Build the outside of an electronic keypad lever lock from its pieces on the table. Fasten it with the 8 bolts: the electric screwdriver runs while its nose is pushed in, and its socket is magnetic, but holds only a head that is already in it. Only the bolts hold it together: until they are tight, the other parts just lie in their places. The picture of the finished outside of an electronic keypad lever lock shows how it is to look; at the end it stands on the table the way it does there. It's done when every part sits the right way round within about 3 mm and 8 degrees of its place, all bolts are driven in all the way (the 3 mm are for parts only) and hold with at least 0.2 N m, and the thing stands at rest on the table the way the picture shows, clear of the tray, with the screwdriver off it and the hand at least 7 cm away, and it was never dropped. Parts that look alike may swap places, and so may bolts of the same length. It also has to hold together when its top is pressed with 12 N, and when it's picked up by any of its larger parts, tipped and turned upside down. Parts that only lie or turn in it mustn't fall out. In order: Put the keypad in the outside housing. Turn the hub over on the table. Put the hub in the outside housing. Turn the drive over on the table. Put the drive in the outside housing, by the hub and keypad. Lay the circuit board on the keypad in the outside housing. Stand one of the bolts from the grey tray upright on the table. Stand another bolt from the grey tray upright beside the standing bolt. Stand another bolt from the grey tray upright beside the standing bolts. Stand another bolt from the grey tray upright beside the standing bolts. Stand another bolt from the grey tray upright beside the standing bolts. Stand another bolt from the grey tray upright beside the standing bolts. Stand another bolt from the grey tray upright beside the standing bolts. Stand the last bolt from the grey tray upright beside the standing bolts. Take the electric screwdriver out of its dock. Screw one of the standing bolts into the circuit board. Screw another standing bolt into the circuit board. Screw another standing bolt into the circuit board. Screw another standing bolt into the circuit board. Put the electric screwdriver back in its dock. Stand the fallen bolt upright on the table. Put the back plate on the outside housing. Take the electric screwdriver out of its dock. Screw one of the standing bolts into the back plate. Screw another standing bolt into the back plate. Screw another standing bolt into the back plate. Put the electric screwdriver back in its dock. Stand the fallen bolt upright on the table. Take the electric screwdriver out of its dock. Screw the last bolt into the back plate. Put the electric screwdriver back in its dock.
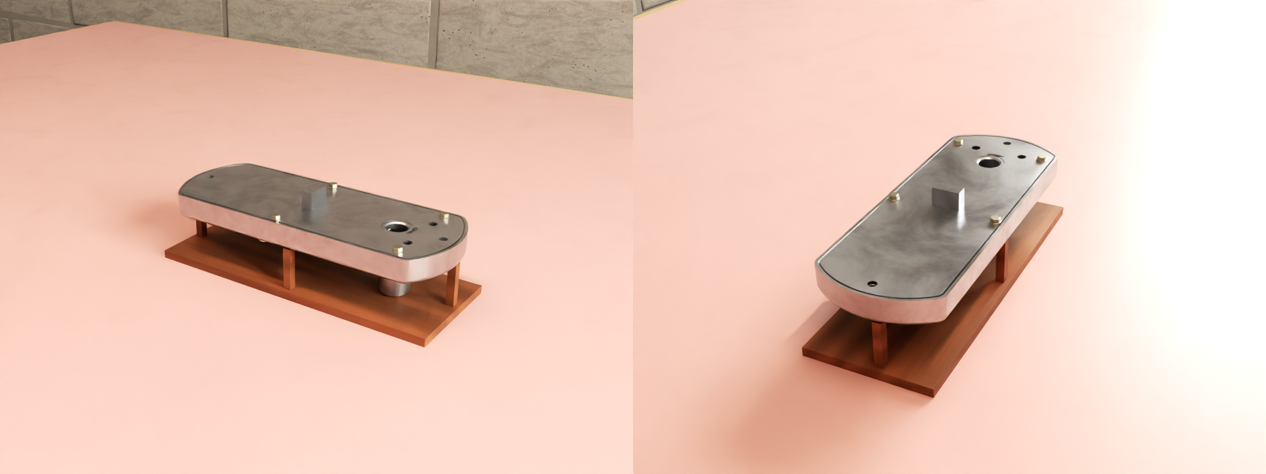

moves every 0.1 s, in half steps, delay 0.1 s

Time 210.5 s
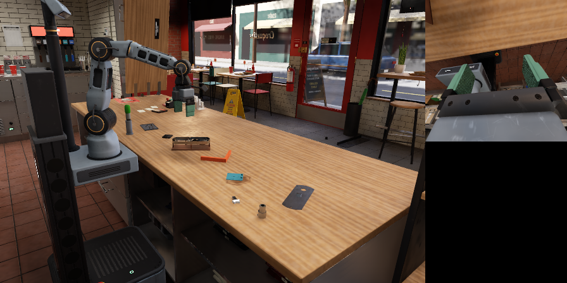C518 R470577571500600500558500419094e387507575

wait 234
R500500502500500500476
R494506519501504504500
R487516540502508511500
R480528564503512517500
R473536580504516521500
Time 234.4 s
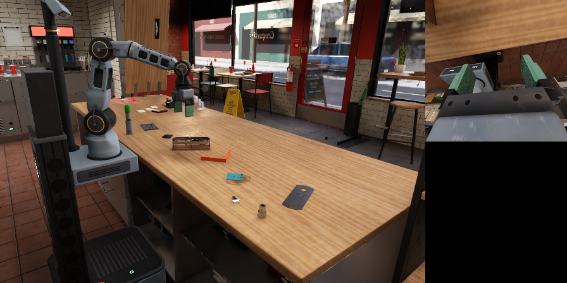C518 R469578575497600501556503417085e388507576

R471540590504518523500
R469542594502518525500
R469542594502518525500
R468540596501518527500
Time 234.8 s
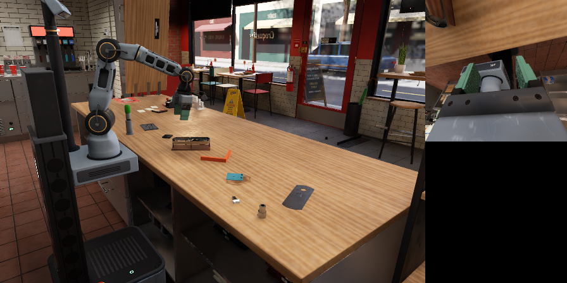C518 R463586593481598505544513411070e394509579

R468540596501518527500
R469540594502518525500
R468540596499518526500
R468540596499518526500
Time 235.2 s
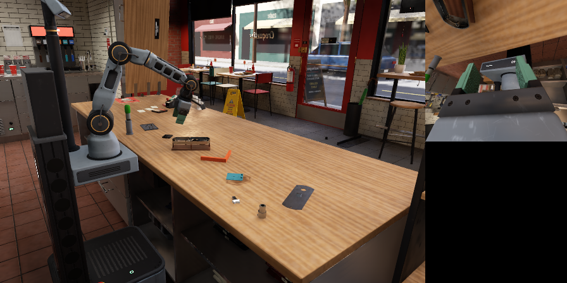C518 R456595614464593509528520406070e402512585

R470540596499518526500
R470538596497518526500
R472538597497516526500
R473540595497516528500
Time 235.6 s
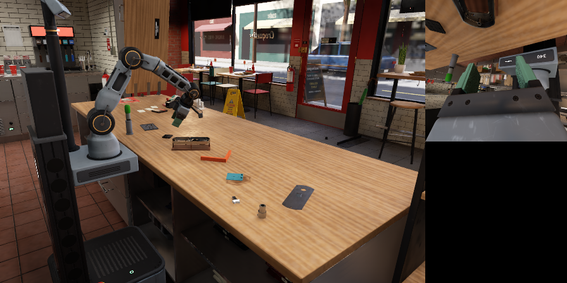C518 R450603634448584512512522403070e411518595

R473540593495516528500
R472540597495514528500
R470538598493514527500
R470540596493514525500
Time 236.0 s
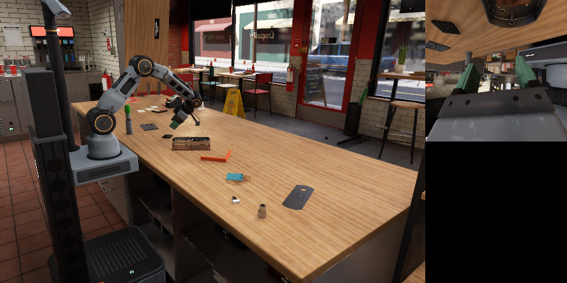C518 R444612654433573516497519402070e419528607

R471540594493514525500
R472538588493512527500
R475534581493510525500
R479532573494510521500
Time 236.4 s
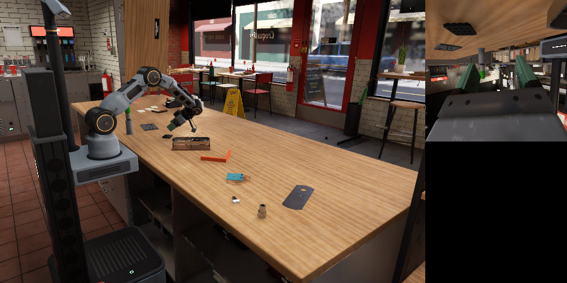C518 R438620674422560518486511402070e424542619

R480526565495508517500
R483522558495508515500
R487516547496506513500
R489512537498504512500
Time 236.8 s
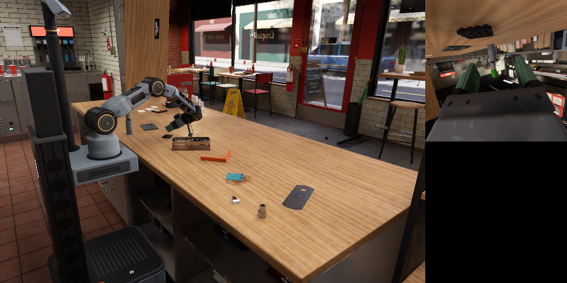C518 R434626688415549520479504402070e426555628

R491508525499504508500
R495508515
R499504508500502502500
hold
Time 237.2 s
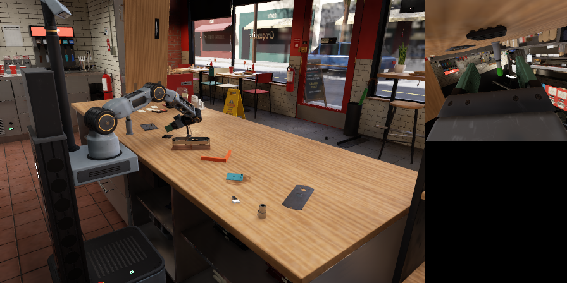C518 R432628694413544521477501403070e426562631

hold
hold
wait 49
R498500500499500496500
R498502502498500487500
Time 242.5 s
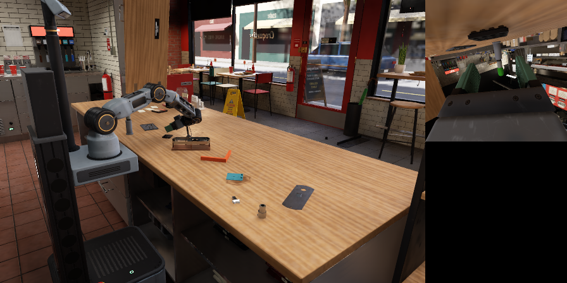C518 R432628694413544521477501403070e426562631

R498502502496500479500
R498506502493500472500
R496504501493500470500
R496504501495500473500
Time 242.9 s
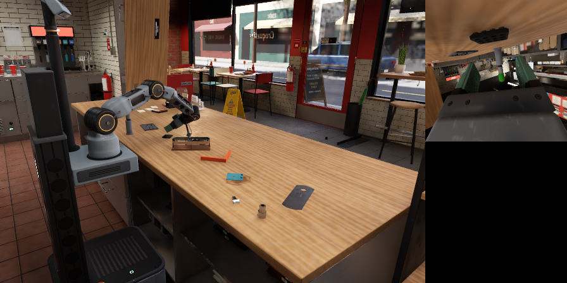C518 R431629695419556520476501403070e423557631

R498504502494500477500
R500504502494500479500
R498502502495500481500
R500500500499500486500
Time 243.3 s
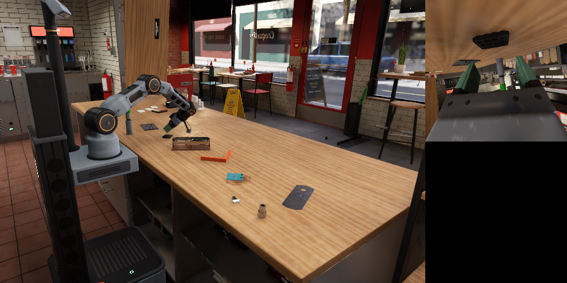C518 R431630695431570517476500403070e419551631

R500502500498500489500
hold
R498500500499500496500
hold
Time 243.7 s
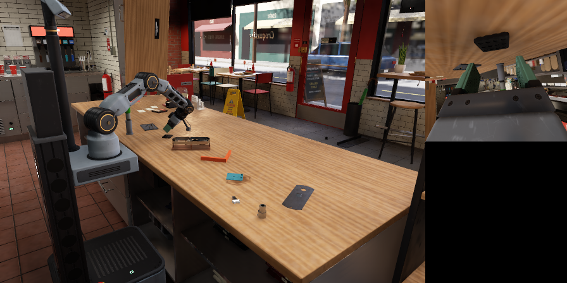C518 R431630695437576516476500403070e418548631

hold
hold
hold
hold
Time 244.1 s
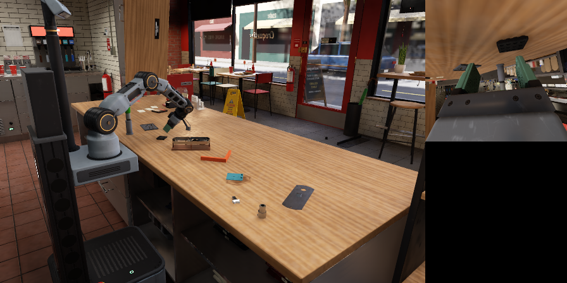C518 R430630695438577516476501403070e417547631

hold
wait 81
R491500492
R478500478500498500500
R469500470
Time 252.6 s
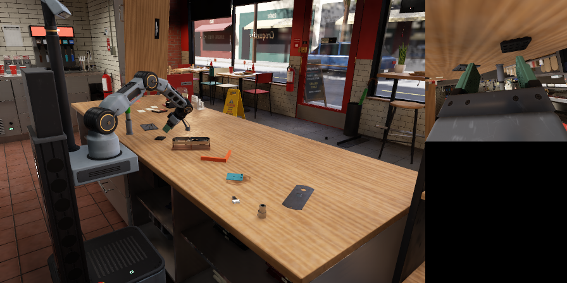C518 R429630694438577515476500403070e417547630

R467500470
R472500473
R478498476500498502500
R485498483
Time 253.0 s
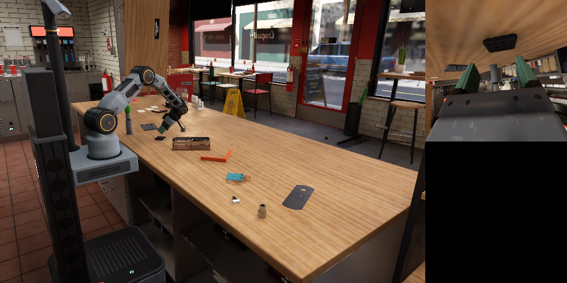C518 R423630688438577515477501403070e414540628

R490500490
hold
R498500498
hold
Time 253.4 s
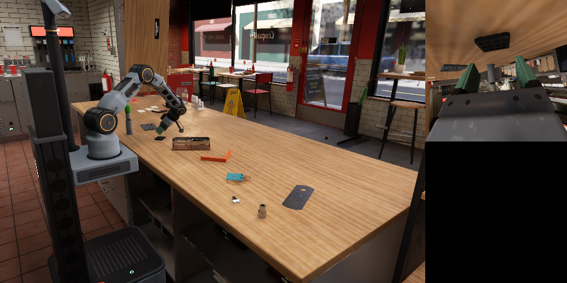C518 R421630686437576515478500402070e413538627

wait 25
R500504500
R500520500
R500534500
R500536500
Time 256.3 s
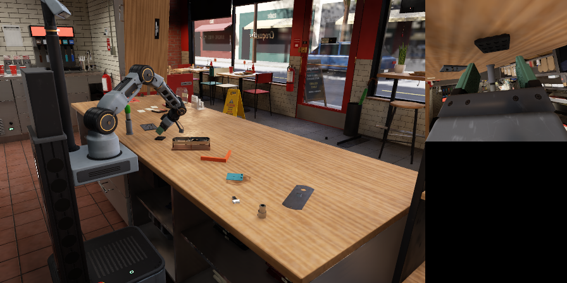C518 R421632686437576515478500402070e413539627

R500528500
R500520500
R500514500
hold
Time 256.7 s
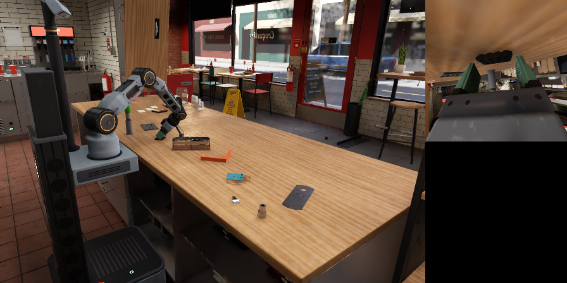C518 R421638686437576514478500402070e415543629

hold
hold
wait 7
R500500500500498500492
hold
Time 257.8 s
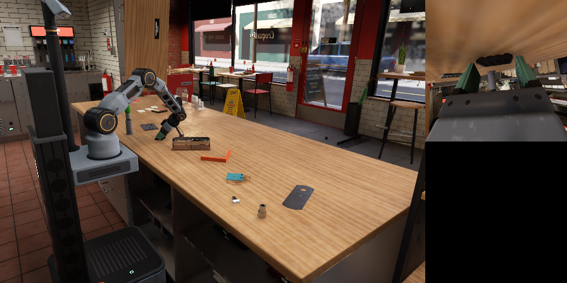C518 R421639686437576514478500402070e415543629

hold
hold
hold
R500500500500502500492
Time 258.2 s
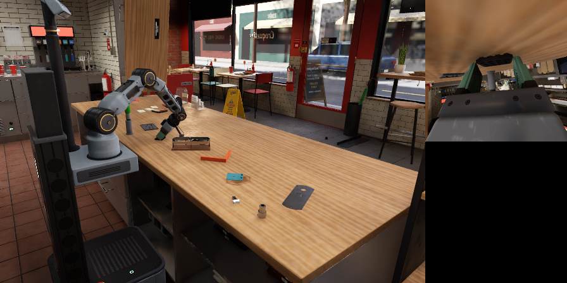C518 R421639686437576514479500402062e415543629

hold
hold
hold
R500500500500500500492
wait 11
R500484500500498498500
R500460498
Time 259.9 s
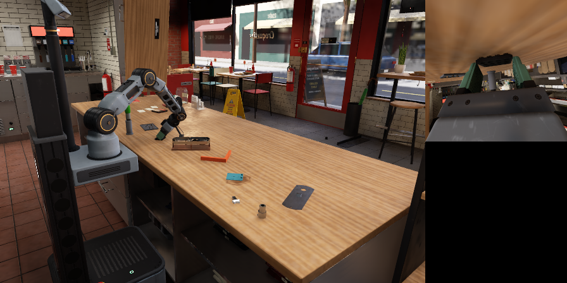C518 R421639686437576514478500402059e415543629

R508442491503490494500
R518438481504480489500
R523452476504472487500
R525472474504468487500
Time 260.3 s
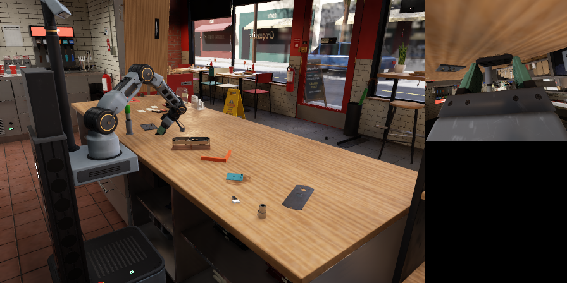C518 R422629684440579511485503401059e412537626

R527488474503466486500
R527492472503464486500
R525492472503464486500
R527494472502464488500
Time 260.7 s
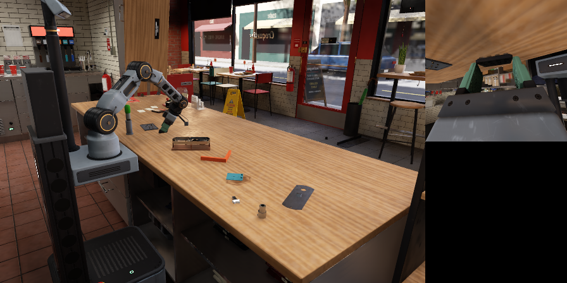C518 R428625678447585499511506401059e411534624

R527494474500464490500
R525494474500464490500
R525494474499464492500
R527492472497464493500
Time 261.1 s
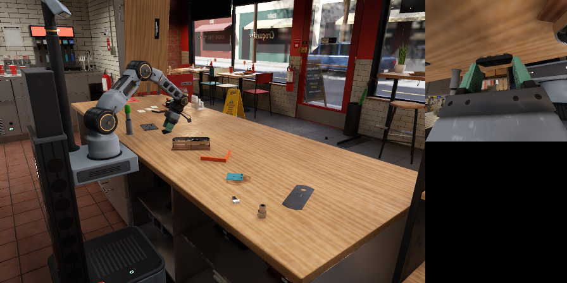C518 R433623672456589487537505407059e411533623

R527494472497464493500
R527494474497464493500
R525492474495464495500
R527492474494464497500
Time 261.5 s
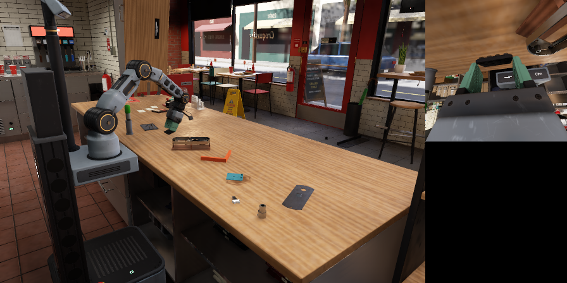C518 R439622666466591475560501420059e411533622

R527492472492464499500
R527492472492464501500
R525492474492464501500
R525490474492464501500
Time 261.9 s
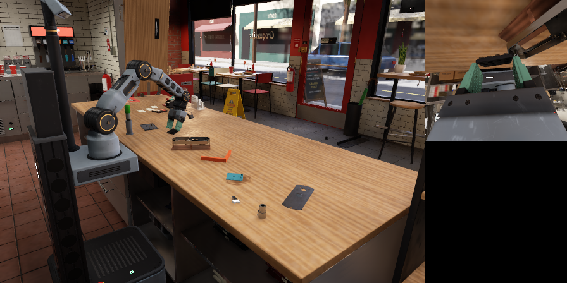C518 R445620660475589463579497439059e411533622

R525490472489464502500
R525492472487464504500
R525492474487466504500
R525492474487468504500
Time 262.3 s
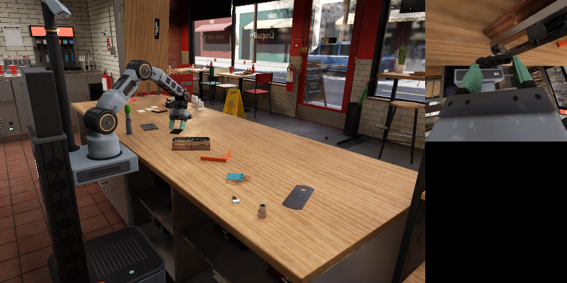C518 R450619655485586451593495463059e412533622

R523494476489470506500
R522496480489472506500
R520498481489476506500
R517502485489480504500
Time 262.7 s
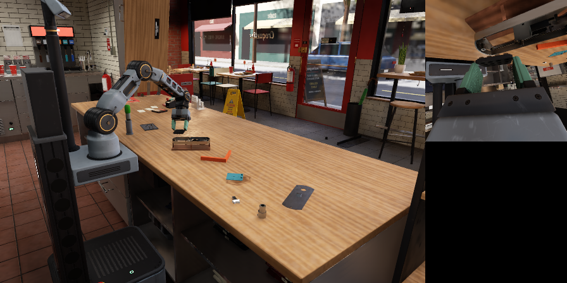C518 R455617649494581442599496485059e412534622

R512510488491484504500
R508518491495488503500
R505520493498494502500
R503516496
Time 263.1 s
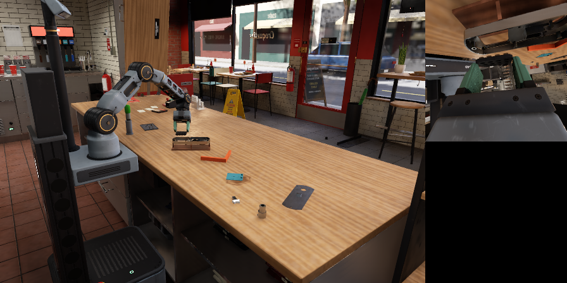C518 R458619647499577436600499497059e413535623

R502510500
hold
hold
hold
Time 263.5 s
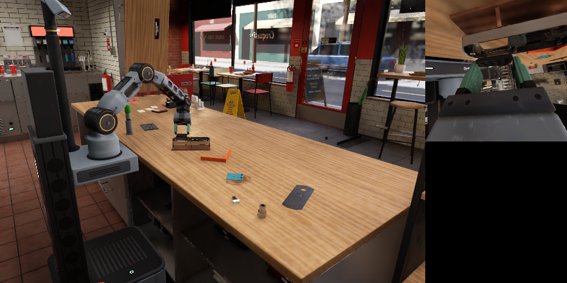C518 R458622646499577436600499498059e414537624

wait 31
R500508500500498500500
R500516500
R500522500
R502524502500498500500
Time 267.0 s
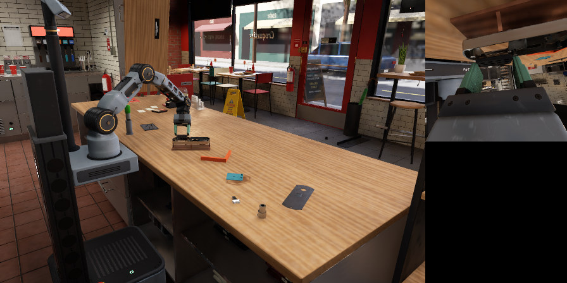C518 R458624646500577436600499499059e414537625

R502522502
R500518500
R500512500
R502506500
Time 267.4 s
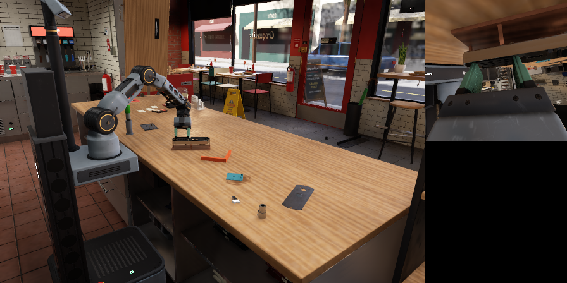C518 R458629647500577436600500500059e415540626

R502502502
hold
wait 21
R498500498
hold
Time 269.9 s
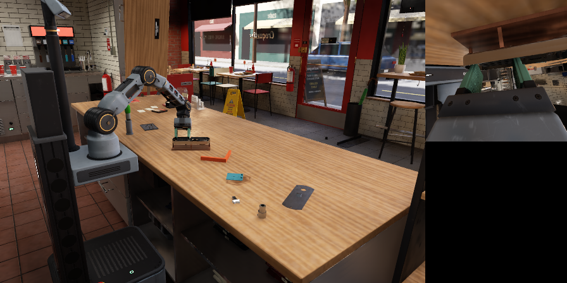C518 R459629647500577436600499500059e415540626

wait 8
R500502500
R500508500
R500510500
R500508500e498512498
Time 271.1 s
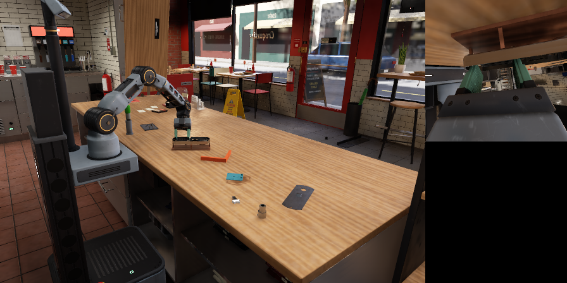C518 R458630647500577436600499500059e416540626

hold
R500500500
hold
hold
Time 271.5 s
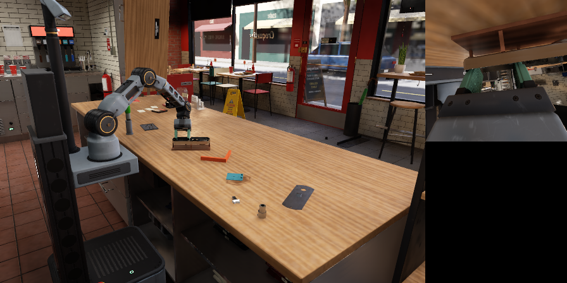C518 R459631647500577436600500500059e415542626

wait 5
R500500500500500500514
R500500500500500500503
hold
hold
hold
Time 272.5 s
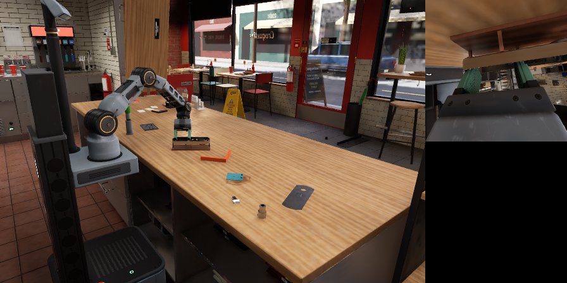C518 R459631647500577436600500500065e415542626

hold
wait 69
R500492500
R500486500
R500482500
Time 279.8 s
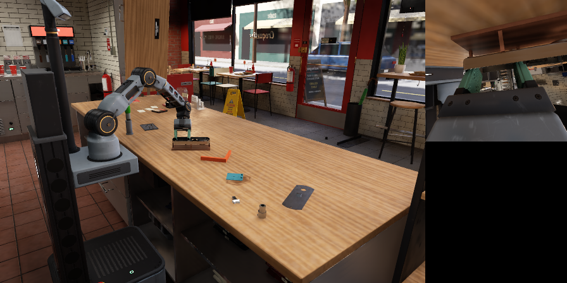C518 R459630647500577436600500500062e415542626

R500480498
R499472496502500500500
R495464493504500501500
R485450481513502498500
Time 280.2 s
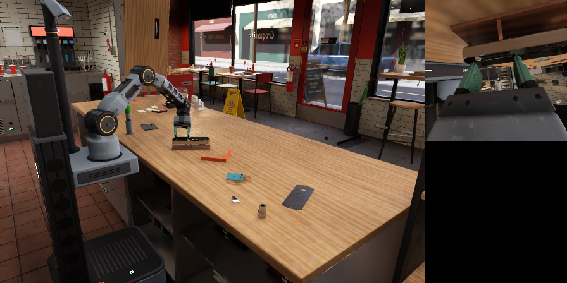C518 R458626646500577436600500500062e414539624

R474438467521504498500
R464432455529504499500
R460434452533504500500
R458434452535504498500
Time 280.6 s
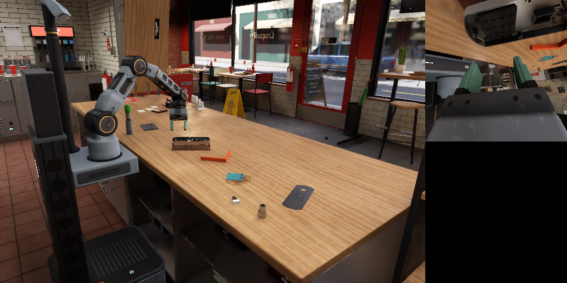C518 R453614640500585448600498498062e406525613

R456436451535504498500
R457440456533504500500
R462444461530506501500
R466448463528506501500
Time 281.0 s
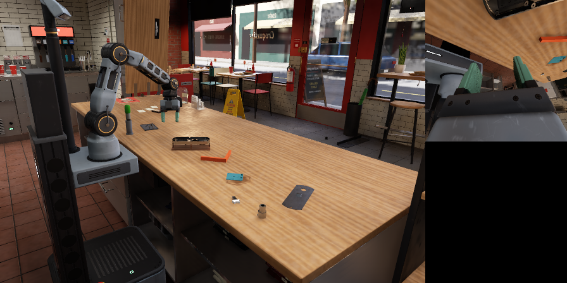C518 R444600630501596471600498495062e391512592

R470452466526504501500
R473460469522502502500
R478466474518502501500
R484472479514502501500
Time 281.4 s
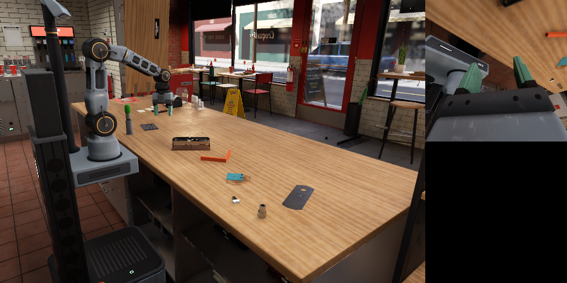C518 R437590623500600491600499491062e377508578

R485478483510502500500
R490486488508502501500
R493490493
R496494497502500500500
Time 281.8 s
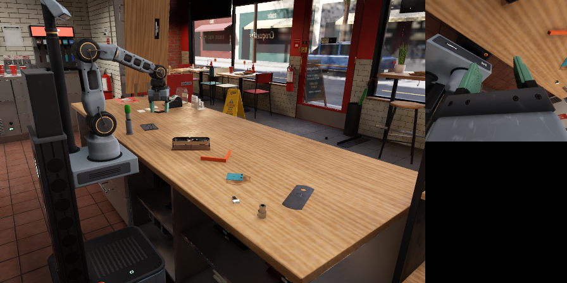C518 R434585619500600500599500490062e369509572

hold
R500500500
hold
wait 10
B499500498
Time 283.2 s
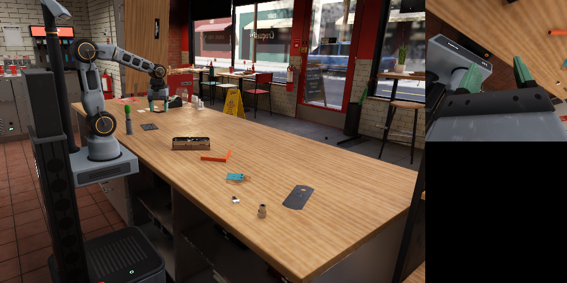C518 R433584619500600500599500490062e368509572

R503500496500502500500 B497500492
R508500491500504500500 B495500483
R511500486500506500500 B492500474
R511500482500506500500 B489500467
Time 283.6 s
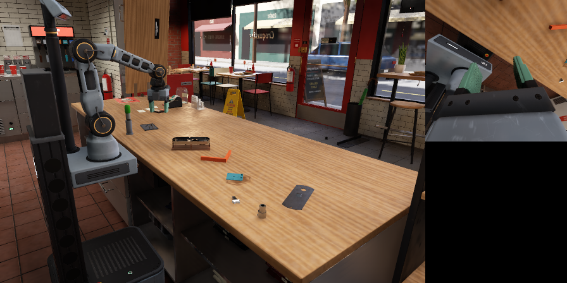C518 R435584614500600500599500485062e367509571

R512500480500508500500 B487501459
R512500480500508500500 B485501452
R512500480500506500500 B482501446
R508498481500506500500 B479501440
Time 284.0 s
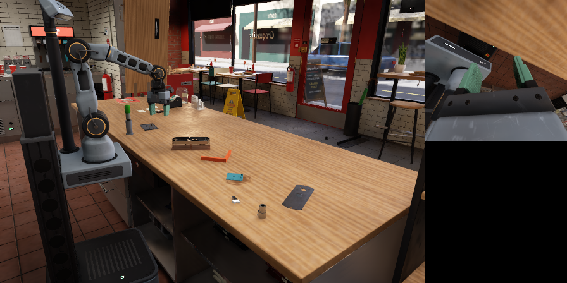C518 R437585597500600501595500467062e363509568

R505498483500506500500 B478501434
R505500485500506500500 B477502429
R505500485500506500500 B475502425
R501500484 B474502421
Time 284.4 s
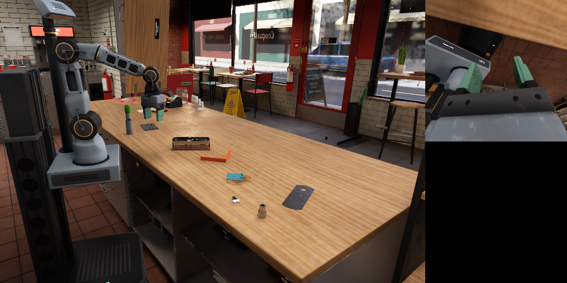C518 R434584573500600501584501445062e355509564

R500500488498502500500 B473502421
R501500492498502500500 B472502417
R499500494500504500500 B472502416
R499500494 B472502415
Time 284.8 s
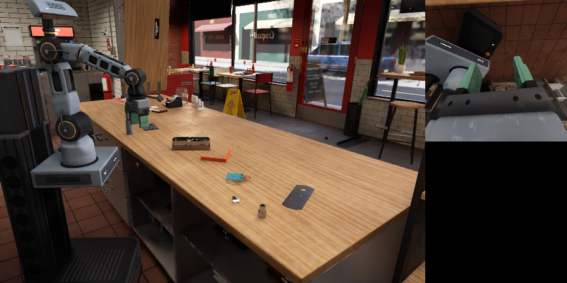C518 R423584548500600500567500425062e344509560

B472502416
B472502416
R500500502 B473502419
R503500505 B474502421
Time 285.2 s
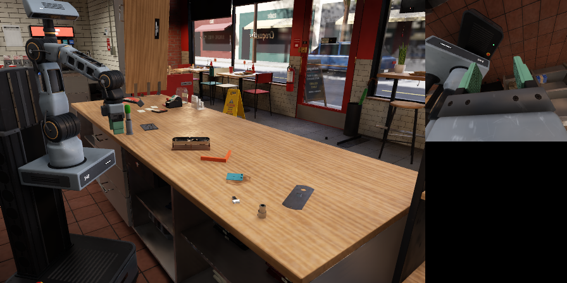C518 R405584527500600501545501411062e333509559

R503500507500498500500 B476502426
R504500509500496500500 B477502430
R506500511500496500500 B478502436
R508500514500496500500 B480502442
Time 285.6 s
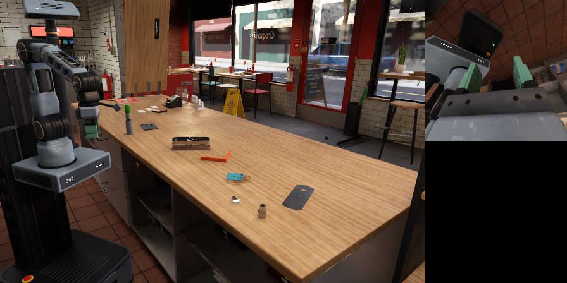C518 R387584515500600501526500403062e322509561

R510500514500494500500 B482502448
R512500514500494500500 B485501455
R511500516500494500500 B487501463
R513500517500494500500 B490501469
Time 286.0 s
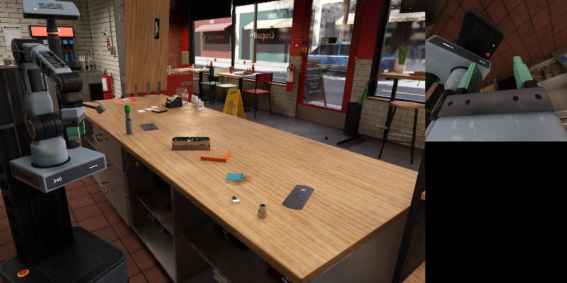C518 R375584511500600500516500401062e315509563

R511500516500494500500 B492501476
R514500515500494500500 B495501484
R515500517500492500500 B498501492
R515500517500492500500
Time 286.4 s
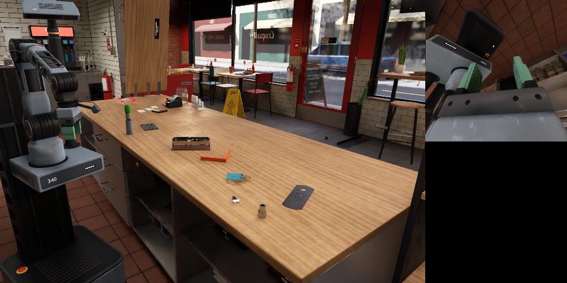C518 R372584512500600500514500401062e311509564

R512500514500494500500
R506500509
R503500505500498500500
R502500502
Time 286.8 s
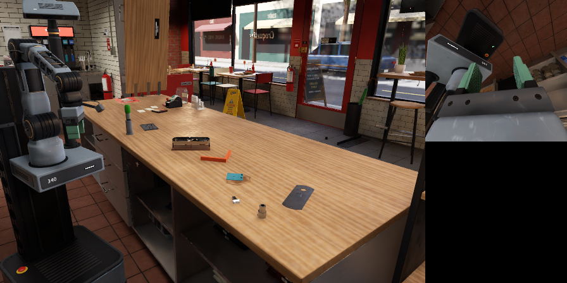C518 R374584514500600500517500402062e311509564

hold
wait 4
B500500500
B505500500
B515500500
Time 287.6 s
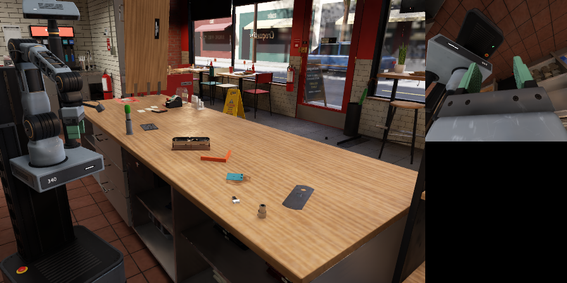C518 R374584515500600500518500402062e311509564

B526500498
R501502496 B537500494
R497500493500502500500 B547499493
B554499493
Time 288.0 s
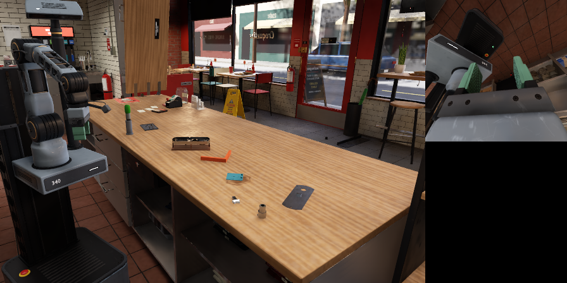C518 R383584509500600500519500402062e319509558

R499500496 B560499494
R500500500 B565499496
B568499497
B568498497
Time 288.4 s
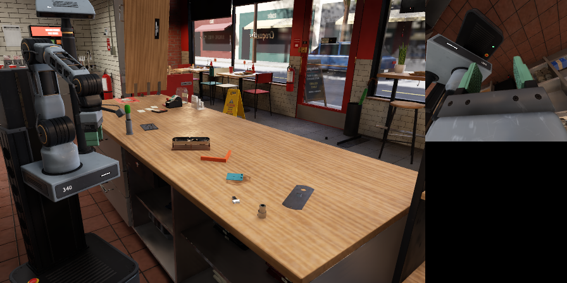C518 R402584493500600500517500402062e339509543

R500500502 B567498498
R502500502500498500500 B562499500
R501500504 B556499502
R501498504 B548499501
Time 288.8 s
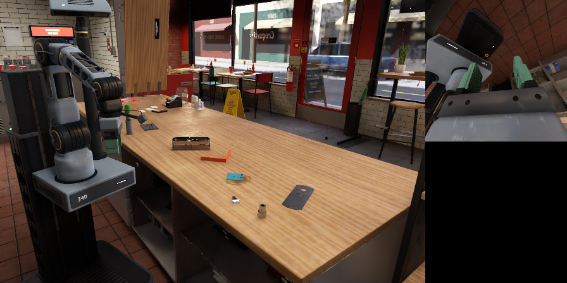C518 R424585475500600500517500401062e361509525

B539499501
B529499502
B517499502
R498500502
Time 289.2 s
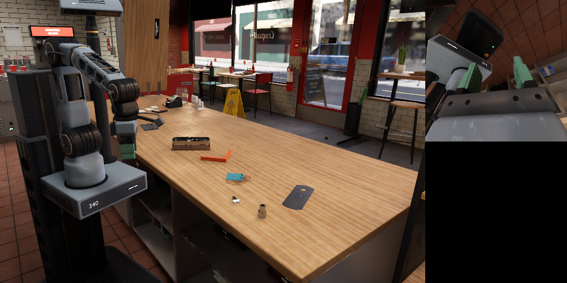C518 R438584465500600500518500402062e374509515

hold
hold
hold
hold
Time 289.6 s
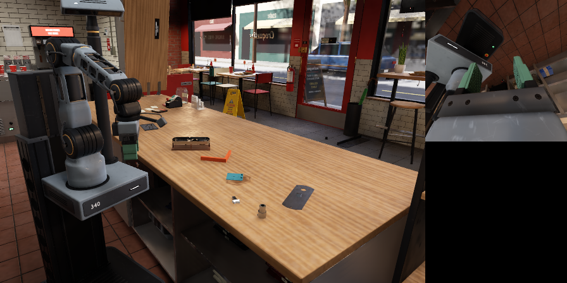C518 R439584464500600500518500402062e375509514

hold
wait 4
B500500500
B500500501
R502500502 B501500506
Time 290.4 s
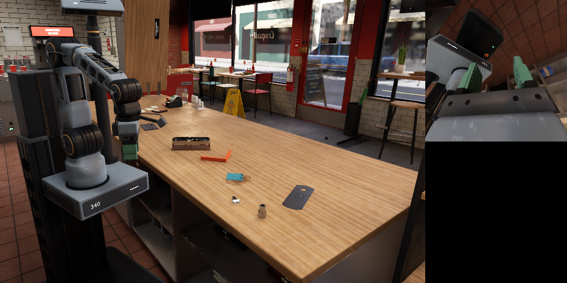C518 R439584464500600500518500402062e375509514

R505500507500498500500 B502500514
R510500512500494500500 B504500524
R513500519500492500500 B505500532
R513500521500492500500 B506500540
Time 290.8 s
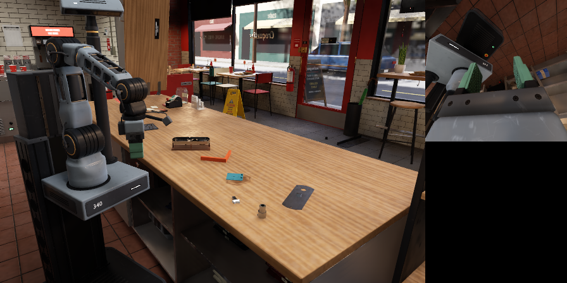C518 R444584469500600500525500403062e376509513

R511500520500492500500 B508500548
R511500518500492500500 B509500554
R511500516500494500500 B510501561
R507500518500494500500 B511501567
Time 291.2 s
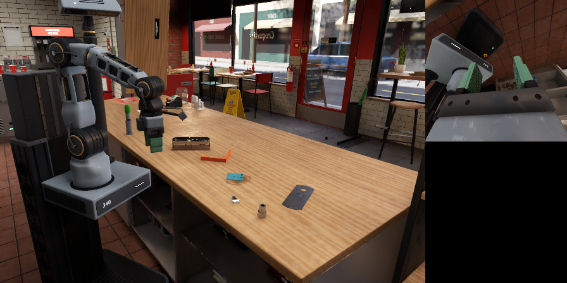C518 R455585482500600500544500410062e379509512

R505500517500494500500 B512501572
R505500515500494500500 B512501577
R503500515500496500500 B513501582
R502500513502496500500 B514501584
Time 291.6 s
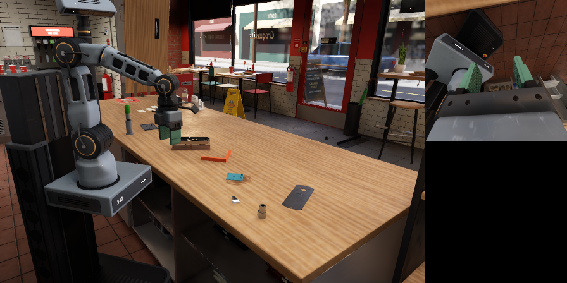C518 R465584502500600499565499424062e384509511

R500500510502496500500 B514501585
R499500506 B514501587
R499500506500498500500 B514501589
R501500504 B514501588
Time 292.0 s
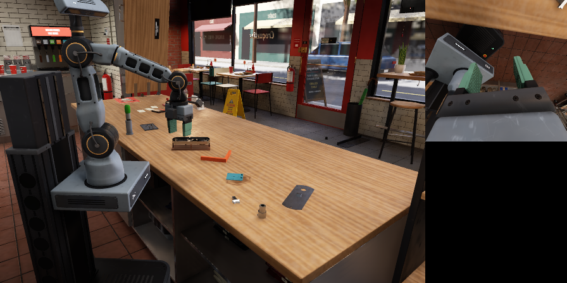C518 R471585524500600500583500444062e390509511

B514501586
R500500498 B514501583
R501500494500502500500 B513501579
R501500492 B512501576
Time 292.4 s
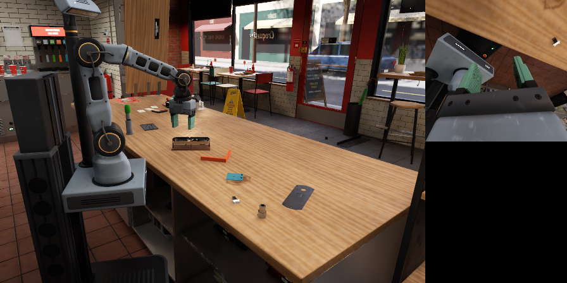C518 R471585546500600500594500466062e397509514

R504500491500504500500 B512501572
R506500491500504500500 B511501566
R508500489500504500500 B510501558
R507498485500506498500 B509501552
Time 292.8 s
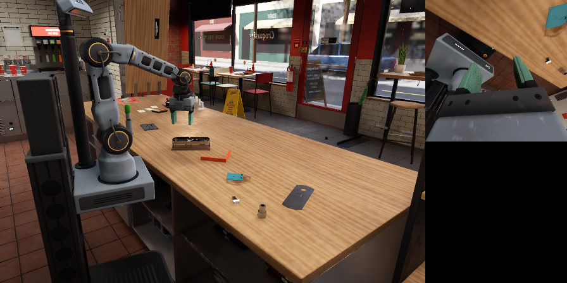C518 R469585562500600500599500483062e401509517

R509500483500506498500 B507501545
R511500484500506500500 B506501536
R511500484500508500500 B505501528
R515500482500508500500 B504500520
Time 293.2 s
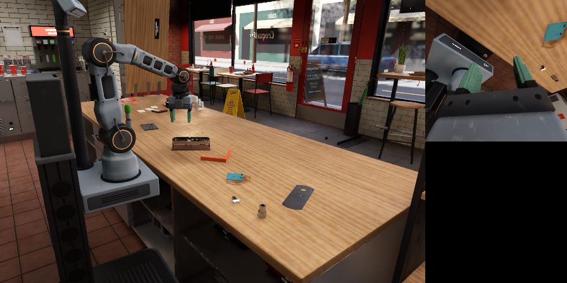C518 R467584569500600500600500491062e403509519

R514500480500508500500 B502500512
R514500480500508500500
R511500484500506500500
R508500487500506500500
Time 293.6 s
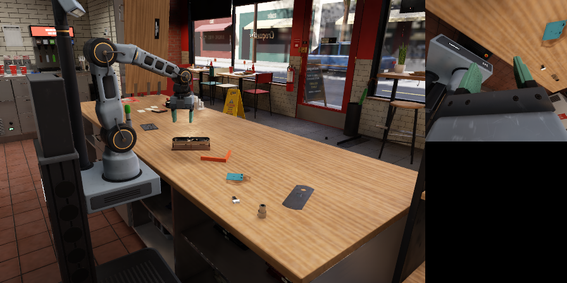C518 R469585567500600500599500488062e403509521

R506500491
hold
hold
hold
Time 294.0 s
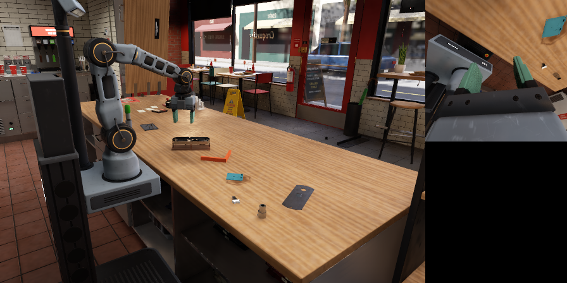C518 R470585566500600500599500486062e403509521

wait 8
R505502495500500500492
R518508477498504502500
R532516457495506503500
R544522439493508505500
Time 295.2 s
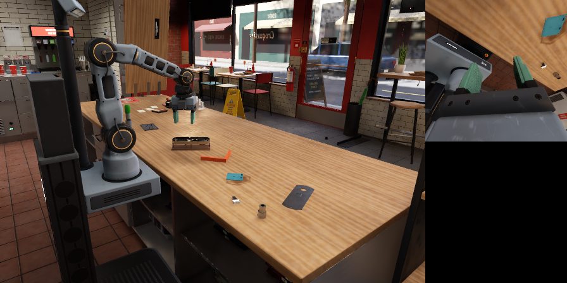C518 R472585564500600500599500485062e404509521

R552524428491510504500
R557528421489512504492
R559532419489512504500
R562534418489512504492
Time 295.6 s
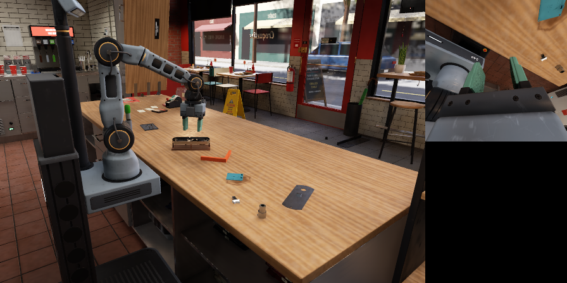C518 R482590549496600495597503478047e410508525

R562532418489512504500
R561532420489510504494
R559530419489510502500
R560532417489512502500
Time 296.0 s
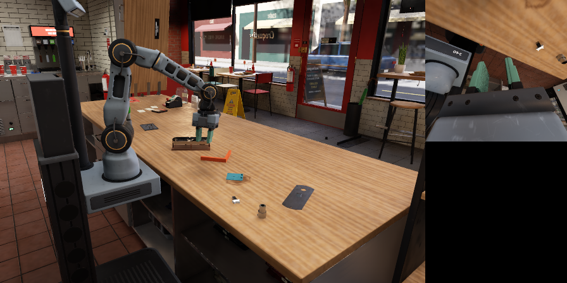C518 R494597532491599488595505469033e424510527

R560532417489512502500
R561530420487512504500
R561528420487510504500
R560530417487510502500
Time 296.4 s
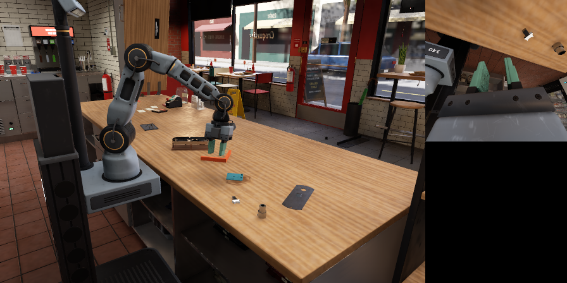C518 R507604514487597482592506461033e439514525

R560530415487510502500
R564530418489512502500
R565530420489512502500
R561530424487510502500
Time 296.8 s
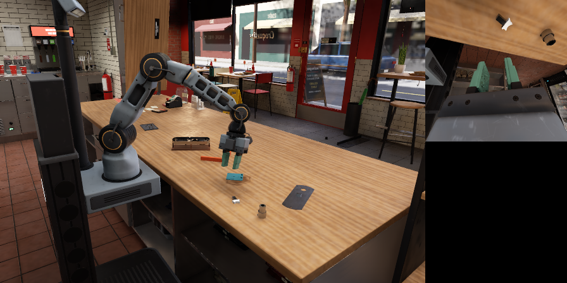C518 R519610496482595476588505453033e454522519

R556528427488508500500
R551526430490508500500
R546524437490508500500
R542520449492506501500
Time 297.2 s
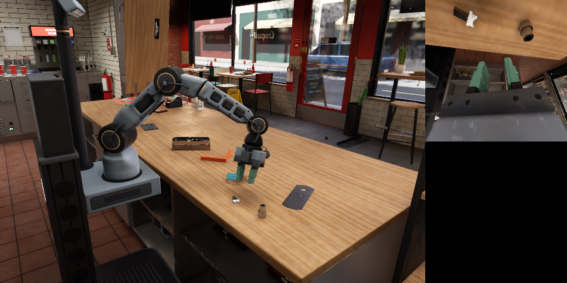C518 R531616480478593471585503447033e467534512

R536516460492506501500
R528512467
R523510474496504499500
R513506482496502499500
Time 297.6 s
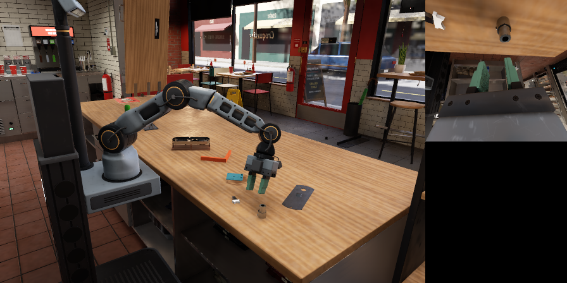C518 R538620470476591467582501443033e474544508

R508504489
R503502494
hold
hold
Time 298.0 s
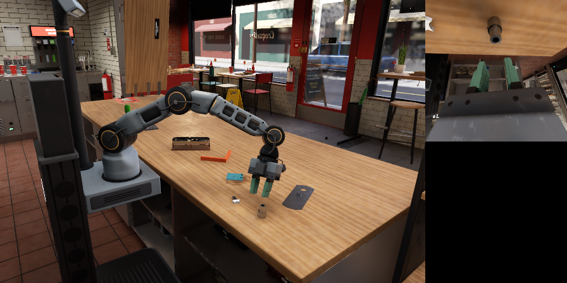C518 R540621468476591466582500442033e475547507

hold
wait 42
R502506500
R508520499
R512532500
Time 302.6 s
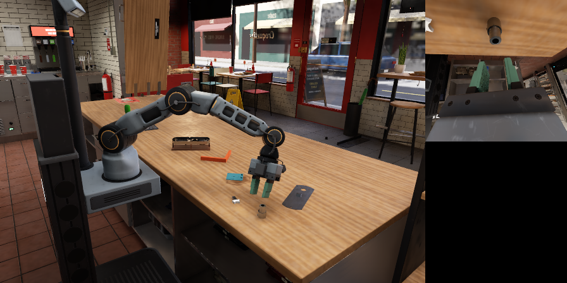C518 R540622468476591466582500442033e475548507

R508538499
R504534499
R502528498
R500522500
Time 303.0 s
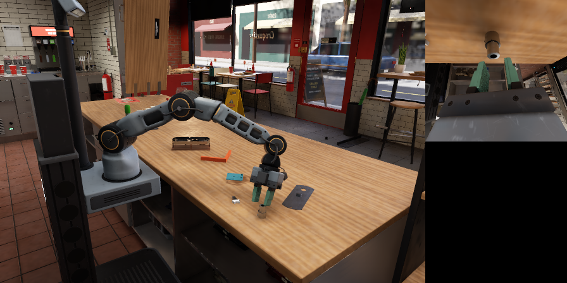C518 R542629467476591466582500442033e478553506

R500514500
R500508500
hold
hold
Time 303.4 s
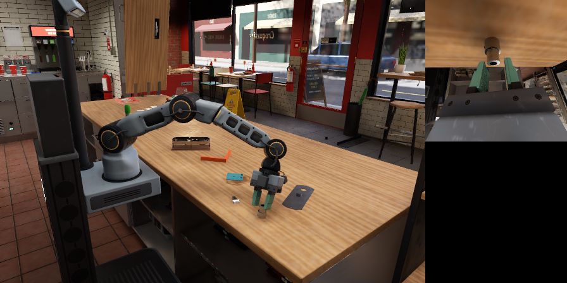C518 R542632467476591466582500442033e479554506

R500500500
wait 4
R500500500500500500497
R500500500500500500509
hold
hold
R500500500500500500497
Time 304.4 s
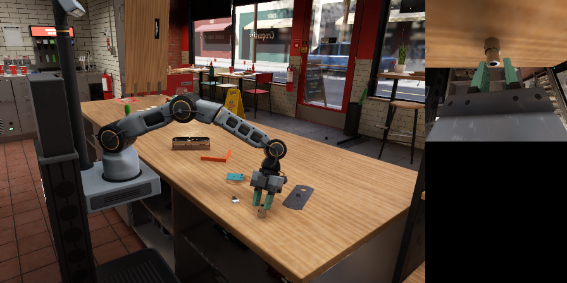C518 R542632467476591466582500442030e479555506

hold
hold
hold
R500500500500500500497
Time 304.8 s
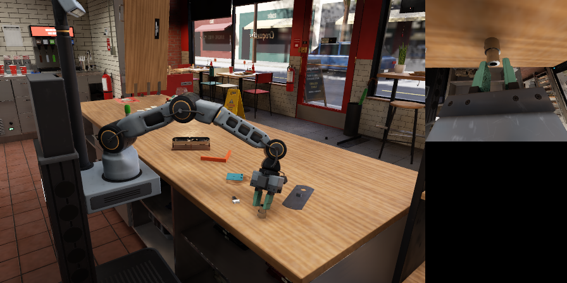C518 R542632467476591466582500442027e479555506

hold
R500500500500500500497
hold
hold
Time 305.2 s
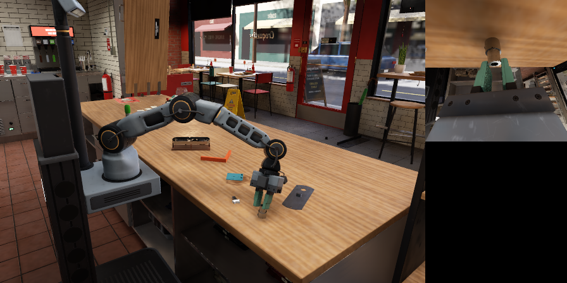C518 R542632467476591466582500442022e479555506

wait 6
R496500497509500494500
R493502493521502486500
R492504488530502481500
R492506488532500479500
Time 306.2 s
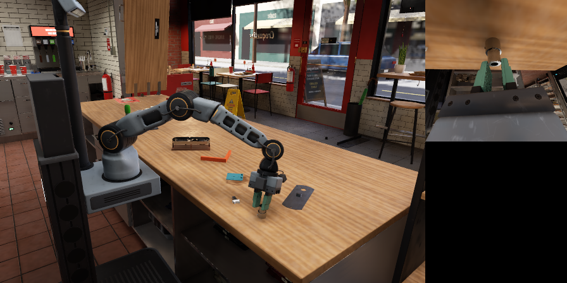C518 R541633466482595475581500442022e477552504

R492506488531500477497
R492506488531500477509
R494506489532500479500
R494506489532500479500
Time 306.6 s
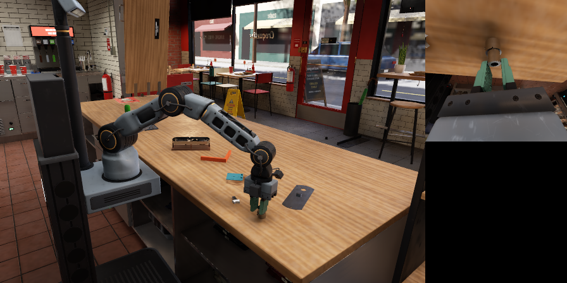C518 R540634464499600498581500442021e472547498

R494506489531500477500
R494506491531500477500
R490512486528500481500
R484522477523500486500
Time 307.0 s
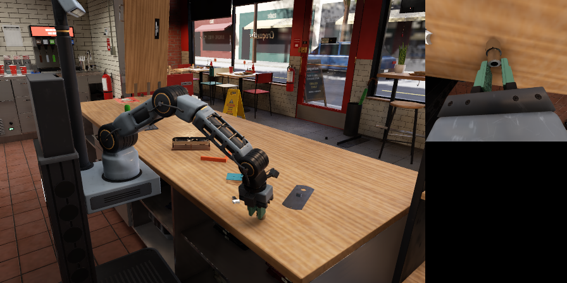C518 R539635462515597520581499442022e468546491

R482528476514500490500
R485528483
R492522490493500505500
R495514493483500513500
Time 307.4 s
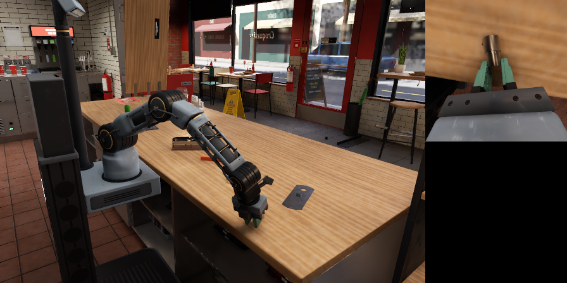C518 R535640457520594528581499442022e466549486

R498508498484500511500
R498502500491500504515
R500500500498500502511
hold
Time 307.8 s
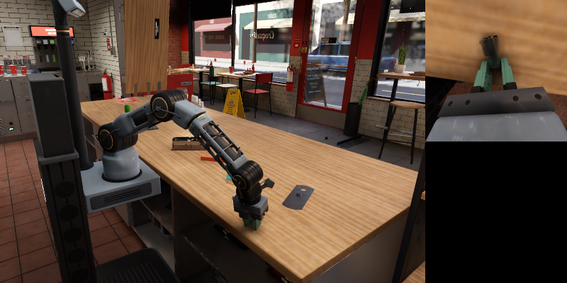C518 R535642457515597519581499442022e467549487

hold
hold
hold
hold
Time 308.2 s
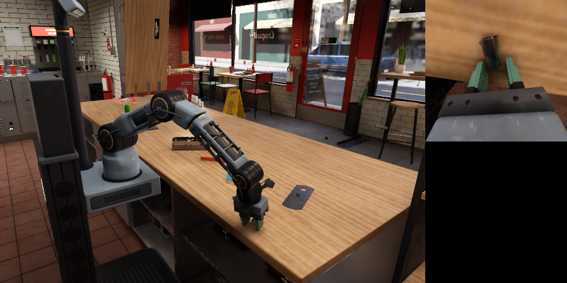C518 R535642457514597519581500442037e467549487

hold
hold
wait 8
R500496500500500500508
R500478500
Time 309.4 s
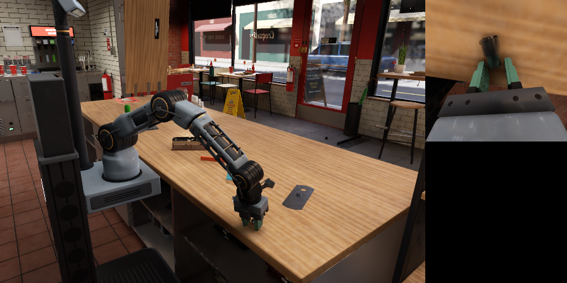C518 R535642457514597519581500442033e467549487

R500456500495500503500
R502444502486500510500
R503446507479500514500
R505464507474500520500
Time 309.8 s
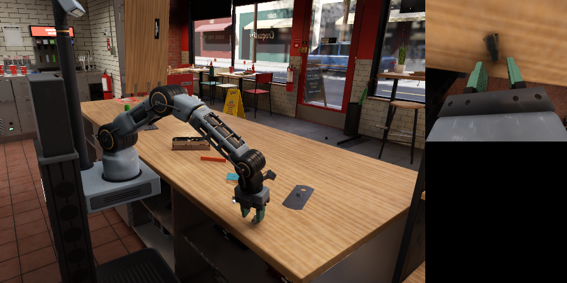C518 R535633457510599513581500442041e466545490

R505482507472500521500
R505496507470500521500
R505498507470500521500
R505498507470500521500
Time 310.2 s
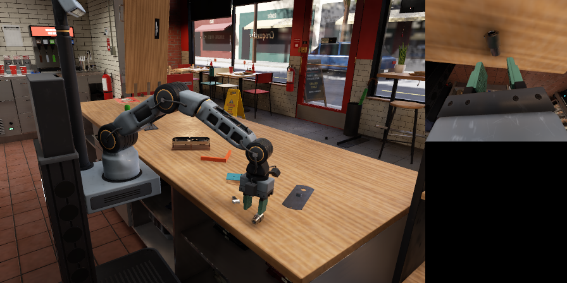C518 R536629458495600492581500442041e469544496

R506498509468500521500
R504500509468500521500
R507498507470500521500
R505498507470500521500
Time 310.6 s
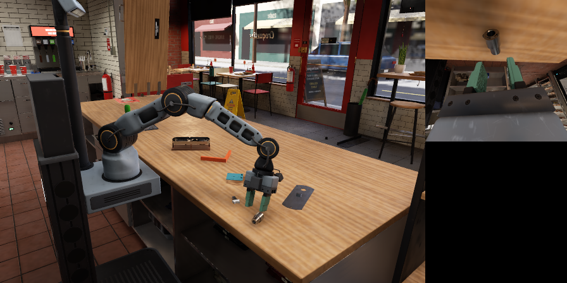C518 R537629460479593471581500442041e473548501

R506496509470500521500
R504496509470500519500
R505496507472500519500
R505498507474500518500
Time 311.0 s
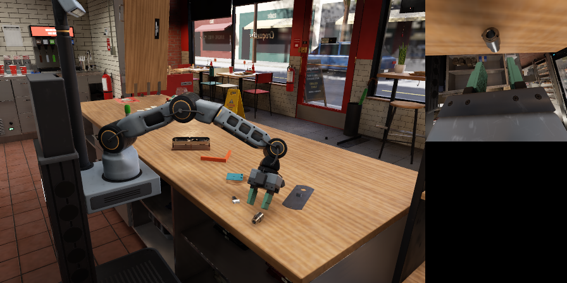C518 R538628462466581452581499441041e479554506

R505502507477500516500
R503506507479500514500
R501510504484500511500
R501516504488500508500
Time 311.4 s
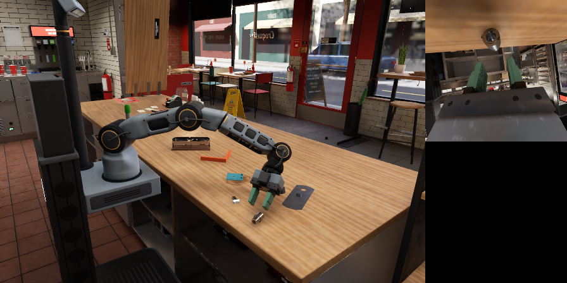C518 R539629463457567440581499441041e483563510

R503522505491498506500
R502522502493498505500
R502516500
R500508500
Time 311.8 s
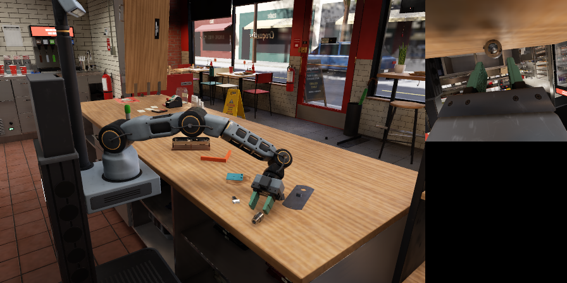C518 R539633464455562436582499442041e485569511

hold
hold
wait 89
R500500498
R499504494
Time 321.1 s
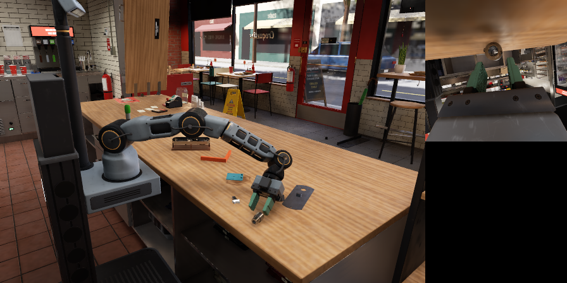C518 R539633464455562436582499442041e485570511

R499512492500502500500
R501524496
R502528498
R500522500
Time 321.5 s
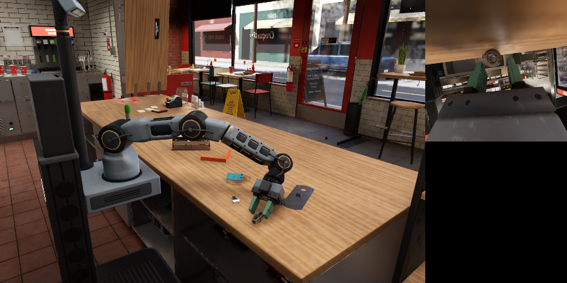C518 R539637463454562436581499441041e485572510

R500512500
hold
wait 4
R500500500500500500492
hold
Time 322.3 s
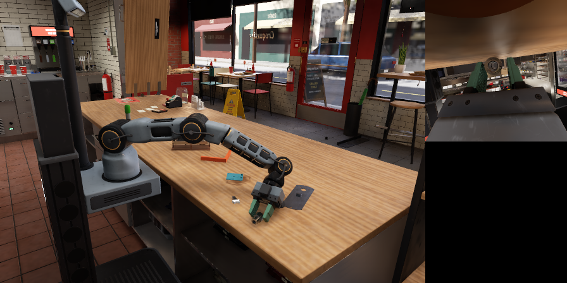C518 R539639463454562436581499441041e486575510

hold
R500500500500500500492
hold
R500500500500500500492
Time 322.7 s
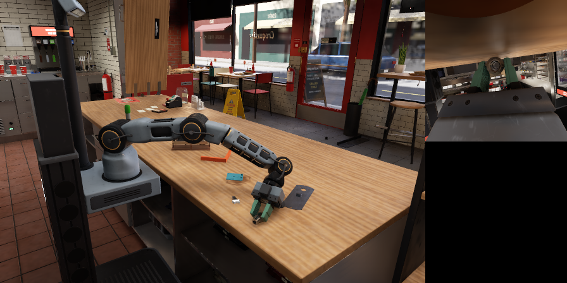C518 R540639463454562436581499441031e486575510

hold
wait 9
R500490500
R500468500502500498500
R498450500509500494500
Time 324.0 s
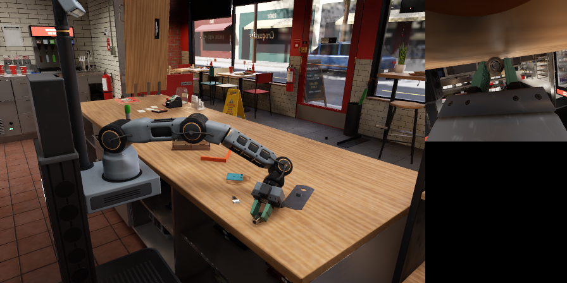C518 R540639463454562436581499441030e486574510

R498448498519500487500
R498460498526500482500
R498480498530500481500
R498496500530500479500
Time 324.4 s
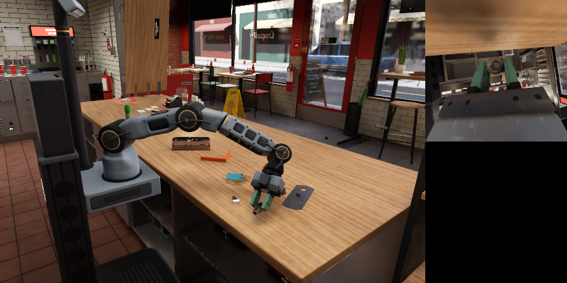C518 R539629462460573444581499442030e482562509

R500502500530500479500
R498502500530500479500
R498502498532500479500
R498502500532500479500
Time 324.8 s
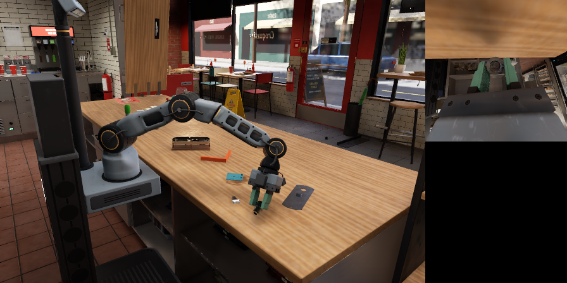C518 R539629462473588462581499442030e477553505

R500502500530500479500
R500500500530500479500
R498500500532500479500
R500500500530500479500
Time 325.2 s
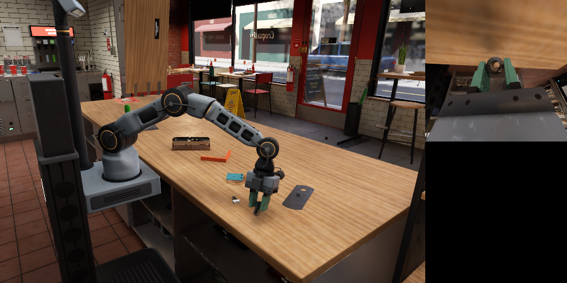C518 R539630462488598483581500442030e473547500

R500500500530500479500
R500498500530500479500
R498498500532500479500
R500498500530500479500
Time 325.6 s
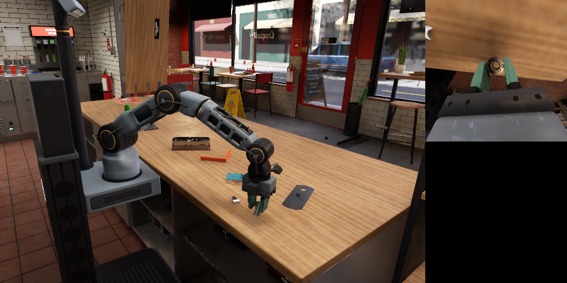C518 R539630462504600505582500442030e469544495

R500498500530500479500
R500498500530500479500
R498498500530500479500
R498498500528500481500
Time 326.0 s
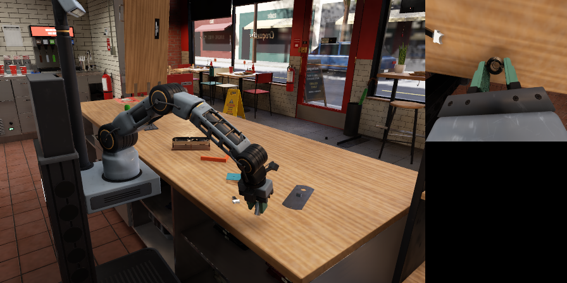C518 R539629462519594527582500442030e465544490

R498500498526500482500
R500508498523500486500
R500516498519500487500
R500522498514500490500
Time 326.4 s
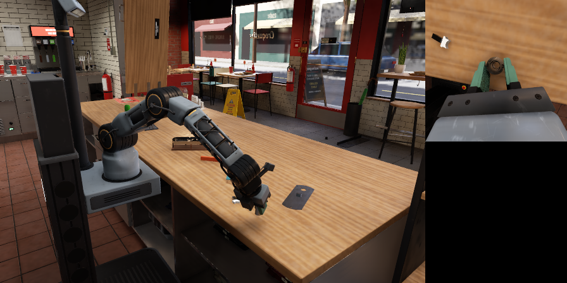C518 R539630462531584544582500442030e464547485

R498528500511500494500
R498528500507500495500
R500520500
R500510500
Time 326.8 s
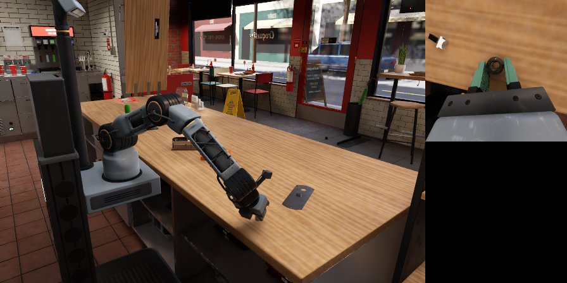C518 R539635461536578551582500442030e465551482

R500504500
hold
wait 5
R500502500
R500504500
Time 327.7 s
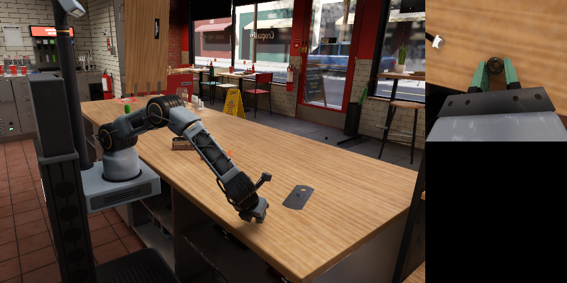C518 R539637461536578551582500442030e465552481

R500506500
hold
hold
hold
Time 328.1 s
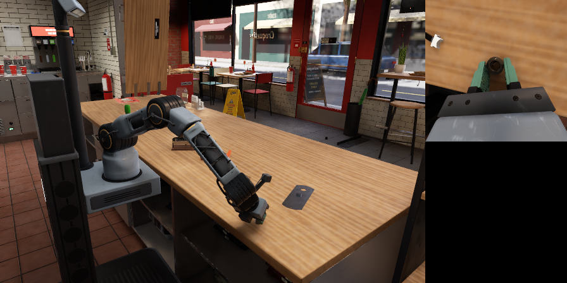C518 R539638461536578551582500442030e465553481

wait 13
R500500500500500500515
R500500500500500500508
hold
hold
R500494500
R500474500
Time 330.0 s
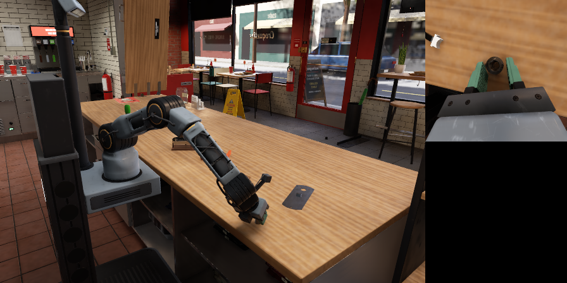C518 R539638461536578551582500442038e465553481

R500454502496498499500
R499452506486492497500
R499464508476488496500
R498480510470484495500
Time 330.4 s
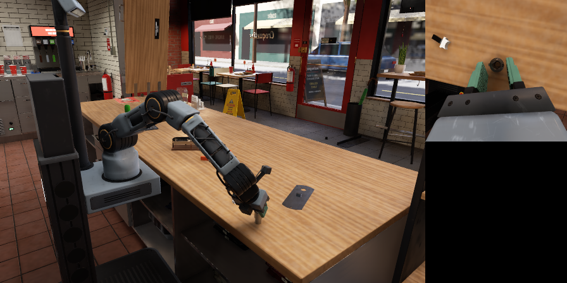C518 R539630462536580548583496444038e463547483

R498490510470482495500
R498496512470482495500
R496498511468482496500
R497500514468482496500
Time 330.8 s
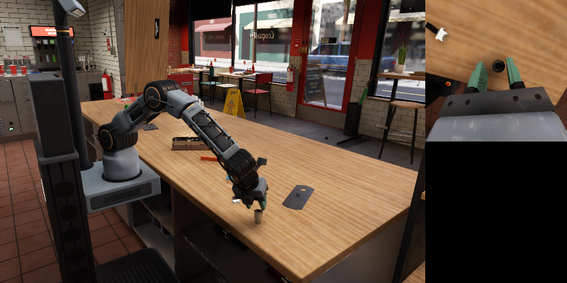C518 R539627464534588534589482457038e462540489

R498502512470480499500
R498502510470480499500
R496500509469480501500
R496498511469482501500
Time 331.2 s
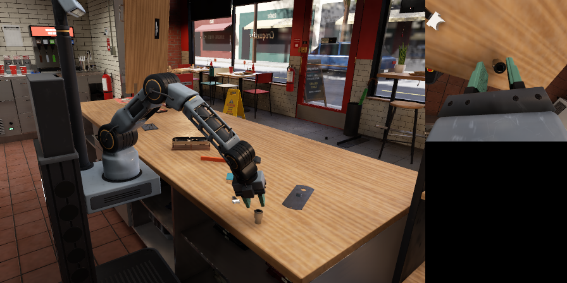C518 R538628466532593518593473475038e461535495

R498500512471482503500
R498498512471480503500
R498498512471480505500
R496498511471480505500
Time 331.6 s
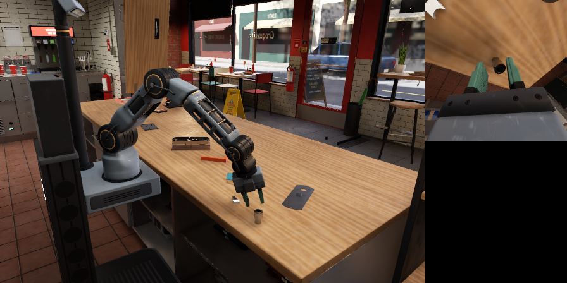C518 R537628469529596501596472495038e460532500

R498500512470480507500
R498500512470480507500
R498498510470480507500
R498498510472480507500
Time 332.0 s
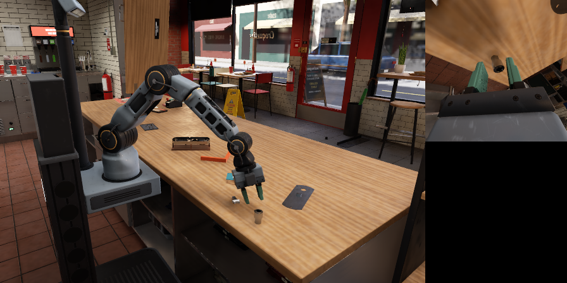C518 R537627471525595484596477515038e460530505

R498498510474482509500
R498498510476484510500
R498496510478486508500
R497498508482488507500
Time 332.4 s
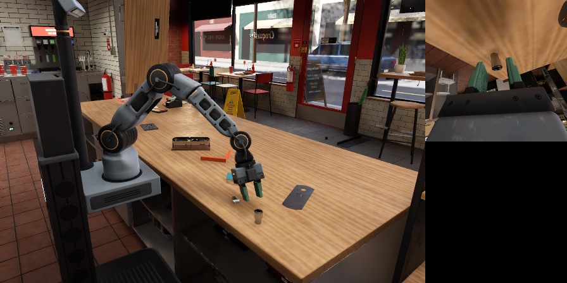C518 R536627473522592469594488531038e461529509

R497500506485490505500
R499500504487492506500
R501498504491494504500
R500498502493496503500
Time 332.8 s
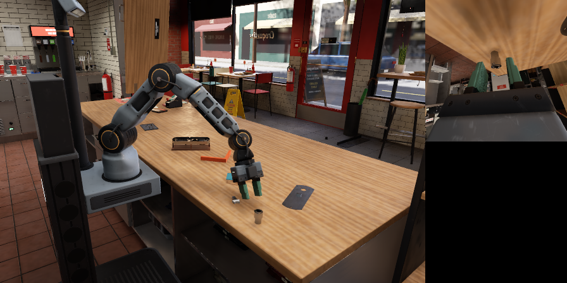C518 R536627475520589460592497539038e461529512

R500500502
R500500502498500502500
hold
hold
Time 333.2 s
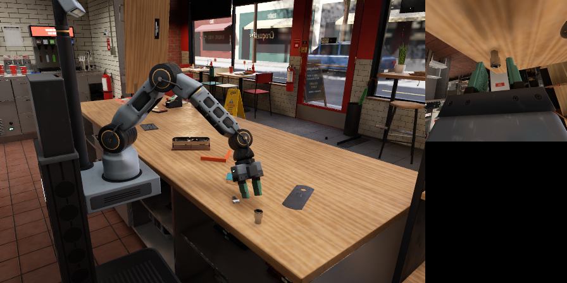C518 R536627475520588457591500541038e462529513

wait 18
R500500498502504498500
R501500496505510497500
R501500496507518493500
R501500496510526490500
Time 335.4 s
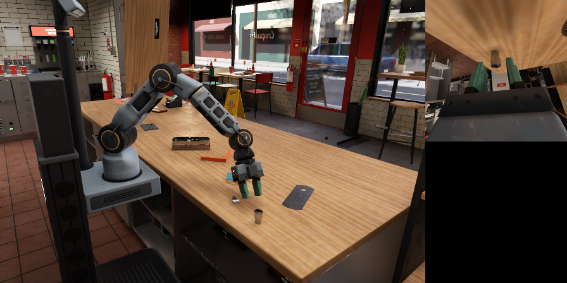C518 R536627475519589458593498538038e462529512

R501500494514532488500
R501500492514532490500
R503500492512532490500
R503500494512532490500
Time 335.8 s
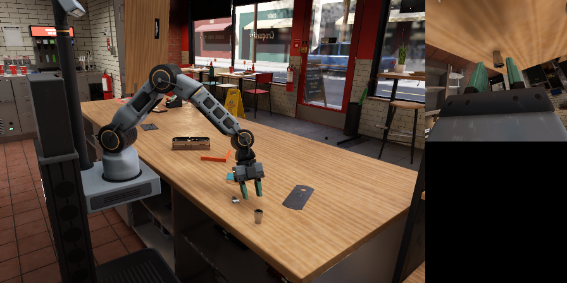C518 R536627474517591462598488517038e462530511

R501500494512532490500
R503500492512534490500
R503500492512534490500
R501500492514534492500
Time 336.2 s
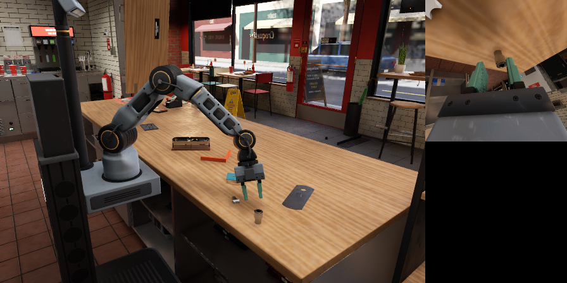C518 R537627472516593466598480491038e463531509

R501498494512534492500
R501500494512534492500
R501500492512534492500
R501500492511534494500
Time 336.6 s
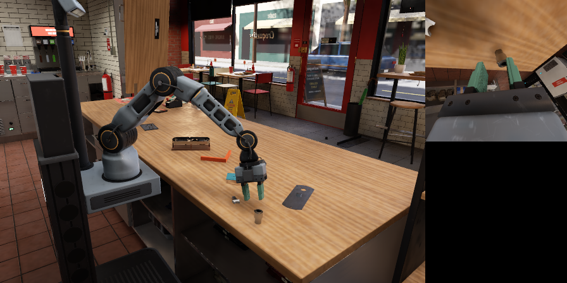C518 R537627471514595471591476465038e463532508

R503500494511534494500
R503500494511534494500
R501500492511534494500
R503500492509534496500
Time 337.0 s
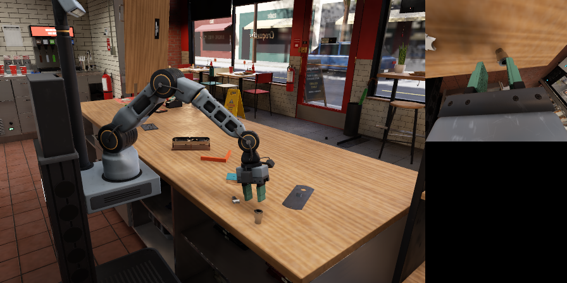C518 R538627469511596476578476442038e464533506

R503500494509534496500
R503500494511534496500
R501498494511536496500
R503500494509536496500
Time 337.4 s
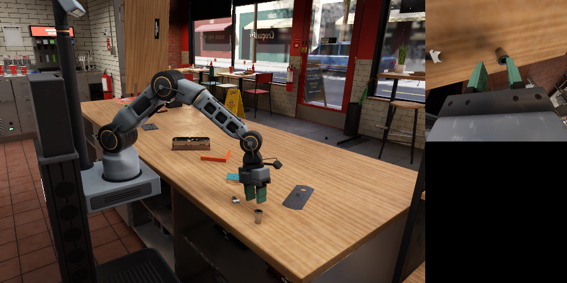C518 R538626468509598480559479422038e465535504

R501500494509534497500
R501500492509534497500
R501498492509536497500
R501500494509536497500
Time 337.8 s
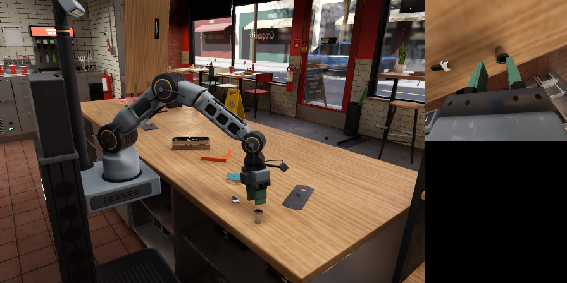C518 R539626466507599485536483408038e466537502

R501500494508536499500
R501500494508536499500
R503498492508534499500
R503498492508534499500
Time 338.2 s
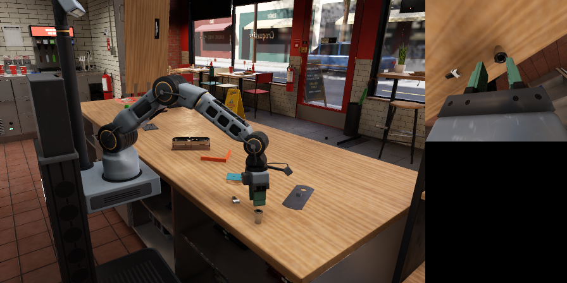C518 R539626465505599490510489401038e467539501

R503498492508536499500
R501498492508536501500
R501500494508532501500
R501500494506528501500
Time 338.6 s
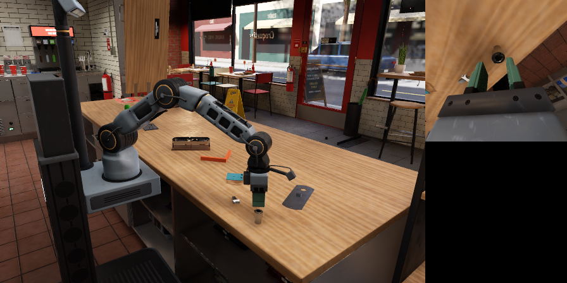C518 R539626463503600495484495401038e468541499

R501500496504524501500
R501500496504522501500
R501502496504518501500
R501500496502514500500
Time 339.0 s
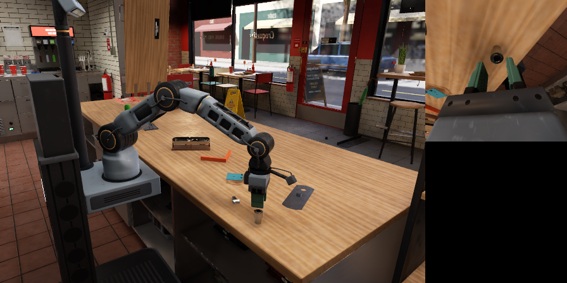C518 R539626463501600499466499406038e468543497

R500498498502512502500
R500500500502508502500
hold
hold
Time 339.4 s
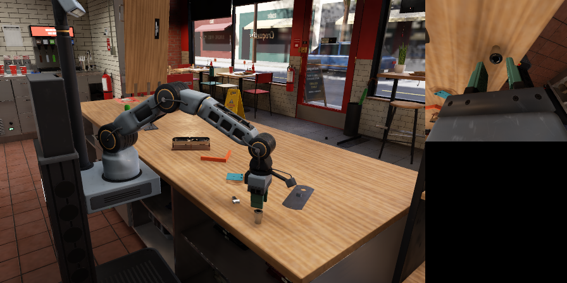C518 R539626462500600500458500409038e469544497

hold
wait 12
R500504500500502500500
R500516500500508500500
R500528500500510500500
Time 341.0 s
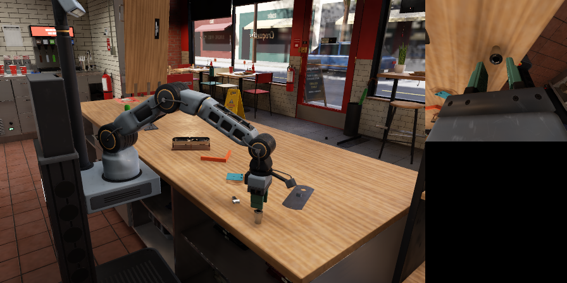C518 R539627462500600500456500410038e469544497

R500534500
R500532500
R500524502
R500514502
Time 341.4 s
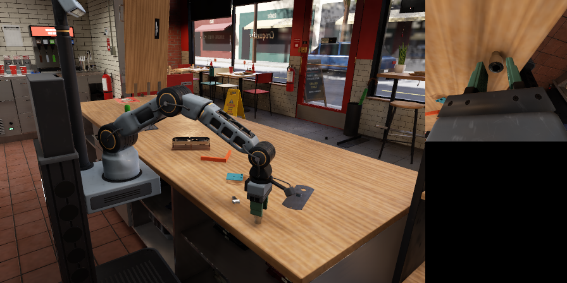C518 R540633462500600500453500412038e471547496

R500506500
R500502500
hold
hold
R500500500
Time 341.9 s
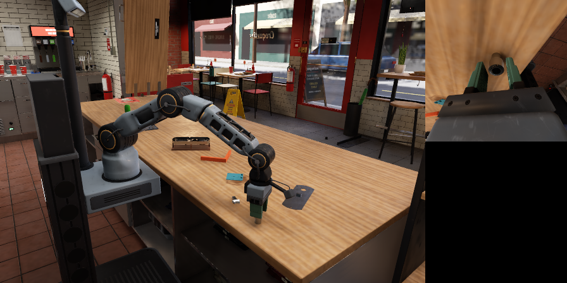C518 R539635462500600500453500412038e471547496

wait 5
R500500500500500500492
hold
hold
hold
hold
R500500500500500500492
hold
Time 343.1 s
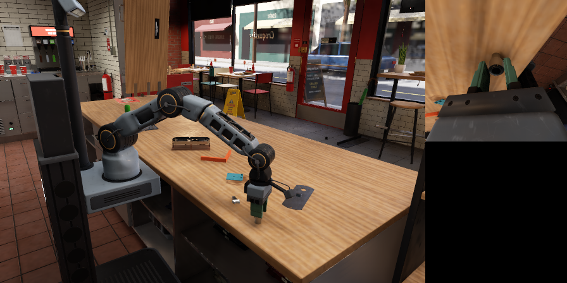C518 R539635462500600500453500412028e471547496

hold
hold
R500500500500500500492
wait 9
R499490506
R495472515
R489462537500498498500
R480466565500494500500
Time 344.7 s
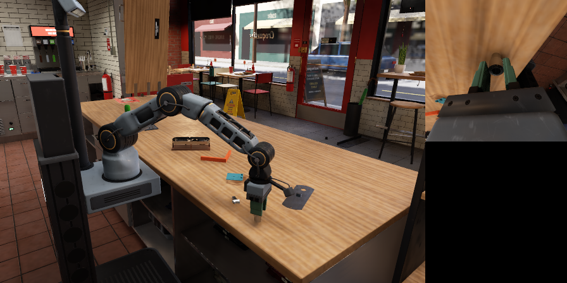C518 R539632464500600500453500412028e470545497

R473478591500492500500
R469486602500492500500
R467490606500492500500
R467492606502492502500
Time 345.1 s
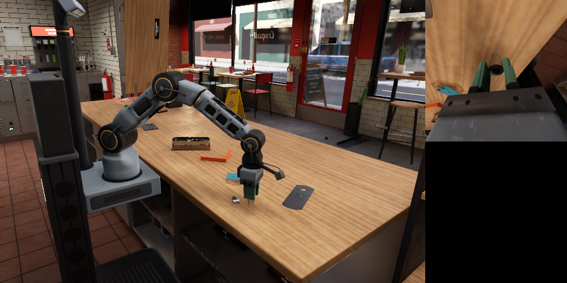C518 R534627481501600500458500409028e465534506

R469492604502492502500
R469492604500492500500
R469492604500492500500
R470492600502492500500
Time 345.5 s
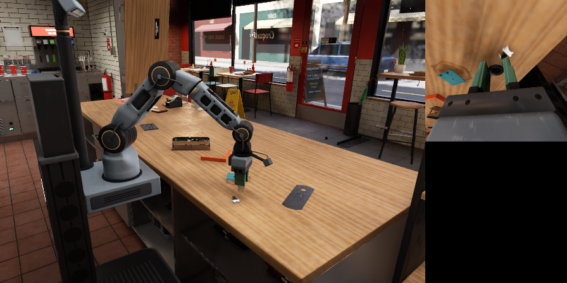C518 R528626503500600500463500407028e459527516

R470490598502492500500
R470488600500492500500
R470488600500492500500
R469490602502492500500
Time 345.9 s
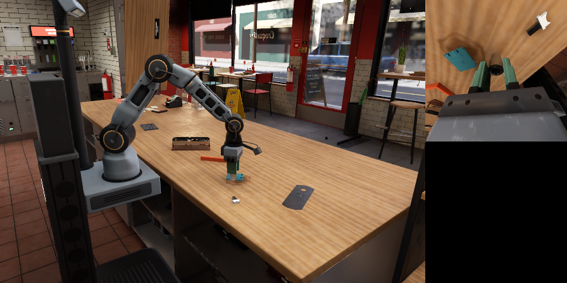C518 R521624525501600500468500405028e454522525

R471492603502492500500
R471492604500492502500
R471490604500492500500
R469492604502492500500
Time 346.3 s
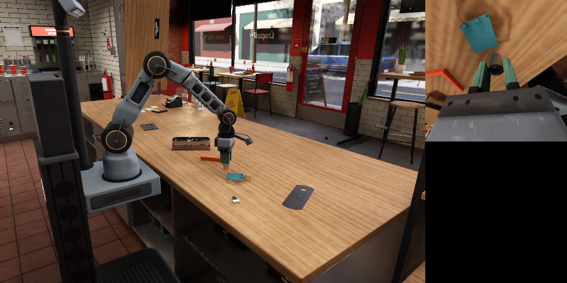C518 R515622547500600500474500403028e450520534

R467492602502492500500
R468492600500492500500
R467490602500492500500
R467490604502492502500
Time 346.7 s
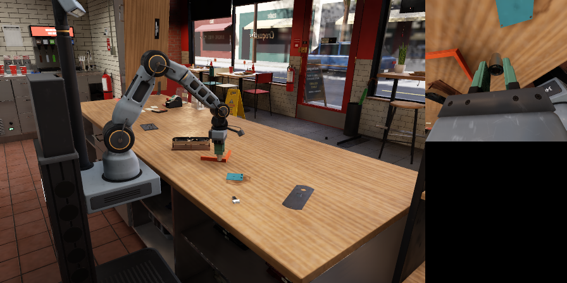C518 R508621569501600500480500402028e446519542

R469492604502492502500
R469494604500492500500
R471494604500492500500
R473494603502492500500
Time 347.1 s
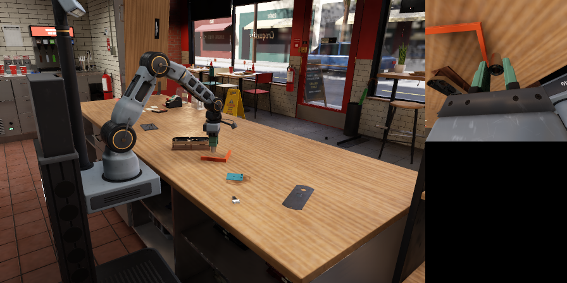C518 R502619591500600500486500401028e445521551

R475492603502492500500
R471492603500492500500
R467494602500492500500
R470494600502492500500
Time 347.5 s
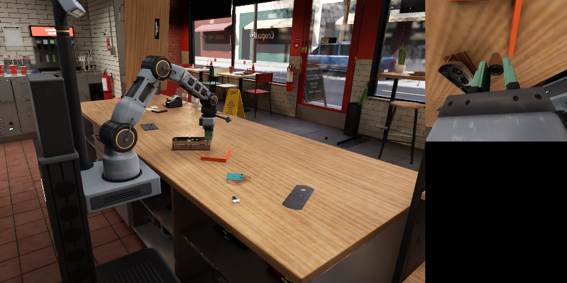C518 R496617613500600500492500400028e444526561

R473494595502492500500
R476496587502494500500
R478500575500494500500
R482504564500494500500
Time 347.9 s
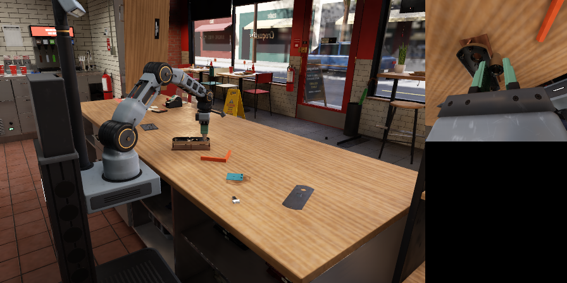C518 R490616633499600500497500400028e444533571

R487512550
R491518537502498500500
R494520521
R498516510
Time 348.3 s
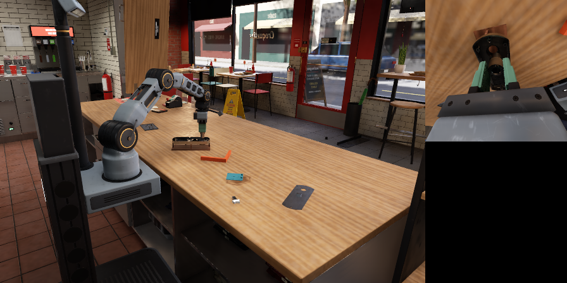C518 R487619645499600500500500400028e444540578

R500510502
hold
hold
hold
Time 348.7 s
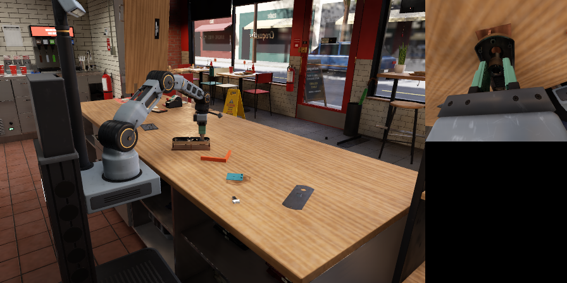C518 R487621646499600500500500400028e444542579

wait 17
R500504498
R500516498
R502524498
R500522500
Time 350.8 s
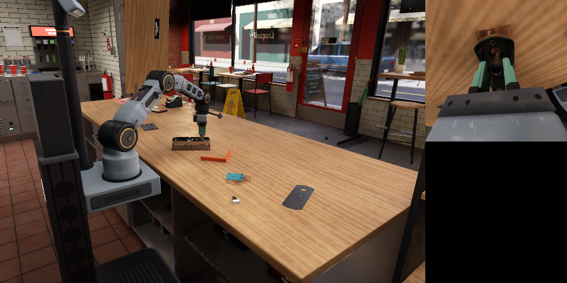C518 R487623646499600500500500400028e445542580

R500514500
R498508500500500498500
R500504500
hold
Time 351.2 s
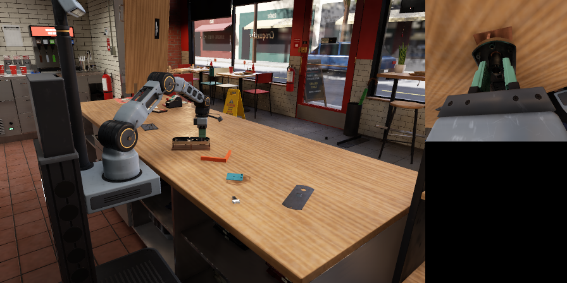C518 R487627646500600500500500400028e445543580

R500500500
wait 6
R500500500
R500504500
R500512500e500514500
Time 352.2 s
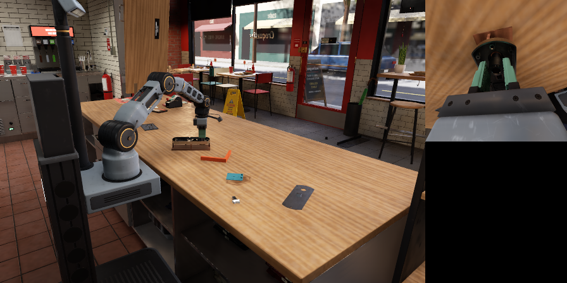C518 R487627646500600500500500400028e445543580

R500516500
R500518500e500522500
R500516500
R500518500e500520500
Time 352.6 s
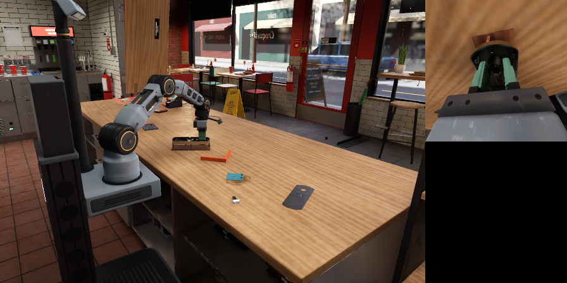C518 R487631646500600500500500400028e445546580

R500512498
R500508498
hold
hold
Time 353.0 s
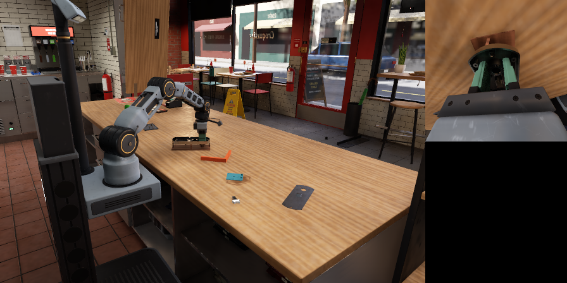C518 R487633646500600501500501400028e445549580

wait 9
R500502498498500500514
R500502498498500500503
hold
hold
hold
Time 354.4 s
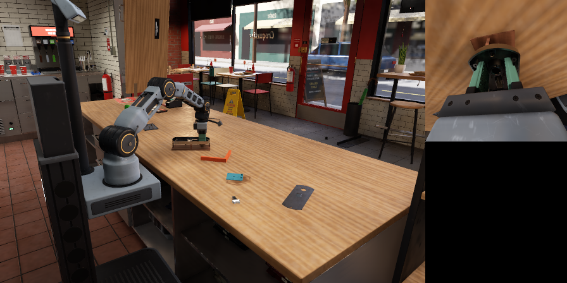C518 R487633646500600500500500400034e445549581

hold
hold
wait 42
R500498500
R500490500
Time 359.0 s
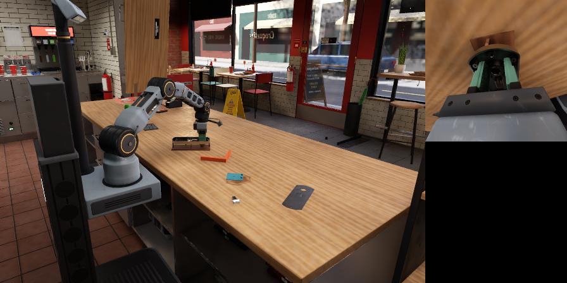C518 R487633646500600500500500400031e445549581

R500482500500500500519
R500478500
R502476490502502502500
R508472467508508503500
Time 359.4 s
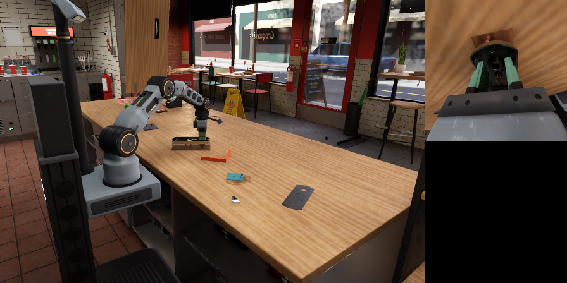C518 R487629646500600500500500400038e445548580

R515472442511514504500
R519482418515520505500
R523494407517522507500
R525500399519524509500
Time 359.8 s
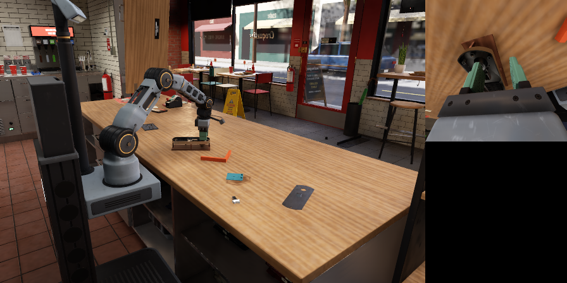C518 R490625632497599510488509401050e444538570

R524504401518524511500
R524504403518524511500
R525504405516524511500
R525504407516524511500
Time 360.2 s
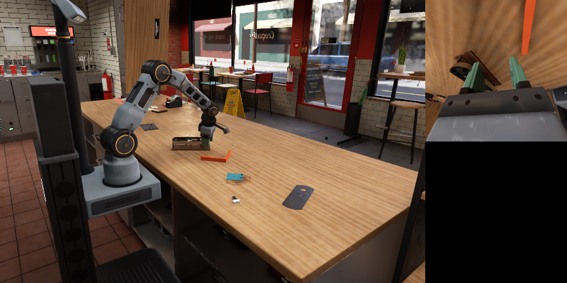C518 R495626611493597525470522407050e445529556

R525504407516524513500
R527502405516522515500
R528502403516522515500
R528502403516522515500
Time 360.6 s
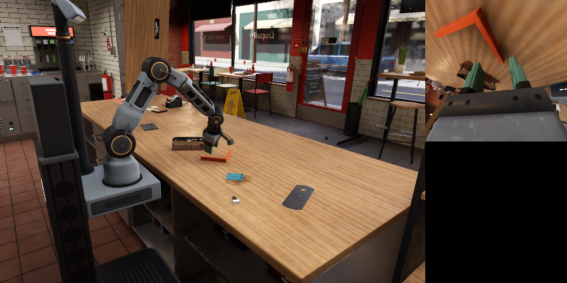C518 R500626591489592538452529417050e447526545

R528502403515522517500
R526502403515520517500
R526504403515520517500
R524502403515520519500
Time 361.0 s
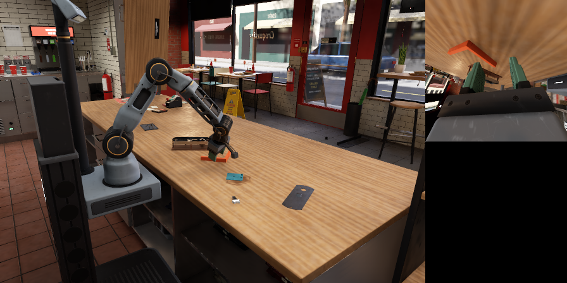C518 R506626570486585551437532430050e451526534

R524500403514520521500
R524500401514520521500
R525502399514520521500
R525504399514518521500
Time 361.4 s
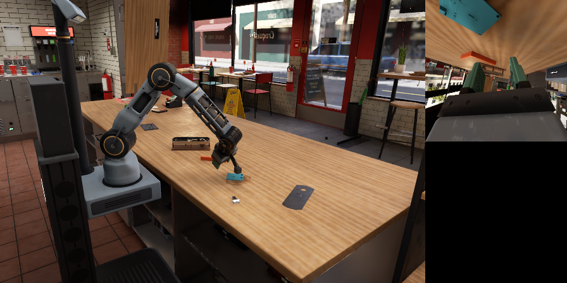C518 R511627548482576563422529444050e457530523

R524504401514516523500
R526502401514516523500
R526500403512516523500
R523500407512516523500
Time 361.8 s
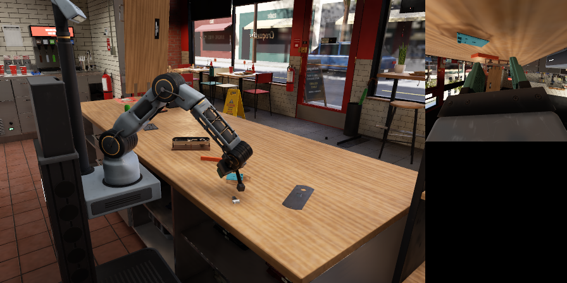C518 R516627526479565573412521457050e464537510

R522502411512514523500
R521506418511512520500
R519506430509510518500
R517504440509508516500
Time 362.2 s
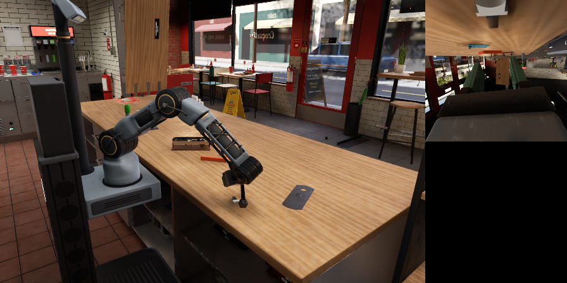C518 R520627508478555581406510467050e469548498

R515504450508506514500
R511502459506504511500
R510502469503504509500
R506500479501504506500
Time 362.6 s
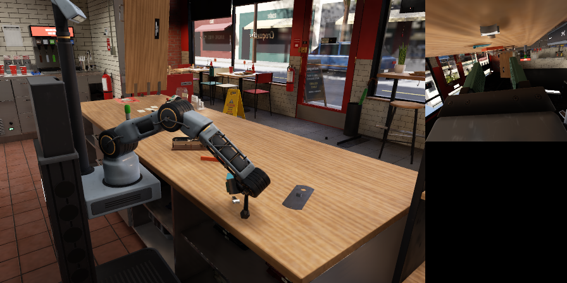C518 R523628497476548584404502471050e472558491

R504500489501502504500
hold
R500502500
hold
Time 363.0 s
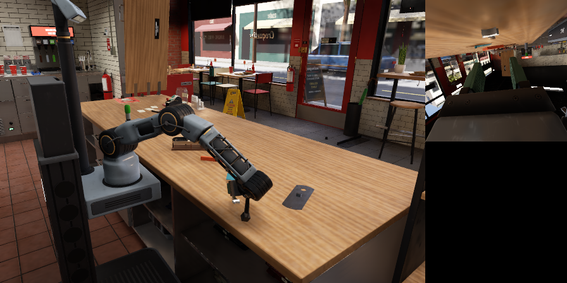C518 R523628495476547585404500473050e472561489

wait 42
R500504500500500500492
R500518502500502500500
R499532504
R499536504
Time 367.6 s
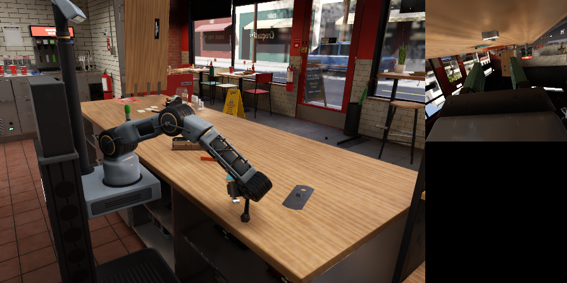C518 R523630495476547585404500473049e473562489

R500534502500500500492
R500528502
R500522500
R500514500
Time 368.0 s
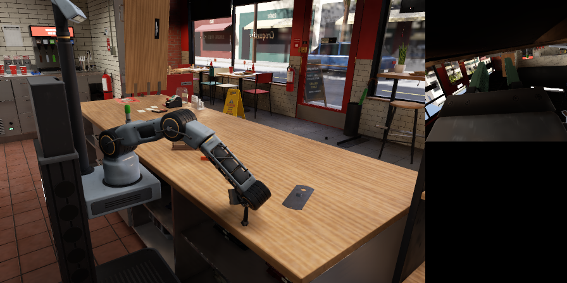C518 R523637496476547585404500473034e474566489

R500510500
hold
hold
hold
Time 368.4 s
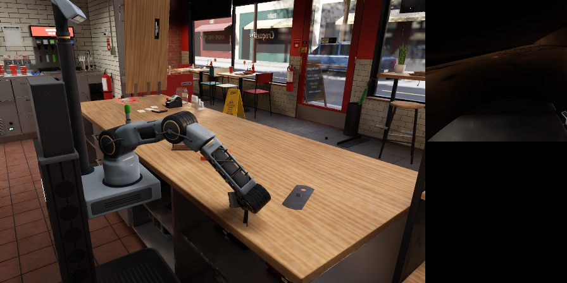C518 R523639496476547585404500473034e475568488

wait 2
R500500500500500500497
R500500500500500500496
R500500500500500500509
R500500500500500500497
hold
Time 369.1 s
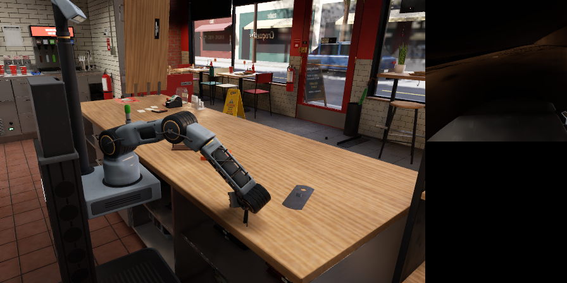C518 R523639496476547585404500473030e475568488

hold
R500500500500500500497
hold
R500498500500500500497
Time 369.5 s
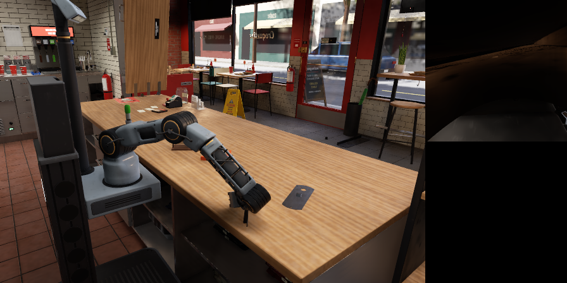C518 R523639496476547585404500473024e475568488

hold
hold
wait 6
R500500500498500498500
R498496502485500495500
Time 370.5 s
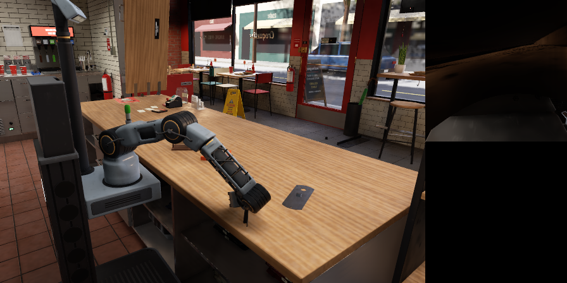C518 R523639496476547585404500473022e474567488

R497492504471500491500
R499488504465500490500
R500490502463500489500
R500490500463500489500
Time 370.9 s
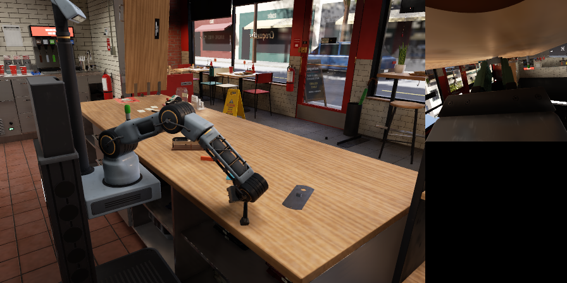C518 R523638496480562576404501474022e472558492

R500490502463500489500
R500492500465500490500
R500494500467500490500
R500494498467500490500
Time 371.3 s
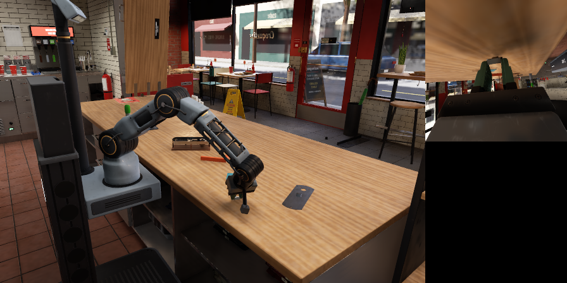C518 R523636497485581557404501474022e468547498

R503494496465500492500
R502496498463500491500
R500496498463500489500
R498498498463500489500
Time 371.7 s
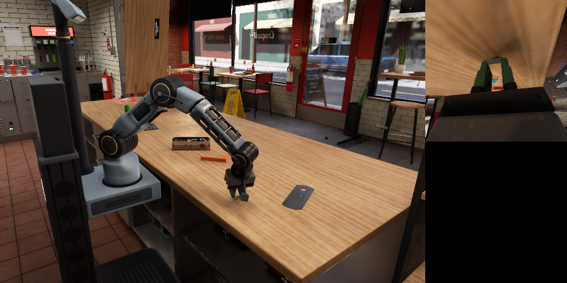C518 R523635496491593534403500474022e464539504

R500500498463500489500
R500500498463500489500
R501500496463500489500
R501500496465500490500
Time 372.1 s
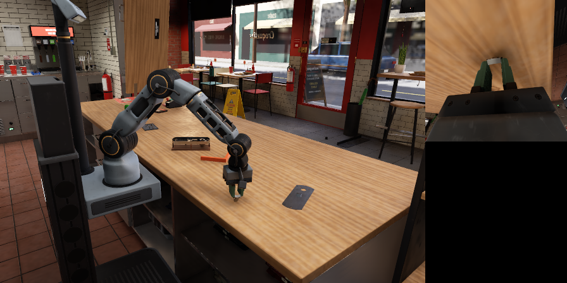C518 R523635496498600508403500474022e460533511

R502500498467500492500
R502500500467500490500
R500502500465500490500
R500504500465500490500
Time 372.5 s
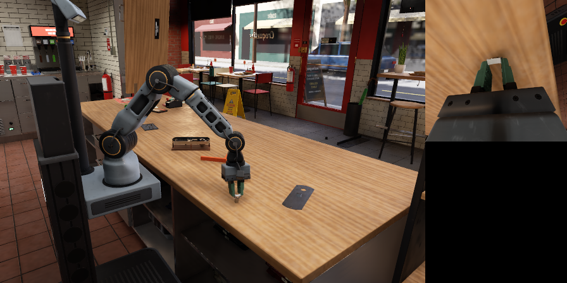C518 R523635495505598483403500474022e458531516

R500504500467500492500
R500504500465500492500
R500504502463500489500
R499504504463500489500
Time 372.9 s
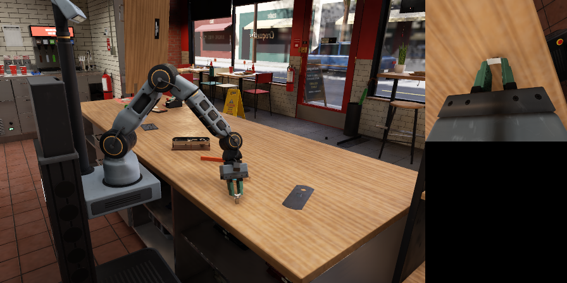C518 R523636495511590459403500474022e458531521

R499506506463500489500
R495512517465500490500
R491516529471500491500
R491514527494500497500
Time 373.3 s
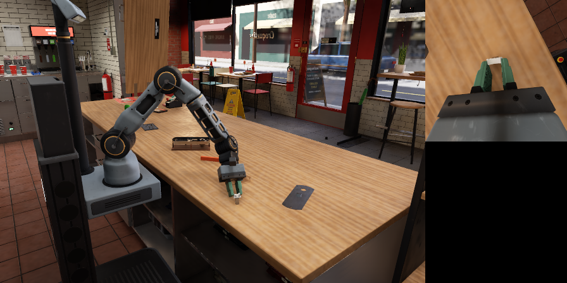C518 R523638497517575436403500474022e462533527

R494510519519500506500
R496506511533500510500
R498506512535500510500
R498506510533500510500
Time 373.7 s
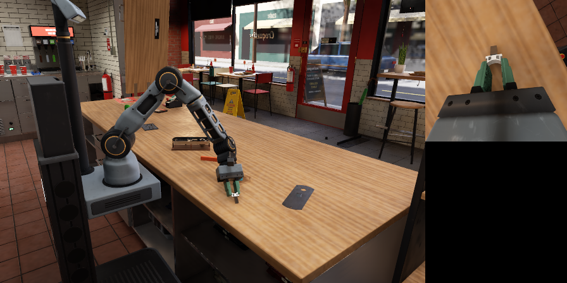C518 R522640502516580442403500474022e461533528

R499508508533500510500
R499508508535500510500
R499508508535500510500
R499506506535500508500
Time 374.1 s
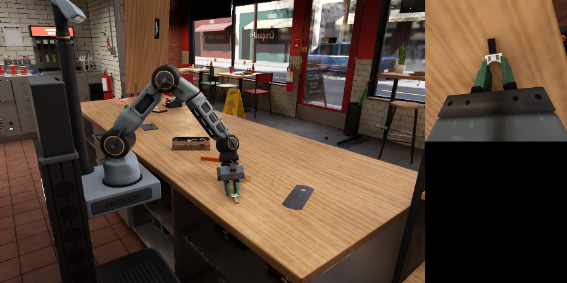C518 R521641504510592463403500474022e460532524

R499506504533500508500
R497508504533500510500
R499508504533500510500
R500506502523500506500
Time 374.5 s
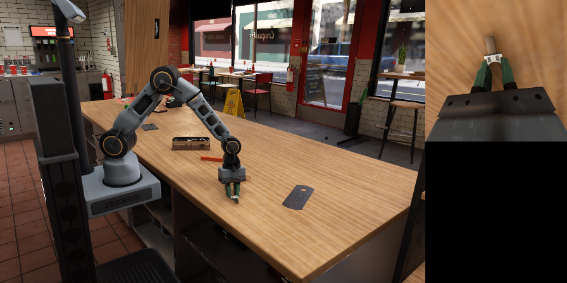C518 R521643505504599487403500474022e460532519

R500502500512500502500
hold
R500502500500500500512
hold
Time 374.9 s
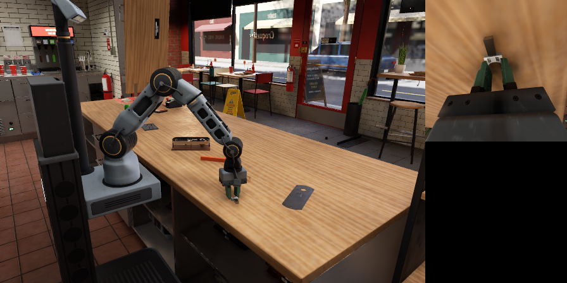C518 R521643505501600498403501474022e461533517

hold
hold
hold
hold
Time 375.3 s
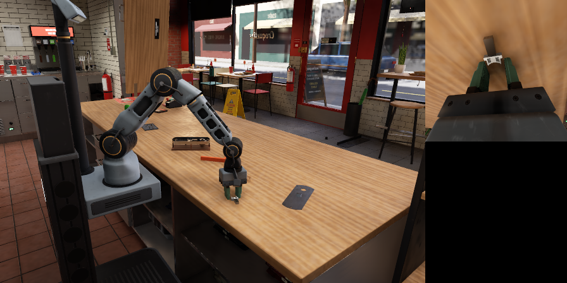C518 R521644505501600498403501474034e461533517

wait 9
R500500500500500500504
R498486498
R499468496
R502460488502500500500
R504464478
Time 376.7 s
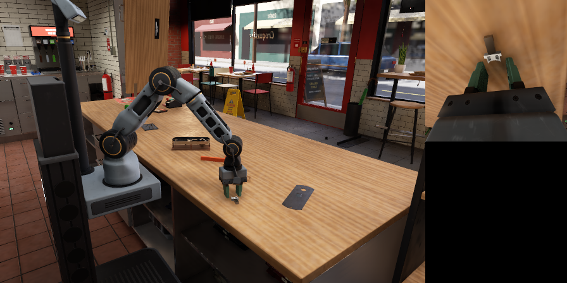C518 R521640505501600498403501474038e460532517

R507474475502500502500
R506482477502500502500
R506492481
R504496487502500500500
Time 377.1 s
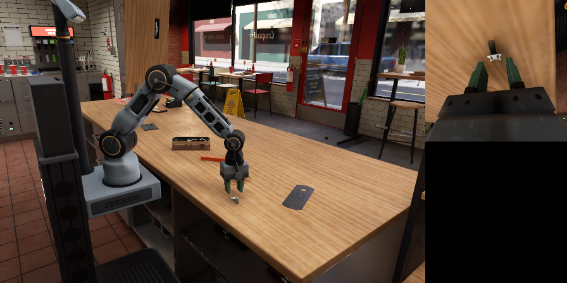C518 R522634500500600499403500474038e458531515

R503498492
hold
hold
hold
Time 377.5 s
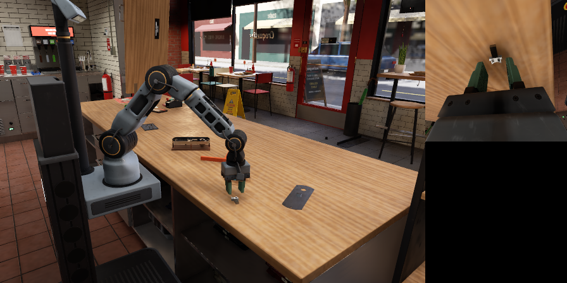C518 R522634498500600500403500474038e458531514

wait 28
R500502500
R502516500500502500500
R502530498500504500500
R502536498
R500532498500502500500
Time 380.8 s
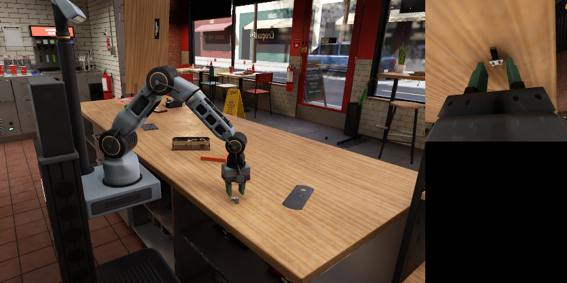C518 R523637498500600500403500475038e460533514

R500524500
R500514500
R500506500
hold
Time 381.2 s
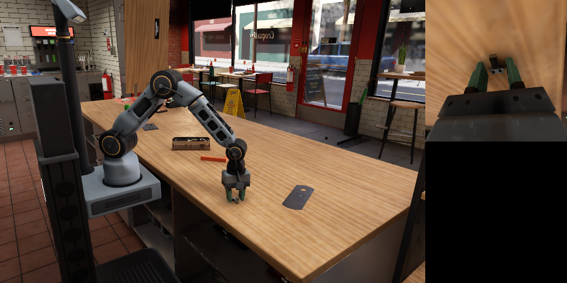C518 R523642498500600500403500476038e462535513

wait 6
R500500500500500500494
hold
hold
R500500500500500500494
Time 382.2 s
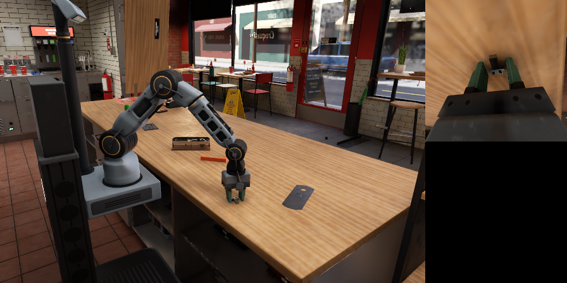C518 R523643498500600500403500476034e462535513

hold
R500500500500500500494
hold
hold
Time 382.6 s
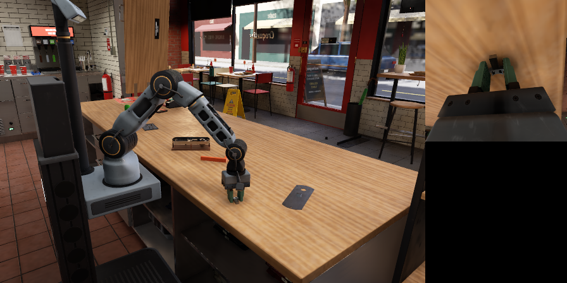C518 R523643498500600500403500476028e462535513

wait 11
R499484504500496500500
R496464511500490500500
R494462523500480500500
R490474535500470500500
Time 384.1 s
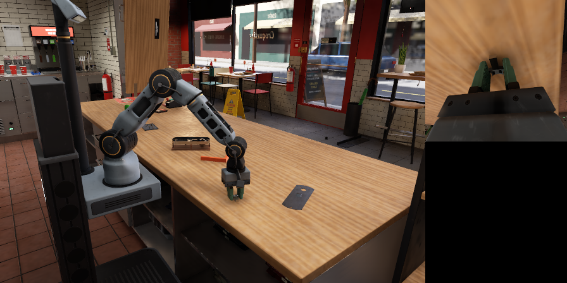C518 R523639499500600500404500473027e460533514

R489486541500464500500
R488490543500462500500
R486492542500462500500
R486494542500462500500
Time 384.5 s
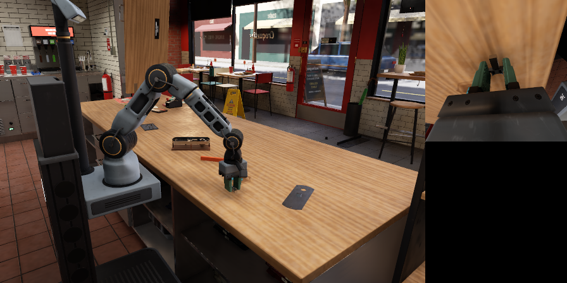C518 R520635507500600500413500450027e457530518

R486496544502462500500
R486496544502462502500
R486496542500464500500
R486496544500464500500
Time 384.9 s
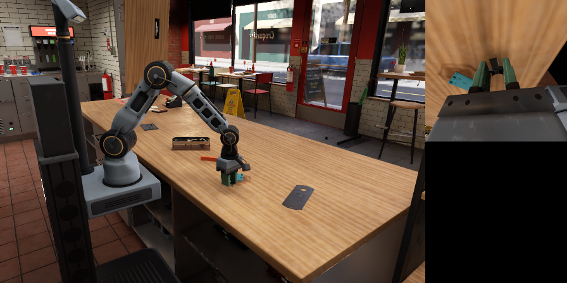C518 R518634516500600500431500428027e454528522

R486496544500462500500
R486494544500462500500
R486494542500462500500
R486494544502462500500
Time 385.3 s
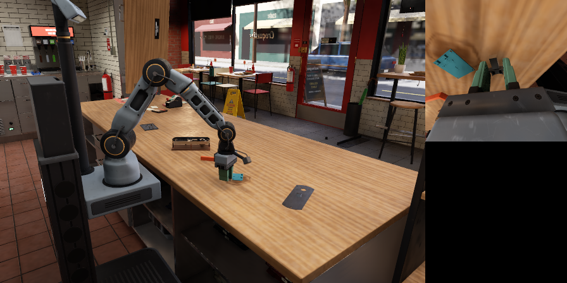C518 R515633526500600500453500412027e452526526

R486494544502464500500
R486494544500464500500
R486494542500462500500
R486496542500462502500
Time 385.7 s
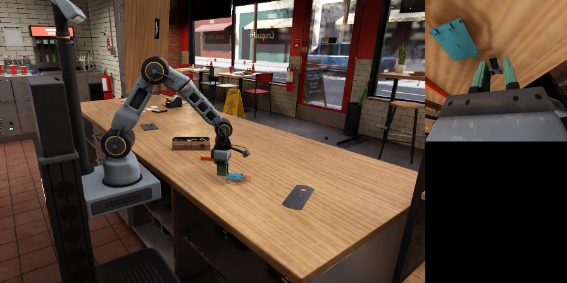C518 R512632535501600500479500402027e449524529

R486496542500462502500
R488496543500462500500
R488494543502462500500
R488496543502462500500
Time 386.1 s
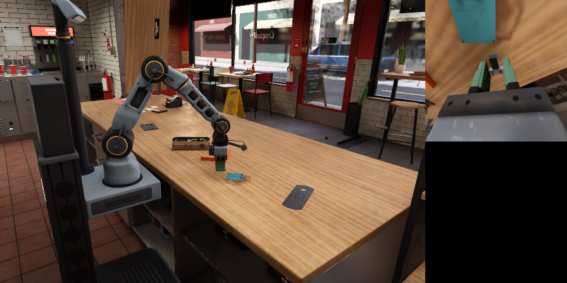C518 R509631544500600500507500400027e448524533

R488496543500462500500
R486496542500464500500
R486494544500464500500
R488496545500462500500
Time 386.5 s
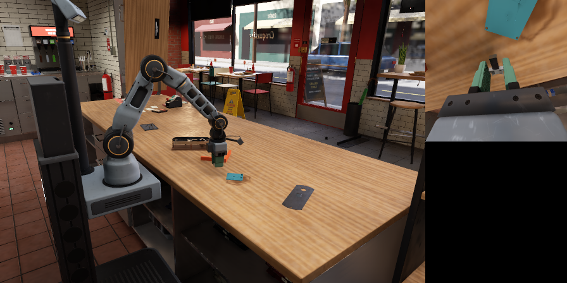C518 R507630554500600500535500406027e446523536

R488496545500462500500
R488498543502462500500
R486496542502462500500
R486492542500462500500
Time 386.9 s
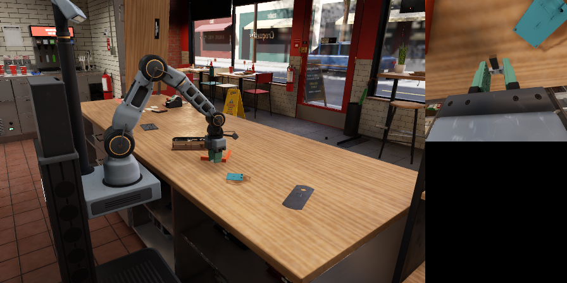C518 R504629563500600500560500420027e445523539

R488492543500464500500
R488494543500464500500
R488496543500462500500
R486496544500462500500
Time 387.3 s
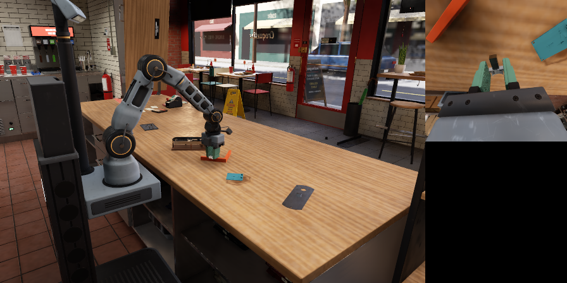C518 R502628572500600500579500439027e443523543

R486496544500462502500
R486494544502462502500
R486494544502462500500
R486496544500464500500
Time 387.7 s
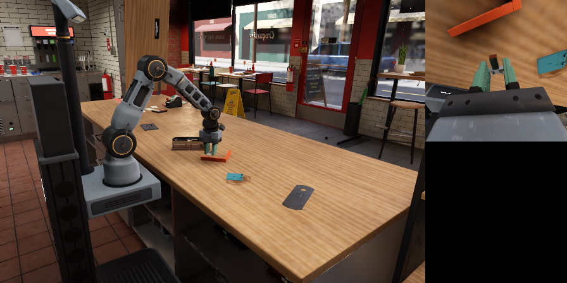C518 R499627582499600500593500464027e443524546

R486496544500464500500
R486494542500462500500
R489492541502462500500
R488494543502462500500
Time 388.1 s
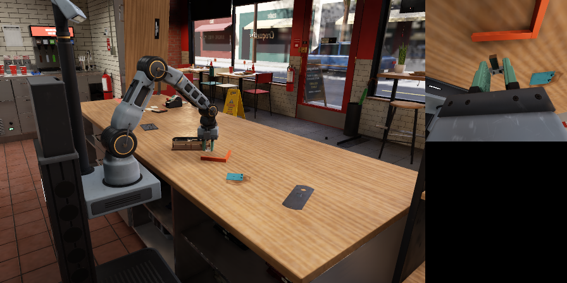C518 R496626591500600500600500491027e442525550

R488496543500464500500
R486496542500464500500
R486496542500462500500
R486496544500462500500
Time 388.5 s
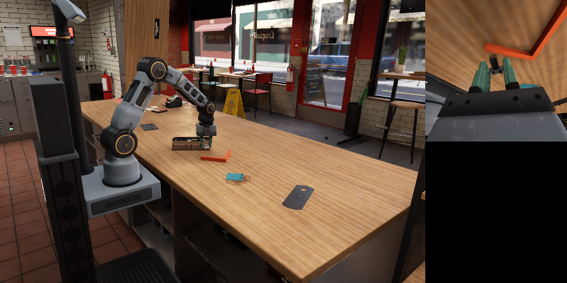C518 R493625600500600500598500519027e441526554

R486494544500462500500
R486494544502462500500
R488494543502464500500
R488494543500464500500
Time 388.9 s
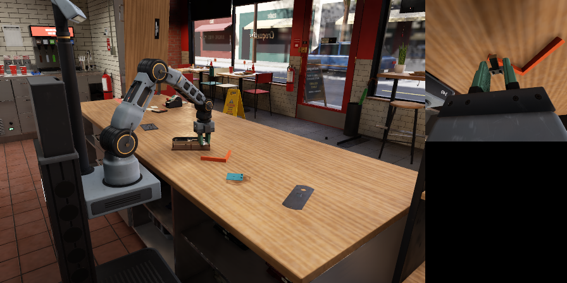C518 R490624610500600500589500545027e441528558

R487496540500462500500
R486496542500462500500
R488494543500462500500
R490496543500462500500
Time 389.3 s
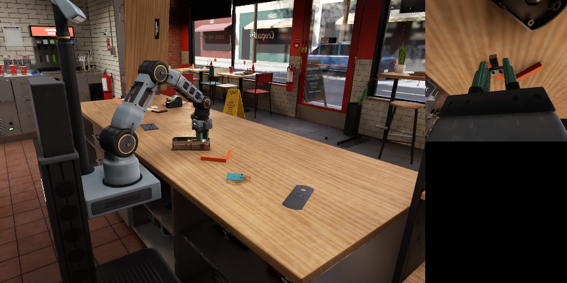C518 R488623619500600500573500568027e441530562

R488496543502464500500
R486496542502464500500
R486494542500462500500
R486494544500462500500
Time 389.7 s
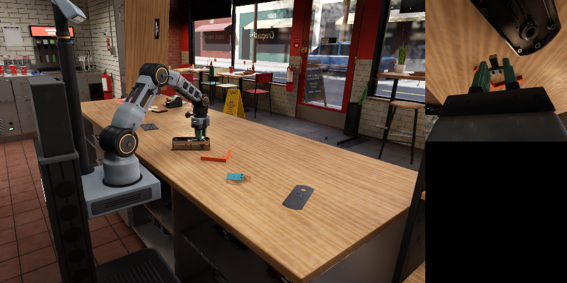C518 R485622628500600500552500586027e440533567

R486496542500464500500
R485496540500464500500
R487496536500466500500
R488498534500470500500
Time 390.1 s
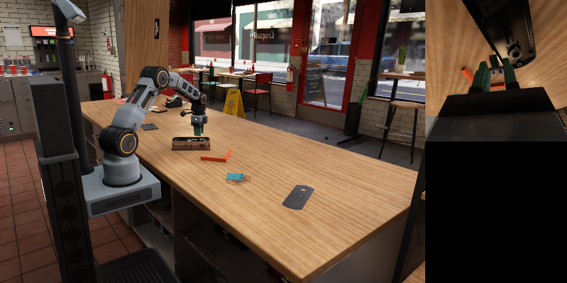C518 R482621637500600500526500597027e440537572

R491504529502474500500
R493508527502478500500
R494514519500484500500
R496520513500488500500
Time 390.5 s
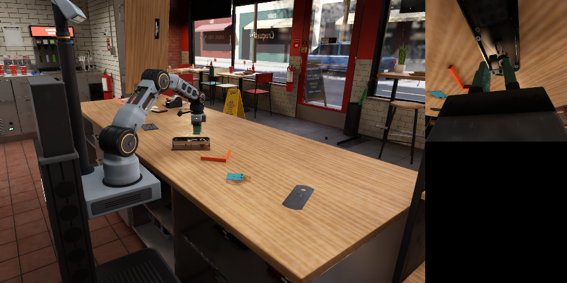C518 R480621644500600500506500600027e440540576

R497520508500492500500
R499516504
R500510500
R500504500
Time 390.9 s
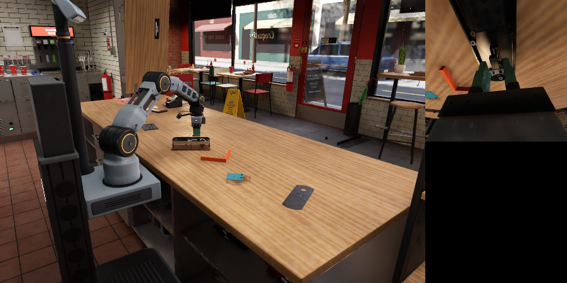C518 R479625646500600500500500600027e440543578

hold
R500500500
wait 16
R500504500
R500510500
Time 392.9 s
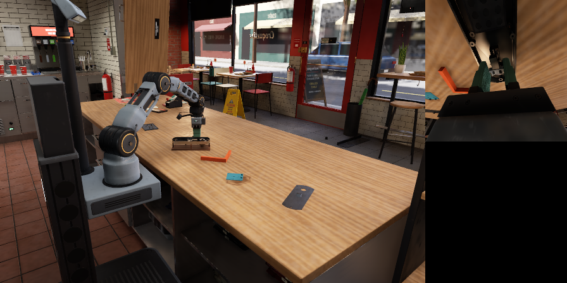C518 R479626646500600500500500600027e440543578

R500514500500502500500
R502514500
R502512498
R502508498
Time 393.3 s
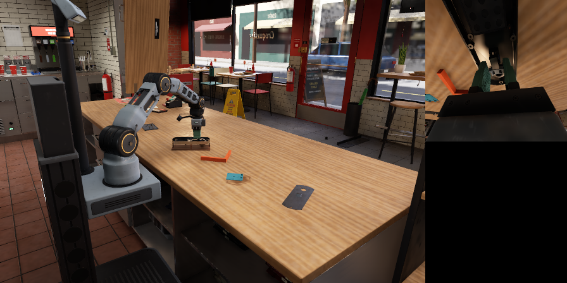C518 R479628646500600500501500600027e441544579

hold
hold
R500500500
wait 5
R500500502
hold
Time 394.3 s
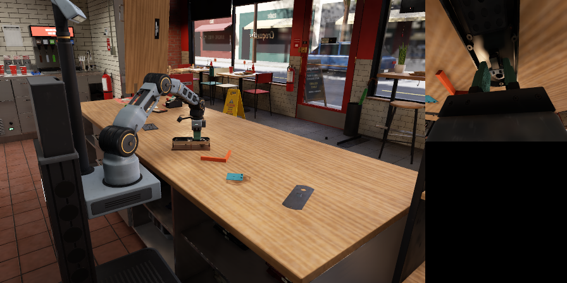C518 R480629646500600500501500600027e441544579

hold
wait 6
R500504500e498508498
R500510500
R500512500e500516498
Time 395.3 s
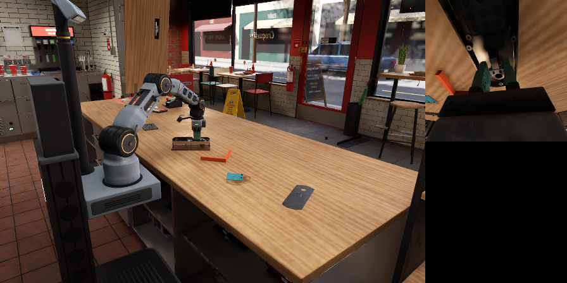C518 R480630646500600500501500600027e441545579

R500496500e500496500
hold
hold
hold
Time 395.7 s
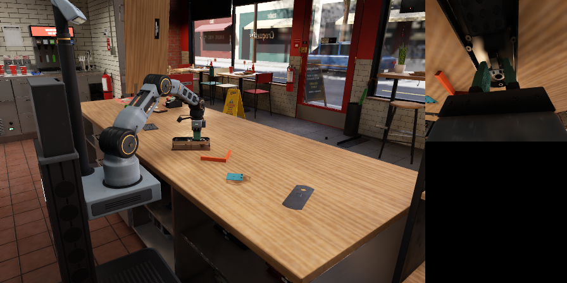C518 R480629646500600500501500600027e441545579

hold
hold
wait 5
R502502500
hold
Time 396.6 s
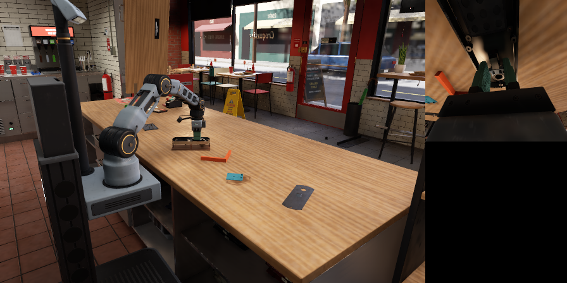C518 R480630646500600500501500600027e441545579

R502504500
R502506500
R500506500
hold
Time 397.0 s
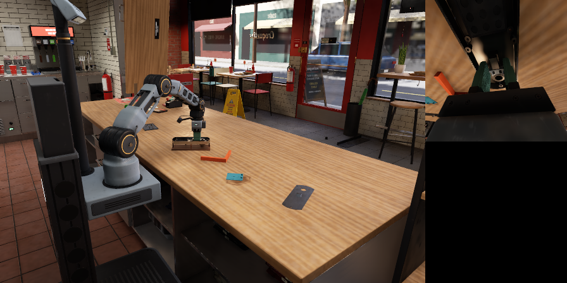C518 R480631646500600500501500600027e441546579

hold
R498502500
R498504498
R500504498
R500504498
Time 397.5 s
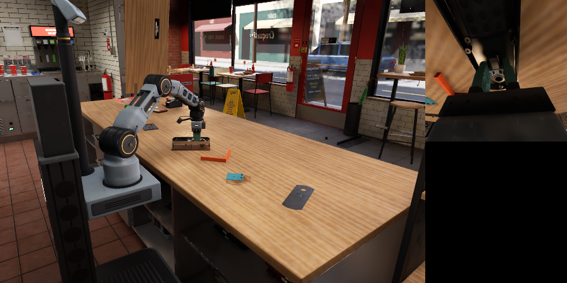C518 R479632646500600500501500600027e441546579

R503504496
R503504496
R502504498
R502504498
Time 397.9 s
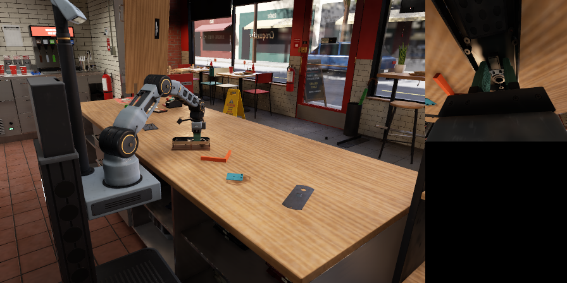C518 R480632646500600501501499600027e441546580

hold
R502504500
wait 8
R502504500500500500514
R502504500500500500505
hold
hold
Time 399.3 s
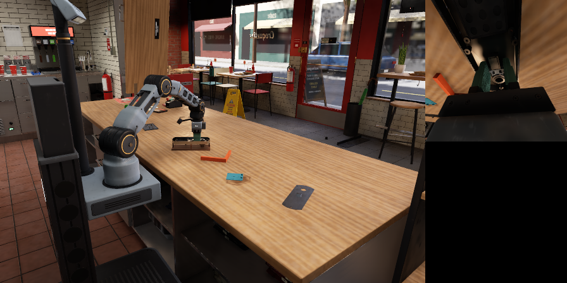C518 R480632646500600500501500600030e441546580

hold
hold
hold
hold
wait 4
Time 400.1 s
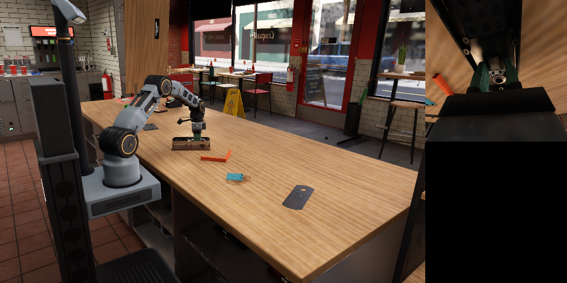C518 R480633646500600500501500600032e441546580

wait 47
R498494500
R498486498500500500494
R501476496500502500500
R505472495
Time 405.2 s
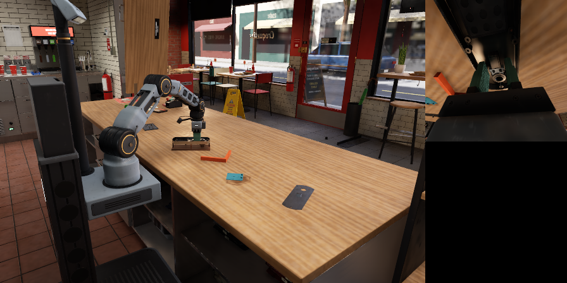C518 R480631646500600500501500600032e441546579

R514470478500512500500
R527472454500524500494
R534482437500530500500
R537494431500534500496
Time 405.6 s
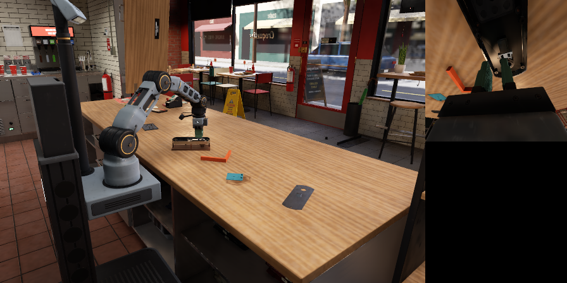C518 R483625639500600500513500599020e441541575

R539502430500536500500
R541502428500538500500
R541502428498538500500
R540502428498536500500
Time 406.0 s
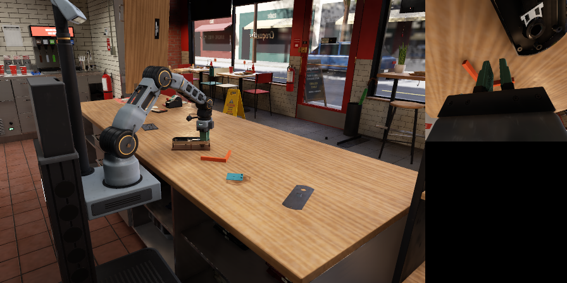C518 R492625624500600501540499592016e443536567

R541502430500536500500
R543502433500536500500
R543502433500536500500
R541504428498536500500
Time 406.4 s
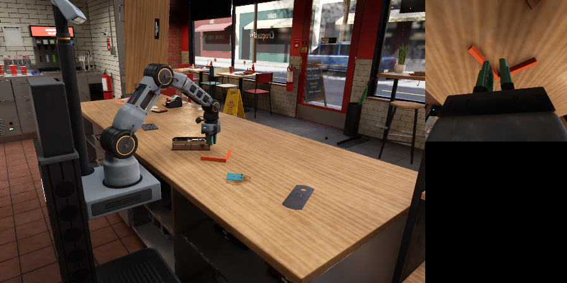C518 R501625609500600501563500578016e446533560

R541504428498536500500
R543502431500538500500
R541504430500538500500
R541504430500536500500
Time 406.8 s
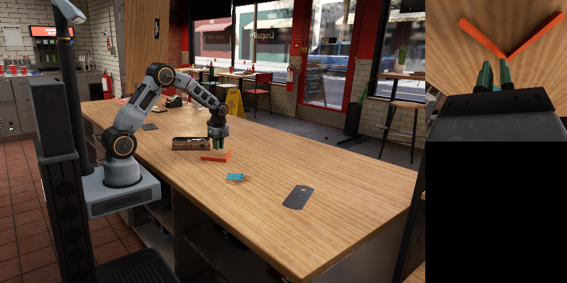C518 R510626594500600501582500558016e450532554

R541506430498536500500
R541506428498538500500
R543506429500538500500
R543504429500536500500
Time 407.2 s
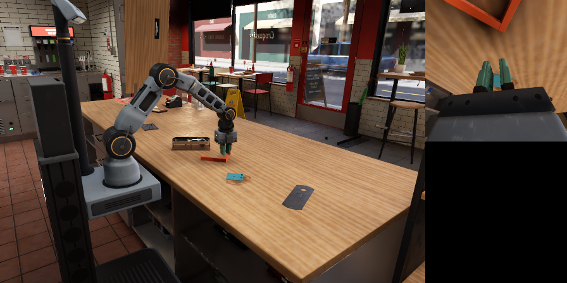C518 R518628578500600500594500533016e453532548

R543504431498536500500
R541504430498534500500
R536504435500532500500
R531502443500530498500
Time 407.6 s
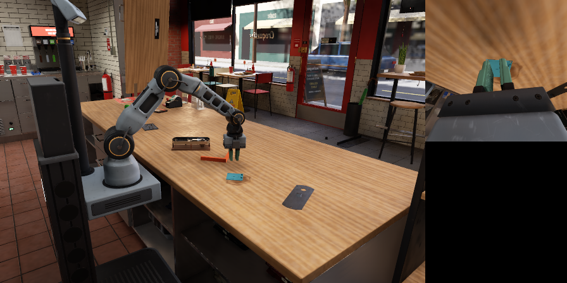C518 R527628563499600500600501508016e458533542

R527500450500526498500
R524500458498520500500
R518500467498516500500
R513502476500514500500
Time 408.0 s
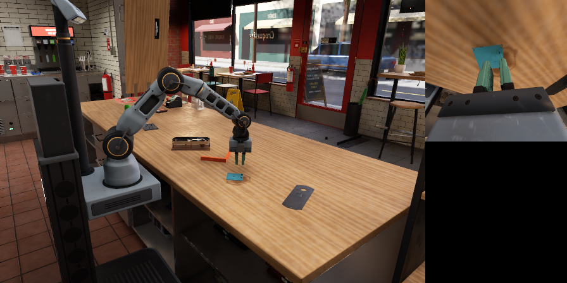C518 R532629553500600500600500490016e461535537

R509500481500510500500
R508500487500506500500
R503498494500504500500
R500500498
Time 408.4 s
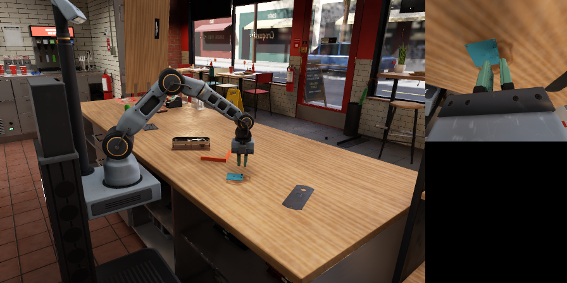C518 R534629549500600500599500484016e462536536

hold
hold
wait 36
R500514502500498500500
R499534506500496500500
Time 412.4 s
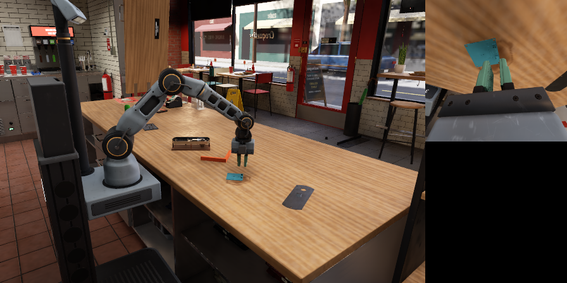C518 R534629549500600500599500483016e462536535

R499546506500496500500
R499544504
R500538502
R500532500
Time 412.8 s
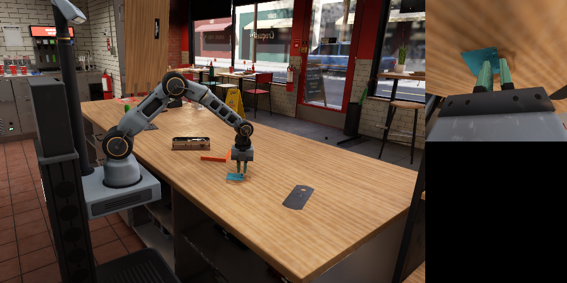C518 R534638550500600500599500485016e465539537

R500524498
R500514498
R500506500
hold
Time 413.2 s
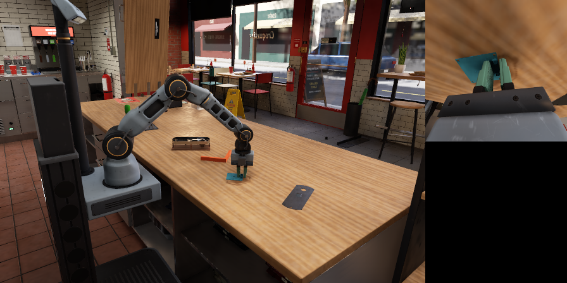C518 R534642550500600500599500485016e467541537

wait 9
R500502500500498500494
hold
hold
hold
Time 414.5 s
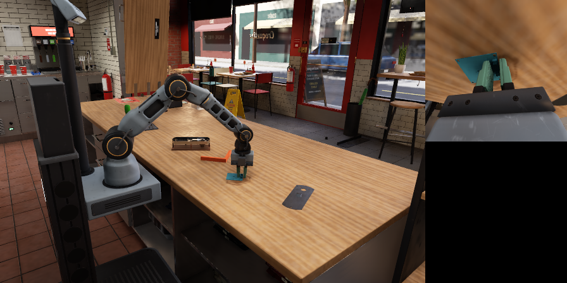C518 R534642550500600500599500486016e468541537

R502502500500500500496
hold
R500502500500500498497
hold
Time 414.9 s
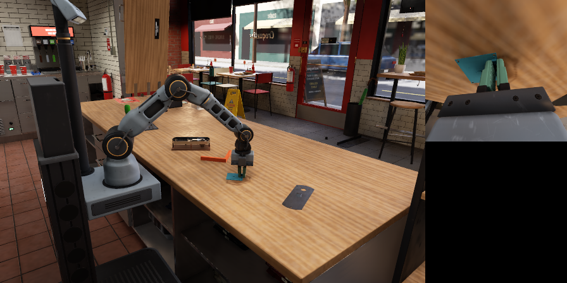C518 R534642550499600500599501486007e468542537

hold
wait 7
R500496502
R494480509
R486464524
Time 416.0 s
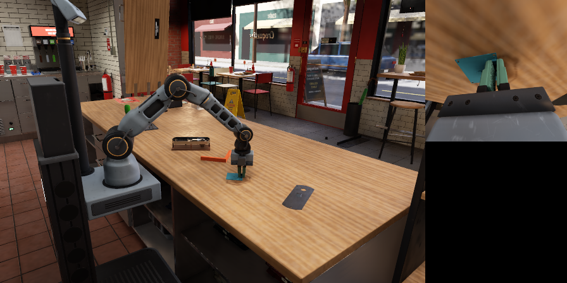C518 R534642550500600500599500486007e467541537

R467462549500498500500
R449470570
R441478581500496500500
R440484585500496500500
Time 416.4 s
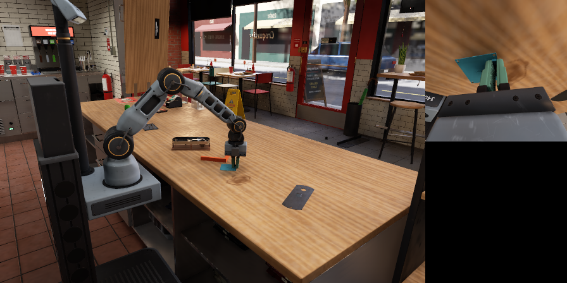C518 R526635562500600500599500487007e461536540

R440486585500496500500
R438486584500496500500
R438486582500496500500
R440486583500496500500
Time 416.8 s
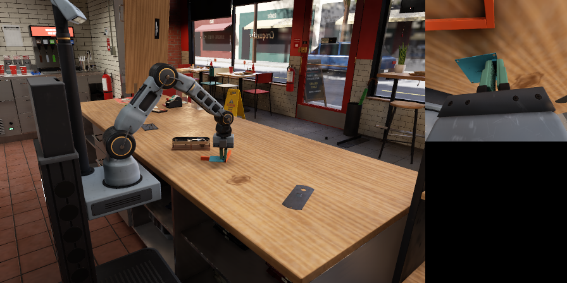C518 R513632580501600500600499490007e453532547

R440486585502496502500
R438486586502496502500
R438486584500496500500
R440488585500496500500
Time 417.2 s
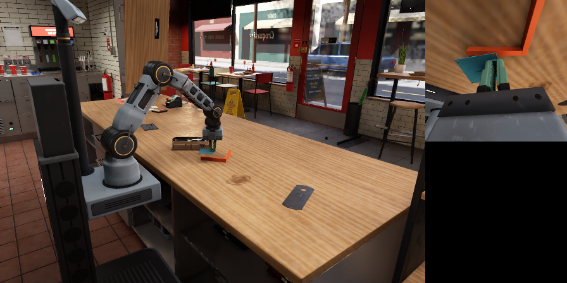C518 R500629598500600500600500493007e447530554

R444488585502496500500
R444486585502496500500
R442486585500496500500
R440486585500496500500
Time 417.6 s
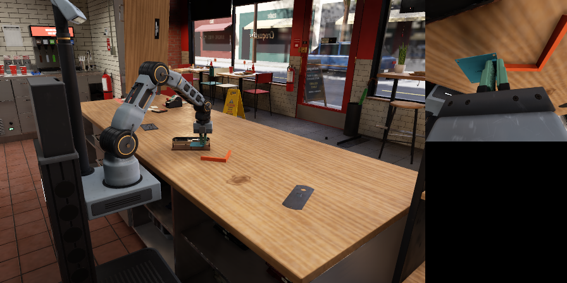C518 R488626617501600500600499496007e441531561

R438488582500496500500
R441488577502496500500
R446490572502496500500
R452496562
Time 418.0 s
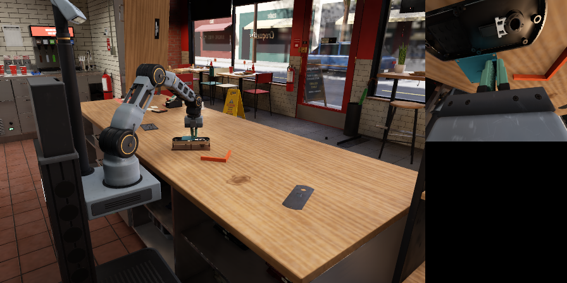C518 R475623634501600500600499499007e437534569

R460500554500498500500
R467506545
R475514534500498502500
R484518523
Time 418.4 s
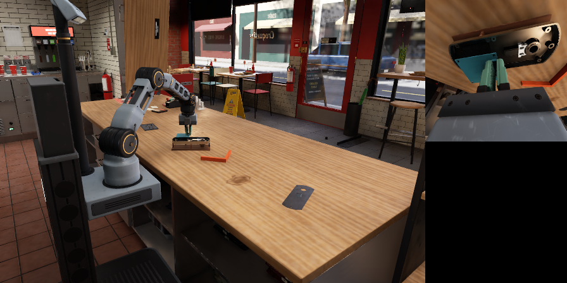C518 R467624645501600500600499500007e434538575

R492518511
R497512504
hold
hold
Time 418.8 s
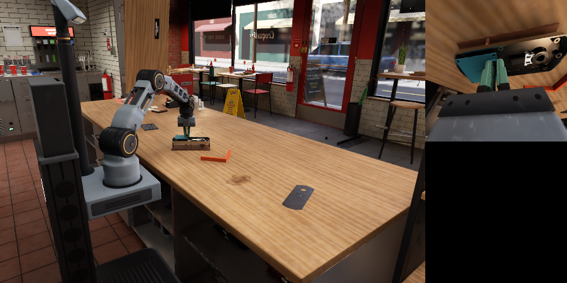C518 R466627648500600499600500500007e434540578

R500500498
hold
R500500500
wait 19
R500504500
R500514498
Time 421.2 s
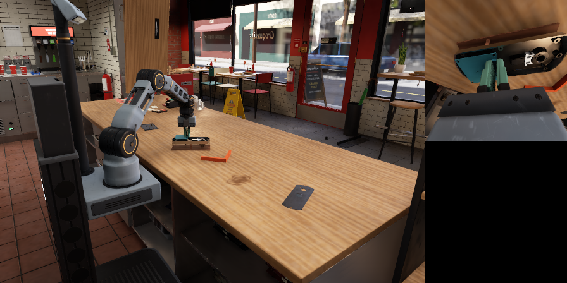C518 R466627647500600500600500501007e434540578

R500520498
R502518500
R500514500
R500510500
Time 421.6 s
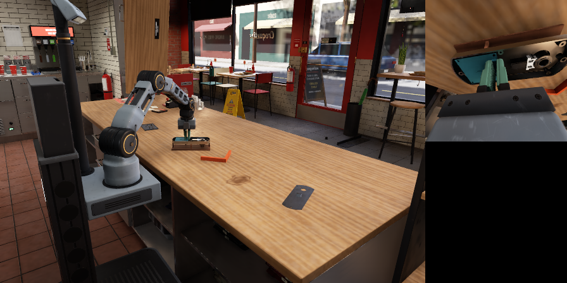C518 R466630647500600500600500500007e434541579

R500506500
hold
hold
hold
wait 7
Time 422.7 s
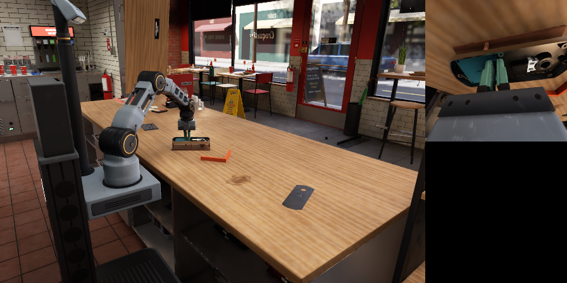C518 R466632647500600500600500500007e434542580

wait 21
R500500502
hold
hold
hold
hold
hold
hold
hold
R498500498
hold
hold
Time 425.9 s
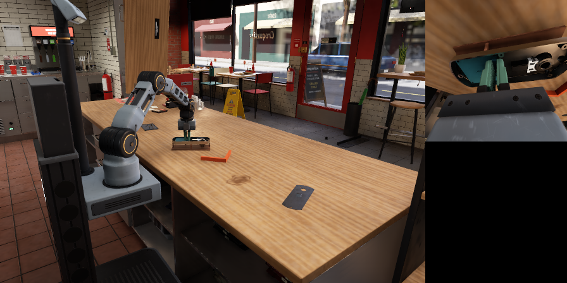C518 R466632648500600500600500500007e434542580

R500500498
hold
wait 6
R500502500
hold
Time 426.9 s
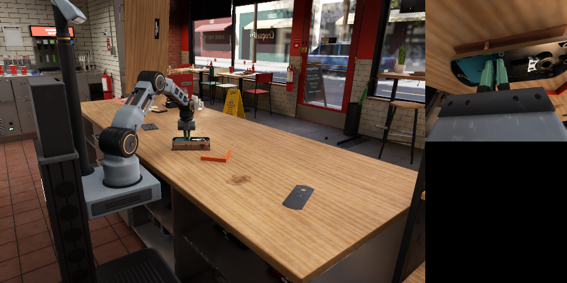C518 R466632647500600500600500500007e434542579

R500502500
hold
hold
R500500500
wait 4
R500500500500500500506
hold
hold
hold
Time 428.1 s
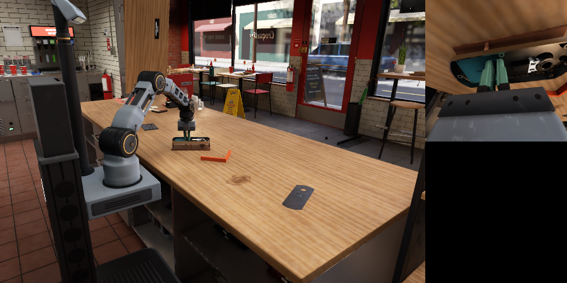C518 R466632647500600500600500500007e434542580

hold
hold
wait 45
R500496500
R500488500
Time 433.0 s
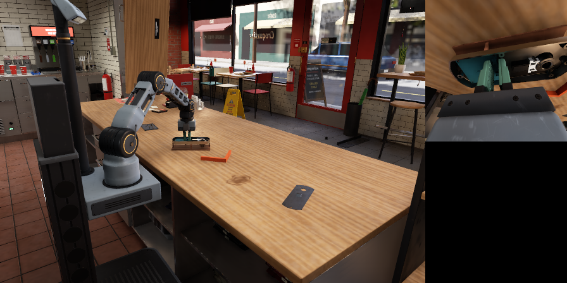C518 R466632647500600500600500500013e434542580

R501476496
R502464490500502500500
R503452470500506500500
R506444442500512500500
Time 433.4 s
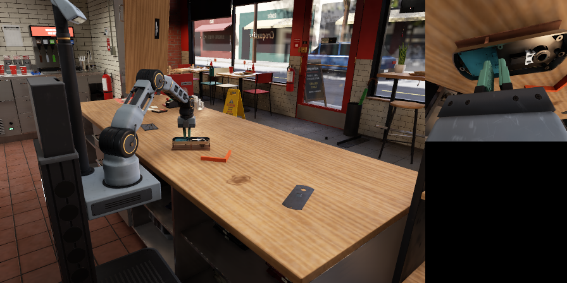C518 R466626646500600500600500499013e434540578

R506444420500516500500
R504448409500518500500
R505450407500518500500
R505452403498520500500
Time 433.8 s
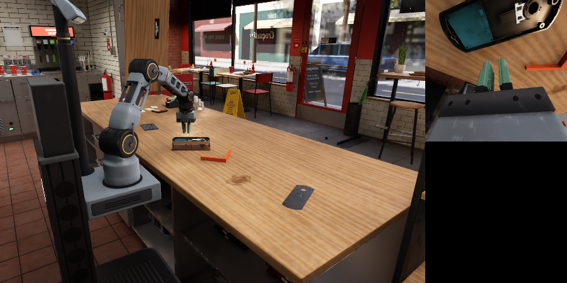C518 R467615629501600500599499488013e431528564

R506452399498520502500
R506450397500520502500
R508450400500520500500
R510452400498520500500
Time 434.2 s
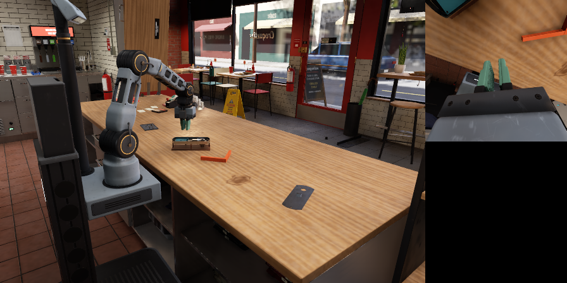C518 R468604608500600501596500474013e424519547

R508454400498520502500
R506454399498518502500
R505454405498518500500
R506458414498516500500
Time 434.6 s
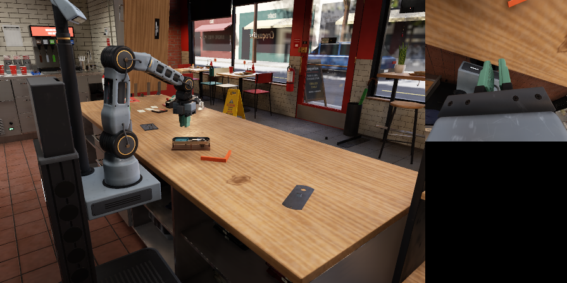C518 R469595587500600500592500461013e415515531

R503466425500514500500
R504472436500514500500
R504476446498512502500
R504480458498508502500
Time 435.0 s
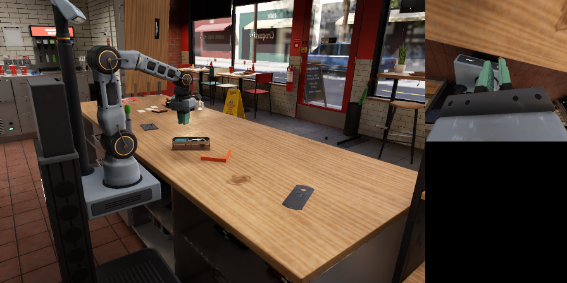C518 R469587571500600501587500451013e405515522

R504486468498506500500
R502490478
R502494488500502500500
hold
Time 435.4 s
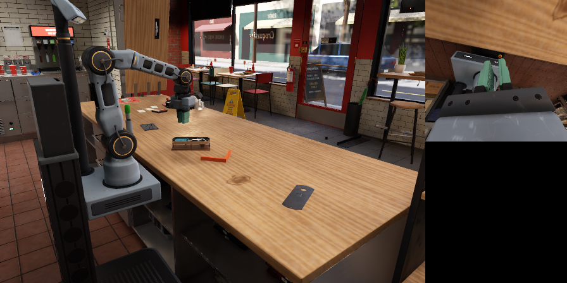C518 R470585565500600500585500448013e401515520

hold
hold
R500500500
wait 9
B500500499
R502500498500502500500 B499500494
R505500493 B497500487
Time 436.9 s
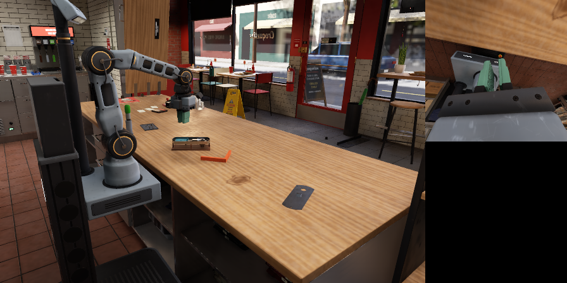C518 R470585565500600500585500448013e401515520

R508500487500504500500 B495500478
R509500483500506500500 B494500471
R509500481500508500500 B493500463
R509500481500508500500 B491500457
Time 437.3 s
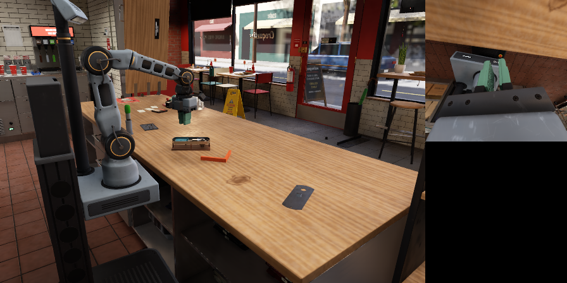C518 R472585558500600500580500441013e400515519

R509500481500508500500 B489500451
R507500483500506500500 B488501445
R507500483500506500500 B487501439
R505500483 B486501434
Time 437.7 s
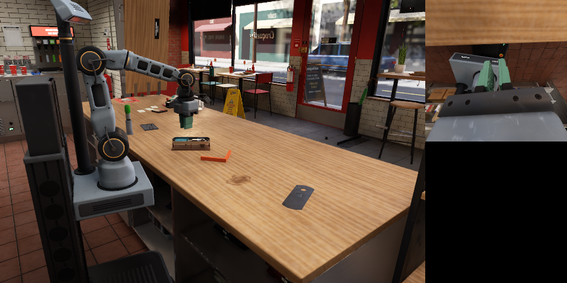C518 R475585540500600500567500426013e396515517

R503500484498504500500 B485501430
R503500486498504500500 B484501426
R502500488500504500500 B483501422
R500498488500504500500 B482501419
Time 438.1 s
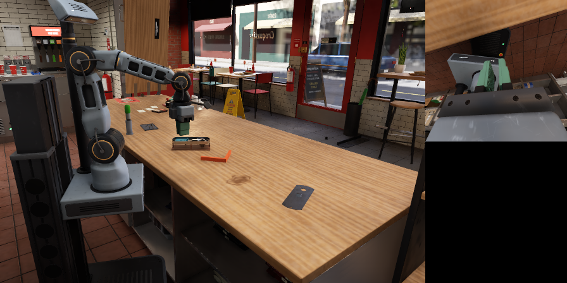C518 R473585518500600500548500412013e390515515

R500500490500504500500 B482501416
R500500490500504500500 B482502414
R499500492 B481502413
B481502413
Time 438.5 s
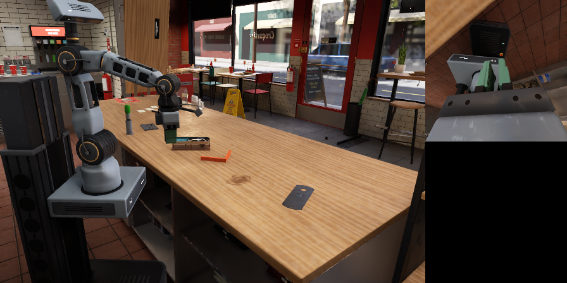C518 R463585494500600500523500403013e384515513

B481502415
B482502415
R500500502 B482502417
R501500504 B483502420
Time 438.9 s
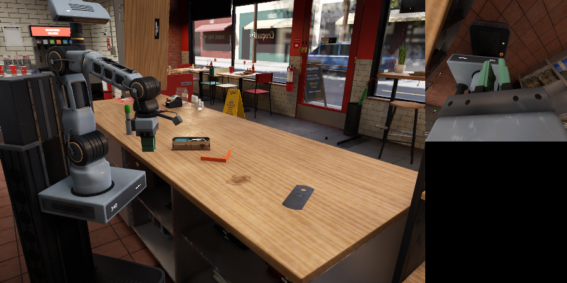C518 R448585474500600500497500400013e376515513

R505500507500498500500 B483502423
R505500507 B484501426
R505500507500496500500 B485501431
R507500507 B486501435
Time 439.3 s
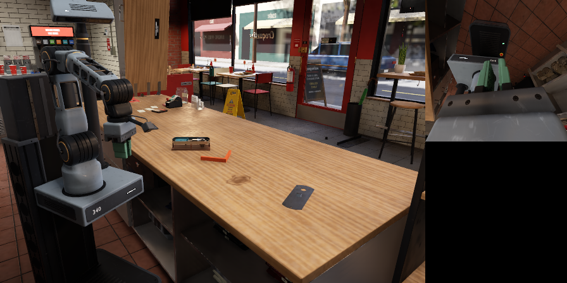C518 R431585461500600500475500403013e369515515

R508500510500496500500 B487501440
R510500510500496500500 B488501445
R510500510500496500500 B489501451
R512500510500494500500 B491501458
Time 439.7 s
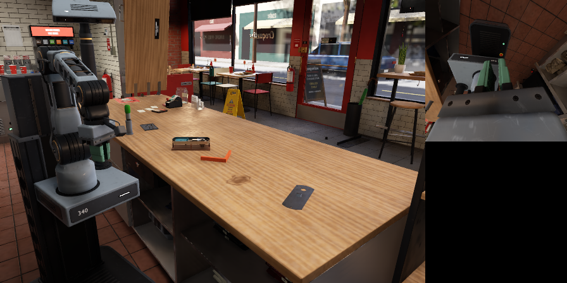C518 R417585455500600500460500408013e364515517

R514500513500494500500 B493501465
R516500513500494500500 B494501471
R514500513500494500500 B495501478
R514500513500494500500 B497501486
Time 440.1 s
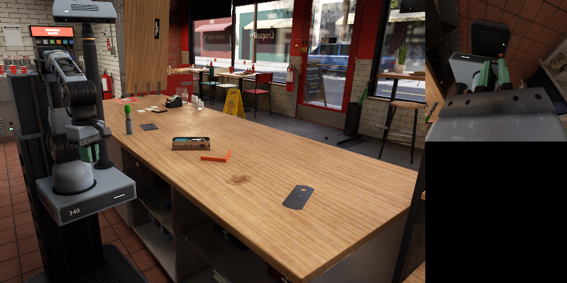C518 R410585453500600500454500411013e361515519

R516500513500494500500
R516500511500494500500
R512500510500494500500
R509500508
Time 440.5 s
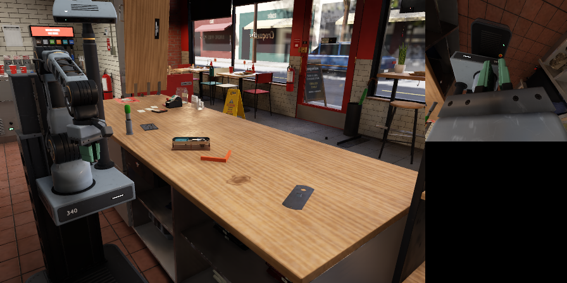C518 R411585455500600500456500410013e359515519

R504500503500498500500
R502500500
hold
hold
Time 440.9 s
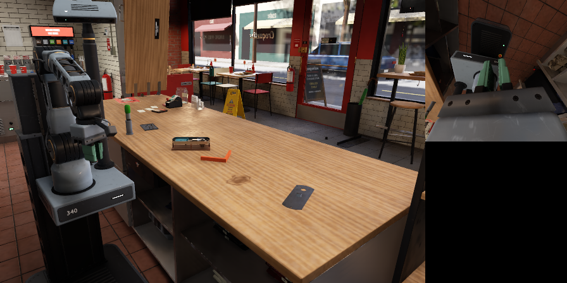C518 R413585456500600500458500409013e359515519

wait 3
B500500500
B497500500
B492500500
B485500501
R502500502 B478500503
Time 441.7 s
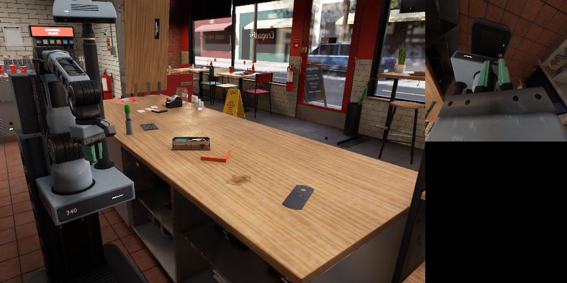C518 R411585457500600500457500410013e358515520

R502500502500498500500 B472500505
R501498504 B466499507
R504500503 B460499507
B454499506
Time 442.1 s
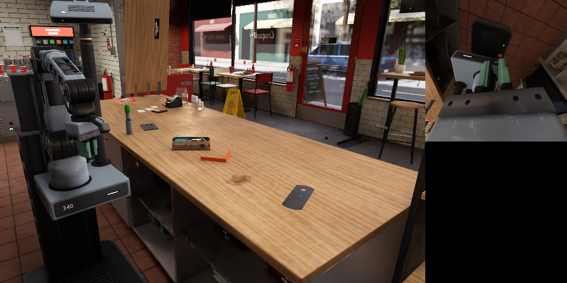C518 R404585466499600500458500409013e351515529

R498500500 B449499504
B444499504
B440499503
R498500500 B436499502
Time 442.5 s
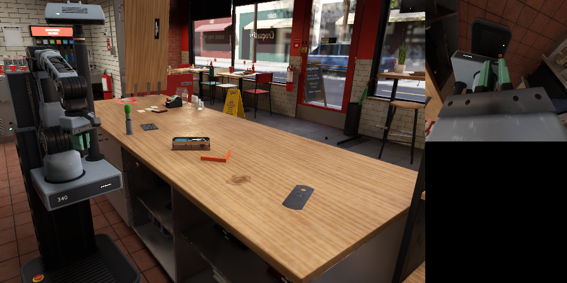C518 R391585483500600500458500409013e337515545

R496500497 B433499502
B430499501
B428499501
R498498498500502500500 B427499500
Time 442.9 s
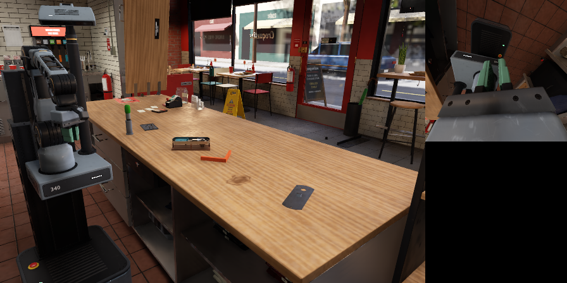C518 R373585504500600500459500409013e319515567

R498500498 B425499499
B425499499
B425499499
B427499499
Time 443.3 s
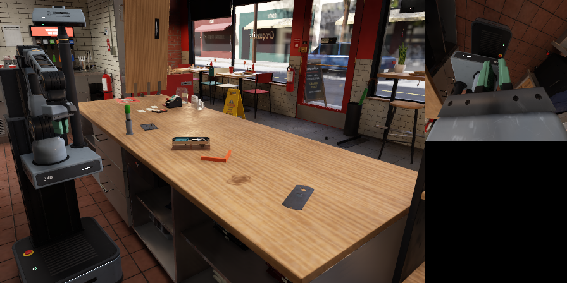C518 R352585528500600500458500409013e299515591

R498500498 B427500498
B430500498
R500500498 B432500499
R502498502 B436500500
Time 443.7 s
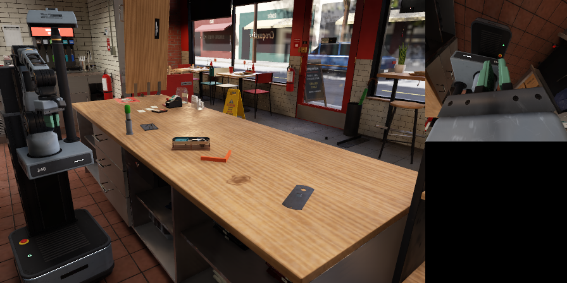C518 R332585551500600500458500409013e278515614

R504500503 B438500500
R502500502 B443500500
B447500501
B453500500
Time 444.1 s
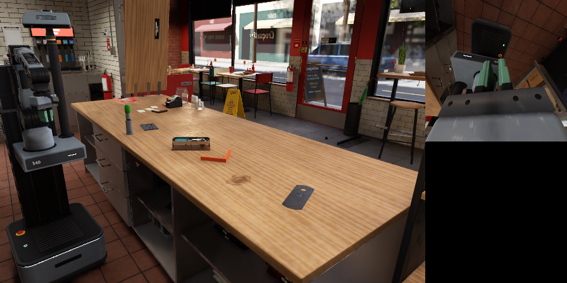C518 R315585572500600500458500409013e261515634

B459500500
B465500500
B470500500
B476500500
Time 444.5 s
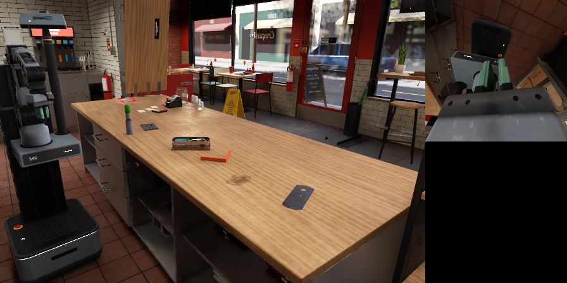C518 R303585585500600500458500409013e249515648

B483500500
B490500500
hold
hold
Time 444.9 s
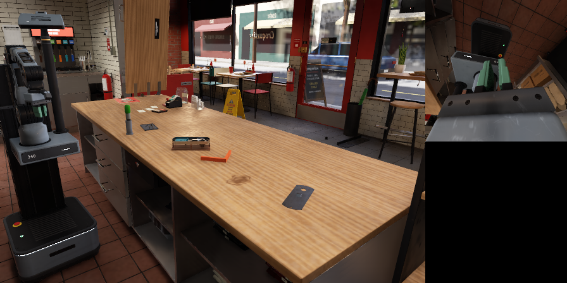C518 R298585592500600500458500409013e244515654

hold
hold
hold
hold
hold
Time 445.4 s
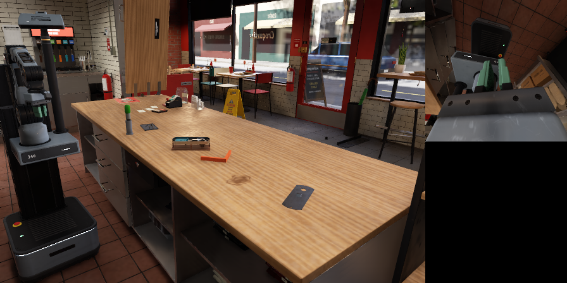C518 R298585591500600500458500409013e244515654

hold
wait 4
R502500500 B501500504
R505500505500498500500 B503500511
R509500508500496500500 B506500519
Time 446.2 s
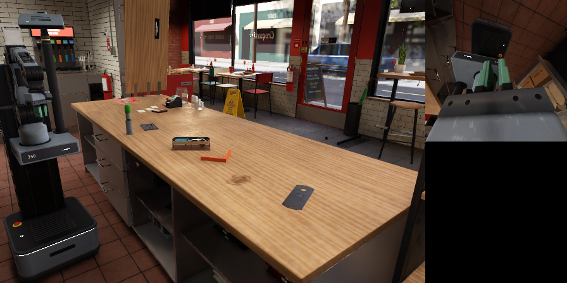C518 R299585592500600500459500409013e244515653

R512500512500494500500 B508500526
R514500513500492500500 B511500534
R516500515500492500500 B513500541
R514500515500494500500 B515501547
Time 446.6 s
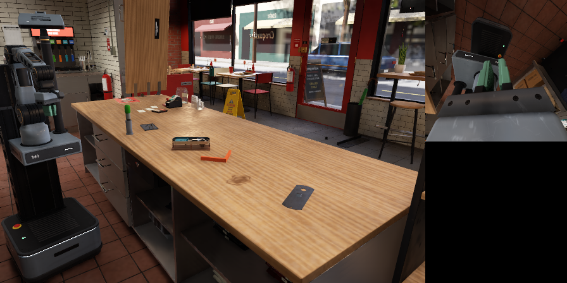C518 R309585597500600500471500404013e246515651

R512500514500494500500 B516501552
R510500514500494500500 B518501558
R508500512500494500500 B520501563
R508500512 B522501569
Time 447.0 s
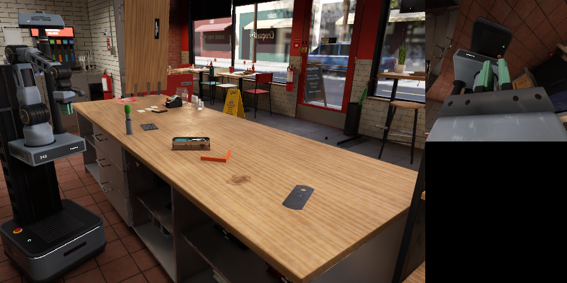C518 R325585606499600500491499400013e252515646

R508500514500496500500 B523502572
R506500513500496500500 B524502577
R504500511500496500500 B525502580
R503500509502496500500 B526502581
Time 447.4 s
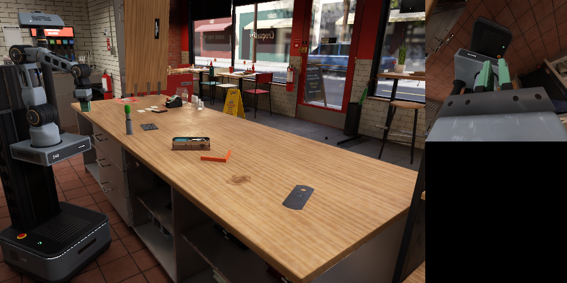C518 R342585622500600499516499401013e261515642

R501500506 B526502584
R501500506500498500500 B527502585
R499500506 B527503586
R502500502500498500500 B527503586
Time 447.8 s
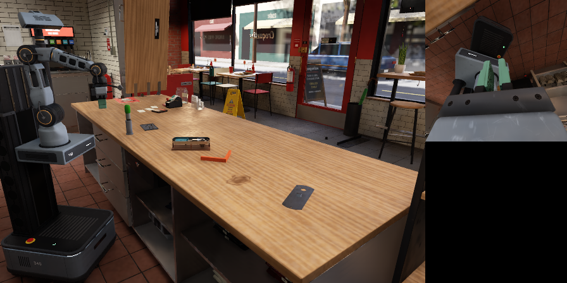C518 R356584642500600500542500409013e273515640

B527503583
R500500498 B527502581
R501500496500502500500 B526502581
B525502579
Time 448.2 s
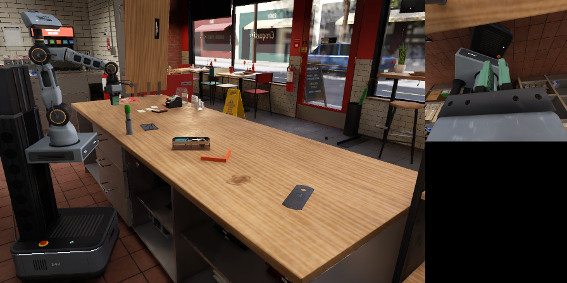C518 R365585663500600500563500423013e285515640

R498500498 B524502576
R503500494500502500500 B523502573
R503500492 B522502569
R503500492500504500500 B521502564
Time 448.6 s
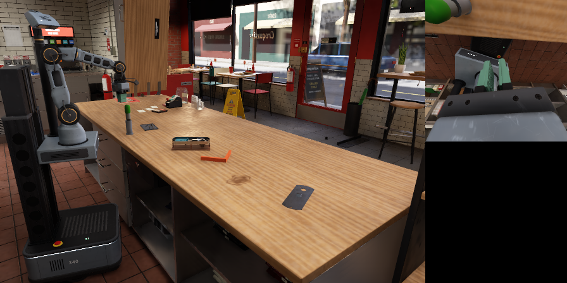C518 R368585683500600499578500438013e295515644

R506500491500504500500 B519502558
R508500489500504500500 B516502552
R508500487500506500500 B514501546
R508500487500506500500 B513501541
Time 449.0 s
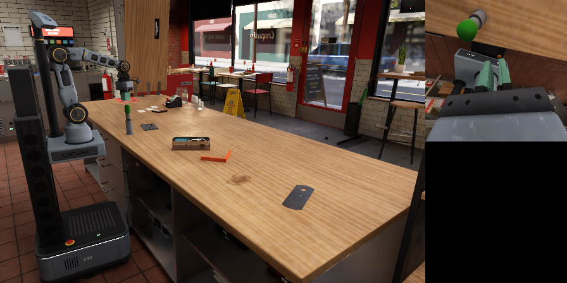C518 R369585697500600499586500449013e302515648

R508500487500506500500 B511501535
R508500487500506500500 B509501528
R511500486500506500500 B506501520
R513500484500506500500 B504501513
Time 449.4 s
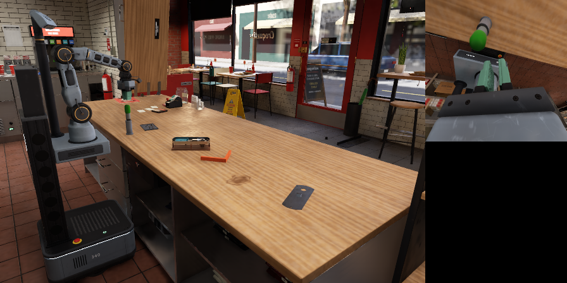C518 R370585703500600500589500453013e306515651

R511498484500506500500 B502501507
R511498486500506500500
R508500487500506498500
R506500491
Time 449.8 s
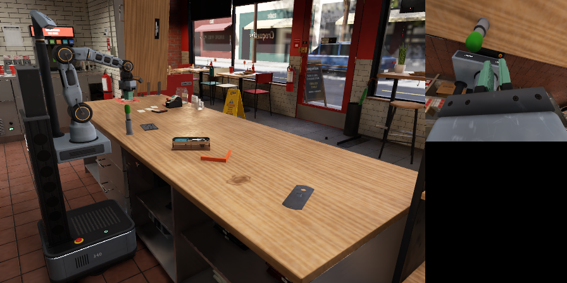C518 R372584702500600500587500451013e307515653

hold
R502500498
hold
hold
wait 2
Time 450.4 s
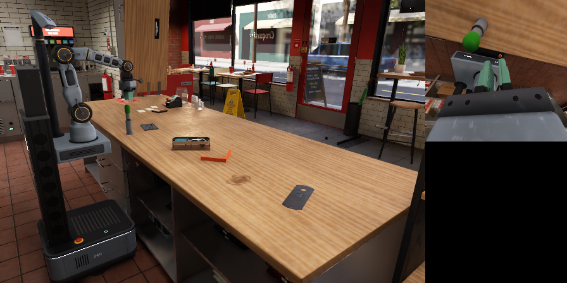C518 R373585701500600500587500450013e306515652

B500500500
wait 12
R500500500500500500540
R502502511498496500540
R508508526494488497540
R513512543491480496540
R514512555487474496540
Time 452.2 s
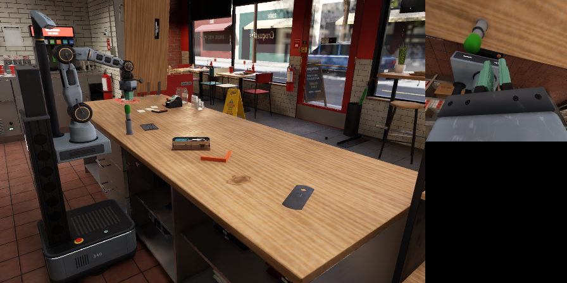C518 R373585703501600498589498454017e308515654

R515512562485470495540
R514514568484468497540
R514512568484470497540
R516512566484470497540
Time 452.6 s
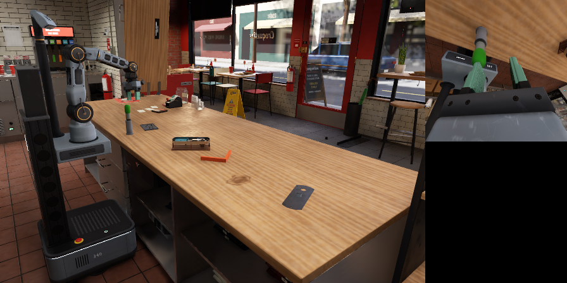C518 R377588716505599488596492474053e318515663

R516512566484468499500
R518512566482468501500
R518512568482470501500
R516512566482470501500
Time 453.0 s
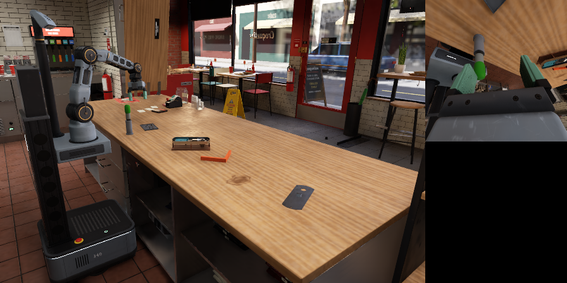C518 R381590730510597476599489498089e328518677

R514512566482470501500
R516514568481470503500
R516532566481472505500
R518556560483474505500
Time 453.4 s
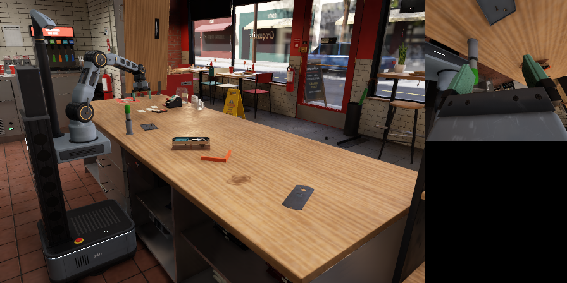C518 R384593745515593466597492521093e334525692

R515576550487478504500
R510588536491486503500
R506588521494492501500
R504582511496494499500
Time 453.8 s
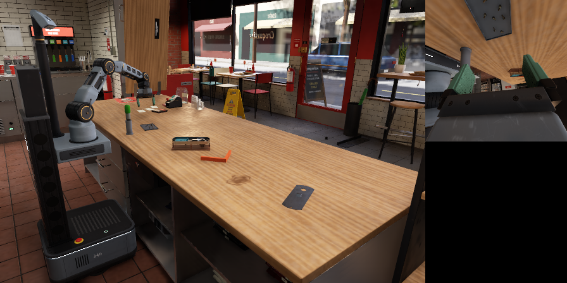C518 R387608755518589458593499537093e340536706

R501570506498496500500
R499558504
R500548502
R500536500
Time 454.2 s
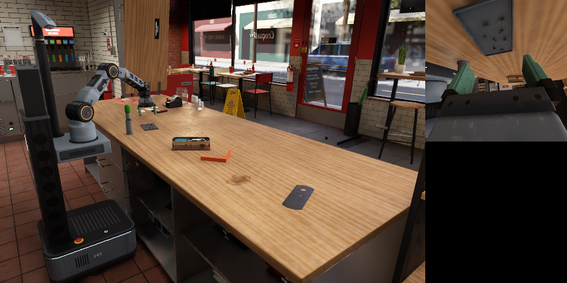C518 R388623757519588457592500539093e342543712

R500528500
R500522502
R500514500
hold
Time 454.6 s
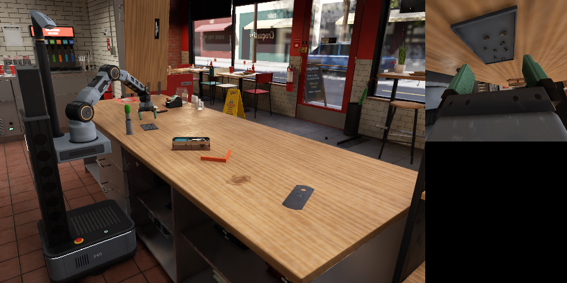C518 R388630758519588457592499539093e343545714

hold
hold
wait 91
R500498500500498500494
R500488500496496497500
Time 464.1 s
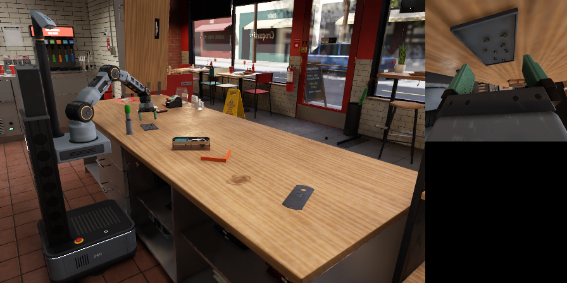C518 R388630758519588457592499540093e343545714

R502474498495494495500
R503476494490490490500
R506488491482484485494
R506500491479482482500
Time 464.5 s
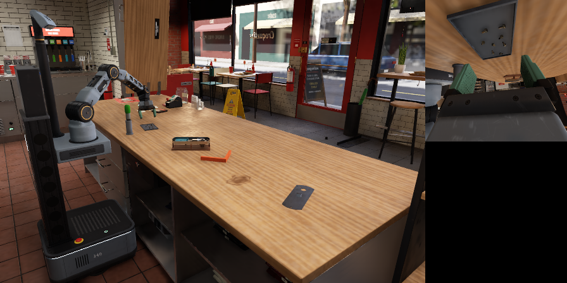C518 R388626757527584453589497545084e342544713

R506504491479480482494
R506506489477480482500
R504508489475482481494
R504510491477484484500
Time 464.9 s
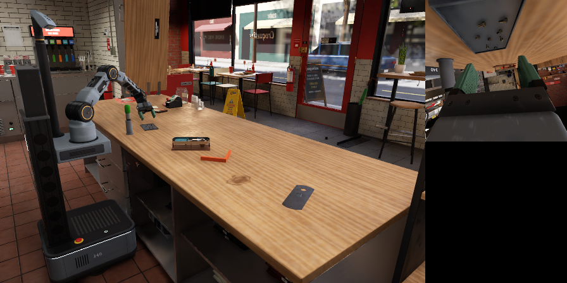C518 R390627755544571445581495558073e339546716

R504508491479486484494
R504510491478488486500
R503512492480488488494
R503514492482490489500
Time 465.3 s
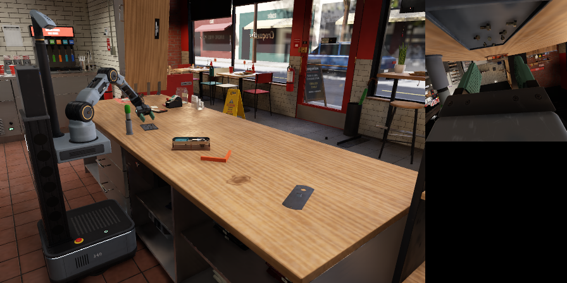C518 R390629753557556440574496567061e338549719

R503516494485492491494
R502520498489494494500
R502524498493496495494
R500522498
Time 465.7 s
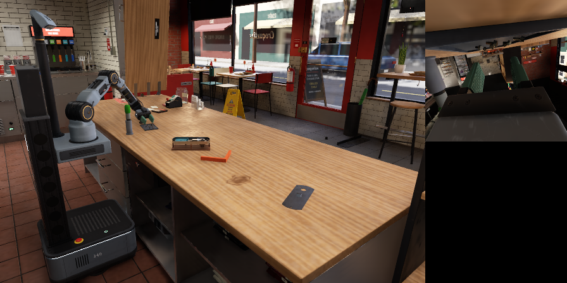C518 R391633752563546438570499571049e337554722

R500514498498500500494
R500506498
R500502500500500500494
hold
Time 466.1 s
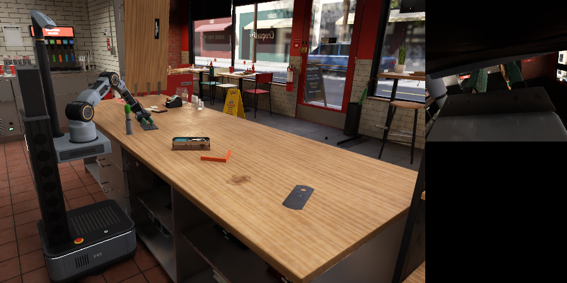C518 R391636751564545437570500571037e338556724

R500500500500500500494
hold
R500500500500500500494
R500500500
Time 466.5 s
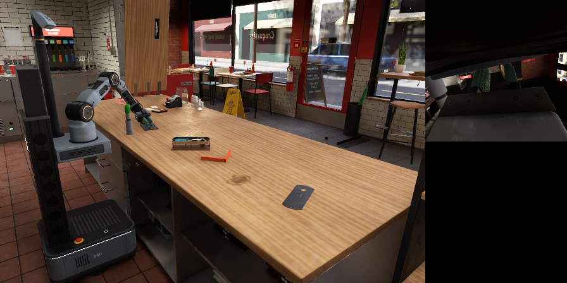C518 R391636751564545437570500571025e338556724

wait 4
R500500500500500500503
hold
hold
hold
R500500500500500500503
R500500500500500500496
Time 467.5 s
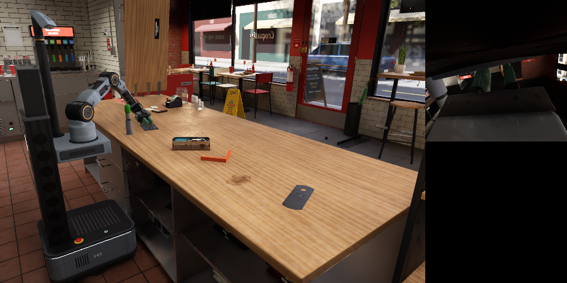C518 R391636752564545437570500571026e338556724

hold
hold
hold
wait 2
R500500498500500500494
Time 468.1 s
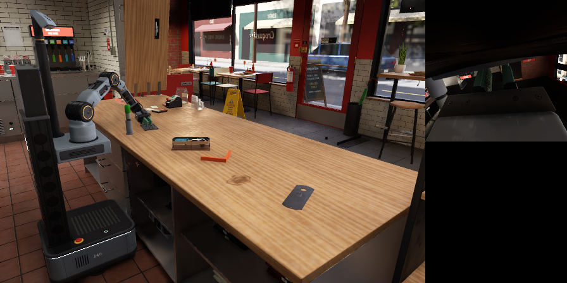C518 R391636752564545437570500571022e338556724

R500500500500502500500
R498500502500502500494
R498502502500502500500
R498504502500504500500
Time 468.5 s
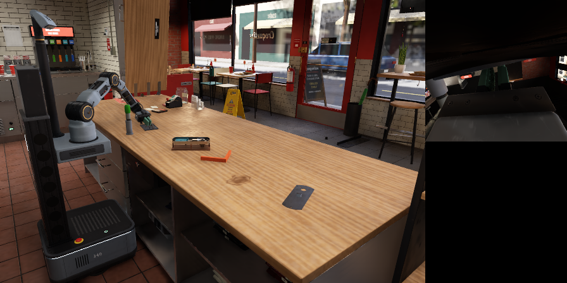C518 R391636752563545437571500571010e338557724

hold
hold
hold
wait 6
R503500496
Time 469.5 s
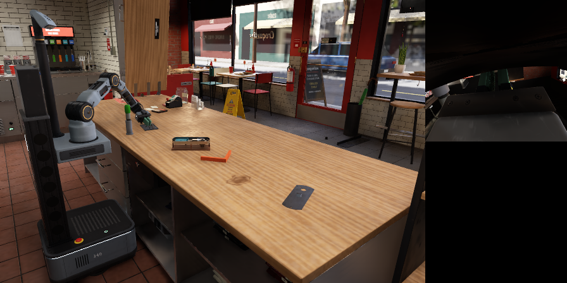C518 R390637752562545436572500569010e338558725

R507500495
hold
hold
hold
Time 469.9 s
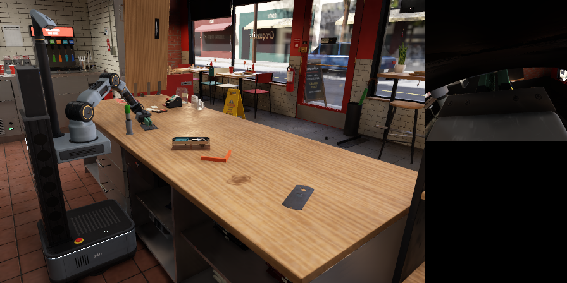C518 R391637751562545436572500569010e338557724

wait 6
R500502500
R500506500
R500510500
R500512500
R500510500e498512498
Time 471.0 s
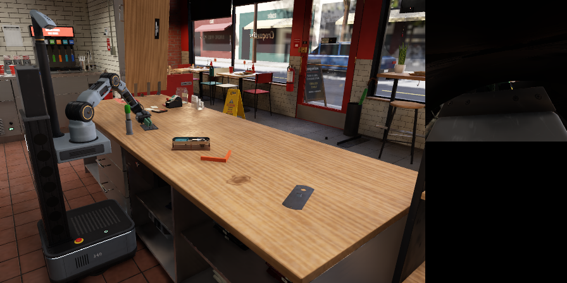C518 R391638751562545436572500569010e339558725

hold
R500500500e502496502
hold
hold
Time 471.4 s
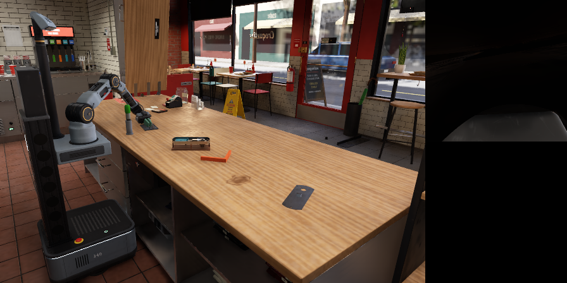C518 R391639751562545436572500569010e338559725

hold
hold
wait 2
R500500498500500500497
hold
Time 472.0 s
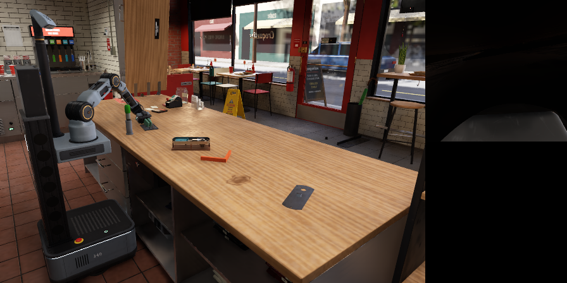C518 R391639751562545436572500569010e339559725

R500500500
hold
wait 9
R500490500
R500480498
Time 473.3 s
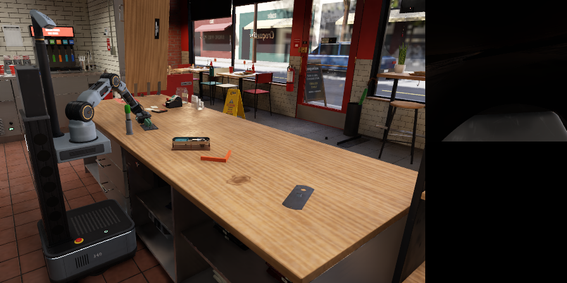C518 R391639751562545436572500569006e339559725

R504472487509504497500
R509470473517508495500
R515476462525510494500
R516488454532514494500
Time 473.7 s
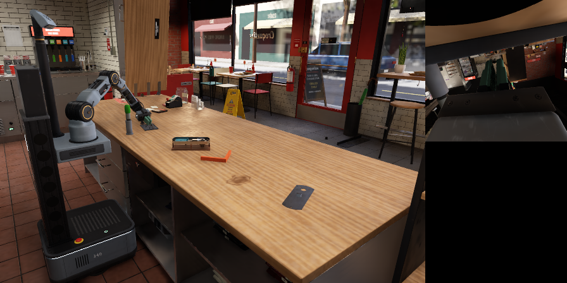C518 R392633749561547437574494567006e339553722

R517498450534516492500
R518500448532516492500
R518502448532518494500
R518502448532518494500
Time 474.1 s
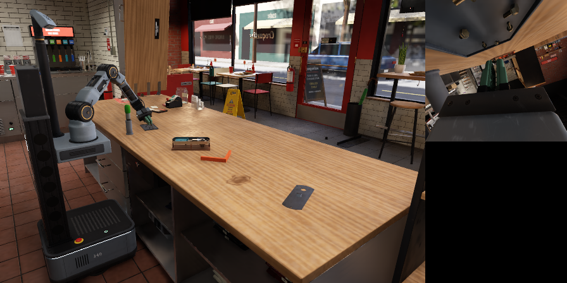C518 R396632738558558443579475555006e341543713

R517502450534518494500
R517502450531520496500
R517500450531520496500
R519500451531522496500
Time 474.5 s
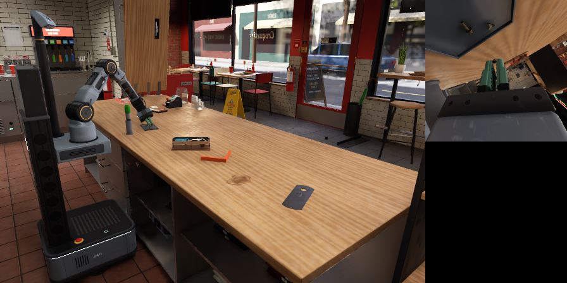C518 R399633727554568450584460536006e342535704

R519500451531522497500
R519502451529522497500
R517500452529522497500
R515500452529524499500
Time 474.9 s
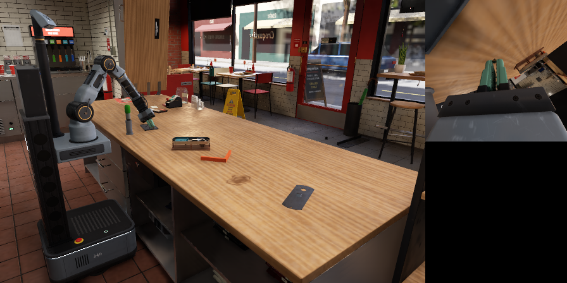C518 R403633717549577459587451512006e344530695

R517502450528526501500
R518504448528526501500
R518502448528526501500
R517498450526526501500
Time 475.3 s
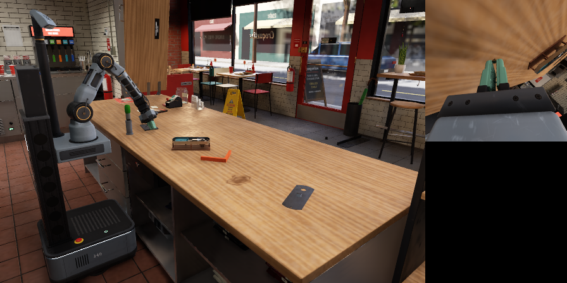C518 R407633706542584467586451486006e345526686

R517498450526526503500
R517500450526526503500
R519500453524526502500
R519500453524528504500
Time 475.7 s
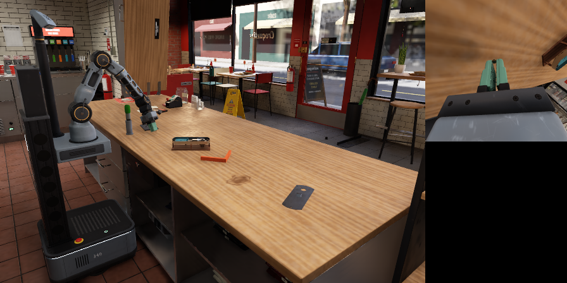C518 R410633695536590477581458460006e345523678

R517502452525528507500
R515502452523528506500
R515502452523528506500
R517500452523528506500
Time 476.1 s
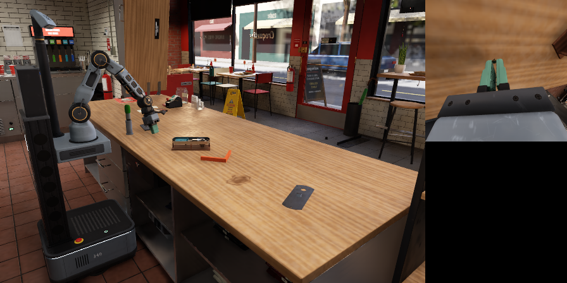C518 R414634685529595487572470437006e347523671

R517498452521528508500
R517498452521528510500
R514502458519526509500
R513506462517524509500
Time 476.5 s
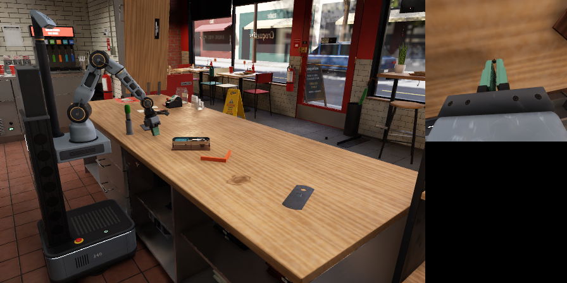C518 R417634674522598498558485420006e349523665

R510512467513522508500
R509516471511518506500
R506524481507512505500
R506528491504508503500
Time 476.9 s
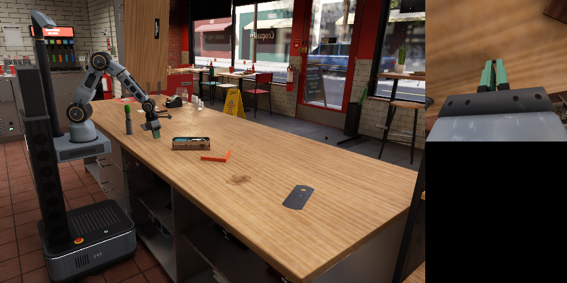C518 R419636667517598506545498411006e353525661

R503526496
R500518498
R500510500
hold
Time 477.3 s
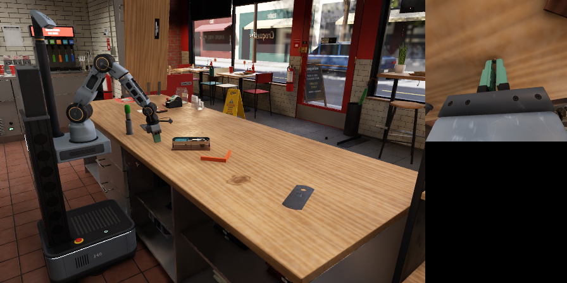C518 R420641666516598507542500409006e357527660

hold
hold
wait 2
R498500500502500500500
hold
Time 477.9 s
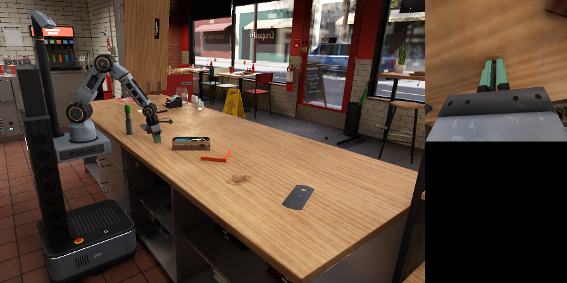C518 R420642666516598507542500409006e357527660

R500504500
R502508500e500510500
R500508500
hold
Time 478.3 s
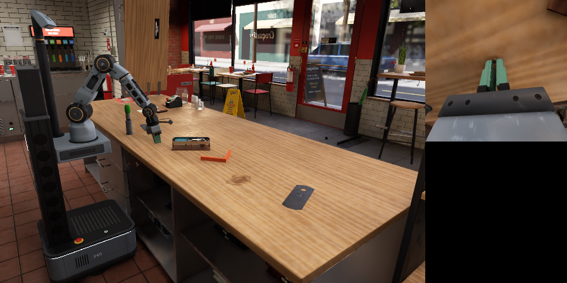C518 R420642666516598508542500409006e358528660

R500500500
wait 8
R500500500500500500516
hold
hold
hold
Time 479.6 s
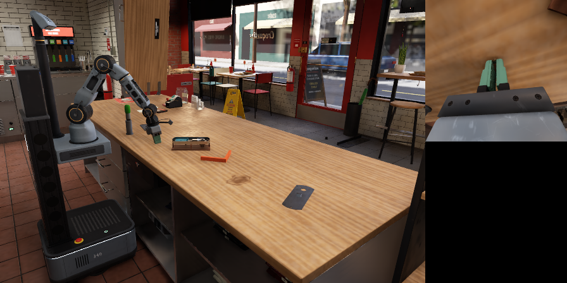C518 R420643666516598508542500409006e357528660

hold
hold
hold
hold
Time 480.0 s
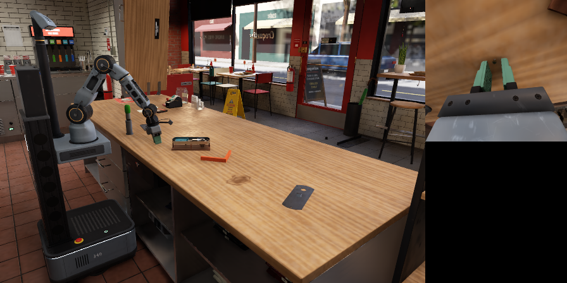C518 R420643666516598508542500409022e357528660

R502496500
R502478500
R504462501500500502500
R510456500497500508500
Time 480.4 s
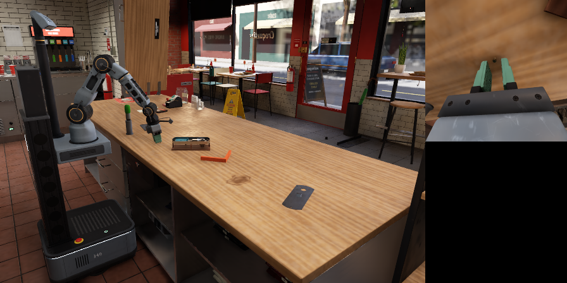C518 R420640666516598508542500409022e356528660

R520460500494500511500
R522472500494500513500
R518484501494500511500
R514492503495500507500
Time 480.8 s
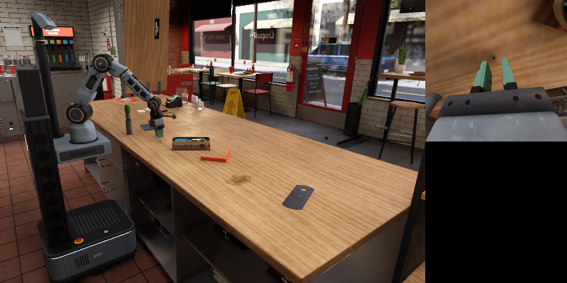C518 R424632666508600504542500409022e355527661

R510496502497500506500
hold
hold
hold
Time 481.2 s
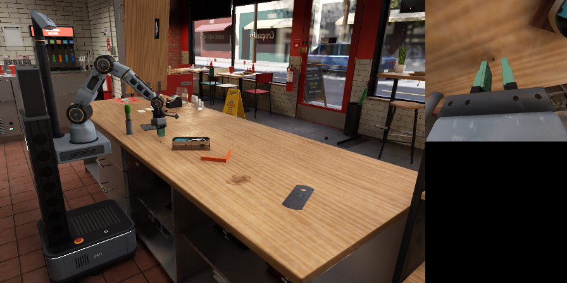C518 R426632666504600502542500409022e357529661

hold
hold
R500498500
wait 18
R495488507502504502500
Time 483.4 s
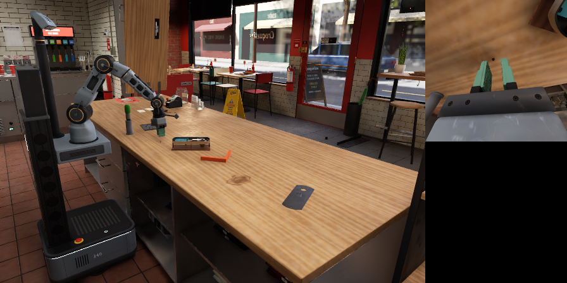C518 R426631666505600502542500409022e357528661

R491474517506510503500
R486474532511516506500
R480486543516522511500
R476496553518528513500
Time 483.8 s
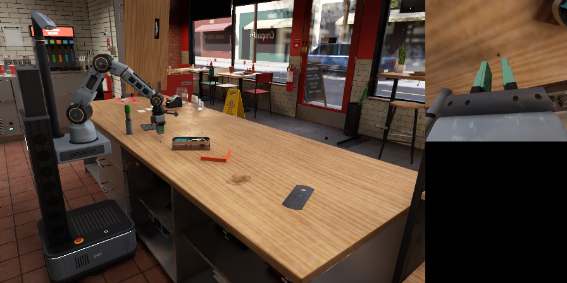C518 R424627670502600506536505407022e355527662

R474502554518530515500
R474504554517528517500
R476504555517528517500
R478504555517528517500
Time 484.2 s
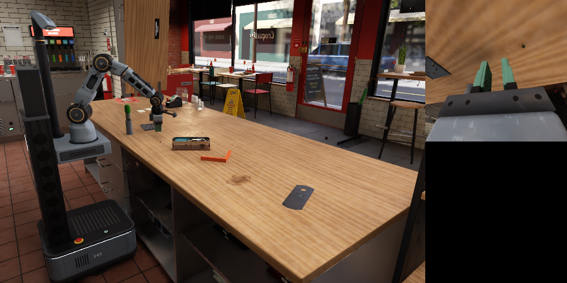C518 R419627681494598519514520403022e355527664

R478504555517528519500
R476504555514528521500
R474502552514526521500
R474500552514526521500
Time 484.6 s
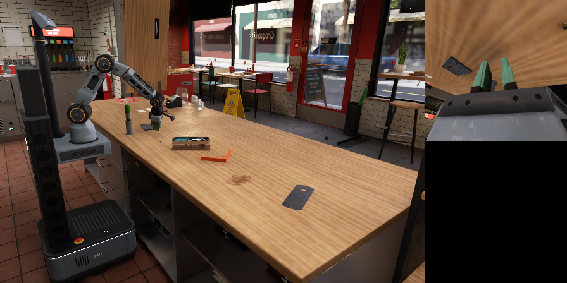C518 R414628693486593533490532406022e356528666

R476500553514526523500
R476502553512526523500
R479502551512526525500
R477502551512524525500
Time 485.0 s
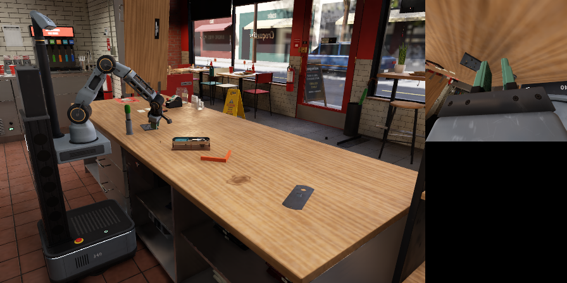C518 R409629704479587545467537413022e357529668

R476504553511524526500
R476504553511522526500
R478500553511522526500
R478500555511522528500
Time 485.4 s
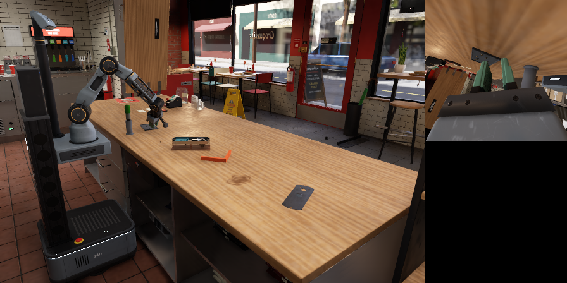C518 R404629716472578556446536424022e359531671

R476502555509522530500
R476502553509520530500
R477502551509518530500
R477502551509518530500
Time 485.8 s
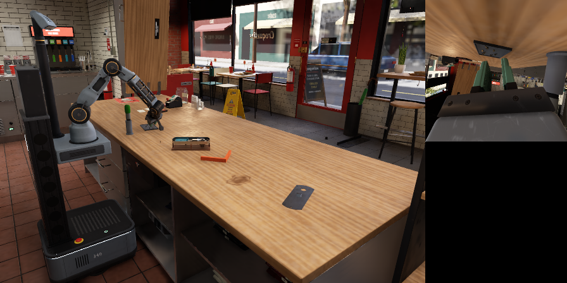C518 R399629727467567566428527436022e361534675

R479502549507518530500
R480504543507514528500
R481506539508512526500
R484508534506510523500
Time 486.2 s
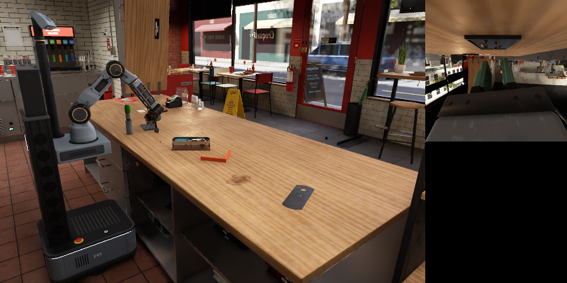C518 R394630738462555574416513447022e364537680

R487510528505510519500
R490518523503506515500
R491524517502504511500
R496522509
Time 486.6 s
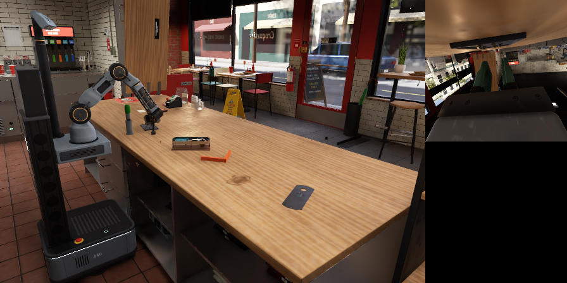C518 R391632744459546579412503453022e367541683

R497516504500502502500
R498510500
hold
hold
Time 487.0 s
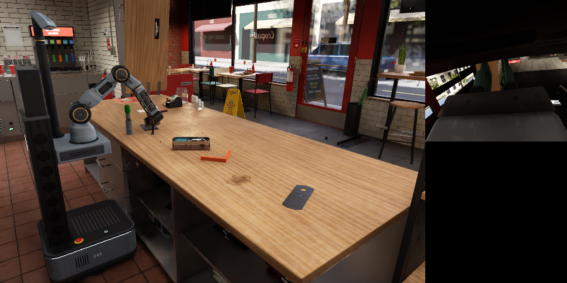C518 R391636746459545579411500454022e368544685

hold
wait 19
R500500500500498500497
R500500500500496500500
R500502500500494500500
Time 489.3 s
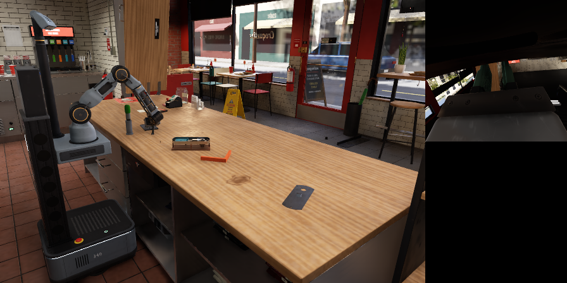C518 R391636746458545579412500453022e368544685

R500502498500492500497
R502502498500492500497
R500502498500494500500
R500500500500496500497
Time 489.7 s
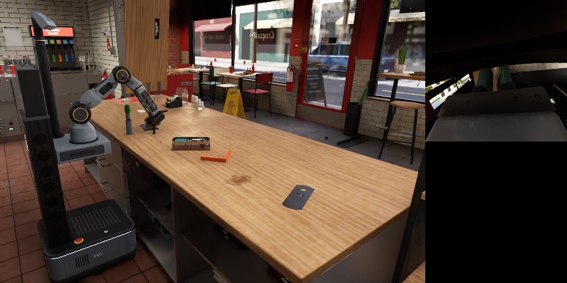C518 R391637745454545577414500449016e369545685

hold
R500500500500500500497
hold
hold
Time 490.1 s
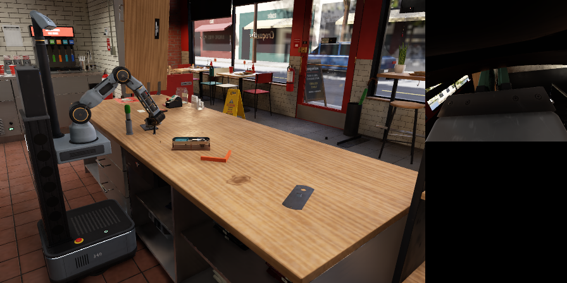C518 R391637745453545576415500448010e370545686

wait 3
R500500500500500500503
R498500502
R496500501
R498500502500500500497
hold
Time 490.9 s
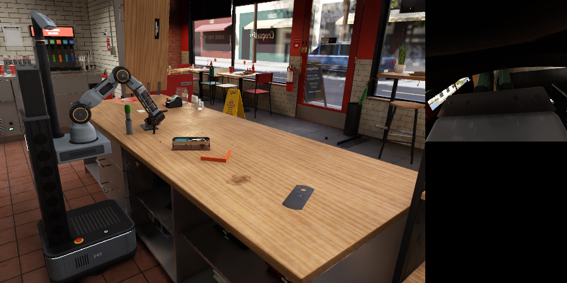C518 R390637745453545576415500448013e369545686

hold
hold
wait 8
R498500500
hold
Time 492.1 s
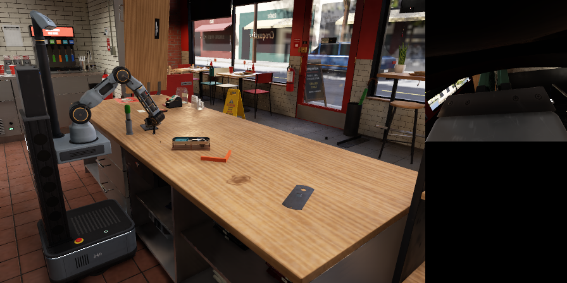C518 R390637746453545576415500448010e369545686

hold
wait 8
R500504500
R500508500
R500512500
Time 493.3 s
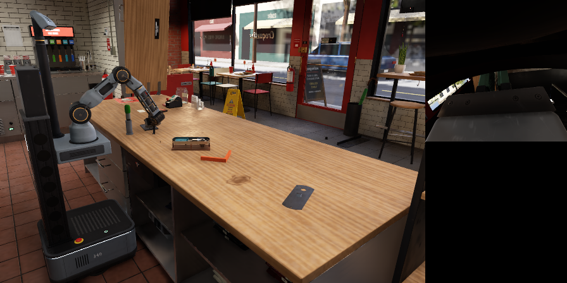C518 R390637745453545576415500448010e369545686

R500510500e498512500
hold
R500500500
hold
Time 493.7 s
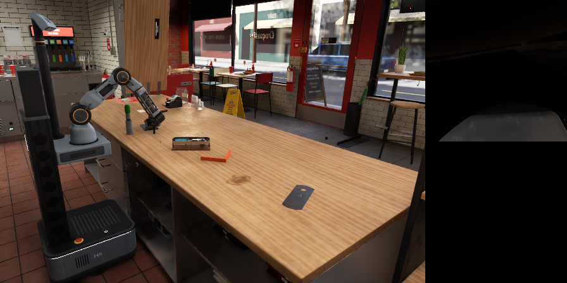C518 R390639745453545576415500448010e369547686

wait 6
R500500500500500500497
hold
hold
R500500500500500500506
hold
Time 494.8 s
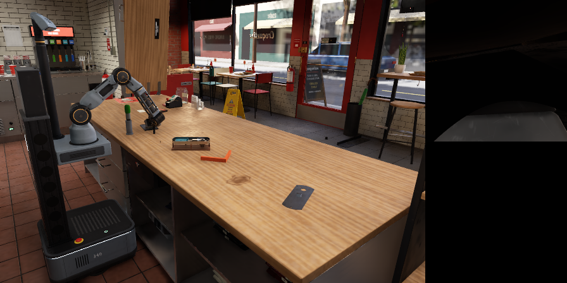C518 R390639746453545576415500448007e369547686

R500500500500500500506
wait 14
R500490500
R500480498
R504472487497498493500
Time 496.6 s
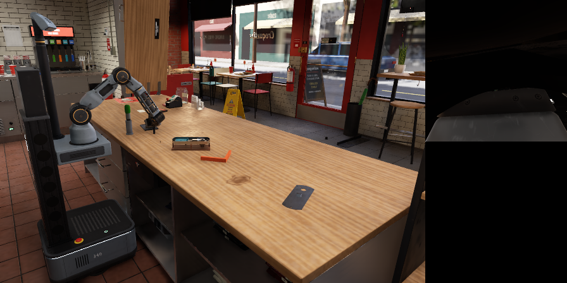C518 R390637746454545576415500448006e369547686

R513472472493496484500
R522478457488494477500
R530488447485492473500
R533498441483490469500
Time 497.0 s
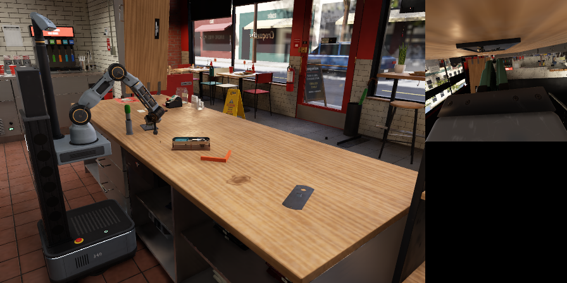C518 R394632739457556571417507445006e365541682

R535502441483490469500
R535504441483488470500
R535504441481488470500
R535502439481486470500
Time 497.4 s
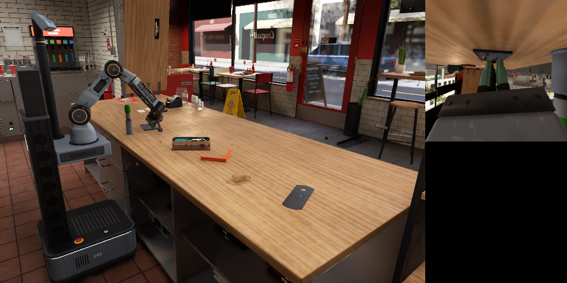C518 R401633726467572560424518437006e362536676

R535504439481486472500
R537506440481486472500
R535506441481486472500
R533502441478486474500
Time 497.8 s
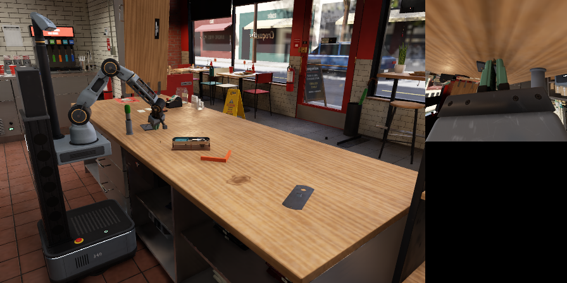C518 R408634713478586546436523427006e360533672

R533502439478486474500
R533500441478484476500
R533500443478484476500
R535500443476484475500
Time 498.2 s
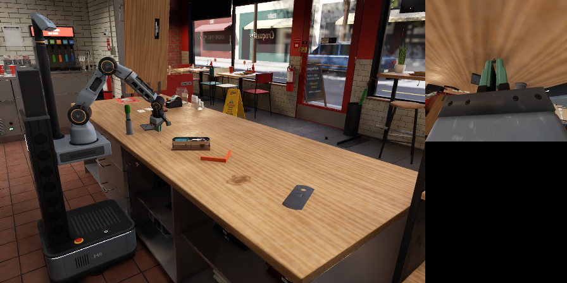C518 R415634700490595530448521417006e358531670

R535502441476484477500
R533502443475484479500
R533502443477484480500
R528502448479484482500
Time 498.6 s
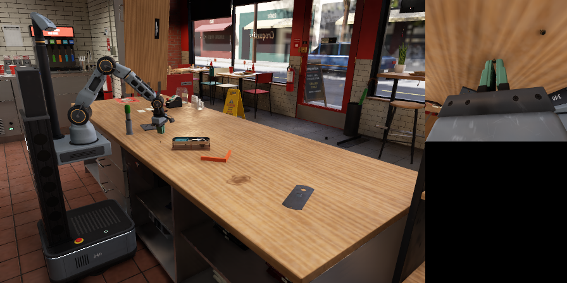C518 R422634687504599513462513409006e357530668

R525504454479486484500
R521510461482490487500
R518518467486492489500
R514524476489494494500
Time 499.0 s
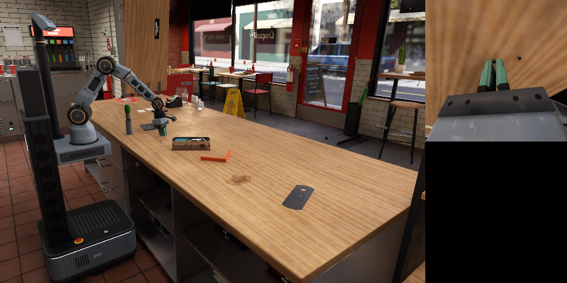C518 R427636677514599500471504404006e357530667

R508528487492496497500
R503524494
R500516498
R500508500
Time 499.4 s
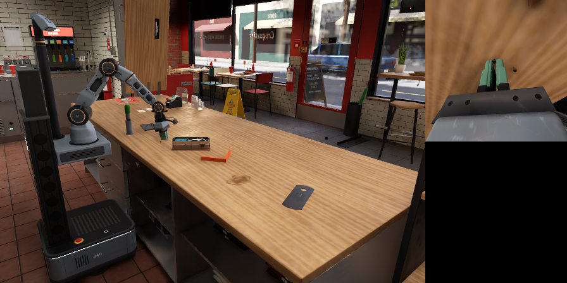C518 R429641675516599495474500404006e360533667

R500504500
hold
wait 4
R500502500
R500504500
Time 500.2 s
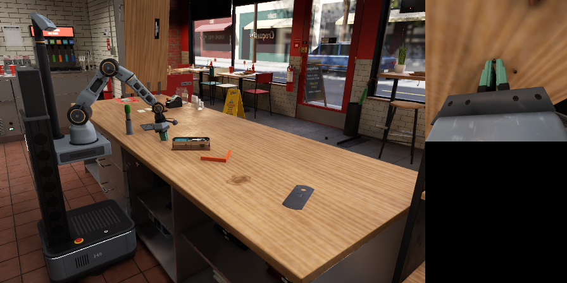C518 R429642675516599496474500404006e361533667

R500508500
Re498508500
hold
R500500500
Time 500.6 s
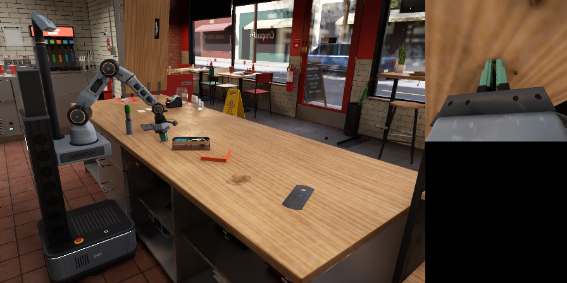C518 R429643675517599495474500404006e361534667

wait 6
R500500500500500500516
hold
hold
hold
hold
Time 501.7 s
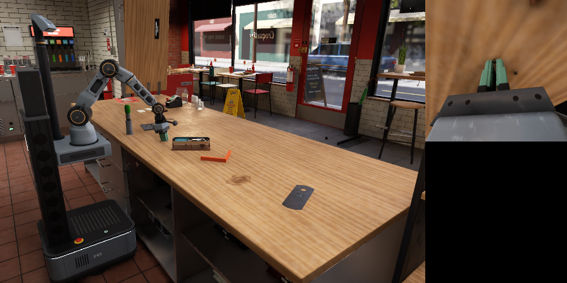C518 R429643675516599496474500404011e361534667

hold
R500498500
R500484500
R502468498
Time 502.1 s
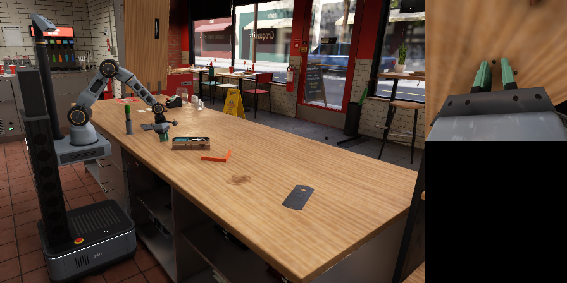C518 R429642675516599496474500404022e361534667

R509458496501500506500
R516458491504500511500
R518470489504500513500
R516482489504500513500
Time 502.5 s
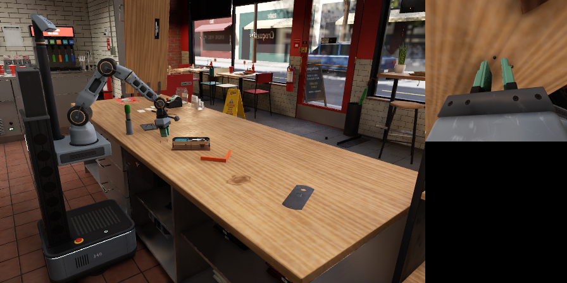C518 R431634673511599497474500404022e358533665

R514492492502500511500
R509494494
R503498496500500502500
hold
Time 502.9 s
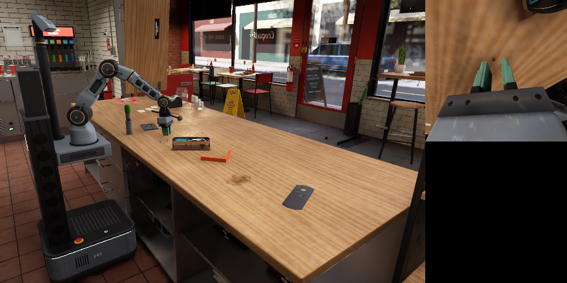C518 R433632672505600499474500403022e361534664

hold
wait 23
R499492504500496502500
R494478509496490501500
R489474514491482503500
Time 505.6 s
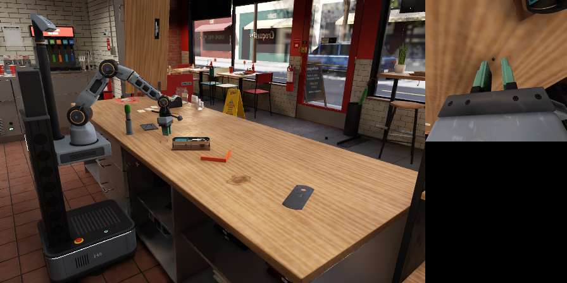C518 R433631672505600498475500403022e361534664

R484480519489472506500
R486490524487468506500
R485494528485466505500
R483498527485464505500
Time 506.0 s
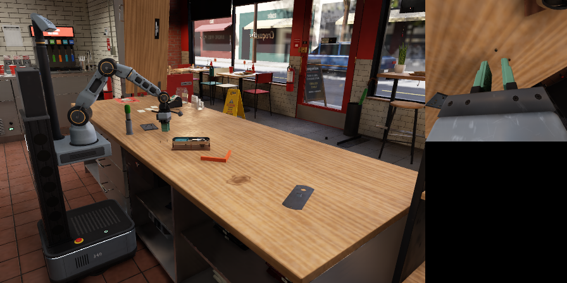C518 R431627676503600492493492401022e358533667

R485500528485464505500
R485502528484466507500
R485502528484466507500
R487504526487466506500
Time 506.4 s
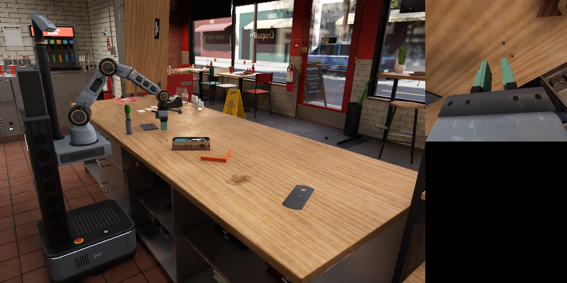C518 R427627682502598481519481404022e358533671

R485502526487466506500
R483502527485466505500
R482502529485466505500
R483502527485466505500
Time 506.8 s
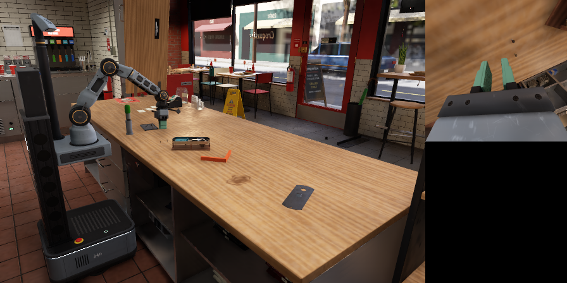C518 R424627688504596471543472414022e357533676

R485502526485466505500
R485502526485466505500
R485502528485466505500
R485502528485466505500
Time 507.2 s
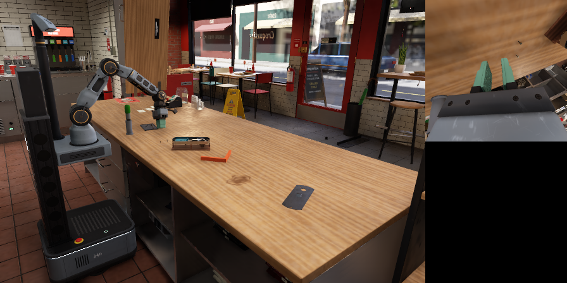C518 R421628693509592462564466431022e355534680

R485502528483466505500
R485502528483466505500
R487502528485466505500
R487500528485468505500
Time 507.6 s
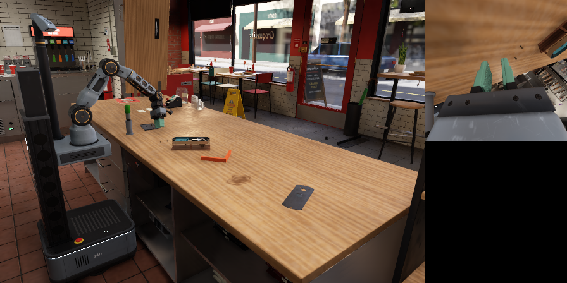C518 R418628700516587454580462455022e353534685

R487500528483468503500
R487500528483466503500
R486502530483466503500
R486502532483466503500
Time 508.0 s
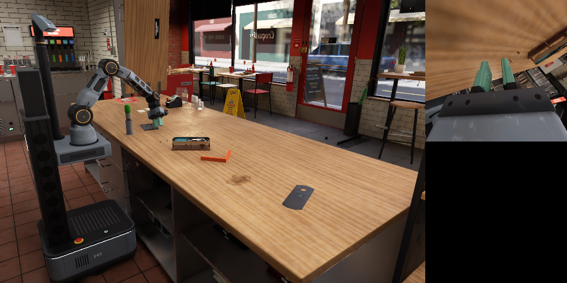C518 R415628706525582449590460481022e351535689

R486502532481466503500
R486500530481468503500
R488502530481468503500
R488502530481468503500
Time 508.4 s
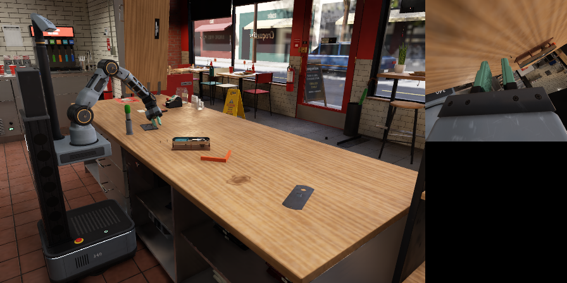C518 R412629712536576446592462509022e349536694

R488500532481468503500
R486500532481468503500
R486502532481466503500
R486502532482468501500
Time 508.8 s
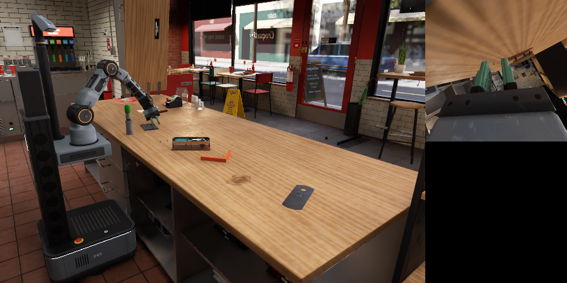C518 R410629719548569446588467535022e346537698

R486502532482468501500
R486502532482468501500
R486500530482468499500
R486502532480468498500
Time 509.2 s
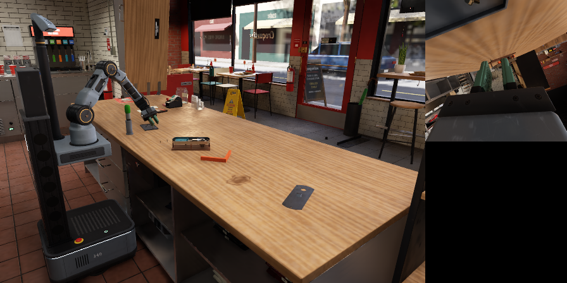C518 R407629726560562450576475560022e343538702

R484502532480468498500
R486502532480468498500
R486502530480468498500
R486506530482470497500
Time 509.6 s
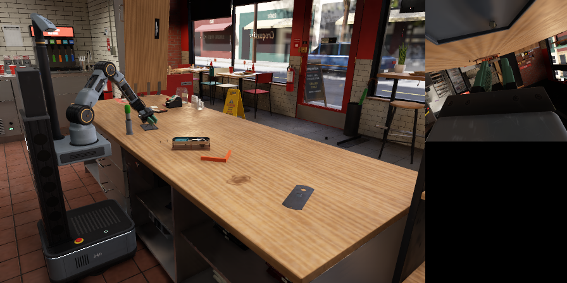C518 R404629733572554457560484579022e340539705

R489508528484474497500
R491510525486478497500
R492510523488480498500
R493514517490484498500
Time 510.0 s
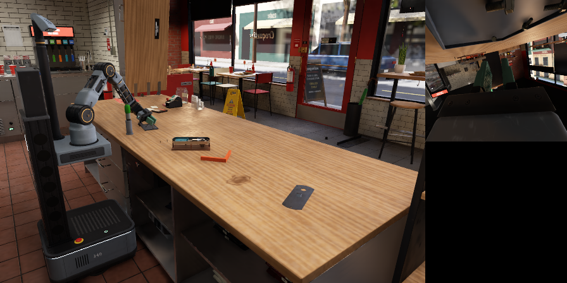C518 R401631739581548465543494590022e338541708

R496518513492488499500
R497520508494492499500
R497516504
R498512500
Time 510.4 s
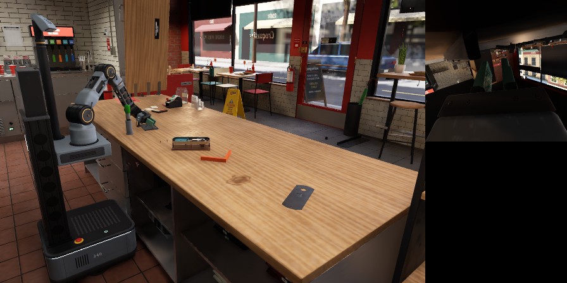C518 R400634742584545470534499594022e338544711

hold
hold
hold
hold
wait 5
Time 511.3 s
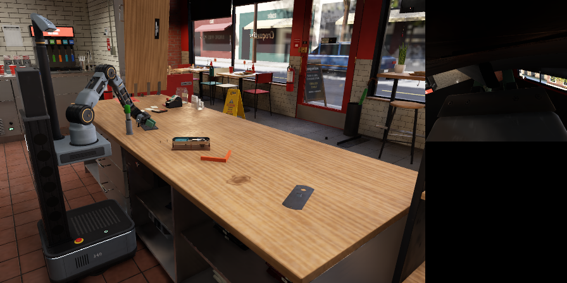C518 R400636742584545470534500594022e338545712

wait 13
R500500500500500500497
hold
R498502502500498500500
R496502501
R498502502500498500497
hold
R500500500500500500497
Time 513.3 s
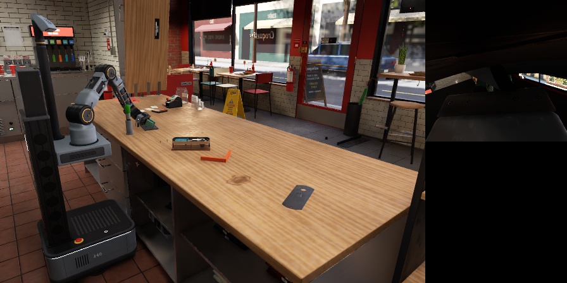C518 R399636743585545471532500595016e338545712

hold
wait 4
R500500500500500500503
hold
hold
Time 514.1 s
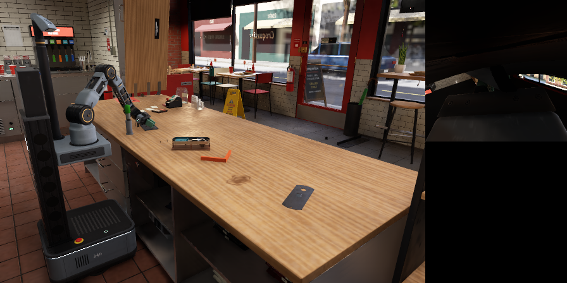C518 R399636743585545471532500595013e338545712

hold
R502500498500500500497
R505500497
hold
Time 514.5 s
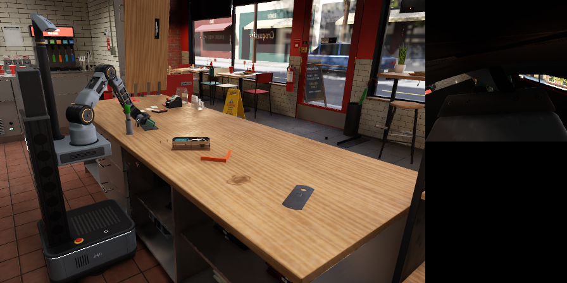C518 R400636743585545471532500595016e338545712

hold
R500500500500500500497
hold
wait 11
R500504500
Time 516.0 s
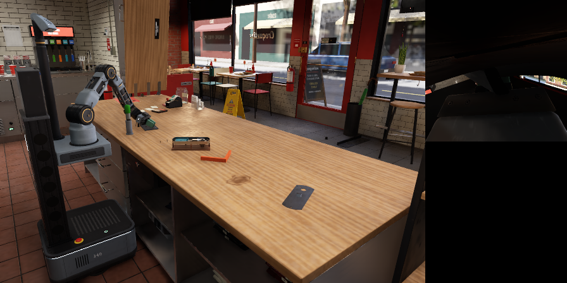C518 R400636742585545471532500595012e338545712

R500508500
R500512500e498514500
R500512500
hold
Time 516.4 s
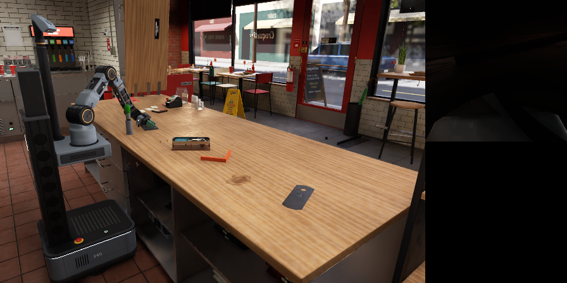C518 R400639742585545471532500595012e338546712

R500500500
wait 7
R500500500500500500497
hold
hold
hold
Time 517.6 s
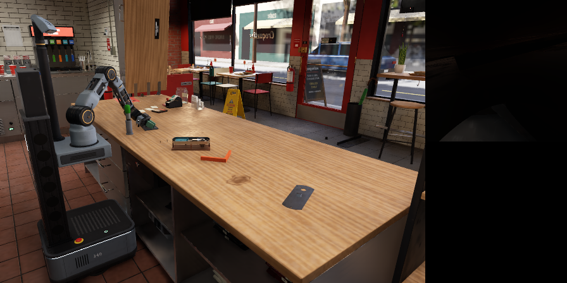C518 R400639742585545471532500595009e338547712

R502500500500500500497
hold
hold
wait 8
R500496500
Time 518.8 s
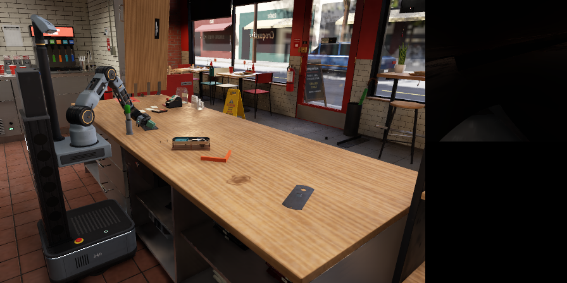C518 R400639742585545471532500595006e338547712

R500486500
R501478494502504500500
R507474485506512503500
R513476476509520508500
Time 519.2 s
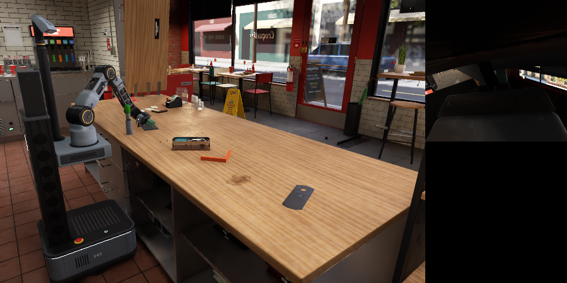C518 R400635742584545470534499594006e337545711

R516482468512526510500
R517490464516530511500
R519496465517530509500
R519500465517530509500
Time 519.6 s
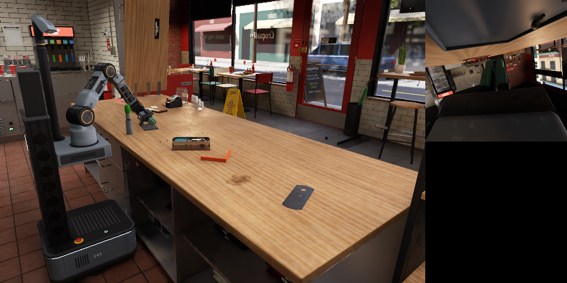C518 R404632735573555460552493585006e339542706

R519502465517532509500
R519502465519532509500
R518502467519532508500
R516502466517530507500
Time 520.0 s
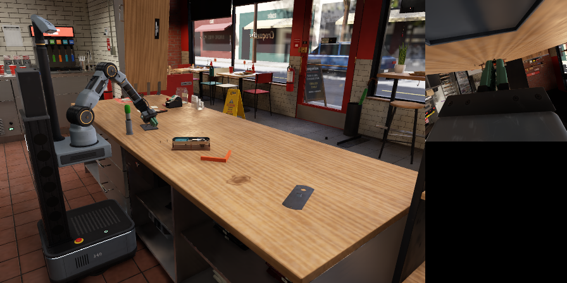C518 R407633727559565452571486569006e343540702

R518502469517530507500
R518500469519530506500
R518500469519532506500
R518502469517532505500
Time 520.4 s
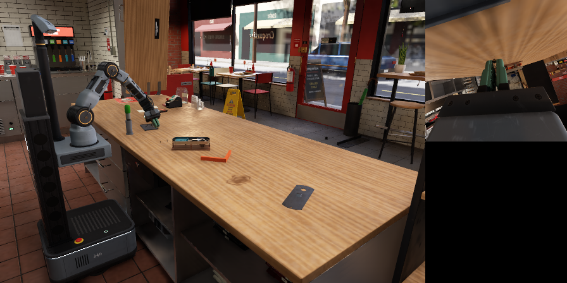C518 R411633720545574450585481549006e347539698

R518502467517530505500
R518502467520530504500
R518500469520530502500
R518502469520530502500
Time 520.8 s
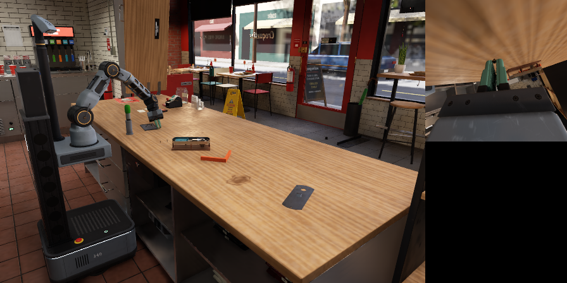C518 R415633713532582452594479526006e351539693

R520502469520532502500
R520500469518532501500
R519500471518530501500
R518500471518530501500
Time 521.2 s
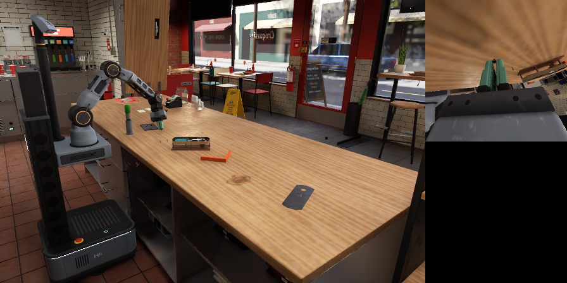C518 R419634707520589458598478500006e354538688

R520500469520530500500
R519500471520530500500
R518502471518532499500
R519504473519532497500
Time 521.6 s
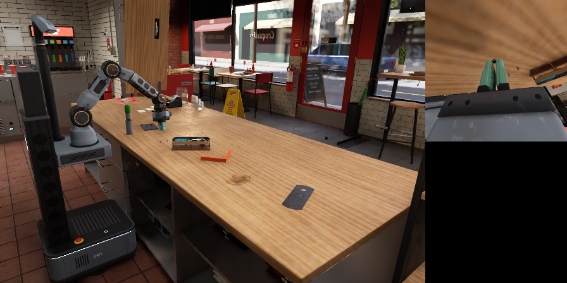C518 R423634700512594468595480476006e356537683

R519504473519530497500
R519502473519530497500
R519502471519530497500
R521500471519532495500
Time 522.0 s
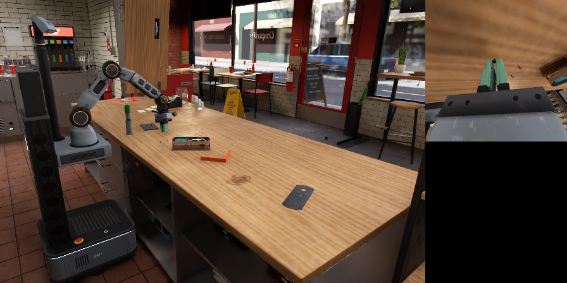C518 R427634695508598480586483452006e358537678

R521500471517532495500
R521500473517532495500
R521500471519530495500
R521498471519530495500
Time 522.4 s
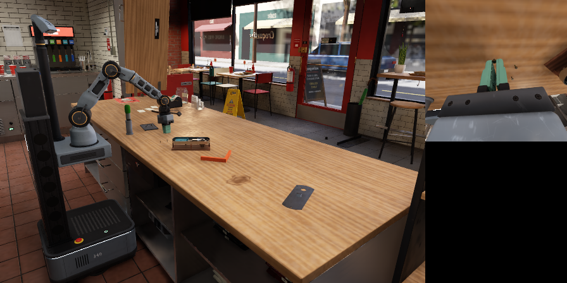C518 R431635688508599491571488431006e360537673

R521500471517530495500
R521502475515528495500
R518506477513526494500
R516510481511522494500
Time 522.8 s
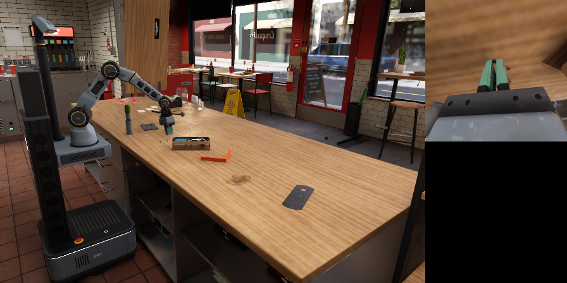C518 R436635683511599501555495416006e361537669

R513514482511518496500
R511518486509516497500
R508522491507510497500
R503524496502506498500
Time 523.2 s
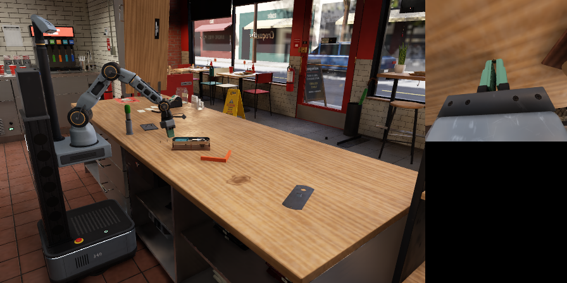C518 R438638679515599507543500410006e363538666

R502520498
R500512500500500500500
R500504500
hold
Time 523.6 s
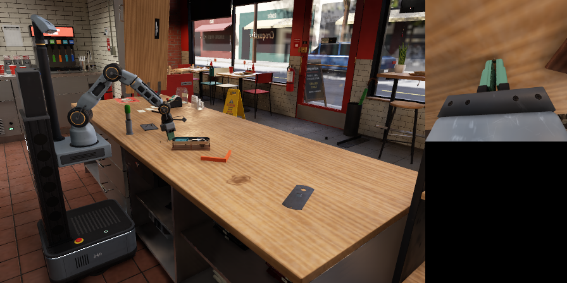C518 R439642679515599507542500409006e365540666

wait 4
R500502500
R500506500
R500508500
hold
R500500500
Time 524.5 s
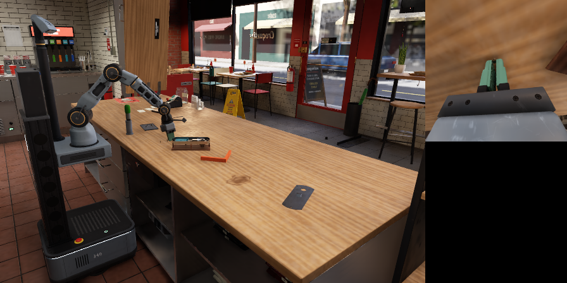C518 R439642679515599507542500409006e366540666

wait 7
R500500500500500500516
hold
hold
hold
hold
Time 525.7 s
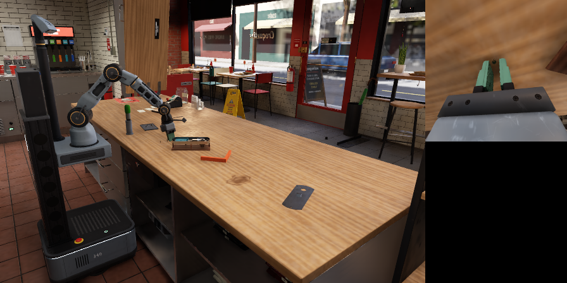C518 R439642679515599507542500409020e366540666

R500488500
R500472502
R508460501497500504500
R518458501494500509500
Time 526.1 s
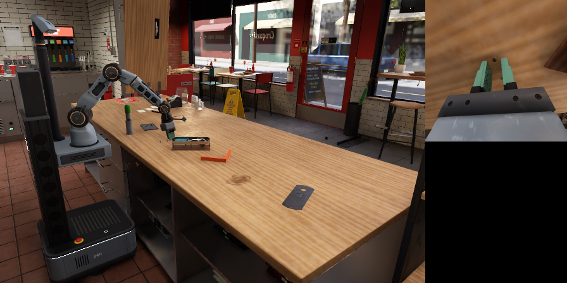C518 R439640679515599507542500409022e364539666

R524466502494500513500
R520480502496500513500
R516490501496500509500
R510494500497500506500
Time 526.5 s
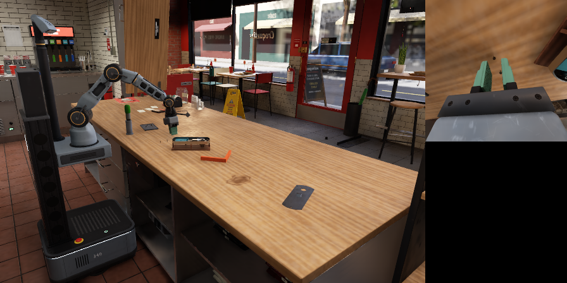C518 R443633679507600504542500409022e366541667

R506496501
hold
hold
hold
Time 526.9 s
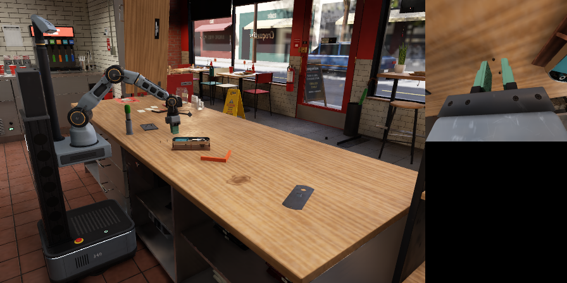C518 R444632679505600502542500409022e368542667

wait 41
R492488509498500502500
R484474521497498504500
R467472545495494507500
R451482568492492509500
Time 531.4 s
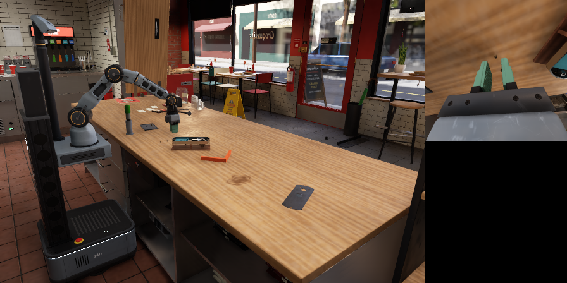C518 R443629681504600501542500409022e366541668

R442496583490490512500
R439502589488490512500
R439508589488490512500
R437508588489490514500
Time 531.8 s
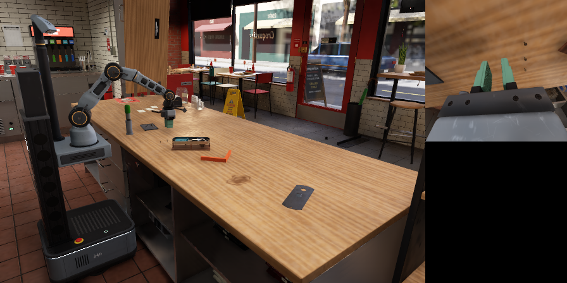C518 R431627698496600494549497413022e362539676

R439506589491490515500
R439506591491490515500
R439508591491490515500
R439508591491490515500
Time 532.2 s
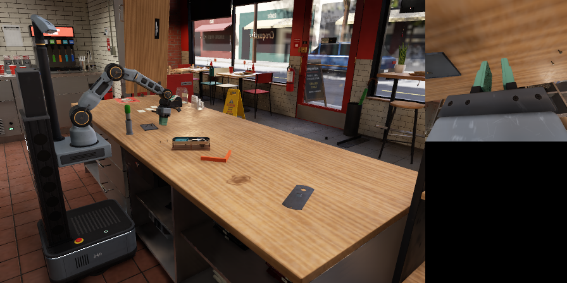C518 R418629717487598486555495417022e360541686

R437508588491490515500
R440506587491490515500
R442506585491490515500
R442506583491492515500
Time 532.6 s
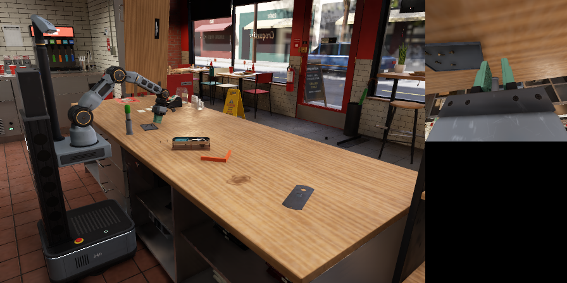C518 R405630736478595478562496422022e359547697

R447506578494492513500
R453506571494492513500
R461510560494494511500
R466516551496496509500
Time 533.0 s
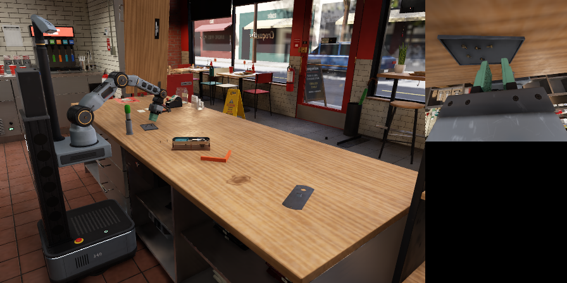C518 R394631753470591471567498426022e357556708

R473522538499496508500
R481528525
R489526514500500502500
R495518505
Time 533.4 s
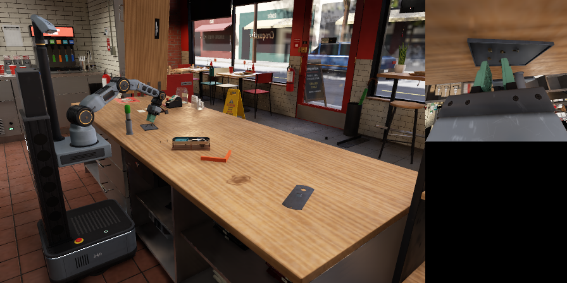C518 R388636762466588468569500428022e357564714

R498510500500500500500
hold
hold
hold
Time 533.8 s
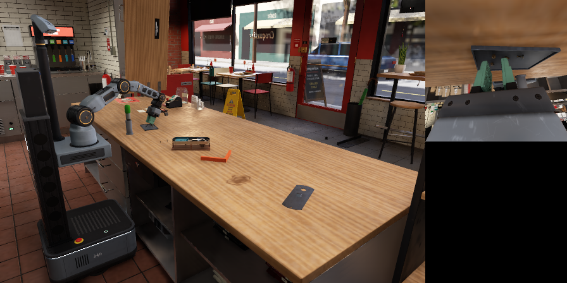C518 R388638762466588468569500428022e357565715

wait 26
R500500500500500500497
R502500500500498500500
R502500500500496500500
R500500500500492500500
R500502500500490500500
R500502500500492500497
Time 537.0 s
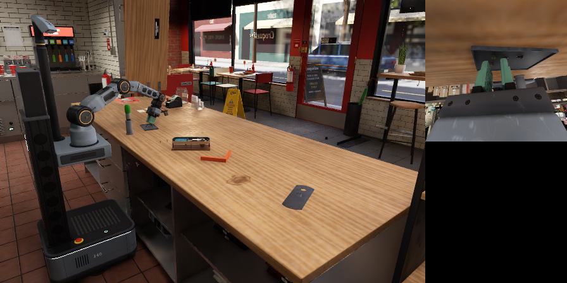C518 R388638762467588467572500430019e357566715

R502500500
R500498500500498500497
R500500500
hold
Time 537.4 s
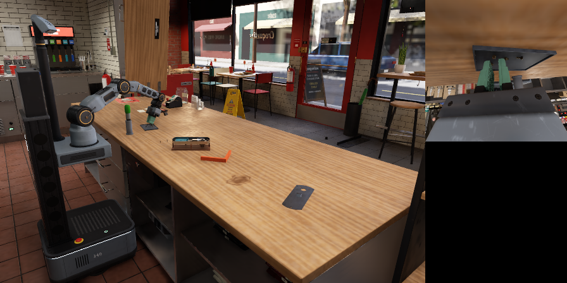C518 R388638762468588465574500433013e357566716

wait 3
R500500500500500500503
hold
R500502500
R500506500
R500512500500500500497
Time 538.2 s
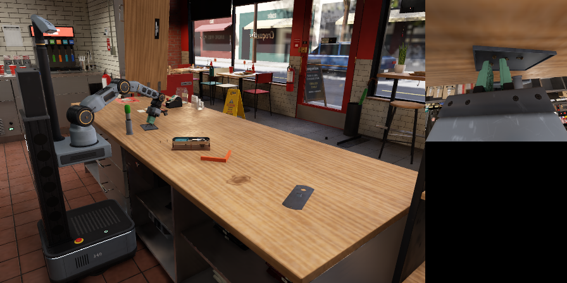C518 R388639762468588465574500433016e357566716

R500512500e500516500
R500508500
R500502500500500500496
R500500500
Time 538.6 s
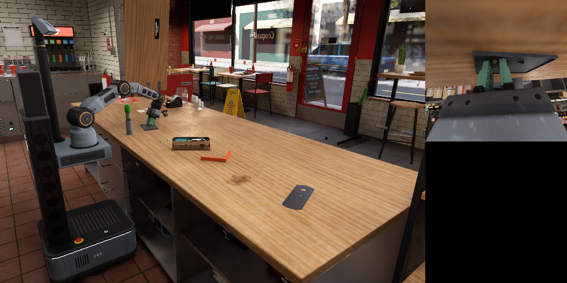C518 R388641762469588465574500433014e357568716

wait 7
R500500500500500500497
hold
hold
hold
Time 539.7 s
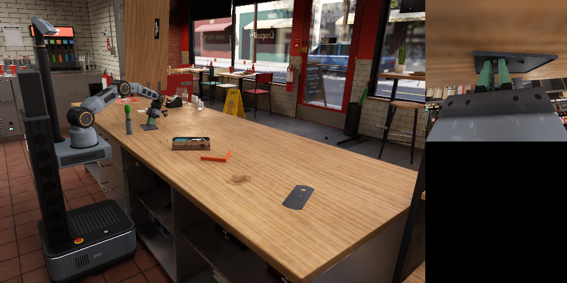C518 R388641763468588465574500433009e357568716

R500500500500500500497
hold
hold
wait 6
R500494500e502490500
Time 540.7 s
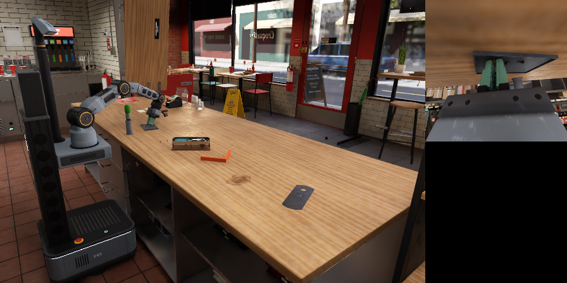C518 R388641763468588465574500433006e357568716

R500480500e502476500
R500468500e500466500
R500468500
R500478500e500478500
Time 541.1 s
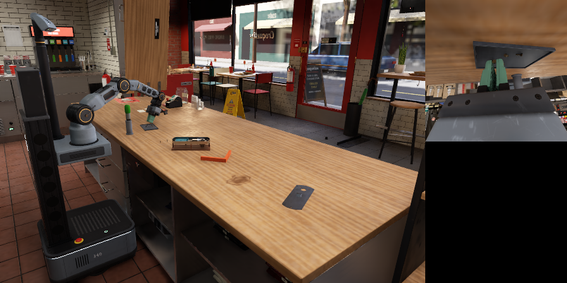C518 R388636763468588465574500433006e357564716

hold
hold
hold
hold
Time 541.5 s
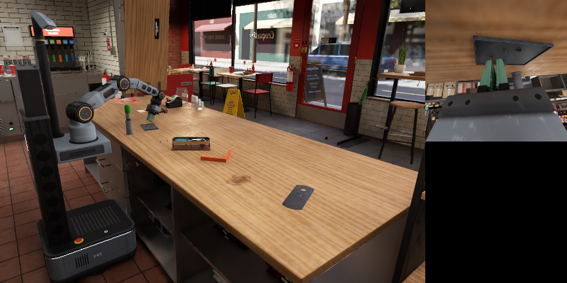C518 R388634763468588465574500433006e357561716

hold
hold
R501496496
R503480484500498500500
R506470465500496500500
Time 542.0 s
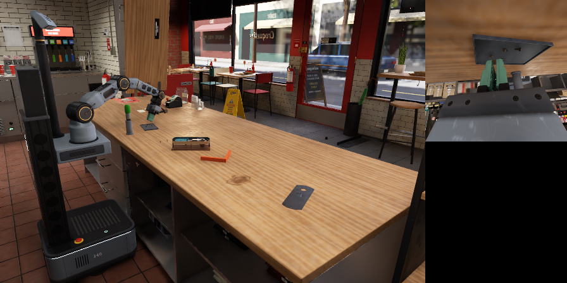C518 R388633762469588465574500433006e357561716

R512474433500494500500
R517488408500492500500
R519498394500490500500
R517504393500488500500
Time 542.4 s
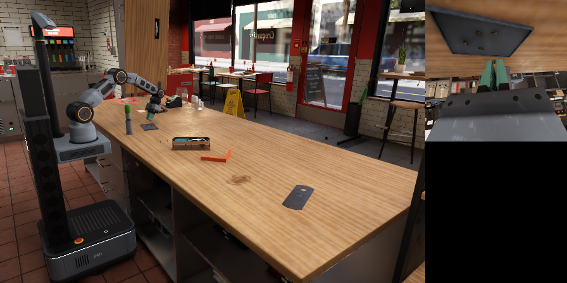C518 R391629746470588464578500437006e356550708

R515506395500490500500
R515506395500490500500
R515508395500490500500
R515508395500488500500
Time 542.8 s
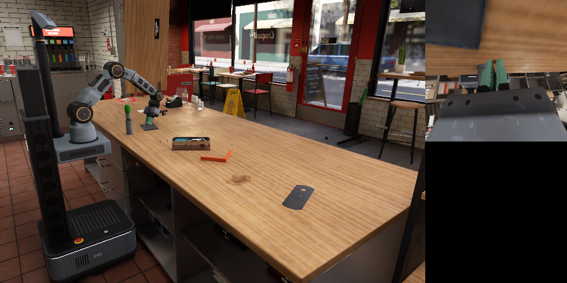C518 R394631724473589462582500443006e355539697

R517508393498488500500
R518508391498490500500
R519506396498490500500
R518506404498490500500
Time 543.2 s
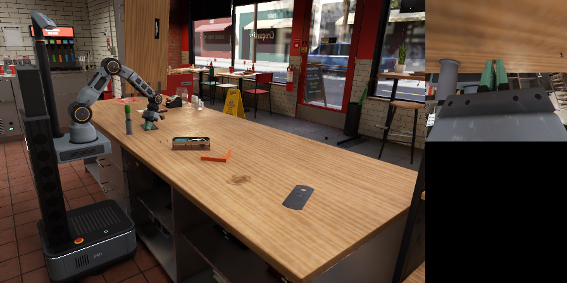C518 R397633701476589460586500449006e355533687

R516508411500490500500
R514512421500492500500
R512516433498494500500
R509520449498494500500
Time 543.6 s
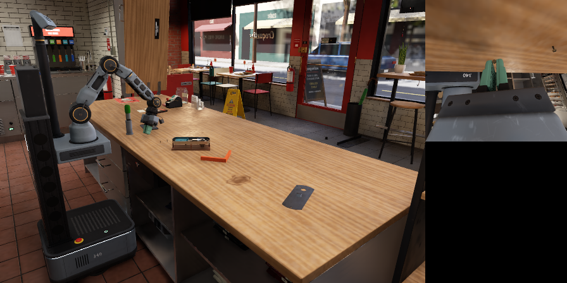C518 R400635683479589459589500455006e356530679

R504522464
R504522478
R502520490
R501514496
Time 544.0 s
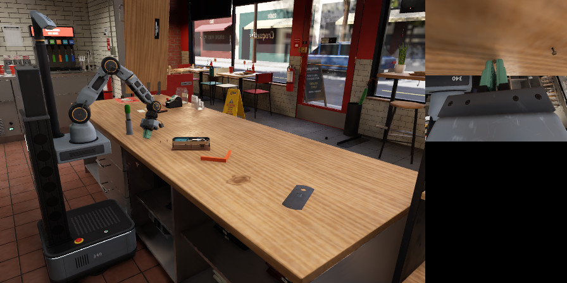C518 R401640676480588458590500457006e358531676

R500506500500498500500
hold
hold
hold
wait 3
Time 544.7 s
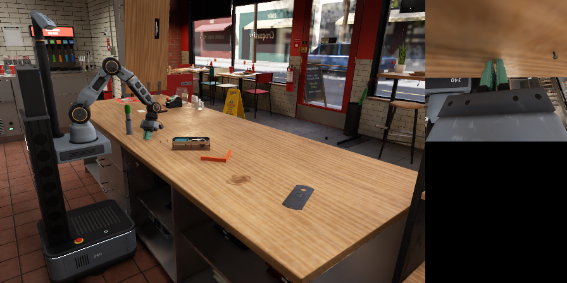C518 R401641676480588458591500458006e359532677

R500504500
R500506500
hold
R500500500
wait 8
R500500500500500500508
hold
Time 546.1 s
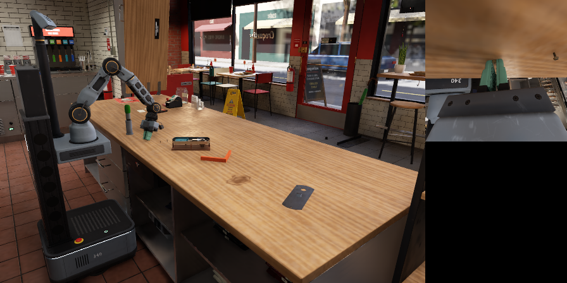C518 R401641676480588458591500457006e360532677

hold
hold
R500498500500500500508
R502484500495500503500
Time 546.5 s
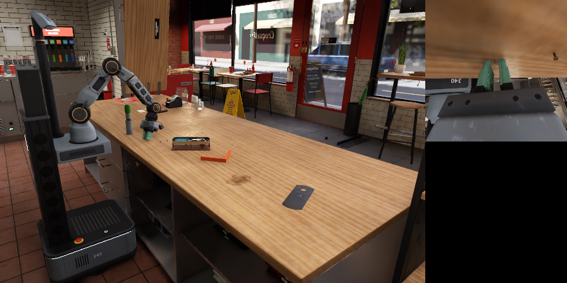C518 R401641676480588458591500457019e360532677

R502470500489500504500
R502472502480500509500
R502484502474500511500
R502496502469500513500
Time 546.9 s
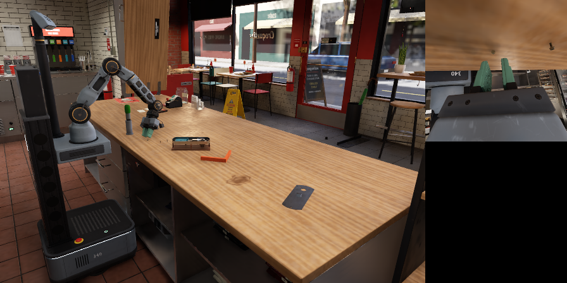C518 R401636676476582449591500458022e359533678

R500500502469500513500
R499504504471500515500
R502504502471500513500
R502502502474500511500
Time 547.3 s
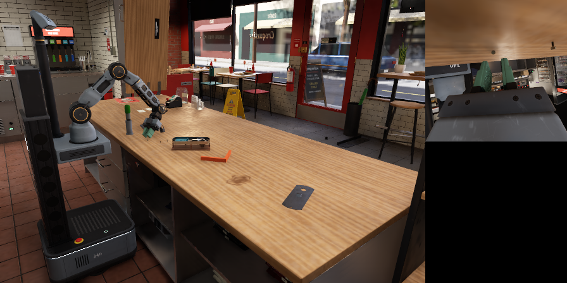C518 R401637677468567433591500457022e365540684

R502502502478500510500
R500502502480500509500
R500502500482500507500
R500500500487500506500
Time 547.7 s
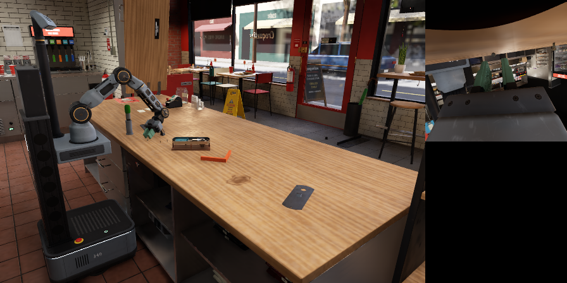C518 R401637677464552423590500457022e369547689

R500500500491500504500
R500500500493500503500
R500500500495500503500
R500502500498500502500
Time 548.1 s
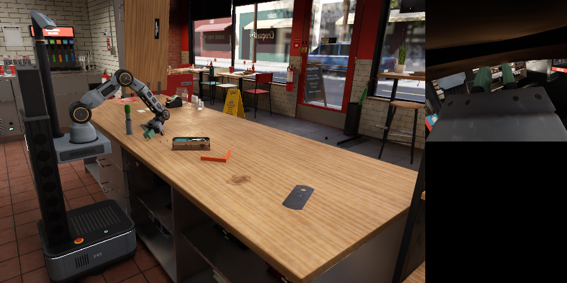C518 R401637677462546420590500457022e371550690

hold
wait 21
R500498500500500500497
R500500502
R498502502
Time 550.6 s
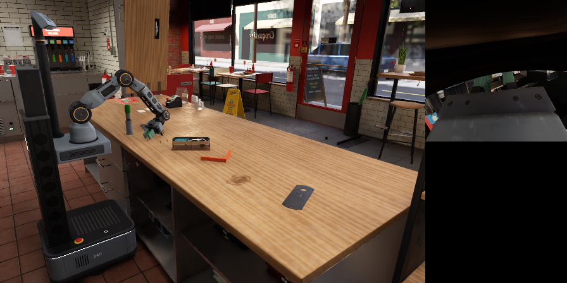C518 R401637677462545419590500457022e371550691

R498504502
R500502502500500500497
hold
R500500500500500500497
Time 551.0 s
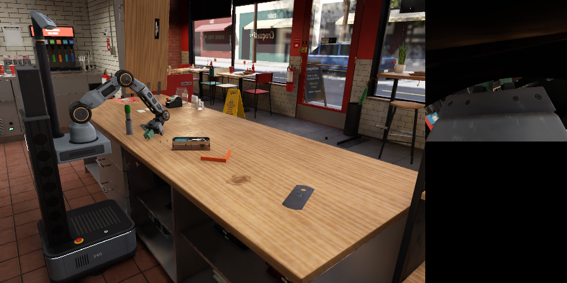C518 R401637678462545419590500457016e371551691

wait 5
R500500500500500500503
hold
hold
hold
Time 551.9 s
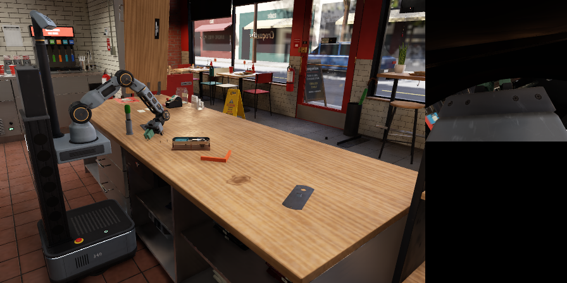C518 R401638678462545419590500457013e371551691

R502500498500500500497
R503500496
hold
hold
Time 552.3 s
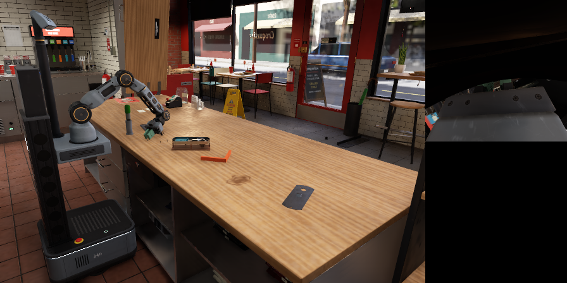C518 R401638677462545419590500457013e372551691

hold
hold
hold
R500500500500500500503
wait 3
R500500500500500500503
R500500500500500500497
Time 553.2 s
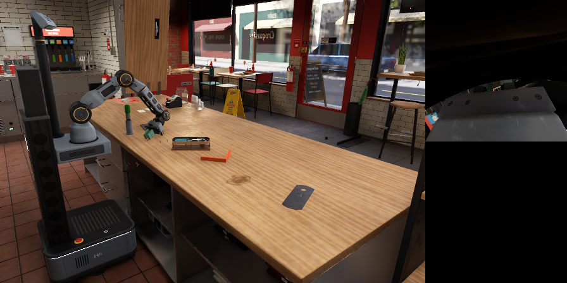C518 R401638677462545419590500457016e372551691

hold
R500502500
R500506500
R500510500
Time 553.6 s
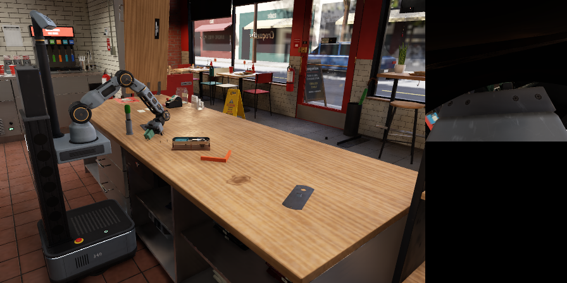C518 R401638677462545419590500457013e372551691

R500512500e498512500
R500508500500500500503
R500500500
hold
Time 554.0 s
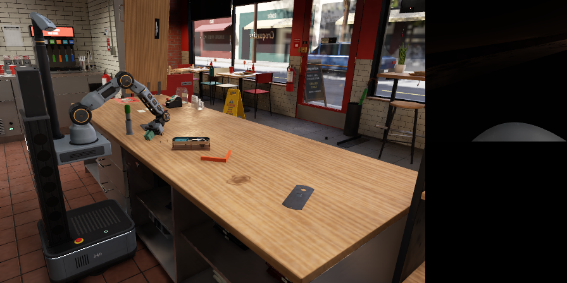C518 R401639677462545419590500457013e372553691

hold
R500500500500500500503
R500500500500500500496
hold
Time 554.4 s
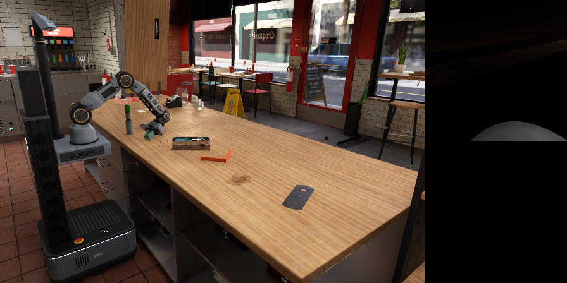C518 R401639677462545419590500457016e372553691

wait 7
R500500500500500500497
hold
hold
hold
hold
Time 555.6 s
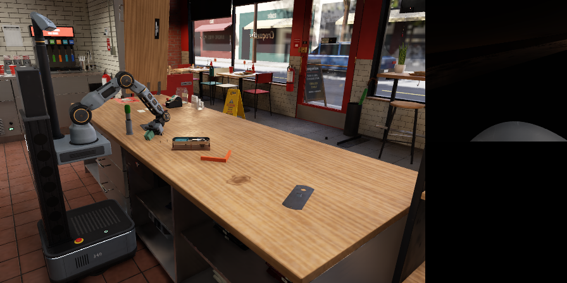C518 R401639677462545419590500457009e372553691

R500500500500500500497
hold
hold
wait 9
R500486500503500496500
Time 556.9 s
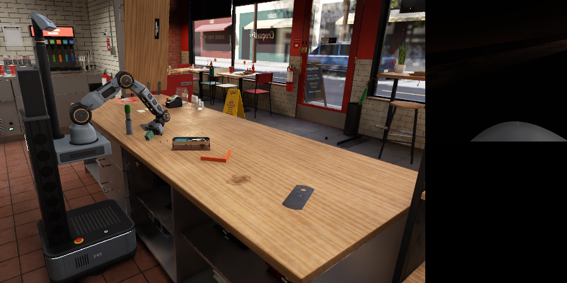C518 R401639677462545419590500457006e372553691

R500468498506502491500
R504468499511504484500
R509480497518506477500
R511492498521508473500
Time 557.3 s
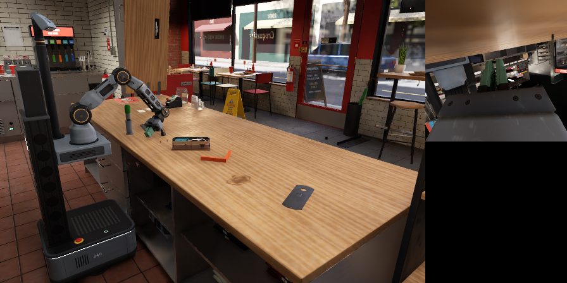C518 R402634677465553423589495456006e369547688

R511498496521510473500
R511502498521510473500
R511502498523512474500
R509502497523512474500
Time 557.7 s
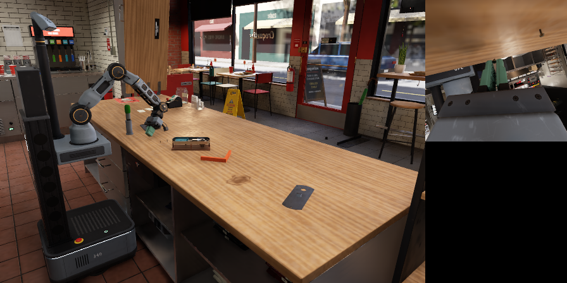C518 R404634676473571435584484448006e364540683

R509504496523512474500
R511502498525512476500
R511502498525514476500
R511502498525514476500
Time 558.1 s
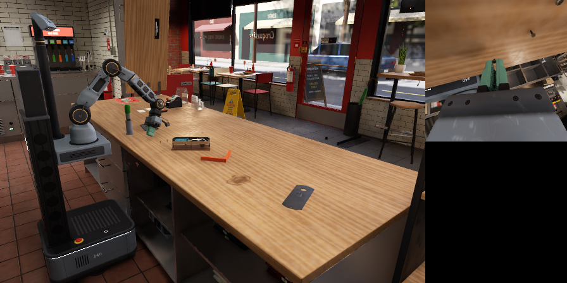C518 R407634676482585451575479437006e359534678

R511500498524514478500
R513500498526514478500
R512500500526514480500
R510500500526514480500
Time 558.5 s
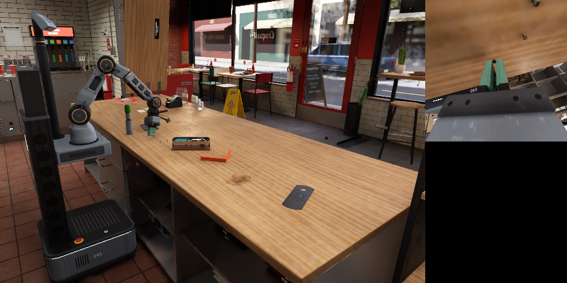C518 R409635675493595469564480426006e354530672

R511500498528516481500
R511500498528516483500
R510500500528516483500
R510502500525514484500
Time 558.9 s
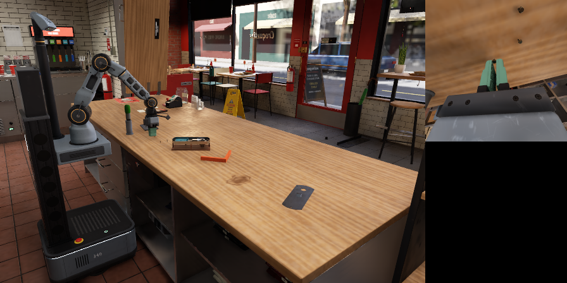C518 R411635675504599488552488416006e350527668

R509504497523512488500
R509508497518510489500
R506512499516508491500
R502520500513506494500
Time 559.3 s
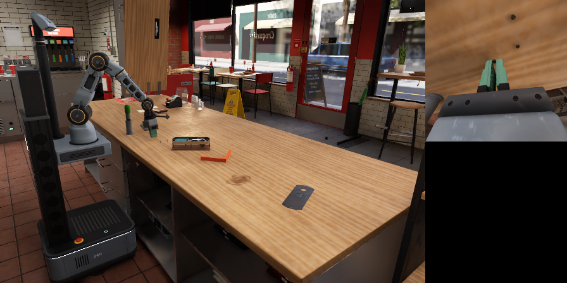C518 R413636675513599503544496410006e349525664

R500530500509504497500
R500526500
R500518500
R500508500
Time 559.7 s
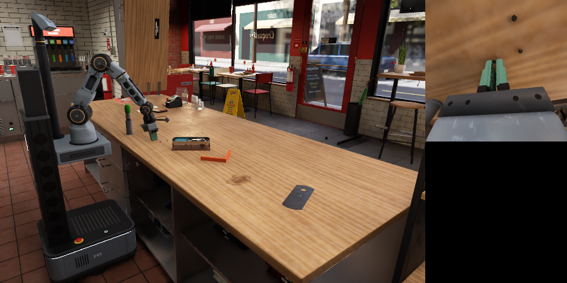C518 R414641675515599507542500409006e351527664

R500504500
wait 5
R500502500
R500504500
R500506500
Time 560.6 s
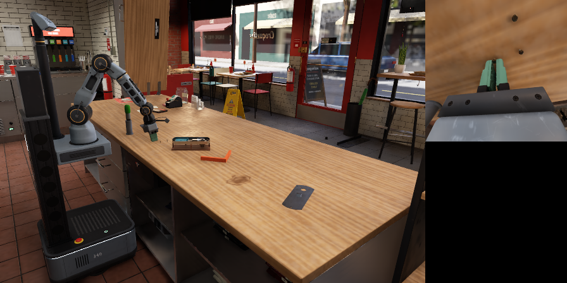C518 R414642675515599507542500409006e352527664

R500500500
hold
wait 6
R500500500500500500516
hold
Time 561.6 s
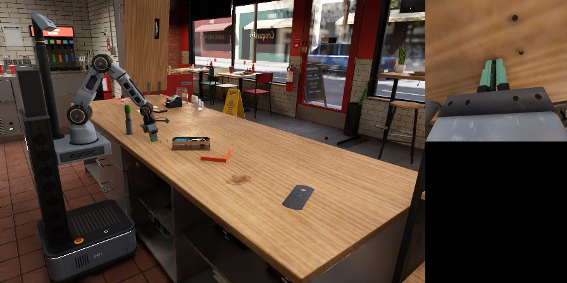C518 R414643675515599507542500409006e353527664

hold
hold
hold
hold
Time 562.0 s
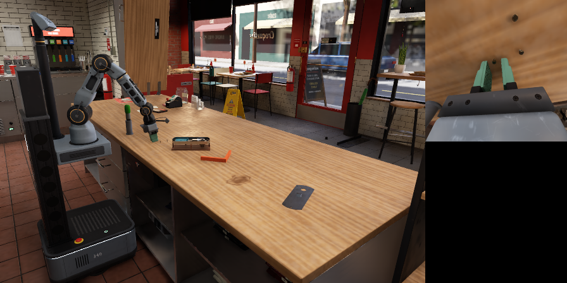C518 R413643675515599507542500409022e353527664

R500496500
R500482500
R502466500500500502500
R510458500497500506500
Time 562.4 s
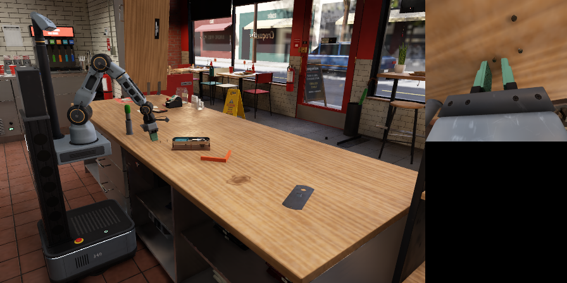C518 R413640675515599507542500409022e351527664

R520460502494500509500
R522470502494500511500
R518482499494500511500
R514492501494500509500
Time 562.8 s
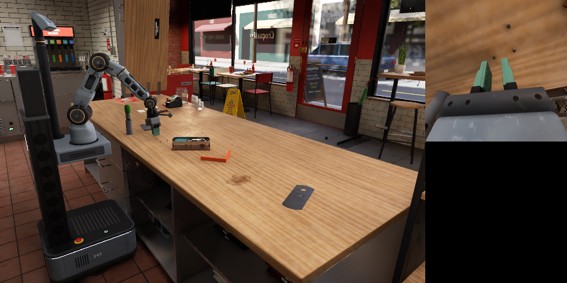C518 R417632675509600504542500409022e350526664

R512496502497500506500
hold
hold
hold
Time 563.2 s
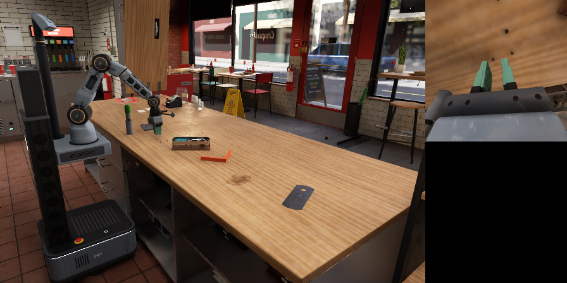C518 R419632675505600502542500409022e352527664

hold
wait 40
R494488509498498502500
R488474522493492503500
R478474545487484504500
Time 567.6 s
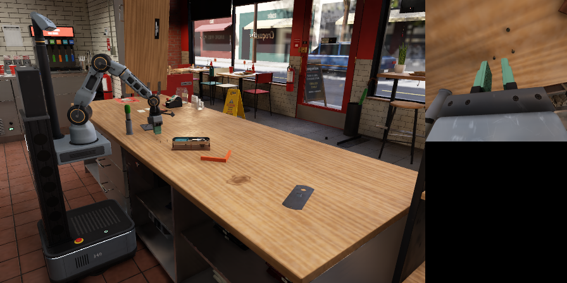C518 R418630676504600501543499410022e351527665

R468486565482478507500
R462498576478474508500
R461504578478474508500
R461506578478474510500
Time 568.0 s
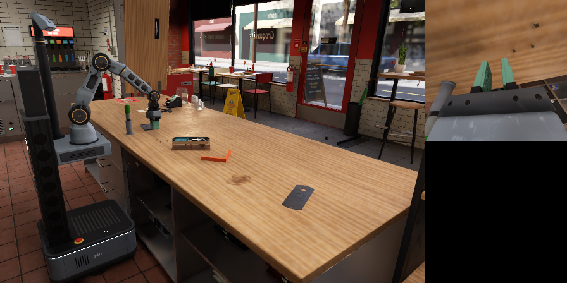C518 R411627690500599488558490419022e348526671

R463506581479474513500
R463508583479474514500
R461508580479474514500
R461506580481474515500
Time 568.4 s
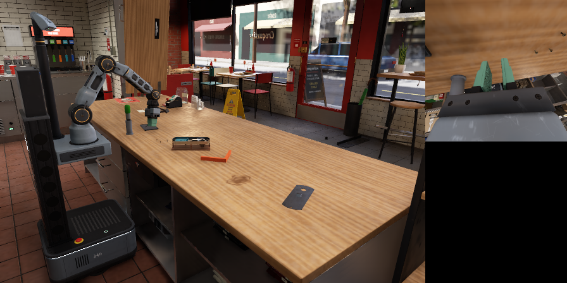C518 R403629708495596472573484434022e350530682

R459504582481474515500
R461504582481474517500
R463506581482476519500
R464506577482478519500
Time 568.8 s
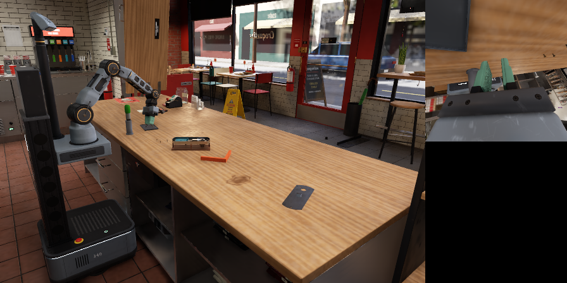C518 R395630725491590457586485452022e351536695

R464504577482478519500
R465504571485480518500
R468508563487482518500
R474512554489486516500
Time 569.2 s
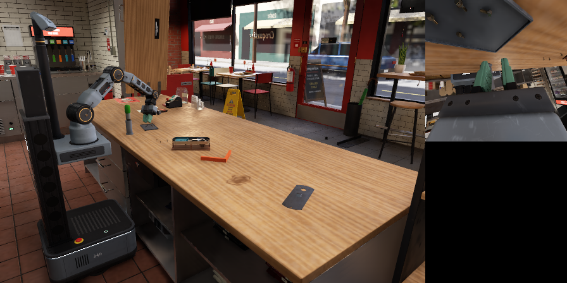C518 R388631741487582444594493467022e351547708

R479518547490488512500
R486522532492492509500
R490526521497494506500
R494522509499498504500
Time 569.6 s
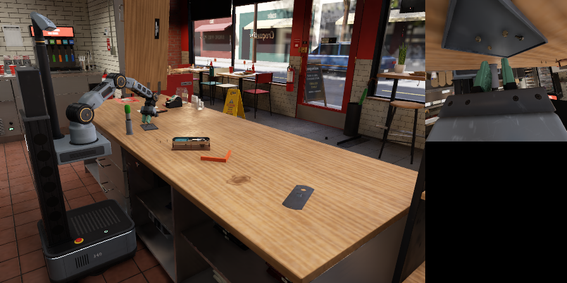C518 R384635750485577438597499475022e351558717

R498516502
R500508498500500500500
R500504498
hold
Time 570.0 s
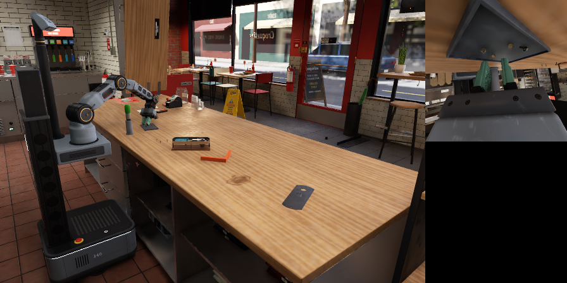C518 R383638751484576438597500476022e351560718

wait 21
R500500500500498500497
R500500500500494500500
R500502500500490500500
R500502498500488500500
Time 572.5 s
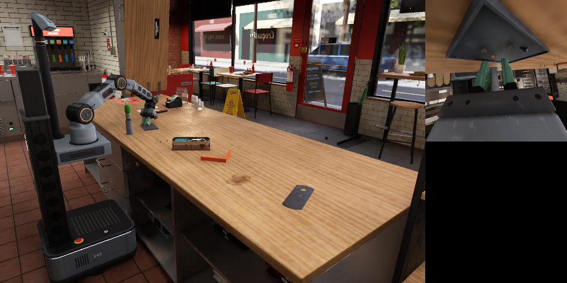C518 R383638751486577437598500479021e351560718

R500502498500490500497
R500500500500494500500
R500500500500496500497
hold
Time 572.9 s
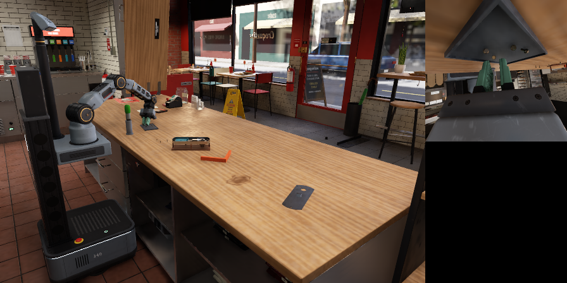C518 R383638750490576436599500485013e350560718

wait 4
R500500500500500500503
hold
R500502500
R500508500
R500512500500500500503
R500510500500500500497e500514498
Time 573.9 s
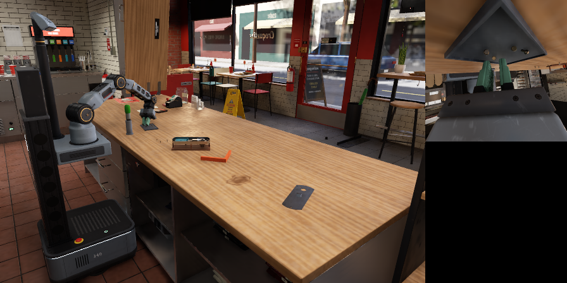C518 R383639750490576436599500485016e350560719

R500506500
R500500500500500500496
hold
hold
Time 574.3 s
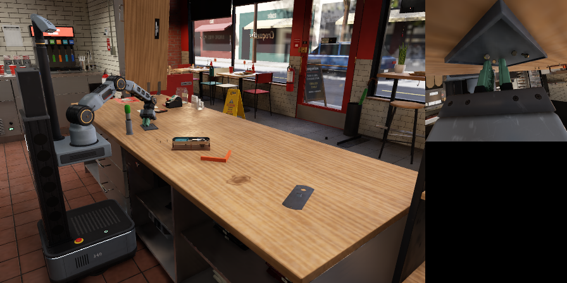C518 R383640750491576436599500485012e350562718

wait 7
R500500500500500500497
hold
hold
hold
R500500500500500500497
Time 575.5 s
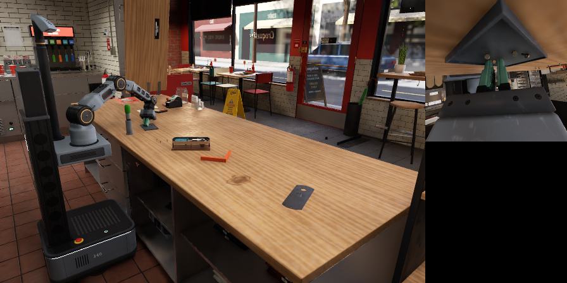C518 R383640751491576436599500485008e350562718

hold
hold
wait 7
R500498500
R500490500
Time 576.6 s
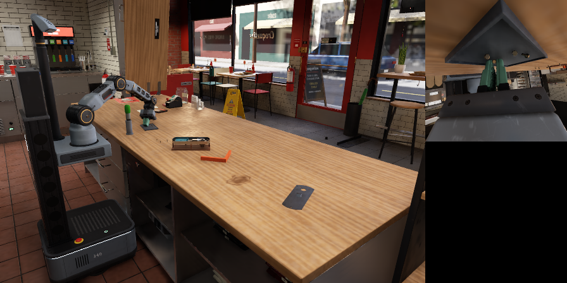C518 R383640751491576436599500485006e350562718

R501478496
R513470476500498500500
R527470452500496500500
R541478430500494500500
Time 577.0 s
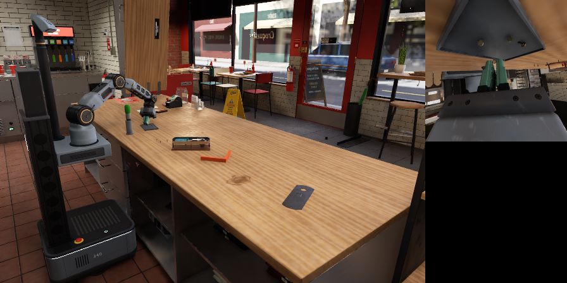C518 R385635747491576436599500486006e350558717

R552488416500492500500
R557496409500490500500
R560498407500490500500
R560500405500492500500
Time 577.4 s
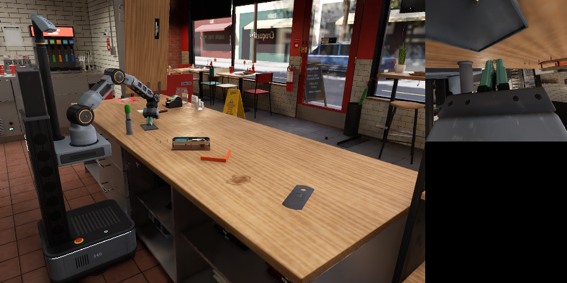C518 R396633729495577436600500492006e353550707

R562500406500492500500
R562500406500490500500
R560500407500490500500
R558500407500490498500
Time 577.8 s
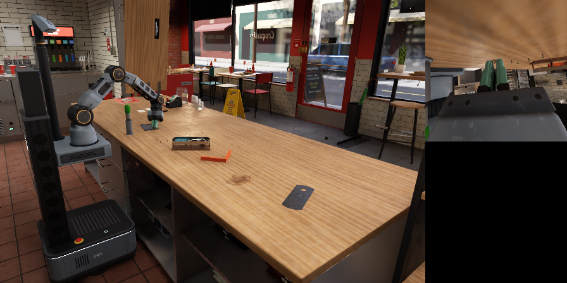C518 R408633709499577436600500498006e357545697

R555500408500490498500
R552502418498492500500
R548506427498494500500
R541510440498494500500
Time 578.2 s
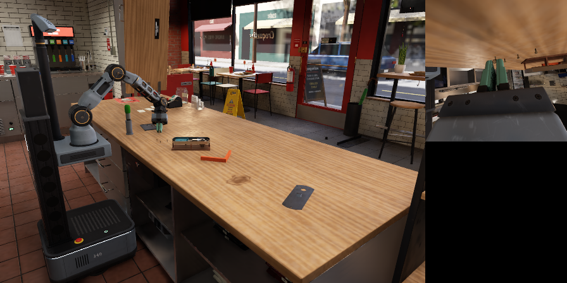C518 R419634690503577436600500504006e361542688

R534514449500494500500
R525520464
R516524477500498498500
R508520489
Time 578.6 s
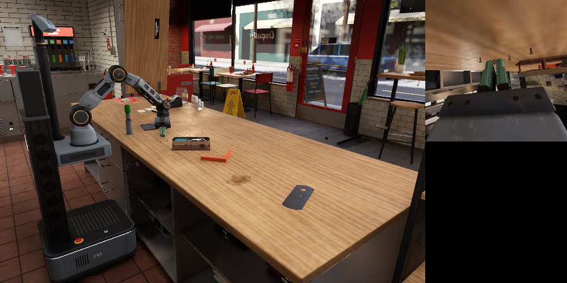C518 R426637680504577436600500507006e365543684

R502514498
R500508502
R500504502
hold
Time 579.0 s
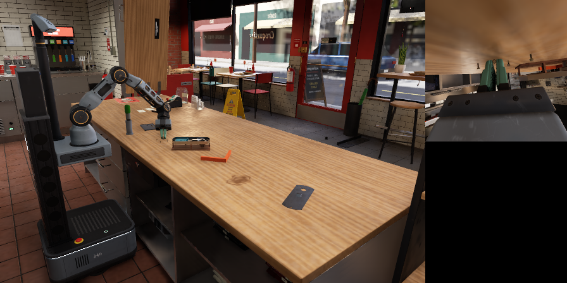C518 R426640680505577436600500508006e366545684

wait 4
R500502500
R500504500
R500506500
R500506500
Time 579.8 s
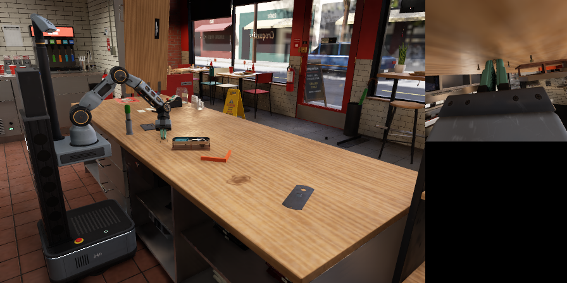C518 R426640680505577436600499508006e367545684

hold
R500500500
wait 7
R500500500500500500508
hold
hold
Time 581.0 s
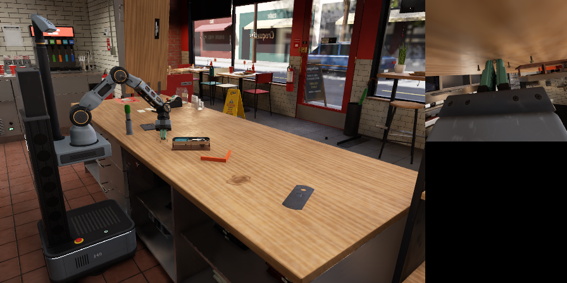C518 R426641680505577436600499508007e367545684

hold
R500498500500500500508
R500486500494500499500
R498472500488500500500
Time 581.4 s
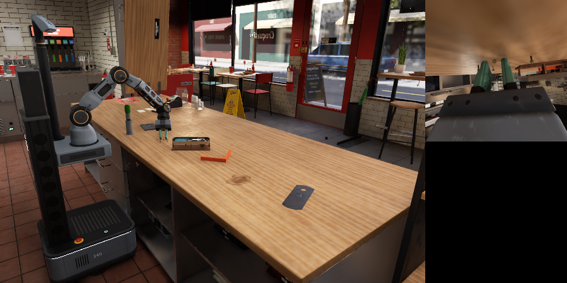C518 R426640680505577436600499508022e367545684

R498474502478500498500
R500486502472500497500
R502498502470500497500
R502502502472500497500
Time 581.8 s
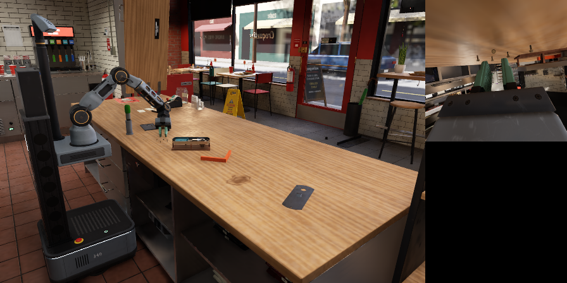C518 R426636680506565424600500508022e366546687

R502504502476500498500
R502504502480500498500
R500504502482500499500
R500504502486500499500
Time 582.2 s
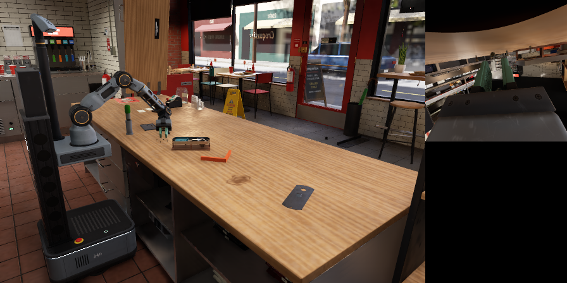C518 R426637680507551414600500508022e369552691

R500502502490500498500
R500500500494500499500
R500500500
R500500500
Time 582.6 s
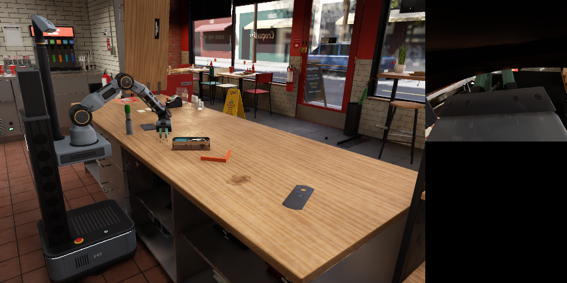C518 R426637681507545411600499508022e370555693

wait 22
R500500500500500500497
R500500500500502500500
R498500500500506500500
R498502500500508500497
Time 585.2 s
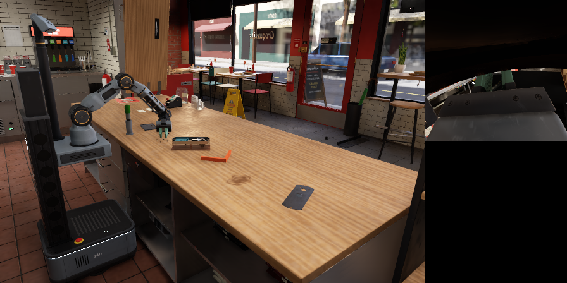C518 R426637681506545411600499507019e370555693

R498502502500510500500
R498502500500508500497
R500502500500504500500
hold
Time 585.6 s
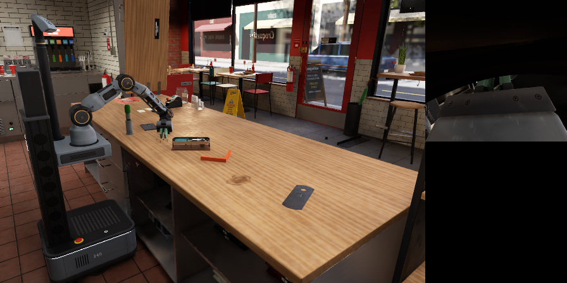C518 R426637681501545411600499501014e372557693

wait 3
R500500500500502500503
hold
R500500500500500500500
R502500498
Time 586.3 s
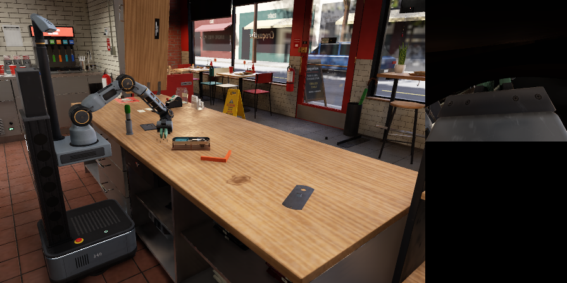C518 R426638681500545411600499500014e372557693

R502500498500498500503
R502500498500500500497
R500500500500500500500
hold
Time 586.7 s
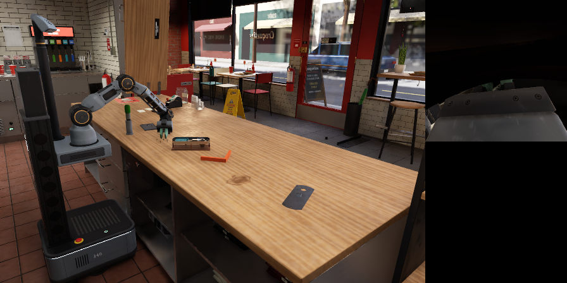C518 R426638681501545411600499500017e372557693

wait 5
R500500500500500500503
hold
hold
hold
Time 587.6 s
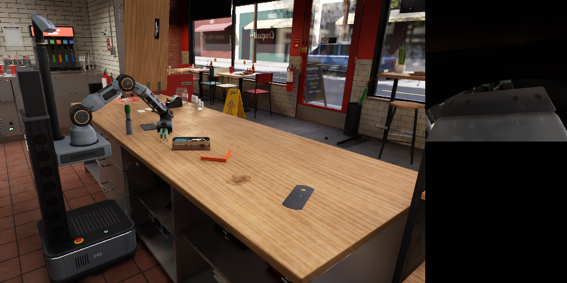C518 R426638681501545411600499500014e372557693

R500500500500500500497
hold
R500502500
R500506500
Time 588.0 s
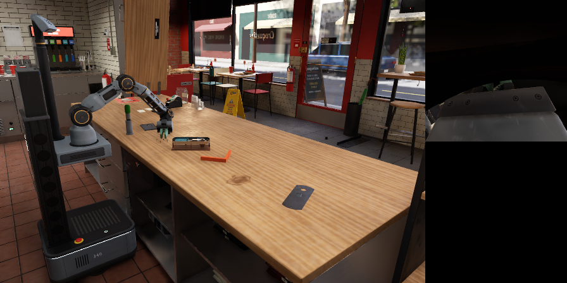C518 R426638681501545411600499500014e372557693

R500510500
R500510500e498512500
R500508500
R500502500500500500503
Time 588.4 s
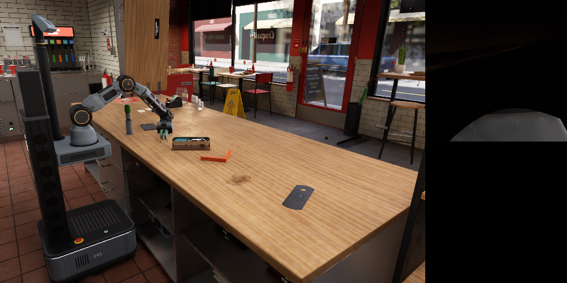C518 R426639681501545411600499500014e372559693

R500500500
hold
hold
R500500500500500500497
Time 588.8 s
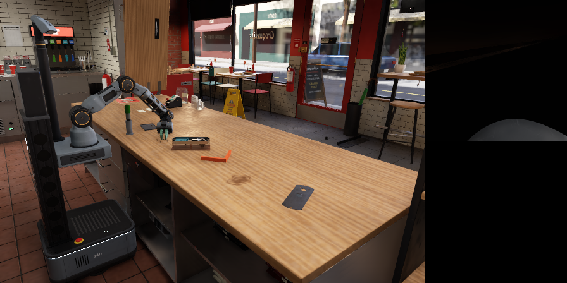C518 R426639681501545411600499501017e372559693

hold
hold
hold
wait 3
R500500500500500500497
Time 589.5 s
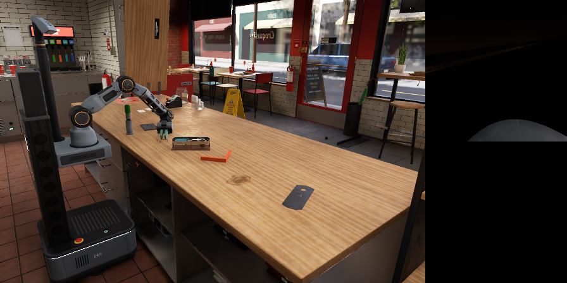C518 R426639681501545411600499501014e372559693

hold
R500500500500500500497
hold
R500500500500500500497
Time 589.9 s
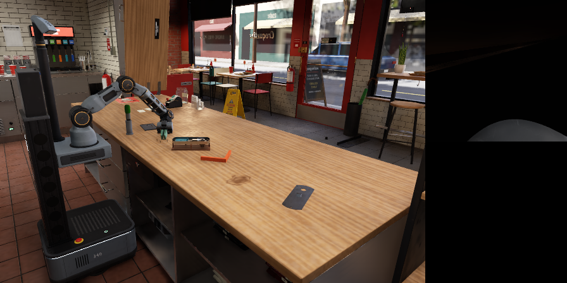C518 R426639681501545411600499501007e372559693

hold
hold
R500500500500500500506
hold
hold
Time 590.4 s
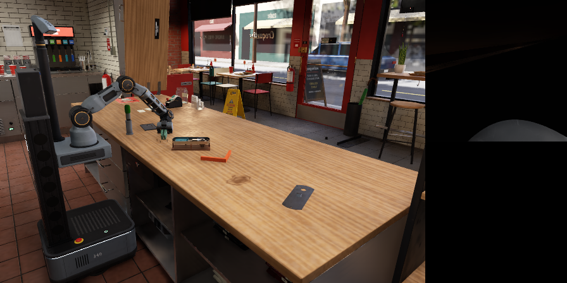C518 R426639681501545411600500501006e372559693

hold
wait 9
R500494500502500498500
R500480500505502495500
R498470498512504492500
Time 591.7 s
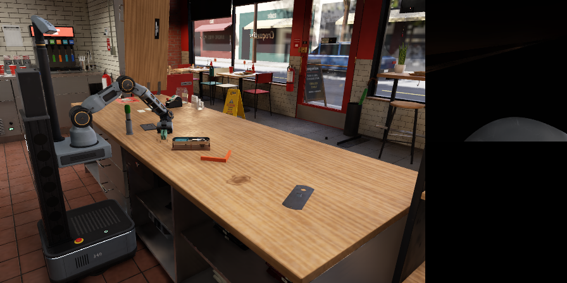C518 R426639681501546411600499501006e372559693

R498476498521508486500
R498486498526510482500
R496494499528512481500
R496498499528512481500
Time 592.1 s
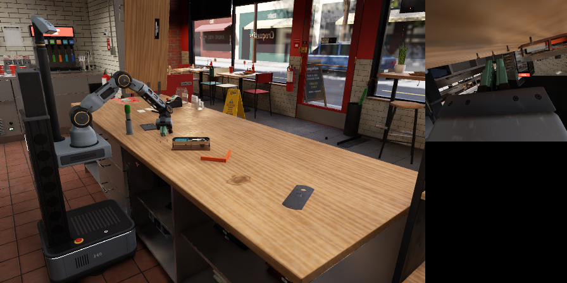C518 R426634680502557418599490495006e368552689

R498500500528512481500
R498502498530514481500
R498500498530514483500
R498500500530516483500
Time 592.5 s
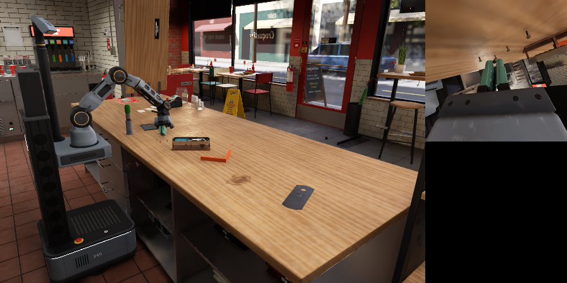C518 R425634680504572431596477482006e364545685

R498500502529516485500
R498502502529516485500
R498500500529518487500
R498500500529518487500
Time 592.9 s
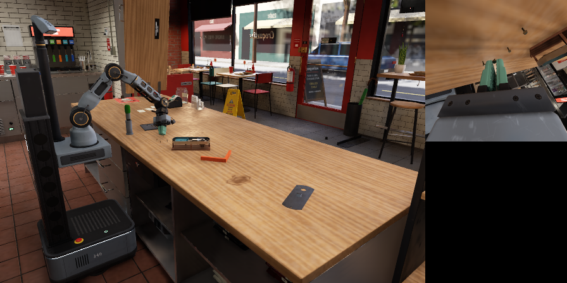C518 R425634680507585447590472466006e360540680

R498500500528518489500
R498500502530518489500
R498500502530518489500
R498500500530518491500
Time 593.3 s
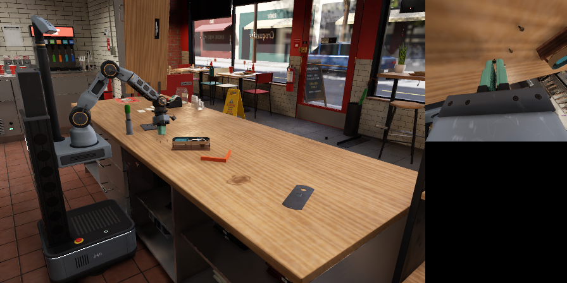C518 R424635680509593465581473448006e357536675

R498500500530520493500
R498500502530520493500
R498500502529520495500
R498500502527518497500
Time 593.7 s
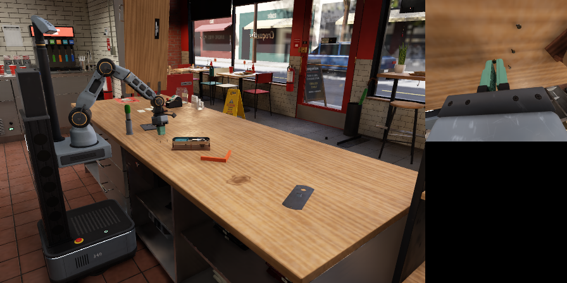C518 R424635681511598485571481432006e354533670

R498504502525516496500
R498508502523514498500
R498510500520512500500
R498516500516510499500
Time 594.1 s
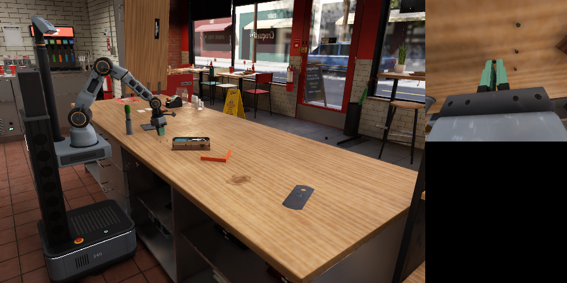C518 R423635681513599502561493421006e353532667

R498522500510508500500
R498524500
R498520500502500500500
R500514502
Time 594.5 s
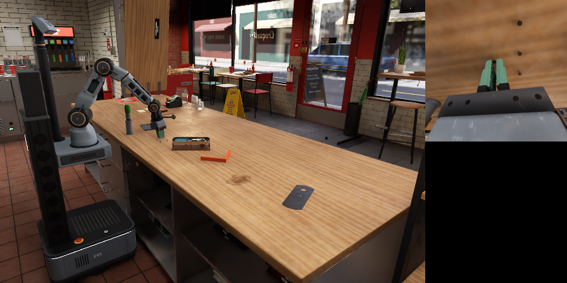C518 R423640681514599509557500418006e354533666

hold
hold
R500500500
hold
hold
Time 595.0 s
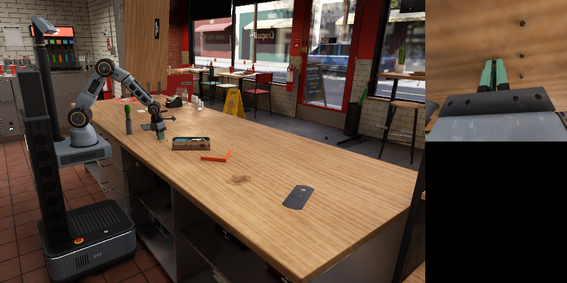C518 R423641681514599510557500418006e356533666

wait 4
R500502500
R500506500
R500508500
R500506500
R500500500
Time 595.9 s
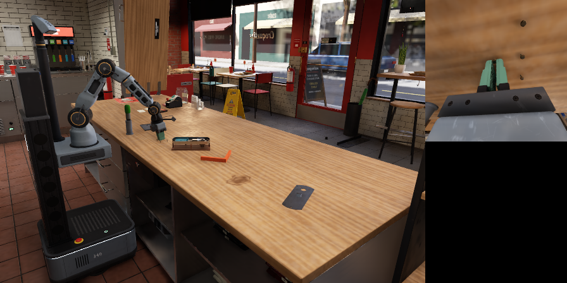C518 R423642681514599510557500418006e356534666

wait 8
R500500500500500500516
hold
hold
hold
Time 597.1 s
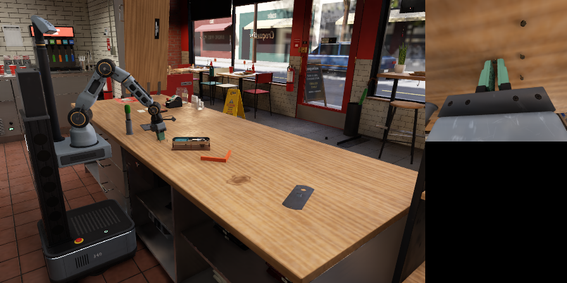C518 R423642681514599510557500418014e356534666

hold
R500488500
R500472500
R506460501497500504500
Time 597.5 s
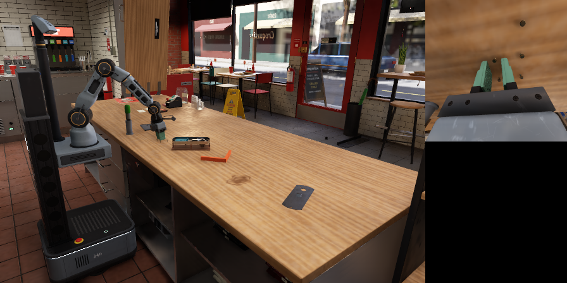C518 R423641681514599510557500418022e356533666

R516458503494500509500
R521468506492500511500
R519482506492502511500
R515490505492502509500
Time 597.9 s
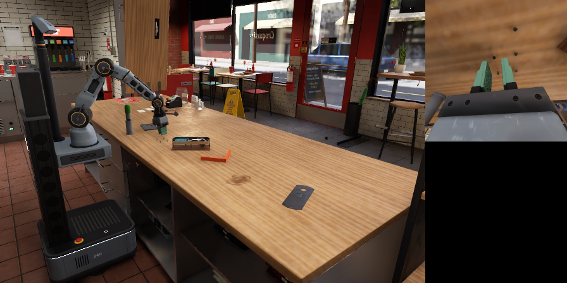C518 R426633682508600506557500418022e354533666

R512494502495500505500
R508496501
R502498500500500502500
hold
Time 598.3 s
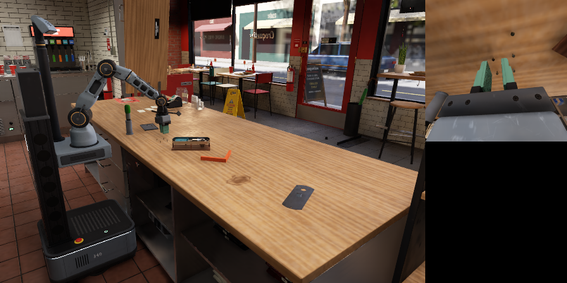C518 R428632682504600503557500418022e357534667

R500500500
hold
hold
hold
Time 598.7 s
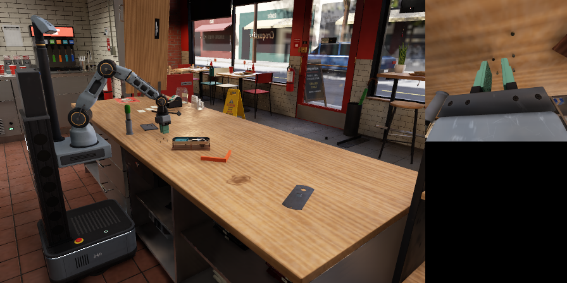C518 R428632682504600503557500418022e357535667

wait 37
R500498502
R494484511498498502500
R486472524495498505500
R471474548490496508500
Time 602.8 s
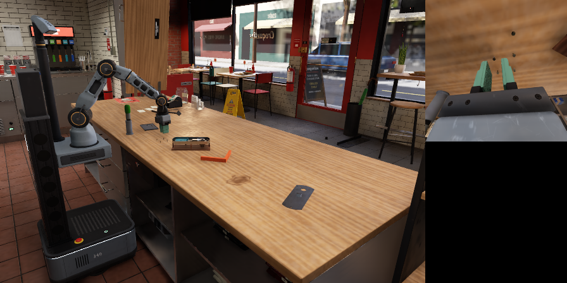C518 R428631683503600502557500418022e356534668

R459486570485494514500
R450496582483492515500
R446502584483492517500
R447506582483494517500
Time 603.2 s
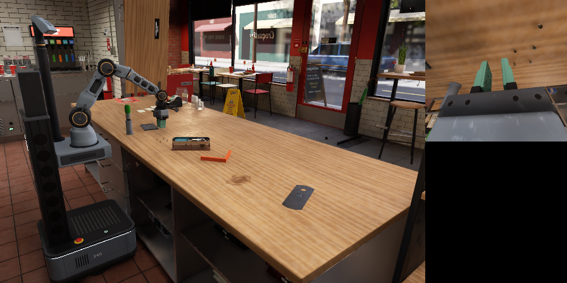C518 R420627696495600493561497420022e354534674

R448506582483494517500
R448506584485494518500
R448508586485494518500
R448508586485492518500
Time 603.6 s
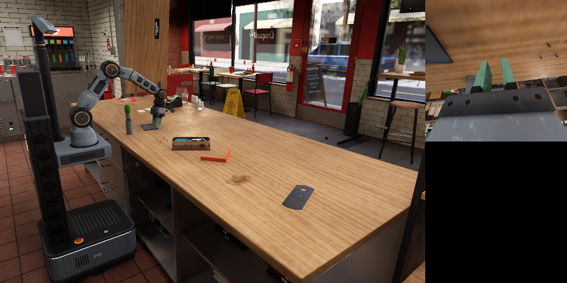C518 R409628714483597480565495424022e355538685

R448506584484492519500
R448504582486494520500
R449504580487494518500
R449504578487494518500
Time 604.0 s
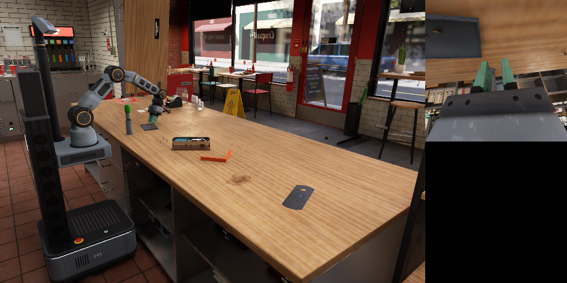C518 R398629733472590468569496428022e356546697

R452506575487496518500
R457508569487496516500
R462508562489496514500
R468512551492496513500
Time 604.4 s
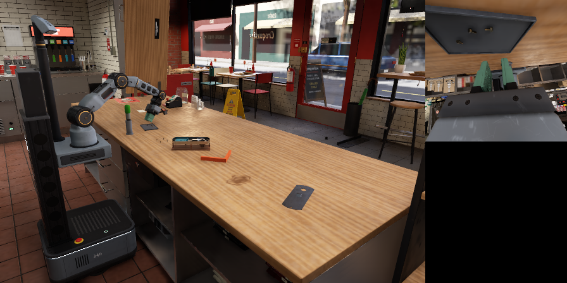C518 R388630749462582458572498431022e357558710

R474520542494498509500
R482524529497500506500
R491524519497500504500
R497518508
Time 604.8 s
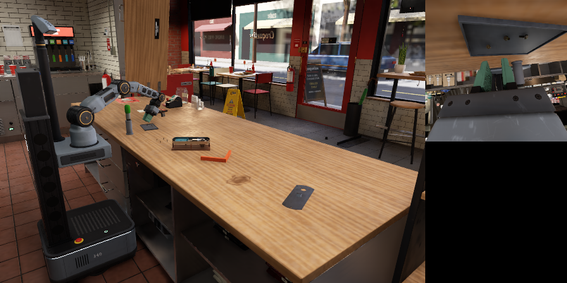C518 R382634758458577453574500433022e356568717

R500514502
R500508500
hold
hold
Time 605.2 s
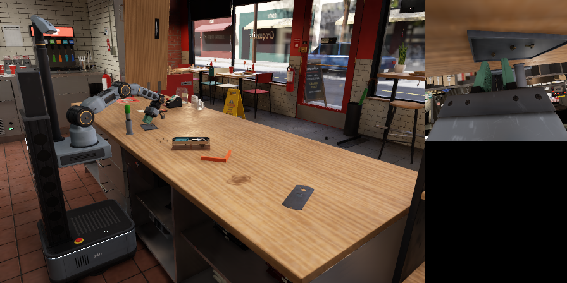C518 R382637759457577453574500433022e357571718

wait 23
R500500500500498500497
R500502498500494500500
R500502498500490502500
R500502498500488502500
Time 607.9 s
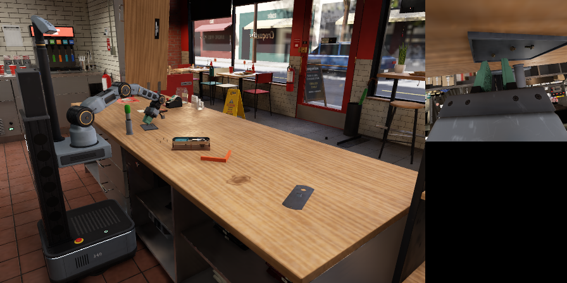C518 R382637759458577452575500434022e357571718

R502502500500490500497
R500502500500494500497
R500502500500498500497
R500502500500498500497
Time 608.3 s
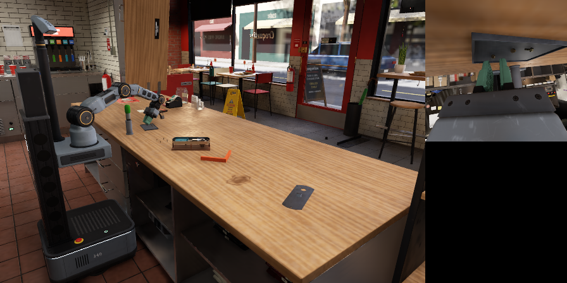C518 R382638759461577449579500439016e356572719

R500500500500500500497
hold
hold
hold
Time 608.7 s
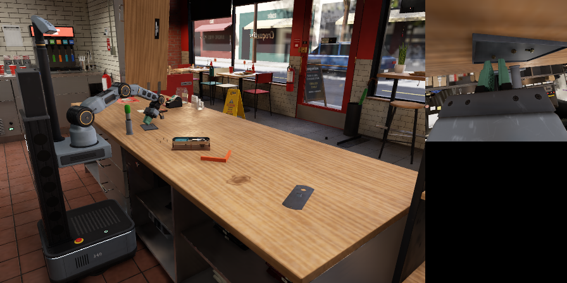C518 R382638759461576449580500439012e356572719

hold
hold
hold
hold
R498500500
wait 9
R500504500
R500510500
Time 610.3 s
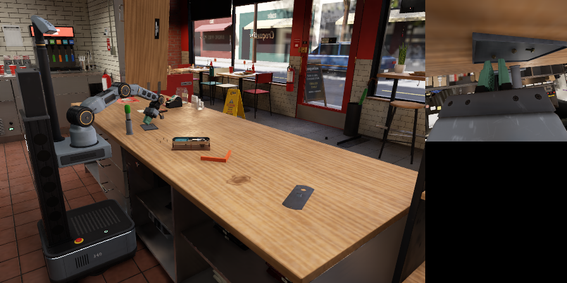C518 R382638759461576449580500439012e356572719

R500512500e500514500
R500510500
hold
R500500500
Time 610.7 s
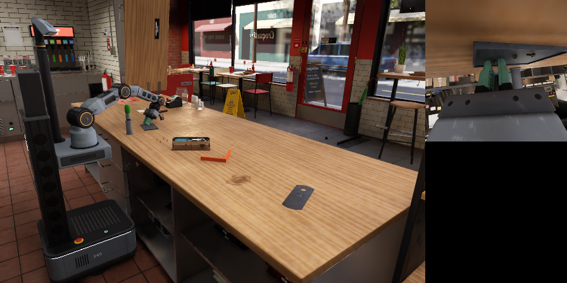C518 R382640759461576449580500439012e356574719

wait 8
R500500500500500500497
hold
hold
hold
hold
hold
hold
R500500500500500500497
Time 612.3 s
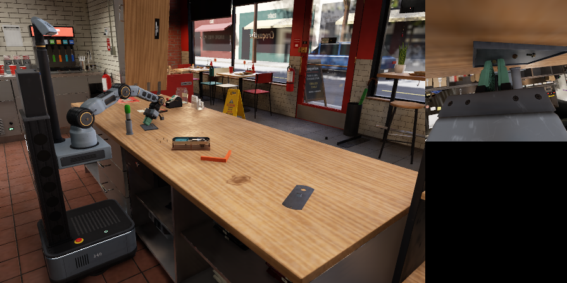C518 R382640759461576449580500439008e356574719

hold
hold
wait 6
R500498500
R500488500
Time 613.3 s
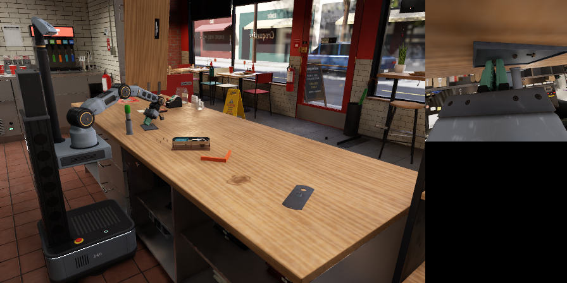C518 R382640759461576449580500439006e356574719

R500470500e500470500
R500456500e502450502
R500448500e502440502
R500448500e502440502
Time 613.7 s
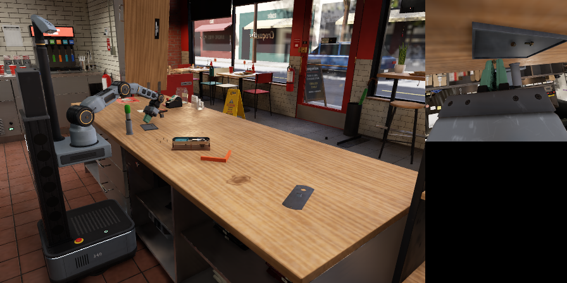C518 R382634759461577449580500439006e356569719

R500450500e504444503
R500460500e503452505
R502478500e503468505
hold
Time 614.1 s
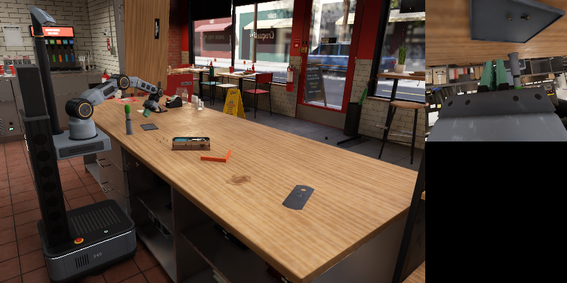C518 R382624759461577449580500439006e356558719

hold
hold
hold
hold
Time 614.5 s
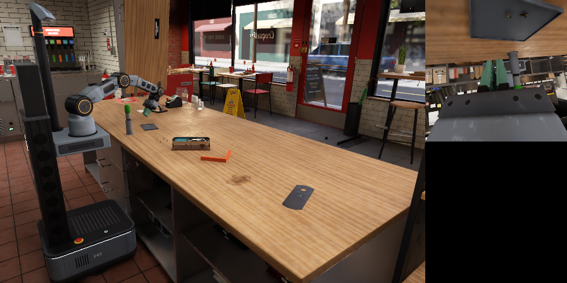C518 R382623759461576449580500439006e356557719

hold
R500496498
R504484489
R511474474500498500500
R520482445500494500500
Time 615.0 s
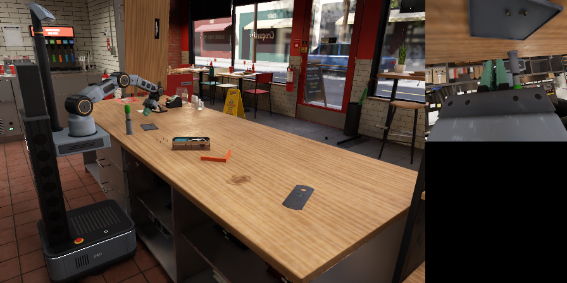C518 R382622758461576449580500439006e356555718

R527500418500492500500
R533514406500492500500
R536518405500490500500
R536522405500490500500
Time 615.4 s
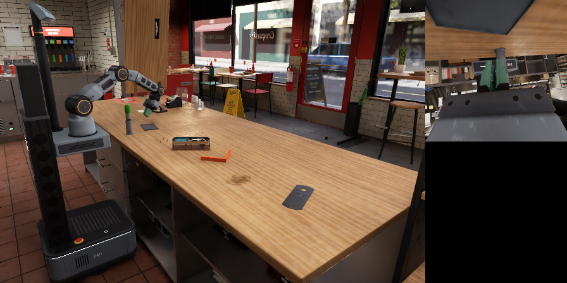C518 R387621743463577447582500443006e357545711

R534522404500492500500
R534526403500492500500
R534528403500490500500
R533524406498490500500
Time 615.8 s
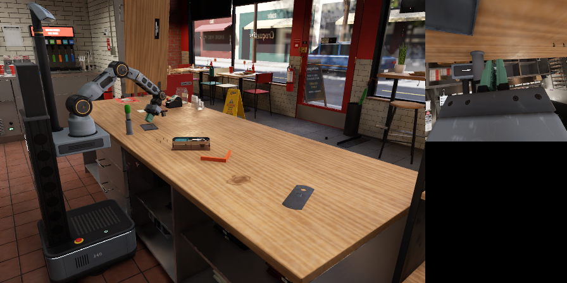C518 R394626722466577445586501448006e361539702

R530520412498492498500
R526520421500492498500
R523522431500492500500
R521524441
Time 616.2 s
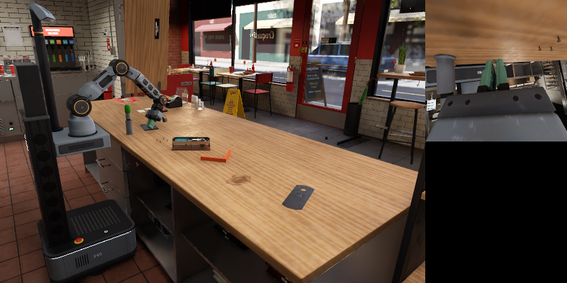C518 R400631703470577443589500454006e364536695

R517526450498496500500
R512526468
R508526481500498500500
R503522492
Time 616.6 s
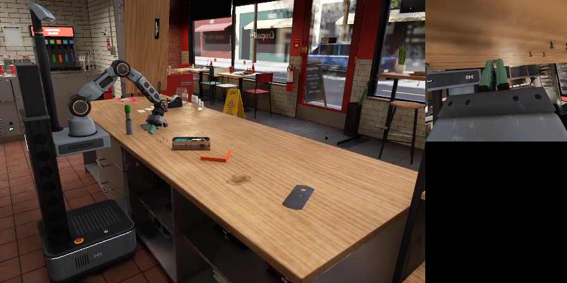C518 R404637693472576442590500457006e368537692

R502514498
R500506502
R500502502
hold
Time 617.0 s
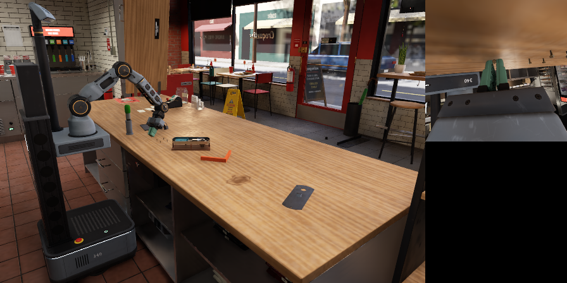C518 R404640692472576442590500457006e369539692

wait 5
R500502500
R500506500
R500506500
R500504500
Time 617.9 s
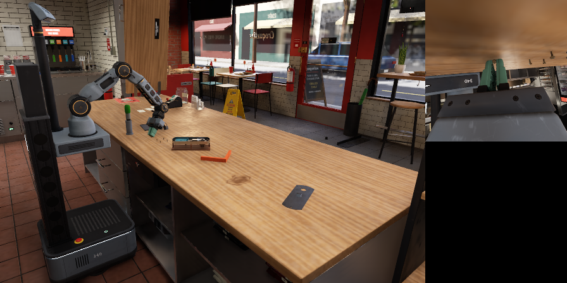C518 R404641692472576442590500457006e369539692

R500500500
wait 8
R500500500500500500508
hold
hold
hold
hold
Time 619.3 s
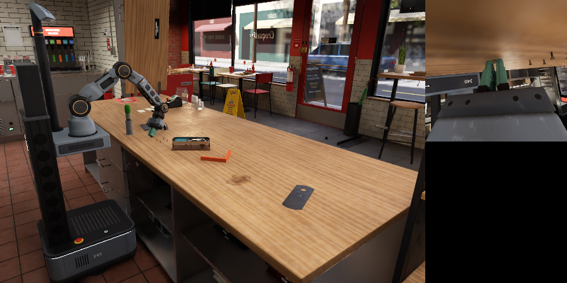C518 R404641692472576442590500457010e369539692

hold
R500498500500500500508
R500484500493500503500
R500472500489500506500
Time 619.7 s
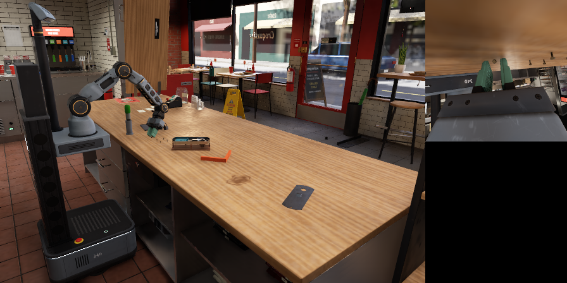C518 R404641692472576442590500457022e369539692

R500476500480500509500
R502488500474500511500
R502498502474500511500
R500504502475500512500
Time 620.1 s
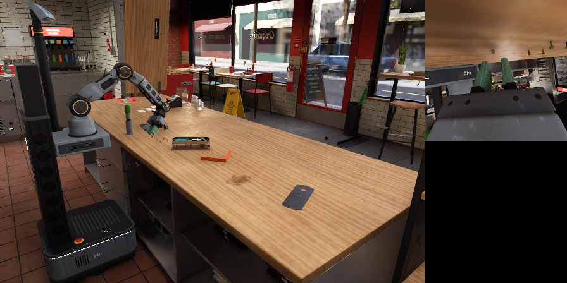C518 R404636692468566432590500457022e370542694

R500504502478500510500
R502504502480500509500
R502502502485500505500
R502502502489498504500
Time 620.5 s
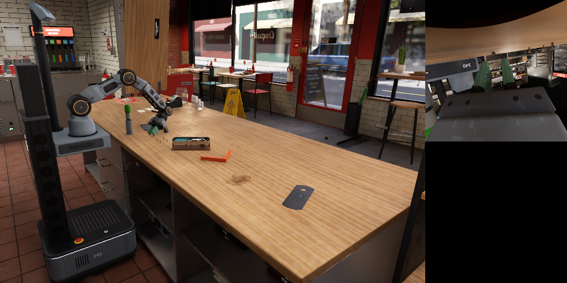C518 R404637693463552423590500457022e373551698

R500502500491498503500
R500502500495500503500
hold
hold
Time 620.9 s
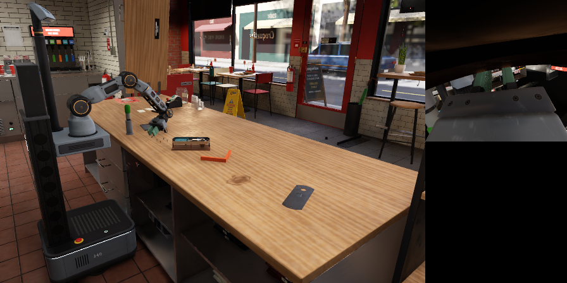C518 R405637693462546419590500457022e374554700

hold
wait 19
R500500500498500500497
R500500498498498500500
R498502498500496500500
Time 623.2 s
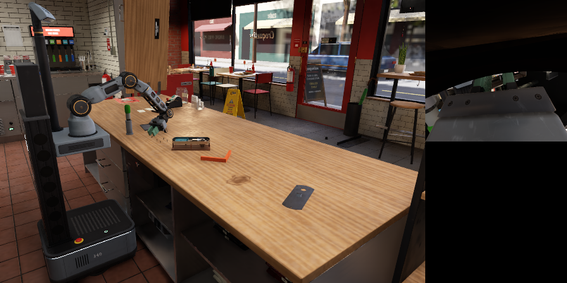C518 R405637693462545419590500457022e374554700

R498502498500496500500
R498500498500496500497
R500500498500498500497
R500500500500500500497
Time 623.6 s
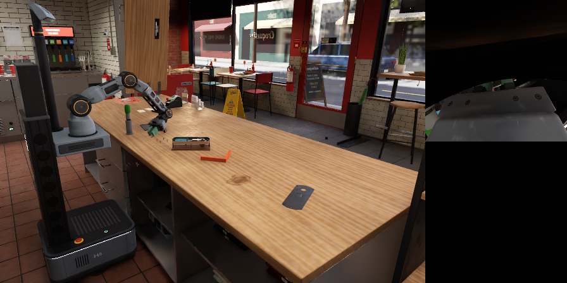C518 R404637692464545418592500460016e374554700

R500500500500500500496
hold
hold
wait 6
R502500502
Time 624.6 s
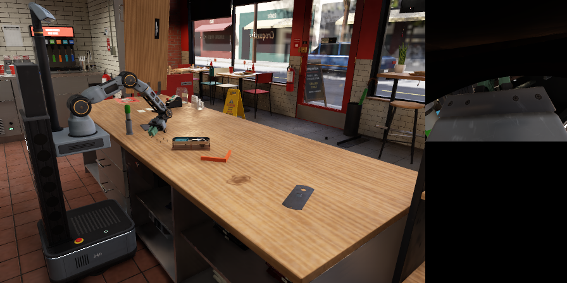C518 R404637692464545418592500460012e374554700

R503500505
hold
hold
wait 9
R500504500
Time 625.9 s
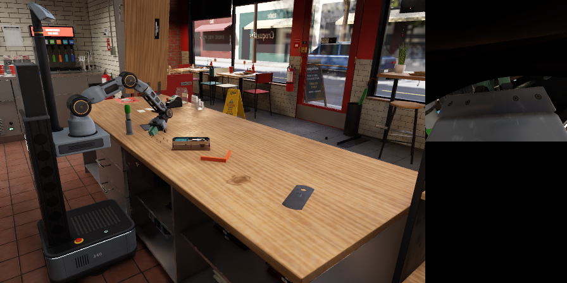C518 R405637693464545418592500460012e374554700

R500510500
R500512500
R500510500
R500508500e496512497
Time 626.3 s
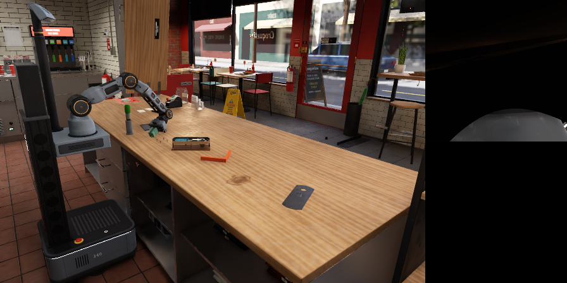C518 R405639693464545418592500460012e374555700

hold
R500500500e502496500
hold
hold
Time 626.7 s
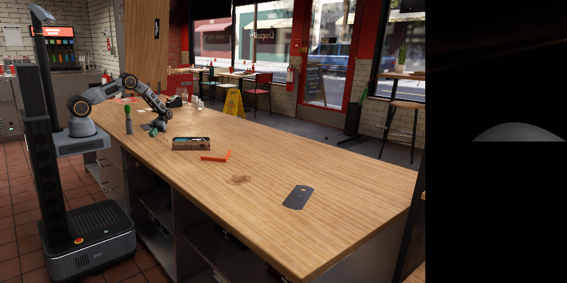C518 R405639693464545418592500460012e374556700

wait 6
R500500500500500500497
hold
hold
hold
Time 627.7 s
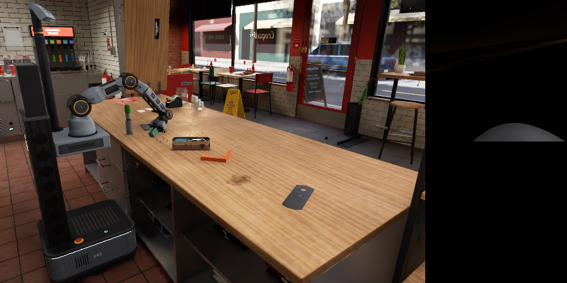C518 R405639693464545418592500460011e374556700

R500500500500500500497
hold
hold
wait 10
R502486498503500496500
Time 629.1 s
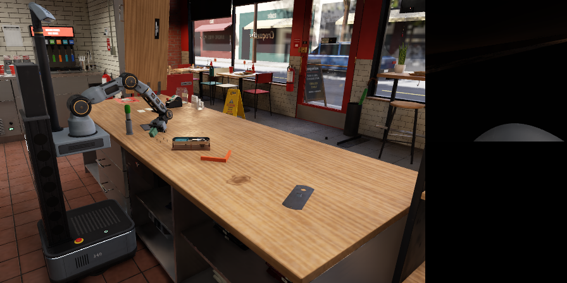C518 R405639693464545418592500460006e374556701

R506470499506502491500
R513470496513504484500
R519482495518508477500
R523492494521510473500
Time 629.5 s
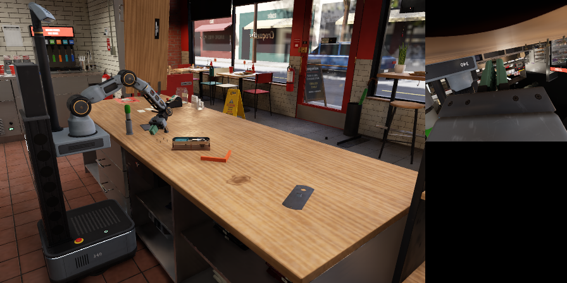C518 R406635693466551421591496459006e373550698

R523498494521510473500
R523500494523510474500
R523502494523510474500
R523502496523512474500
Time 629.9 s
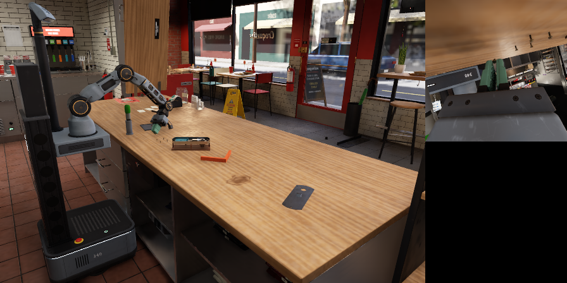C518 R411634691473569432586485450006e371542693

R523502496523512474500
R523500496525512474500
R523500496525514476500
R523500496526514478500
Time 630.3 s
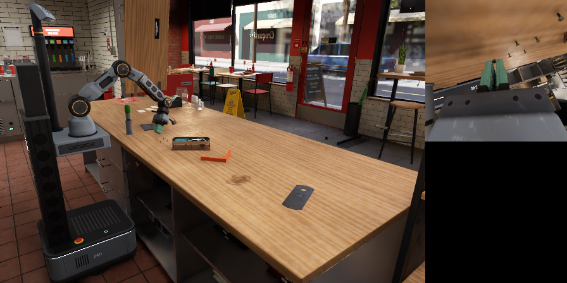C518 R416635690483583448577478440006e369536687

R523500496526514478500
R523498496526514478500
R523500496526516478500
R523500496526516480500
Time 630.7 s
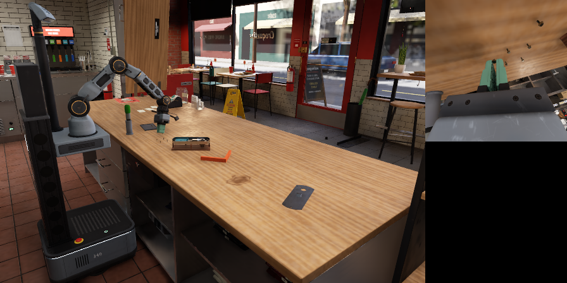C518 R421635689493594466567479428006e367531682

R525500496528516481500
R523500496528516483500
R521500498527516485500
R521502498525514486500
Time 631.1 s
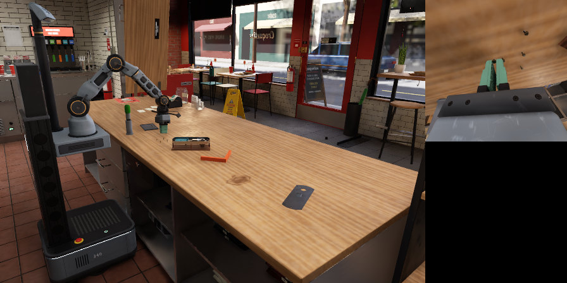C518 R426635688503599485554485417006e365527676

R521504498523512488500
R516508499520512489500
R513514498518510491500
R508522499513506494500
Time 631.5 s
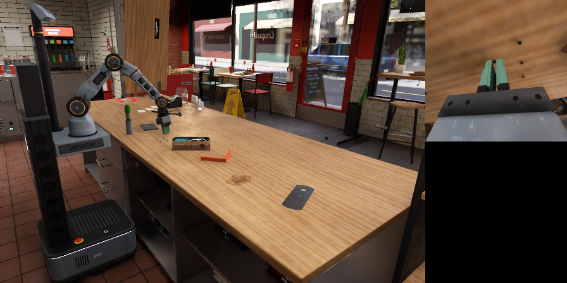C518 R430636688512599501545495411006e366526672

R506526499509504496500
R504524501
R502518502
R502508502
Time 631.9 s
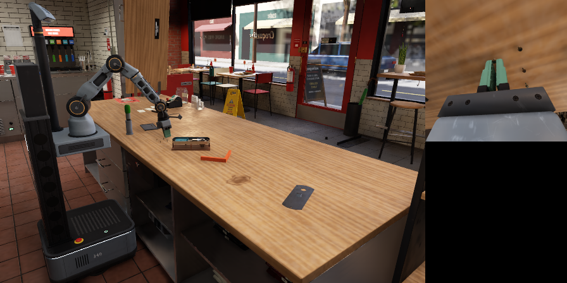C518 R432641688516598507542500409006e368528671

hold
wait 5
R500502500
R500506500
R500508500
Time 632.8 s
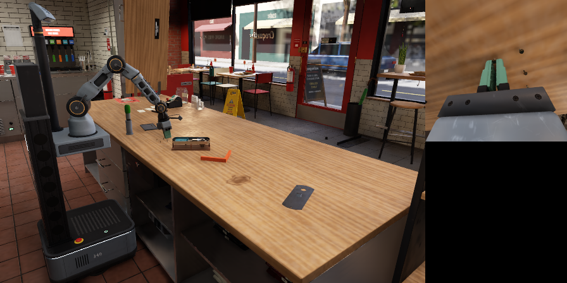C518 R432642688516598507542500409006e369529672

R500506500
R500500500
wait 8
R500500500500500500516
hold
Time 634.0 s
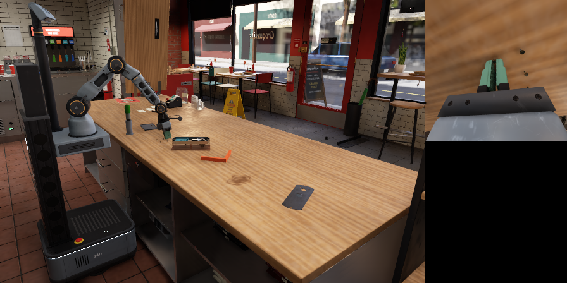C518 R432643688516598507542500409006e369530672

hold
hold
hold
hold
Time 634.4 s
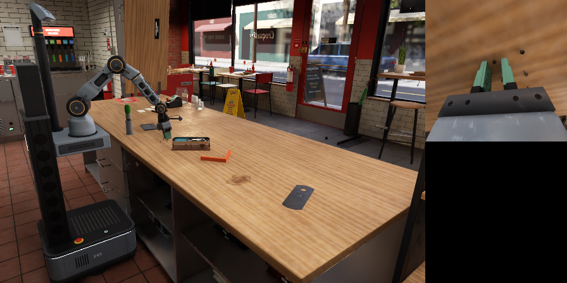C518 R432643688516598507542500409022e369530672

R500494500
R500478500
R504462501500500502500
R512456500497500508500
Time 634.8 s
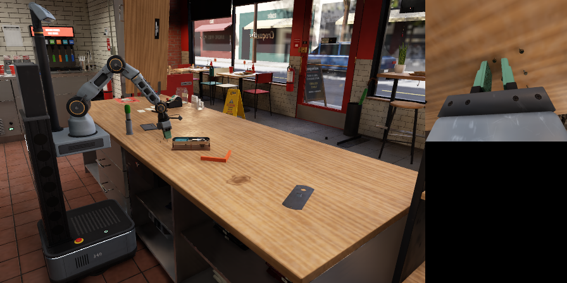C518 R432641688516598507542500409022e368529671

R522460500494500513500
R524474500494500513500
R520486502496500511500
R512494502497500508500
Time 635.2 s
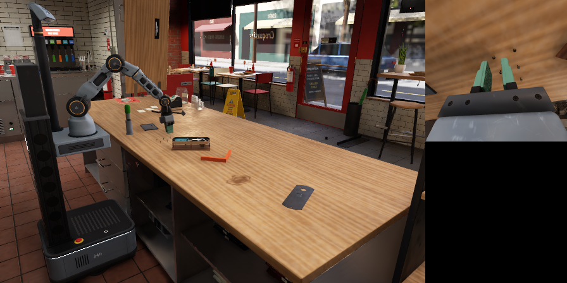C518 R436633688509600504542500409022e368528671

R508498501497500506500
hold
hold
hold
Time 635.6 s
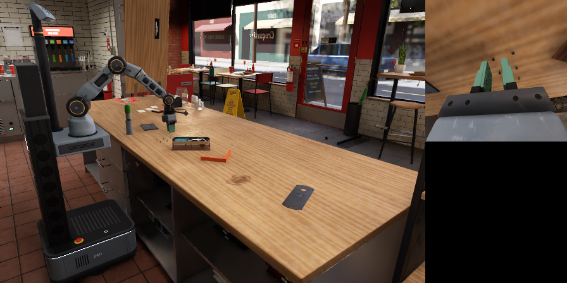C518 R438632688504600502542500409022e370530672

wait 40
R500498500
R494486509496496499500
R486472522494490501500
R470474541487484504500
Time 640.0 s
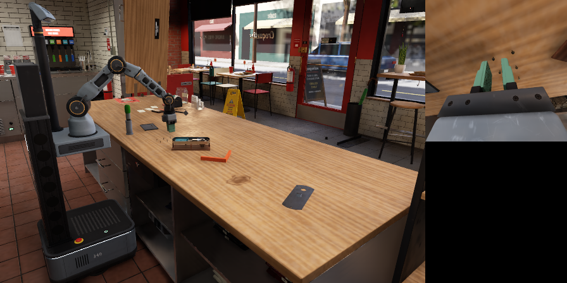C518 R437631689504600501543499410022e369530672

R457488557481478507500
R453500567479472506500
R453504571478470508500
R452504573478472510500
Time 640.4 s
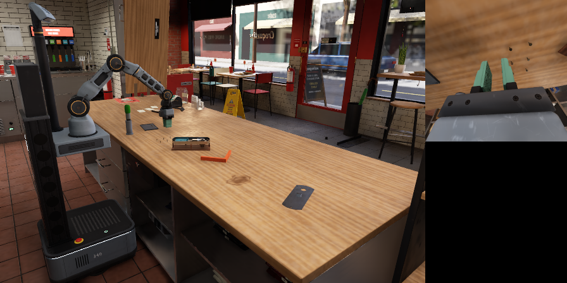C518 R429627700502599490557491418022e365528679

R452504575478472510500
R450506572479472513500
R451506570479474514500
R451506570479474514500
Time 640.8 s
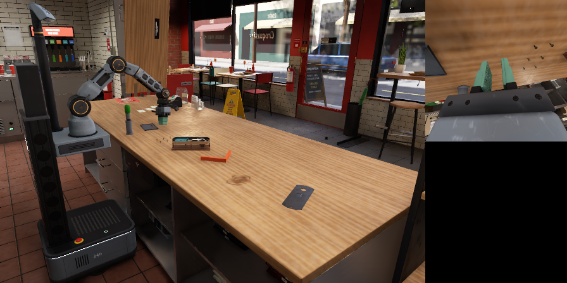C518 R419628716498596474573484434022e363531691

R451506570481474515500
R449506570481474517500
R448506572480474519500
R450506574480474519500
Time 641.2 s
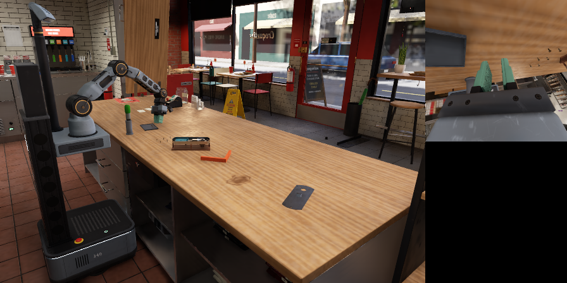C518 R409630731493591459586485452022e360538703

R455506571483476517500
R458506564485480518500
R461508556485482518500
R467512547487484514500
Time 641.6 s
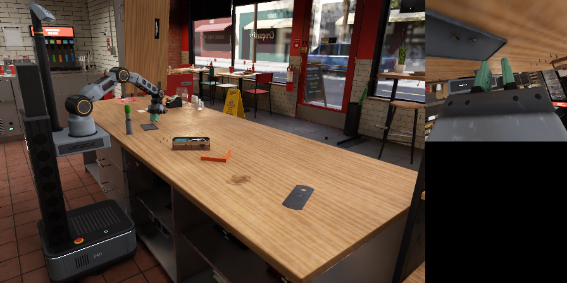C518 R399631746490583446595492470022e358550714

R470516539490488512500
R479520529492492509500
R486524520495494507500
R494522509
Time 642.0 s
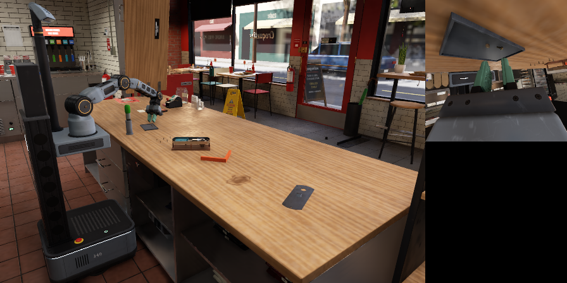C518 R393634755488578438598499479022e356562721

R498516502
R500508500
hold
hold
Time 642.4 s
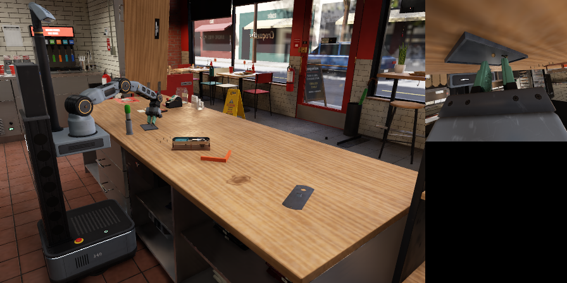C518 R392637756488577437598500481022e356565723

hold
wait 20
R500500498500498500497
hold
R500502500500494500500
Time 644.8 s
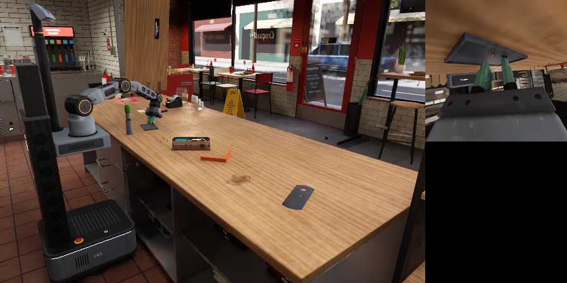C518 R392637756488577437598500481022e356565723

R500502500500492500497
R500502500500492500500
R500500500500494500497
R500500500500496500500
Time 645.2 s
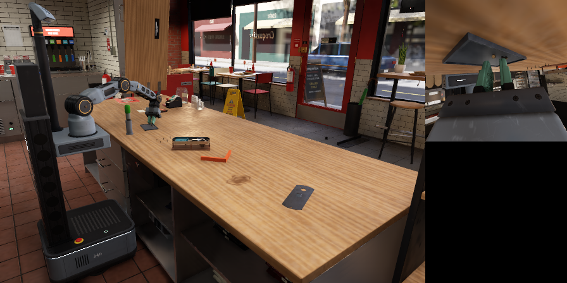C518 R392638756491577437599500486013e355565723

hold
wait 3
R500500500500500500503
hold
hold
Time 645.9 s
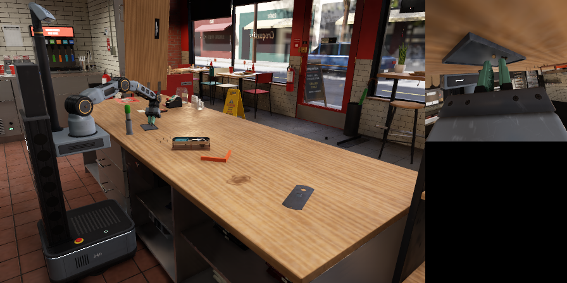C518 R392638756492577436599500488014e355564723

R500500500500500500497
R500504498
R500508498
R500512500
R500512500500500500496
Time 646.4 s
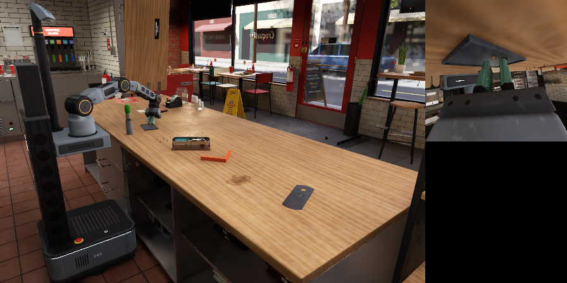C518 R392639756492577436599500488016e355565723

R500508500e498512498
hold
R500500500
hold
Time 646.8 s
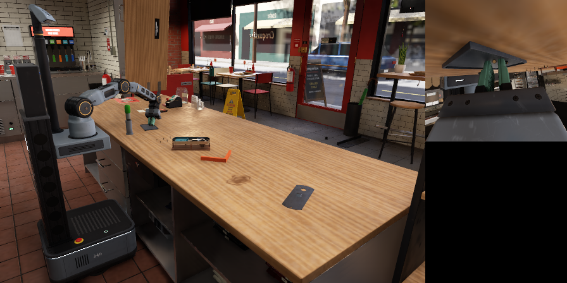C518 R392640756492577436599500488012e355567723

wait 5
R500500500500500500497
hold
hold
hold
hold
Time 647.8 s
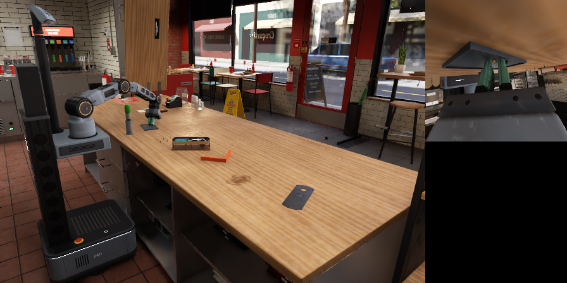C518 R392640756492577436599500488009e355566723

R500500500500500500497
hold
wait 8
R500494500
R500486500
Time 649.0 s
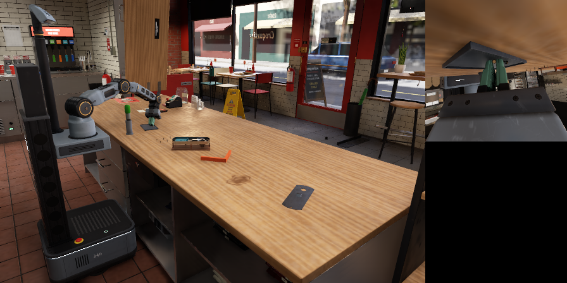C518 R392640756492577436599500488006e355567723

R504478491
R511472474500498500500
R521472449500496500500
R532478426500494500500
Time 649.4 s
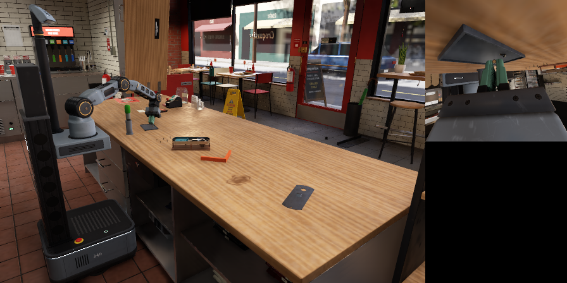C518 R393636754492577436599500488006e355562721

R538488413500492500500
R541494408500490500500
R543498406500490500500
R545502409500492500500
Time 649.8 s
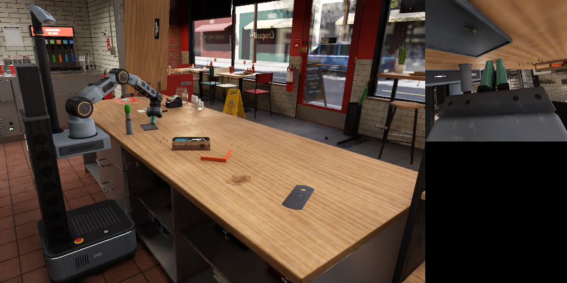C518 R400633736496577436600500494006e357549712

R545504409500492500500
R543502408500492500500
R539500409500492500500
R536502413498492500500
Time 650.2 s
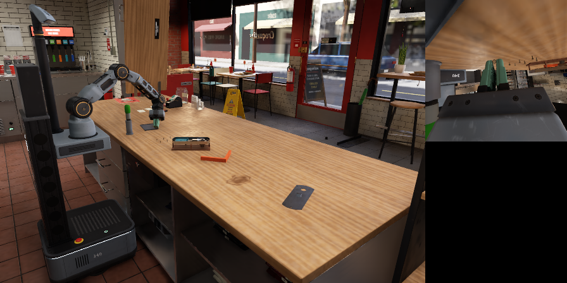C518 R409633717500577436600500500006e361542703

R533504421498492500500
R531504428500492500500
R528508436500494500500
R524512447498496500500
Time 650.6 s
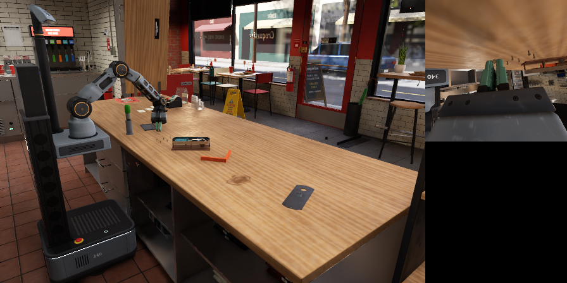C518 R416634699503577436600500505006e364538695

R517518460498496500500
R509522473
R505520485
R503516492
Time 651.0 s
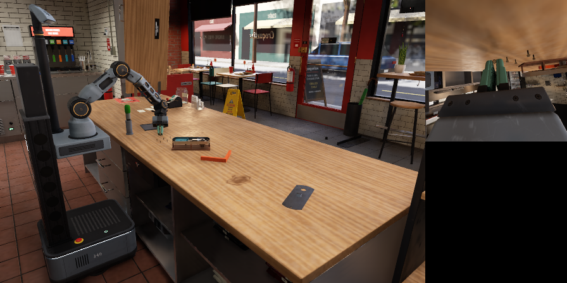C518 R420638690505576436600500508006e367538691

R502510498
R500504500
hold
hold
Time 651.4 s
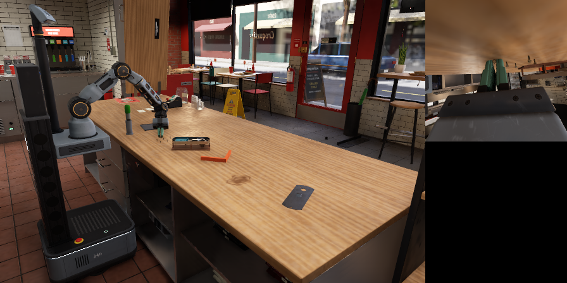C518 R420640689505576436600500508006e368540691

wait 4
R500502500
R500504500
R500504500
hold
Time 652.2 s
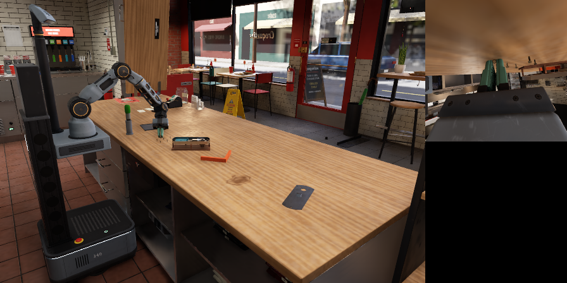C518 R420641689505576436600500508006e368540691

R500500500
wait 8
R500500500500500500508
hold
hold
hold
R500498500498500500508
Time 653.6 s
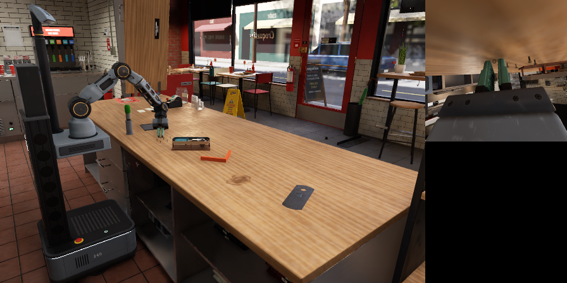C518 R420641689505576436600500508014e368540691

R500484500494500499500
R500472500488500500500
R500476502480500498500
R500488502472500497500
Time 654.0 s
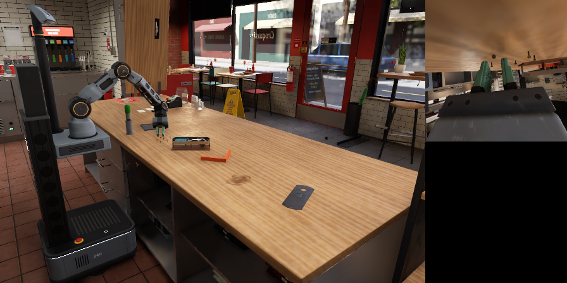C518 R420637689505573432600500508022e367539692

R500498502470500497500
R500502502472500497500
R500504502476500498500
R500504502480500498500
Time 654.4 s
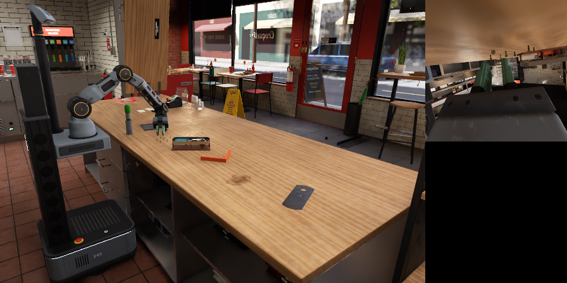C518 R420636689506558419600500508022e369545697

R502502502484500499500
R502502502486500497500
R500502502490500498500
hold
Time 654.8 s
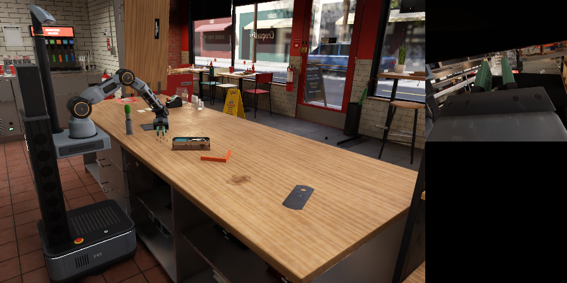C518 R420637690507548412600500508022e370550700

hold
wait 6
R500500500498500500500
hold
hold
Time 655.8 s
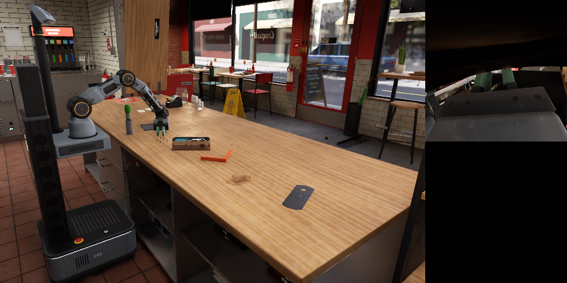C518 R420637690507545411600500508022e370551701

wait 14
R500500500500502500497
R498502500500504500500
R498504500500506502500
R498502500500506502497
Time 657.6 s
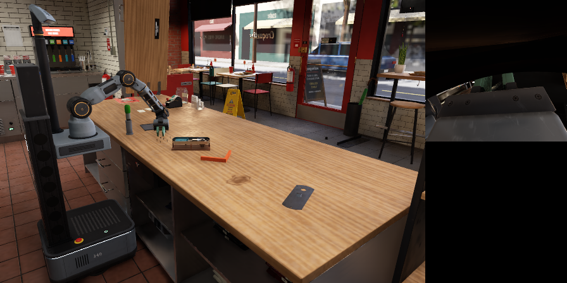C518 R420637690505545411600500506019e371552701

R498500500500504500497
R500500500
R500500500500500500497
hold
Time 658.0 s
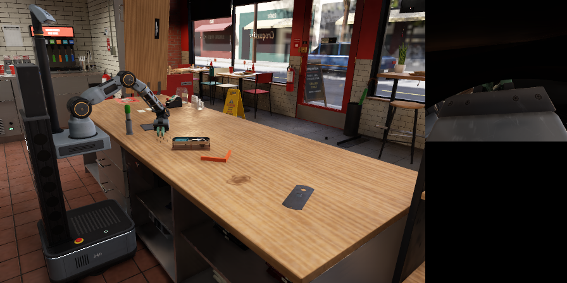C518 R420637690503545411600500503013e371553701

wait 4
R502500500500500500503
R504500499
hold
hold
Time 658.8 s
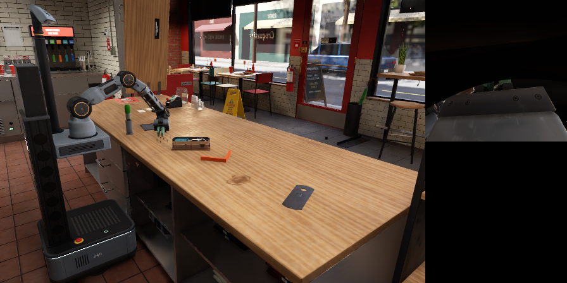C518 R420637690503545411600500503013e371553701

R500500500500500500497
hold
hold
hold
hold
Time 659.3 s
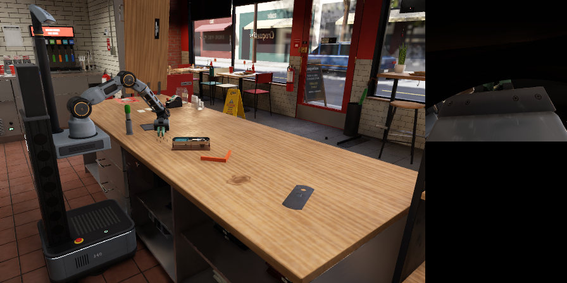C518 R420637690503545411600500503013e372553701

hold
hold
hold
R500500500500500500503
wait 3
R500500500500500500497
hold
R500502500
R500506500
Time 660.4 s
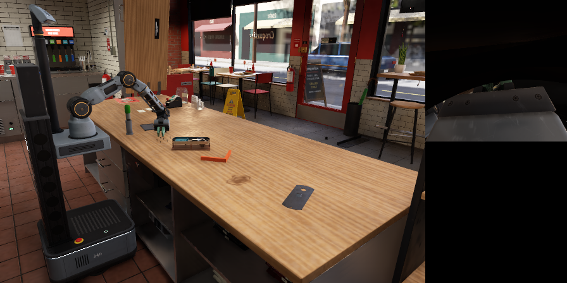C518 R420637690503545411600500503016e372553701

R500510500
R500512500
R500510500e498512498
hold
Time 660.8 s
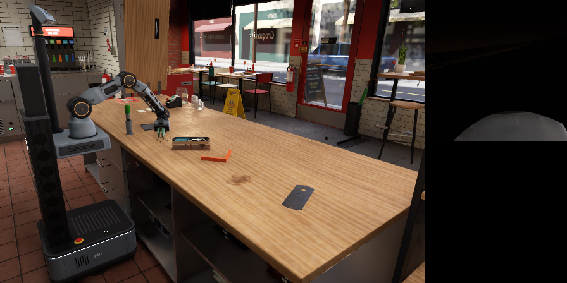C518 R420639690503545411600500503013e372554701

R500500500
R500500500500500500503
R500500500500500500503
R500500500500500500503
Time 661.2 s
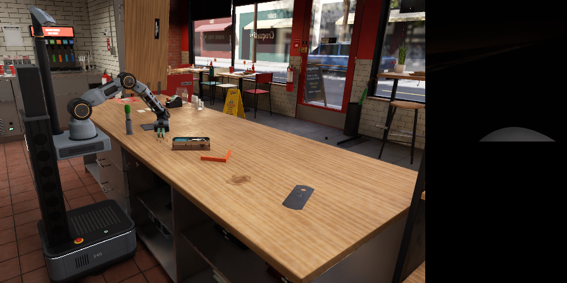C518 R420639690503545411600500503013e371555701

hold
R500500500500500500496
hold
hold
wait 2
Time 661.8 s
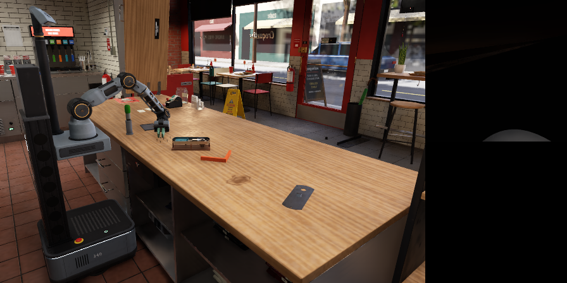C518 R420639690503545411600500503012e371555701

R500500500500500500497
hold
R500500500500500500497
hold
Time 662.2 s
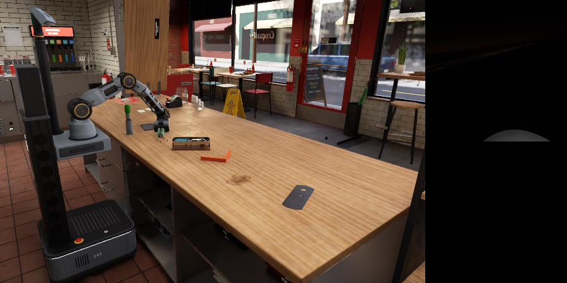C518 R420639690503545411600500503007e371555701

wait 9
R500498500502500500500
R500486498505502497500
R498472498509502494500
R498472498517506487500
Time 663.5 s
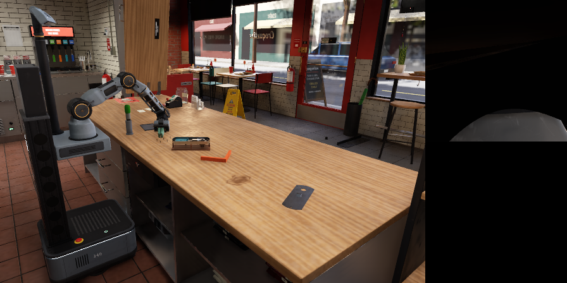C518 R420638690503546411600499503006e371554700

R498480500524510482500
R498490500528512481500
R498496500530512481500
R498500500530512481500
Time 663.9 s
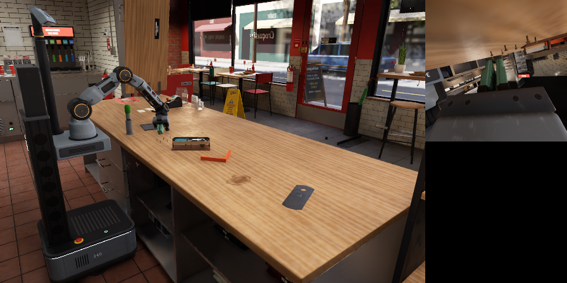C518 R420634690504559419599487496006e368545696

R498500498530514483500
R496500499530514483500
R496500499530514483500
R498502502529516485500
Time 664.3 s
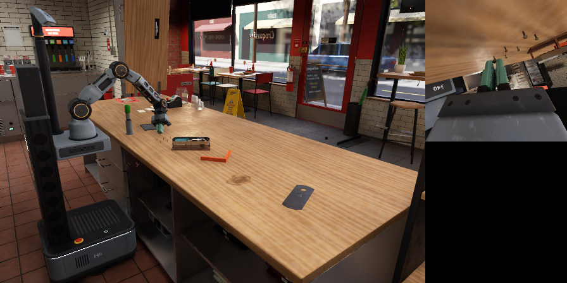C518 R419634690506574433595476482006e364538691

R498502502529518487500
R498502500529518487500
R496500497531518487500
R496500499531518487500
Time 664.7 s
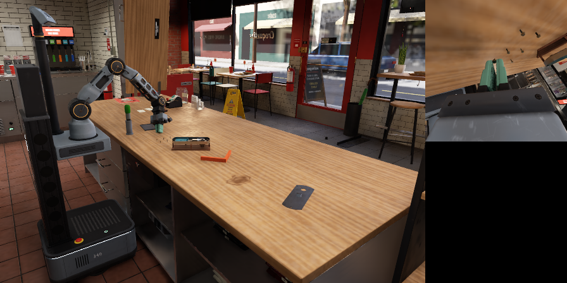C518 R419634690508586449589471465006e362532685

R498500502530518489500
R498500502530520491500
R498500500530520491500
R496500501530520491500
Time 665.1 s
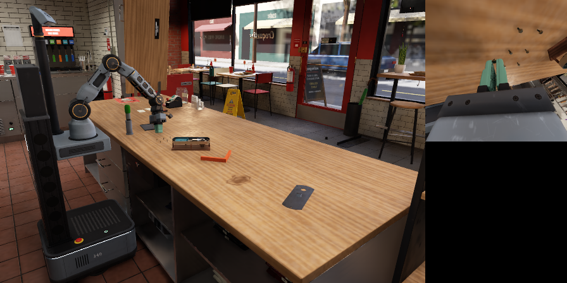C518 R418635690510594468581474447006e358528680

R496500501530520493500
R496500501529520495500
R496500501529520497500
R498502500527518497500
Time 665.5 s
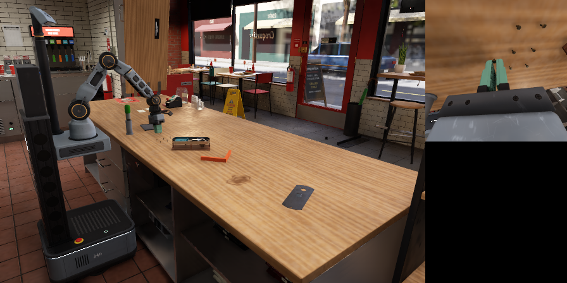C518 R417635690512598488570483431006e356524675

R500504500525516498500
R498508502520514500500
R498512502516512499500
R498520502512508500500
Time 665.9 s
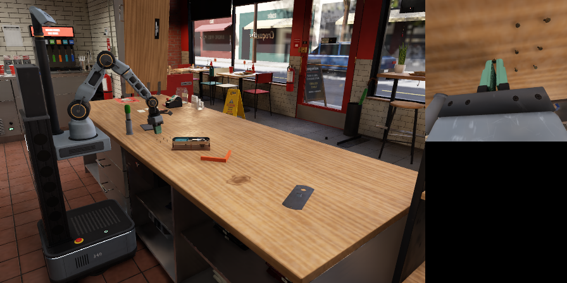C518 R417635690514599504561495421006e355523671

R500526502508504499500
R502524500
R500518498502500500500
R500510498
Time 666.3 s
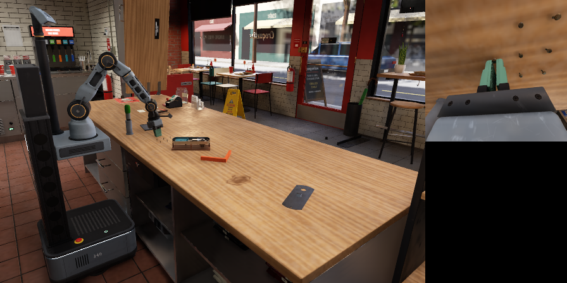C518 R417640690514598510558500418006e358525671

hold
hold
hold
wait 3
R500504500
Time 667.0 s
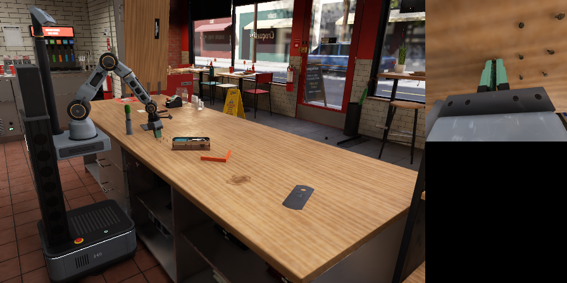C518 R417642690514598510558500418006e359526671

R500508500
R500508500e498510500
hold
R500500500e504498501
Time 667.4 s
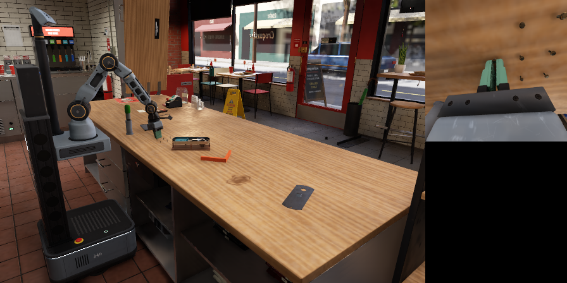C518 R417642690514598511558500418006e359526671

hold
hold
hold
hold
hold
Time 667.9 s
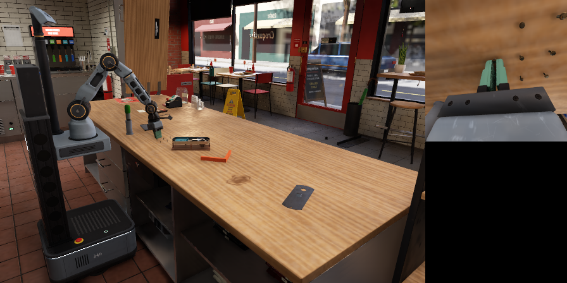C518 R417642690514598510558500418006e359526671

hold
R500500500500500500516
hold
hold
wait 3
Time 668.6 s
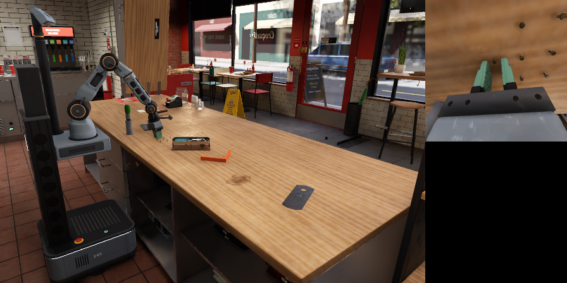C518 R417642690514598510558500418022e359526671

R500498500
R500484500
R502466500500500502500
R510458502495500505500
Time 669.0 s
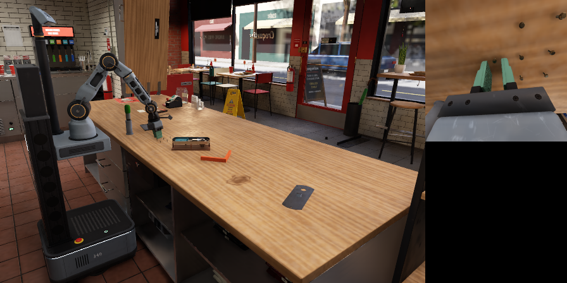C518 R417641690514598510558500418022e359525671

R520460504492500509500
R521472506492500511500
R519482506492500511500
R513492504494502509500
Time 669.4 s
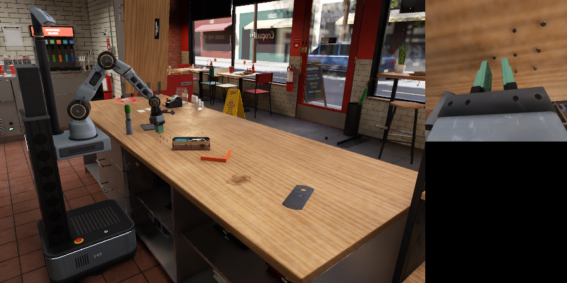C518 R420633691509599506558500418022e357524671

R509496504495502505500
R504498501498500502500
hold
R500500500
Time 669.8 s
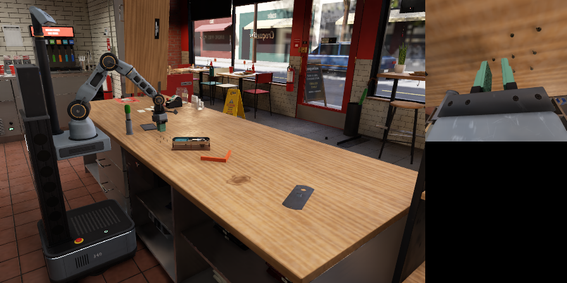C518 R422632692504600503557500418022e359526672

hold
hold
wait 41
R497484508502506502500
R491468519503512505500
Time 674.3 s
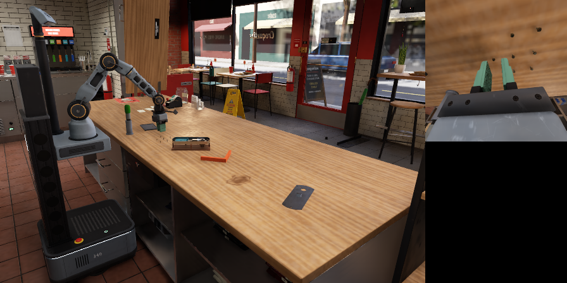C518 R422632692504600503557500418022e359526672

R484470534505520507500
R479486547506526509500
R478498553506532511500
R476504555506534513500
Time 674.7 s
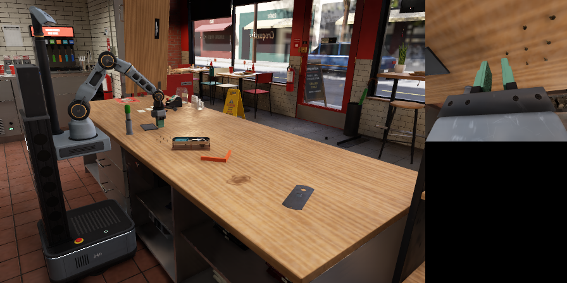C518 R418627700499600507543506410022e356524673

R474506556506534513500
R475506557506534513500
R475504557506532513500
R476506555505532515500
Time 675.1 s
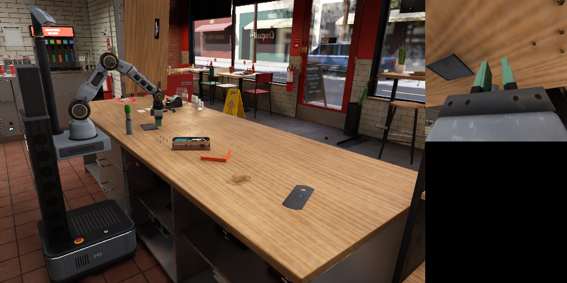C518 R413628712492599512518513402022e357526678

R474506554505532515500
R474504554503534515500
R474506552503534517500
R474506554503532517500
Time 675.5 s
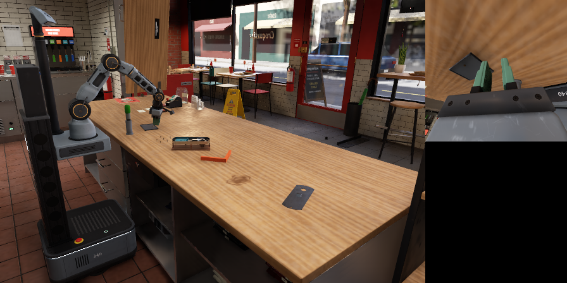C518 R408629724485597518492516402022e357528682

R475506557501532516500
R475504557501532516500
R475504557501532518500
R476504555501532518500
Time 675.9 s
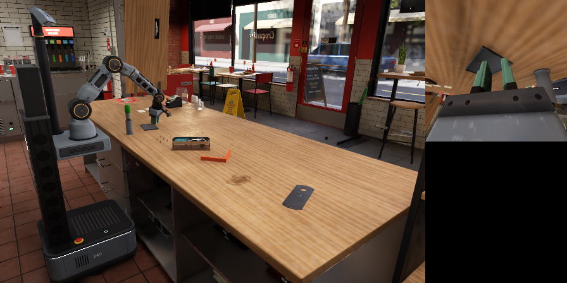C518 R403630736477595523467515407022e358530687

R476504555499530518500
R476504553499528518500
R477506549499526516500
R478508543499524514500
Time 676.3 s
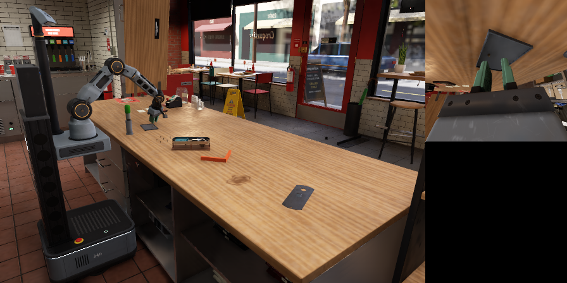C518 R397631747470591528446508416022e359534692

R483512536497520514500
R488516530498516512500
R492522523499512508500
R493524515499508504500
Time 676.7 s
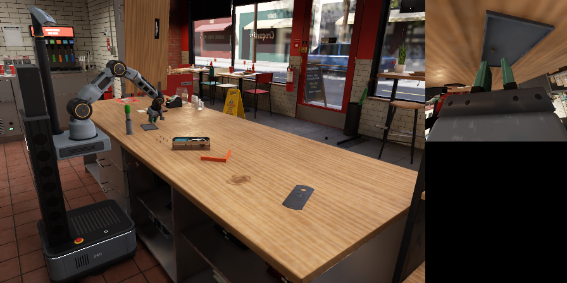C518 R394634755466589531434501425022e360537696

R497522508502504502500
R499514504
R500508500500500500500
hold
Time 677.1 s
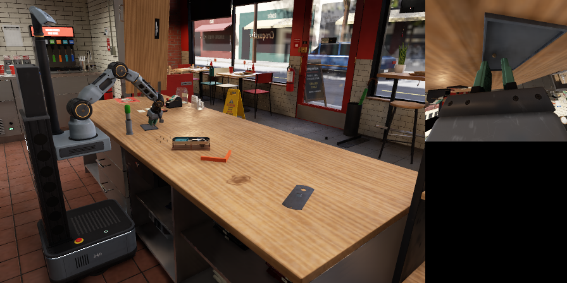C518 R393638756465588532432500427022e361540698

hold
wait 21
R500502500500500500497
R500502498500498500500
R500502498
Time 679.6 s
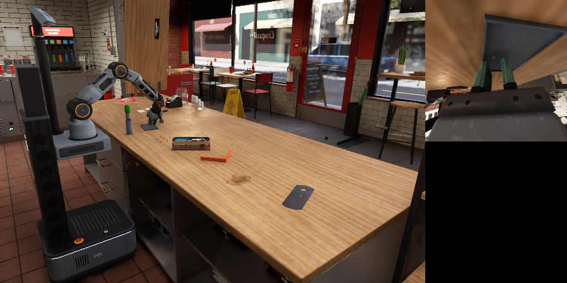C518 R393638756465588532432500426022e361540698

hold
R500502500500500500497
hold
R500500500500500500497
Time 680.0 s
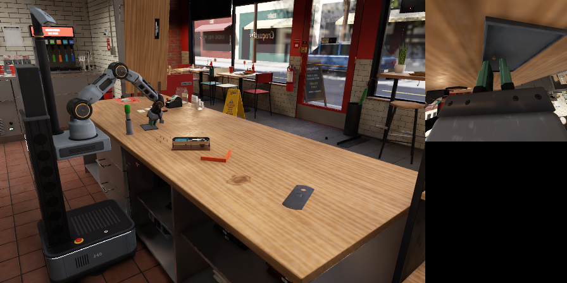C518 R393639756465588532433500426016e361540698

hold
R500498500500500500497
hold
R500500500
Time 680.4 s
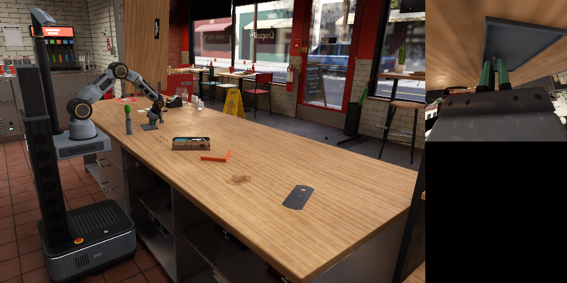C518 R393639756465588532433500426010e361540698

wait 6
R500502500
R500506500
R500510500
R500512500e498514500
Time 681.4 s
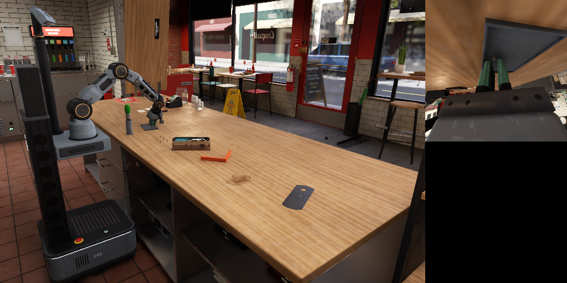C518 R393639756465588532433500426010e362541698

R500510500
hold
R500500500
hold
hold
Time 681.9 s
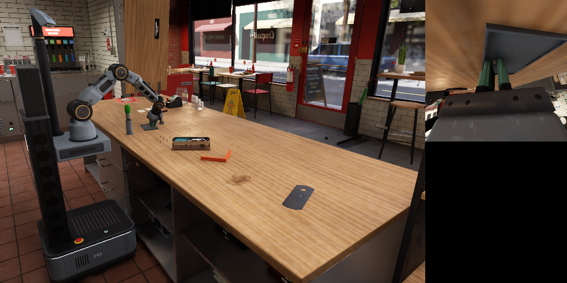C518 R393641756465588532433500426010e361542698

hold
hold
hold
hold
R500500500500500500497
hold
hold
R500500500500500500506
R500500500500500500506
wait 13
R500498500
R502488500
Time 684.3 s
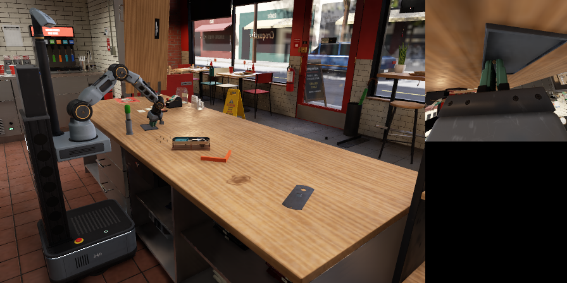C518 R393641756465588532433500426006e361542698

R509476496
R527470485500504500500
R548472470500508500500
R569482456500512500500
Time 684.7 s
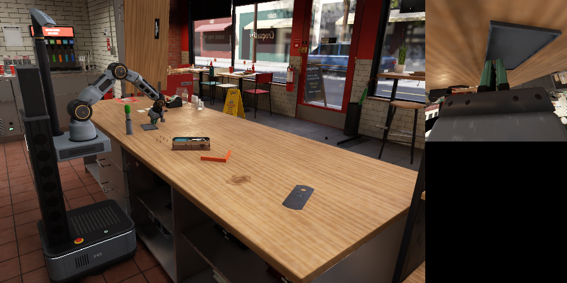C518 R397636754466588532431500427006e361541697

R583492446500514500500
R588500443500516500500
R585502446500514500500
R578504453500514500500
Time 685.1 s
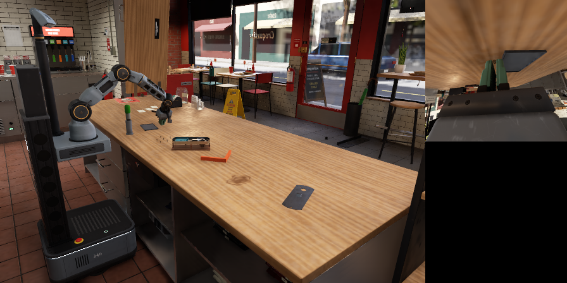C518 R415634742469588536424500435006e368543690

R569506458500512500500
R557510464500510500500
R546516470500508500500
R532522481500506500500
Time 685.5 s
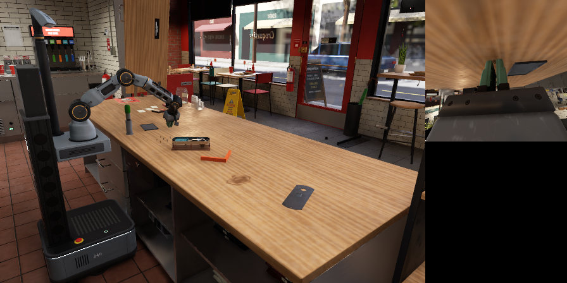C518 R428636734472588539419500441006e375548686

R518522489
R507518495
R500514498
hold
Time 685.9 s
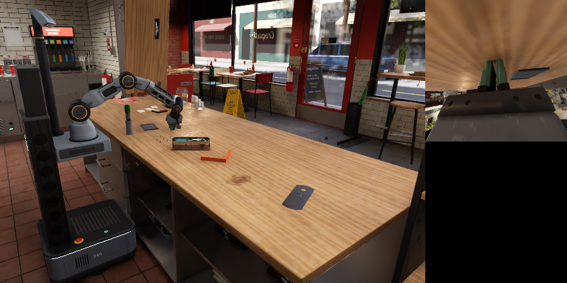C518 R432640731473588539418500443006e378553684

R500502500
hold
R500500500
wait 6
R500504500
R500508500
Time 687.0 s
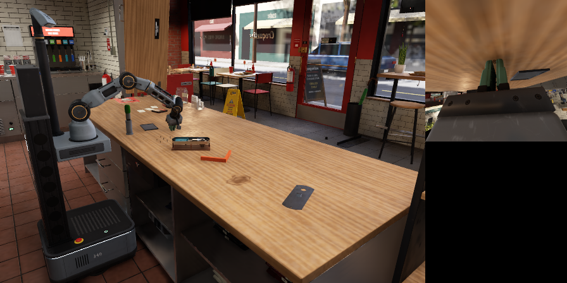C518 R432640731473588539418500443006e378553685

R500508500
hold
hold
R500500500
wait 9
R500500500500500500515
R500500500500500500508
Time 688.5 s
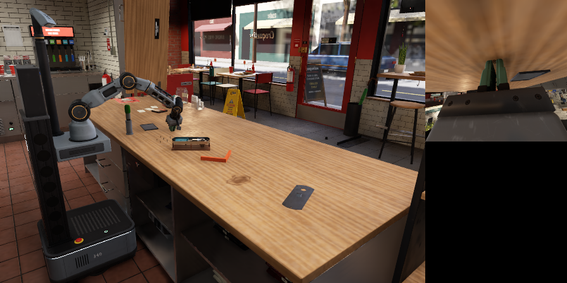C518 R432641731473588539418500443006e378554685

hold
hold
R500498500500500500507
R500484500504500503500
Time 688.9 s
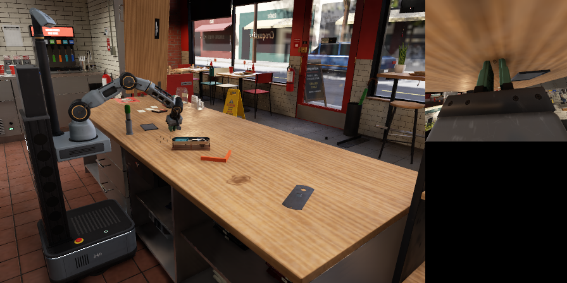C518 R432641731473588539418500443014e378554685

R500470500509500506500
R500472498518500511500
R502484498523500516500
R502496498527500519500
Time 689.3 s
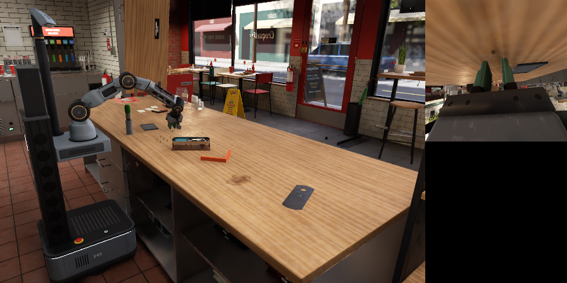C518 R432637731468582547418501443022e379553683

R502500498527500521500
R502502498527500519500
R502502498525500519500
R500500498523500516500
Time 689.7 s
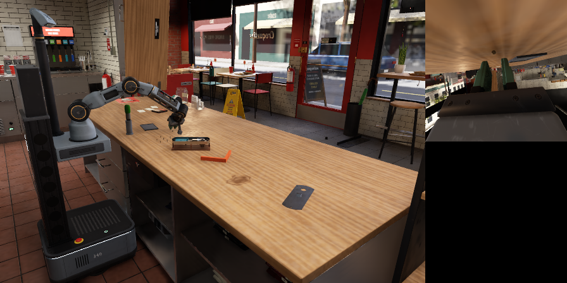C518 R432636731457566561418501443022e383559680

R500500498520500514500
R500500498516502513500
R500500498514500511500
R500502498513500508500
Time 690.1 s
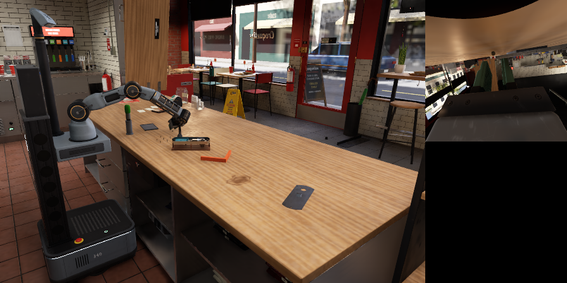C518 R432636730451552570418500443022e386566678

R502502500509500506500
R500502500507500505500
hold
R500500498
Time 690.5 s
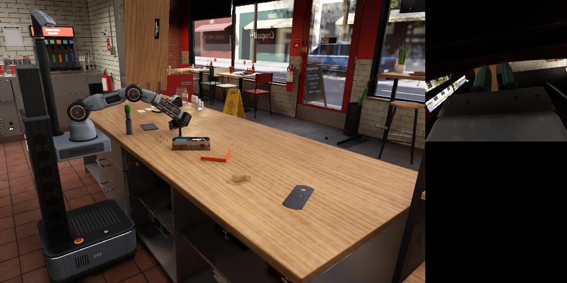C518 R432637730449545573418500443022e388570677

hold
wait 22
R500500500500502500497
R500502500500508500500
R502502500502512502500
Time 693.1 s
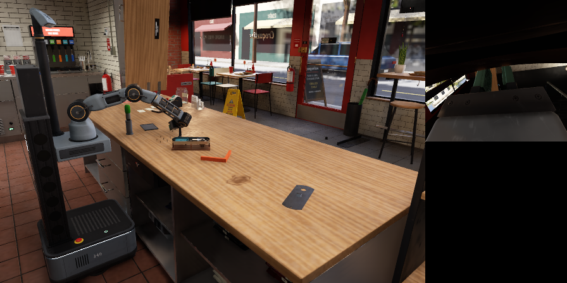C518 R432637730449545573418500443022e388570676

R502502500502512502500
R502502500500510500497
hold
R500500500500504500496
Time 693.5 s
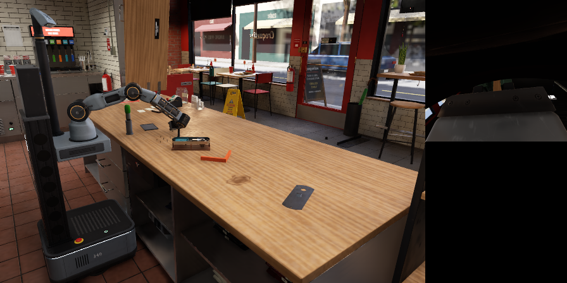C518 R433637730455545577413500450016e387567676

hold
hold
hold
hold
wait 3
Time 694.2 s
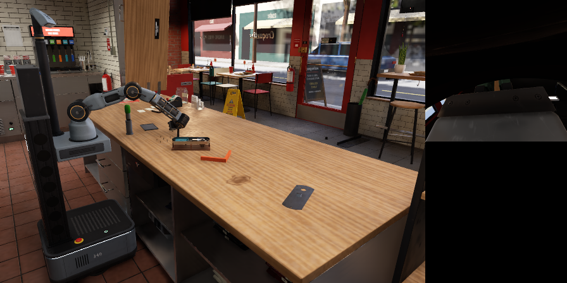C518 R433637730456545578413500451012e387566675

R498500500
hold
R498500500
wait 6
R500504500
R500510500
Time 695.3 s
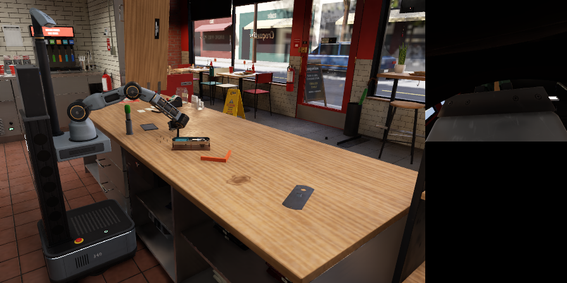C518 R432637730456545578413500451012e387566675

R500512500
R500510500
hold
hold
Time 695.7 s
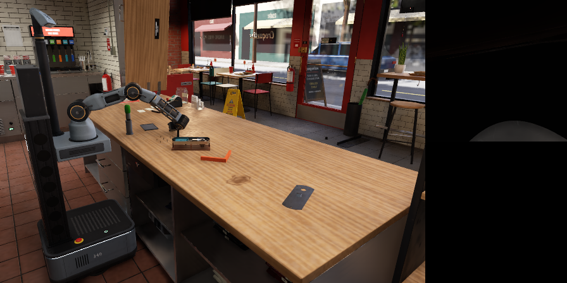C518 R432639730456544578413500451012e387567676

R500500500
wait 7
R500500500500500500497
hold
hold
R500500500500500500497
hold
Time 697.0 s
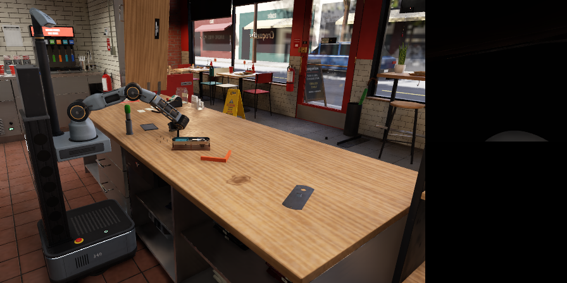C518 R432639730456544578413500451008e387567676

hold
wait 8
R500494498498500498500
R501476496497498493500
R498466489494496487500
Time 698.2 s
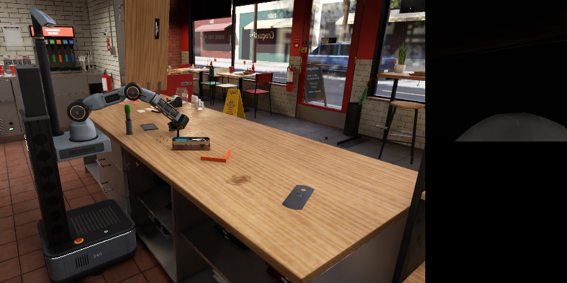C518 R432638730457546578413501451006e387567675

R495474483488494477500
R494488477485492471500
R494494475483490469500
R494498475481488468500
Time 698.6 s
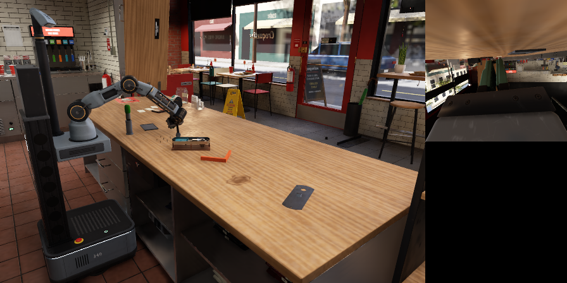C518 R431634726463559571416511447006e383557675

R492500474481486470500
R492502474481486470500
R492504474481486470500
R492502476479486472500
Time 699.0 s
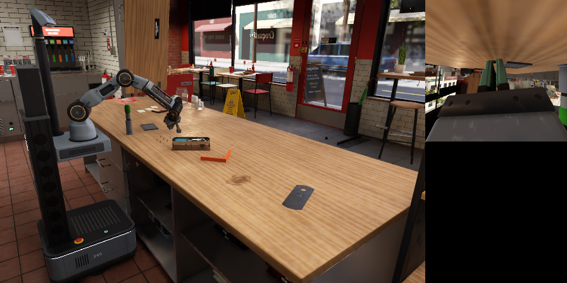C518 R430634720472576559425521437006e378548674

R492502474479486472500
R492502474478486474500
R494500475478484474500
R496498475478482474500
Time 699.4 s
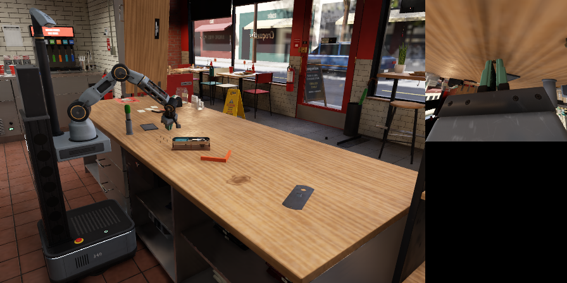C518 R428635715483589543437524426006e372541675

R495498473478482476500
R493500472476484477500
R492500474476484477500
R494500475476482477500
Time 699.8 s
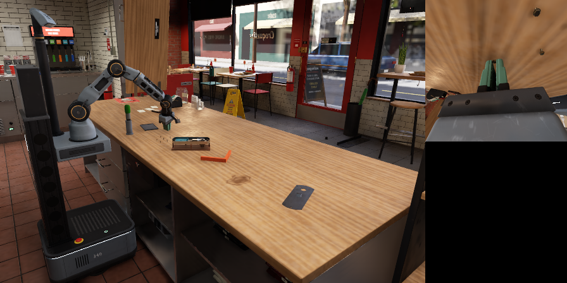C518 R427635709495596526451520415006e367535675

R495500473475482479500
R494500475475484481500
R496500477477484484500
R497504481479486484500
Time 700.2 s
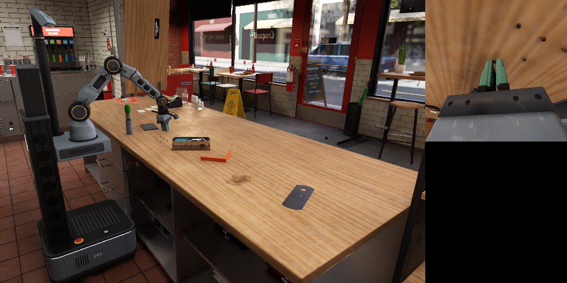C518 R426635704508599508465511407006e362531676

R497510483482488487500
R497516485485492491500
R498524489491494494500
R501528494494496497500
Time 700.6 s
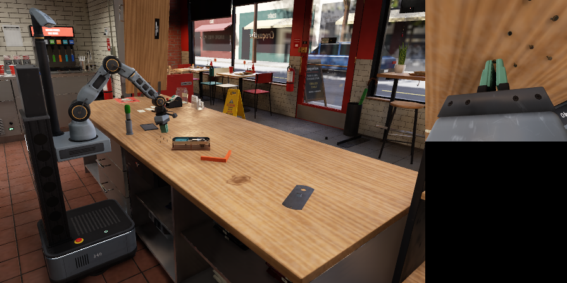C518 R425637700516599497472501404006e360530678

R500522498
R500514500
R500506500
hold
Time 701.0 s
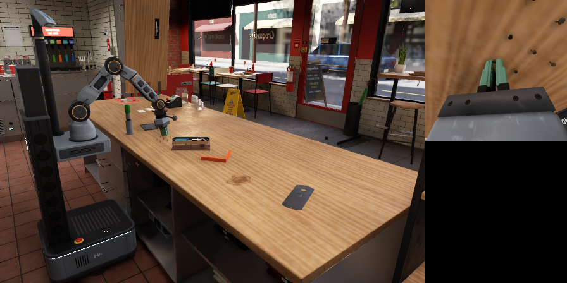C518 R426642700516599496474500404006e362532679

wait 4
R500502500
R500506500
R500508500
R500506500
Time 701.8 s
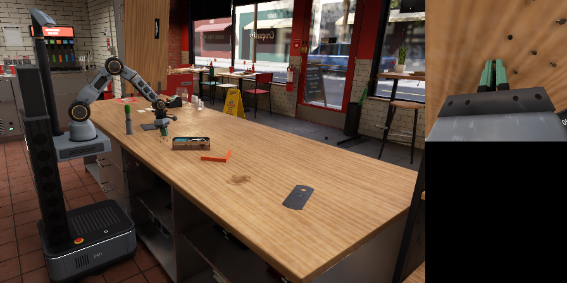C518 R426642700516599496474500404006e362532679

R500500500
hold
hold
hold
hold
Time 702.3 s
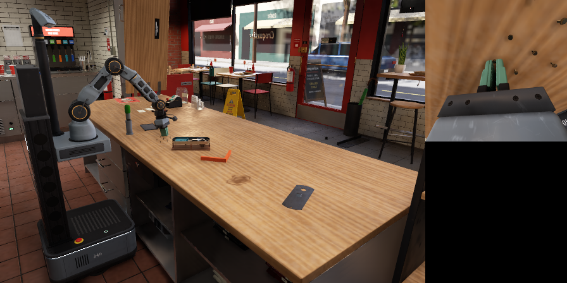C518 R426642700516599496474500404006e362532679

hold
hold
hold
hold
hold
R500500500500500500516
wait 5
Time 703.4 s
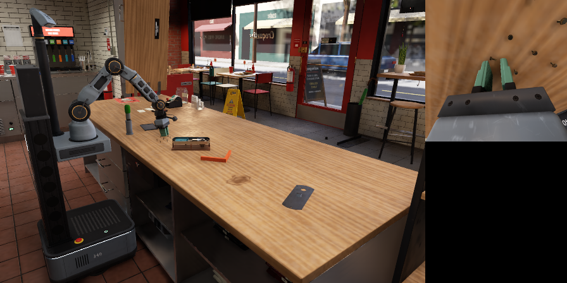C518 R426642700516599496474500404022e362532679

R500496500
R500480500
R502464498500500502500
R510458492503500507500
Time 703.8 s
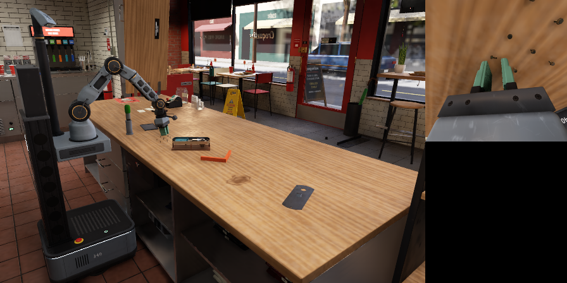C518 R426640700516599496474500404022e362532679

R516462489504500513500
R517474487503500515500
R514484490502500513500
R510492492503500509500
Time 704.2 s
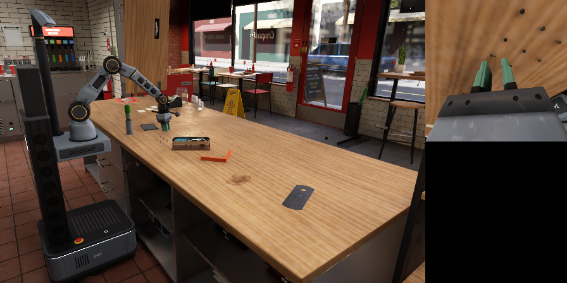C518 R428633697508600498474500403022e361530676

R507498495
hold
hold
hold
hold
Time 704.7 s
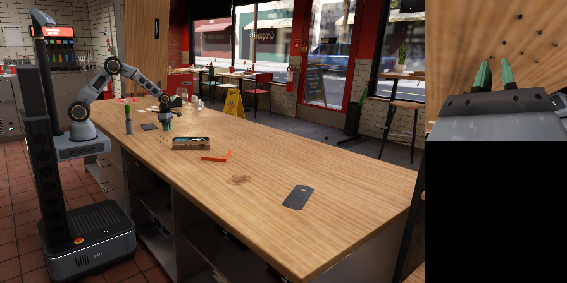C518 R430632697505600499474500403022e363531675

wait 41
R500490500497498504500
R500474500495494505500
R500472500493486507500
R498484500490476512500
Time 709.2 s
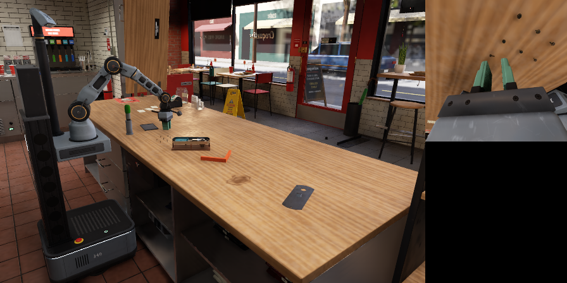C518 R430629697503600497476498403022e362531675

R500496502487472516500
R500502500487472518500
R498504500489472518500
R498506502489472518500
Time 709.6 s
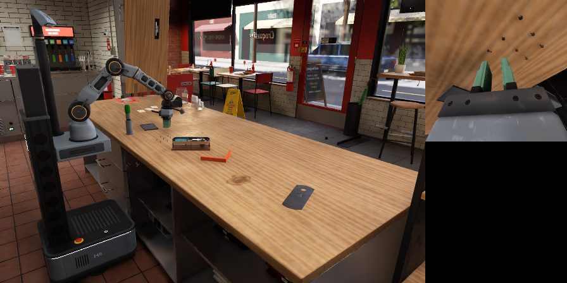C518 R429627697494599489495488401022e365534677

R498506502489470518500
R498506500490470521500
R498504498490472521500
R500504500492472523500
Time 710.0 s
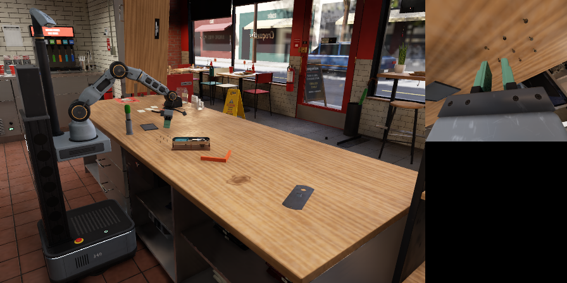C518 R429629697484596479519482403022e369538680

R500506502492474523500
R498506502494474523500
R498506502494474523500
R498504502494474523500
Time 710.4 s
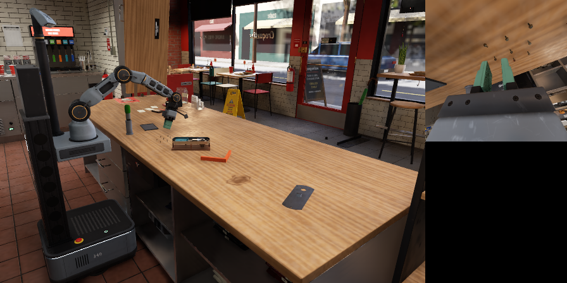C518 R429630697473591469541482410022e373545683

R498506500496474524500
R498506500496476524500
R500506500496478524500
R500508502498480522500
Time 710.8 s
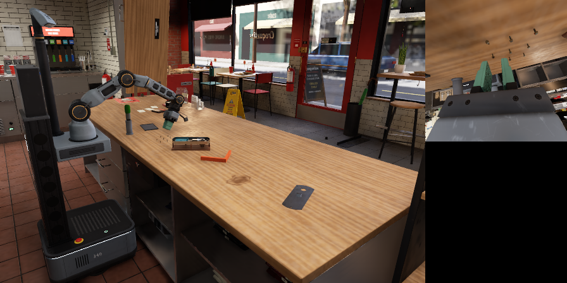C518 R428631697464585461560488421022e376551686

R498510502498484520500
R498514500499486516500
R500520502498490512500
R500526502498494510500
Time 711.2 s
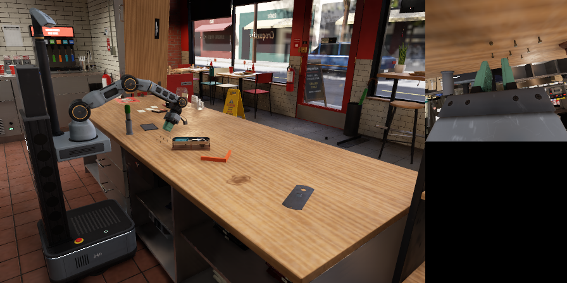C518 R428633697458578455570497429022e379558688

R500526502499496506500
R500518500
R500510500
hold
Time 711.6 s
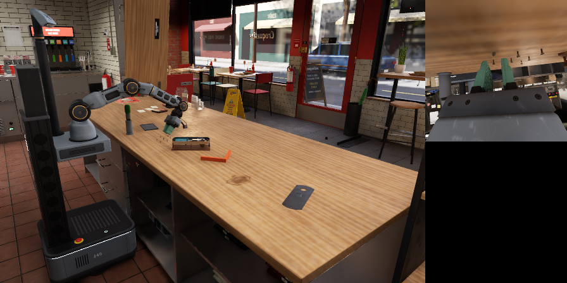C518 R428638698456576452573500432022e381563690

hold
hold
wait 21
R500500500502500500497
hold
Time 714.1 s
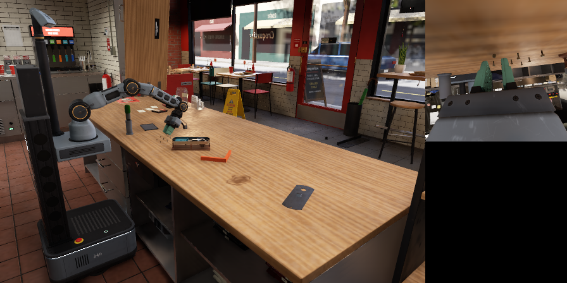C518 R428638698456576453573500432022e381563690

R500500500500504500500
R500500500500508500497
R500502500500508500497
R498500500500506500500
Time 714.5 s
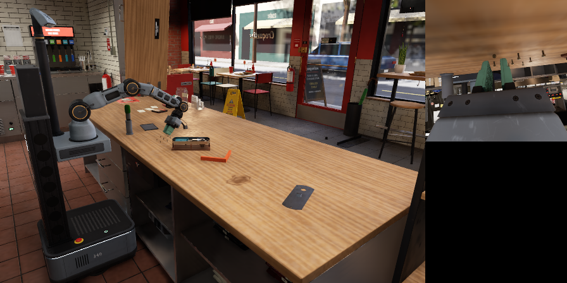C518 R428638698454576455570500429016e381563689

R498500500500504500496
hold
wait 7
R500502500
R500508500
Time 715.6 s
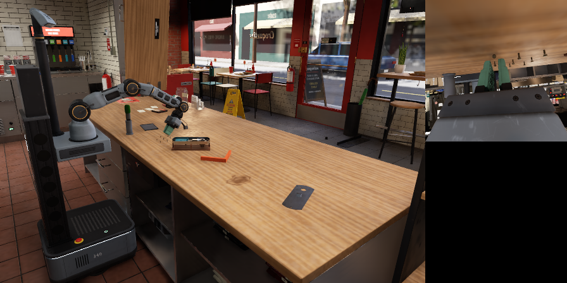C518 R428638698453576456569500427012e381564689

R500512500
R500512500e498514500
R500508500
R500504500
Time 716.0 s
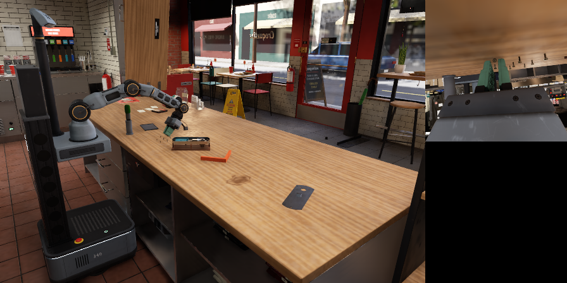C518 R428641698453576456569500427012e382565689

R500500500
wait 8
R500500500500500500497
hold
hold
hold
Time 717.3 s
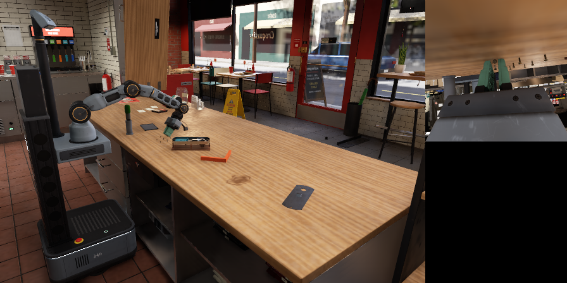C518 R428641698453576456569500427012e381566689

R500500500500500500497
hold
hold
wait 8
R500486500502496500500
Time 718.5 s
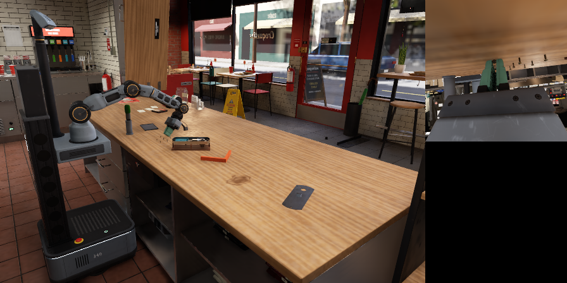C518 R428641698453576456569500427006e381566689

R500468500502490498500
R500466500505482497500
R502478500505472497500
R502490498505466497500
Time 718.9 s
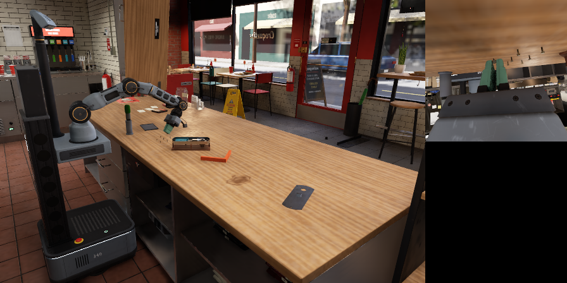C518 R428636698457578454574501432006e379561689

R501496496505464497500
R501498496505464497500
R502498498502464498500
R502498498500464498500
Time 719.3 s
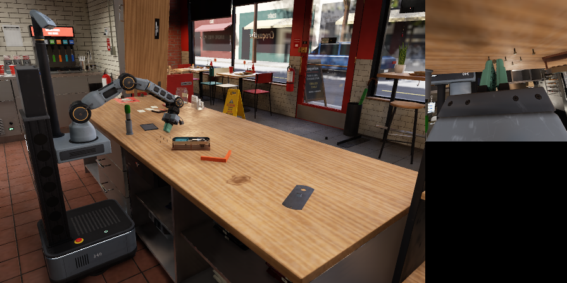C518 R428634697472580448589501454006e375555690

R503498496498464498500
R503498496498464500500
R501498496496466501500
R500500498496470501500
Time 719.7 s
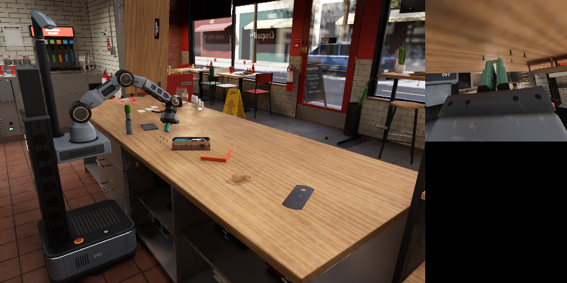C518 R429634696488580442598500479006e372550691

R500502498496474499500
R502506498496476499500
R502510498496480501500
R500518500496484501500
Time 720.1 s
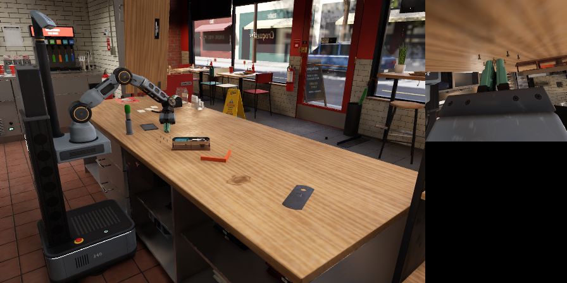C518 R429635696500578438600499499006e369547691

R500524500496488499500
R500522500498494500500
R500516498
R500508498
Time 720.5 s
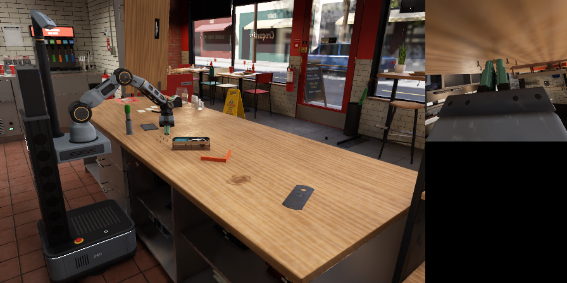C518 R429639696505577436600500508006e369549693

hold
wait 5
R500502500
R500504500
R500506500
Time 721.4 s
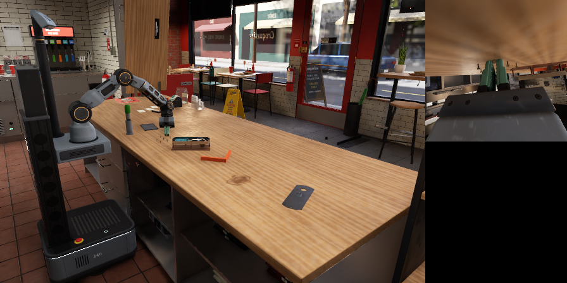C518 R429640696505577436600500508006e370549693

hold
R500500500
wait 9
R500500500500500500508
hold
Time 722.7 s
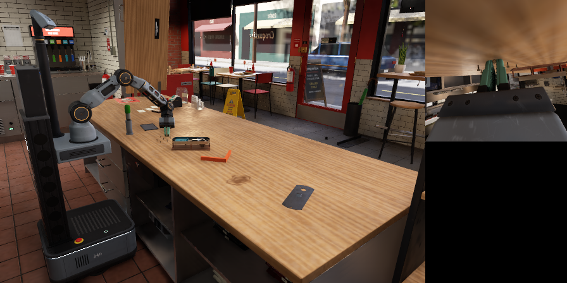C518 R429641696505577436600500508006e370550693

hold
hold
R500496500498500500508
R500482500494500499500
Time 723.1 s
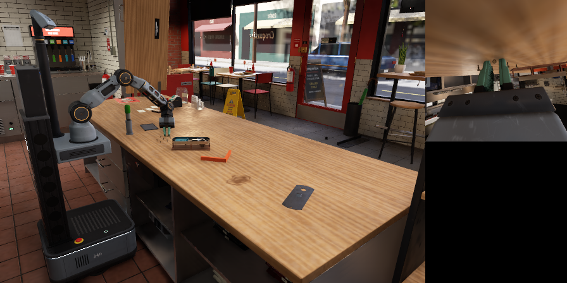C518 R429641696505577436600500508019e370550693

R500472502486500499500
R500478502478500498500
R500490502472500497500
R500498502470500497500
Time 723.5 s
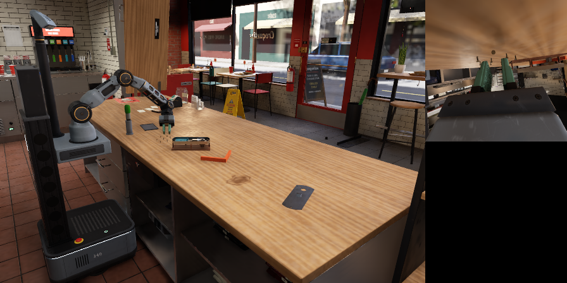C518 R429636696506568427600500508022e369550695

R502502502472500497500
R502504502476500498500
R500504502480500498500
R500502502484500497500
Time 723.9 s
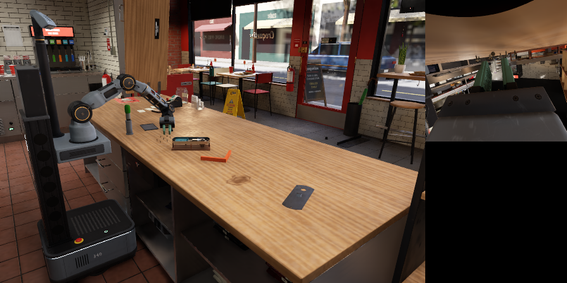C518 R429637696507553415600500508022e371557699

R500502502488500498500
R500500500492500501500
R500502500494500501500
hold
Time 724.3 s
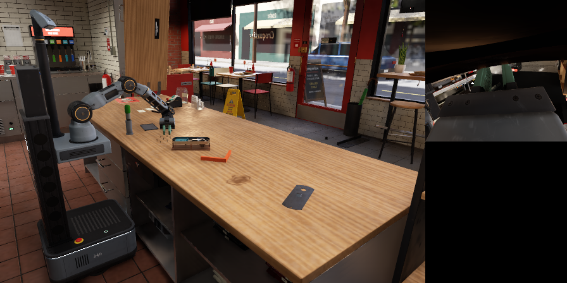C518 R429637697507546411600500508022e372561701

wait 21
R500500500500500500497
hold
R502502502
hold
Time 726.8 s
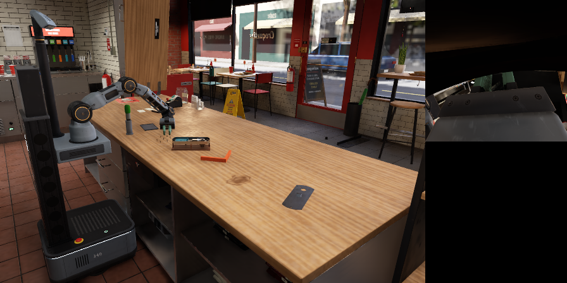C518 R429637697507545411600500508022e372562702

R502502502500500500497
hold
R500500500500500500497
hold
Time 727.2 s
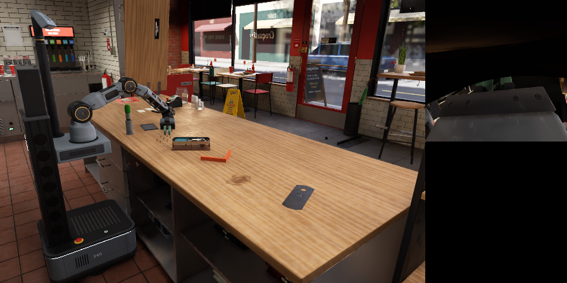C518 R429637697507545411600500508016e372563702

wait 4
R500500500500500500503
hold
hold
R498500498500500500497
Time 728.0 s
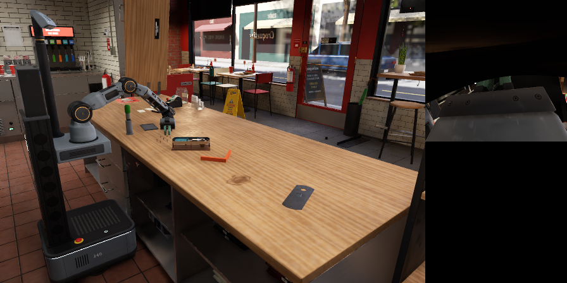C518 R429637697507545411600500508016e372562702

hold
R498500498
hold
hold
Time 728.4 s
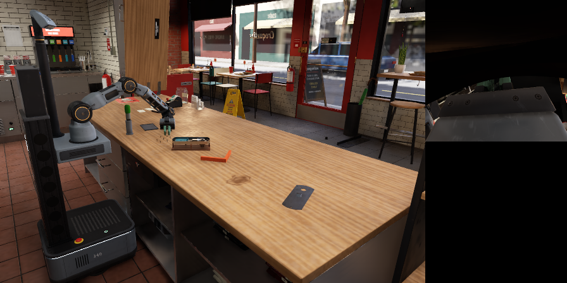C518 R429637697507545411600500508013e372562702

hold
hold
R500500500500500500503
hold
hold
hold
R500500500500500500503
R500500500500500500497
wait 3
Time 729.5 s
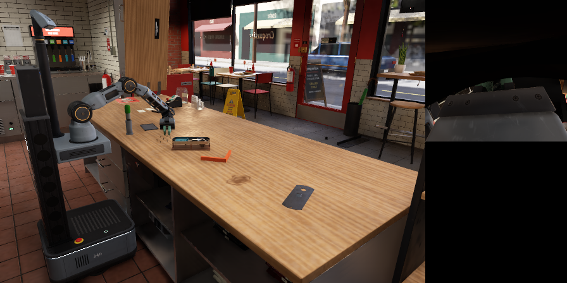C518 R429637697507545411600500508017e372562702

R500502500
R500508500
R500512500
R500512500
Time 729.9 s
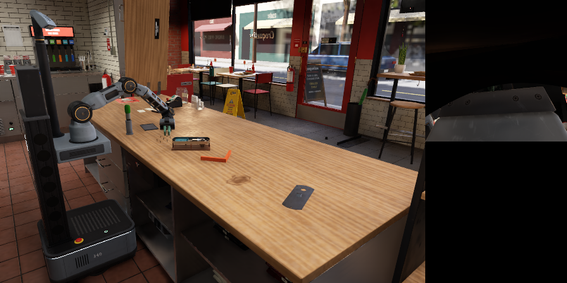C518 R429638697507545411600500508013e372563702

Re498512498
R500500500500500500503e500500500
hold
hold
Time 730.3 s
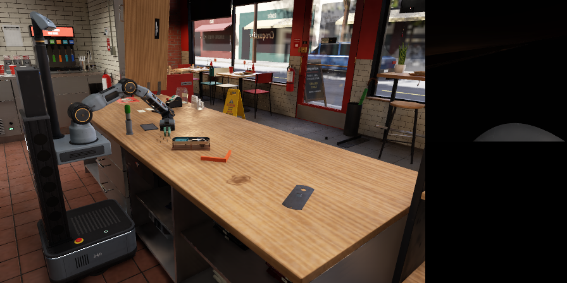C518 R429639697507545411600500508013e372564702

R500502500500500500497
R500500500
hold
hold
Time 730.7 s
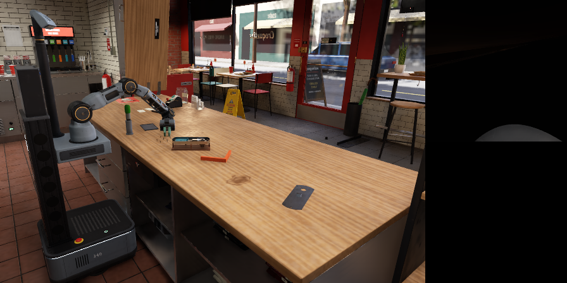C518 R429639697507545411600500508016e373564702

R500500500500500500496
hold
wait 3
R500500500500500500497
hold
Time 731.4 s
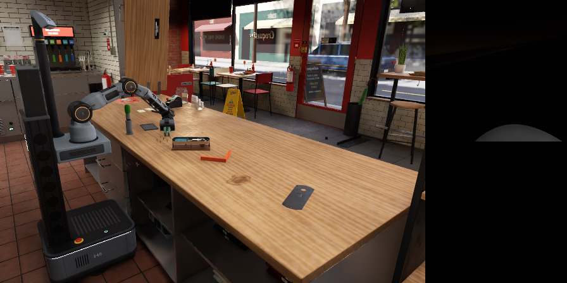C518 R429639697507545411600500508012e373563702

R500500500500500500497
hold
hold
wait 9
R500492500502500498500
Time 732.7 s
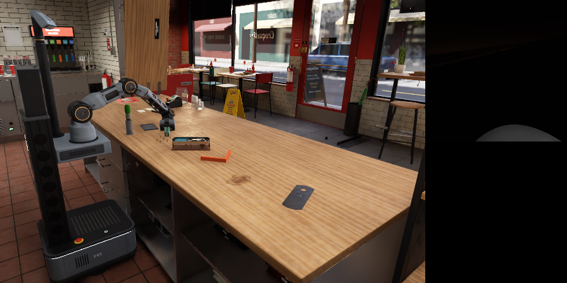C518 R429639697507545411600500508006e373564702

R500478500507502497500
R500470500514504492500
R498476500523506488500
R496488497527508485500
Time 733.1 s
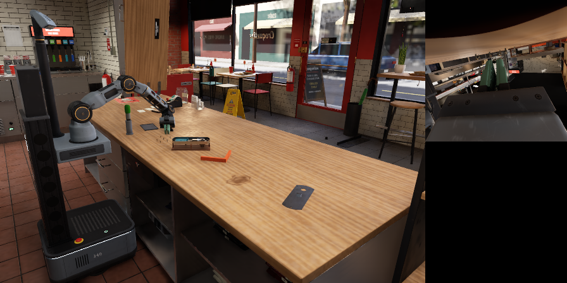C518 R429635697507551414600495506006e371559701

R496494497529510485500
R496500497529512485500
R496500497531512485500
R498502498531512485500
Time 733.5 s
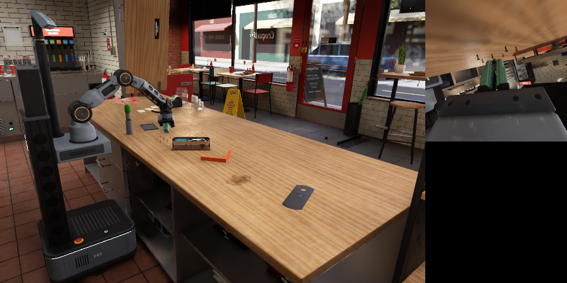C518 R428634696508567426598483496006e368550696

R498500500531514487500
R498502500531514487500
R498500500530514489500
R498500500530516489500
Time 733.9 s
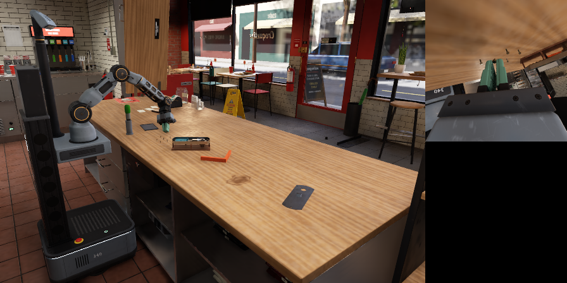C518 R428635696510581442595476482006e366543691

R498500500530516489500
R496500499530516491500
R496500499530516493500
R498500500532516494500
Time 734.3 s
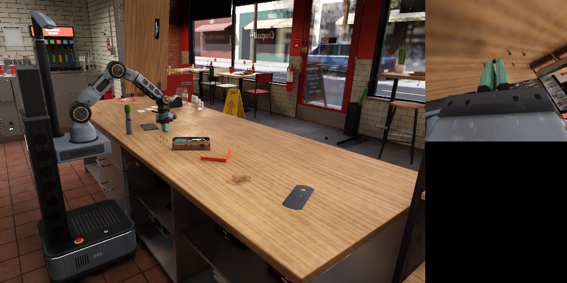C518 R427634696510591460590474465006e363538685

R498500500532516494500
R498500498532518494500
R498500500531518496500
R498500500529518497500
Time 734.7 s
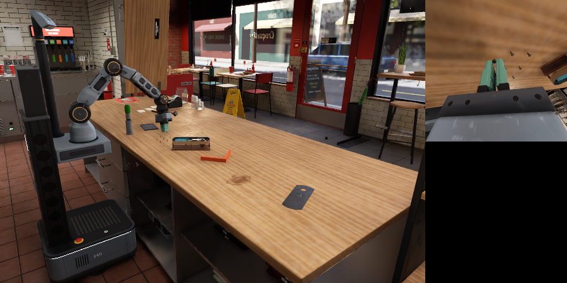C518 R427635696512597481583480448006e361533680

R498500500529518499500
R498502502527516499500
R498504502525514498500
R498508502522512500500
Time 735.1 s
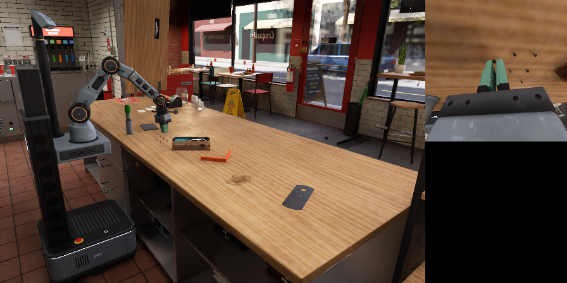C518 R426635696512599499576490436006e359531675

R498510502520512502500
R498516500514508503500
R500524500508506499500
R500526500506502499500
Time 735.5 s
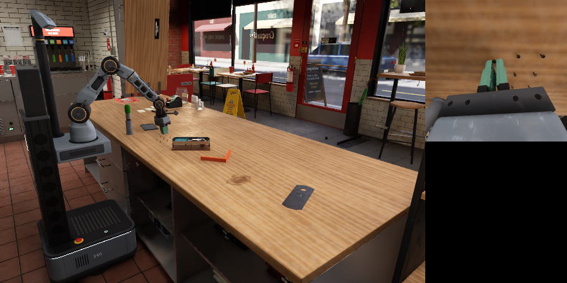C518 R426638696512599511571499430006e360531673

R500520500
R500512500
R500506500
hold
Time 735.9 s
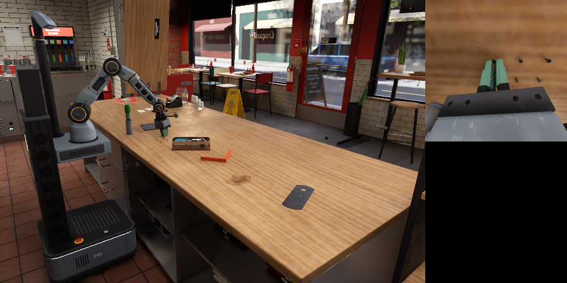C518 R426642696512598513571500429006e362533673

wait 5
R500502500
R500506500
R500506500
R500504500
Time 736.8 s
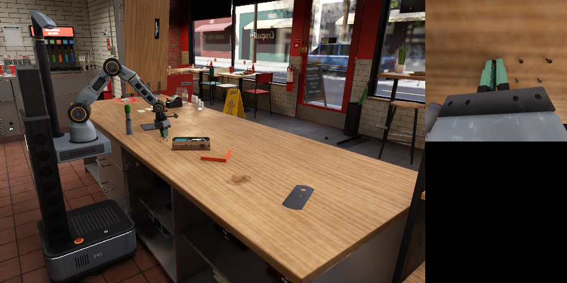C518 R426642696512598513571500429006e362533673

R500500500
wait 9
R500500500500500500516
hold
hold
hold
hold
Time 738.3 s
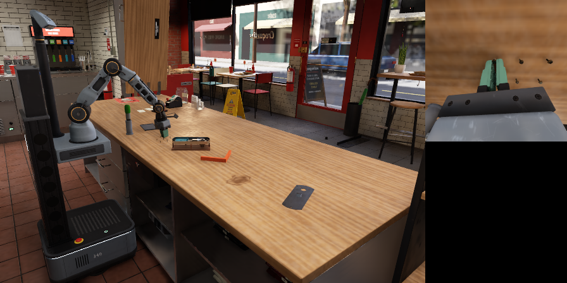C518 R426642696512598513571500429010e363533673

hold
R500498500
R500482500
R504466501
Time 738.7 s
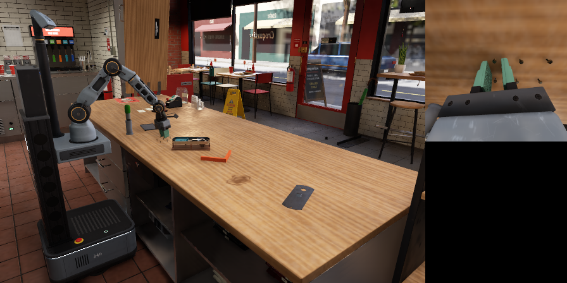C518 R426642696512598513571500429022e362533673

R511458504495500505500
R521462508490500510500
R521472510488500510500
R517484507490500508500
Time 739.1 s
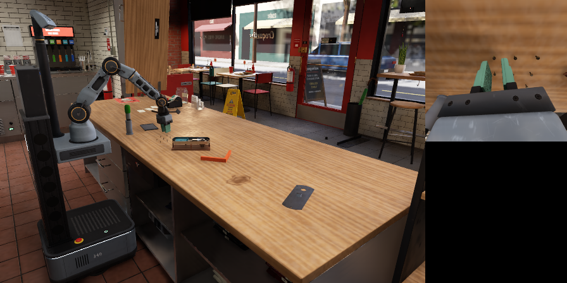C518 R429634697508599509571500429022e361532673

R511490506493500507500
R508494503
R504498501498500502500
hold
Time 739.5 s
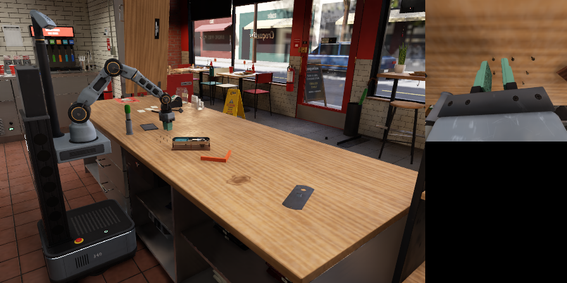C518 R431632698504600504571500429022e363534675

hold
hold
hold
hold
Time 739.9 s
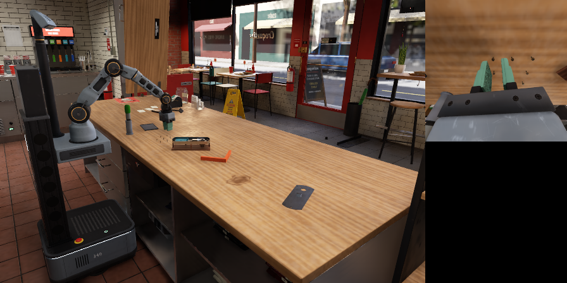C518 R431632698504600504571500429022e363534675

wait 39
R500496500
R500482500e500484500
R500466500e502464500
R500452500e502450500
R500448500e502446500
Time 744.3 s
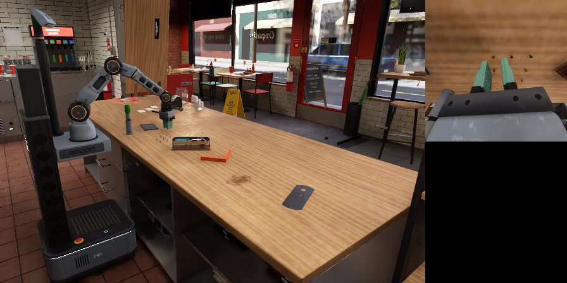C518 R431628698504600504571500429022e363530675

R500446500e502444500
R500452500e504448501
R500464500e506458501
R500482500
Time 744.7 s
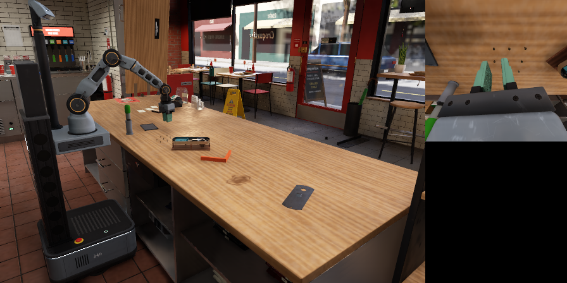C518 R431617698504600504571500429022e362520675

hold
hold
hold
hold
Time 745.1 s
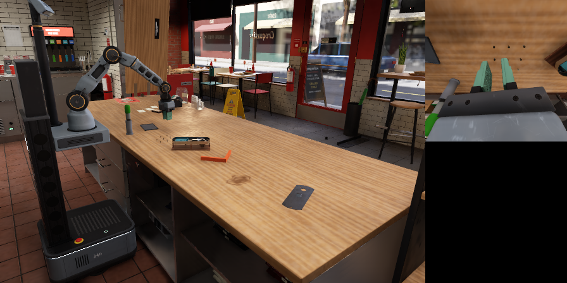C518 R431615698503600504571500429022e363517675

hold
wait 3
R500488502500500500530
R500464502
R491440503
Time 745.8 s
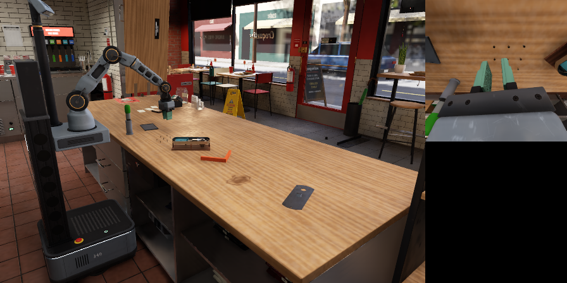C518 R431614698503600504571500429022e363516675

R479420504
R458416509
R434428514500500502500
R413452519
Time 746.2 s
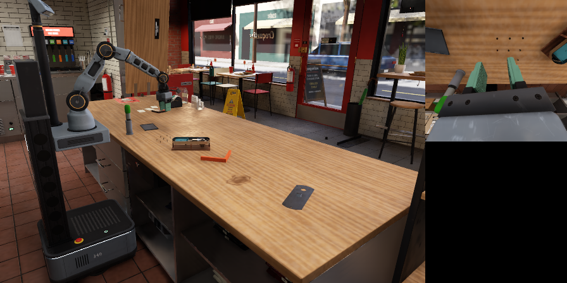C518 R427599699504600504571500429046e354510673

R400476523497500504500
R394492521
R392498521
R392500521498500502500
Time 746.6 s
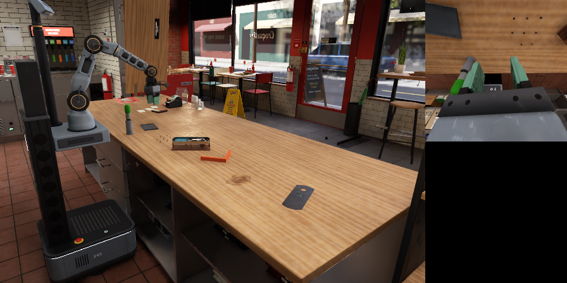C518 R407592704502600503571500429052e338502670

R397502520497500504500
R403502517
R410500516
R420500516500500502500
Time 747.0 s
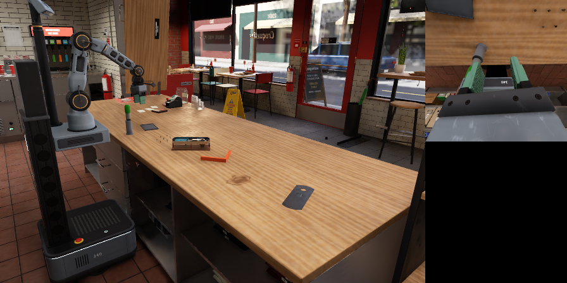C518 R385592709502600501570500429052e325499666

R434500514
R445500512497500504500
R455500510
R468502508
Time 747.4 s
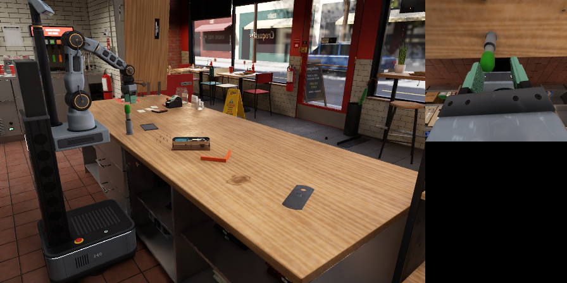C518 R370592712501600500570500429052e317498662

R479500506
R487500504
hold
hold
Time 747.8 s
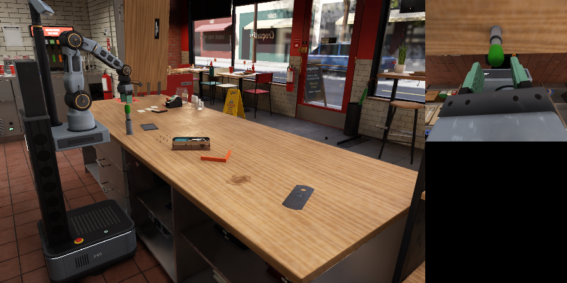C518 R365592713500600500570500429052e316498660

hold
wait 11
R500504502
R502520502
R502538502
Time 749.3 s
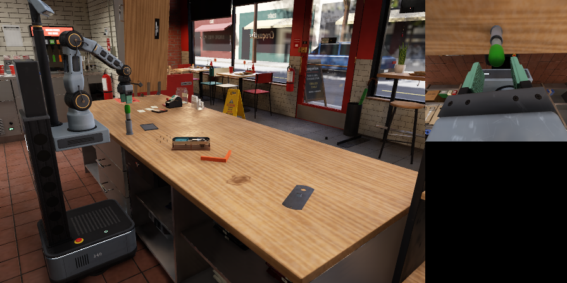C518 R365592714500600500570500429052e316498660

R502550500
R502552500
R502548500
R500540500
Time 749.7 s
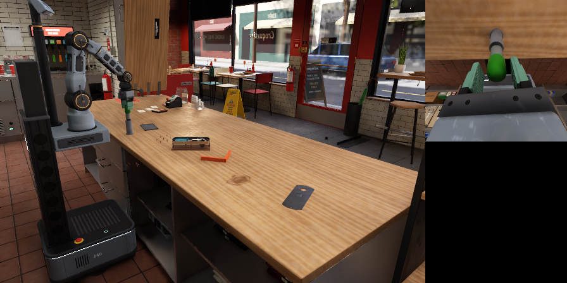C518 R366603714500600500570500429052e321498665

R498532500
R498526502
R500518502
R500510500
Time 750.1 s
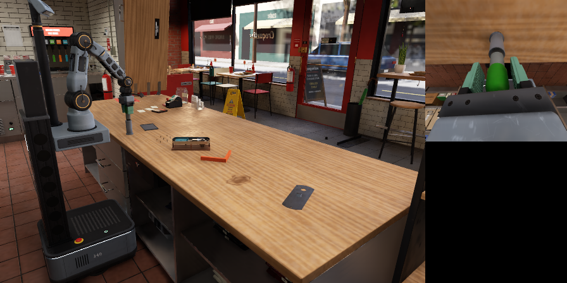C518 R365610714500600500570500429052e325499670

R500504500
hold
R502500500
hold
hold
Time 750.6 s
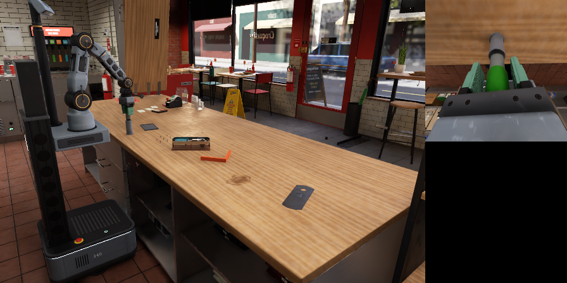C518 R366610714500600500570500429052e325500671

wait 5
R498500498
R499500496
hold
hold
hold
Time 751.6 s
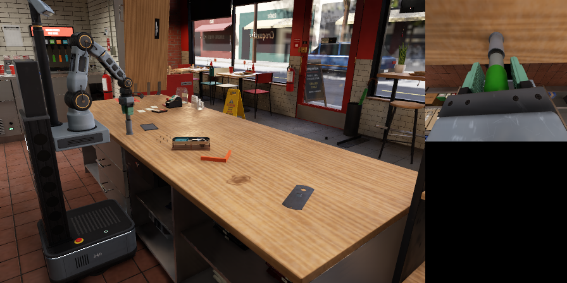C518 R365610714500600500570500429052e325499670

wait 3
R500500500500500500460
R500500500500500500460
R500500500500500500460
hold
R500500500500500500460
R500500500500500500460
R500500500500500500465
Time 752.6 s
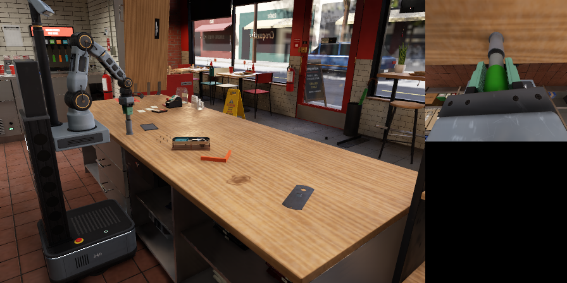C518 R365610714500600500570500429035e325499670

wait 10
R500494500
R500488498
R500484498
R500482500
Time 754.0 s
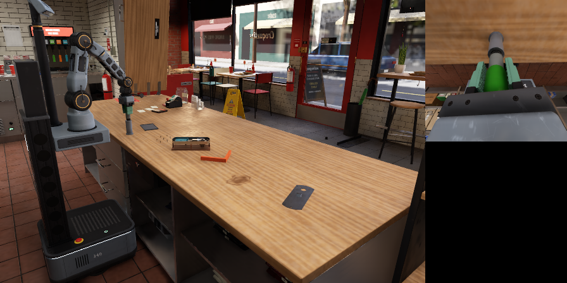C518 R365609713500600500570500429035e325499670

R502476500
R502466500
R500444498
R500422498
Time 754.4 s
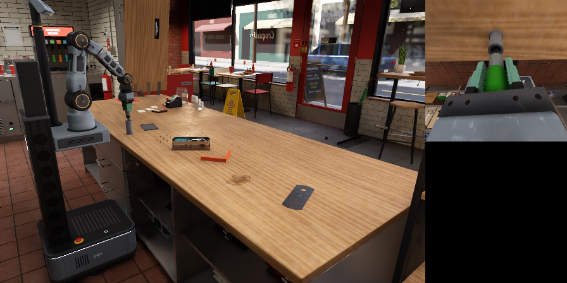C518 R366603713500600500570500429035e322499667

R503406496500504500500
R507406497500508500500
R523436494500520500500
R539474489500532500500
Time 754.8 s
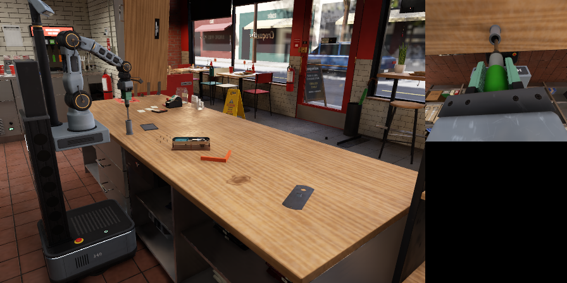C518 R366584713500600501567500426035e314498658

R550498485500536500500
R548506484500538500500
R548508484500538500500
R548510484498538500500
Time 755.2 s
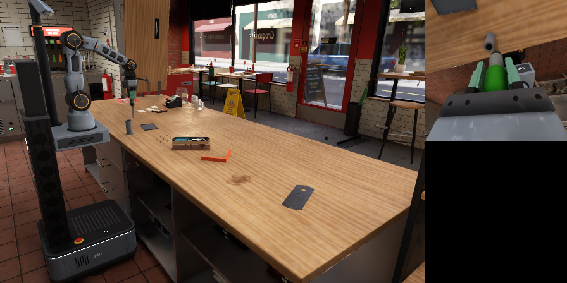C518 R376584709500600501545501411035e316498660

R550510485498538500500
R548510484500538500500
R548510484500538498500
R548512484500538498500
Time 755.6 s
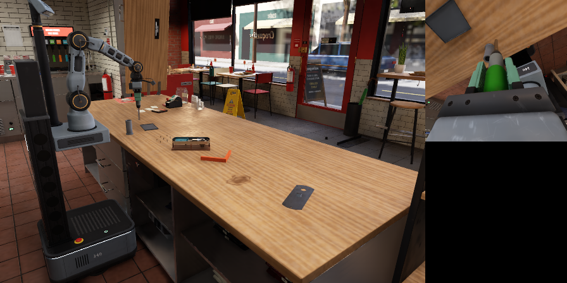C518 R387587706499600500518500402035e323498664

R548510484500538500500
R550508485500538500500
R548508484500538500500
R547510486500536498500
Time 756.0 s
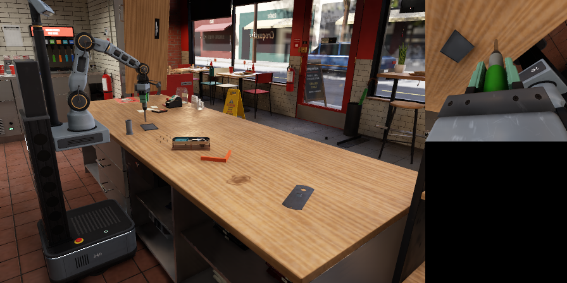C518 R397589702499600500490500401035e330500667

R547510486498538498500
R548512484498538500500
R548512484500538500500
R546510484500536500500
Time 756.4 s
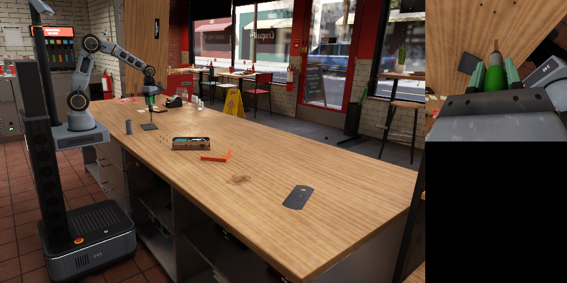C518 R407592699499600500463500407035e338502669

R545510486500536498500
R545510486500538498500
R548510484500538500500
R548508484500538500500
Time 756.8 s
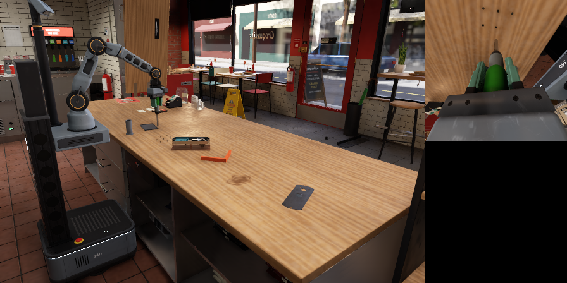C518 R417594696500600500438500421035e345505670

R547510486500538500500
R545510486500536498500
R541510487500534498500
R537508488500530500500
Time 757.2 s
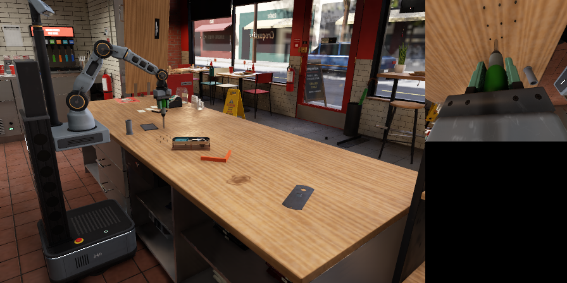C518 R427597692500600500419500441035e353509671

R534506490500526500500
R528506489500522500500
R522504492498518500500
R517502495498514498500
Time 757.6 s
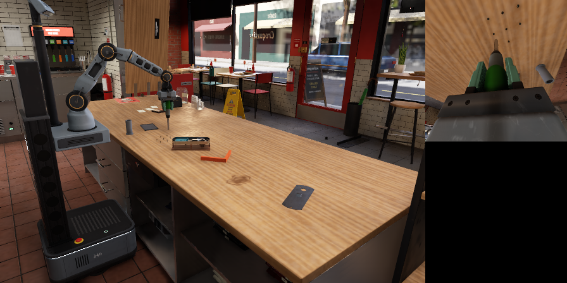C518 R433598690499600500410500457035e359513670

R513502496500510498500
R509500497
R504498499500502500500
hold
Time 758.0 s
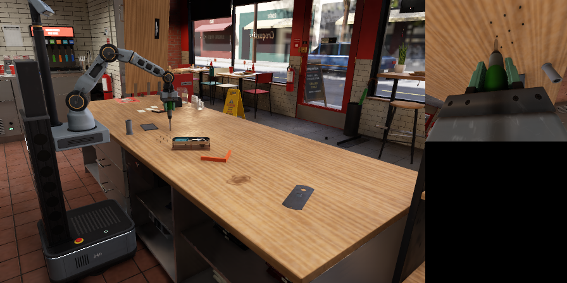C518 R436599689500600500407500462035e361514670

hold
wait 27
R498512500
R496540501
R493556503
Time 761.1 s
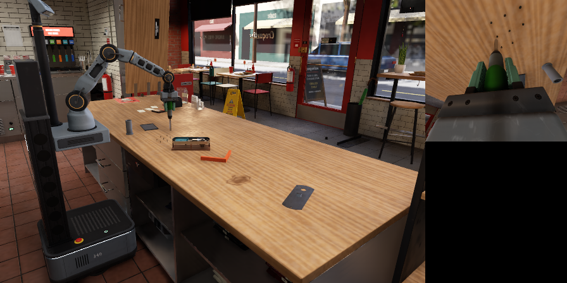C518 R436600689500600500407500463035e361515671

R495540503
hold
hold
R500498500
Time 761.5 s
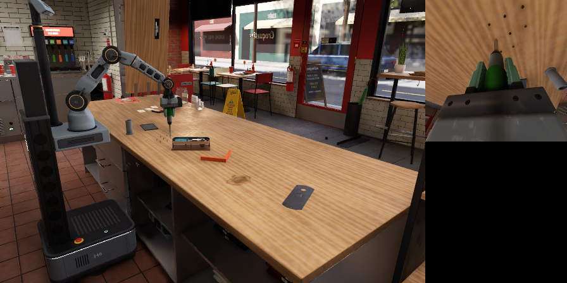C518 R435608690500600500407500463035e364517671

hold
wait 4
R500502500
hold
R500502500
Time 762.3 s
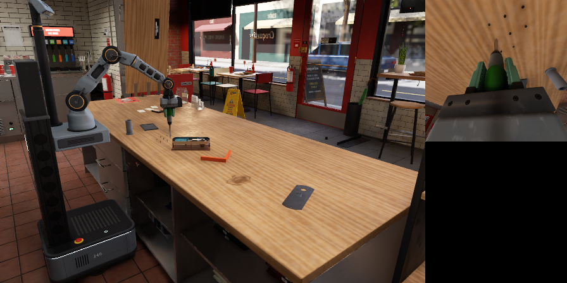C518 R435609690500600500407500463035e364517671

hold
hold
hold
hold
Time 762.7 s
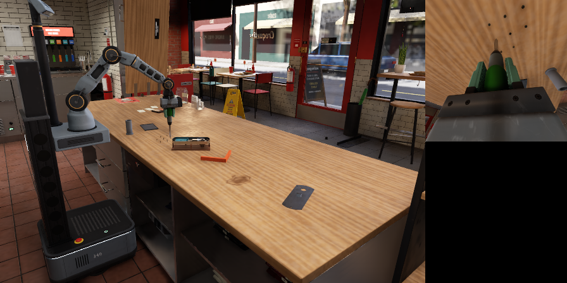C518 R435609690500600500407500463035e364517672

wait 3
R500498500500496500500
R500498500500484500500
R500498500500468500500
R500500500500456500500
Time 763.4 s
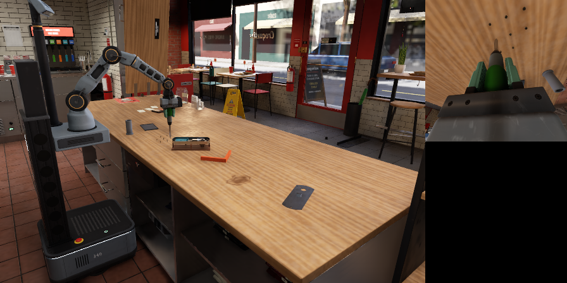C518 R435609690500600500410500455035e364517672

R500500500500446500500
R500500500500438500500
R500500500500434500500
R500500500500436502500
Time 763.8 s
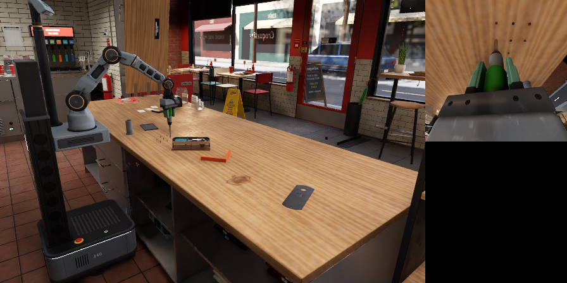C518 R435609690500600500436500423035e364517672

R500500500500442502500
R500500500502452500500
R500500500502464500500
R500500500500480500500
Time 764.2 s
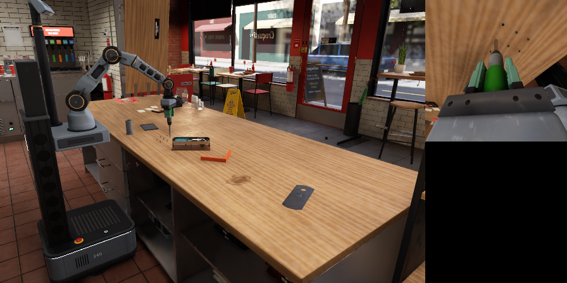C518 R435609690500600500471500404035e364517672

hold
hold
hold
hold
hold
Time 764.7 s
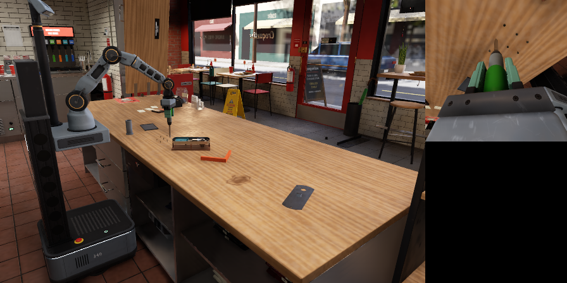C518 R435609690500600500477500403035e364517672

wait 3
R500500500500502500500
R500500500500510500500
R500500500500522498500
R500500500500534498500
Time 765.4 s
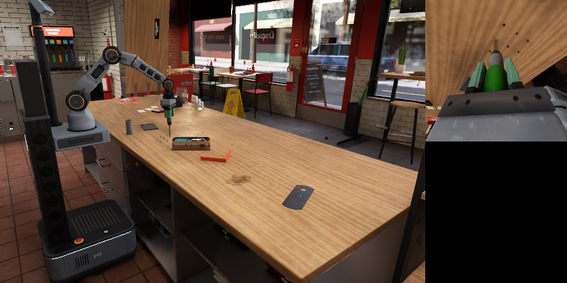C518 R435609690499600500472500404035e364517672

R502500500500544500500
R502500500500554500500
R500500500500560500500
R500500500500566498500
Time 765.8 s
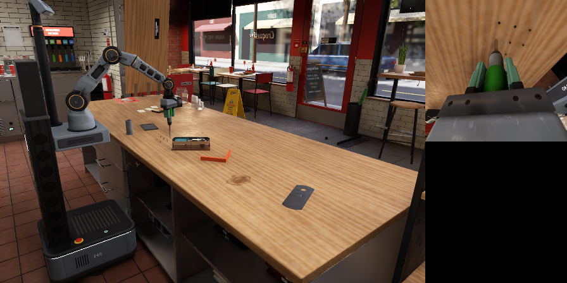C518 R435609690499600500440500420035e364517672

R500500500498570498500
R500500500498572500500
R500500500500570500500
R500500498500566500500
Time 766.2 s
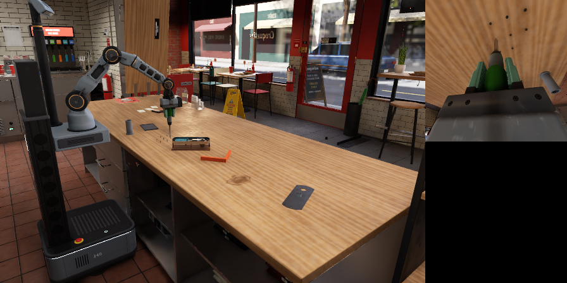C518 R435609690500600500409500460035e364517672

R500498498498560500500
R500498500498554500500
R500500500498544500500
R500498500500534500500
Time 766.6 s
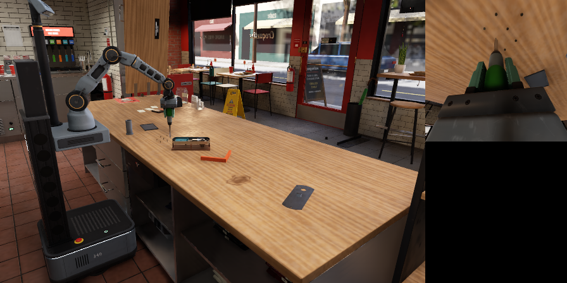C518 R435609690500600500400500501035e364517672

R500498500500522500500
hold
hold
R500498500500500500500
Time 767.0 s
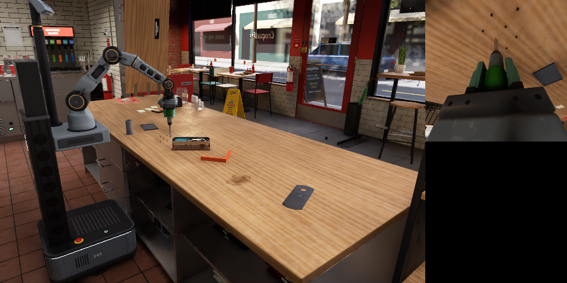C518 R435609690500600500401500515035e364517672

hold
hold
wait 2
R500500500
hold
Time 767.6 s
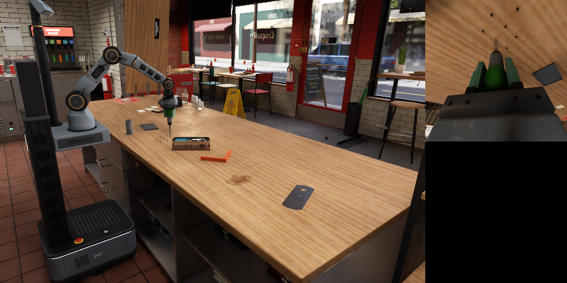C518 R435609690499600500401500515035e364517672

hold
hold
hold
hold
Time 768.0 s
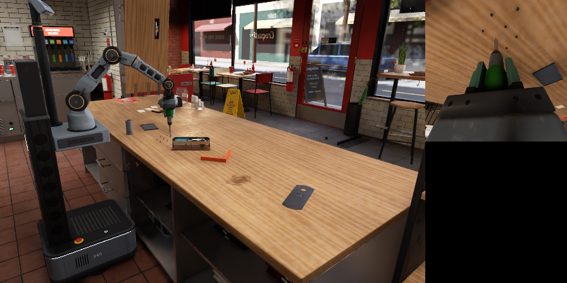C518 R435609690500600500401500515035e364517672

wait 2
R498496500
R498482498
R500468498
R502460500
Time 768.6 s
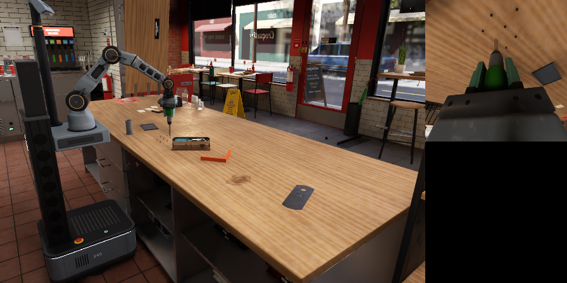C518 R435607690500600500401500515035e364517671

R502462502
R500468500
R500478500
R500486500
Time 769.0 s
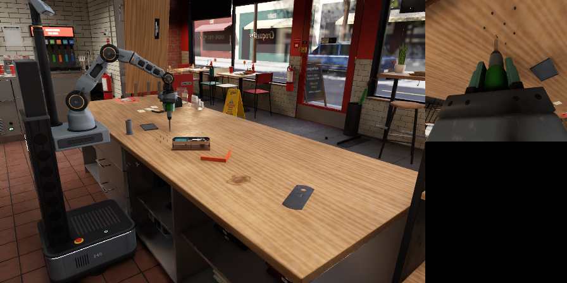C518 R435600690500600500401500515035e361515671

R500492500
R500494500
hold
hold
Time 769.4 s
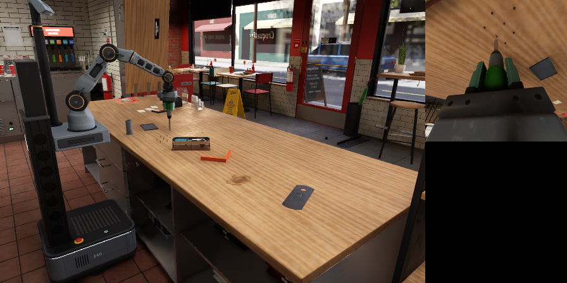C518 R435599690499600500401500515035e361514671

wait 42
R498498498500498500500
R493498495500492500500
R490498490500484500500
R484498487500476500500
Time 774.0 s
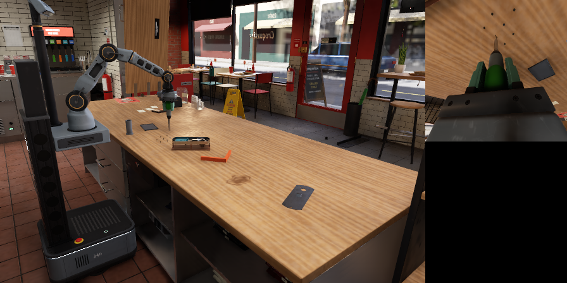C518 R434599689500600500401500511035e360514670

R482498485500470500500
R481498484500468500500
R482498485502470500500
R484498485502474500500
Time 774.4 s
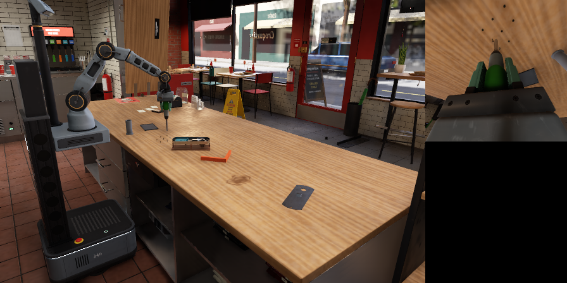C518 R430599686500600500401500489035e357511669

R486498487500476500500
R488498490500480500500
R490500490500484500500
R493498493500486500500
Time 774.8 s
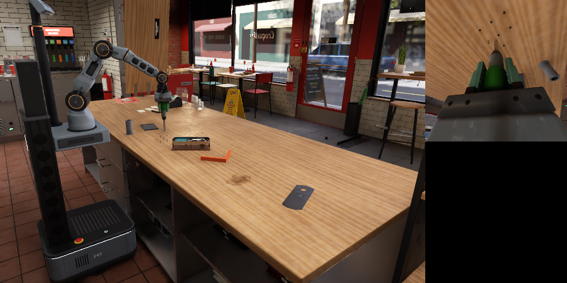C518 R428599683500600500404500473035e355510668

R495498495500490500500
R496498497500494500500
R496498497500496500500
hold
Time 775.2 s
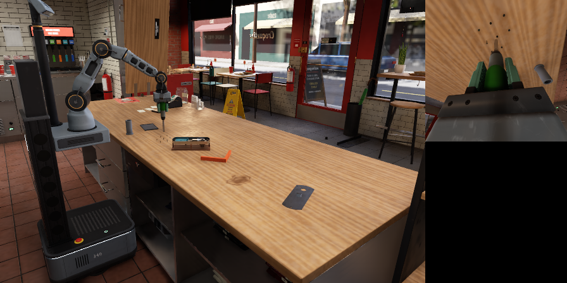C518 R427599682500600500406500466035e354509667

R500498500
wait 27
R500508500
R498532502
R495554503
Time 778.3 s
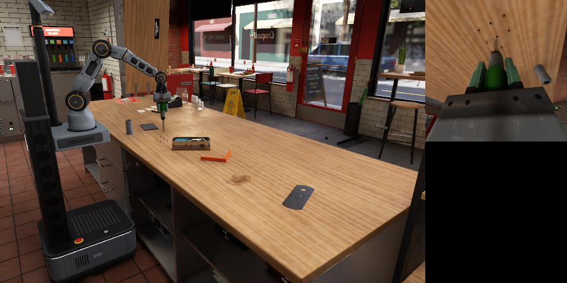C518 R427600682500600500406500466035e354509667

R495546503
R496522501
hold
hold
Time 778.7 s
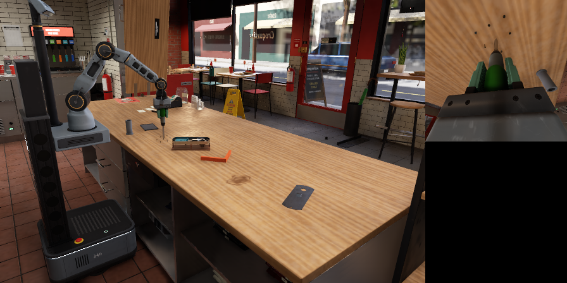C518 R426608683500600500406500466035e357511668

hold
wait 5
R500502500
hold
R500502500
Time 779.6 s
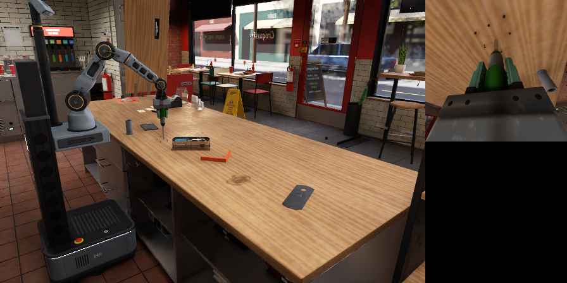C518 R426609683500600500406500466035e357511668

hold
hold
hold
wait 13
R500500500500494500500
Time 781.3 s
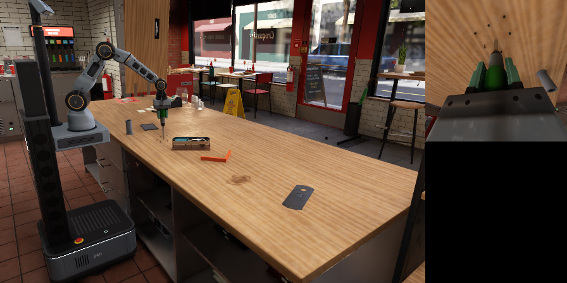C518 R426609683500600500406500466035e357511668

R500500500500480500500
R500500500500466500500
R500500500500454500500
R500500500500442500500
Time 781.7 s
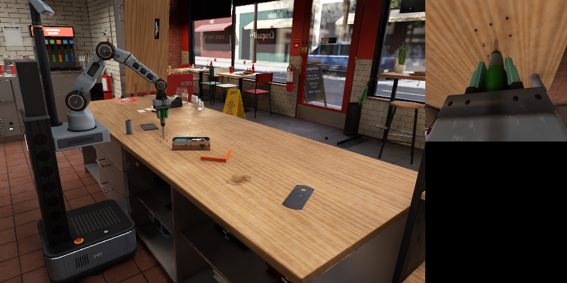C518 R426609683500600500414500450035e357511668

R500500500500436500500
R500500500500434500500
R500498500500438500500
R500498500500444500500
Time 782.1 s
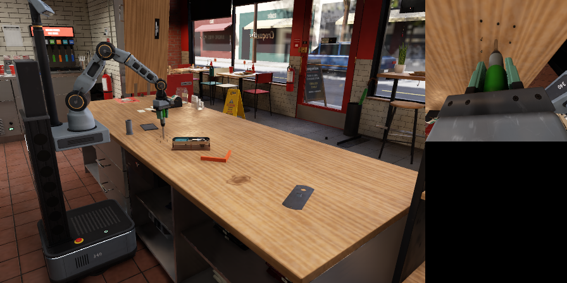C518 R426609683500600500446500416035e358511668

R500498500500454500500
R500498500500468500500
R500498500500484500500
R500498500500494500500
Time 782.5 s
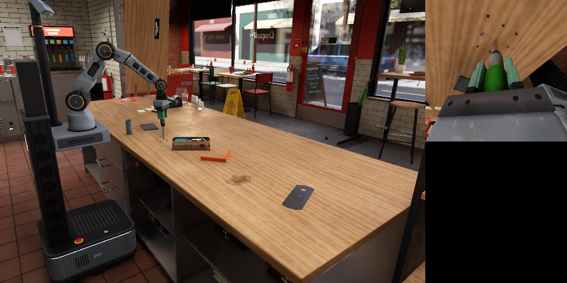C518 R426609683500600500473500404035e358511668

hold
hold
hold
hold
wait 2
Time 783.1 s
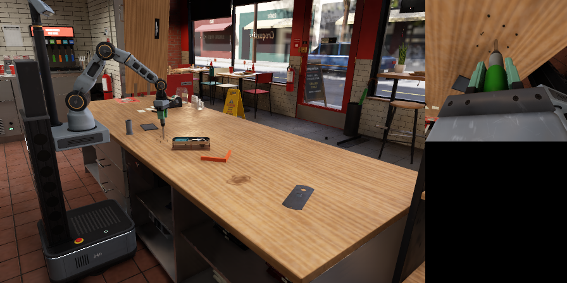C518 R426609683500600500474500404035e358511668

R500500500
hold
hold
hold
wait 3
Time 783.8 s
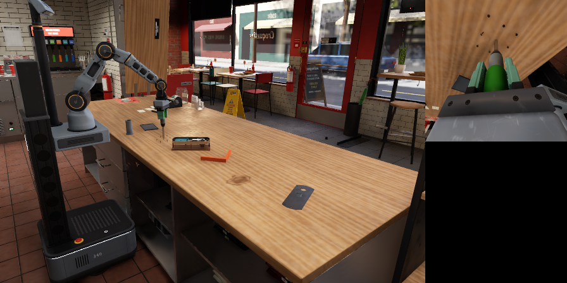C518 R426610683500600500474500404035e358511668

hold
R500496500
R500482500
R500468498
R498460498
R500462500
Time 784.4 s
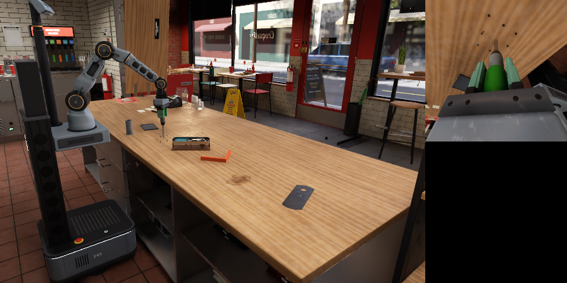C518 R426606683500600500474500404035e356511668

R500468500
R500476500
R500486500
R500492500
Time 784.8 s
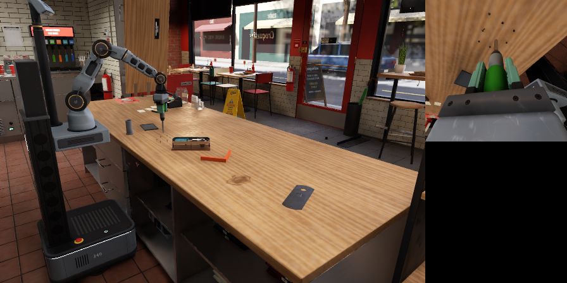C518 R426600682500600500474500404035e353509667

hold
hold
hold
hold
hold
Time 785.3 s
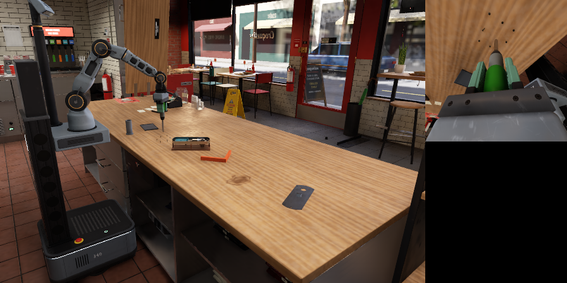C518 R426599682500600500474500404035e353508667

hold
hold
hold
hold
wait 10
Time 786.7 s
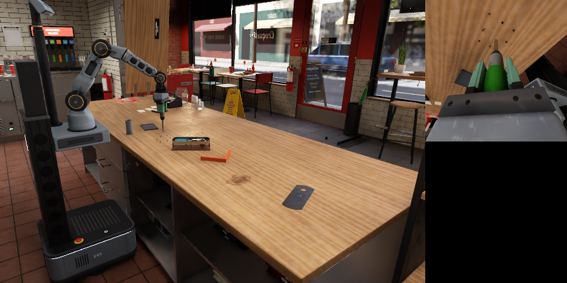C518 R426599682500600500474500404035e353508667

hold
hold
hold
hold
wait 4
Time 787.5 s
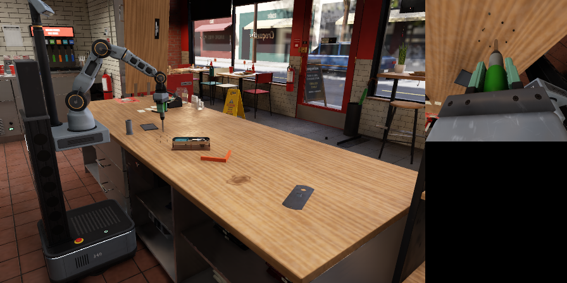C518 R426599682500600500474500404035e353508667

hold
hold
hold
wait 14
R500496500
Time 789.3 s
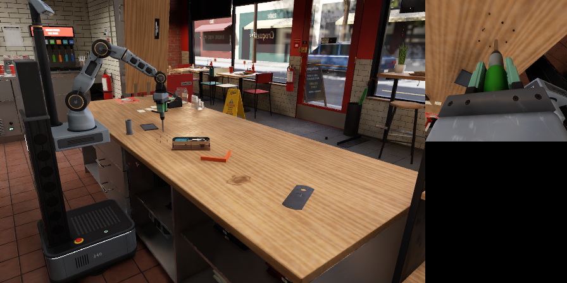C518 R426599682500600500474500404035e353508667

R505480495500506500500
R511466486500512500500
R519466475500522500500
R526478470500530500500
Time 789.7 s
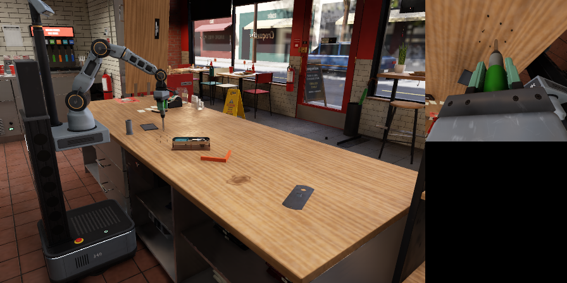C518 R427595680500600500468500405035e352508666

R530488467500534500500
R530494467500536500500
R528498467500536500500
R528500467500536500500
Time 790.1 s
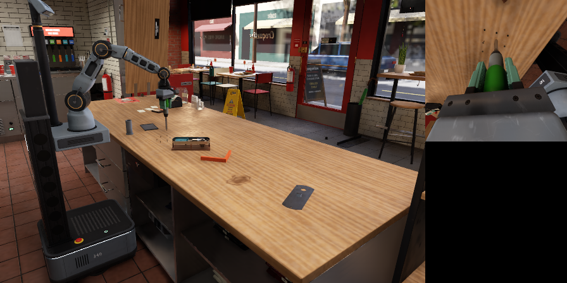C518 R433593673500600500445500417035e355510664

R530500467500536500500
R530498467500536500500
R528498467498536500500
R529498465498536498500
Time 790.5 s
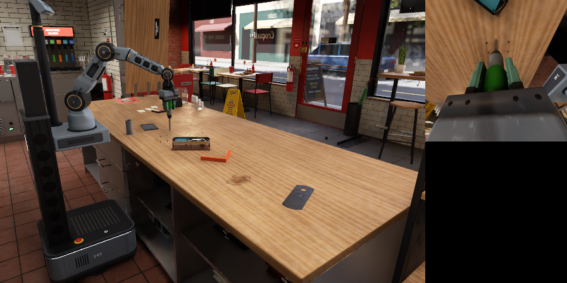C518 R440593666499600501425500434035e360513662

R527498464500534500500
R526498468500532500500
R525500472500530500500
R523502476500528500500
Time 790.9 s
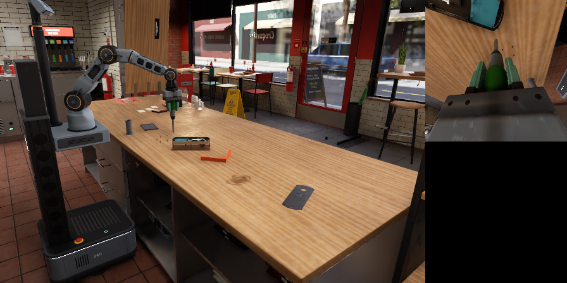C518 R445593659500600500411500455035e365516659

R520502477500524498500
R518500481498520498500
R513498486498516500500
R510500488500512500500
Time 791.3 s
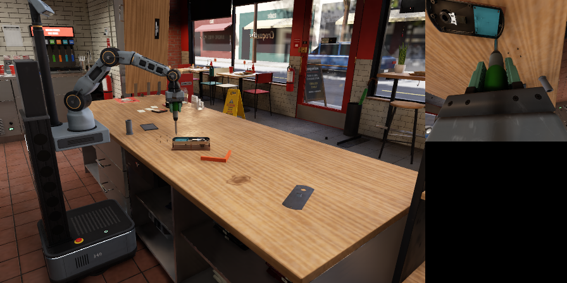C518 R449593654500600500404500471035e368519657

R506502491500508500500
R505502495500506500500
hold
hold
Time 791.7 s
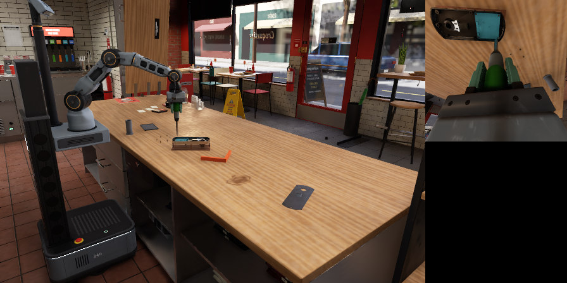C518 R451594653500600500403500477035e370521656

hold
hold
hold
hold
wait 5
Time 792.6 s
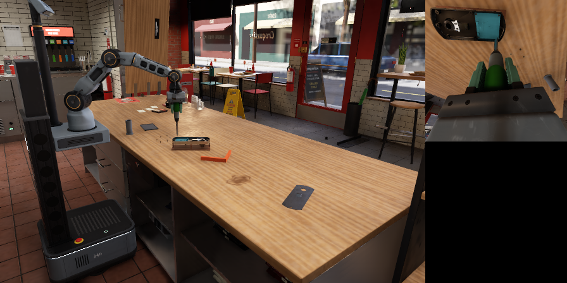C518 R451594653500600500403500477035e370521656

hold
hold
hold
hold
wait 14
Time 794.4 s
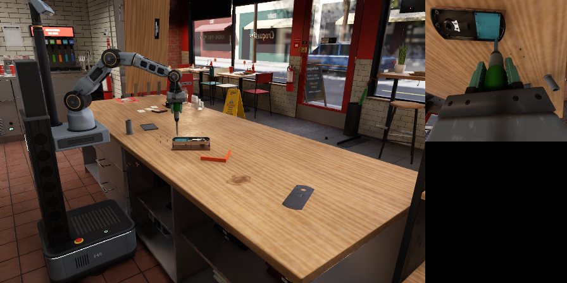C518 R451594653500600500403500477035e370521656

hold
hold
hold
hold
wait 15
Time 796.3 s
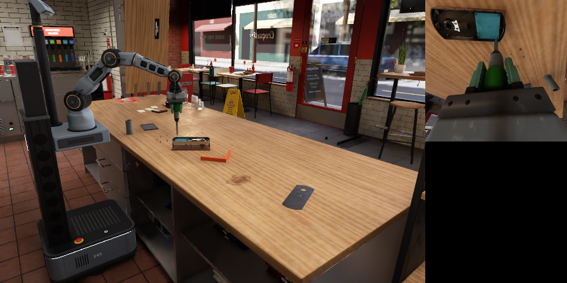C518 R451594653500600500403500477035e370521656

hold
R498502500
R495512503
R491520504
R493518505
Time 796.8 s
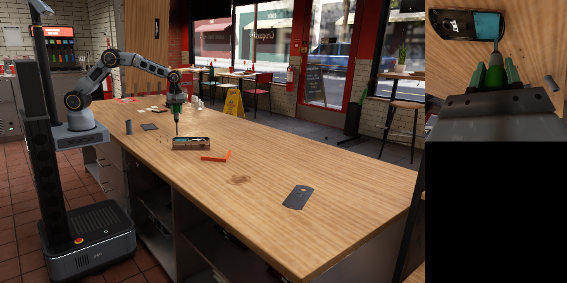C518 R450596653500600500403500477035e370521656

hold
hold
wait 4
R500500500
R500506500
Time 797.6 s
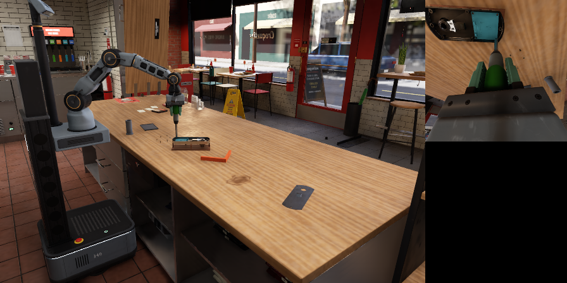C518 R450598654500600500403500477035e370521657

R498508500e498512500
hold
hold
R500502500
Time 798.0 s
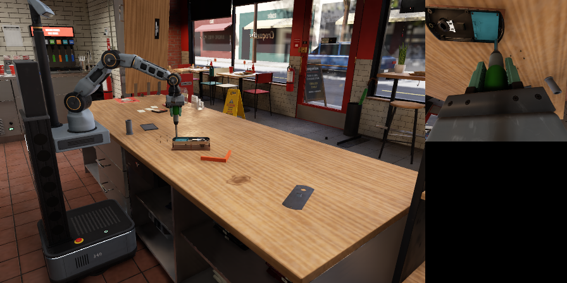C518 R449599654500600500403500477035e369522657

hold
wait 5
R500496500
R500492500e502488500
R500490500
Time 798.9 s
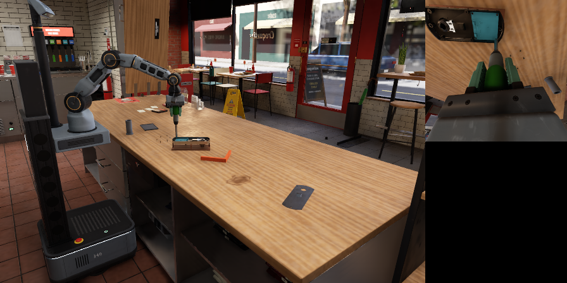C518 R449598654500600500403500477035e369522657

hold
R500498500
hold
hold
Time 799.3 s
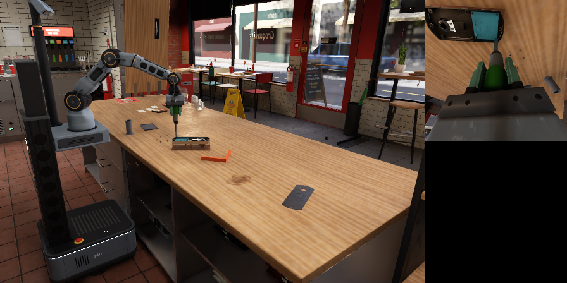C518 R450598654500600500403500477035e370521657

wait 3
R500500498
R502500498
hold
hold
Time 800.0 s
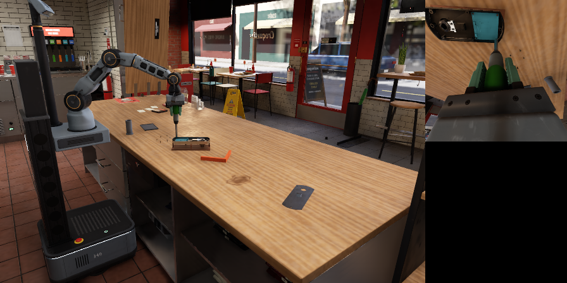C518 R450598653500600500403500477035e370521657

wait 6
R498498502
hold
R498498502
hold
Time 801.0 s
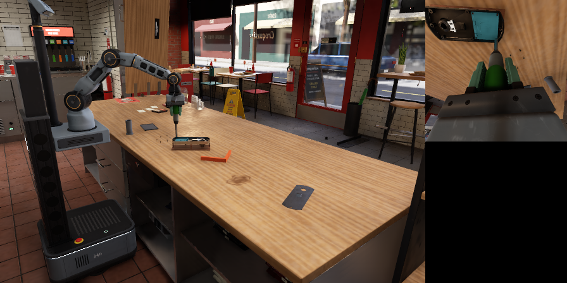C518 R450598654500600500403500477035e370521657

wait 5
R500500500
R500504500
R500508500
hold
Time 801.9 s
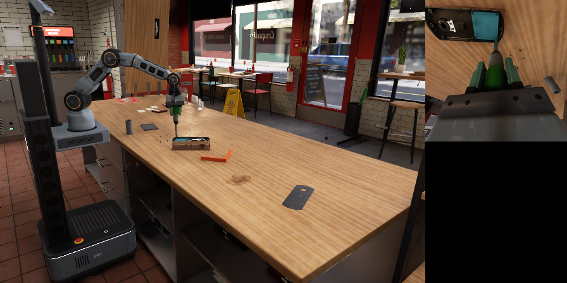C518 R449598654500600500403500477035e370521657

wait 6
R500498500
R500492500
R500490500e500488500
hold
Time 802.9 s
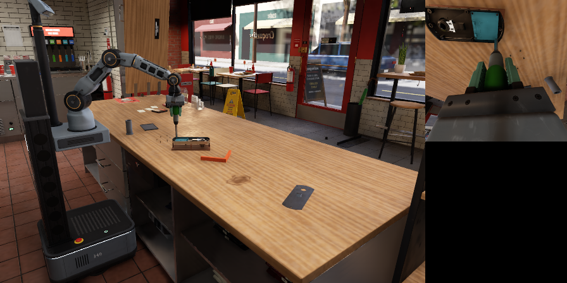C518 R449598654500600500403500477035e370521657

R500496500
hold
hold
hold
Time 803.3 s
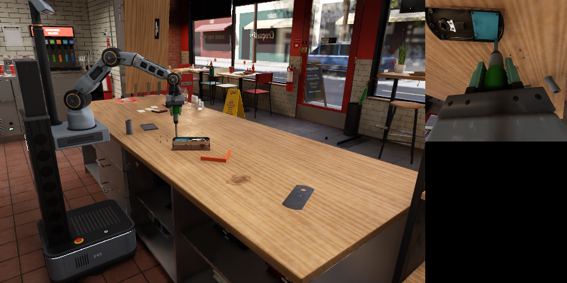C518 R449597654500600500403500477035e370519657

hold
hold
hold
R502500502
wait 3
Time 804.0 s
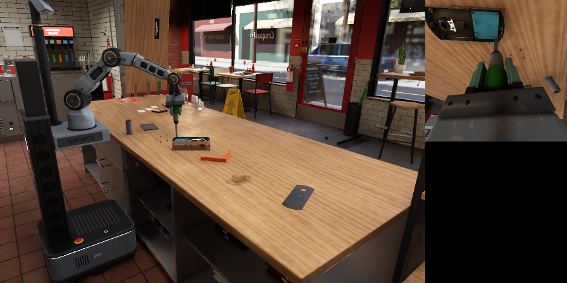C518 R450598654500600500403500477035e370520657

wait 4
R498498498
hold
R498498498
hold
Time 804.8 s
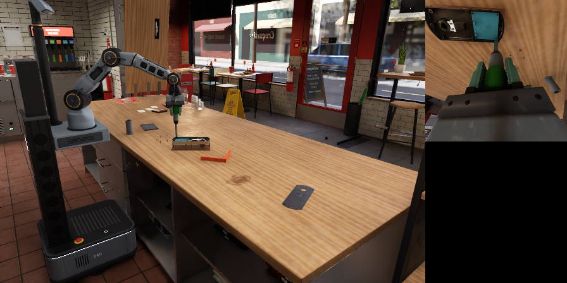C518 R449598654500600500403500477035e370519657

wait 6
R500502500
R500508500
R500508500e500510500
hold
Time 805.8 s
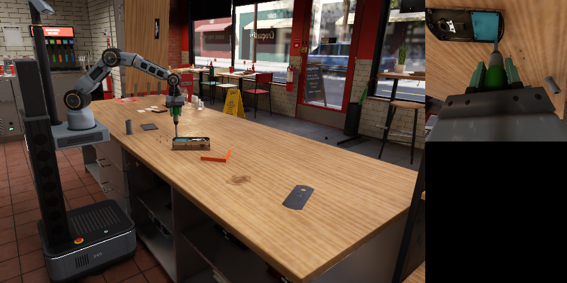C518 R450599654500600500403500477035e370520657

hold
hold
hold
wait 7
R498504500
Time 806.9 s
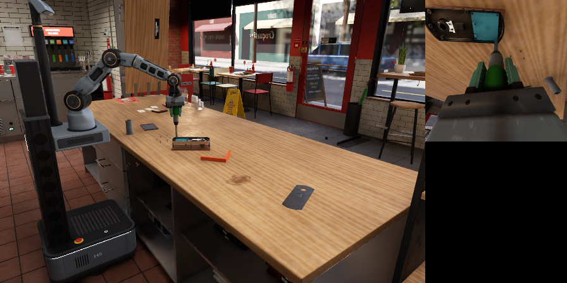C518 R450599654500600500403500477035e370521657

R498508500
R500512500
R500514500
hold
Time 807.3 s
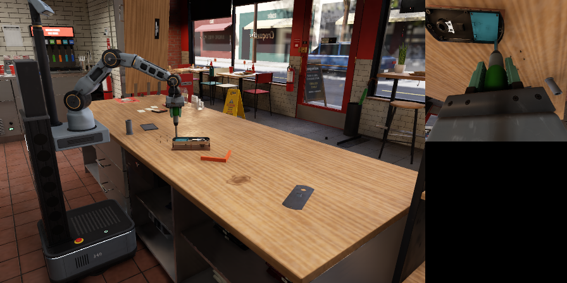C518 R449600654500600500403500477035e370521657

hold
R500508500
hold
R500510500
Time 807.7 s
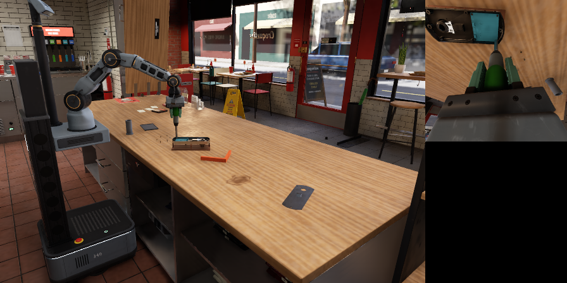C518 R450601653500600500403500477035e370521657

hold
R500510500
R500510500
hold
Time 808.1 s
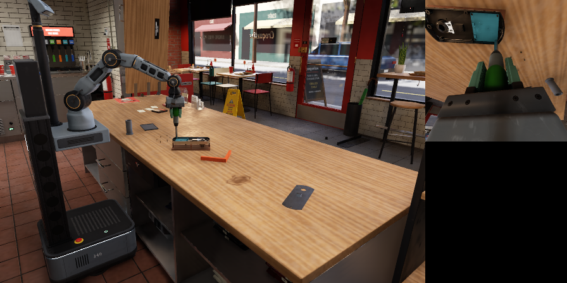C518 R450601653500600500403500477035e371521657

R500512500
hold
hold
hold
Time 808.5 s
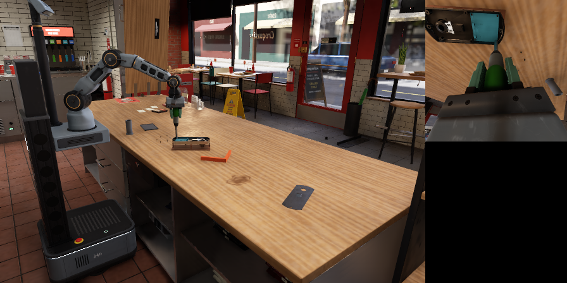C518 R450601653500600500403500477035e371521657

hold
hold
hold
R500510500
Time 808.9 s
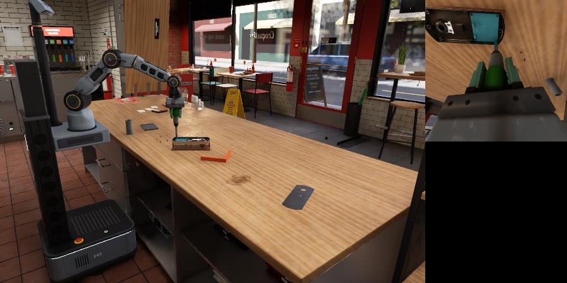C518 R450601653500600500403500477035e371521657

hold
R500512500
hold
hold
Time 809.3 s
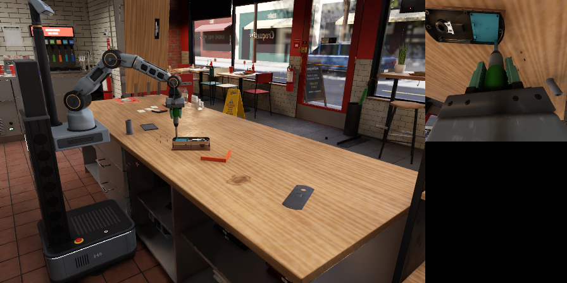C518 R450601653500600500403500477035e371521657

hold
hold
hold
hold
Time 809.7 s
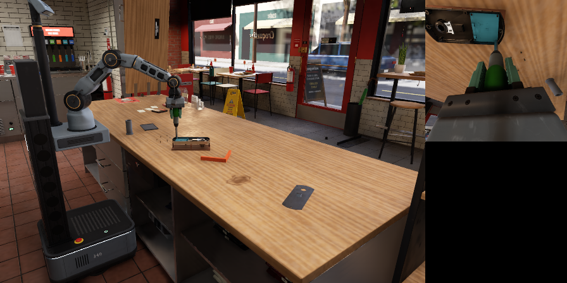C518 R450601653500600500403500477035e371522657

hold
R498512500
hold
R500510500
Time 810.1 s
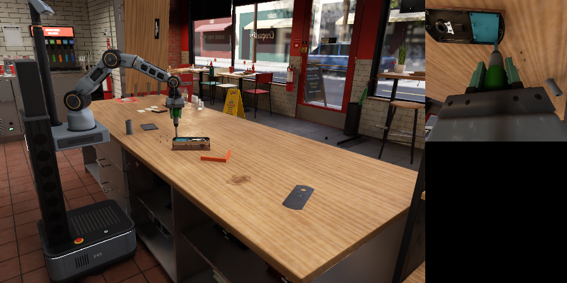C518 R449602653500600500403500477035e371521657

hold
hold
hold
R500512500
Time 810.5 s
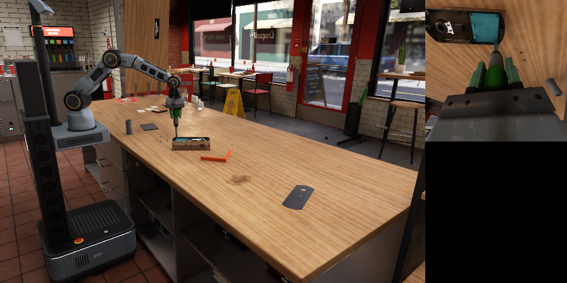C518 R450602653500600500403500477035e371522657

hold
hold
R500510500
hold
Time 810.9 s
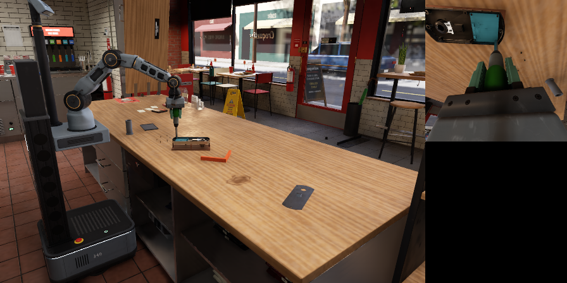C518 R450602653500600500403500477035e371522657

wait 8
R500504500500496500500
R500490500500488500500
R500480500500484500500
R500484500
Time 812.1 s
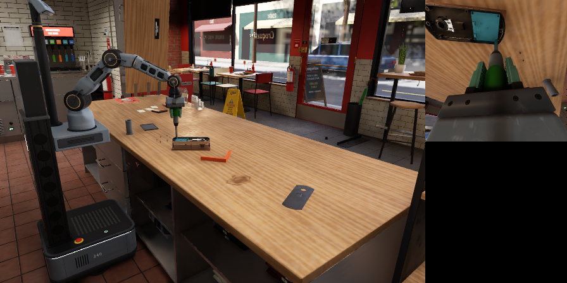C518 R450600653500600500404500471035e370521657

R500490500500496500500
hold
hold
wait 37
R500494500
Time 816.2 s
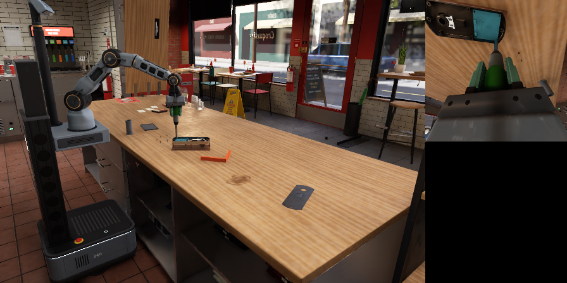C518 R450599653500600500405500468035e370521657

R500488500
R500484500
R500482500
R496478501
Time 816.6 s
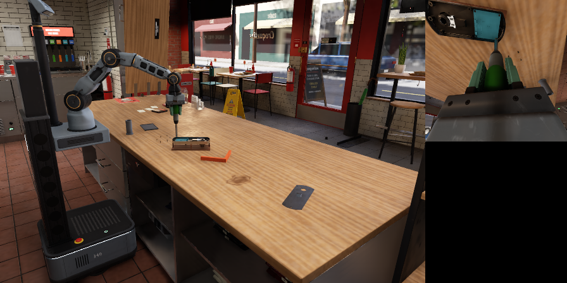C518 R450597653500600500405500468035e370520657

R488472508
R468478521
R442490538
R426502550
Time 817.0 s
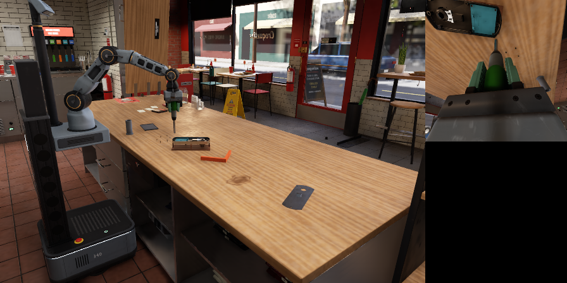C518 R445593656500600500405500468035e366517657

R423510553
R428516548
R435514543
R445512537
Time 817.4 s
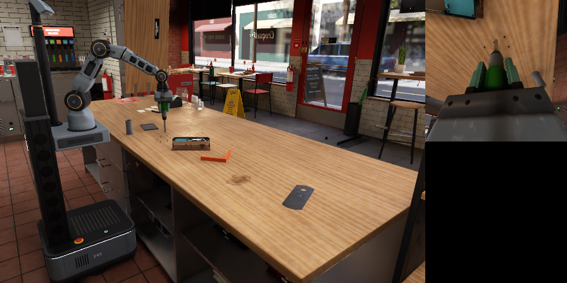C518 R430595667500600500405500468035e355509661

R454510530
R463508524
R470506521500502500500
R477504516
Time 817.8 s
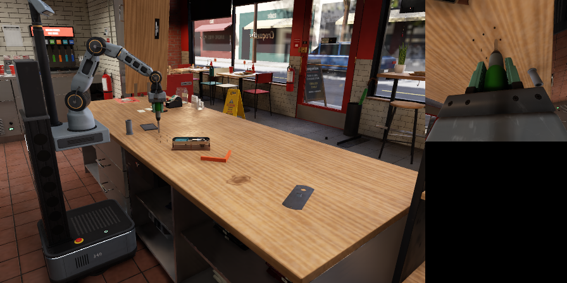C518 R420598674500600500405500469035e348506663

R484504509
R491502504
hold
hold
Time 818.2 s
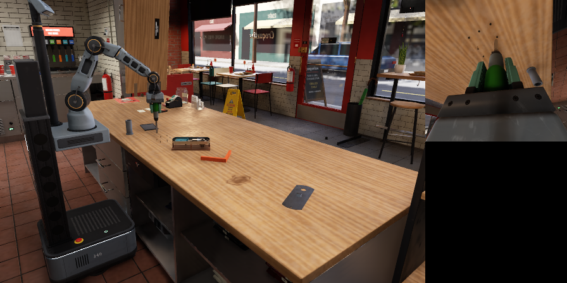C518 R417599676500600500405500469035e346505664

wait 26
R500508500
R497534504
R495554505
R495548503
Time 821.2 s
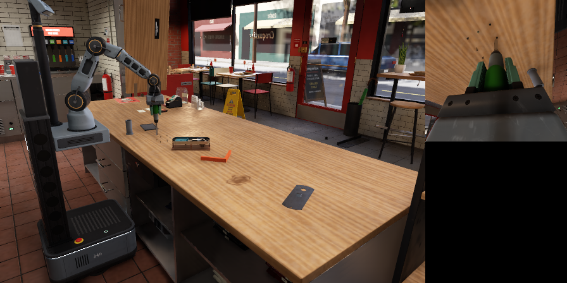C518 R417604676500600500405500469035e348505664

R496520501
hold
hold
hold
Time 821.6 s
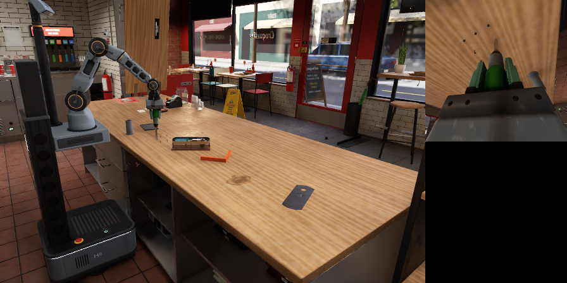C518 R416608676500600500405500469035e350507665

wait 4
R500500500
R500502500
R500504500
hold
hold
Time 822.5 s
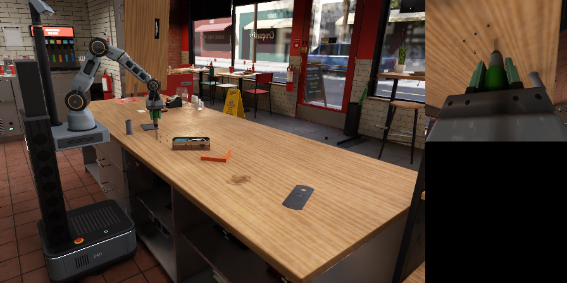C518 R417609676500600500405500469035e351507665

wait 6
R500498500500496500500
R500498500500486500500
R500500500500470500500
R500500500500456500500
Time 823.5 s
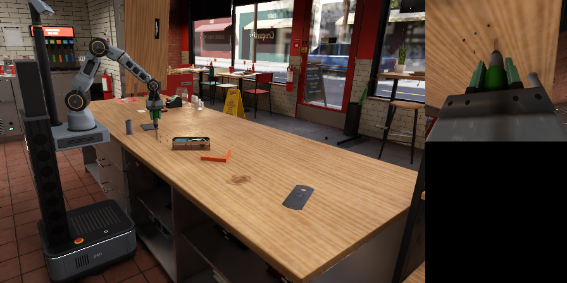C518 R417609676500600500406500465035e351507665

R500500500500446500500
R500498500500438500500
R500498500500434500500
R500498500500436502500
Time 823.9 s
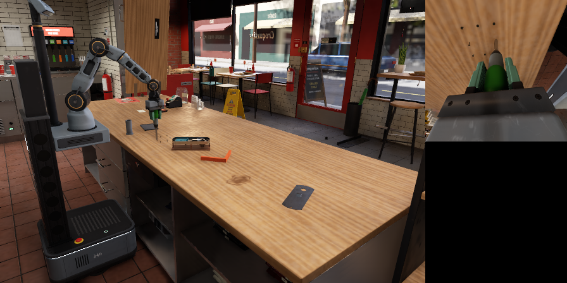C518 R417609676500600500426500432035e351507665

R500500500500442502500
R500498500500452500500
R500498500500464500500
R500498500500478500500
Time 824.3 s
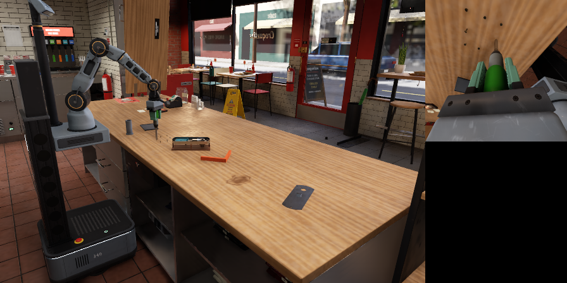C518 R417609676500600500461500408035e351507665

hold
hold
hold
hold
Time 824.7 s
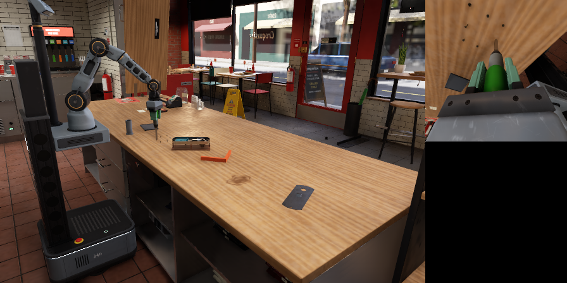C518 R417609676500600500470500404035e351507665

hold
hold
hold
R500500500
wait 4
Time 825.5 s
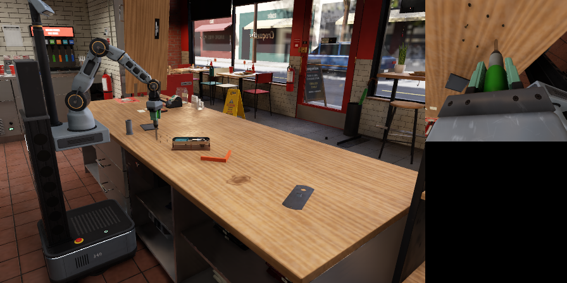C518 R417610676500600500470500405035e351507665

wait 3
R500498500
R500486500
R498470500
R498460500
R500462500
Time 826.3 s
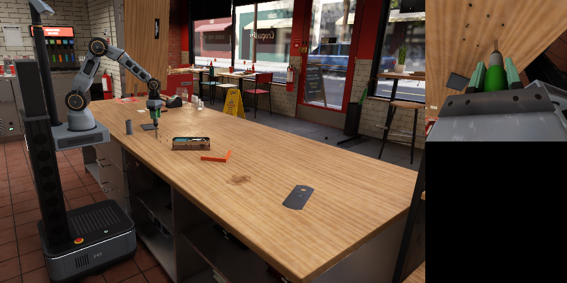C518 R417607676500600500470500405035e349506665

R502470500
R502478500
R500484500
R500490500
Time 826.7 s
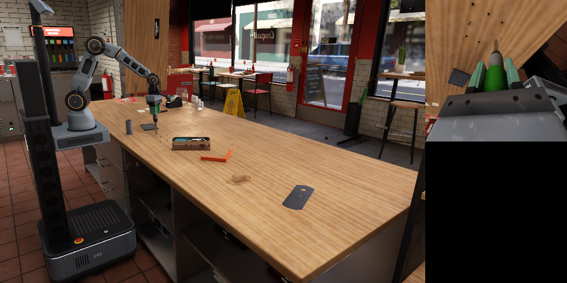C518 R417600676500600500470500405035e346505664

hold
R500498500
hold
hold
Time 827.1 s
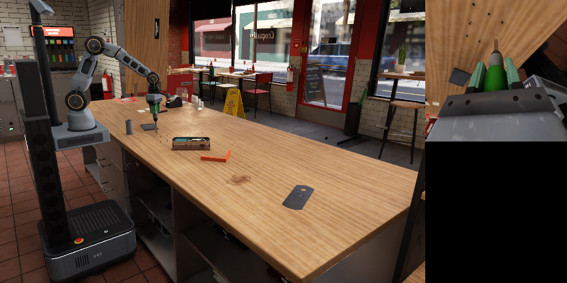C518 R417599676500600500470500405035e346504664

hold
hold
hold
hold
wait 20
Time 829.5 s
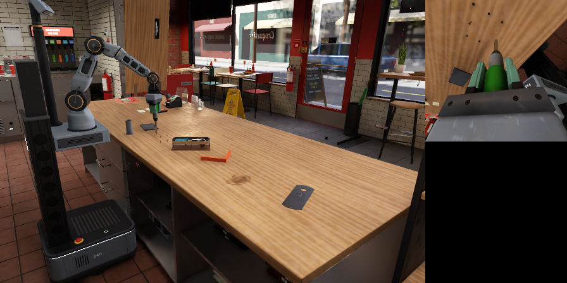C518 R417599676500600500470500405035e346504664

hold
hold
hold
hold
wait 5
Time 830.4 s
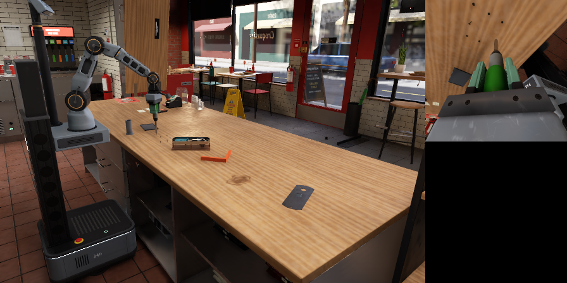C518 R417599676500600500470500405035e346504664

hold
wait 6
R500496500
R507482493500504500500
R517466487500510500500
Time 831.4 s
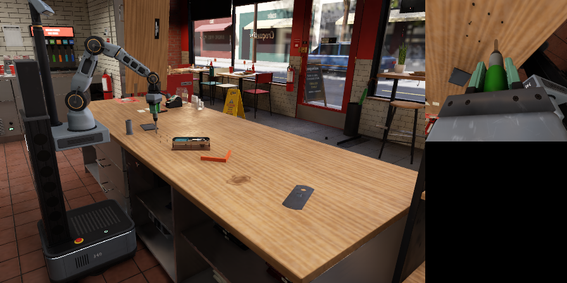C518 R417599676500600500470500405035e346504664

R531466475500518500500
R547478464500528500500
R557490457500534500500
R559492454500536500500
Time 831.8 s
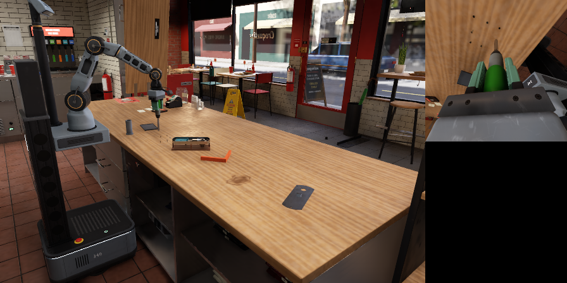C518 R423593671500600500458500409035e348505663

R559494454500534498500
R561498454500534498500
R563500457500536500500
R563500455500536500500
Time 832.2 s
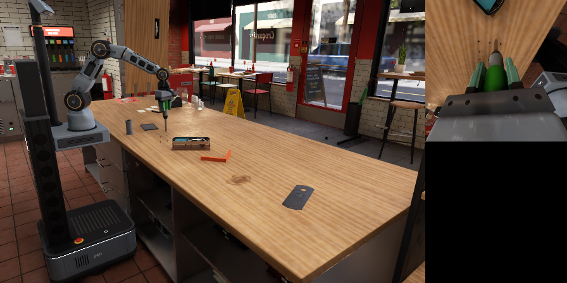C518 R435593661500600500436500423035e357510660

R561500454498536498500
R559500454498534498500
R558498458500534498500
R558498460500532500500
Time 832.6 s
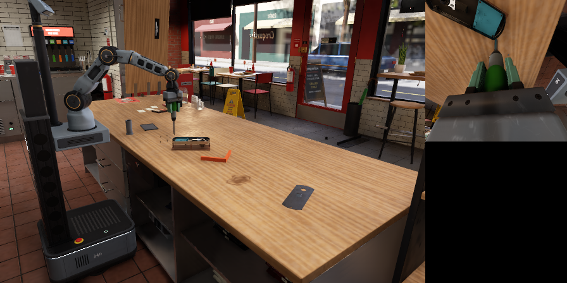C518 R448593652500600500418500442035e368518656

R552500463500530500500
R545502465500526498500
R538500470500522498500
R533498475500520500500
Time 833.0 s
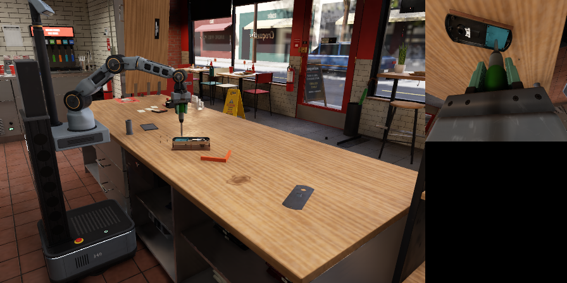C518 R459593643500600501408500462035e377529652

R526500482498516500500
R521502484498512500500
R514500488500510500500
R510500492
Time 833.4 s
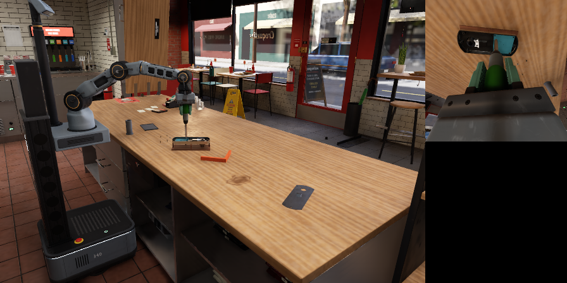C518 R465593639500600500404500473035e382537650

R505500497500502498500
hold
hold
hold
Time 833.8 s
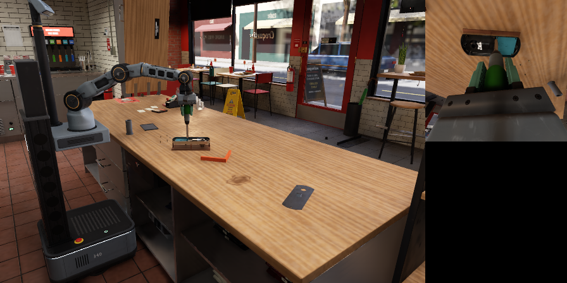C518 R467594638500600500403501476035e383539649

hold
hold
hold
hold
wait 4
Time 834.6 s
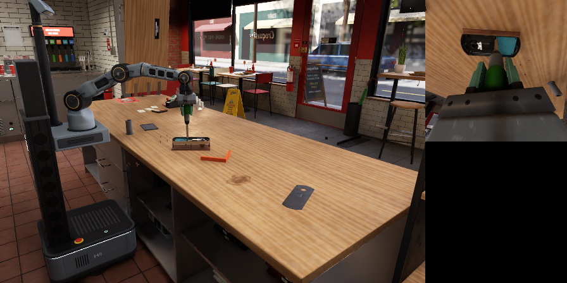C518 R466594638500600500403501476035e383539649

hold
hold
hold
hold
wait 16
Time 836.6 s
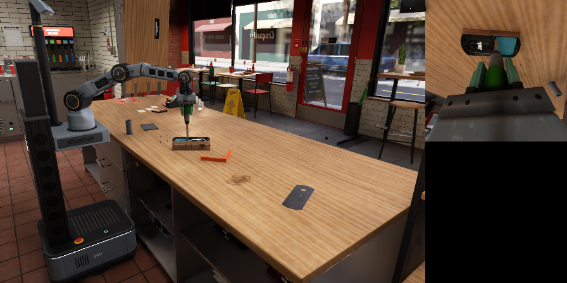C518 R466594638500600500403501476035e383539649

hold
hold
hold
hold
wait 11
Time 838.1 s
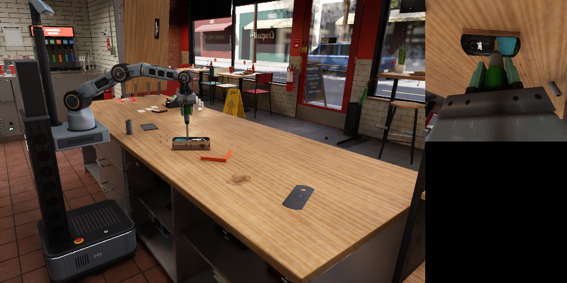C518 R466594638500600500403501476035e383539649

hold
hold
hold
hold
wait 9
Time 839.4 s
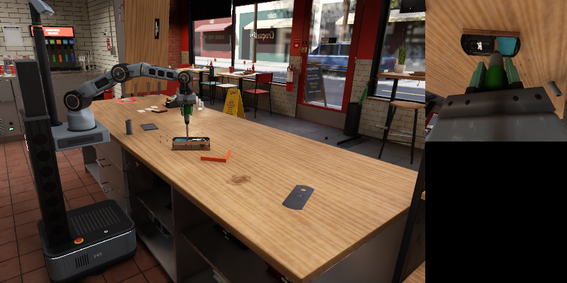C518 R466594638500600500403501476035e383539649

hold
hold
hold
hold
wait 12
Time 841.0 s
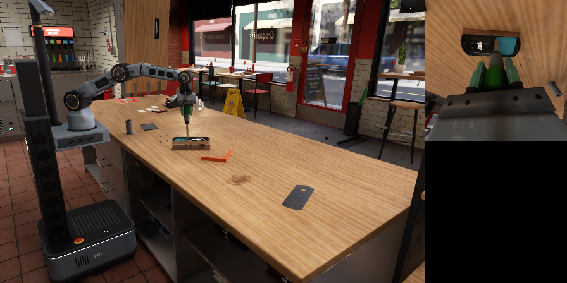C518 R466594638500600500403501476035e383539649

hold
hold
hold
hold
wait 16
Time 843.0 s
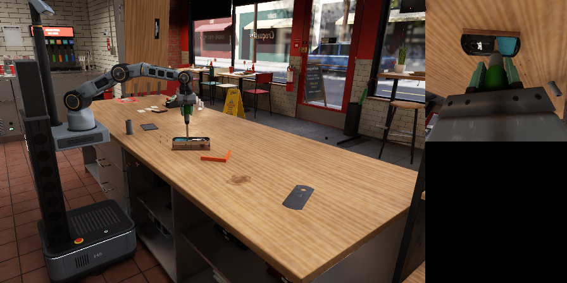C518 R466594638500600500403501476035e383539649

hold
hold
hold
hold
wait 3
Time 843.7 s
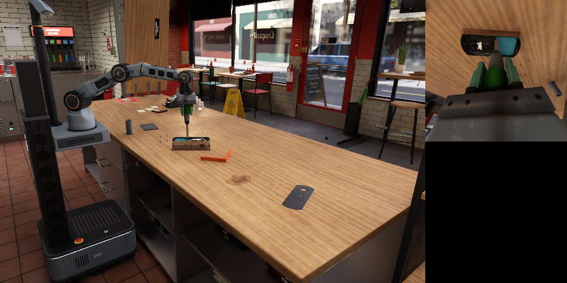C518 R466594638500600500403501476035e383539649

R498502500
R496514501
R494522501
R496518501
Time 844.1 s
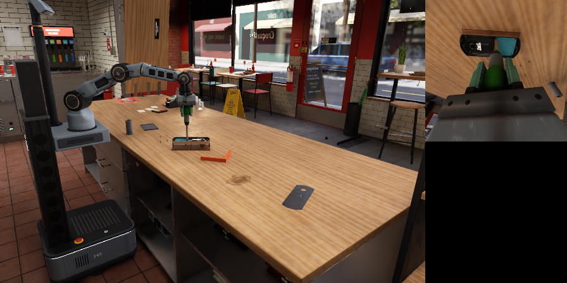C518 R466596638500600500403501476035e383538649

R498506502
hold
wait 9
R498498500
hold
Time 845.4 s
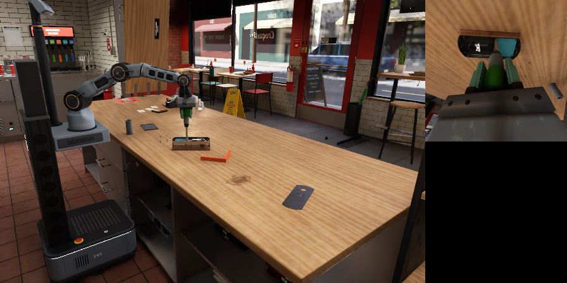C518 R466598638500600500403501476035e382538649

hold
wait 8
R500502500
R500506500e500510500
R500508500
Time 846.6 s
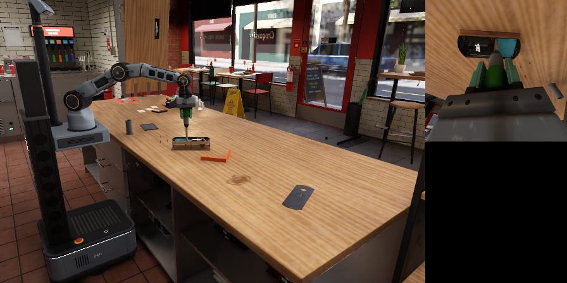C518 R465598638500600500403501476035e382538649

hold
hold
hold
hold
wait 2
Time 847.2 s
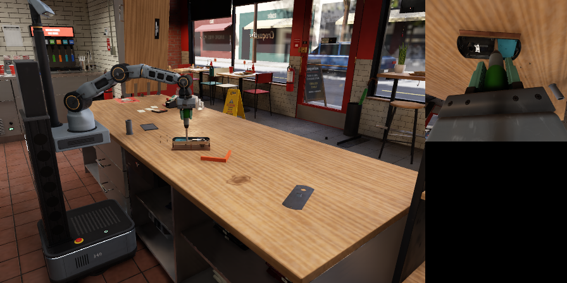C518 R466599638500600500403501476035e382539649

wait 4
R498502500
R498508500
R500510500
R502512500
R502512500
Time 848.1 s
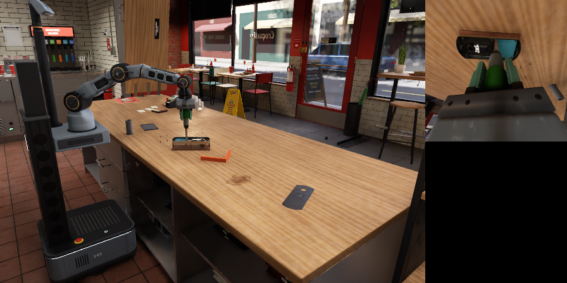C518 R465600638501600500403501476035e382539649

hold
R500510500
R500510500
hold
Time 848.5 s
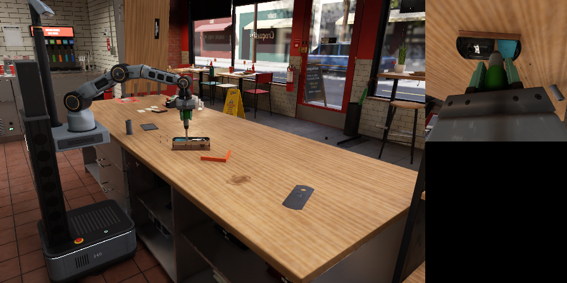C518 R465600638501600500403501476035e382539649

R500510500
hold
R500512500
hold
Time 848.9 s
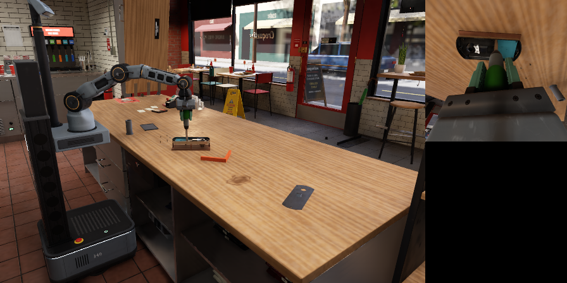C518 R465601638501600500403501476035e382539649

hold
hold
hold
R500512500
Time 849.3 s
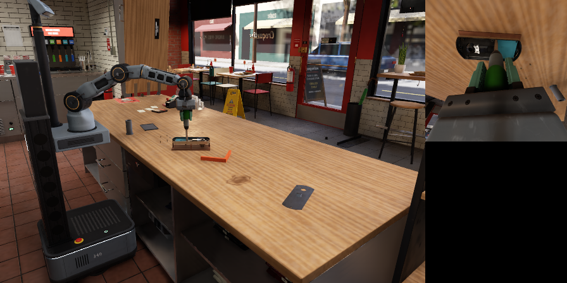C518 R465601638501600500403501476035e382539649

hold
hold
hold
R500512500
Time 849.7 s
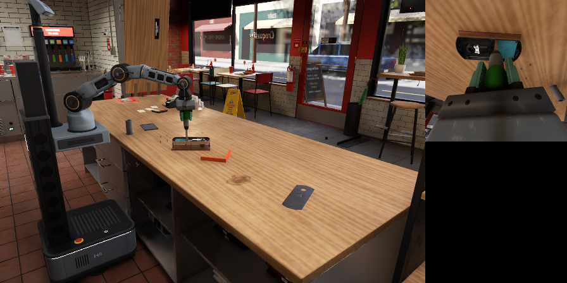C518 R465601638501600500403501476035e382539649

hold
hold
hold
R500512500
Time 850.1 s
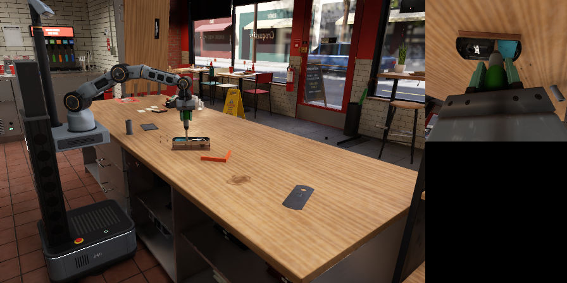C518 R465601638501600500403501476035e382539649

hold
hold
R500512500
hold
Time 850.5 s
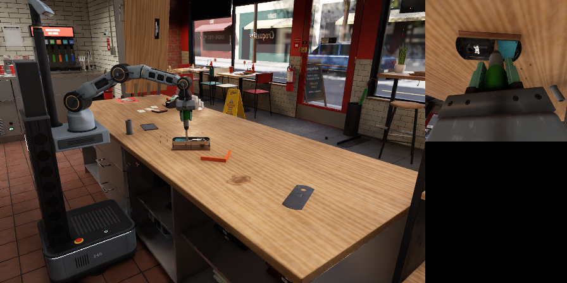C518 R465601638501600500403501476035e382539649

R500514500
hold
R500512500
hold
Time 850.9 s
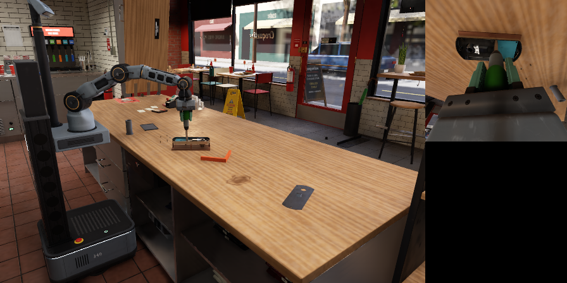C518 R465602638501600500403501476035e382539649

hold
hold
R500512500
hold
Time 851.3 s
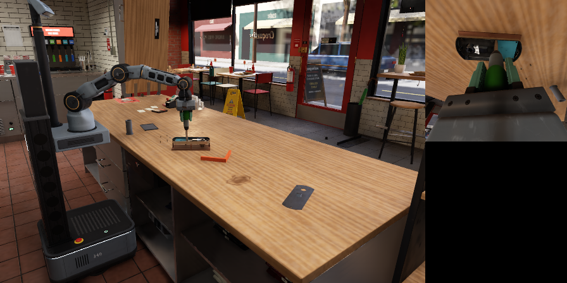C518 R465602638501600500403501476035e382539649

hold
R500514500
hold
R500512500
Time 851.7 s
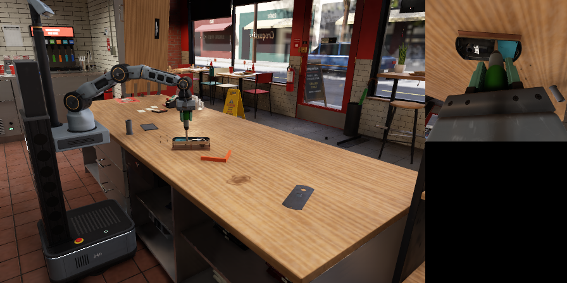C518 R465602638501600500403501476035e382539649

hold
hold
hold
hold
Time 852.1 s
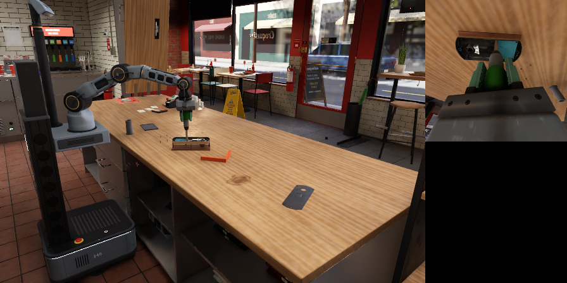C518 R465602638501600500403501476035e382539649

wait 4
R500508500500498500500
R500494500500490500500
R500482500500484500500
R500484500500488500500
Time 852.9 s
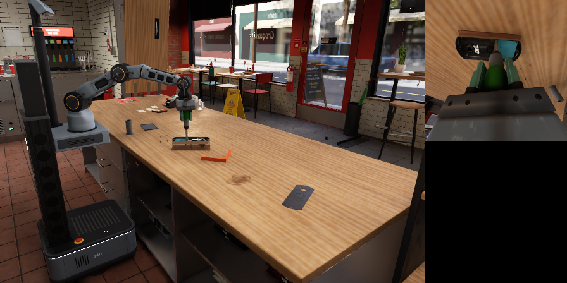C518 R465601638501600500404501473035e382539649

R500484500
hold
hold
hold
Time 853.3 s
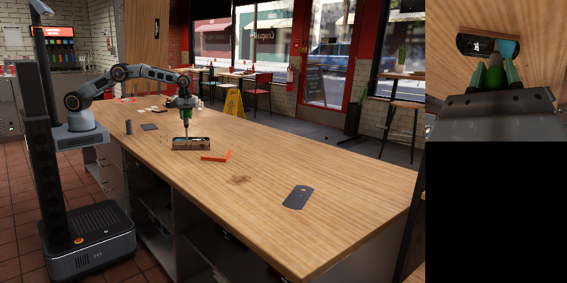C518 R465599638501600500405501468035e382538649

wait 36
R500496500
R500490500
R498484500
R498480500
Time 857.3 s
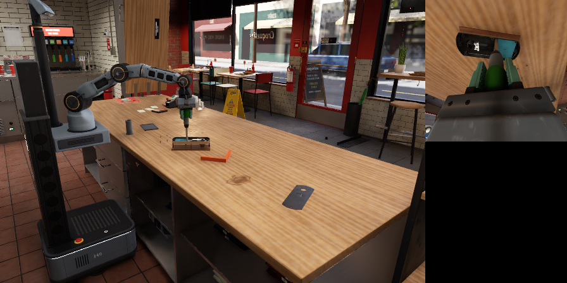C518 R466598638501600500405501468035e382539649

R497478506
R489472518500498500500
R477472538500496500500
R460484562500496500500
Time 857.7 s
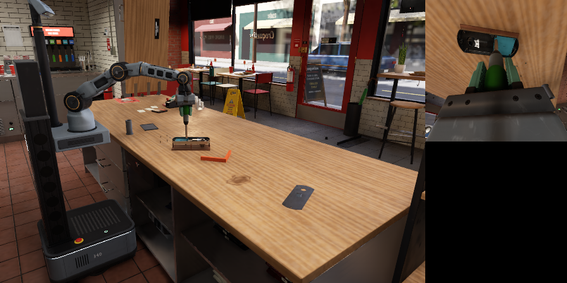C518 R464594639501600501405501468035e381536650

R451500581500496500500
R443508591500494502500
R440508593500494502500
R442510593500494500500
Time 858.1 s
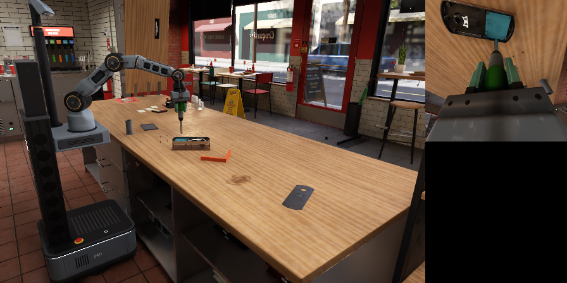C518 R455593655501600500407501464035e372524657

R442510595500494500500
R444510594502494502500
R448508586502494502500
R452506577
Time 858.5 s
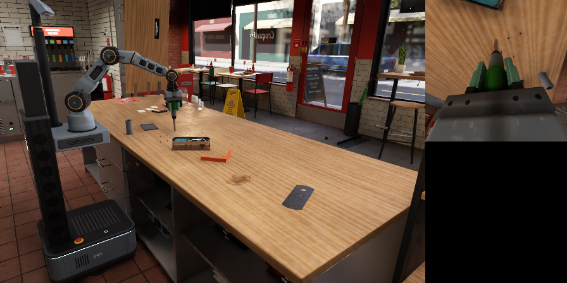C518 R443596676500600500408500460035e364517665

R455506569500496500500
R463508560500496500500
R471508550
R476506540500498500500
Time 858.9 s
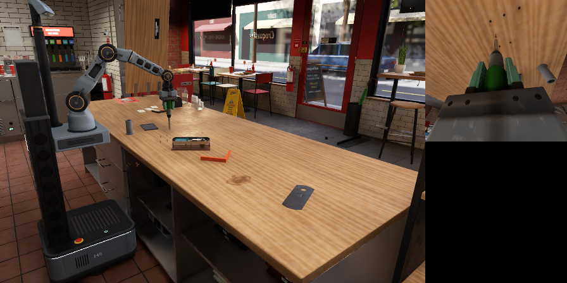C518 R434598691500600500410500457035e359514671

R480502531
R486500520500498500500
R492500511
hold
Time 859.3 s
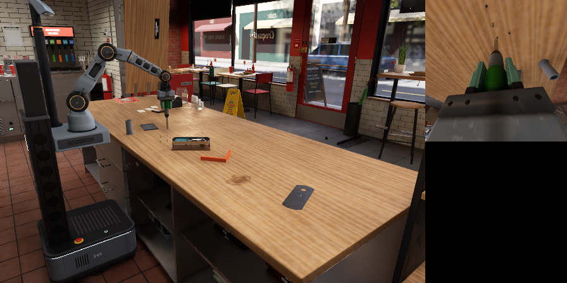C518 R430599698500600500410500456035e357513673

hold
hold
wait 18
R500502500
R498520502
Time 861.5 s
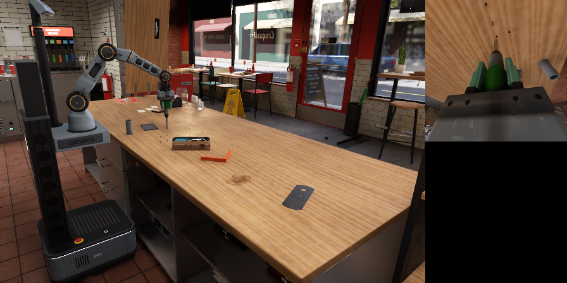C518 R429599698500600500410500456035e357513673

R495548503
R493554503
R496532501
R498506500
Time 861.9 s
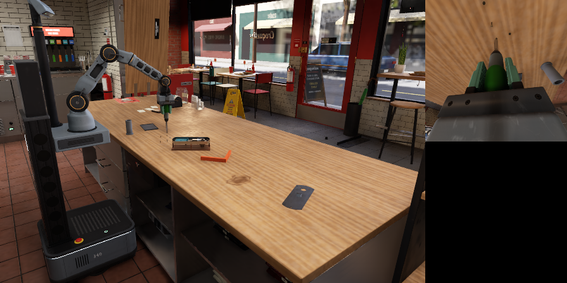C518 R429607699500600500410500456035e359515675

hold
hold
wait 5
R500500500
R500504500
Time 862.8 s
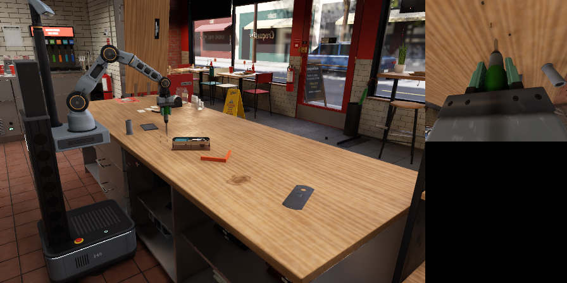C518 R428608699500600500410500456035e360515675

hold
hold
hold
hold
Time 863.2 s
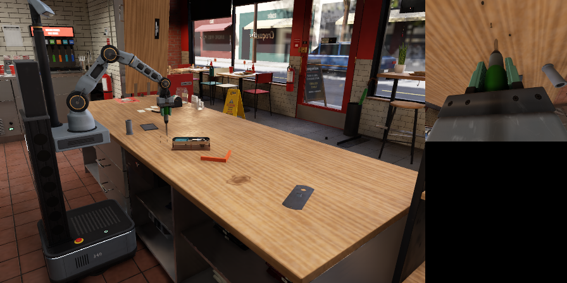C518 R428609699500600500410500456035e360516675

hold
hold
R500500500
hold
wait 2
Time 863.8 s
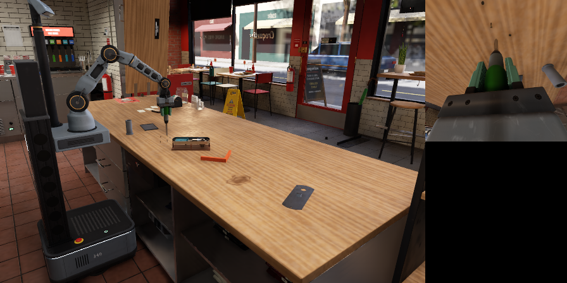C518 R429609699500600500410500456035e360516675

hold
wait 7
R500500500500498500500
R500500500500490500500
R500500500500476500500
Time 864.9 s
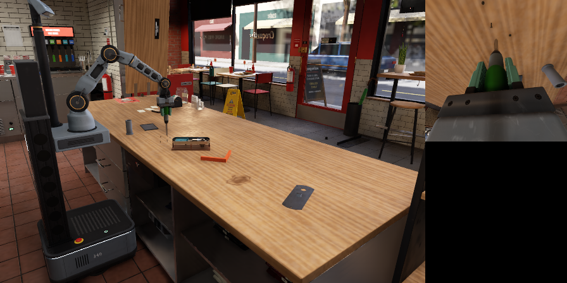C518 R429609699500600500411500455035e360516675

R500500500500462500500
R500500500500450502500
R500500500500442502500
R500500500502436502500
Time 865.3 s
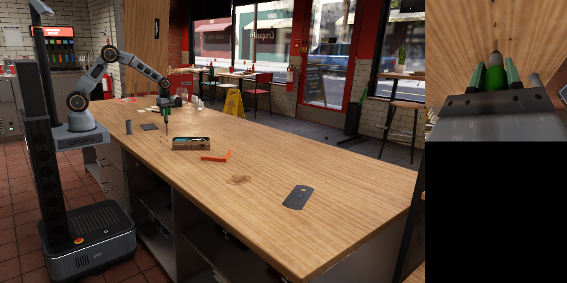C518 R429609699500600499429500430035e360516675

R500500500502434500500
R500500500500438500500
R500500502500446500500
R500500502500458502500
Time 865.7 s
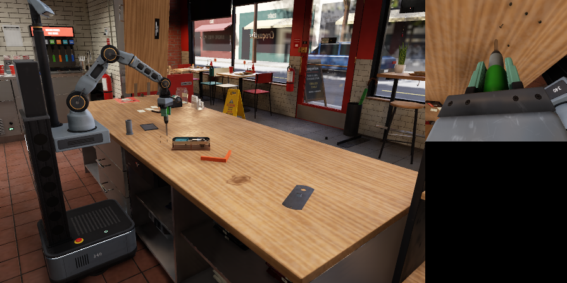C518 R429609699500600500468500405035e360516675

R500500500500472502500
R500500500500486500500
hold
hold
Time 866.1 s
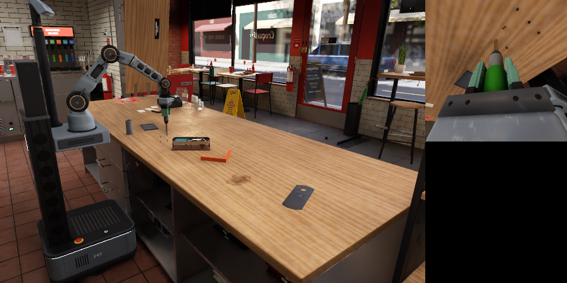C518 R429609699500600500485500401035e360516675

hold
hold
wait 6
R500500500500506500500
R500500500500514500500
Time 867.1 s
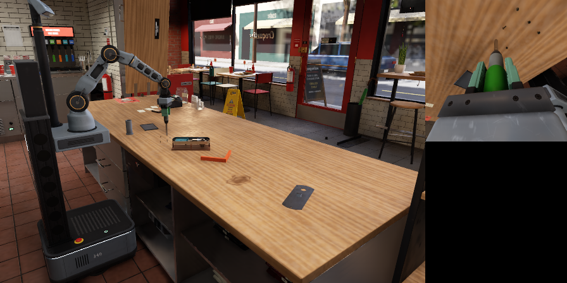C518 R429609699500600500485500401035e360516675

R500500500500526500500
R498500500500536500500
R498500500500546500500
R500500500500556500500
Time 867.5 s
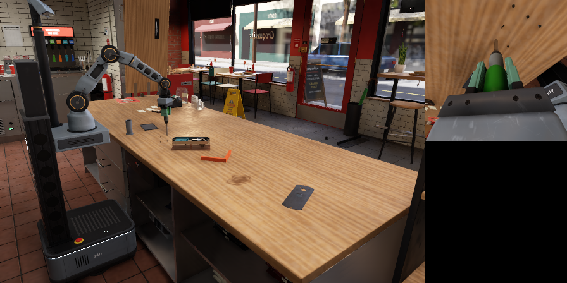C518 R429609699501600499467500406035e360516675

R500500500500562500500
R500500500500568500500
R500500500502570500500
R500500500502570500500
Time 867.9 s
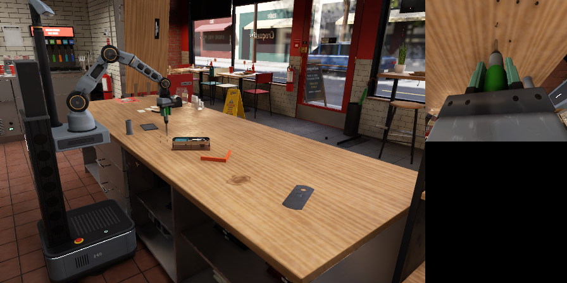C518 R429609699500600499429500429035e360516675

R500500500500570500500
R498500500500566500500
R498500500500558500500
R500500500500550500500
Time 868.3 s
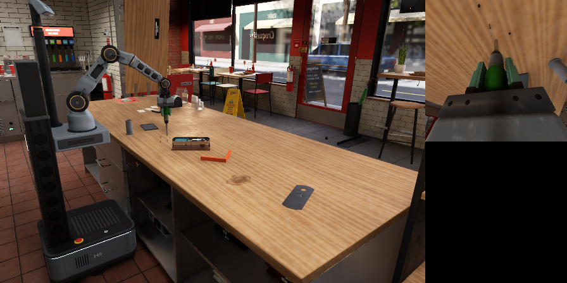C518 R429609699500600500404500473035e360516675

R500500500500542500500
R500498500500530500500
R500498500500518498500
hold
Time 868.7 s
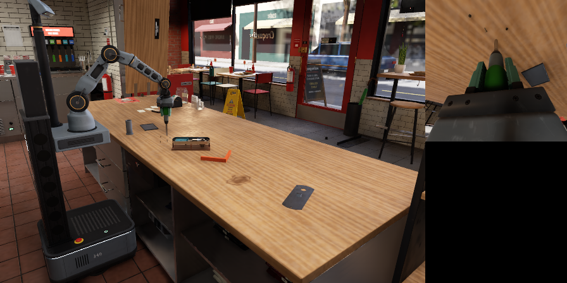C518 R428609699500600500400500503035e360516675

hold
hold
hold
hold
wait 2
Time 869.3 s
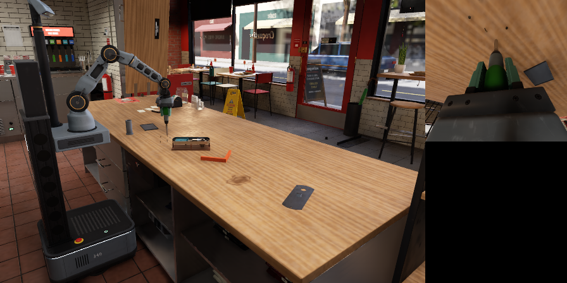C518 R429609699501600500400501507035e360516675

hold
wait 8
R500488500
R500474500
R500462500
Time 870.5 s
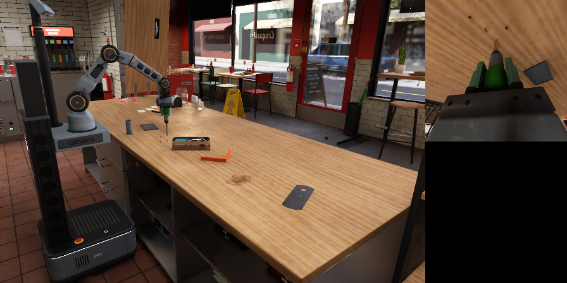C518 R429608699501600500400501507035e360515675

R500458500
R500464500
R500476498
R500486498
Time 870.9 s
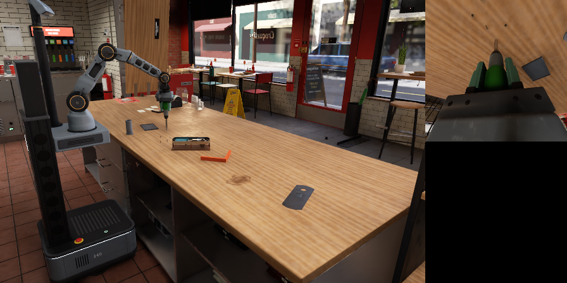C518 R428601699501600500400501507035e357513674

R500490500
hold
hold
R500498500
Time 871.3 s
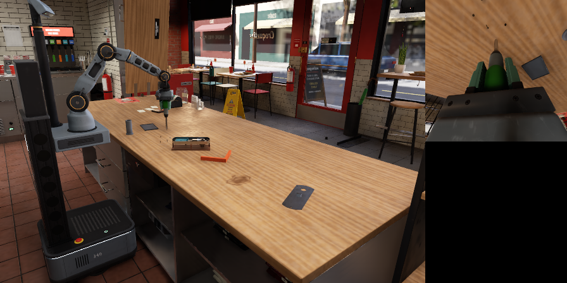C518 R429599699501600500400501507035e356513674

hold
hold
hold
hold
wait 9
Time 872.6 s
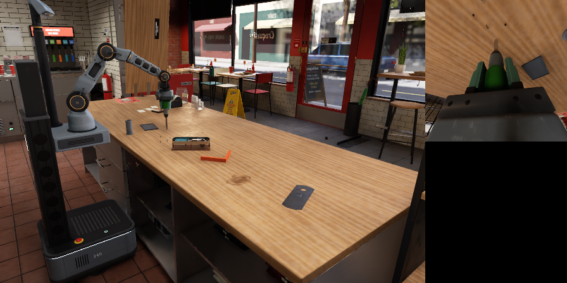C518 R429599699501600500400501507035e356513674

hold
hold
hold
hold
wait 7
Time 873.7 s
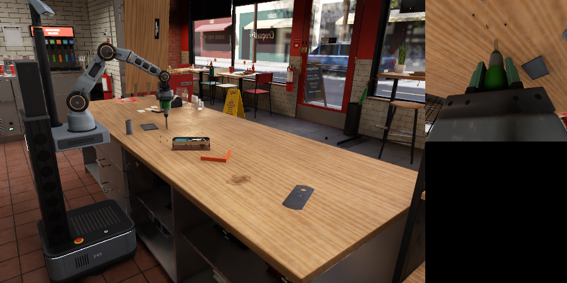C518 R429599699501600500400501507035e356513674

hold
hold
hold
hold
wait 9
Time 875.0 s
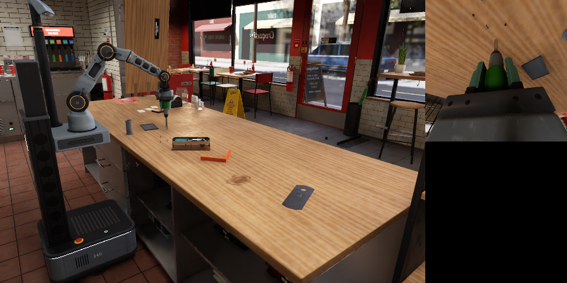C518 R429599699501600500400501507035e356513674

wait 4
R501490494
R506476481500498500500
R513466460500494500500
R524470433500490502500
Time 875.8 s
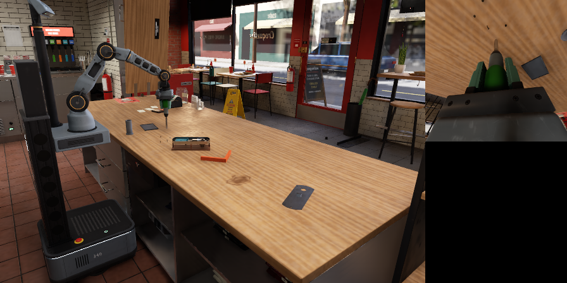C518 R429597697501600500400501506035e356512673

R532480414500488500500
R534490404500488500500
R536494403500486500500
R538498403500486500500
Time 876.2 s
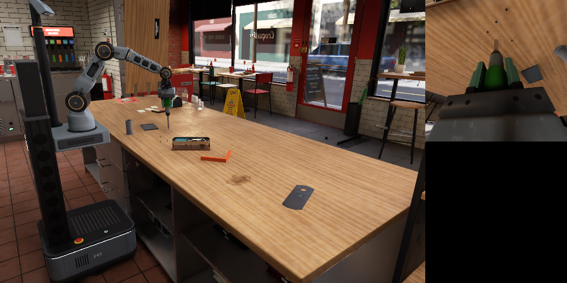C518 R435593680501600500400501498035e357512666

R538500405500486500500
R535500409500486500500
R531500416500488500500
R528500422500490500500
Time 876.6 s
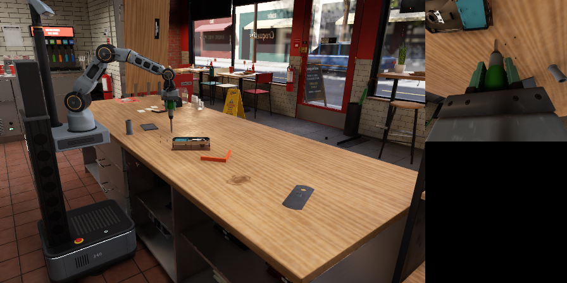C518 R442593660500600501401500487035e362515659

R525500431500490500500
R521500439500492500500
R519500449498494500500
R515502460498494500500
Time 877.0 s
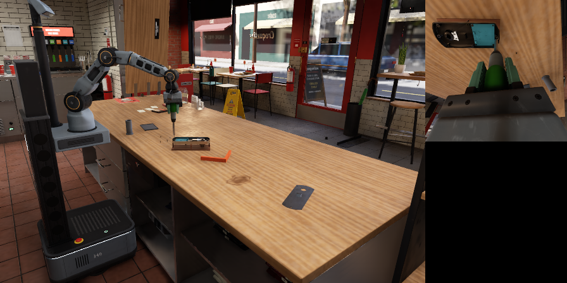C518 R448593645500600501402500480035e367519653

R511502472500494500500
R506502481
R504500491
hold
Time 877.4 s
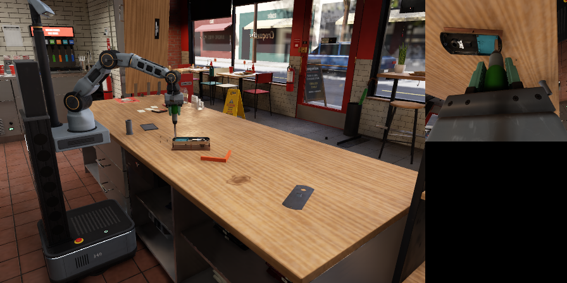C518 R450594638500600501403500476035e369522650

hold
hold
hold
hold
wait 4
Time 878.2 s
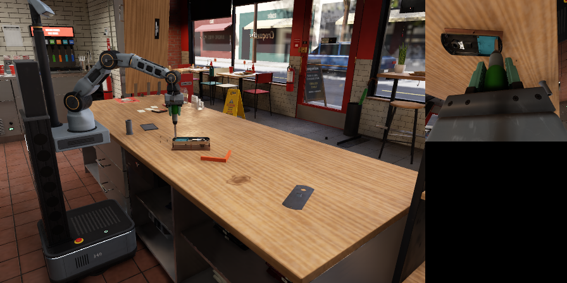C518 R450594637500600500403500477035e370522650

hold
hold
hold
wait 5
R498508500
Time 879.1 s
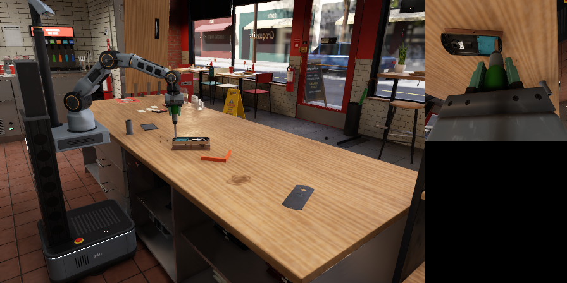C518 R450594637500600500403500477035e370522650

R496520501
R495522503
R497510504
hold
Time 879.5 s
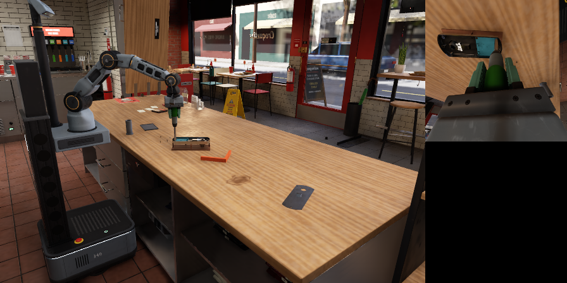C518 R450598638500600500403500477035e370522650

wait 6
R500504500e498510500
R500508500
hold
hold
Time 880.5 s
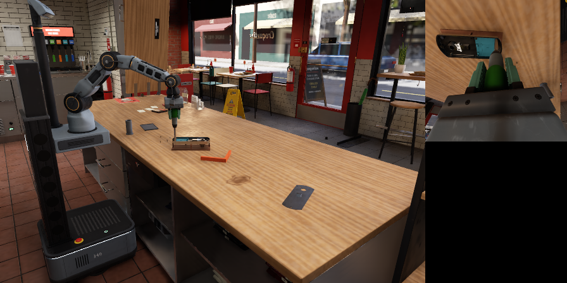C518 R450599638500600500403500477035e370524650

hold
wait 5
R500502500
R500508500
R498510500
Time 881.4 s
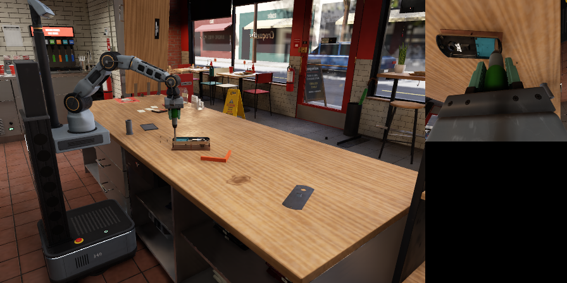C518 R450599638500600500403500477035e370524650

R498510500
R500512500
hold
hold
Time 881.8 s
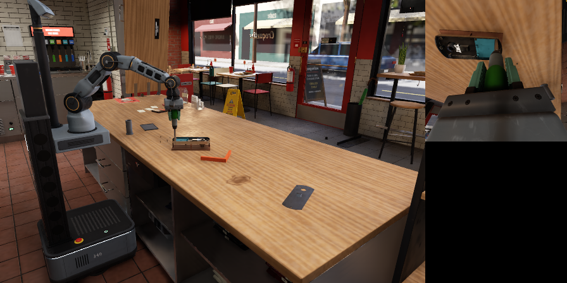C518 R450600638500600500403500477035e370524650

R500508500
R500510500
hold
hold
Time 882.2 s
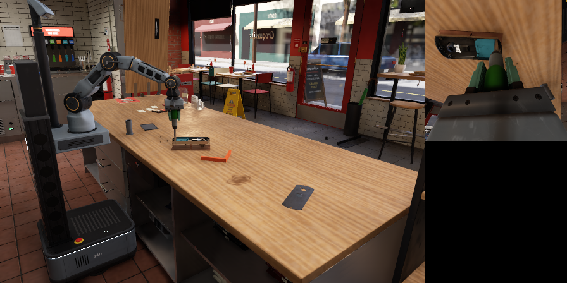C518 R450601638500600500403500477035e370524650

R500510500
hold
hold
hold
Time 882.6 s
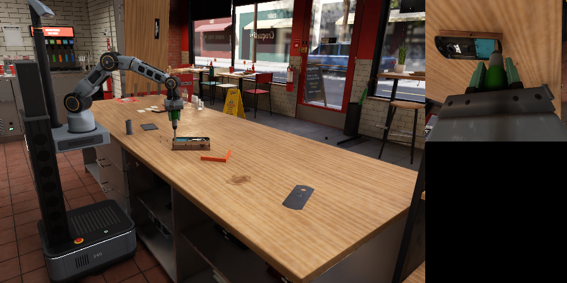C518 R450601638500600500403500477035e370524650

hold
R500510500
hold
hold
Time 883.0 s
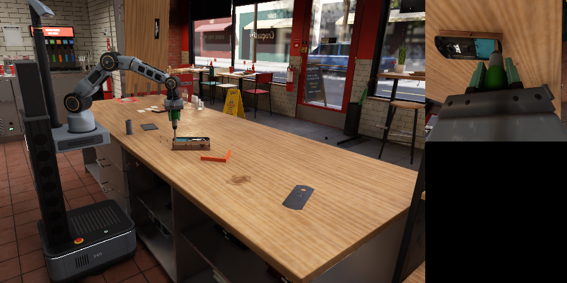C518 R450601638500600500403500477035e370524650

R500510500
hold
hold
R500510500
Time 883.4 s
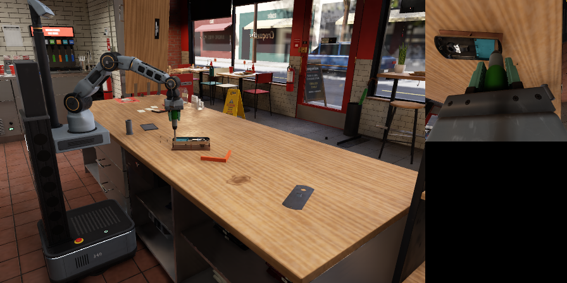C518 R450601638500600500403500477035e370524650

hold
hold
R500510500
hold
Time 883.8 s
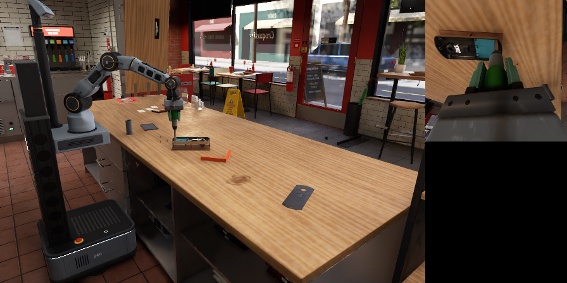C518 R450601638500600500403500477035e370524650

hold
R500512500
hold
R500510500
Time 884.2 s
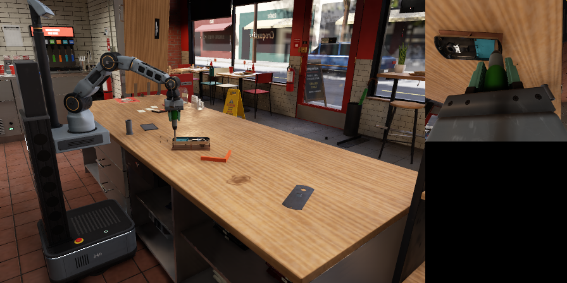C518 R450601638500600500403500477035e370525650

hold
hold
hold
R500510500
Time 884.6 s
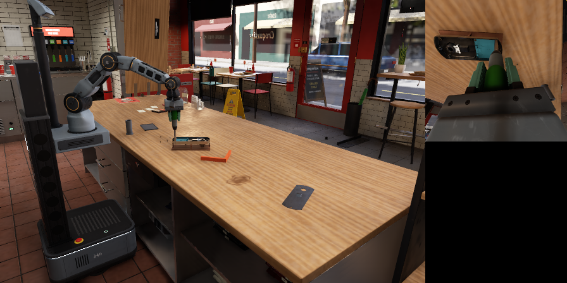C518 R450602638500600500403500477035e370525650

hold
hold
R500512500
hold
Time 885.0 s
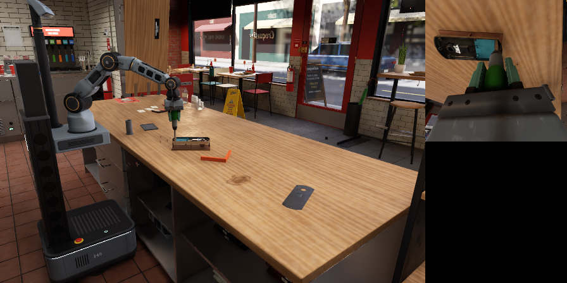C518 R450602638500600500403500477035e370525650

R500510500
hold
hold
hold
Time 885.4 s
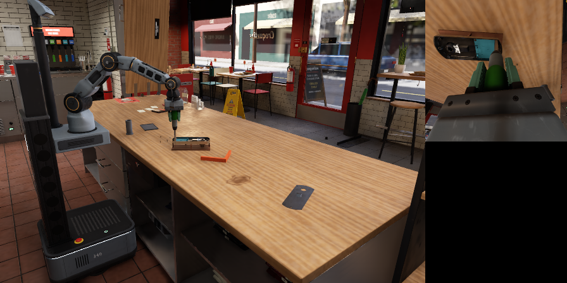C518 R450602638500600500403500476035e371525650

hold
hold
hold
hold
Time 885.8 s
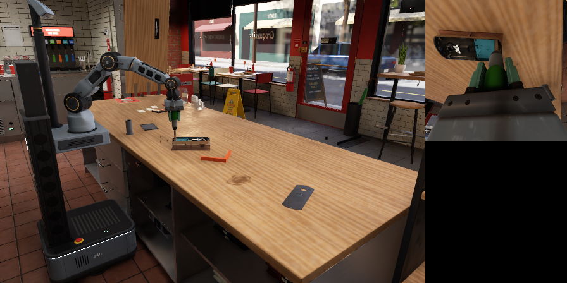C518 R450602638500600500403500477035e371525650

hold
hold
R500508500
R500498500500494500500
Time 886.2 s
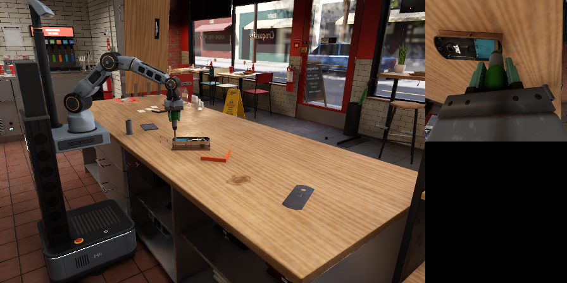C518 R450602638500600500403500477035e371525650

R500484500500486500500
R500482500500484500500
R500484500
hold
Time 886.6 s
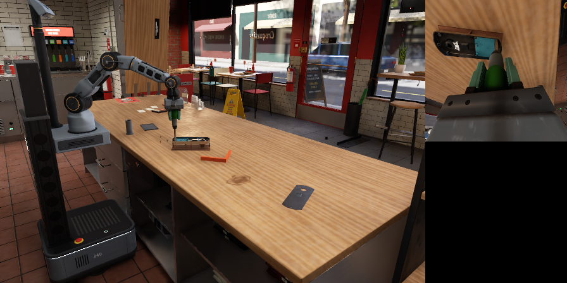C518 R450600638500600500405500469035e370524650

hold
hold
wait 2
R500494500
R500488500
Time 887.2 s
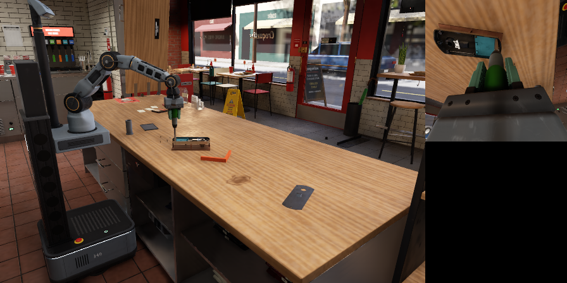C518 R450599638500600500405500468035e370524650

R500482498
R498480500
R495476507
R488470522500498500500
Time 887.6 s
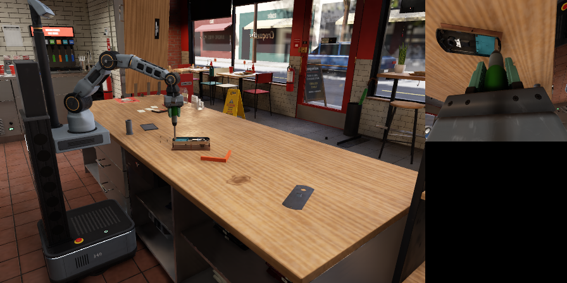C518 R449595638500600500405500468035e369523650

R473476548500496500500
R461490570500496500500
R454502583500496500500
R450508586500494500500
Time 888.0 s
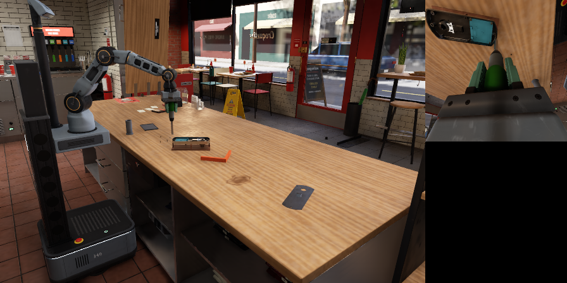C518 R443592649500600500406500466035e364518654

R450512586500494500500
R450514584502494502500
R455514581502496502500
R457512580500496500500
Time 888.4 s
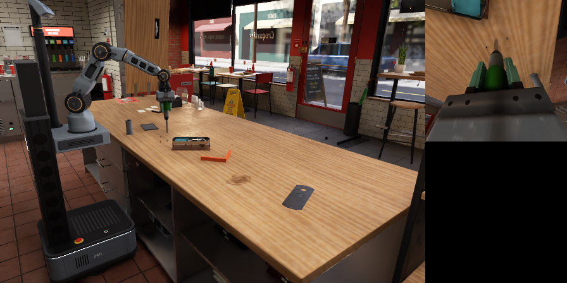C518 R433595668500600500407500462035e356512661

R460510572500496500500
R464508563500496500500
R470506552502496500500
R474504544
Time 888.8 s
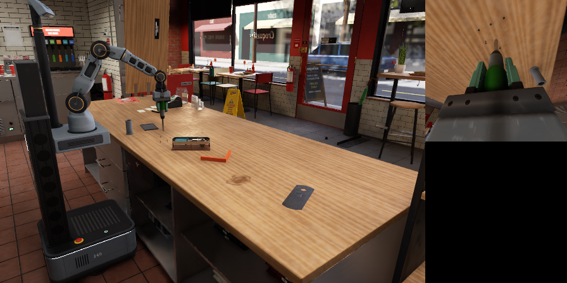C518 R425597682500600500409500460035e352510666

R479502537500498500500
R482502531
R488502522
R493502515
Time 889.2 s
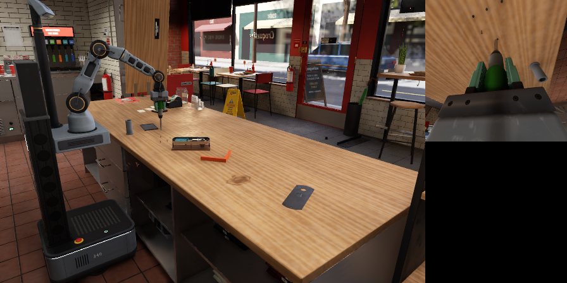C518 R421598690500600500409500458035e349509669

hold
hold
hold
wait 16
R498512502
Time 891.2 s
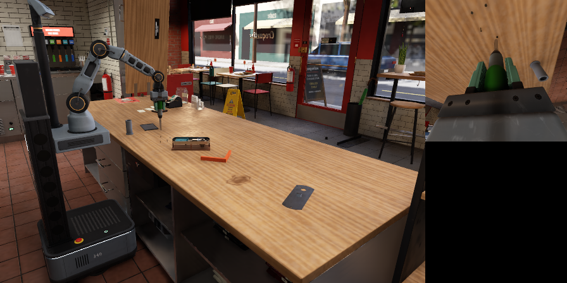C518 R421599691500600500409500458035e349509669

R495540503
R493556505
R495542505
R496516501
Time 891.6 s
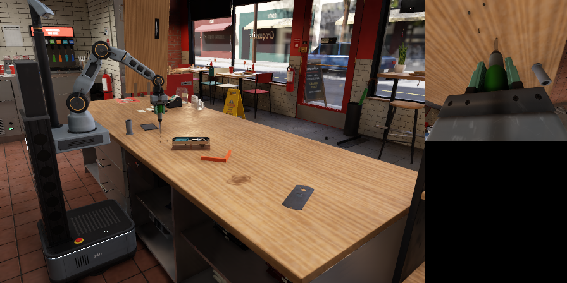C518 R420606692500600500409500458035e352511670

hold
hold
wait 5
R500500500
R500502500
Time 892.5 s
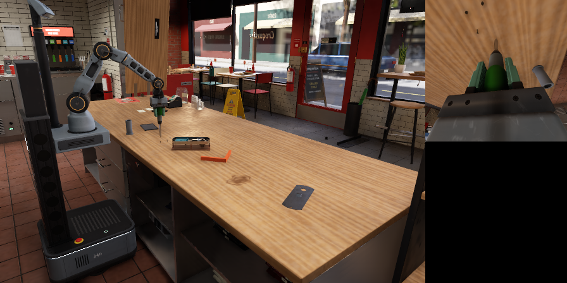C518 R419608692500600500409500458035e352511671

R500502500
hold
R500500500
hold
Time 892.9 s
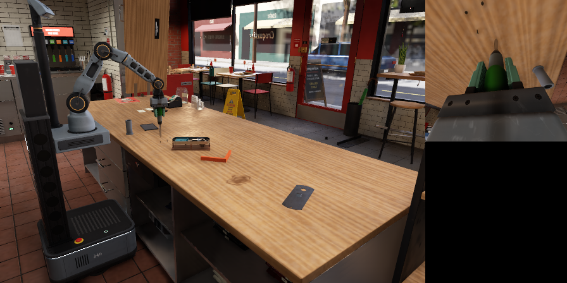C518 R420609692500600500409500458035e353511671

hold
hold
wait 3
R500500500500494500500
R500500500500482500500
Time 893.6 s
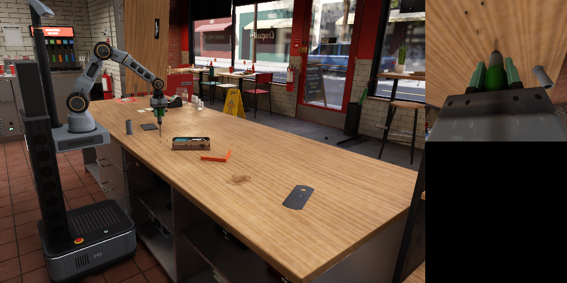C518 R420609692500600500409500458035e353511671

R500500500500468500500
R500500500500454500500
R500500500500444500500
R500500500502438500500
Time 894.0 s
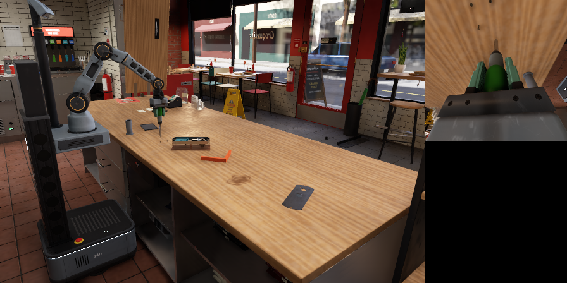C518 R420609692500600500424500435035e353511671

R500500500502434500500
R500500500500436500500
R500500502500442500500
R500500502500454502500
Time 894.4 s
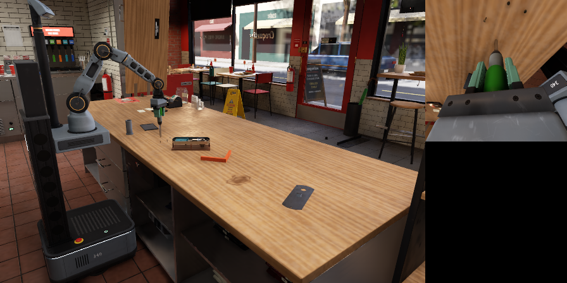C518 R420609692500600500461500408035e353511671

R500500500500466502500
R500500500500482500500
R500500500500494500500
hold
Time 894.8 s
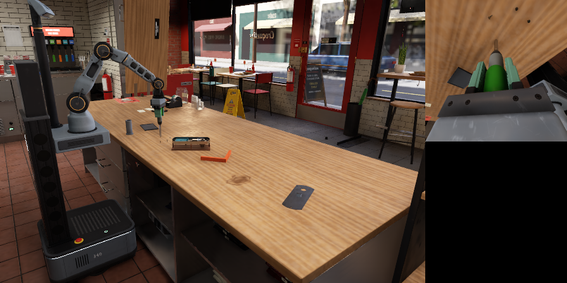C518 R420609692500600500481500402035e353512671

hold
hold
hold
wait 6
R500500500500508500500
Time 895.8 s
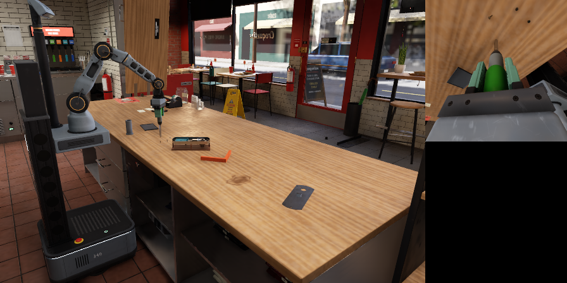C518 R420609692500600500482500402035e353512671

R500500500500520500500
R500500500500530500500
R500500500500540500500
R500498500500550500500
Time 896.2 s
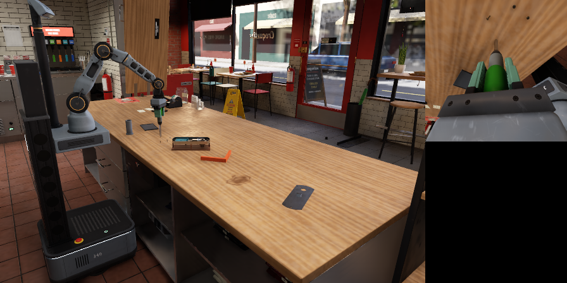C518 R420609692500600500469500405035e353512671

R500498500500560500500
R500498500500566498500
R500498500500568498500
R500498500500570500500
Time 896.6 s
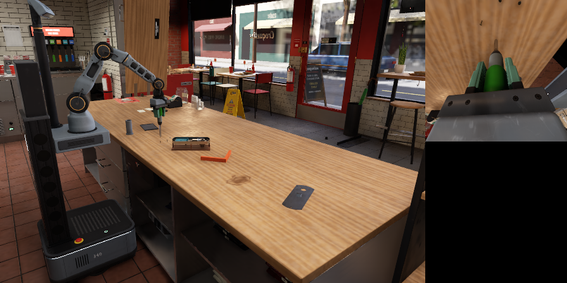C518 R420609692500600500433500426035e353512671

R500498500500570500500
R500498500500566498500
R498498500500562498500
R500498500500556500500
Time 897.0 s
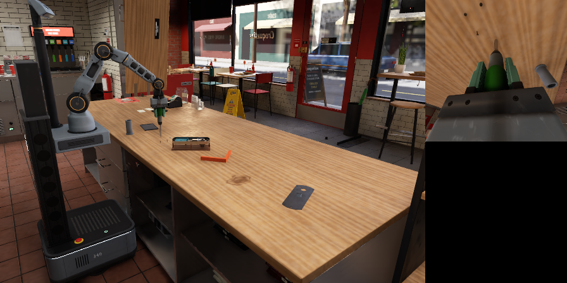C518 R420609692500600500405500468035e353512671

R500498500500548500500
R500498500500538500500
R500498500500526500500
R500498500500514500500
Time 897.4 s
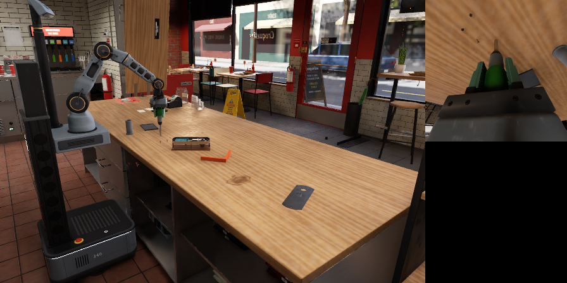C518 R420609692500600500400500504035e353512671

hold
hold
hold
hold
hold
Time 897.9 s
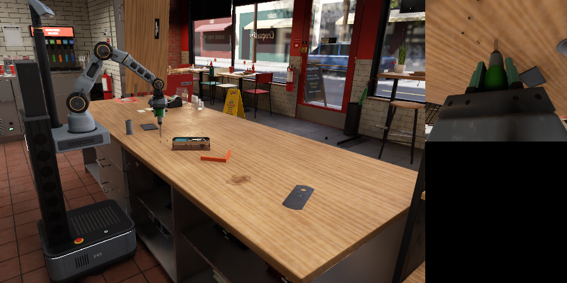C518 R420609692500600500400500510035e353512671

R500500500
hold
R500500500
hold
hold
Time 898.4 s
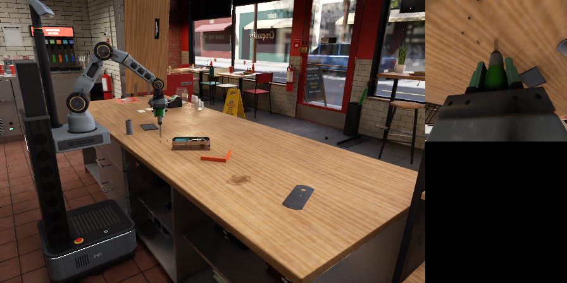C518 R420610692500600500400500510035e353512671

hold
hold
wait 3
R500496500
R500482500
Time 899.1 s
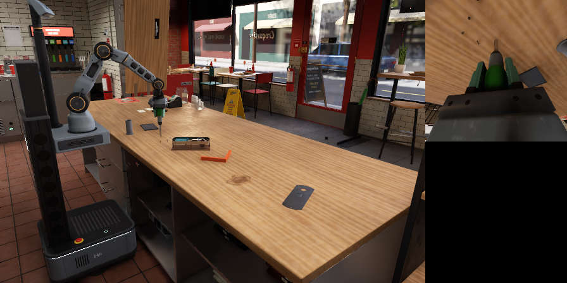C518 R420610692500600500400500510035e353512671

R500466500
R500458500
R502460500
R500472500
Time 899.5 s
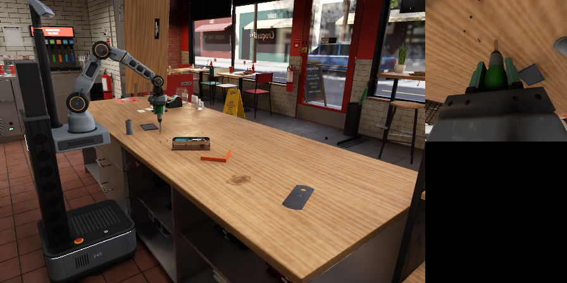C518 R420604692500600500400500510035e351510670

R500482500
R500488500
R500490500
hold
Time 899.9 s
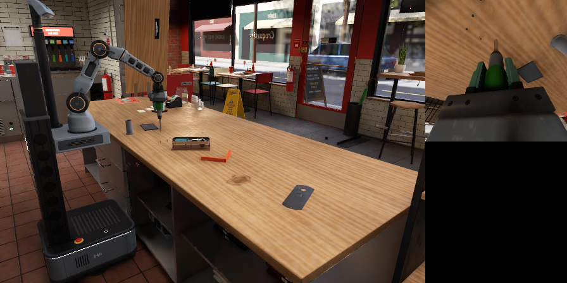C518 R420600693500600500400500510035e349509670

hold
hold
hold
hold
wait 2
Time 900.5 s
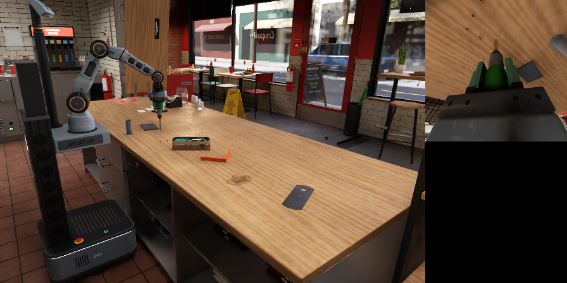C518 R420599693500600500400500510035e349509670

hold
hold
hold
hold
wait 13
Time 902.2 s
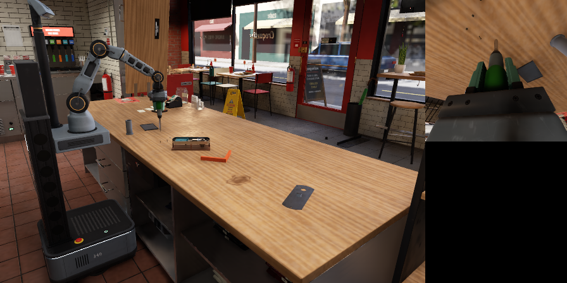C518 R420599693500600500400500510035e349509670

hold
hold
hold
hold
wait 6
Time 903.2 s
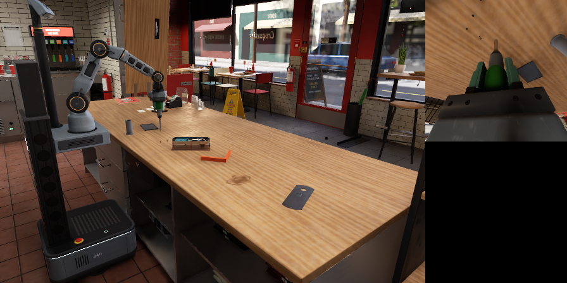C518 R420599693500600500400500510035e349509670

hold
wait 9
R503494496
R510480490500498500500
R524468480500496500500
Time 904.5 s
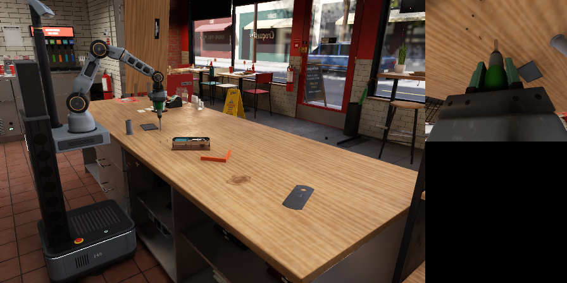C518 R420599692500600500400500510035e349509670

R548470462500492500500
R567482447500488500500
R576490441500484500500
R575494443500484500500
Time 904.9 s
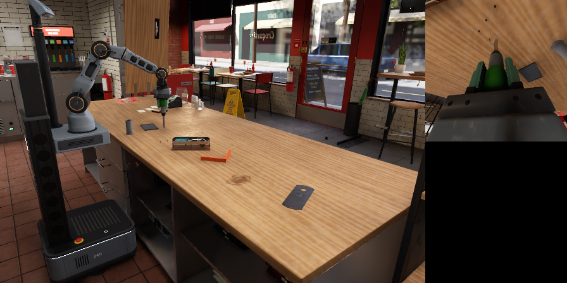C518 R429594685500600500400500504035e353511667

R576496441500484500500
R577500437500484498500
R572500438500486498500
R567500443500486500500
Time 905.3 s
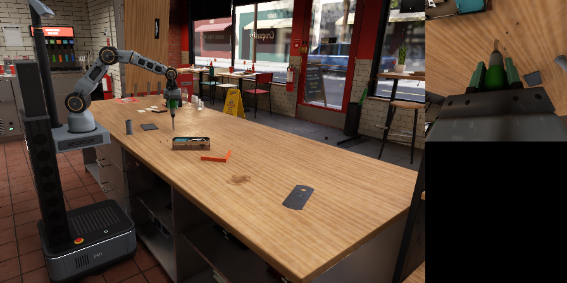C518 R445593671500600500400500492035e365519664

R560498450500488500500
R551498456500490498500
R544498461500490498500
R539500466500492500500
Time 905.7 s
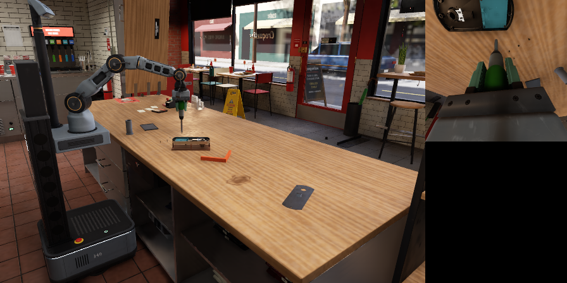C518 R458593660500600501402500483035e375528659

R533500474500494500500
R526498482500494500500
R516500489
R512502492
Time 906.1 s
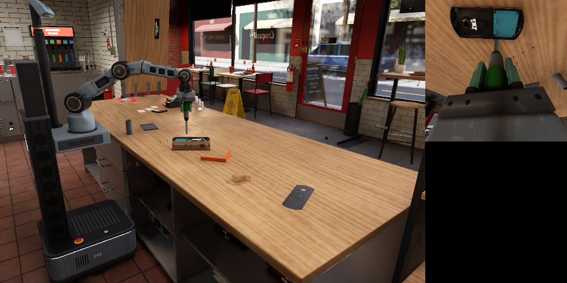C518 R465593654500600501403500477035e381537657

hold
hold
hold
hold
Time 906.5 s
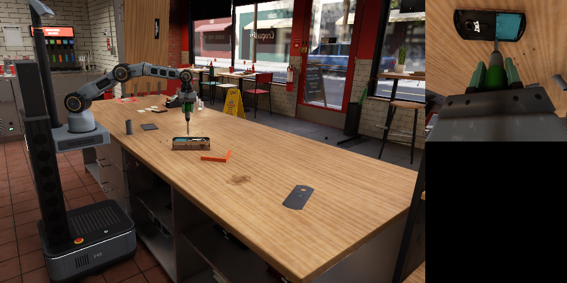C518 R466594653500600501403500477035e382539656

hold
hold
hold
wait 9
R498504500
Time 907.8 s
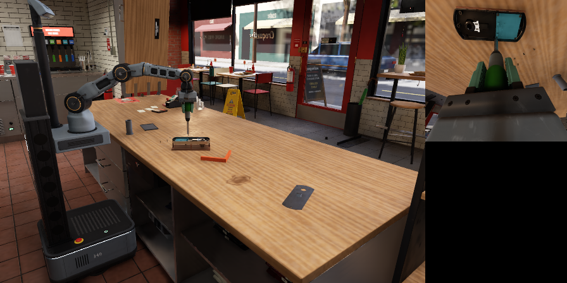C518 R466594653500600501403500477035e382539656

R496518501
R496524501
R498516502
hold
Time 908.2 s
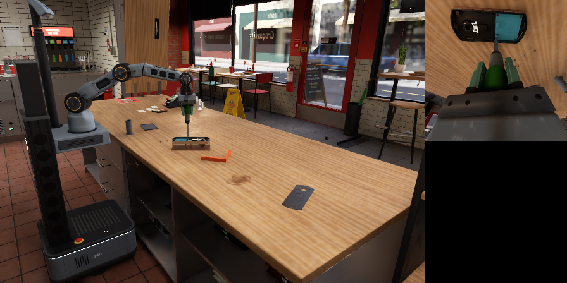C518 R466597653500600501403500477035e382539656

hold
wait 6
R500500500
R500504500e498512500
R498508500
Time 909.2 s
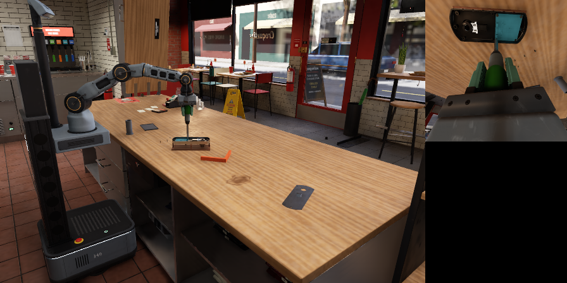C518 R466598653500600501403500477035e382539656

hold
hold
hold
hold
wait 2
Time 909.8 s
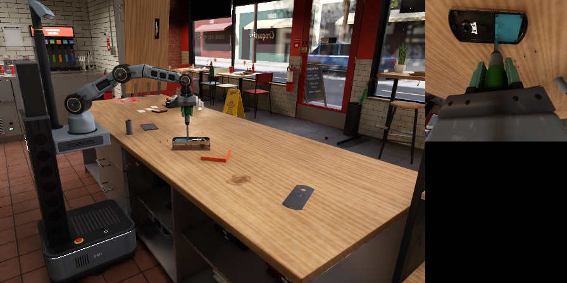C518 R465599653500600501403500477035e382540656

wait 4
R500502500
R500506500
R500510500
R500510500
R500512502
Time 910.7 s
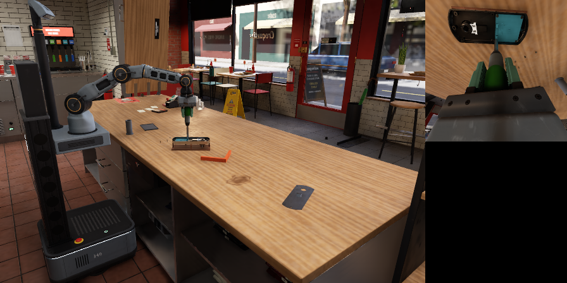C518 R466600653500600501403500477035e382540656

R500512500
hold
R500510500
hold
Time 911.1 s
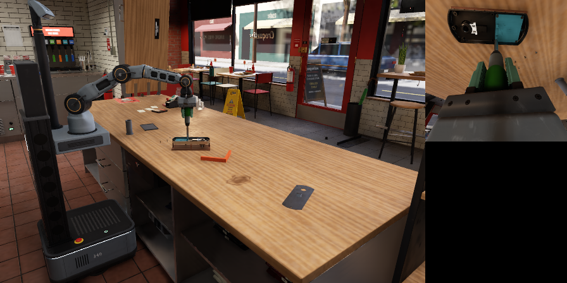C518 R466600653500600501403500477035e382540656

R500512500
hold
hold
R500512500
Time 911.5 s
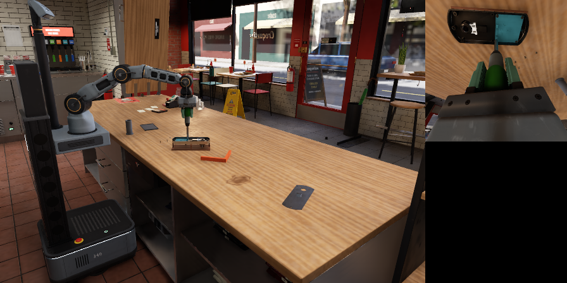C518 R466601653500600501403500477035e382541656

hold
hold
hold
R500512500
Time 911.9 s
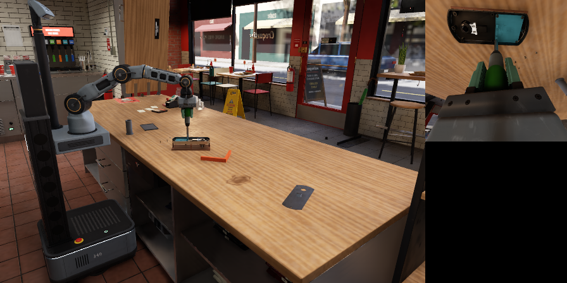C518 R466601653500600501403500477035e382541656

hold
hold
R500512500
hold
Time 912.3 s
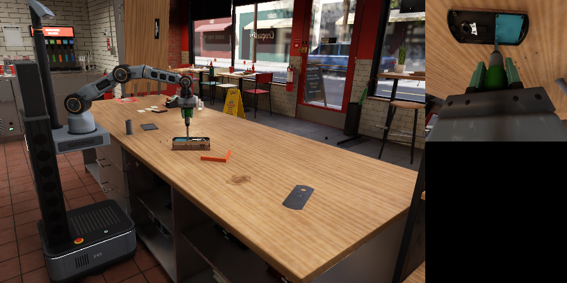C518 R466601653500600501403500477035e382541656

R500514500
hold
R500512500
hold
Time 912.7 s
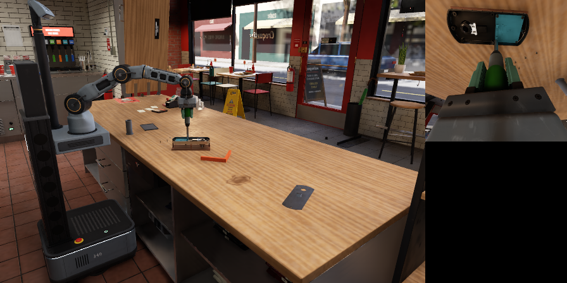C518 R466601653500600501403500477035e382541656

hold
hold
R500512500
hold
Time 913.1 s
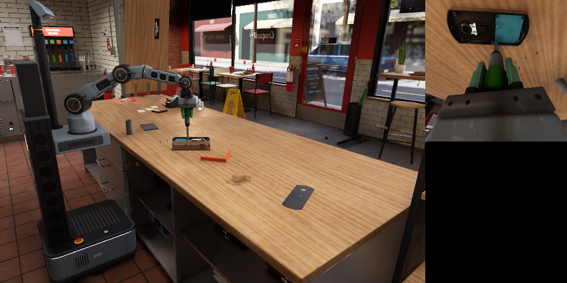C518 R466601653500600501403500477035e382541656

R500514500
hold
R500512500
hold
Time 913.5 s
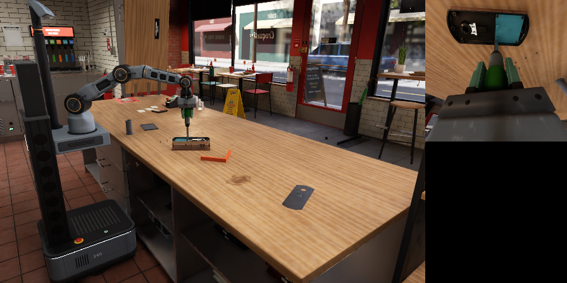C518 R466602653500600501403500477035e382541656

hold
hold
R500512500
hold
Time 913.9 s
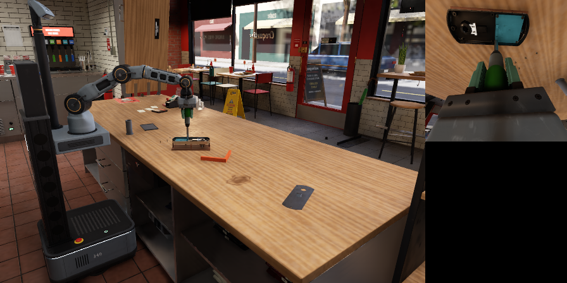C518 R466602653500600501403500477035e382541656

R500514500
hold
R500512500
hold
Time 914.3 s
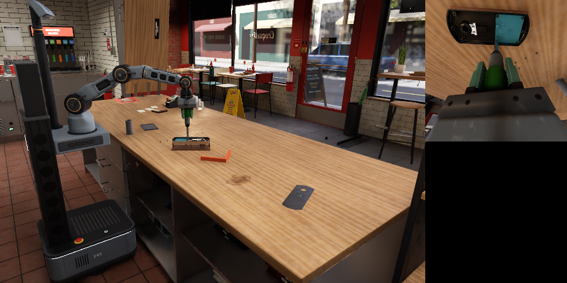C518 R466602653500600501403500476035e382541656

hold
hold
hold
hold
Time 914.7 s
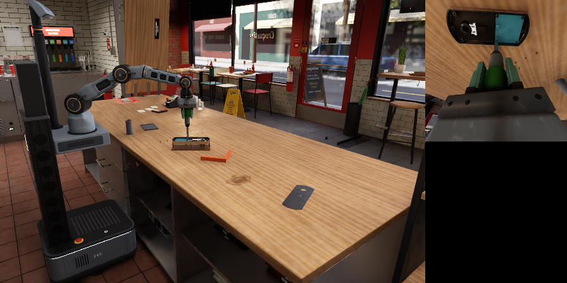C518 R466602653500600501403500477035e382541656

hold
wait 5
R500502500500496500500
R500488500500486500500
R500480500500484500500
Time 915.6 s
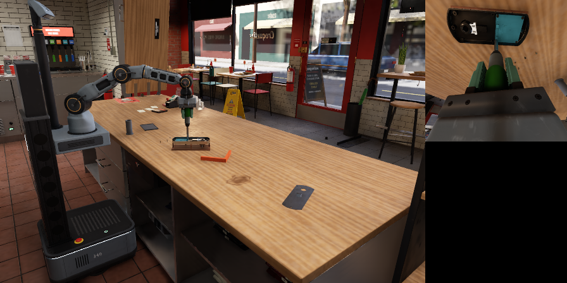C518 R466601653500600501403500474035e382541656

R500484500500490500500
hold
hold
hold
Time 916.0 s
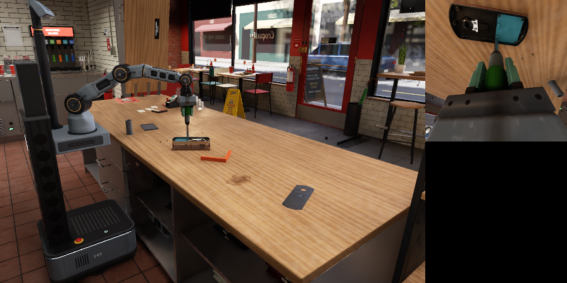C518 R466599653500600501405500468035e382540656

hold
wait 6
R500492500
R500484500
R498476500
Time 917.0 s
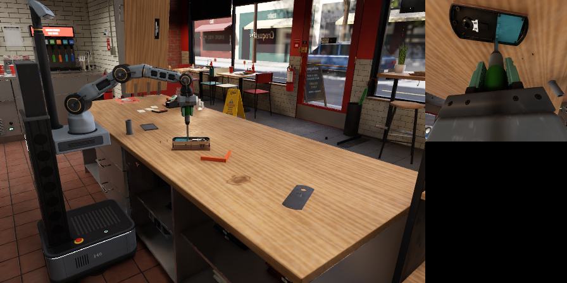C518 R466598653500600501405500468035e382540656

R496474499
R482468509500496500500
R462464521500490500500
R438466538500484500500
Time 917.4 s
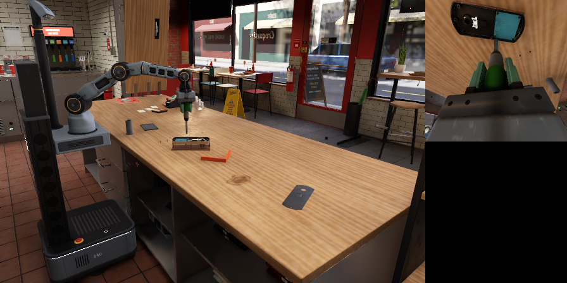C518 R463592655500600501406500466035e380537657

R420474548500480500500
R411482555500478500500
R409482555500476502500
R409486555500476502500
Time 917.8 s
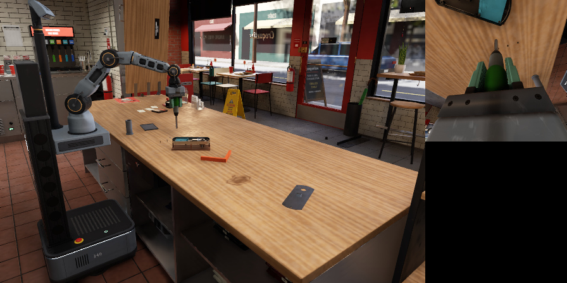C518 R446588665501600500412501453035e366521661

R407490554500476502500
R404492556502476500500
R409490555502476500500
R407490552500476502500
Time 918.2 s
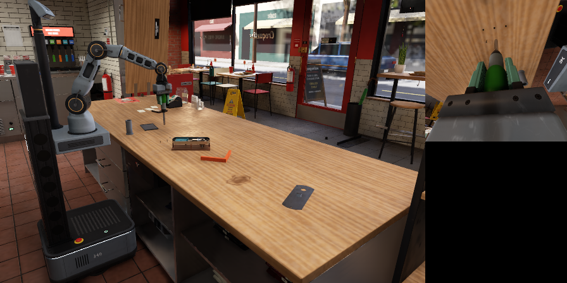C518 R427586677501600501422501438035e349510664

R405490554500476502500
R404490556500476502500
R407490554500476502500
R409490555500476502500
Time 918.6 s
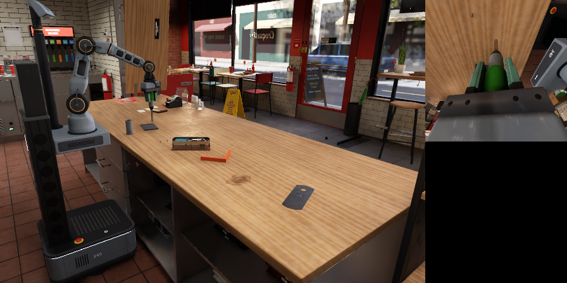C518 R407584689500600500434500425035e333505664

R407488554502476500500
R407488552502478500500
R407490552500476502500
R409492555500476502500
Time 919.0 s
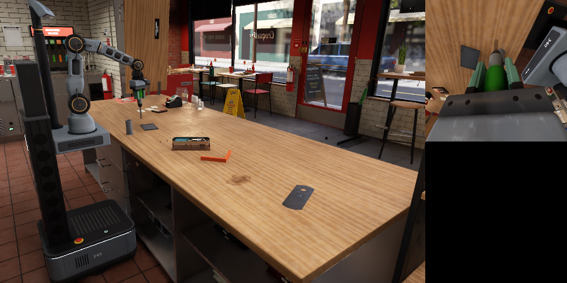C518 R387582700501600500448501415035e320502661

R411494555500476502500
R420512548500480500500
R433538543502484500500
R458560529502490502500
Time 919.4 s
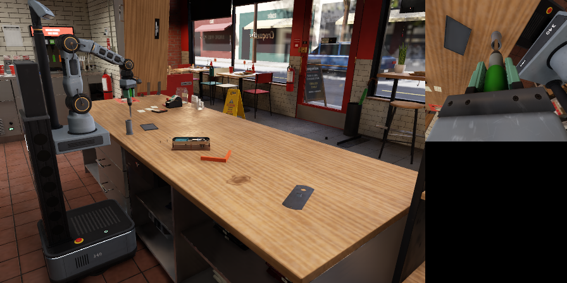C518 R369584711501600500462500407035e313502657

R483572513
R497570504
R500564500500500500500
R500550500
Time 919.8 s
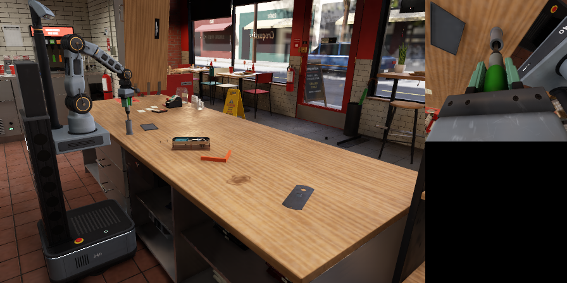C518 R365599714500600500465500406035e317502661

R500540498
R500526498
R500518500
R500510500
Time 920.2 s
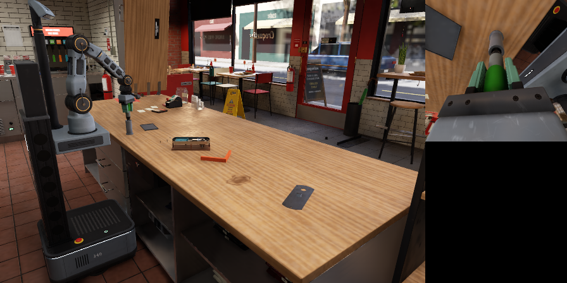C518 R365607713500600500465500406035e321503666

hold
R500498500
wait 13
R500500500
R500504500e498510498
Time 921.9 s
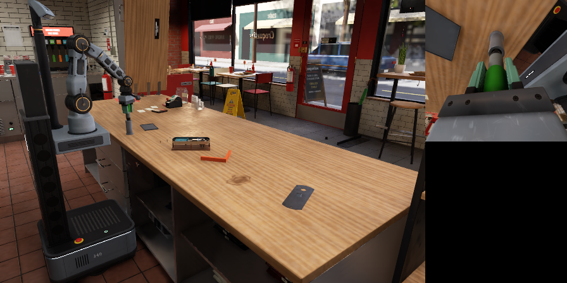C518 R365608714500600500465500406035e322503667

R500508500
R500510500e498516498
R500508500
R500504500
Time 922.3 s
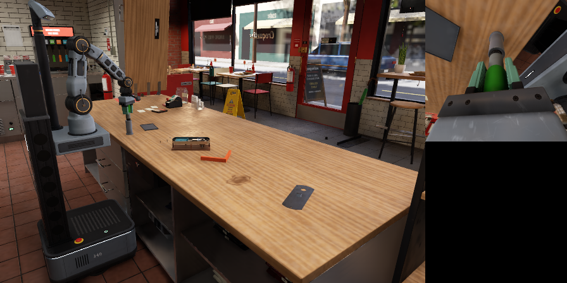C518 R365610714500600500465500406035e322505667

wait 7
R500502502500500500517
hold
hold
hold
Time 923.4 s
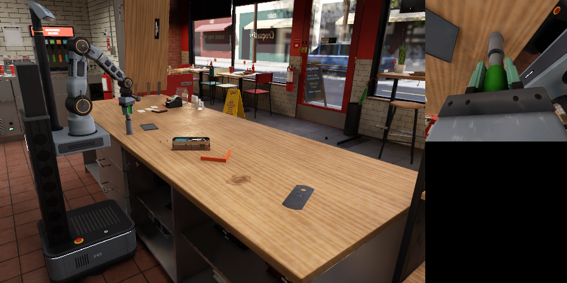C518 R365610713500600500465500406035e322505667

hold
hold
hold
hold
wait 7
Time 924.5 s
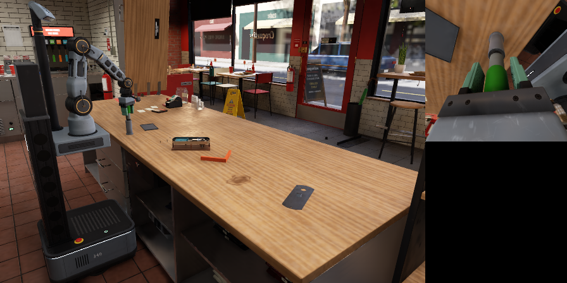C518 R365611714500600500465500406052e322505667

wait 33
R500496500
R500488500
R500484500
R500482500
R500476500
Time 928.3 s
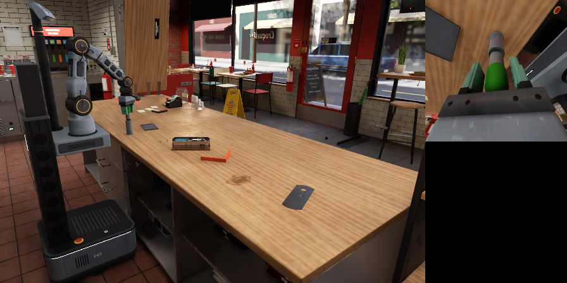C518 R365609714500600500465500406052e321505666

R500466500
R500450500500500500470
R500428500
R507424495498494500500
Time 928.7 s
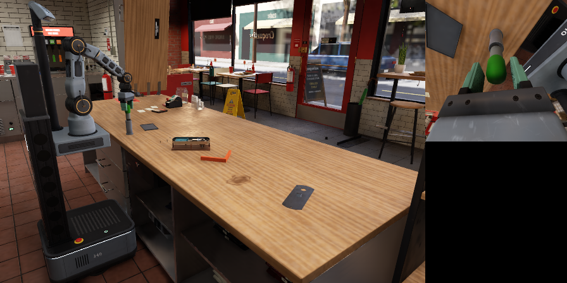C518 R365601714500600500465500406052e317505662

R522444492492482499500
R534470490486472497500
R539490489482466497500
R537500488482466499500
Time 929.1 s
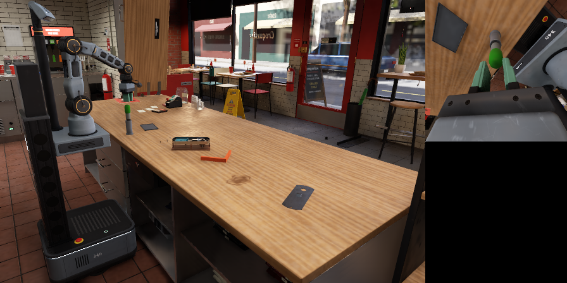C518 R369589712501600495476496403022e315505659

R537504488482468499500
R537506486482468499500
R537508486482466501500
R537506486482466501500
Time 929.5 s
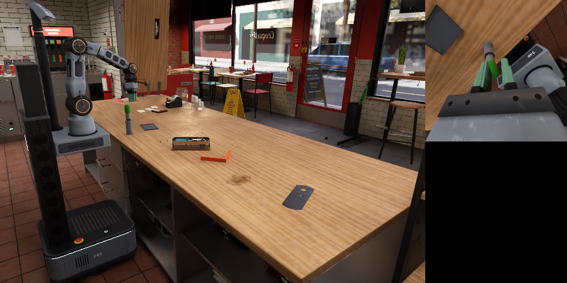C518 R377590709505598483500483401022e320505664

R537506488481468503500
R537504488483470503500
R535504488483470505500
R535504488481468505500
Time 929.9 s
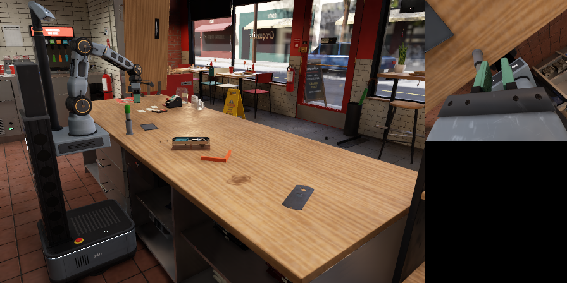C518 R385591706508596472524471407022e325506669

R535504486481468505500
R537504486481470507500
R537504486480470509500
R537506486480470509500
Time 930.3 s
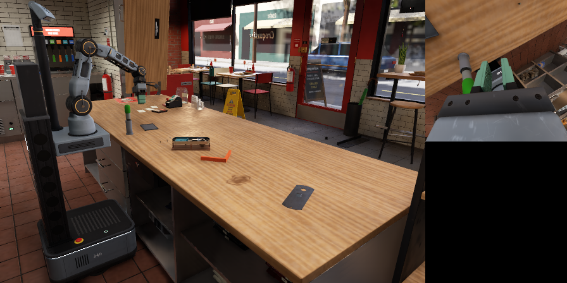C518 R392592703512591461546460420022e330508673

R537504486480472509500
R539502487478472508500
R537502488478472510500
R535502488479472513500
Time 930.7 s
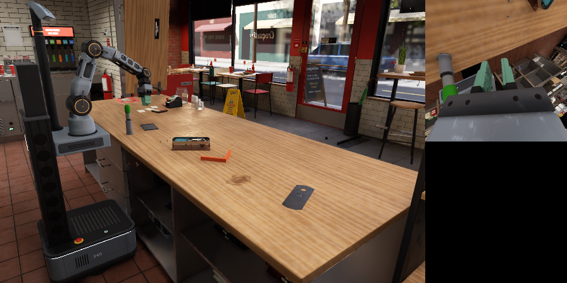C518 R400592701515586451564454439022e336510677

R535502488479472513500
R535504488477474512500
R535504488477474514500
R537504488477474514500
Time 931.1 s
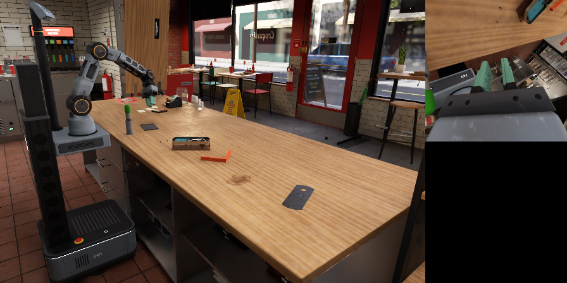C518 R408593698518579441579453461022e341513681

R537504488479476514500
R537504488479476516500
R537502486476478518500
R537502486476478518500
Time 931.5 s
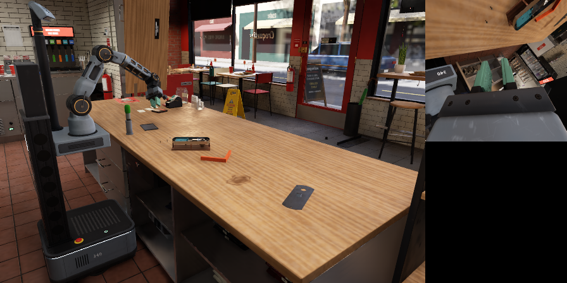C518 R416594695521571432590459484022e347516684

R535502488476478518500
R535504488476478518500
R535504488476480518500
R537506488476480520500
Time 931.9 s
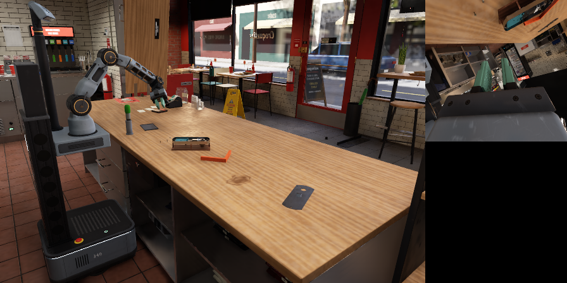C518 R423594692523561424595471505022e353521687

R536510490476482520500
R534530490478484520500
R530560491480484519500
R522584492483488515500
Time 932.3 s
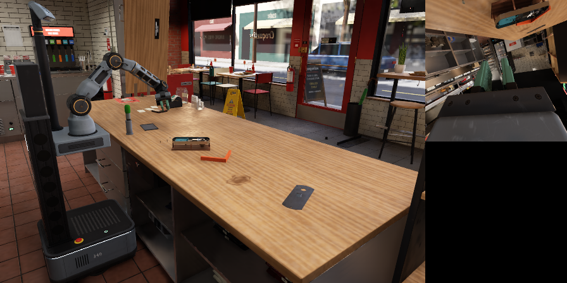C518 R431597690524552418597488521022e359527690

R513598494488492510500
R507596497493494505500
R504588499
R502576500498498502500
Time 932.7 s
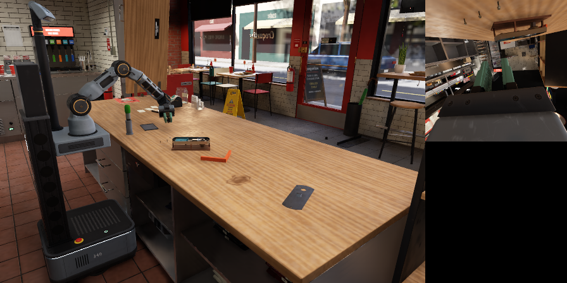C518 R434617689526546415596499528022e368539695

R502566500
R504556501
R504544503
R502534500
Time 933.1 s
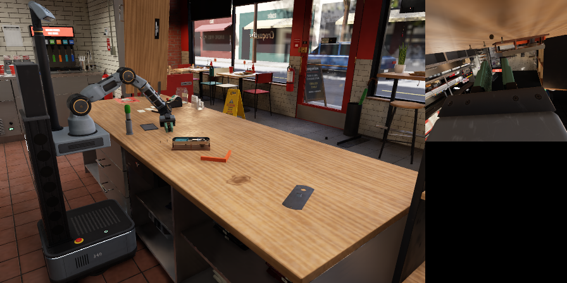C518 R435631689526545415596500529022e373548698

R502522500
R500512498
hold
R500502500
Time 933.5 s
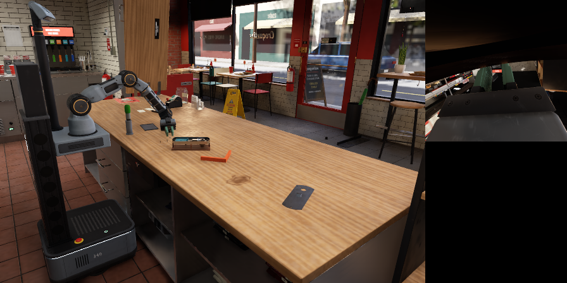C518 R436637689526545415596500529022e374552699

hold
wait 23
R500500500500500500490
hold
R500500500500502500500
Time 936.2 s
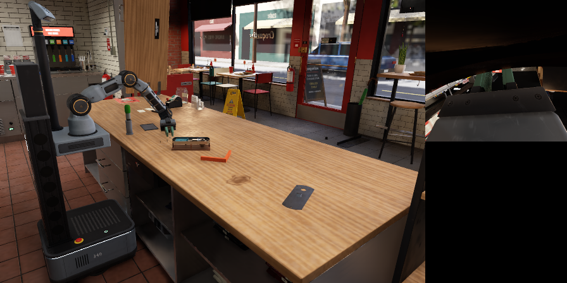C518 R436637689526545415596500529022e374552699

R498502498500506500500
R496504497500510500500
hold
R498500500500504500500
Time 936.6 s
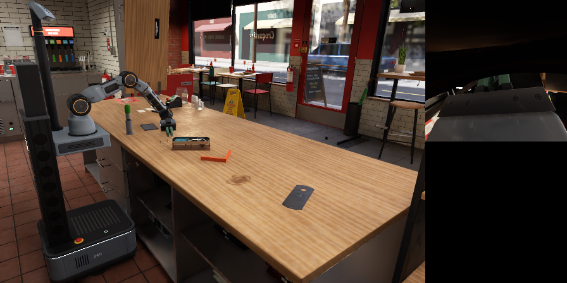C518 R435637689523545414597500525012e375553699

R500500500
hold
hold
hold
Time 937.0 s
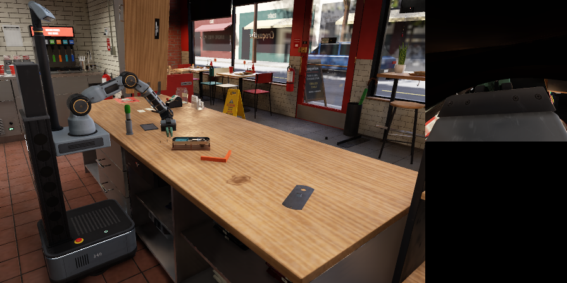C518 R435637689521545413597500524012e375554699

hold
hold
hold
R500500502
R502500502
R502500502
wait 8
R498500500
hold
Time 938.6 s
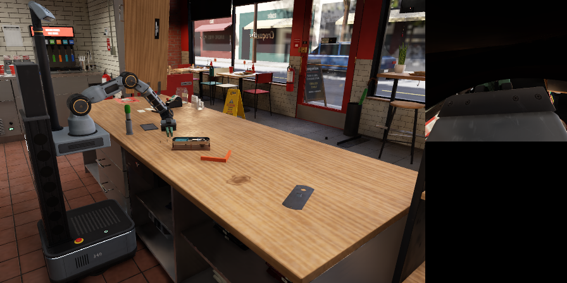C518 R435637689521545413597500524012e375554699

hold
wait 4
R502500500
hold
R502500500
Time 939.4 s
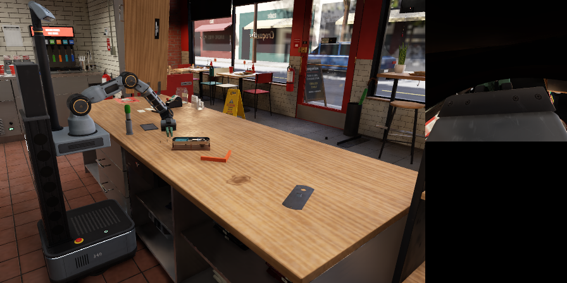C518 R435637689521545413597500524012e375554699

hold
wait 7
R500506500
R500510500
R500512500
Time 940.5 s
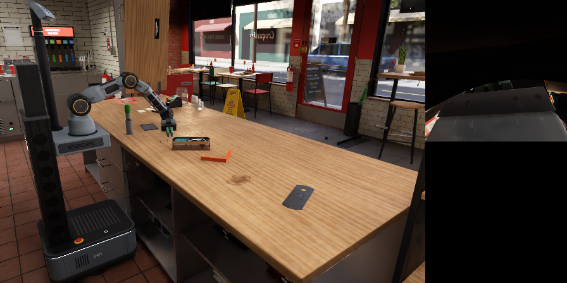C518 R435638689521545413597500524012e375555700

R500508500e496512497
R500504500
R500500500
hold
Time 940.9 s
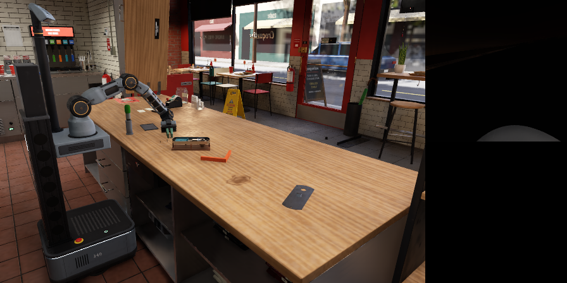C518 R435639689521545413597500524012e375557699

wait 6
R500500500500500500497
hold
hold
hold
R500500500500500500497
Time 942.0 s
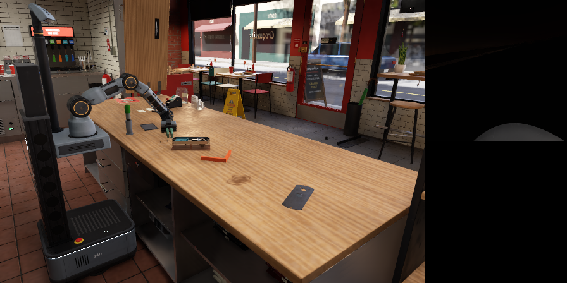C518 R435639689521545413597500524008e375557699

hold
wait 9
R500498500
R500482498505502497500
R500468498511504494500
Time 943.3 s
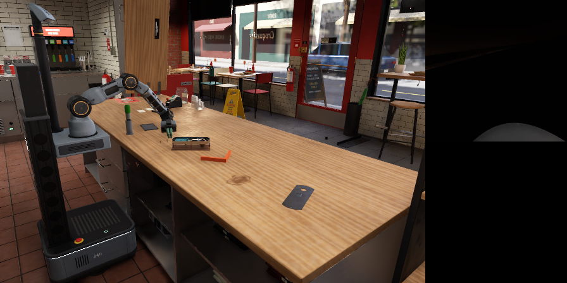C518 R435639689521545413597500524006e375556699

R498470498518506489500
R496484499525510486500
R498492498530512483500
R498498498531514483500
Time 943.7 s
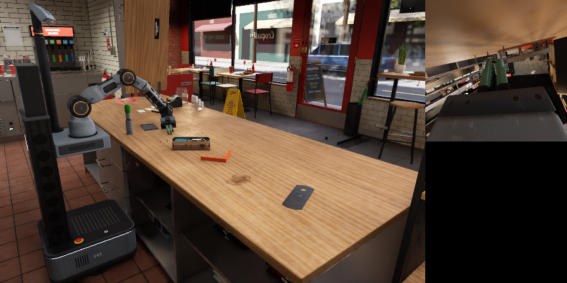C518 R435634689521554418598490519006e373549696

R498500498531514485500
R498502498531516485500
R498502498531516485500
R498502498531516487500
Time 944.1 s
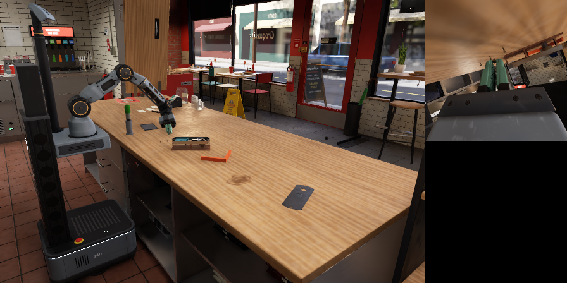C518 R435634688521568430597475504006e371542692

R498500500528518489500
R498500500528518489500
R498502498530518489500
R498500498530520491500
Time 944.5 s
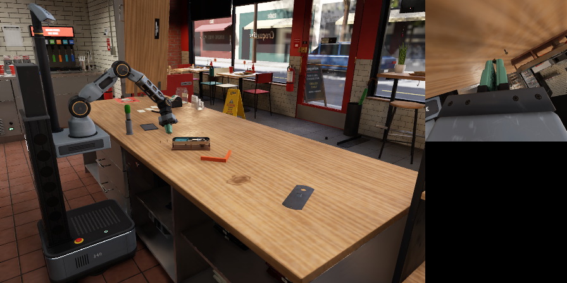C518 R434634688520580444593467486006e369537687

R498500498530520491500
R498500500530520491500
R496500499530522493500
R496500499529522495500
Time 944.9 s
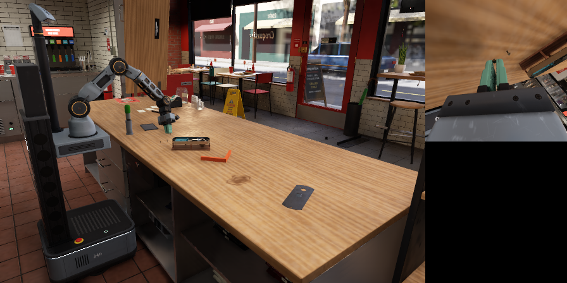C518 R434634688519589460587466465006e367532682

R498500500529522495500
R498500500531522497500
R498500500529522499500
R498498500529522499500
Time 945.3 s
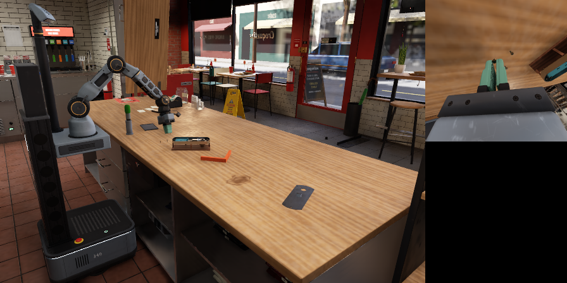C518 R433634688517596477578473444006e366529678

R498500500529522499500
R498502498528522501500
R496504499524520502500
R498504500522518502500
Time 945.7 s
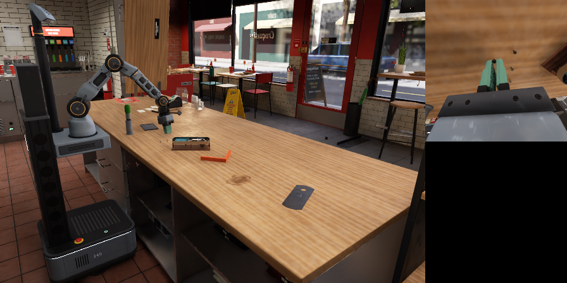C518 R433635687516599495568486428006e365527673

R498508500518514501500
R498514500516512503500
R498524500512508502500
R500528500508504501500
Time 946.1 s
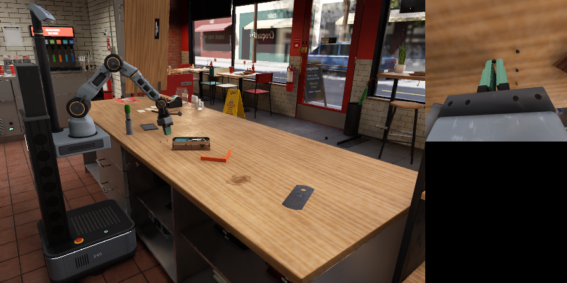C518 R432636687514599507559497419006e366528671

R500524500
R500516500500502500500
hold
R498502500
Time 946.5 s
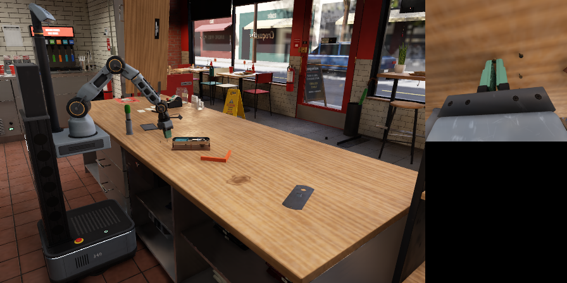C518 R433641687514598510557500418006e369530670

hold
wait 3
R500502500
R500506500
R500508500
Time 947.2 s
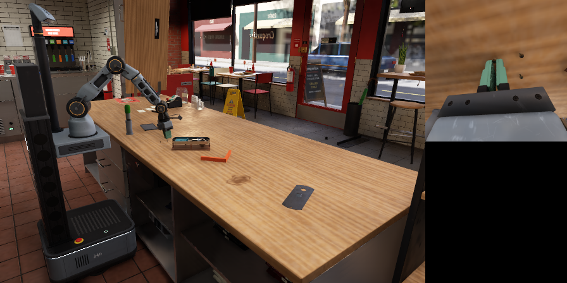C518 R432642687514599510557500418006e369530670

R500506500
R500500500
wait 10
R500500500500500500516
hold
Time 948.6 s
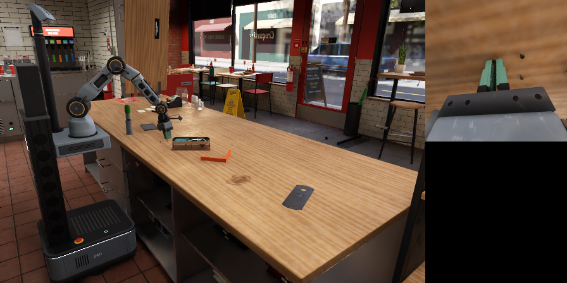C518 R432642687514599510557500418006e369530671

hold
hold
hold
R500490500
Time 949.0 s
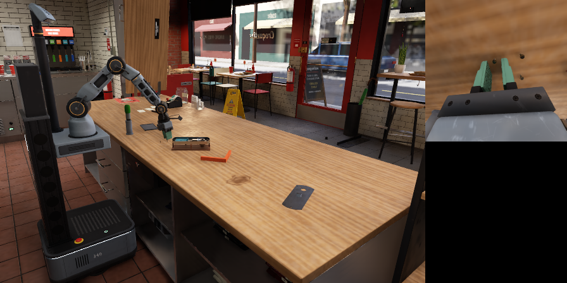C518 R432642687514599510557500418022e369530671

R500472500
R508460503497500504500
R517458507494500509500
R523468506492500511500
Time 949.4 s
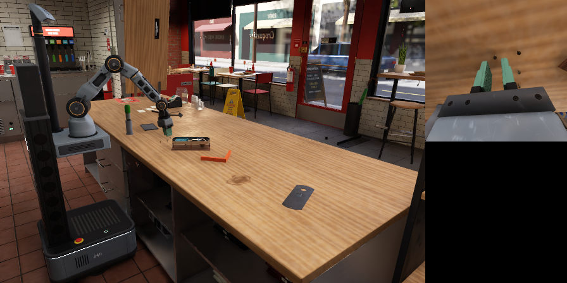C518 R433636688512599509557500418022e367528670

R522478504492500511500
R516488503492500509500
R512494502495500505500
R506498501
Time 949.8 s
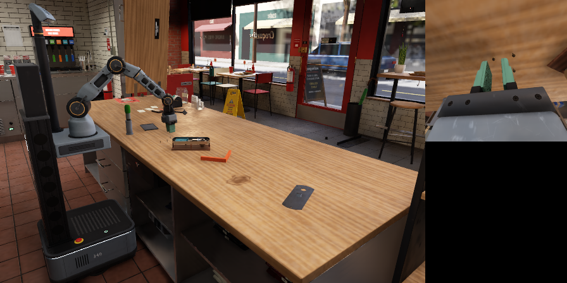C518 R437632689505600503557500418022e369530671

R502498500500500502500
hold
hold
hold
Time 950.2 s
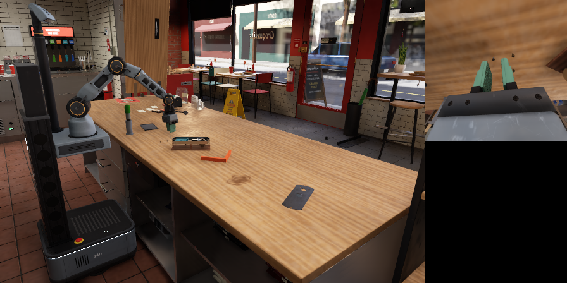C518 R438632689504600503557500418022e369531672

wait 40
R498500500
R483488503500496500500
R464474506500494500500
R441456510498490500500
R426446513498488502500
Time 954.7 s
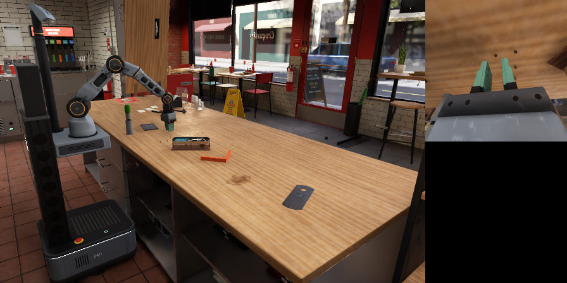C518 R434629689504600503559500419022e366528672

R416440513498486502500
R415440511500486502500
R414438513500486502500
R416438515497486504500
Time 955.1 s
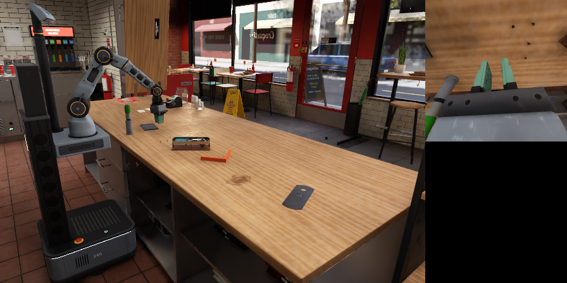C518 R417617692504600502566499425022e350517670

R416436515497486504500
R416434515500486502500
R418438514500486502500
R421442512497486504500
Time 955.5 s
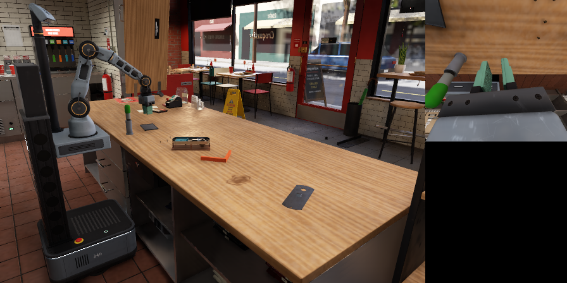C518 R400604696503600501573499432022e332509666

R427448511497488504500
R433452510500488502500
R442458508500490502500
R452464508500492502500
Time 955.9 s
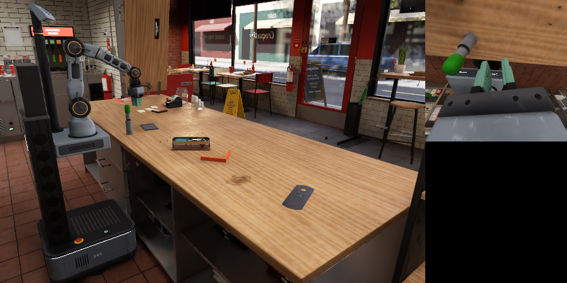C518 R384592698502600501580499439022e316507660

R462472507500494502500
R470478507500494502500
R481484505
R487490502500498502500
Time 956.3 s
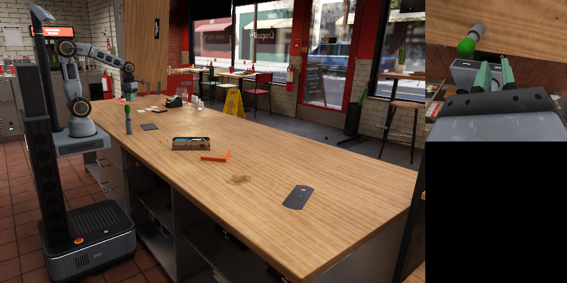C518 R375586700501600500583499444022e309507655

hold
R498498500
hold
hold
hold
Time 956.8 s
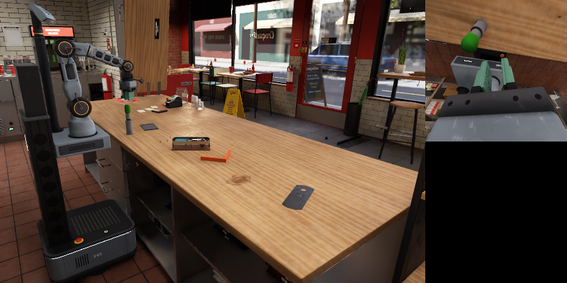C518 R373585700500600500583500444022e308507654

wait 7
B499500496
R505500497500502500500 B497500489
R508500489500504500500 B495500481
R511500484500506500500 B493500474
R509500481500506500500 B491500468
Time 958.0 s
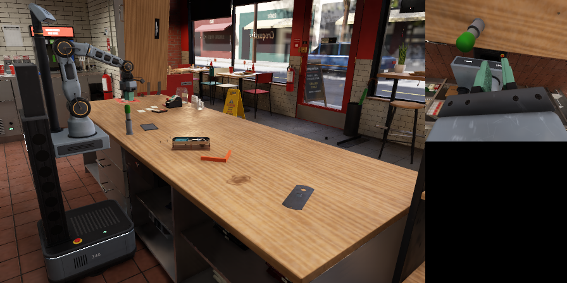C518 R375585696500600500581500441022e307507653

R509500483500506500500 B489500461
R509500483500506500500 B487501455
R509500483500506500500 B486501449
R507498485500506500500 B484501445
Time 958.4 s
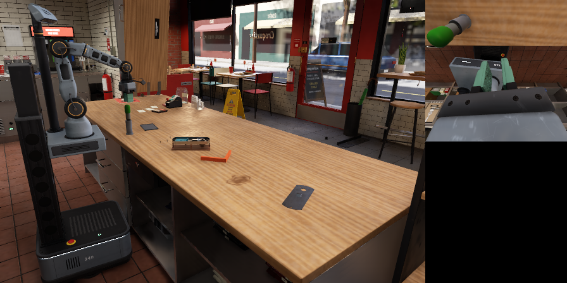C518 R377585682500600500571500429022e303507651

R506500487500506500500 B483501441
R503500486 B481501435
R503500484500504500500 B480501430
R503500486500506500500 B479501426
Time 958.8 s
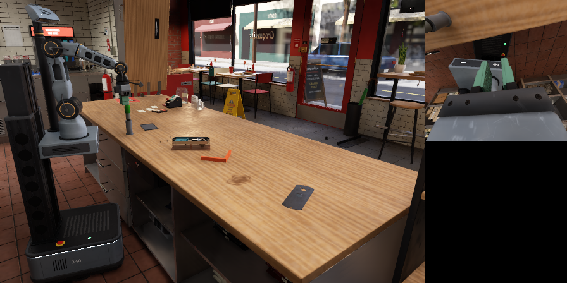C518 R376585661500600500554500416022e297507647

R503500486 B478502422
R502500488498504500500 B477502419
R500498490 B477502418
R499500494500502500500 B476502417
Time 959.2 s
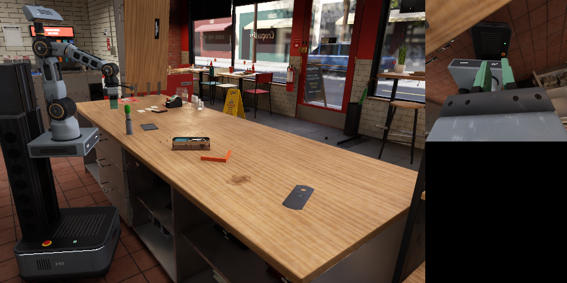C518 R368585636500600500530500405022e289507644

R499500496 B476502415
R499500496500502498500 B475502415
R501500496 B475502414
R498500498 B475502414
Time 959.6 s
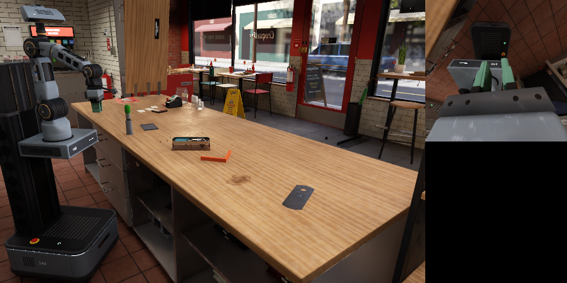C518 R354585614500600500504500400022e279507643

B476502415
B476502416
R502500502 B477502418
R503500505 B478502421
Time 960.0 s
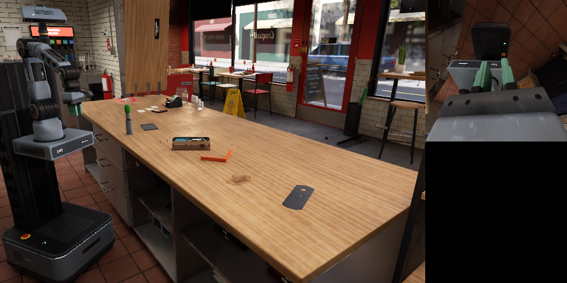C518 R334585597501600500479500402022e268507644

R505500507500498502500 B479502425
R506500509500496502500 B479502429
R508500510500496500500 B480502434
R509500508500496500500 B482502438
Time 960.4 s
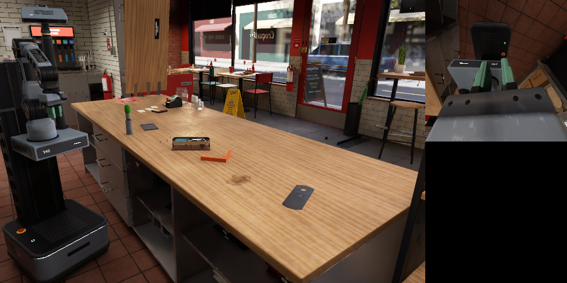C518 R314585588500600500458500409022e260507647

R509500508500496500500 B484502442
R511500508500496500500 B485501447
R512500510500496500500 B486501454
R512500510500494500500 B488501459
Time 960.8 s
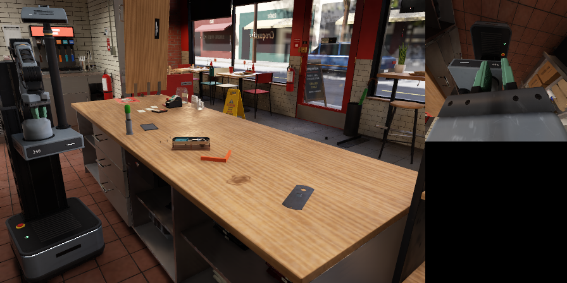C518 R299585585500600500446500416022e253507651

R513500508 B490501465
R515500509500494500500 B492501472
R514500511500494500500 B494501478
R514500511500494500500 B496501484
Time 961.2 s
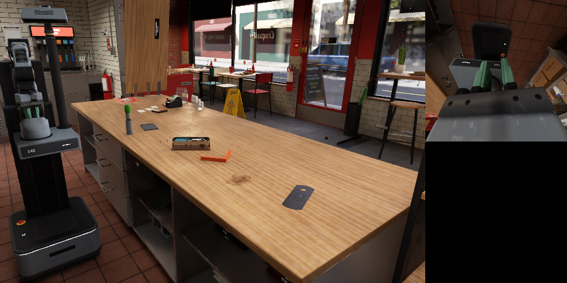C518 R291585585500600500440500420022e250507654

R517500509500494498500 B498501491
R517500509500494498500
R515500509500494500500
R509500506
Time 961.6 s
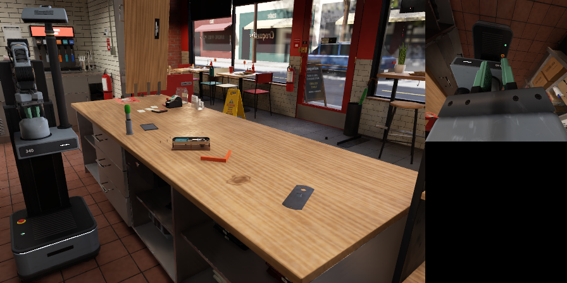C518 R292585587501600500441500419022e248507655

R506498503500498500500
hold
hold
R500500500
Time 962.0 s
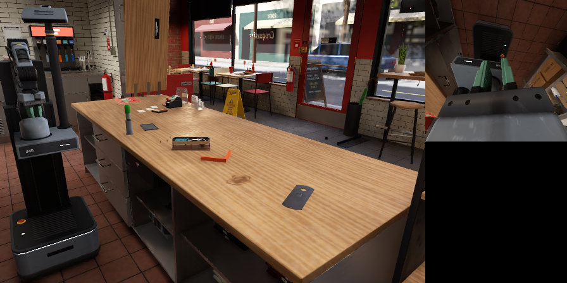C518 R293585588500600500443500418022e248507654

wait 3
B500500500
B502500500
B506500500
B512500499
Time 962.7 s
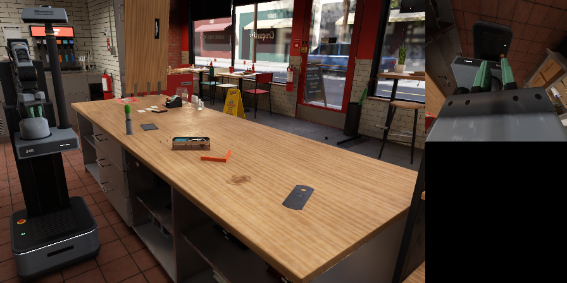C518 R294584588500600499443500418022e248507654

R500500498 B518500498
R498500498 B524500496
R496500497500502500500 B530500494
R496500497 B536499493
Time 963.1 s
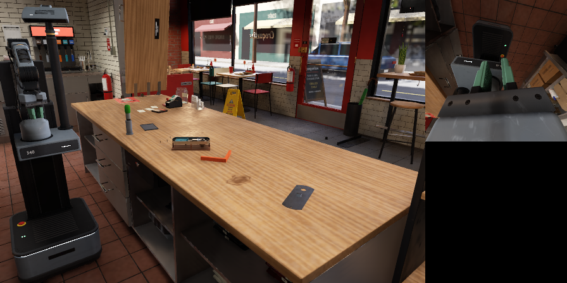C518 R299584581500600499444500417022e252507648

R499502496 B541499493
B546499494
R500500498 B551499496
B555499496
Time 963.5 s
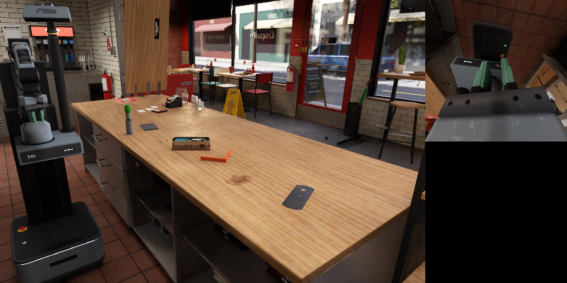C518 R308585565500600499443500418022e262507634

B560499497
R502500500 B563499497
B566498498
B570498499
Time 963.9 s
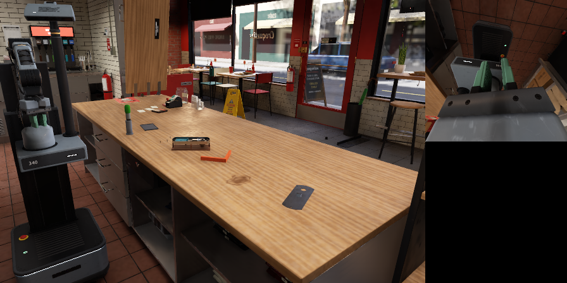C518 R323584544500600499442500418022e276507614

R502502498500498500500 B571499501
R504500503 B572499502
B574499502
B575499501
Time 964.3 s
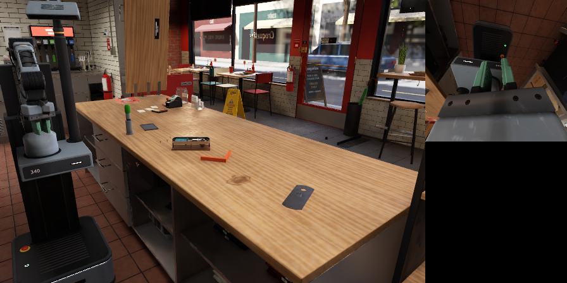C518 R340584519500600499442500418022e293507589

R500500500 B575499502
B575499502
R502500500 B575500502
B573500502
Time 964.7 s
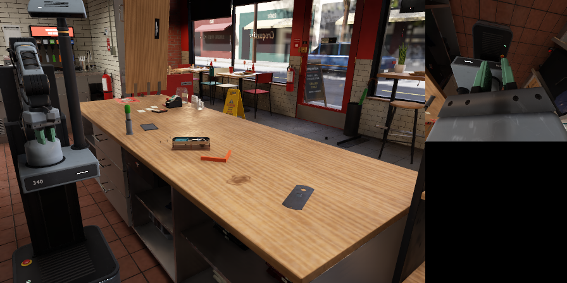C518 R358585492500600499442500418022e311507562

B572500501
B569500500
B567500501
B563500501
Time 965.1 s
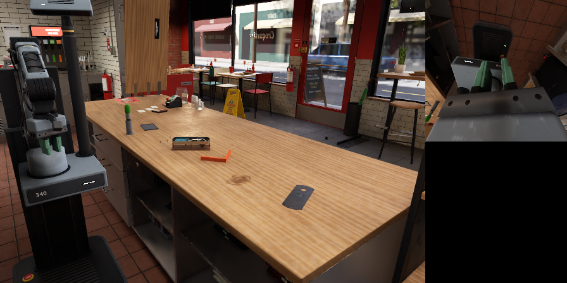C518 R376585467500600499443500418022e328507537

B560500500
B556500500
B551500500
B546500500
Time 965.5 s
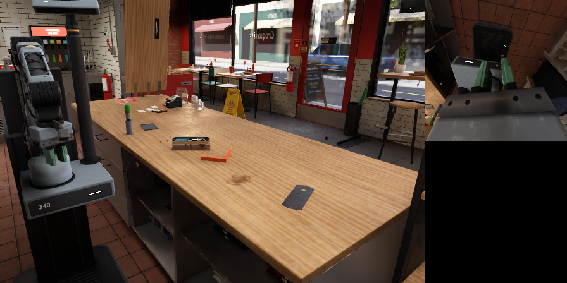C518 R390585447500600499443500418022e343507516

B541500500
B536500500
B531500500
B525500500
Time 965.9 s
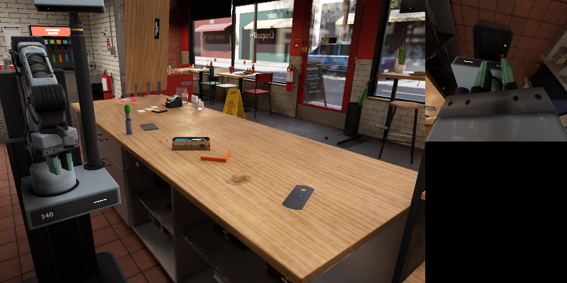C518 R399585433500600499443500418022e353507501

B519500500
B512500500
B506500500
hold
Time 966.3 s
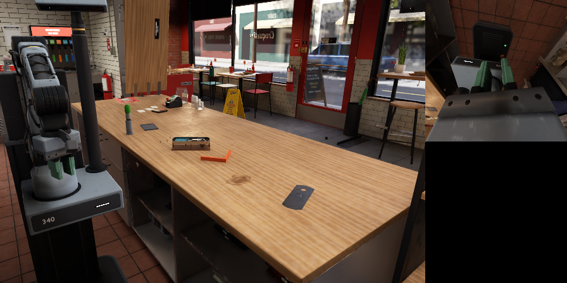C518 R404585427500600499443500418022e358507494

R498500500
hold
R498500500
hold
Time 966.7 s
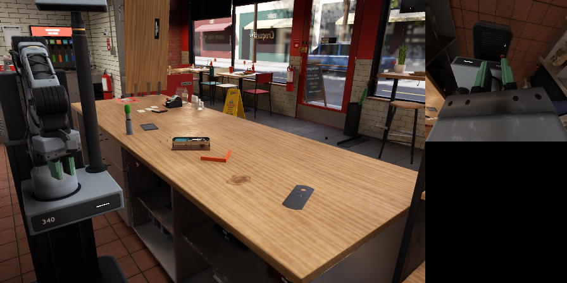C518 R403585427500600499443500418022e358507494

hold
hold
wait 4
B501500502
R502500502 B502500507
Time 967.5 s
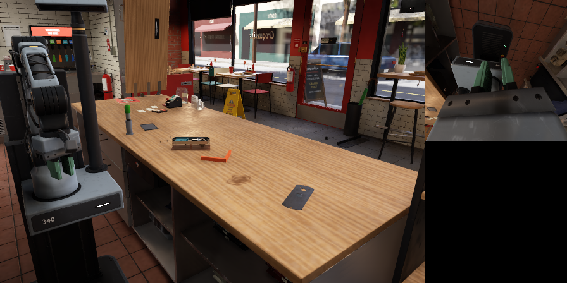C518 R403585427500600499443500418022e358508494

R507500505500498500500 B504500514
R513500508500494500500 B506500521
R515500509500494500500 B508500528
R514500511500494500500 B511500535
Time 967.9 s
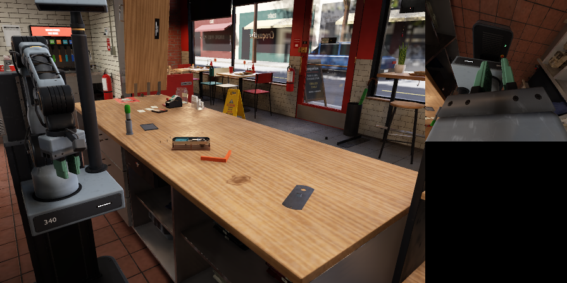C518 R408585429501600499447500415022e359508493

R514500513500494500500 B513500541
R514500513500494500500 B514501547
R512500512500494500500 B516501553
R512500512500494500500 B518501558
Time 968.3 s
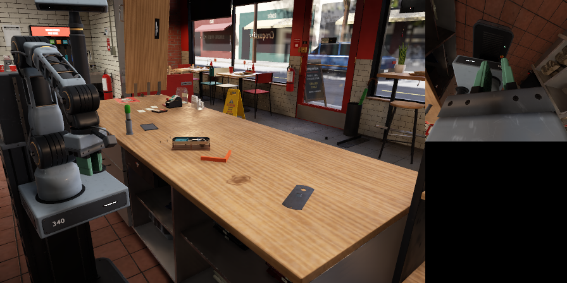C518 R422585434501600499462499408022e362508489

R510500510500494500500 B519501562
R508500512500494500500 B521501568
R506500511 B522502572
R508500510502496500500 B523502577
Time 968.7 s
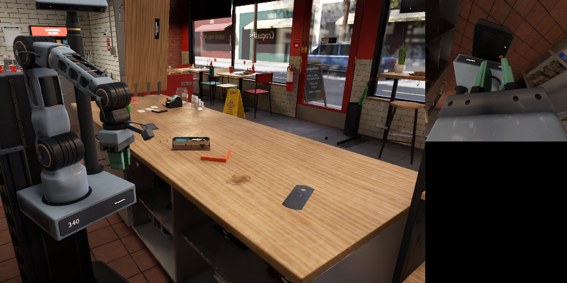C518 R439584444501600499483499401022e369508484

R506500511500496500500 B524502579
R503500509500496500500 B525502580
R503500507 B526502583
R501500506500498500500 B526502585
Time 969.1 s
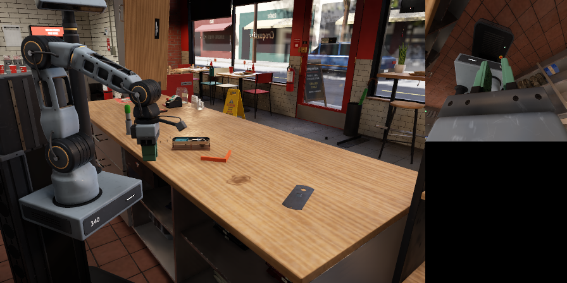C518 R457585459501600499509499400022e379507480

R501500506 B527502587
R501500504500498500500 B527502587
B527502586
B526503586
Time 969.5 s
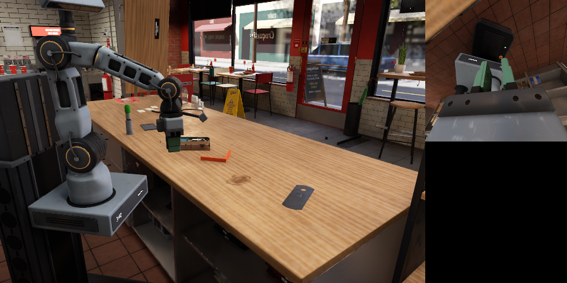C518 R471585479501600500535499406022e391507478

B526503585
B526503583
R501500496500502500500 B525502577
R501500492 B524502576
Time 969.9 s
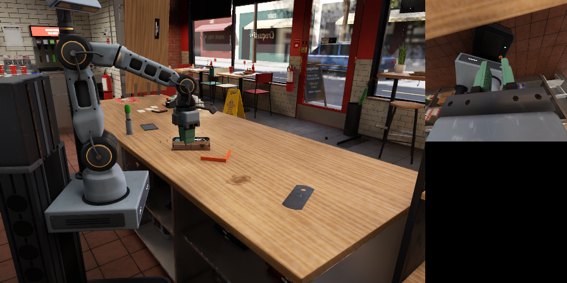C518 R480585501501600500558499419022e403507479

R501500492500504500500 B523502574
R503500494 B522502571
R503500494500502500500 B521502566
R504500491500502500500 B519502561
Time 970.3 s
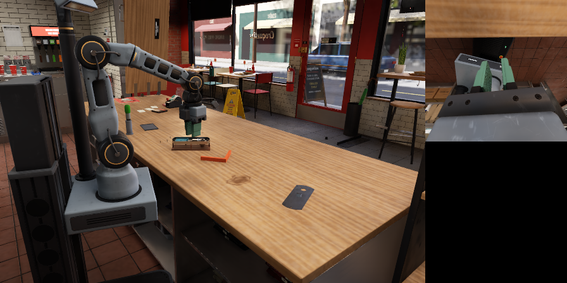C518 R484585520501600500573500432022e412507483

R504500489500504500500 B517502557
R506498489500506500500 B516502551
R508498489 B514501545
R510500490500504500500 B512501539
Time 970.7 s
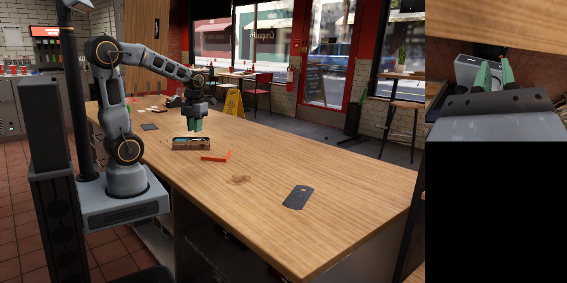C518 R484585534500600500582500443022e419507488

R508500487500506500500 B510501534
R508500487500506500500 B508501528
R510500488500506500500 B506501521
R511500486500506498500 B504501514
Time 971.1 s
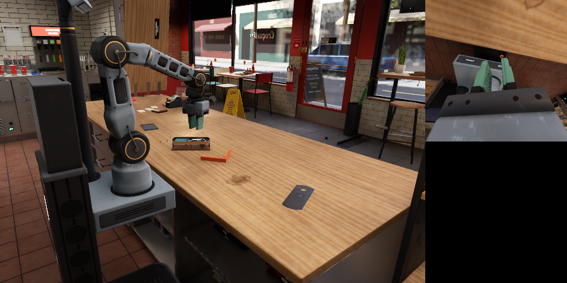C518 R485585541500600500586500449022e422507491

R511500486500506498500 B502501508
R511500486500506500500
R510500488500506500500
R508500491
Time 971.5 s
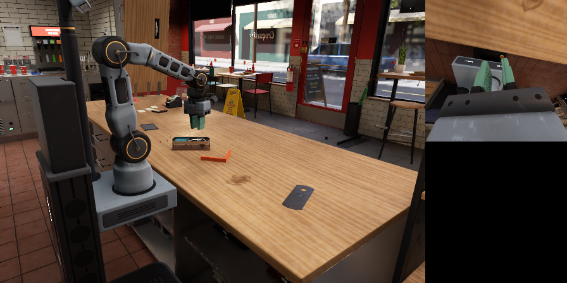C518 R487585541501600500585499447022e423508492

R503500494500502500500
hold
hold
hold
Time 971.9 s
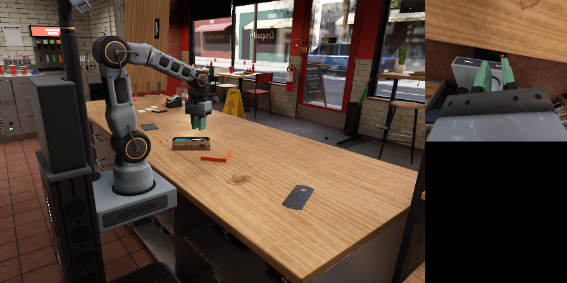C518 R488585539501600500584500445022e422508492

hold
R500500498
hold
R500500500 B500500500
R500500502
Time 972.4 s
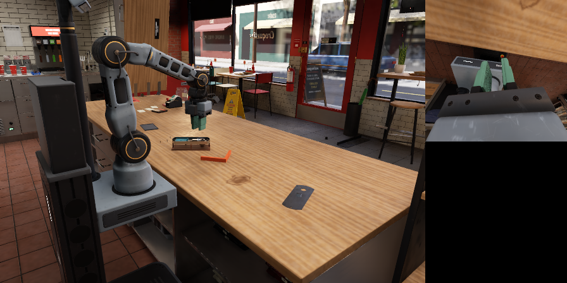C518 R488585539501600500584500445022e422508492

R504502501500502500503
R519508493500508500500
R539516487500518500500
R559526478500526500500
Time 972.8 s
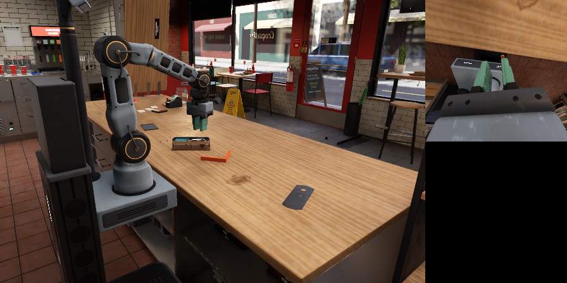C518 R490586538501600500581500442024e423507493

R572532474500532500497
R578536472500536500500
R580536474500538500500
R582538474500538498500
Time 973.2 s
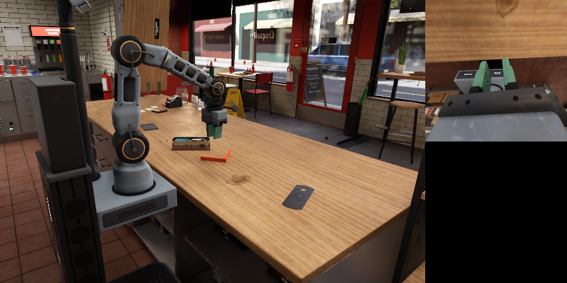C518 R505593533500600500565500424023e434507499

R582540476498538498500
R584538477498538498500
R584536477500538500500
R582536474500538500500
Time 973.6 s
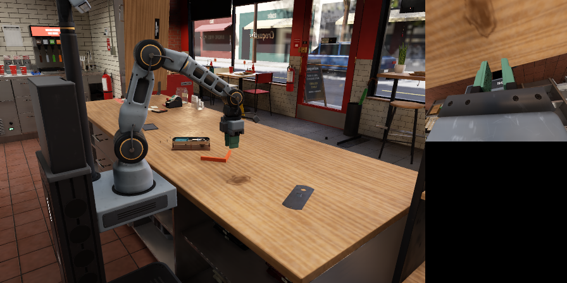C518 R523601527501600500541500409022e450510504

R582538474500538498503
R582538474498538498500
R582536472498538498500
R582536472500538498500
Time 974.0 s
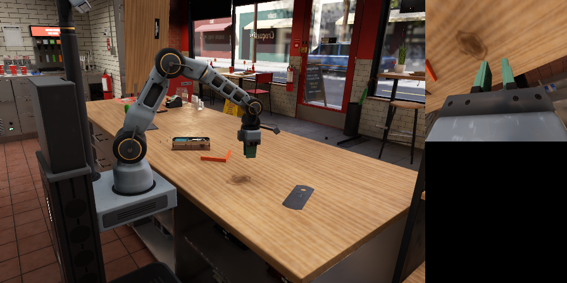C518 R540609521500600499515499401022e466517506

R582536474500538498503
R584538473500538500497
R583538470500538500500
R581538470500536498497
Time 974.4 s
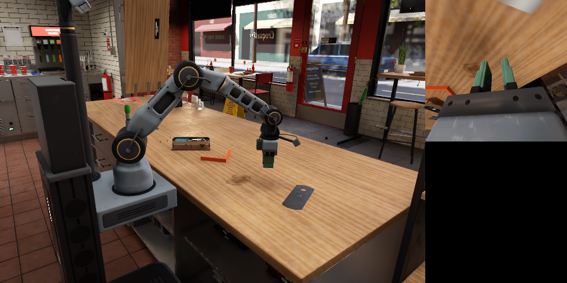C518 R558616515500600500487500401022e481527505

R578536474498536498500
R571532476498534498500
R565530477500530498500
R556524482500526498500
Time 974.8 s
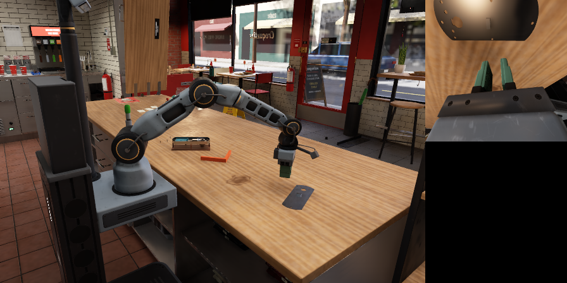C518 R573624509500600499462499407020e493541503

R547522486500522500500
R536518490500516500500
R528514491500512500500
R521508496498510498500
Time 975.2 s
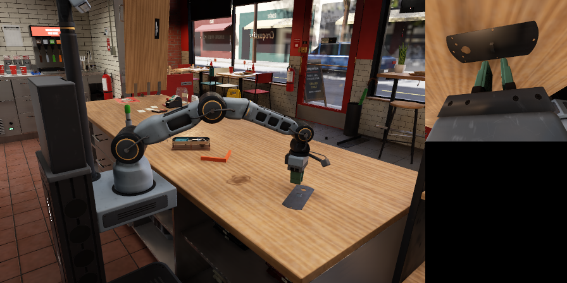C518 R582628506500600500449500414020e501554502

R515506497498506498500
hold
hold
hold
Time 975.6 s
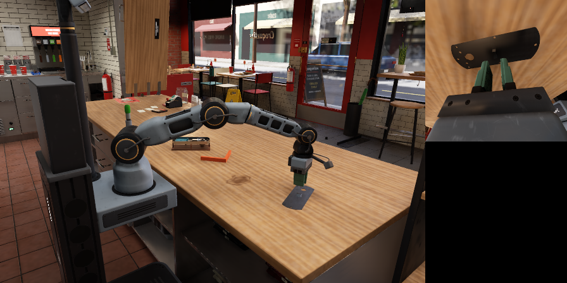C518 R585629505500600499446499416020e503559501

hold
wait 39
R500506500
R502522502
R503538505
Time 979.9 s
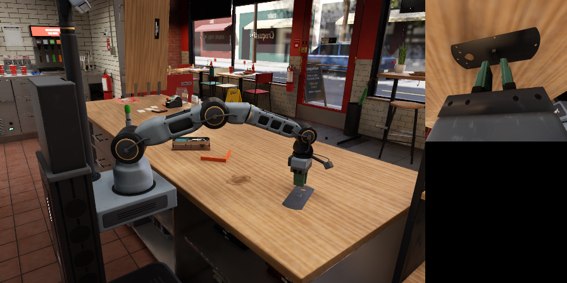C518 R585630505501600499446499416020e503558501

R503546505502498500500
R502542502
R500536500
R500526500
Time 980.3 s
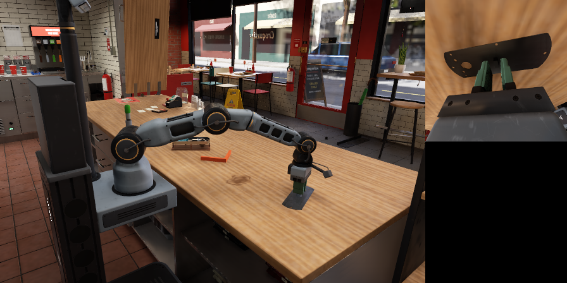C518 R585639506500600500447500415020e504563502

R500518500
R502512500
hold
R500502500
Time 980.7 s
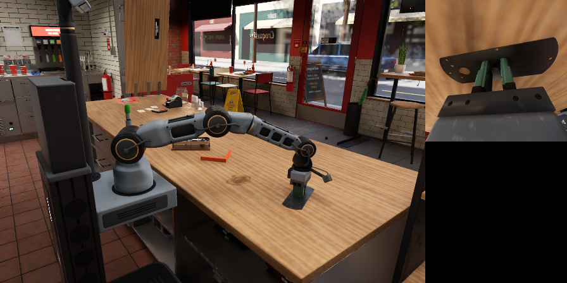C518 R586643506500600500447500415020e505566502

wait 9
R500500500500500500492
hold
hold
hold
hold
hold
R500500500500500500495
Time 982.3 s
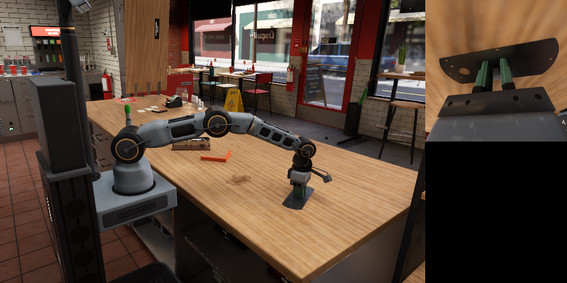C518 R586643506500600500447500416014e505566502

R500500500500500500495
R500500500500500500497
hold
hold
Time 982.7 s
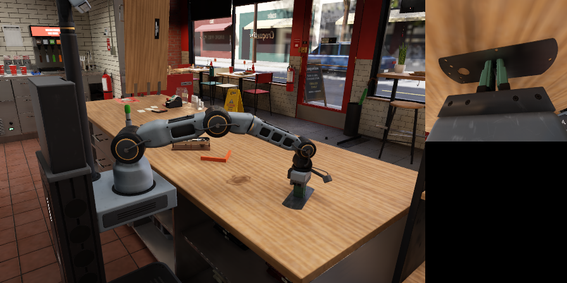C518 R586643506500600500447500415008e505566502

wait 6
R500498502
R493482507500502500500
R482462519500504500500
R466456543500508500500
R447466566500514500500
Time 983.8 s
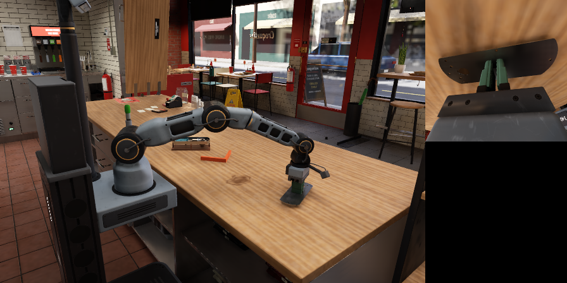C518 R583638509500600500445500417008e504562502

R435478580500516500500
R430482581500516500500
R428486581500518500500
R428488581500518500500
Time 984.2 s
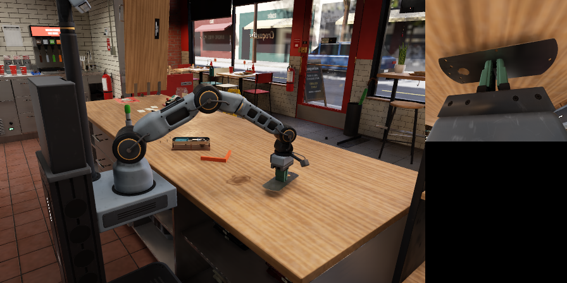C518 R570634526501600499435500424008e496547510

R426490582500516500500
R426490582500516502500
R428488582500518502500
R430486581500518500500
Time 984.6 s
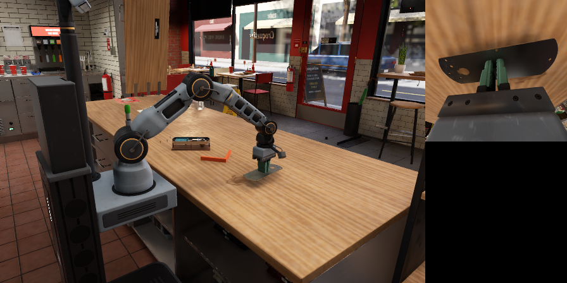C518 R554632543500600499426499433008e488538518

R428486582500516500500
R428486582502516500500
R432488583502518500500
R436488584500518500500
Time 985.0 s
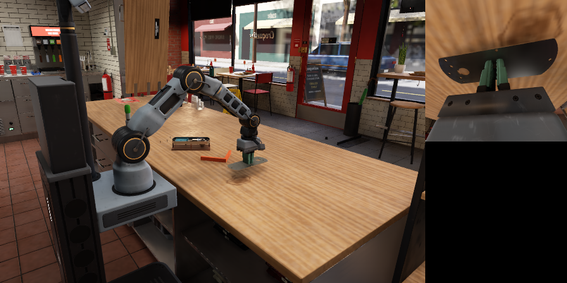C518 R539630561500600499418500443008e480533525

R434490584500516500500
R430488585500516500500
R430488585500518500500
R434488586502518500500
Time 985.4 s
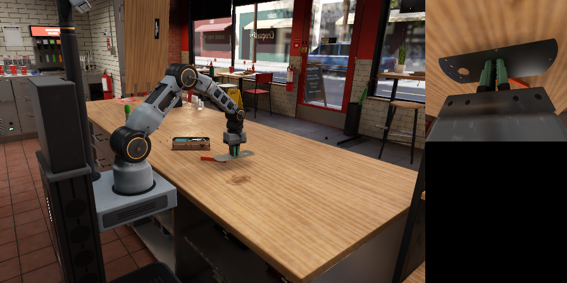C518 R525627579500600499411499454008e473531533

R434490582502516500500
R432488583500516500500
R430488583500518500500
R430490581500518500500
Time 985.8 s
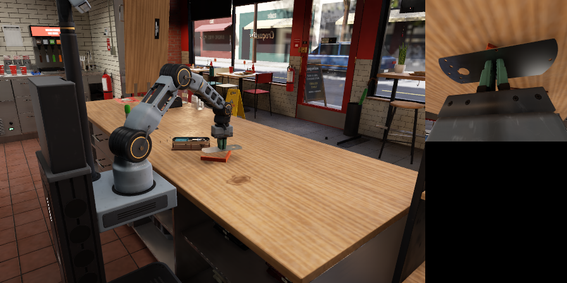C518 R511625598500600499406499466008e466532541

R431490577500516500500
R431490577502516500500
R430490581502518500500
R432490581500518500500
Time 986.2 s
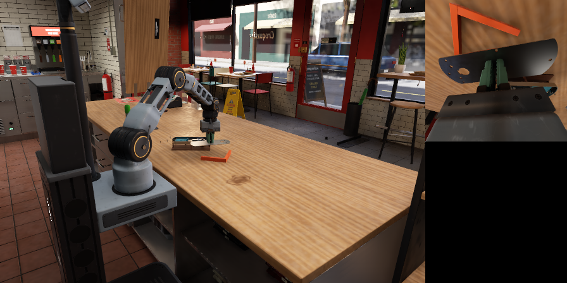C518 R496623615500600499402499478008e460535549

R432488581500516500500
R431488579502516500500
R436490572502514500500
R443496565500514500500
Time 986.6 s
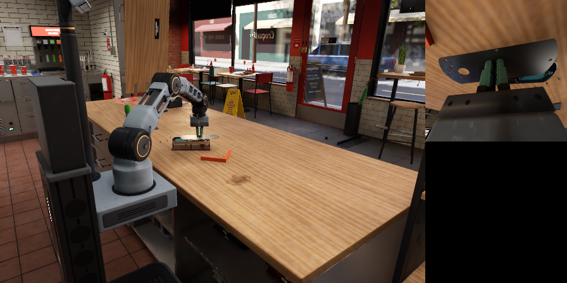C518 R481621632499600499400499490008e454542557

R453500555500512500500
R459504547500510500500
R469512537502506500500
R479520525502504500500
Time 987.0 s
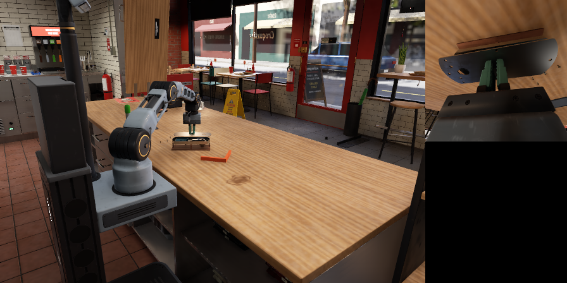C518 R472622643499600499400499499008e450551565

R490520512
R497514504
hold
hold
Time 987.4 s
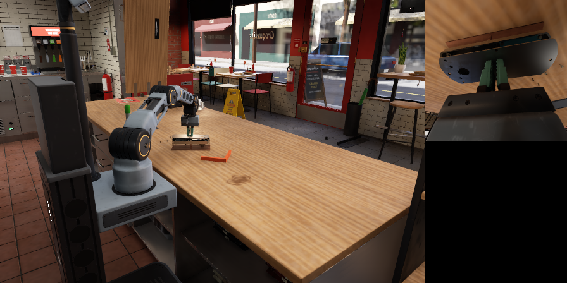C518 R470626646499600499400499500008e449556567

R500498500
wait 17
R500500500
R502502500
R502508500500502498500
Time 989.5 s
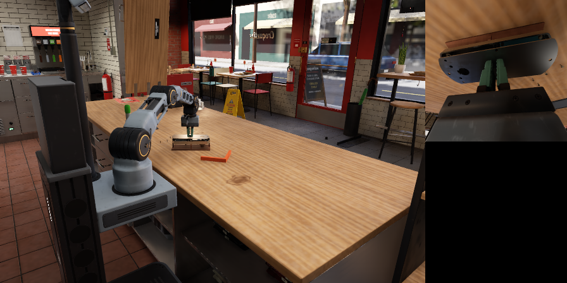C518 R470626646499600499400499500008e449556567

R500512500
R500512500
R500506498
R502502498
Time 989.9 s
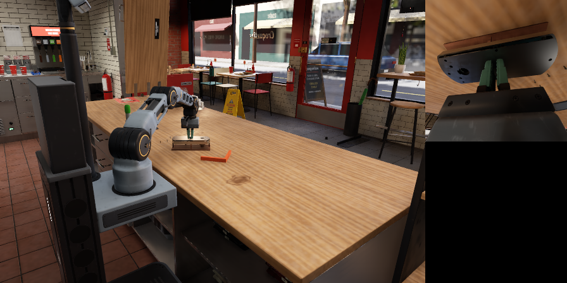C518 R470629646500600499400500501008e449557568

hold
hold
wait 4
R500500500500498500500
R502502500
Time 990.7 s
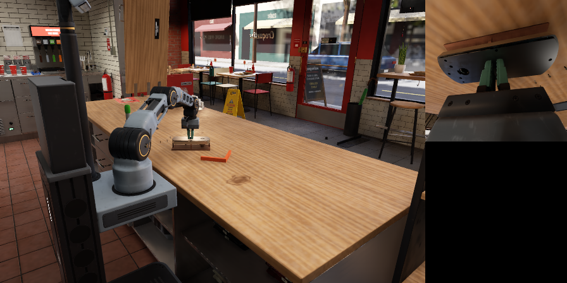C518 R470629646500600499400500500008e449557568

R500504500
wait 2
R498502500
hold
R496502497
hold
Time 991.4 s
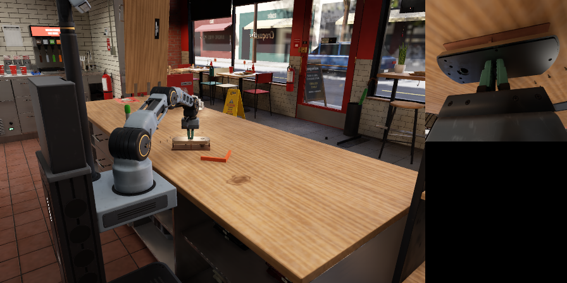C518 R470629646500600500400500500008e449557568

R499502496
hold
R501502496
hold
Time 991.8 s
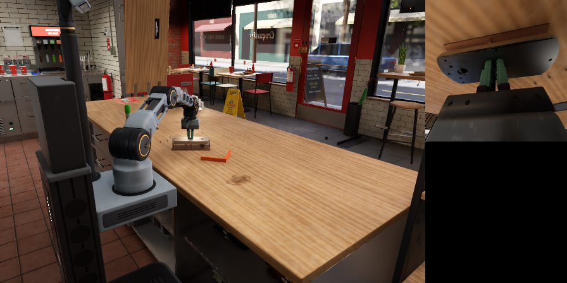C518 R470629646500600500400500500008e449557567

R502502498
hold
hold
hold
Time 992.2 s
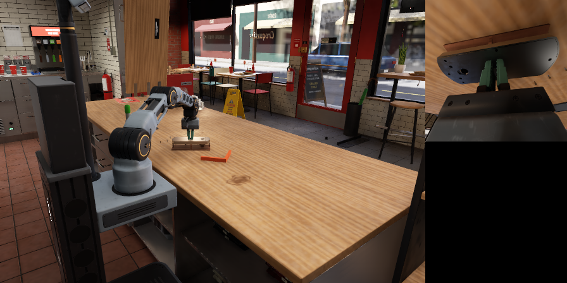C518 R470630646500600499400500500008e449557568

R500500500
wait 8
R500500500500500500508
hold
hold
hold
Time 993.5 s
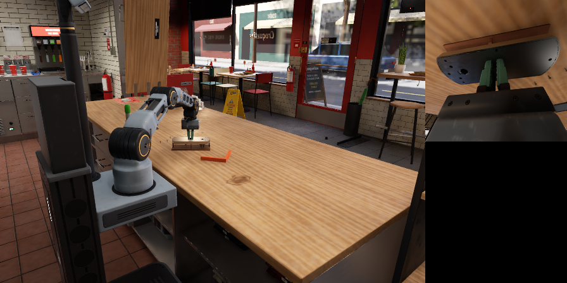C518 R470630646500600499400500500010e449557568

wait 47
R500496500
R500488500
R500480500
R500478498
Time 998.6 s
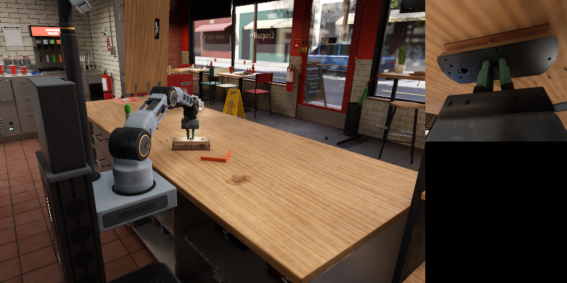C518 R470629646500600499400500500016e449557567

R502472488
R505460472500504500500
R510452447500506500500
R515452419500508500500
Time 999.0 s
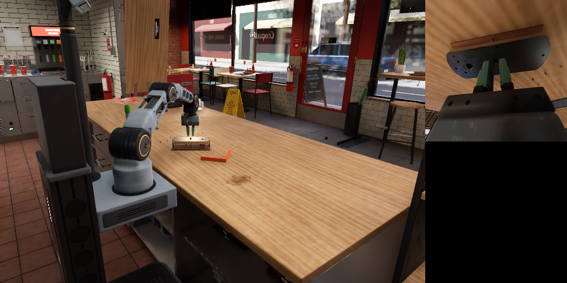C518 R471623643500600499400500501016e449551565

R516456403500510500500
R516460401500512500500
R516464403498512502500
R518464402498512502500
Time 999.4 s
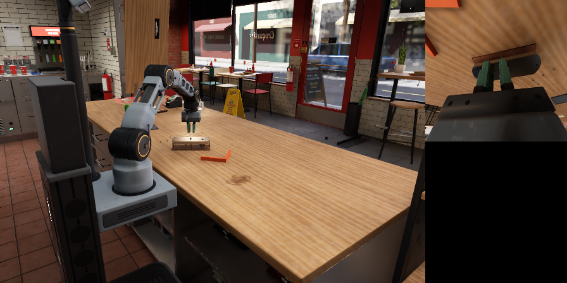C518 R473613625500600500400500508016e448531551

R519462404498512500500
R519462404500512500500
R518464402500512500500
R518466400498510500500
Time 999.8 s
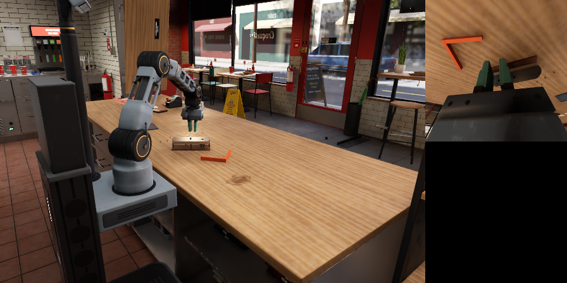C518 R477606604499600500401499516016e446519534

R520466400498510500500
R520466402498512500500
R520466402498512500500
R520468402498512500500
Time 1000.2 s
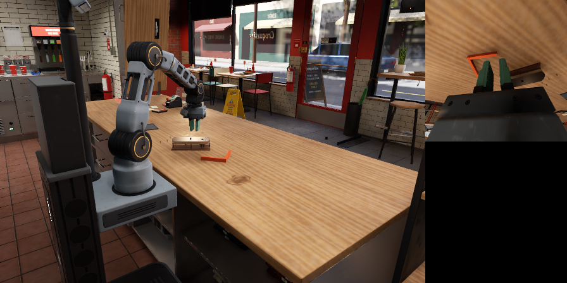C518 R481598583500600500403500524016e442511518

R518468404500510500500
R516468403500510502500
R514470409498510502500
R514474421498510500500
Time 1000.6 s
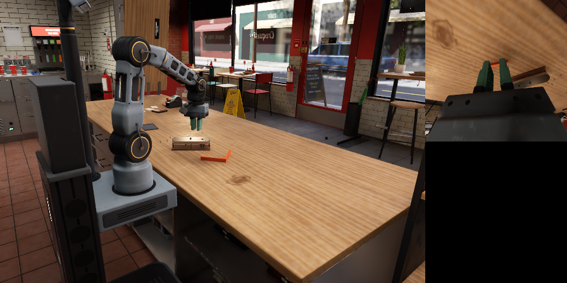C518 R484592562499600501405499532016e434507503

R512476433498508500500
R511478441498508500500
R509480451498506500500
R509484463500504500500
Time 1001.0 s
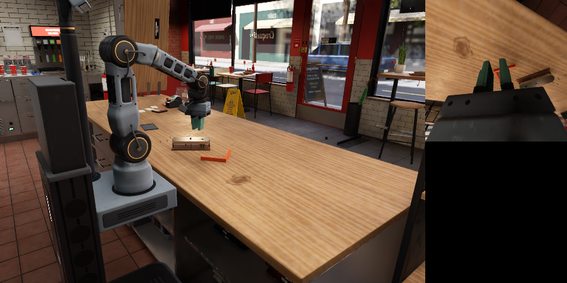C518 R486587547499600500408499538016e427507495

R505490472
R503494482498502500500
R504496491498502500500
R503498496
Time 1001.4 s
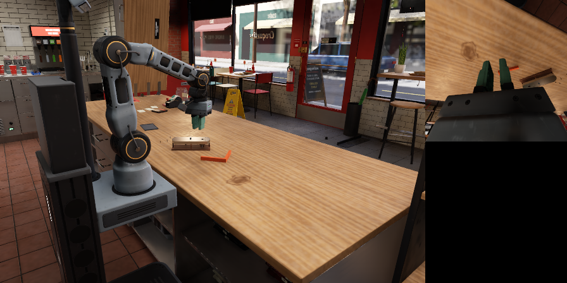C518 R487584540500600500408499540016e423507492

hold
hold
hold
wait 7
B499500503
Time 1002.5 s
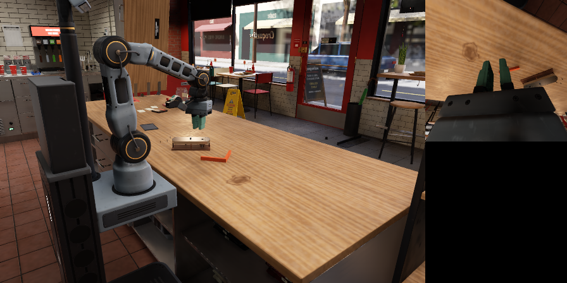C518 R487584540500600500409500541016e423507492

R497500504500498500500 B497500509
R492500509500496500500 B495500518
R487500514500494500500 B492500526
R487500516500494500500 B490500533
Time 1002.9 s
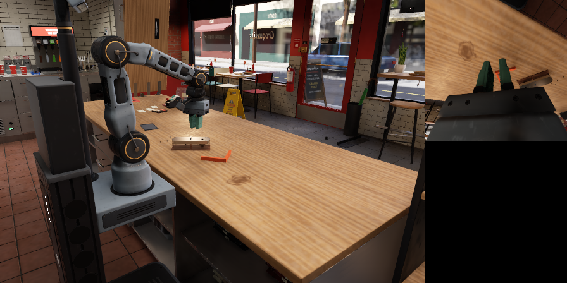C518 R483584542500600500407500536016e422507492

R485498516500494500500 B487500540
R485498516500492500500 B485499547
R483500513500492500500 B483499554
R486500512502494500500 B482499559
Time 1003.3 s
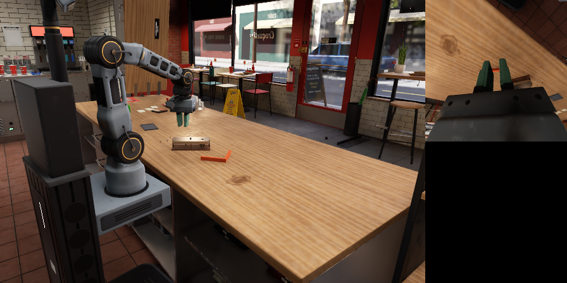C518 R468584550500600500402500519016e418507489

R486500512502494500500 B480499564
R486500510500494500500 B478499569
R486500508 B476498575
R487500506500496500500 B475498579
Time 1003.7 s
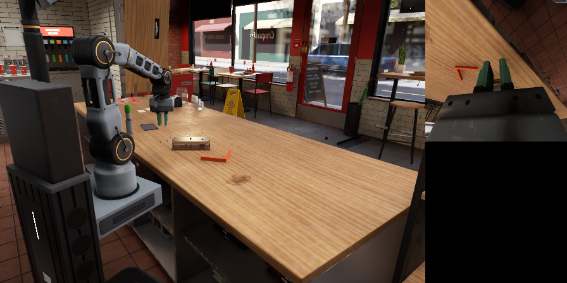C518 R445584554500600500400500495016e412507483

R487500504500496500500 B475498580
R491500503500496500500 B474498582
R493500503 B474498584
R494500501 B473498586
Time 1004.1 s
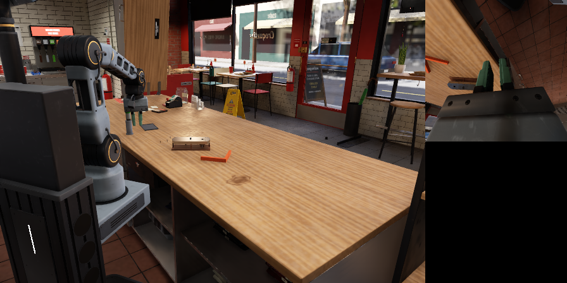C518 R418584552500600499405500469016e406507475

R496500501500498500500 B473498585
B473497585
B474498583
R504500501500502502500 B474498580
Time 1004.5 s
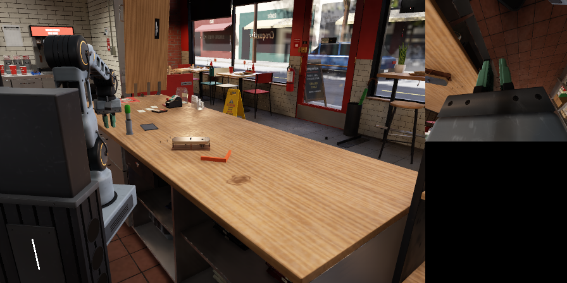C518 R392584543500600500417500445016e401507465

R508500499 B475498578
R508500499500502500500 B476498577
R508500501 B477498571
R509500504500504500500 B478498566
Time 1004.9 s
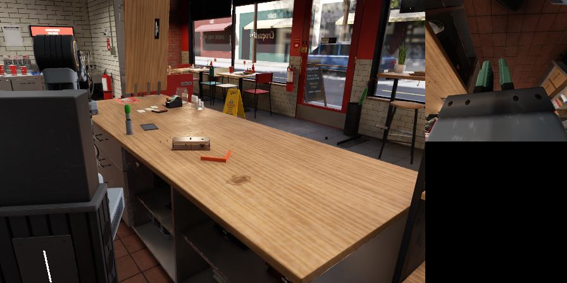C518 R374584529500600499430500428016e399507454

R513498504 B481498561
R515500507500504500500 B483498555
R515500507500506500500 B484499549
R517500507500506500500 B486499541
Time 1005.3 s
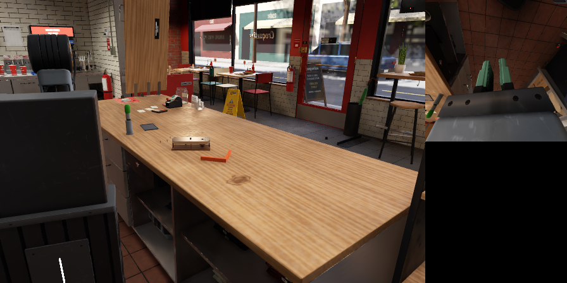C518 R364584516500600499442499418016e399507446

R519500509500506500500 B489499535
R516500511500506500500 B492499528
R517500509500506500500 B494499521
R519500509500506500500 B496499514
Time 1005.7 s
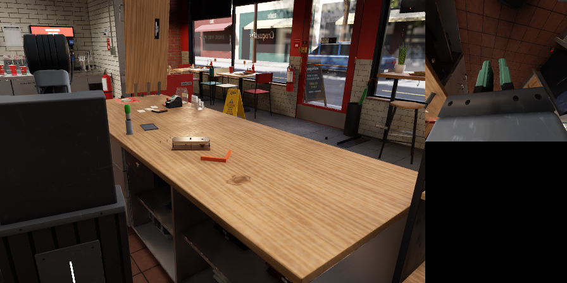C518 R362584510500600499446499416016e400507440

R519500509500508500500
R517500509500508500500
R515500507
R509500506500502500500
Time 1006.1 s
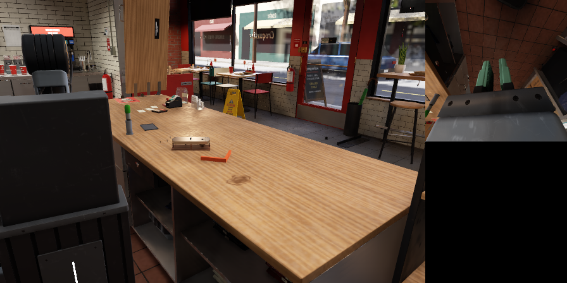C518 R365584511500600499443499418016e400507439

R504500503
hold
R502500500
hold
hold
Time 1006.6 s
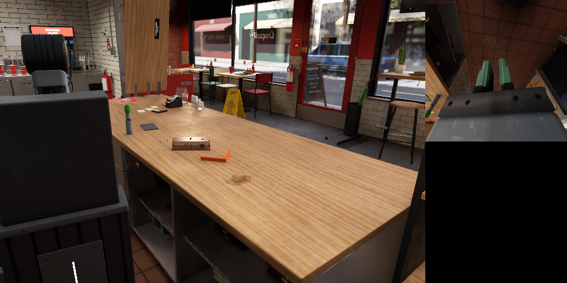C518 R366584511500600499443499418016e399507439

hold
B500500500
B501500500
B505500500
B514500500
B524500502
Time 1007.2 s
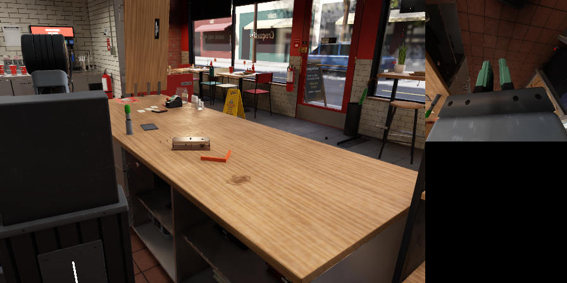C518 R366584512500600500443499418016e399507440

R496502501 B533500505
R494500499500498500500 B541501507
R494500499 B550501507
B556501505
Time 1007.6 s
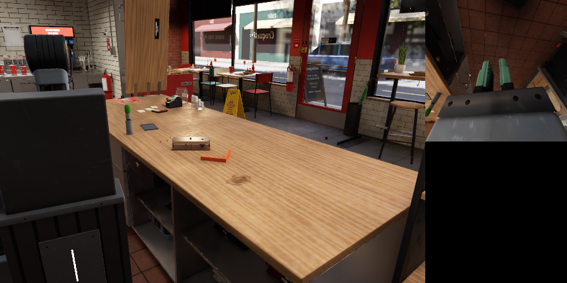C518 R360584524499600500443499418016e394507452

B562501503
R502500500 B566501503
B569501503
R502500502 B570501502
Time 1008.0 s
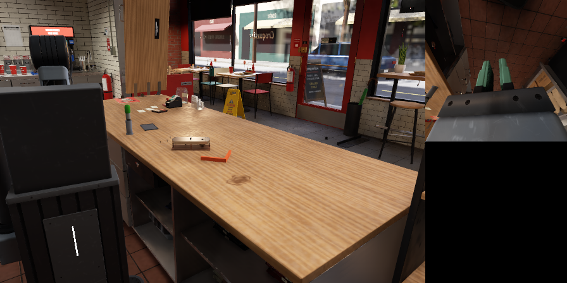C518 R349584547499600500443499418016e383507475

B570501501
R502500502500502500500 B569501501
B567501500
B564501499
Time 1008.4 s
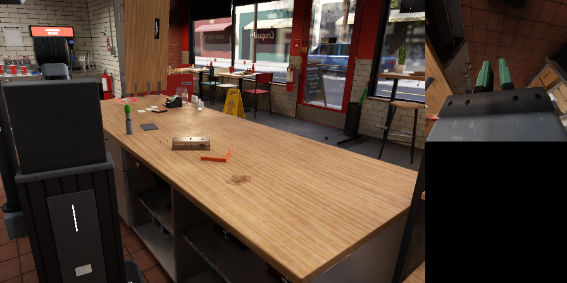C518 R336584575500600500443499418016e371507502

R502500500 B558501498
B551501498
B544501498
B536501498
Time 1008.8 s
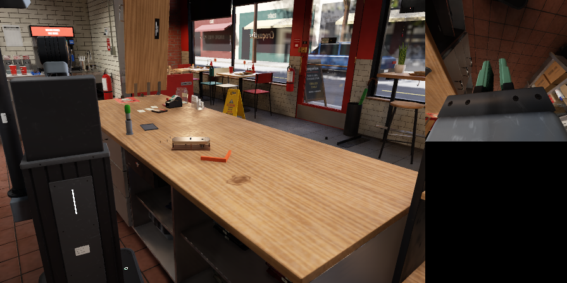C518 R326584597499600500443499418016e360507525

R502500500 B527501498
B517501498
hold
hold
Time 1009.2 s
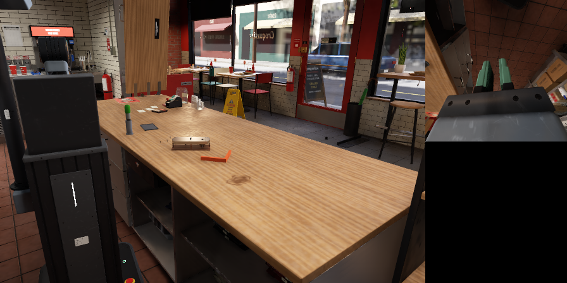C518 R321584609500600499443499418016e355507536

hold
R498500500
hold
R498500498
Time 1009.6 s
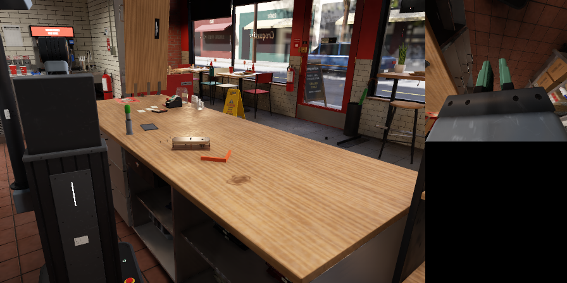C518 R321584609499600500443499418016e355507536

hold
hold
hold
hold
B500500500
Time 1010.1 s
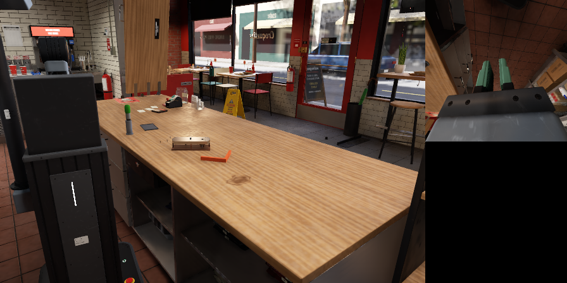C518 R321584608499600500443499418016e355507536

hold
R502500500 B501500496
R506500503500502500500 B502500489
R511500506500504500500 B503500481
R517500509500506500500 B504500472
R521500508500508500500 B506500465
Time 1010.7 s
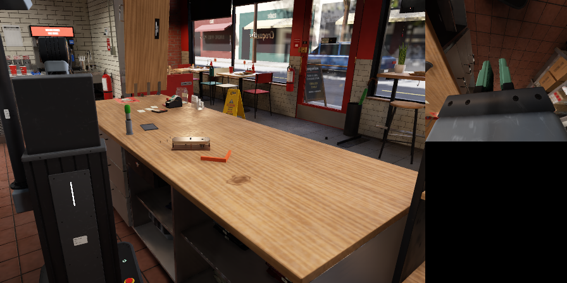C518 R323584610499600500440499420016e354507537

R521500508500508500500 B507500458
R519500508500506500500 B508500451
R519500506500506500500 B509499445
R517500505500506500500 B511499439
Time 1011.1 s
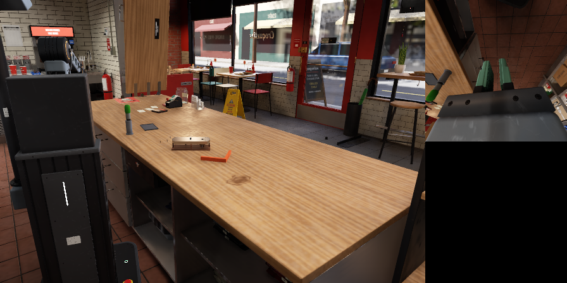C518 R336584617499600500427499431016e354507539

R516500503500506500500 B512499434
R516500503500506500500 B512499428
R516500501500506500500 B512499423
R514500499500504498500 B514499419
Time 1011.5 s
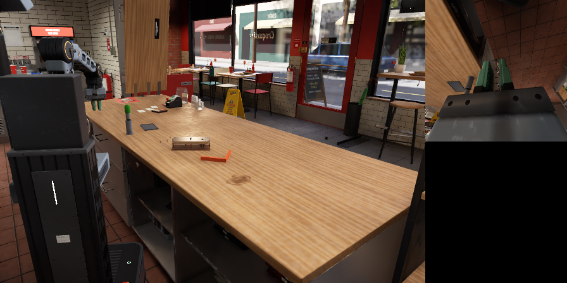C518 R355584624499600500414499450016e354507544

R512500500500504498500 B515499417
R510500500500504500500 B515499415
R508500499 B514499412
R507500497500502500500 B515499411
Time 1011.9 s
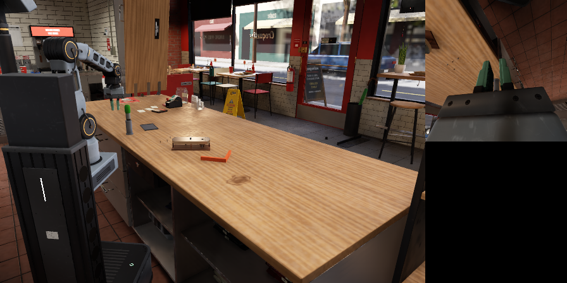C518 R378584627499600500403500475016e355507551

R506500499 B515498411
B515498412
B515498412
R498500500 B515498416
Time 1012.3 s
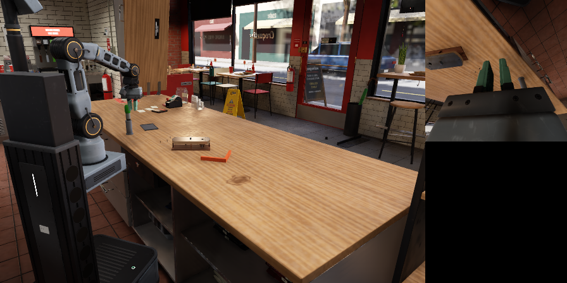C518 R401584624500600500400500501016e359507557

R496500501 B514499418
R495500503500498500500 B513499422
R493500505500496500500 B513499426
R493500507500496500500 B512499430
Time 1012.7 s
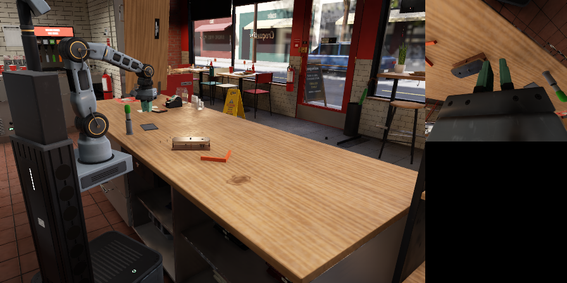C518 R420584617500600500403500524016e363507561

R492500509500496500500 B511499436
R490498508500496500500 B510499441
R490500512500496500500 B509499448
R490500512500494500500 B508499455
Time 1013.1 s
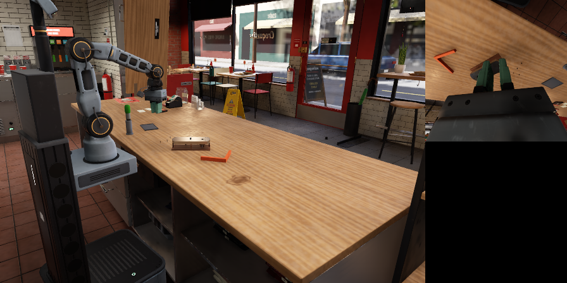C518 R433584610500600500408500540016e368507564

R489500514500494500500 B507499462
R491500515500494500500 B506499469
R489500516500494500500 B504499476
R487500516500492500500 B503499484
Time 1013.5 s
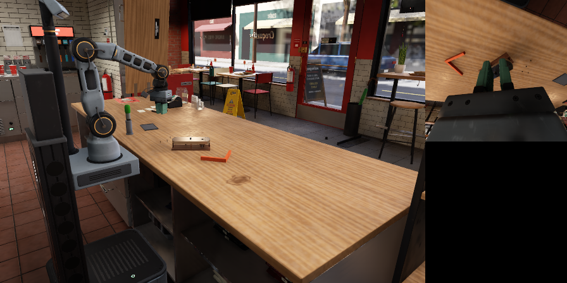C518 R439584607500600500411500547016e371507565

R487500516500492500500 B501499492
R489500518502494500500
R489500516502494500500
R494500511
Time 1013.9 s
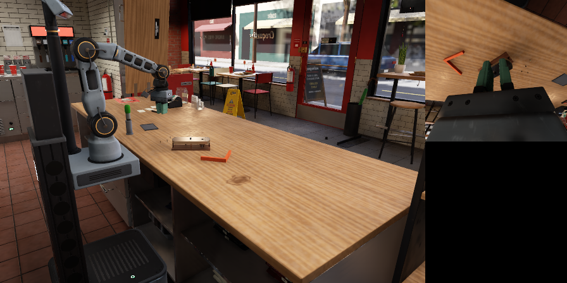C518 R438584608500600500411500545016e372507564

R497500506500498500500
hold
hold
hold
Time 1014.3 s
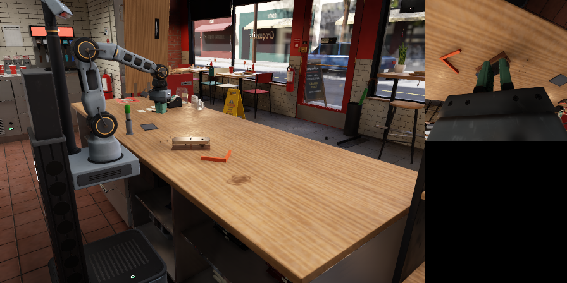C518 R437584610500600501410500543016e372507564

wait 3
B500500500
hold
hold
R500500502500500500537
R489502514500492500500
R478502531500484500500
R465504548500474500500
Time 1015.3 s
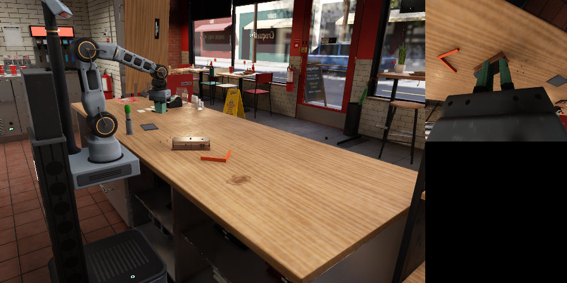C518 R436584612500600501408500539021e372507564

R456504561500468500500
R453502567500466500500
R451502568502464500500
R451504566502462502500
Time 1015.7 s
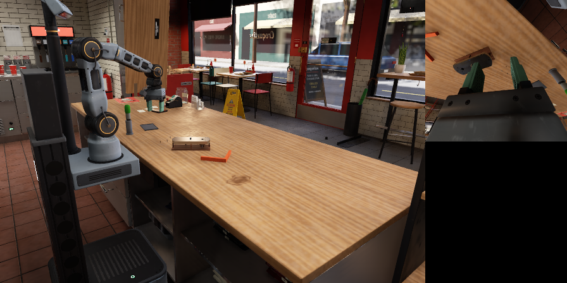C518 R427585625500600500401500517053e374507564

R451504566502462502500
R451506566500464500500
R449506566500464500500
R449504568502464502500
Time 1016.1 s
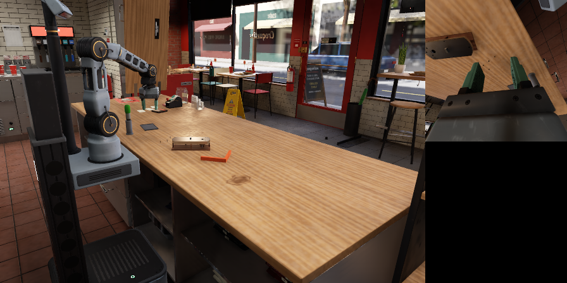C518 R417586639500600500401500490053e378507569

R453502571502464502500
R453504569502462500500
R453506569500462500500
R453506567500464500500
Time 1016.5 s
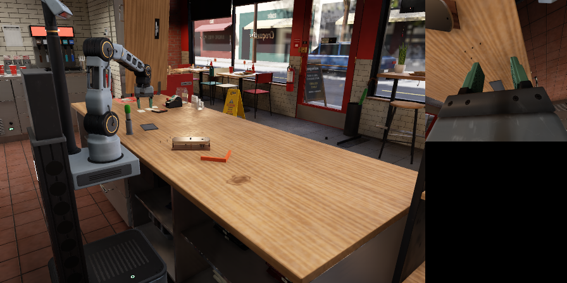C518 R406587654500600500407500463053e381508577

R451506566502464502500
R451506566502464502500
R453508569500464500500
R453508571500462500500
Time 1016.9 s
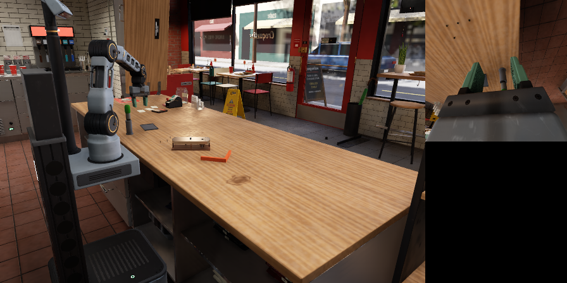C518 R396588668499600500420499440053e382510588

R453508571502462500500
R451508570502464500500
R451508570500464502500
R451506568500462502500
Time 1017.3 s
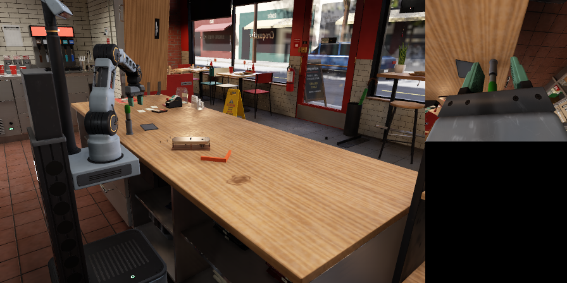C518 R386590683500600500439500421053e381514601

R454504565502464500500
R456504565502464500500
R456504563500466500500
R459504560500470500500
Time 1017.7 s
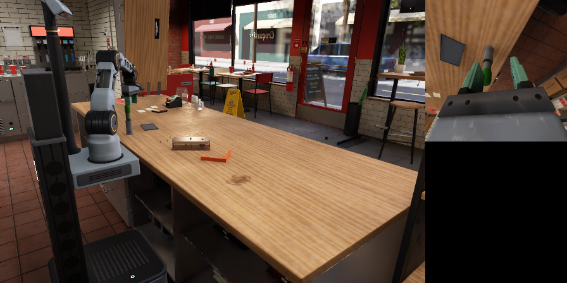C518 R377591697499600500463499407053e378521614

R460504554502472500500
R467504545502476502500
R475502538500480500500
R480500531500484500500
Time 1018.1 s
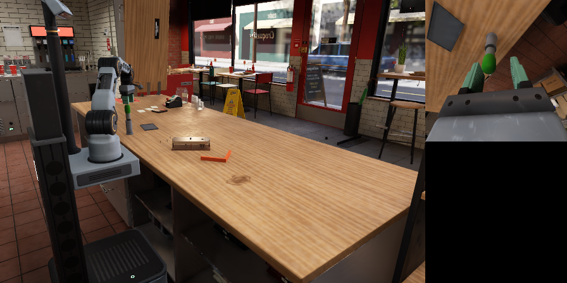C518 R369591708499600500481499402053e375530624

R481500525502486500500
R487500518502490500500
R492502511500494500500
hold
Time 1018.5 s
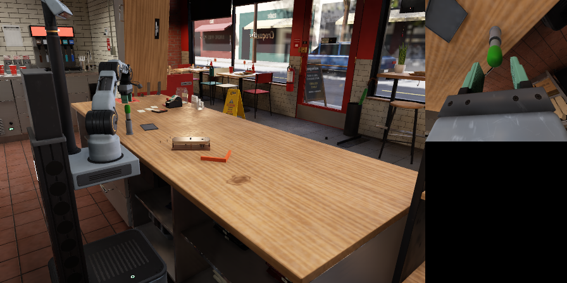C518 R366591713499600500491500400053e373535629

hold
R500498500
hold
hold
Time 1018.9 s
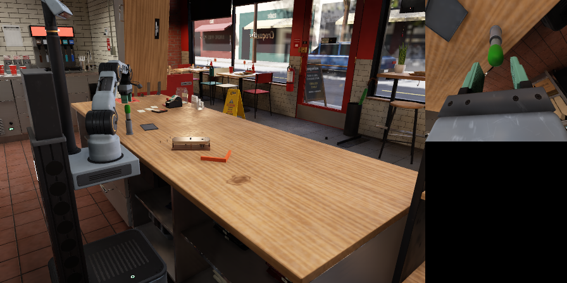C518 R365591713499600500491500400053e373536630

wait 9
R500516500
R500534500
R498548502
R498552502
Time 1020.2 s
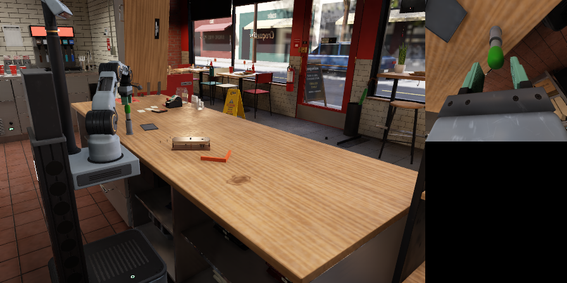C518 R365595713499600500491500400053e373537630

R498550500
R500544498
R500534498
R500528500
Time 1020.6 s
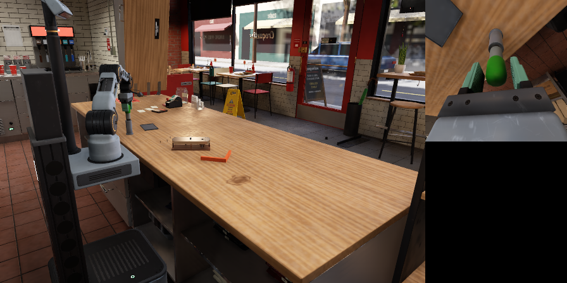C518 R365605713499600500491500400053e373539631

R500520500
R500514500
hold
hold
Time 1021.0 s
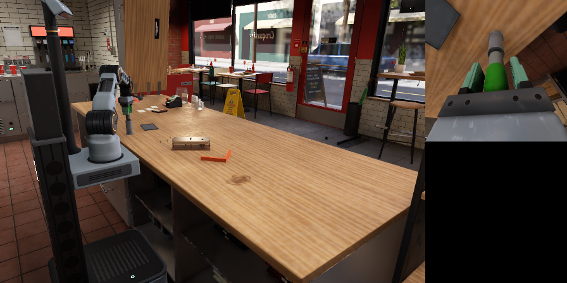C518 R365610714499600500491500400053e373540632

hold
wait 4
R502500498
hold
hold
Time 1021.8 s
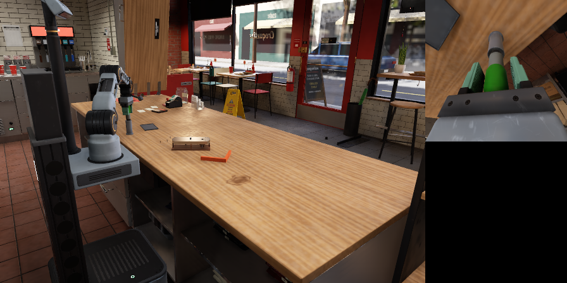C518 R365610713499600500491500400053e373540632

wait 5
R500500500500500500460
R500500500500500500460
R500500500500500500460
hold
R500500500500500500460
R500500500500500500460
R500500498500500500465
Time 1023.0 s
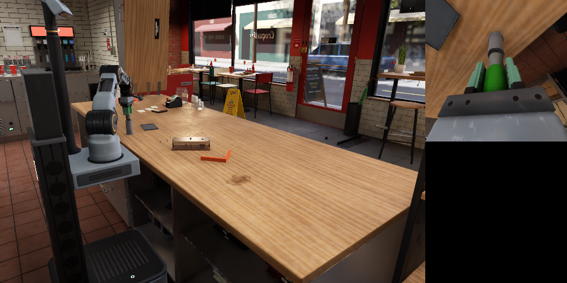C518 R365610713499600500491500400035e373540632

hold
hold
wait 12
R500498500
R500492500
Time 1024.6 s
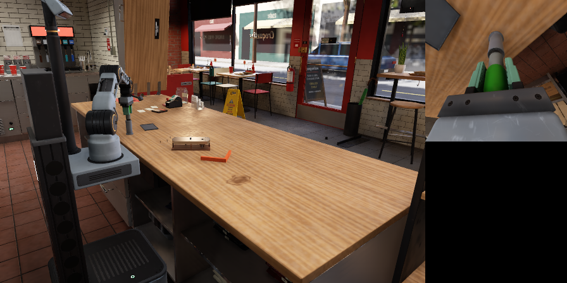C518 R365610713499600500491500400035e373539632

R500486500
R500480500
R502478500
R502472500
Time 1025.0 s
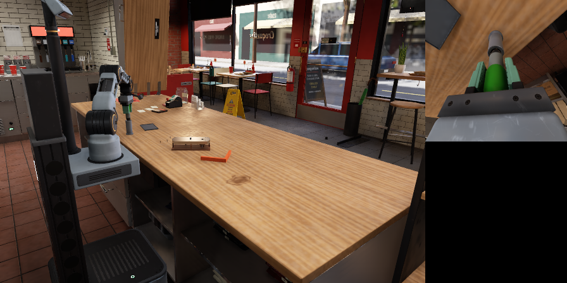C518 R365608713499600500491500400035e373539632

R502462500
R500440502
R500420500
R505404497500498500500
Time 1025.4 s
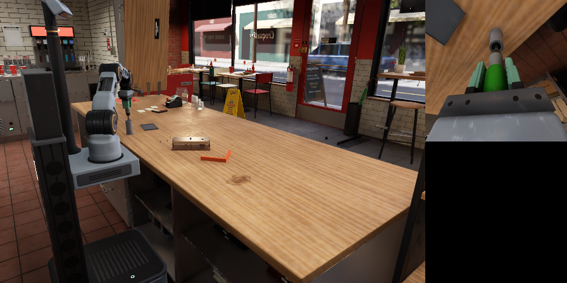C518 R365598714499600500491500400035e373538631

R513404494500492500500
R535438486500480500500
R553480479500468500500
R562502475500462500500
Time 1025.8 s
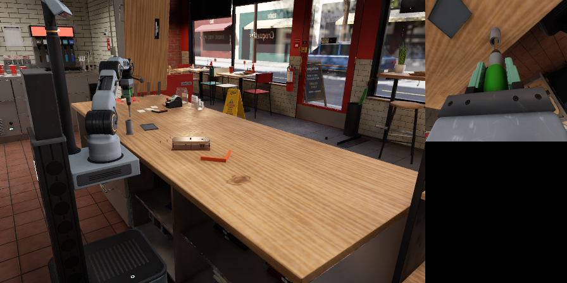C518 R370583711500600500501500400035e375534628

R562508473500462500500
R562512475500464500500
R562514475500462500500
R561514477498462500500
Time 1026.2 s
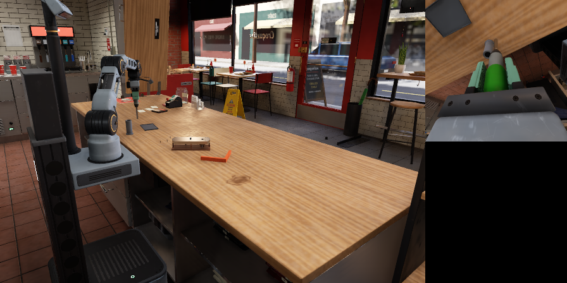C518 R383585706499600500529500404035e380528623

R561512477498462500500
R561512477500464500500
R562512473500462500500
R562512473500462500500
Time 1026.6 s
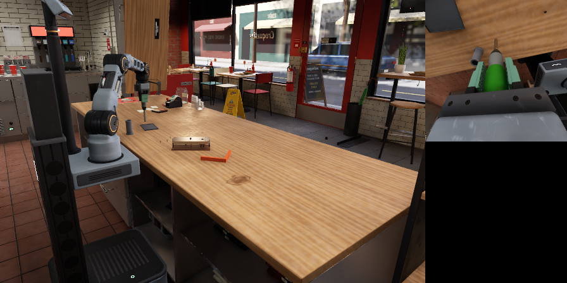C518 R397588701499600500554500416035e385525619

R562514475500462500500
R559514476500464500500
R559512476500464500500
R559510476500462500500
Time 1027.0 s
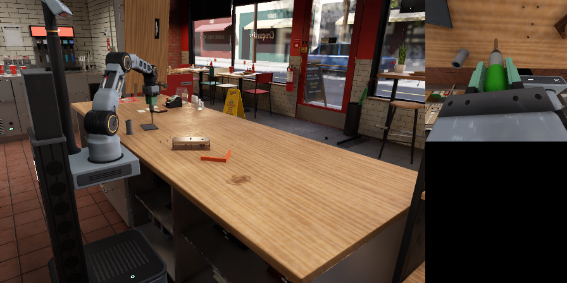C518 R409592695499600500575500434035e389524616

R560510474500462500500
R562510475500462500500
R562510475500462500500
R560510474500464500500
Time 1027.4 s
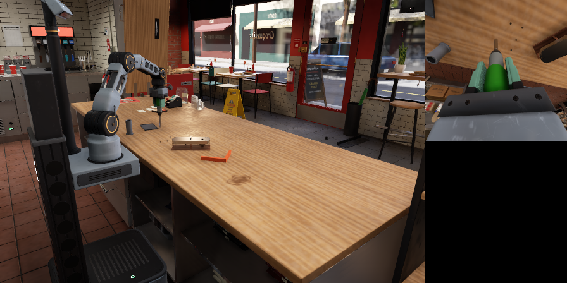C518 R422594690499600500591501458035e394523613

R557510476500464498500
R553510477500468498500
R546510480498472500500
R540508483498476500500
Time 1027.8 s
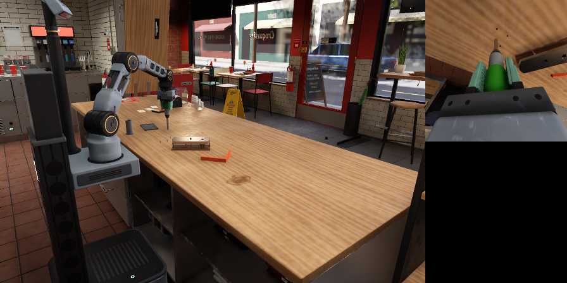C518 R434597685500600500598500482035e398523612

R535506486500478500500
R527504487500482500500
R522504490500488500500
R515502495500492500500
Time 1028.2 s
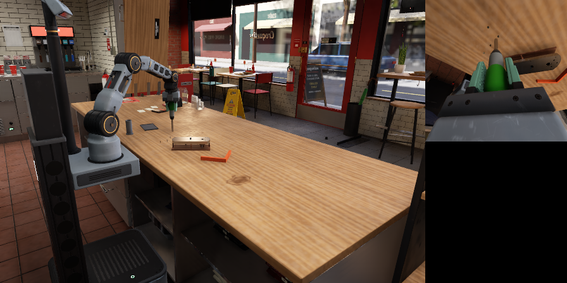C518 R441598682500600500600500496035e401524611

R509500497500494500500
R504498499
hold
hold
hold
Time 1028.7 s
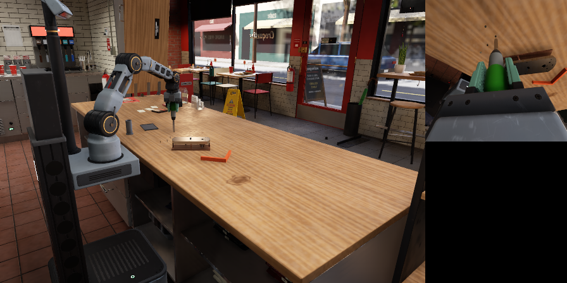C518 R443599681500600500600500500035e403524611

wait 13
R500502498
R498518498
R497546495
R497556493
R499536496
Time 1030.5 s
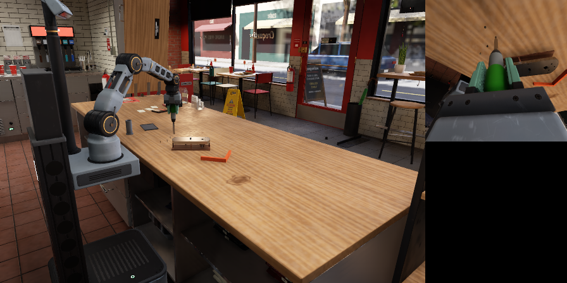C518 R442603681500600499600500500035e403525612

hold
hold
hold
hold
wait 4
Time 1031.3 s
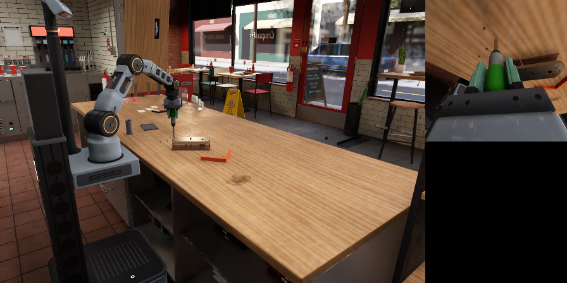C518 R442608680500600500600500500035e403526613

R502500502
hold
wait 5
R498496498
hold
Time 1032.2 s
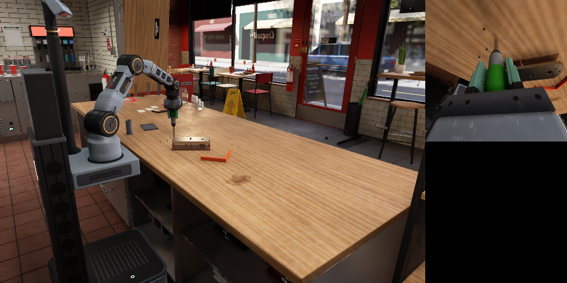C518 R443608681500600499600500500035e404526613

R498498498
hold
hold
hold
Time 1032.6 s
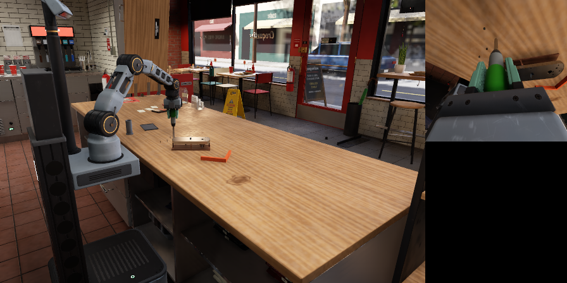C518 R442608680500600500600500500035e403526613

hold
hold
hold
R500500500
R500502500
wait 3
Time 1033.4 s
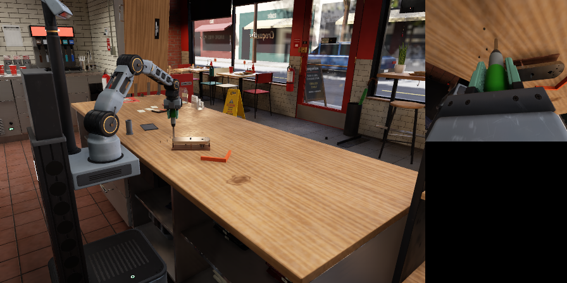C518 R442609680500600500600500500035e403526613

hold
hold
hold
R500500500
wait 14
R500500500500504500500
R500500500500516500500
R500500500500530500500
R500500500500544500500
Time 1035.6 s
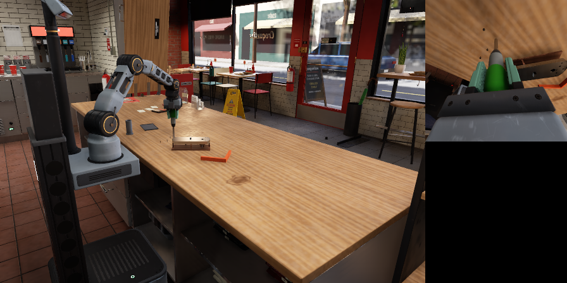C518 R442609680500600500600500492035e404526613

R500500500500556500500
R500500500500562500500
R500500500500566500500
R500498500500564500500
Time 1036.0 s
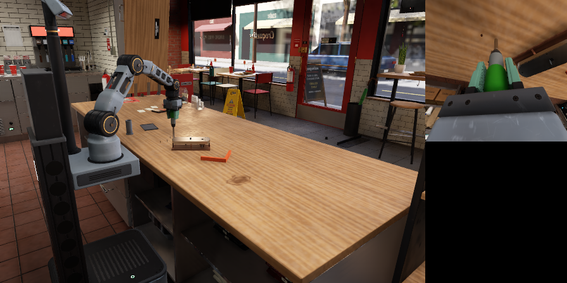C518 R442609680500600499588500452035e404526613

R500496500500558500500
R500496500500550500500
R500498500502536500500
R500498500502520500500
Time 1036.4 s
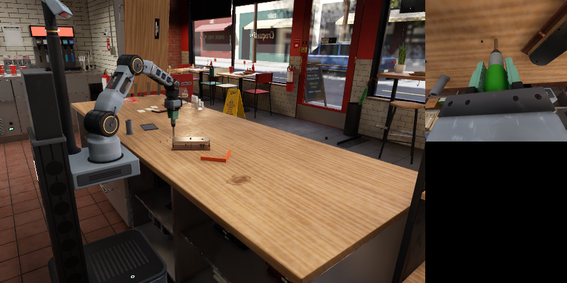C518 R442609680499600500562500422035e404526613

R500498500500508500500
hold
hold
hold
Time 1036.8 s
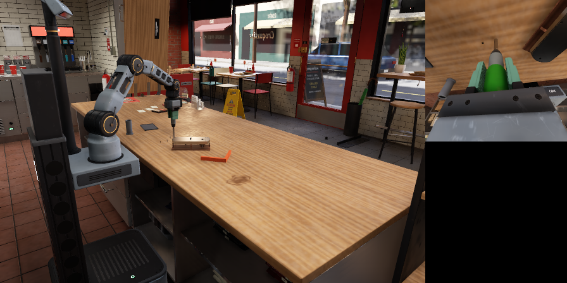C518 R442609681499600500557501418035e404526613

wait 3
R500500498
hold
hold
R500498500
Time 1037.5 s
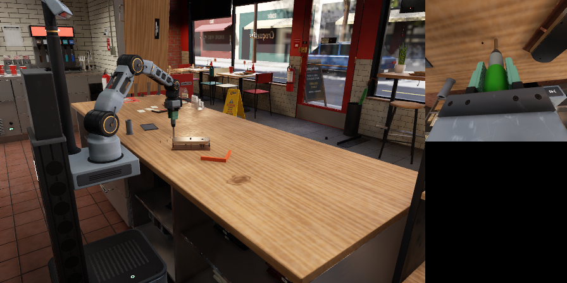C518 R442609680499600500557501418035e404526613

hold
hold
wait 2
R500496500
R500482500
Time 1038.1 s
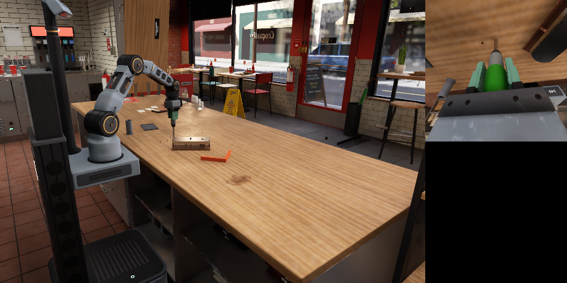C518 R442609680499600500557501418035e404526613

R500468502
R500460500
R500460500
R500468500
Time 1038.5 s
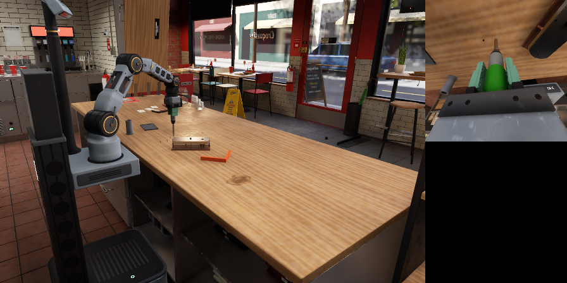C518 R442603681499600500557501418035e403525612

R500478500
R500486500
hold
R500496500
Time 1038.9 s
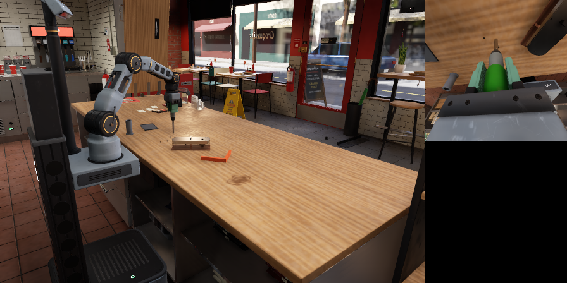C518 R442599681499600500557501418035e402524611

hold
hold
hold
hold
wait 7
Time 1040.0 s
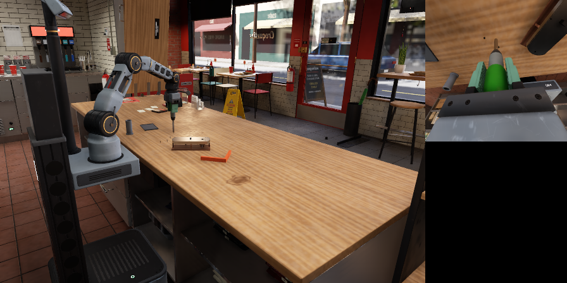C518 R442599681499600500557501418035e402524611

hold
hold
hold
hold
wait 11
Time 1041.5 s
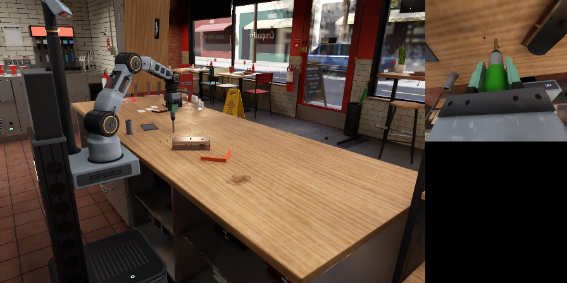C518 R442599681499600500557501418035e402524611

hold
hold
hold
hold
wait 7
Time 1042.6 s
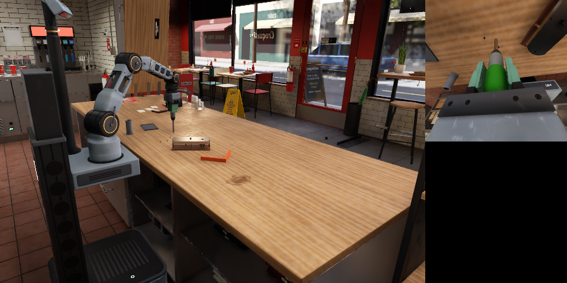C518 R442599681499600500557501418035e402524611

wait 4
R503496496500498500500
R510496488500490500500
R520494479500480500500
R527492474500472500500
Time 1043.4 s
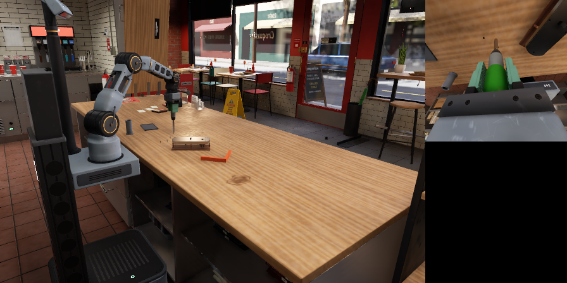C518 R443599680499600500560501420035e403523610

R532490471500468500500
R536488468500464500500
R538488468500464500500
R536490468500464500500
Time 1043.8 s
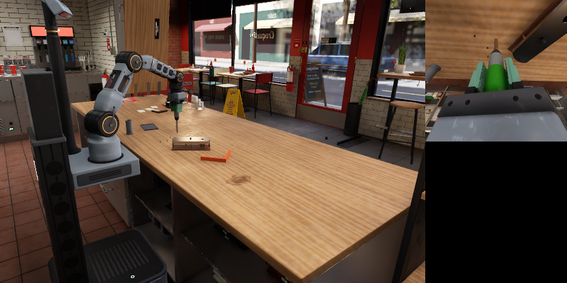C518 R450597674499600500577501436035e404522607

R536490468498464500500
R537488466498464500500
R534488468500464500500
R534490470500466500500
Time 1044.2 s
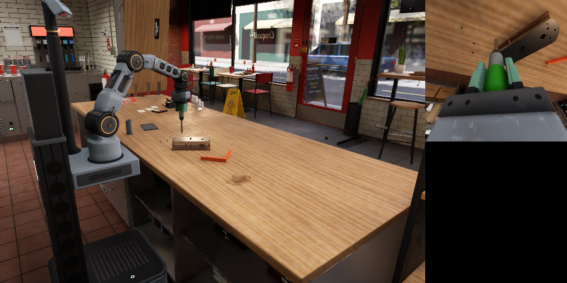C518 R457595667499600499591500458035e407521604

R532492471500468500500
R531494473500470500500
R527494474500474500500
R524492478500478500500
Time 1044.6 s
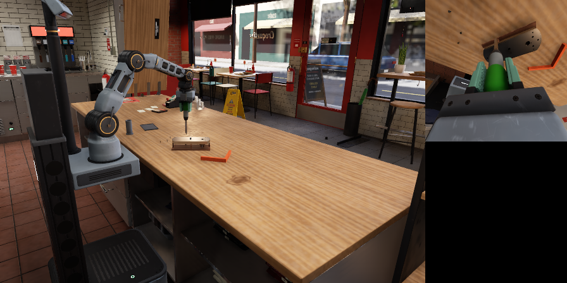C518 R464594660499600499598501482035e409521601

R520494481500482500500
R515494484500486500500
R510496490500488500500
R507496493500492498500
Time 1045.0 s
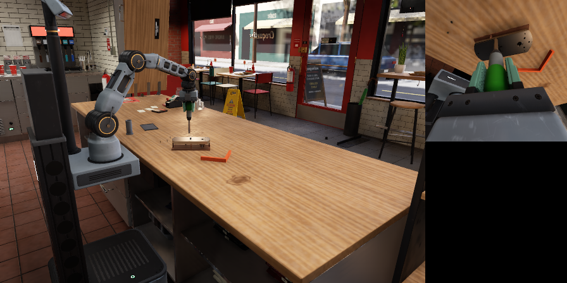C518 R468593656499600499600501496035e410521600

R505496495500496500500
R502496498500498500500
R500498500
hold
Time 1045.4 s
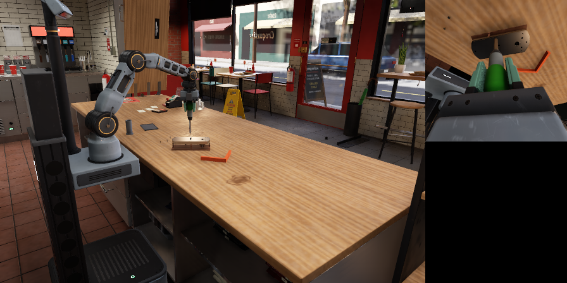C518 R470592655500600499600500500035e410521599

hold
hold
hold
hold
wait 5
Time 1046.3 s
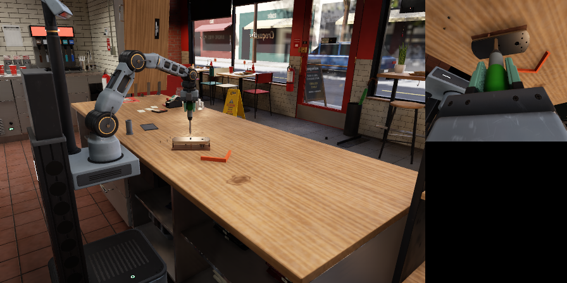C518 R470592655500600499600500500035e410521599

hold
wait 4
R498504498
R497512495
R497516493
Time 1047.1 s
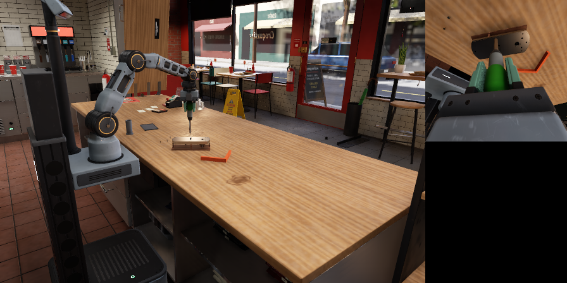C518 R469593655500600499600500500035e410521599

R497510495
hold
hold
hold
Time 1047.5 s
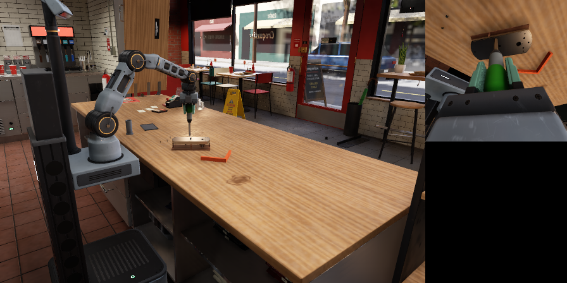C518 R469595654500600499600500500035e410520599

hold
hold
hold
R502498500
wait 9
R498498500
hold
hold
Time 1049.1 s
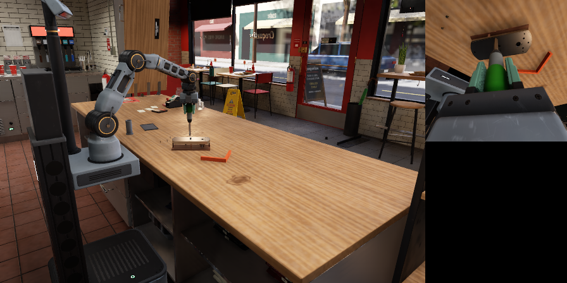C518 R469595654500600499600500500035e410521599

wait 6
R500500500
R500506500e500510500
R500508500
hold
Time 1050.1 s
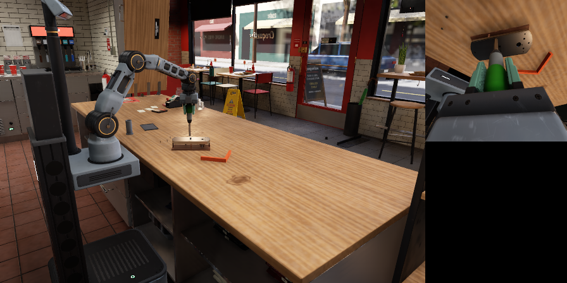C518 R469597654500600499600500500035e410521599

hold
hold
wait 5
R500500500
R500504500
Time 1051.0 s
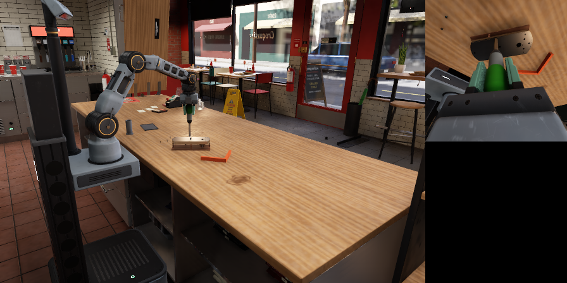C518 R469597654500600499600500500035e410522599

R500508500
R500510498
R500512498
R500510500
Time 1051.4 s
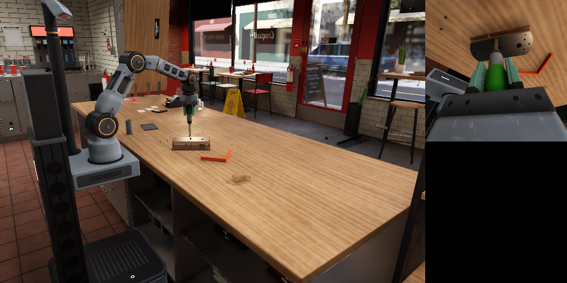C518 R469598654500600500600500500035e410522599

hold
R500508500
R500510500
hold
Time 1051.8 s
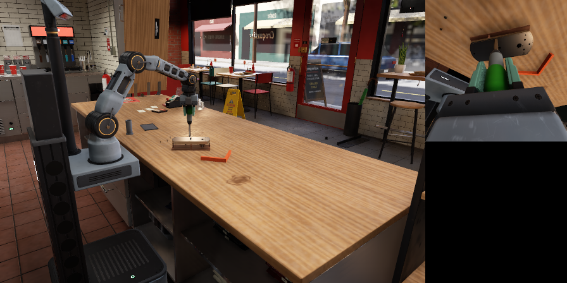C518 R469598654500600499600500500035e410522599

hold
hold
R500510500
hold
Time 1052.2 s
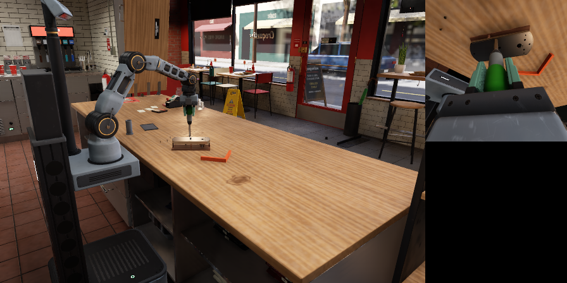C518 R469598654500600499600500500035e410522599

hold
hold
hold
R500510498
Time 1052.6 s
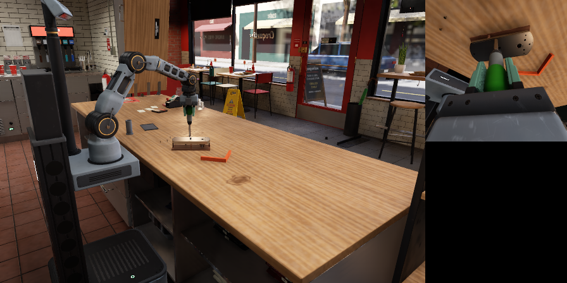C518 R469598654500600499600500500035e411522599

hold
hold
hold
R500510500
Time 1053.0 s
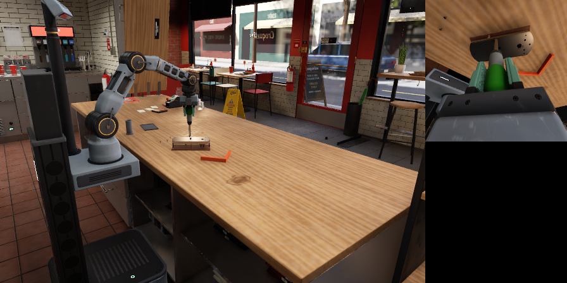C518 R469599654500600500600500500035e411522599

hold
hold
hold
R500510500
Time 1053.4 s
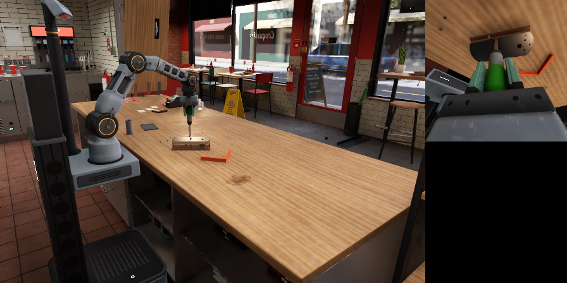C518 R469599654500600500600500500035e411522599

hold
hold
hold
R500510500
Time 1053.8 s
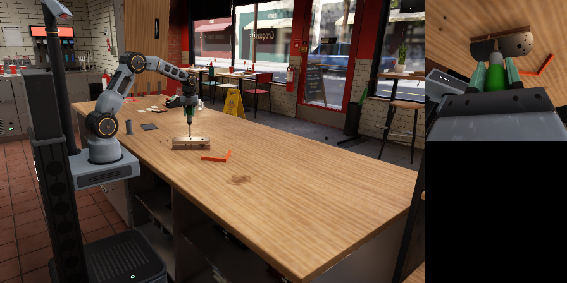C518 R469599654500600499600500500035e411522600

hold
hold
hold
R500510498
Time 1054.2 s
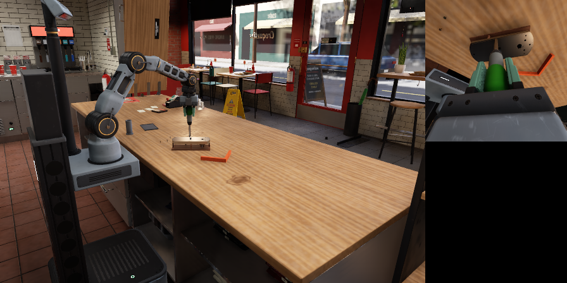C518 R469599654500600499600500500035e411522600

hold
hold
R500510500
hold
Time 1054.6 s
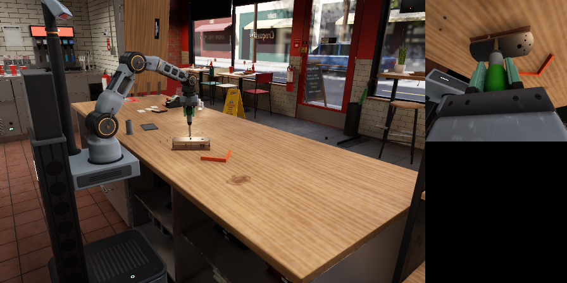C518 R469599654500600500600500500035e411522599

hold
hold
hold
hold
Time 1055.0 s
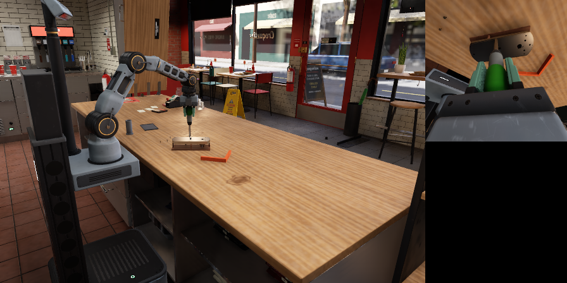C518 R469599654500600500600500500035e411522600

R500512500
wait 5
R500510498
R500504500500496500500
R500490500500488500500
R500482500500484500500
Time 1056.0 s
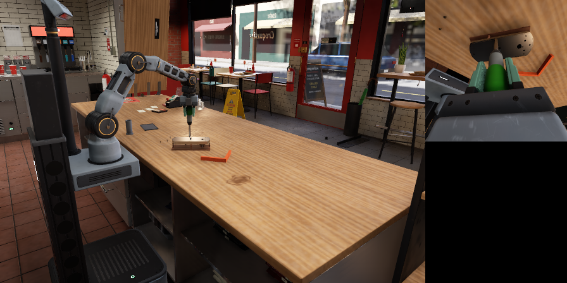C518 R469599654500600499600500502035e411522599

R500486500
R500490500500496500500
hold
hold
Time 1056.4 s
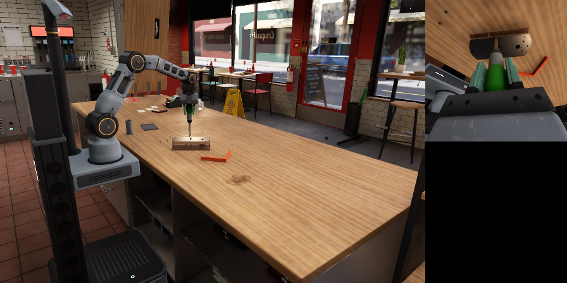C518 R469596654500600499600500509035e410522599

hold
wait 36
R500494500
R500488500
R500482500
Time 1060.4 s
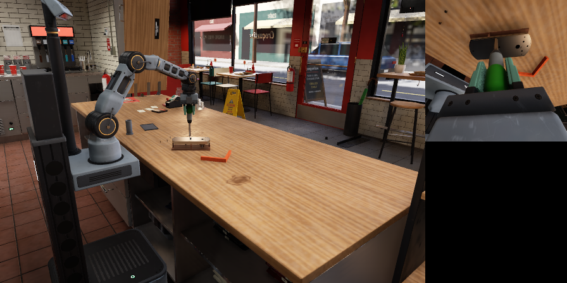C518 R469596654500600499600500509035e410522599

R498482500
R496478501
R491472504
R473474513500502500500
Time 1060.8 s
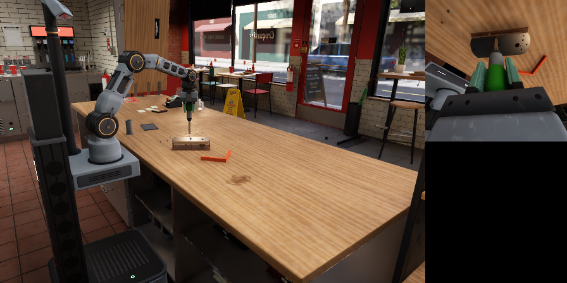C518 R469593655500600499600500509035e409521599

R446488529500504500500
R425506543500506500500
R418518548500506500500
R422522547500506500500
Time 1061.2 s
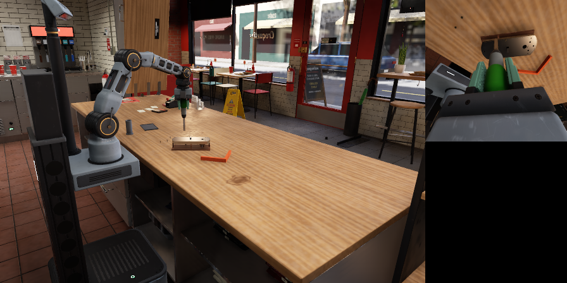C518 R458590660500600499600500506035e405519599

R427522542
R435520535500504502500
R444518528
R455514522500504500500
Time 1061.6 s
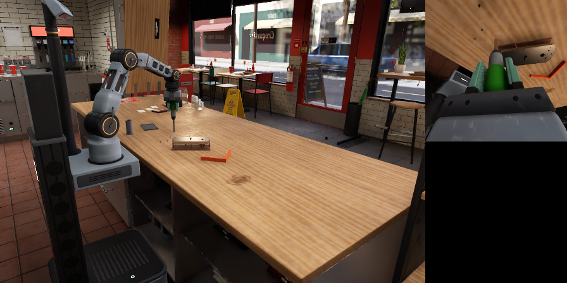C518 R443595670500600499600500503035e400519602

R464510518
R473506513
R482504511
R491502506
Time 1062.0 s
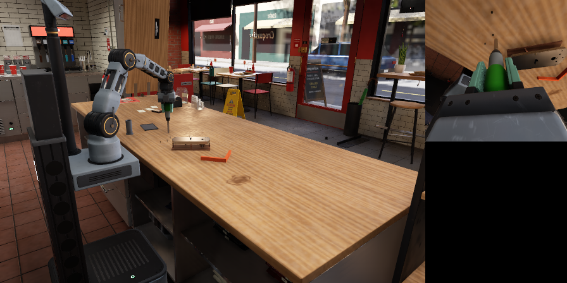C518 R435598674500600499600500501035e397519604

hold
hold
R500498500500502500500
hold
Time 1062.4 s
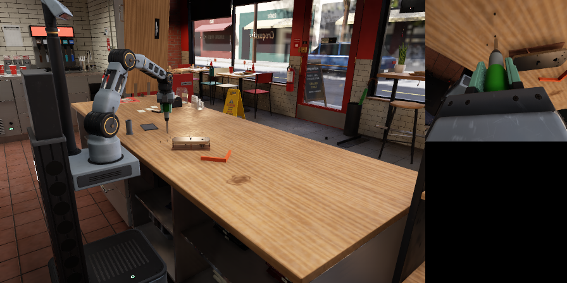C518 R434599675500600499600500501035e397520605

hold
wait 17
R498500498
R498518498
R497546495
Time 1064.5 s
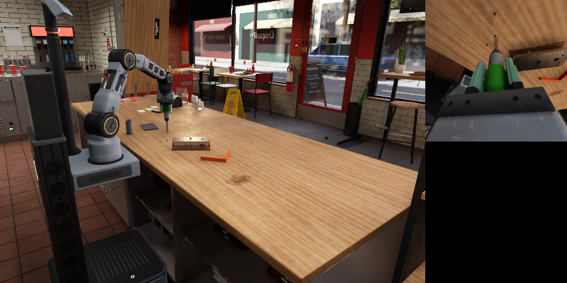C518 R434599675500600499600500500035e397520605

R495558493
R497536495
hold
hold
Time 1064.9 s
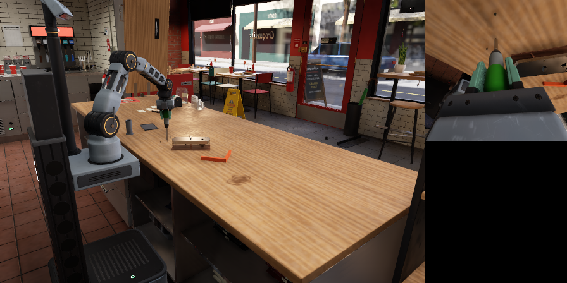C518 R433608674500600499600500500035e398521607

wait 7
R500502500
R500504500
hold
hold
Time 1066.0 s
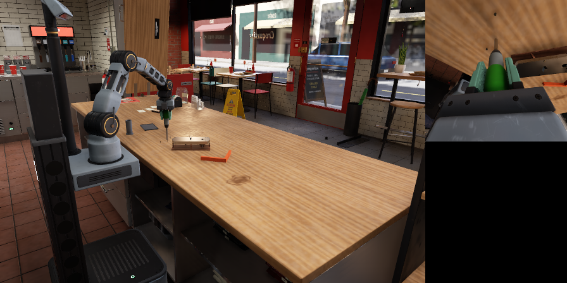C518 R433609674500600499600500500035e398521607

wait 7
R500500500500504500500
R500500500500516500500
R500500500500530500500
R500500500500544500500
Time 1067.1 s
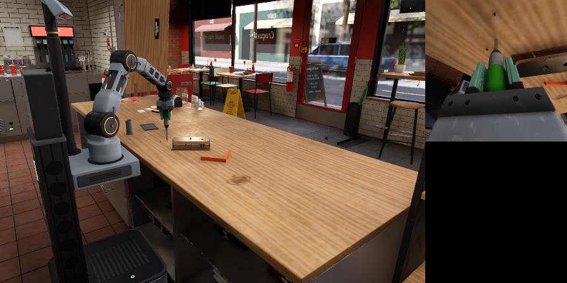C518 R433609674500600499600500495035e398521607

R500500500500556500500
R500500500500562500500
R500500500500566498500
R500500500500564498500
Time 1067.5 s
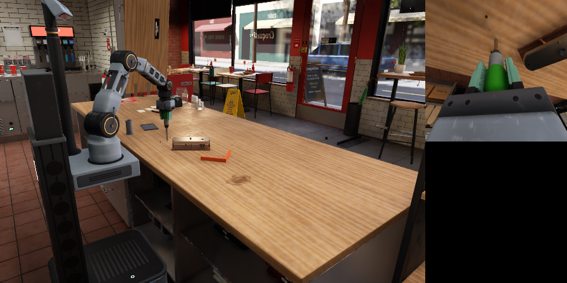C518 R433609674499600499591500458035e398521607

R500498500500558500500
R500498500500550500500
R500498500500536500500
R498498500502520500500
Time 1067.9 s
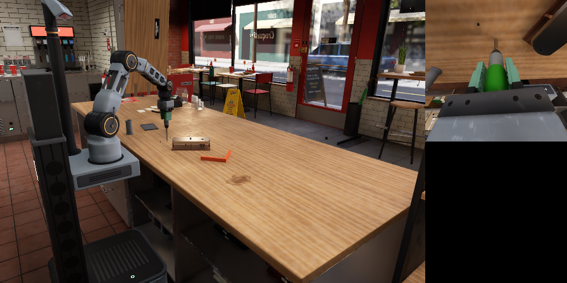C518 R433609674499600499564499423035e398522607

hold
hold
hold
hold
hold
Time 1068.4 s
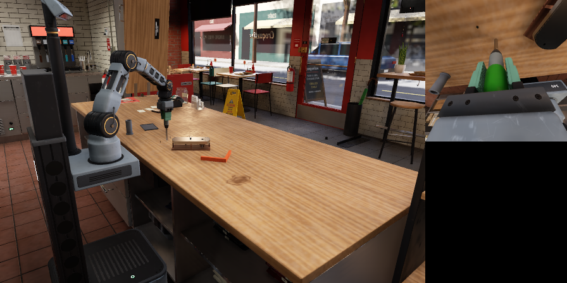C518 R433609674499600500557500418035e398521607

hold
hold
R500500500
hold
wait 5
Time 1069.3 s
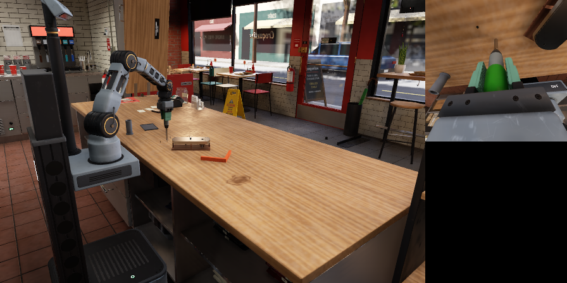C518 R433609674499600500557500418035e398521607

hold
hold
R500486500
R500470500
R500460500
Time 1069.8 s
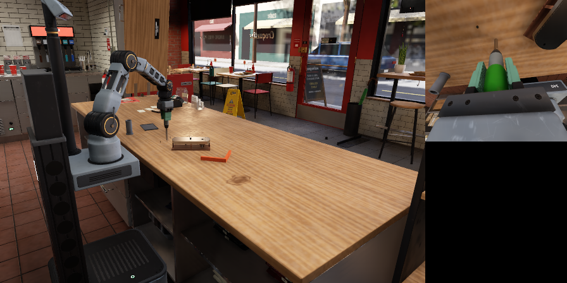C518 R433609674499600500557500418035e398521607

R500460498
R500468500
R500476500
R500486500
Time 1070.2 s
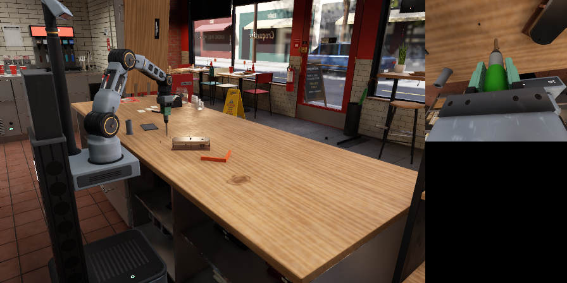C518 R433601674499600500557500418035e397519605

R502490500
R502494500
hold
hold
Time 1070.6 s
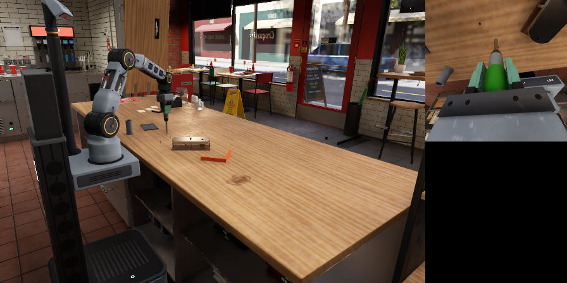C518 R433599674499600500557500418035e397519604

hold
hold
hold
hold
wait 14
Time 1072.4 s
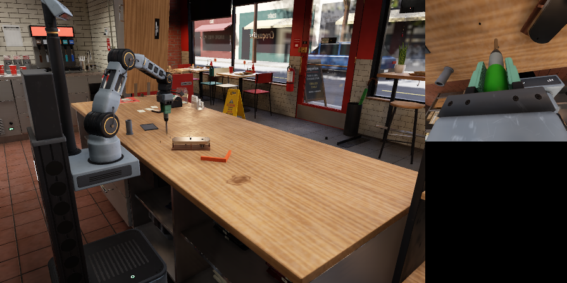C518 R433599674499600500557500418035e397519604

hold
hold
hold
hold
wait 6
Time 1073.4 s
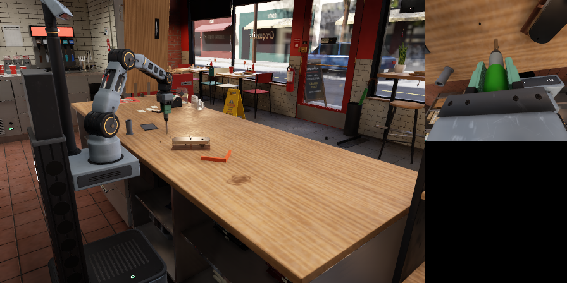C518 R433599674499600500557500418035e397519604

hold
hold
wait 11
R502486498
R505464497498498500500
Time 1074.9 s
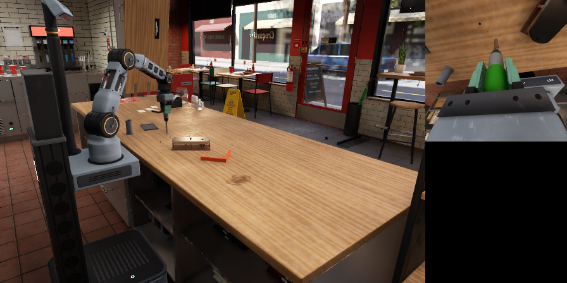C518 R433599674499600500557500418035e397519604

R518448489500492500500
R541444477500482500500
R561456464500474500500
R570472460500468500500
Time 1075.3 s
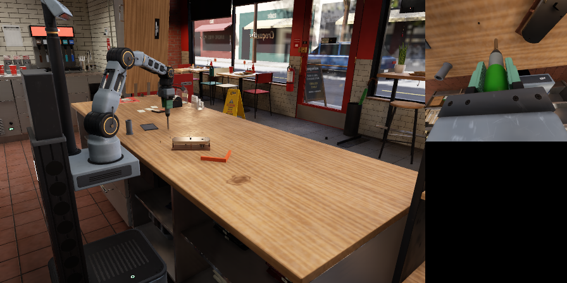C518 R437590671499600499563500422035e397518601

R573486458500466500500
R575494459500464500500
R577498459500464500500
R577500457500464500500
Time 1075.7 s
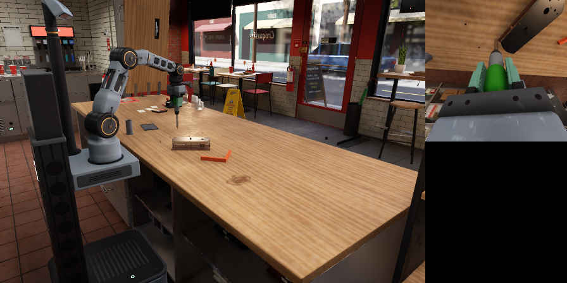C518 R452586663499600499580500440035e402518598

R575500459500466500500
R577500457500466498500
R577498457500466498500
R575498457500466500500
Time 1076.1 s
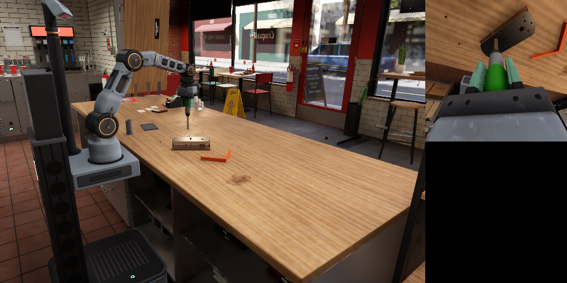C518 R469586653499600500593500463035e408520597

R568500460500468500500
R561502464500472500500
R552504469500476500500
R545508474500478500500
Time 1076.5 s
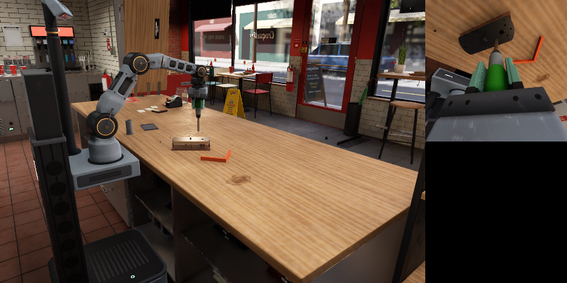C518 R483587645499600500599501485035e416524596

R536514478500482498500
R525518484500488498500
R516518489498492500500
R507514495
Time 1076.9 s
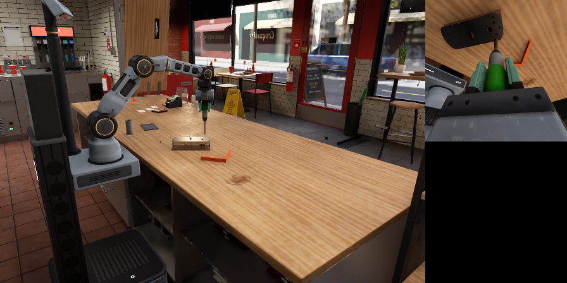C518 R491590640500600500600500498035e421526596

R502510498
hold
hold
hold
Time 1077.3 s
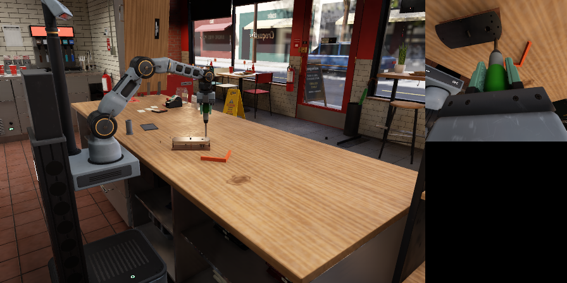C518 R492592639500600499600500500035e422527596

hold
hold
hold
hold
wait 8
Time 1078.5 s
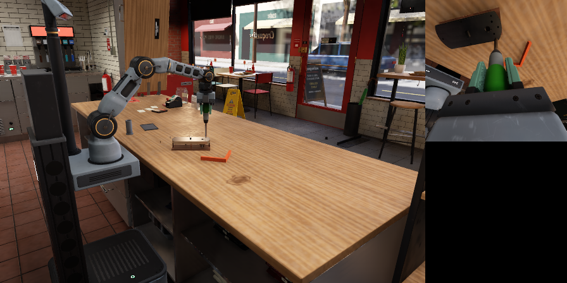C518 R492592639500600499600500500035e422527596

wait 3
R498500500
R496506497
R495514495
R495516495
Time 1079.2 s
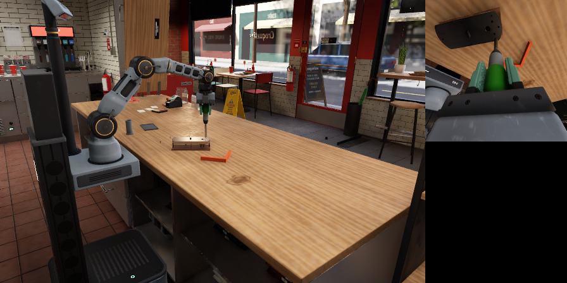C518 R492593639500600499600500500035e421527596

hold
hold
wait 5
R500498498
hold
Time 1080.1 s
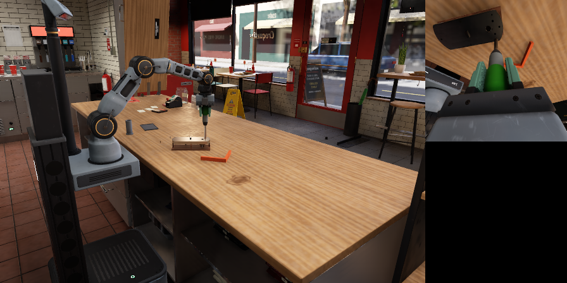C518 R491595638500600499600500500035e421527596

hold
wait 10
R500502500
R500506500e500512500
R500508500
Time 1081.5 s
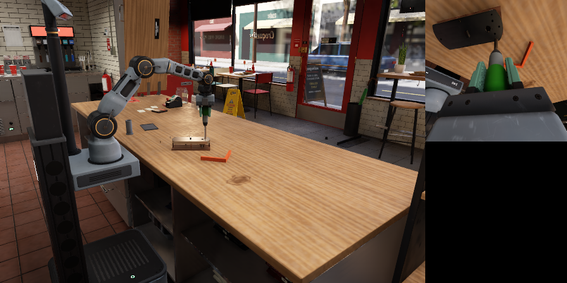C518 R492596638500600499600500500035e421527595

hold
hold
hold
hold
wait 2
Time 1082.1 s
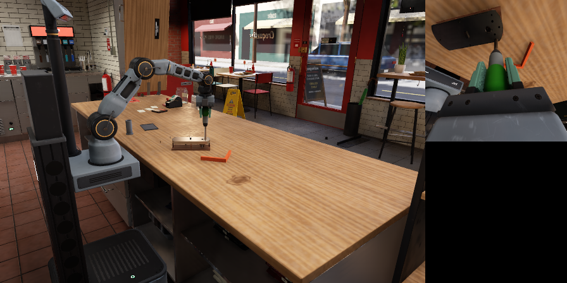C518 R492597638500600499600500500035e421528595

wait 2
R500500500
R500504500
R500510500
R498510498
R500512498
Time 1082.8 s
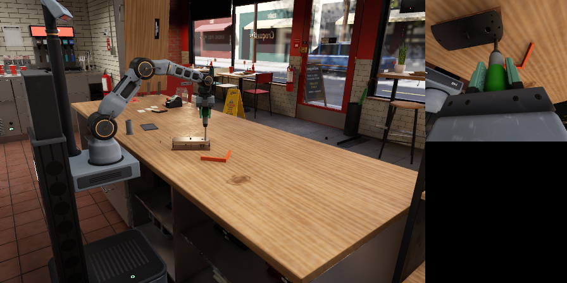C518 R491597638500600499600500500035e421529596

hold
R500510500
hold
hold
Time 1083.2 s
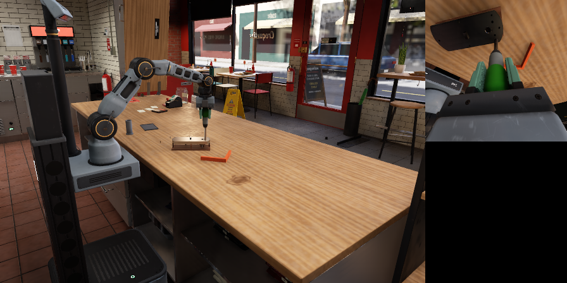C518 R491598638500600499600500500035e422529596

hold
R500510498
hold
hold
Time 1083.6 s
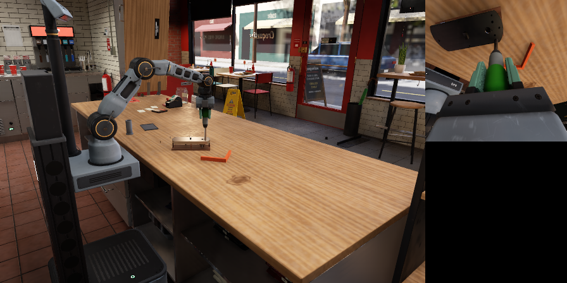C518 R491598638500600499600500500035e421529596

R500510500
hold
hold
hold
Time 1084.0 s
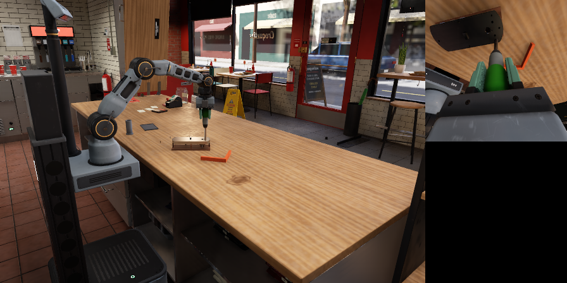C518 R491598638500600499600500500035e422529596

hold
R500510500
hold
hold
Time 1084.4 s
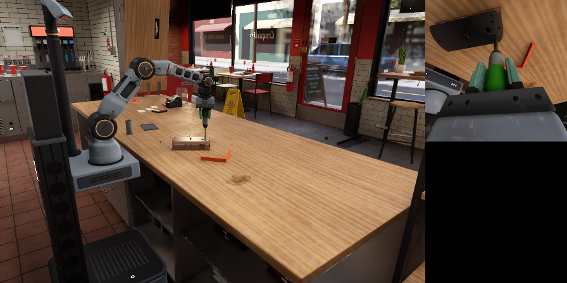C518 R491599638500600499600500500035e422529596

R500510498
hold
hold
R500510500
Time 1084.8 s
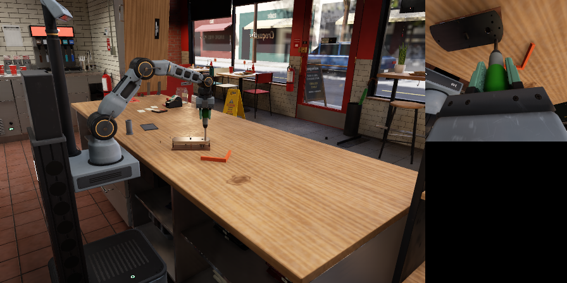C518 R491599638500600499600500500035e422529596

hold
hold
hold
R500510498
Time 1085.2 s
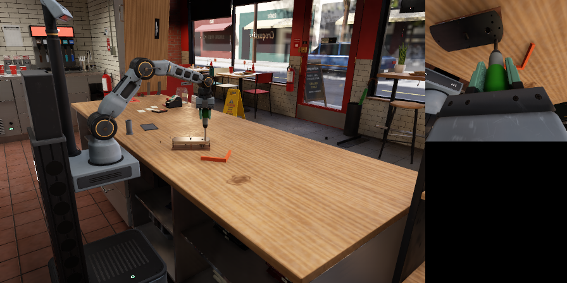C518 R491599638500600499600500500035e422529596

hold
hold
R500510500
hold
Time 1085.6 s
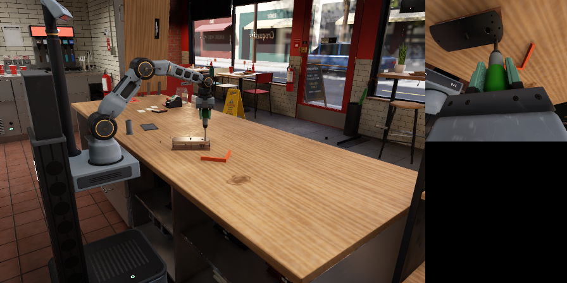C518 R491599638500600499600500500035e422529596

hold
hold
R500510498
hold
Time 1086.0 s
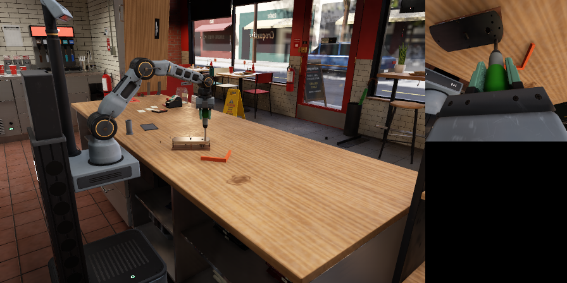C518 R491599638500600499600500500035e422529596

R500510500
R500510500
hold
hold
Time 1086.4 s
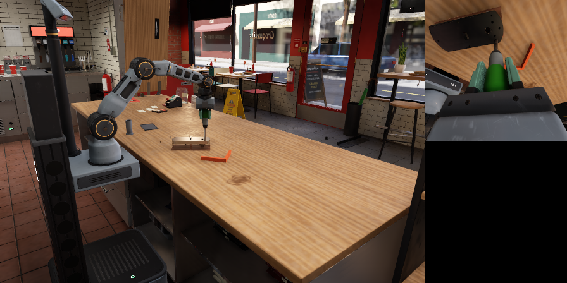C518 R491599638500600499600500500035e422529596

hold
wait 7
R500506500500498500500
R500492500500490500500
R500482500500484500500
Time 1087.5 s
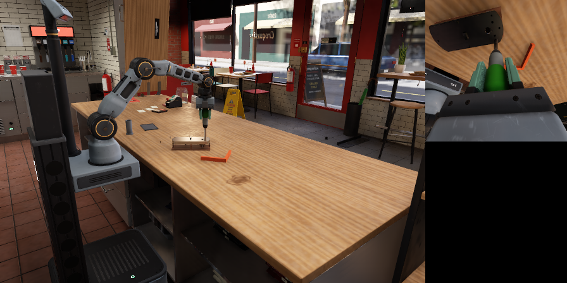C518 R491599638500600499600500501035e422529596

R500486500500488500500
R500488500
R500496500500498500500
hold
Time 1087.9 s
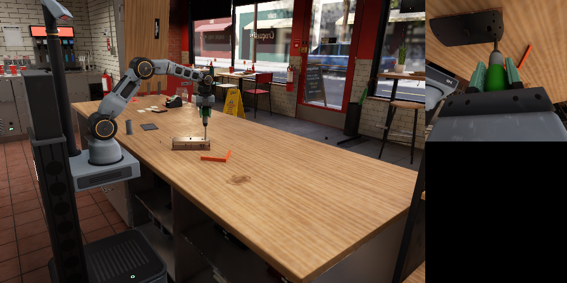C518 R492596638500600499600500508035e421528595

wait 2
R500496500
R500490500
R500484500
R500482500
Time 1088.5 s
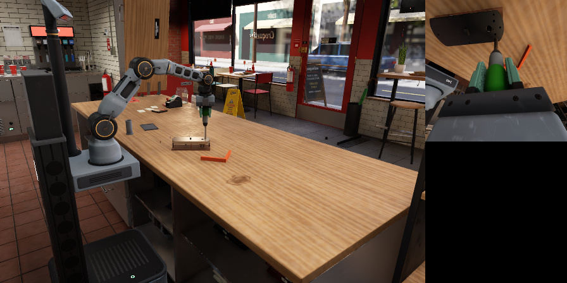C518 R492596638500600499600500509035e421528595

R498480500
R491474503
R476470510500502500500
R445472523
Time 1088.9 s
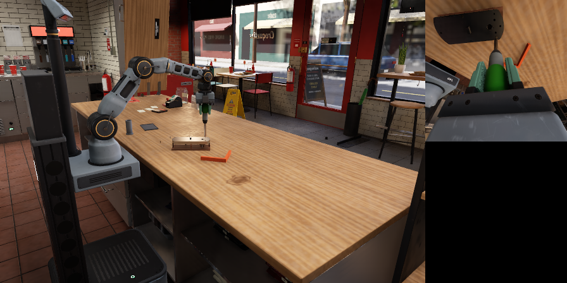C518 R491592638500600499600500509035e420527595

R419482532500502500500
R410494538500504500500
R407504542
R405508544500502502500
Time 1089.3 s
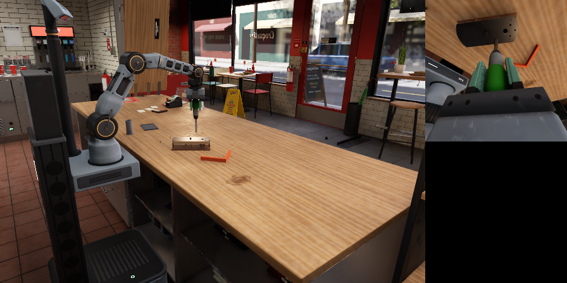C518 R476588645501600499600500507035e411522594

R400506545500504500500
R403508543500504500500
R403508541500504500500
R403506539
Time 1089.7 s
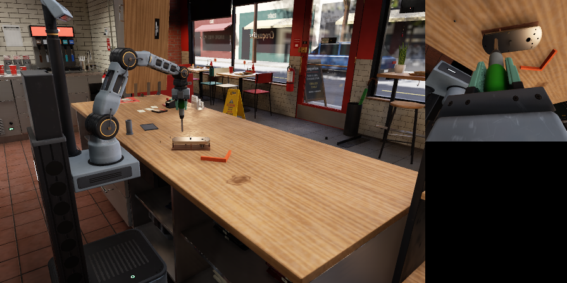C518 R456590655501600499600500504035e401518594

R408506536502502502500
R419508534502504502500
R430512530
R438514525500502500500
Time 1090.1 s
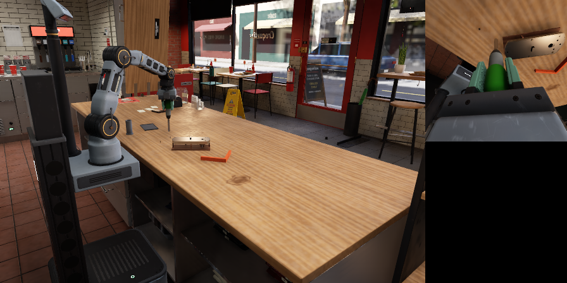C518 R436592663500600499600500502035e394516595

R450516519
R467520514
R480522509
R493518505
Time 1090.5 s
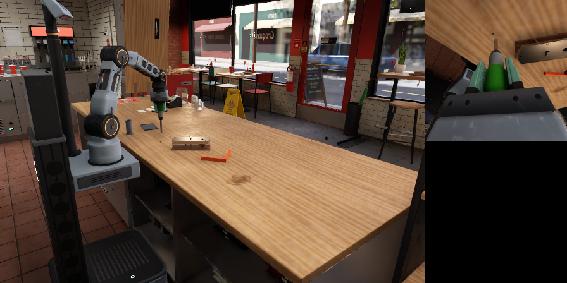C518 R426596667500600499600500501035e391516596

R498512502
hold
hold
R500498498500502500500
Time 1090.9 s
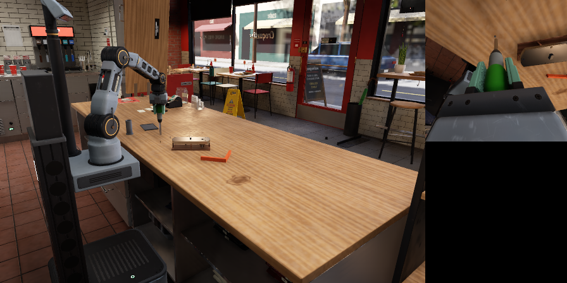C518 R425599668500600499600500501035e392517598

hold
R500498500500500500500
hold
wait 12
R500506500
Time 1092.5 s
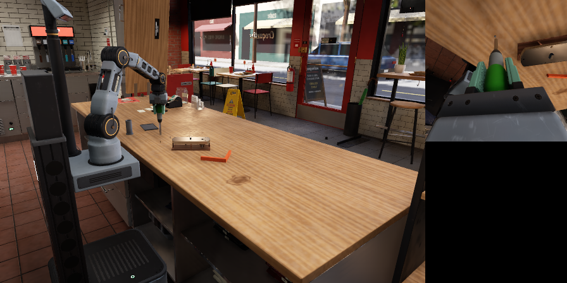C518 R425599668500600499600500500035e392517598

R498528498
R495550495
R493548495
R496526497
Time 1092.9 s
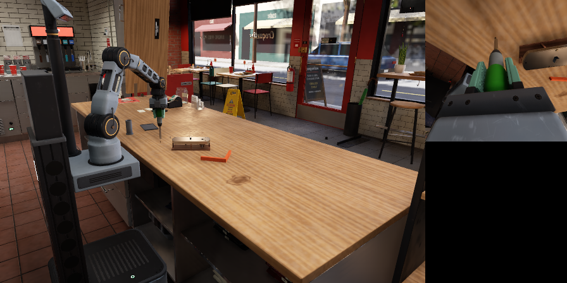C518 R424606668500600499600500500035e392517599

hold
hold
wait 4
R500498498
hold
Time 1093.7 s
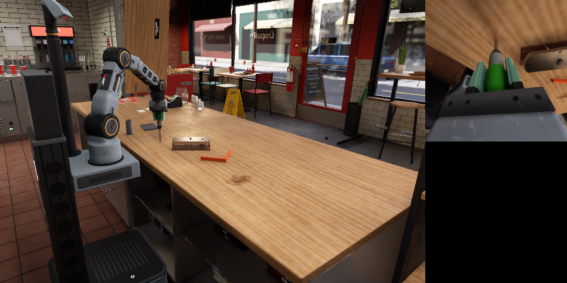C518 R424608668500600499600500500035e393518600

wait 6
R500500500
R500502500
R500502500
hold
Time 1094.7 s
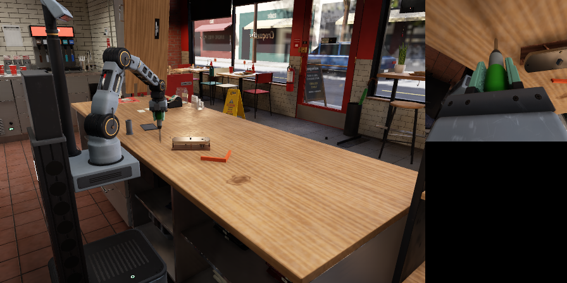C518 R424609667500600499600500500035e393518600

hold
hold
hold
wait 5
R500500500500506500500
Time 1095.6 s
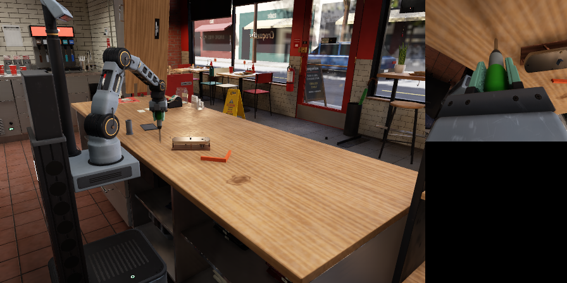C518 R424609667500600499600500500035e393518600

R500500500500516500500
R500500500500532500500
R500500500500546500500
R500500500500556498500
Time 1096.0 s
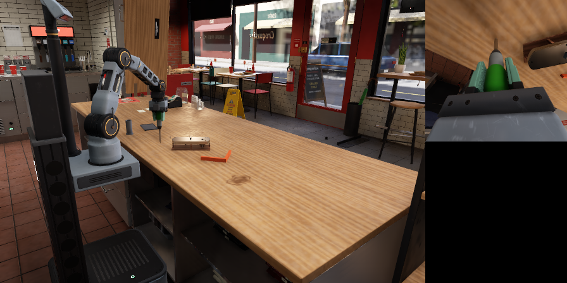C518 R424609667499600499599500483035e393518600

R500500500500562498500
R500500500500566500500
R500500500500564500500
R500500500500558500500
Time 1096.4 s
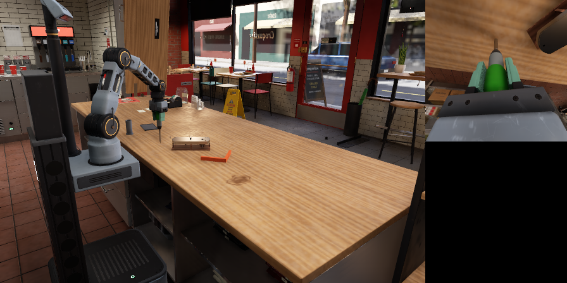C518 R424609667499600499581500441035e393518600

R500500500500548498500
R500500500500536500500
R500500500500520500500
hold
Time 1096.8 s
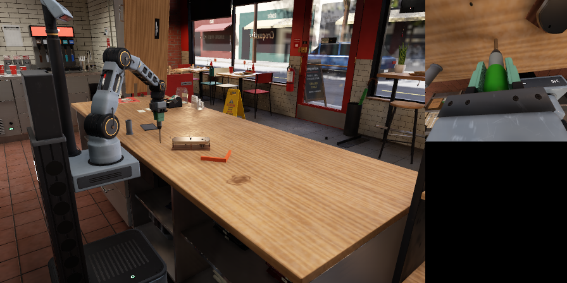C518 R423609667499600500558500419035e393518600

hold
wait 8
R500500500500496500500
R500500500500488500500
R500500500500478500500
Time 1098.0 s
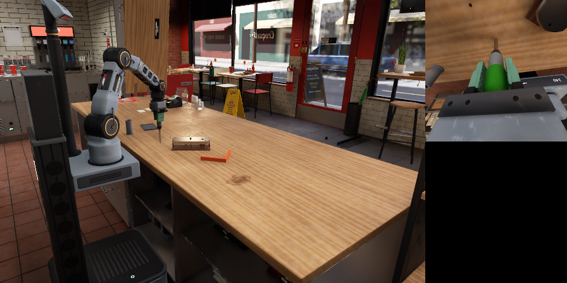C518 R423609667499600500558500419035e393518600

R500500500500466500500
R502500500500456500500
R502500498500446500500
R500500498500438500500
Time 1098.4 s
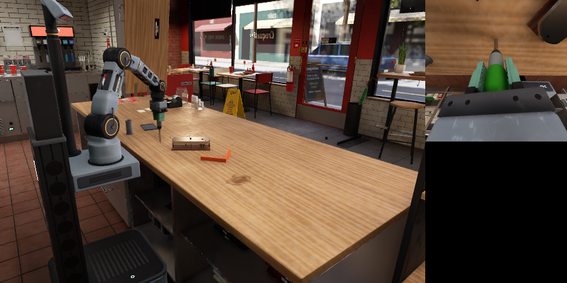C518 R423609668499600500575500434035e393518600

R500500498500432500500
R500500500498430500500
R500500500498430500500
R500500500498430500500
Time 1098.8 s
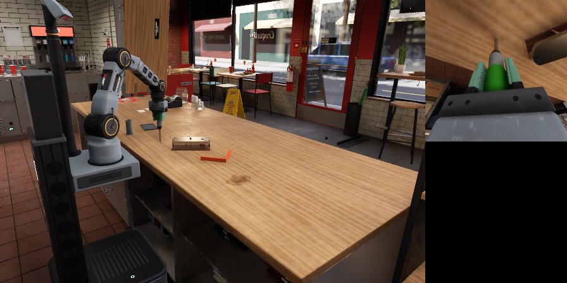C518 R424609668500600500597500477035e393518600

R500500498500432500500
R500500500500438500500
R500500500500448500500
R500500500498458500500
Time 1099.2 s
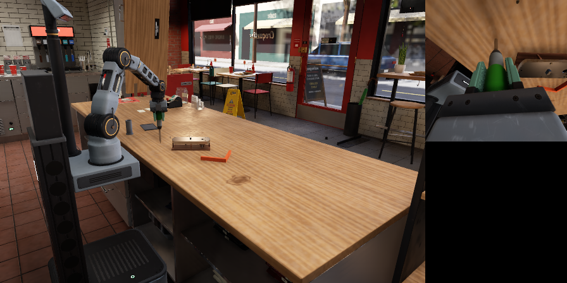C518 R424609668500600500596500526035e393518600

R500498500500468500500
R500498498500480500500
hold
hold
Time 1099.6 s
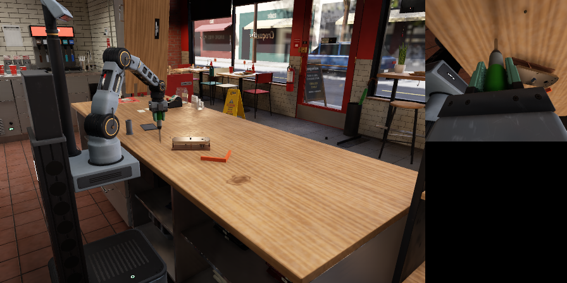C518 R424609668500600500587500549035e393518600

hold
hold
hold
hold
R500500500
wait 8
R500494500
R500478500
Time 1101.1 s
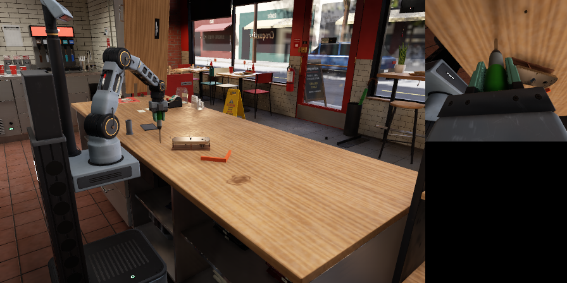C518 R424609668500600500587500549035e393518600

R500464500
R500458500
R500464500
R500472500
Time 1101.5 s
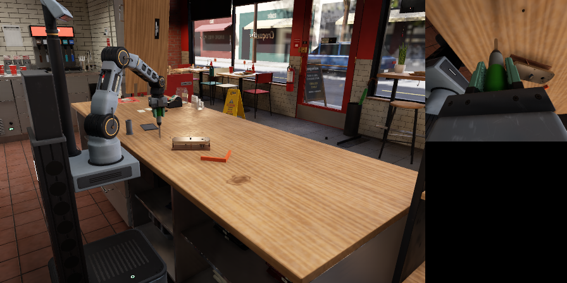C518 R424602668500600500587500549035e392517598

R500482500
R502490500
R502492500
hold
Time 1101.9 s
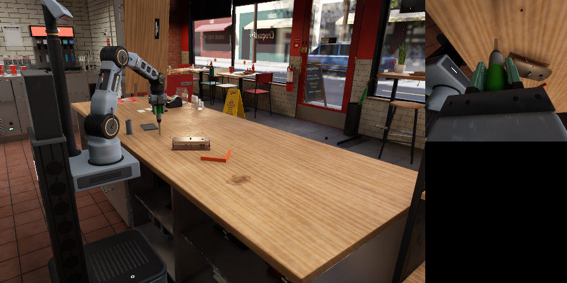C518 R424599668500600500587500549035e391516597

hold
hold
hold
hold
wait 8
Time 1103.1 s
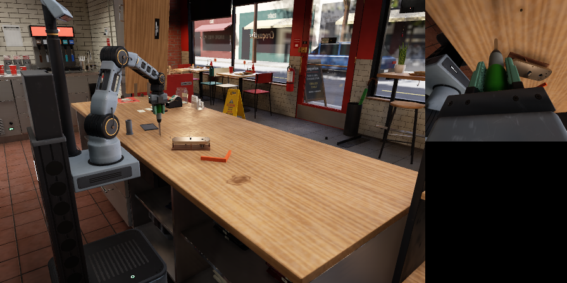C518 R424599668500600500587500549035e391516597

hold
hold
hold
hold
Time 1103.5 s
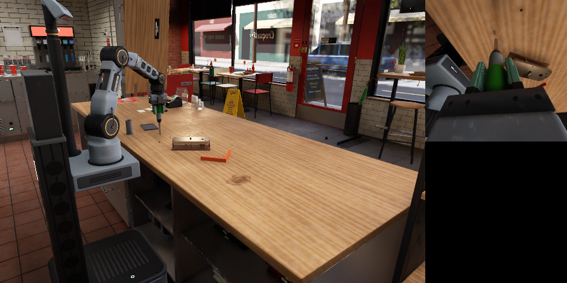C518 R424599668500600500587500549035e391516597

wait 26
R500492500
R504472499
R517452497500504500500
R544444492500510500500
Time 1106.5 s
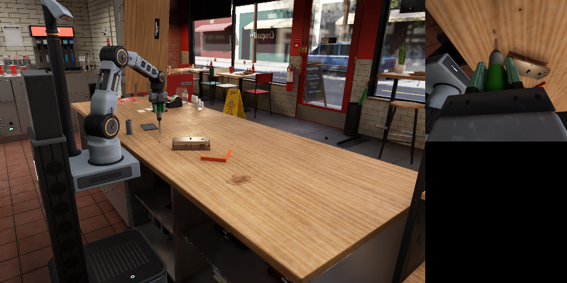C518 R424595668500600500587500549035e391516596

R572450487500516500500
R591468482500520500500
R599486481500520500500
R603496484500522500500
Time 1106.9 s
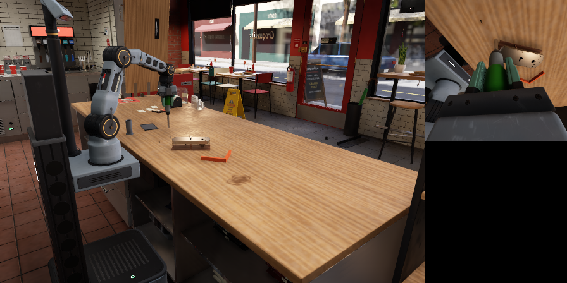C518 R440587664500600500592500538035e394516595

R604502486498522500500
R603502484498522500500
R599502481500522498500
R597500481500522498500
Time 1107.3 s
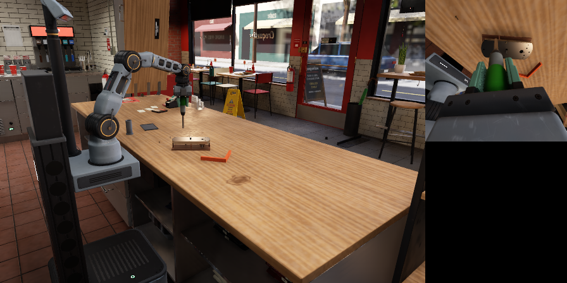C518 R462587661499600499597501523035e405521599

R593500482500520498500
R584502485500518498500
R574504485500516500500
R563508489500514500500
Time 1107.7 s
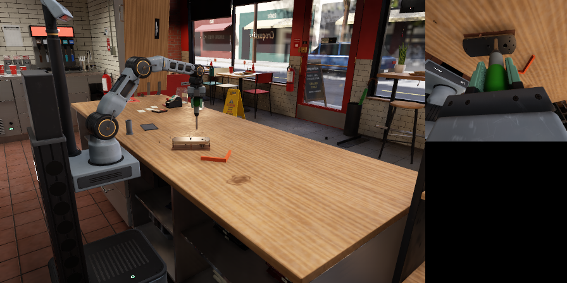C518 R481587656500600499600500509035e416528602

R552512493500512500500
R536514494500508498500
R525516496500506498500
R513514498
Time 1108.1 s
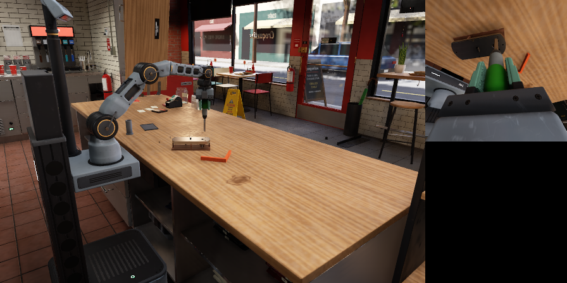C518 R491590655500600499600500501035e424535604

R504510499
R500502498
R500498498
hold
hold
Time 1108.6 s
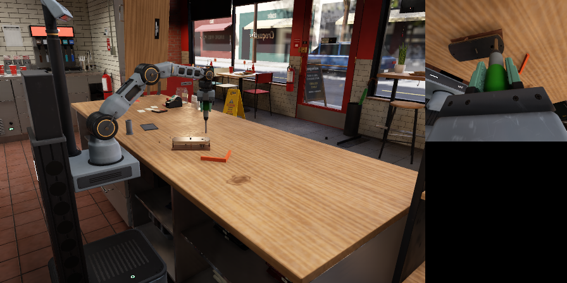C518 R492592654500600499600500500035e425536604

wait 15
R498504500
R496512497
R494516497
R496510497
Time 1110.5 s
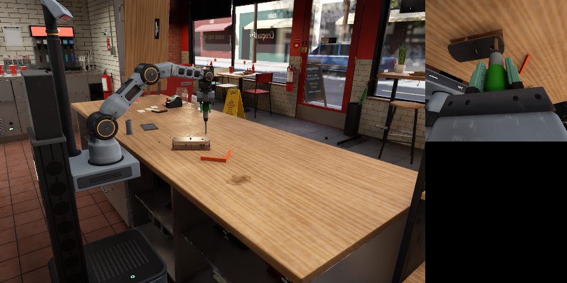C518 R492594654500600499600500500035e425536604

hold
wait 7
R500500500
R500506500e500512500
R500508500
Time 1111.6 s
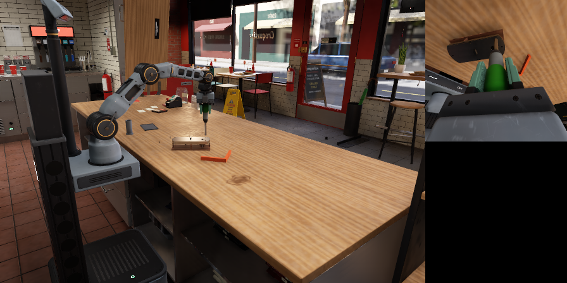C518 R491595654500600499600500500035e424535604

R500504500
hold
hold
hold
hold
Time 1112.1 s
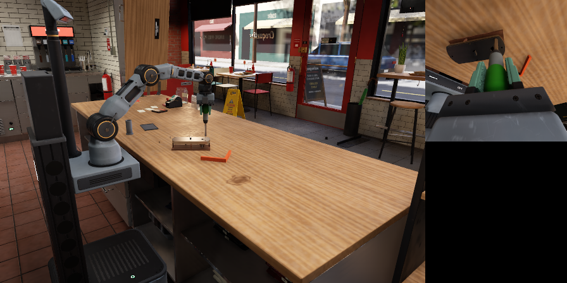C518 R491597654500600499600500500035e424537604

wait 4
R500502498
R500508498
R500510500
R498510500
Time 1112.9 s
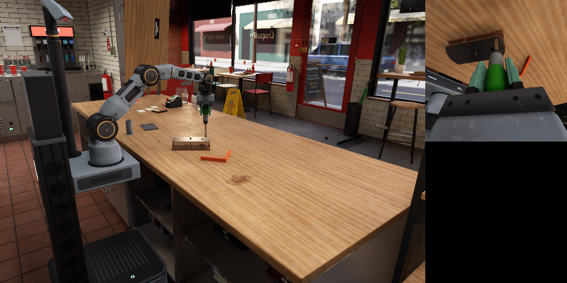C518 R492598654500600499600500500035e424537604

R498508500
R500510500
R500510500
R500510500
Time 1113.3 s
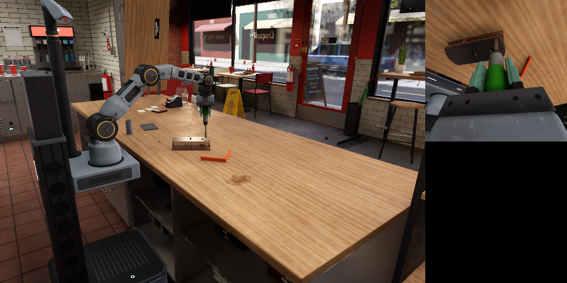C518 R491599654500600499600500500035e424537604

hold
hold
R500510500
hold
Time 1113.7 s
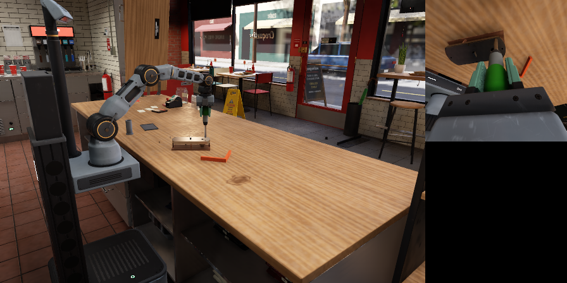C518 R491599654500600499600500500035e425537604

hold
R500510500
hold
hold
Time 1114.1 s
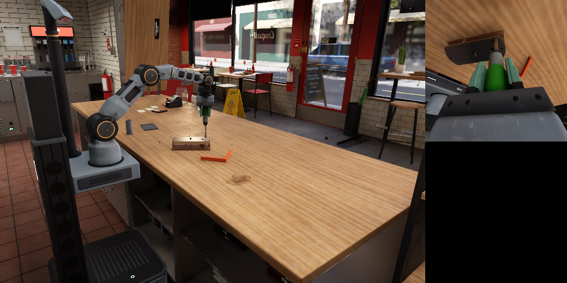C518 R491599654500600499600500500035e425537604

R502510502
hold
hold
R500510500
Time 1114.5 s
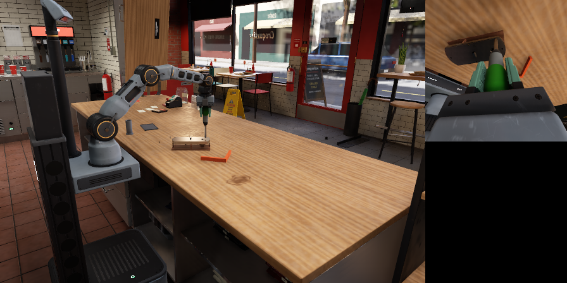C518 R491599654500600499600500500035e425537604

hold
hold
hold
R502512500
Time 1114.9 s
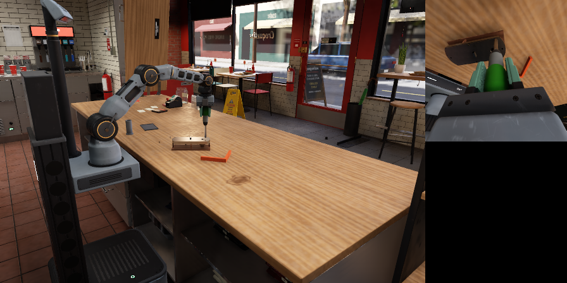C518 R491599654500600499600500500035e425537604

hold
R500510500
hold
hold
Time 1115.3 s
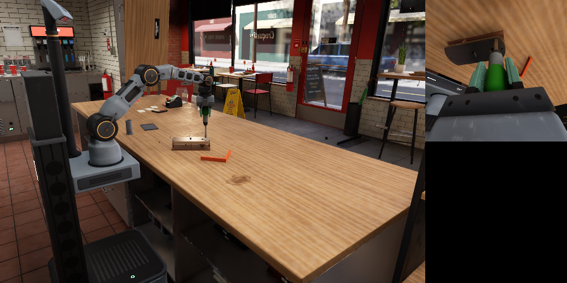C518 R491599654500600499600500500035e425537604

hold
hold
R502512500
hold
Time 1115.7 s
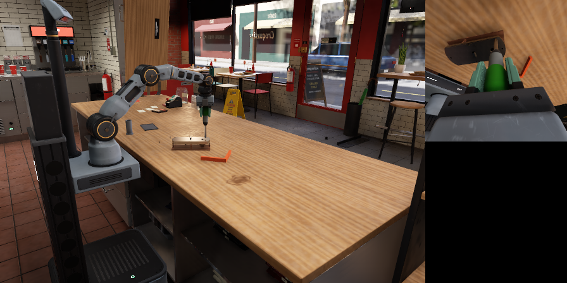C518 R491599654500600499600500500035e425537604

hold
R500510500
hold
hold
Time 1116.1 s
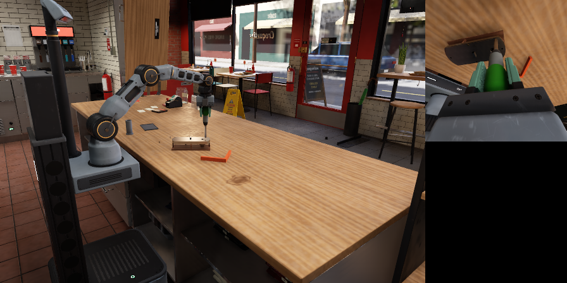C518 R491599654500600499600500500035e425537604

hold
hold
hold
hold
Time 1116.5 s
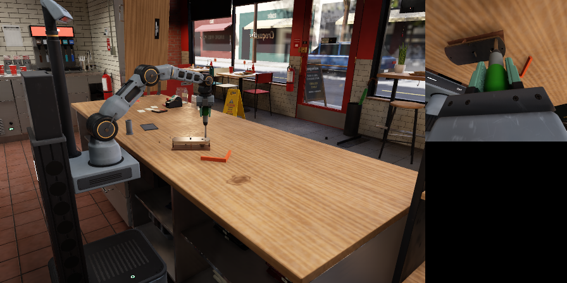C518 R491599654500600499600500500035e425537604

R500512500
hold
hold
R502512502
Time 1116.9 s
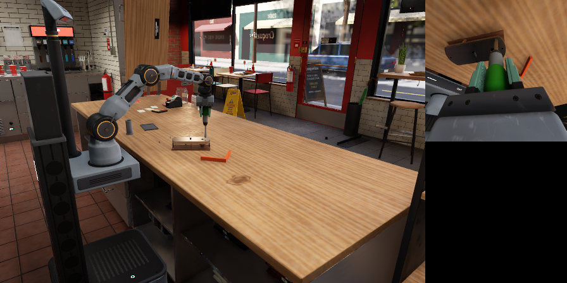C518 R491599654500600499600500500035e424537604

hold
hold
hold
hold
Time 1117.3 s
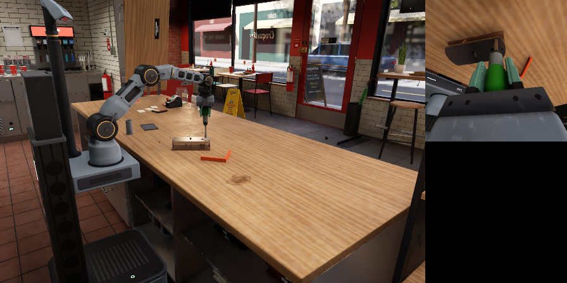C518 R491599654500600499600500500035e425537604

hold
hold
hold
R500510500
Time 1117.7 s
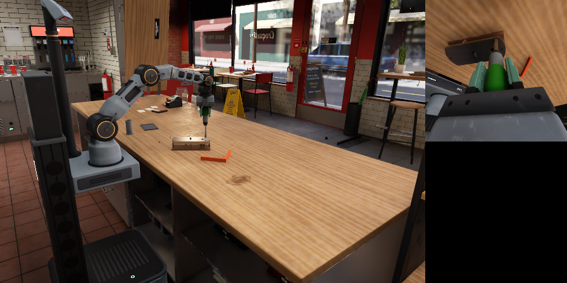C518 R491599654500600500600500500035e425537604

hold
hold
R502512500
hold
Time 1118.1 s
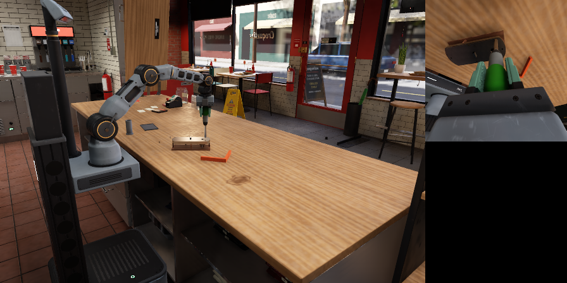C518 R491599654500600500600500500035e424537604

hold
hold
R500510500
hold
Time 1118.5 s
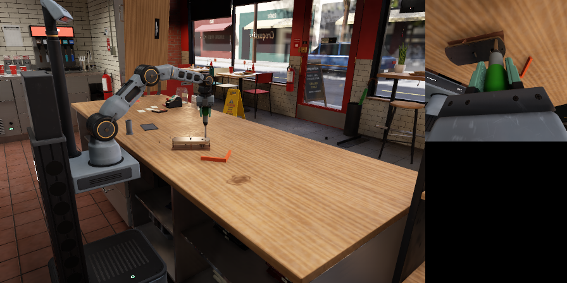C518 R491599654500600500600500500035e425537604

hold
hold
hold
hold
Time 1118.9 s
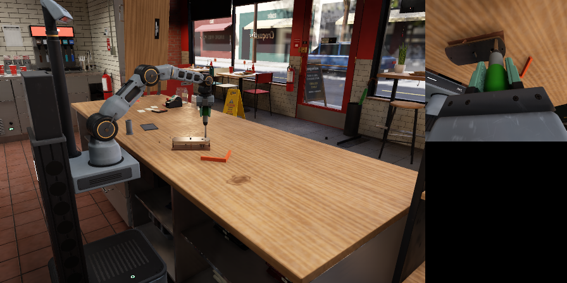C518 R491599654500600500600500500035e425537604

hold
R500508500
R500502500
R502496500e500490500
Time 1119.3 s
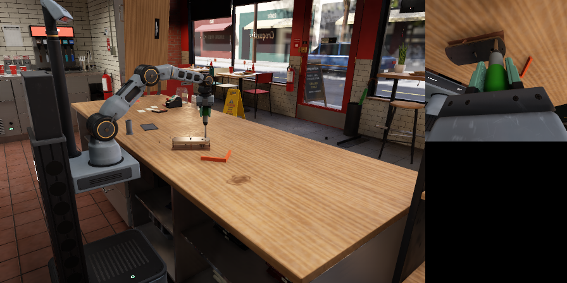C518 R491599654500600500600500500035e425537604

R502496498
hold
hold
hold
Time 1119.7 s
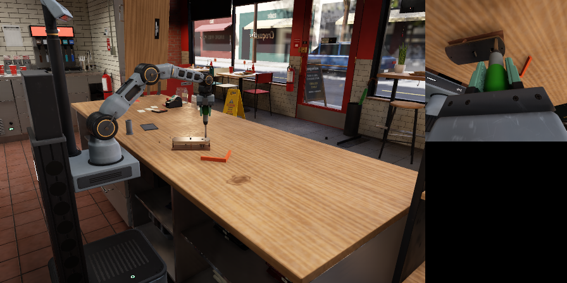C518 R491598654500600499600500500035e425536604

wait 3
R500504500
R500506500
R500508500
R500510500
hold
hold
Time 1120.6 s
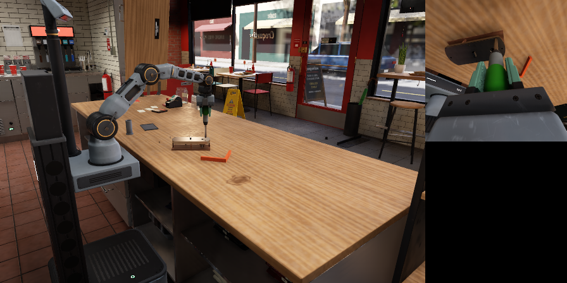C518 R491599654500600499600500500035e425536604

R500508500
hold
R502510500
hold
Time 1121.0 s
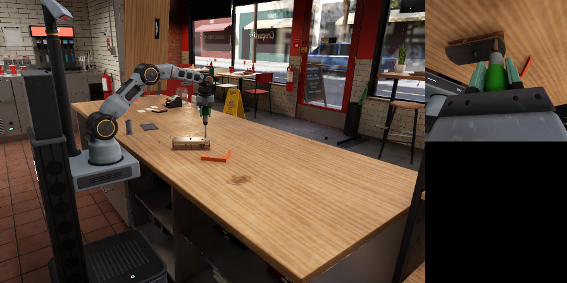C518 R491599654500600500600500500035e425536604

hold
hold
R500510500
hold
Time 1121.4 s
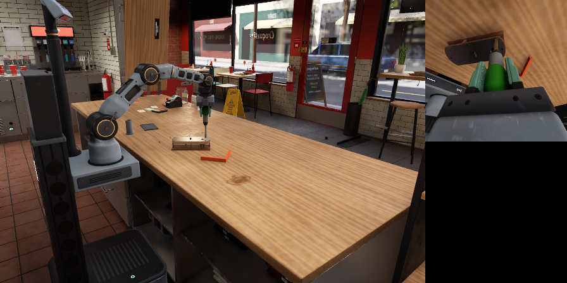C518 R491599654500600500600500500035e425536604

hold
hold
hold
hold
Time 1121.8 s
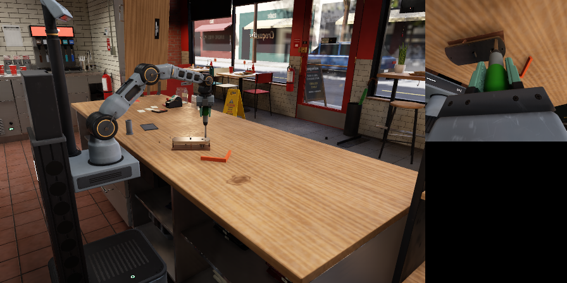C518 R491599654500600500600500500035e425536604

hold
R500508500
R500498500e502490502
R502484500e502476502
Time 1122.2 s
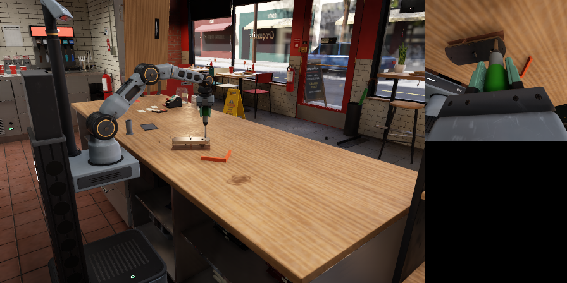C518 R491599654500600500600500500035e425536604

R502474500e502468502
R500472500e500470500
R498482500
hold
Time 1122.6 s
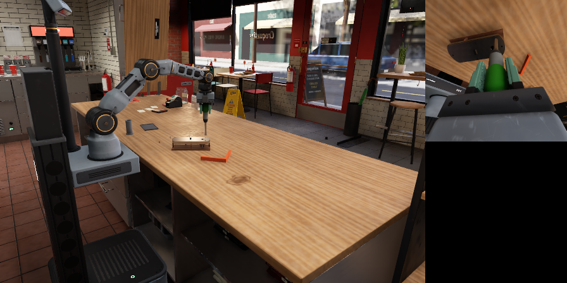C518 R491595654500600499600500500035e425530604

hold
hold
hold
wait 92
R500492500
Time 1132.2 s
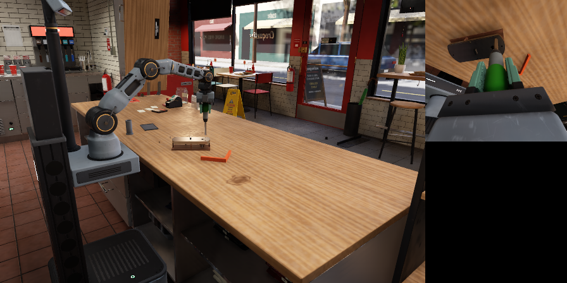C518 R491594654500600499600500500035e425530604

R500484500
R493474503
R482468509
R459476527
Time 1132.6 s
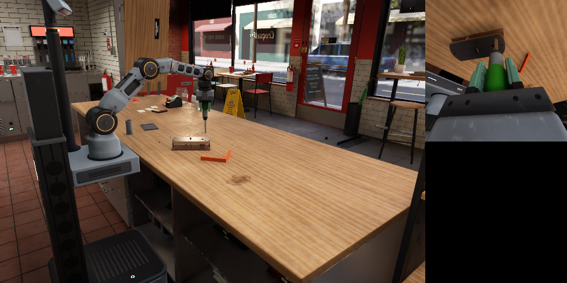C518 R490591654500600499600500500035e424529604

R433490545
R416504558
R410512561
R410516559
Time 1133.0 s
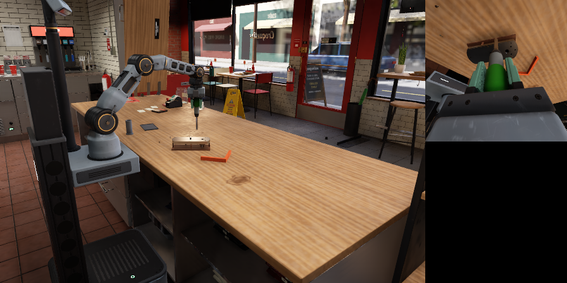C518 R476590664500600499600500500035e418526606

R410516557
R412516557
R415518556
R420518550
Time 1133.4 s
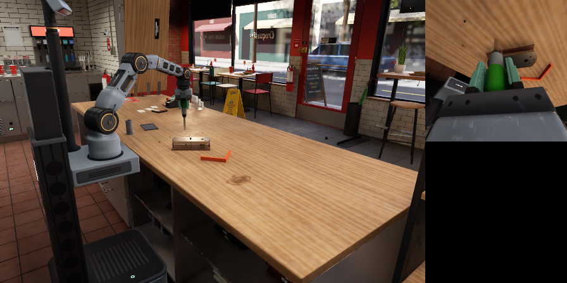C518 R457594677500600499600500500035e410524610

R429516544
R438512538
R448510531
R459506525
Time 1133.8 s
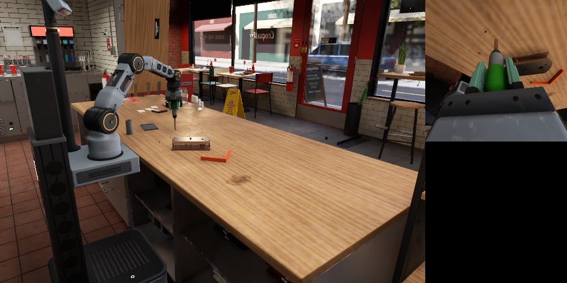C518 R443597687500600499600500500035e404525615

R468502521
R477500512
R484500507
R493500503
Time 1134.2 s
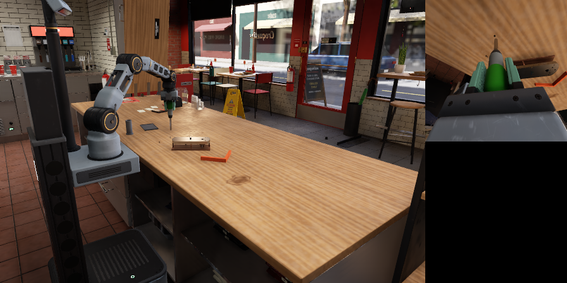C518 R436598690500600499600500500035e402525617

hold
hold
hold
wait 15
R498512498
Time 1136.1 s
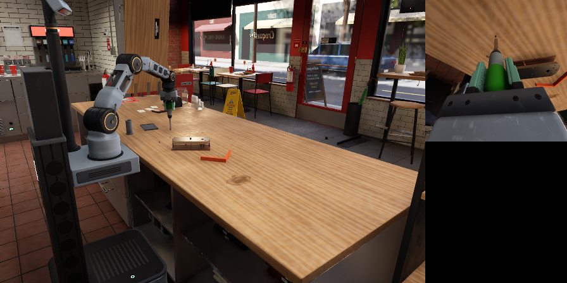C518 R436598691500600499600500500035e401525618

R497540495
R497558493
R497544493
R499516496
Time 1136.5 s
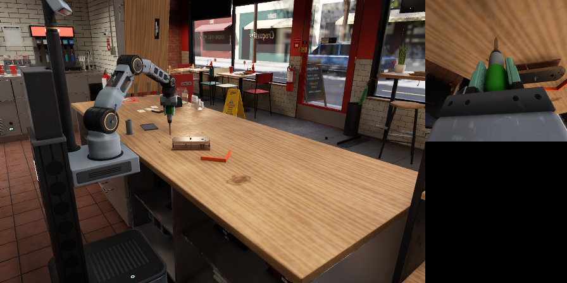C518 R435607690500600499600500500035e402527619

hold
hold
hold
hold
hold
hold
R500498498
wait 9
R500500500
R500502500
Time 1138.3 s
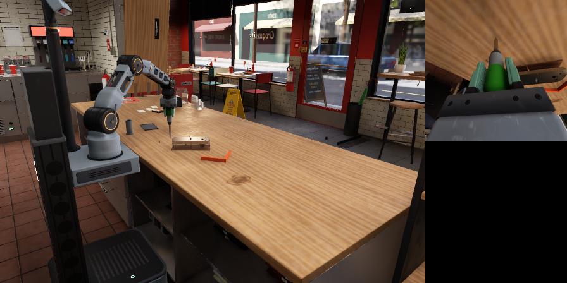C518 R435608689500600499600500500035e402527619

hold
hold
hold
hold
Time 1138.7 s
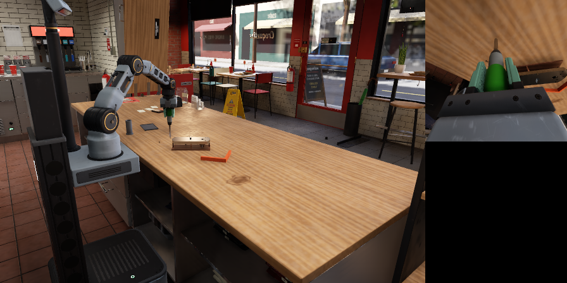C518 R435609689500600499600500500035e402527619

hold
hold
hold
R500500500
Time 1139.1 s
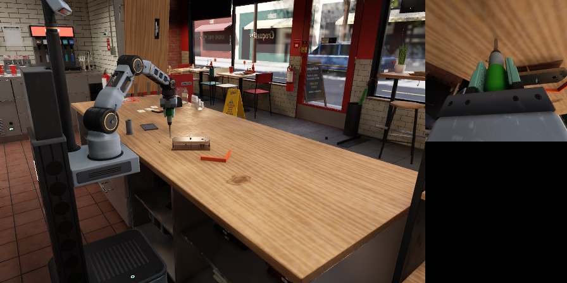C518 R435609689500600499600500500035e402527619

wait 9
R500500500500502500500
R500500500500508500500
R500500500500518500500
R500500500500532500500
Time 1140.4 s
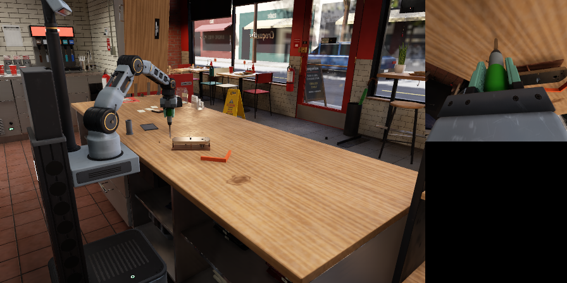C518 R435609690500600499600500498035e402527619

R500500500500546500500
R500500500500558500500
R500500500500564500500
R500500500500566500500
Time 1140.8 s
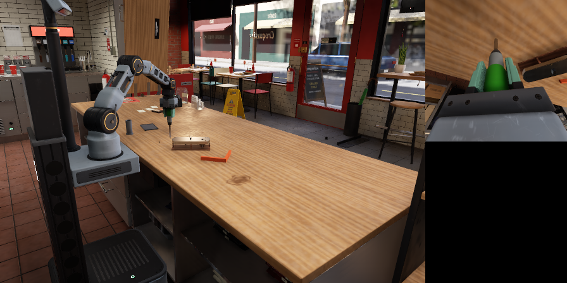C518 R435609690499600499594500466035e402527619

R500498500500562498500
R500496500500556498500
R498498500500546500500
R500498500500532500500
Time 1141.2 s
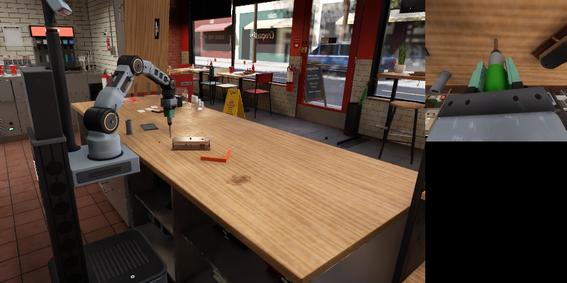C518 R435609689500600499569500428035e402527619

R500498500500518500500
hold
hold
hold
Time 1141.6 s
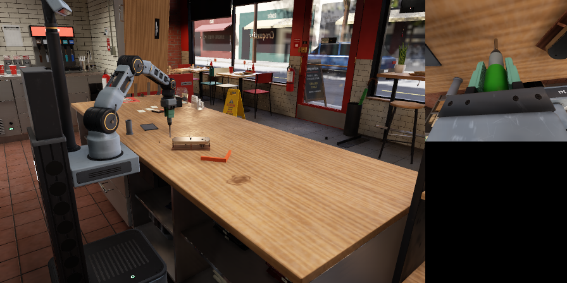C518 R435609690499600499557500418035e402527619

hold
hold
hold
R500500500
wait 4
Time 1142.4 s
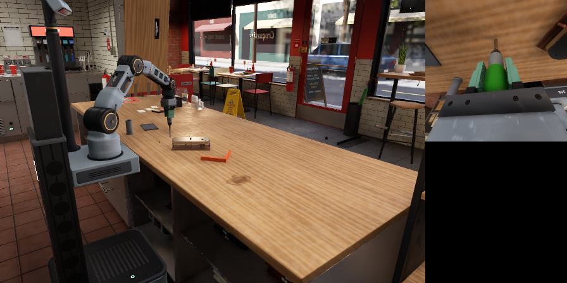C518 R435609690499600499557500418035e402527619

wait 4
R500492500
R500476500
R500460500
R498454500
R498458500
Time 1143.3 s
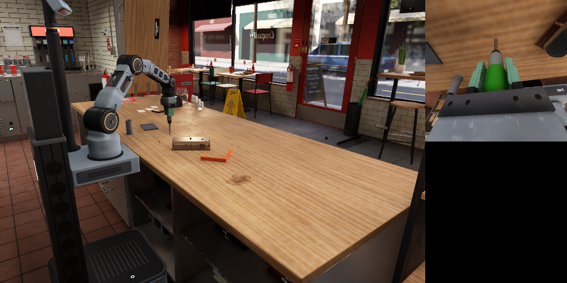C518 R435605690499600499557500418035e402526618

R500470500
R500480500
R500486500
R500490500
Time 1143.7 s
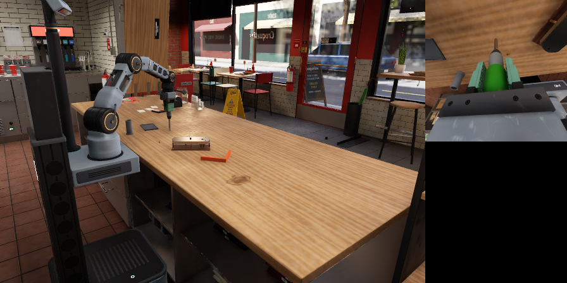C518 R435599690499600499557500418035e401524617

hold
hold
hold
hold
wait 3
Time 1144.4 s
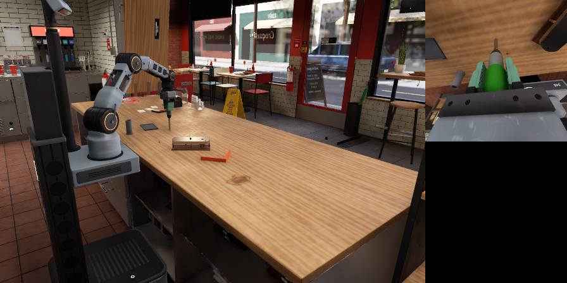C518 R435598690499600499557500418035e401524617

hold
R500498500
hold
hold
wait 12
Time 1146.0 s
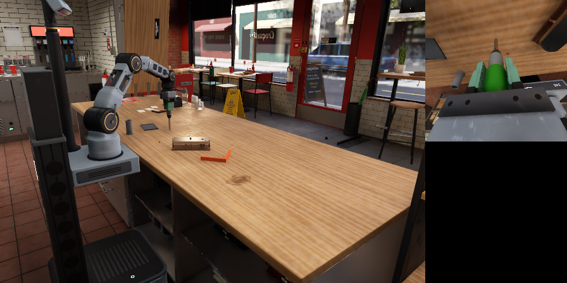C518 R435598690499600499557500418035e401524617

hold
hold
hold
hold
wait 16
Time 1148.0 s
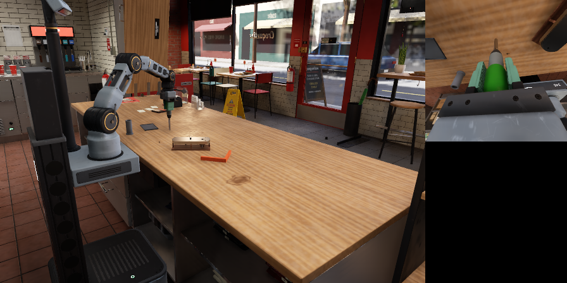C518 R435598690499600499557500418035e401524617

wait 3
R511496494500496500500
R530496483500488500500
R550494470502478500500
R566492461500470500500
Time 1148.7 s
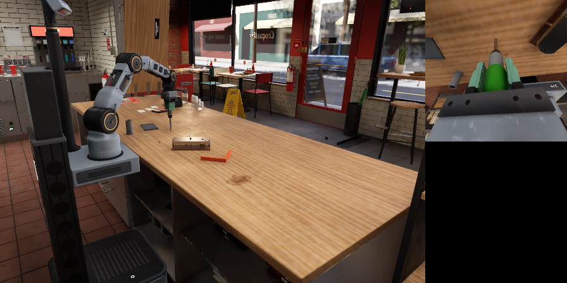C518 R438598688499600499561500421035e402524616

R573490456500466500500
R577492455500464500500
R577490455500464500500
R575490455500464500500
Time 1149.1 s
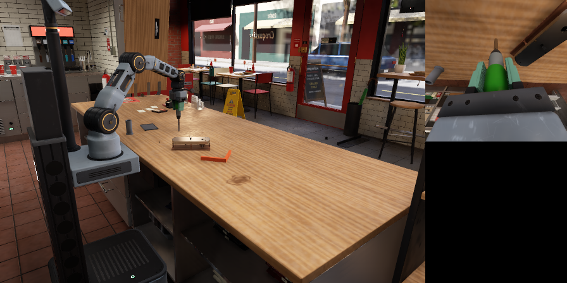C518 R452596679499600500578500437035e407524612

R573490454500464500500
R573490454500464500500
R573492458500464500500
R570494460500466500500
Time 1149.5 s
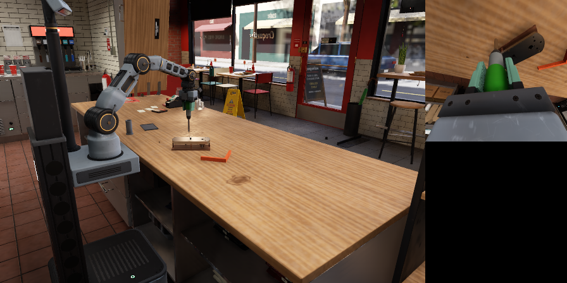C518 R468594669499600500592501460035e414525608

R566494461498468500500
R561492464500472498500
R552492469500476498500
R543492473500478500500
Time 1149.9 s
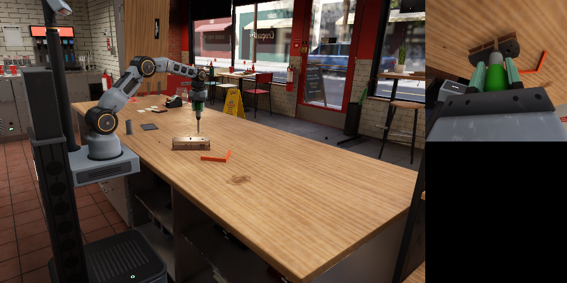C518 R482593661499600499599500483035e420528606

R536494478500482500500
R528496483500486500500
R521496487500490500500
R512496492500492500500
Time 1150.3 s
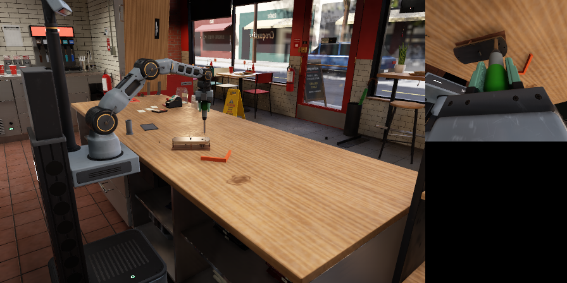C518 R490592656500600499600500497035e425530605

R505498495
hold
hold
hold
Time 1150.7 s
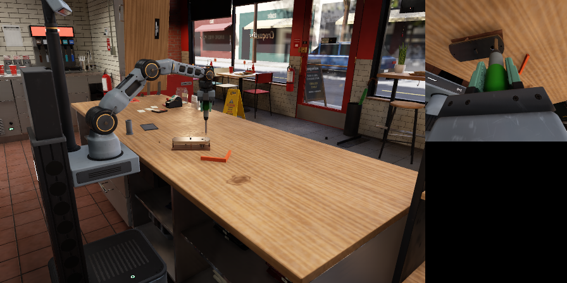C518 R492592655500600499600500500035e425531605

hold
hold
hold
hold
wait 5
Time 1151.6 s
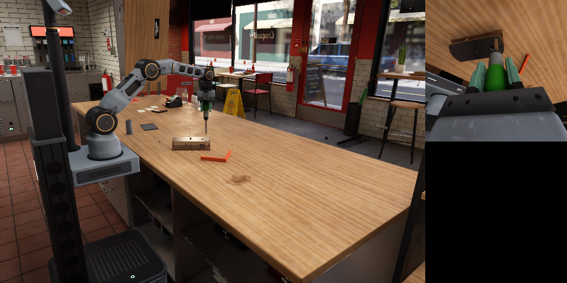C518 R492592655500600499600500500035e425531605

hold
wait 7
R500500498
R499510496
R496518491
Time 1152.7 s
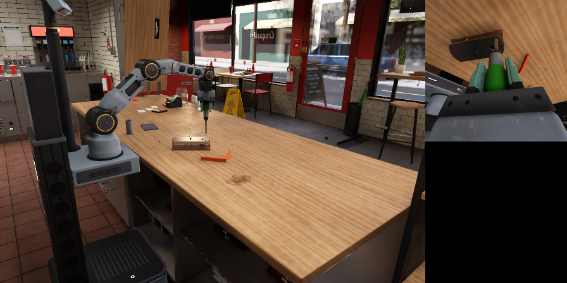C518 R492592655500600499600500500035e425531605

R495514493
hold
hold
hold
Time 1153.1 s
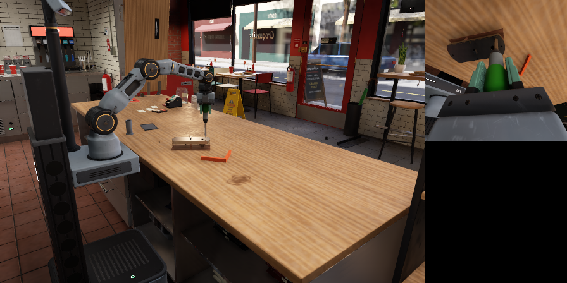C518 R491595654500600499600500500035e425530604

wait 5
R500500500
R500506500
R500508498e500510500
hold
hold
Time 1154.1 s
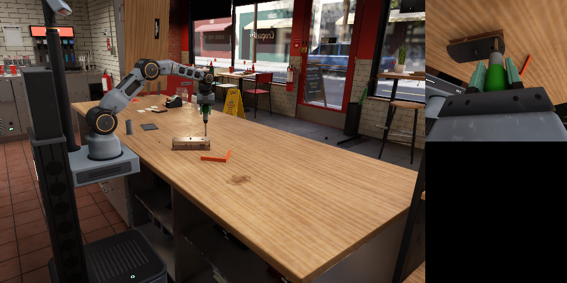C518 R492596654500600499600500500035e425531604

R500496500
hold
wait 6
R500500500
R500504500
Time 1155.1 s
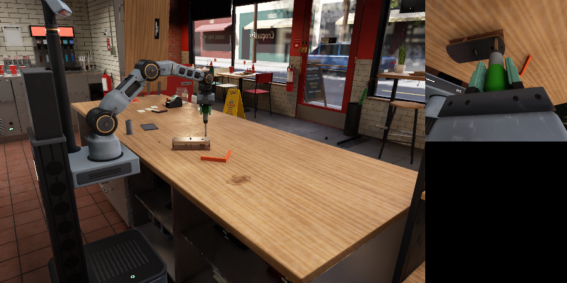C518 R492597654500600499600500500035e425531604

R498506500
R498506500
R500508500
R500510500
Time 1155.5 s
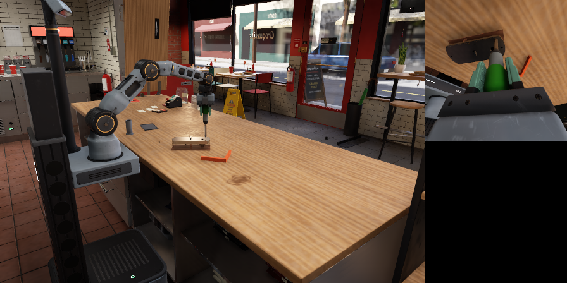C518 R491597654500600500600500500035e425531604

hold
R500508498
R500510500
hold
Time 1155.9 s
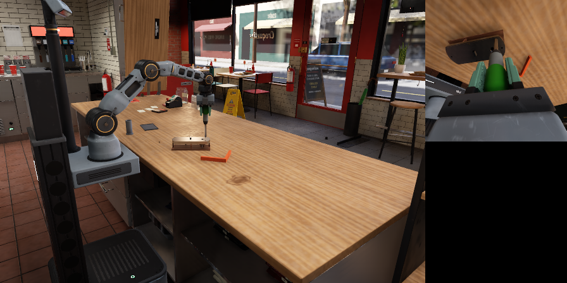C518 R491598654500600500600500500035e425532604

hold
hold
R500510498
hold
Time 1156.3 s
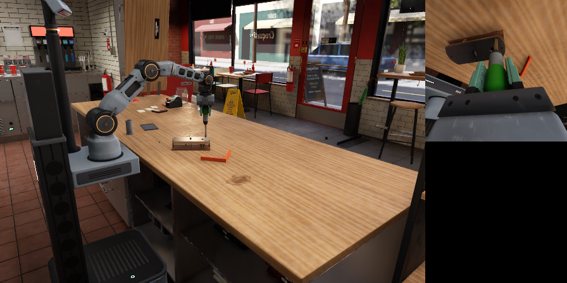C518 R491598654500600500600500500035e425532604

hold
R500510500
hold
hold
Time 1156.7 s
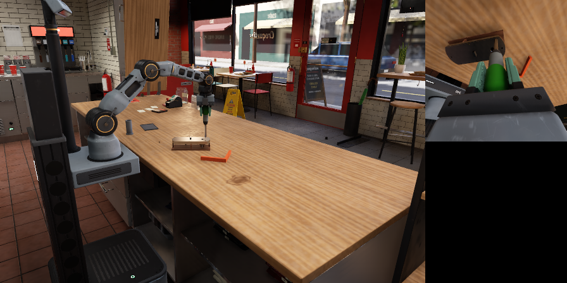C518 R491598654500600500600500500035e425532604

R500510500
hold
hold
R500510500
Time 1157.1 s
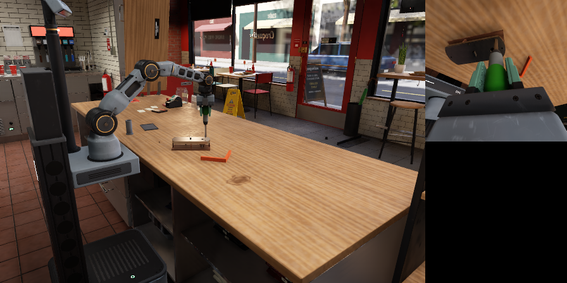C518 R491598654500600500600500500035e425532604

hold
R500512500
hold
hold
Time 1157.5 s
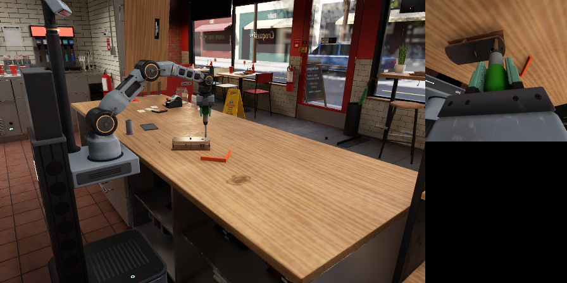C518 R491599654500600500600500500035e425532604

hold
hold
hold
hold
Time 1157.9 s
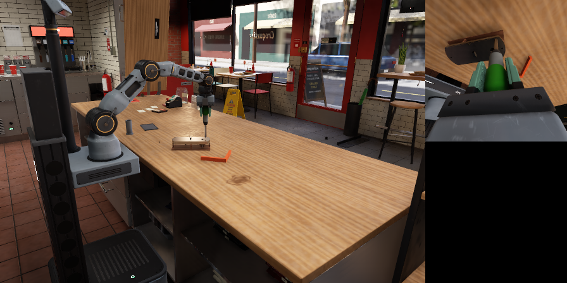C518 R491599654500600500600500500035e425532604

hold
R500512500
hold
hold
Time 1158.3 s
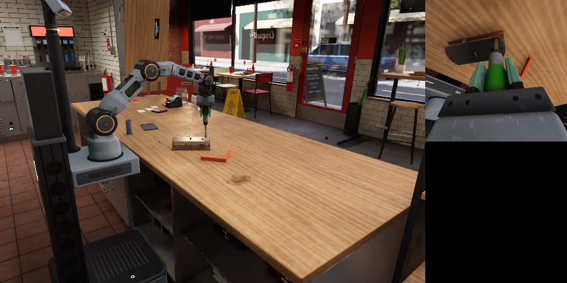C518 R491599654500600500600500500035e425532604

hold
hold
hold
hold
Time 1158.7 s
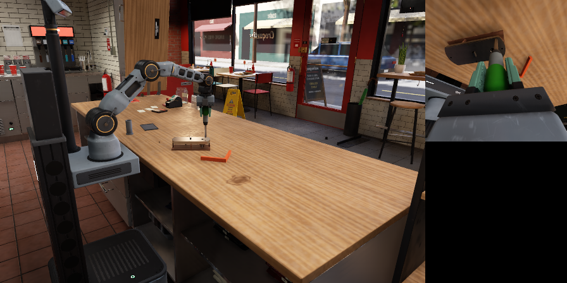C518 R491599654500600500600500500035e425532604

hold
R500512498
hold
R500510500
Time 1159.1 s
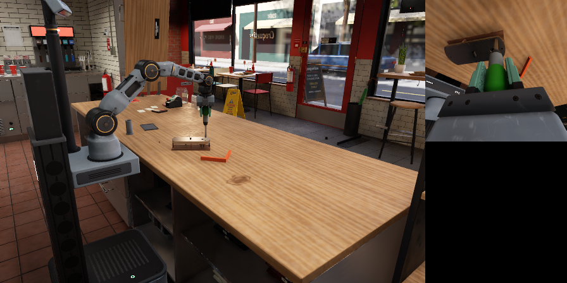C518 R491599654500600500600500501035e425532604

hold
hold
hold
hold
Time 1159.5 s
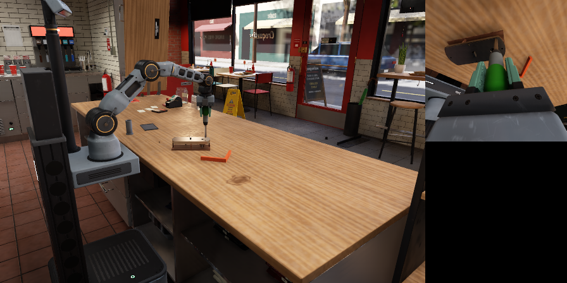C518 R491599654500600500600500500035e425532604

hold
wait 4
R500502500500496500500
R500488500500486500500
R500482500500484500500
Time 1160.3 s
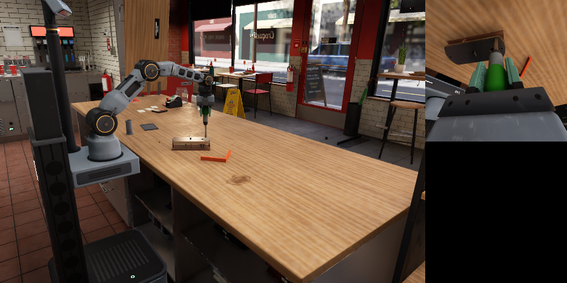C518 R491598654500600500600500502035e425532604

R500484500500490500500
hold
hold
hold
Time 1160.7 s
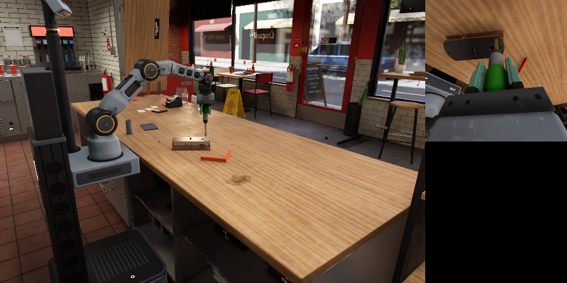C518 R491596654500600500600500509035e425531604

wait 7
R500492500
R500484500
R500478500
R500476500
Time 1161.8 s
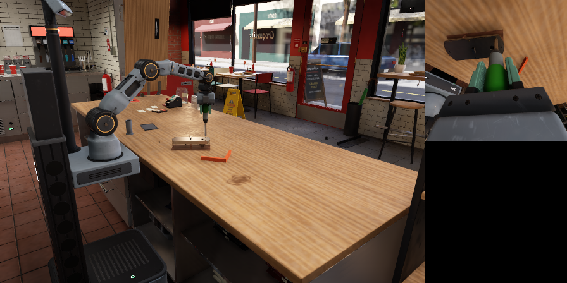C518 R491595654500600500600500509035e425531604

R489470504500498500500
R472464511500494500500
R443466524500486500500
R420476536500480500500
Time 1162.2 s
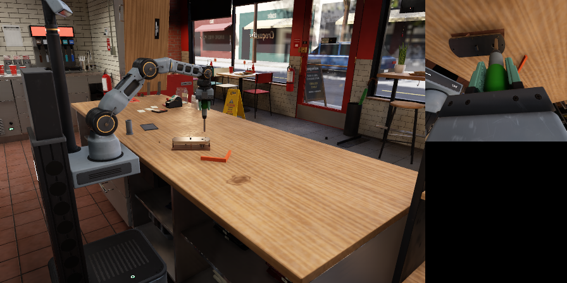C518 R489589655500600500599500511035e422529603

R405484544500478500500
R400490547500478500500
R398492547500476500500
R400494547500476502500
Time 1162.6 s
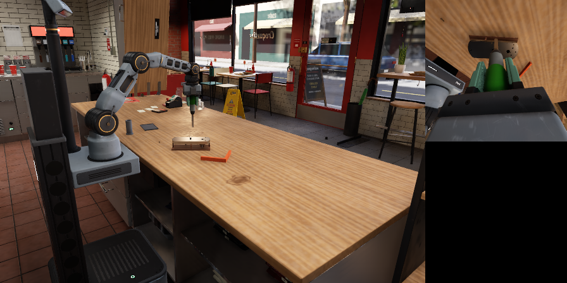C518 R470585664501600500597499526035e412522604

R402494547500476502500
R402496547500476500500
R404494546500478500500
R404492546500478502500
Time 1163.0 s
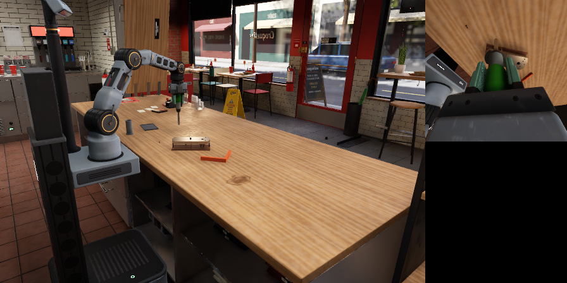C518 R449585674501600499590500543035e403519605

R402490545500476502500
R401490543500476500500
R401490543502476500500
R400492545502476500500
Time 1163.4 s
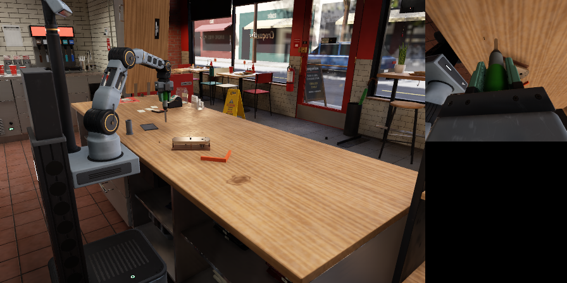C518 R428583684501600499582500557035e395518608

R402494545500476500500
R402494545500478500500
R402494545500478502500
R402494545500476502500
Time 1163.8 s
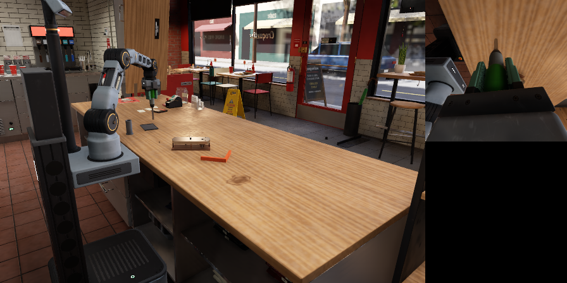C518 R407582694501600500571500571035e388519613

R400494545500476500500
R401494543502478500500
R401496543502478500500
R402502547500476500500
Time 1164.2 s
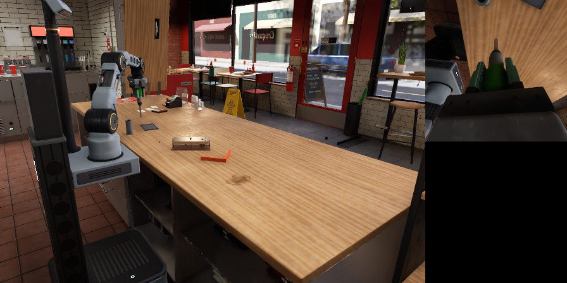C518 R386581704501600499557500582035e381524620

R411520543500478502500
R429542534500482502500
R460562519
R484576507
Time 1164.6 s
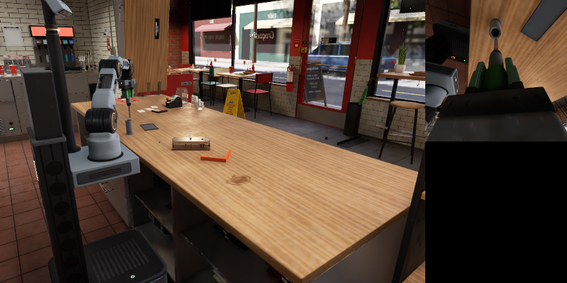C518 R367585713501600499544501590035e374533629

R500574500
R502564498
R500550498
R498540498
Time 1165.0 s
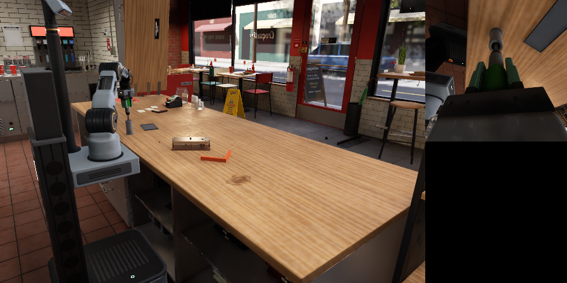C518 R365601714500600499543500590035e373536631

R498526498
R500516498
R500508498500498500500
hold
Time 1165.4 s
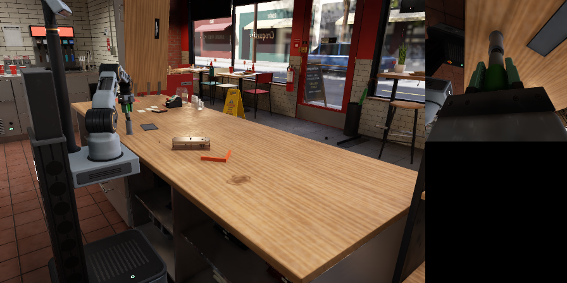C518 R365608714500600499543500590035e372538632

R500498500
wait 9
R502498500
R504498499
R505498497
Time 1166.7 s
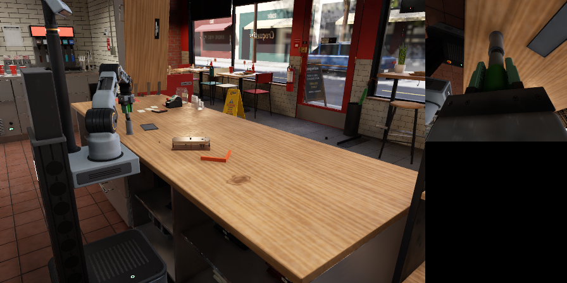C518 R365608714500600499542500591035e372538632

hold
hold
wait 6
R500502500
R500508500
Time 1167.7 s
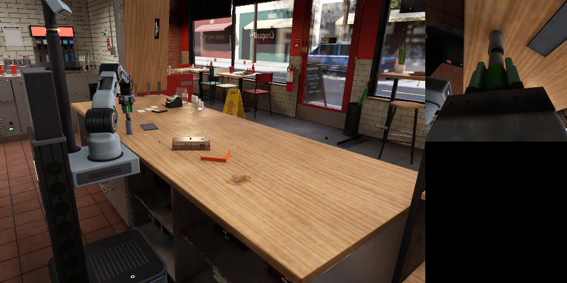C518 R366608714500600499542500591035e373537632

R500512500e500516500
R500510498
hold
R502500498
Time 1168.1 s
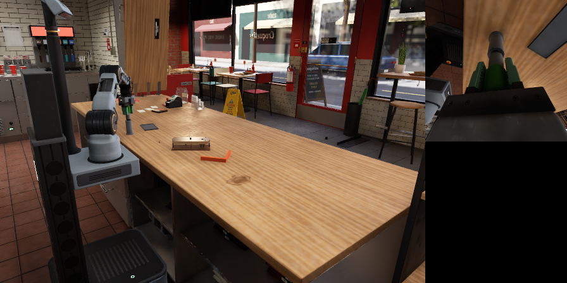C518 R366610714500600500542500591035e373540632

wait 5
R502502500500500500517
hold
hold
hold
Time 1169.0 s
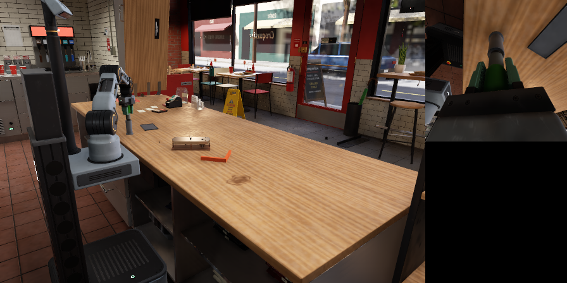C518 R366610714500600500542500591039e373539632

hold
hold
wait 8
R500498498
R500492500
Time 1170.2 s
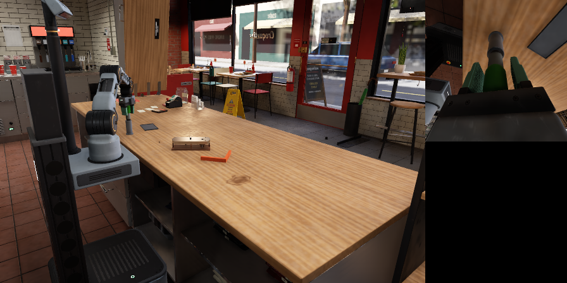C518 R366611714500600500542500591052e373540632

R500484500
R500480500
R500478500
R500468500
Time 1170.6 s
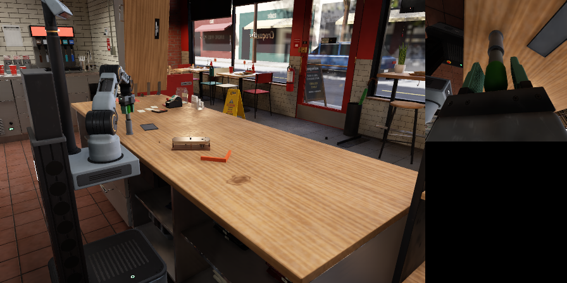C518 R366608714500600500542500591052e373539632

R500454500498500500470
R502430498
R509420494496504497500
R531444477487510492500
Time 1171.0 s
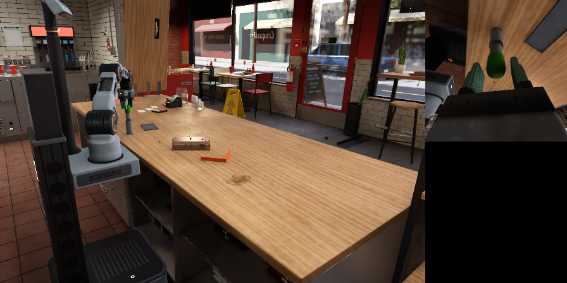C518 R366598714500600499542501591052e373537630

R550480460478516486500
R562508452473518481500
R562518450471518479500
R562522450471518479500
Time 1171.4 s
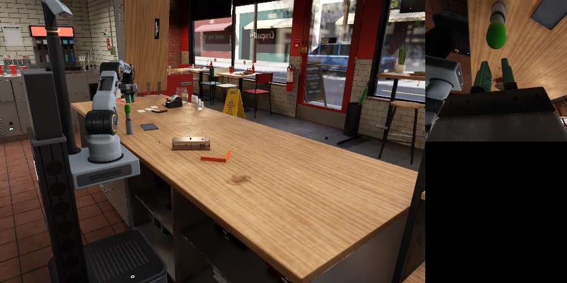C518 R375591706508599486551508585022e375536629

R560524452473518479500
R560524452474518477500
R561524454474518477500
R559522454476516475500
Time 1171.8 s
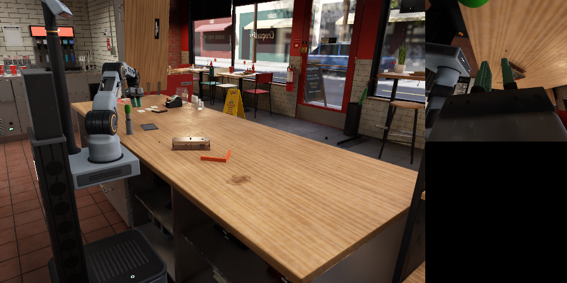C518 R387596696520592465564515575022e378537630

R557520453476516475500
R557520453476514473500
R559522454476514473500
R560520452478514474500
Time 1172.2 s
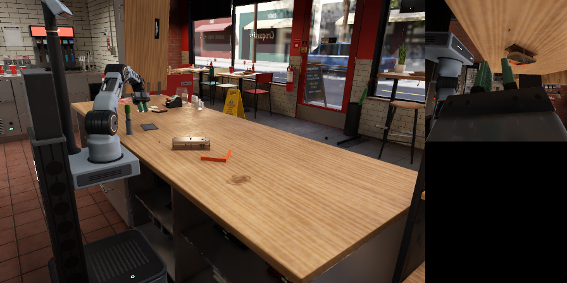C518 R400600686529579447575515564022e381538631

R561520454479514472500
R561526454479512472500
R559536456479510472500
R552556463482508474500
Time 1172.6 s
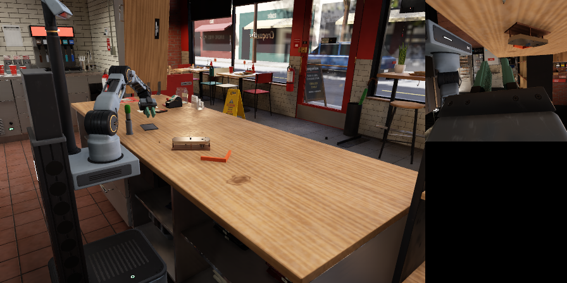C518 R413605676537562431584509554022e385541633

R540574471486506479500
R528580481490504486500
R519578487494502491500
R510570492
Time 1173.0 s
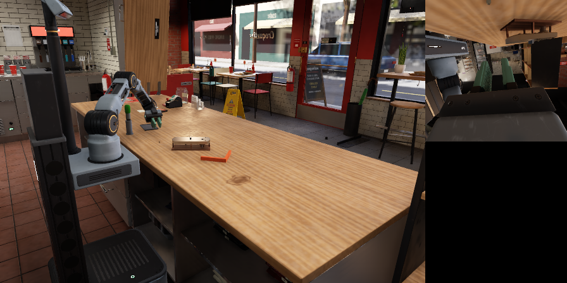C518 R422619669542548423587501549022e389549637

R505560495498500498500
R503548496
R500540498
R500528500
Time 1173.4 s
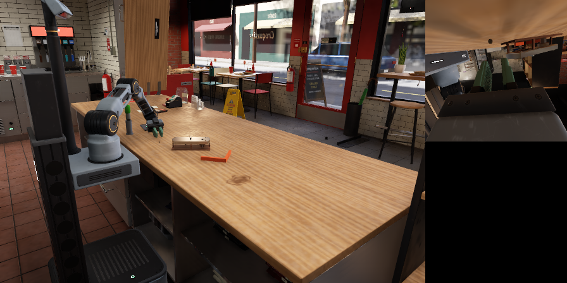C518 R423633668543545422588500548022e390558641

R500514500
R500506500
hold
hold
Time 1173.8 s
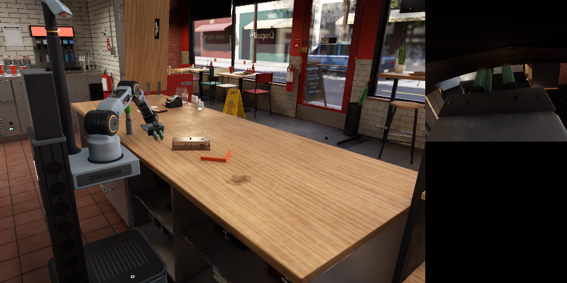C518 R423637668543545422588500548022e391560642

R500500500
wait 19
R500500500500500500490
R500502502
R502504502
R502502500500498500500
hold
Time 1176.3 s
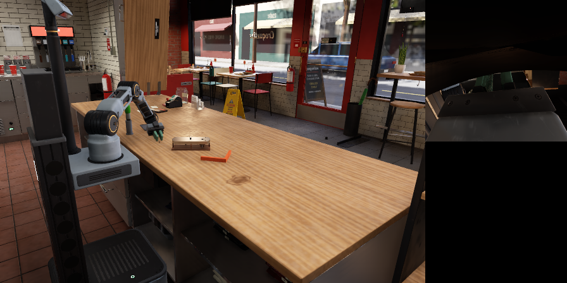C518 R423637668543545422588500548014e391561642

R500500500
hold
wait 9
R498500500
R498500498
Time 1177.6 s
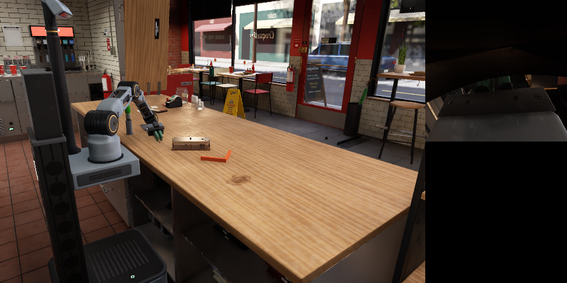C518 R423637668544545422587500549012e391561642

R498500498
R498500498
hold
hold
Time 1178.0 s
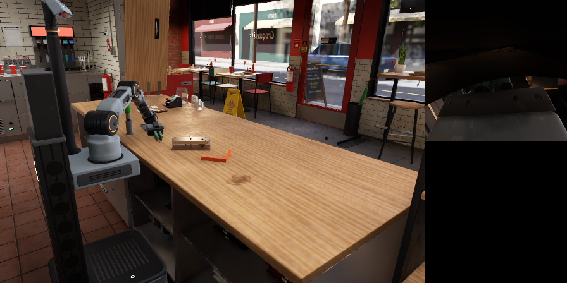C518 R423637668544545422587500549012e390560642

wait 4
R500504500
R500508500
R500512500
R500512500e500514498
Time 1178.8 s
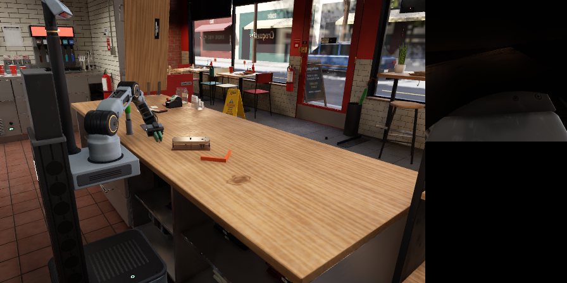C518 R423639668544545422587500549012e390561642

hold
R500500500
hold
hold
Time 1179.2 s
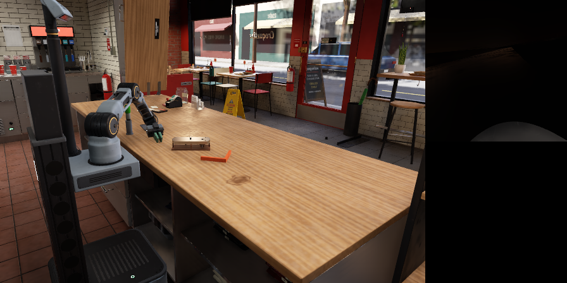C518 R423639668544545422587500549013e390563642

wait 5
R500500500500500500497
hold
hold
hold
R500500500500500500497
hold
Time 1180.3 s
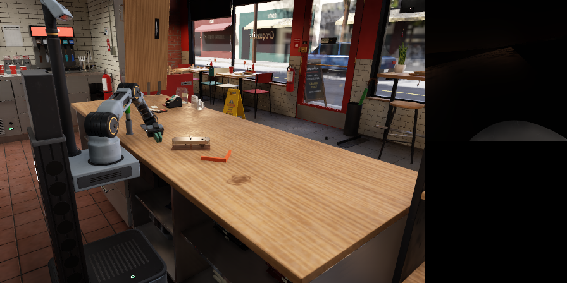C518 R423639668544545422587500549009e390563642

hold
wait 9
R500488498504500501500
R502470498510502502500
R502468498518504501500
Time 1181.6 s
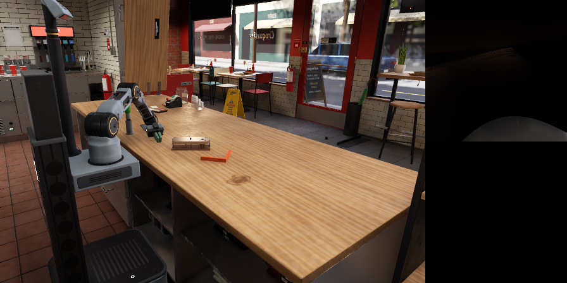C518 R423639668544546423587500549006e390562642

R501480496526506503500
R501492494532508504500
R501496494536508503500
R501500496534508504500
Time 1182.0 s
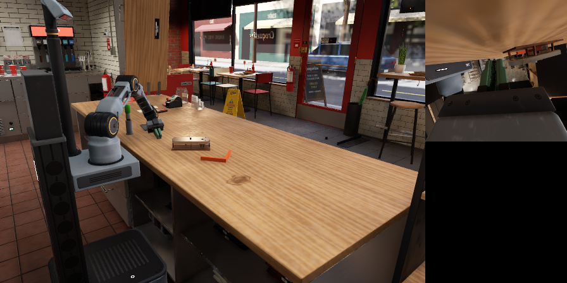C518 R423634667540560431589493545006e391551637

R501502496534510504500
R501502496533510506500
R501502494533510506500
R499500496533512506500
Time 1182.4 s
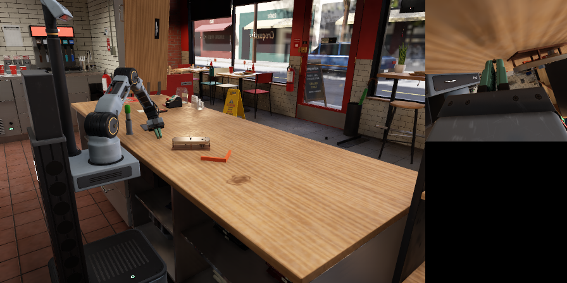C518 R423634666534577445592485536006e392541630

R501500496533512508500
R501500496533512508500
R498502498533512508500
R498502498533512510500
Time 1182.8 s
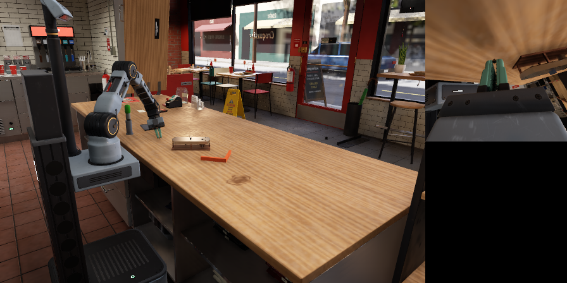C518 R423635665526589463595481523006e393533623

R500500498532514512500
R501498496530514512500
R501498496530514512500
R501500496530512512500
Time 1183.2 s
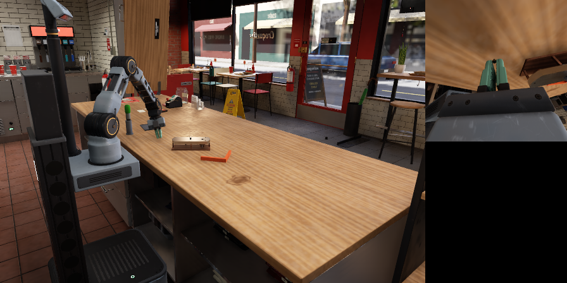C518 R423635665517597484598485510006e395527615

R501500496528512511500
R500500498526512513500
R500502498524512513500
R498508498521510510500
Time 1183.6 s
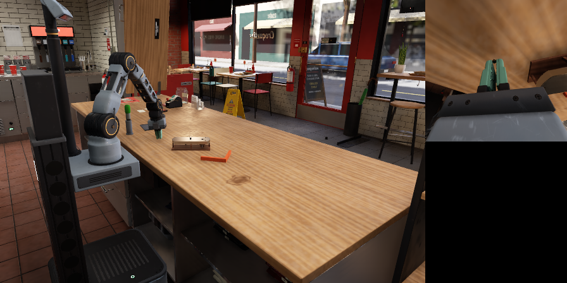C518 R423635664508600504600492498006e396523609

R498512498517508509500
R498520498511504506500
R500526498506502503500
R500524500504502503500
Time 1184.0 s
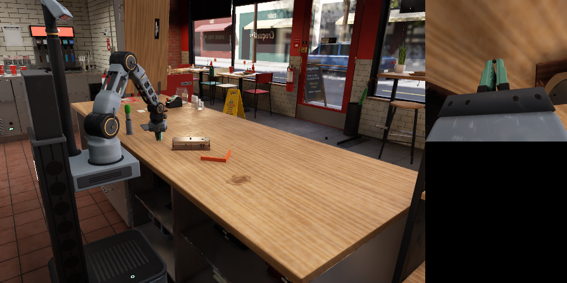C518 R423638664502599516600499491006e398523607

R500518502
R500510500
hold
hold
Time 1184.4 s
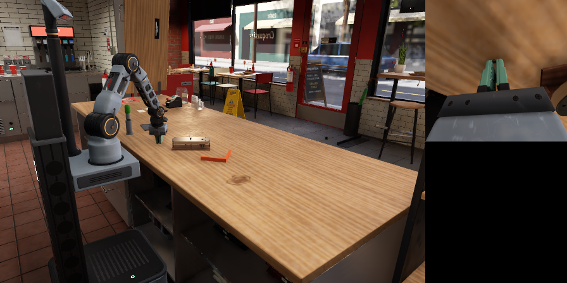C518 R423642664501598517600500490006e399524610

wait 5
R500504500
R500508500
R500508500e498510500
hold
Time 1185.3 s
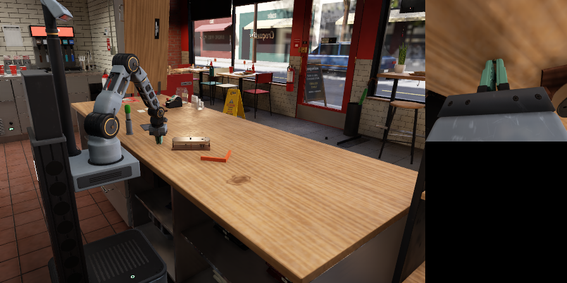C518 R423642664501598517600500491006e399525610

R500500500e502498502
hold
hold
hold
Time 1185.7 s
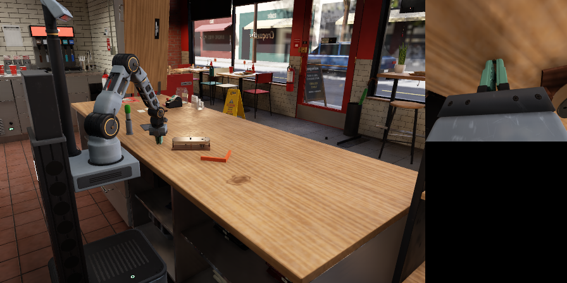C518 R423642664502598518600500491006e399525610

hold
hold
hold
hold
hold
R500500500500500500516
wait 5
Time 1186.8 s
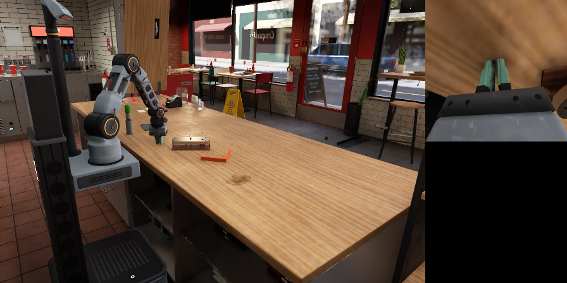C518 R423642664502598518600500490014e399525610

R500498500
R500484500
R502468500
R506458509494500501500
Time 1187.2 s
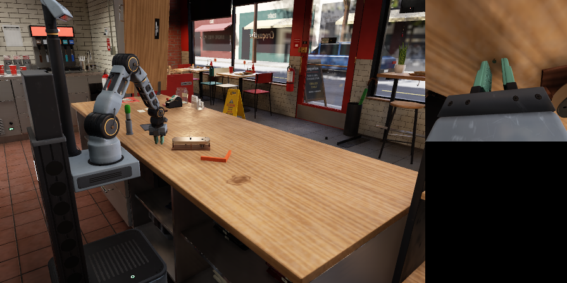C518 R423641664501598517600500490022e399524609

R509460516487500502500
R511470520486500501500
R511480518486500499500
R508490514490500500500
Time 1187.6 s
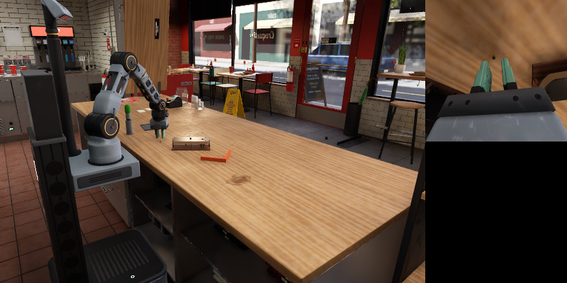C518 R425633667500599511600501490022e398523608

R504496509494500501500
hold
hold
hold
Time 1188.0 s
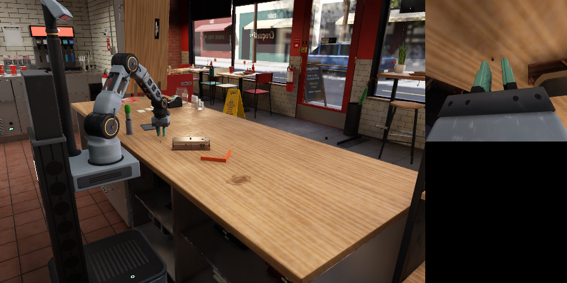C518 R426632669500600505600500491022e398524610

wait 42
R500496500500500500530
R500476502
R502450502
R500422502
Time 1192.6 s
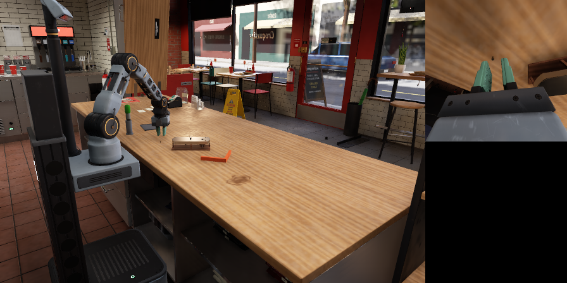C518 R426630669500600505600500490022e398524609

R496402501
R491394503
R487394506498498500500
R482396511
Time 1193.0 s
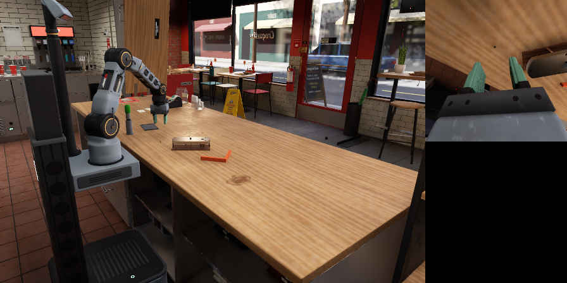C518 R425611669500600506600500490052e393518600

R475396516
R463406526498496500500
R450420540
R433448555498494500500
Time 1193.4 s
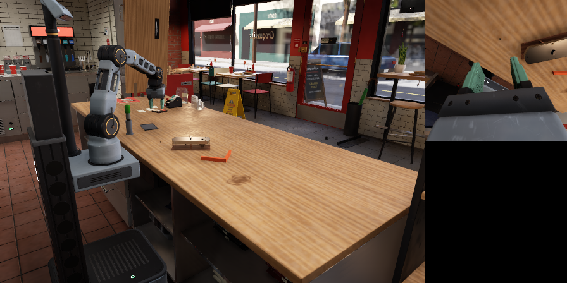C518 R420589672501600505600500492052e389515595

R420478563498494500500
R413498567498492502500
R411502567498492502500
R411504563498492500500
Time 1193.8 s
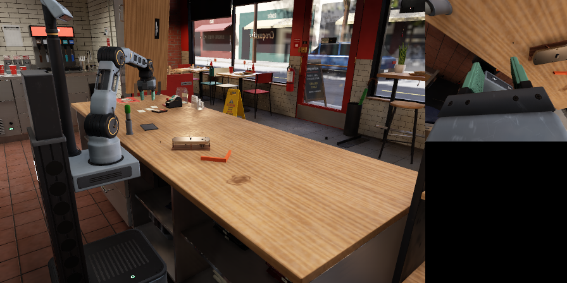C518 R404582685501600503600499497052e386518602

R409502563498492500500
R411502563500492502500
R414502562500494502500
R423506557498494500500
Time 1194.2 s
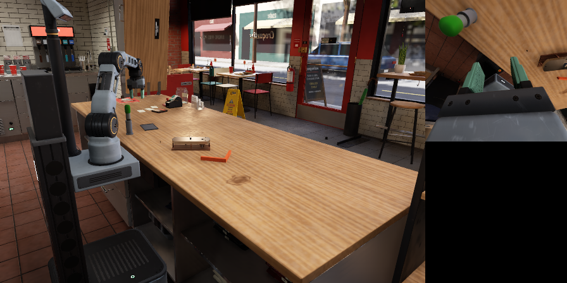C518 R385582699501600501600499503052e380524614

R432512551498494500500
R446520541500496502500
R455526533500496502500
R469530523
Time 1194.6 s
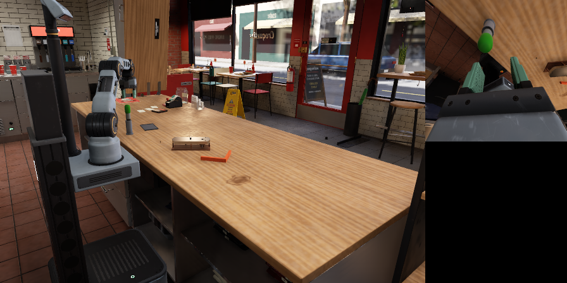C518 R370584710500600500600500507052e375534626

R481532515
R493524507502498500500
R498518502
hold
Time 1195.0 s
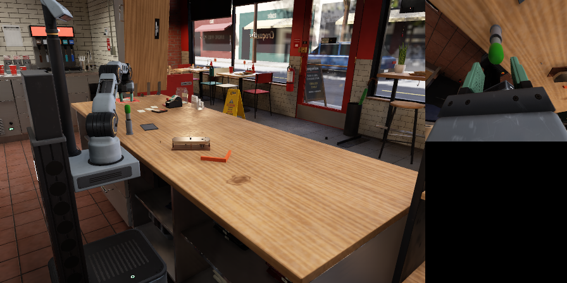C518 R365590714500600500600500508052e373539630

hold
hold
R500500500
hold
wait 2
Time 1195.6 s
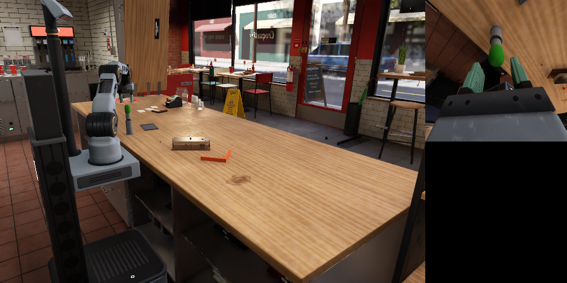C518 R365591714500600500600500509052e373539630

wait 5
R500504500
R500522500
R498540500
R498550500
R498552500
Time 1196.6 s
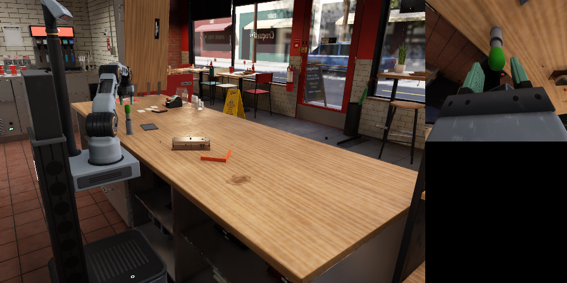C518 R365596714500600500600500509052e373539630

R500548500
R502542500
R502532500
R502524498
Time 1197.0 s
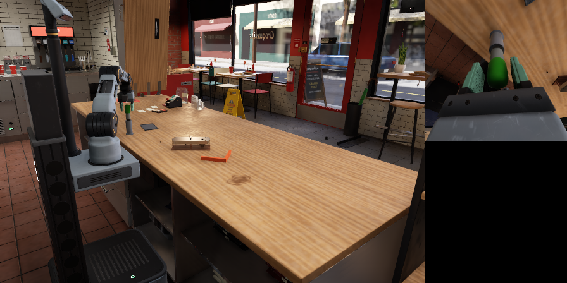C518 R365606714500600500600500509052e373541631

R502516498
R502510500
hold
R500500500
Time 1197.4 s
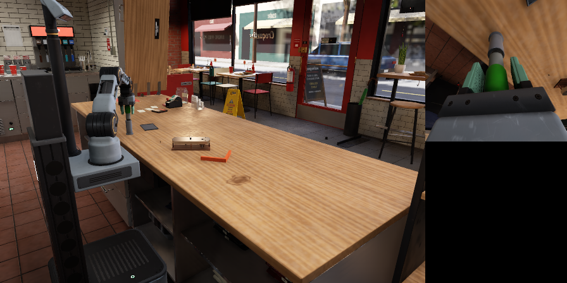C518 R365610714500600500600500509052e373542632

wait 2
R500500500
hold
R500500500500500500460
R500500500500500500460
R500500500500500500460
hold
R500500500500500500460
R500500500500500500460
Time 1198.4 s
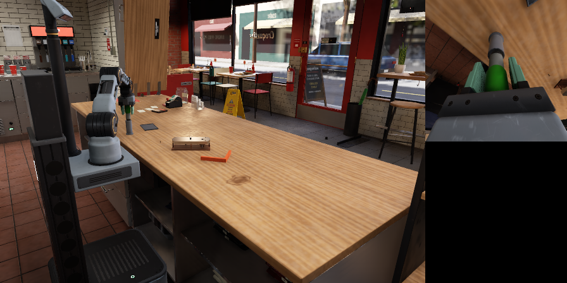C518 R365610714500600500600500509042e373542632

R500500500500500500465
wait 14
R500496500
R500490500
R500484500
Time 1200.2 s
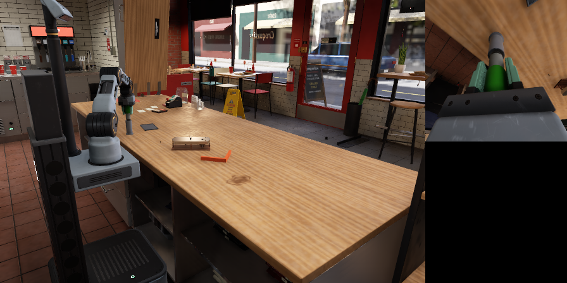C518 R365610714500600500600500509035e373542632

R500482498
R500478500
R502472500
R502460500
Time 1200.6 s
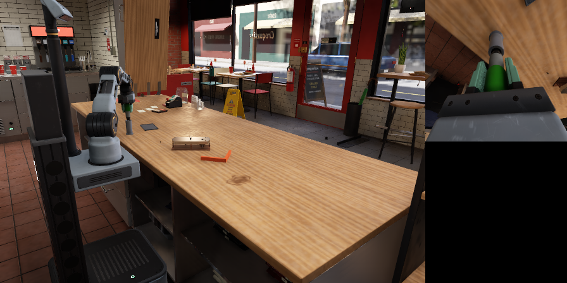C518 R365606714500600500600500509035e373541631

R500440500
R500418498
R502400498
R521414487500502500500
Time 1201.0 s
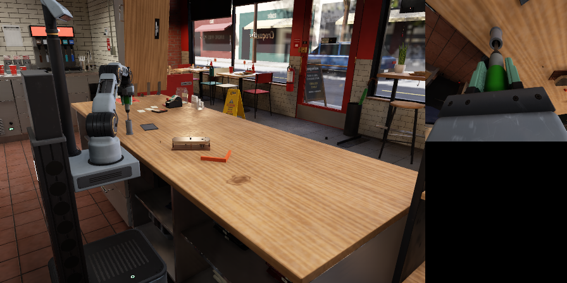C518 R366592714500600500600500509035e373539630

R551454465
R575492445500504500500
R583512436
R583520436498504500500
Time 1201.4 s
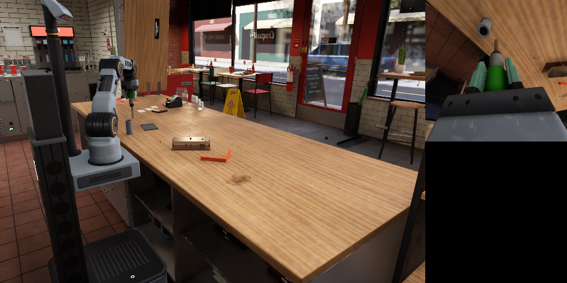C518 R377585705500600501600500506035e377531623

R582520438
R583520436498504500500
R583522434
R579522437500502500500
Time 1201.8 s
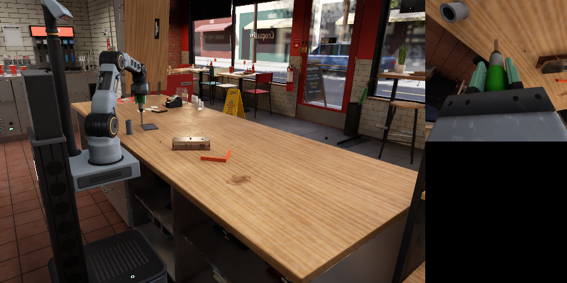C518 R395590692500600500600500504035e383522611

R576522439500504500500
R574520442
R568518449
R559514456498502500500
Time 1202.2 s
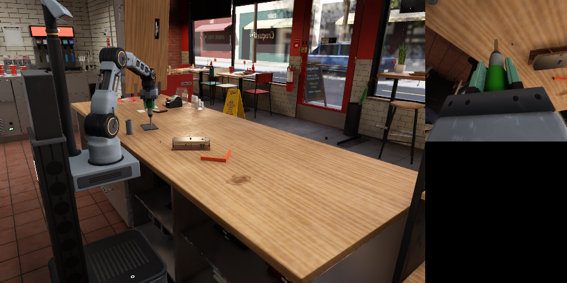C518 R410595679500600500600500502035e387518603

R553512463
R544510469500502498500
R535508474500502498500
R524506480500502500500
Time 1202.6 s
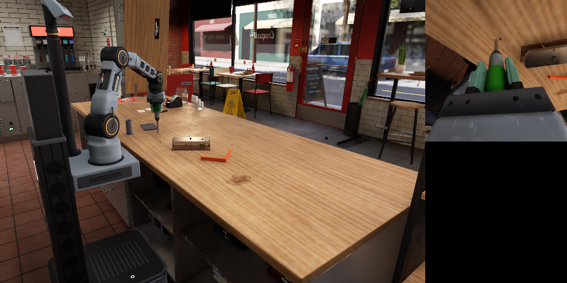C518 R421598671500600500600500501035e390517599

R517504487
R510502492
hold
hold
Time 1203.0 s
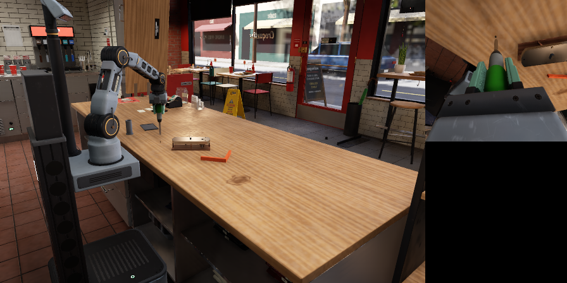C518 R424599668500600500600500500035e391516597

hold
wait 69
R500510500
R498534498
R495554495
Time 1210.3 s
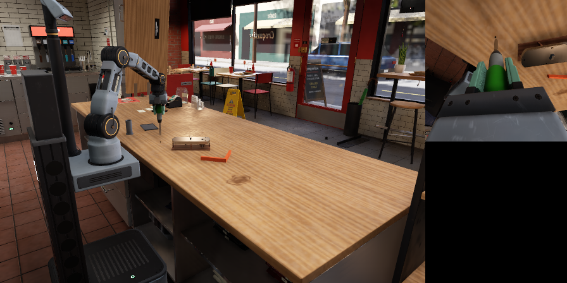C518 R424601668500600500600500500035e392516598

R495546495
R498520498
hold
hold
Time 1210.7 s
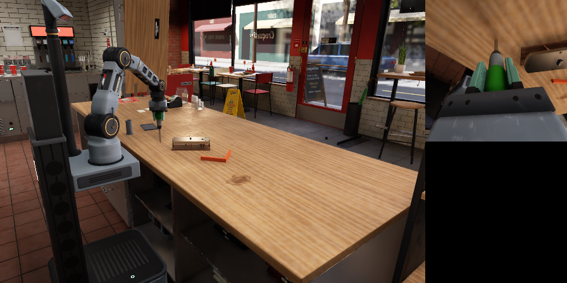C518 R424609668500600500600500500035e393518600

hold
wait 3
R500502500
R500504500
hold
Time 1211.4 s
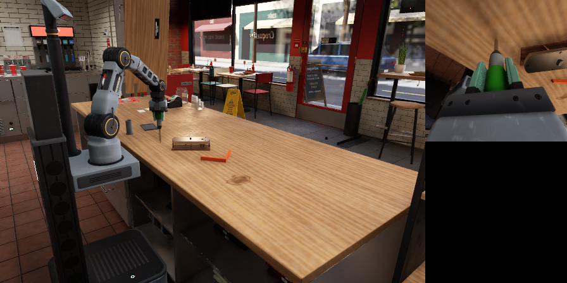C518 R424609668500600500600500500035e393518600

hold
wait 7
R500500500500504500500
R500500500500514500500
R500500500500528500500
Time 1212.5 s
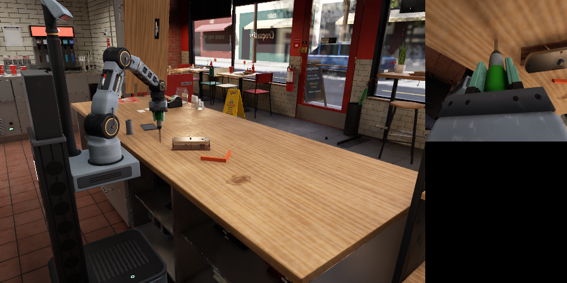C518 R424609668500600500600500498035e393518601

R500500500500542500500
R500500500500554500500
R500500498500562500500
R502500498500564500500
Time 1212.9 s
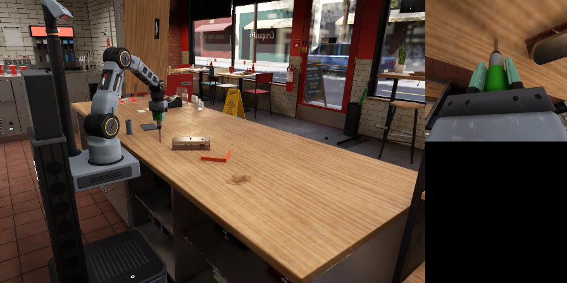C518 R424609668500600500594500465035e393518601

R502500500500564500500
R500498500500560500500
R500498500500552500500
R500498500500538498500
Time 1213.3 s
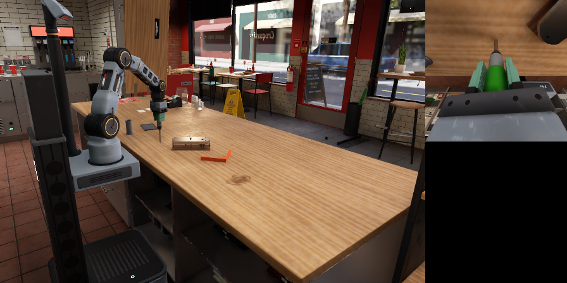C518 R424609668500600500569500427035e393518601

R500498500500522498500
R500498500500510500500
hold
R500498500
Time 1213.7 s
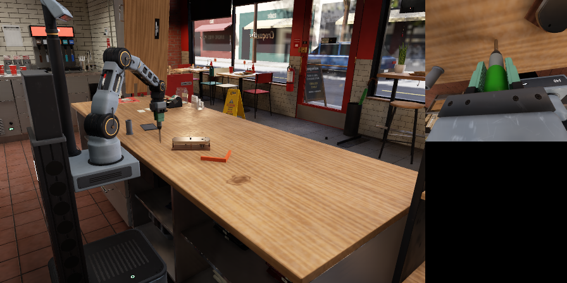C518 R424609668500600500557500418035e393518601

hold
hold
hold
hold
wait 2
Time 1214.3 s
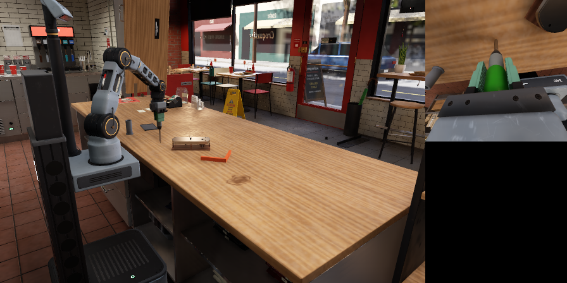C518 R424609668500600500557500418035e393518601

hold
hold
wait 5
R500484498
R500466498
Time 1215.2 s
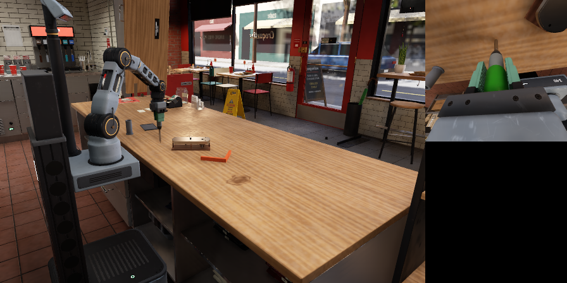C518 R424609668500600500557500418035e393518601

R502456498
R502460500
R500468502
R498474502
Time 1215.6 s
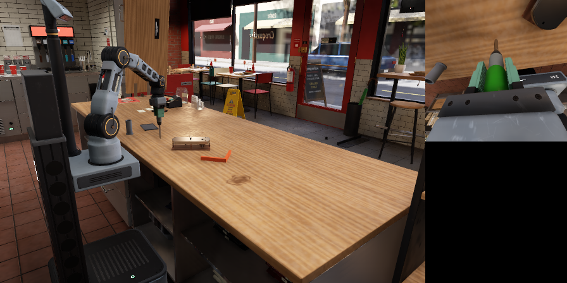C518 R424602667500600500557500418035e392517598

R500484500
R502490500
hold
hold
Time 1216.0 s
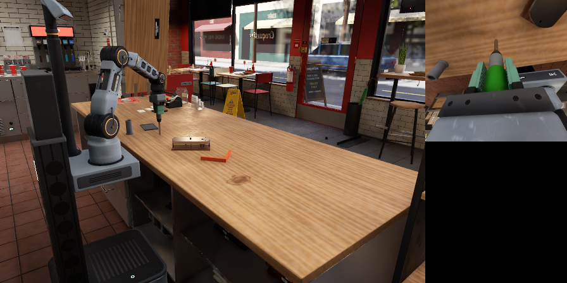C518 R424598668500600500557500418035e391516597

hold
hold
hold
hold
hold
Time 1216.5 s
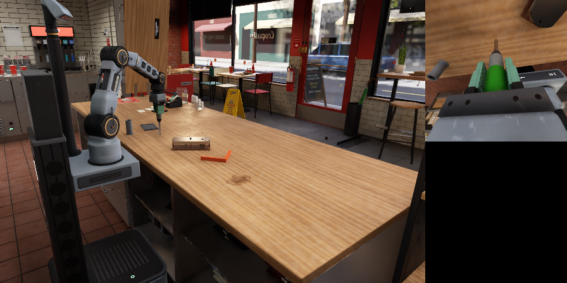C518 R424598668500600500557500418035e391516597

hold
hold
hold
hold
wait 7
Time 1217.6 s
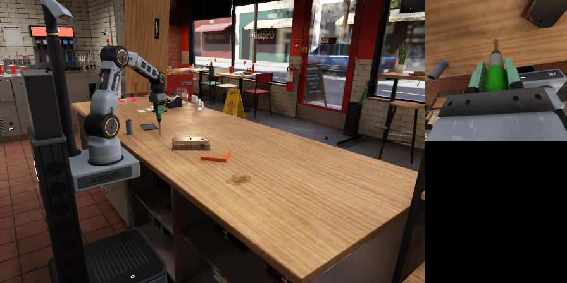C518 R424598668500600500557500418035e391516597

hold
hold
hold
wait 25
R502486498
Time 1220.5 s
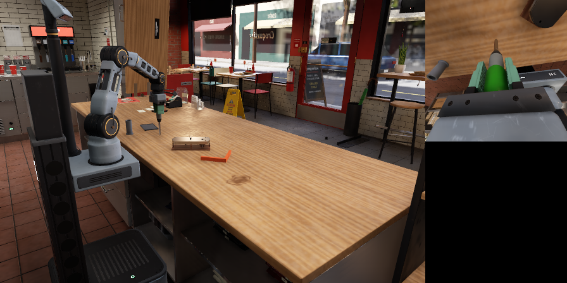C518 R424598668500600500557500418035e391516597

R507462497500498500500
R516444491500490500500
R532440479500478500500
R546454470500470500500
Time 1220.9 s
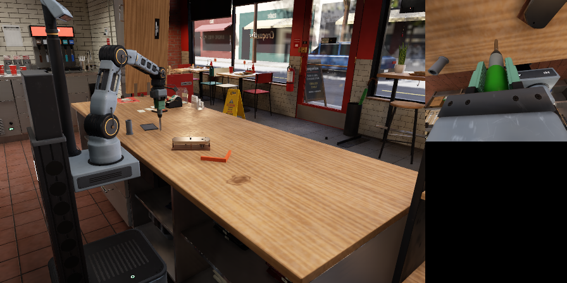C518 R426590666500600500561500421035e391515595

R555474465500468500500
R557490466500466500500
R559498466500466500500
R559500464500464500500
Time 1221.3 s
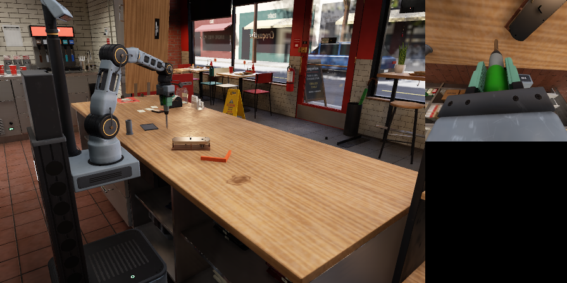C518 R438585659500600500579500438035e392514591

R560500462500464500500
R560500462500466500500
R560498462500466500500
R559498464498466500500
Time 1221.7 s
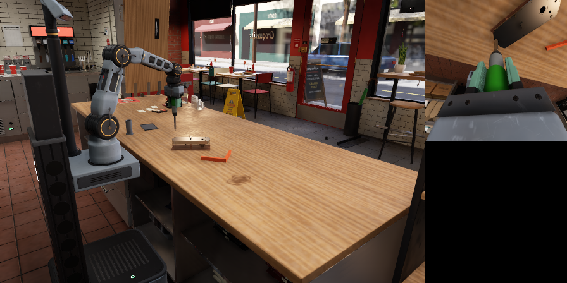C518 R451586651499600500592501461035e396515589

R555500465498466500500
R550502469500468500500
R545502474500472500500
R539506477500476498500
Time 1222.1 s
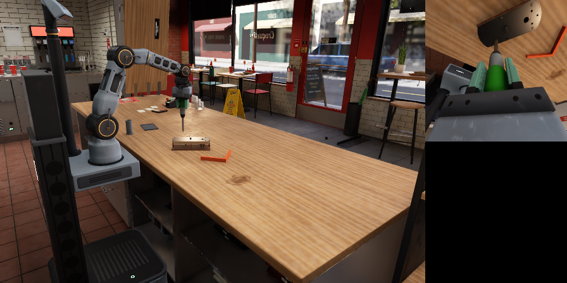C518 R462586644499600500599501484035e400516589

R532512479500480498500
R526518482500484500500
R519522487500488500500
R512522492500494500500
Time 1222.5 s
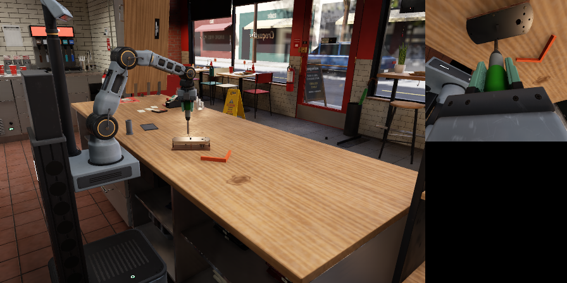C518 R469589639500600500600500498035e404517589

R503516496
R500510498
hold
hold
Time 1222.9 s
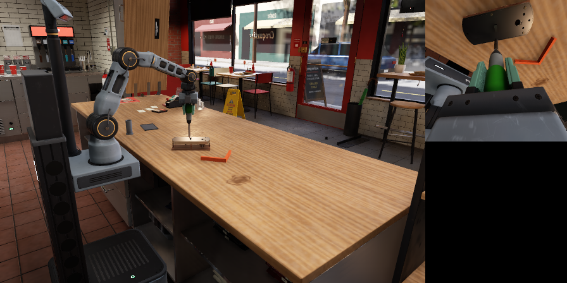C518 R470593639500600500600500500035e405518590

hold
hold
hold
hold
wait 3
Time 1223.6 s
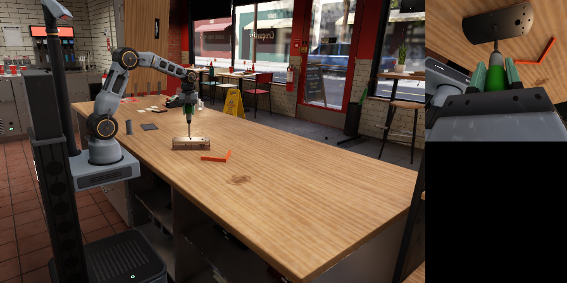C518 R470593639500600500600500500035e405518590

hold
hold
hold
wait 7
R500502498
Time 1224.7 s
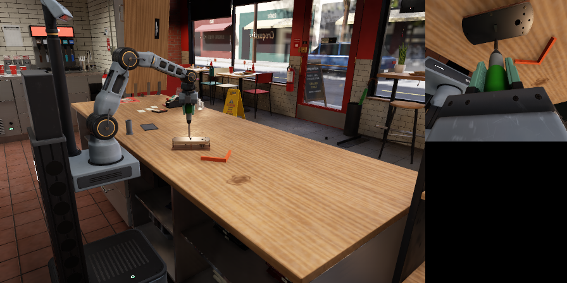C518 R470593639500600500600500500035e405518590

R499510496
R497516493
hold
hold
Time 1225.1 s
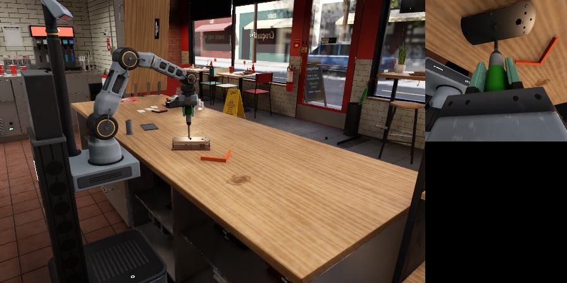C518 R469595638500600500600500500035e405518590

R500498500
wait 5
R500500500
R500504500
R500508500e500510500
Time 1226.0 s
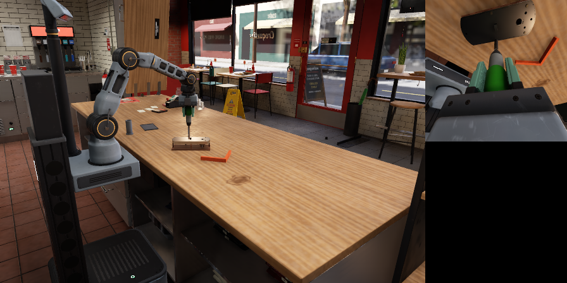C518 R469596638500600500600500500035e405518590

R500506500
hold
hold
hold
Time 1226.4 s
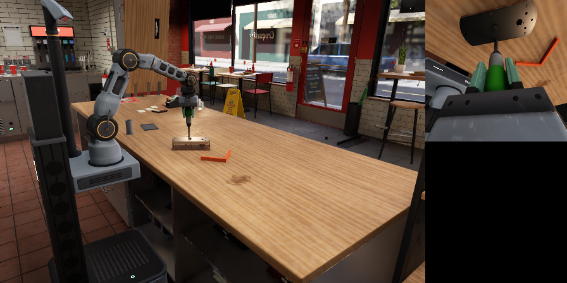C518 R469597638500600500600500500035e406519590

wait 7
R500502500
R500508500
R500512498
R500512498
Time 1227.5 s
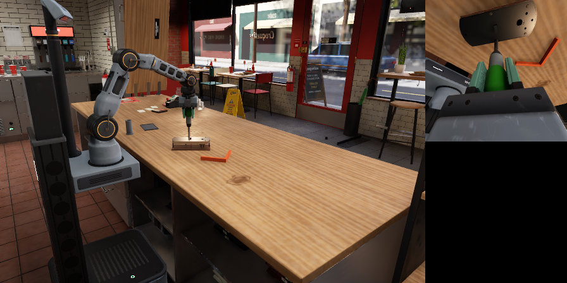C518 R469597638500600500600500500035e406519590

R500510500
hold
hold
R500508498
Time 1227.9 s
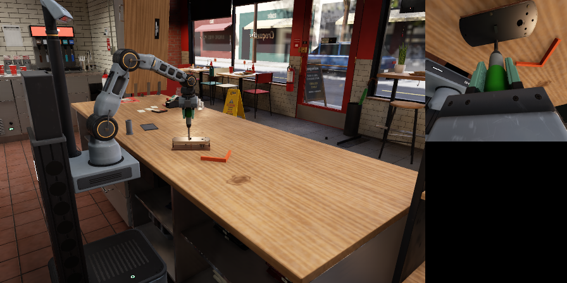C518 R469598638500600500600500500035e406519590

hold
R500510500
hold
R500508500
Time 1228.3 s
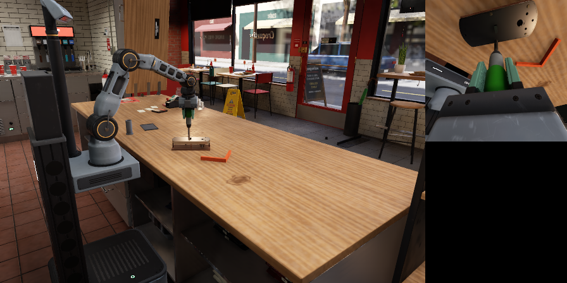C518 R469598638500600500600500500035e406519590

hold
R500510498
hold
hold
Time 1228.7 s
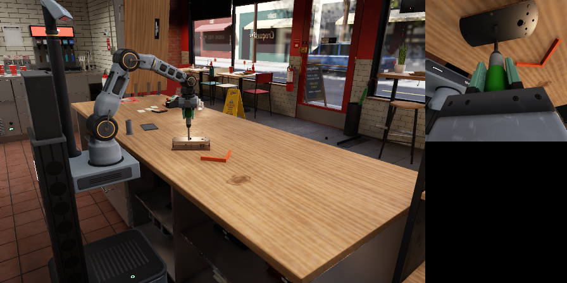C518 R469598638500600500600500500035e406519590

hold
hold
hold
hold
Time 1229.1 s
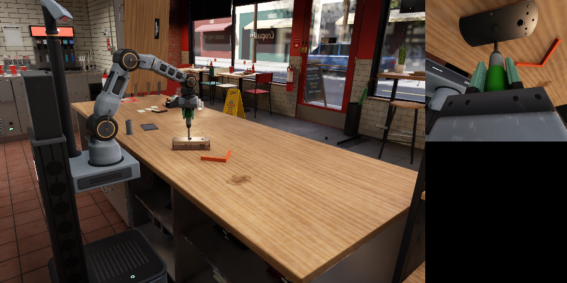C518 R469598638500600500600500500035e406519590

hold
hold
hold
R500510500
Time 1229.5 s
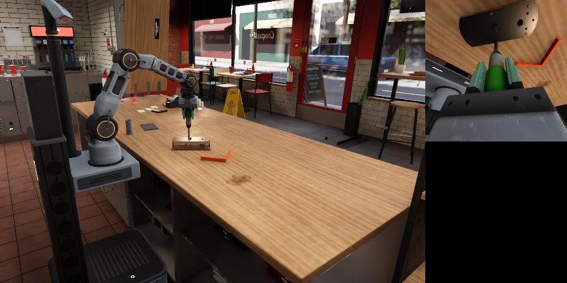C518 R469598638500600500600500500035e406519590

hold
hold
hold
hold
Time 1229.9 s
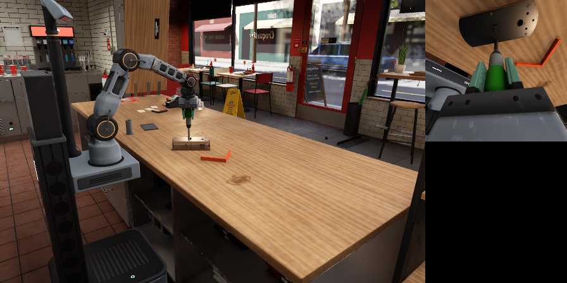C518 R469599638500600500600500500035e406519590

hold
hold
R502510500
hold
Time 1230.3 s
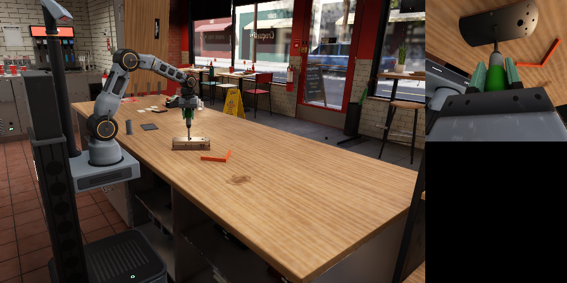C518 R469599638500600500600500500035e406519590

hold
hold
hold
R500510500
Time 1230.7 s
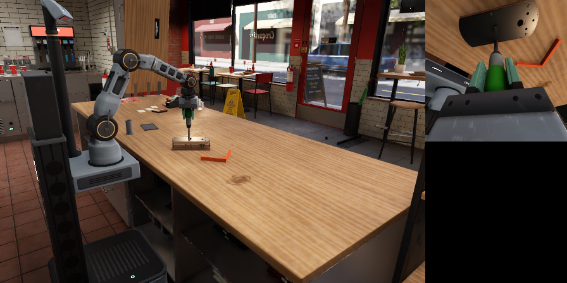C518 R469599638500600500600500500035e406519590

hold
hold
hold
hold
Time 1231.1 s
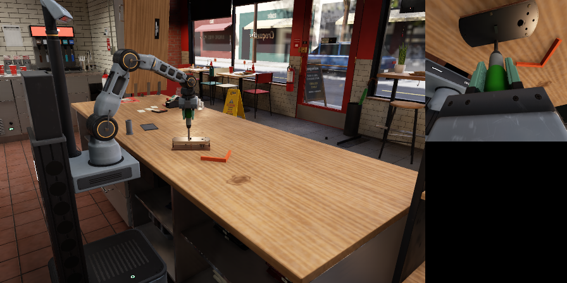C518 R469599638500600500600500500035e406519590

hold
hold
hold
hold
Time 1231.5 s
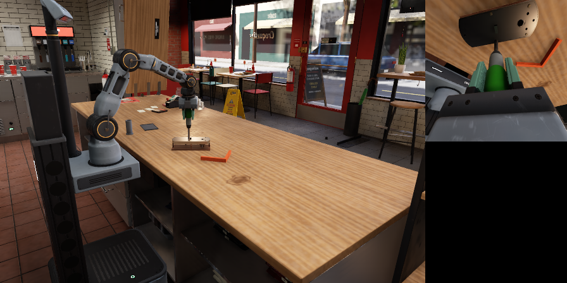C518 R469599638500600500600500500035e406519590

hold
hold
hold
hold
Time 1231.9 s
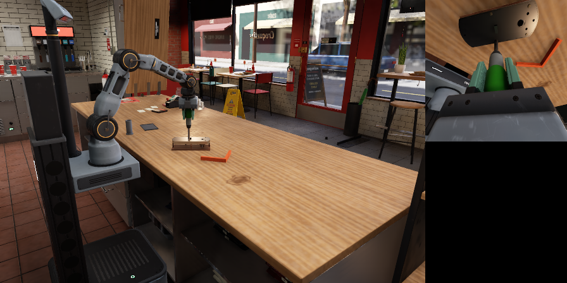C518 R469599638500600500600500500035e406519590

hold
R500510500
hold
hold
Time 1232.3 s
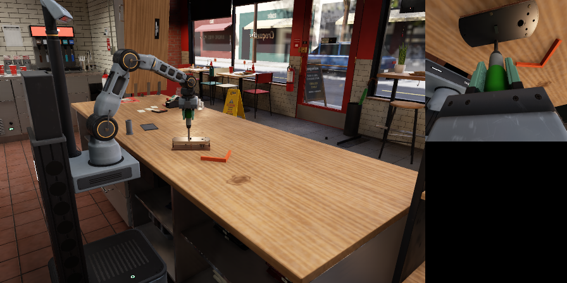C518 R469599638500600500600500500035e406519590

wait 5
R502510500
hold
hold
hold
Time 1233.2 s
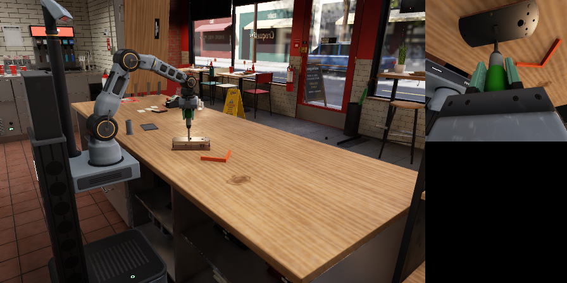C518 R469599638500600500600500500035e406519590

hold
hold
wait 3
R500504500500498500500
R500492500500490500500
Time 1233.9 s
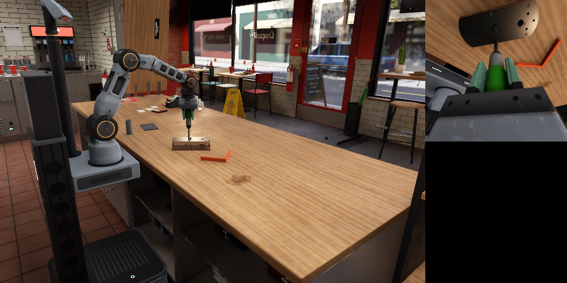C518 R469599638500600500600500500035e406519590

R500482500500484500500
R500484500500488500500
hold
R500496500500498500500
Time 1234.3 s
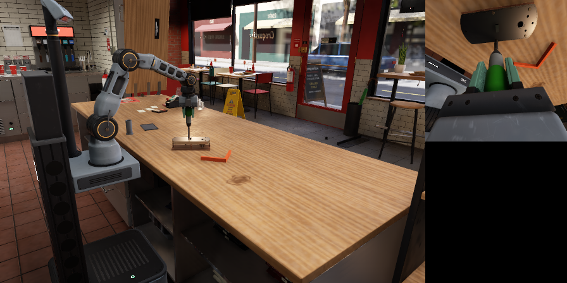C518 R469596638500600500600500508035e406519590

R500500500
hold
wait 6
R500494500
R500488498
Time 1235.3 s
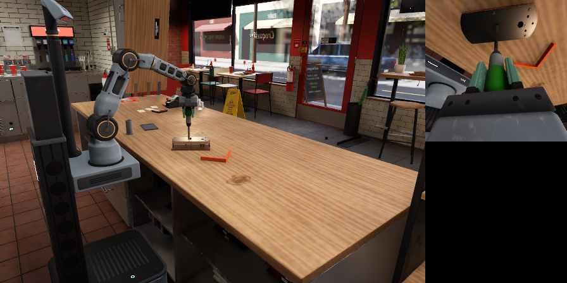C518 R469597638500600500600500508035e405519590

R500480498
R500478500
R495474505500498500500
R483466515500494500500
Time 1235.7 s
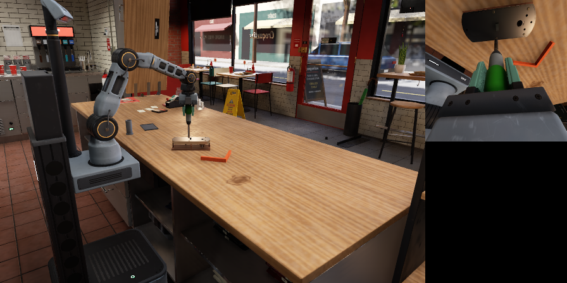C518 R469593638500600500600500508035e405518589

R462464528500490500500
R439470546500482500500
R421480557500476500500
R411486563500474500500
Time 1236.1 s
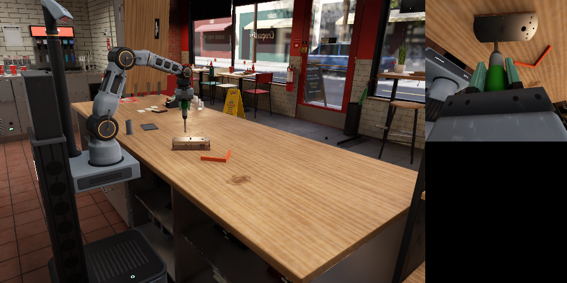C518 R462587644500600500599500516035e401517589

R409492563500476500500
R409492563500476500500
R410494561502474500500
R412494561502474502500
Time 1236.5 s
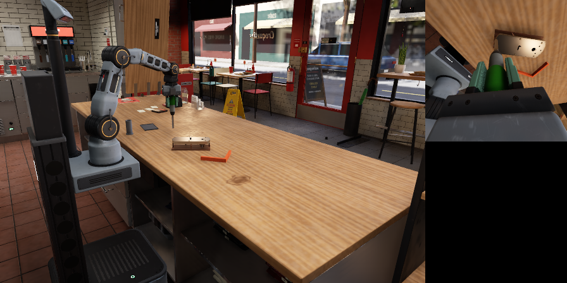C518 R443585657500600499594500534035e394516591

R411496563500474502500
R411494567500474500500
R411494567500474500500
R413492564502474500500
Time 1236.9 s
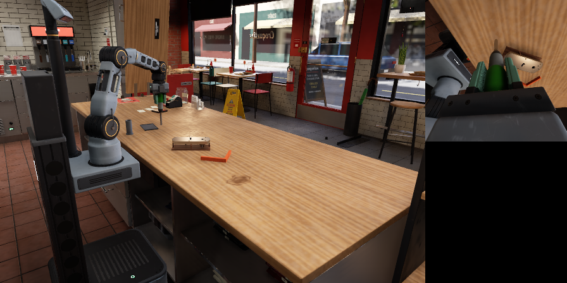C518 R424584671500600499586500552035e390517596

R413492564502474502500
R411492563500476502500
R409492567500474500500
R411492565500474500500
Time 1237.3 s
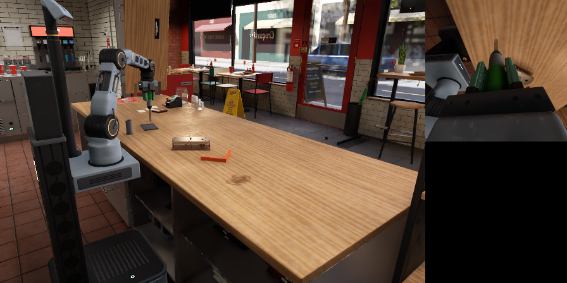C518 R405582685500600499574500567035e386520604

R411492563502474500500
R409496563502474500500
R407498562500474500500
R409500563500476500500
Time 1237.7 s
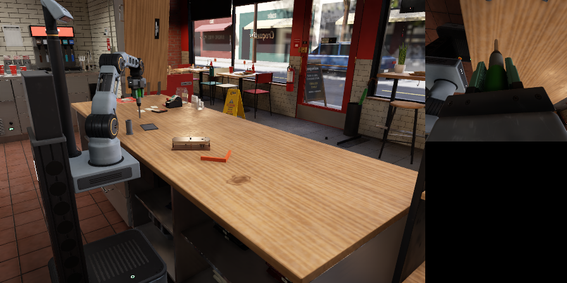C518 R386581699500600500560500580035e381526615

R418512560502476500500
R431532553502480502500
R450552538500486502500
R478572518
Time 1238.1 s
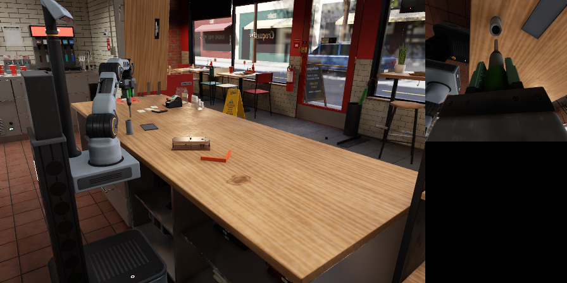C518 R368584712500600500545500589035e374538628

R497576504502498500500
R503570496
R500556498
R498544498
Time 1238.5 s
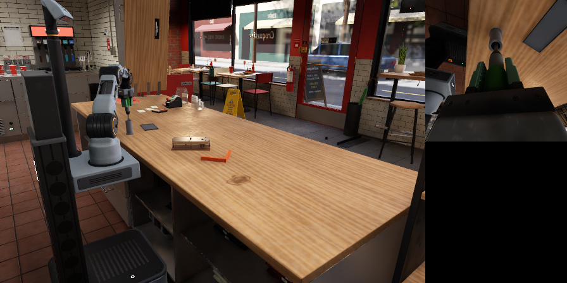C518 R365600714500600500542500591035e373541630

R500532498
R500522498
R502512498
hold
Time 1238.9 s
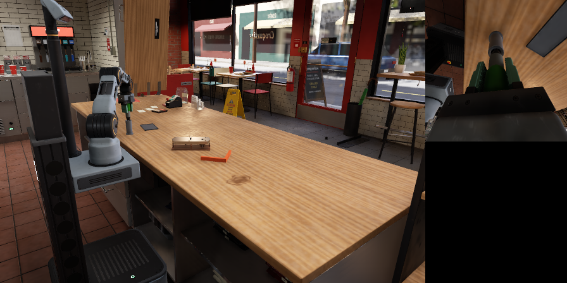C518 R365608714500600500543500590035e373542631

hold
hold
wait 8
R500500500
R500504500
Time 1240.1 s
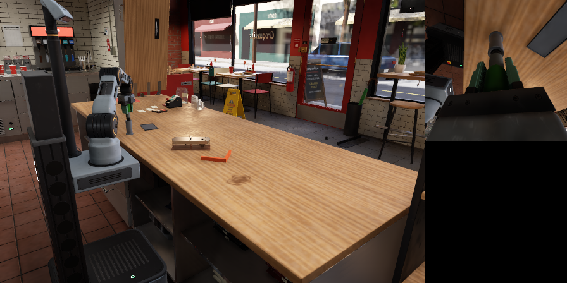C518 R365608714500600500543500590035e373542631

R500508500e500514500
R500510500
R500506500
R500502500
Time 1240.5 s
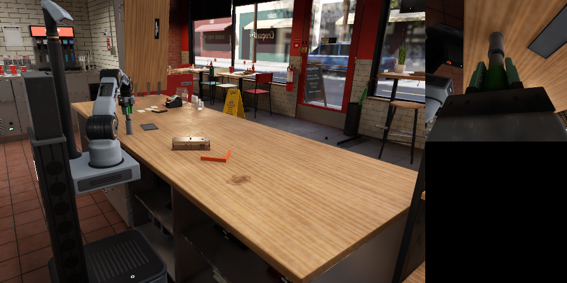C518 R365610714500600500543500590035e373544631

hold
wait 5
R500500500500500500517
R500502500
hold
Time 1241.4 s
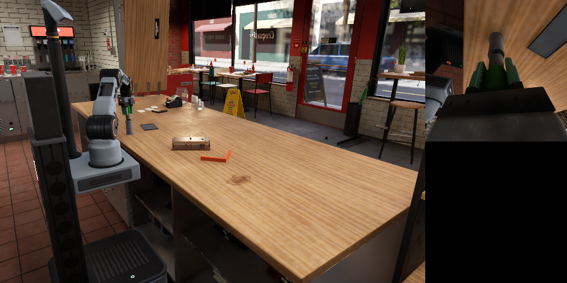C518 R365610714500600500543500590035e373544631

hold
hold
hold
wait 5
R500496500
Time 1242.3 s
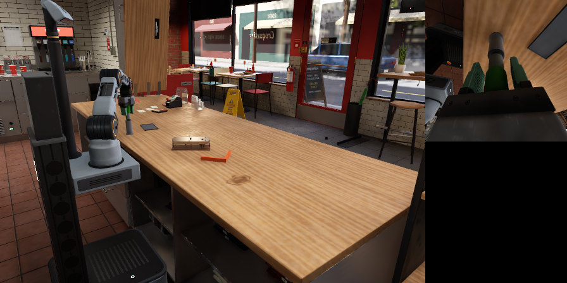C518 R365611714500600500543500590052e373544631

R500488500
R500482500
R498480500
R500474500
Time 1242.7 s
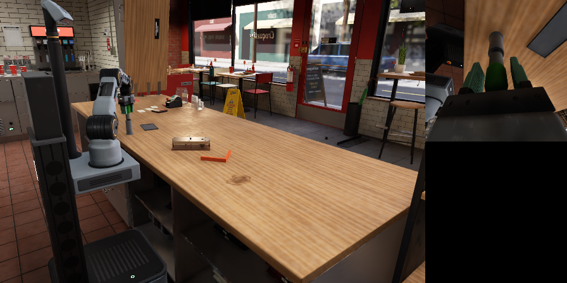C518 R365608714500600500543500590052e373544631

R500464500
R502448500
R502430500
R502424500
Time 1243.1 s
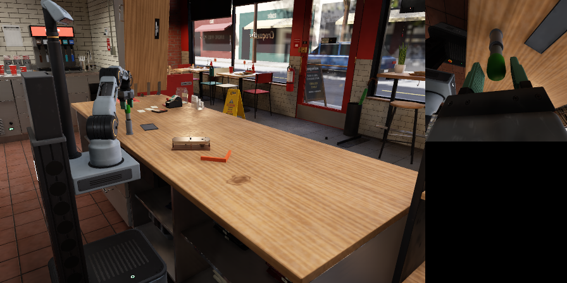C518 R365599714500600500543500590052e373543630

R500430500
R500444500
R500454500e499514506
R500468500
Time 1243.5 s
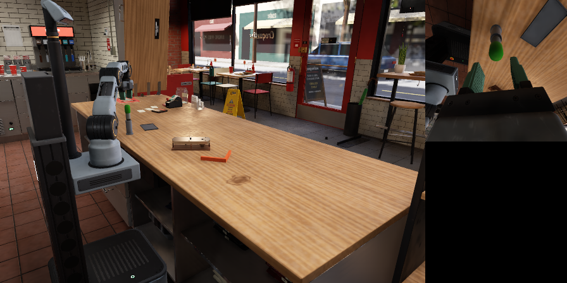C518 R365585714500600500543500590052e373542630

R500480500
R500488498
hold
hold
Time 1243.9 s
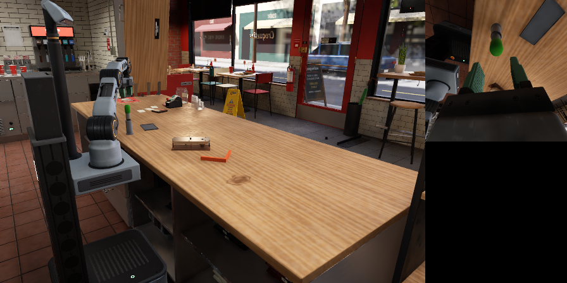C518 R365581714500600500543500590052e373544631

R500500500
hold
hold
hold
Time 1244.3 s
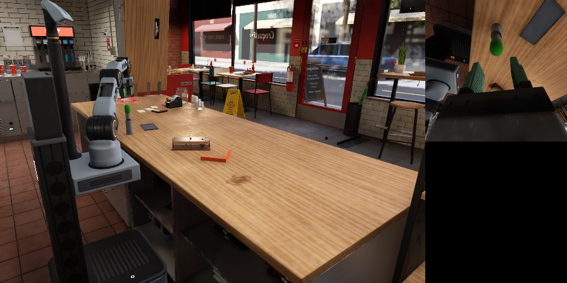C518 R365581714500600500543500590052e373544631

hold
hold
hold
hold
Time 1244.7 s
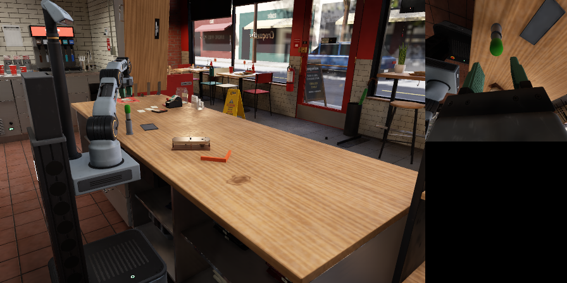C518 R365581714500600500543500590052e373544631

done
